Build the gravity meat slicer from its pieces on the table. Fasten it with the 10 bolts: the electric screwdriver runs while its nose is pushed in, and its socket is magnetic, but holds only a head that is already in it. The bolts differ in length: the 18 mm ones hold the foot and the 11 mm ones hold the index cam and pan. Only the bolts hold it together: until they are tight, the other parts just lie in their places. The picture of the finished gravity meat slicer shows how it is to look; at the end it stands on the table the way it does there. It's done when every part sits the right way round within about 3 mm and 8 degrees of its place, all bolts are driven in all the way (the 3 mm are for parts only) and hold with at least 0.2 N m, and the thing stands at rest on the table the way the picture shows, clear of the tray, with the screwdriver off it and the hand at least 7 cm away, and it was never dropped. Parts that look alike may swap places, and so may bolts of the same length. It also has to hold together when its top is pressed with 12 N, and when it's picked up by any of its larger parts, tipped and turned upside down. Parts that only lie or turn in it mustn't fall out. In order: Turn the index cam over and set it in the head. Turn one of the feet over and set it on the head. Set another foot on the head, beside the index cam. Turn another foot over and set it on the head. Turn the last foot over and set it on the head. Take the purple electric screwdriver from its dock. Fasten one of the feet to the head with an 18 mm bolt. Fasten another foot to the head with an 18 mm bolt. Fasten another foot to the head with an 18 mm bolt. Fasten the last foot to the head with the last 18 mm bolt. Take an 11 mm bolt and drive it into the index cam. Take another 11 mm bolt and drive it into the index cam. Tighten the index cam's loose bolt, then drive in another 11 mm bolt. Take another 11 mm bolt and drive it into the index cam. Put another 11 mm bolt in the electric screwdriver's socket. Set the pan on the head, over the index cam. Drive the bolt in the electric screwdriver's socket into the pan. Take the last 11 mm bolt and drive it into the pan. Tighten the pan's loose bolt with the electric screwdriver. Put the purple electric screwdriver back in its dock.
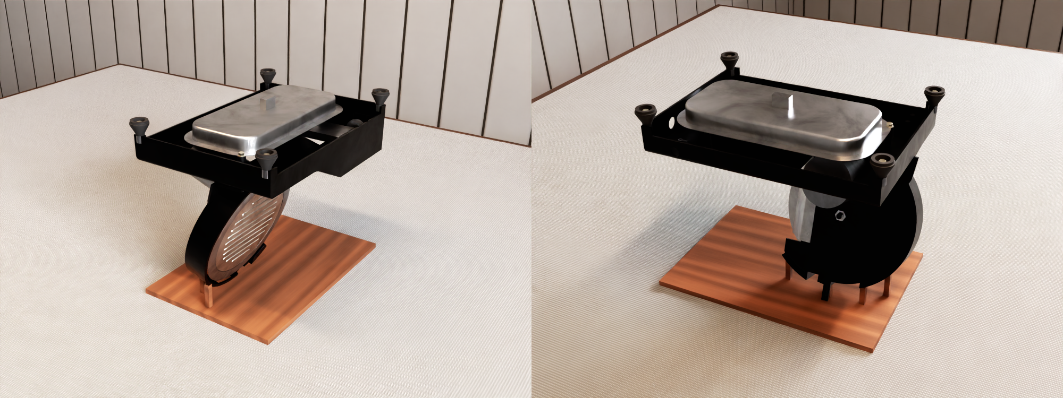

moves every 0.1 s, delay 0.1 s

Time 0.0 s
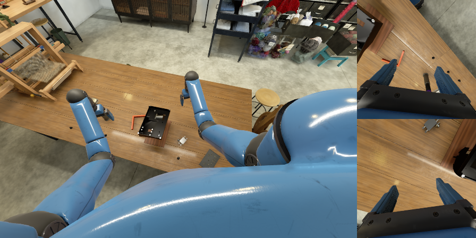C560 R519683389501600500405501470094e536635312 L387669343501600501404502471094e421635275

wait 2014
B500503498
B501510491
B503519482
B504529474
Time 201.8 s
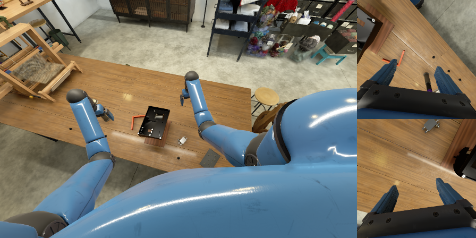C560 R518683389500600500405500470094e535635312 L386668343501600501404501471094e421635275

B505538466
B507546459
B509552453
B509557448
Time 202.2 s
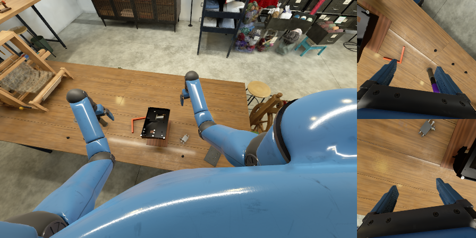C560 R519683389500600500405500470094e536635312 L386668344501600501404501471094e421635276

B510560444
B511562442
B511563442
B510562443
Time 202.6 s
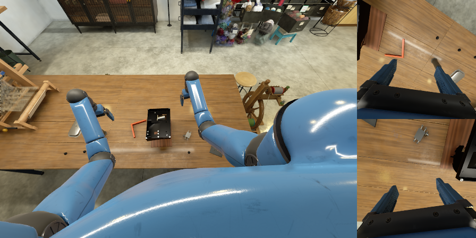C560 R519683389500600500405500470094e536635312 L386668344501600501404501471094e421635276

B510560445
B509556448
B508550454
B507544460
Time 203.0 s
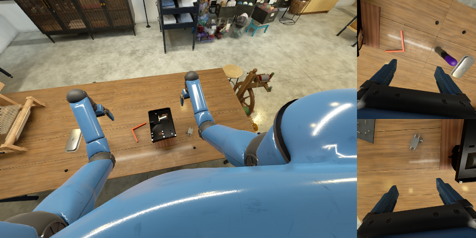C560 R519683389501600500405501470094e537635312 L387669344501600501404502471094e422635276

B505536467
B504527474
R502500500 B502517484
B501508493
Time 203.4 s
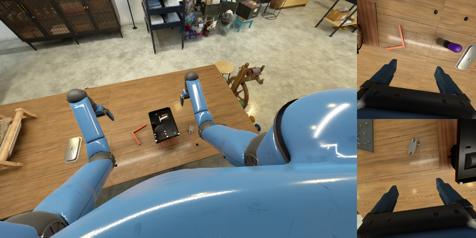C560 R519683389501600500405501470094e537635312 L387669344502600501404502471094e423635276

hold
hold
hold
hold
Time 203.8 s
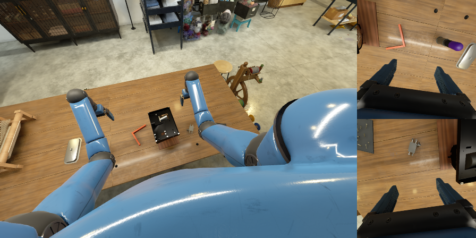C560 R518683389500600500405500470094e535635312 L386668344501600501404501471094e421635275

hold
hold
hold
hold
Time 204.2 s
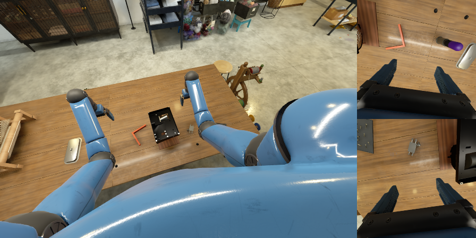C560 R519683389501600500405501470094e537635312 L387669344501600501404502471094e422635275

hold
hold
hold
hold
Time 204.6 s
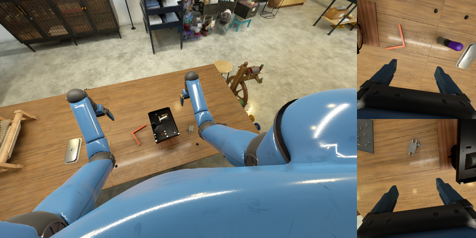C560 R519683389500600500405501470094e536635312 L386669344501600501404501471094e421635275

hold
hold
hold
hold
hold
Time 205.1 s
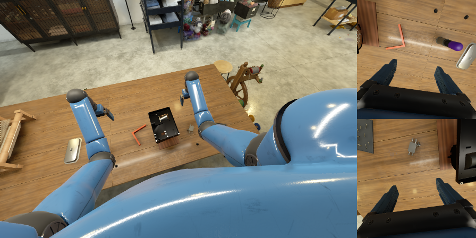C560 R519683389501600500405501470094e536635312 L387669344501600501404502471094e421635275

hold
hold
hold
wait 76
R500502499500503500500
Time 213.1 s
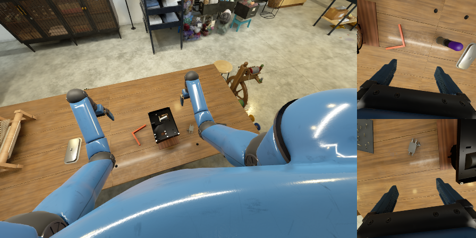C560 R519683389501600500405501470094e536635312 L387669344501600501404502471094e421635275

R501506498500507500500
R502512496500514500500
R503518494500522500500
R503524492500528500500
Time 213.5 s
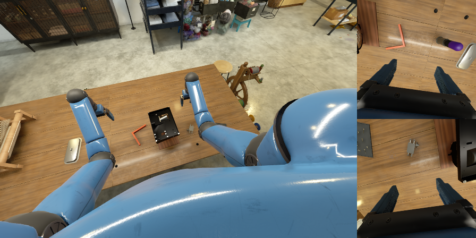C560 R519687388501600500401501485094e537637310 L387669344501600501404502471094e421635275

R504529490500534500500
R505532488500538500500
R504533487500539500500
R504532486501537500500
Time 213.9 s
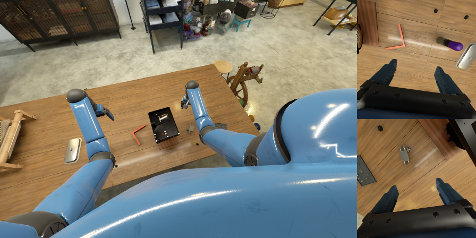C560 R521700383501600500407501537094e538639305 L387669344501600501404502471094e421635275

R504530486501535500500
R505529485500536500500
R506531484500537500500
R506533481500538500500
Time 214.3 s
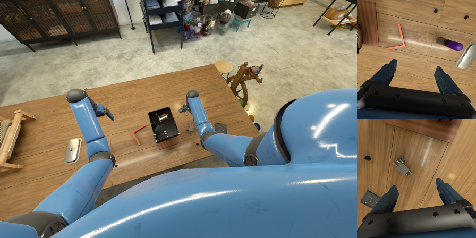C560 R523714377501600500441501581094e540642299 L387669344501600501404502471094e421635275

R506533481501539500500
R506530481501536500500
R505526482500531500500
R503520486500525500500
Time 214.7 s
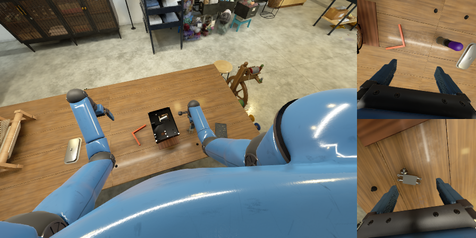C560 R525728368501600500492500600094e541645294 L387669344501600501404502471094e421635275

R502514490500518500500
R502508494500510500500
hold
hold
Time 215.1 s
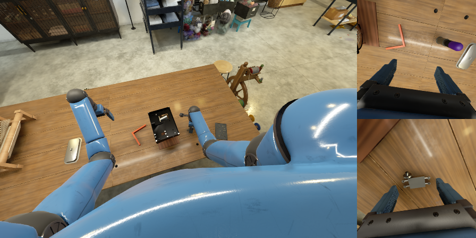C560 R526734365501600500516500599094e541645292 L387669344501600501404502471094e421635275

hold
hold
hold
hold
hold
hold
hold
hold
R500500499
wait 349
R500500500
R501503500500501500500
R501506499
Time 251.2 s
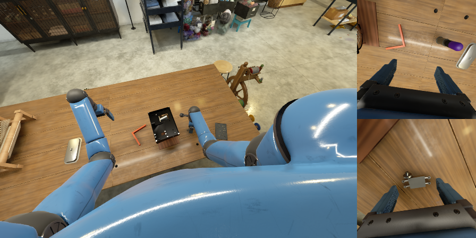C560 R526734365501600500515500599094e541645292 L387669344501600501404502471094e421635275

R501511499500501500500
R501516499
R501516499500501500500
R501514500
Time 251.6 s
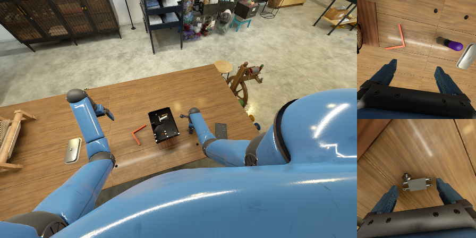C560 R527740364501600500517500599094e541644295 L387669344501600501404502471094e421635275

R500508500
R500504499500500500495
hold
hold
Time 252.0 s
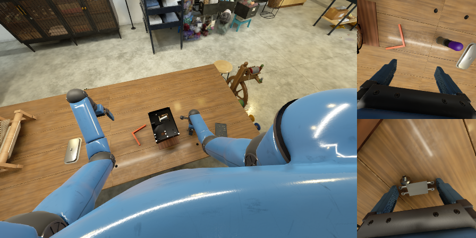C560 R527743364501600500517500598094e540643297 L387669344501600501404502471094e421635275

R500499500500500500495
hold
R500500500500500500495
hold
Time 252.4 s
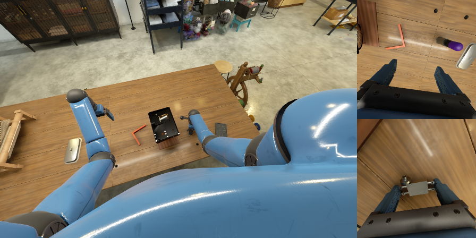C560 R527743364501600500517500598080e540643297 L387669344501600501404502471094e421635275

R500500500501500500495
hold
hold
R500499500 L501499500501500500495
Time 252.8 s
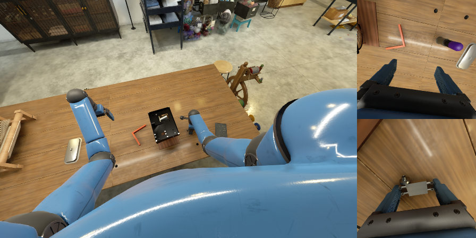C560 R527743364501600500517500598081e540644297 L387669344501600501404502471094e421635276

R500497500 L505498502503500499500
R500493499 L512496504506501497500
R500485498500500501500 L522492506510501493500
R499477495 L531488507512501489495
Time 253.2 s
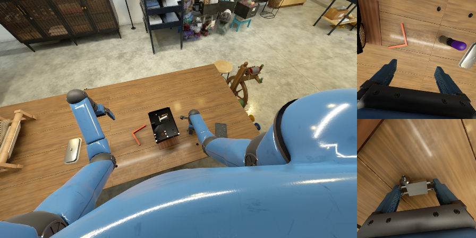C560 R527741364501600500517500598081e541645293 L390667345505600508404507472089e423637272

R497469492500501502500 L537486507512501485500
R495463488500501504500 L541485507511501483495
R493457484500501505500 L541484506509502482500
R492454483500501505500 L542485504507502481495
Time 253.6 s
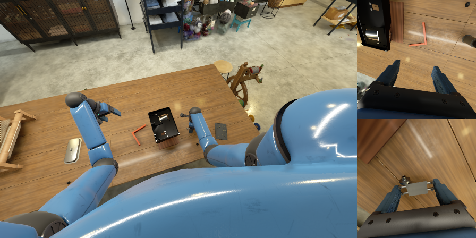C560 R525726360496600501518500598081e543648282 L407661348527593524408532476079e425639269

R492454482499501505500 L542484502505503480500
R491454482499501506500 L541483500504503480495
R488454482500501507500 L540483498505503480500
R484454484500500509500 L539483497506502480495
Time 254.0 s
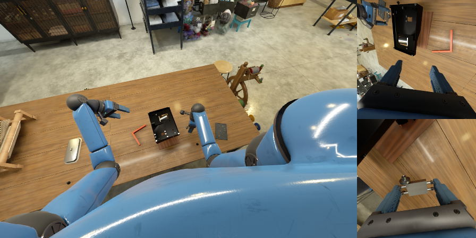C560 R521705352488599502520501598081e545650272 L425654349553580529421559483069e427641266

R475455488500498513500 L537481495506501480500
R467457493500496516500 L535481493506501480495
R460460496500494519500 L534481492506501479500
R456462497500493521500 L532482491505501479495
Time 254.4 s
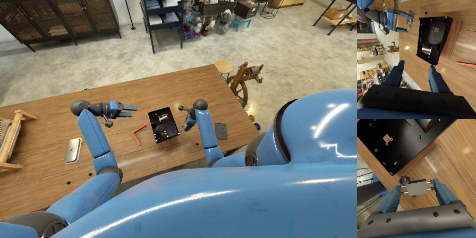C560 R509686348468595502516504599081e545650272 L441645346574557534442581491059e430644260

R455460496500492523500 L529481488504502479500
R455457494500492525500 L527481486504502479496
R456456491500491526500 L524480484503502479500
R459455489499491525500 L522480483503503479500
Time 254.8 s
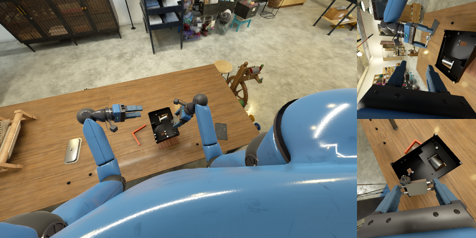C560 R490669346438578496503507600081e544649275 L453637340589529535470595497050e435647251

R463455488499491525500 L518481483503503480500
R467455487499491525500 L513484484502503482500
R472454485499490525500 L508489488501502487500
R477455483498490525500 L505494493500501492500
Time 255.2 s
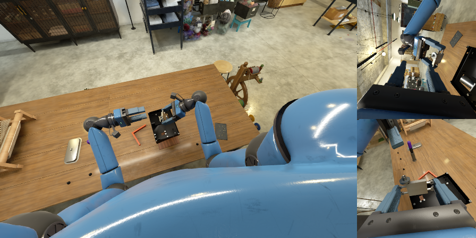C560 R474649340415551486487506599081e543649277 L460629334595502532497600501050e438649245

R483458483498491523500 L502497496500501496500
R487463485498492520500
R492473489498494514500
R496483493499496509500
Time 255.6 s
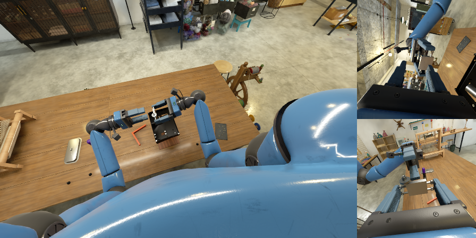C560 R467632333406523473473502596081e543649278 L461628332595497531503600501050e438649244

R499492496
L500499500
R500499500
hold
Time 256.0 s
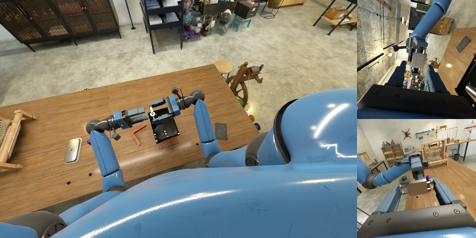C560 R467629332406517471470500596081e543649278 L461628332595497531503600501050e438649244

hold
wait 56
L501500500
L502500501
L504501501500501501500
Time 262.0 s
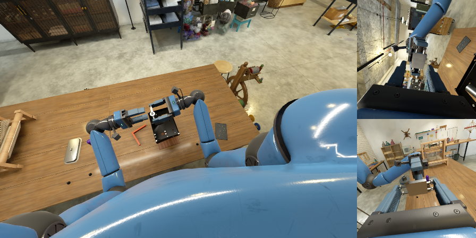C560 R467629332406517471470501596081e543649278 L461628332595497531502600501050e438649244

L508502502
L511502504500501501500
L511501504
L509501503
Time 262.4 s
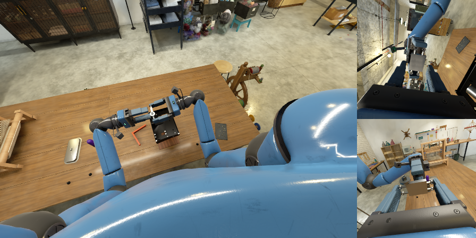C560 R467629332406517471470501596081e543649278 L465629334596499530501600501050e439649245

L508501502
L507500502500501500500
L505499502
L503499501500500500500
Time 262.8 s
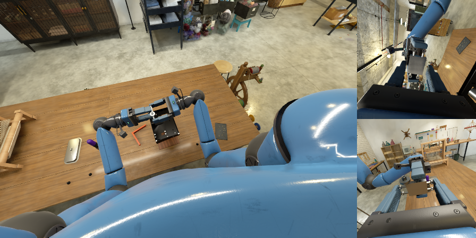C560 R467629332406517471470501596081e543649278 L468629335596499529501600500050e439649245

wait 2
L500500500500500500495
hold
L500500500500500500495
hold
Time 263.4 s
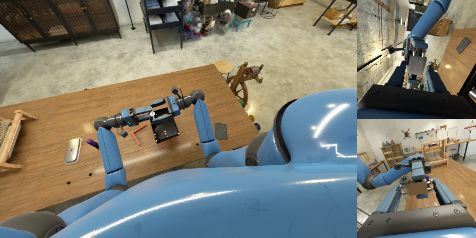C560 R467629332406517471470501596081e543649278 L468629335596499529501600500050e439649245

hold
L500499499500500500495
hold
L500500500500500500495
L500500500
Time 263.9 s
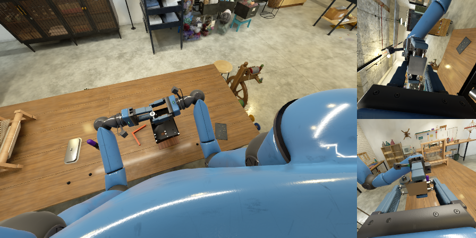C560 R467629332406517471470501596081e543649278 L468629335596499529501600500040e439649245

L500500500500500500495
hold
L500500499500500500495
hold
L500500500500500500495
L500500500500500500504
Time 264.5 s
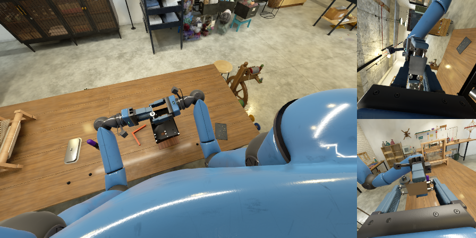C560 R467629332406518471470501596081e543649278 L468629335596499529501600500037e439649245

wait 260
R500500500500500501514
hold
hold
R500499499500500500500
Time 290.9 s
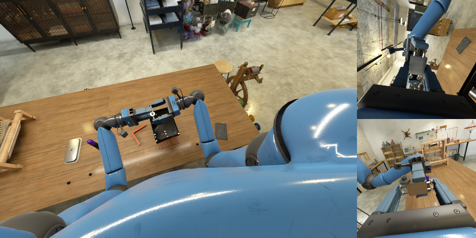C560 R467629332406517471470500595081e543649278 L468629335596499529501600500037e439649245

hold
hold
hold
R503500501
R506499502
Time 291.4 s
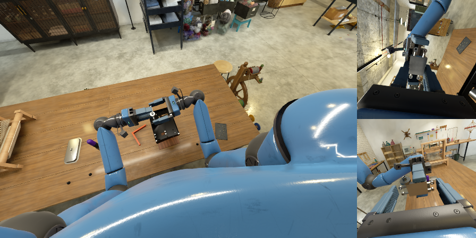C560 R467629332406517471470500595094e543649278 L468629335596499529501600500037e439649245

R510498503
R516498505500500500495
R518504507503502498500 L501500500
R517513507506504496500 L501500500500500501500
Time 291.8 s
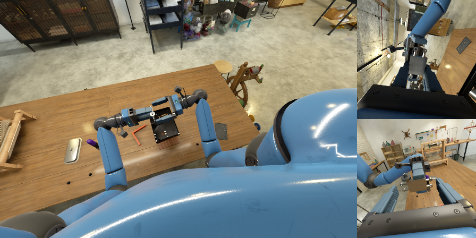C560 R472629334406518471471500596094e544649278 L468629335596499529501600500037e439649245

R515525506510506493495 L503504501501501504500
R512537506514507489500 L506509502503501507500
R512545505517507486495 L510516504505502512500
R516549504518507484500 L513522505507504518500
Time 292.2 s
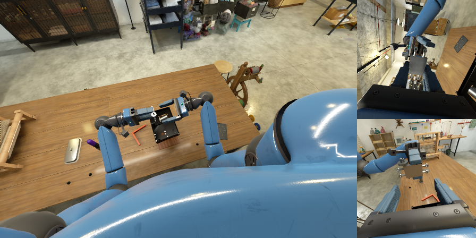C560 R478642337407534484479487597080e546650271 L470632336596506528493600503037e439649247

R520549502519505483495 L514526505508506521500
R524548500519503481500 L513528504509507522500
R529548497518501480495 L511528504509508522500
R533548494517499479500 L509528502509509522500
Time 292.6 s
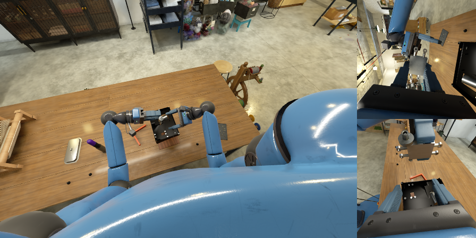C560 R488664337420559503478465591070e548650258 L477644338592532522464591518037e440648251

R534546492516497478495 L506528501509511522500
R535543490515495478500 L504527500508512522500
R535544491512493478495 L503526499508512521500
R536546493510492478500 L501525499508512520500
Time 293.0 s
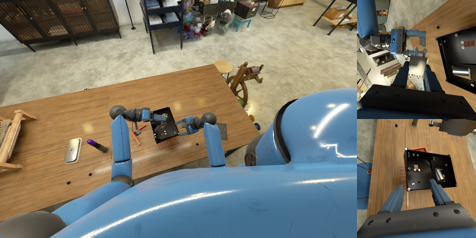C560 R504684334442580515459455579060e550649246 L480657339580559513441571538037e442647256

R534546497506491480495 L499526499507513520500
R531546501502491481500 L497526499506515520500
R528546503500491482495 L496526499506516520500
R526545503498490483500 L494526499506517521500
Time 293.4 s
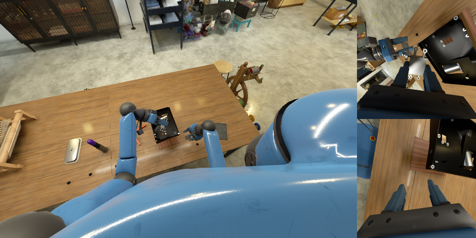C560 R518704333466593515436465569050e550649246 L479669338561579506433546558037e445646259

R527544502497489484495 L493526499506517520500
R528543499496488484500 L492526499505518520500
R526541496496488485495 L491525499504518520500
R524537496496489486500 L490524499504519520500
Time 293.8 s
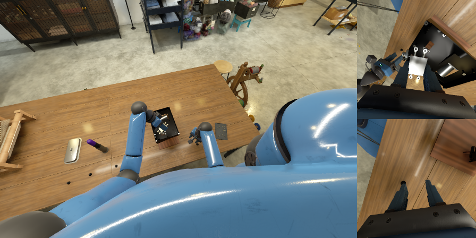C560 R530724332487599506419486557040e549650253 L476681338534594501442521579037e448645260

R519529496496491490500 L490523500503518519500
R513518498498494493500 L491522500502516517500
R507509499499497496500 L493516500502513513500
L495510499501509509500
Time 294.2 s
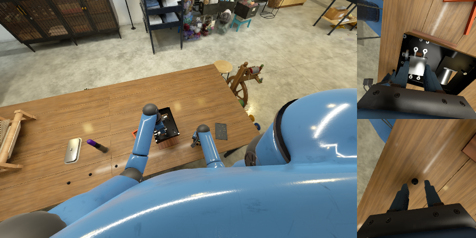C560 R538735331500600500412500547040e548650257 L472691338508600500461503592037e451645261

L497505499500504505500
R499499499500500500500
L500499500500500500500
hold
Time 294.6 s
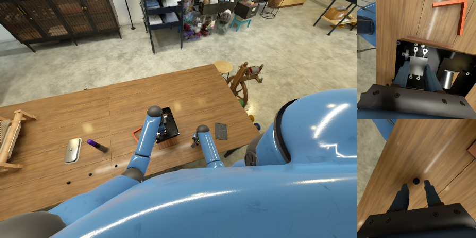C560 R538736331501600500411501546040e548650257 L471693338501600500466501594037e452645261

hold
L500500500
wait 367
L500499500500500500506
R500502500 L500501500
R500505500 L500503501500501500500
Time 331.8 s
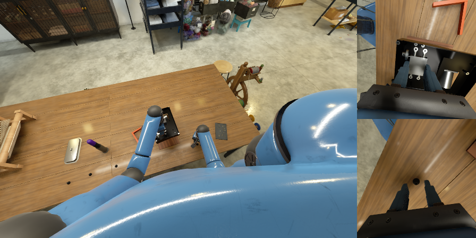C560 R538736331501600500411501546040e548650257 L471693338501600500466501594037e452645261

R500508499 L499506501499501501500
R500512499 L499508501
R500513500 L500510501499501501500
R500511499 L500512500
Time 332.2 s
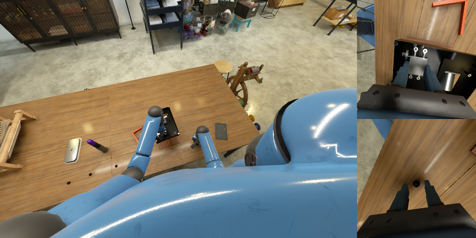C560 R538740331501600500411501546040e548650259 L471696338500600499467501594037e452644262

R500507500 L499512500
R500504500 L499510499
R500502500 L499507498
L499504498
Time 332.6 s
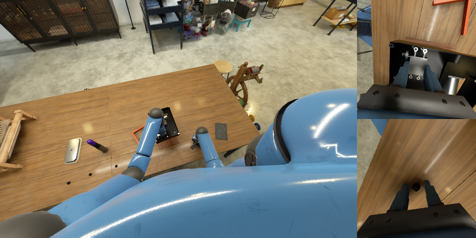C560 R538743331501600500411501546040e548650260 L470701338500600498468502595037e452644261

L499503498
L500502498
L500501498
hold
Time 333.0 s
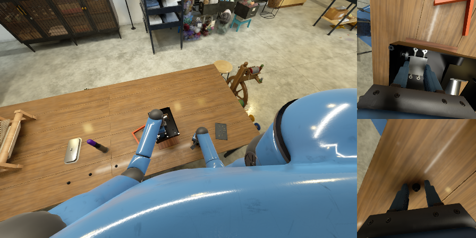C560 R538743331501600500411501546040e548650260 L470703337500600498468502595037e452645261

L500501499
R500500500500500500497 L500501499500500500514
R500500500500500500497 L500500499500500500510
R500500500500500500497
R500500500500500500497
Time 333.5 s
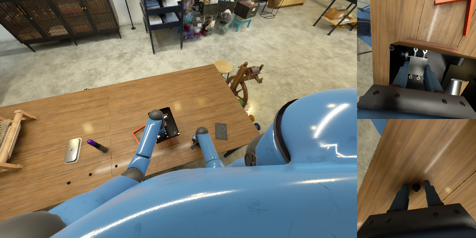C560 R538743331500600500411500546037e548650260 L470703337500600498468502595044e452645260

L500500500
R500500499500500500497
hold
R500500500500500500497
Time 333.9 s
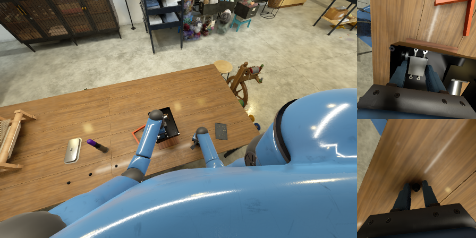C560 R538743331500600500411500546031e548650260 L470703337500600498468502595047e452645260

hold
R500500500500500500497
hold
R500500500500500500497
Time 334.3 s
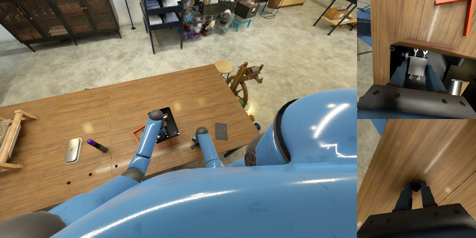C560 R538743331500600500411500546025e548650260 L470703337500600498468502595047e452645260

hold
R501500500500500500497
hold
R500500500500500500497
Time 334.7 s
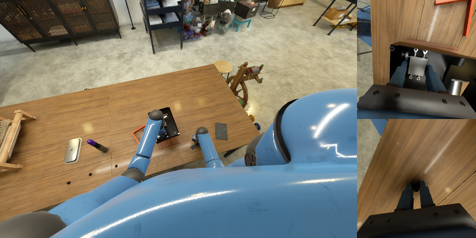C560 R538743331500600500411500546020e548650260 L470703337500600498468502595047e452645260

hold
R500500500500500500497
R500500500500500500497
R500497500500500500497 L500498500
R500494500500500500497 L500495500
R499488500 L500490500
R497480501501500501497 L500485500
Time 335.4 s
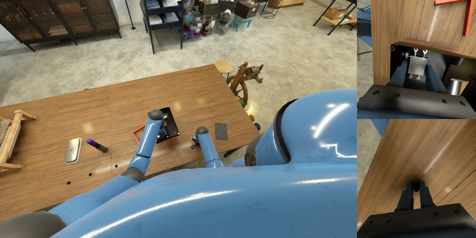C560 R538741331500600500411500546020e548650258 L470702337500600498468502595047e452645260

R492471505502501503500 L500482499
R487464508503501505500 L500479500500500499497
R482456510505501508500 L500477501500499495500
R477450511506501510500 L501474501501498490500
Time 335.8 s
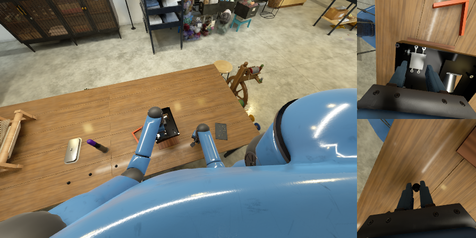C560 R533727334495600504412493547020e548650254 L470693337501600499468502595046e451645261

R476449509506500510500 L501471502502497485497
R477450506505500510500 L500469502502496482500
R478452502505499510500 L499468502503497480497
R479452499505498510500 L499467502504497480500
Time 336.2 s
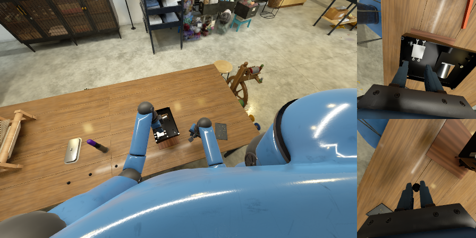C560 R523705337480597513415476546020e549650251 L470680338525597502464507593038e447645260

R480452495505497510500 L498465502505497480496
R481452493506496510500 L498463501506498479500
R479454491505495511500 L496463499507499479500
R476454491504493512500 L495464497507500481500
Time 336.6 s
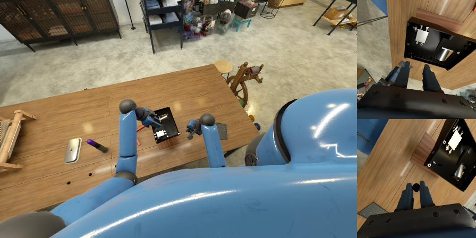C560 R513682335463591520418458538020e550649247 L469662339556582513464510593034e442646258

R469456496503490513500 L494466496508500482500
R461457502502488516500 L493466495508500483500
R456458505501485518500 L491466493509501483500
R454459506500483519500 L490466491510501484500
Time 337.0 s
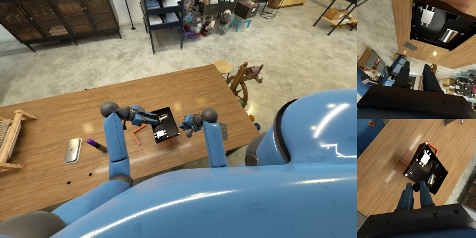C560 R500665334444581516423442525020e549650255 L466648337573565521466508594034e439647255

R453458504500482520500 L490467488510501486500
R454455501500481521500 L491470487509502487500
R459455497500480521500 L494477489507502490500
R465457495500481520500 L496485492505501494500
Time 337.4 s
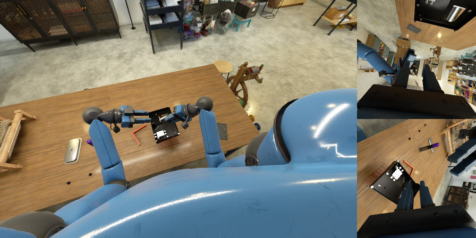C560 R480647335421561498439421506020e545650271 L462634331585545527469501595034e437648250

R471461495501483518500 L498492496
R477465494501484517500 L500497499501501499500
R484474495500487513500
R491483496500492508500
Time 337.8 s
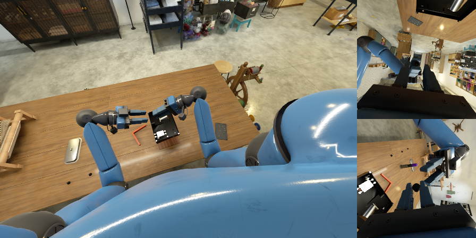C560 R468630333411539477462408492020e541648282 L461631330587541528470499595034e437648250

R496491497500496504500
hold
hold
hold
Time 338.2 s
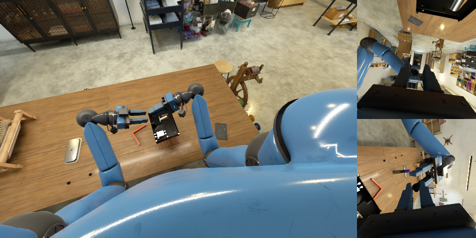C560 R467627332411535472467406490020e541648283 L461631330587541527470499595034e437648250

hold
hold
hold
hold
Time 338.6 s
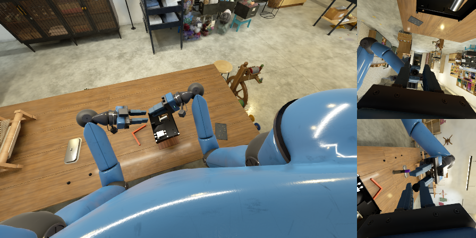C560 R467627332410535472467406490020e541648283 L461631330587541527470499595034e437648250

hold
R500499500
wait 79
L501500500
L503499501
L505499502
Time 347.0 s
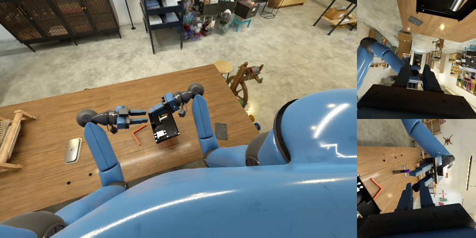C560 R467627332410535472467406490020e541648283 L461631330587541527470499595034e437648250

L507499503500500501500
L508498503
L509497503
L508497503
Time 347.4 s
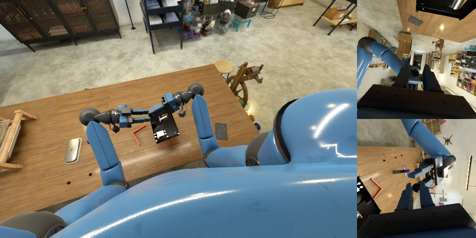C560 R466627332410535472467406490020e541648283 L464631331587542527470499595034e437648251

L506498502
L504498501
hold
L501499500
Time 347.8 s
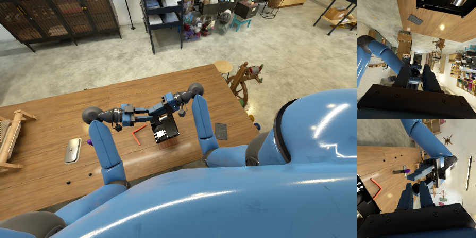C560 R466627332410535472467406490020e541648283 L467630332587542527470499595034e438648251

L501499500499500500497
hold
L500500500
hold
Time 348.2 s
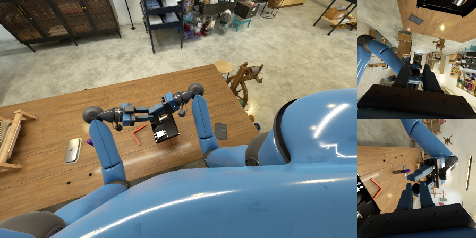C560 R466627332410535472467406490020e541648283 L467630332587542527470500596034e438648252

L500500500500500500497
hold
L500500500501500500497
hold
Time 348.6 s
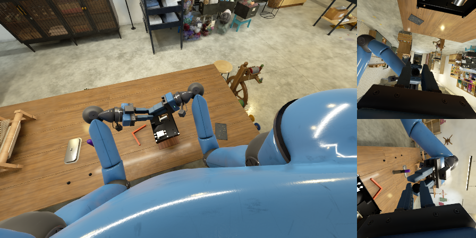C560 R467627332410535472467406490020e541648283 L467630332587542527470500596025e438648252

L500500499500500500497
hold
L500499500500500500497
hold
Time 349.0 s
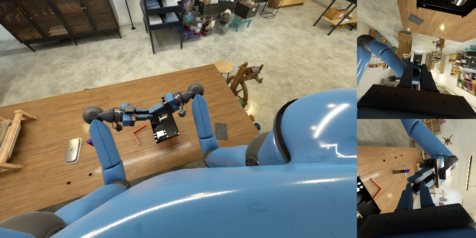C560 R466627332410535472467406490020e541648283 L467630332587542527470499595020e438648251

L500500500500500500497
hold
L500500500500500500497
L500499500500500500497
L500499500500500500497
L500499500500500500497
hold
hold
L500500499500500500497
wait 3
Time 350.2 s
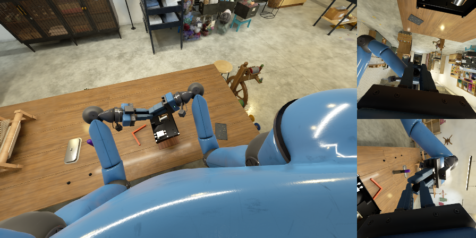C560 R466627332410535472467406490020e541648283 L467630332587542527470499596020e438648251

R500500500
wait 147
R500500500500500500520
hold
hold
hold
hold
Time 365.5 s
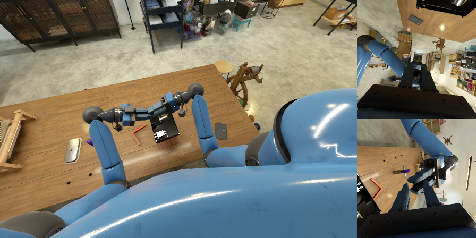C560 R466627332410534472467406490040e541648283 L467630332587542527470499596020e438648251

hold
R501499500
R503498501
R507497502
R512496504 L501500500499499500500
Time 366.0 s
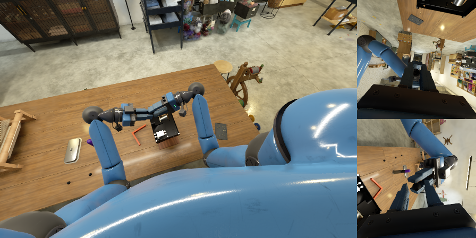C560 R468627332410535472467406490040e541648283 L467630332587542527471499596020e438648251

R516495506501501500500 L501501501497498500500
R520494509501502499500 L503505503492497498500
R523495512502504498500 L505511505484494497500
R526498516504507496500 L509519508473489495500
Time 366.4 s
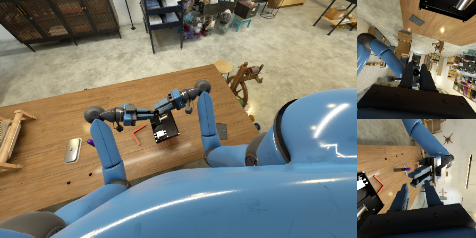C560 R476624336410536476465407490040e543647285 L468632333586543526466513593020e438647252

R527500518505509495500 L511524510465485494500
R526501518505510495500 L513525510463484494500
R526502518505511494500 L513525509464484495500
R528502517505511494500 L513525507464484496500
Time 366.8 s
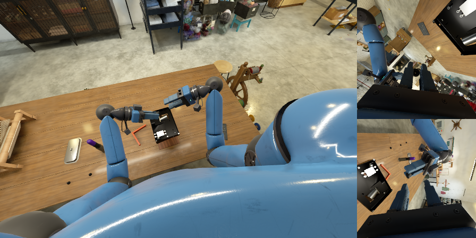C560 R488625344411545492456411489040e546647286 L474644338585548520451561563020e439647254

R530502516505511494500 L513525505464483497500
R531502515504512493500 L514525504465483498500
R531501514504512493500 L515525504465483498500
R529501512504510494500 L514525502465482499500
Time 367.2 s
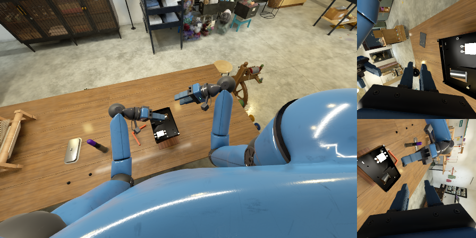C560 R504626352417554513445417492040e549648285 L481656340583554511445584501020e441646257

R524502510503508495500 L514526501465482501500
R517501507501506496500 L514526500466482502500
R510500504501504498500 L514525499466481503500
R505500501 L514527497465479504500
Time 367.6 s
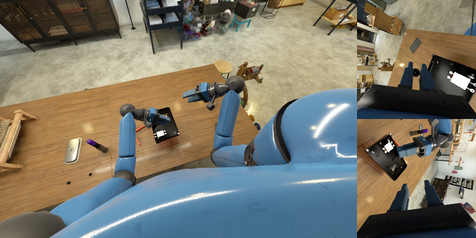C560 R510626354420557520441420495040e550648285 L487666340580560504449571451020e443646259

L515528496465479505500
L515527494466479506500
L514524493468480506500
L512523493472481507500
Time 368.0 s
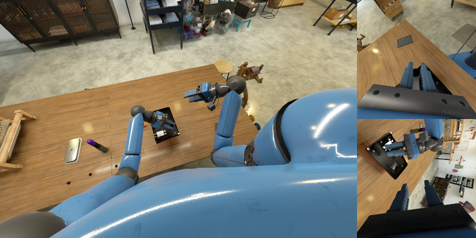C560 R511626354421557521441420495040e550648285 L493678338575566495467530411020e446645262

L510520493476484507500
L507514494483488505500
L503508497490493503500
L501503498496497501500
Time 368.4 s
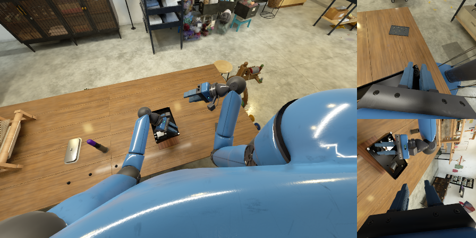C560 R510626354421557521441420495040e550648285 L496685335571569489483502401020e448644263

hold
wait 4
L500500500
hold
hold
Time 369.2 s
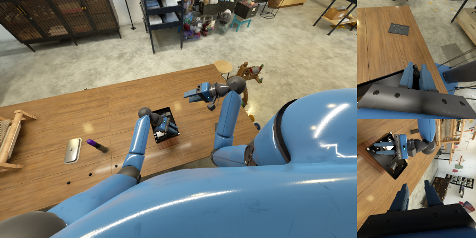C560 R510626354421557521441420495040e550648285 L496685335571569489484502401020e448644263

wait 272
L502500499
L504501499
L508502498
L511504497
L511506497
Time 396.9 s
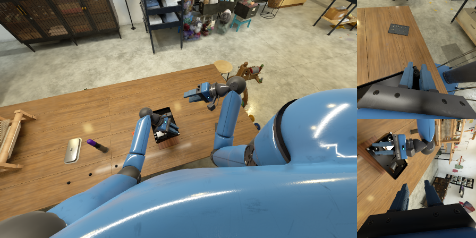C560 R511626354421557521441420495040e550648285 L499686335571569489484502401020e449644262

L510507497
L506507498
L502506499
L501504500
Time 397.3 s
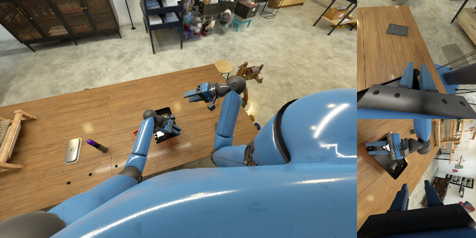C560 R510626354421557521441420495040e550648285 L502689334571569489484501401020e449645262

L500502500500500500511
hold
L500500500
hold
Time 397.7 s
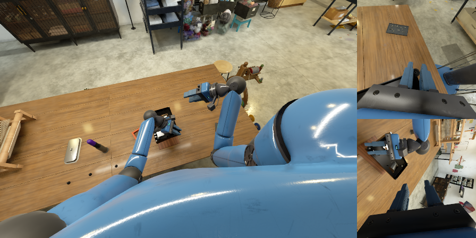C560 R511626354421557521441420495040e550648285 L503690334571569489484501401028e449644262

hold
L500498500
L500495500
L498492500500500501500
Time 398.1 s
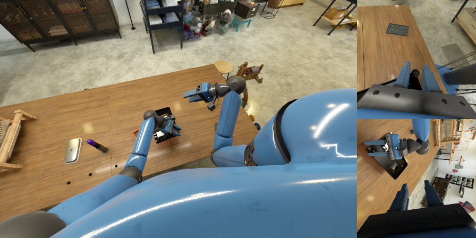C560 R511626354421557521441420495040e550648285 L503689334571569489484502401031e449644262

L494490499501500501509
L485490499503499502500
L473492498504499504500
L460496496505498506500
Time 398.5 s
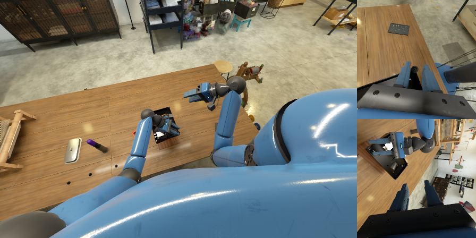C560 R510626354421557521441420495040e550648285 L496685333569572493485505401036e447646259

L451499494507498507500
L449501491507498508500
L452502489506498509500
L454502486505497509500
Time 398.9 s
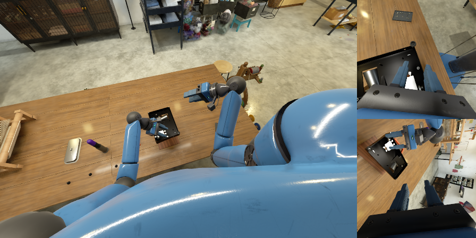C560 R511626354421557521441420495040e550648285 L475685330560580503487513402040e444648250

L453502483505497510500
L452502480504497510500
L453501477503497510500
L455503477503497510500
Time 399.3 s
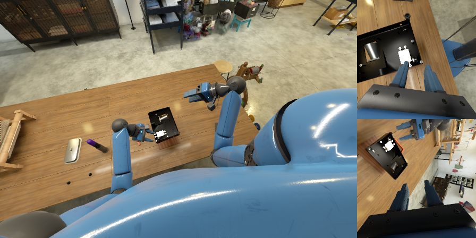C560 R510626354421557521441420495040e550648285 L454686322548587511490518402040e443650239

L457507479502497510500
L459513484501497510500
L461518490501498509500
R500500501 L461525494500498508500
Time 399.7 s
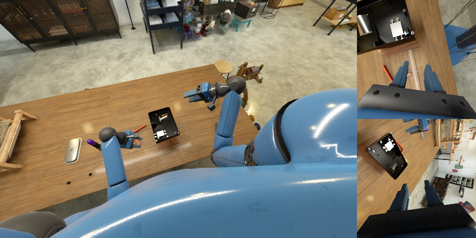C560 R511626354421557521441420495040e550648285 L436691315535592516491520402040e444650233

L460531496500498508500
L459533494499499509500
L458533490499500509500
L460531487499500509500
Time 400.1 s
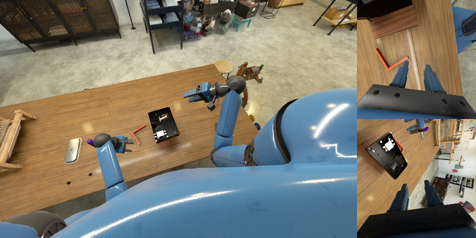C560 R510626354421557521441420495040e550648285 L418705312523596516491518402040e443650233

L463530485498501508500
L465531482497502508500
L464533479496502508500
L465533475496503508500
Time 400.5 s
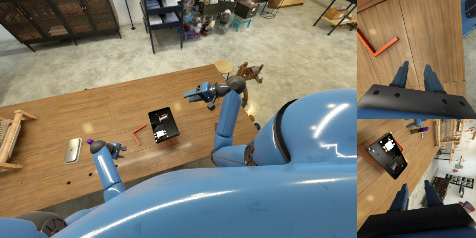C560 R510626355421557521441420495040e550648285 L402719304512599511487513402040e442650234

L467532473496504508500
L472529473495504507500
L477525475495504505500
L483519480497503504500
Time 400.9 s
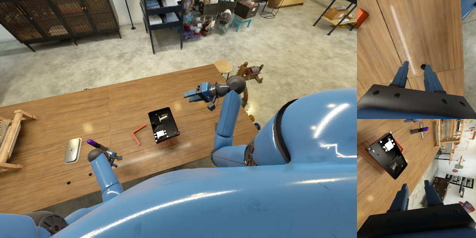C560 R510626354421557521441420495040e550648285 L390732293504600504480505402040e440650235

L489514486498502503500
L494508492
L497502497499501501500
L500500500
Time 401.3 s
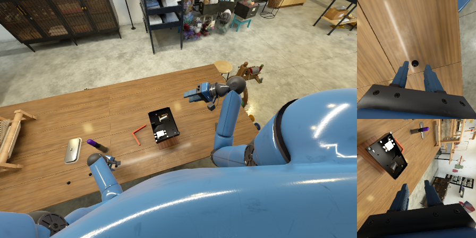C560 R510626354421557521441420495040e550648285 L386735288501600502478502402040e440650235

hold
hold
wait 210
L500501500
L499502501
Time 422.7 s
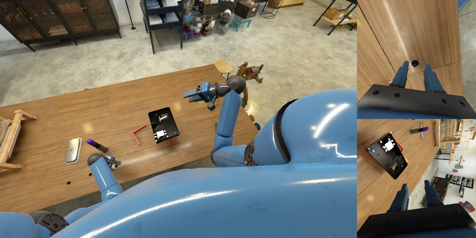C560 R510626354421557521441420495040e550648285 L386736289501600502478502402040e440650235

L499505502
L498510503
L498513502
L499513501
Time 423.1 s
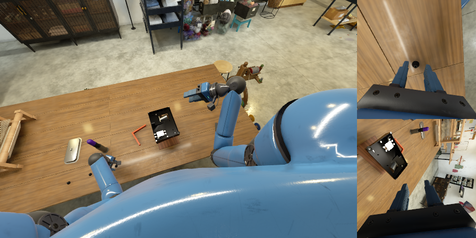C560 R510626355421557521441420495040e550648285 L386739290501600502478502402040e437650237

L500511500
L500507500
L500503500500500501497
L500502500
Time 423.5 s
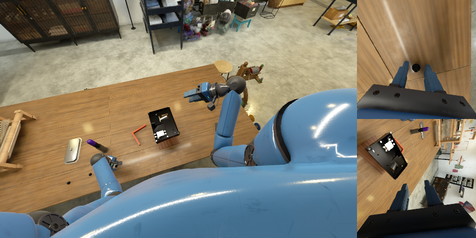C560 R510626355421557521441420495040e550648285 L385743290501600502478502402040e436650238

hold
L500502500501500499497
hold
L500502501501500500497
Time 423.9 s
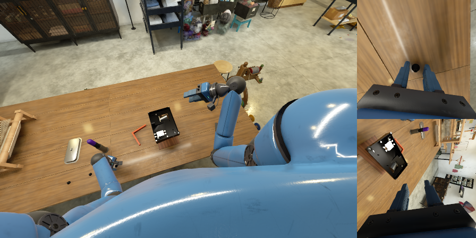C560 R510626355421557521441420495040e550648285 L385743290501600501478501402034e436650238

hold
L500502502501500500497
hold
L500502502501500500497
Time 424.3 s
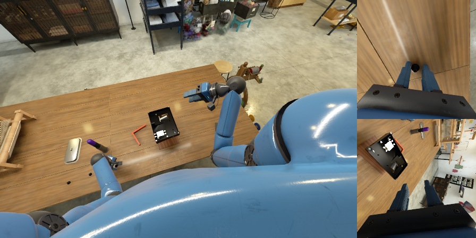C560 R510626355421557521441420495040e550648285 L385743290500600501478501402030e436650239

hold
L500502502501500500497
hold
L500502501501499500497
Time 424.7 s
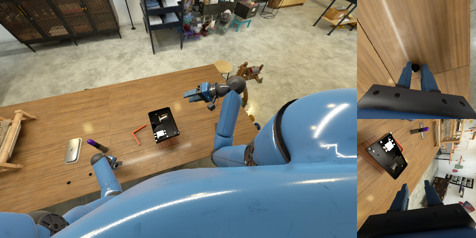C560 R510626355421557521441420495040e550648285 L385743290501600501478501403025e436650239

hold
L500502501501500500497
hold
L500502501501500500497
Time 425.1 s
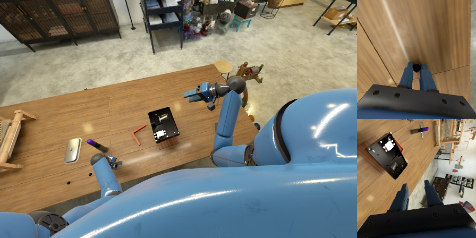C560 R510626355421557521441420495040e550648285 L385743290501600501478501402020e436650239

hold
L500502501501500500497
R498500500501499500497 L500500501501500500497
R495501499503497499500 L500497501501500500497
R492501498506493499500 L501491503501500500497
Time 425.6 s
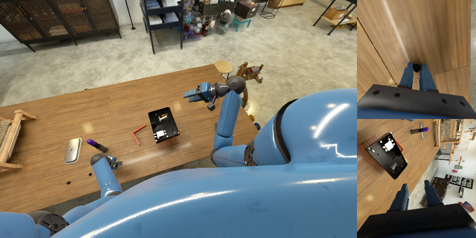C560 R510626354420557520440420492040e550648285 L385742290501600502478502402020e437650238

R489501496509489499500 L502483505502500499497
R486502494512485500500 L504476512504500498497
R483503493515482500500 L508470522507501497500
R482503492517480500500 L513464533509502495497
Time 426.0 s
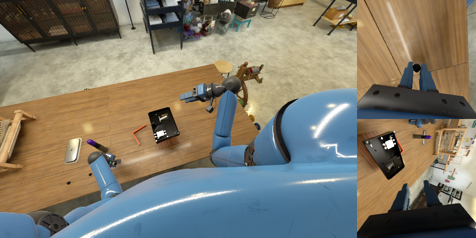C560 R503627352417555513444425465037e549648285 L388732295503600508477509403020e439650236

R481503491517480501500 L517459543512503493500
R482503492516481501503 L520458547514504492500
R483503492516483501500 L523459544513505492500
R483502491516483502500 L525460540512505491500
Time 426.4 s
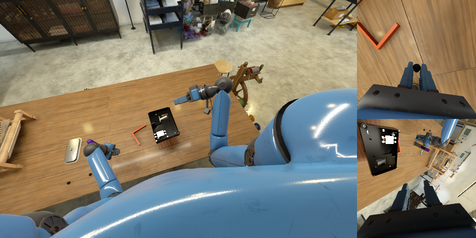C560 R495629348415552502460437433037e547648284 L396714314515596525474529408020e438650238

R483503490516482503500 L528460537513506491500
R483502490517482504497 L529460535513507491500
R484502490516483504500 L530460534512507491500
R484502490516484504500 L532459531512508491500
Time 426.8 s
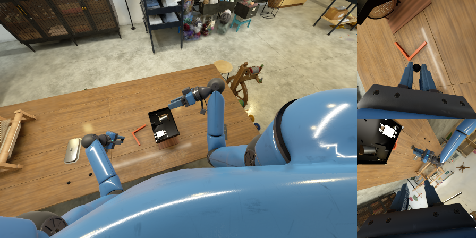C560 R488630344413549491484455412039e545648285 L409696330530587540470548418020e437649241

R483502489517483505497 L534460527512509491500
R483503487517483506500 L535460524512510491500
R484503487517483507500 L536459520512511491500
R485503488516484507500 L537458515512511491500
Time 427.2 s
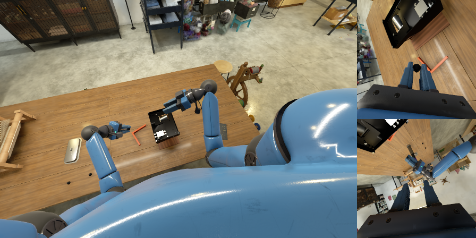C560 R480631339413545481511480403036e544648284 L424679340547574549466566432020e437649244

R488502490514486506500 L538458511511512491500
R491501492511490505503 L539458508511512491500
R493501494507493503500 L538458505511513492500
R496501496504496502500 L539457500511514492500
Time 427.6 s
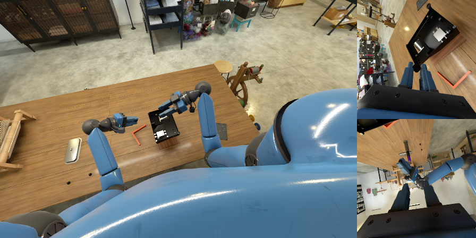C560 R476632335413542474528498404036e542648284 L441660343564559550465580451020e437649246

R499500499502498501500 L540455495511515491500
R500500500500500500503 L540455490511516492500
R500499500500500500497 L539457487511516492500
L536460484510516493500
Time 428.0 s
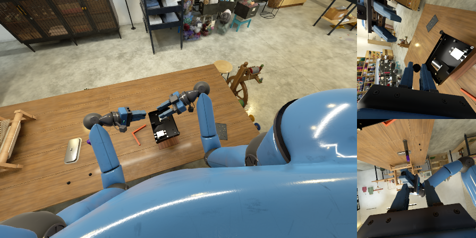C560 R475632335413542473530500404036e542648284 L458641340580543541466590473020e438648248

L531463482509515494500
L524471484507512495500
L516480488505508496500
L508489493503505498500
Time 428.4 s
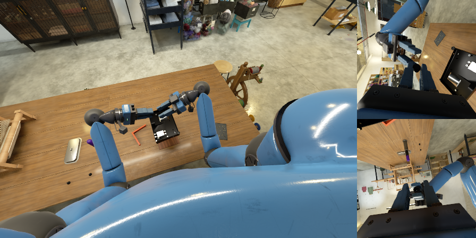C560 R475632335413542473530500405036e542648284 L469628333589533530469594489020e438648249

R500500500500500500503 L503496497
L500499500
hold
R500500499500500500497
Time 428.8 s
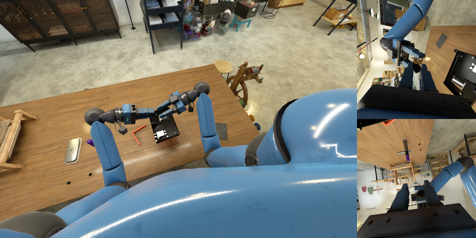C560 R475632335413542473530500405039e542648284 L470627332590532529469595491020e438648250

hold
R501500500500500500497
hold
R500499500
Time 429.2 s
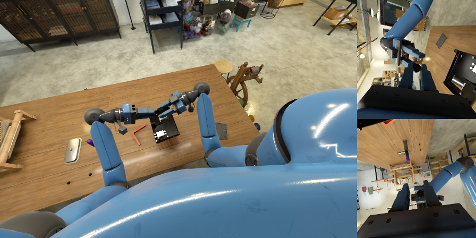C560 R475632335413542473530500405036e542648284 L470627332590532529469595491020e438648250

hold
hold
R500500500500500500503
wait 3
R500500499500500500497
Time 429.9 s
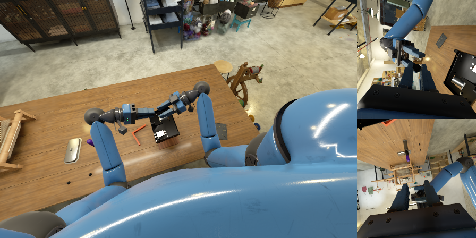C560 R475632335413542473530500405039e542648284 L470627332590532529469595491020e438648250

hold
hold
hold
hold
hold
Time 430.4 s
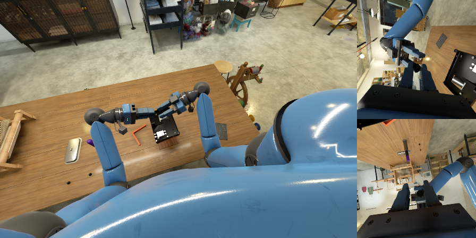C560 R475632335413542473530500405036e542648284 L470627332590532529469595491020e438648250

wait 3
R500499500500500500503
hold
hold
R500500500
R500500500500500500497
hold
hold
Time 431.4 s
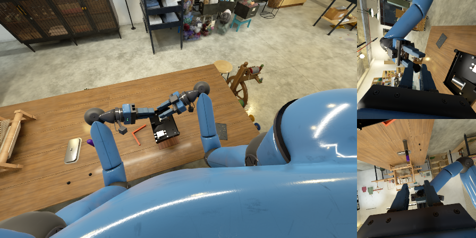C560 R475632335413542473530499405039e542648284 L470627332590532529469595491020e438648250

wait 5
R500500500500500500503
hold
hold
hold
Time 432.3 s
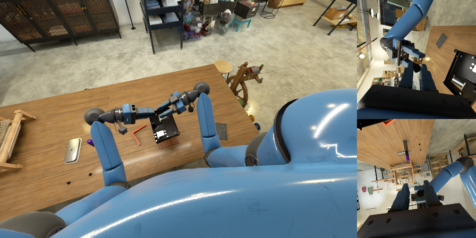C560 R475632335413542473530499405039e542648284 L470627332590532529469595491020e438648250

R500499500500500500497
hold
hold
hold
hold
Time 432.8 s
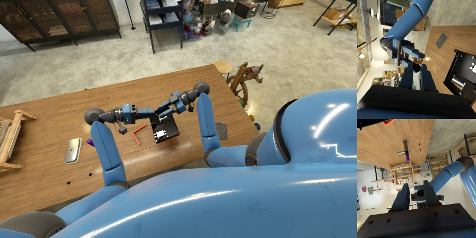C560 R475632335413542473530499405036e542648284 L470627332590532529469595491020e438648250

hold
hold
R500500499500500500503
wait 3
R500500500500500500503
R500500500500500500497
hold
hold
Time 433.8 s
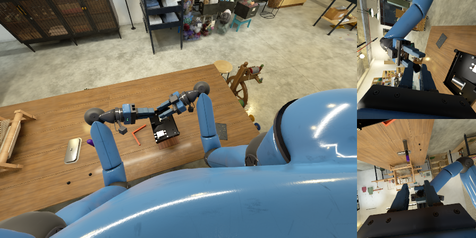C560 R475632335413542473530499405039e542648284 L470627332590532529469595491020e438648250

hold
hold
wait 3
R501500500500500500503
hold
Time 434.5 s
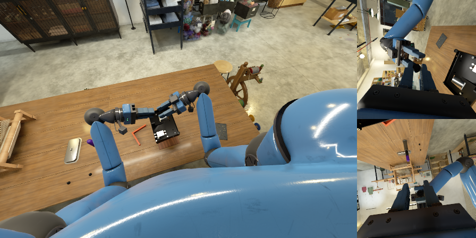C560 R475632335413542473530499405036e542648284 L470627332590532529469595491020e438648250

R500499500
hold
R500500500500500500497
hold
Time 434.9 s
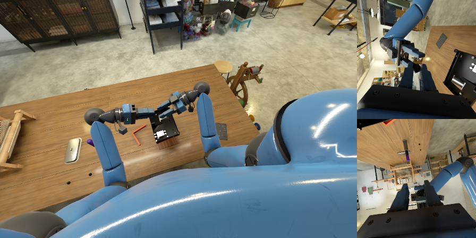C560 R475632335413542473530499405039e542648284 L470627332590532529469595491020e438648250

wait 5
R500499499500500500503
hold
hold
hold
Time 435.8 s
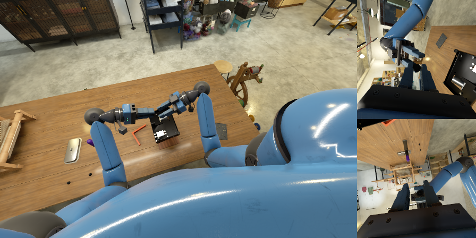C560 R475632335413542473530499405039e542648284 L470627332590532529469595491020e438648250

R498499499500500500497
R496497497
R494496496501500500500
R492495495
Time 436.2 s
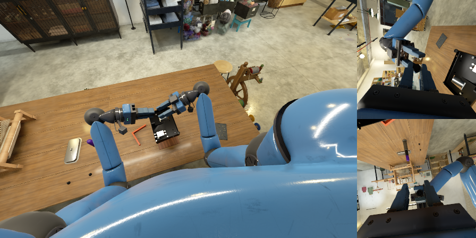C560 R474631334413542473530500404039e542648283 L470627332590532529469595491020e438648250

R492495495
R493496496500499499500
R493497497
R495498498500500500500
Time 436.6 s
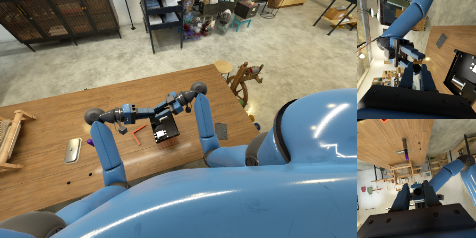C560 R471630332414543472531500405036e541648284 L470627332590532529469595491020e438648250

R497499499500500501503
R498499499
R499499499500500500500
hold
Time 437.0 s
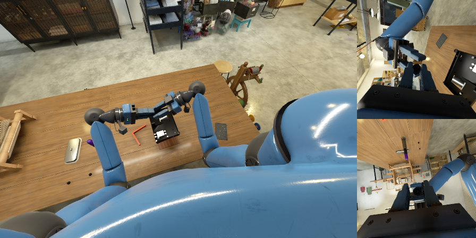C560 R469629332414543472531500405038e541648284 L470627332590532529469595491020e438648250

R500500500500500500497
hold
hold
hold
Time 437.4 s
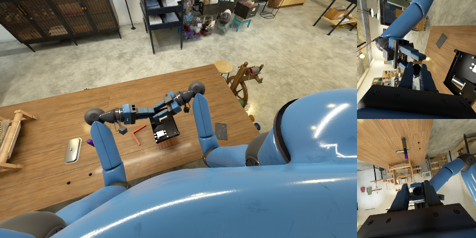C560 R469629332414543472530500405036e541648284 L470627332590532529469595491020e438648250

R500499500500500500497
hold
R500500499500500500497
hold
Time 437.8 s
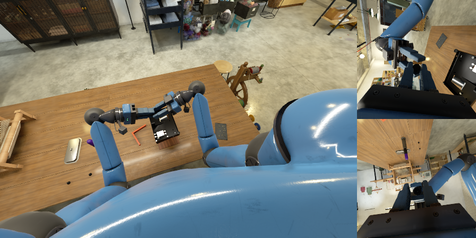C560 R469629332414543472530500405030e541648284 L470627332590532529469595491020e438648250

R500500500500500500497
hold
R501499500500500500497
hold
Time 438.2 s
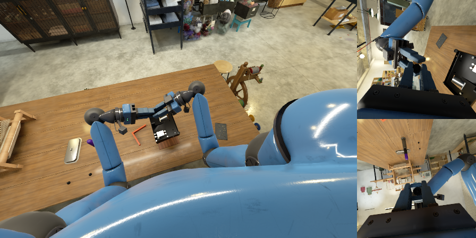C560 R469629332414543472530500405024e541648284 L470627332590532529469595491020e438648250

R500500500500500500497
hold
R500500500500500500497
hold
R500499500500500500497
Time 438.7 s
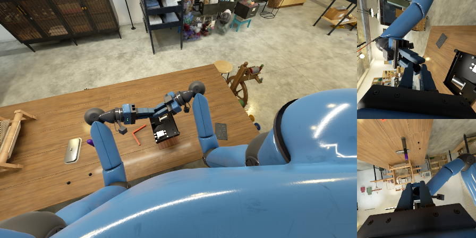C560 R469629332414543472530500405020e541648284 L470626332590532529469595491020e438648250

R500499499500500500497
R500500499500500500497
R500500500500500500497
R500500500500500500497
hold
R500499500500500500497
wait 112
L501500500500500500520
hold
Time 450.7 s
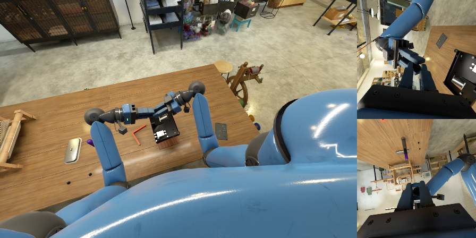C560 R469629332414543472530500405020e540648284 L470626332590532529469595491020e438648250

hold
R500500499 L500500499
hold
L497498499
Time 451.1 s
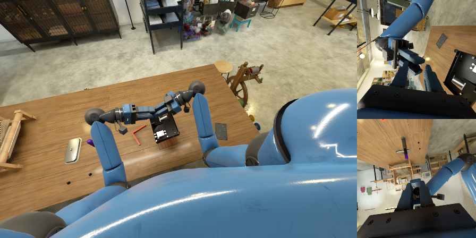C560 R469629332414543472530500405020e541648284 L470627332590532529469595491040e438648249

R500500500 L494497499
L489496497
R500501500499501500500 L484494495
R499503500496502498500 L478494495500498503500
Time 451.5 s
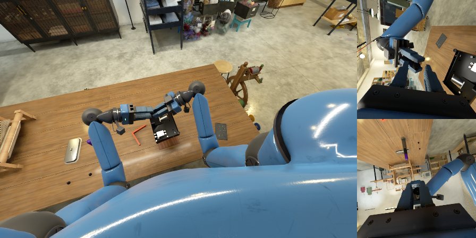C560 R469629332414543472530499405020e541648284 L466625331590532529469595491040e437648250

R498507500491504496500 L474495495501495506500
R497513501483509492500 L470498496501492510500
R496519502476513488500 L468501497501490513500
R496522501471515486500 L469502497502489514500
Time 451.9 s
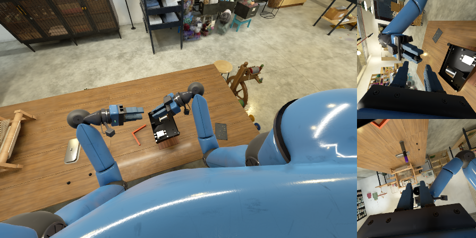C560 R468634332415545473519478404020e540648283 L454624329583541537460591489040e434647250

R496524501469516485500 L471503498502489514500
R496525500469517485500 L477502499501492511500
R496525500469518484500 L485501499501495507500
R497524500470518484500 L492501499501497504500
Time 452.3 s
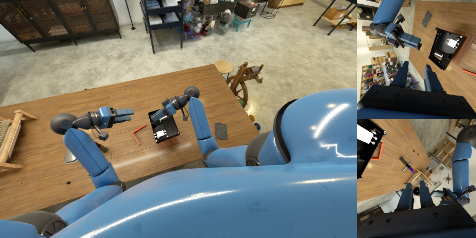C560 R467645332419550471488436424020e540648282 L443625329568554549446583484040e433648249

R498522499473517485500
R498523498473517485500
R498524497472518484500 L501499500
R499525496472519483500
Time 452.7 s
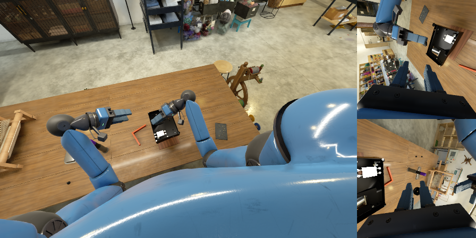C560 R465655332423556469455418464020e540648280 L442625328566555551444581484040e433648249

R499525496472520482500
R499525495472520482500
R500525494473520482500
R501525493474521481500
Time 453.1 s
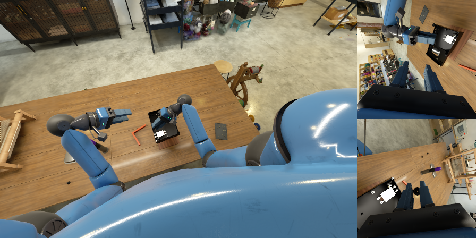C560 R465667330429561466431429516020e540649279 L442625328566555550444581484040e433648249

R502525492475521481500
R503524492476521482500
R503523493478520482500
R502521493480519483500
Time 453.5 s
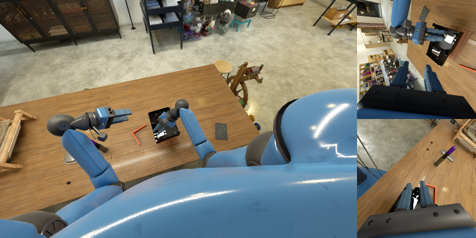C560 R466677326436567463428464560020e540649278 L442625328566555550444581484040e433648249

R503520493481518484500
R503516494485514487500
R502510496491509491500
R500504498495505495500
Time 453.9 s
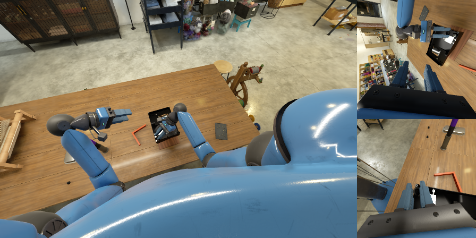C560 R467686323442571460442498581020e540649277 L442625328566555550444581484040e433648249

R500501499
hold
hold
hold
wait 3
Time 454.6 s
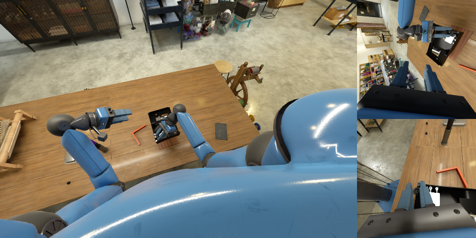C560 R467686323442571459443501582020e539649277 L442625328566555550444581484040e433648249

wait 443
R499500500
R497501498
R495502496
R492504494
R491506493
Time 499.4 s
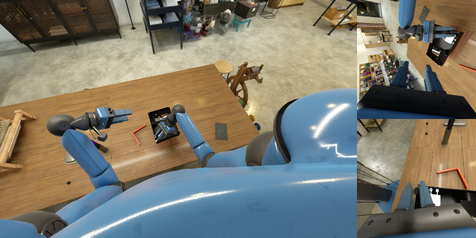C560 R465687322442571460443501582020e539649277 L442625328566555550444581484040e433648249

R492507494
R495507496
R498506498
R499504499
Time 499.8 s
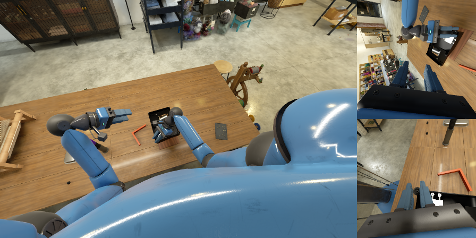C560 R462690320442571459443501582020e539649276 L442625328566555550444581484040e433648249

R500502500
R500501500500500500512
hold
hold
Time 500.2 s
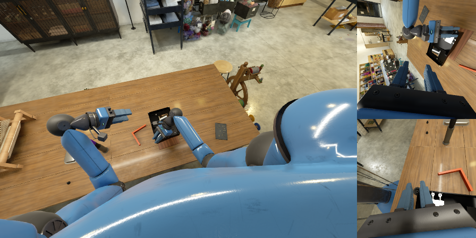C560 R462691320442571459443501582020e539649276 L442625328566555550444581484040e433648249

hold
hold
hold
R500498500
R500496500
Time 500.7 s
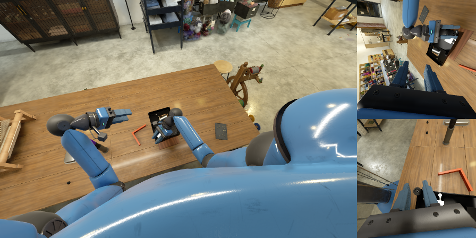C560 R462691320442571459443501582032e539649276 L442625328566555550444581484040e433648249

R500491502501499501500
R501485504503499502500
R504476510507497505500
R507467518512494510500
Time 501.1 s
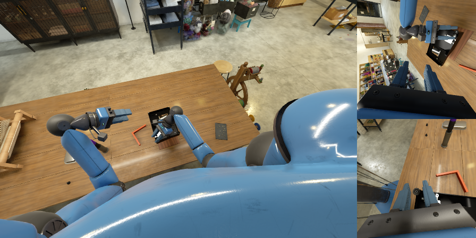C560 R463684322441571462441494581032e539649276 L442625328566555550444581484040e433648249

R510460525517492514500
R514458528521490515500
R517457527524490515500
R520457524524490514500
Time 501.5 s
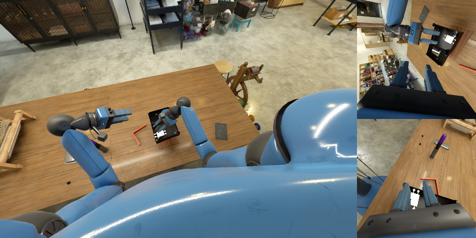C560 R469666334430567474436458564032e541649278 L442625328566555550444581484040e433648249

R522457521525489512500
R523458518527489511500
R525456515528489510500
R528453512530489508500
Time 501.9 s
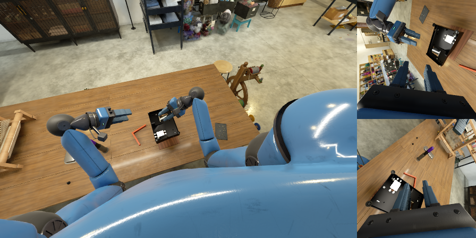C560 R479647342422562488438427530032e543648281 L442625328566555550444581484040e433648249

R528454509530490506500
R526460505527491504500
R520469502521492503500
R513479501514495502500
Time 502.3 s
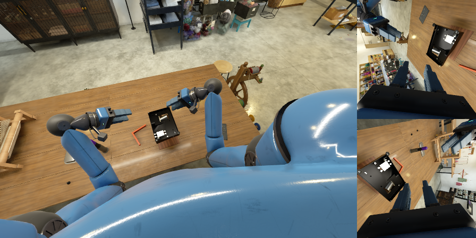C560 R490629345419558502442419490032e545648284 L442625328566555550444581484040e433648249

R507488500508497501500
R502496500503499500500
R500499500
hold
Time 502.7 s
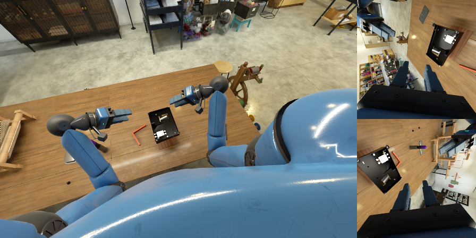C560 R492626345418557504443420483032e545648285 L442625328566555550444581484040e433648249

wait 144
R500500500500500500506
R497504499497501500500
R493510499493502499500
R486520498486505498500
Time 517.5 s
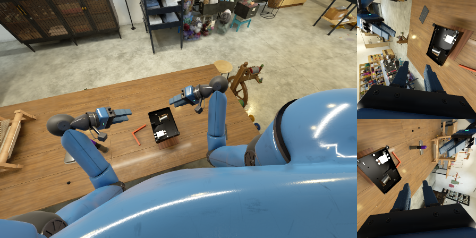C560 R491628345419558502442419488037e545648285 L442625328566555550444581484040e433648249

R480530497479507498497
R476537494474509496500
R475540492472510494500
R475541488472510493507
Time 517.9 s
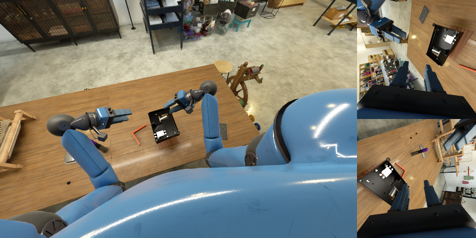C560 R482641343421561492439423519036e543648281 L442625328566555550444581484040e433648249

R475542485472511491500
R477541482474510490500
R480539480476510489500
R482539477477510487500
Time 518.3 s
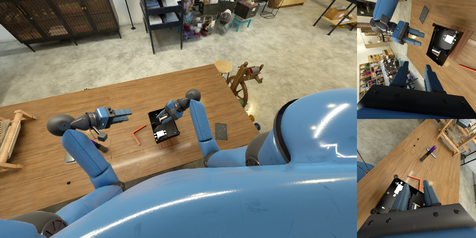C560 R471660336427565477436448556035e541649279 L442625328566555550444581484040e433648249

R482541475477510486500
R485539473478510486500
R488535474481509486500
R492527479486507488500
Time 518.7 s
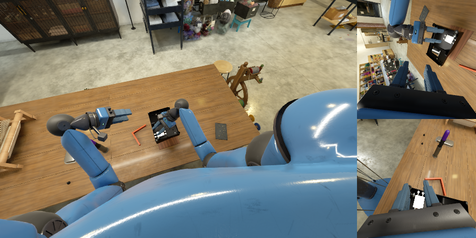C560 R464677325437569464439485578035e539649276 L442625328566555550444581484040e433648249

R496517486491504492500
R499508493496502496500
R500502498499501499500
hold
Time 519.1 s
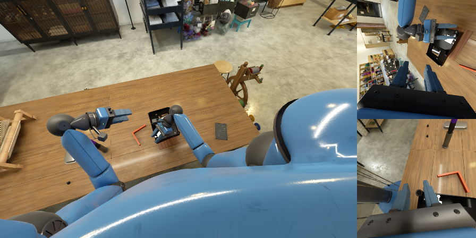C560 R463684319443571460443501582035e539649276 L442625328566555550444581484040e433648249

hold
hold
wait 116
R500501500
R499504500
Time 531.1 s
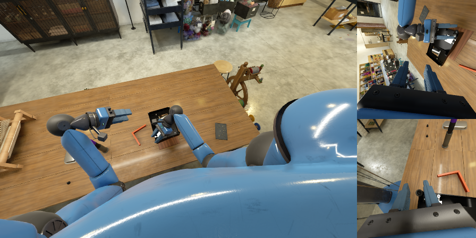C560 R463684319442571460443500582035e539649276 L442625328566555550444581484040e433648249

R499508500
R499512501
R499513501
R500511500
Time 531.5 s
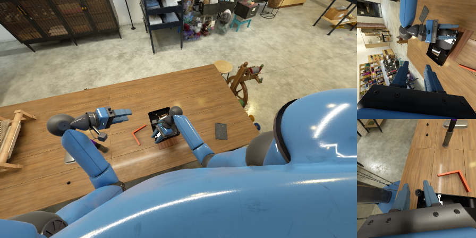C560 R462688320442571460443500582035e539649276 L442625328566555550444581484040e433648249

R501508500
R501505500
R500502500
hold
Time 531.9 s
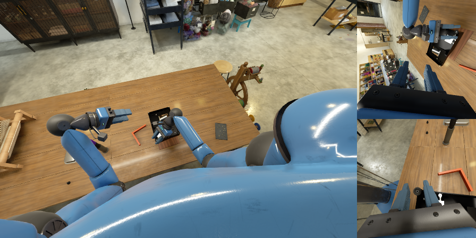C560 R462692320442571460443500582035e539649276 L442625328566555550444581484040e433648249

hold
R500500500500500500497
hold
hold
R500500500500500500497
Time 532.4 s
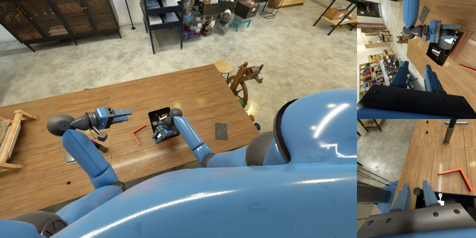C560 R462692320442571460443500582029e539649276 L442625328566555550444581484040e433648249

hold
R500499499500500500497
hold
R500500500500500500497
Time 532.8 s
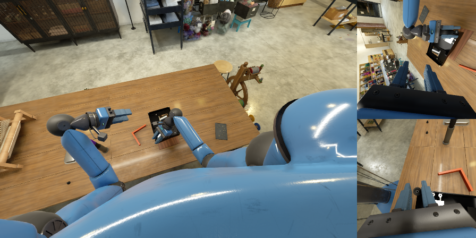C560 R462692320442571460443500582026e539649276 L442625328566555550444581484040e433648249

hold
R500500500500500500497
hold
R500500500500500500497
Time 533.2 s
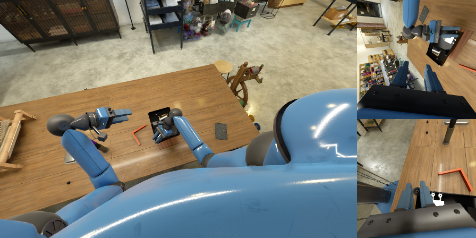C560 R462692320442571460443500582020e539649276 L442625328566555550444581484040e433648249

hold
R500499500500500500497
R500499500500500500497
R500497500500500500497
R501495500500500500497
R502492501500500500497
R503490502
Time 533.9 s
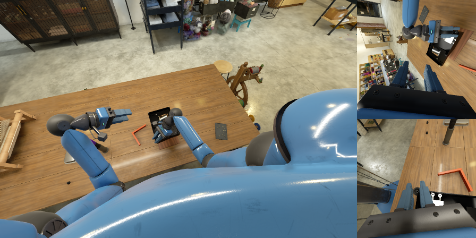C560 R462690320442571460443501582020e539649276 L442625328566555550444581484040e433648249

R506490505500500500497
R510492507
R510496507
R508500506
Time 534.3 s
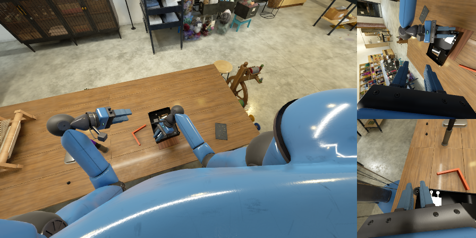C560 R466686322442571460443500582020e539649277 L442625328566555550444581484040e433648249

hold
hold
hold
hold
hold
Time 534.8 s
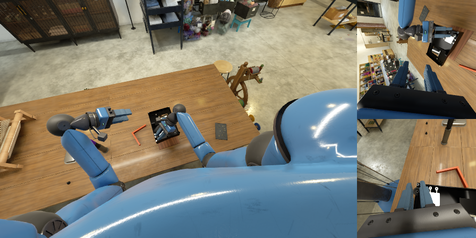C560 R467687323442571459443501582020e539649277 L442625328566555550444581484040e433648249

hold
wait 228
R498500499
R495501497
R492502495
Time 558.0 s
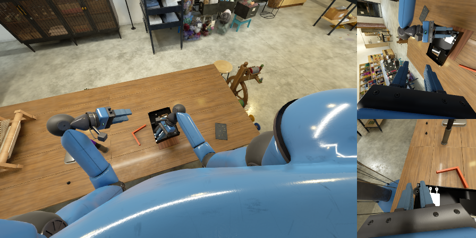C560 R466687323442571459443501582020e539649277 L442625328566555550444581484040e433648249

R490504493
R490506493
R492507495
R495506497
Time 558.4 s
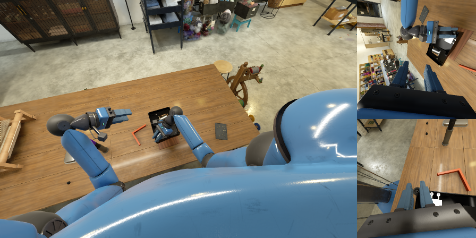C560 R462689320443571459443501582020e539649277 L442625328566555550444581484040e433648249

R498505499
R500504500
R501502500500500500512
hold
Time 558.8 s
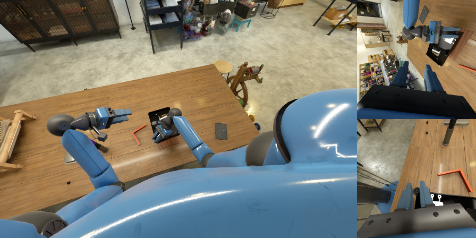C560 R461691320442571459443501582020e538649276 L442625328566555550444581484040e433648249

hold
hold
hold
hold
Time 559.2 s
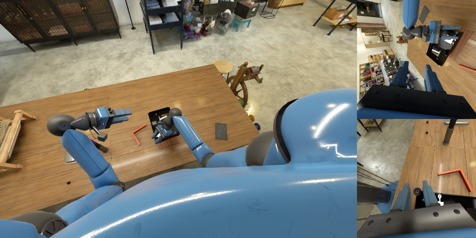C560 R461691320442571459443501582032e538649277 L442625328566555550444581484040e433648249

hold
R500497500
R500494500
R500489502501499501500
R501483505503499503500
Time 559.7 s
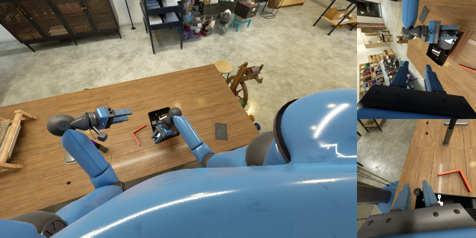C560 R461689320442571460442500582032e538649277 L442625328566555550444581484040e433648249

R504477510507497506500
R507472515511495509500
R510465523516493512500
R514460527519491514500
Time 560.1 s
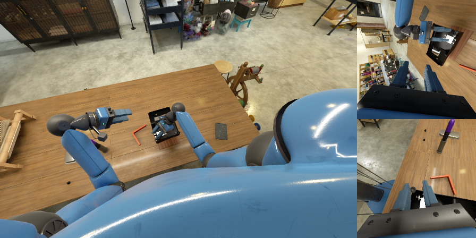C560 R464676327436569467438479576032e540649277 L442625328566555550444581484040e433648249

R517458527522490515500
R518459525524490514500
R519461521523490511500
R520462517523491510500
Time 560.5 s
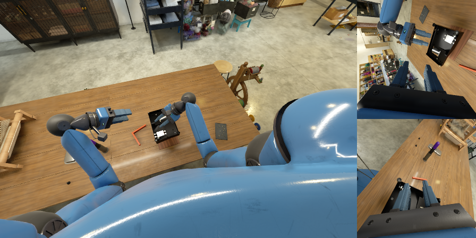C560 R472658338426564480436444552032e541649280 L442625328566555550444581484040e433648249

R521463514523491509500
R522463511524491507500
R524461509526491506500
R525460507526491506500
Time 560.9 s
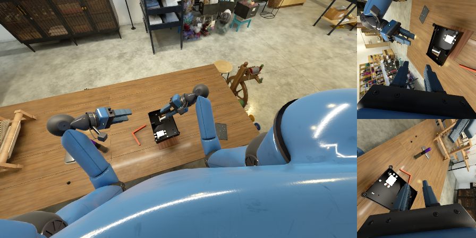C560 R482641344421561493439423518032e543648282 L442625328566555550444581484040e433648249

R524463504525491504500
R521468502522492502500
R514478501515495502500
R508487500508497501500
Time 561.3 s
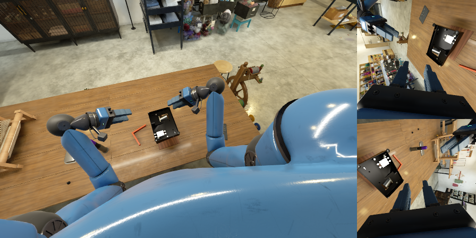C560 R491628345418558503443419486032e545648284 L442625328566555550444581484040e433648249

hold
hold
R500500500500500500500
hold
hold
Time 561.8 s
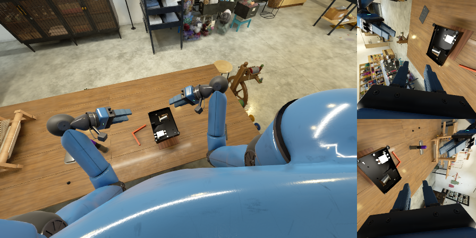C560 R492626345418558504443420483032e545648285 L442625328566555550444581484040e433648249

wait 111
R500502500 L500502500
R500507500e500508500 L500507500e500507501
R500514500e500515501 L500514500e499515501
R500520500e500522502 L500520500e499522502
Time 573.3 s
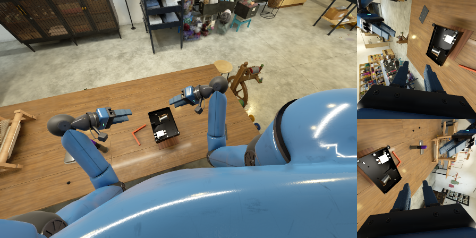C560 R492627345418558504443420483032e545649285 L442626328566555550444581484040e433649249

R500524500e500526501 L500524500e499526501
R500529500e500530501 L500529500e499530501
R500531500e500535502 L500532500e499534502
R500533499e500539504 L500533499e498539504
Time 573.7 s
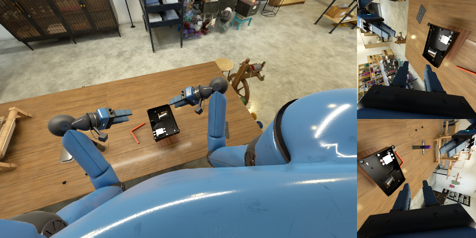C560 R492629345418558504443420483032e546649283 L442627328566555550444581484040e434649248

R500533499e499542507 L500533499e496542506
R500531499e499545510 L500531499e495545509
R500528499e499546513 L501528499e493546511
R500524499e499544514 L501523499e492544513
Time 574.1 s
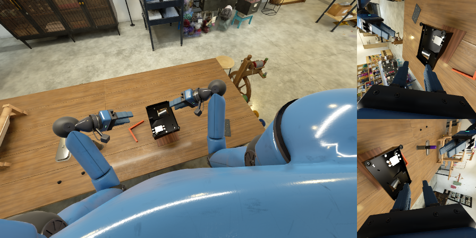C560 R492633345419558503442420483032e546650281 L441631329566556550444581484040e435650246

R500518499e499540515 L501518499e492540514
R500511499e499533516 L500511499e492533514
Re499524514 L500505499e493524512
Re499515510 L500501500e494515509
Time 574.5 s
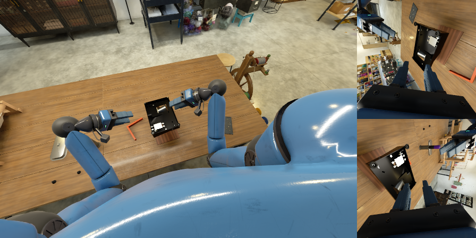C560 R492629345418558504443420483032e545649284 L442628328566556550444581484040e434649248

hold
hold
hold
hold
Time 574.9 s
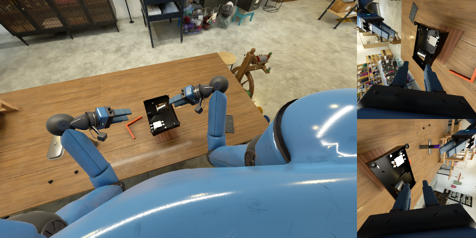C560 R492626345418558504443420483032e545647285 L442625328566555550444581484040e433648249

hold
hold
hold
hold
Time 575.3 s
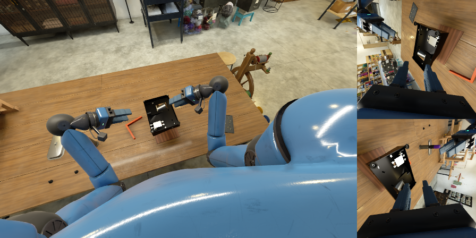C560 R492626345418558504443420483032e545648285 L442625328566555550444581484040e433648249

hold
hold
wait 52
L498501500499499500500
L492504501498497500500
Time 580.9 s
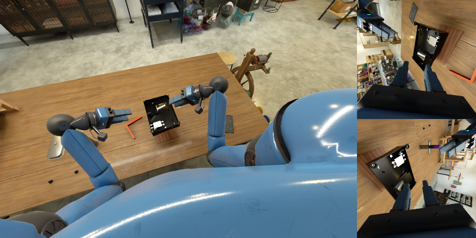C560 R492626345418558504443420483032e545648285 L442625328566555550444581484040e433648249

L483510501496493500500
R500500500 L472517502494488501500
L462522501492484501500
L456525498490481501500
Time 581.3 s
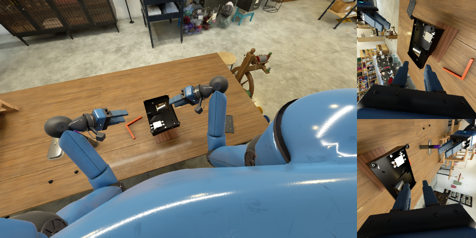C560 R492626345418558504443420483032e545648285 L432631329559560555447579471040e432648247

L453527495490480501500
L452528492490480501500
L453527488489481501500
L457526486490482500500
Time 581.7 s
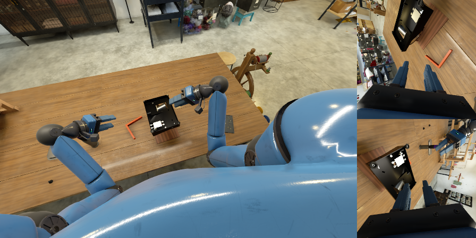C560 R492626345418558504443420483032e545648285 L411643327542569560459573445040e432648244

L460526483490482500500
L459526479489481501500
L459527475489481501500
L460528471489481500500
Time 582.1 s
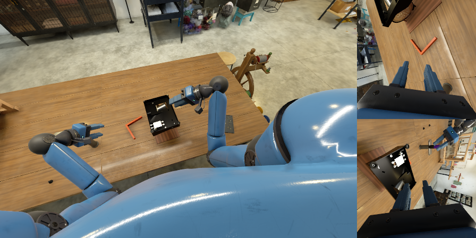C560 R492626345418558504443420483032e545648285 L393654319525578557477562425040e432649241

L462528468488481500500
L464528466488481500500
L467528464488482500500
L469527462488483500500
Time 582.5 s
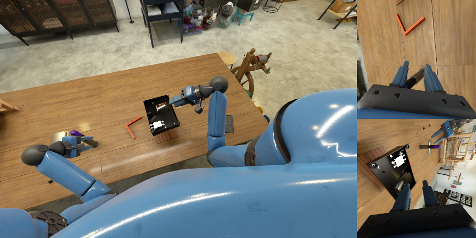C560 R492626345418558504443420483032e545648285 L377667305511587548501548412040e432649238

L469526463489483500500
L466524469490485500500
L461522476491487500500
L457519483492489499500
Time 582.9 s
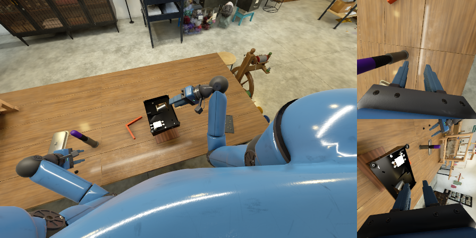C560 R492626345418557504443420483032e545648285 L362678291502593536522534409040e428649238

L455517486493491500500
L455515485493492500500
L457514484493492500500
L461513483493493500500
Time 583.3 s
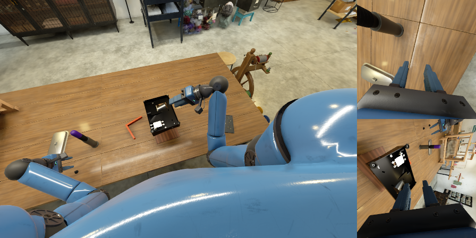C560 R492626345418558504443420483032e546648285 L343686284500597526535524410040e415645241

L464513481494494500500
L464513479493494500500
L464514476493493500500
L466515474493494499500
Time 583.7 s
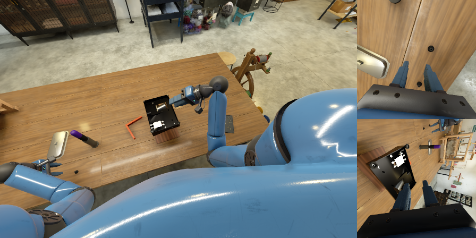C560 R492626345418557504443420483032e545648285 L326692275498599515545515412040e402639243

L469514473493495499500
L473512474493495500500
L479510477494496500500
L487507484496497500500
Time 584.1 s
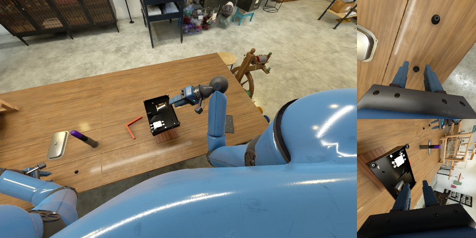C560 R492626345418558504443420483032e546648285 L314699263499600505552505415040e391632243

L493504491
L497501497499500500500
L499500499499500500500
hold
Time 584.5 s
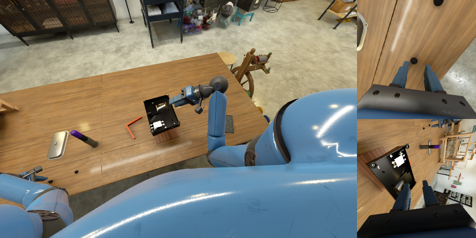C560 R492626345418558504443420483032e545648285 L310700260500600502553502415040e388630242

hold
hold
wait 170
L500501502
L500503504
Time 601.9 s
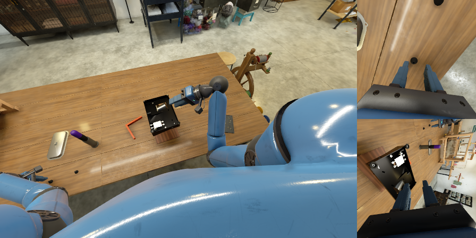C560 R492626345418558504443420483032e545648285 L311701260500600502554502416040e388630243

L500507505
L500512505
L500514503
L501513501
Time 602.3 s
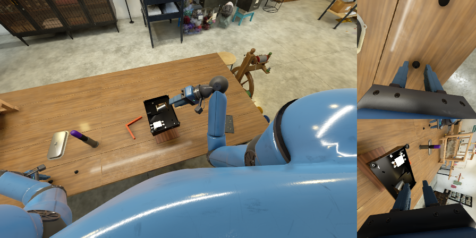C560 R492626345418558504443420483032e545648285 L310706262500600502554502416040e387628244

L500509500
L500504500500500500497
hold
L500502500500500500497
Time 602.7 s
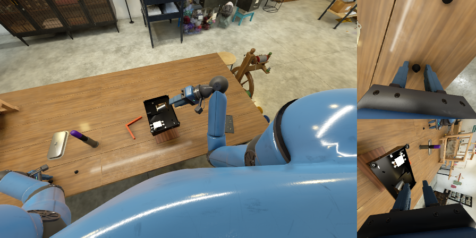C560 R492626345418557504443420483032e545648285 L310708262500600502554502416040e386628244

hold
L499502500501500500497
hold
L499502501501500501497
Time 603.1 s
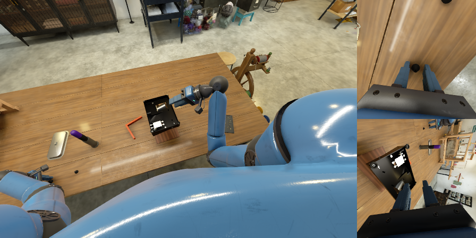C560 R492626345418557504443420483032e545648285 L310708262500600502554501416034e385627244

hold
L500502501501500500497
hold
L499502501500501500497
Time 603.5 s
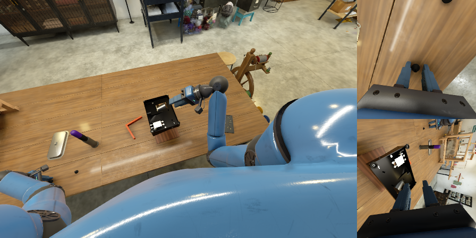C560 R492626345418557504443420483032e545648285 L310708262500600502554502416029e386628244

hold
L499502501501500500497
hold
L500502500501500500497
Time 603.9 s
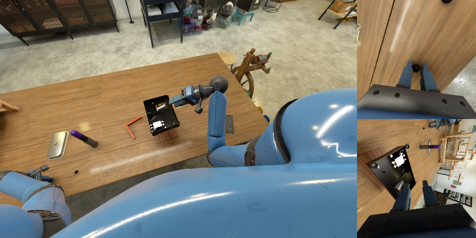C560 R492626345418557504443420483032e545648285 L310708262500600502554502416024e386628244

hold
L499502501500500500497
hold
L499502501501500500497
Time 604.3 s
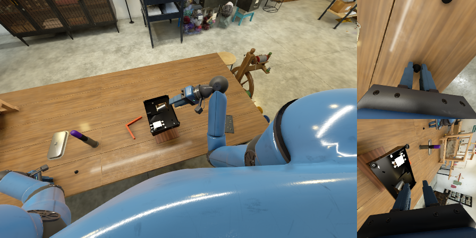C560 R492626345418557504443420483032e545648285 L310708262500600502554501416020e385627244

hold
R499500500500499500506 L500501500500500501497
R498500500502497500500 L500499500500500501497
R497501499505495501500 L500495501501500500497
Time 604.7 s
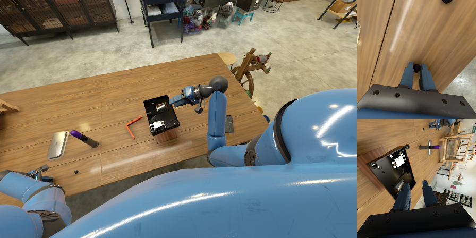C560 R492626345418557503443420481033e545647285 L311708262499600502554502416020e387628244

R495502497510491501500 L501489503501501500497
R493502496513487502497 L505484506502501500500
R492502495515484502500 L512482515504502500497
R492503495516484503500 L519482524505503500500
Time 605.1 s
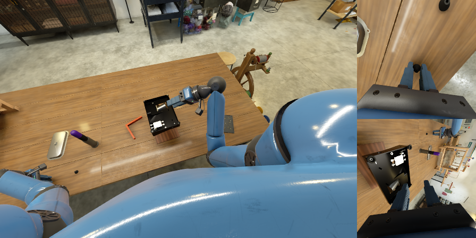C560 R489627344417555498451425457035e545648285 L313701266499600505552505415020e391631244

R491503495517483504500 L526484530506505500500
R491504495518482504500 L532484534508506500500
R491503494519483504500 L538484535509507500500
R491503494519483505500 L543483534509508500500
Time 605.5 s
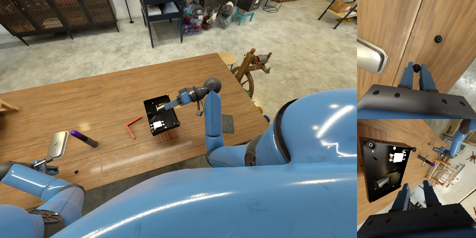C560 R485629341415552491470438427035e544648284 L327694280499599516545515412020e403639244

R491503494518483506500 L545483531509508500500
R491503494518483506500 L545484528509508499500
R491503494519484506500 L547484524509508499500
R491503494519484507500 L549484521509509499500
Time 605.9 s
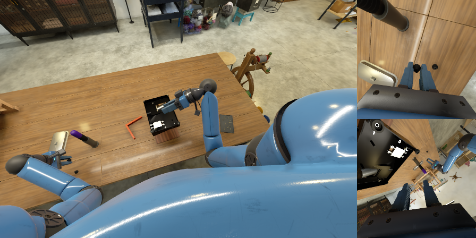C560 R480631338414548482500464407035e543648284 L349686293502595530532528410020e417645243

R492503494517485507500 L551485518508510499500
R493503494516486507500 L551484517508511499500
R493503495516487507500 L550482519509512498500
R493503495515488507500 L547480524509513498500
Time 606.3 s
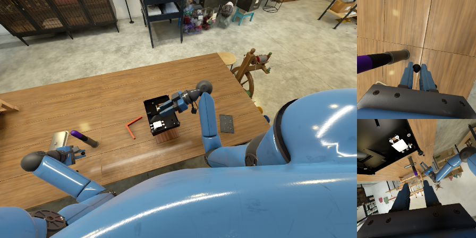C560 R477632336414544476520486403035e543648284 L368679300508591540519538409020e430649239

R495502496511491505500 L543479531510515498500
R497501497507495504500 L540479537511517498500
L539478538512517497500
L540476537512517497500
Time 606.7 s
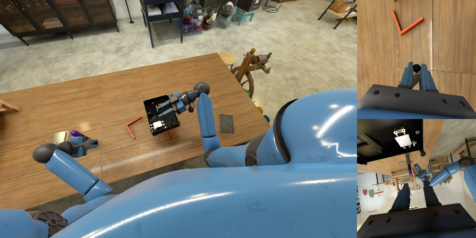C560 R475632335413542473529499404035e542648283 L387670314521584550499551414020e433649239

R500500500500500500500 L543475534512518497500
L545475531513518496500
L546475528513518495500
R500499500 L547476525512518496500
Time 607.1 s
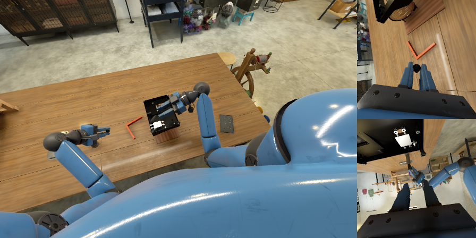C560 R475633335413542473530499404035e542648283 L406659328539573556481566427020e433649242

L548476522512518496500
L550474519512518495500
L553472515512519494500
L555472512512520494500
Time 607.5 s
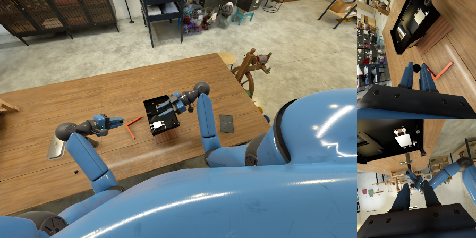C560 R475632335413542473529499404035e542648283 L428648335559560554468579447020e434649245

L554473507512519493500
L551474503511518493500
L550474498510518493500
L549474495510518493500
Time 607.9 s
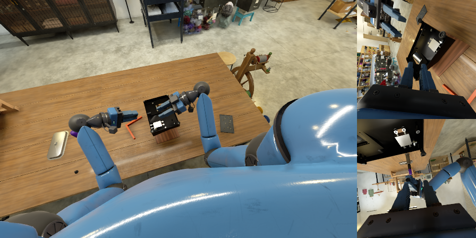C560 R475632335413542473529499404035e542648283 L453635336579544542465589473020e436648248

L545476493509517493500
L540479492508515493500
L529485493506511494500
L518490495504507496500
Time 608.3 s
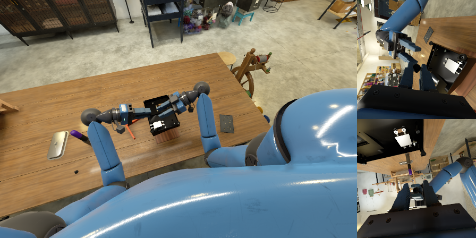C560 R475632335413542473529499404035e542648283 L468627333590533530469594489020e438648250

L509495498
hold
hold
hold
hold
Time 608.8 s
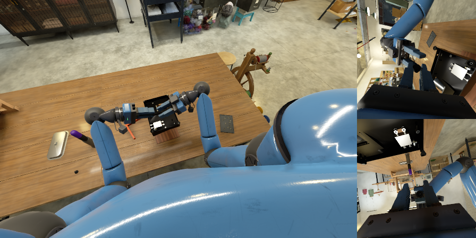C560 R475632335413542473529499404035e542648283 L470626333590532529470595490020e438648250

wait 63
R498498499
R496496498501499499500
R494495497
R493495497
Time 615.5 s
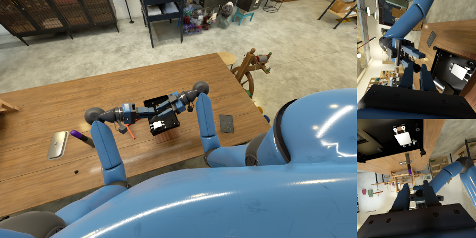C560 R474631334414543473530500405035e542648284 L470626333590532529470595490020e438648250

R492495497500499500500
R492496497
R494497497
R496498498
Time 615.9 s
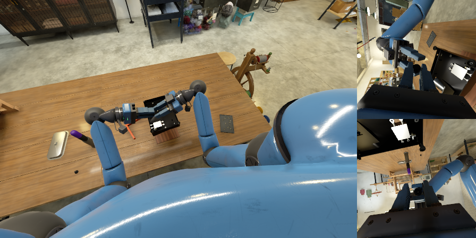C560 R470629333414543472531500405035e541647285 L470626333590532529470595490020e438648250

R498499499
R499500499
R499500499500500500497
hold
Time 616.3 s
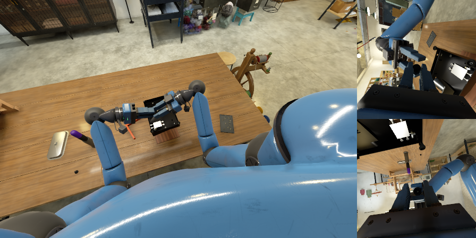C560 R470629333414543472531500405035e540647285 L470626333590532529470595490020e438648250

R500499500
hold
R500500500500500500497
R500500500
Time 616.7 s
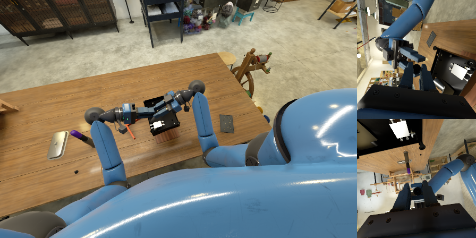C560 R470629333414543472531500405029e540647285 L470626333590532529470595490020e438648250

R500500500500500500497
hold
R500500500500500500497
hold
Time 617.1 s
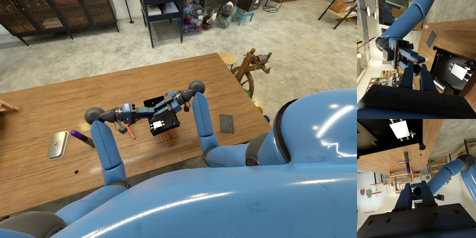C560 R469629333414543472531500405023e540647285 L470626333590532529470595490020e438648250

R500499499500500500497
hold
R500499500500500500497 L500500499
hold
R500500500500500500497
R500500500500500500497
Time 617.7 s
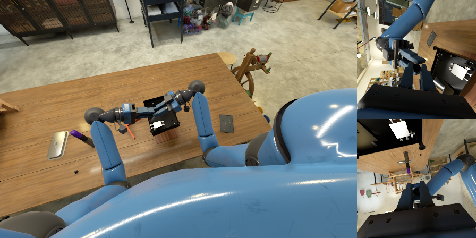C560 R469629333414543472531500405020e540647285 L470626333590532529470595490020e438648250

R500500500500500500497
R500499500500500500497
hold
R500499501500500500497
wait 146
L500500499500501500521
hold
hold
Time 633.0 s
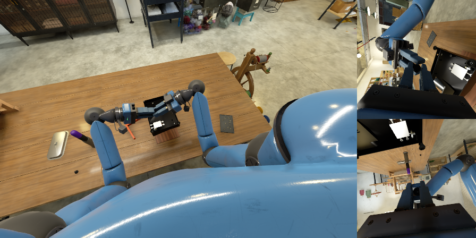C560 R469629333415543471532500405020e540647285 L470626333590532528470595490020e438648250

R501500500
hold
hold
L499499500
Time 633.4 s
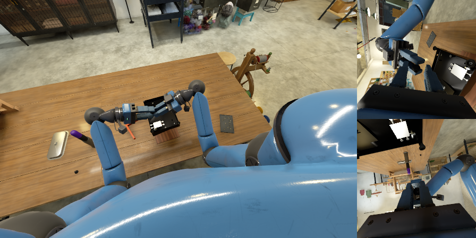C560 R470629333414543472531500405020e540647285 L470626333591532528470595490041e438648250

L497498499
L493497498
R500500500499501500500 L488495496
R499500501498502499500 L483495496500499501500
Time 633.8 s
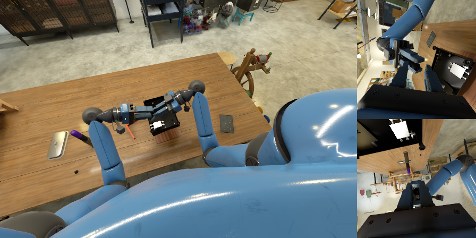C560 R470629333414543472531499405020e540647285 L467625332591532528470595490041e437648251

R500501505494505497500 L477500497498496502500
R500503510488509495500 L471507500496493503500
R500505515481513493500 L465516504494489505500
R500506519476517491500 L460522506492485507500
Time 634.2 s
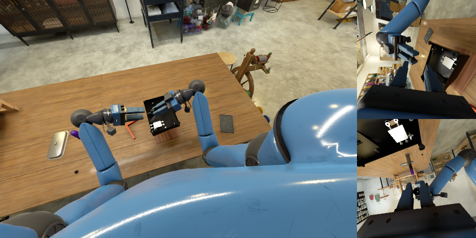C560 R470631338414545476514475404020e540647287 L452629332584540537466592479041e435648250

R501507521473520490500 L457527505490483508500
R502507521472521489500 L456529503489483508500
R502506521473521490500 L458528499489484507500
R502506521473521491500 L458526496490484507500
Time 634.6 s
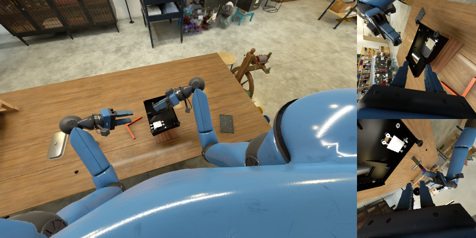C560 R470634346414549482484442420020e540646290 L435640333570553548464584459041e433648247

R502508521472521491500 L456527492489483507500
R503508521473522492500 L455529488488483507500
R504507521473523492500 L455530485488483507500
R505507520472523493500 L456529482488483507500
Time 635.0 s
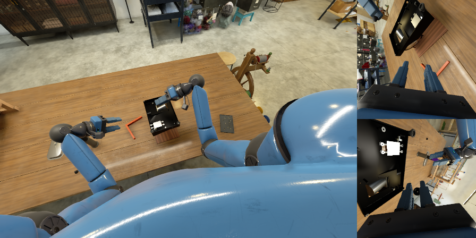C560 R472637355416553489455420460020e539644294 L415653329551568553470572437041e433649244

R505508521472524493500 L458528479488484506500
R505509522471525493500 L461527477488484506500
R506509521472525494500 L461527472487484506500
R506508520474525495500 L461528468487484506500
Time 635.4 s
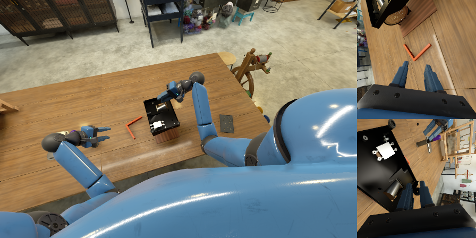C560 R474641365419558496442420516020e539643298 L397665318532581549482556420041e433649240

R506507520474525495500 L463529466487484505500
R507507520474525496500 L464527467487484505500
R508508519475525496500 L464525471488486504500
R508508519475525497500 L463523474489488504500
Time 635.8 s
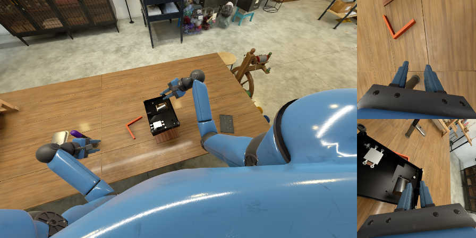C560 R477645374422563502453439564020e539641301 L381677305517591539499540408041e433649238

R508508519476525497500 L460523476489488504500
R508508518476526497500 L458523476488488503500
R508507518476526498500 L459523473488489503500
R509507517477526499500 L460522471488490503500
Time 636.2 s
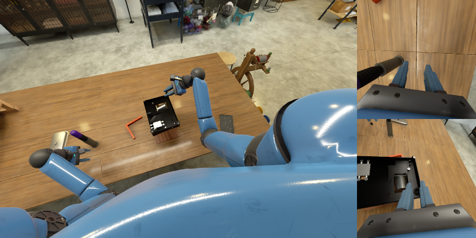C560 R481648382426567507483471594020e539640305 L363688293507597525514524404041e427648240

R509506516479525499500 L462521469488491503500
R508505513482521499500 L466520468489491503500
R506504509488515499500 L472518470490493503500
R503502505493509500500 L477514474491495502500
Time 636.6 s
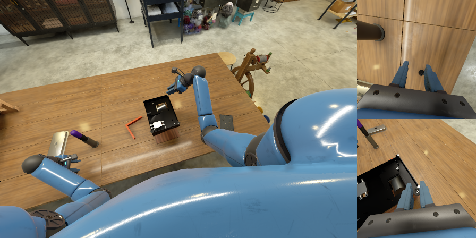C560 R484651387430571512514497599020e539638307 L348697280502600509526509404041e420646241

R501500502497504500500 L484510481493496501500
R501500501 L489506488496497501500
L496503495
R500500500500500500500
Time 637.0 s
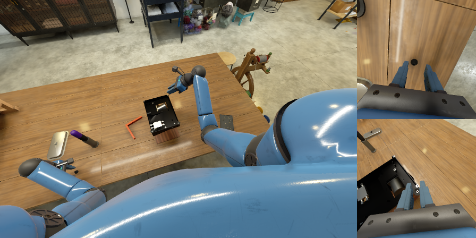C560 R484651388430571512517500598020e539638308 L343700274501600503530502405041e417645242

L500500500
L500500500
hold
hold
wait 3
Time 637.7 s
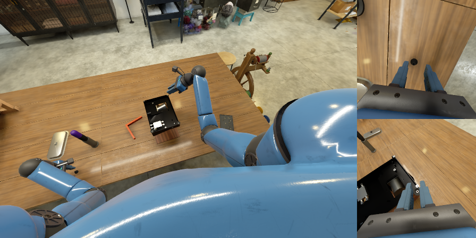C560 R484651388430571512517500598020e539638308 L343700274500600503530502405041e417645242

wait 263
L500500500
R498500500 L500502502
R494501501 L499505503
R490503501 L499509503
R489505501 L499512503
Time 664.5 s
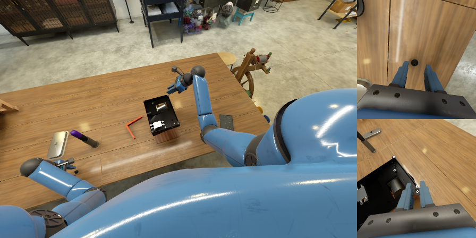C560 R482652388430571512517500598020e538638308 L343702275500600503530502405041e417645242

R491506501 L500514502
R493506501 L500512501500500501500
R497506501 L500507500
R500505500 L500503500
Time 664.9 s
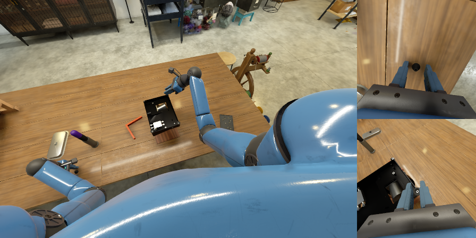C560 R479655389431571512517500598020e537638308 L343708276500600502530502405041e417645242

L500502500
R499502500500500500512 L500502500500500500497
L500502500500500500497
hold
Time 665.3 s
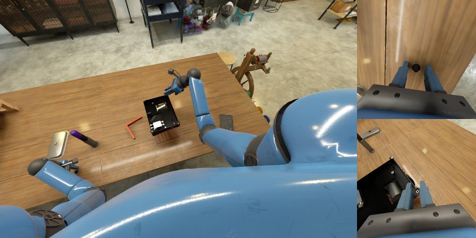C560 R479656389430571512517500598020e537638308 L343708276500600502530502405041e416645243

hold
L500502500501500500497
L500502500501500500497
hold
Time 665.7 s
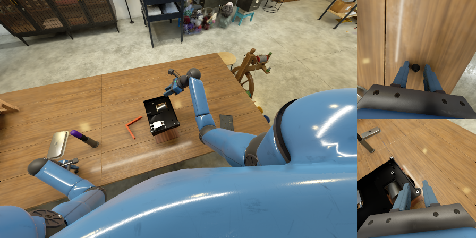C560 R479656389430571512517500598032e537638308 L343708276500600502530502405035e416645243

L500502501500500500497
hold
L500502501501500500497
hold
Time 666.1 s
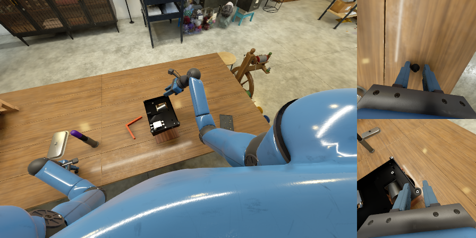C560 R479656389430571512517500598032e537638308 L343708275500600501530501405030e416645243

L499502502501500500497
hold
L499502502501500500497
hold
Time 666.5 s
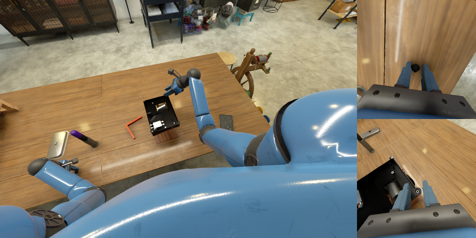C560 R478656389430571512517500598032e537638308 L343708276500600502530502405026e416645243

L500502501501500500497
hold
L500502501501500500497
hold
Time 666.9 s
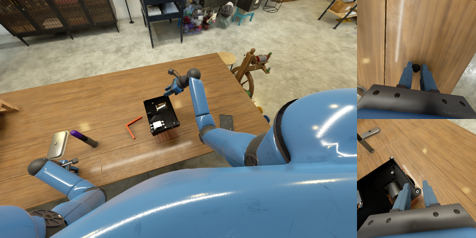C560 R479656389430571512517500598032e537638308 L343708276500600502530502405020e416645243

L500502501501500500497
hold
L500502501500500500497
R500499500 L500501501500500500497
R500497500 L500499501501500500497
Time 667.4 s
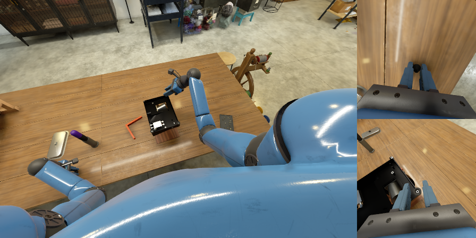C560 R479656389430571512517500598032e537638308 L343708276500600501530501405020e416645243

R500494500 L500494501501501500497
R500489499502498500500 L502487503501501500497
R500487496505494500506 L507482507503501500497
R499488492509489500500 L513480514505503499500
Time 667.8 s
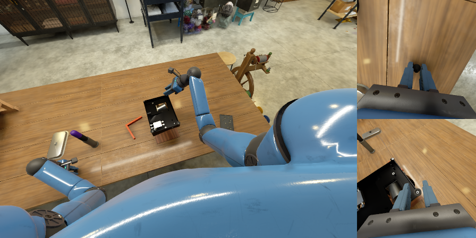C560 R479652388430571512513497599032e537638308 L345703277500600504529504404020e418646242

R497490489513485501500 L519479520506505499497
R496492486517479501497 L527478527509506499500
R496493484521475501500 L533476531511507499500
R497494482523474502500 L538476531511508498500
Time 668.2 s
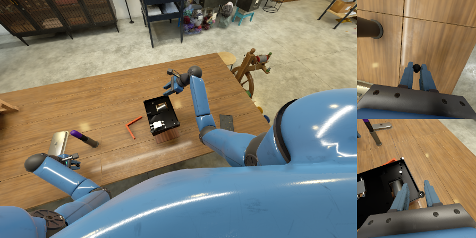C560 R477648383427568509489476596038e537639306 L354694287501599515522514403020e425647241

R497494481524474502500 L541476529511509497500
R497493482524475503500 L542477526511509497500
R497493481524475503500 L542477523511509498500
R497493480525475503500 L541478520510510497500
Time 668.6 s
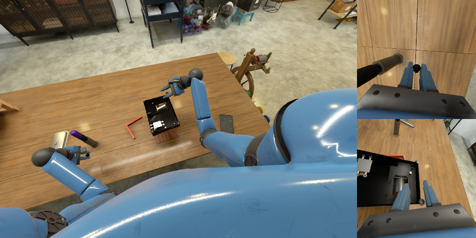C560 R476646375422563503457444571035e538641302 L372684299507595530510529405020e433649238

R497493481525475504500 L542479517510510497500
R498494482524477504500 L545478514510510497500
R499494482523478504500 L548476511510511497500
R499494481524477505500 L549475507510512496500
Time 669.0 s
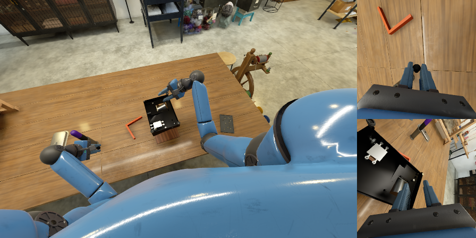C560 R475643367419559498443422526035e539643298 L391674306516590542497543410020e441650233

R499493481526477506500 L549475504509513496500
R499493481527477506500 L549475502509513496500
R499493480527477506500 L549476501509513496500
R499494480527477507500 L545477505510514496500
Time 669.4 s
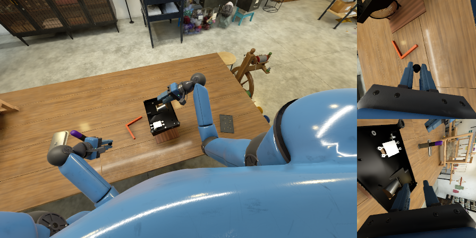C560 R474640359417554491449418474035e540644294 L412663307529582549483555418020e447650227

R500494480527477508500 L540476511510515495500
R500494480527478508500 L538476521511517494500
R500494480527479509500 L538475528513520493500
R501493480528479510500 L538474530513521493500
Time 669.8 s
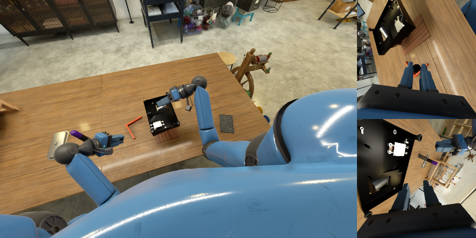C560 R474637350415550484475434429035e541646290 L430652313546572552469568434020e445650229

R502494480528479510500 L539473529513520492500
R502494481526481509500 L540473527513520491500
R502494481525482509500 L541473524513520491500
R502494482524483509500 L539474520512519491500
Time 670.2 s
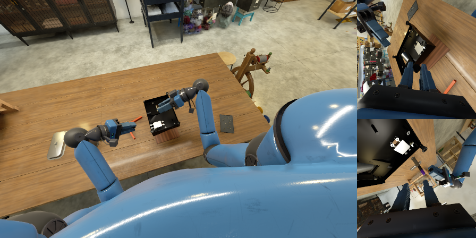C560 R475634341414545478507468406035e542647286 L448640325569555547461583460020e440650239

R502495484522485509500 L538476516511517491500
R501497489516489507500 L537477513510516490500
R501498493509493504500 L533478510509515491500
R500499497504497502500 L524484507507511493500
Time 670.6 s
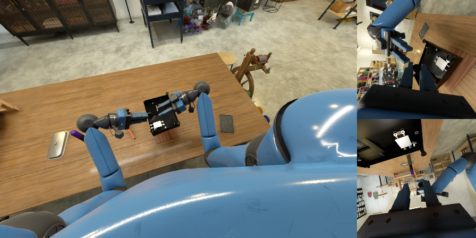C560 R475633336413542474528498404035e542648284 L465630331586538534466592483020e438648248

L514490504504506496500
L506495501502502498500
R500499499
L500500500
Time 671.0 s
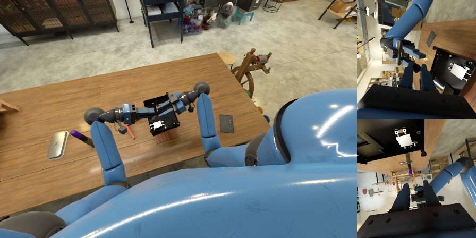C560 R475633335413542473529500404035e542648283 L470626332590532529469595491020e438648250

hold
hold
hold
hold
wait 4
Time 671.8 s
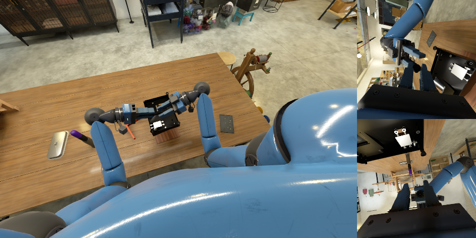C560 R475632335413542473529500404035e542648283 L470626332590532529470595490020e438648250

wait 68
R499499499500499500500
R497498498
R495496497
R493495497501499499500
R492495496
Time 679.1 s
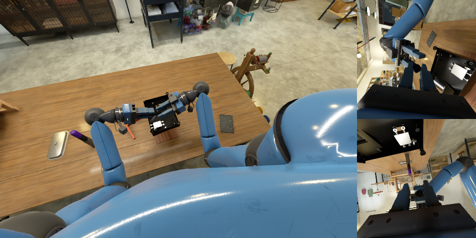C560 R474631334414542472530500405035e542648284 L470626332590532529470595490020e438648250

R491495496500499500500
R493496497
R495497498
R497498498
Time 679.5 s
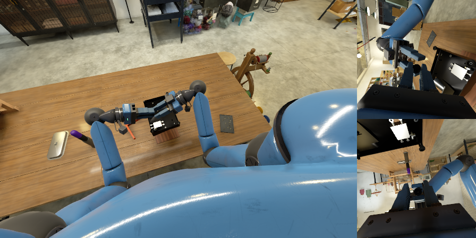C560 R470629333414543471532500405035e541647285 L470626332590532529470595490020e438648250

R498499499
hold
hold
R500500500500500500497
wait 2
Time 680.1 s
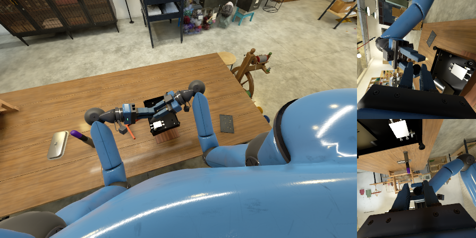C560 R470629333414543472531500405035e540647285 L470626332590532529470595490020e438648250

hold
hold
R500500499500500500497
hold
R500499500500500500497
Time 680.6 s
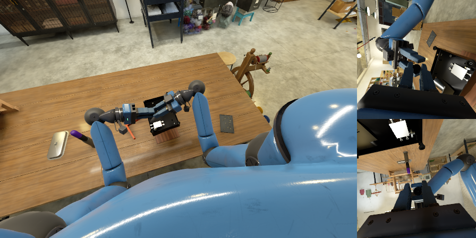C560 R470629332414543472531500405029e540647285 L470626332590532529470595490020e438648250

hold
R500500500500500500497
hold
R500500500500500500497
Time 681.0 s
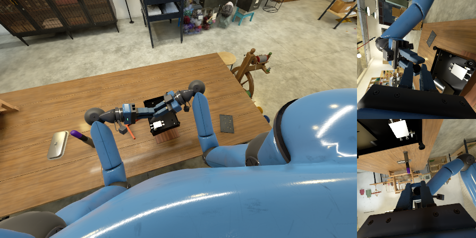C560 R469629333414543472531500405023e540647285 L470626332590532529470595490020e438648250

hold
R500500500500500500497
hold
R500499500500500500497
R500499500500500500497
R500500500500500500497 L500500499500501500500
R500500500500500500497
hold
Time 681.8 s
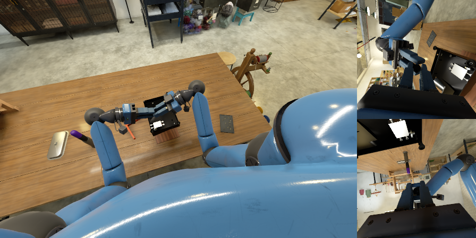C560 R469629332414543471532500405020e540647285 L470626332590532529470595490020e438648250

R500499500500500500497
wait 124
L500500500500500500520
hold
hold
hold
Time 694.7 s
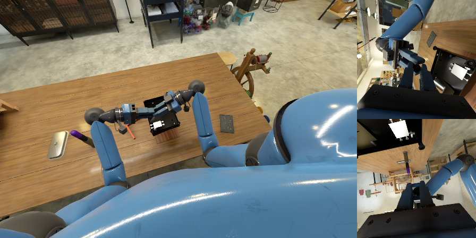C560 R469629332414543471532500405020e540647285 L470626332590532529470595491031e438648250

hold
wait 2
L498498499
L494497498
R500500500 L489496496
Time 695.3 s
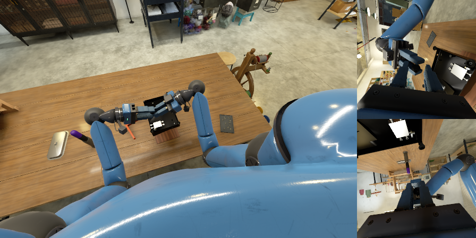C560 R469629332414543471532500405020e540647285 L469626332590532529470595491040e438648250

R500501500499501500500 L484494495
R498502504495503498500 L478494494500498503500
R496503509489506495500 L474496494501495506500
R494504515481511491500 L470499496501492510500
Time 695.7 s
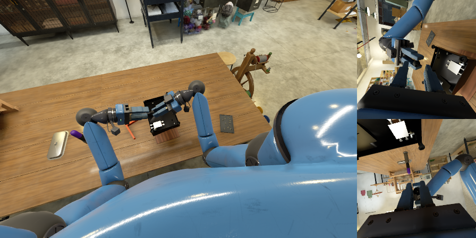C560 R469630334414543472529494404020e540647286 L461624330589534531467594490040e435648250

R492506519474515488500 L467502497501490513500
R490508522471517487500 L468502498502489514500
R489508524470518487500 L470503498502489514500
R490509524469519486500 L477502498501492511500
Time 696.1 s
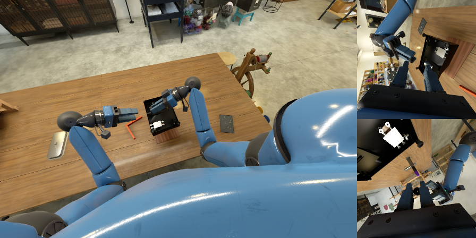C560 R465633342416547473503454411020e537644293 L447625329575549545452586486040e434648249

R490509522469520486500 L485501499500495507500
R490509521470520486500 L493500500500497504500
R490509521470520486500 L498500500
R489509522469522485500
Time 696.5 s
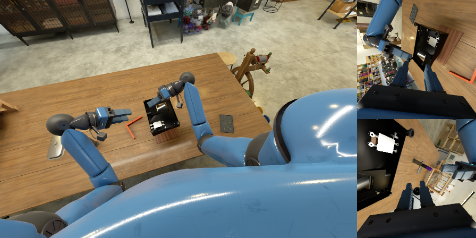C560 R461637352419552474468422446020e533641301 L441625328566556550445581483040e433648249

R489510522468524484500
R489509520469524485500
R490509518470523486500
R491509518471522486500
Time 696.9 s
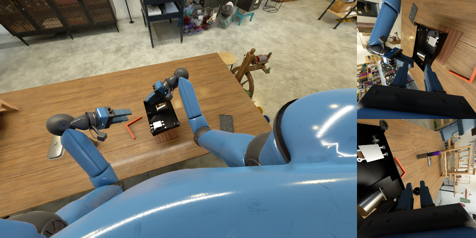C560 R455642362423558475438422509020e529636308 L441625328566556550444581483040e433648249

R492509518473523486500
R492509517473523486500
R492509515473524486500
R492508514474524486500
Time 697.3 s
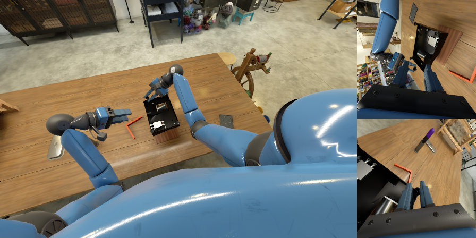C560 R452646369427563475435446554020e525631314 L441625328566556550444581483040e433648249

R492508514475524486500
R493508513477523487500
R494508511479522488500
R496506508484517491500
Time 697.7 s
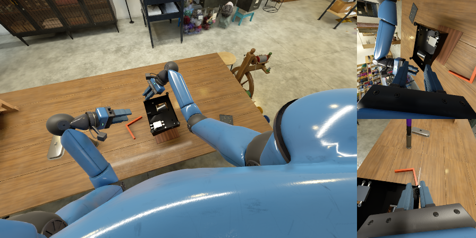C560 R449650375431569476454484587020e522626319 L441625328566556550445581483040e433648249

R497504505490511494500
R499501503495505497500
hold
hold
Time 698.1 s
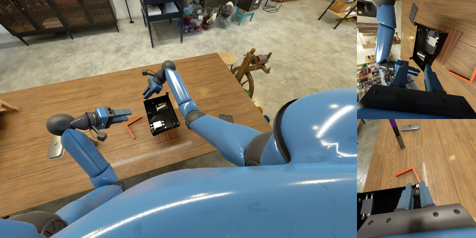C560 R448651377433571476466500594020e521625320 L441625328567556550445581483040e433648249

hold
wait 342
R499500499
R497501498
R493503497
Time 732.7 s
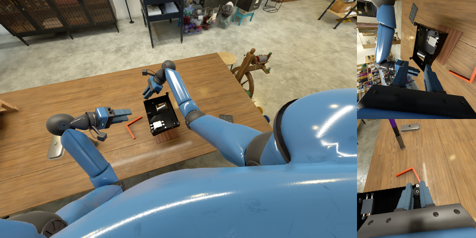C560 R447651376433571476466500594020e520625320 L441625328567556550445581483040e433648249

R490505496
R489506496
R491507497
R494507498
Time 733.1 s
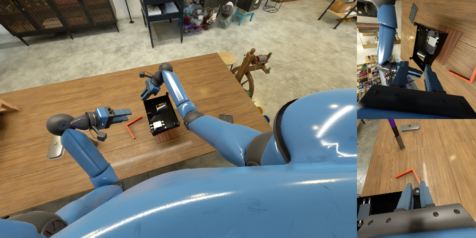C560 R443654375434571476466500594020e519625319 L441625328567556550445581483040e433648250

R498506499
R500504499
R500503500
R500502500500500499515
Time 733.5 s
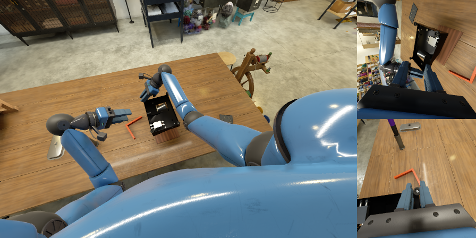C560 R442656375433570476466500594020e518625319 L441625328566556550444581483040e433648250

R500502500500501499511
hold
hold
hold
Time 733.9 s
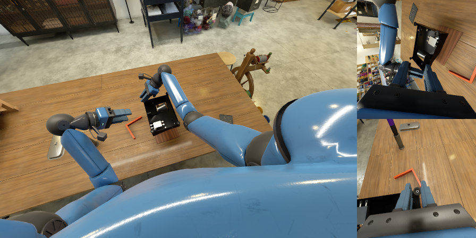C560 R442657375434571476466500594035e518625319 L441625328567556550445581483040e433648249

hold
R501498499 L498501499499498499522
R501496499 L493503498498496496500
R501492500500499501500 L486507496494491490500
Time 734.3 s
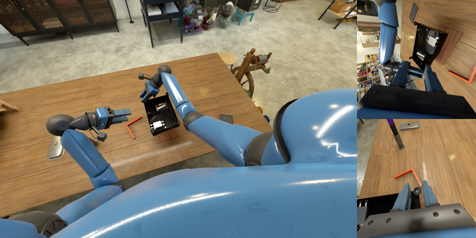C560 R442656375434571476466500594031e518625318 L440626328567555551447583480040e433648248

R503487500502498501500 L477512495490486483500
R508485500505497503500 L470516492488482478500
R514485499508494505500 L466517489487479475500
R519485498512492506500 L466518487487478473500
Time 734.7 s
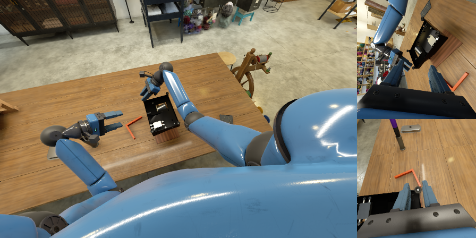C560 R446650375432570478462492592031e521627318 L428632325568543560483588456062e435649240

R522487498514491507500 L466518486488477472500
R525489496515490508500 L466518485489477471500
R527488494517489508500 L467518484490477470500
R528487491518489508500 L467518482491478469500
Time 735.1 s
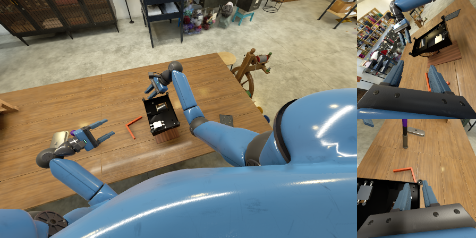C560 R457644373427566484451466580031e528633313 L412640318560525576538574445062e441650232

R528487489519489507500 L467518480493478468500
R528487487519489506500 L467518479495479469500
R527487486519488506500 L467519480496480471500
R527488484519488505500 L465520485497483475500
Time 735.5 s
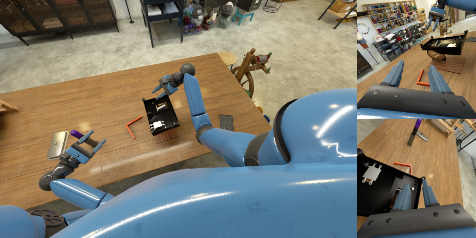C560 R469639368423563490444440557031e535639306 L397648309541508591582540459062e448650229

R526488483520489505500 L462522491498488481500
R525488481520489504500 L458524496499491486500
R523489480519490503500 L456525499499493489500
R522489479519490503500 L455524501499495490500
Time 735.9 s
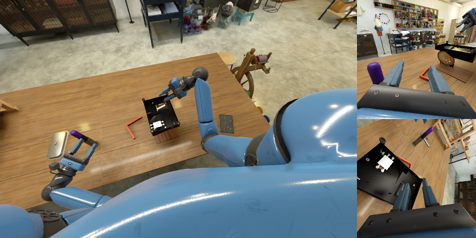C560 R480633360420560497441424527031e540643297 L379659306529500596594518472062e440650231

R522488477520490503500 L455524502498495491500
R521488476519490502500 L458523502498495492500
R519489476518490501500 L462520501499495492500
R515491479515492501500 L469516500499496494500
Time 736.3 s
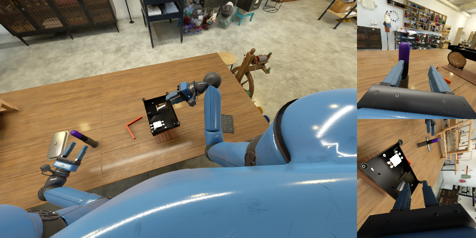C560 R489628349418558502442419494031e544647288 L360669307522498598598504478062e423648235

R509494485510494500500 L478511500499497496500
R505497492506497500500 L488506501499498498500
R502499497 L496503501499499499500
hold
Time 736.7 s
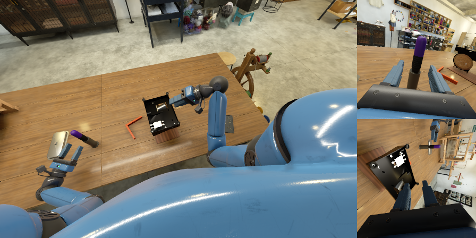C560 R492626345418557504443420483031e546648285 L354672307519498598598500481062e417646236

hold
L500499500
hold
hold
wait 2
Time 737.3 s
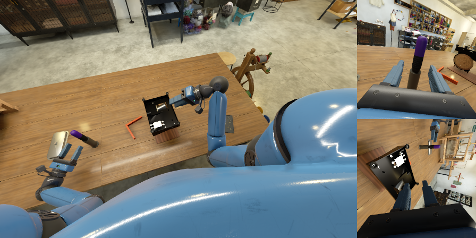C560 R492626345418557504443420483031e546648285 L354672307519498598598500481062e417646235

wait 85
L501500502
L502500506
L504500512
L505500517
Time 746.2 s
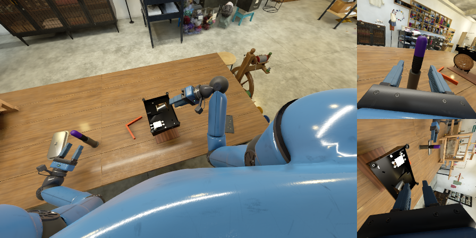C560 R492626345418557504443420483031e545648285 L355672309519498598598500481062e417646236

L506500523
L507499528
L507499527
L507499523
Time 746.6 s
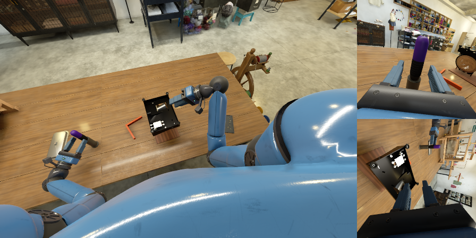C560 R492626345418557504443420483031e545648285 L357672320519498598598500481062e418646239

L505500517
L503500512
L501500507
L501500504
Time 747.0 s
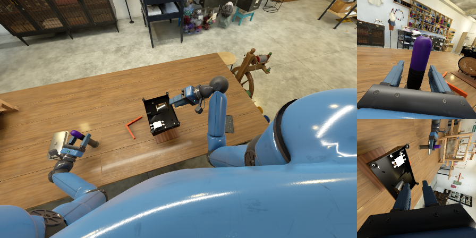C560 R492626345418557504443420483031e545648285 L359672327519498598598500481062e418646241

hold
hold
L500499500500500500460
L500500500500500500460
L500500500500500500460
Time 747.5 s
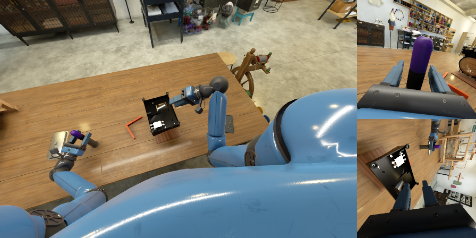C560 R492626345418557504443420483031e545648285 L359672328519498598598500481062e418646241

L500500499500500500460
L500499499500500500460
L500500499500500500490
L500500499500500500490
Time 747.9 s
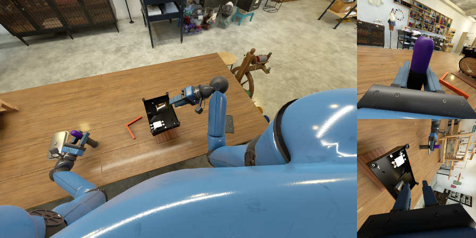C560 R492626345418557504443420483031e546648285 L359672327519498598598500481036e418646241

L500497500500500500490
L501494500
L500488500
L500482500
L500473500
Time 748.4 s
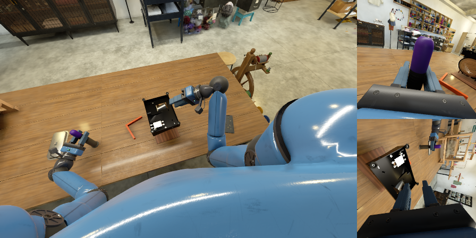C560 R492626345418557504443420483031e546648285 L359668328519498598598499481036e419646241

L500467500
L500462500
L501459500
L502456501
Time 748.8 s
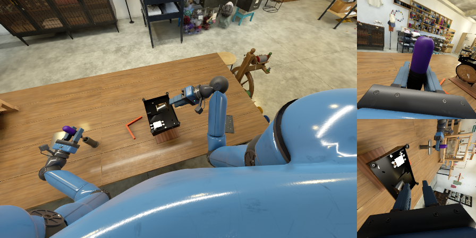C560 R492626345418557504443420483031e546648285 L359652328519498598598499481036e422647239

L504457502501502500500
L510461505501503500500
L516465508501505500500
L526468511501507500500
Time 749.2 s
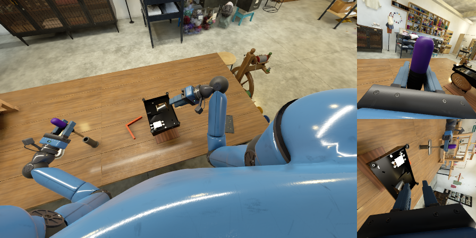C560 R492626345418557504443420483031e546648285 L363636329522498597597499477036e422647240

L534469513501510500500
L540469514501511499500
L541469512501511499500
L541471509501511500500
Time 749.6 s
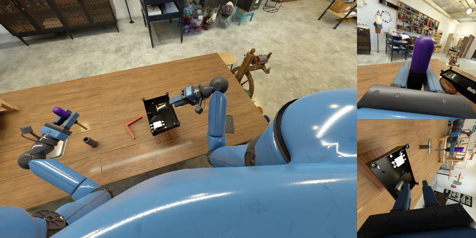C560 R492626345418557504443420483031e546648285 L378623335537496593593499463036e424647243

L539472507501510500500
L541472505501510500500
L544470502501511500500
L546469499500511500500
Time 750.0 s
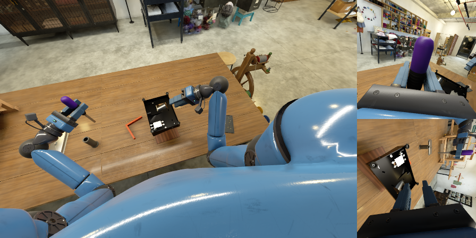C560 R492626345418557504443420483031e546648285 L396611338551495586586500449036e425647245

L547470497500511500500
L547471495500511501500
L546470493500510501500
L541473491499509500500
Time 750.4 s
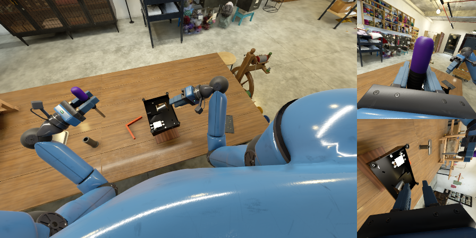C560 R492626345418557504443420483031e545648285 L419596336566496575575500434036e426647248

L534478491499508500500
L525483492500507501500
L517488494500505501500
L509493496
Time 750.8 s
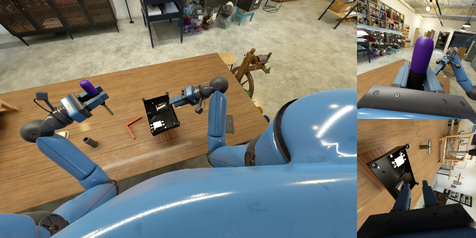C560 R492626345418557504443420483031e545648285 L431589333573498569569500427036e426646251

hold
hold
hold
hold
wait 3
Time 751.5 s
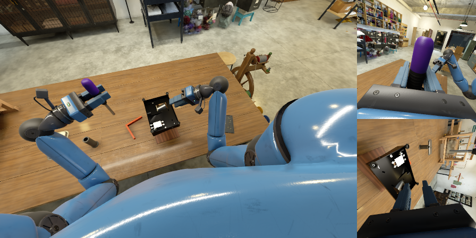C560 R492626345418557504443420483031e546648285 L432588332573498568568500427036e426646251

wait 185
R500500500500500500494
R503502503500501499500
R506506507500502498500
R513514514500505497500
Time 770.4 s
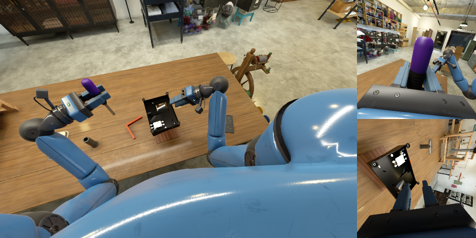C560 R493628347419558505442420484025e546648285 L432588332573498568568500427036e426646251

R520522522499509494494
R527528527499511492500
R533532528499512491494
R536533525499512490500
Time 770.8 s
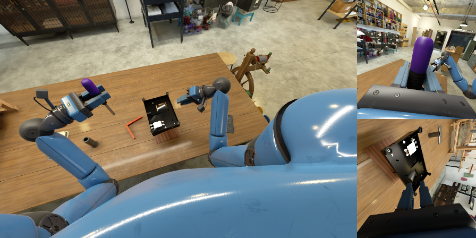C560 R505640358427567516432427495013e548648284 L432588332573498568568500427036e426646251

R535532522499511490497
R537532518498511489500
R540533515497510488500
R543534512497510488500
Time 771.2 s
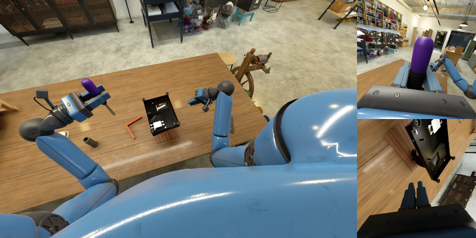C560 R521654366442578524421439508009e549648283 L432588332573498568568500427036e426646251

R545535510497509488500
R546535506496509487500
R546534502495508487500
R547533497494507487500
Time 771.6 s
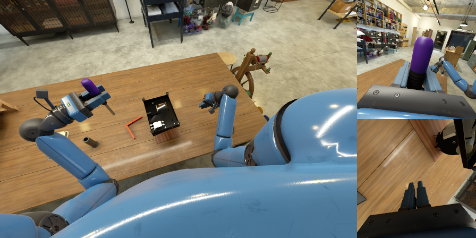C560 R541669369460588525414455522009e551648282 L432588332573498568568500427036e426646251

R547533494494507487500
R546533491494506487500
R543532488493504488500
R543531485493504488500
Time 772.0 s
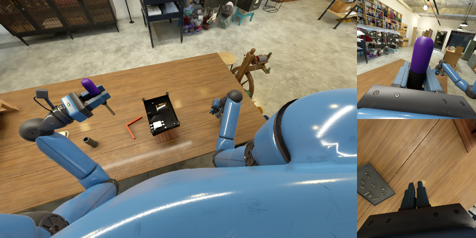C560 R561684365479596518409474533009e552648280 L432588332573498568568500427036e426646251

R544531482492504488500
R542531479491503488500
R538529477491502489500
R530523480493501491500
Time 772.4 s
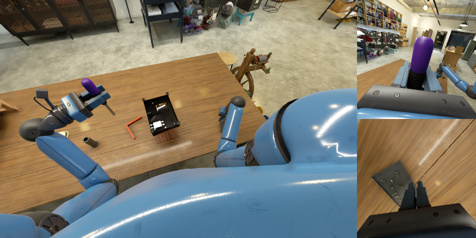C560 R579697356495600506408493539009e554649279 L432588332573498568568500427036e426646251

R520515485495501494500
R510508492
R504503497
R501500499500500499500
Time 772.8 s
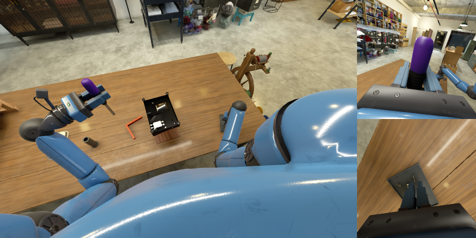C560 R584702352501600502408500540009e554649278 L432588332573498568568500427036e426646251

hold
hold
hold
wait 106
R500502499
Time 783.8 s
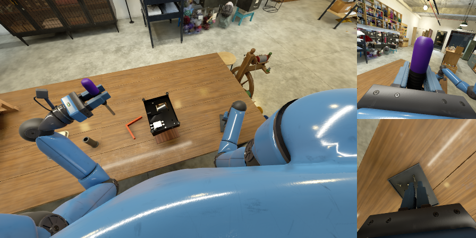C560 R584702352501600502408501540009e554649278 L432588332573498568568500427036e426646251

R501505498
R502509497
R502510497
R501510498
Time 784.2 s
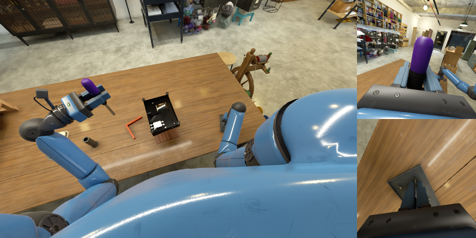C560 R585705351501600502408501540009e553649277 L432588332573498568568500427036e426646251

R500508499
R500505500
hold
R500501500500500500497
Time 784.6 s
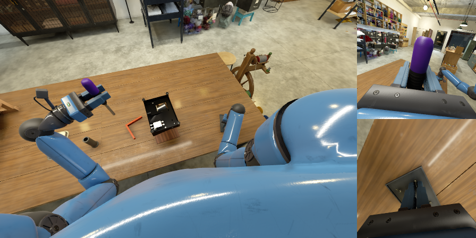C560 R585707351501600502408501540009e554649277 L432588333573498568568500427036e427646251

hold
hold
R500502499500500500497 L501499500
R500501499
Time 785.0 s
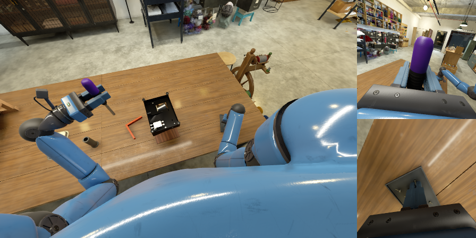C560 R585707351501600502408500540002e554649277 L432588332573498568568500427036e427646251

R501498499
R501494499500500500504
R500490500
R500488500
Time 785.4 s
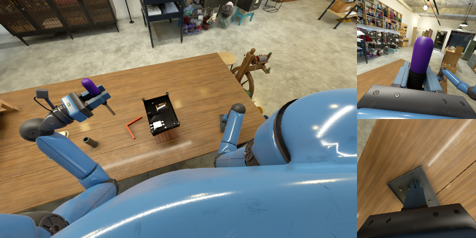C560 R585705351501600502408500540002e553649277 L432588332573498568568500427036e426646251

R500490500
R500494500
hold
hold
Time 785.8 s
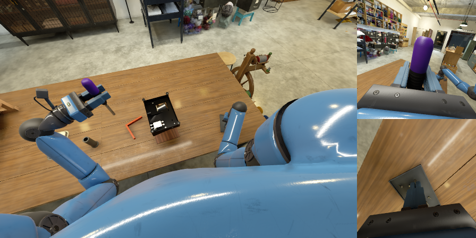C560 R585702351501600502408500540002e553649277 L432588332573498568568500427036e426646251

hold
hold
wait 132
R495498501500503502500 L503500502
R487495503500507506500 L507501506500501499500
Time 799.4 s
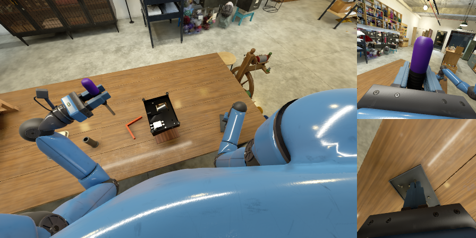C560 R584702351500600502409499541002e553649277 L433588333573498568568500427036e427646251

R475492505500514511500 L514502513500503499500
R462488508500521517500 L521503520500504498500
R452485510499525522500 L529505526500504498500
R447483510496528526500 L537506529501505498500
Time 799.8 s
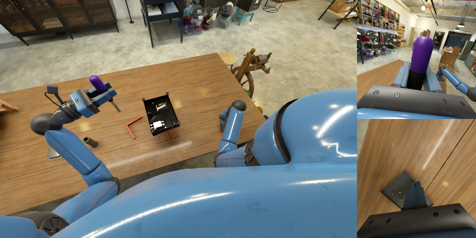C560 R571698354482598504423483562002e553649278 L440589340576496565565498424036e429646254

R447481508492529528500 L540507528500506499500
R447480507489529528500 L541507525500505499500
R449479505486528528500 L543506523500505499500
R451479503482527529500 L545505520500505499500
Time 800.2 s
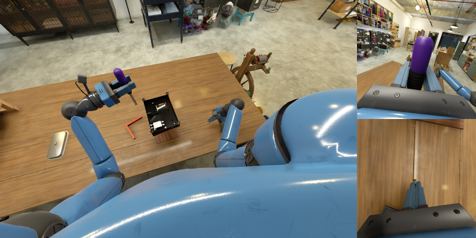C560 R548690357447585508467471590002e553649278 L457593352581494558558497419036e434645260

R456479502480524528500 L547505517500505500500
R462480502479521527500 L549506515500505500500
R465480501477519527500 L551505513500505500500
R466478501473518528500 L552506511500505501500
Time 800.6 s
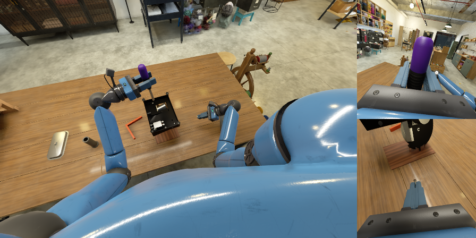C560 R530681359420560509508496600002e552649278 L478596359586494551551496414036e440643265

R469477501470516529500 L556506508500505501500
R473477500469514529500 L561506505500506501500
R478477499467511529500 L559506502500506501500
R483477499466507529500 L553506500500505502500
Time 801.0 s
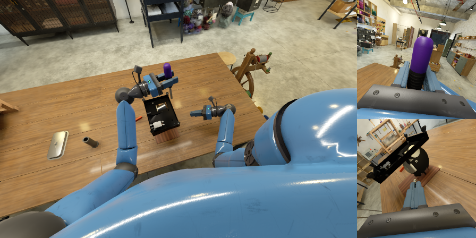C560 R516671359404525510521547586002e551649277 L503599363590495544544497410036e448641269

R488478500467504528500 L540505498500503502500
R493480500470502525500 L526502497501502501500
R496484500477501519500 L513500498
R497489500484500513500 L504499499
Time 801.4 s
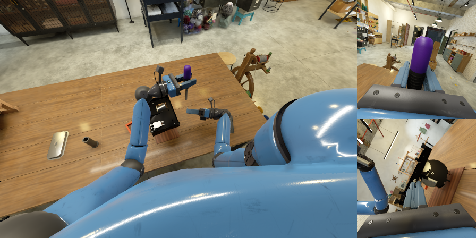C560 R512662359401491512498585553002e551649277 L519601362592496540540498408036e452640270

R499494500491499507500
R500498500497500503500
hold
hold
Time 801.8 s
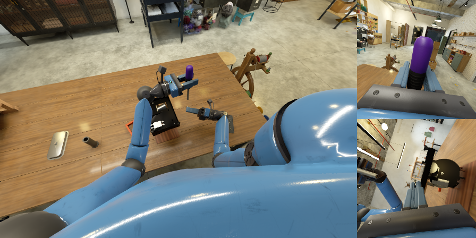C560 R512660360402483513490590543002e551649277 L519601362592496540540498408036e452640271

R500500499
hold
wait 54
R500499500501500499500 L500500499500501500500
R499500499505500498500 L501503499500503500500
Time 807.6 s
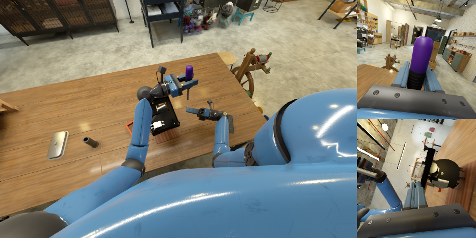C560 R511660360402483513490590543002e551649277 L519601362592496539539498408036e452640271

R499500499511499496500 L501507498500505500500
R499501499518499494500 L501513497499509500500
R498501499525498492500 L501519496499513500500
R498502500531497490500 L501524495500516500500
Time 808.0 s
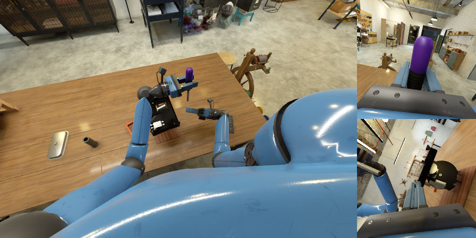C560 R511661359401488509496579561002e551649279 L520605362595497530529498404036e452639273

R499502500535496488500 L501525495501516500500
R500502499536495489500 L501521496500512500500
R501502499535494490500 L501513498500507500500
R501502500532494492500 L500507499
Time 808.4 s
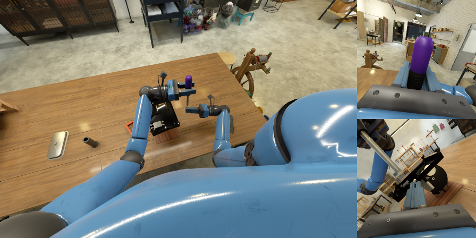C560 R511662359400503500501538592002e552648283 L520615360599496510510498401036e451636278

R501501500526495493500 L500503499
R501500500519496495500
R501500500512497497500
R500500500506499499500
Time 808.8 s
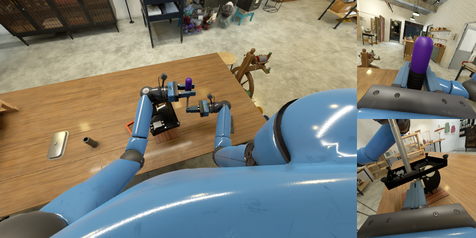C560 R511663359401513495496504600002e552647285 L520617360600496509509498400036e451636278

R500500499
R500500499
hold
hold
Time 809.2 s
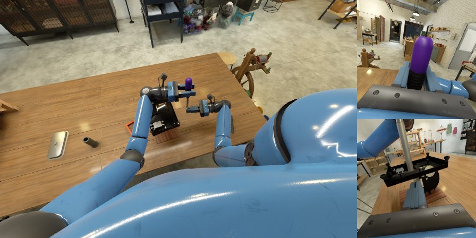C560 R511663359401514495495501600002e552647285 L520617360600496509509498400036e451636278

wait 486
L499500500
L498504501
L497509502
L497512502
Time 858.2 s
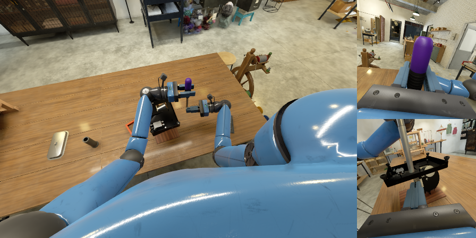C560 R511663359401514495495501600002e552647285 L520619361600496509509498400036e451636278

L499511501
L500507499
L500503499
L500502499
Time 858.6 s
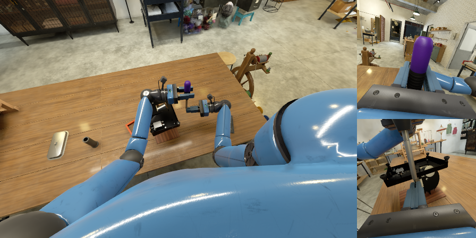C560 R511663359401514495495501600002e552647285 L519623361600496509509498400036e451637278

hold
L500501500
L499500500
L499500499
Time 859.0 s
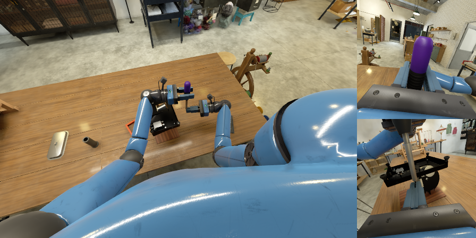C560 R511663359401513495495501600002e552647285 L519624361599496509509498400036e451637278

hold
L501499499500500501500
hold
L501499500
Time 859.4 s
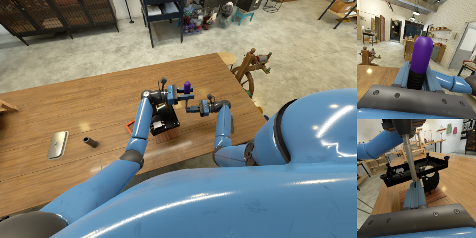C560 R511663359401513495495501600002e552647285 L519624361600497509509498400036e451637278

hold
L500499501
L499499500
hold
hold
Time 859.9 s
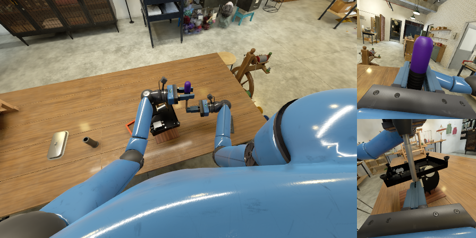C560 R511663359401513495495501600002e552647285 L519624361600496509509498400036e451637278

hold
L500500499
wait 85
R500499500500500500514
hold
hold
hold
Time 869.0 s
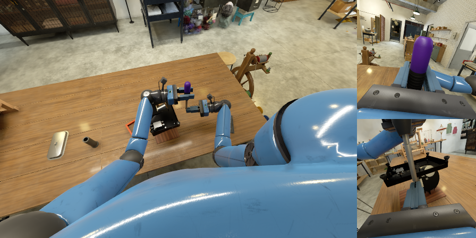C560 R511663359401514495495501600009e552647285 L519624361600497509509498400036e451637278

hold
R500500499
R501500499 L500497500
R504499499 L500494500
R507500501500500498494 L499490500
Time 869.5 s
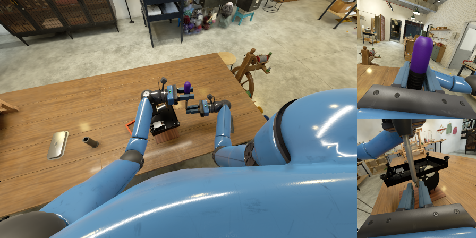C560 R512663359401514495495501600016e553647285 L519624361600497509509498400036e451636278

R511504503499501495500 L498486502500499500500
R515509506498502489500 L495484508500496500500
R519515510497503482500 L490486514500493500500
R523521512496504476500 L485490520500491500500
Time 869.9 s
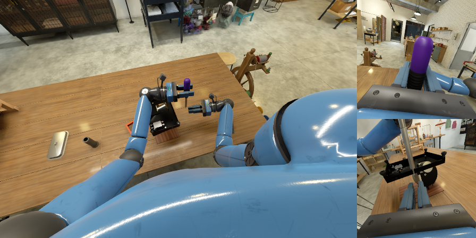C560 R518667362404530497499504600010e554647287 L517617364599497515515498401036e450636279

R528524513495505473500 L481494525500489500500
R534526513495506471500 L478496528499487500500
R540525512496506470500 L476497527499486500500
R548525510496505469500 L475496527500486501500
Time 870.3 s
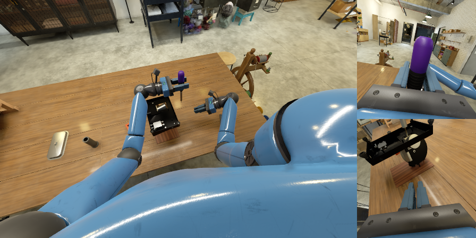C560 R533678367425566501510510599010e556645291 L508616376595497533532497405036e448635280

R555526508496505467500 L474496526500487500500
R560526507496505467500 L473496525500487500500
R562525506496505468500 L472497524501486500500
R563524505496504469500 L473497522501487500500
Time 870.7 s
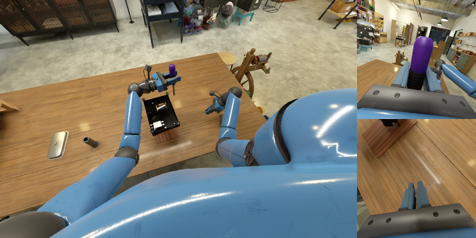C560 R556688370459591500520509597010e557644295 L497615386587498548548497412036e445635281

R564523503496503469500 L475500518500489500500
R563520501497503470500 L480502514500491500500
R559517499497502472500 L488505508
R549514499497501476500 L494506503501498500500
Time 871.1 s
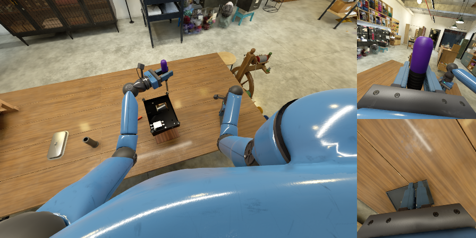C560 R583698371502600495528504596010e559642298 L487615393579497561561498421036e443635280

R534510499498501483500 L498504500
R519506499499501490500 L500502499500499500500
hold
hold
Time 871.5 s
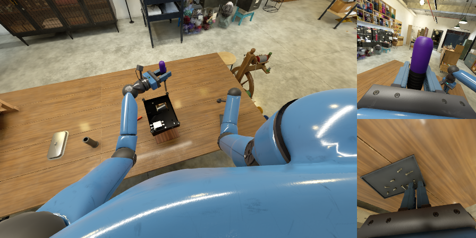C560 R596701371523597492530501595010e559642300 L486617394578497562562498422036e443636280

hold
hold
hold
hold
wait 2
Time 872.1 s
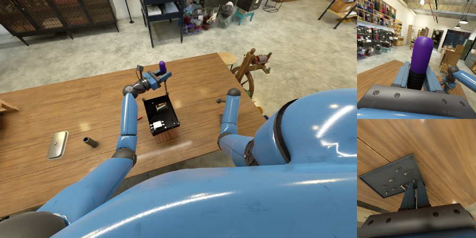C560 R596701371524597492530500595010e559642300 L486617394578497562562498422036e443636280

hold
hold
hold
hold
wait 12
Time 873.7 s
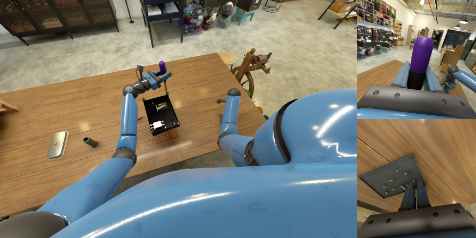C560 R596701371523597492530500595010e559642300 L486617394578497562562498422036e443636280

hold
hold
hold
hold
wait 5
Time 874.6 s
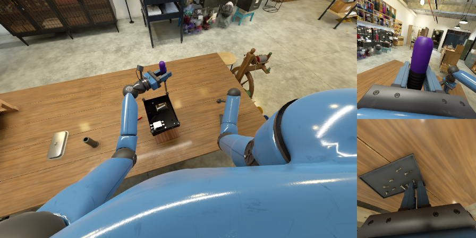C560 R596701371523597492530500595010e559642300 L486617394578497562562498422036e443636280

hold
hold
hold
hold
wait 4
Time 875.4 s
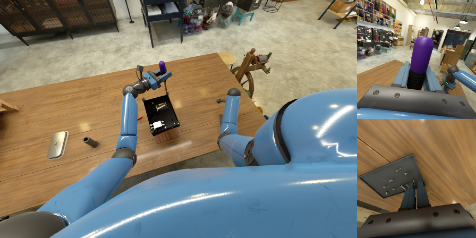C560 R596701371523597492530500595010e559642300 L486617394578497562562498422036e443636280

hold
hold
hold
hold
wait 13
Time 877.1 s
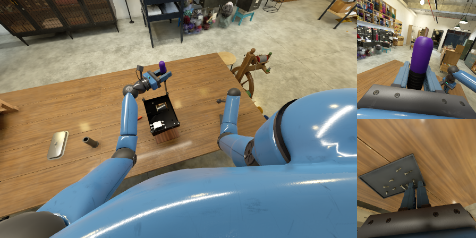C560 R596701371523597492530500595010e559642300 L486617394578497562562498422036e443636280

hold
hold
hold
hold
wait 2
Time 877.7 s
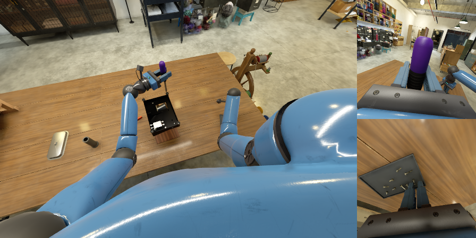C560 R596701371523597492530500595010e559642300 L486617394578497562562498422036e443636280

hold
hold
hold
hold
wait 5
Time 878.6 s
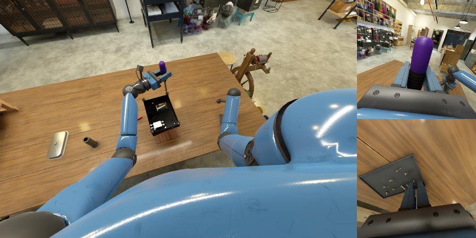C560 R596701371523597492530500595010e559642300 L486617394578497562562498422036e443636280

hold
hold
hold
hold
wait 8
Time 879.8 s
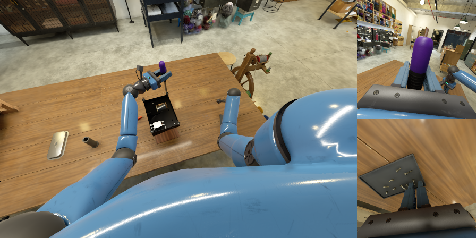C560 R596701371523597492530500595010e559642300 L486617394578497562562498422036e443636280

hold
hold
hold
hold
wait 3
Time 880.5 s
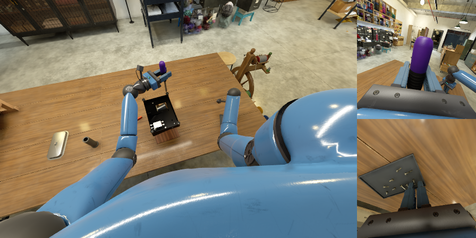C560 R596701371523597492530500595010e559642300 L486617394578497562562498422036e443636280

hold
hold
hold
hold
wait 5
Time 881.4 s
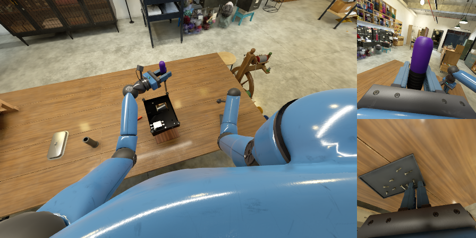C560 R596701371523597492530500595010e559642300 L486617394578497562562498422036e443636280

hold
hold
hold
hold
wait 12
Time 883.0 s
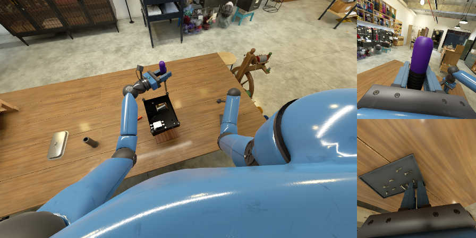C560 R596701371523597492530500595010e559642300 L486617394578497562562498422036e443636280

hold
hold
hold
hold
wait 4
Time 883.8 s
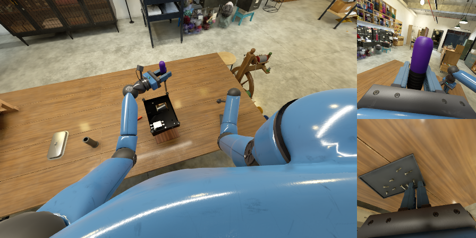C560 R596701371523597492530500595010e559642300 L486617394578497562562498422036e443636280

hold
hold
hold
hold
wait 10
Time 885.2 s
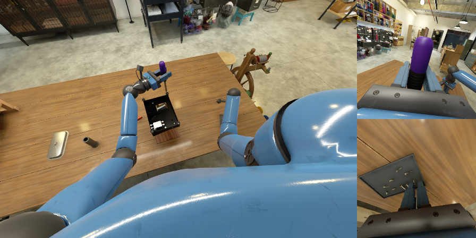C560 R596701371523597492530500595010e559642300 L486617394578497562562498422036e443636280

hold
hold
hold
hold
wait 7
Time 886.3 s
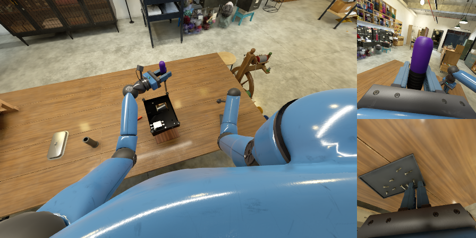C560 R596701371523597492530500595010e559642300 L486617394578497562562498422036e443636280

hold
hold
hold
hold
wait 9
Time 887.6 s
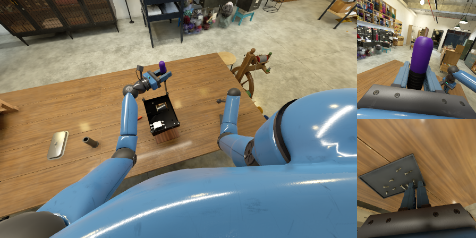C560 R596701371523597492530500595010e559642300 L486617394578497562562498422036e443636280

hold
hold
hold
hold
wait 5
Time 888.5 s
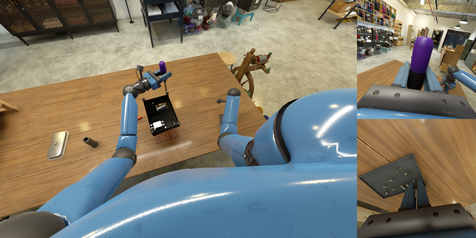C560 R596701371523597492530500595010e559642300 L486617394578497562562498422036e443636280

hold
hold
hold
hold
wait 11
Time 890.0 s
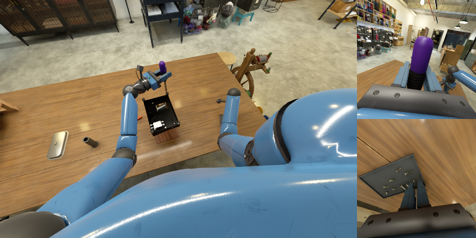C560 R596701371523597492530500595010e559642300 L486617394578497562562498422036e443636280

hold
hold
hold
hold
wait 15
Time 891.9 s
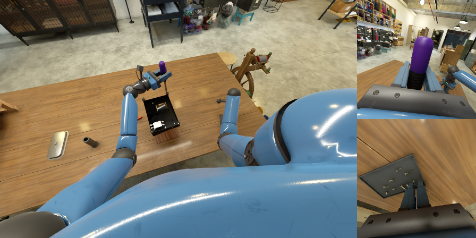C560 R596701371523597492530500595010e559642300 L486617394578497562562498422036e443636280

hold
hold
hold
hold
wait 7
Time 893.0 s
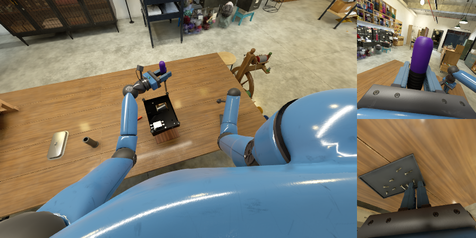C560 R596701371523597492530500595010e559642300 L486617394578497562562498422036e443636280

hold
hold
hold
hold
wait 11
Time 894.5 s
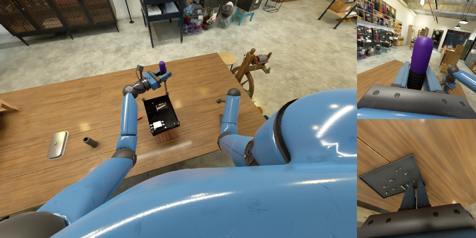C560 R596701371523597492530500595010e559642300 L486617394578497562562498422036e443636280

hold
hold
hold
hold
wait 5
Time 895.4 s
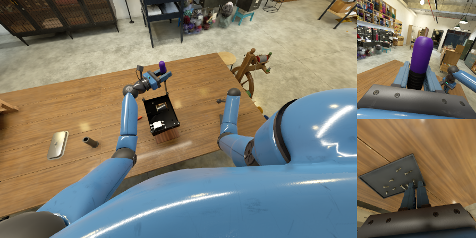C560 R596701371523597492530500595010e559642300 L486617394578497562562498422036e443636280

hold
hold
hold
hold
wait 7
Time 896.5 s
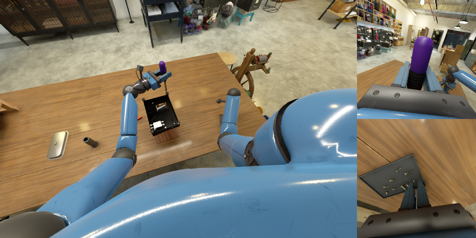C560 R596701371523597492530500595010e559642300 L486617394578497562562498422036e443636280

hold
hold
hold
hold
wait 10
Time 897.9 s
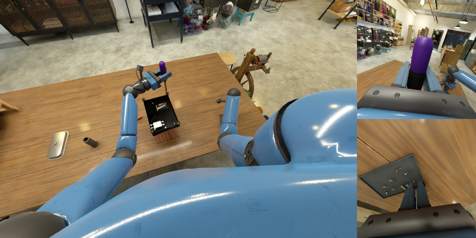C560 R596701371523597492530500595010e559642300 L486617394578497562562498422036e443636280

hold
hold
hold
hold
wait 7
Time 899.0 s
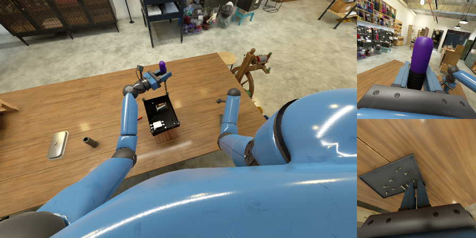C560 R596701371523597492530500595010e559642300 L486617394578497562562498422036e443636280

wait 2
R501500499 L501499500
R502502498
R503504496 L503500499500500501500
R504505495 L504501498500500502500
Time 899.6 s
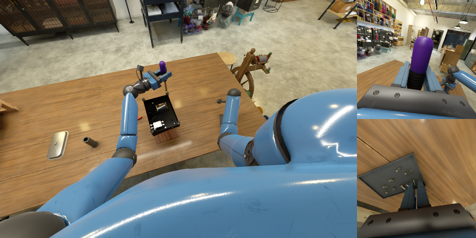C560 R597703370523597492530500595010e559642299 L487618394578498562562499422036e443635280

R504507496 L503501498
R504508497 L502501498501500501500
R503507497 L501502499
R502505498 L501502500
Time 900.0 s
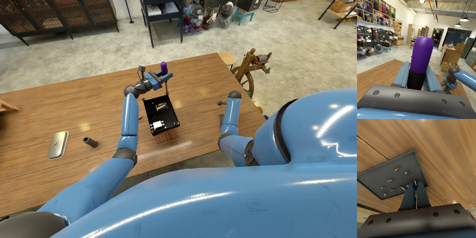C560 R599706369523597492530500595010e559642298 L488618394578498562562500422036e444636279

R501504499 L500502500
hold
L500501500
L500502500
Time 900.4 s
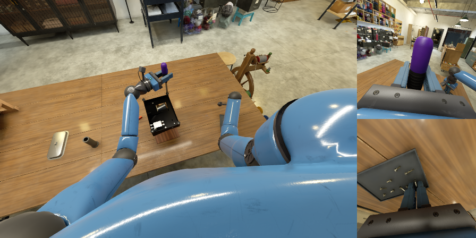C560 R599707369524597492530500595010e560642299 L488619394578498562562500422036e444636280

hold
hold
R500502500500500500497
hold
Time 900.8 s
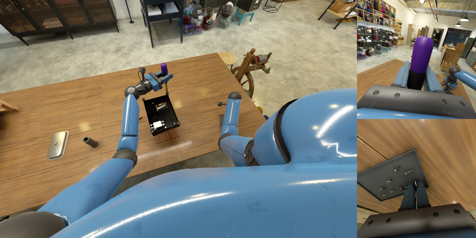C560 R599707369523597492530500595010e560642298 L488620394578498562562500422036e444636279

hold
R500502500500500500497
hold
R501499499
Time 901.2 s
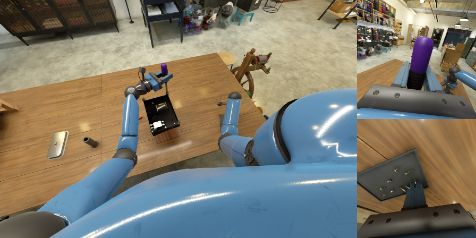C560 R599706369523597492530500595002e560642298 L488620394578498562562500422036e444636279

R501496499
R500492500
R499488500500500500504
R500488499 L500499499
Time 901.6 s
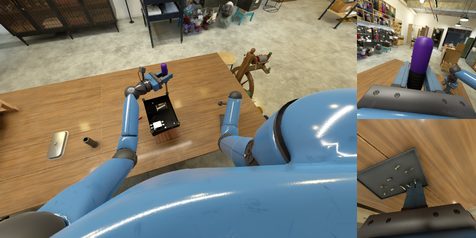C560 R599703369523597492530500595002e559642298 L488620394578498562562500422036e444636279

R500492499
R500496500
hold
hold
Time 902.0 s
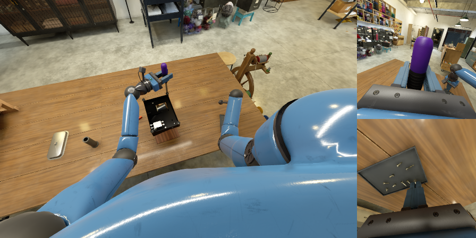C560 R599701369523597492530500595002e559642298 L488620394578498562562500422036e444636279

hold
hold
hold
hold
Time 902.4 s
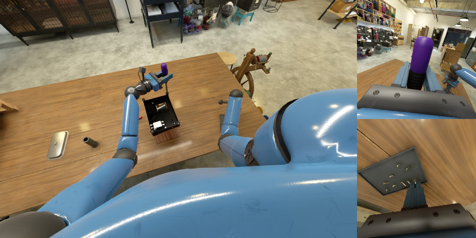C560 R599701369523597492530500595002e560642298 L488620394578498562562500422036e444636279

hold
hold
hold
hold
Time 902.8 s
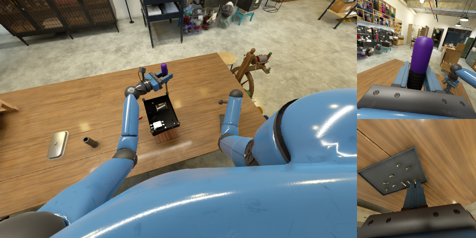C560 R599701369523597492530500595002e559642298 L488620394578498562562500422036e444636279

hold
hold
hold
hold
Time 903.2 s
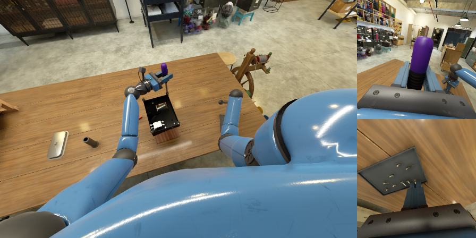C560 R599701369523597492530500595002e560642298 L488620394578498562562500422036e444636279

hold
hold
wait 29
L500500499
L500503499
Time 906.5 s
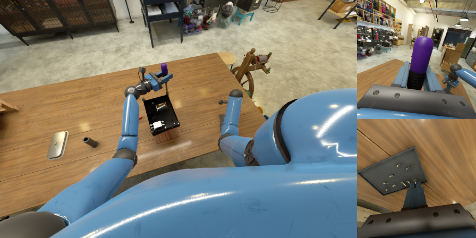C560 R599701369523597492530500595002e560642298 L488620394578498562562500422036e444636279

L500506499
L499506500
L499506500
L500508500
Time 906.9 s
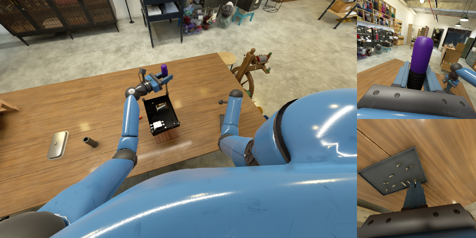C560 R599701369523597492530500595002e559642298 L488622394578498562562500422036e444636279

R500500500
L500506500
L500505500
L500507500
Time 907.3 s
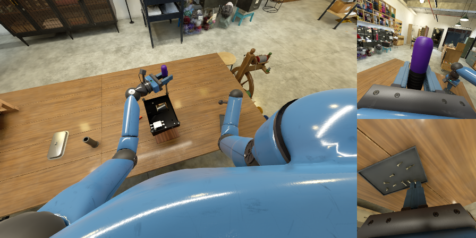C560 R599701369523597492530500595002e560642298 L488623394578498562562500422036e444636279

hold
hold
L499507501
hold
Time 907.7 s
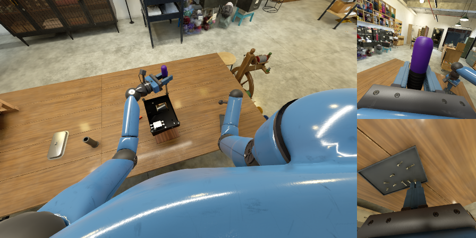C560 R599701369523597492530500595002e559642298 L488623394578498562562501422036e444636279

L500508501
hold
hold
hold
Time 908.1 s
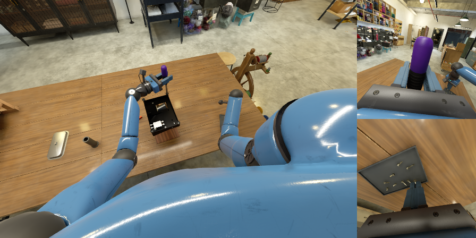C560 R599701369523597493530500595002e559642299 L488623394578498562562500422036e444636280

L501508500
hold
L500508500
hold
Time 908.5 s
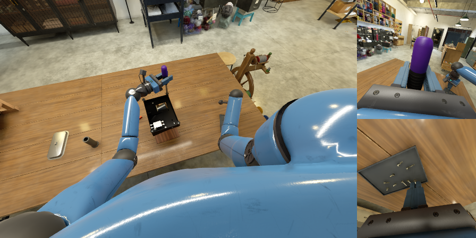C560 R599701369523597492530500595002e559642299 L488623394578498562563501422036e444636279

hold
hold
hold
hold
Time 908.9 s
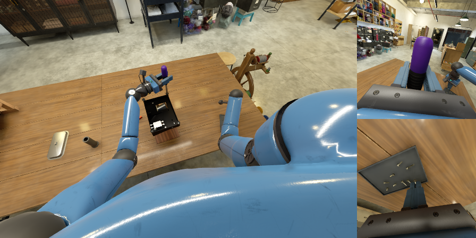C560 R599701369523597492530500595002e559642298 L488623394578498562562501422036e444636279

hold
L500508501
hold
hold
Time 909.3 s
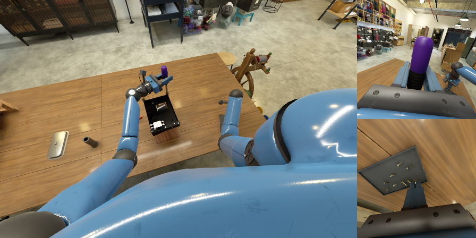C560 R599701369523597493530500595002e559642299 L488623394578498562562500422036e444636279

hold
hold
hold
hold
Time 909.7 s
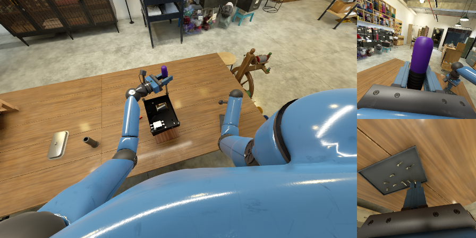C560 R599701369523597493530500595002e559642298 L488624394578498562562500422036e444636279

hold
hold
hold
hold
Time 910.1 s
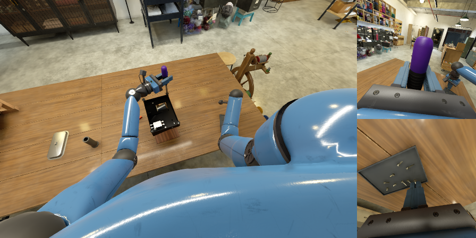C560 R599701369523597492530500595002e559642298 L488624394578498562562500422036e444636279

hold
hold
hold
L500507500
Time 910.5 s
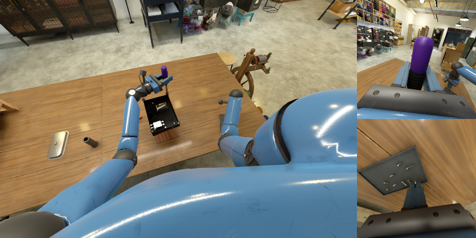C560 R599701369523597492530500595002e559642298 L488624394578498562562500422036e444636279

hold
hold
L500507501
hold
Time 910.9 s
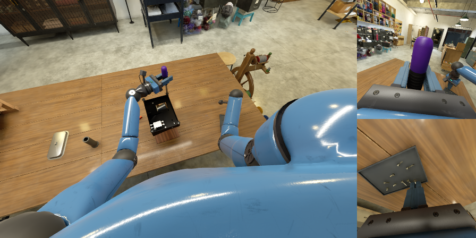C560 R599701369523597492530500595002e559642298 L488624394578498562562501422036e444636279

L500508500
hold
L500507501
L500507501
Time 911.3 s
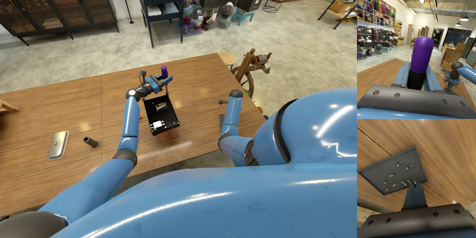C560 R599701369523597493530500595002e559642299 L488624394578498562563501422036e444636279

hold
hold
hold
L500507500
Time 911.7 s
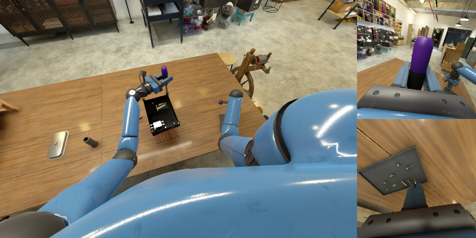C560 R599701369523597492530500595002e559642298 L488624394578498562562500422036e444636279

hold
hold
hold
hold
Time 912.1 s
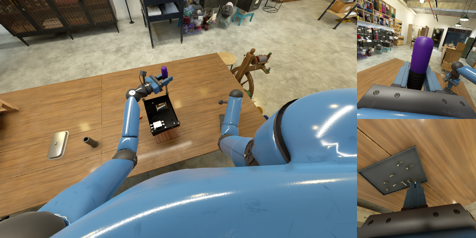C560 R599701369523597492530500595002e559642298 L488624394578498563563500422036e444637279

L500507500
hold
hold
hold
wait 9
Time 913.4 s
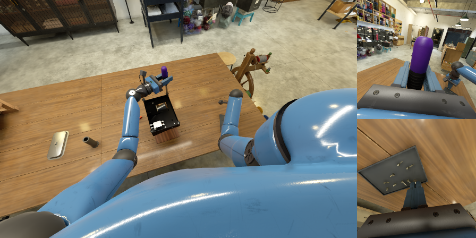C560 R599701369523597492530500595002e559642298 L488624394578498562562501422036e444636279

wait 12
L500505500
L500503500
L500498500
L499493500
L499490500
L499485500
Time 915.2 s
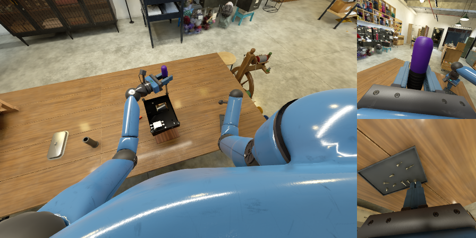C560 R599701368523597492530500595002e559642297 L488622393578498562562500422036e444636278

L500486499
L501490499
L501494499
hold
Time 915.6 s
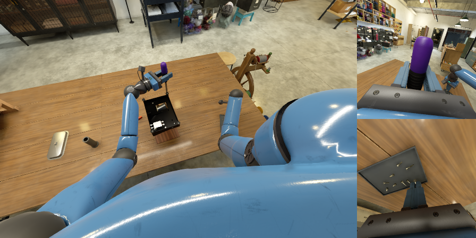C560 R599701369523597492530500595002e560642298 L488618394578498562562500422036e444636280

hold
hold
hold
hold
hold
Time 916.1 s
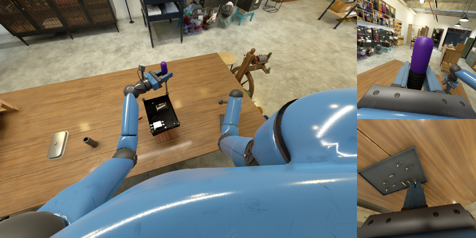C560 R599701369523597492530500595002e559642298 L488618393578498562562500422036e444636279

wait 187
R499499500
R493497500501500502500 L502497498
R486495501503500506500 L506495495500501500500
R474491503505500510500 L512492489500502500500
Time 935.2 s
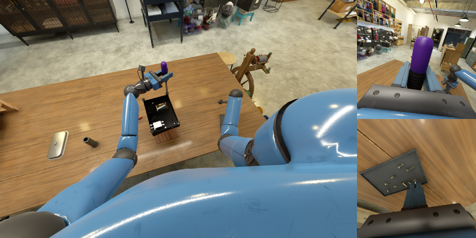C560 R596700369519598494530500595002e559643297 L489617393579498562562500421036e444636279

R463487504507500514500 L518488484500503500500
R455484504508500518500 L522484481500503500500
R450483504508500520500 L524482479500503500500
R446481504508499522500 L525485479500504500500
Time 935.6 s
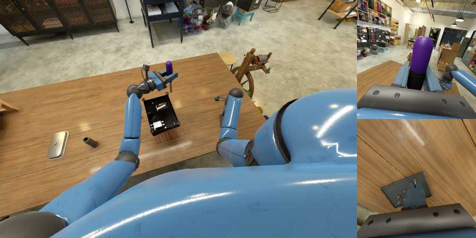C560 R577694371495600506531496595002e557645292 L498611385581498558558500419036e447638276

R443480502508499524500 L524489480500504500500
R441478500508499525500 L523495480500504500500
R442477497508498525500 L522501479500503500500
R447477495507498524500 L521507477501503500500
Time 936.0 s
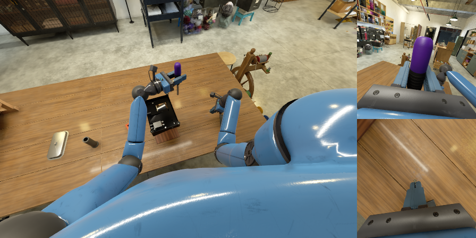C560 R552685371461590517530495595002e554647286 L508609376584499554554500416036e450640272

R451478494506498523500 L521512476500504500500
R454478492506498523500 L520513477500504500500
R457478490505498522500 L519514478500503500500
R458477487505497523500 L515513483500502500500
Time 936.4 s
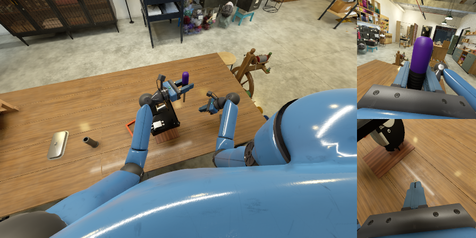C560 R532675368433571523529497596002e552649279 L517615366587499550550500413036e452643264

R458476483505496525500 L510511489500502500500
R463476483504496523500 L505508494
R470479484504496520500 L502505497
R480485487503497515500
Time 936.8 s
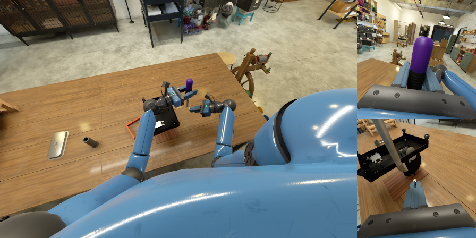C560 R515665362413544522524500597002e549650272 L520619363588498548548500412036e452644261

R488491491501498509500 L500500500
R495495496500499505500
R499498499
hold
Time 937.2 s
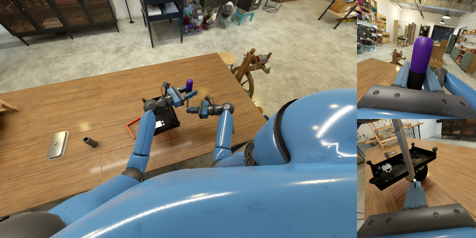C560 R512663359409536521523501597002e549650270 L520619363588499548548500412036e452644261

hold
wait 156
L499501501500499500500
L497505502500498500500
L497508502
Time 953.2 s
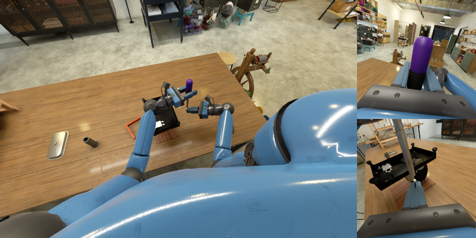C560 R512663359409536521523501597002e549650270 L520620364587499549549500413036e452645261

L499508500
L500506499
R500499499 L500503499
L500501500
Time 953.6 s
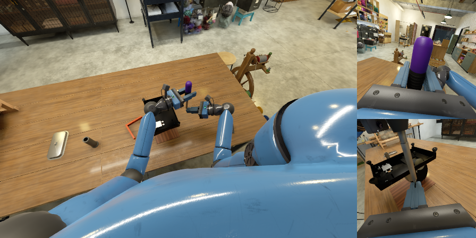C560 R512663359409536521523501597002e549650269 L519623364587499550550500413036e451645260

L500501500
L500501500
hold
L499500499
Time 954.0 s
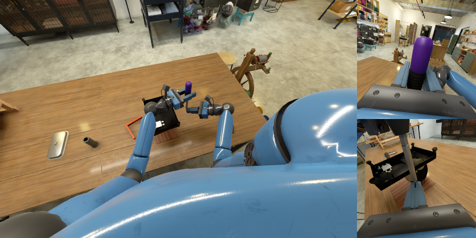C560 R512663359409536521523501597002e549650269 L519624364587499550550499413036e451645260

L500499499
hold
hold
L501499500
hold
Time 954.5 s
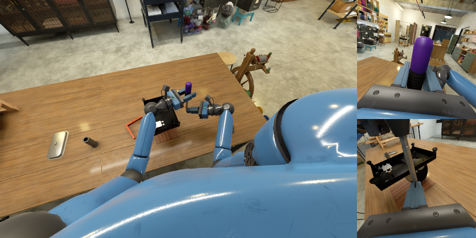C560 R512663359409536521523501597002e549650269 L519624364587499550550500413036e451645260

L500499501501500500500
L499500501
hold
hold
L500500499
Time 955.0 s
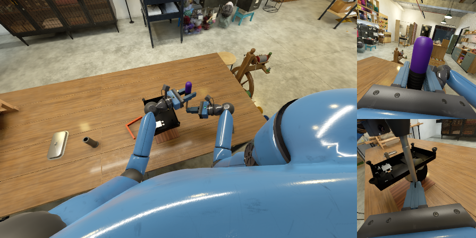C560 R512663359409536521523501597002e549650269 L519624364587499550550499413036e451645260

hold
hold
L500499500
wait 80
R500499499500500500514
hold
hold
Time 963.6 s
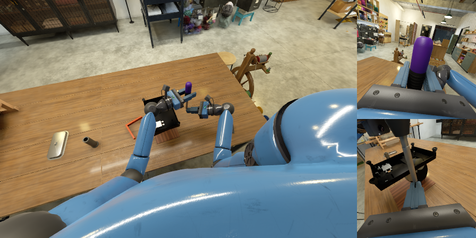C560 R512663359409536521523501597002e549650269 L519624364587499550550500413036e451645260

hold
R500500500
R501500500 L500497500
R503499499501500500494 L500494499
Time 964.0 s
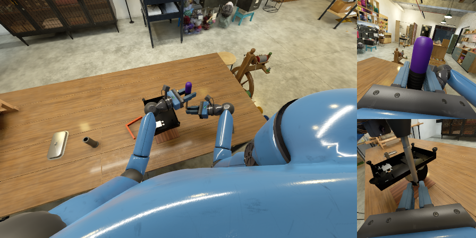C560 R512663359409536521523501597016e549650269 L519624364587498550550500413036e451645260

R508499500503499498500 L498489498
R514501502506499495500 L495485496
R520507507512497489500 L488484492
R525515513518495482500 L481486487
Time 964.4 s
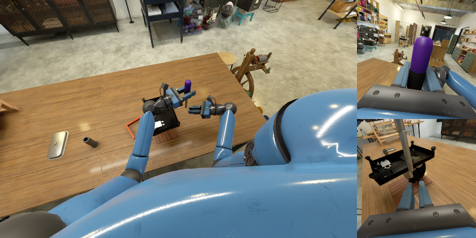C560 R518664361412541523520489597010e549650271 L517618362587499550550500413036e451645260

R530520516522493476500 L472489481499500499500
R534524516524490473500 L463492475499501499500
R537525516524487471500 L458494472
R540525514522484470500 L458494472500501499500
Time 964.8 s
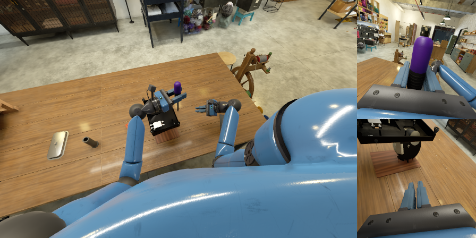C560 R533675368429564529494453588010e551649275 L502615352587498549549499413036e446648251

R544525512521481468500 L459494472
R549527510519478467500 L459495471
R551527508516476467500 L462496469500501500500
R550524506513475467500 L466497467
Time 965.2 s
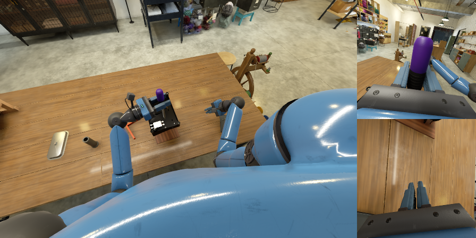C560 R554686372455584531443446562010e554648280 L484613339587498549549499413036e443650241

R549523503509474468500 L473499468501501500500
R550523501506472469500 L479502470501502500500
R549522499503472471500 L486505477
R547520498501474473500 L491506485
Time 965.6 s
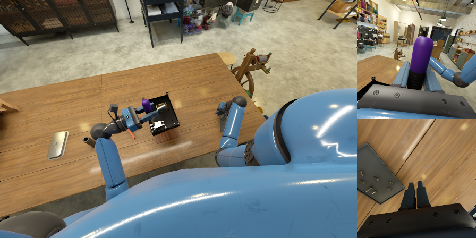C560 R578697373487596526404482520010e556648283 L473614326588498547547500412036e444650232

R537515498500479479500 L495506492501500500500
R525510498499486486500 L498504496
R513505498499492492500 L500502499
hold
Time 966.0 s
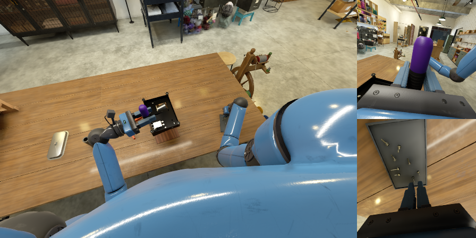C560 R588701372500597524400499501010e557647285 L472616325588497547547501412036e445650229

R501500500500500499500
R500500500
hold
hold
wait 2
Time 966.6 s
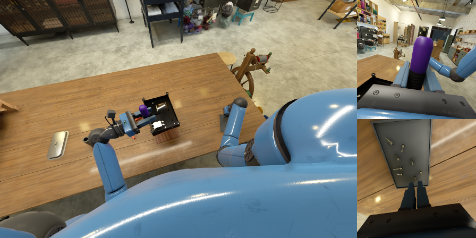C560 R588701372501597524400500501010e557647284 L472616325588497547547501412036e445650229

hold
hold
hold
hold
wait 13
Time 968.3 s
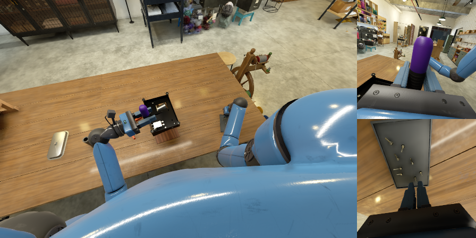C560 R588701372501597524400500501010e557647284 L472616325588497547547501412036e445650229

hold
hold
hold
hold
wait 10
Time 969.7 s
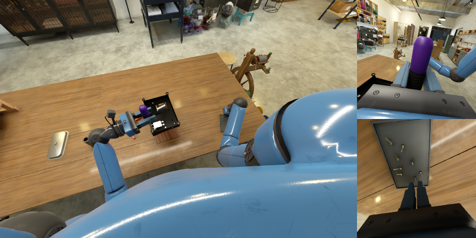C560 R588701372501597524400500501010e557647284 L472616325588497547547501412036e445650229

hold
hold
hold
hold
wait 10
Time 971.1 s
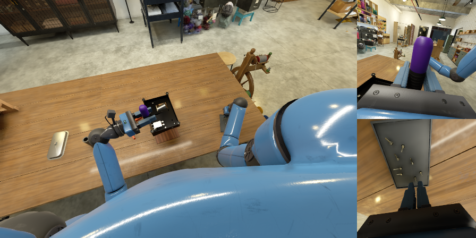C560 R588701372501597524400500501010e557647284 L472616325588497547547501412036e445650229

hold
hold
hold
hold
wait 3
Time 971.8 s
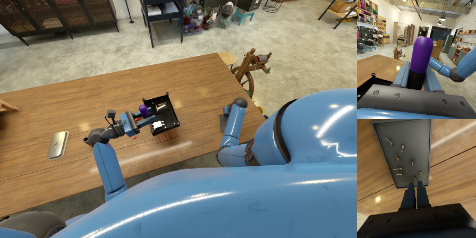C560 R588701372501597524400500501010e557647284 L472616325588497547547501412036e445650229

hold
hold
hold
hold
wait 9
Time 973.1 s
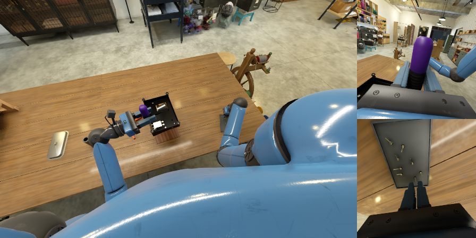C560 R588701372501597524400500501010e557647284 L472616325588497547547501412036e445650229

hold
hold
hold
hold
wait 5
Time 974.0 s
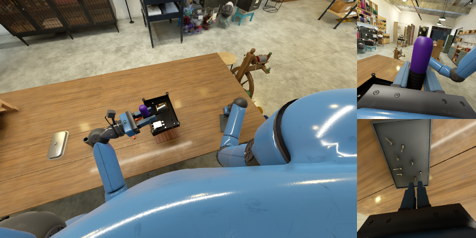C560 R588701372501597524400500501010e557647284 L472616325588497547547501412036e445650229

hold
hold
hold
hold
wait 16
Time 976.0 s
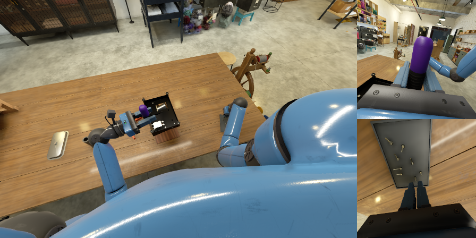C560 R588701372501597524400500501010e557647284 L472616325588497547547501412036e445650229

hold
hold
hold
hold
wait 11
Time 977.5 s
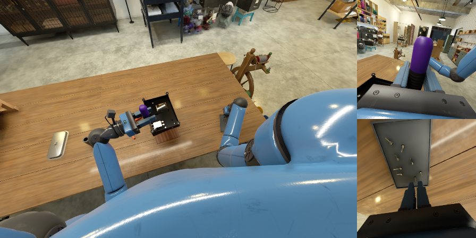C560 R588701372501597524400500501010e557647284 L472616325588497547547501412036e445650229

hold
hold
hold
hold
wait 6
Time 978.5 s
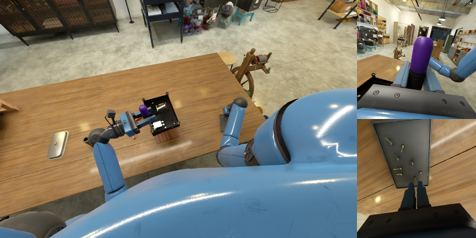C560 R588701372501597524400500501010e557647284 L472616325588497547547501412036e445650229

hold
hold
hold
hold
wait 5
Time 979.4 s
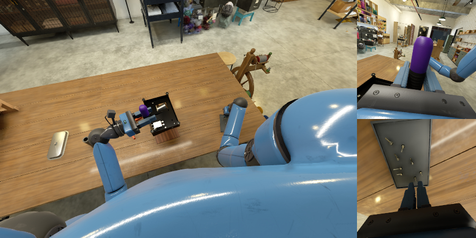C560 R588701372501597524400500501010e557647284 L472616325588497547547501412036e445650229

hold
hold
hold
hold
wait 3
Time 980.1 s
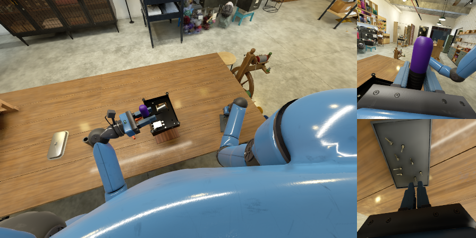C560 R588701372501597524400500501010e557647284 L472616325588497547547501412036e445650229

R500500500
R500502501 L499500500
R500504502 L498501500
R500507502 L497501500
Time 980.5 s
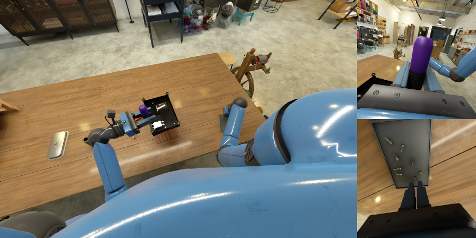C560 R588702372500597524400500501010e557647285 L472616325588497547547501412036e445650229

R500509503 L497502499
R500509503 L498502499
R500507502 L499502500
R501504501 L499502500
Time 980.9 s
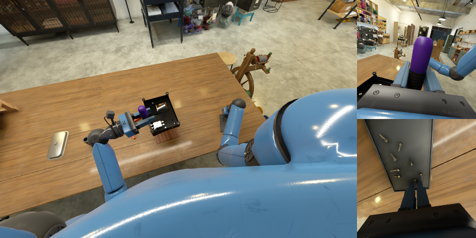C560 R588706374501597524400500501010e557647286 L471617325588497548548501412036e445650229

R500502500 L500502499
R500501500 L500502499
L500502500
L500501500
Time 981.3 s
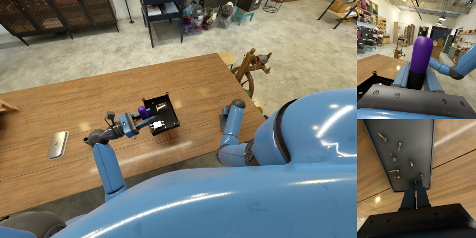C560 R588707374501597524400500501010e557647286 L471619325588497548548501412036e445650228

L501501500
hold
L500500500
R500501500500500500497
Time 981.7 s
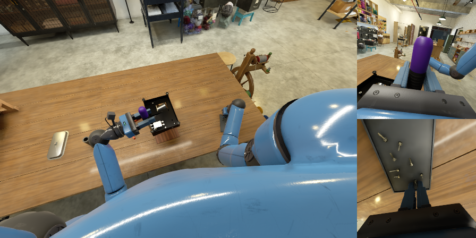C560 R588707374501597524400500501010e557647286 L471619325588497548548501412036e445650228

hold
hold
hold
R500501500500500500497
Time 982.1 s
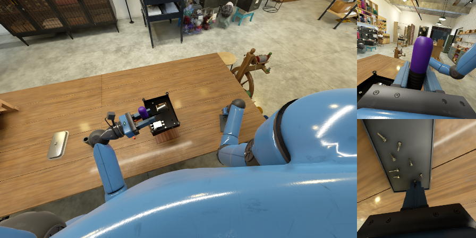C560 R588707374500597524400500501003e557647286 L471619325588497548548501412036e445650228

hold
R500500500
R501498499
R501495499
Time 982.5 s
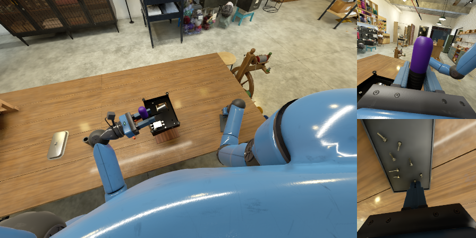C560 R588706374500597524400500501002e557647286 L471619325588497548548501412036e445650228

R500490500500500499504
R500488500
R500490500
R500494500
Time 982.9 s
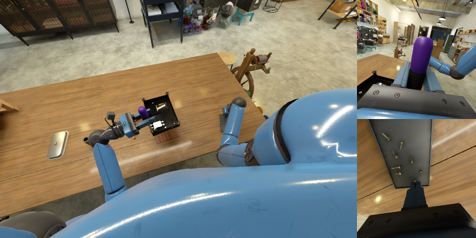C560 R588702374501597524400501501002e557647286 L471619325588497548548501412036e445650228

R500497501
hold
hold
hold
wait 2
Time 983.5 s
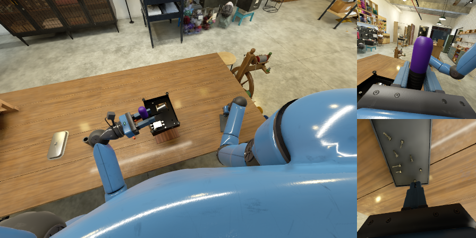C560 R588701374501597524400501501002e557647286 L471619325588497548548501412036e445650228

hold
hold
hold
hold
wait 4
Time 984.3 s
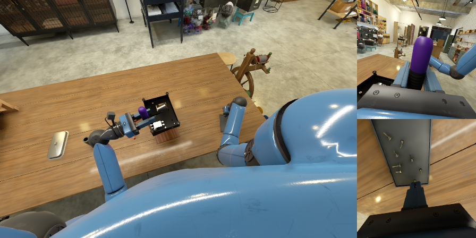C560 R588701374501597524400501501002e557647286 L471619325588497548548501412036e445650228

hold
hold
hold
hold
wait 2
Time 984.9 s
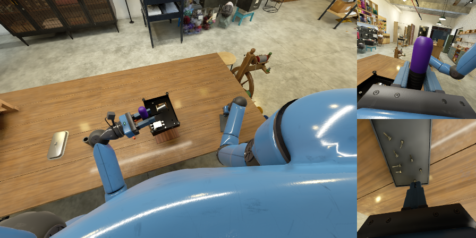C560 R588701374501597524400501501002e557647286 L471619325588497548548501412036e445650228

hold
hold
hold
hold
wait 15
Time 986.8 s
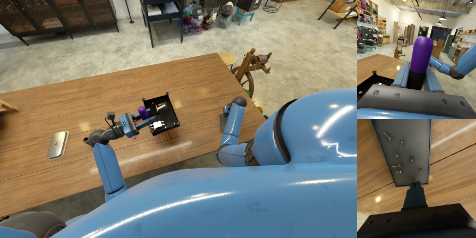C560 R588701374501597524400501501002e557647286 L471619325588497548548501412036e445650228

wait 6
L500501500
L500502500
L500504500
hold
L500503500
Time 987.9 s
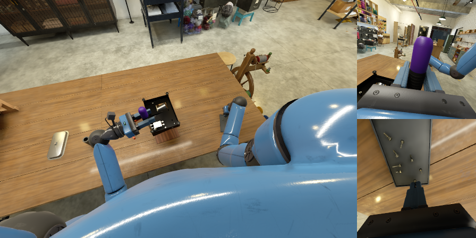C560 R588701374501597524400501501002e557647286 L471620325588497548548501412036e445650228

L500503500
L500501500
L500501500
L500503499
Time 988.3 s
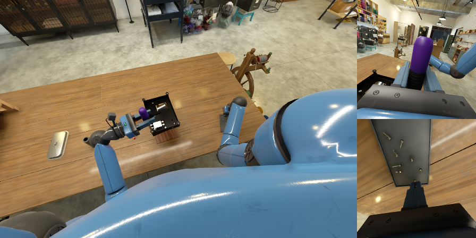C560 R588701374501597524400501501002e557647286 L471621325588497548548501412036e445650227

L500504499
L500505500
L501506500
L501505500
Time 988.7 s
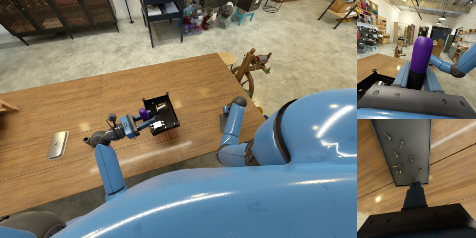C560 R588701374501597524400501501002e557647286 L471622325588497548548501412036e446650227

L500504500499500500500
R500500500
L500504500
hold
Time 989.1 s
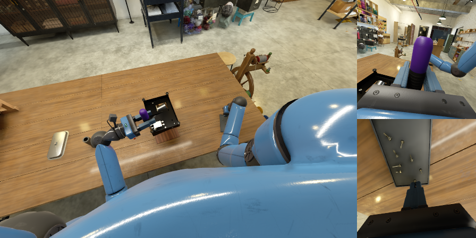C560 R588701374501597524400501501002e557647286 L471623325588497548548502412036e446650227

L499504500
hold
L500505501
hold
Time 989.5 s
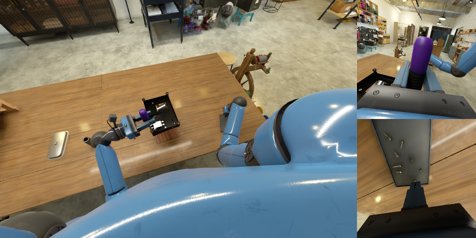C560 R588701374501597524400501501002e557647286 L471623325588497548548502412036e446650227

hold
hold
hold
hold
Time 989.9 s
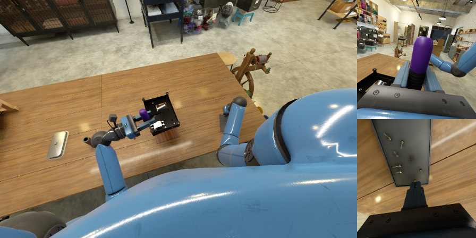C560 R588701374501597524400501501002e557647286 L471623325588497548548502412036e446650227

L500504500
hold
L500504500
L500505500
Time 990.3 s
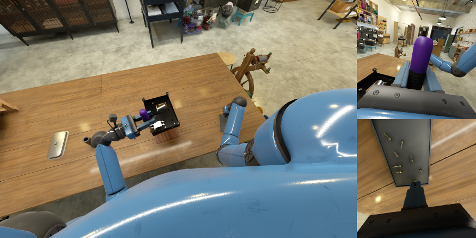C560 R588701374501597524400501501002e557647286 L471623325588497548548502412036e446650227

hold
hold
hold
L500504501
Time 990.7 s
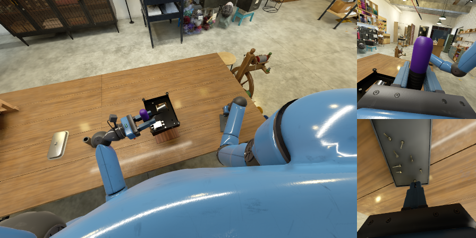C560 R588701374501597524400501501002e557647286 L471623325588497548548502412036e446650227

hold
hold
hold
hold
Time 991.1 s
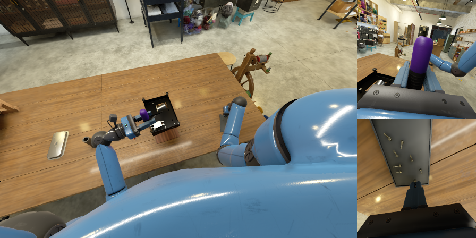C560 R588701374501597524400501501002e557647286 L471624325588497548548502412036e446650227

hold
hold
hold
L500504500
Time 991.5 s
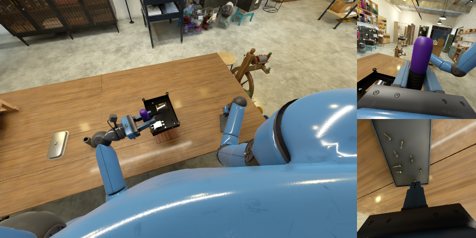C560 R588701374501597524400501501002e557647286 L471624325588497548548501412036e446650227

hold
L500504500
L500504500
hold
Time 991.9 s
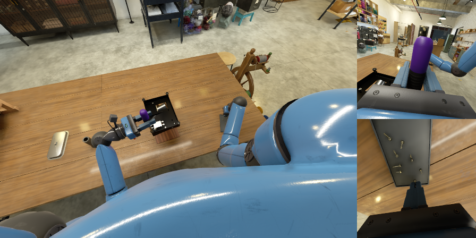C560 R588701374501597524400501501002e557647286 L471624325588497548548502412036e446650227

L500505500
hold
hold
hold
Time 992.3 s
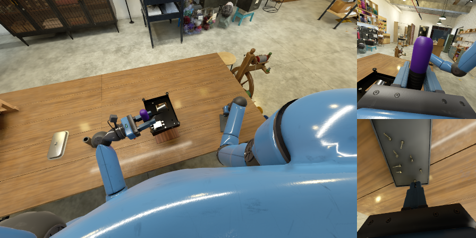C560 R588701374501597524400501501002e557647286 L471624325588497548548502412036e446650227

hold
hold
L500505500
hold
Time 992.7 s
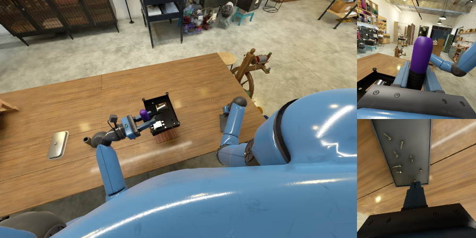C560 R588701374501597524400501501002e557647286 L471624325588497548548502412036e446650226

hold
hold
hold
L500505500
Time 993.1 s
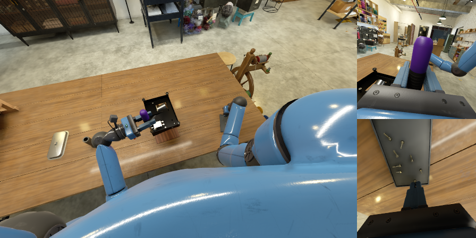C560 R588701374501597524400501501002e557647286 L471624325588497548548502412036e446650226

hold
hold
hold
hold
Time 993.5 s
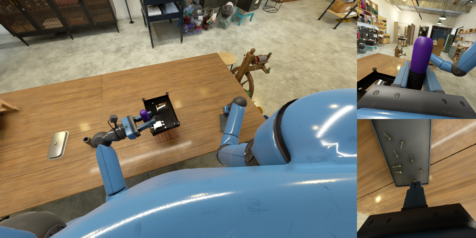C560 R588701374501597524400501501002e557647286 L471624325588497548548502412036e446650226

hold
hold
hold
hold
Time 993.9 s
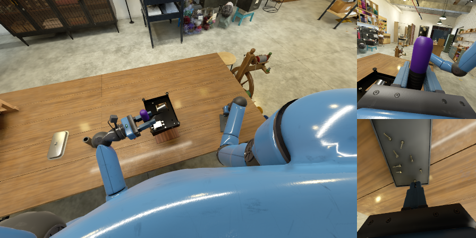C560 R588701374501597524400501501002e557647286 L471624325588497548548502412036e446650226

hold
hold
hold
hold
L500505500
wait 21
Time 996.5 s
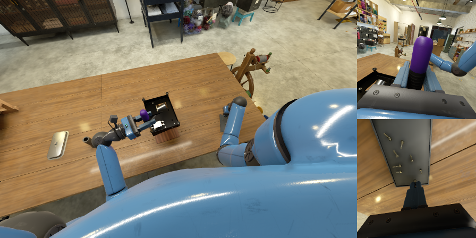C560 R588701374501597524400501501002e557647286 L471624325588497548548502412036e446650226

hold
hold
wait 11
L500503500
L500499500
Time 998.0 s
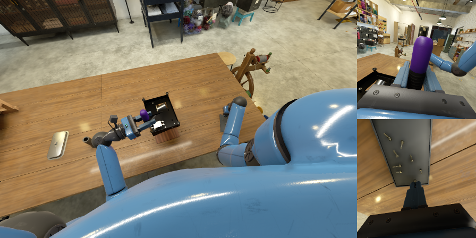C560 R588701374501597524400501501002e557647286 L471624325588497548548502412036e446650226

L500493500
L500489500
L500486500
L500487499
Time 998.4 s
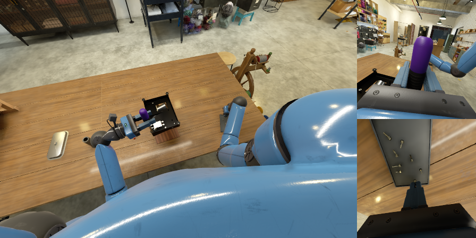C560 R588701374501597524400501501002e557647286 L471621325588498548548501412036e445650227

L500489499
L500494500
hold
L500499500
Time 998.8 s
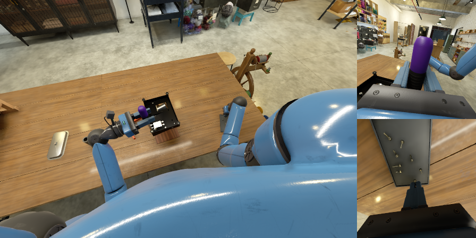C560 R588701374501597524400501501002e557647286 L471617325588498548548501412036e445650229

hold
hold
hold
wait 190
R496498500500502503500 L503498502
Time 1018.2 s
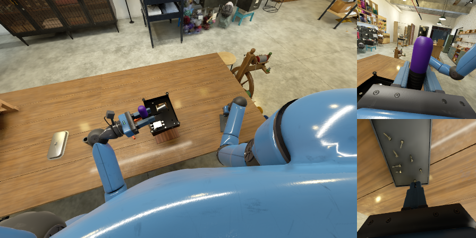C560 R588701374501597524400501501002e557647286 L471617325588498548548501412036e445650229

R488495500501506506500 L507495507
R476490501501512512500 L513491515499501500500
R463485502501519520500 L519488523
R453481502499525526500 L523486529
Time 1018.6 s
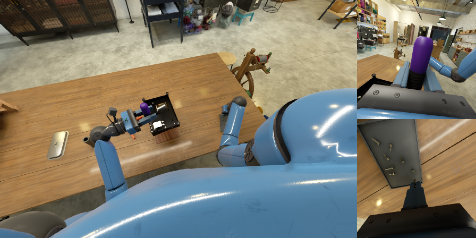C560 R580698374491596526402487515002e556647285 L475615330588498547547500411036e443650235

R448479500496527529500 L525484532
R446478498493527531500 L528485532499500500500
R446477496491526531500 L531488531499501500500
R447475494488525531500 L536495529
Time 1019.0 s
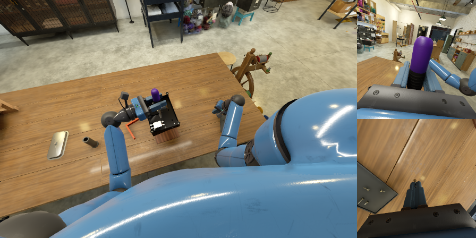C560 R558689374463588529430453553002e554648282 L487609344589498546546499411036e443648250

R449475492485523532500 L539503526
R452475490482520532500 L541508522501500500500
R454474487480519531500 L542511520501501500500
R457475484477516530500 L539513519
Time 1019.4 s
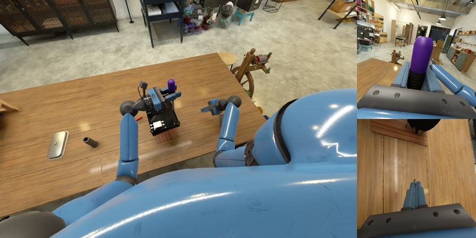C560 R536678371435571528477447582002e552649278 L505611355590498545545499410036e447646258

R459474482475514530500 L535512517
R463475481474511528500 L528511513501500501500
R468477481475508525500 L520511510
R476482484480505519500 L511509506500500500500
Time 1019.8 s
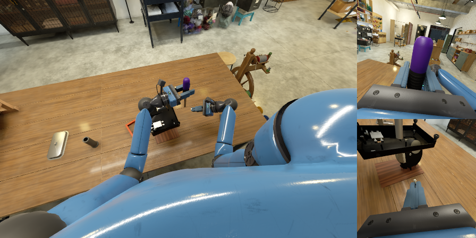C560 R518668363415548521512480597002e550650274 L519616362590498544544500410036e451644263

R484488489486503513500 L504506502
R491492494492501507500
R497497497497500503500
hold
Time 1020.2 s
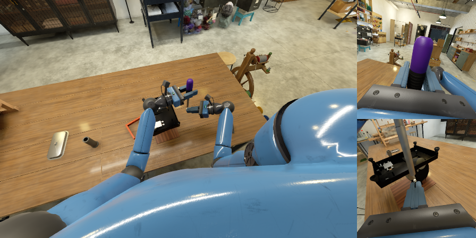C560 R512663359408536516518500598002e549650272 L521619363590498544544500410036e452644263

hold
hold
hold
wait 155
L499502499500501500500
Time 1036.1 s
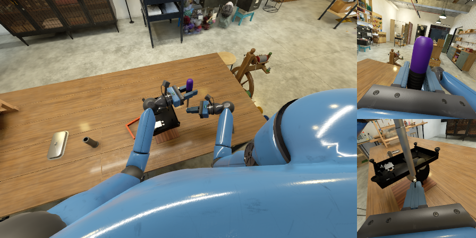C560 R512663359408536516518500598002e549650272 L521619363590498544544500410036e452644263

L497505499500502500500
L497507500500502500500
L498508500
L500506500
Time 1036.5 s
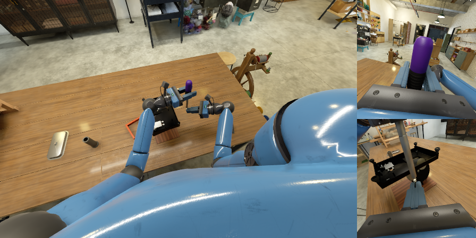C560 R512663359408536516518500598002e549650272 L520622363591498542542500409036e451644263

R500499500 L500504499
L500502499
R500499499 L500502500
hold
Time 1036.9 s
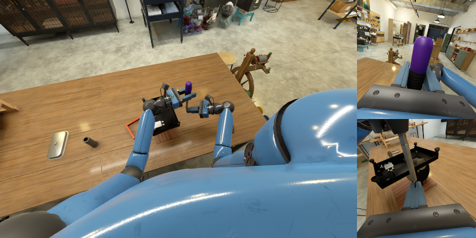C560 R512663359408536516518500598002e549650272 L520623363591498542542500409036e451644263

L499500500
L499499499
hold
L500499499
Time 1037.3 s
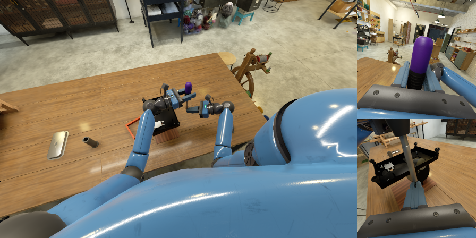C560 R512663359408536516518500598002e549650272 L520624363591498542542500409036e451644263

L501499499
hold
L501499500
hold
L499500500
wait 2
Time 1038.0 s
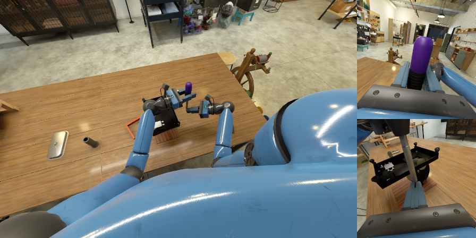C560 R512663359408536516518500598002e549650272 L520624363591498542542500409036e451644263

L500499499
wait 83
R500500500500500500514
hold
hold
hold
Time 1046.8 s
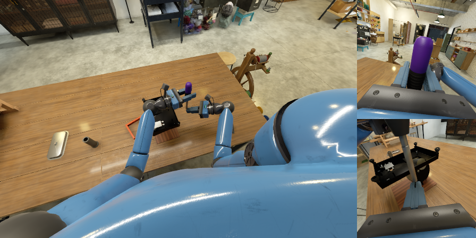C560 R512663359408536516518500598015e549650272 L520624363591498542542500409036e451644263

hold
hold
hold
R502498499 L500496500
R505498499500500499494 L499492500
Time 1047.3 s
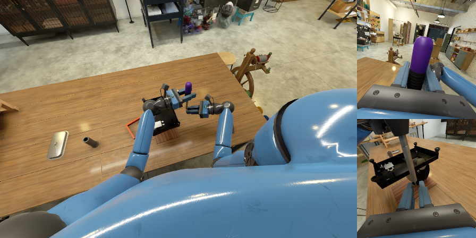C560 R513663359408536516518500598016e549650272 L520624363591498542542500409036e451644263

R511501501500501496500 L497488501
R517505504501502492500 L492486502
R524513508502502485500 L482485506500498500500
R530520511502503479500 L472487509500497500500
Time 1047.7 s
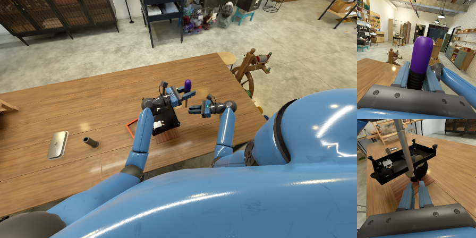C560 R518664360412544518519498598010e550650274 L517619364591498542542500409036e450643265

R536524511502503475500 L461490512500496500500
R541526510501502472500 L454494515500496500500
R546526509501501471500 L454495515500495500500
R550526506500499471500 L456495516500495500500
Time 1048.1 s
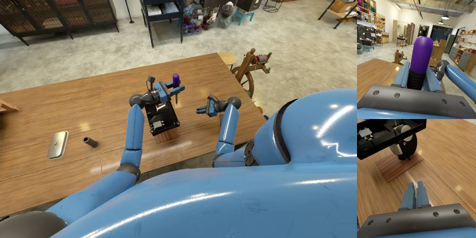C560 R535675365435573522520488597010e552649277 L499615369588498548548500412036e445643267

R553525503499498471500 L456494516500495500500
R555524501498498471500 L454494517500495500500
R557524497497497471500 L455496514500495500500
R559523495496496470500 L456497511500496500500
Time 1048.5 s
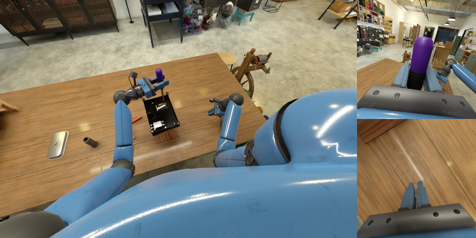C560 R559687366471594519510484598010e553648281 L479613377584498554554500416036e439640271

R561522494494495470500 L455498508500496500500
R560522492493495472500 L454499505500495500500
R555520490493495474500 L458501503500495500500
R548517490493495477500 L466503502501497500500
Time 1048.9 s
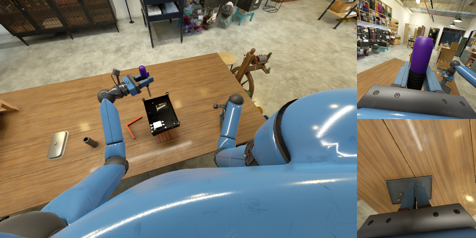C560 R585696363511599509497491600010e554648282 L459613380580498560560500420036e432639272

R534512493494496483500 L478505501501498500500
R521507496496497489500 L489506501
R510503498499498494500 L497505500
L499503499
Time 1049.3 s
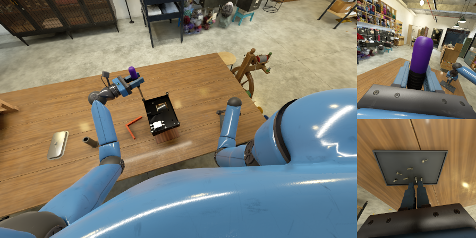C560 R598701360532595503490500600010e554648283 L451615380579498562562500421036e430639272

L500501499
hold
hold
hold
hold
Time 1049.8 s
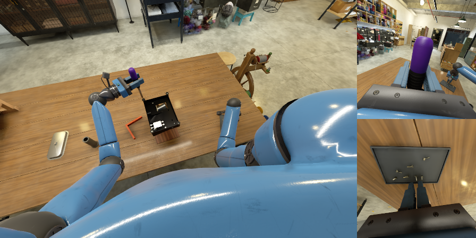C560 R598701360533594503490500600010e554648282 L451616380578498562562500422036e430639272

hold
hold
hold
hold
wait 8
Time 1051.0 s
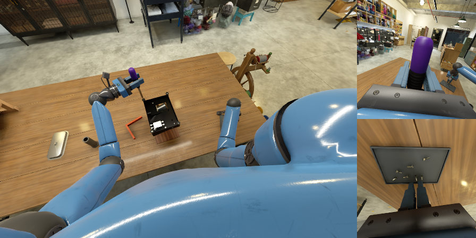C560 R598701360533594503490500600010e554648282 L451616380578498562562500421036e430639272

hold
hold
hold
hold
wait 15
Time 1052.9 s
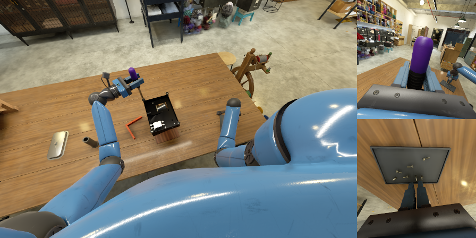C560 R598701360533594503490500600010e554648282 L451616380578498562562500421036e430639272

hold
hold
hold
hold
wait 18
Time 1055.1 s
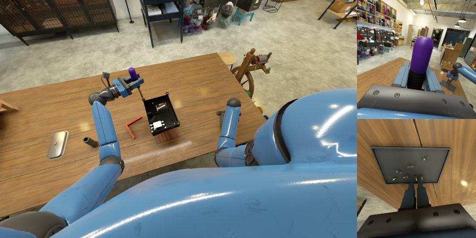C560 R598701360533594503490500600010e554648282 L451616380578498562562500421036e430639272

hold
hold
hold
hold
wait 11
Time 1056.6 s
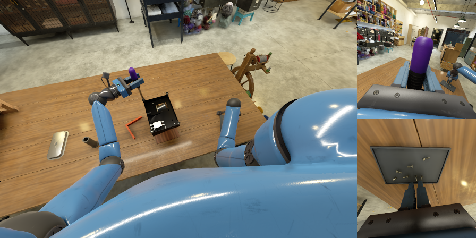C560 R598701360533594503490500600010e554648282 L451616380578498562562500421036e430639272

hold
hold
hold
hold
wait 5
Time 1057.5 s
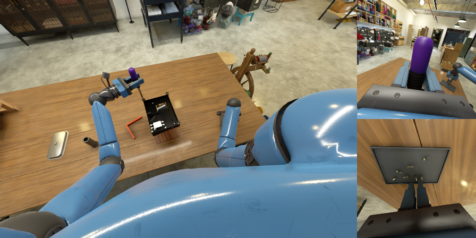C560 R598701360533594503490500600010e554648282 L451616380578498562562500421036e430639272

hold
hold
hold
hold
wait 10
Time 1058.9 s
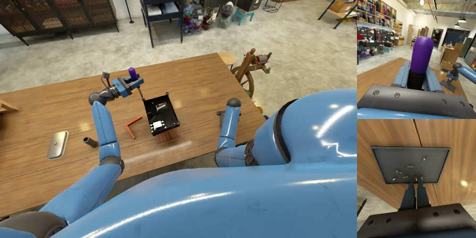C560 R598701360533594503490500600010e554648282 L451616380578498562562500421036e430639272

hold
hold
hold
hold
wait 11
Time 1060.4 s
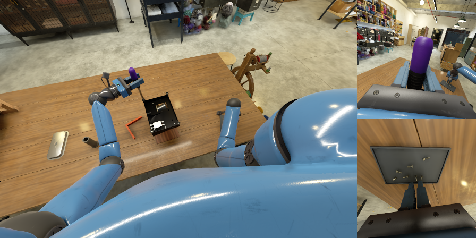C560 R598701360533594503490500600010e554648282 L451616380578498562562500421036e430639272

hold
hold
hold
hold
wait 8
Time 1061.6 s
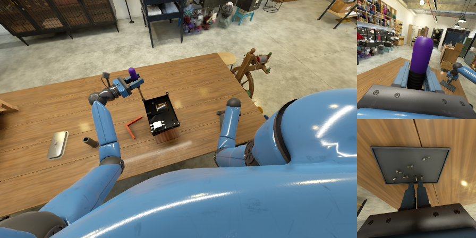C560 R598701360533594503490500600010e554648282 L451616380578498562562500421036e430639272

hold
hold
hold
hold
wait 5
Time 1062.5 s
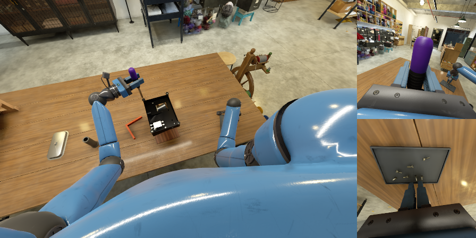C560 R598701360533594503490500600010e554648282 L451616380578498562562500421036e430639272

hold
hold
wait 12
R500500500
R501502500500502500500 L500500500
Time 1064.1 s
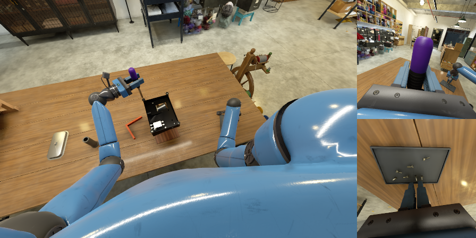C560 R598701360533594503490500600010e554648282 L451616380578498562562500421036e430639272

R502505499500503500500 L500501500
R503507499500503500500 L501502500
R504509500500503500500 L501503500
R504509500 L501503500
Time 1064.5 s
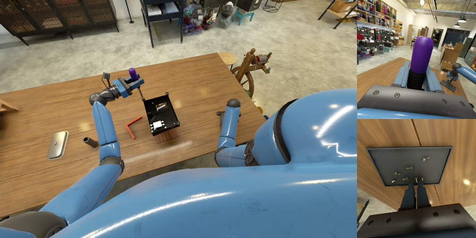C560 R600704360533594502495500600010e555648284 L451618381578498562562500422036e430639272

R503507499500501500500 L500502499
R501504499 L500502499
L500502499
R500501500
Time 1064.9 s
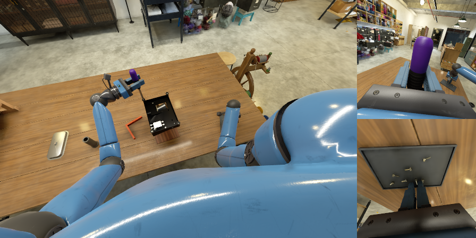C560 R600706360533594501496500600010e555647284 L451619381578498562562500422036e431639271

L500501500
hold
hold
R500501500500500500497
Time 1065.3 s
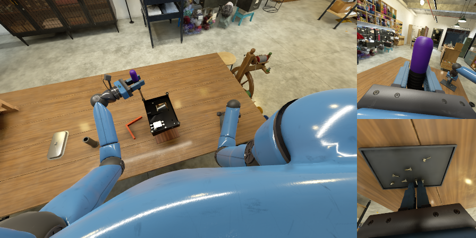C560 R600706360533594501496500600010e555647284 L451619381578498562562500422036e431639271

hold
hold
hold
R500501499500500500497
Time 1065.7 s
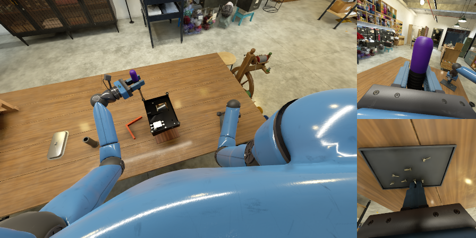C560 R600706360533594501496500600003e555647284 L451619381578498562562500422036e431639271

R500499499
R500496499
R501492500
R500489500
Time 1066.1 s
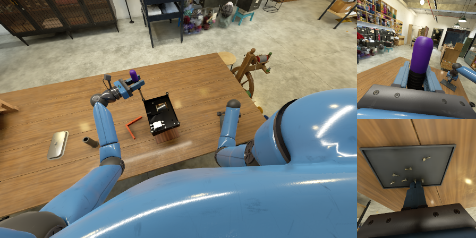C560 R600705360533594501496500600002e555648284 L451619381578498562562500422036e430639271

R500489500500500500504
R500492499
R500495500
R500498500
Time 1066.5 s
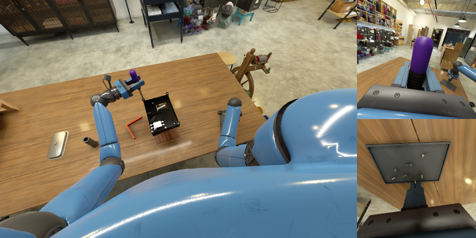C560 R600701360533594501496500600002e555647284 L451619381578498562562500422036e430639271

hold
hold
hold
hold
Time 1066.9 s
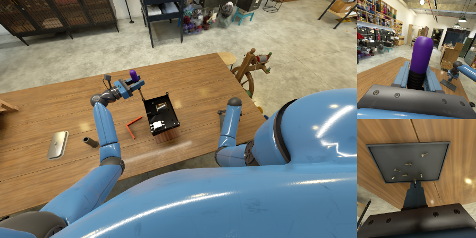C560 R600701360533594501496500600002e555647284 L451619381578498562562500422036e430639271

hold
hold
hold
hold
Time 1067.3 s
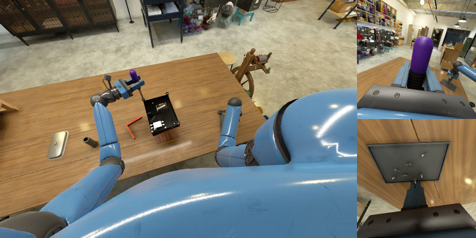C560 R600701360533594501496500600002e555647284 L451619381578498562562500422036e430639271

hold
hold
hold
hold
hold
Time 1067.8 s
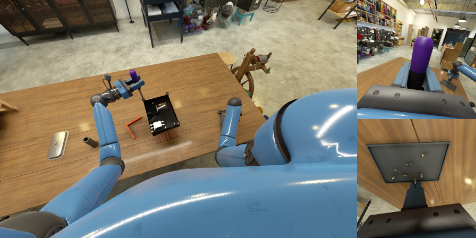C560 R600701360533594501496500600002e555647284 L451619381578498562562500422036e430639271

hold
hold
hold
hold
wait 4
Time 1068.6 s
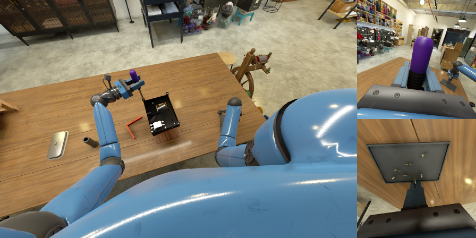C560 R600701360533594501496500600002e555647284 L451619381578498562562500422036e430639271

hold
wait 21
L500500500
L501502500
L501504499
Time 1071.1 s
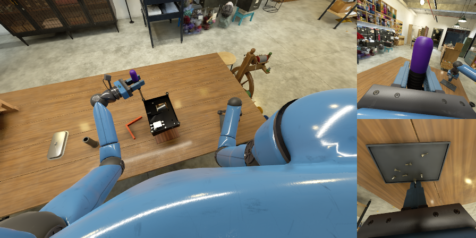C560 R600701360533594501496500600002e555647284 L451620381578498562562500422036e431639271

L501505499
L500505499
L500505499
L500506500
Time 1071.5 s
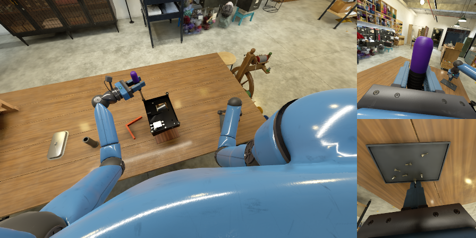C560 R600701360533594501496500600002e555647284 L451622381578498562562500422036e431640271

L501507500
hold
hold
L500505501499500500500
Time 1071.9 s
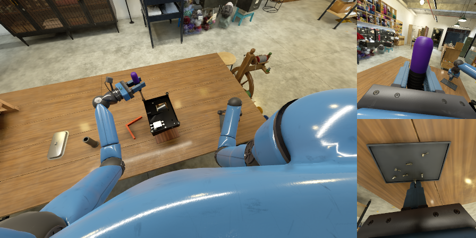C560 R600701360533594501496500600002e555648284 L451623381578498562562501422036e431640271

L500506500
hold
hold
L500506500
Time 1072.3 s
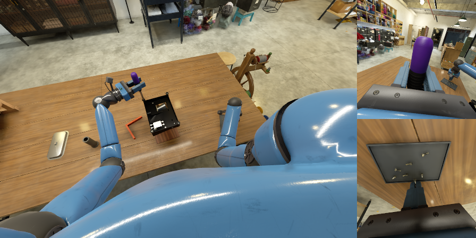C560 R600701360533594501496500600002e555648284 L451623381578498562562501422036e431640271

hold
hold
L499506500
L499506501
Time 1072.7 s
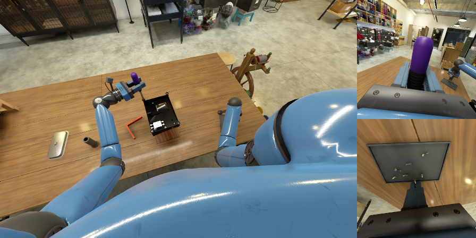C560 R600701360533594501496500600002e555648284 L451623381578498562562501422036e431640271

hold
L500507501
hold
L501506501
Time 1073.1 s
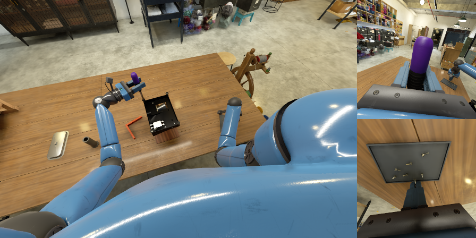C560 R600701360533594501496500600002e555648285 L451623381578498562562501422036e431640271

hold
L500506500
hold
L500506500
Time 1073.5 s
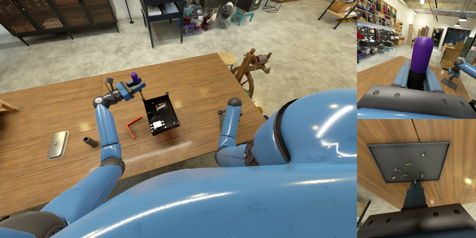C560 R600701360533594501496500600002e555648284 L451623381578498562562501422036e431640271

hold
hold
L500507500
hold
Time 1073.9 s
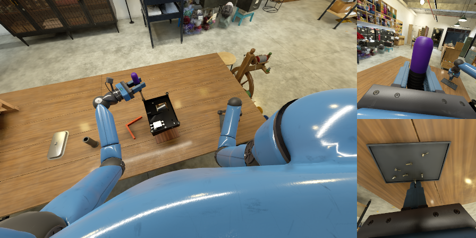C560 R600701360533594501496500600002e555648285 L451623381578498562562501422036e431640271

hold
hold
hold
hold
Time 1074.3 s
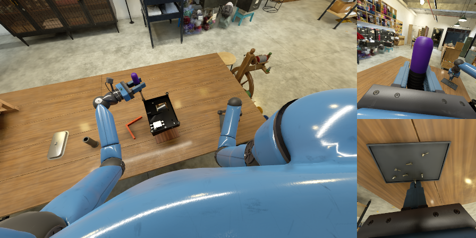C560 R600701360533594501496500600002e555648285 L451624381578498562562501422036e431640271

hold
hold
hold
hold
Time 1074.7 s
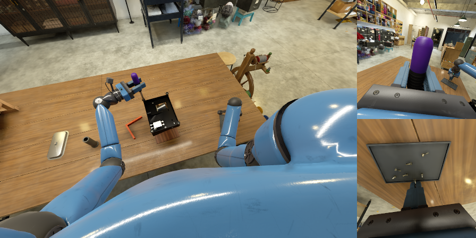C560 R600701360533594501496500600002e555648285 L451624381578498562562501422036e431640271

hold
hold
L500506500
hold
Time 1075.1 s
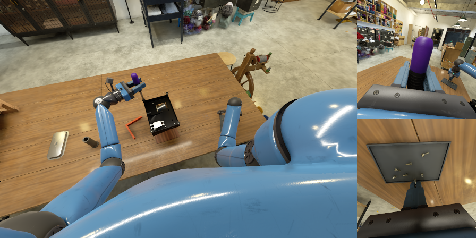C560 R600701360533594501496500600002e555647284 L451624381578498562562501422036e431640271

hold
L500507501
hold
L500506500
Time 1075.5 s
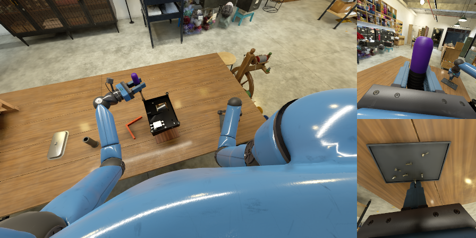C560 R600701360533594501496500600002e555648285 L451624381578498562562501422036e431640271

hold
hold
L500506500
L500506500
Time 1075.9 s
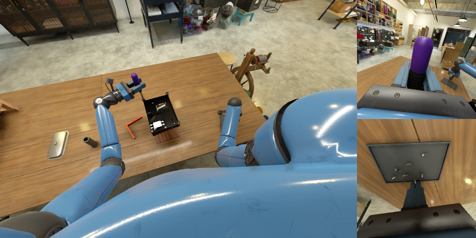C560 R600701360533594501496500600002e555647284 L451624381578498562562501422036e431640271

hold
hold
L500507500
hold
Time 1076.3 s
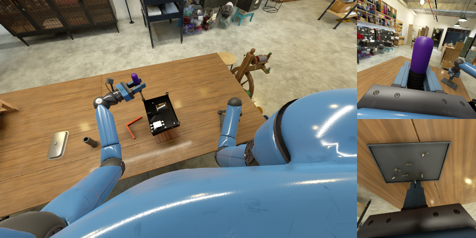C560 R600701360533594501496500600002e555648284 L451624381578498562562501422036e431640271

hold
hold
L500506501
hold
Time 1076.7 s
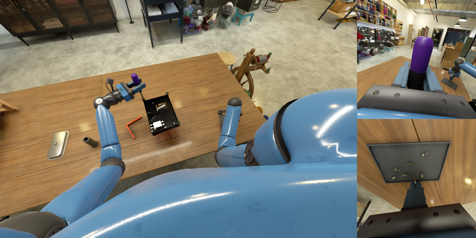C560 R600701360533594501496500600002e555648285 L451624381578498563563501422036e431640271

hold
L500506500
hold
L500507500
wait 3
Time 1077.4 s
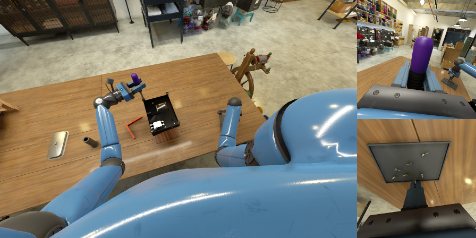C560 R600701360533594501496500600002e555648285 L451624381578498562562501422036e431640271

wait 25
L500506500
L500504500
L500501500
L500496500
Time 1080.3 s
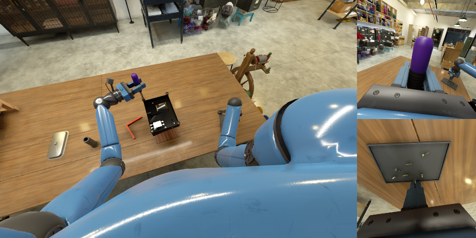C560 R600701360533594501496500600002e555648284 L451624381578498562562501422036e431640271

L500491500
L500487500
L500484499
L501488499
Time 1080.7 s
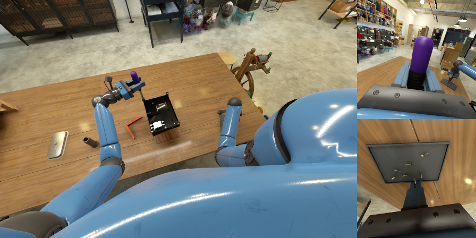C560 R600701360533594501496500600002e555647284 L451620381578498562562500422036e431639271

L501492499
L500496500
hold
hold
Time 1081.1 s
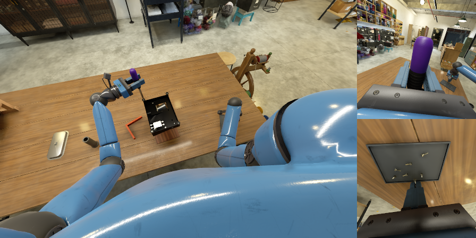C560 R600701360533594501496500600002e555647284 L451617381578498562562500422036e430639272

hold
hold
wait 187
L501499499
R494498501501501503500 L505497498
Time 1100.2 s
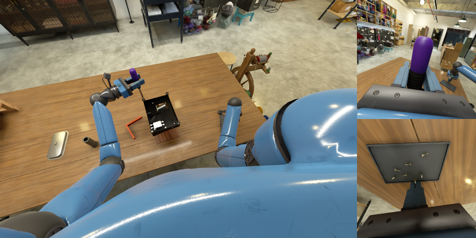C560 R600701360533594501496500600002e555647284 L452618381578498562562500422036e431639272

R487495503502501506500 L512495497500501500500
R476491506504502510500 L522493497500503500500
R465488508505503515500 L530491496500504500500
R457486509506503519500 L536488494500505500500
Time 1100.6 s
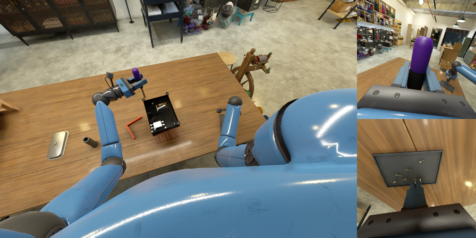C560 R592698362522597505499496600002e554648284 L458616380580498560560500420036e433639272

R451483509506503522500 L540486493500505500500
R446481508505503524500 L544485493500505500500
R443479508505502525500 L546486492500506500500
R442478506504502526500 L547490491500507500500
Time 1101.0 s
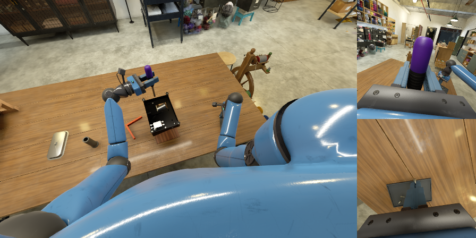C560 R570691366491599513506488599002e553648283 L477610377585498553553500415036e439639273

R442477503503501527500 L546496489500506500500
R446477501502500526500 L544502486500506500500
R450478498500500524500 L541507484500506500500
R453479496500499523500 L539510483500505500500
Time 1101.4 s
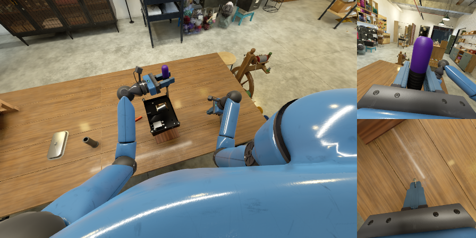C560 R543680367452586517513488598002e552648282 L499610371590498544544500410036e445640272

R454479494500498523500 L538511484500505500500
R455478491498497524500 L538511484500506500500
R457476489498497525500 L536512485500505500500
R462476487498496524500 L528512488500504500500
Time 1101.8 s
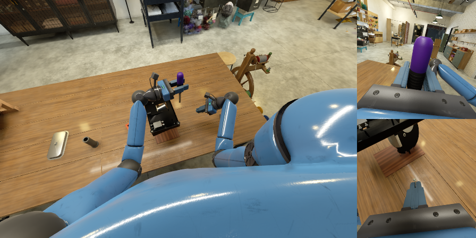C560 R526672364428568514513494599002e551649280 L514615365593498538538500407036e450642268

R468479487497495521500 L518510492500503500500
R477484490498496515500 L509506496
R487490493499498509500 L502503498
R494495496499499505500 L500501499
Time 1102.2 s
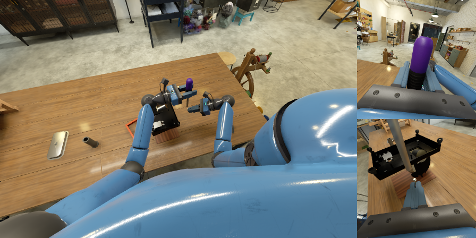C560 R514664360412546507508500600002e550649278 L521619362594498535535500406036e452642267

hold
hold
hold
hold
hold
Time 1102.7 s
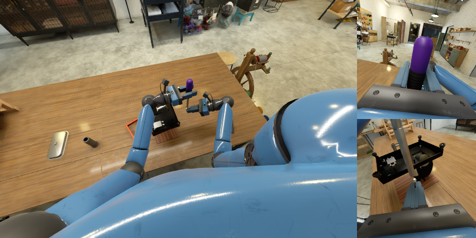C560 R513664359410544507508501600002e550649278 L521619362594499535535500406036e452642267

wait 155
L498503500500502500500
L497507500500503500500
L498507500500502500500
R500499500 L499506500
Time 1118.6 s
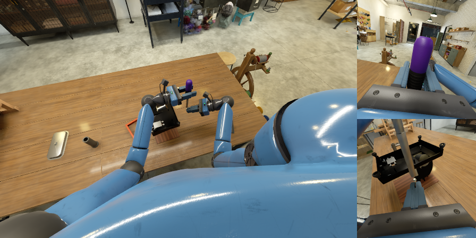C560 R513664359410544507508501600002e550649278 L520621362595498532532500405036e451642268

L500504500
L500503499
L500502499
hold
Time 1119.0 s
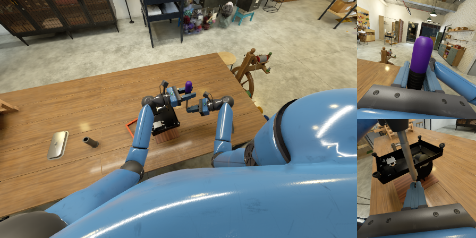C560 R513663359410544507508501600002e550649278 L520623362595499532532500405036e451642268

hold
hold
L500501499
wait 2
L501501499
L501501500
hold
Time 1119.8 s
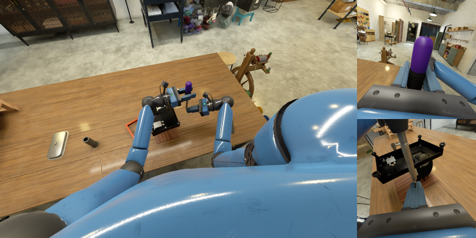C560 R513664359411544507508501600002e550649278 L520623362595499532532500405036e451642268

hold
L500501500
hold
hold
L500501499
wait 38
L500499499
L500498499
hold
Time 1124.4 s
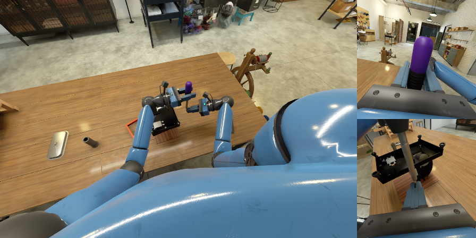C560 R513664359411544507508501600002e550649278 L520623362595499532532500405036e451642268

L501500499
L500501499
hold
hold
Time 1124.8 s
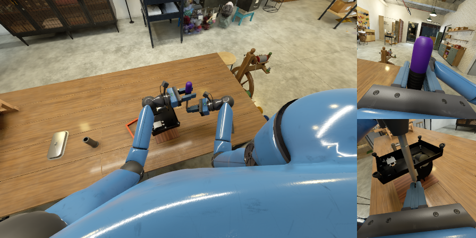C560 R513663359410544507508501600002e550649278 L520624362595498532532500405036e451642267

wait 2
L501499499
L501499500
hold
L500500501
L499500501
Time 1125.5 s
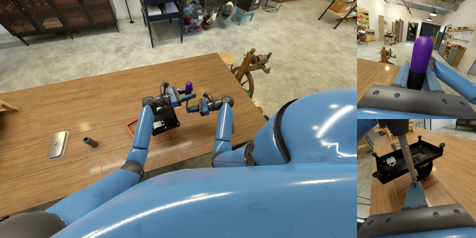C560 R513663359410544507508501600002e550649278 L520624362595499532532500405036e451642268

L499499500
L499499499
hold
L500500499
hold
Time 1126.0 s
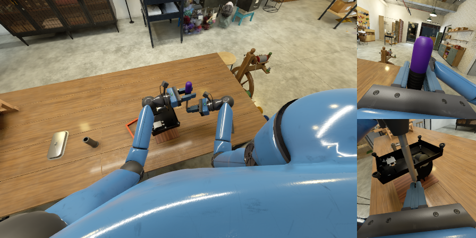C560 R513664359411544507508501600002e550649278 L520624362595499532532500405036e451642267

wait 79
R500499500500500500514
hold
hold
hold
R500500499
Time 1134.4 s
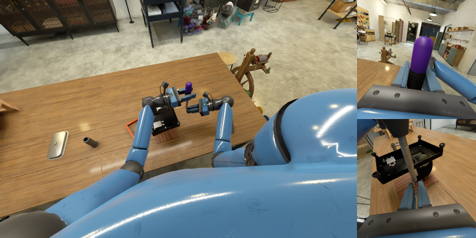C560 R513663359411544507508501600016e550649278 L520624362595499532532500405036e451642267

hold
R501499499 L500497500
R503498499 L500494500
R506499500499501500500 L500490498
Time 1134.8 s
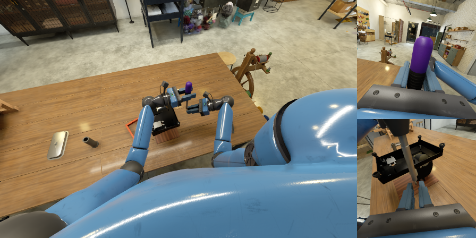C560 R513663359411544507508501600016e551649278 L520623362595499532532500405036e451642268

R511501502497502498500 L498485496
R517505504492505494494 L496484492500499500500
R523511506487509489500 L493485486501497500500
R528518507483513485500 L490489479501495499500
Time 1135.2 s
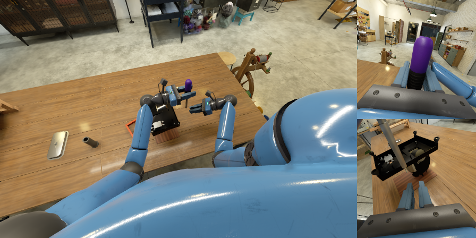C560 R521666361415553508516511598016e552649280 L518617359594499534534500406036e451643265

R535523508478517482500 L487492473500495500500
R541526507476519480500 L486493471500495500500
R545527505476521479500 L485494471500494499500
R547527502477522479500 L486497473500494499500
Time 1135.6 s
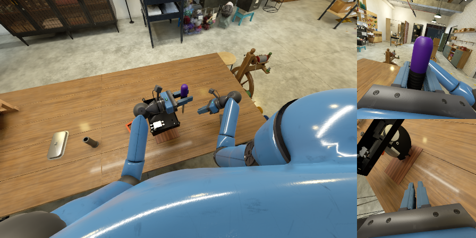C560 R538677364436577506548534581010e554647285 L512614347591498542542500409036e448648251

R546526499479522479500 L489499476500495500500
R545524496480521479500 L492501482500497500500
R546523494482521480500 L495504489500498500500
R549523492483522479500 L497506495
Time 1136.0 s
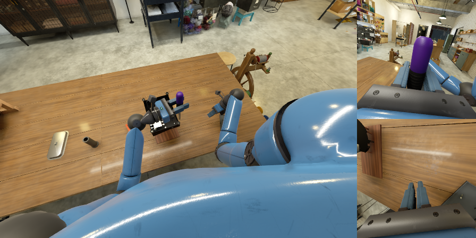C560 R558688363462593497581535548010e556646290 L508615339588498547547500412036e446650240

R552524490483524477500 L499504499
R552524488484524476500 L500502500
R548521487486521478500
R538517488489517482500
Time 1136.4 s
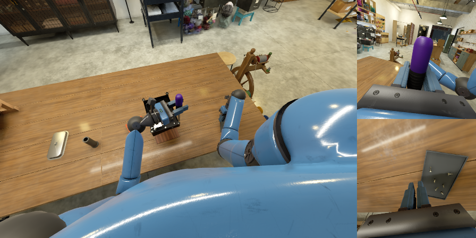C560 R580698357490598482599512511010e559644293 L508616338588498547547500412036e446650239

R524511492493511487500
R512506496497505493500
R504502498499502497500
R501500499
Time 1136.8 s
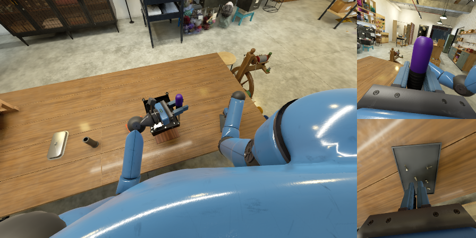C560 R587701355500597476600500499010e560643295 L508616338588498547547500412036e446650239

hold
hold
hold
hold
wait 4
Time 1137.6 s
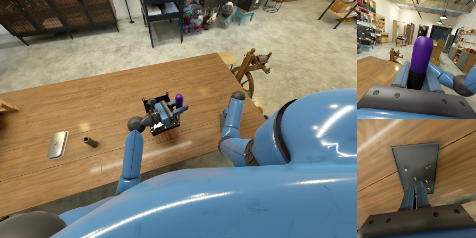C560 R587701355500597475600500499010e560643295 L508616338588498547547500412036e446650239

hold
hold
hold
hold
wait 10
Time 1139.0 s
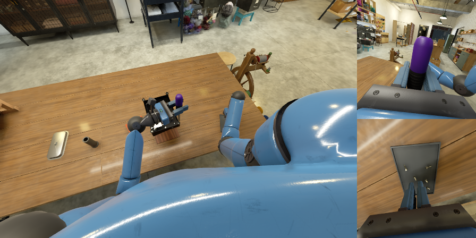C560 R587701355500597475600500499010e560643295 L508616338588498547547500412036e446650239

hold
hold
hold
hold
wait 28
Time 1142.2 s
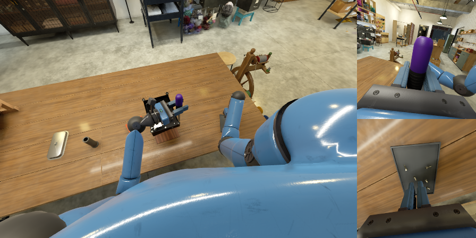C560 R587701355500597475600500499010e560643295 L508616338588498547547500412036e446650239

hold
hold
hold
hold
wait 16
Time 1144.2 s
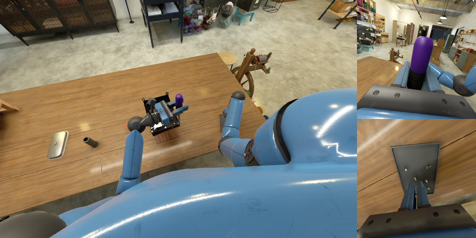C560 R587701355500597475600500499010e560643295 L508616338588498547547500412036e446650239

hold
hold
hold
hold
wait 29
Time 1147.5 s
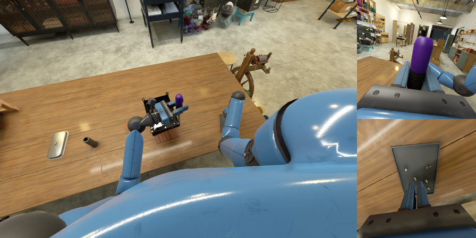C560 R587701355500597475600500499010e560643295 L508616338588498547547500412036e446650239

hold
hold
hold
hold
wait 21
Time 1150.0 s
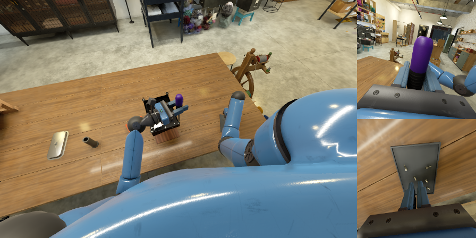C560 R587701355500597475600500499010e560643295 L508616338588498547547500412036e446650239

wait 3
R500501500500499500500
R500502499500497500500 L499500499
R500505498500494500500 L499501499
R500508497500493500500 L499502499
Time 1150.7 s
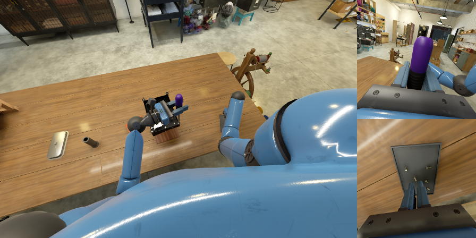C560 R587703355501597475600500504010e559644295 L508617338588498547547500412036e446650239

R500509497500494500500 L499503499
R500509497500496500500 L499503500
R500507498 L499502500
R501504499 L499502499
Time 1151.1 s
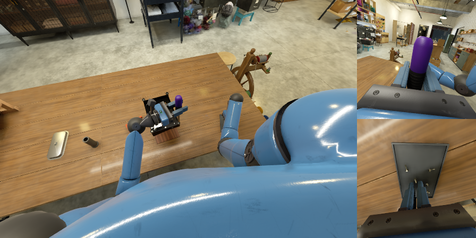C560 R587706354503597475599500510010e559644294 L507618338588498547547500412036e446650238

L500502499
L500502500
hold
R500501500 L500501500
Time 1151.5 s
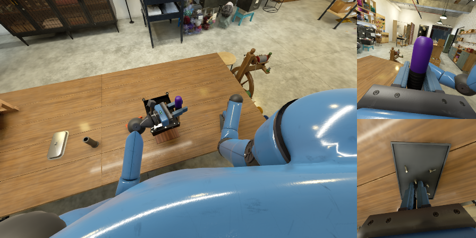C560 R588706354503597476599500510010e559644294 L507619338588498547547500412036e446650238

hold
hold
hold
R500501499500500500497 L501500500
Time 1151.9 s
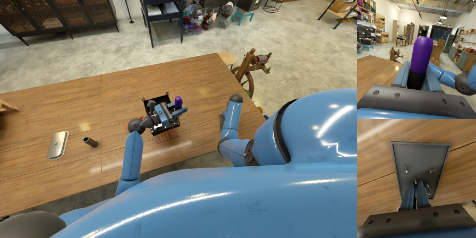C560 R588706354503597476599500510010e559644294 L507620338588498547547500412036e446650238

hold
hold
L500499500
R501501500500500500497
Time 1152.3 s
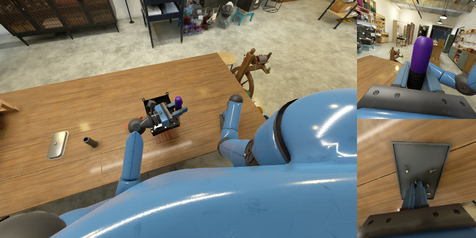C560 R587706354503597476599500510004e559644294 L507620338588498547547500412036e446650238

hold
R501500500
R500497499
R500493499
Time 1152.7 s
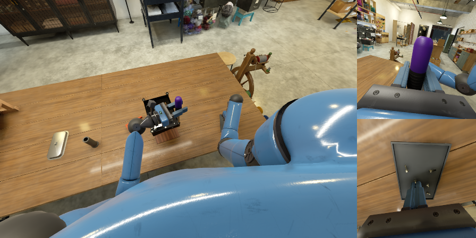C560 R587706354502597476599500510002e559644293 L507620338588498547547500412036e446650238

R500489500500500499504
R500489500
R500491500500500500500
R500495500
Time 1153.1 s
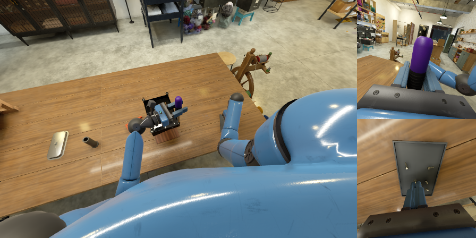C560 R588702354503597476599499510002e559644293 L507620338588498547547500412036e446650238

hold
R500499500
hold
R500499500
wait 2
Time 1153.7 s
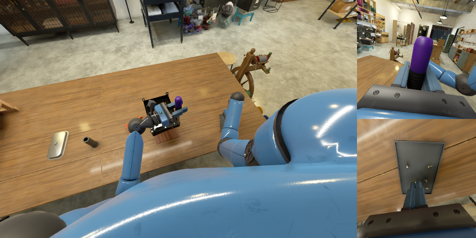C560 R588701354503597476599500510002e559644293 L507620338588498547547500412036e446650237

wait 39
L500501500
L500503499
L500505499
L501505500
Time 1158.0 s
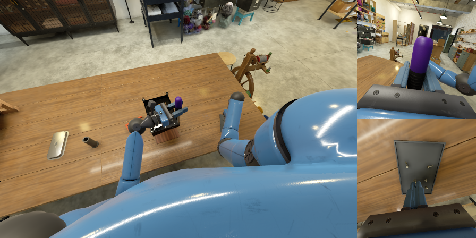C560 R587701354503597476599500510002e559644293 L507621338588498547547500412036e445650237

L501505500
L501505499
L500506499
L500505500
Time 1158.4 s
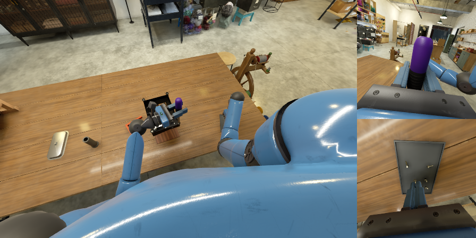C560 R588701354503597476599500510002e559644294 L507622338588498547547501412036e445650237

hold
hold
L500504500
hold
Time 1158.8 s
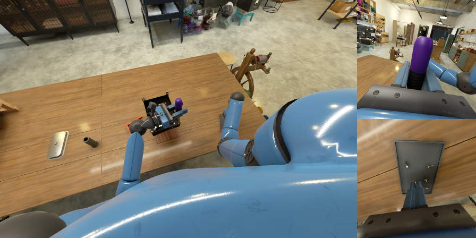C560 R587701354503597476599500510002e559644294 L507623338588498547547500412036e445650237

hold
L500504500
L500505500
hold
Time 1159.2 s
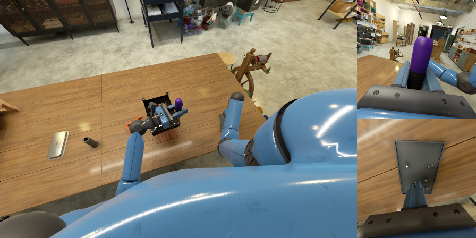C560 R587701354503597476599500510002e559644294 L507623338588498547547500412036e445650237

hold
hold
hold
L500504501
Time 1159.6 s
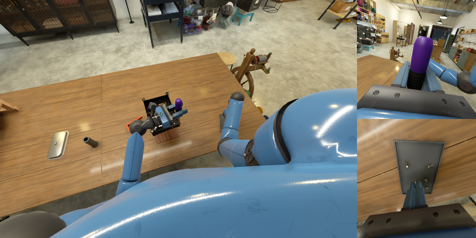C560 R587701354503597476599500510002e559644294 L507623338588498547547500412036e445650237

hold
L500505501
hold
L500504500
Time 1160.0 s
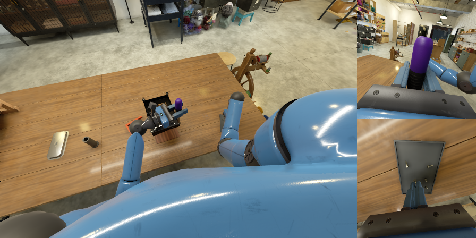C560 R588701354503597476599500510002e559644294 L507623339588498547547500412036e445650237

hold
L500505500
hold
hold
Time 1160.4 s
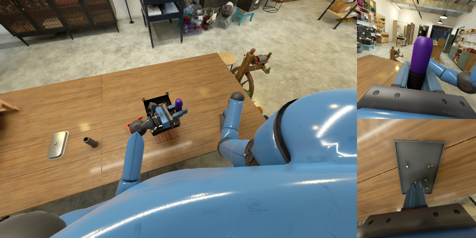C560 R588701354503597476599500510002e559644294 L507623338588498547547500412036e445650236

hold
hold
hold
hold
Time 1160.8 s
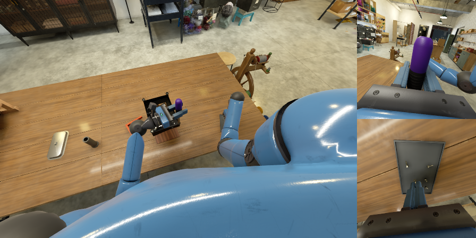C560 R587701354503597476599500510002e559644294 L507624338588498547547500412036e445650236

hold
hold
hold
hold
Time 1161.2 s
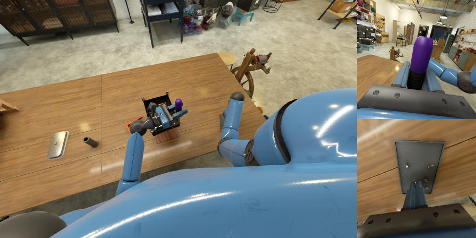C560 R588701354503597476599500510002e559644294 L507624338588498547547500412036e445650236

hold
hold
hold
hold
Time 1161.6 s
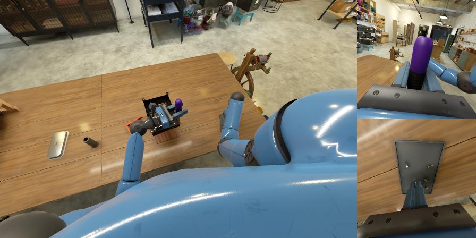C560 R588701354503597476599500510002e559644294 L507624338588498547547500412036e445650236

L500505500
hold
hold
hold
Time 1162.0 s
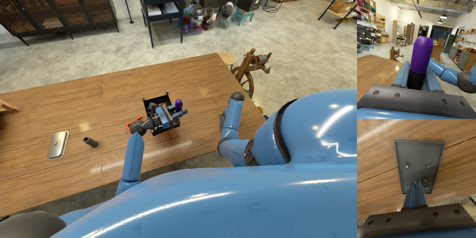C560 R588701354503597476599500510002e559644294 L507624338588498547547500412036e445650236

L500505500
hold
hold
L500505501
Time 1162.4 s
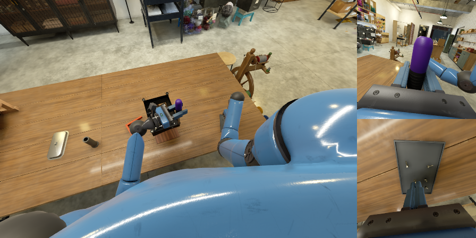C560 R588701354503597476599500510002e559644294 L507624338588498547547500412036e445650236

hold
hold
L500505500
hold
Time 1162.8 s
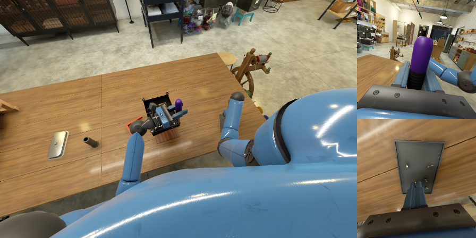C560 R588701354503597476599500510002e559644294 L507624338588498547547500412036e445650236

hold
hold
hold
L500505500
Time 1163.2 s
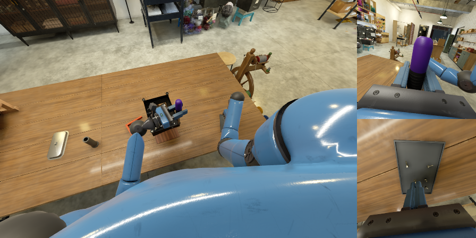C560 R588701354503597476599500510002e559644294 L507624338588498547547500412036e445650236

hold
L500505500
hold
hold
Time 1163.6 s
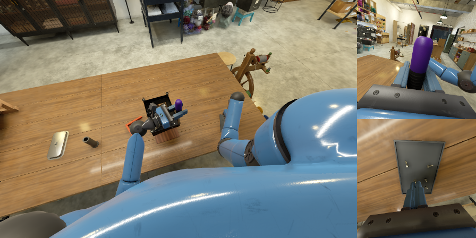C560 R587701354503597476599500510002e559644294 L507624338588498548548500412036e445650236

hold
hold
hold
L500506501
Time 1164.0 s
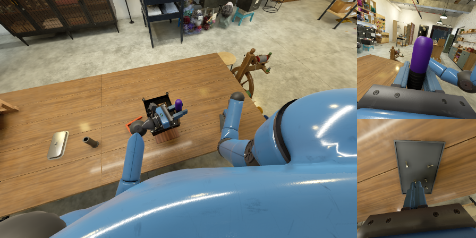C560 R587701354503597476599500510002e559644294 L507624338588498547547500412036e445650236

hold
hold
hold
hold
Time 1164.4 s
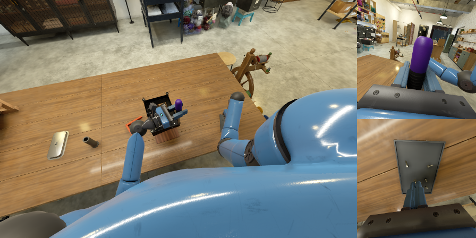C560 R588701354503597476599500510002e559644294 L507624339588498547547500412036e445650236

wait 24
L500505500
L500504500
L500503500
L500498500
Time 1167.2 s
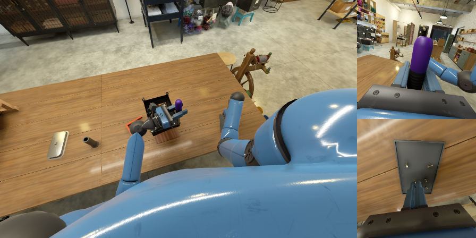C560 R587701354503597476599500510002e559644294 L507624338588498547547500412036e445650236

L500492500
L499489500
L499485500
L500487499
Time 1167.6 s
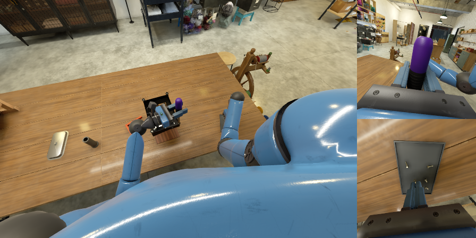C560 R587701354503597476599500510002e559644293 L507621338588498547547500412036e446650237

L500489499
hold
L500498500
L500499500
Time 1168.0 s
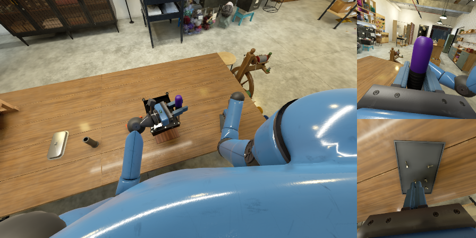C560 R587701354503597476599500510002e559644293 L507617338588498547547500412036e446650238

hold
hold
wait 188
R497498501501499502500 L501499501
R491496503502496505500 L502498503500501500500
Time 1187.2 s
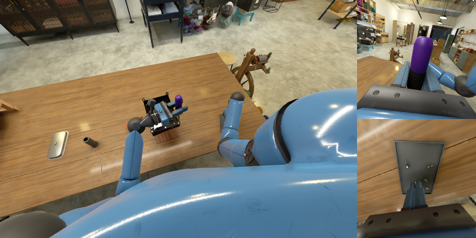C560 R587701354503597476599500510002e559644293 L507617338588498547547500412036e446650239

R481492505504492509500 L504497508500502500500
R470487509507487513500 L508497514500504500500
R460483512509483518500 L512497518500506500500
R451480513512479522500 L514498521500506501500
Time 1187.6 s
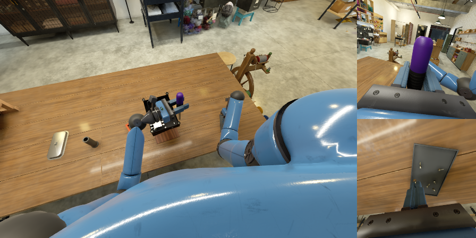C560 R577697357490598483596514526002e557645292 L510616343590498543543500410036e447649247

R446477513514477524500 L515499524500507501500
R444475511516476525500 L515499525500508500500
R446475508517477524500 L515499524500507500500
R450477505517478523500 L513500521500506500500
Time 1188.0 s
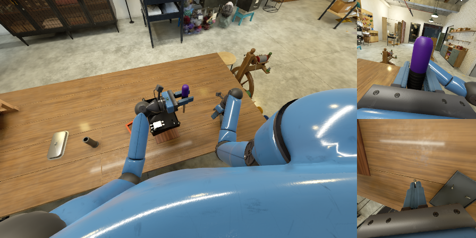C560 R554687363461592496572534561002e555646289 L517616354594498533533500406036e450644263

R452477503517479522500 L510502517500505500500
R452475500519479523500 L507503512500503500500
R452473496520479523500 L504504507500502500500
R454472493521480524500 L501504502
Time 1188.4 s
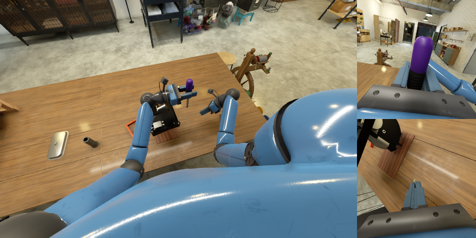C560 R533677364433574501536531588002e553647286 L521618360596498526527500404036e452641270

R460473492521482523500 L499502500
R467477491519485520500
R475481492515488516500
R483487494511492512500
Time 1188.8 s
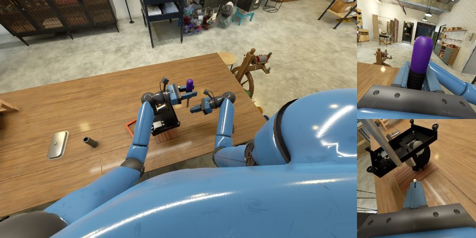C560 R516666360414550500506509599002e551648283 L521619361597498526526500403036e452641270

R490492496507495507500
R496496498503498503500
hold
hold
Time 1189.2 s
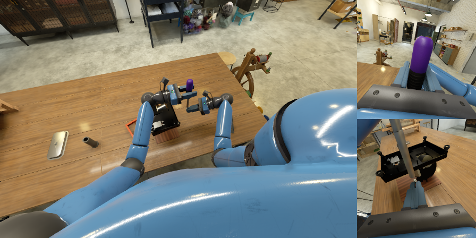C560 R513663359409542499499500600002e551648282 L521619361597498526526500403036e452641270

hold
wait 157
L499503500500503500500
L497506500500506500500
L496507500
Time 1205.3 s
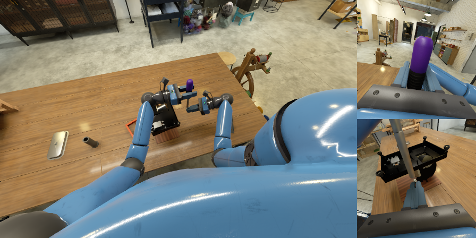C560 R513663359409542499499500600002e551648282 L521620361597498523523500403036e451640272

L498507499
L500505499
L500503499
hold
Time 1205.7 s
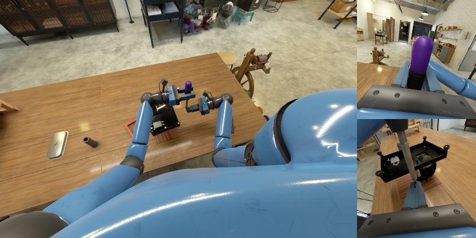C560 R513663359409543499499500600002e551648282 L520623361598498521521500402036e451640272

L500501499
L500501500
hold
hold
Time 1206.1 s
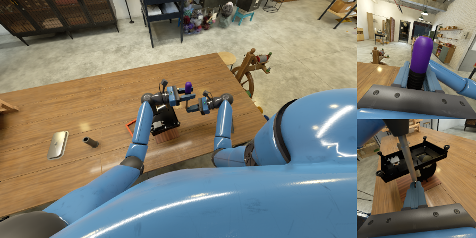C560 R513663359410543499499500600002e551648282 L520624361598498521521500402036e451640272

L500499499
hold
L501499499
L501499500
hold
L500499501
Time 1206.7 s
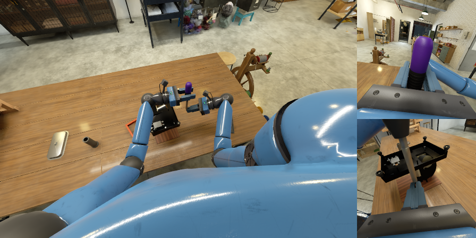C560 R513663359409542499499500600002e551648282 L520624361598499521521500402036e451640272

L499499501
L499499500
L500499499
hold
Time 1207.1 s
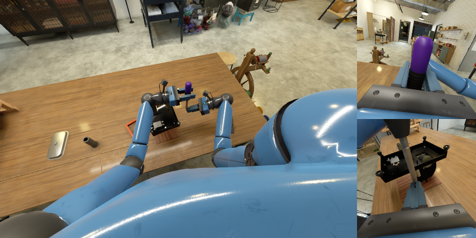C560 R513663359410543499499501600002e551648282 L520624361598498521521499402036e451640272

hold
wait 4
L500499499501501500500
hold
hold
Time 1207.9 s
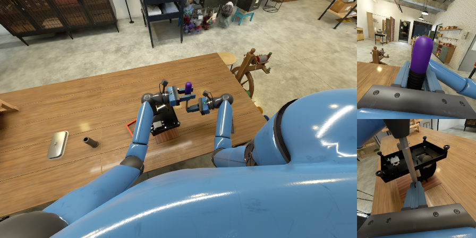C560 R513663359410543499499500600002e551648282 L520624361598498520520500402036e451640272

L500499500
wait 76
R500500499500500500515
R500500499500500500514
hold
hold
hold
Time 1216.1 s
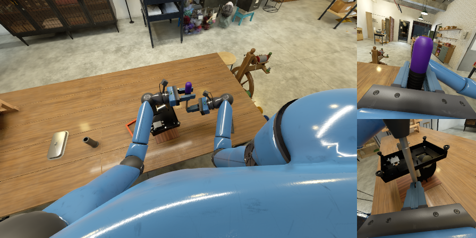C560 R513663359409542499499501600012e551648282 L520624361598498520520500402036e451640272

hold
R500499500
R502498500 L500496499
R506498501500500499494 L499491499500499500500
R512500503500501496500 L497486498
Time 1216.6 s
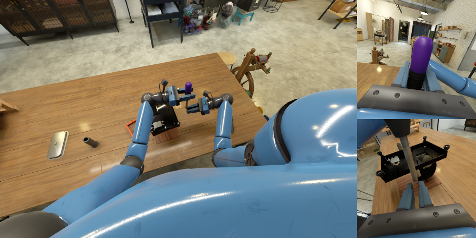C560 R513663359410543499499501600010e551648282 L520623361598498520520501402036e451640272

R517505506501502492500 L493482497500498500500
R523513510502504486500 L485478494500495500500
R529519513502506480500 L475476490500491500500
R535523513503506475500 L467477486500488500500
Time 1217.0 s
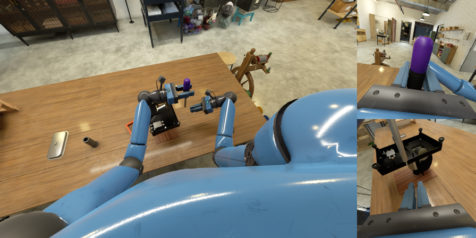C560 R522667363418557504504499600010e552648284 L515615359597499526526500403036e449642268

R540526512503505473500 L463481483500487500500
R545527510502504472500 L464489482500487500500
R550527507501503471500 L466499482500487500500
R554526504501502471500 L466509480500487499500
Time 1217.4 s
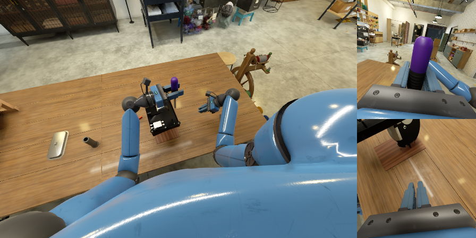C560 R541678368447584511508493599010e553647286 L499608352590499544544501410036e445647254

R556525502501500471500 L467517478501488499500
R558525499500499470500 L472522480501489499500
R559524497499497469500 L480524485500492500500
R560523495497496469500 L489526492500495500500
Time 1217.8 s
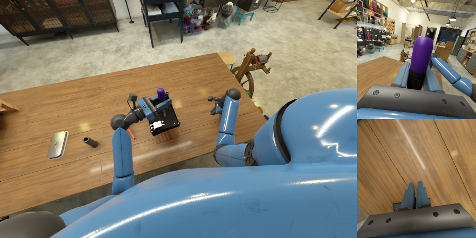C560 R569691368493599510502490599010e554647286 L485618343580498560560500420036e444650235

R560521495496496470500 L496525497
R556519495496495473500 L499521500
R547516494496495476500 L500514500
R533511494497496482500 L500508500
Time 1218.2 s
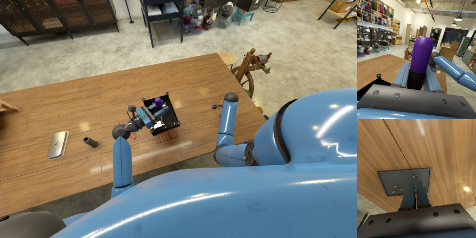C560 R590698366528596505494496600010e553647285 L484626342578498562562500422036e444650230

R519507496498497489500 L499503499
R508503498499499495500
hold
R500500500
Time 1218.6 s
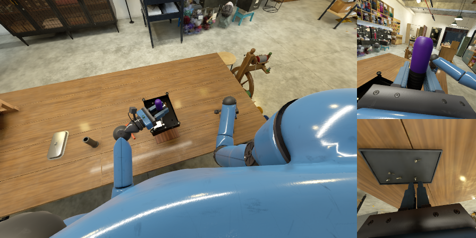C560 R598701364541591504490500600010e553647285 L484628342578498562562500422036e445650230

hold
hold
hold
hold
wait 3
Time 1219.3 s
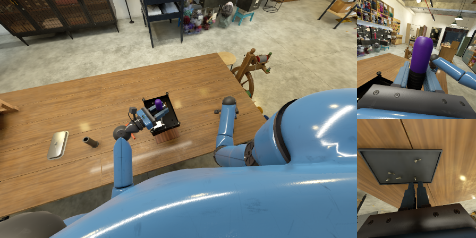C560 R598701364541591504490500600010e553647285 L484628342578498562562500422036e445650230

hold
hold
hold
hold
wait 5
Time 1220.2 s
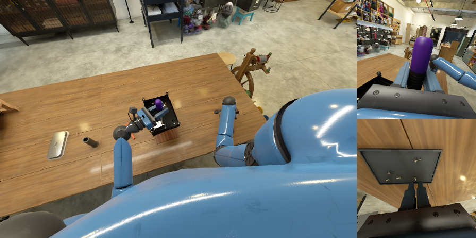C560 R598701364541591504490500600010e553647285 L484628342578498562562500422036e445650230

hold
hold
hold
hold
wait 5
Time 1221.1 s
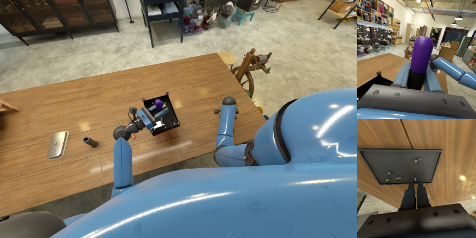C560 R598701364541591504490500600010e553647285 L484628342578498562562500422036e445650230

hold
hold
hold
hold
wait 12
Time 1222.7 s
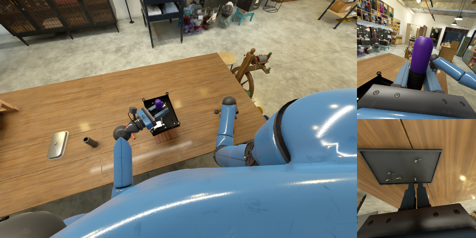C560 R598701364541591504490500600010e553647285 L484628342578498562562500422036e445650230

hold
hold
hold
hold
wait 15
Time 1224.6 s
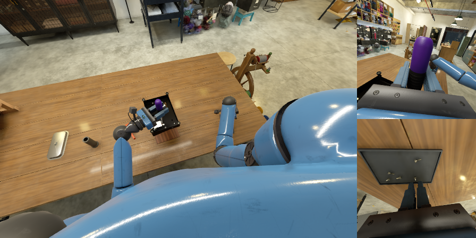C560 R598701364541591504490500600010e553647285 L484628342578498562562500422036e445650230

hold
hold
hold
hold
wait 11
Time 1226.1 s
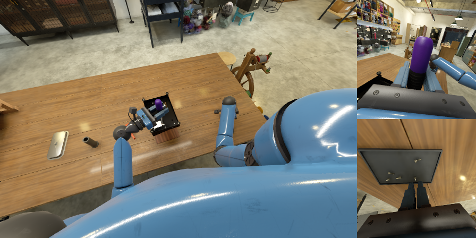C560 R598701364541591504490500600010e553647285 L484628342578498562562500422036e445650230

hold
hold
hold
hold
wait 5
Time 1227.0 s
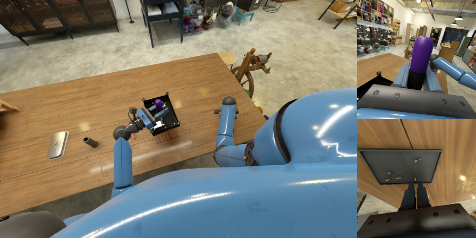C560 R598701364541591504490500600010e553647285 L484628342578498562562500422036e445650230

hold
hold
hold
hold
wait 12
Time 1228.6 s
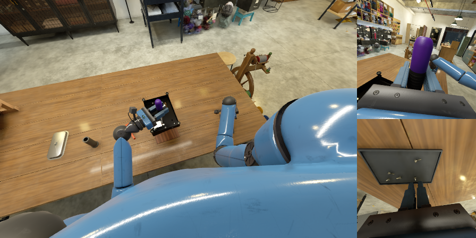C560 R598701364541591504490500600010e553647285 L484628342578498562562500422036e445650230

hold
hold
hold
hold
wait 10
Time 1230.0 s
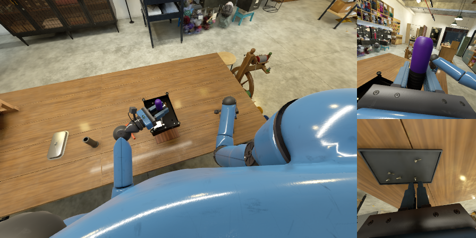C560 R598701364541591504490500600010e553647285 L484628342578498562562500422036e445650230

hold
hold
hold
hold
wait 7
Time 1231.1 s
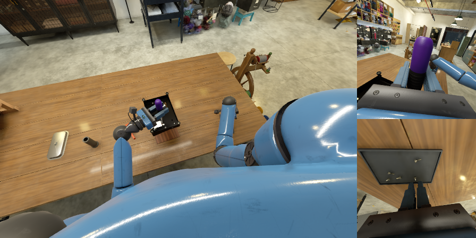C560 R598701364541591504490500600010e553647285 L484628342578498562562500422036e445650230

hold
hold
hold
hold
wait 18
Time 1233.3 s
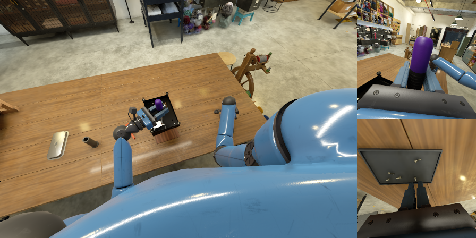C560 R598701364541591504490500600010e553647285 L484628342578498562562500422036e445650230

hold
hold
hold
hold
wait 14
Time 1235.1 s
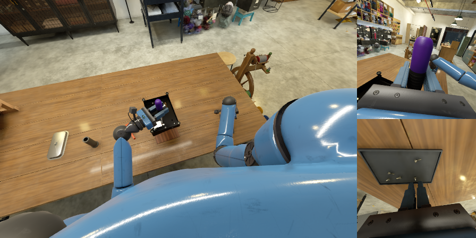C560 R598701364541591504490500600010e553647285 L484628342578498562562500422036e445650230

hold
hold
hold
hold
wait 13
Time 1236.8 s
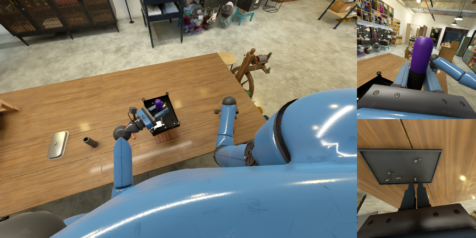C560 R598701364541591504490500600010e553647285 L484628342578498562562500422036e445650230

hold
hold
hold
hold
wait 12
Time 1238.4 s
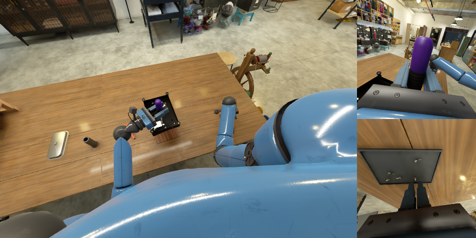C560 R598701364541591504490500600010e553647285 L484628342578498562562500422036e445650230

hold
hold
hold
hold
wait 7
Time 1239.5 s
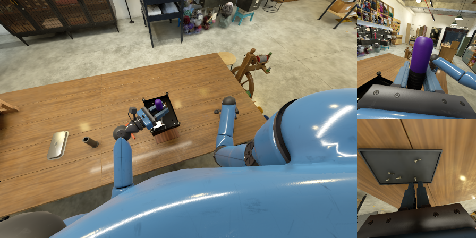C560 R598701364541591504490500600010e553647285 L484628342578498562562500422036e445650230

hold
hold
hold
hold
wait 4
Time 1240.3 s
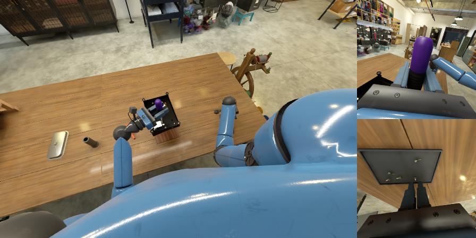C560 R598701364541591504490500600010e553647285 L484628342578498562562500422036e445650230

hold
hold
hold
hold
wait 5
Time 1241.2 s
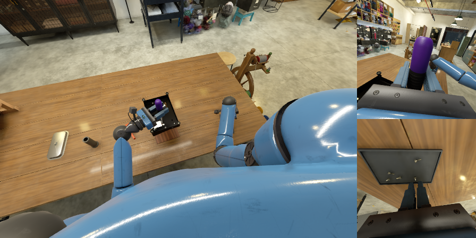C560 R598701364541591504490500600010e553647285 L484628342578498562562500422036e445650230

hold
hold
hold
hold
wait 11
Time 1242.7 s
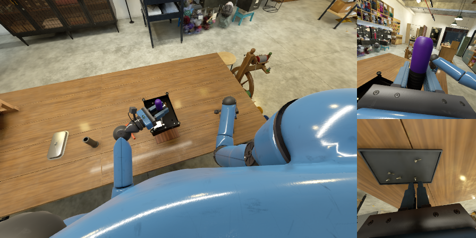C560 R598701364541591504490500600010e553647285 L484628342578498562562500422036e445650230

hold
hold
hold
hold
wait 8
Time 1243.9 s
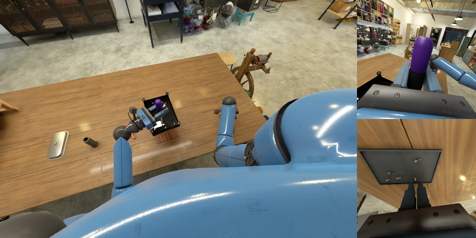C560 R598701364541591504490500600010e553647285 L484628342578498562562500422036e445650230

hold
hold
hold
hold
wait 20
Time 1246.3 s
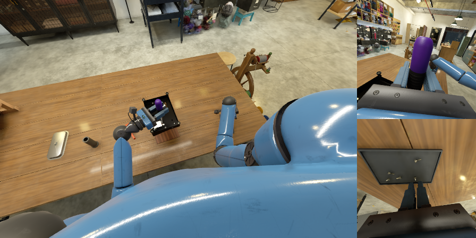C560 R598701364541591504490500600010e553647285 L484628342578498562562500422036e445650230

hold
hold
hold
hold
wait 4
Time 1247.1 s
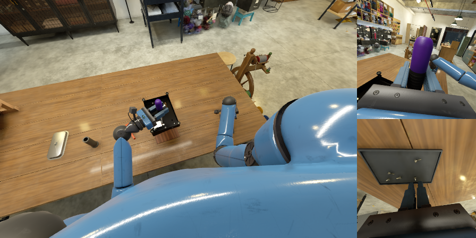C560 R598701364541591504490500600010e553647285 L484628342578498562562500422036e445650230

hold
hold
hold
hold
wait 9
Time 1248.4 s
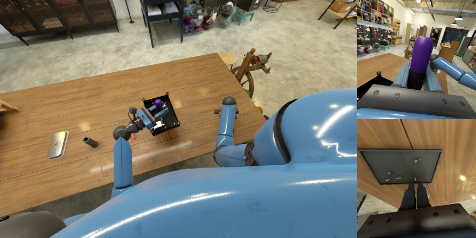C560 R598701364541591504490500600010e553647285 L484628342578498562562500422036e445650230

hold
hold
hold
hold
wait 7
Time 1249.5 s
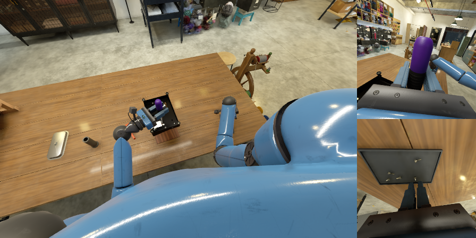C560 R598701364541591504490500600010e553647285 L484628342578498562562500422036e445650230

hold
hold
hold
hold
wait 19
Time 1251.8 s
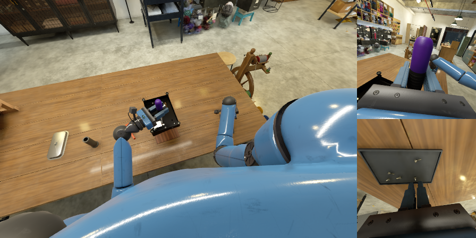C560 R598701364541591504490500600010e553647285 L484628342578498562562500422036e445650230

hold
hold
hold
hold
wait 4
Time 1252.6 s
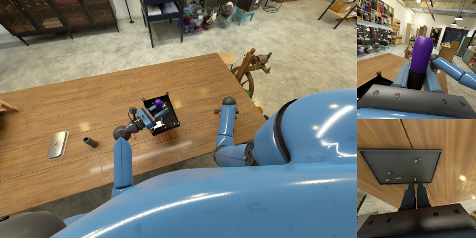C560 R598701364541591504490500600010e553647285 L484628342578498562562500422036e445650230

hold
hold
hold
hold
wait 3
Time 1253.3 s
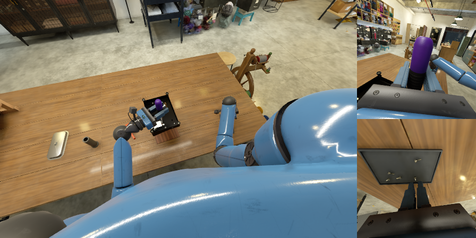C560 R598701364541591504490500600010e553647285 L484628342578498562562500422036e445650230

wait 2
R501501499 L501500500
R502503499500502500500
R503506499500503500500 L500501500
R505508500500504500500 L500502499
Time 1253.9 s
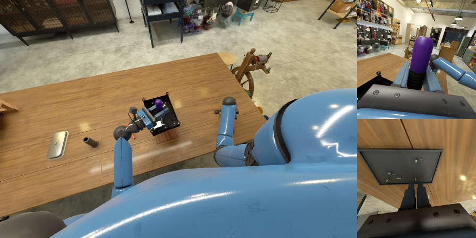C560 R598702364541591503492500600010e554647286 L484628342578498562562500422036e445650230

R505508500500503500500 L500503499
R504508500500502500500 L500503500
R503506500 L500502500
R502503500 L500502499
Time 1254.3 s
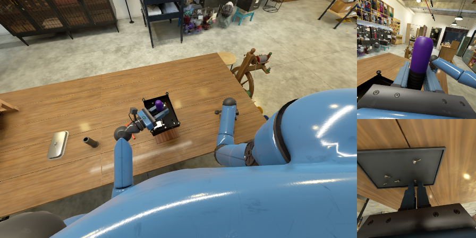C560 R600706364541591501496500600010e554647287 L484630342578498562562500422036e445650229

hold
L500501500
L500501500
hold
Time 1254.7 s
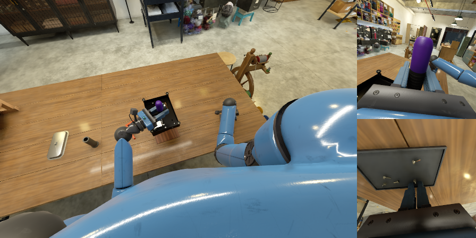C560 R601706364541591501496500600010e555647287 L484630342578498562562500422036e445650229

L500500500
R500501499500500500497
hold
hold
hold
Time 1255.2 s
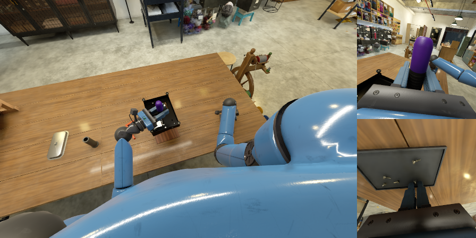C560 R601706364541591501496500600004e555647287 L484631342578498562562500422036e445650229

R501501500500500500497
R500499500
R500496500
R500492500
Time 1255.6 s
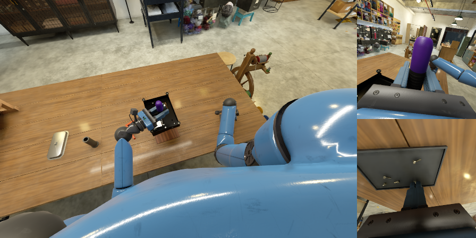C560 R600706364541591501496500600002e554647287 L484631342578498562562500422036e445650229

R501488500
R501488500500500500504
R500491500
R500495500
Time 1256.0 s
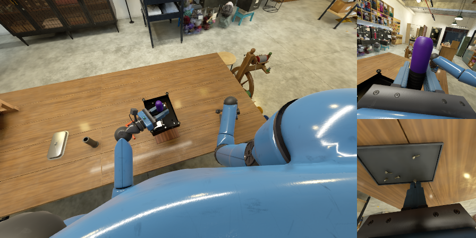C560 R601701364541591502496500600002e554647287 L484631342578498562562500422036e445650229

hold
hold
hold
hold
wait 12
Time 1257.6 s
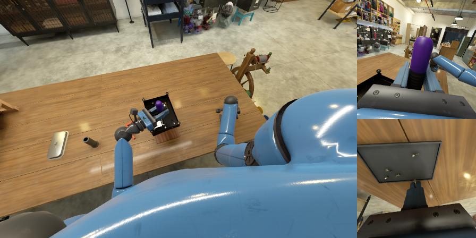C560 R601701364541591501496500600002e554647287 L484631342578498562562500422036e445650229

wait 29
L500501500
L501502500
L501503499
L500503499
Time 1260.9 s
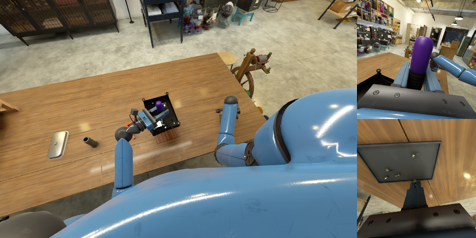C560 R601701364541591501496500600002e554647287 L484631342578498562562501422036e445650229

L500504500
L500505500
L500505500
hold
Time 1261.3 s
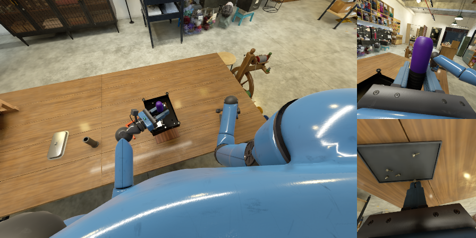C560 R601701364541591502496500600002e554647287 L484632342578498562562500422036e445650229

L500504500
hold
hold
hold
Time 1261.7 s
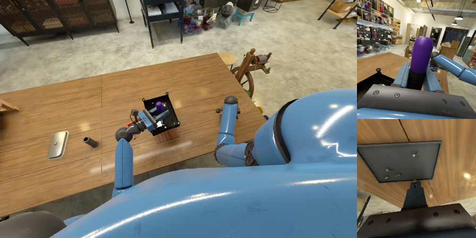C560 R601701364541591502496500600002e554647287 L484632342578498562562500422036e445650229

L501503501
hold
L500503500
hold
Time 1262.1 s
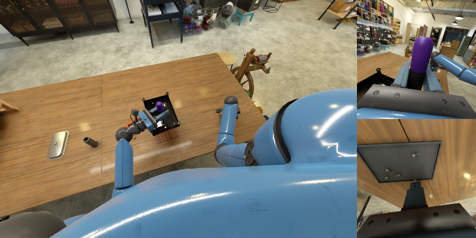C560 R601701364541591502496500600002e554647287 L484632342578498562562500422036e445650229

hold
L500503500
hold
hold
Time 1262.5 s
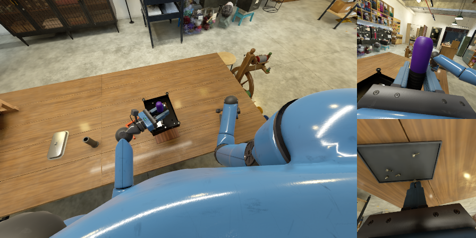C560 R601701364541591502496500600002e554647287 L484632342578498562562500422036e445650229

hold
hold
hold
hold
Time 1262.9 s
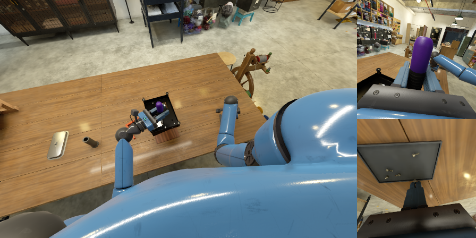C560 R601701364541591502496500600002e554647287 L484632342578498562562500422036e445650229

hold
hold
hold
hold
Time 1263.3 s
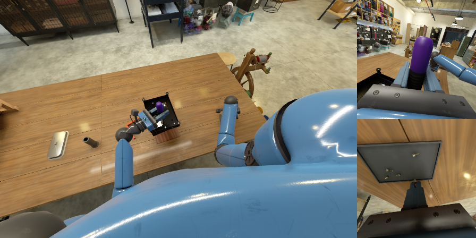C560 R601701364541591502496500600002e554647287 L484632342578498562562500422036e445650229

hold
hold
hold
hold
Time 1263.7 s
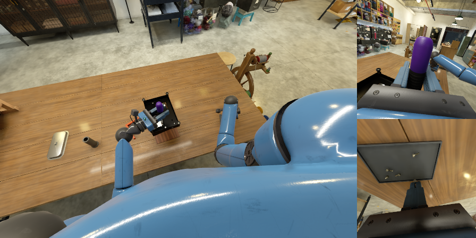C560 R601701364541591502496500600002e554647287 L484632342578498562562500422036e445650229

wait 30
L500501500
L500500500
L500495500
L500489500
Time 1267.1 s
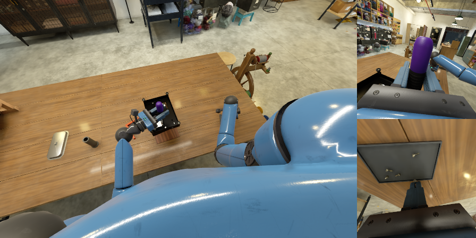C560 R601701364541591501496500600002e554647287 L484632342578498562562500422036e445650228

L500480500
L500476499
L500473499
L500473500
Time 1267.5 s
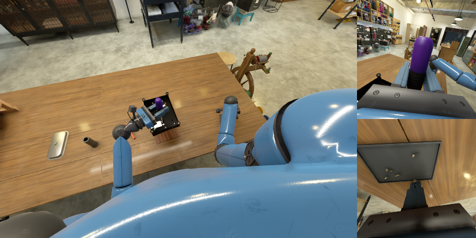C560 R601701364541591501496500600002e554647287 L484622342578498562562500421036e444650231

L500479500
L500486500
L500493500
hold
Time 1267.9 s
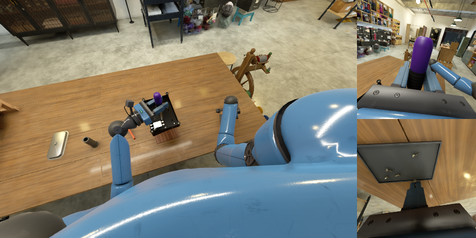C560 R601701364541591501496500600002e554647287 L484616342579498562562500421036e444650234

hold
hold
L501499500
hold
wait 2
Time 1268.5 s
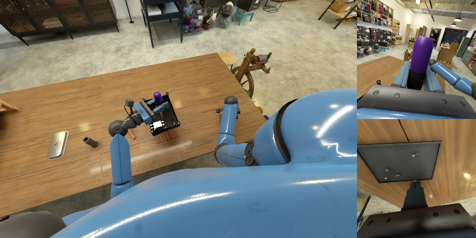C560 R601701364541591501496500600002e554647287 L484615342579498562562500421036e444650234

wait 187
R498499500 L500498500
R492497501501501503500 L504496503499503501500
R484494503503502507500 L510492506499506501500
R473491505504503512500 L517486513499511502500
R464488507505503516500 L524483517498515502500
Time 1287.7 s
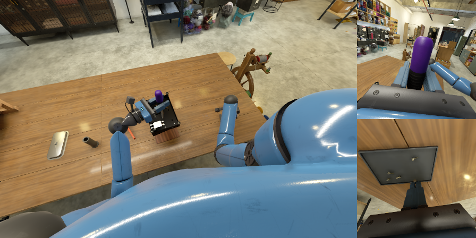C560 R594698366532595504499496600002e554647287 L489612345584500554554500416036e444649244

R457485508506504519500 L527484519497517503500
R451482508506504521500 L527489518498517503500
R446480508505503524500 L525496515499516503500
R444479506504503525500 L523503511499515502500
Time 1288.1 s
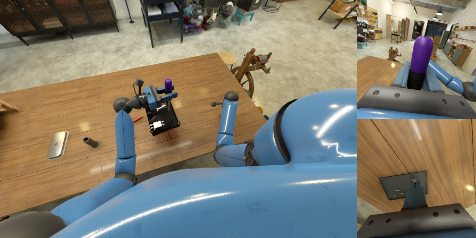C560 R576692368507599511506489599002e553647286 L499608352594504534534500406036e445643265

R443478503504503525500 L522506508499515501500
R443477500503501525500 L521508507499515501500
R446478498501500524500 L519507505500514500500
R450479496500499523500 L518507504500513499500
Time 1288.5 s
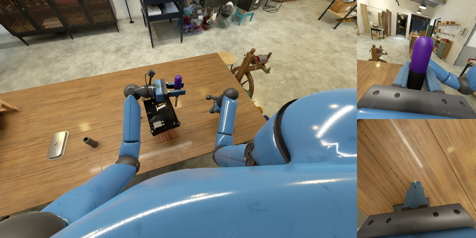C560 R551682370472595516514487598002e552647285 L509611356599506511511499401036e448637278

R453479493500498523500 L518507502500514498500
R454478490499497523500 L518507500501514497500
R454476487498496523500 L517507499501513496500
R455476485498495523500 L515507499501512496500
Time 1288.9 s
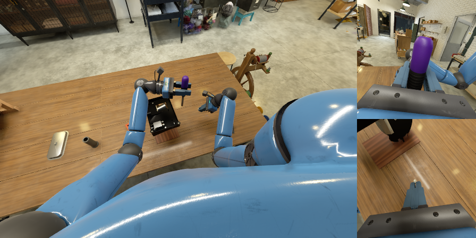C560 R531673367442580514514493599002e551648283 L517614357600502490490500400036e451630287

R461477483498495521500 L510508498500509497500
R468480484498495518500 L506508498500505499500
R479486488498496512500 L503505499500502499500
R489492492498497507500 L501503499
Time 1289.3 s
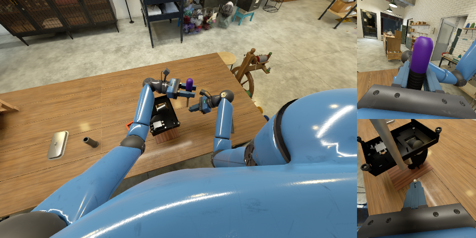C560 R515664361421561507508499600002e550649280 L521618357598498479479501402036e453626291

R495496496
hold
hold
hold
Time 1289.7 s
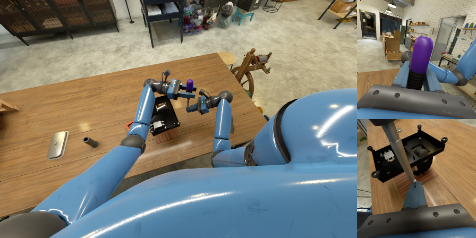C560 R513663359419558505507501600002e550649280 L521619357598497479479501402036e453626291

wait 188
L499500500
L496503502
L494507503
L496507502
R500499500 L499506500
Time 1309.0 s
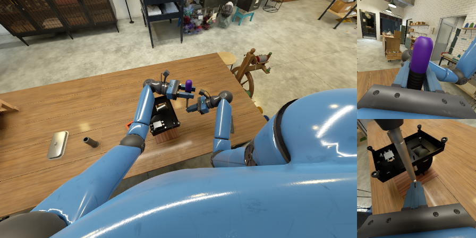C560 R513663359419558505507501600002e550649280 L520621358598497479479501402036e453626292

L500504499
L500503499
hold
L500501500
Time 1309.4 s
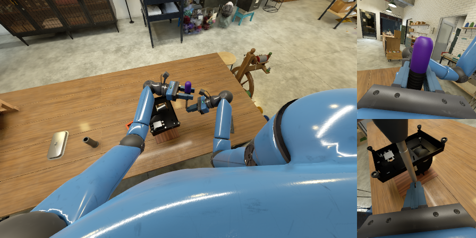C560 R513663359419558505507501600002e550649280 L519623358598497479479501402036e452626291

hold
R500499499 L499500499
hold
L500500499
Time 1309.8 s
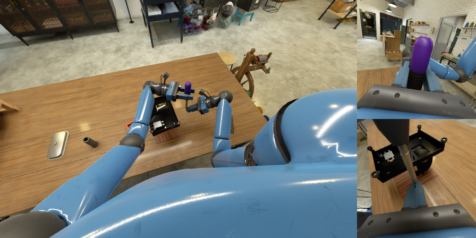C560 R513663359419558505506501600002e550649280 L519623358598497479479501402036e452626291

L501500499
hold
L501500500
L500500501
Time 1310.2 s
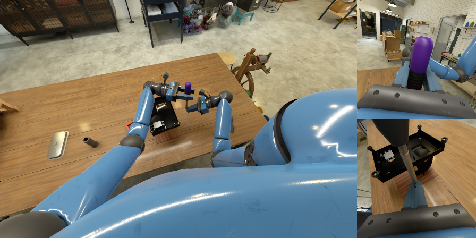C560 R513663359419558505507501600002e550649280 L520624358598498479479501402036e453626291

hold
L499500500501500500500
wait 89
R500499499500500501515
R500499499500500501514
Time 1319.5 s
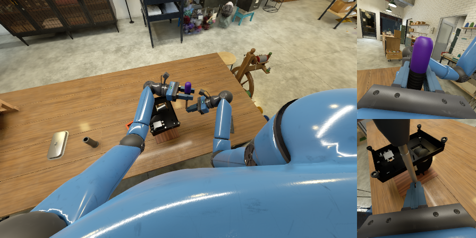C560 R513663359419558505507501600002e550649280 L520624358598497479479500402036e453626292

L500499499
hold
hold
hold
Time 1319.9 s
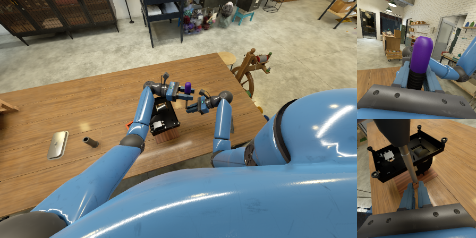C560 R513663359418558505507501600016e550649280 L519624358598498479479501402036e453626291

R501500500 L500498500
R503499500 L500495500
R506498500501500499500 L499490499
R510499501503500497500 L496484498500499500500
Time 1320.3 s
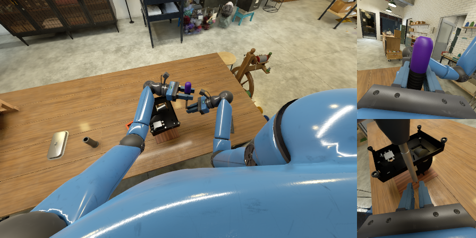C560 R514662359418558505507501600016e550649280 L519623358598498479479501402036e452626291

R516503503507500494494 L489481497500496500500
R524511507512500490500 L479480495500493500500
R532518509516499485500 L468481493500490500500
R538523510518498480500 L461482492500487501500
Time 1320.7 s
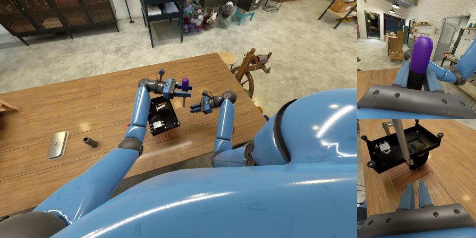C560 R525667362428568515505483598010e551649278 L510614356599499489489501401036e448632285

R542525508518496476500 L457483491500485501500
R542525505516494476500 L457486489500485500500
R544525502514493475500 L457491486500484499500
R548526498513491472500 L458499480501483499500
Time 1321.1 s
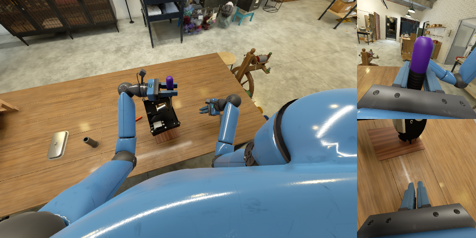C560 R541677365450582527489463592010e551650274 L494608352600500509509501400036e441640271

R552527495511488470500 L459507475501482499500
R554526492509486469500 L462512472500483499500
R554526489506484468500 L467515473500485499500
R555526487503482467500 L473518477501487499500
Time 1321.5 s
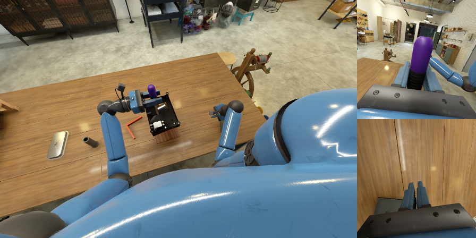C560 R567690362487593535450464578010e549650267 L474613340593498538538501407036e439648249

R552525485500482469500 L480522483501490499500
R545521485498484472500 L488525490500494500500
R536516486497487477500 L494525495
R525511489497490483500 L498521498
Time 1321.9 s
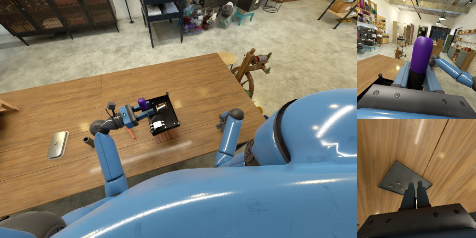C560 R585698356515593534424489564010e547650262 L468622335588498547547501412036e442650237

R515507493498494489500 L500515500500500500500
R507503497 L501509500
R502501499
L500500500
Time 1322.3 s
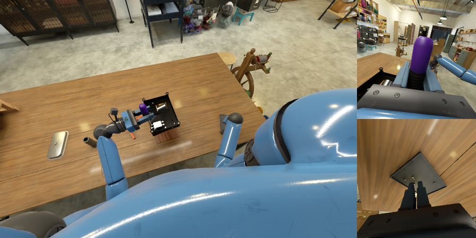C560 R591701353524591533419501558010e546650260 L468627334588498547547501412036e443650235

hold
hold
hold
hold
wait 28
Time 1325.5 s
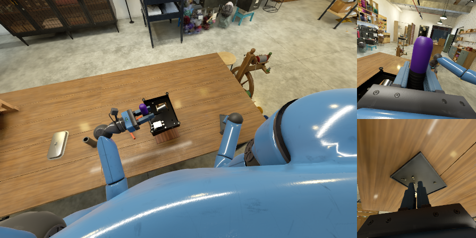C560 R591701353524591533419501559010e546650260 L468628335588498547547501412036e443650235

hold
hold
hold
hold
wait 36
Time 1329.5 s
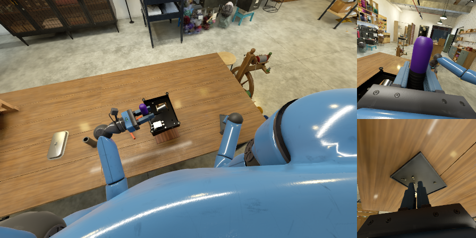C560 R591701353524591533419501559010e546650260 L468628335588498547547501412036e443650235

hold
hold
hold
hold
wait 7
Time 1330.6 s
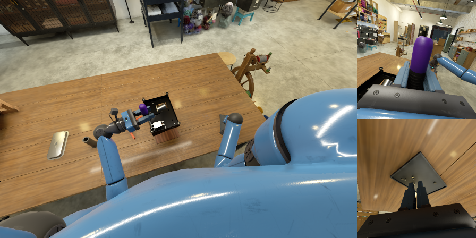C560 R591701353524591533419501559010e546650260 L468628335588498547547501412036e443650235

hold
hold
hold
hold
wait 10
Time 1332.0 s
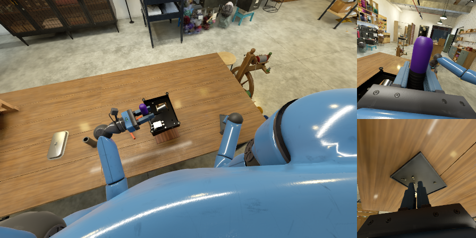C560 R591701353524591533419501559010e546650260 L468628335588498547547501412036e443650235

hold
hold
hold
hold
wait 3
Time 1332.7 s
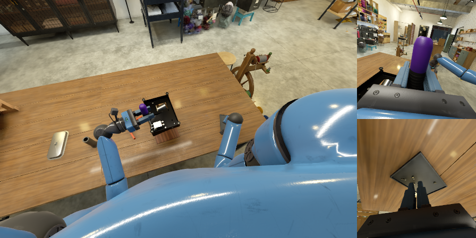C560 R591701353524591533419501559010e546650260 L468628335588498547547501412036e443650235

hold
hold
hold
hold
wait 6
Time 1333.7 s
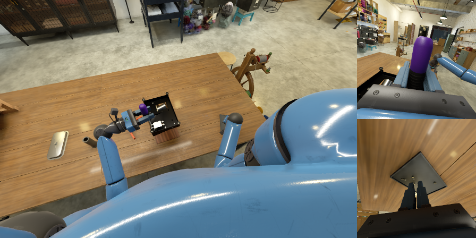C560 R591701353524591533419501559010e546650260 L468628335588498547547501412036e443650235

hold
hold
hold
hold
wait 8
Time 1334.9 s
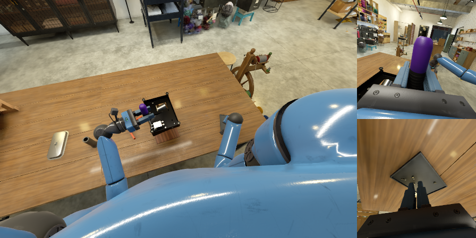C560 R591701353524591533419501559010e546650260 L468628335588498547547501412036e443650235

hold
hold
hold
hold
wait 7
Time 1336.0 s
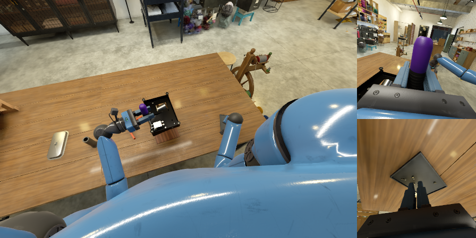C560 R591701353524591533419501559010e546650260 L468628335588498547547501412036e443650235

hold
hold
hold
hold
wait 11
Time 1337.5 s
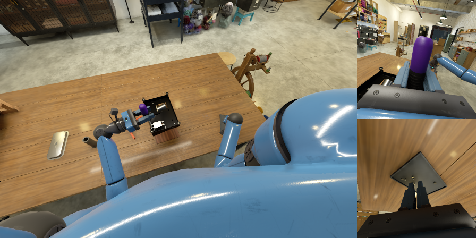C560 R591701353524591533419501559010e546650260 L468628335588498547547501412036e443650235

hold
hold
hold
hold
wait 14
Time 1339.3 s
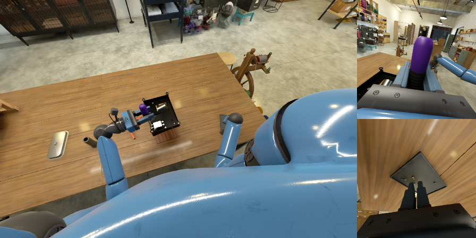C560 R591701353524591533419501559010e546650260 L468628335588498547547501412036e443650235

hold
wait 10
R501501499 L500500500
R502503499 L500501500
R503507499500501500500 L500502500
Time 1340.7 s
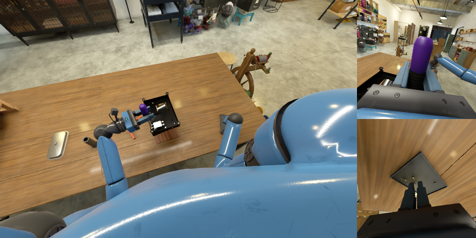C560 R591702353524591533419501559010e546650260 L468628335588498547547501412036e443650235

R505509500 L500502500
R504509501500501500500 L499502500
R503507502 L499502499
R501505501 L500502499
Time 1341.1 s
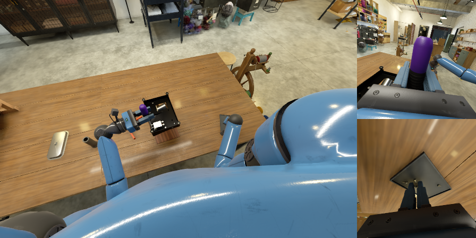C560 R592706353525591532420501560010e547650261 L467629335588498547547501412036e443650235

R501502501 L500503500
L500503500
L500504500
hold
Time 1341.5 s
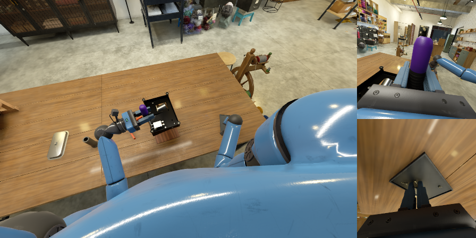C560 R593706354525591532420500560010e547650262 L468629335588497547547501412036e443650235

hold
hold
R500500500500500500497
hold
hold
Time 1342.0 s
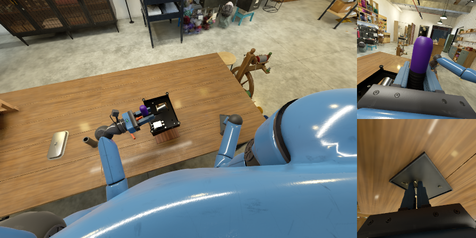C560 R593706354525591532420501560010e547650262 L468630335588498547547501412036e443650235

R500500500500500500497
hold
R500498500
R500494500
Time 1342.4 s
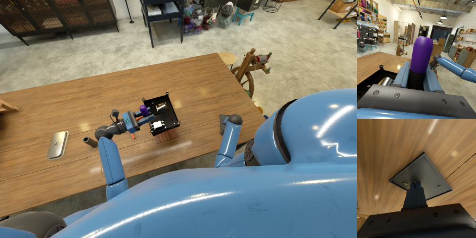C560 R593706354525591532420501560002e547650262 L468630335588498547547501412036e443650234

R500491500
R500489499500500500504
R500490499
R500493500
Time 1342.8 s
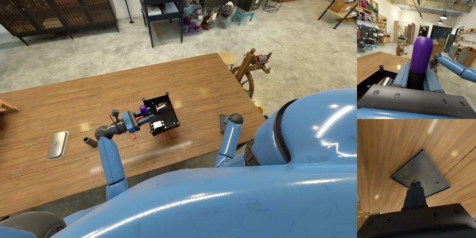C560 R593702354525591532420501560002e547650262 L468630335588498547547501412036e443650234

R501496500
hold
hold
hold
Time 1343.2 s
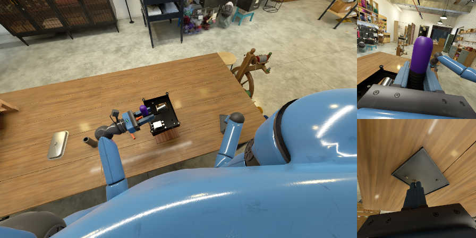C560 R593701354525591532420501560002e547650262 L468630335588498547547501412036e443650234

hold
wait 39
L500500500
L500502500
L500504499
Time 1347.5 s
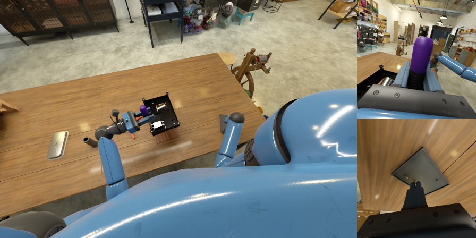C560 R593701354525591532420501560002e547650262 L467631335588498547547501412036e443650234

L500505499
L501506499
L501506500
L500504500
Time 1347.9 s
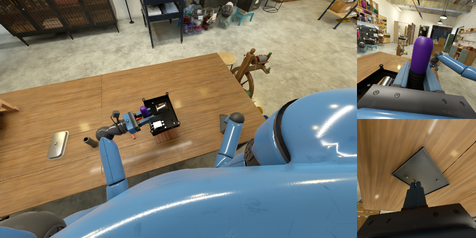C560 R593701354525591532420500560002e547650262 L468632335588498547548502412035e443650234

L500504500
hold
L500504500
L500504500
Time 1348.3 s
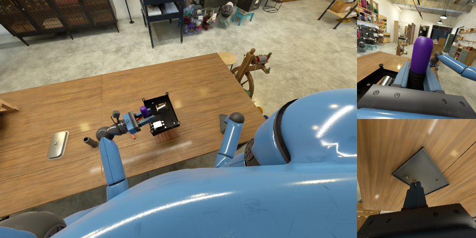C560 R593701354525591532420501560002e547650262 L468632335588498547547501412036e443650234

hold
L500505500
hold
hold
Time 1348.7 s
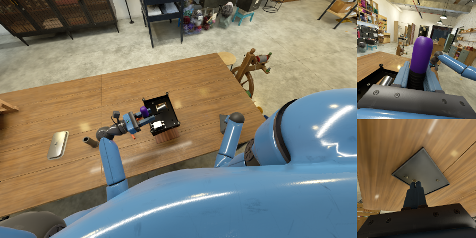C560 R593701354525591532420500560002e547650262 L467633335588498547548501412036e443650234

hold
L500504501
hold
L500505501
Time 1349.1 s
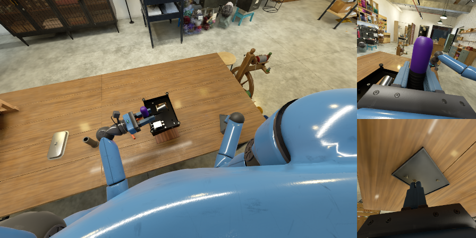C560 R593701354525591532420500560002e547650262 L467633335588498547548501412036e443650234

hold
hold
hold
L501504500
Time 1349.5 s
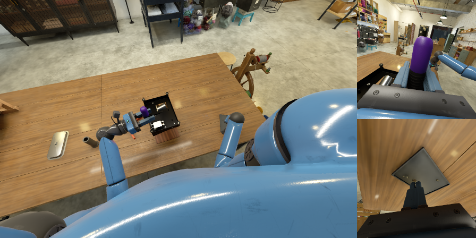C560 R593701354525591532420500560002e547650262 L467633335588498547548501412036e443650234

L500504500
L500505500
hold
hold
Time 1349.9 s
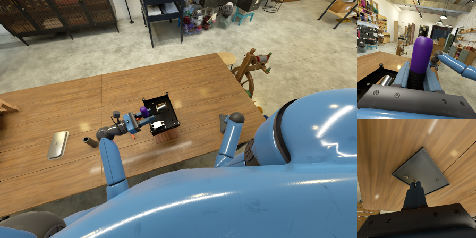C560 R593701354525591532420500560002e547650262 L468633335588498548548501412036e443650234

hold
hold
hold
hold
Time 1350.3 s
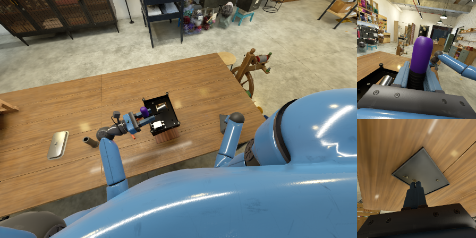C560 R593701354525591532420501560002e547650262 L468633335588498548548501412036e443650234

hold
hold
hold
hold
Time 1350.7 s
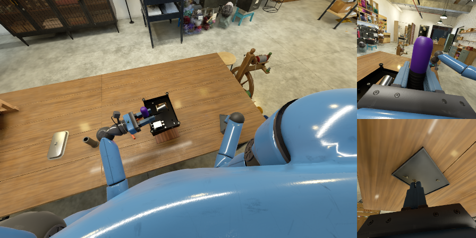C560 R593701354525591532420501560002e547650262 L468633335588498548548501412036e443650234

hold
hold
L500505500
hold
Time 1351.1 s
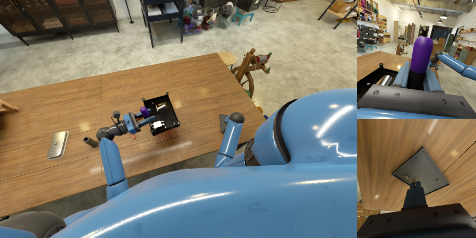C560 R593701354525591532420501560002e547650262 L468633335588498548548501412036e443650234

hold
hold
L501505500
hold
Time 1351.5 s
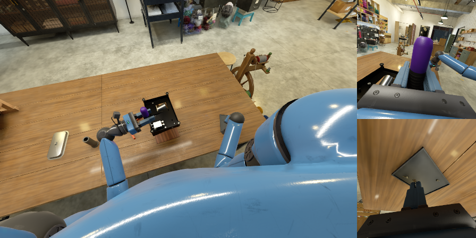C560 R593701354525591532420500560002e547650262 L467633335588498548548501412036e443650234

hold
L500506501
hold
L500505501
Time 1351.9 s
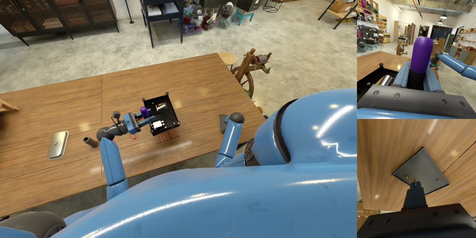C560 R593701354525591532420500560002e547650262 L467633335588498548548501412036e443650234

hold
hold
hold
hold
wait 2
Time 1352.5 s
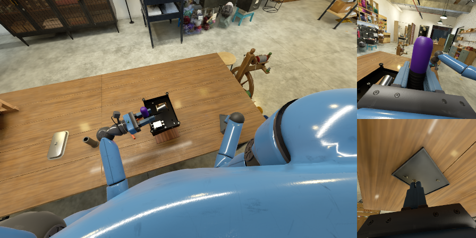C560 R593701354525591532420500560002e547650262 L467633335588498548548501412036e443650234

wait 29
L500504500
L500502500
L500498501
L500492501
L501485500
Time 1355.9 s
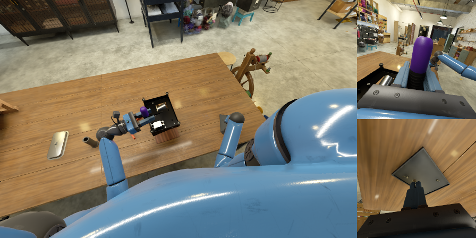C560 R593701354525591532420501560002e547650262 L467632335588498548548500412036e443650234

L501474500
L505470502500499500500
L510467505500497500500
L516470508500495500500
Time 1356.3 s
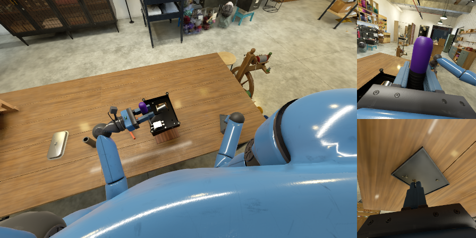C560 R593700354525591532420501560002e547650262 L469622336588498548548501412036e442650237

L521479511500493500500
L523493511500492499500
L524509509500492499500
L521521507500493500500
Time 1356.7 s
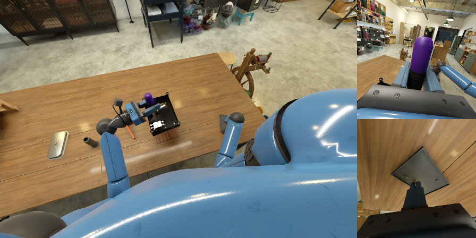C560 R593701354525591532420501560002e547650262 L480616340581498558558500419036e444650235

L515527505500495500500
L508526502
L503521500500499500500
L500514500
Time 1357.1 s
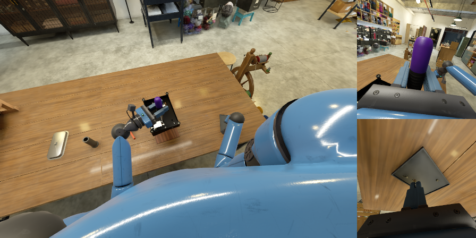C560 R593701354525591532420501560002e547650262 L484626342579498562562500421036e444650230

L499507500
L499503500
L500501499
hold
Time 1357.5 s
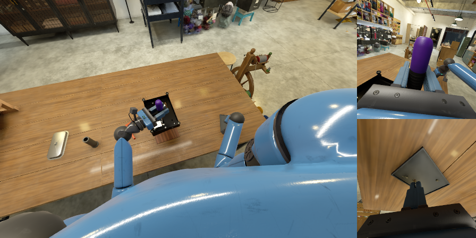C560 R593701354525591532420501560002e547650262 L484629342578498562562500422036e445650229

hold
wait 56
L500501500
L500503500
L500504500
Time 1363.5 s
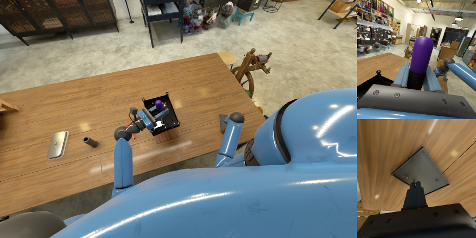C560 R593701354525591532420501560002e547650262 L484630342578498562562500422036e445650229

L500504500
L500503500
L500502500
hold
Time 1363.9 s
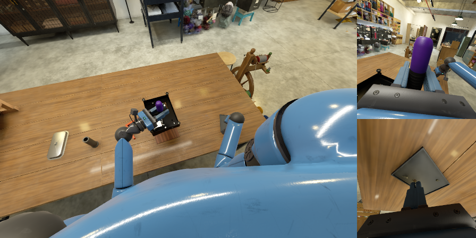C560 R593701354525591532420501560002e547650262 L484631342578498562562500422036e445650229

L499501499
hold
L500501499
L501501499
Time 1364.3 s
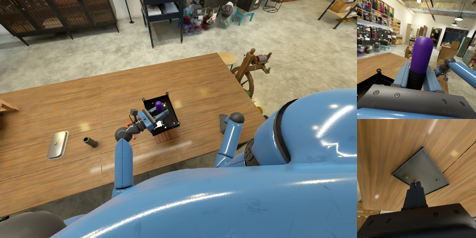C560 R593701354525591532420501560002e547650262 L484631342578498562562500422036e445650229

hold
L501501500
hold
L501501501
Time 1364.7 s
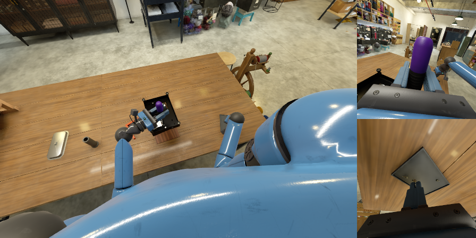C560 R593701354525591532420501560002e547650262 L484632342578498562562500422036e445650229

L500501501
L500499500500500500500
hold
L500500499
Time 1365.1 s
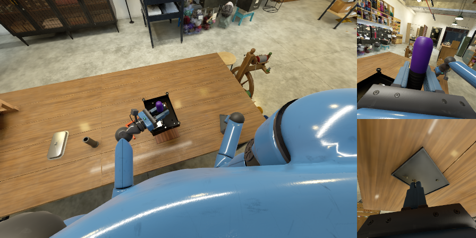C560 R593701354525591532420501560002e547650262 L484632342578499562562500422036e445650229

hold
hold
hold
hold
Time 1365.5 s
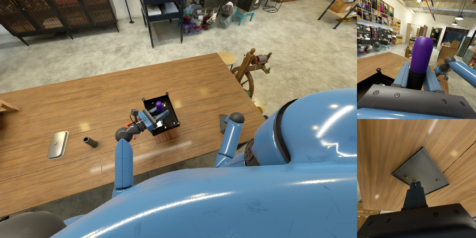C560 R593701354525591532420501560002e547650262 L484632342578498562562500422036e445650228

hold
hold
hold
hold
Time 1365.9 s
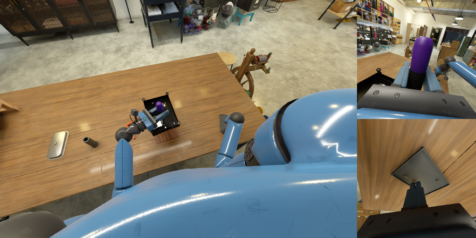C560 R593701354525591532420501560002e547650262 L484632342578498562562500422036e445650228

hold
hold
hold
hold
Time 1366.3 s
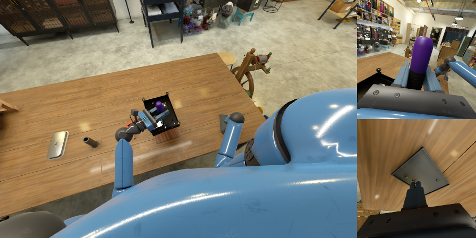C560 R593701354525591532420501560002e547650262 L484632342578498562562500422036e445650228

hold
hold
hold
hold
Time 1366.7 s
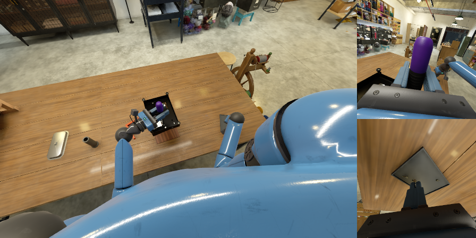C560 R593701354525591532420501560002e547650262 L484632342578498562562500422036e445650228

hold
hold
hold
hold
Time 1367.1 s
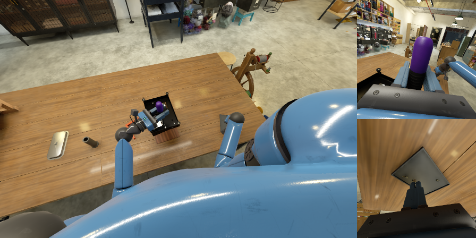C560 R593701354525591532420501560002e547650262 L484632342578498562562500422036e445650228

hold
hold
L500499501
L500497502
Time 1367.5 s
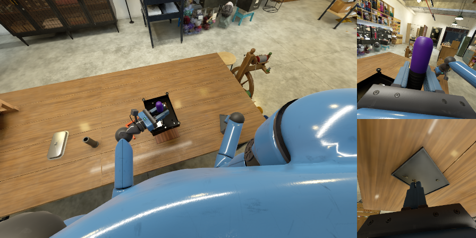C560 R593701354525591532420501560002e547650262 L484632342578498562562500422036e445650229

hold
L500498501
L499498500
L499498500
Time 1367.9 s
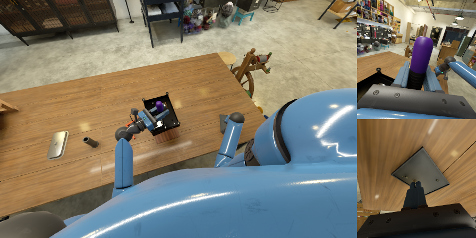C560 R593701354525591532420501560002e547650262 L484632342578499562562499422036e445650229

hold
L500499500
hold
L501499500
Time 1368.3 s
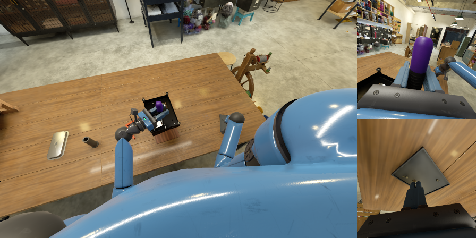C560 R593701354525591532420501560002e547650262 L484632342578499562562499422036e445650229

hold
L501499501
L500499502
hold
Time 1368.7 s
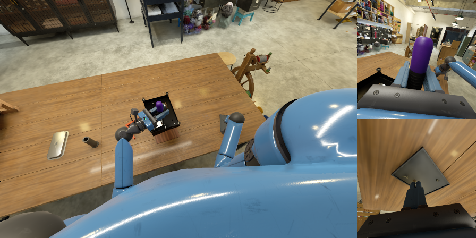C560 R593701354525591532420501560002e547650262 L484632343578499562562499422036e445650229

L499499501
L500500500
L500500500
hold
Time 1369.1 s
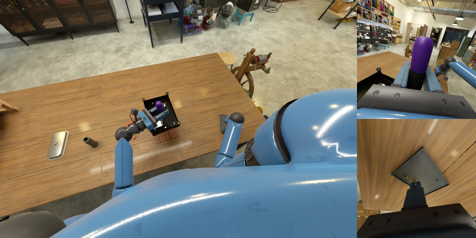C560 R593701354525591532420501560002e547650262 L484632343578499562562499422036e445650229

hold
hold
hold
hold
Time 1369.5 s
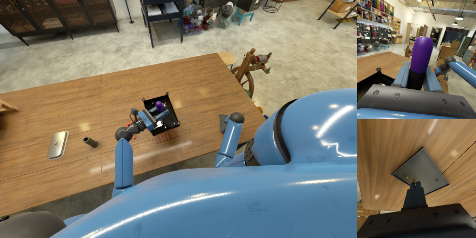C560 R593701354525591532420501560002e547650262 L484632343578499562562499422036e445650229

hold
hold
hold
hold
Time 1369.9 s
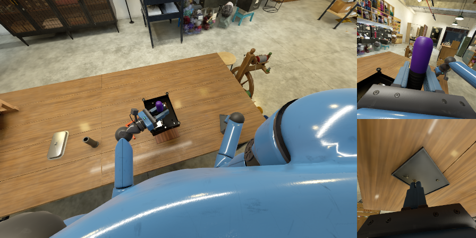C560 R593701354525591532420501560002e547650262 L484632343578499562562499422036e445650229

hold
hold
hold
hold
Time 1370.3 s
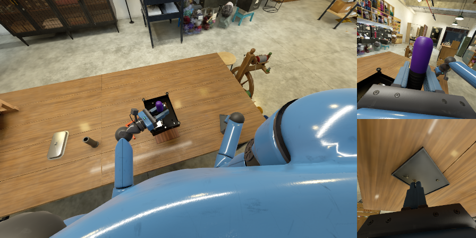C560 R593701354525591532420501560002e547650262 L484632343578499562562499422036e445650229

hold
hold
hold
hold
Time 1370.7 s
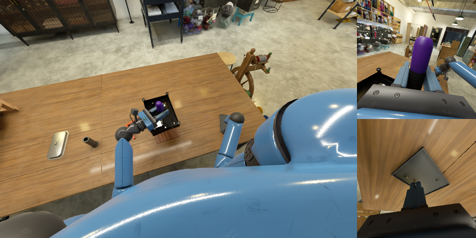C560 R593701354525591532420501560002e547650262 L484632343578499562562499422036e444650229

hold
hold
hold
hold
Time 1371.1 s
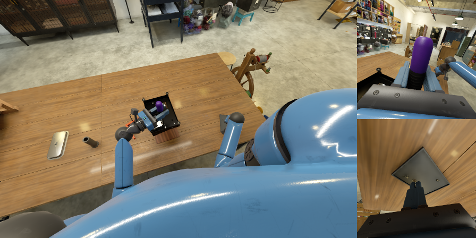C560 R593701354525591532420501560002e547650262 L484632343578499562562499422036e444650229

hold
L500501500
L500503500
hold
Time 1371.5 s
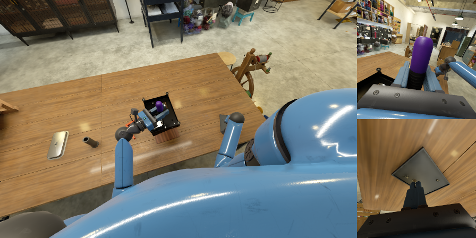C560 R593701354525591532420501560002e547650262 L484632343578499562562499422036e445650229

L500503501
L500504501
hold
L500503501
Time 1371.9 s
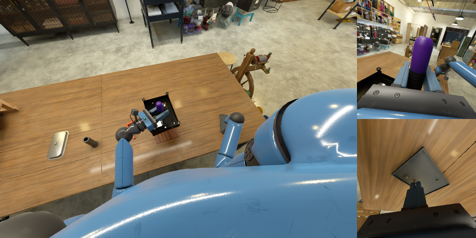C560 R593701354525591532420500560002e547650262 L484633343578499562562499422036e444650229

L500504501
hold
L500504501
hold
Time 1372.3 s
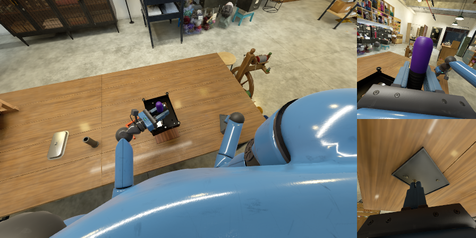C560 R593701354525591532420500560002e547650262 L484633343578498562562499422036e445650229

L500504501
L500504501
hold
L500504501
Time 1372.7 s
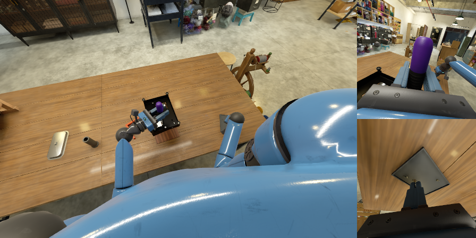C560 R593701354525591532420500560002e547650262 L484633343578498563563499422035e445650229

L500504501
hold
L500504501
R499500501 L500504501
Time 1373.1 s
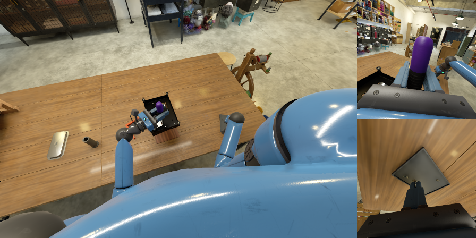C560 R593701354525591532420500560002e547650262 L484634343578498563563499422036e444650229

hold
L500505501
hold
hold
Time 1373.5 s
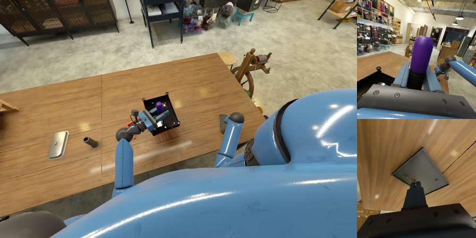C560 R593701354525591532420500560002e547650262 L484634343578498562562499422036e444650229

hold
hold
hold
hold
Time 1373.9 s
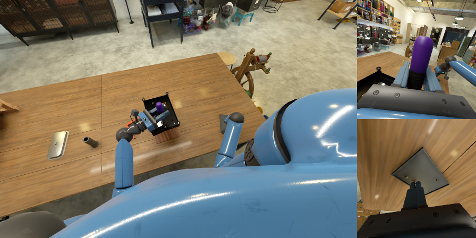C560 R593701354525591532420500560002e547650262 L484634343578498562562500422036e444650229

hold
hold
hold
hold
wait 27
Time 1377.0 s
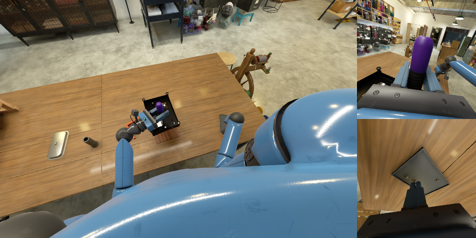C560 R593701354525591532420500560002e547650262 L484634343578498562562500422036e444650229

L500504501
L500503501
L500498501
L499492501
L500485501
L500475500
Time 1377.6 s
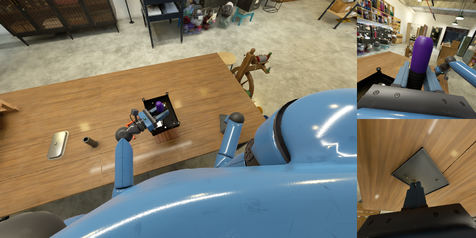C560 R593701354525591532420501560002e547650262 L484632342578499562562499422036e444650229

L500473499
L501473499
L501477500
L500484500
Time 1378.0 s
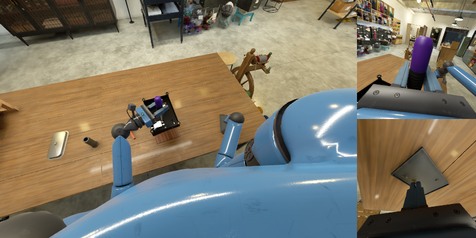C560 R593700354525591532420501560002e547650262 L484620342578498562562500422036e444650233

L499491500
hold
hold
hold
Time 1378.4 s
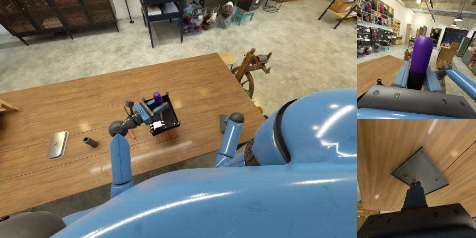C560 R593701354525591532420501560002e547650262 L484617342578498562562500422036e444650234

hold
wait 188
R498499500501501501500 L501499500
R493496503502503504500 L504497502500501500500
R484492507503507510500 L508494505500502500500
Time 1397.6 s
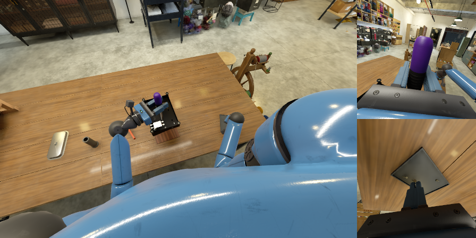C560 R592700354524591533420499561002e547650262 L484617343579498562562500421036e444650235

R470487512504511517500 L514490510500503500500
R458482515504515523500 L519486514500504500500
R451480516503517528500 L521484516500504500500
R448478516501517531500 L522485516500505500500
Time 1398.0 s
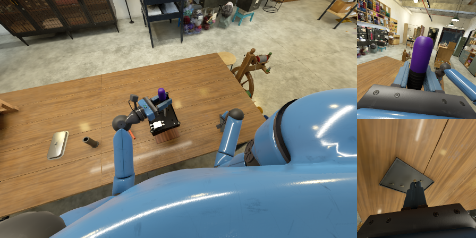C560 R577694359505593536437475574002e548650265 L491613348582498558558500418036e445649245

R446477513499516532500 L523487515500505500500
R445476509496515531500 L524491515500505500500
R448477506494514529500 L526498513500505500500
R451478503492512528500 L527505512500504500500
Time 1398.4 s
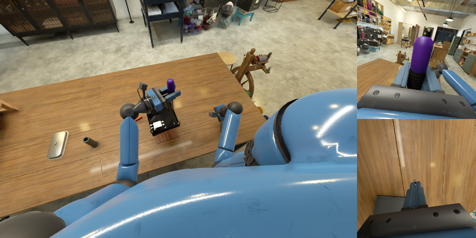C560 R554684365471589536474457586002e549650270 L502608355586498551551500414036e447647256

R450477500490510528500 L527510511500504500500
R449474496487509528500 L527512510500505500500
R451474492484508527500 L526513510500505500500
R454474490482506525500 L523513509500503500500
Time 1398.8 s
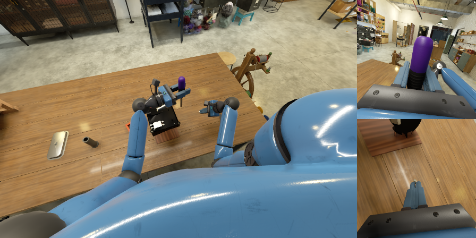C560 R532674364442577529505468595002e549650273 L514613360589498545545500411036e450644262

R459476489482503523500 L516512506500502501500
R466479488484501519500 L510510503500502501500
R477484490488501513500 L504507501
R486490494493500508500 L501504500
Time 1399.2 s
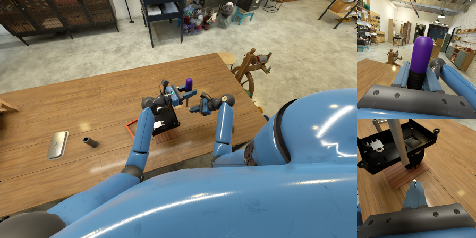C560 R516664360422561515515495599002e549649275 L520618362591499542542500409036e452643264

R494495497497500504500
hold
hold
hold
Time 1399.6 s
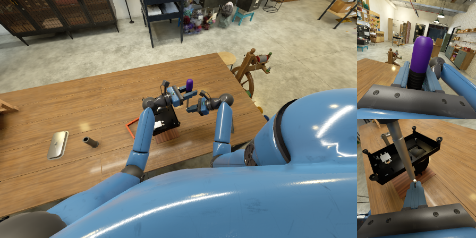C560 R513663359419558512516500599002e549649275 L520619362591499542542500409036e452643264

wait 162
L500500500
L498504501500499500500
L497507502500498500500
L498507501
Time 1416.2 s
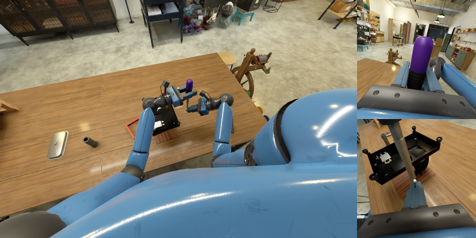C560 R513663359419558513516500599002e549649275 L520620363590499543543500410036e451644263

L500505500500499500500
L500503500
L500502500
L500501500
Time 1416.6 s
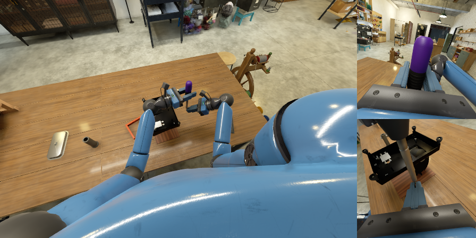C560 R513663359419558513516500599002e549649275 L520623363590499544544500410036e451644263

L500501499
hold
L499500499
hold
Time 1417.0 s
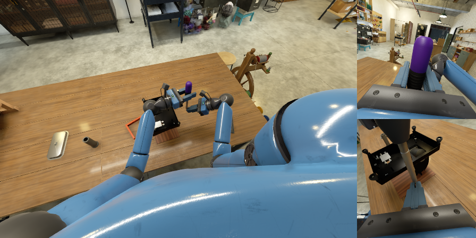C560 R513663359419558512516500599002e549649275 L520623363590499544544500410036e451644262

hold
L501500500
hold
hold
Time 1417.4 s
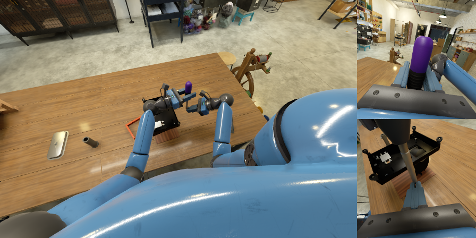C560 R513663359419558513516500599002e549649275 L520624363590499544544500410036e451644262

L500498500
hold
L499499500
L499499500501500500500
hold
L500499499
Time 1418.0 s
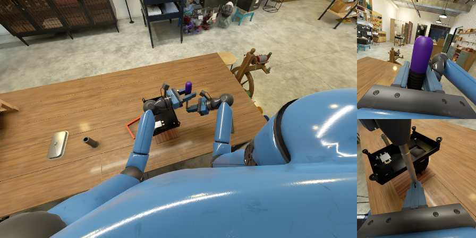C560 R513663359419558513516500599002e549649275 L520624363590499544544499410036e451644262

hold
hold
hold
hold
hold
hold
L500499500
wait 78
R500500499500500500515
R500500499500500500514
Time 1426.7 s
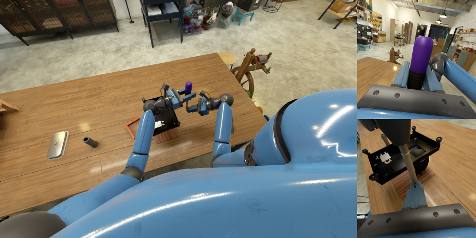C560 R513663359419558513516500599002e549649275 L520624363590499544544500410036e451644262

hold
hold
hold
hold
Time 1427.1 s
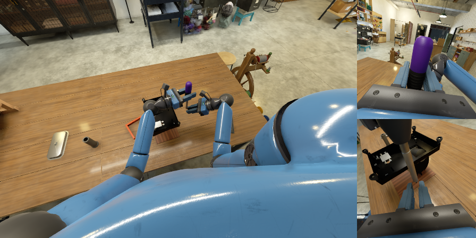C560 R513663359419558513516500599016e549649275 L520624363590499544544500410036e451644262

R500499500 L500498499
R502498500 L500495499
R506498500499501499494 L499491499
R513500502497503497500 L497486499
R521504505493505494500 L492482497500499500500
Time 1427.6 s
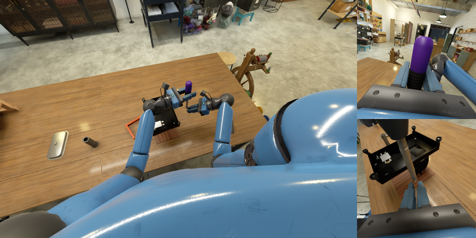C560 R515662359420559513517502599010e550649276 L519621363590499544544500410036e451644263

R530512510489509489500 L484479494500497500500
R537520512485513485500 L474478491500496499500
R542524512482515482500 L466477488500495499500
R546525509481516481500 L462482486500494500500
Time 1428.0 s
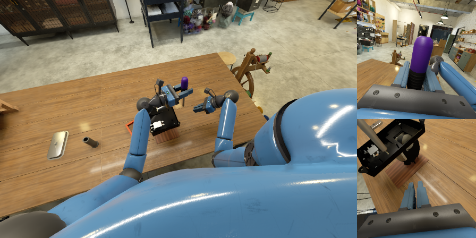C560 R529669363434574512533515593010e552648283 L510612360588498548548500412036e448645259

R549525505482517480500 L463490485500494500500
R550526501482517480500 L464500484500495500500
R551526498484517479500 L464509482500494500500
R552526495485517479500 L466517481500494500500
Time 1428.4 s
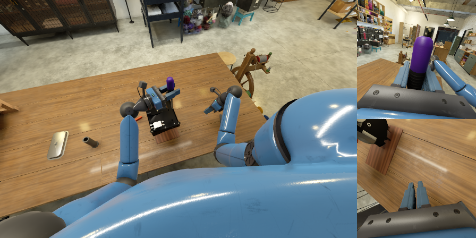C560 R551680365460591502561526575010e555646290 L494609353583499556556500417036e444648249

R553525491485517479500 L472522483501495500500
R553524487484516478500 L480525487501496500500
R552524485482515478500 L489526493
R550523483481515479500 L496525498
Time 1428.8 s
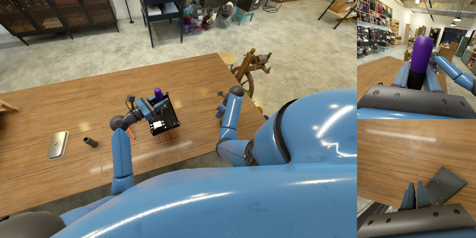C560 R574691361488598485584518552010e558644295 L483619347579498562562501421036e444650237

R547521483484513480500 L499520500
R539517485488510483500 L500514500
R527512489492507487500 L500507499
R515506493495504492500
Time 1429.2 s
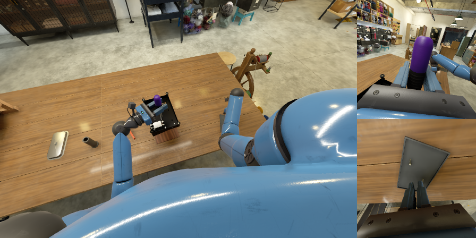C560 R592700354509593464594504533010e561641300 L482627347579498562562500421036e444650234

R506502496 L500500499
R501500499500500499500
hold
R500500500
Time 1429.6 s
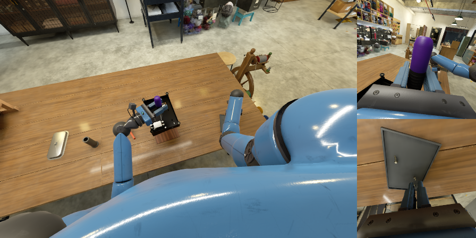C560 R595701353513591461595500530010e561641301 L482628347579498562562500421036e444650235

hold
hold
hold
hold
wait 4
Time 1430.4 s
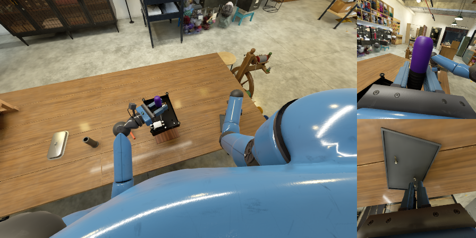C560 R595701353513591461595500531010e561641301 L482628347579498562562500421036e444650235

hold
hold
hold
hold
hold
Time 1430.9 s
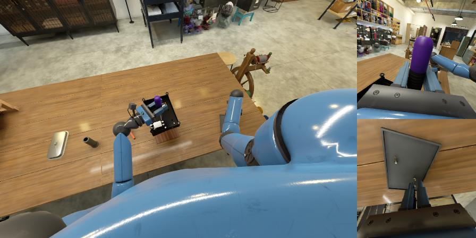C560 R595701353513591461595500531010e561641301 L482628347579498562562500421036e444650235

hold
hold
hold
hold
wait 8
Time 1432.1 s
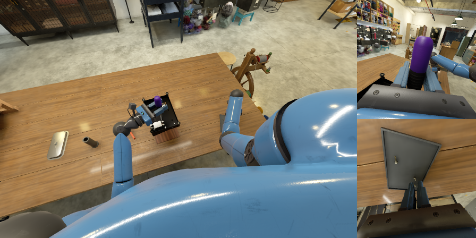C560 R595701353513591461595500531010e561641301 L482628347579498562562500421036e444650235

hold
hold
hold
hold
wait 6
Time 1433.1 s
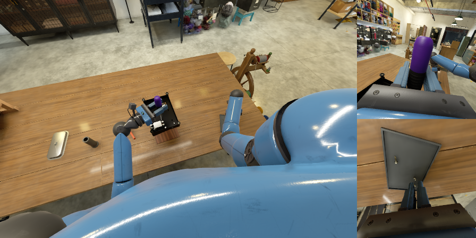C560 R595701353513591461595500531010e561641301 L482628347579498562562500421036e444650235

hold
hold
hold
hold
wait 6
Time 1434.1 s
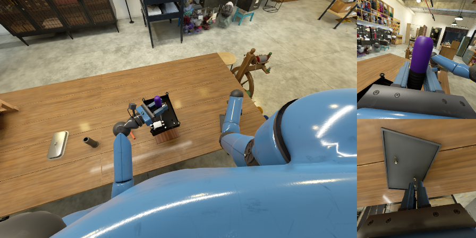C560 R595701353513591461595500531010e561641301 L482628347579498562562500421036e444650235

hold
hold
hold
hold
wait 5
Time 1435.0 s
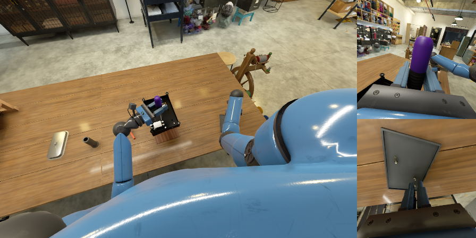C560 R595701353513591461595500531010e561641301 L482628347579498562562500421036e444650235

hold
hold
hold
hold
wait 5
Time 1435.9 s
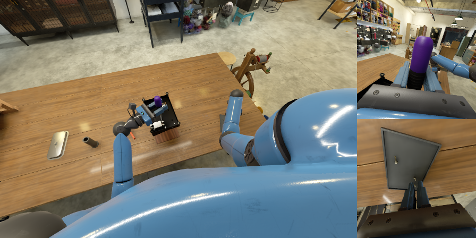C560 R595701353513591461595500531010e561641301 L482628347579498562562500421036e444650235

hold
hold
hold
hold
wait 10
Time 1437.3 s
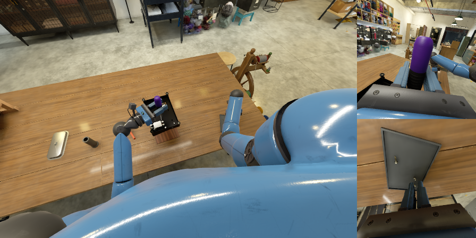C560 R595701353513591461595500531010e561641301 L482628347579498562562500421036e444650235

hold
hold
hold
hold
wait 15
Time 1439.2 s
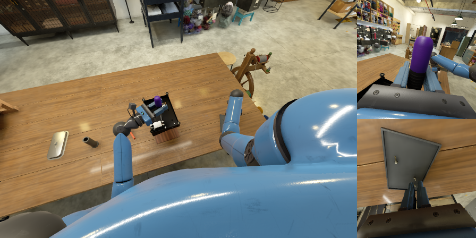C560 R595701353513591461595500531010e561641301 L482628347579498562562500421036e444650235

hold
hold
hold
hold
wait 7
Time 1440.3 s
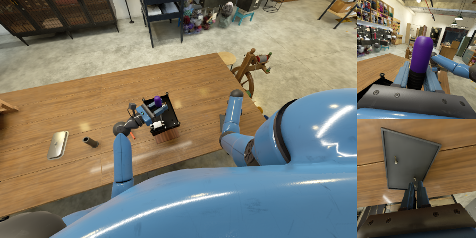C560 R595701353513591461595500531010e561641301 L482628347579498562562500421036e444650235

hold
hold
hold
hold
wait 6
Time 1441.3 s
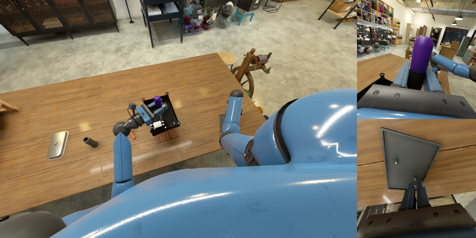C560 R595701353513591461595500531010e561641301 L482628347579498562562500421036e444650235

hold
hold
hold
hold
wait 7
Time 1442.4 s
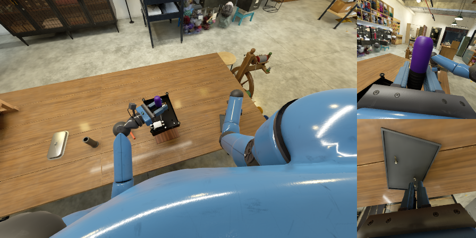C560 R595701353513591461595500531010e561641301 L482628347579498562562500421036e444650235

hold
hold
hold
hold
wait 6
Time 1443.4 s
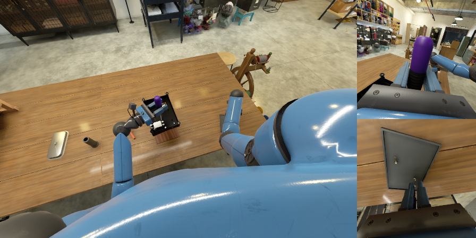C560 R595701353513591461595500531010e561641301 L482628347579498562562500421036e444650235

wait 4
R500501499
R500502498500499500500 L500501499
R501505496500498500500 L500502499
R501508495500498500500 L500502500
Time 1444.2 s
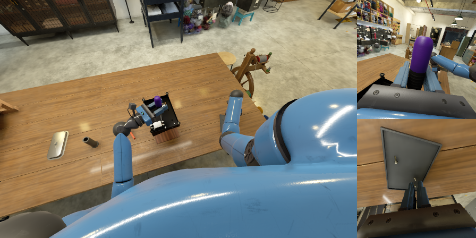C560 R595702352513591461595500532010e561641300 L482628347579498562562500421036e444650234

R501509495500498500500 L500502500
R501509495 L501503500
R501506497 L500503499
R500503499 L500502499
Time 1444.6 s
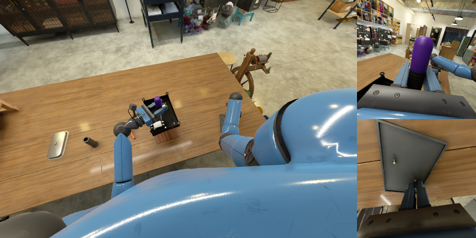C560 R596706350514591461594500534010e561642299 L482630347579498562562500421036e444650234

R500501500 L500501500
L500501500
L500501500
hold
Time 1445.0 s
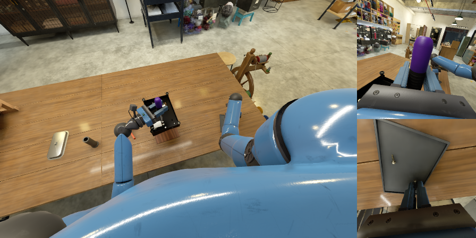C560 R596706350514591461594500534010e561642299 L482630347579498562562500421036e444650234

hold
R500501499500500500497
hold
hold
R500501500500500500497
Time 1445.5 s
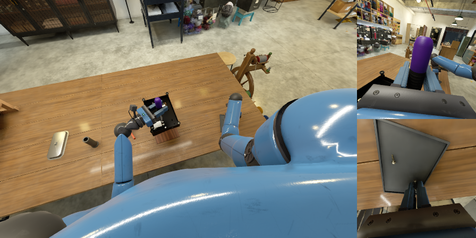C560 R596706350514591461594500534004e561642299 L482631347579498562562500421036e444650234

hold
R500498500
R500495500
R501490500
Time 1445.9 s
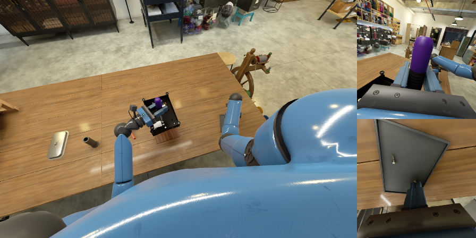C560 R595705350514591461594500534002e560642298 L482631347579498562562500421036e444650234

R500488500500500500504
R500490499
R500493500
hold
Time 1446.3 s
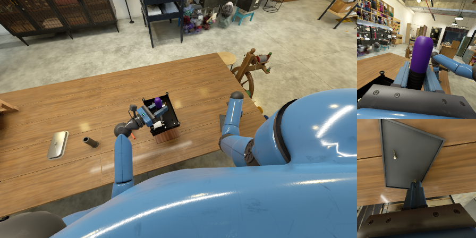C560 R596701350514591461594500534002e560642298 L482630347579498562562500421036e444650234

R500499500
hold
hold
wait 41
L500502500
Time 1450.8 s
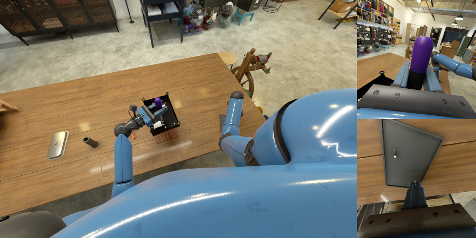C560 R596701350514591461594500534002e560642298 L482631347579498562562500421036e444650234

L500505500
L500506499
L500506499
L500507500
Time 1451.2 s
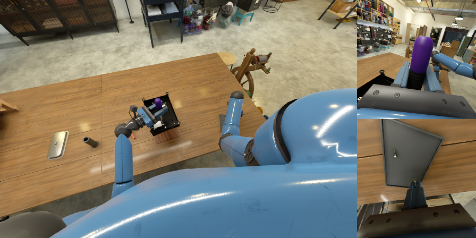C560 R596701350514591461594500534002e560642298 L482632347579498562562501421036e444650234

hold
hold
L500505501
hold
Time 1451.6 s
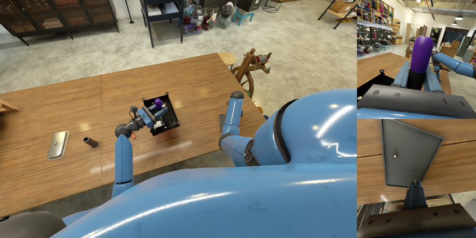C560 R596701350514591461594500534002e560642298 L482633347579498562562500421036e444650234

hold
L501505500
hold
L500506500
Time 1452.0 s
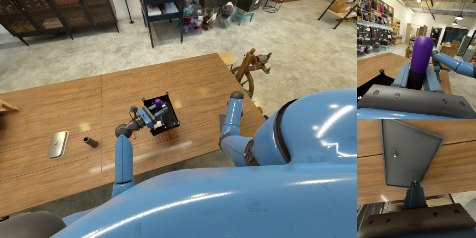C560 R596701350514591461594500534002e560642299 L482633347579498562562501421036e444650234

hold
hold
L500505501
hold
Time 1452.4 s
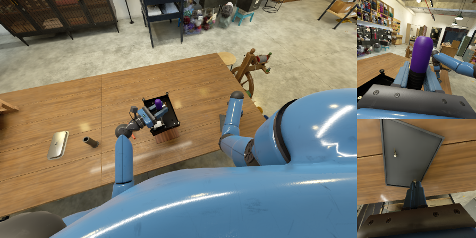C560 R596701350514591461594500534002e560642299 L482633347579498562562501421036e444650234

L500505501
L500505501
hold
L501505501
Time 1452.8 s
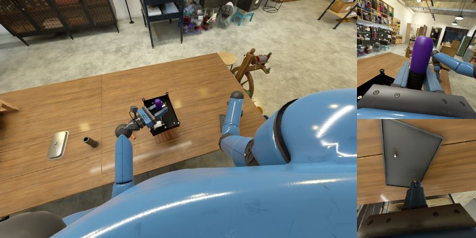C560 R596701350514591461594500534002e560642299 L482633347579498562562500421036e444650234

hold
hold
L500505501
L500505500
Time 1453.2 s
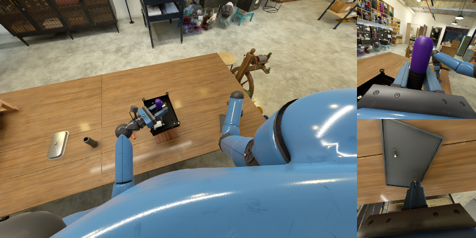C560 R596701350514591461594500534002e560642299 L482633347579498562562500421036e444650234

hold
hold
L500505501
hold
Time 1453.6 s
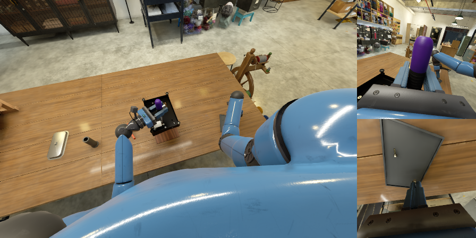C560 R596701350514591461594500534002e560642299 L482633347579498562562501421036e444650234

hold
hold
hold
hold
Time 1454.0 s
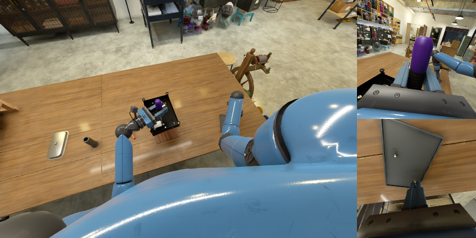C560 R596701350514591461594500534002e560642299 L482633347579498562562500421036e444650234

hold
hold
hold
hold
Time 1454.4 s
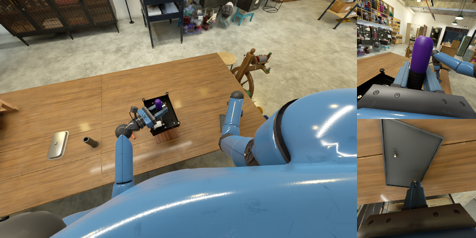C560 R596701350514591461594500534002e560642299 L482633347579498562562500421036e444650234

L501505501
hold
L500505500
hold
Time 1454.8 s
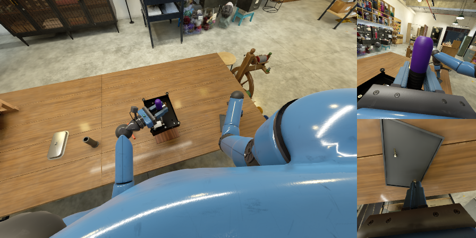C560 R596701350514591461594500534002e560642299 L482634347578498562562501422036e444650233

hold
hold
L500506501
hold
hold
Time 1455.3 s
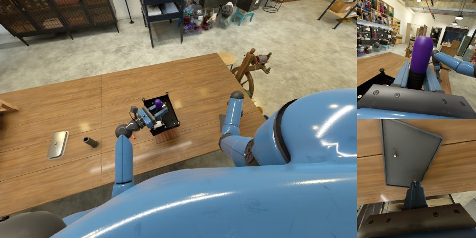C560 R596701350514591461594500534002e560642299 L482634347579498562562500421036e444650234

hold
hold
hold
hold
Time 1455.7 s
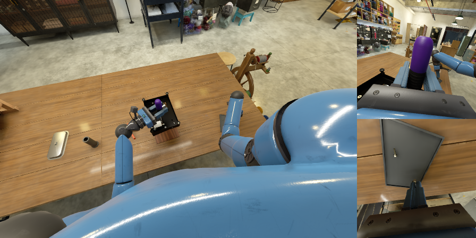C560 R596701350514591461594500534002e560642299 L482634347579498562562500421036e444650234

hold
hold
hold
hold
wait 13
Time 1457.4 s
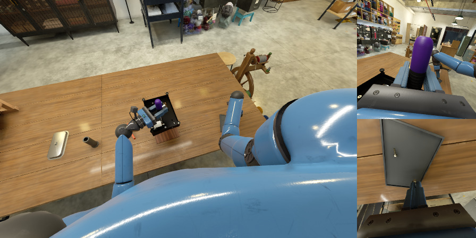C560 R596701350514591461594500534002e560642299 L482634347579498562562500421036e444650234

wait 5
L501505501
L501503501
L500498501
L500492501
L500485500
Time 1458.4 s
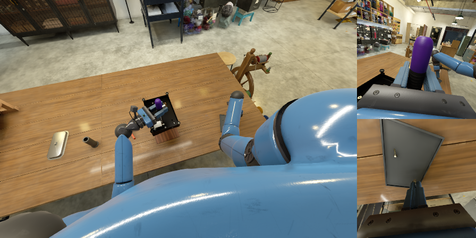C560 R596701350514591461594500534002e560642298 L482632347579499562562500421036e444650233

L500475500
L500473499
L501474499
L500478500
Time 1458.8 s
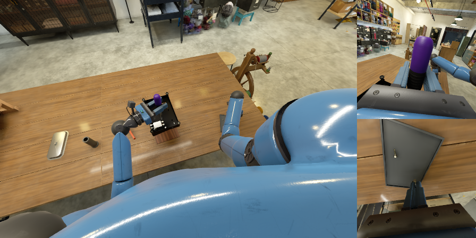C560 R596701350514591461594500534002e560642298 L482621347579498562562501421036e444650237

L500485500
L500492500
hold
hold
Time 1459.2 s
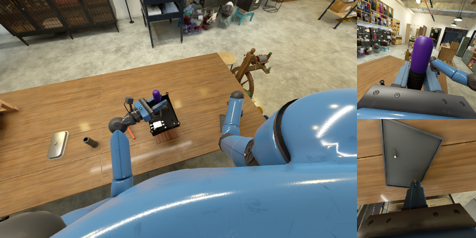C560 R596701350514591461594500534002e560642298 L483617347579498561562500421036e444650238

L500499499
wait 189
R497498501501499501500 L502498501
R490496504503497504500 L505496502500501500500
R480492508506494509500 L510493505499504500500
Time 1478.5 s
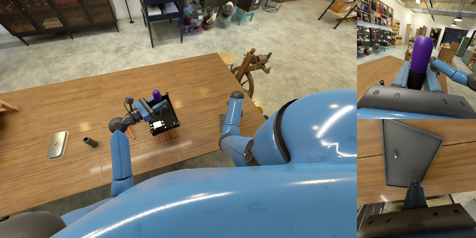C560 R594700351512592463593502536002e560642297 L484617347579498561561500421036e444650239

R468487513509490514500 L517489508499507500500
R456483518513487518500 L522486510500509500500
R447480521518484521500 L525485512500510501500
R444478519519483522500 L526486512500510501500
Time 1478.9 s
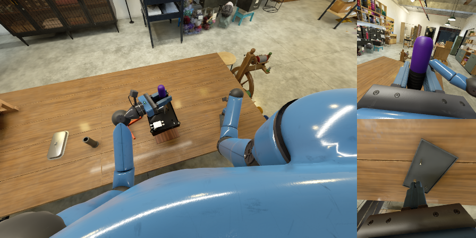C560 R579694357497598479585514551002e557645293 L491612351585498552552500415036e444648251

R444477515517483522500 L527487512500510500500
R445477511514483522500 L527492510500510500500
R446477508512482522500 L526499508500509500500
R447476505512481522500 L526506507500509500500
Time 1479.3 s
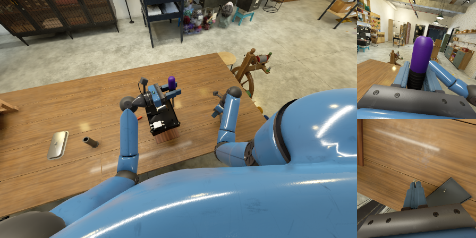C560 R554684364468595498562522575002e554646289 L503608356592499538538500408036e446644263

R448475502513481522500 L527510506500510500500
R448474498515481522500 L527512505500510500500
R448473494517481522500 L527513505500509500500
R452474491517482522500 L522513504501508500500
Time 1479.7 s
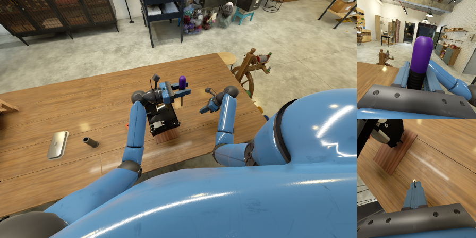C560 R529672363437577504527517595002e552647285 L517614359597498523523500403036e450640271

R458476489516484520500 L515511503501506500500
R468481490513488516500 L508509502500503500500
R479487492508492511500 L503506500
R488492495504495506500 L501503499
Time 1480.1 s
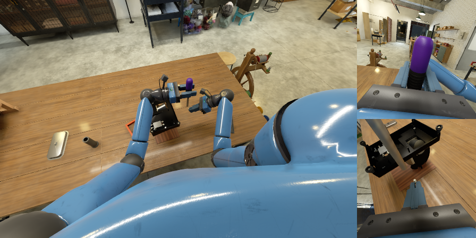C560 R515664360421561504507503600002e550648281 L521618360598498517517501401036e452638274

R496496498502498503500
hold
R501500500500500500500
R500500500
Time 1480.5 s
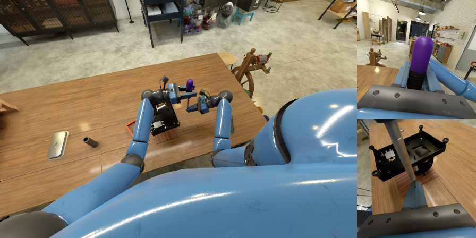C560 R513663359418557503504500600002e550648281 L521619360598498517517501402036e452639274

hold
hold
hold
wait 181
L497503501
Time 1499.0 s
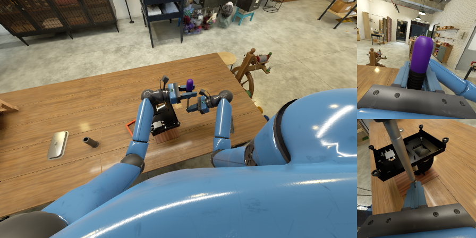C560 R513663359418558503504500600002e550648281 L521619360598498517517501402036e452639274

L495506502
L496507501
L498507500
L499505499
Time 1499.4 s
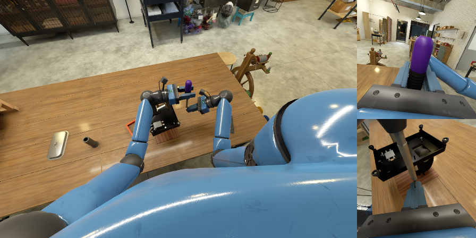C560 R513663359418558503504500600002e550648281 L520622361598498517517500402036e451639274

L500503499
L500502500
L500501500
hold
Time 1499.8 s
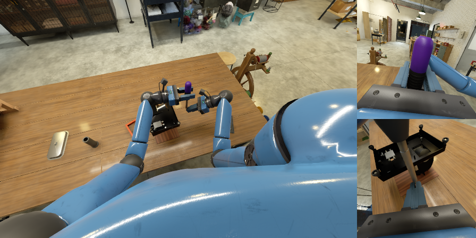C560 R513663359418558503504500600002e550648281 L520623361598498517517500402036e451639274

L499500499
hold
L500500499
hold
L501500500
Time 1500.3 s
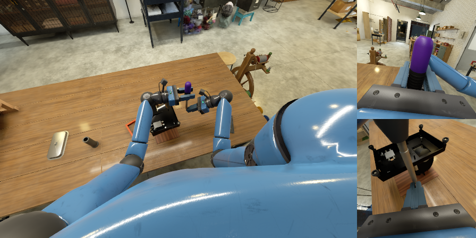C560 R513663359418558503504500600002e550648281 L520624361598498518518500402036e451639273

hold
L501499500
L500499501
hold
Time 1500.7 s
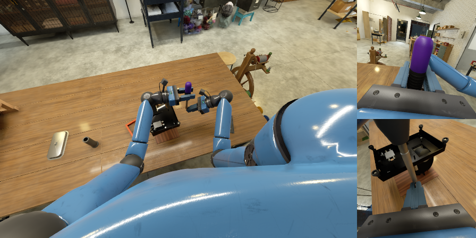C560 R513663359418558503504500600002e550648281 L520624361598499517517500402036e451639274

L499499500
L500499499
hold
L500499499
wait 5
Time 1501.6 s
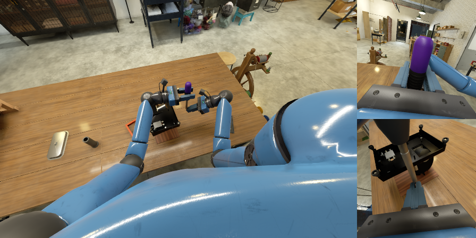C560 R513663359418558503504500600002e550648281 L520624361598498517517500402036e451639274

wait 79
R500500499500500500515
R500500499500500500514
hold
hold
hold
hold
R500499500
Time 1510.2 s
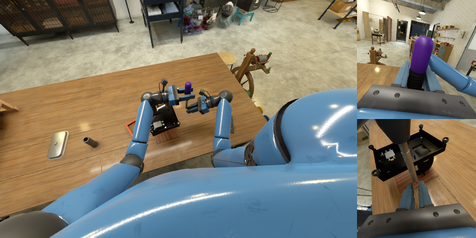C560 R513663359418558503504501600016e550648281 L520624361598498518518501402036e451639274

R502498500 L500497499
R504497500 L500493499
R508497501503499499500 L497487499500499500500
R512500504507498497494 L492483498500498500500
R518506509514496494500 L483481496500496500500
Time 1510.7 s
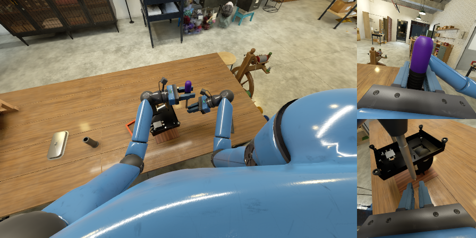C560 R516662360419558504503497600016e551648281 L519620361598498518518500402036e450639273

R523513513521493491500 L473480494500494500500
R526517514525491488500 L463480492500492500500
R529520514527489486500 L456482490500490500500
R532522513527487484500 L453484489500489499500
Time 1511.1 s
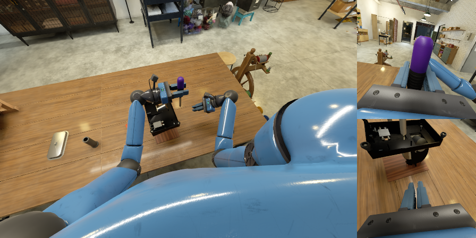C560 R526668365427567515489466594010e552648281 L505612358596499528528500404036e445643266

R535524513527485481500 L454487488501489499500
R535523511525484479500 L457494485501489500500
R535522508523483479500 L458503481500489500500
R538523506521481477500 L459510478500488499500
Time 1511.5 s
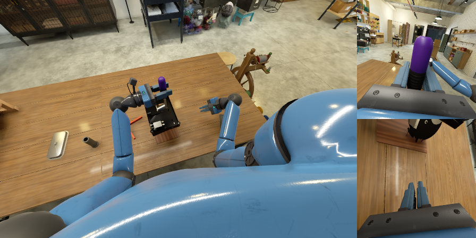C560 R542679371443577528456442568010e553649279 L486608352590498544544501410036e441647254

R541523504520480475500 L461515477500488499500
R540522502518478474500 L466518480500490500500
R540521500515478474500 L473521483500492500500
R541521498513476473500 L483524489500494500500
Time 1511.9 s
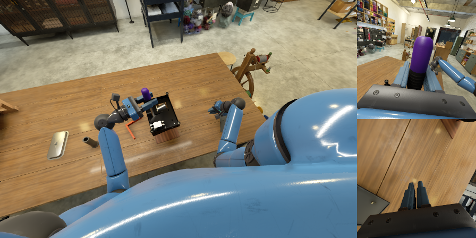C560 R559689372463585536419451532010e553649277 L469615343581498558558500419036e442650238

R543522497511474472500 L491525495
R539520496508476474500 L496523499500499500500
R533517495506479477500 L499519500
R524513495504484483500 L500511500
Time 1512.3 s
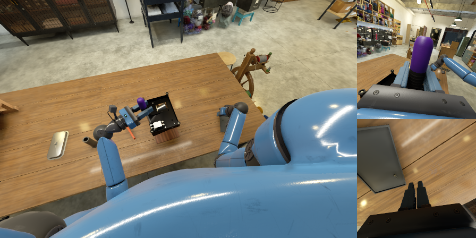C560 R577698371483591539401485493010e553649275 L465625341578498562562500422036e444650232

R516508496502489488500 L500505500
R508503498501494493500
R503501499
hold
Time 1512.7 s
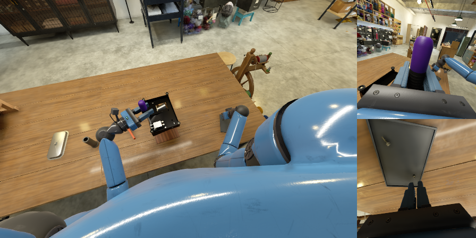C560 R583701369491591540402500478010e553649275 L465628341578498562562500422036e444650232

hold
hold
hold
hold
hold
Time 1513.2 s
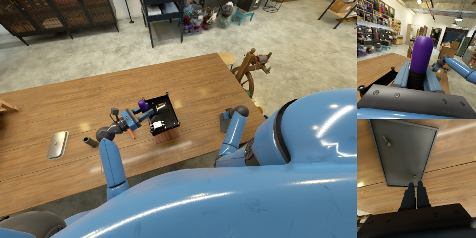C560 R583701369492591540402501478010e553649274 L465628341578498562562500422036e444650232

hold
hold
hold
hold
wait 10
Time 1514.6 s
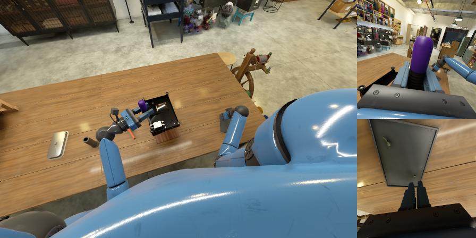C560 R583701369492591540402500478010e553649274 L465628341578498562562500422036e444650232

hold
hold
hold
hold
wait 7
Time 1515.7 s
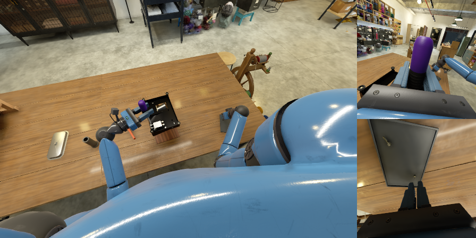C560 R583701369492591540402500478010e553649274 L465628341578498562562500422036e444650232

hold
hold
hold
hold
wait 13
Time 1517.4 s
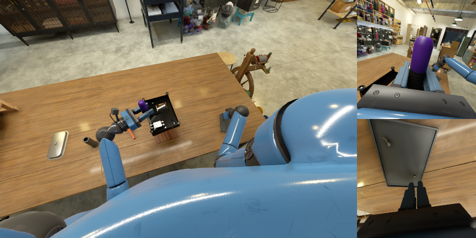C560 R583701369492591540402500478010e553649274 L465628341578498562562500422036e444650232

hold
hold
hold
hold
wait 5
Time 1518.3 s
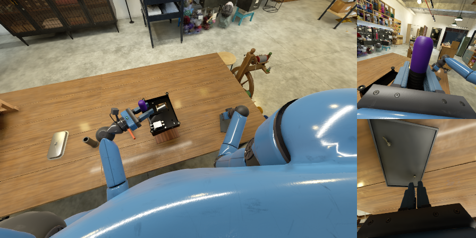C560 R583701369492591540402500478010e553649274 L465628341578498562562500422036e444650232

hold
hold
hold
hold
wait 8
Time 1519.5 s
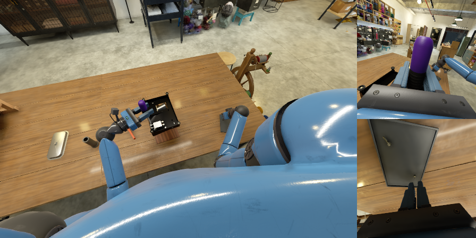C560 R583701369492591540402500478010e553649274 L465628341578498562562500422036e444650232

hold
hold
hold
hold
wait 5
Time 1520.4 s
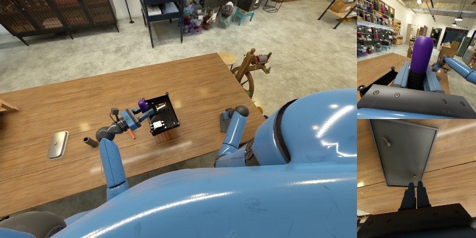C560 R583701369492591540402500478010e553649274 L465628341578498562562500422036e444650232

hold
hold
hold
hold
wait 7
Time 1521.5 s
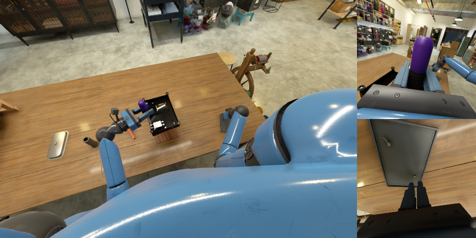C560 R583701369492591540402500478010e553649274 L465628341578498562562500422036e444650232

hold
hold
hold
hold
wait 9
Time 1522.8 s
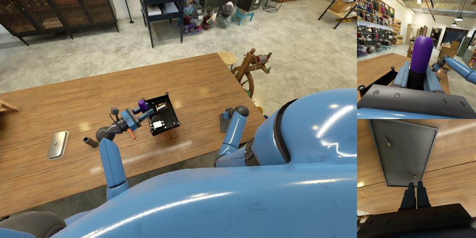C560 R583701369492591540402500478010e553649274 L465628341578498562562500422036e444650232

hold
hold
hold
hold
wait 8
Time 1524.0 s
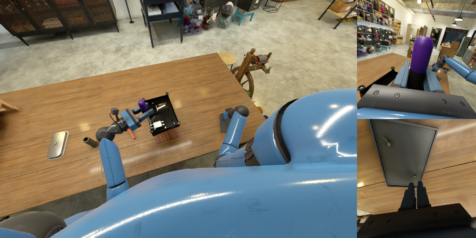C560 R583701369492591540402500478010e553649274 L465628341578498562562500422036e444650232

hold
hold
hold
hold
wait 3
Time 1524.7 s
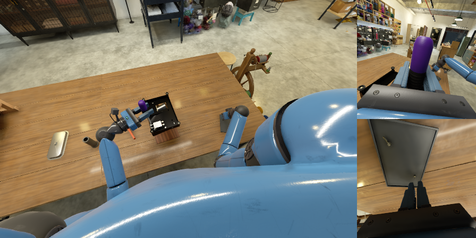C560 R583701369492591540402500478010e553649274 L465628341578498562562500422036e444650232

hold
hold
hold
hold
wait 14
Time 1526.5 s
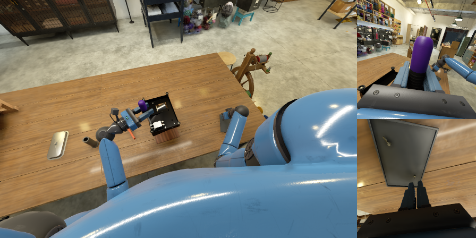C560 R583701369492591540402500478010e553649274 L465628341578498562562500422036e444650232

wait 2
R500500500500501500500
R500502500500503500500 L500500499
R501504500500504500500 L500501499
R501507501500505500500 L499502499
R501509501500505500500 L499502500
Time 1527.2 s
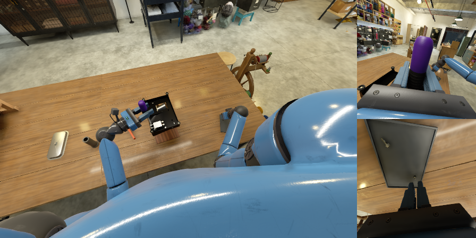C560 R583702370494591540402501483010e553649274 L465628341578498562562500422036e444650232

R501509502500504500500 L500503500
R501507502 L500503500
R501504502 L500502499
R500502501 L500501499
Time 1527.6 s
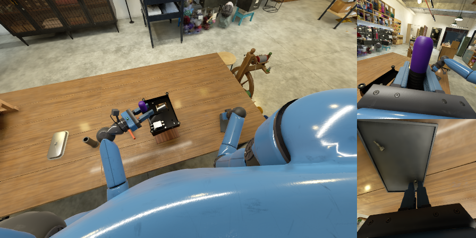C560 R583706370495591540401500487010e553649275 L465630341578498562562500422036e444650231

L500501500
L500501500
hold
L500501500
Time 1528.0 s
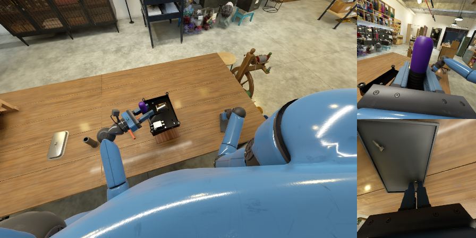C560 R583706371495591540401501487010e553649275 L465630341578498562562500422036e444650231

R500501500500500500497
hold
hold
hold
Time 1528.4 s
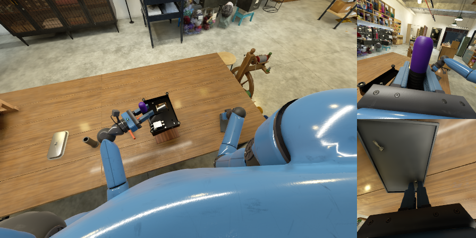C560 R583706371495591540401500487004e553649275 L465631341578498562562500422036e444650231

R500501500500500500497
R500499500 L501499500500500501500
R500496500
R501491500 L500499500
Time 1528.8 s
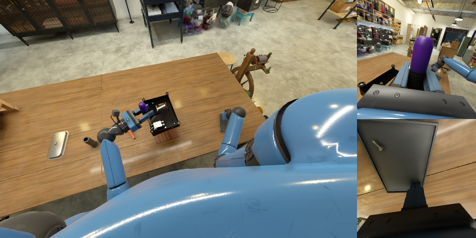C560 R583706371495592540401501487002e553649275 L465631341578498562562501422036e444650231

R500489500
R500490500500500500504
R500492500
R500495500
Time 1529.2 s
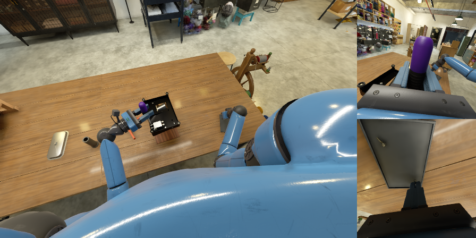C560 R583702371495592540401501487002e553649275 L465631341578498562562500422036e444650231

hold
hold
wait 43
L500500500
L500502500
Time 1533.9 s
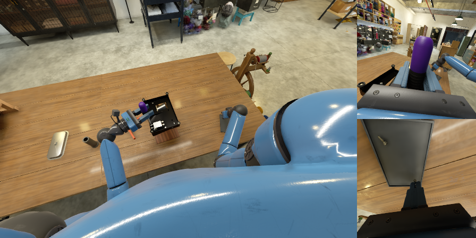C560 R583701371495592540401501487002e553649275 L465631341578498562562500422036e444650231

L500504500
L500505500
L500507500
L501507500
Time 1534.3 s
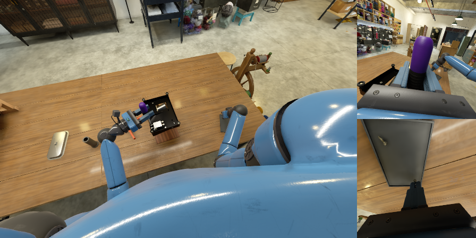C560 R583701371495591540401501487002e553649275 L465632341578498562562500422036e444650231

hold
hold
L500505500
hold
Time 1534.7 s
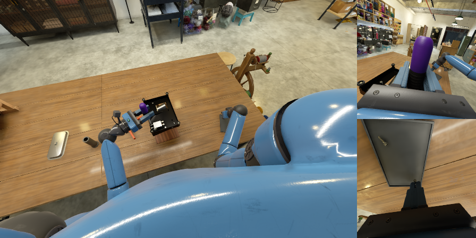C560 R583701371495591540401501487002e553649275 L465633341578498562562501422036e444650231

hold
hold
hold
L500505500
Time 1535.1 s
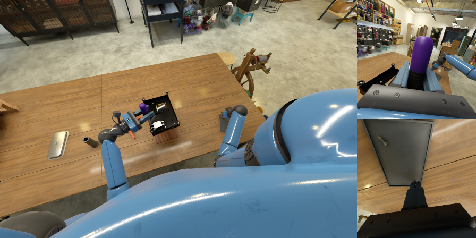C560 R583701371495591540401501487002e553649275 L465633341578498562562501422036e444650231

L500506500
hold
L500505501
hold
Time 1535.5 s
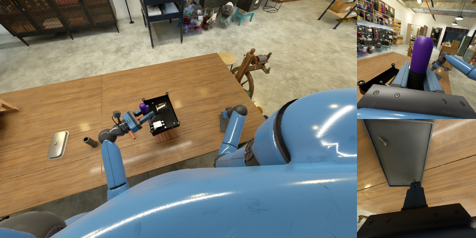C560 R583701371495591540401500487002e553649275 L465633341578498562562501422036e444650231

hold
L500505501
hold
hold
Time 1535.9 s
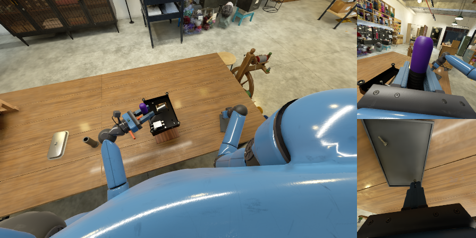C560 R583701371495591540401501487002e553649275 L465633341578498562562501422036e444650231

L500505501
L500506500
hold
hold
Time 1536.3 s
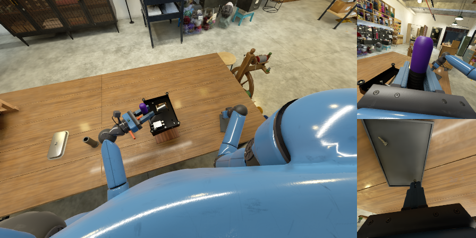C560 R583701371495591540401501487002e553649275 L465633341578498562562501422036e444650231

L500505501
hold
hold
hold
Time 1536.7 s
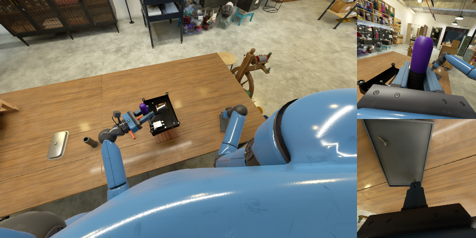C560 R583701371495591540401501487002e553649275 L465633341578498562562501422036e444650231

hold
hold
hold
hold
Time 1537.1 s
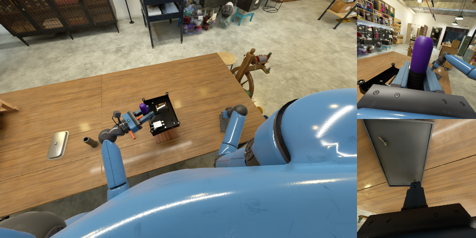C560 R583701371495591540401500487002e553649275 L465633341578499562562501422036e444650231

hold
hold
hold
L501505501
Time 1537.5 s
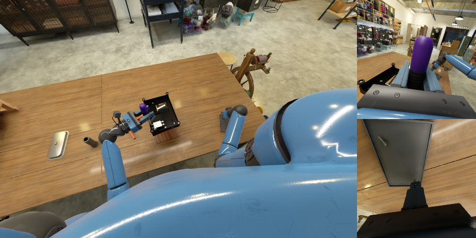C560 R583701371495591540401501487002e553649275 L465633341578498562562501422036e444650231

hold
hold
L500504500
hold
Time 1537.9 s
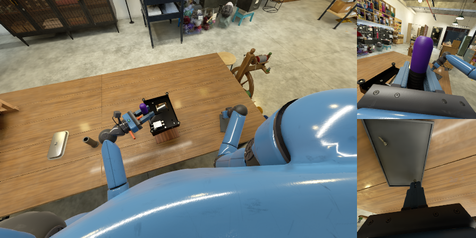C560 R583701371495591540401501487002e553649275 L465634341578499563563501422036e444650231

L500505500
hold
hold
hold
L500505501
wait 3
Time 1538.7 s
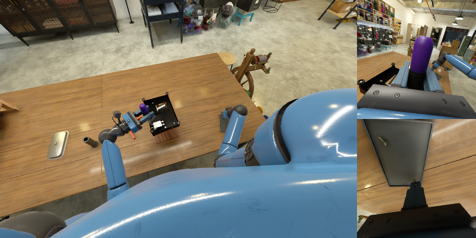C560 R583701371495591540401501487002e553649275 L465634341578498562562501422036e444650231

hold
hold
hold
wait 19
L500504501
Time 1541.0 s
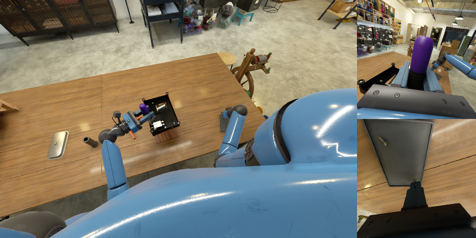C560 R583701371495591540401501487002e553649275 L465634341578498562562501422036e444650231

L500502501
L500496500
L500489500
L500482500
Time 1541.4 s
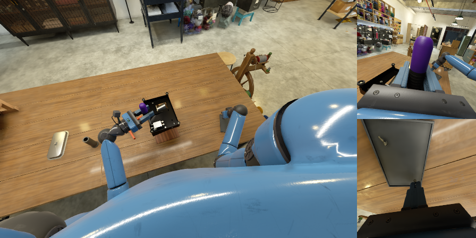C560 R583701371495592540401501487002e553649275 L465632340578499562562500422036e444650231

L500475500
L501474499
L501473499
L500479500
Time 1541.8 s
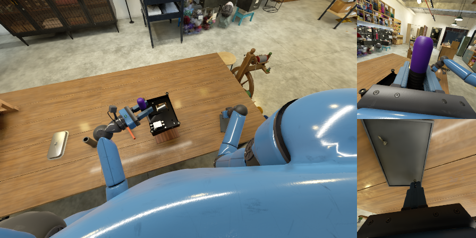C560 R583701371495591540401501487002e553649275 L465620341578498562562501422036e443650234

L500488500
L500494500
hold
L500499499
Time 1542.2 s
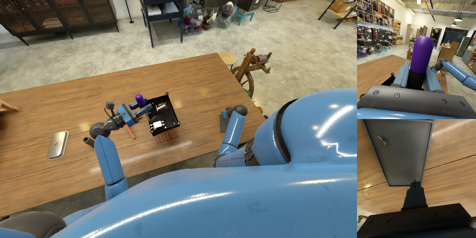C560 R583701371495592540401501487002e553649275 L465617340579498562562501421036e443650235

hold
hold
hold
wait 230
R497498500500502502500 L502498501
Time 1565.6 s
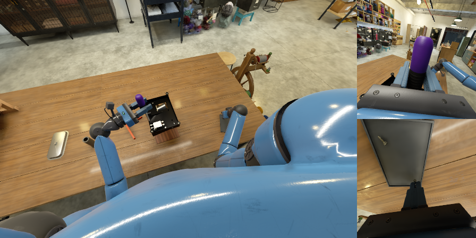C560 R583701371495592540401501487002e553649275 L465617340579498562562501421036e443650235

R491495501500506506500 L506496503500502500500
R480491503498511513500 L514493507500504500500
R468486505497518520500 L523489513500507500500
R459481505494523526500 L530486518500509500500
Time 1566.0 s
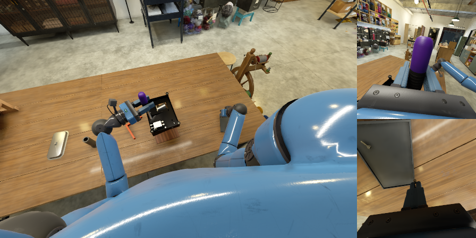C560 R575697372486591540402482505002e553649276 L471614344582498557557501418036e442650241

R454479504491525529500 L533485519500509500500
R452477502488526530500 L536486519500510500500
R451476499486526530500 L540488518500511500500
R452476496483524530500 L541494516500511500500
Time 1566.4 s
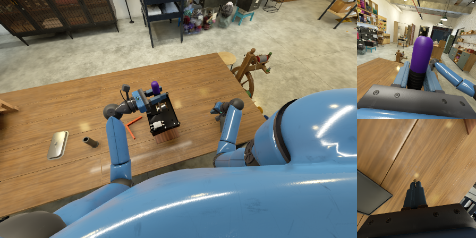C560 R554687373462585536428448546002e552649277 L487609352590498543543501410036e442646256

R454475494481522529500 L541502513500510501500
R456475492478520527500 L543508510500509501500
R456475489475518525500 L546512509500510500500
R458474486473517523500 L544513507499510500500
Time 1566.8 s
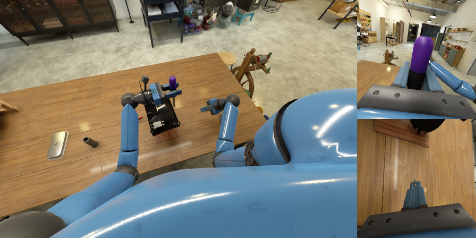C560 R534677370439575525470449581002e551649279 L507612358596498529529501404036e447642267

R460475483471515521500 L538513506499508500500
R463476482471513519500 L530512504500506500500
R468477481472511516500 L521511503500504500500
R475482483477508513500 L511509502500502501500
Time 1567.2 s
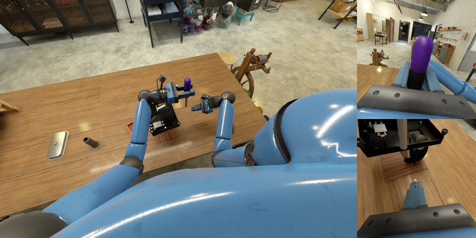C560 R518666362423563510500484599002e550649280 L520617360598498520520500402036e451639273

R483488488484504508500 L504505500
R491493492490502504500
R497497497496501502500
R499499499
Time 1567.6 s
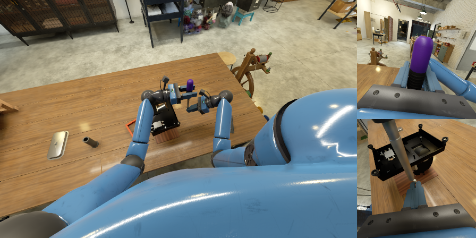C560 R513663359419558504505501600002e550649280 L522619360598499519519500402036e452639273

hold
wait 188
L500500500
L498503501
L495506502
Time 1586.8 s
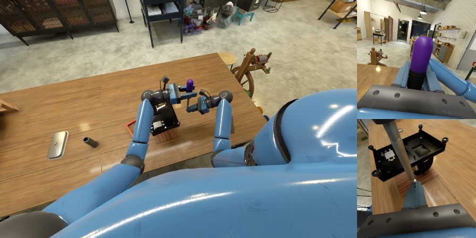C560 R513663359418558504505500600002e550649280 L521619360598499519519500402036e452639273

L496507501
L498506500
R500499500 L500504500
L500503500
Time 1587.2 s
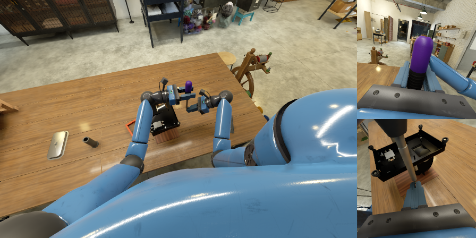C560 R513663359418558504505500600002e550649280 L520623361598499519519500402036e451639273

L500502499
L500501499
hold
L499499499
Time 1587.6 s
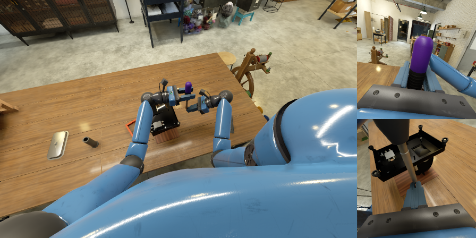C560 R513663359418558504505500600002e550649281 L520624361598499519519500402036e451639273

hold
L500500499
L501500499
hold
L501499500
hold
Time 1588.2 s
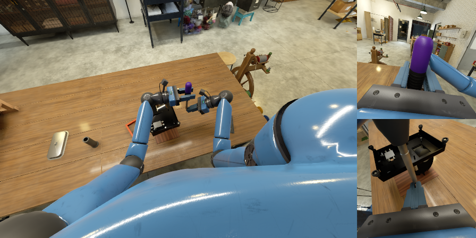C560 R513663359418558504505500600002e550649281 L520624361598499519519500402036e451639273

L500500501
hold
R500499499 L499499500
L500499499
hold
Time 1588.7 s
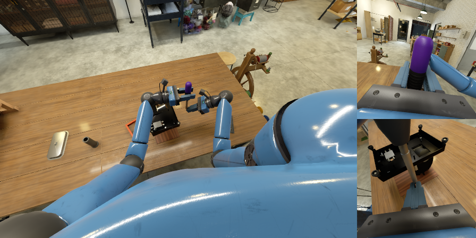C560 R513663359418558504505500600002e550649280 L520624361598499519519500402036e451639273

L500500499
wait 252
R500499500500500500515
R500499500500500500514
hold
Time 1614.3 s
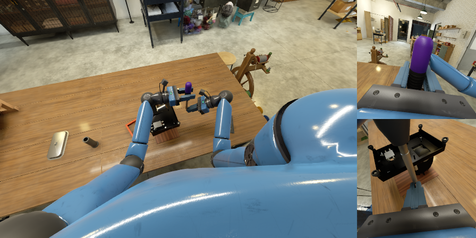C560 R513663359419558504505500600002e550649281 L520624361598499519519500402036e451639273

hold
hold
hold
hold
R501499499 L500496500
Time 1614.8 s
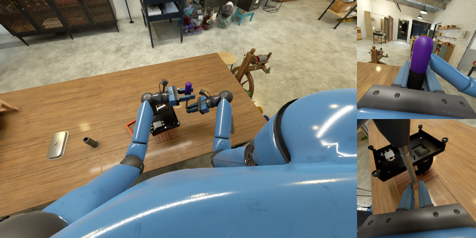C560 R513663359419558504505500600016e550649281 L520624361598499519519500402036e451639273

R503498499 L500493500
R504494499502499500500 L497488500
R504491499505497500500 L492483501
R500487498509493500500 L480480502500498499500
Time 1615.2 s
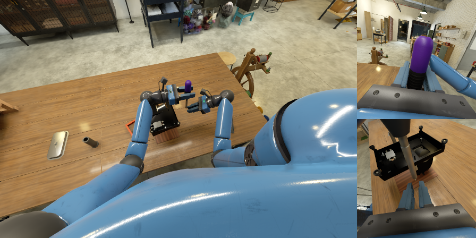C560 R515660359418558504503497600016e550648281 L518619361598499519519500402036e451639274

R495485498514490499500 L467481502500495498500
R491484497517488499500 L457484501500494498500
R489484496518487499500 L452485501501493498500
R488484496519486499500 L448485498501492499500
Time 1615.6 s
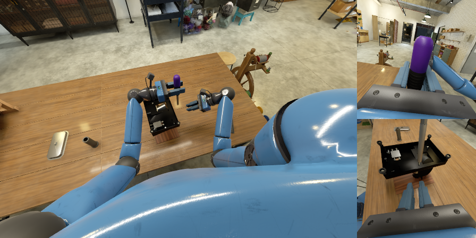C560 R512654358419558504486474595016e550648282 L501612362596496528528500404036e445641271

R487483496520485499500 L446484496500492499500
R487482495521485499500 L447484493500492499500
R488482494521485499500 L448485490500492499500
R488483493521485499500 L450485487500492499500
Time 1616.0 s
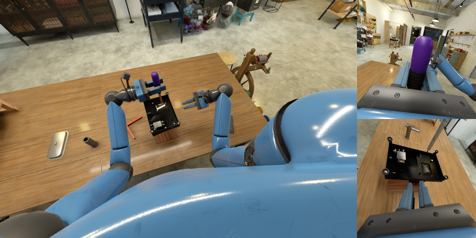C560 R506646356419559504465446577016e549648283 L477606359592495539539500408036e438643266

R488483492521485499500 L452486485500492500500
R488482491521485500500 L454486482501492500500
R488482491520485500500 L456485480501492500500
R489483491520486500500 L460486479500492500500
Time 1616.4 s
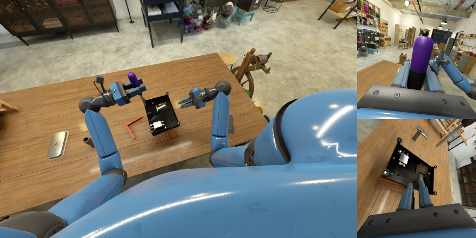C560 R501639353419558504450427546016e548648283 L457599352586495550551500414036e432644260

R490484491519486500500 L464487479500492501500
R489484490519486499500 L466487477500492501500
R489483490520486499500 L467485474499492501500
R489483490519486500500 L470486473499492501500
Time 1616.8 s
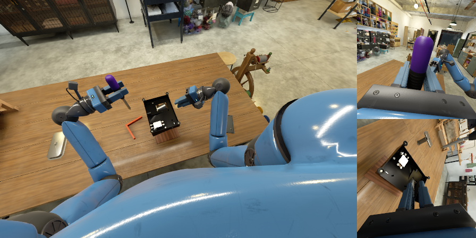C560 R496632349419558504442419511016e546648284 L441594341579497561561500421036e429646254

R490485490518487500500 L475487475500492501500
R493488491514490500500 L482490481500494501500
R496492494509493500500 L489493488
R498496497505496501500 L495496494499499500500
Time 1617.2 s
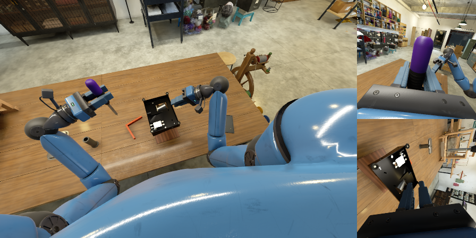C560 R493626345418558504442420484016e546648285 L432589333574498567567501426036e427646251

L498498498
hold
hold
hold
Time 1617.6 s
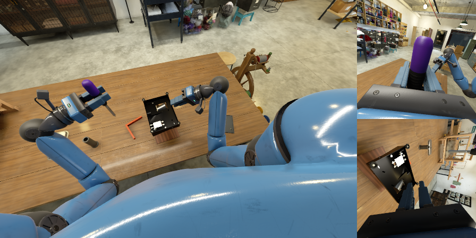C560 R492626345418557504443420482016e546648285 L432589332574498568568500426036e427646250

hold
hold
hold
hold
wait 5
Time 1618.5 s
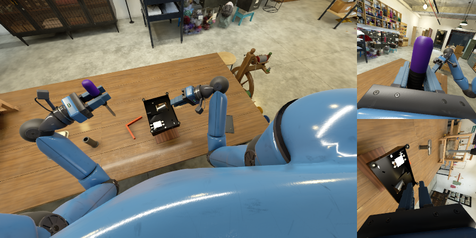C560 R492626345418557504443420482016e546648285 L432589332574498568568500426036e427646250

hold
hold
hold
hold
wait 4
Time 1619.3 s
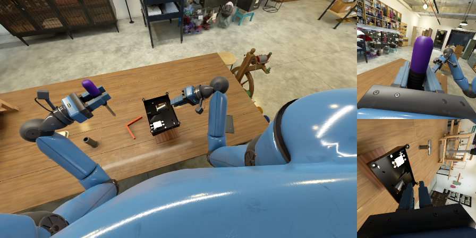C560 R492626345418557504443420482016e546648285 L432589332574499568568500426036e427646250

hold
hold
hold
hold
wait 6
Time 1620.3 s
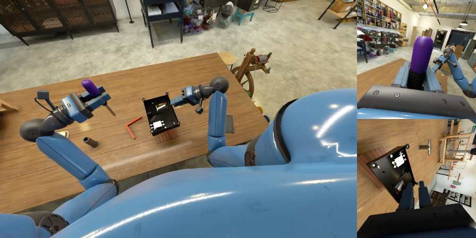C560 R492626345418557504443420482016e546648285 L432589332574499568568500426036e427646250

hold
hold
hold
hold
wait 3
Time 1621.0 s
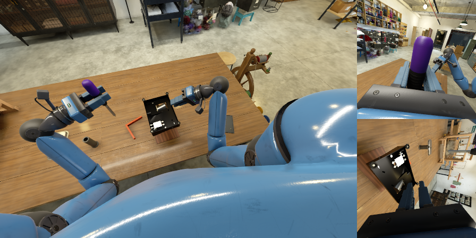C560 R492626345418557504443420482016e546648285 L432589332574499568568500426036e427646250

hold
hold
hold
hold
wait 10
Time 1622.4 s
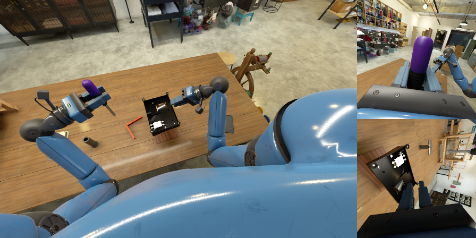C560 R492626345418557504443420482016e546648285 L432589332574499568568500426036e427646250

hold
hold
hold
hold
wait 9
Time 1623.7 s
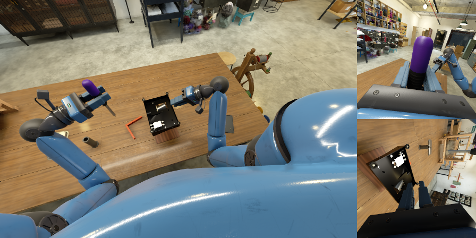C560 R492626345418557504443420482016e546648285 L432589332574499568568500426036e427646250

hold
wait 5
B500502500
B500509500
B501521500
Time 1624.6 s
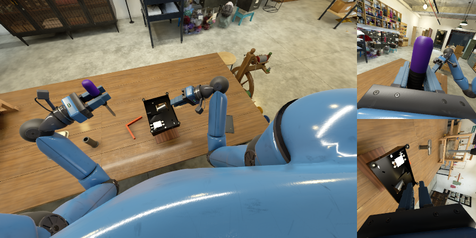C560 R492626345418557504443419483016e544648284 L432589332574499568568500426036e425646250

R497499499 B502533500
R494499498500500499500 B502543500
B502550500
B502553500
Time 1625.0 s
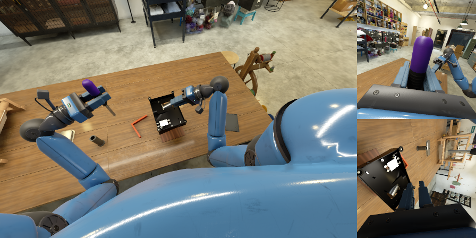C560 R492626345418557504443419483016e542648284 L432589332574499568568500426036e423646249

B503554500
B503552500
R502500501 B502547500
B501539500
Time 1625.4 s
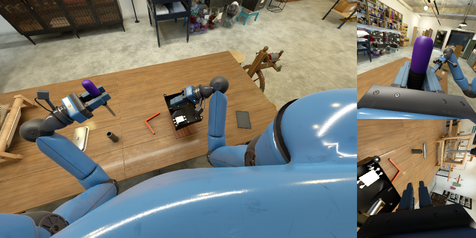C560 R492626345418557504443420483016e544648284 L432589332574498568568500426036e425646250

B501529500
B501518500
hold
hold
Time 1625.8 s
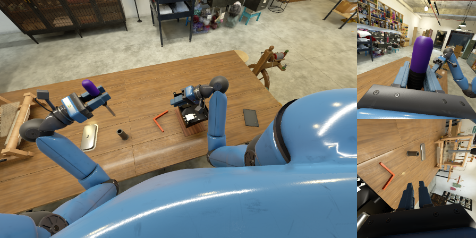C560 R493626345418558504443420482016e547648285 L432589332574498568568500426036e428646251

B500500500
B500502500
B500503500
L496500498 B500503500
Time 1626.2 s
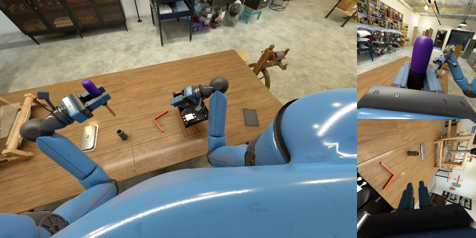C560 R492626345418557504443419483016e544648284 L432589332574499568568501426036e425646250

B500504500
B500504500
B501505500
B501505500
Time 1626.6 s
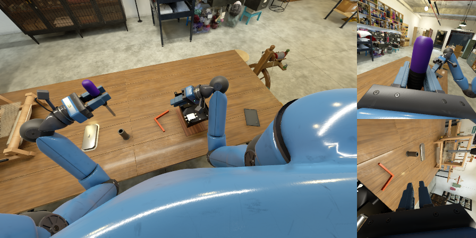C560 R492626345418557504443420483016e545648285 L432589332574498568568500426036e426646250

B500506500
B500506500
B500507500
B500507500
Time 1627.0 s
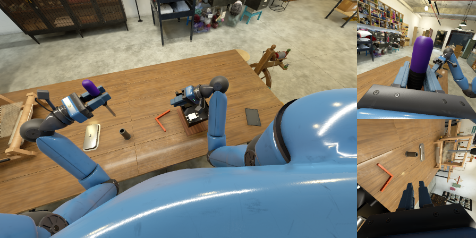C560 R492626345418557504443420483016e545648285 L432589332574498568568500426036e427646250

B500508500
B501508500
B501509500
B501509500
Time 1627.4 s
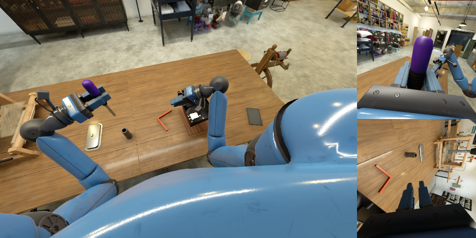C560 R492626345418557504443420483016e545648285 L432589332574499568568500426036e426646250

B500509500
B500509500
B500510500
B501511500
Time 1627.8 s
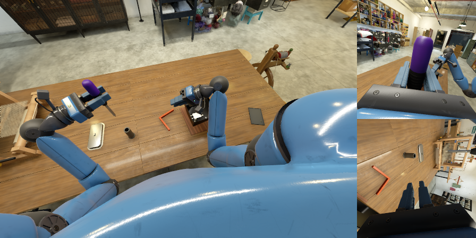C560 R492626345418557504443420483016e545648285 L432589332574498568568500426036e426646250

B501511500
B500510500
B500510500
B501511500
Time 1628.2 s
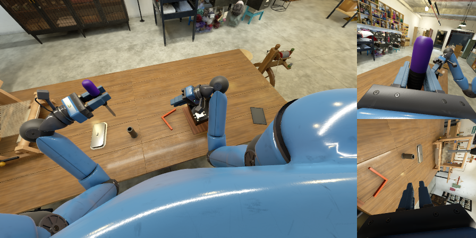C560 R492626345418557504443420483016e545648285 L432589332574498568568500426036e427646250

B501511500
B500511500
B500511500
B501511500
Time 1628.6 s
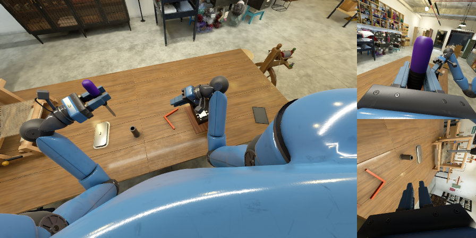C560 R492626345418557504443420483016e545648285 L432589332574499568568500426036e426646250

B501511500
B500511500
B500510500
B501510500
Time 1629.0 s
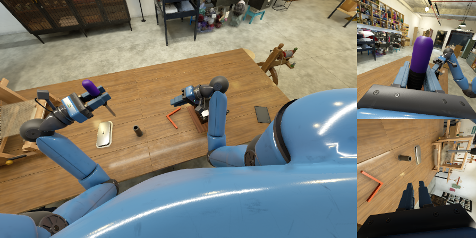C560 R492626345418557504443420483016e545648285 L432589332574499568568500426036e426646250

B501510500
B500510500
B500509500
B500509500
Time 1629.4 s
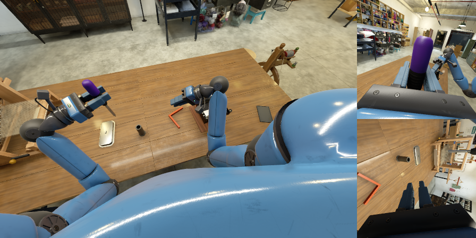C560 R492626345418557504443420483016e545648285 L432589332574499568568500426036e426646250

B501509500
B501509500
B500508500
B500507500
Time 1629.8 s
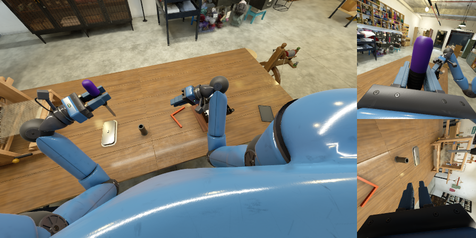C560 R492626345418557504443420483016e545648285 L432589332574499568568500426036e426646250

B500507500
B500507500
B500506500
B501506500
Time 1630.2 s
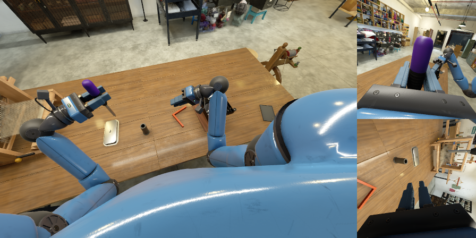C560 R492626345418557504443420483016e545648285 L432589332574499568568500426036e426646250

B501505500
B500504500
B500504500
B500504500
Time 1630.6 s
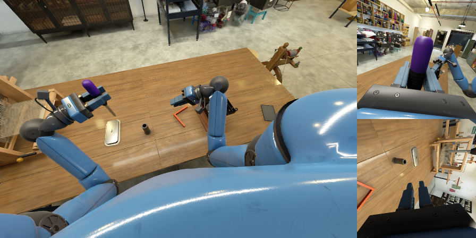C560 R492626345418557504443420483016e546648285 L432589332574498568568500426036e427646250

hold
B500502500
hold
hold
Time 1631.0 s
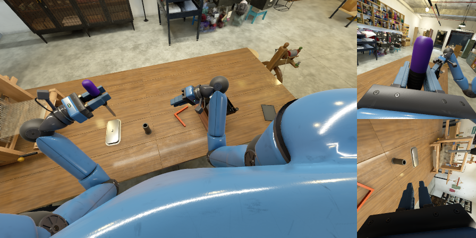C560 R492626345418557504443420483016e546648285 L432589332574499568568500426036e427646250

B500502500
B500509500
B501519500
B502529500
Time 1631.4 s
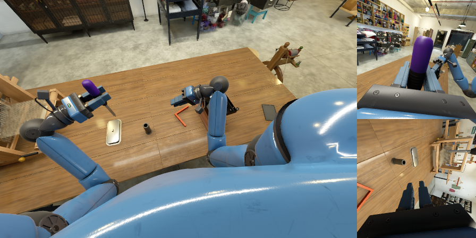C560 R492626345418557504443419483016e543648284 L432589332574499568568501426036e424646249

B502539500
B502546500
B502552500
B502556500
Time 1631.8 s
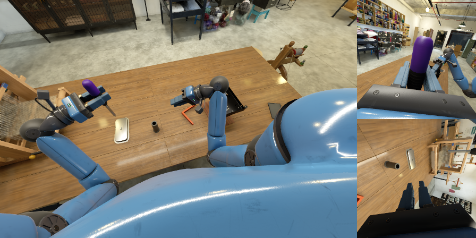C560 R492626345418557504443420483016e543648284 L432589332574498568568500426036e424646249

B503557500
B503556500
B503555500
B502551500
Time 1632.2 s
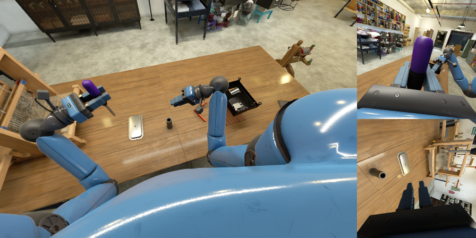C560 R492626345418557504443420483016e546648285 L432589332574498568568500426036e427646250

B502544500
B501536500
B501527500
B501517500
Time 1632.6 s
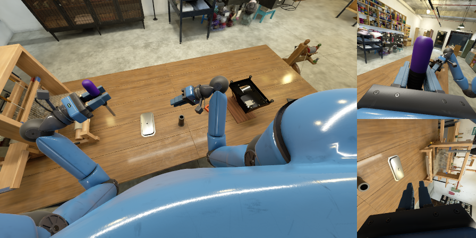C560 R493626345418558504443420483016e546648285 L432589332574498568568500426036e427646250

B501507500
hold
hold
hold
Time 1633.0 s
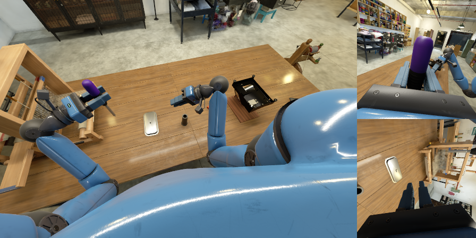C560 R492626345418557504443420483016e546648285 L432589332574499568568500426036e427646250

hold
hold
hold
hold
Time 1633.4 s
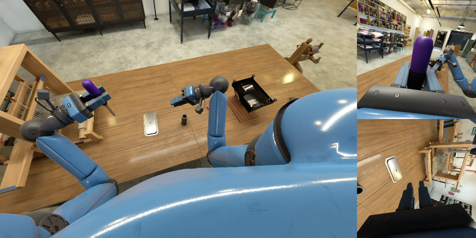C560 R492626345418557504443420483016e546648285 L432589332574498568568500426036e427646250

hold
hold
hold
hold
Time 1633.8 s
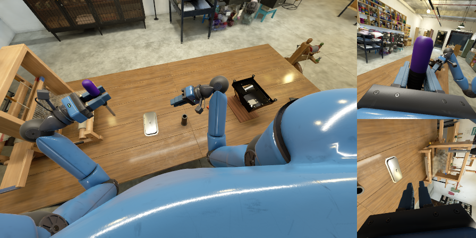C560 R492626345418557504443420483016e545648285 L432589332574499568568500426036e426646250

hold
hold
hold
hold
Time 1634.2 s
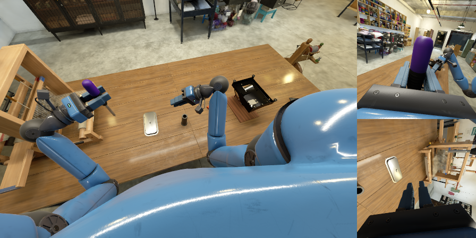C560 R492626345418557504443420483016e546648285 L432589332574498568568500426036e427646250

hold
hold
hold
hold
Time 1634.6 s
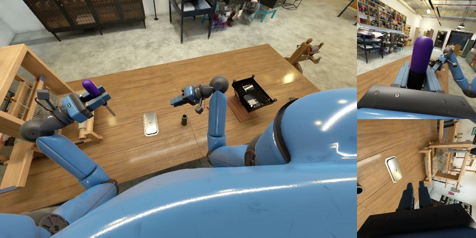C560 R492626345418557504443420483016e546648285 L432589332574499568568500426036e427646250

hold
hold
hold
hold
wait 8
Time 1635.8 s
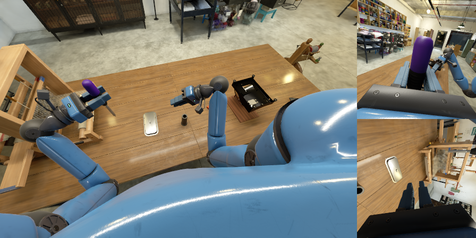C560 R492626345418557504443420483016e546648285 L432589332574498568568500426036e427646250

hold
hold
hold
hold
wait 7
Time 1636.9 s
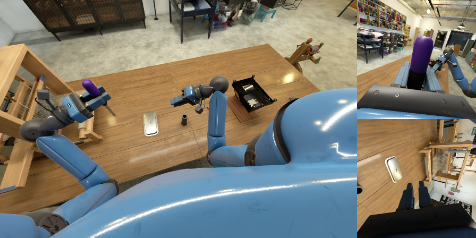C560 R492626345418557504443420483016e546648285 L432589332574499568568500426036e427646250

hold
hold
hold
hold
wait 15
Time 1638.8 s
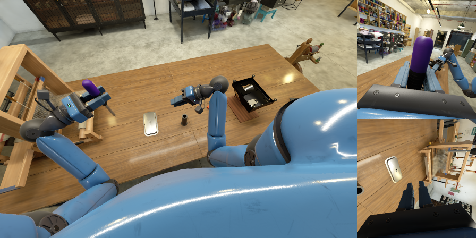C560 R492626345418557504443420483016e546648285 L432589332574499568568500426036e427646250

hold
hold
hold
hold
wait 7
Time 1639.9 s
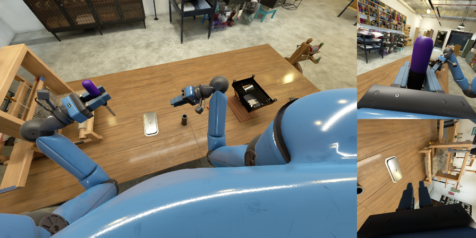C560 R492626345418557504443420483016e546648285 L432589332574499568568500426036e427646250

hold
hold
hold
hold
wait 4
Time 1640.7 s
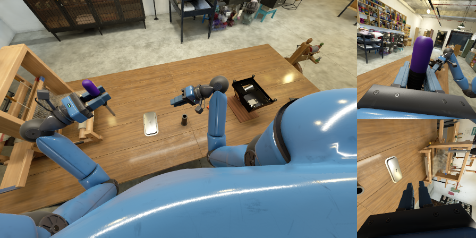C560 R492626345418557504443420483016e546648285 L432589332574499568568500426036e427646250

hold
hold
hold
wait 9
R499501501500500500514
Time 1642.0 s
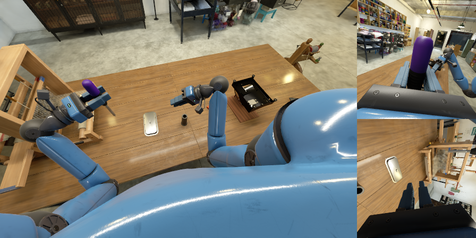C560 R492626345418557504443420483016e546648285 L432589332574499568568500426036e427646250

R496505505499501499500
R491511511497501497500
R485520520495502494500
R479529527494503492500
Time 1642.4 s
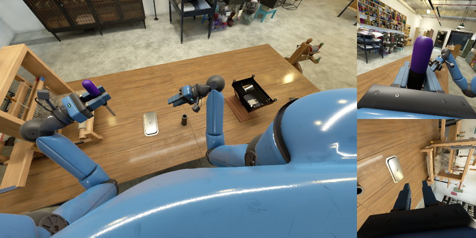C560 R487633352422562502438423488030e544647288 L432589332574499568568500426036e427646250

R472536530493503490500
R468540529493503488500
R469539524494503486500
R471537518496502485500
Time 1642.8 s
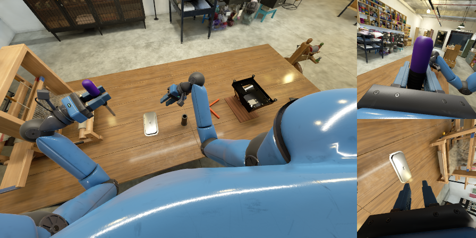C560 R475648362433574498426433497030e537643296 L432589332574499568568500426036e427646250

R472536513497501485500
R472536509498500485500
R473535505500499484500
R475535501501497483500
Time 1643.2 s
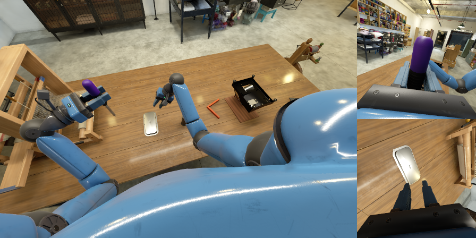C560 R463665366452588495412452499030e527639302 L432589332574499568568500426036e427646250

R477535498501496483500
R479536495502496483500
R479538492504494482500
R481538489505493482500
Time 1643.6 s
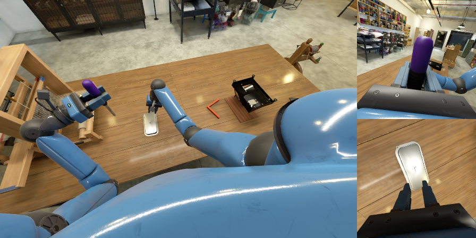C560 R453683364481598495403480489030e515633305 L432589332574499568568500426036e427646250

R484534488505492483500
R488527489505493486500
R492518492504495491500
R496510494502497495500
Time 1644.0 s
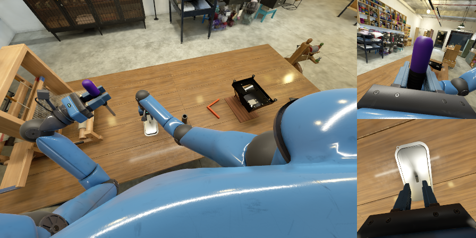C560 R448693360498600500402498480030e506629304 L432589332574498568568500426036e427646250

R499504497
hold
R500499500500500500500
hold
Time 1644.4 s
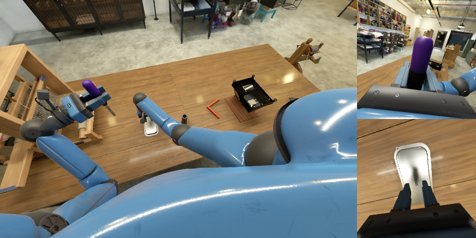C560 R448695360500600500402500479030e505628304 L432589332574499568568500426036e427646250

hold
hold
hold
hold
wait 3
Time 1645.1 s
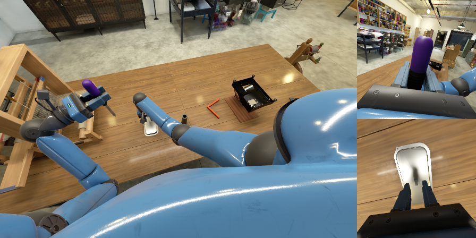C560 R448695360500600500402500479030e505628304 L432589332574498568568500426036e427646250

hold
hold
hold
hold
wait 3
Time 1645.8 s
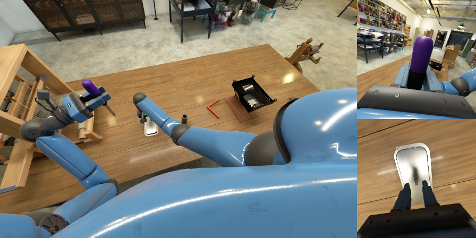C560 R448695360500600500402500479030e505628304 L432589332574498568568500426036e427646250

hold
hold
hold
hold
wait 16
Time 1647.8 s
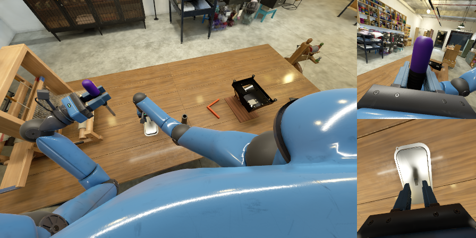C560 R448695360500600500402500479030e505628304 L432589332574498568568500426036e427646250

hold
hold
hold
hold
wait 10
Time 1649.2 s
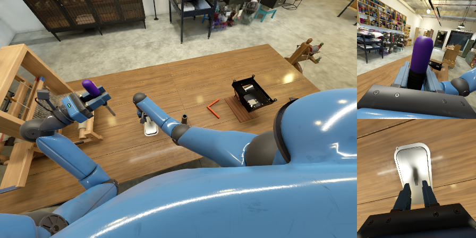C560 R448695360500600500402500479030e505628304 L432589332574498568568500426036e427646250

hold
hold
hold
hold
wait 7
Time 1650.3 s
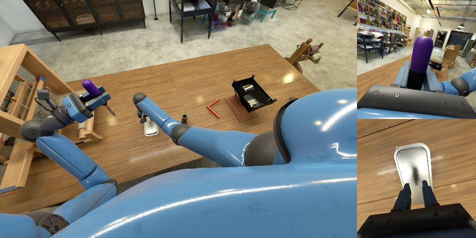C560 R448695360500600500402500479030e505628304 L432589332574498568568500426036e427646250

hold
hold
hold
hold
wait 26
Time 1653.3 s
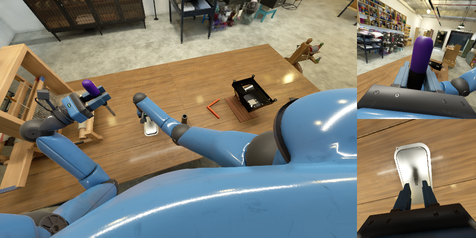C560 R448695360500600500402500479030e505628304 L432589332574498568568500426036e427646250

hold
hold
hold
hold
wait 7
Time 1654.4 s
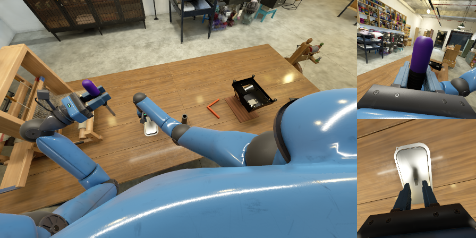C560 R448695360500600500402500479030e505628304 L432589332574498568568500426036e427646250

hold
hold
hold
hold
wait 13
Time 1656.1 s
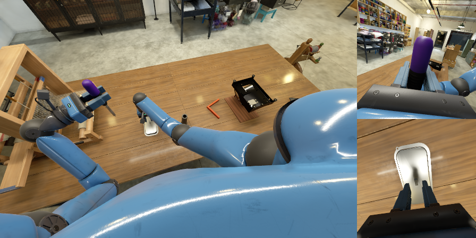C560 R448695360500600500402500479030e505628304 L432589332574499568568500426036e427646250

hold
hold
hold
hold
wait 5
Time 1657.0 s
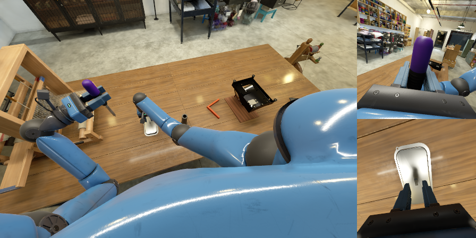C560 R448695360500600500402500479030e505628304 L432589332574498568568500426036e427646250

hold
hold
hold
hold
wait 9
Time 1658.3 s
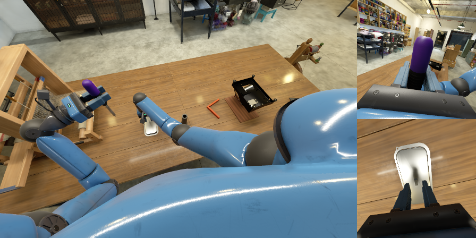C560 R448695360500600500402500479030e505628304 L432589332574498568568500426036e427646250

hold
hold
hold
hold
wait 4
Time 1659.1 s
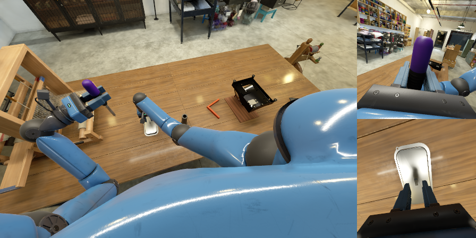C560 R448695360500600500402500479030e505628304 L432589332574498568568500426036e427646250

hold
hold
hold
hold
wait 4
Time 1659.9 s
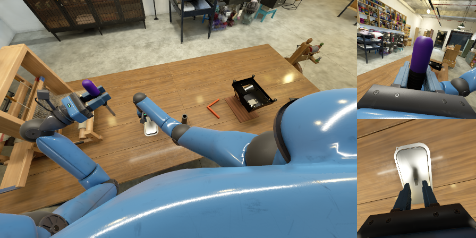C560 R448695360500600500402500479030e505628304 L432589332574498568568500426036e427646250

hold
hold
hold
hold
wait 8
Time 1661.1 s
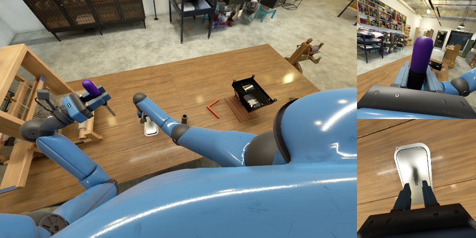C560 R448695360500600500402500479030e505628304 L432589332574498568568500426036e427646250

hold
hold
hold
hold
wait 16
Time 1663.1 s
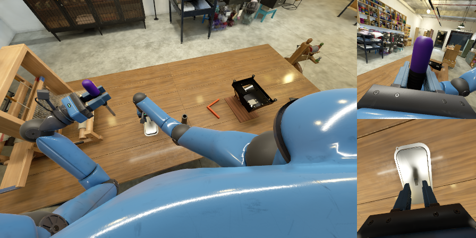C560 R448695360500600500402500479030e505628304 L432589332574498568568500426036e427646250

hold
hold
hold
hold
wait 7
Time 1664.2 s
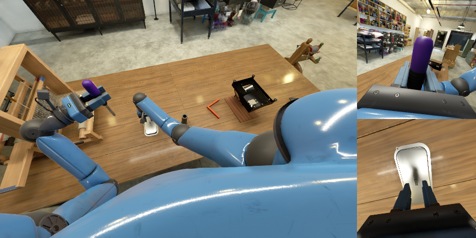C560 R448695360500600500402500479030e505628304 L432589332574498568568500426036e427646250

hold
hold
hold
hold
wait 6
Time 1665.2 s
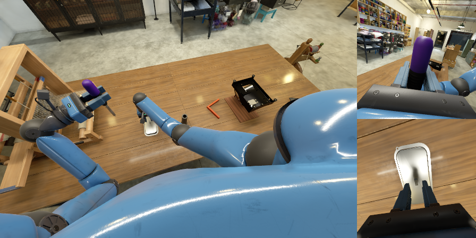C560 R448695360500600500402500479030e505628304 L432589332574498568568500426036e427646250

hold
hold
hold
hold
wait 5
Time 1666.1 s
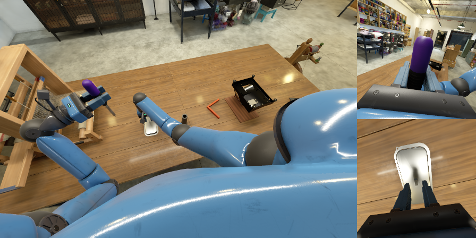C560 R448695360500600500402500479030e505628304 L432589332574499568568500426036e427646250

hold
hold
hold
hold
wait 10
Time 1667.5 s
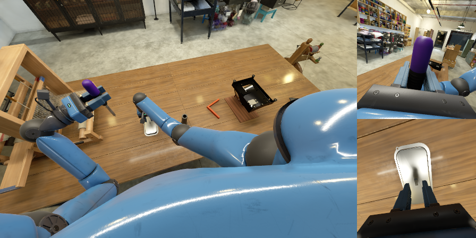C560 R448695360500600500402500479030e505628304 L432589332574499568568500426036e427646250

hold
hold
hold
hold
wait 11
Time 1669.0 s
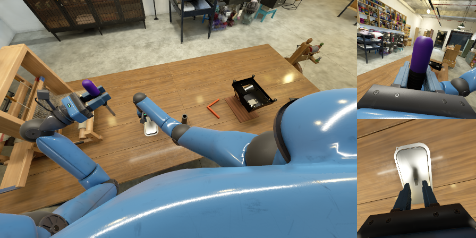C560 R448695360500600500402500479030e505628304 L432589332574498568568500426036e427646250

hold
hold
hold
hold
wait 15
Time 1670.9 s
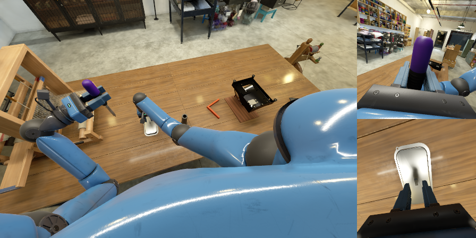C560 R448695360500600500402500479030e505628304 L432589332574498568568500426036e427646250

hold
hold
hold
hold
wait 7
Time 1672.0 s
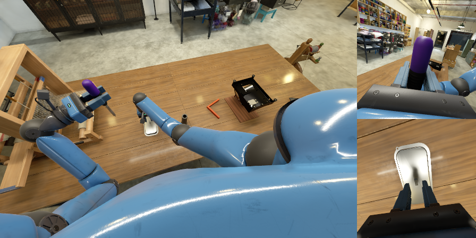C560 R448695360500600500402500479030e505628304 L432589332574498568568500426036e427646250

hold
hold
hold
hold
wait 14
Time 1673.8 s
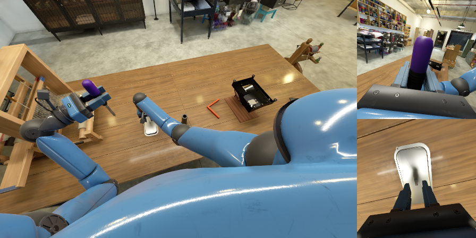C560 R448695360500600500402500479030e505628304 L432589332574498568568500426036e427646250

hold
hold
hold
hold
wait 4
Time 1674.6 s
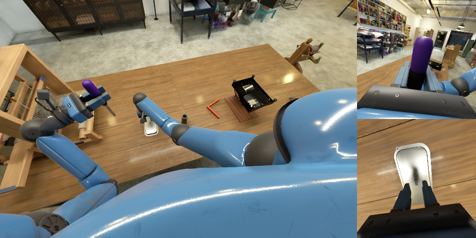C560 R448695360500600500402500479030e505628304 L432589332574499568568500426036e427646250

hold
hold
hold
hold
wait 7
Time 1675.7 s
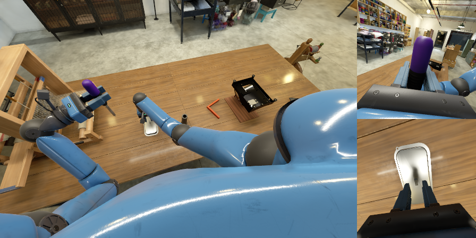C560 R448695360500600500402500479030e505628304 L432589332574498568568500426036e427646250

hold
hold
hold
hold
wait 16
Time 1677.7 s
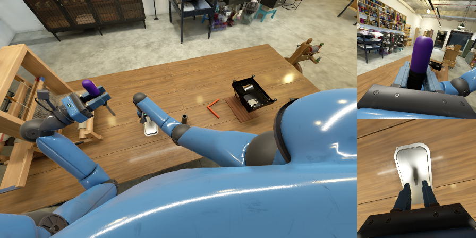C560 R448695360500600500402500479030e505628304 L432589332574498568568500426036e427646250

hold
hold
hold
hold
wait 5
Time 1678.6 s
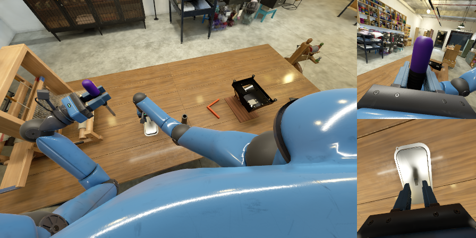C560 R448695360500600500402500479030e505628304 L432589332574498568568500426036e427646250

hold
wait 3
R500500500
R500502500
R501504501
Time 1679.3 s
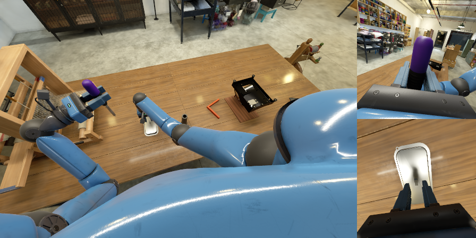C560 R448695360500600500402500479030e505628304 L432589332574498568568500426036e427646250

R501508501500501500500
R501511501
R500513501
R500514500
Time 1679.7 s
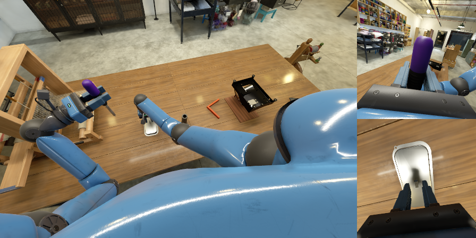C560 R448700360500600500402500479030e504627305 L432589332574499568568500426036e427646250

R500511500
R500508500
R500504500
R501502500500501500494
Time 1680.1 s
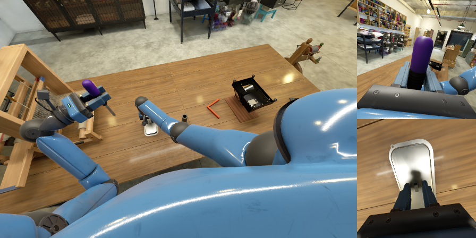C560 R448704360500600500402501479030e503626306 L432589332574499568568500426036e427646250

hold
hold
hold
R500500499
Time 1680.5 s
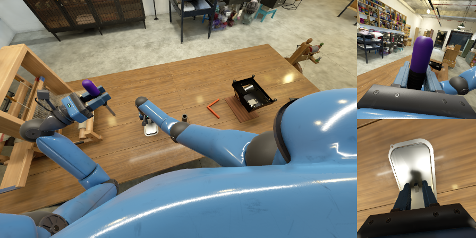C560 R448704360501600500402501480024e503626306 L432589332574498568568500426036e427646250

R500500499500500500494
hold
R500500500500500500494
hold
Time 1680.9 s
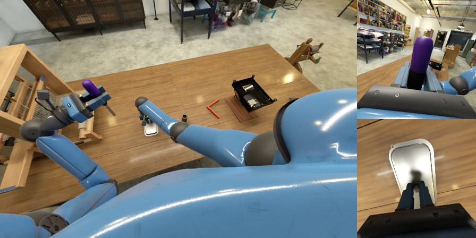C560 R448704360501600500402501480012e503626306 L432589332574499568568500426036e427646250

R500500500500500500496
hold
R500500499500500500497
hold
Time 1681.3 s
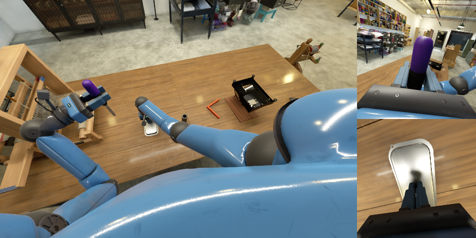C560 R448704360501600500402501480007e503626306 L432589332574498568568500426036e427646250

hold
hold
R500498500
R501494500
R503488504501502501500
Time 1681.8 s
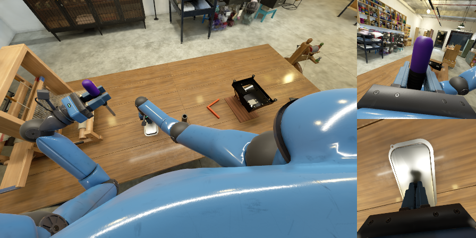C560 R448703360501600500402501480007e504626306 L432589332574498568568500426036e427646250

R507483509501505501500
R514481518501510501500
R520479527502515502500
R527478534502519502500
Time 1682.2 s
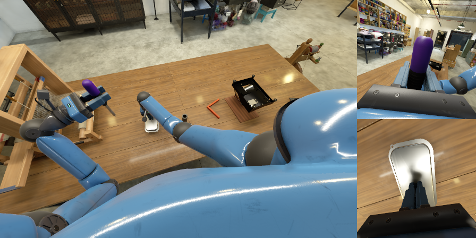C560 R454695368499600503400499495007e508628307 L432589332574498568568500426036e427646250

R532478536502522502500
R534478537503523503500
R537479536503523503500
R541478535503523503500
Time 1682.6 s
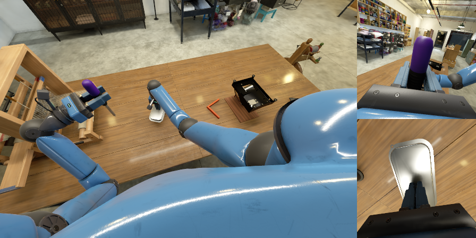C560 R468686384496600507404494529007e515628313 L432589332574498568568500426036e427646250

R544476534503524503500
R545477531502524502500
R544478528502523502500
R545478524503522503500
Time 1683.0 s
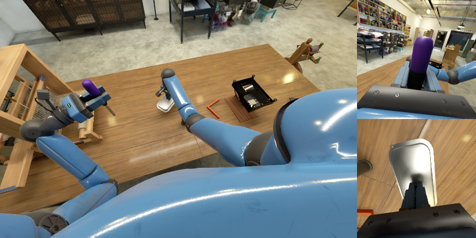C560 R488676398495599512421489560007e523627318 L432589332574499568568500426036e427646250

R546478522503522503500
R548479519503522503500
R550478517503522503500
R551478514503522503500
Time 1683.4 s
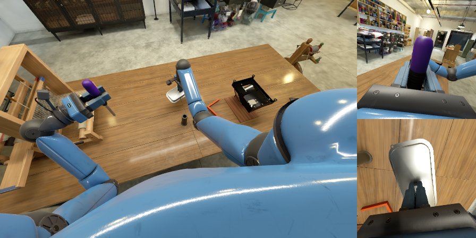C560 R509667407495598518446482582007e532628321 L432589332574498568568500426036e427646250

R550478513503522503500
R551479510503522503500
R552478508503523503500
R553477504503522503500
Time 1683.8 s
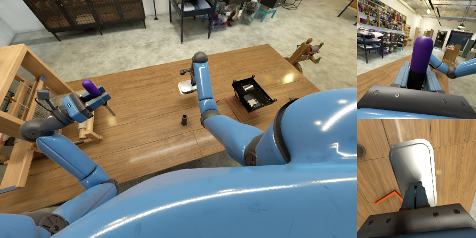C560 R531657411498597524479476595007e541627322 L432589332574499568568500426036e427646250

R552477502504522503500
R552478500504522503500
R551479498503522503500
R551479495503522503500
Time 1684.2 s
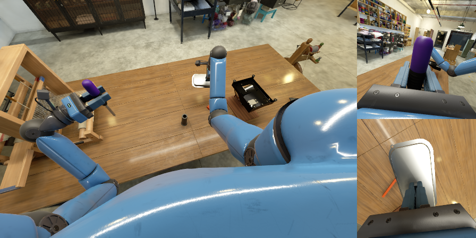C560 R554648412502596529512471595007e550627323 L432589332574499568568500426036e427646250

R551479491504522503500
R551478488504521503500
R550478487504521503500
R549478486505522503500
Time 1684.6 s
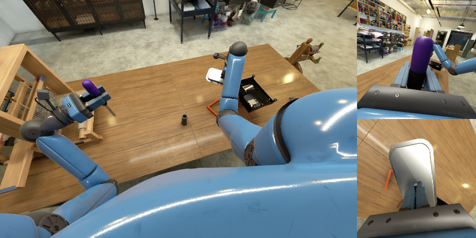C560 R579637407508594534547466581007e559627322 L432589332574499568568500426036e427646250

R548478484505522503500
R546481483503520503500
R544485485502519504500
R540496491499517504500
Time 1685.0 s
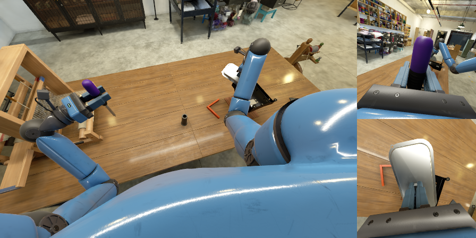C560 R597631401513592536569466564007e568626321 L432589332574498568568500426036e427646250

R536507497495515505500
R531514501492512505500
R526518503491509505500
R524519501491509505500
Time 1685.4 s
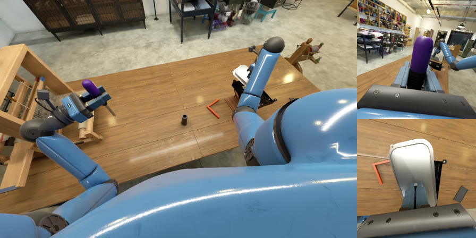C560 R611636400511597523582478552007e576620324 L432589332574499568568500426036e427646250

R523519499492509505500
R522519496492509505500
R521518493491509505500
R519517492492508505500
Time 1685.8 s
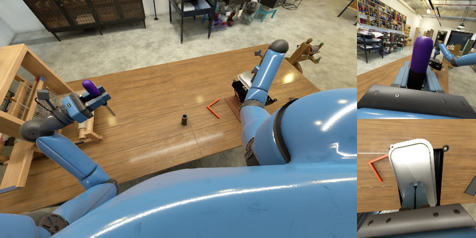C560 R621645399505599508590492542007e582613327 L432589332574499568568500426036e427646250

R517515493493507505500
R512510494495506503500
R507505495497503502500
R503502497
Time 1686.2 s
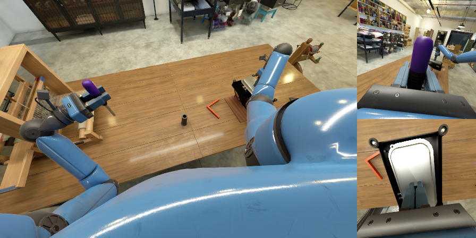C560 R626651396500600500594500535007e586608329 L432589332574499568568500426036e427646250

R501500499500501500500
hold
hold
hold
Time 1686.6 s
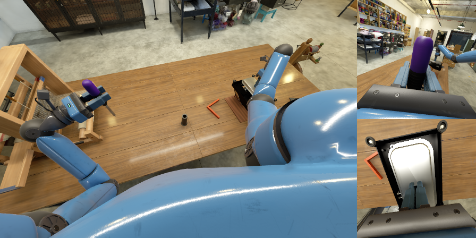C560 R626651396500600500594500534007e587608329 L432589332574499568568500426036e427646250

hold
hold
hold
hold
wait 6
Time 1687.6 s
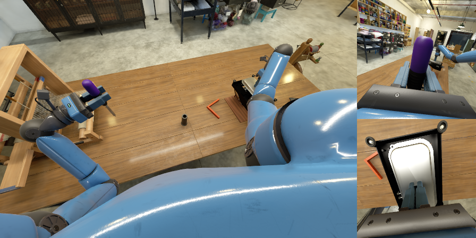C560 R626651396500600500594500534007e587608329 L432589332574499568568500426036e427646250

hold
hold
hold
hold
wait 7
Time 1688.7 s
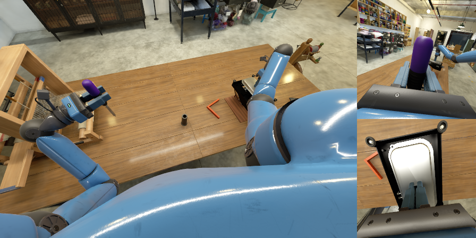C560 R626651396500600500594500534007e587608329 L432589332574499568568500426036e427646250

hold
hold
hold
hold
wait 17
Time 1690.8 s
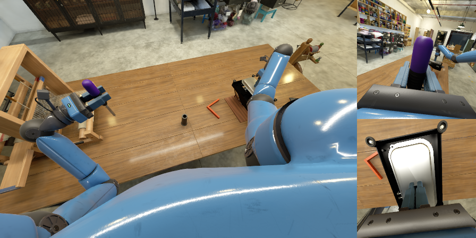C560 R626651396500600500594500534007e587608329 L432589332574499568568500426036e427646250

hold
hold
hold
hold
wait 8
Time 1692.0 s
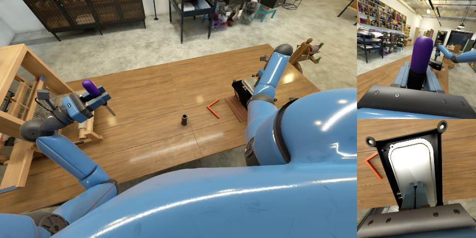C560 R626651396500600500594500534007e587608329 L432589332574499568568500426036e427646250

hold
hold
hold
hold
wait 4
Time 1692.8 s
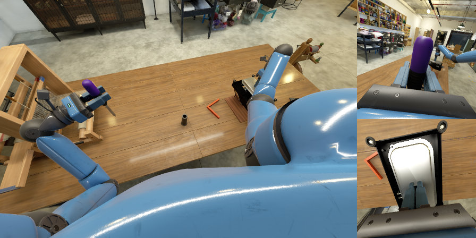C560 R626651396500600500594500534007e587608329 L432589332574499568568500426036e427646250

hold
hold
hold
hold
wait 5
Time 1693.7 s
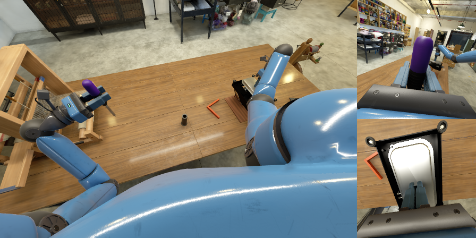C560 R626651396500600500594500534007e587608329 L432589332574499568568500426036e427646250

hold
hold
hold
hold
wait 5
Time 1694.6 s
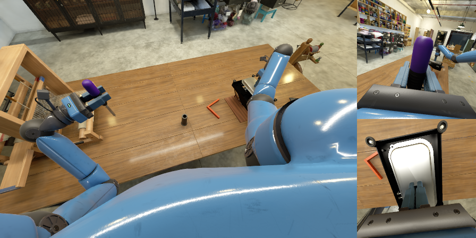C560 R626651396500600500594500534007e587608329 L432589332574499568568500426036e427646250

hold
hold
hold
hold
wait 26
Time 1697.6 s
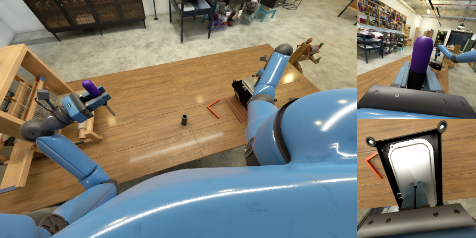C560 R626651396500600500594500534007e587608329 L432589332574499568568500426036e427646250

hold
hold
hold
hold
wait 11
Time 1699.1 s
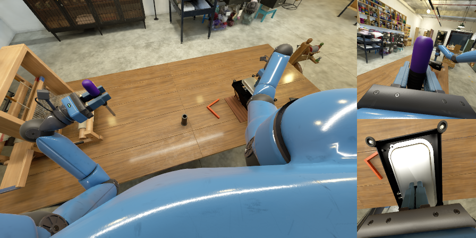C560 R626651396500600500594500534007e587608329 L432589332574499568568500426036e427646250

hold
hold
hold
hold
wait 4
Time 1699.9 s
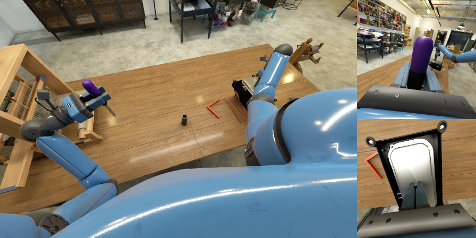C560 R626651396500600500594500534007e587608329 L432589332574499568568500426036e427646250

hold
hold
hold
hold
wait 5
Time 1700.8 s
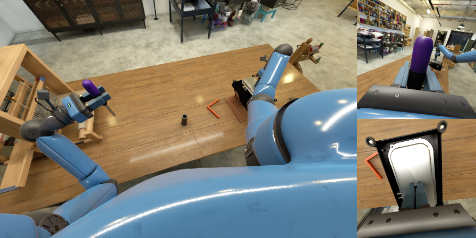C560 R626651396500600500594500534007e587608329 L432589332574499568568500426036e427646250

hold
hold
hold
hold
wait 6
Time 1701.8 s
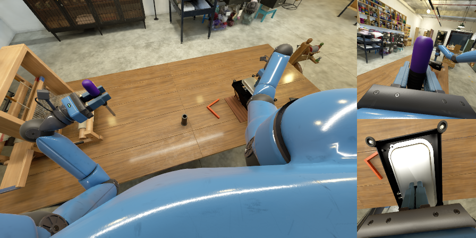C560 R626651396500600500594500534007e587608329 L432589332574499568568500426036e427646250

hold
hold
hold
hold
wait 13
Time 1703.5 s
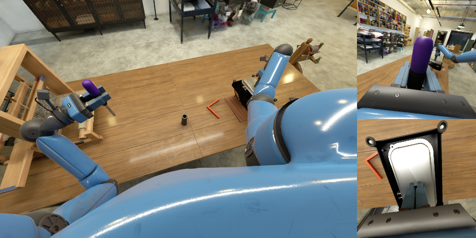C560 R626651396500600500594500534007e587608329 L432589332574499568568500426036e427646250

hold
hold
hold
hold
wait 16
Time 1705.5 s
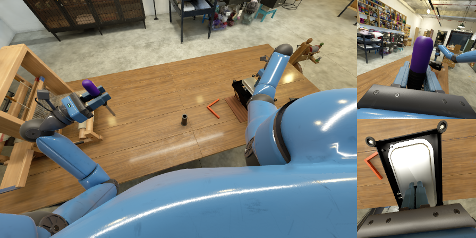C560 R626651396500600500594500534007e587608329 L432589332574499568568500426036e427646250

hold
hold
hold
hold
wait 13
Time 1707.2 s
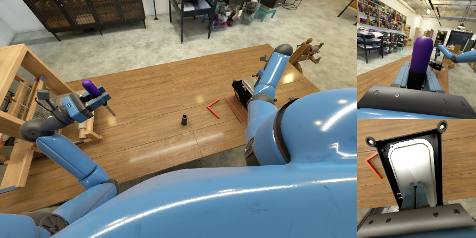C560 R626651396500600500594500534007e587608329 L432589332574499568568500426036e427646250

hold
hold
hold
hold
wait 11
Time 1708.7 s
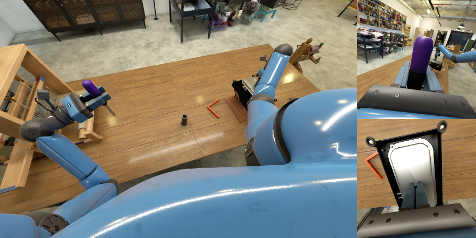C560 R626651396500600500594500534007e587608329 L432589332574499568568500426036e427646250

hold
hold
hold
hold
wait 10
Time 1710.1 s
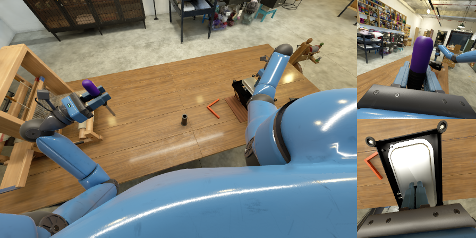C560 R626651396500600500594500534007e587608329 L432589332574499568568500426036e427646250

hold
hold
hold
hold
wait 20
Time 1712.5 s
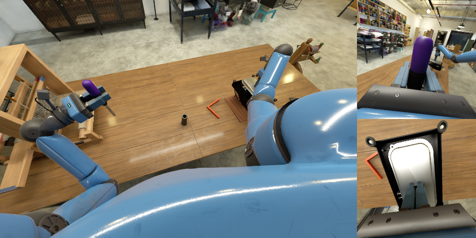C560 R626651396500600500594500534007e587608329 L432589332574499568568500426036e427646250

hold
hold
hold
hold
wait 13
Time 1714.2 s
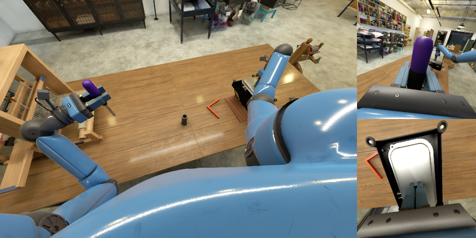C560 R626651396500600500594500534007e587608329 L432589332574499568568500426036e427646250

hold
hold
hold
hold
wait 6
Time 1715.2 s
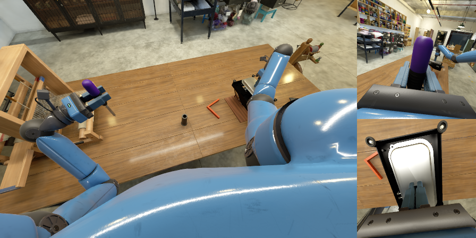C560 R626651396500600500594500534007e587608329 L432589332574499568568500426036e427646250

hold
hold
hold
hold
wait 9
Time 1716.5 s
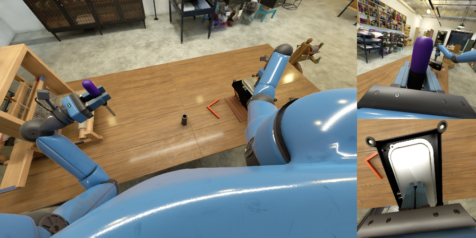C560 R626651396500600500594500534007e587608329 L432589332574499568568500426036e427646250

hold
hold
hold
hold
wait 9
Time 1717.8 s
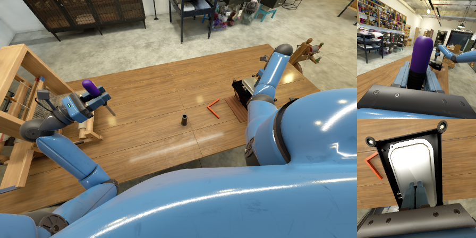C560 R626651396500600500594500534007e587608329 L432589332574499568568500426036e427646250

hold
hold
hold
hold
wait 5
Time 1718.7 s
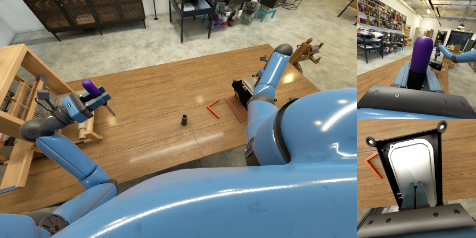C560 R626651396500600500594500534007e587608329 L432589332574499568568500426036e427646250

hold
hold
hold
hold
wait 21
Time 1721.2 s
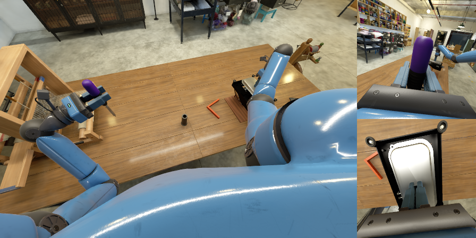C560 R626651396500600500594500534007e587608329 L432589332574499568568500426036e427646250

hold
hold
hold
hold
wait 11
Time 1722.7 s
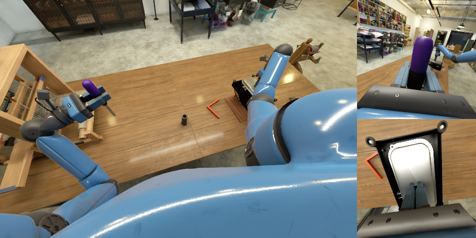C560 R626651396500600500594500534007e587608329 L432589332574499568568500426036e427646250

hold
hold
hold
hold
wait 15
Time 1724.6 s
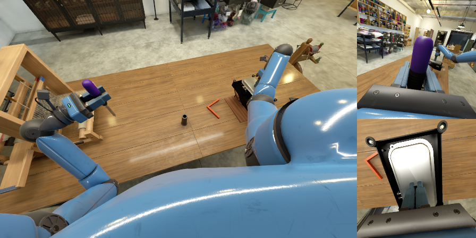C560 R626651396500600500594500534007e587608329 L432589332574499568568500426036e427646250

R500500499
R501503499
R501506499
R501508499500501501500
R501509499
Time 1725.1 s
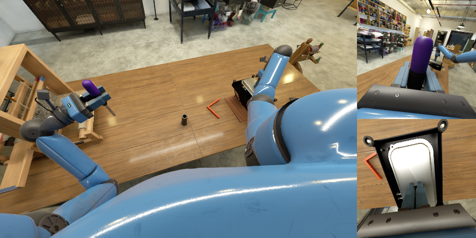C560 R627653396500600500594500534007e587608328 L432589332574499568568500426036e427646250

R501508499
R500507499
R500505499
R500503500
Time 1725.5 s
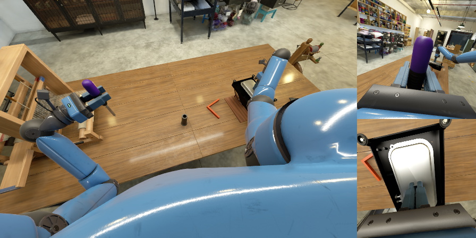C560 R627657396499600500594501533007e587609328 L432589332574499568568500426036e427646250

R500502500
hold
R500500499
hold
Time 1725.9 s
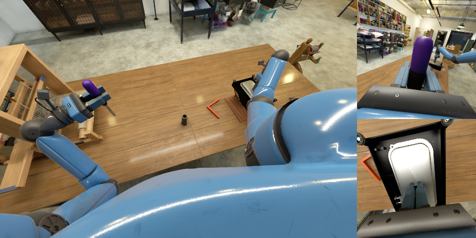C560 R627658396499600500594501533007e587609328 L432589332574499568568500426036e427646250

hold
hold
hold
hold
hold
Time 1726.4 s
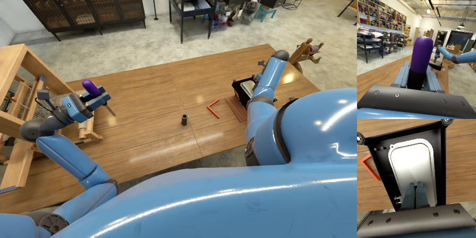C560 R627658396499600500594501533007e587609328 L432589332574499568568500426036e427646250

hold
hold
hold
hold
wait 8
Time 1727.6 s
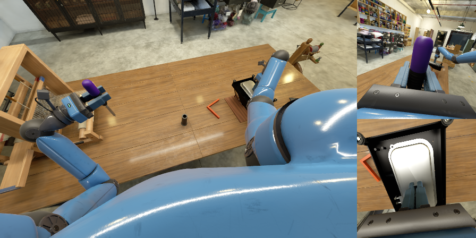C560 R627658396499600500594501533007e587609328 L432589332574499568568500426036e427646250

hold
hold
hold
hold
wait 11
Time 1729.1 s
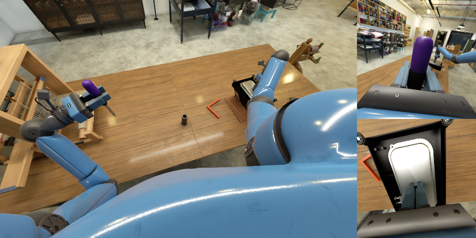C560 R627658396499600500594501533007e587609328 L432589332574499568568500426036e427646250

hold
hold
hold
hold
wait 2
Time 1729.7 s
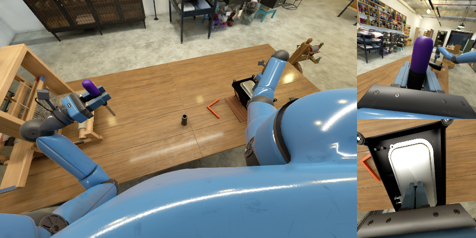C560 R627658396499600500594501533007e587609328 L432589332574499568568500426036e427646250

hold
hold
hold
hold
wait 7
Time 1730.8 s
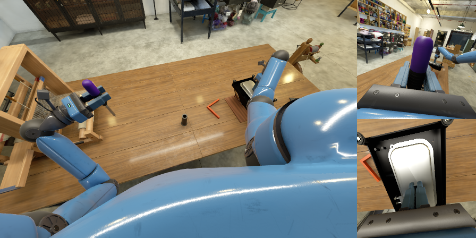C560 R627658396499600500594501533007e587609328 L432589332574499568568500426036e427646250

hold
hold
hold
hold
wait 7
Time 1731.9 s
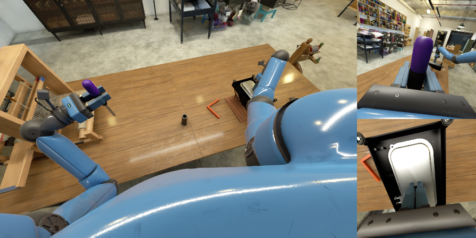C560 R627658396499600500594501533007e587609328 L432589332574499568568500426036e427646250

hold
hold
hold
hold
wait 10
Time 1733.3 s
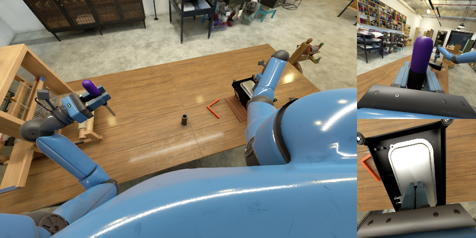C560 R627658396499600500594501533007e587609328 L432589332574499568568500426036e427646250

hold
hold
hold
hold
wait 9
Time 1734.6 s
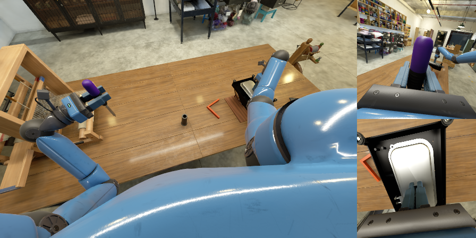C560 R627658396499600500594501533007e587609328 L432589332574499568568500426036e427646250

hold
hold
hold
hold
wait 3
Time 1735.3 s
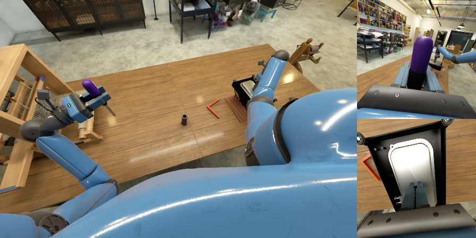C560 R627658396499600500594501533007e587609328 L432589332574499568568500426036e427646250

hold
hold
hold
hold
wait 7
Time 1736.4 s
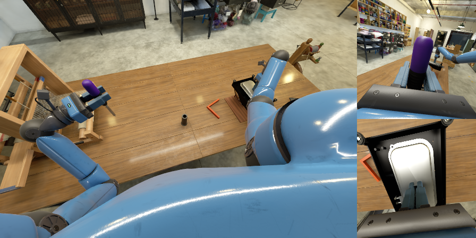C560 R627658396499600500594501533007e587609328 L432589332574499568568500426036e427646250

hold
hold
hold
hold
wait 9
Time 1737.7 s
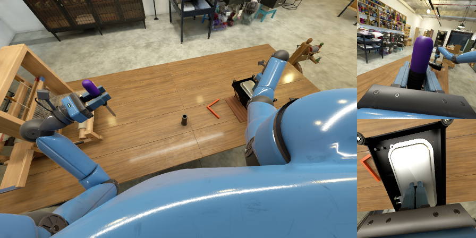C560 R627658396499600500594501533007e587609328 L432589332574499568568500426036e427646250

hold
hold
hold
hold
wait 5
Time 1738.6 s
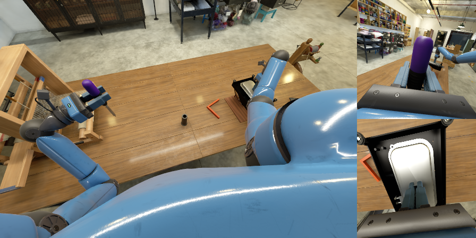C560 R627658396499600500594501533007e587609328 L432589332574499568568500426036e427646250

hold
hold
hold
hold
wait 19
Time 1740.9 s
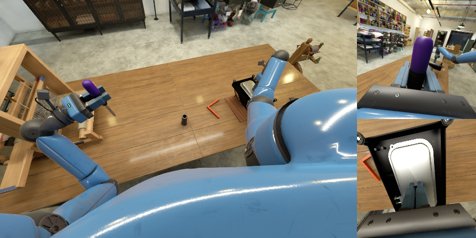C560 R627658396499600500594501533007e587609328 L432589332574499568568500426036e427646250

hold
hold
hold
hold
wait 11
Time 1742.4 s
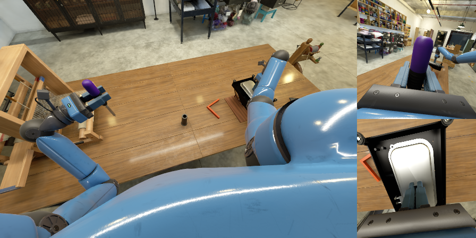C560 R627658396499600500594501533007e587609328 L432589332574499568568500426036e427646250

hold
hold
hold
hold
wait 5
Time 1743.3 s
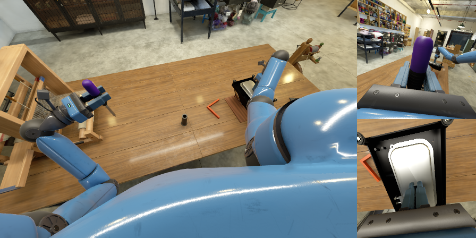C560 R627658396499600500594501533007e587609328 L432589332574499568568500426036e427646250

hold
hold
hold
hold
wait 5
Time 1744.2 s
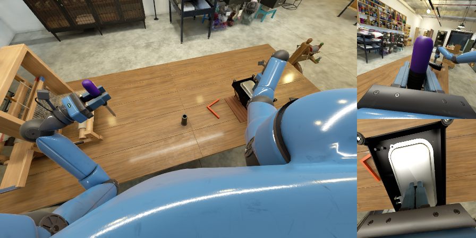C560 R627658396499600500594501533007e587609328 L432589332574499568568500426036e427646250

hold
hold
hold
hold
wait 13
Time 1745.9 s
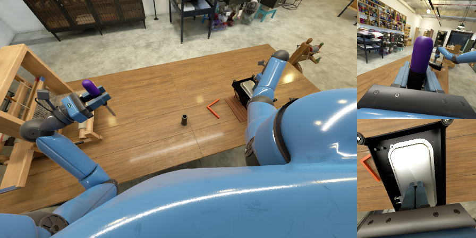C560 R627658396499600500594501533007e587609328 L432589332574499568568500426036e427646250

hold
hold
hold
hold
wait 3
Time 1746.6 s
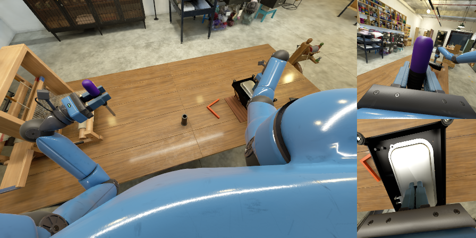C560 R627658396499600500594501533007e587609328 L432589332574499568568500426036e427646250

hold
hold
hold
hold
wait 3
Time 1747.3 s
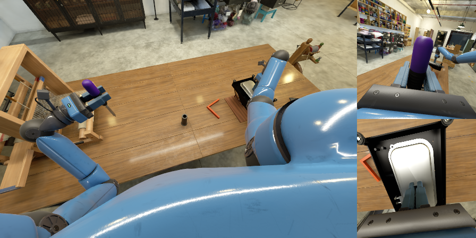C560 R627658396499600500594501533007e587609328 L432589332574499568568500426036e427646250

hold
hold
hold
hold
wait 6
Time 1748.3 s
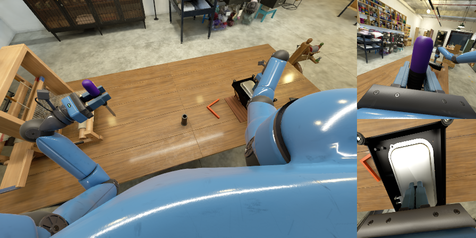C560 R627658396499600500594501533007e587609328 L432589332574499568568500426036e427646250

hold
hold
hold
hold
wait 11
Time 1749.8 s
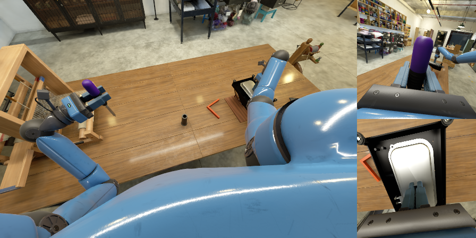C560 R627658396499600500594501533007e587609328 L432589332574499568568500426036e427646250

hold
hold
hold
hold
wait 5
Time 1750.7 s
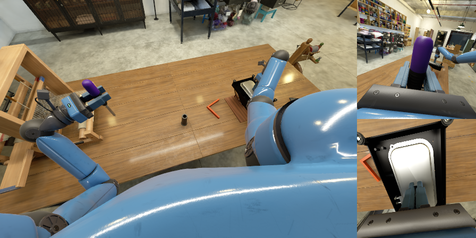C560 R627658396499600500594501533007e587609328 L432589332574499568568500426036e427646250

hold
hold
hold
hold
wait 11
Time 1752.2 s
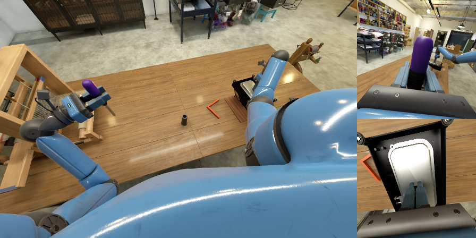C560 R627658396499600500594501533007e587609328 L432589332574499568568500426036e427646250

hold
hold
hold
hold
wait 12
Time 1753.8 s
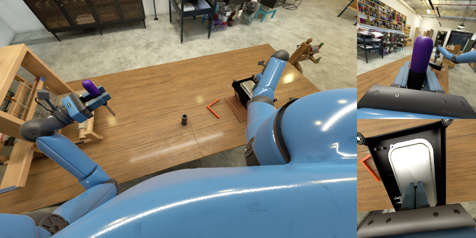C560 R627658396499600500594501533007e587609328 L432589332574499568568500426036e427646250

hold
hold
hold
hold
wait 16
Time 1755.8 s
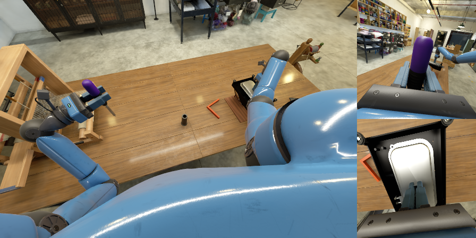C560 R627658396499600500594501533007e587609328 L432589332574499568568500426036e427646250

hold
hold
hold
hold
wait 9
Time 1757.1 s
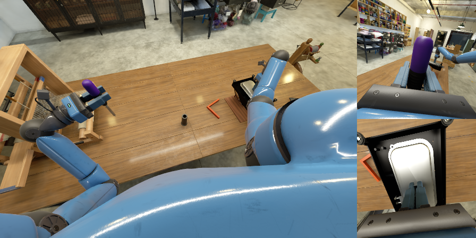C560 R627658396499600500594501533007e587609328 L432589332574499568568500426036e427646250

hold
hold
hold
hold
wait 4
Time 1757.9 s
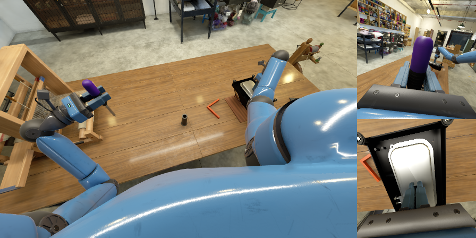C560 R627658396499600500594501533007e587609328 L432589332574499568568500426036e427646250

hold
hold
hold
hold
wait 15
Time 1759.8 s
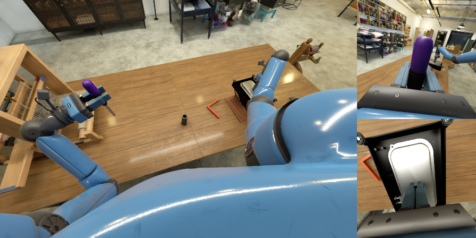C560 R627658396499600500594501533007e587609328 L432589332574499568568500426036e427646250

hold
hold
hold
hold
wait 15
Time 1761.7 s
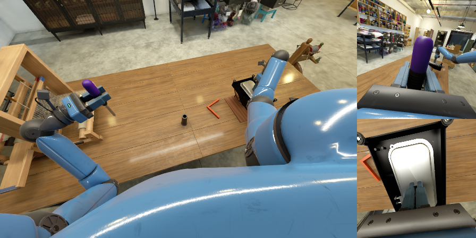C560 R627658396499600500594501533007e587609328 L432589332574499568568500426036e427646250

hold
hold
hold
hold
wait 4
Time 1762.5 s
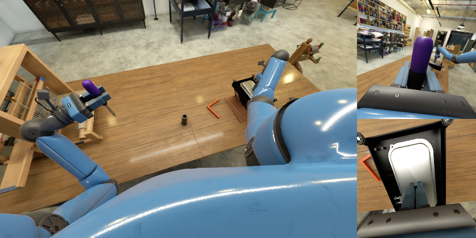C560 R627658396499600500594501533007e587609328 L432589332574499568568500426036e427646250

hold
hold
hold
hold
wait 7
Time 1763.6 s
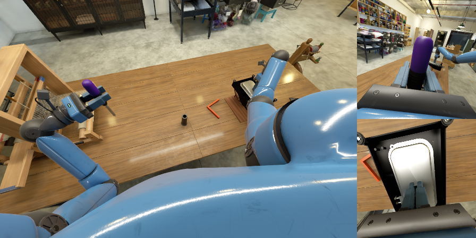C560 R627658396499600500594501533007e587609328 L432589332574499568568500426036e427646250

hold
hold
hold
hold
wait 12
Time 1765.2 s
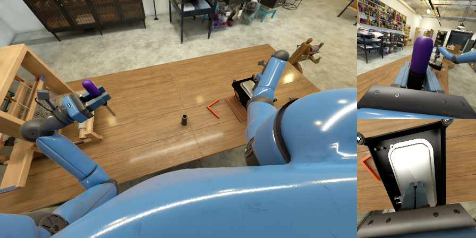C560 R627658396499600500594501533007e587609328 L432589332574499568568500426036e427646250

hold
hold
hold
hold
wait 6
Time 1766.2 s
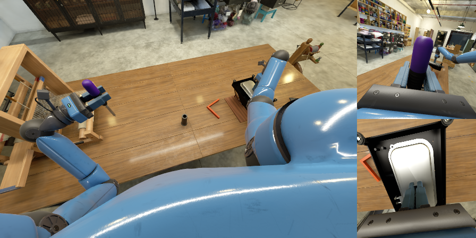C560 R627658396499600500594501533007e587609328 L432589332574499568568500426036e427646250

hold
hold
hold
hold
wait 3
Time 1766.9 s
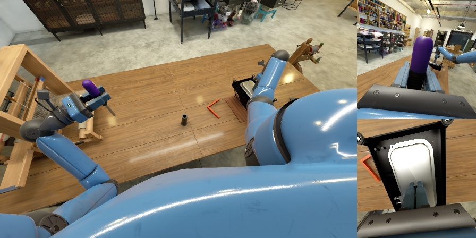C560 R627658396499600500594501533007e587609328 L432589332574499568568500426036e427646250

hold
hold
hold
hold
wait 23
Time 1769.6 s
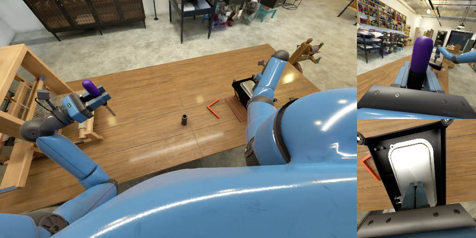C560 R627658396499600500594501533007e587609328 L432589332574499568568500426036e427646250

hold
hold
hold
hold
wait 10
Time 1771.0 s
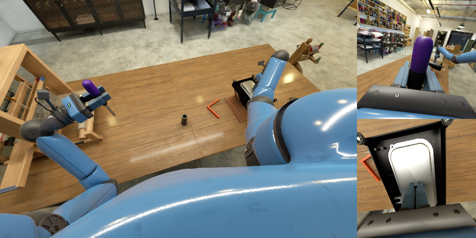C560 R627658396499600500594501533007e587609328 L432589332574499568568500426036e427646250

hold
hold
hold
hold
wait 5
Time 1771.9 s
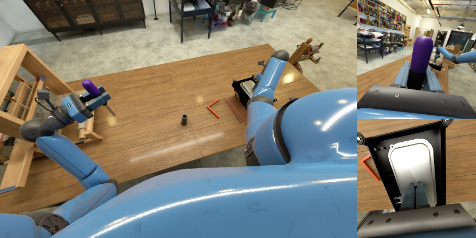C560 R627658396499600500594501533007e587609328 L432589332574499568568500426036e427646250

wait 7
R500498500
R501497498
R501497496
R502498495
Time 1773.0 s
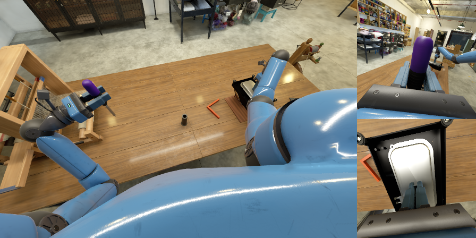C560 R627658395499600500594501533007e587609327 L432589332574499568568500426036e427646250

R502499495
R501500496
R500501498
R500501499
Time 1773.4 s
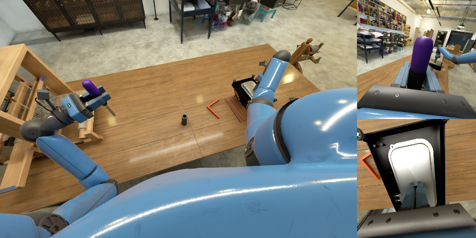C560 R627658394499600500594501533007e587611327 L432589332574499568568500426036e427646250

R500501500
hold
hold
hold
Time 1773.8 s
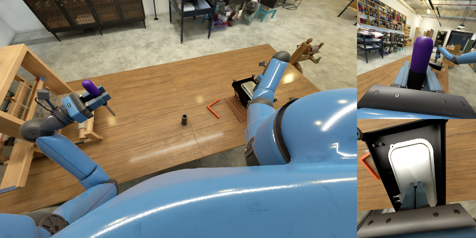C560 R627658394499600500594501533007e587610327 L432589332574499568568500426036e427646250

hold
hold
hold
hold
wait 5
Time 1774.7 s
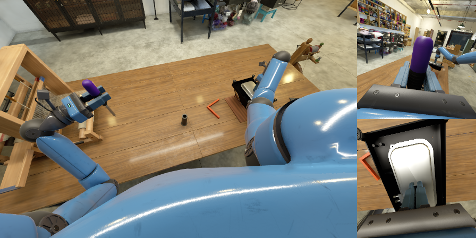C560 R627658394499600500594501533007e587610327 L432589332574499568568500426036e427646250

hold
hold
hold
hold
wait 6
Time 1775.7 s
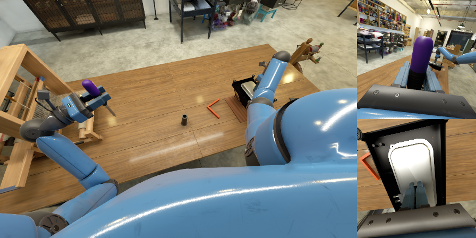C560 R627658394499600500594501533007e587610327 L432589332574499568568500426036e427646250

hold
hold
hold
hold
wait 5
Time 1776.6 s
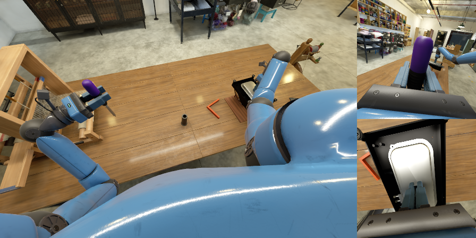C560 R627658394499600500594501533007e587610327 L432589332574499568568500426036e427646250

hold
hold
hold
hold
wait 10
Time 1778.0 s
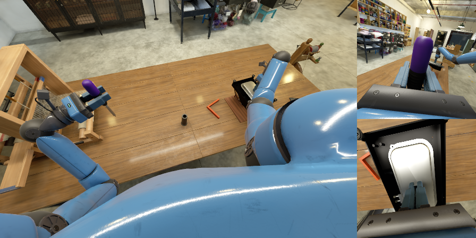C560 R627658394499600500594501533007e587610327 L432589332574499568568500426036e427646250

hold
hold
hold
hold
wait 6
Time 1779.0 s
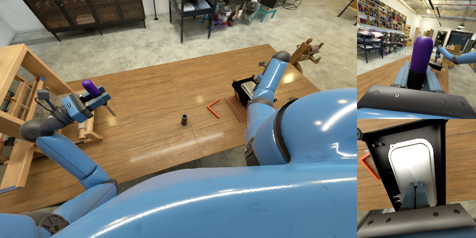C560 R627658394499600500594501533007e587610327 L432589332574499568568500426036e427646250

hold
hold
hold
hold
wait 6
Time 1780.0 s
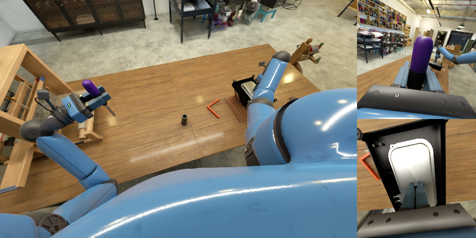C560 R627658394499600500594501533007e587610327 L432589332574499568568500426036e427646250

hold
hold
hold
hold
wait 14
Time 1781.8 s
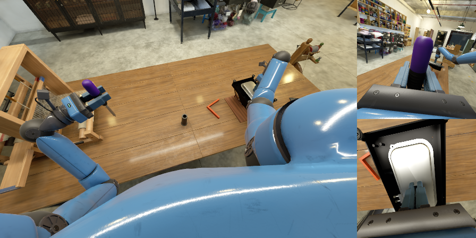C560 R627658394499600500594501533007e587610327 L432589332574499568568500426036e427646250

hold
hold
hold
hold
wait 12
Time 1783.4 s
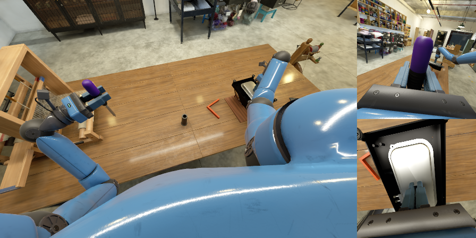C560 R627658394499600500594501533007e587610327 L432589332574499568568500426036e427646250

hold
hold
hold
hold
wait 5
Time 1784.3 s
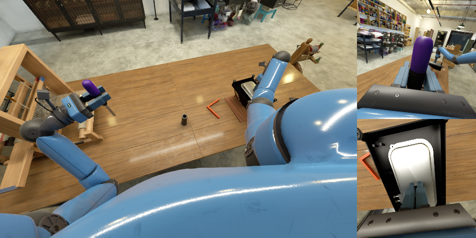C560 R627658394499600500594501533007e587610327 L432589332574499568568500426036e427646250

hold
hold
hold
hold
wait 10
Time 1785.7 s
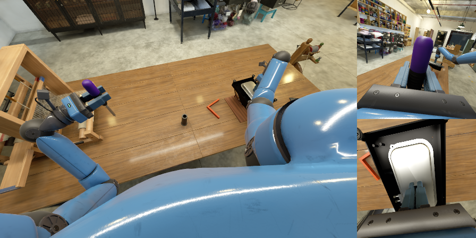C560 R627658394499600500594501533007e587610327 L432589332574499568568500426036e427646250

hold
hold
hold
hold
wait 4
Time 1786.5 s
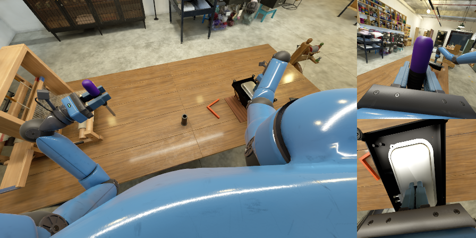C560 R627658394499600500594501533007e587610327 L432589332574499568568500426036e427646250

hold
hold
hold
hold
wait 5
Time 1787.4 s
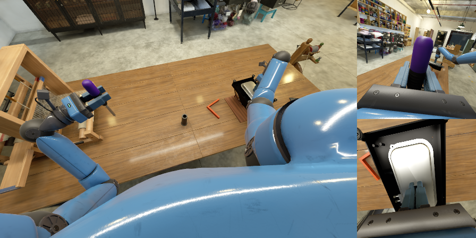C560 R627658394499600500594501533007e587610327 L432589332574499568568500426036e427646250

hold
hold
hold
hold
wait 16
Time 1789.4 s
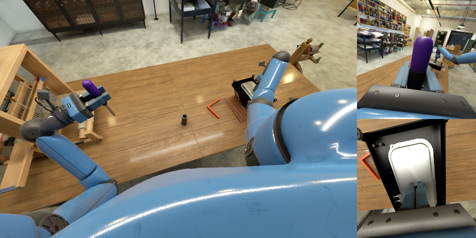C560 R627658394499600500594501533007e587610327 L432589332574499568568500426036e427646250

hold
hold
hold
hold
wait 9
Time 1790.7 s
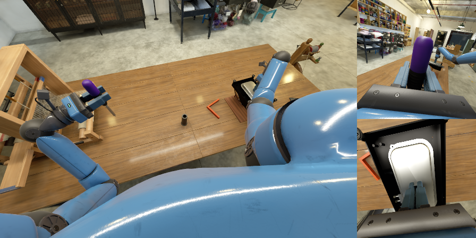C560 R627658394499600500594501533007e587610327 L432589332574499568568500426036e427646250

hold
hold
hold
hold
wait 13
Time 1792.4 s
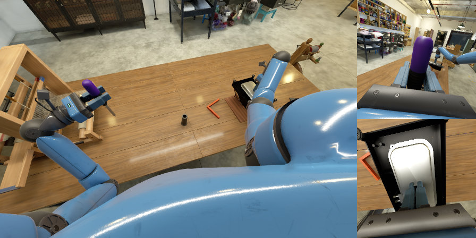C560 R627658394499600500594501533007e587610327 L432589332574499568568500426036e427646250

hold
hold
hold
hold
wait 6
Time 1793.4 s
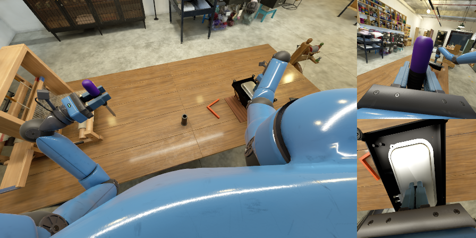C560 R627658394499600500594501533007e587610327 L432589332574499568568500426036e427646250

hold
hold
hold
hold
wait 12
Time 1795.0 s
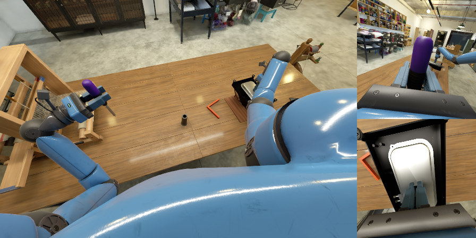C560 R627658394499600500594501533007e587610327 L432589332574499568568500426036e427646250

hold
hold
hold
hold
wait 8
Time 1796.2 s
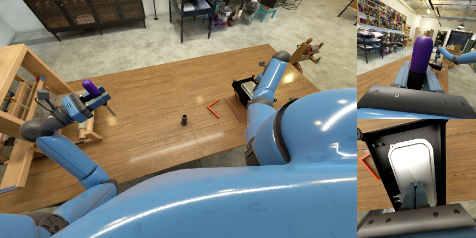C560 R627658394499600500594501533007e587610327 L432589332574499568568500426036e427646250

hold
hold
hold
hold
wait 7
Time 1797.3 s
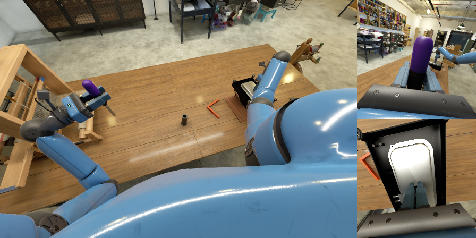C560 R627658394499600500594501533007e587610327 L432589332574499568568500426036e427646250

hold
hold
hold
hold
hold
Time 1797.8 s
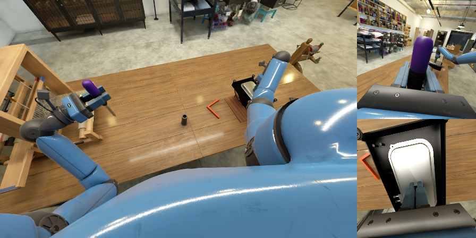C560 R627658394499600500594501533007e587610327 L432589332574499568568500426036e427646250

hold
hold
hold
hold
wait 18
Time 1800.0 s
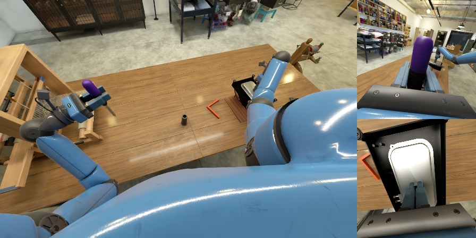C560 R627658394499600500594501533007e587610327 L432589332574499568568500426036e427646250

hold
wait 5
R500500499500500500515
hold
hold
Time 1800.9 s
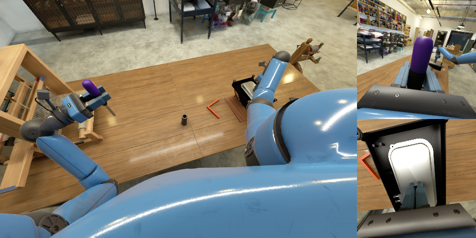C560 R628658394499600500594501533007e587611326 L432589332574499568568500426036e427646250

hold
hold
R501499500
hold
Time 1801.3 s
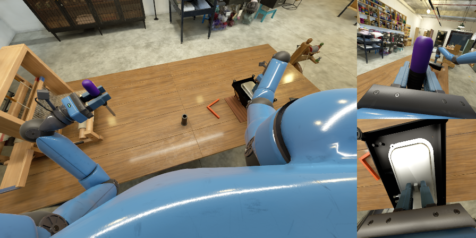C560 R628658394499600500594501533022e587610327 L432589332574499568568500426036e427646250

R500499500
R499498499
R499494499
R498490501
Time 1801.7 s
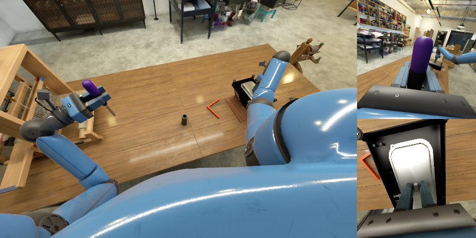C560 R627657394499600500594501533022e587610327 L432589332574499568568500426036e427646250

R492486504501496501500
R483485507503491502500
R469487511506484503500
R457489515509478504500
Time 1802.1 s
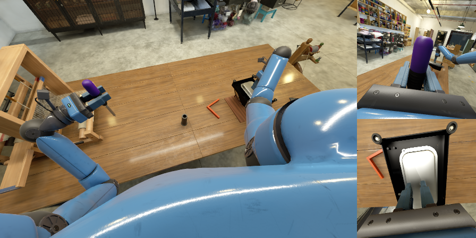C560 R620651397496600504589501546022e584612327 L432589332574499568568500426036e427646250

R450490515510474505500
R446491513510472505500
R444491510511472505500
R443491507512472505500
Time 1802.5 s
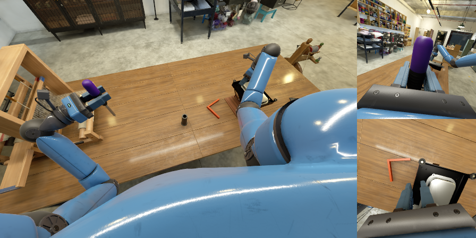C560 R597647403486598516563496577022e575619325 L432589332574499568568500426036e427646250

R443491502512472505500
R443491499512472504500
R443491496512471504500
R443491492513471504500
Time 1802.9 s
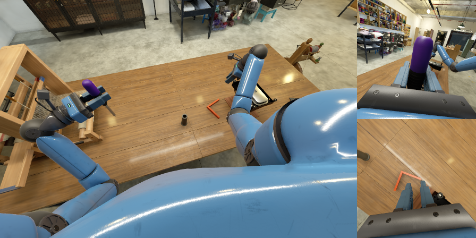C560 R571643403471593525526483595022e567626322 L432589332574499568568500426036e427646250

R441490487515471504500
R440489483516470504500
R442490479515470504500
R445491476515471504500
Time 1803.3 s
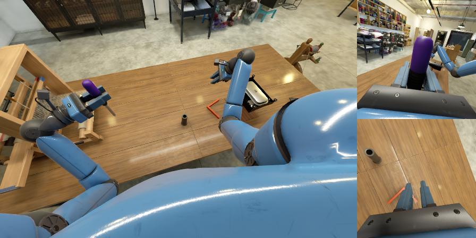C560 R546639396455585528485461591022e559633315 L432589332574498568568500426036e427646250

R448491473515471503500
R450490471515472503500
R452489467516472504500
R454489464516472504500
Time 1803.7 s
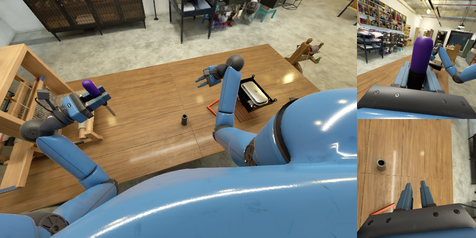C560 R523634384440576525452441565022e552639306 L432589332574499568568500426036e427646250

R457490461517473505500
R459490457517473505500
R462490454517473505500
R465490452518474505500
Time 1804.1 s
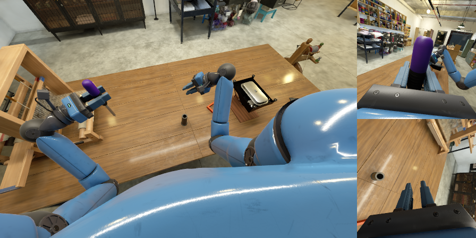C560 R505630365427566516438426524022e548644296 L432589332574498568568500426036e427646250

R470491453517476506500
R475492457515478505500
R482494468511484504500
R489497479506490503500
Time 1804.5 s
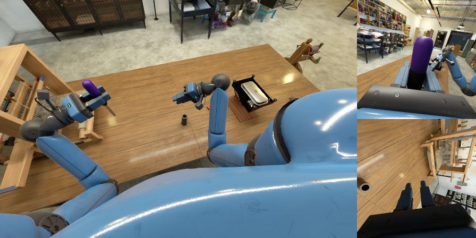C560 R494627348419559506441420487022e546647286 L432589332574498568568500426036e427646250

R495499490502495502500
hold
hold
R500499500500500500500
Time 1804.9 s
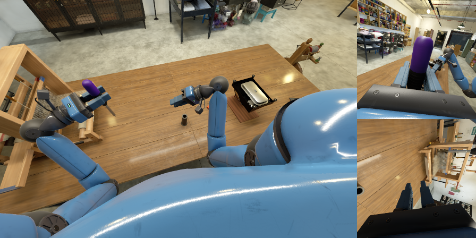C560 R492626345418557504443420483022e546648285 L432589332574499568568500426036e427646250

R500499500
hold
hold
hold
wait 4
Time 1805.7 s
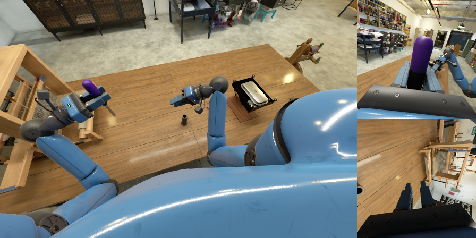C560 R492626345418557504443420483022e546648285 L432589332574499568568500426036e427646250

hold
hold
hold
hold
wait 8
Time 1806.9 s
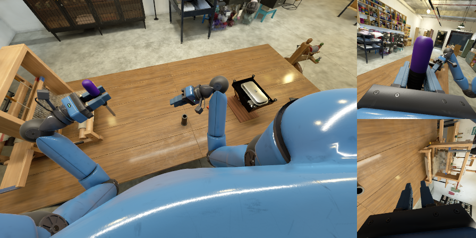C560 R492626345418557504443420483022e546648285 L432589332574499568568500426036e427646250

hold
hold
hold
hold
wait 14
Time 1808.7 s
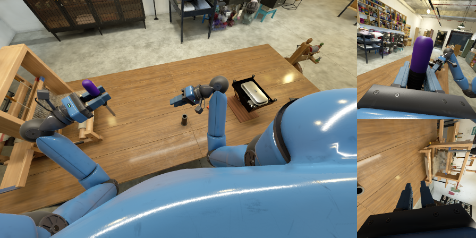C560 R492626345418557504443420483022e546648285 L432589332574499568568500426036e427646250

hold
hold
hold
hold
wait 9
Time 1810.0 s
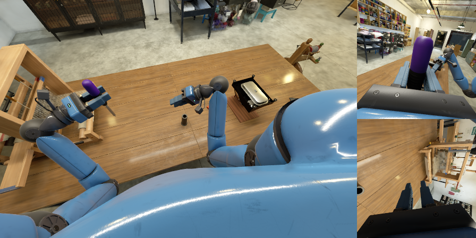C560 R492626345418557504443420483022e546648285 L432589332574499568568500426036e427646250

hold
hold
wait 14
B500499500
B500496500
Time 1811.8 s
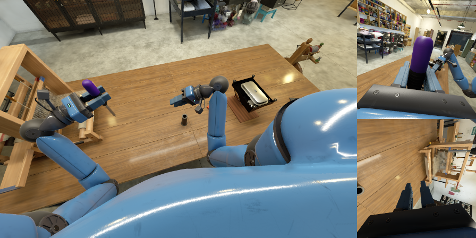C560 R492626345418557504443420483022e546648285 L432589332574498568568500426036e427646250

B499490500
R502500500 B498483500
B497478500
B497473500
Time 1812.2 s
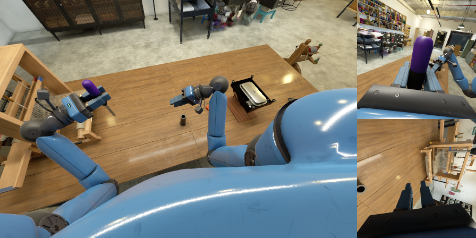C560 R493626345418558504443420483022e548648285 L432589332574498568568500426036e429646251

B497468500
B497463500
B496459500
B495454500
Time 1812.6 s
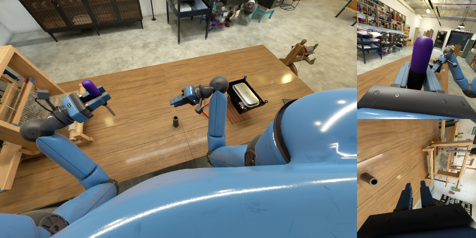C560 R492626345418557504443420483022e548648285 L432589332574498568568500426036e430646251

B495451500
B495447500
B495445500
B494443500
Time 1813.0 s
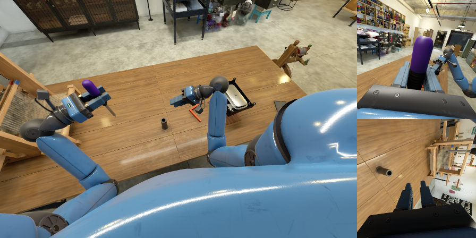C560 R492626345418557504443420483022e549648286 L432589332574498568568500426036e430646251

B494441500
B494439501
B494439501
B494440500
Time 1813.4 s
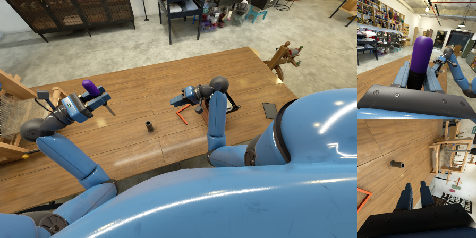C560 R492626345418557504443420483022e549648285 L432589332574498568568500426036e430646251

B494440499
B494441500
B494443500
B494446500
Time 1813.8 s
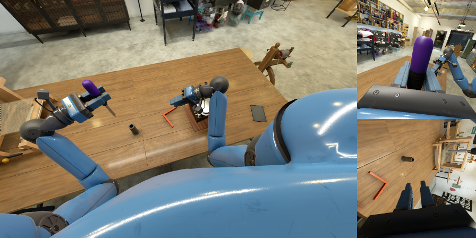C560 R492626345418557504443420483022e548648285 L432589332574499568568500426036e429646251

B495448500
B495451501
B495454500
B496458500
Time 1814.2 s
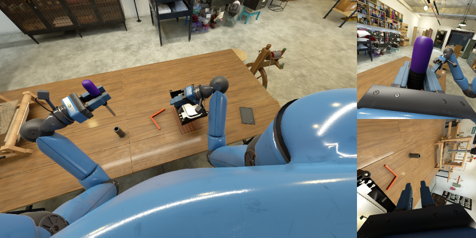C560 R492626345418557504443420483022e548648285 L432589332574499568568500426036e429646251

B497463500
B497468500
B497473500
B498479500
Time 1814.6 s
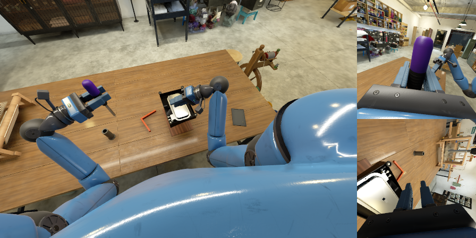C560 R492626345418557504443420483022e546648285 L432589332574499568568500426036e427646250

B498484500
B499489500
hold
hold
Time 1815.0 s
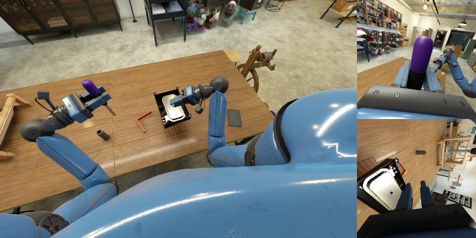C560 R492626345418557504443420483022e545648285 L432589332574499568568501426036e426646250

hold
hold
hold
hold
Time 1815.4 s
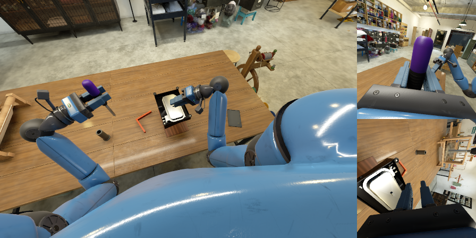C560 R492626345418557504443420483022e546648285 L432589332574498568568500426036e427646250

hold
hold
hold
hold
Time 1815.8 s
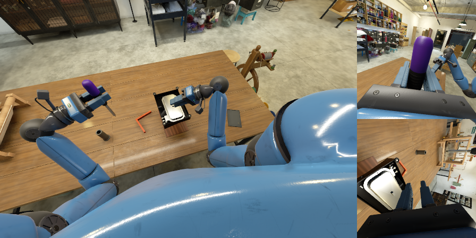C560 R492626345418557504443420483022e545648285 L432589332574499568568500426036e427646250

hold
hold
hold
hold
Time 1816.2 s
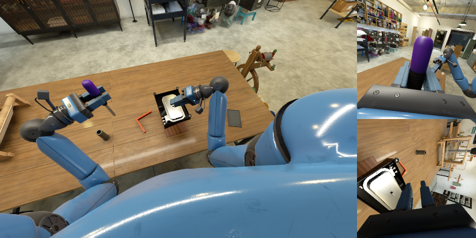C560 R492626345418557504443420483022e545648285 L432589332574499568568500426036e427646250

hold
hold
hold
hold
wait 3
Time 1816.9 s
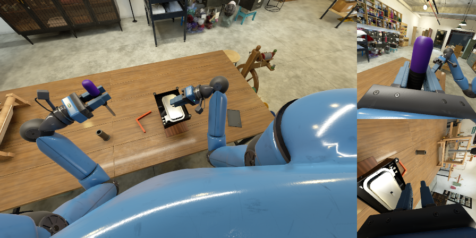C560 R492626345418557504443420483022e546648285 L432589332574499568568500426036e427646250

hold
hold
hold
hold
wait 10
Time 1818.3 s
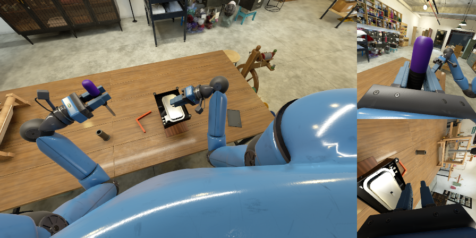C560 R492626345418557504443420483022e546648285 L432589332574499568568500426036e427646250

hold
hold
hold
hold
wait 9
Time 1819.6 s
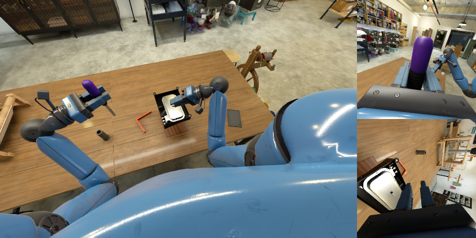C560 R492626345418557504443420483022e546648285 L432589332574499568568500426036e427646250

hold
hold
hold
hold
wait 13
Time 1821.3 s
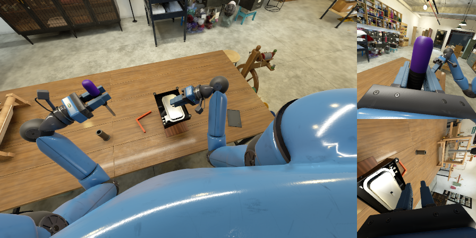C560 R492626345418557504443420483022e546648285 L432589332574499568568500426036e427646250

hold
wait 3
R501500500500500500494
R503503505498503499500 L501501504
R507507512495507498500 L503502509500500499500
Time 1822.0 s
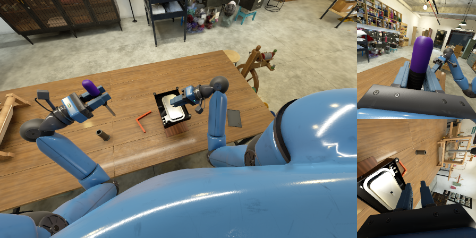C560 R493627346419558505442420485018e546648285 L432590333574498568568500426036e427646251

R515514524490514496494 L505505517501501498500
R522521534486520494500 L507508525501501498500
R527525537484523493500 L510510530501501498500
R531526535484524492500 L513511533501501498500
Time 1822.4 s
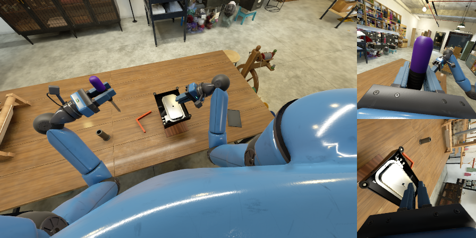C560 R502635359426566514436425516012e547647288 L435593343575495566566499425036e428646254

R536527533484526491500 L514511531501501498500
R540529532483527491500 L515511528500501498500
R542529528483528491503 L517511529500501499500
R545529524483528491500 L520512532
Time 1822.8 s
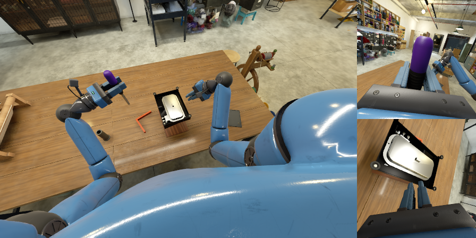C560 R518648372442579521443443559012e549645293 L442598357576493565565498424036e429644259

R547529521484528491500 L523513532500500500500
R549529517485528490494 L524513531500500500500
R549527513486527490500 L526512530500501500500
R547526508487525491500 L528512528
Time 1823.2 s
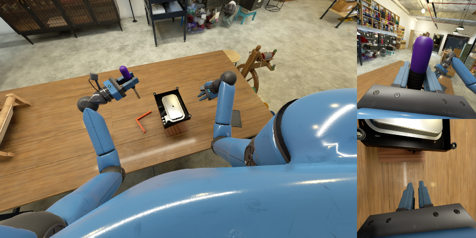C560 R539661380463590521468466589015e552643297 L452604371576492564564498423036e432642265

R548526504487525490504 L531513527499500501500
R551527500487526489500 L533512525499500502500
R552528496487526488500 L534512524499501503500
R552528493488526488500 L535513522499501503500
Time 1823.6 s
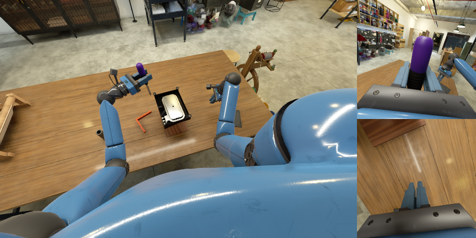C560 R564674380486598510506490599009e555642300 L468611384577496563563499423036e436640272

R552527490488526487500 L533513518
R552527486488525487500 L529512514500500502500
R551527482489524486500 L521514510500500502500
R550526479490523485500 L515516506500501502500
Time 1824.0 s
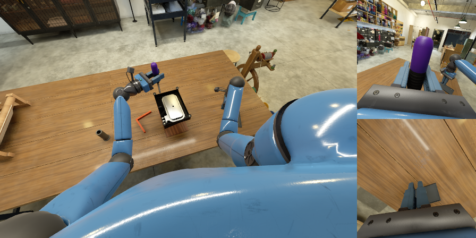C560 R583685374504600496537502593009e559641301 L479617389578498563563500422036e440638276

R547525477491521486500 L508516503
R543523477491520486500 L502513500
R540522476491518486500 L500509499
R536521476492516487500 L499504499
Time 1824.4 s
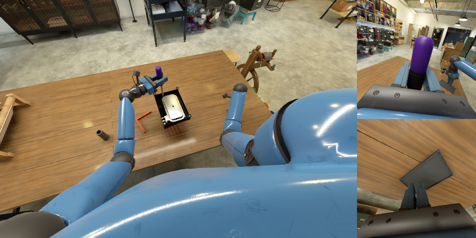C560 R603696365521595478564504577009e563640303 L481623390578499562563500422036e441638276

R527516481495512489500
R518510488497508493500
R508504494498504496500
R502501498 L500499500
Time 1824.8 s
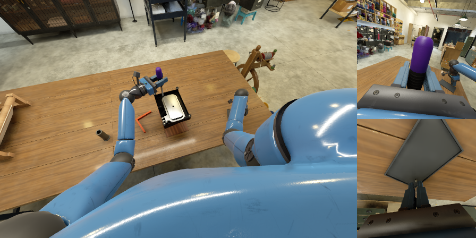C560 R611701359528591470574500567009e565639304 L481624390578499563563500422036e441638276

R500500499
hold
hold
hold
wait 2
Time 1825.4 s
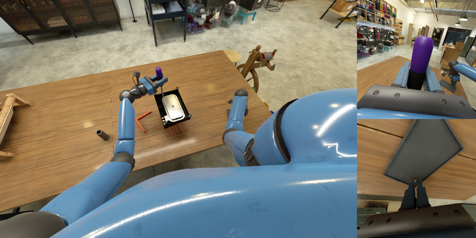C560 R611701359528591470574500568009e565639303 L481624390578499563563500422036e441638276

hold
hold
hold
hold
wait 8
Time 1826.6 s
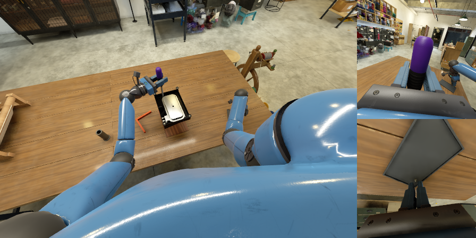C560 R611701359528591470574500568009e565639303 L481624390578499563563500422036e441638276

hold
hold
hold
hold
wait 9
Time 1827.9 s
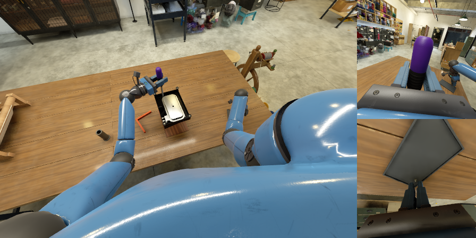C560 R611701359528591470574500568009e565639303 L481624390578499563563500422036e441638276

hold
hold
hold
hold
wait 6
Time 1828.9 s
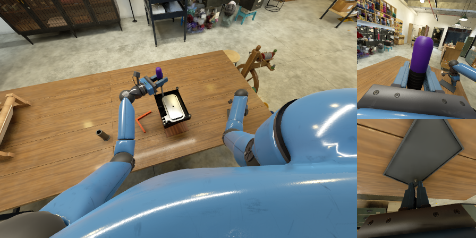C560 R611701359528591470574500568009e565639303 L481624390578499563563500422036e441638276

hold
hold
hold
hold
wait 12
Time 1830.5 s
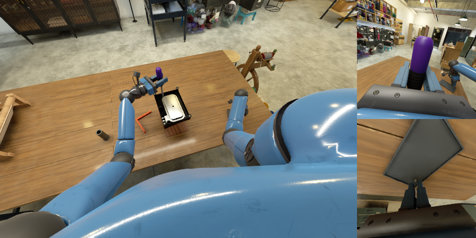C560 R611701359528591470574500568009e565639303 L481624390578499563563500422036e441638276

hold
hold
hold
hold
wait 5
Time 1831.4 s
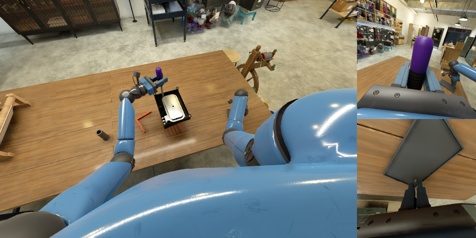C560 R611701359528591470574500568009e565639303 L481624390578499563563500422036e441638276

hold
hold
hold
hold
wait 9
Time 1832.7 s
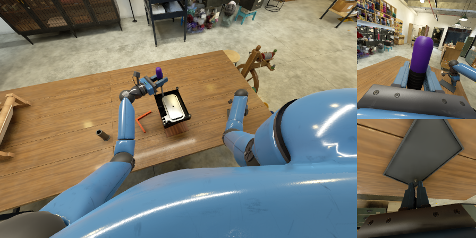C560 R611701359528591470574500568009e565639303 L481624390578499563563500422036e441638276

hold
hold
hold
hold
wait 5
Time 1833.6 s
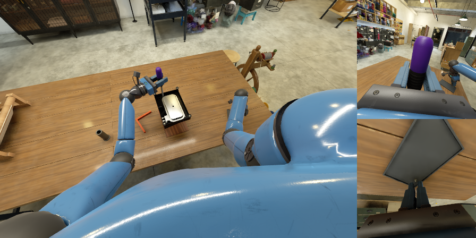C560 R611701359528591470574500568009e565639303 L481624390578499563563500422036e441638276

hold
hold
hold
hold
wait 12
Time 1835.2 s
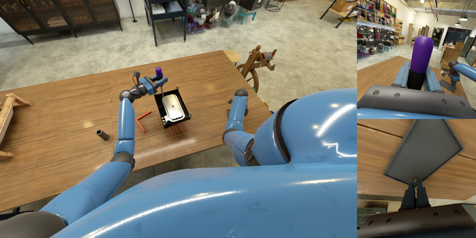C560 R611701359528591470574500568009e565639303 L481624390578499563563500422036e441638276

hold
hold
hold
hold
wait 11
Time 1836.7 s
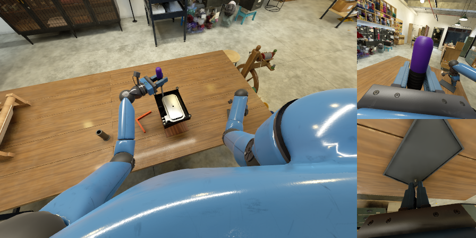C560 R611701359528591470574500568009e565639303 L481624390578499563563500422036e441638276

hold
hold
hold
hold
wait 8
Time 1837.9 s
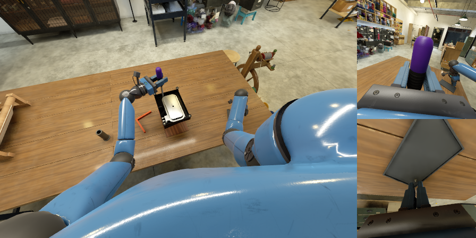C560 R611701359528591470574500568009e565639303 L481624390578499563563500422036e441638276

hold
hold
hold
hold
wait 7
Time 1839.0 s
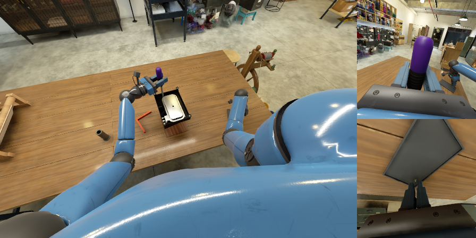C560 R611701359528591470574500568009e565639303 L481624390578499563563500422036e441638276

hold
hold
hold
hold
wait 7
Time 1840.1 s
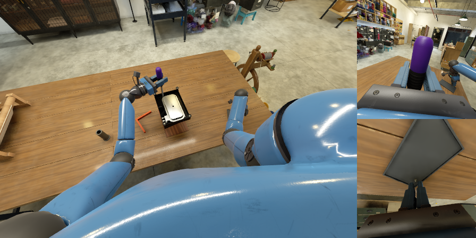C560 R611701359528591470574500568009e565639303 L481624390578499563563500422036e441638276

hold
hold
hold
hold
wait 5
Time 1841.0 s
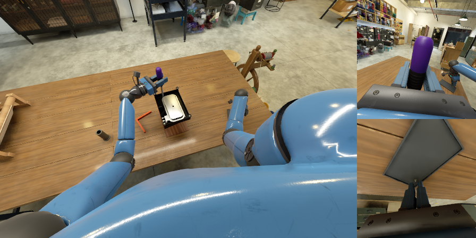C560 R611701359528591470574500568009e565639303 L481624390578499563563500422036e441638276

hold
hold
hold
hold
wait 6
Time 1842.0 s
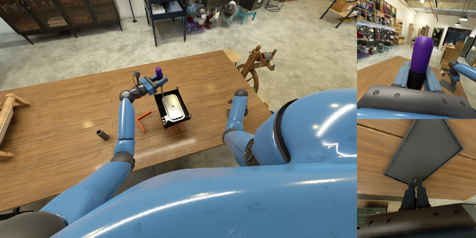C560 R611701359528591470574500568009e565639303 L481624390578499563563500422036e441638276

hold
hold
hold
hold
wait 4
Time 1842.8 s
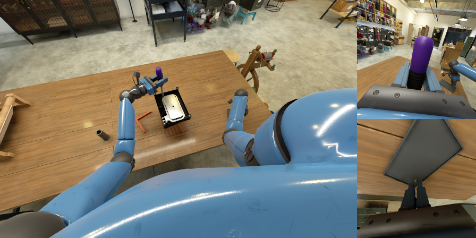C560 R611701359528591470574500568009e565639303 L481624390578499563563500422036e441638276

hold
hold
hold
hold
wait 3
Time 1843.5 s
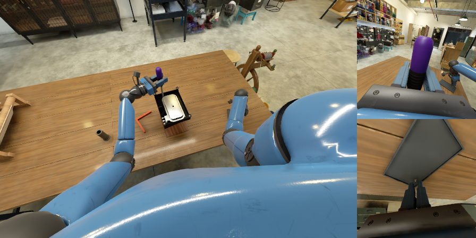C560 R611701359528591470574500568009e565639303 L481624390578499563563500422036e441638276

hold
hold
hold
hold
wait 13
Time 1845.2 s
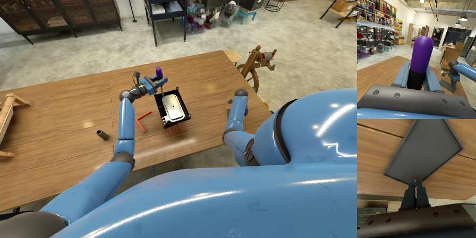C560 R611701359528591470574500568009e565639303 L481624390578499563563500422036e441638276

hold
hold
hold
hold
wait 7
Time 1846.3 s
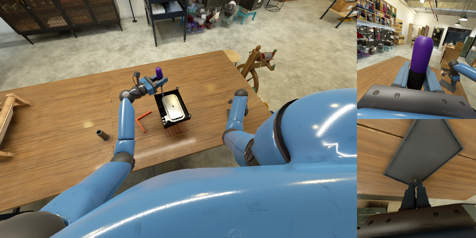C560 R611701359528591470574500568009e565639303 L481624390578499563563500422036e441638276

hold
hold
hold
hold
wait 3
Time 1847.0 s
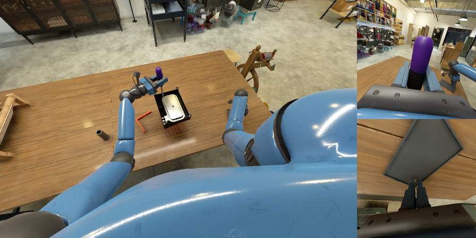C560 R611701359528591470574500568009e565639303 L481624390578499563563500422036e441638276

hold
hold
hold
hold
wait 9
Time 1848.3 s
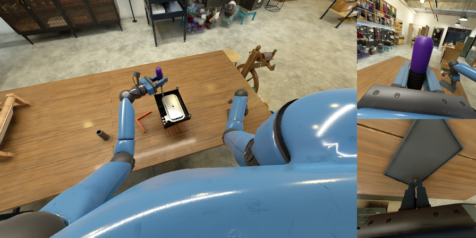C560 R611701359528591470574500568009e565639303 L481624390578499563563500422036e441638276

hold
hold
hold
hold
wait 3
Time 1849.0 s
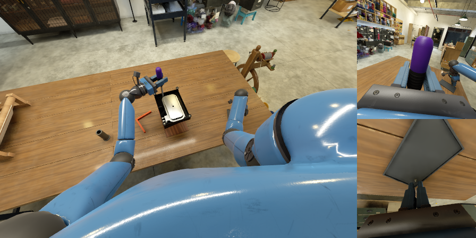C560 R611701359528591470574500568009e565639303 L481624390578499563563500422036e441638276

hold
hold
hold
hold
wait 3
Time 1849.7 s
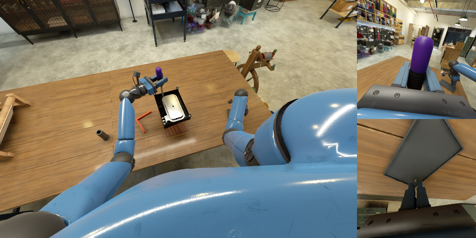C560 R611701359528591470574500568009e565639303 L481624390578499563563500422036e441638276

hold
hold
hold
hold
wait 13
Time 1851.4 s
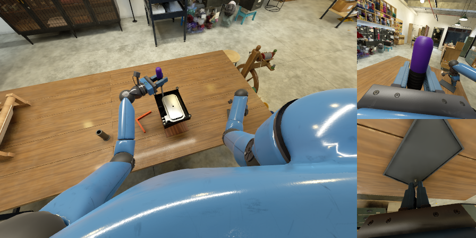C560 R611701359528591470574500568009e565639303 L481624390578499563563500422036e441638276

hold
hold
hold
hold
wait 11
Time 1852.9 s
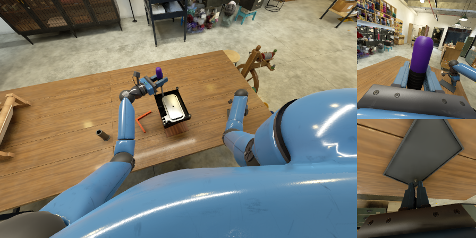C560 R611701359528591470574500568009e565639303 L481624390578499563563500422036e441638276

hold
hold
hold
hold
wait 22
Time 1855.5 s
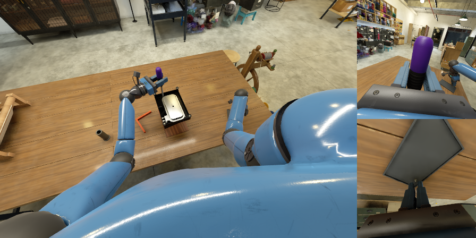C560 R611701359528591470574500568009e565639303 L481624390578499563563500422036e441638276

hold
hold
hold
hold
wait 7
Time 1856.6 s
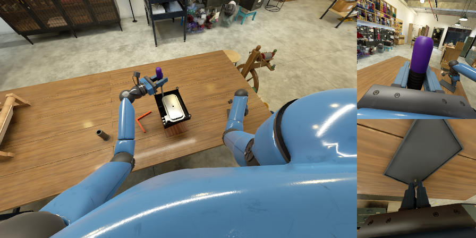C560 R611701359528591470574500568009e565639303 L481624390578499563563500422036e441638276

hold
hold
hold
hold
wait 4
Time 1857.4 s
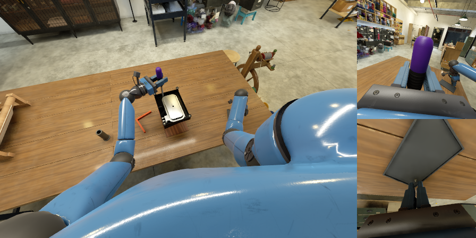C560 R611701359528591470574500568009e565639303 L481624390578499563563500422036e441638276

hold
hold
hold
hold
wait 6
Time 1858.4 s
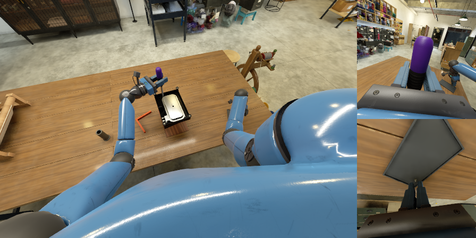C560 R611701359528591470574500568009e565639303 L481624390578499563563500422036e441638276

hold
hold
hold
hold
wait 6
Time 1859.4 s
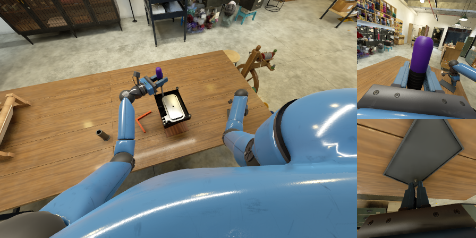C560 R611701359528591470574500568009e565639303 L481624390578499563563500422036e441638276

hold
hold
hold
hold
hold
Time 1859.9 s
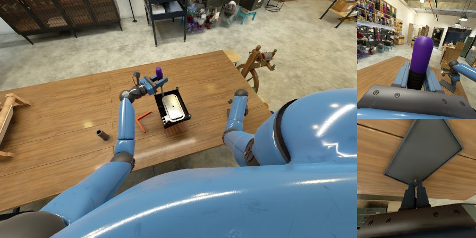C560 R611701359528591470574500568009e565639303 L481624390578499563563500422036e441638276

hold
hold
hold
hold
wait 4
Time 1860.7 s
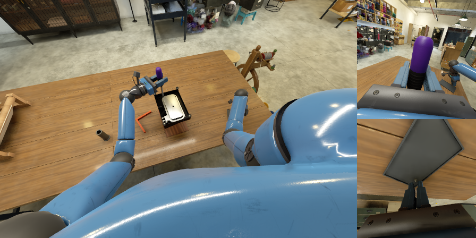C560 R611701359528591470574500568009e565639303 L481624390578499563563500422036e441638276

hold
hold
hold
hold
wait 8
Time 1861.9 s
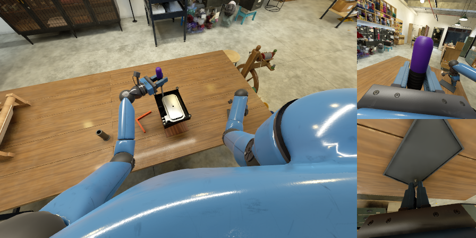C560 R611701359528591470574500568009e565639303 L481624390578499563563500422036e441638276

hold
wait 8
R500500499 L500499499
R501501498500502500500 L501500499
R503503495500503500500 L501501498
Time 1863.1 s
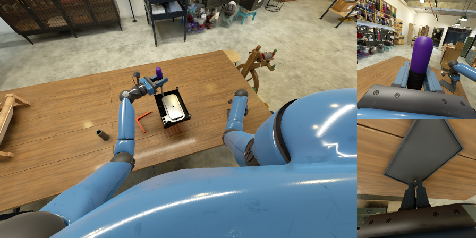C560 R612701358528591469575500567009e565639303 L481624390578499563563500422036e441638275

R504505493500504500500 L501502498
R504507493500504500500 L501502499
R503507494500504500500 L501503499
R502507496 L500502499
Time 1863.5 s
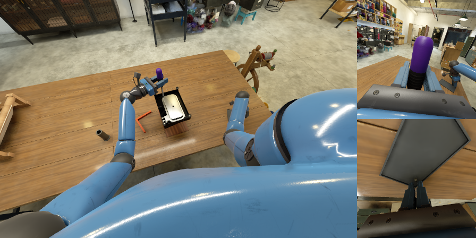C560 R613704356526591467578500562009e566639303 L481625390578499563563500422036e441638275

R502506498 L500502500
R501503498 L499501500
R501501498 L500501499
hold
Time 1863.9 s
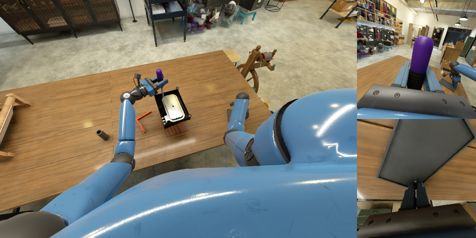C560 R614706355526591468579500562009e566639303 L481626390578499563563500422036e442638275

hold
R500501499500500500497
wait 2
R500501499500500500504
R500501499500500501497
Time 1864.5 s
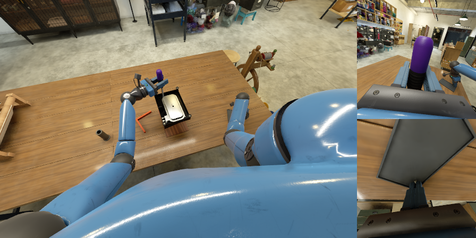C560 R614706355526591468579500562003e566639303 L481626390578499563563500422036e442639275

R501498499
R501495499
R500492499500500499504
R499489499
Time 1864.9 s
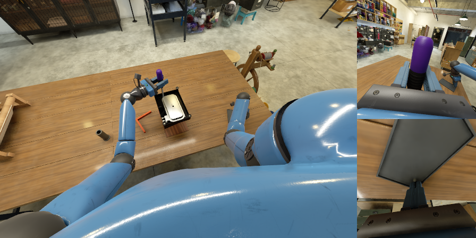C560 R614705355525591468579500562000e566639302 L481626390578499563563500422036e441638275

R500489500500500500490
R500492500
R501496500
hold
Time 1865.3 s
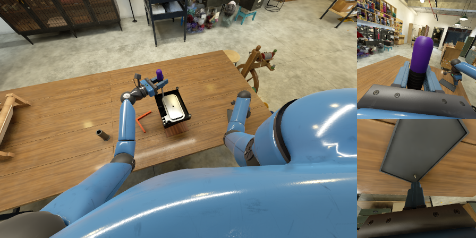C560 R614701355526591468579500562000e566639302 L481626390578499563563500422036e442638275

R500499500
hold
hold
hold
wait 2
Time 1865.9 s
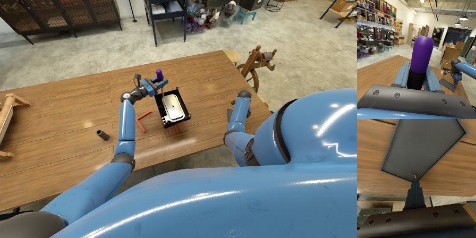C560 R614701355526591468579500562000e566639302 L481626390578499563563500422036e441638275

hold
hold
hold
hold
hold
hold
hold
hold
hold
hold
hold
hold
hold
hold
hold
hold
hold
hold
hold
hold
hold
hold
hold
hold
hold
hold
hold
hold
hold
hold
hold
hold
hold
hold
hold
hold
hold
L500499500
hold
L501499500
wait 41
L500500500
L500501499
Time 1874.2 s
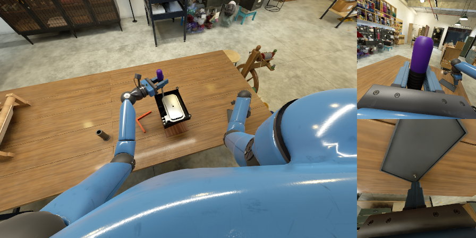C560 R614701355526591468579500562000e566639302 L482627390578499563563500422036e442638275

L500501499
L500501499
L500501500
hold
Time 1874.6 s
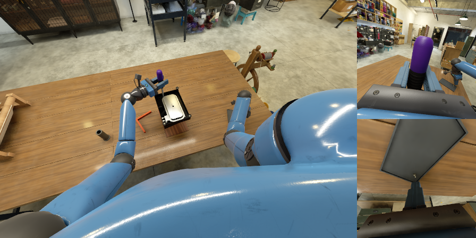C560 R614701355526591468579500562000e566639302 L482627390578499563563500422036e441638275

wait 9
L500501500
L500502500
L500503499
L500503499
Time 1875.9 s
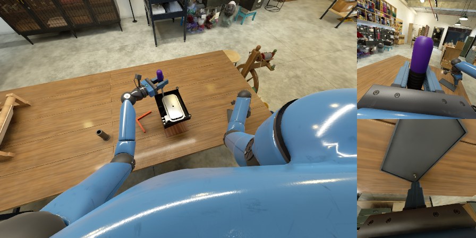C560 R614701355525591468579500562000e566639302 L481627390578499563563501422036e441638275

L500504500
hold
L500504500
hold
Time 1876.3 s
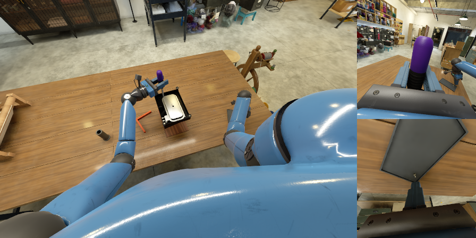C560 R614701355525591468579500562000e566639302 L481628390578499563563501422036e441639275

hold
L500503501
hold
L501503500
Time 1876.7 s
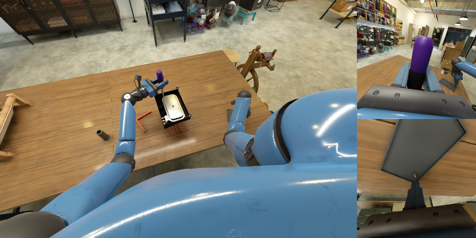C560 R614701355525591468579500562000e566639302 L481628390578499563563501422036e441638275

hold
hold
hold
L500503500
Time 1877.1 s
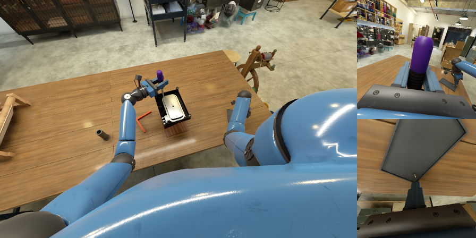C560 R614701355525591468579500562000e566639302 L482628390578499563563501422036e442639275

hold
hold
L500502500
hold
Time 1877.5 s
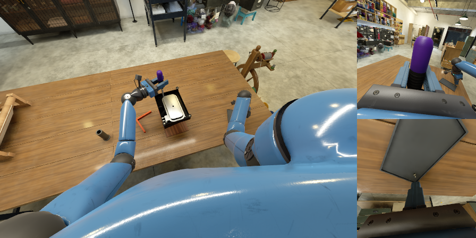C560 R614701355525591468579500562000e566639302 L481628390578499563563501422036e441639275

hold
hold
hold
hold
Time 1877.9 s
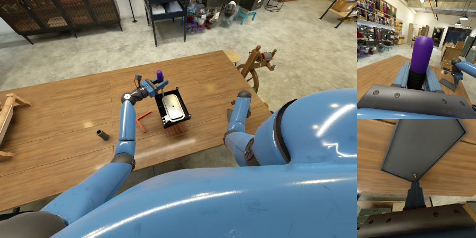C560 R614701355525591468579500562000e566639302 L481628390578499563563501422036e441639275

hold
hold
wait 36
L500501500
L500499500
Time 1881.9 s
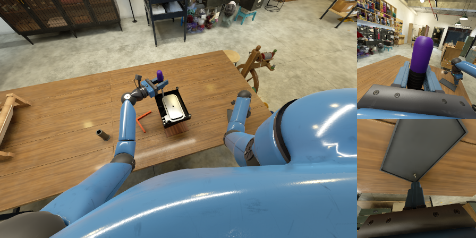C560 R614701355525591468579500562000e566639302 L481628390578499563563501422036e441639275

L500494500
L500487500
L500477499
L500474499
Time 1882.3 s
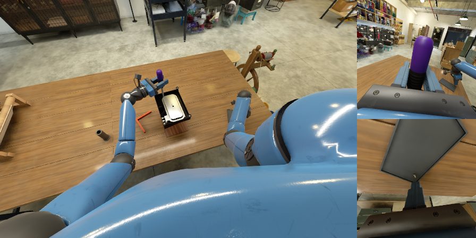C560 R614701355526591468579500562000e566639302 L482624390578499563563500422036e442638275

L500477499
L500483499
L500490500
hold
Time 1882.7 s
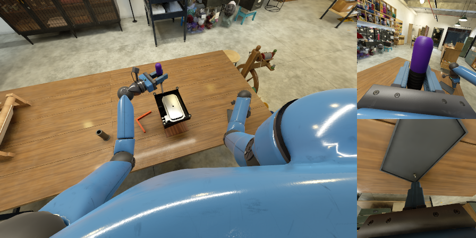C560 R614701355525591468579500562000e566639302 L482616390578499562562500422036e441637277

L500498499
hold
L500499499
hold
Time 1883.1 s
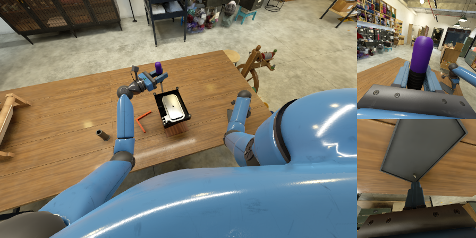C560 R614701355525591468579500562000e566639302 L482616390578499562562500422036e441637277

hold
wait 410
R500499499501500501514
R500500500504499503510
R500500500508499507500
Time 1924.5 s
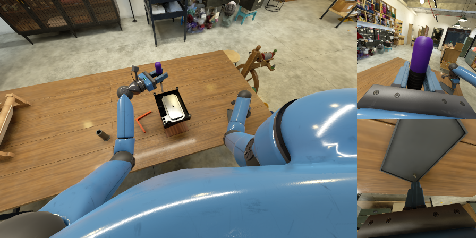C560 R614701355524592469579500562000e566640301 L482616390578499562562500422036e441637277

R500500500514498512500
R501500500518497515500
R501499500516497513500
R500499500511498508500
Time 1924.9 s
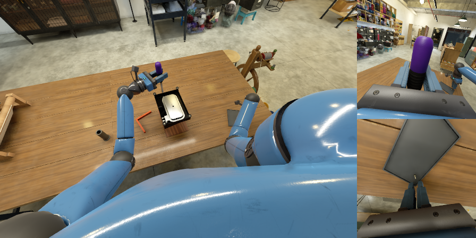C560 R614701355508599490576500565010e567643293 L482616390578499562562500422036e441637277

R499500500505500504500
hold
R500499501500500500500
hold
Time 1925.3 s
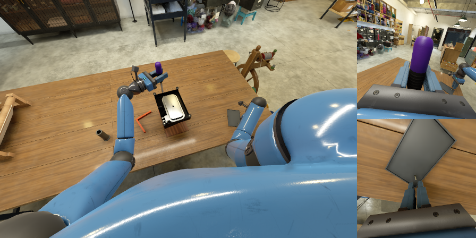C560 R614701355503600497576500565010e567643291 L482616390578499562562500422036e441637277

hold
hold
hold
hold
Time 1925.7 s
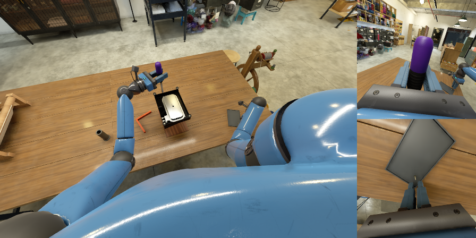C560 R614701356503600497576500565010e567643292 L482616390578499562562500422036e441637277

hold
hold
R500500499
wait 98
R499500501
R498501502500500501504
R496503504501500501500
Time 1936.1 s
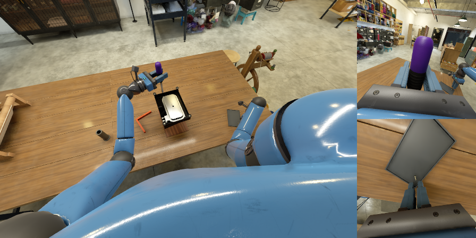C560 R613701356503600497576500565010e567643292 L482616390578499562562500422036e441637277

R494504506
R493506507501500501500
R494507507502500501497
R495507505
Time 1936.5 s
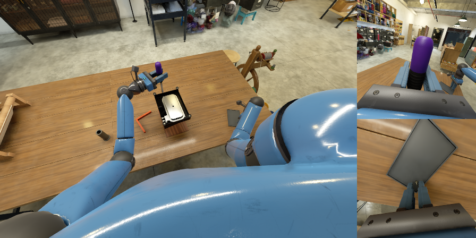C560 R611703359501600498576500565014e567643293 L482616390578499562562500422036e441637277

R496507504
R498506502
R499505500
R500503500
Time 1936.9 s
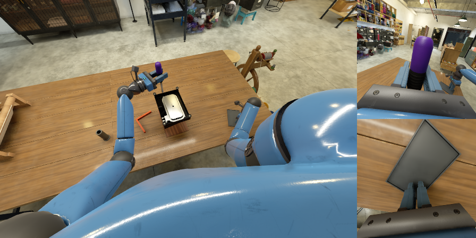C560 R609707360501600499576500565011e567643293 L482616390578499562562500422036e441637277

hold
hold
R500500499500500501496
hold
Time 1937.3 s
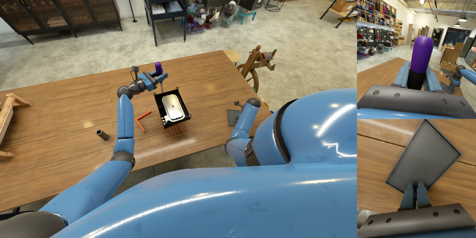C560 R609707360500600499576500565011e567643293 L482616390578499562562500422036e441637277

hold
R500499500500500500504
R500499500500500500507
R499500500
R498500501
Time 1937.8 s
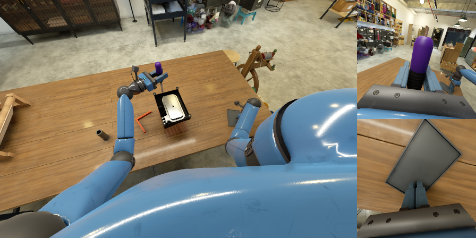C560 R609707360500600499576500565007e567643293 L482616390578499562562500422036e441637277

R497500503
R496499505
R495499506
R495499506500500500515
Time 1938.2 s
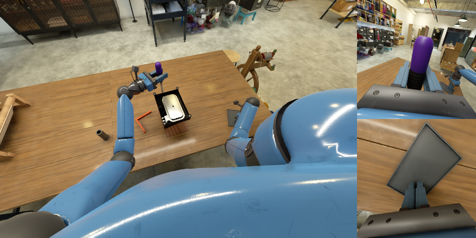C560 R608707362500600499576501565006e567642295 L482616390578499562562500422036e441637277

R496500505500500500505
R497500504
R498499502
hold
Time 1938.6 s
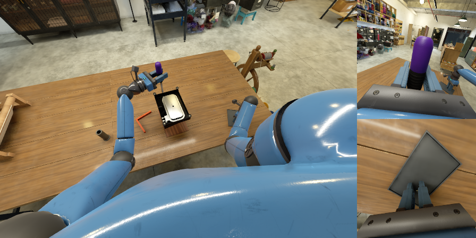C560 R606707364500600499576501565020e567642296 L482616390578499562562500422036e441637277

R500500500501500500494
R500499500
R500497499
R500494499499500499500
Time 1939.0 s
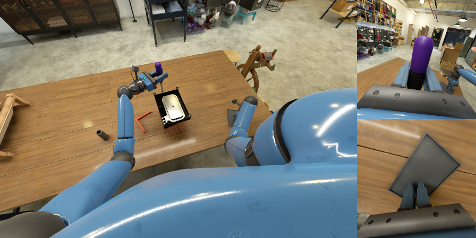C560 R606707364500600500576500565011e566642295 L482616390578499562562500422036e441637277

R502491497497500498500
R504489496495500496495
R507490493492500493500
R508492491489500490500
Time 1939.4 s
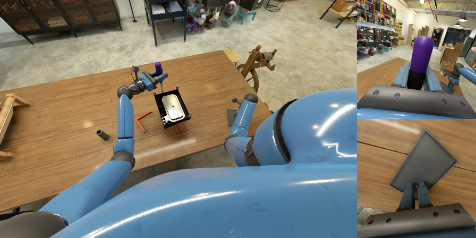C560 R608702362508599490576500565010e566641297 L482616390578499562562500422036e441637277

R507495491490500491505
R505497494493500494500
R503498497496500497500
hold
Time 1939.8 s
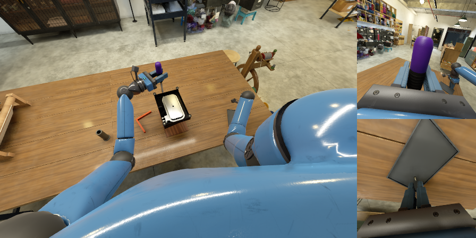C560 R610701360516597481576500565009e566641299 L482616390578499562562500422036e441637277

hold
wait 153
R500501499
R499502499
R500505499
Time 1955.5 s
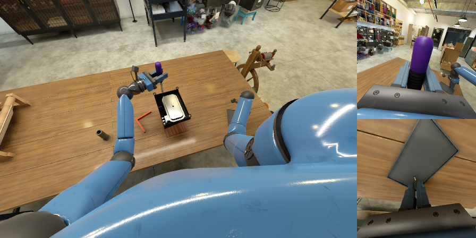C560 R610702359516597481576500565009e566641299 L482616390578499562562500422036e441637277

R501508498
R502509498
R501509498
R501506498
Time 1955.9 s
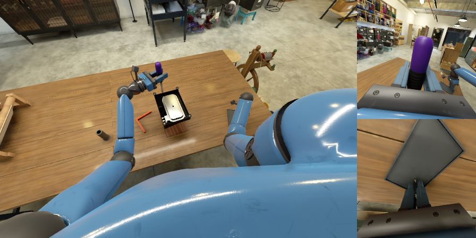C560 R611706359516597481576500565009e566641299 L482616390578499562562500422036e441637277

R501503498
R501502499
hold
hold
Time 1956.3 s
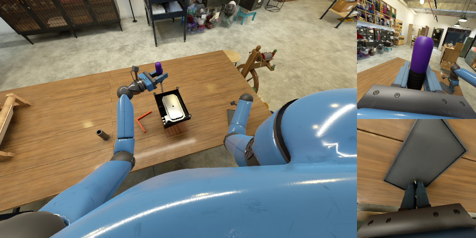C560 R611707359516597481576500565009e566641299 L482616390578499562562500422036e442637277

R500501499500500500497
hold
hold
hold
R500501500500500500497
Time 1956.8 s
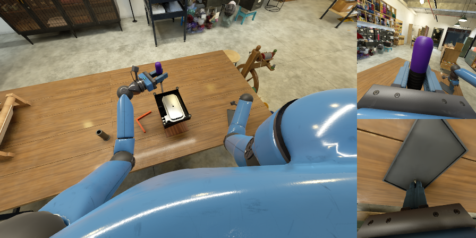C560 R611706359516597481576500565003e566641299 L482616390578499562562500422036e441637277

hold
hold
R501500500500500500504
R501497500
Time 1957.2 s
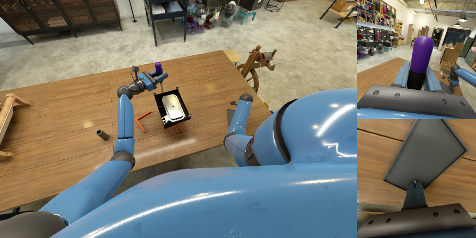C560 R611706359516597481576500565002e566641299 L482616390578499562562500422036e441637277

R500493500
R500488499
R500488499
R500491499
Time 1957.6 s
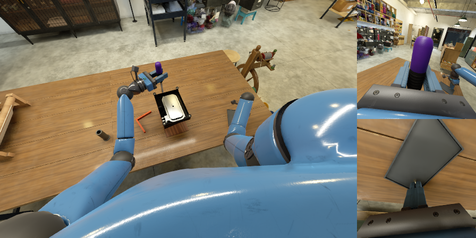C560 R611703358516597481576500565002e566641298 L482616390578499562562500422036e441637277

R500495500
hold
R500499500
hold
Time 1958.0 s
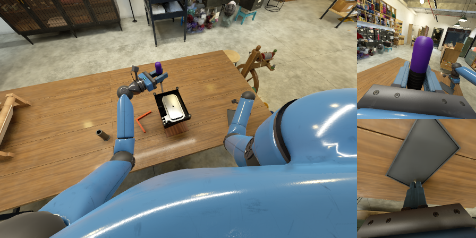C560 R611701358516597481576500565002e566641298 L482616390578499562562500422036e441637277

hold
hold
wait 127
R496497502501500501500 L499497497500499500500
R491494505503500502500 L498495493
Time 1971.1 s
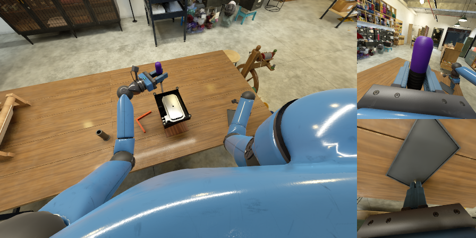C560 R610701359515597482576500565002e566641298 L481615389578499563563500422036e441638276

R481489510505499503500 L497492487500499500500
R470483515507498505500 L496487481500499500500
R463480517509497507500 L494484476500498500500
R461479517509497508500 L493482473500497500500
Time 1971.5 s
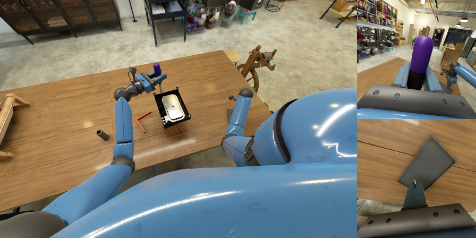C560 R599694365509599492574498567002e562642296 L480611382576499564564500424036e441641270

R459477516509496508500 L493483471
R456475514509495509500 L493483472500498500500
R453475512509495510500 L493482471500497500500
R452475509509494510500 L492481469500497500500
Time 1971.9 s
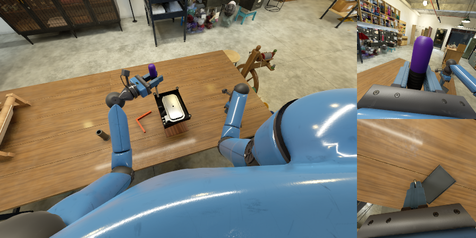C560 R579684372496600506570498572002e558644294 L477603369574499567567500426036e441645262

R452474505509493510500 L492481470
R452474502508493510500 L493481471501498500500
R452474499507492510500 L493483473501498500500
R452474496507492511500 L493485474500498500500
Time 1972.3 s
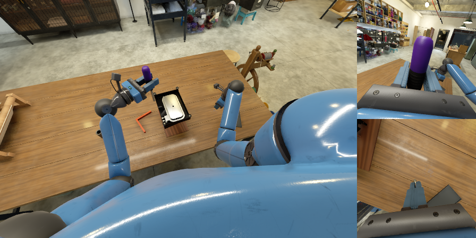C560 R558672373481597518562498579002e554646291 L473595356572499570570501428036e441647255

R453475493506491510500 L495490480500498500500
R456476490506491509500 L497496486
R457476488506490509500 L498500493
R455476485505489510500 L500502497
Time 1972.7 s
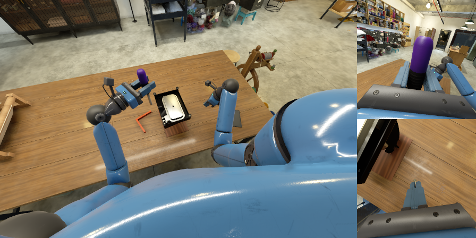C560 R538662369466591523551497586002e550647287 L471593350570499571571501430036e441648251

R452477486505487511500
R450481488504486512500 L500500500
R448484491503485513500
R446485493503485514500
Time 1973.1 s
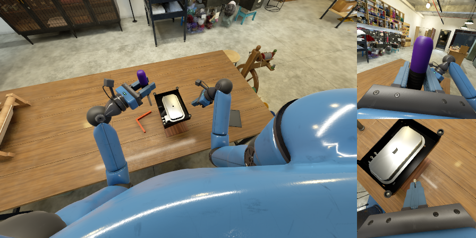C560 R516653364446582519533499595002e548648285 L471594350570499571571501430036e441648250

R446486492503485514500
R448486488502485514500
R449486485502485515500
R450486482501485515500
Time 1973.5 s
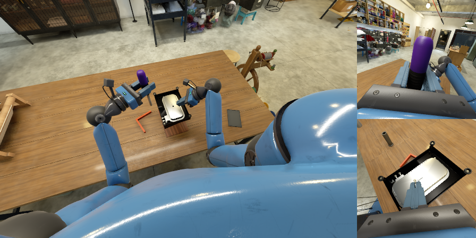C560 R493647359428568508511500599002e545647286 L471594350570499571571501430036e441648250

R453486480500486514500
R457486479500488514500
R461487479499489513500
R465488478498489513500
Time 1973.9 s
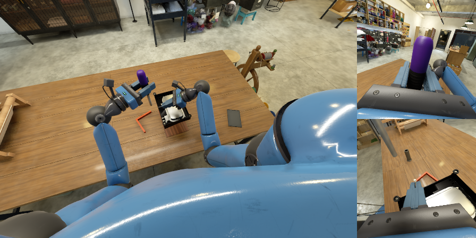C560 R474641350415553493491500600002e542647286 L471594350570499571571501430036e441648250

R473490482498491511500
R482493488499494507500
R491496494
hold
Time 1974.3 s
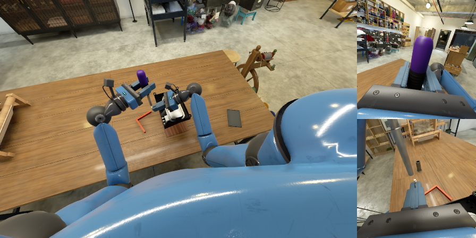C560 R465638344411543484482500598002e540647285 L471594350570499571571501430036e441648250

R500500500500500501500
R500500500
hold
hold
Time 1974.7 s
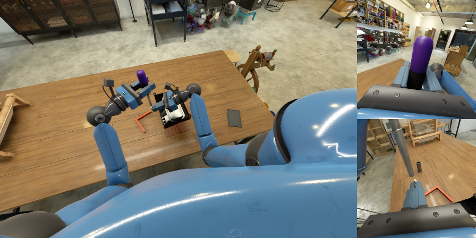C560 R465638344411542484482500598002e540647285 L471594350570499571571501430036e441648250

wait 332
L499502500
L497506501
L497508501
L499508500
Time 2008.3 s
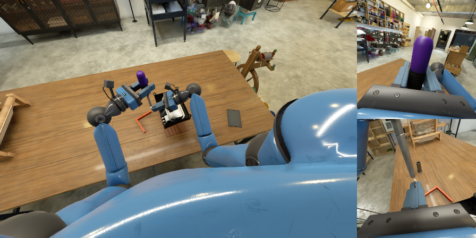C560 R465638344411542484482500598002e540647285 L470596350570499571571501430036e441648249

R500499500 L500506500
L500503500
L500502499
hold
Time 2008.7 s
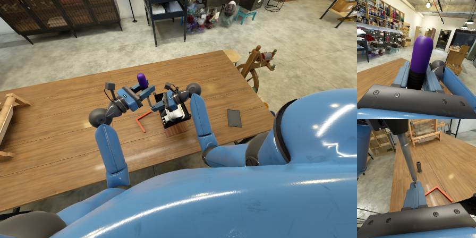C560 R465638345411542484482500598002e540647285 L470598350570499571571501430036e441649247

L500500499
R500499499 L499500500
hold
L500500499
L501500499
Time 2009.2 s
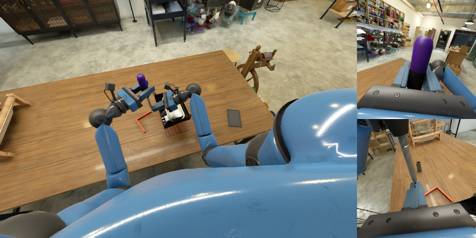C560 R465638344411542484482500598002e540647285 L470599350570499571571500430036e441649247

hold
L501499500
hold
L500500501
hold
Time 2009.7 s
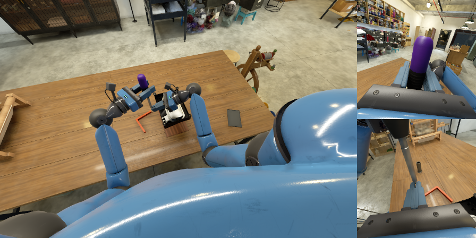C560 R465638344411542484482500598002e540647285 L470599350570499571571501430036e441649247

hold
L500499499
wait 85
R500500500500500500515
R500500500500500500514
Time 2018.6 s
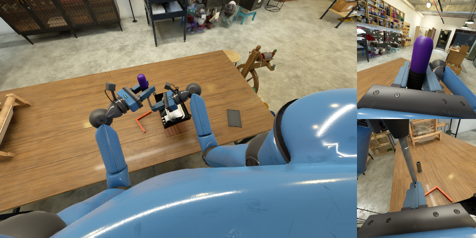C560 R465638344411542484482500598002e540647285 L470599350570499571571501430036e441649247

hold
hold
hold
R502499500 L500497499
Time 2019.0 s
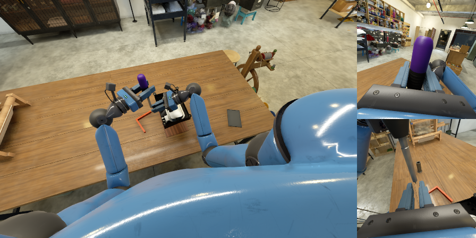C560 R465638345411542484482500598016e540647285 L470599350570499571571501430036e441649247

R504498500 L500493499
R510496503503500500500 L502490499
R517494506507499500500 L505489499500501500500
R525493511514498500500 L514496498500503500500
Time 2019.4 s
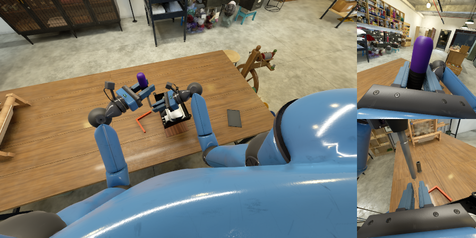C560 R468637346411543485482497598016e541647286 L471596350570499571571501430036e441648249

R531493515521497500500 L523504497500506500500
R540493517529496500500 L531514496500508500500
R546492518534496498500 L535521494500509500500
R547493517534496496500 L539525494500509500500
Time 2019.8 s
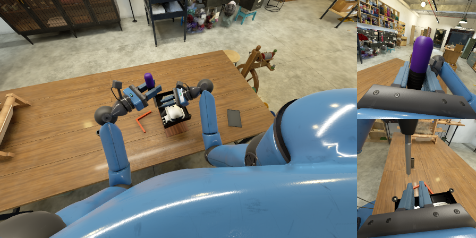C560 R484634352412547497477463590016e545647286 L482600349577499564564501423036e443649247

R545493514532495495500 L540526494500510500500
R546493512532494493500 L537526494500510500500
R548493510533494491500 L533526495500508500500
R547492507532494489500 L526526496500506500500
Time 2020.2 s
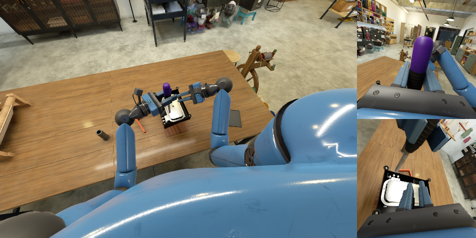C560 R504630359416552515466427559016e550647285 L498612347585499553553501415036e445649245

R545493504530494488500 L518525497500505500500
R542493502527494487500 L509520498
R538494500524495487500 L502514499
R527495499517496491500 L499508500
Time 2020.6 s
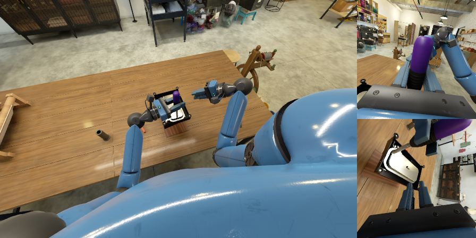C560 R524627360424556532448417521016e554648284 L505622346588498548548501412036e446649243

R516497498510497494500 L499504500
R507498500
R502499500501500499500
hold
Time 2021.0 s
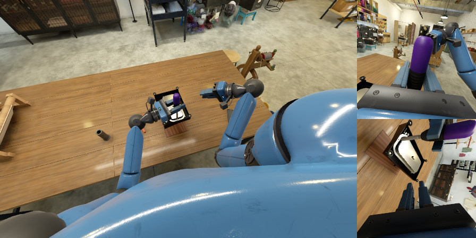C560 R530626360427557537441420508016e555648284 L505624346588499548548501412036e446649243

hold
hold
hold
hold
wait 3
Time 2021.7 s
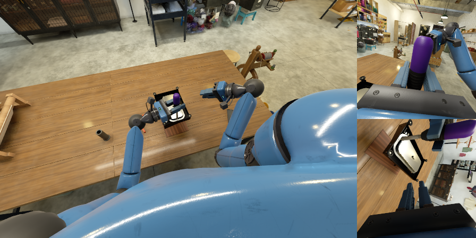C560 R530626360427557537441420508016e555648284 L505624346588499548548501412036e446649243

hold
hold
hold
hold
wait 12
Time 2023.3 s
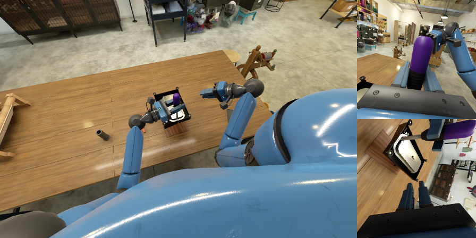C560 R530626360427557537441420508016e555648284 L505624346588499548548501412036e446649243

hold
hold
hold
hold
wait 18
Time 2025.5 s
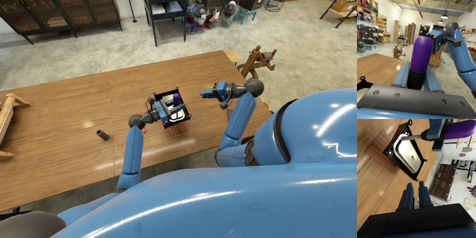C560 R530626360427557537441420508016e555648284 L505624346588499548548501412036e446649243

hold
hold
hold
hold
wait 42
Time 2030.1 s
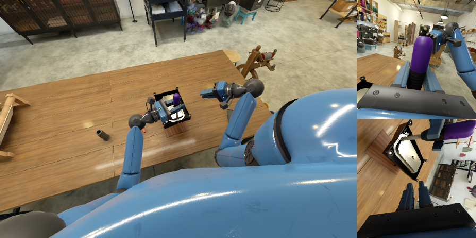C560 R530626360427557537441420508016e555648284 L505624346588499548548501412036e446649243

hold
hold
hold
hold
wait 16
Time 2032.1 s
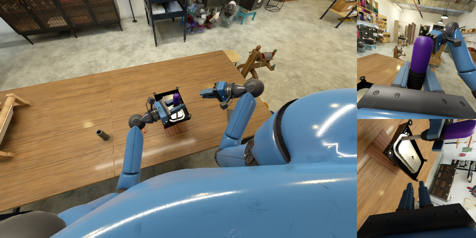C560 R530626360427557537441420508016e555648284 L505624346588499548548501412036e446649243

hold
hold
hold
hold
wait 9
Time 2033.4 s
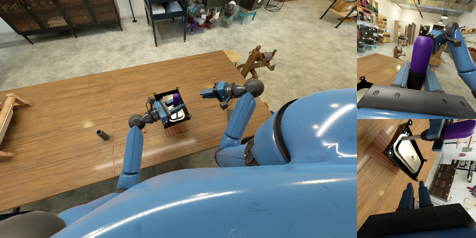C560 R530626360427557537441420508016e555648284 L505624346588499548548501412036e446649243

hold
hold
hold
hold
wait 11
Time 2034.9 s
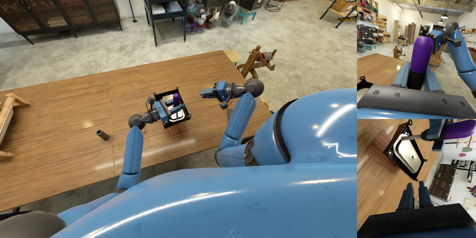C560 R530626360427557537441420508016e555648284 L505624346588499548548501412036e446649243

hold
hold
hold
hold
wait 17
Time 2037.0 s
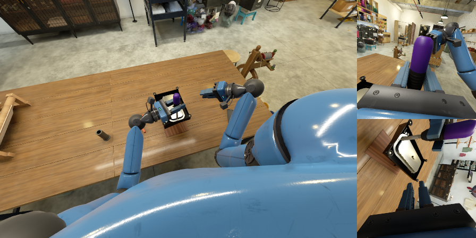C560 R530626360427557537441420508016e555648284 L505624346588499548548501412036e446649243

hold
hold
hold
hold
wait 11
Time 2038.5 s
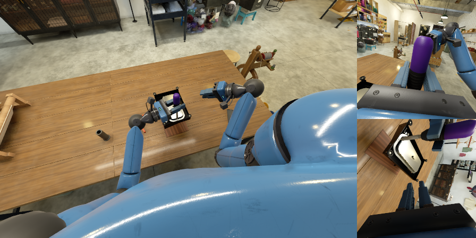C560 R530626360427557537441420508016e555648284 L505624346588499548548501412036e446649243

hold
hold
hold
hold
hold
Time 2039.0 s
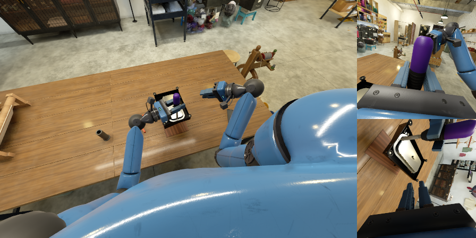C560 R530626360427557537441420508016e555648284 L505624346588499548548501412036e446649243

hold
hold
hold
hold
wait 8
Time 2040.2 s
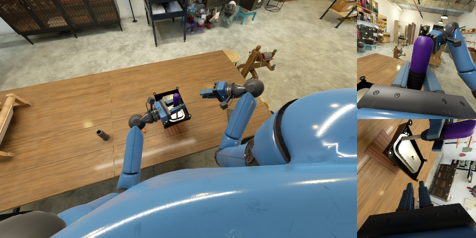C560 R530626360427557537441420508016e555648284 L505624346588499548548501412036e446649243

hold
hold
hold
hold
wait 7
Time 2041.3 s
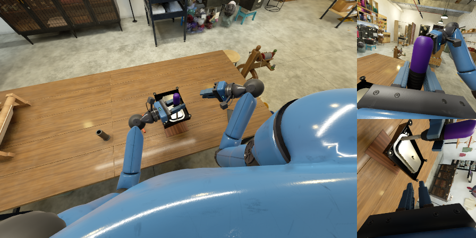C560 R530626360427557537441420508016e555648284 L505624346588499548548501412036e446649243

hold
hold
hold
hold
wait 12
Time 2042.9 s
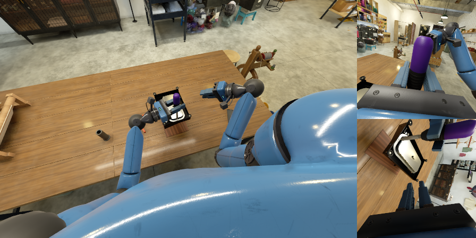C560 R530626360427557537441420508016e555648284 L505624346588499548548501412036e446649243

hold
hold
hold
hold
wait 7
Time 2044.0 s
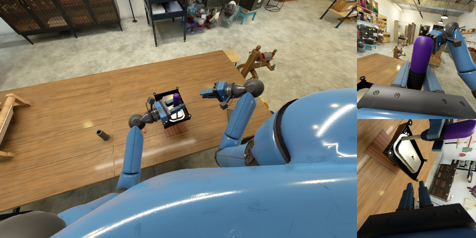C560 R530626360427557537441420508016e555648284 L505624346588499548548501412036e446649243

hold
hold
hold
hold
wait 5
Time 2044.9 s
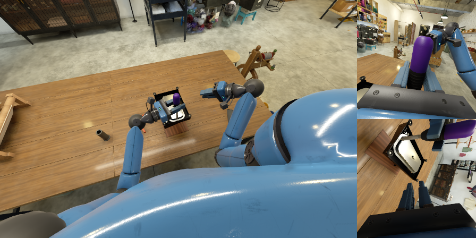C560 R530626360427557537441420508016e555648284 L505624346588499548548501412036e446649243

hold
hold
hold
hold
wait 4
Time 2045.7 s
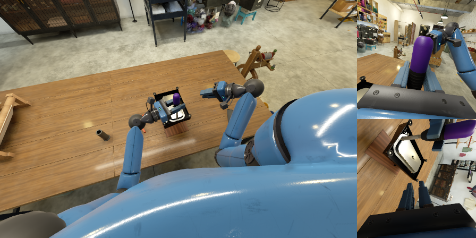C560 R530626360427557537441420508016e555648284 L505624346588499548548501412036e446649243

hold
hold
hold
hold
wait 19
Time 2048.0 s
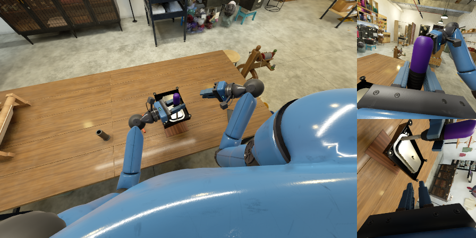C560 R530626360427557537441420508016e555648284 L505624346588499548548501412036e446649243

hold
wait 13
L500500500
L499500499
L499500499
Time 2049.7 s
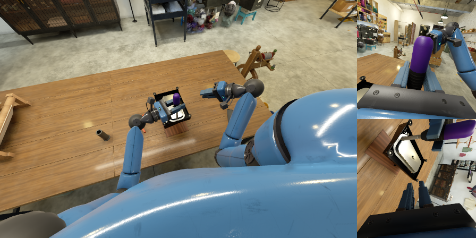C560 R530626360427557537441420508016e555648284 L505624346588499548548501412036e446649243

L500501499
L500503499
L500503498
L500502499
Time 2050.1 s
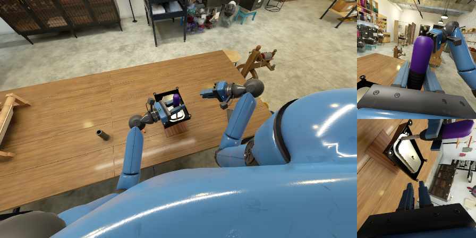C560 R530626360427557537441420508016e555648284 L505625345588499548548501412036e446650242

L500501500
L500501500
L500501500
L500501499
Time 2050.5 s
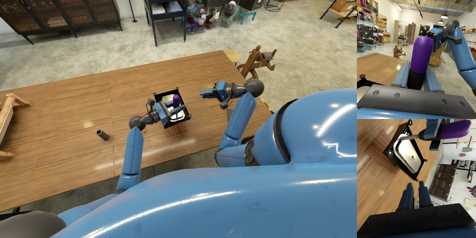C560 R530626360427557537441420508016e555648284 L505626346588499548548501412036e446650242

hold
L500500500
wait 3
L500499499
hold
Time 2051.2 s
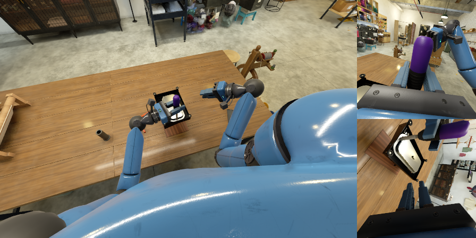C560 R530626360427557537441420508016e555648284 L505626345588499548548501412036e446650242

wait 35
L500502500
L500504500
L500506500
L500507499
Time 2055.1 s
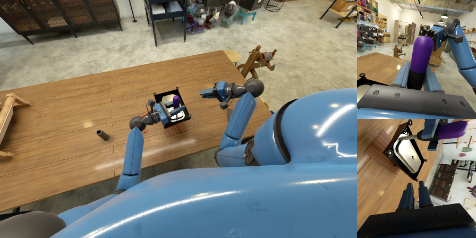C560 R530626360427557537441420508016e555648284 L505627346587499548548501413036e446650241

L500508500
L500507500
hold
hold
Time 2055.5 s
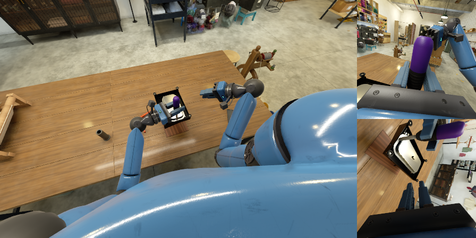C560 R530626360427557537441420508016e555648284 L504628346587498549549501413036e446650241

hold
L500507501
L500506500
hold
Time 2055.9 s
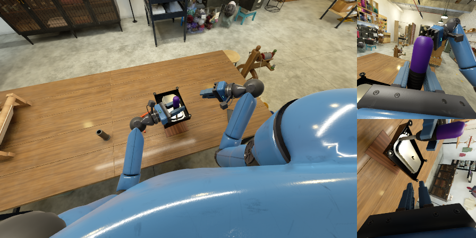C560 R530626360427557537441420508016e555648284 L504628346587498549549501413036e446650241

hold
L500507500
hold
L500506501
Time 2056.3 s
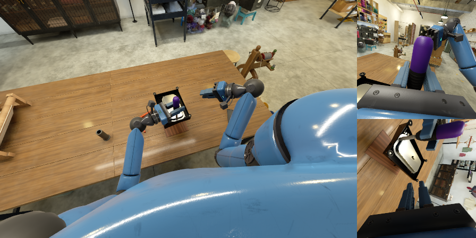C560 R530626360427557537441420508016e555648284 L504628346587498549549501413036e446650241

hold
L501507501
hold
hold
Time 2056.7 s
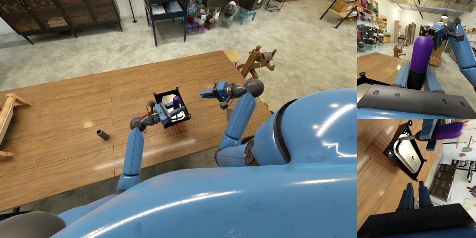C560 R530626360427557537441420508016e555648284 L505629346587498549549501413036e446650242

L501506500
hold
L500506500
hold
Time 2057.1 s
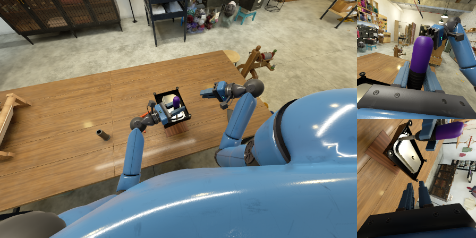C560 R530626360427557537441420508016e555648284 L505629346587498549549501413036e446650241

hold
hold
L500506501
hold
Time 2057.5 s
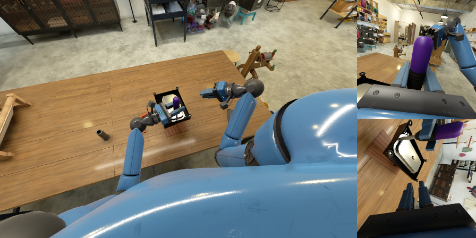C560 R530626360427557537441420508016e555648284 L505629346587498549549501413036e446650241

hold
hold
hold
hold
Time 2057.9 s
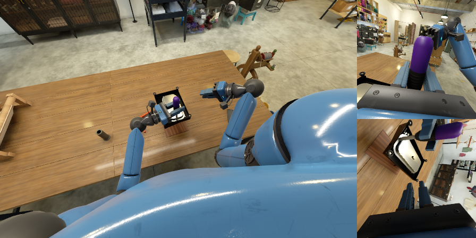C560 R530626360427557537441420508016e555648284 L504629346587498549549501413036e446650241

hold
hold
hold
L500506500
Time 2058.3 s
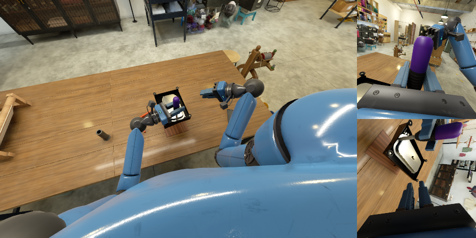C560 R530626360427557537441420508016e555648284 L504629346587498549549501413036e446650241

hold
hold
L501506500
L501507500
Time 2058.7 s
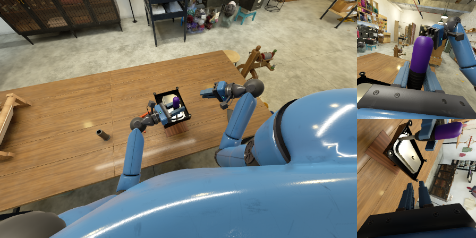C560 R530626360427557537441420508016e555648284 L505629346587498549549501413036e446650241

L500507500
hold
hold
hold
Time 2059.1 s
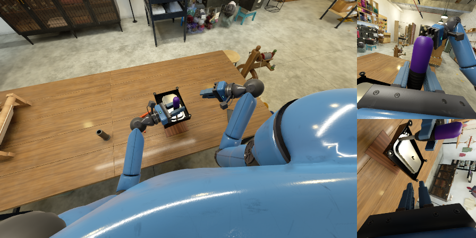C560 R530626360427557537441420508016e555648284 L504629346587498549549501413036e446650241

hold
hold
hold
hold
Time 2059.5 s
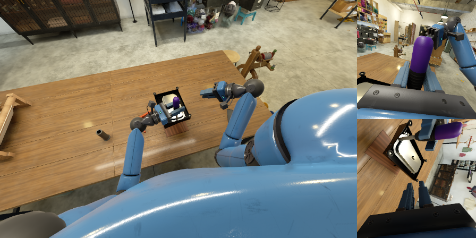C560 R530626360427557537441420508016e555648284 L504629346587498549549501413036e446650241

hold
hold
hold
hold
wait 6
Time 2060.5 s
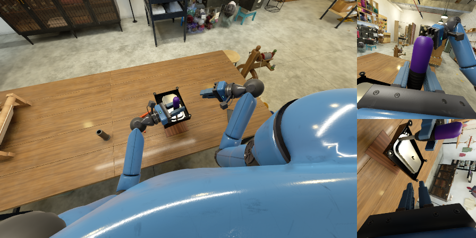C560 R530626360427557537441420508016e555648284 L504629346587498549549501413036e446650241

hold
hold
hold
hold
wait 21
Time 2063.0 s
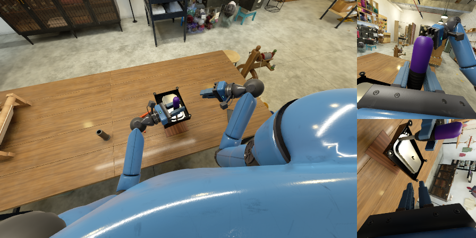C560 R530626360427557537441420508016e555648284 L504629346587498549549501413036e446650241

hold
L500506501
L500504501
L500500500
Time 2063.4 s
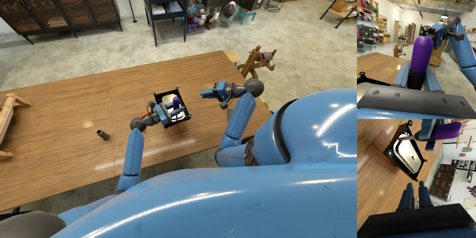C560 R530626360427557537441420508016e555648284 L504629346587498549549501413036e446650241

L500493500
L499486503
L496477508
L492474516500498501500
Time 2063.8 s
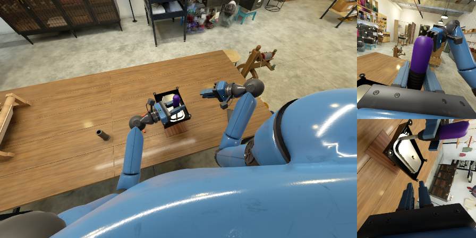C560 R530626360427557537441420508016e555648284 L504624347588499548548499412036e446649244

L489475527502497501500
L486479535501496500500
L483482539500495500500
L482488539500495500500
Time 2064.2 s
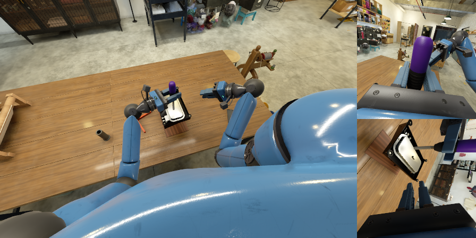C560 R530626360427557537441420508016e555648284 L498614361585499553553501415036e446646257

L479495540500495500500
L477503541500495500500
L476511541500495500500
L477517537500495500500
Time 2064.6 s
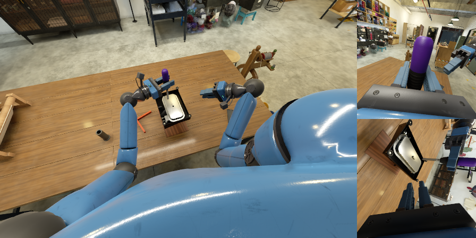C560 R530626360427557537441420508016e555648284 L489615379581499558558501419036e443641270

L480519531500495500500
L486517522
L492514512500498501500
L496510504
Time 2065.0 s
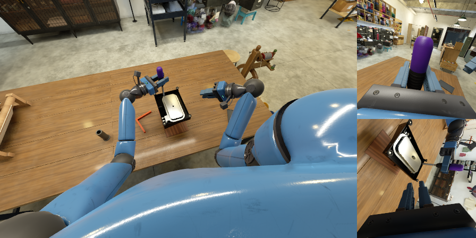C560 R530626360427557537441420508016e555648283 L482623389578499562562501422036e442638275

L499506501
L500503500
hold
hold
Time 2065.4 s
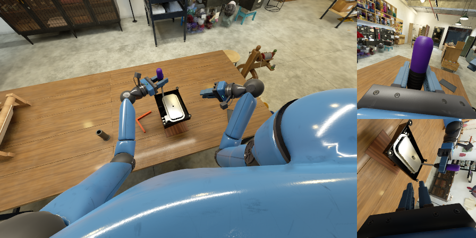C560 R530626360427557537441420508016e555648284 L482625390578499563563501422036e442638275

hold
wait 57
L501502499
L501504499
L500503499
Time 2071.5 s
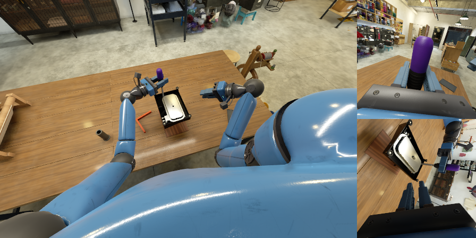C560 R530626360427557537441420508016e555648284 L482626390578499563563501422036e442638275

L500502499
L500502500
L500501500
hold
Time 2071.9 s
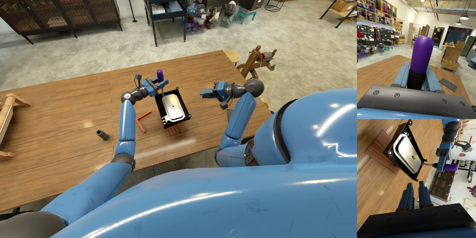C560 R530626360427557537441420508016e555648284 L482627390578500563563501422036e442639275

L499500499
hold
L500500499
L501500499
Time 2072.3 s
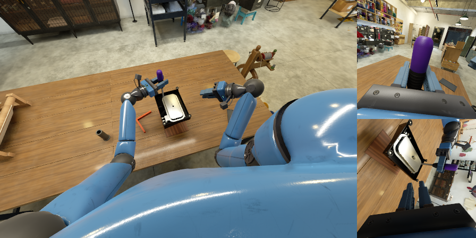C560 R530626360427557537441420508016e555648284 L481627390578499563563501422036e442639275

L501500500
hold
L500501501
hold
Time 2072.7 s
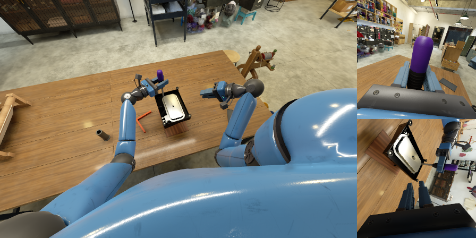C560 R530626360427557537441420508016e555648284 L482627390578499563563501422036e442638275

hold
hold
L500501500
hold
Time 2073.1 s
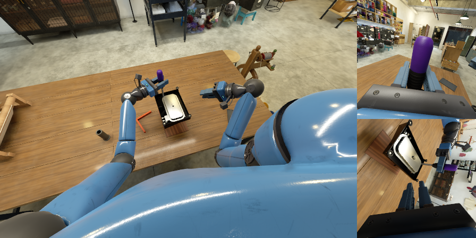C560 R530626360427557537441420508016e555648284 L482628390578500563563501422036e442639275

L500499499
hold
hold
hold
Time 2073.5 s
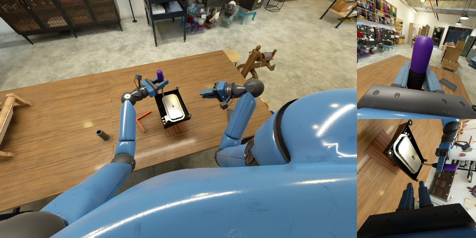C560 R530626360427557537441420508016e555648284 L482628390578499563563501422036e442639275

hold
hold
hold
hold
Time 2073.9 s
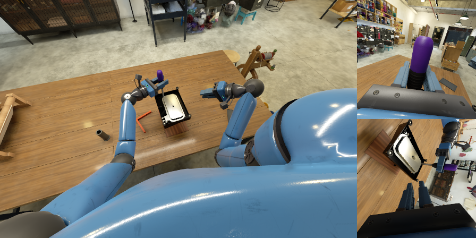C560 R530626360427557537441420508016e555648284 L482628390578499563563501422036e442639275

hold
hold
hold
hold
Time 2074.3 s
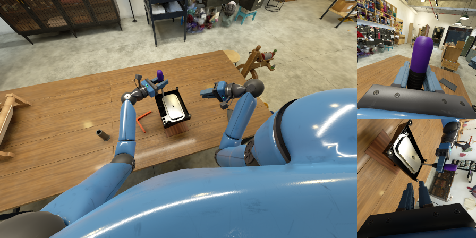C560 R530626360427557537441420508016e555648284 L482628390578499563563501422036e442639275

hold
hold
hold
hold
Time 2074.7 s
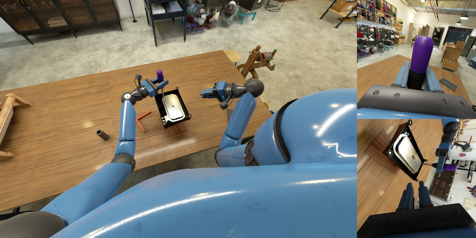C560 R530626360427557537441420508016e555648284 L482628390578499563563501422036e442639275

hold
hold
hold
hold
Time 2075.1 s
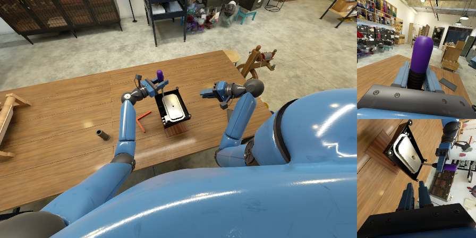C560 R530626360427557537441420508016e555648284 L482628390578499563563501422036e442639275

hold
hold
L500501500
L500503500
L500506500
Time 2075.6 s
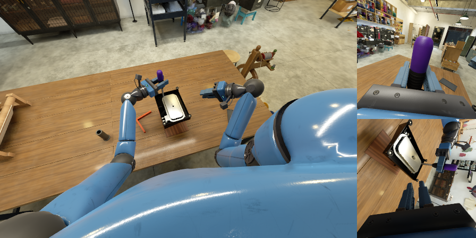C560 R530626360427557537441420508016e555648284 L482628390578499563563501422036e442639275

L500508500
L500507500
hold
L500506500
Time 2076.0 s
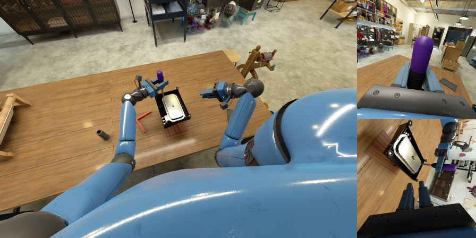C560 R530626360427557537441420508016e555648284 L482629390578499563563501422036e442639275

L500507500
L500507500499500500500
hold
hold
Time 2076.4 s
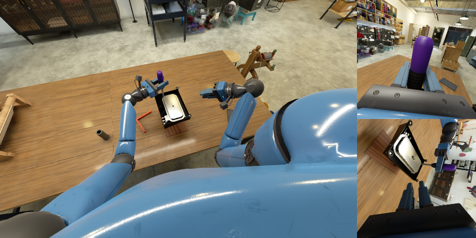C560 R530626360427557537441420508016e555648284 L482629390578499563563501422036e442639275

hold
hold
hold
L501507500
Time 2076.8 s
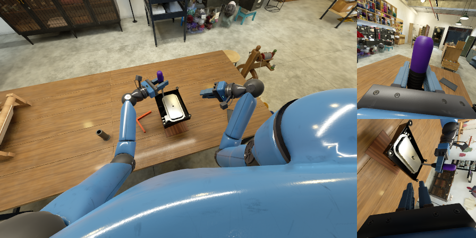C560 R530626360427557537441420508016e555648284 L482629390578499563563501422036e442639275

hold
hold
hold
hold
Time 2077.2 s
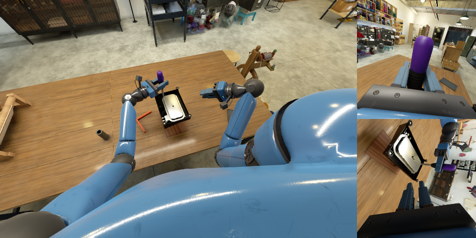C560 R530626360427557537441420508016e555648284 L482629390578499563563501422036e442639275

hold
L500507500
hold
hold
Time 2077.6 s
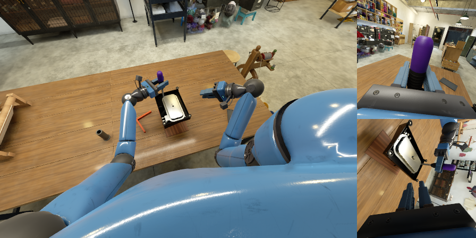C560 R530626360427557537441420508016e555648284 L482629390578499563563501422036e442639275

L501506500
hold
hold
hold
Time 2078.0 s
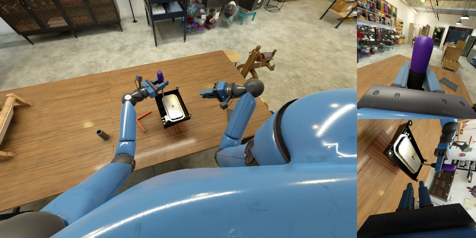C560 R530626360427557537441420508016e555648284 L482629390578499563563501422036e442639275

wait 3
L500507500
hold
L501506500
hold
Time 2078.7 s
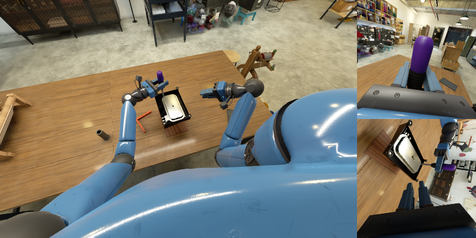C560 R530626360427557537441420508016e555648284 L482629391578499563563501422036e442639275

hold
hold
hold
L500507500
hold
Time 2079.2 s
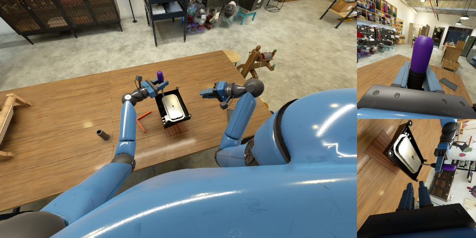C560 R530626360427557537441420508016e555648284 L482629390578499563563501422036e442639275

hold
L501506500
hold
hold
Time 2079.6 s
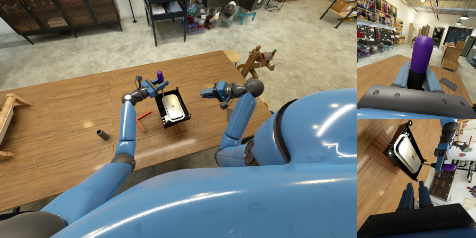C560 R530626360427557537441420508016e555648284 L482629390578499563563501422036e442639275

hold
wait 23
L500504500
L500499500
L500492500
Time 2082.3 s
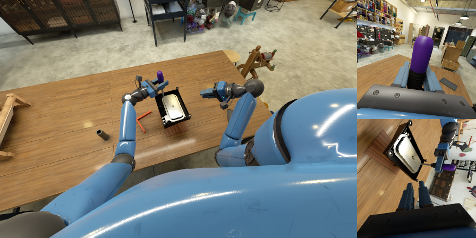C560 R530626360427557537441420508016e555648284 L482629390578499563563501422036e442639275

L500485500
L500475499
L500475498
L501481499
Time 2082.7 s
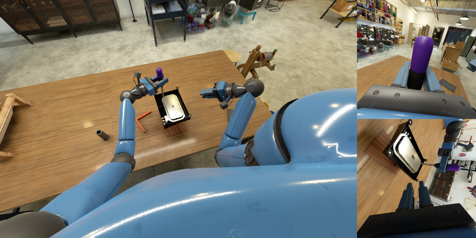C560 R530626360427557537441420508016e555648283 L482622390578500563563500422036e442638275

L501489500
L500495500
hold
hold
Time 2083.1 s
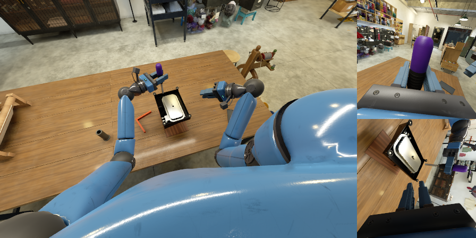C560 R530626360427557537441420508016e555648284 L482618390578499563563501422036e441638276

hold
hold
hold
hold
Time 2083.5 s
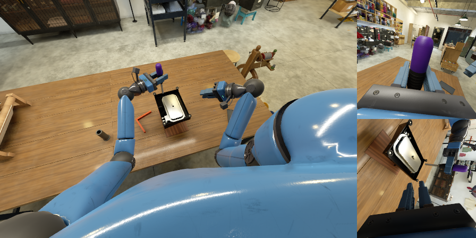C560 R530626360427557537441420508016e555648284 L482618390578499563563500422036e441638276

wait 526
L499498499
L494497496500499500500
L487495491500498500500
L478492483500497500500
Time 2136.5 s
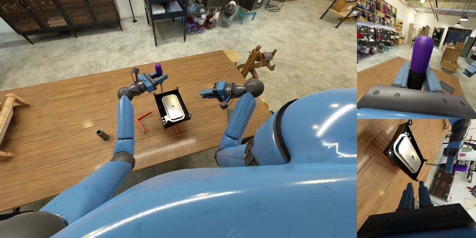C560 R530626360427557537441420508016e555648283 L480617389577499564564500423036e441639274

L470490478500496500500
L466488476500496500500
L465488475500496500500
L463488474499495500500
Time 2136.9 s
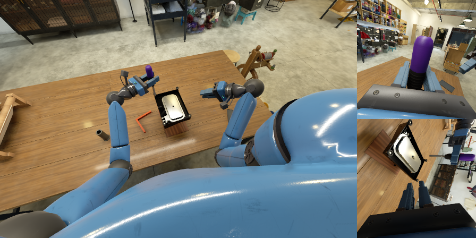C560 R530626360427557537441420508016e555648284 L465613378573500569569500427036e437643266

R500500500 L460489475499494500500
L458493478500494501500
L457499482500495501500
L458505487499495501500
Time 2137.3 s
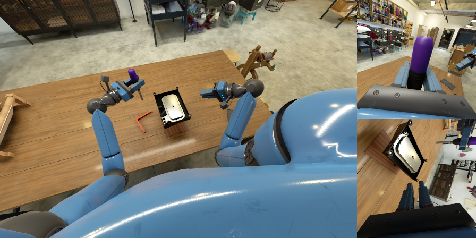C560 R530626360427557537441420508016e555648284 L449610369567501574574500433036e434645258

L457511491499495501500
L454515493499494500500
L453518492499494500500
L452518489500494501500
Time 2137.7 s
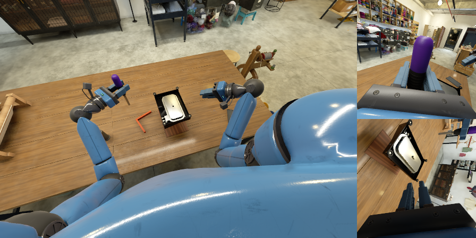C560 R530626360427557537441420508016e555648284 L429615365561502579579500439036e430646255

L453518486500493500500
L454518483500493500500
L456518481500494500500
L457518480500494500500
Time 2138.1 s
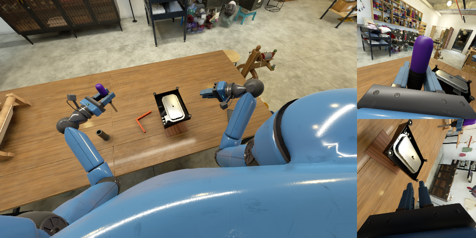C560 R530626360427557537441420508016e555648284 L409624359553503585585500447036e427646250

L458518479501493500500
L461516478501494500500
L464515477501494499500
L465516475501494499500
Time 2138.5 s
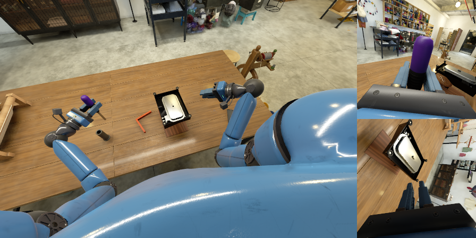C560 R530626360427557537441420508016e555648284 L390631349544501590590501456036e425647246

L468518476501494500500
L476519481501495500500
L484521487501496500500
L492522493
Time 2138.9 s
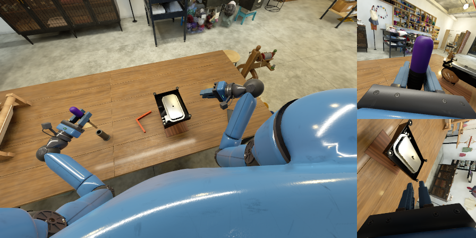C560 R530626360427557537441420508016e555648284 L378640340537499593593501463036e424647243

L498524498
L500528499
L501531499
L501533500
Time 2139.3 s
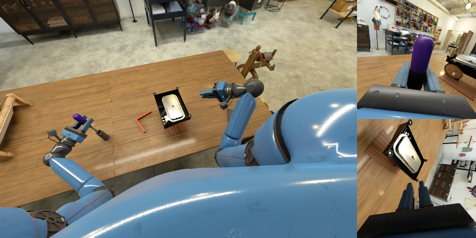C560 R530626360427557537441420508016e555648284 L376652338536499593593501465036e424647242

L500532500
L500528500
L500523500
L500517500
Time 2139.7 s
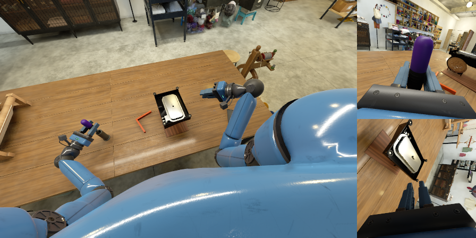C560 R530626360427557537441420508016e555648284 L376666339535499594594501465036e422646244

L501512499
L500508499500500500500
L500506500
L500507500
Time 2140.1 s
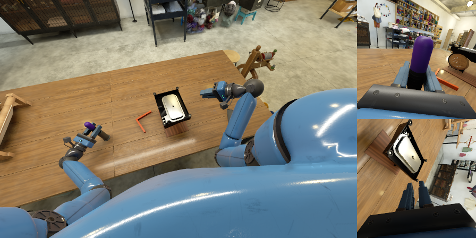C560 R530626360427557537441420508016e554648284 L376670339535499594594501465036e420646245

L500508500
hold
hold
hold
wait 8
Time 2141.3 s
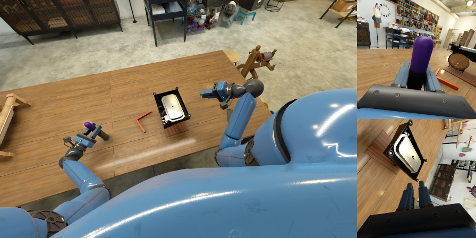C560 R530626360427557537441420508016e554648284 L376670339535500594594501465036e420646245

hold
L500508500499500499524
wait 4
L499501500501500500500
hold
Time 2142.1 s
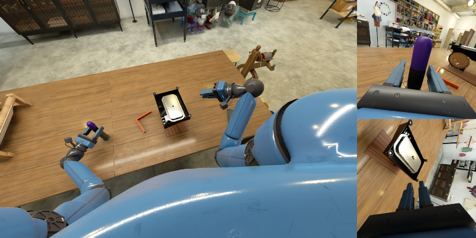C560 R530626360427558537441420508016e555648284 L377672339535500594594501465060e421646245

L499498496
L498497493
L495497487
L492496481
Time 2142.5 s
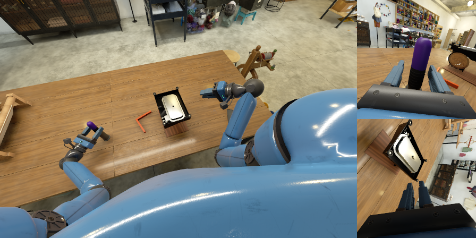C560 R530626360427557537441420508016e554648284 L375671337535500594594501465060e420646244

L490492477
L491487475
L493484479
L495481486
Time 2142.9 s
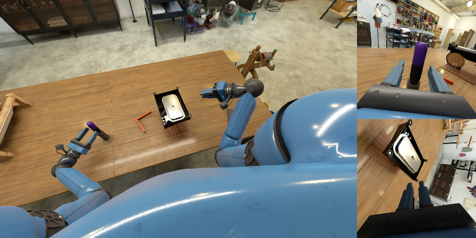C560 R530626360427557537441420508016e555648284 L372667326535500594594501465060e422647240

L497481493
L499484498
L500491500
L500496500
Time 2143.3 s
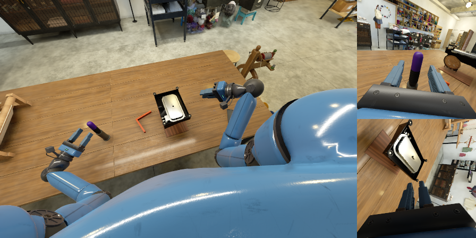C560 R530626360427557537441420508016e555648284 L370660324535500594594501465060e423647239

hold
hold
hold
hold
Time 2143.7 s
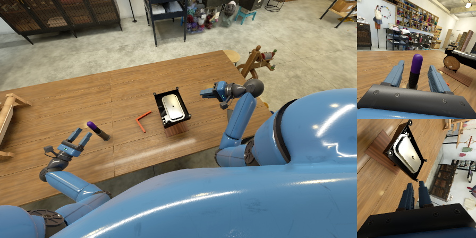C560 R530626360427557537441420508016e555648284 L370659324535499594594501465060e423647239

hold
hold
hold
hold
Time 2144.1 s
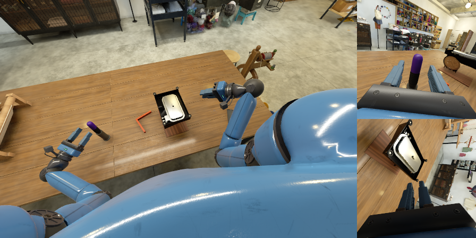C560 R530626360427557537441420508016e555648284 L370659324535499594594501465060e423647239

hold
hold
hold
hold
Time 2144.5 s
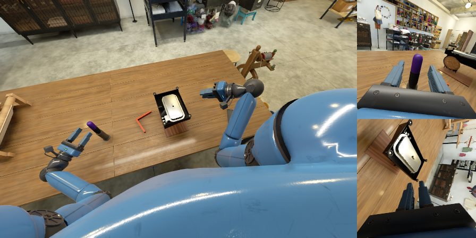C560 R530626360427557537441420508016e555648284 L370659324535499594594501465060e423647239

done
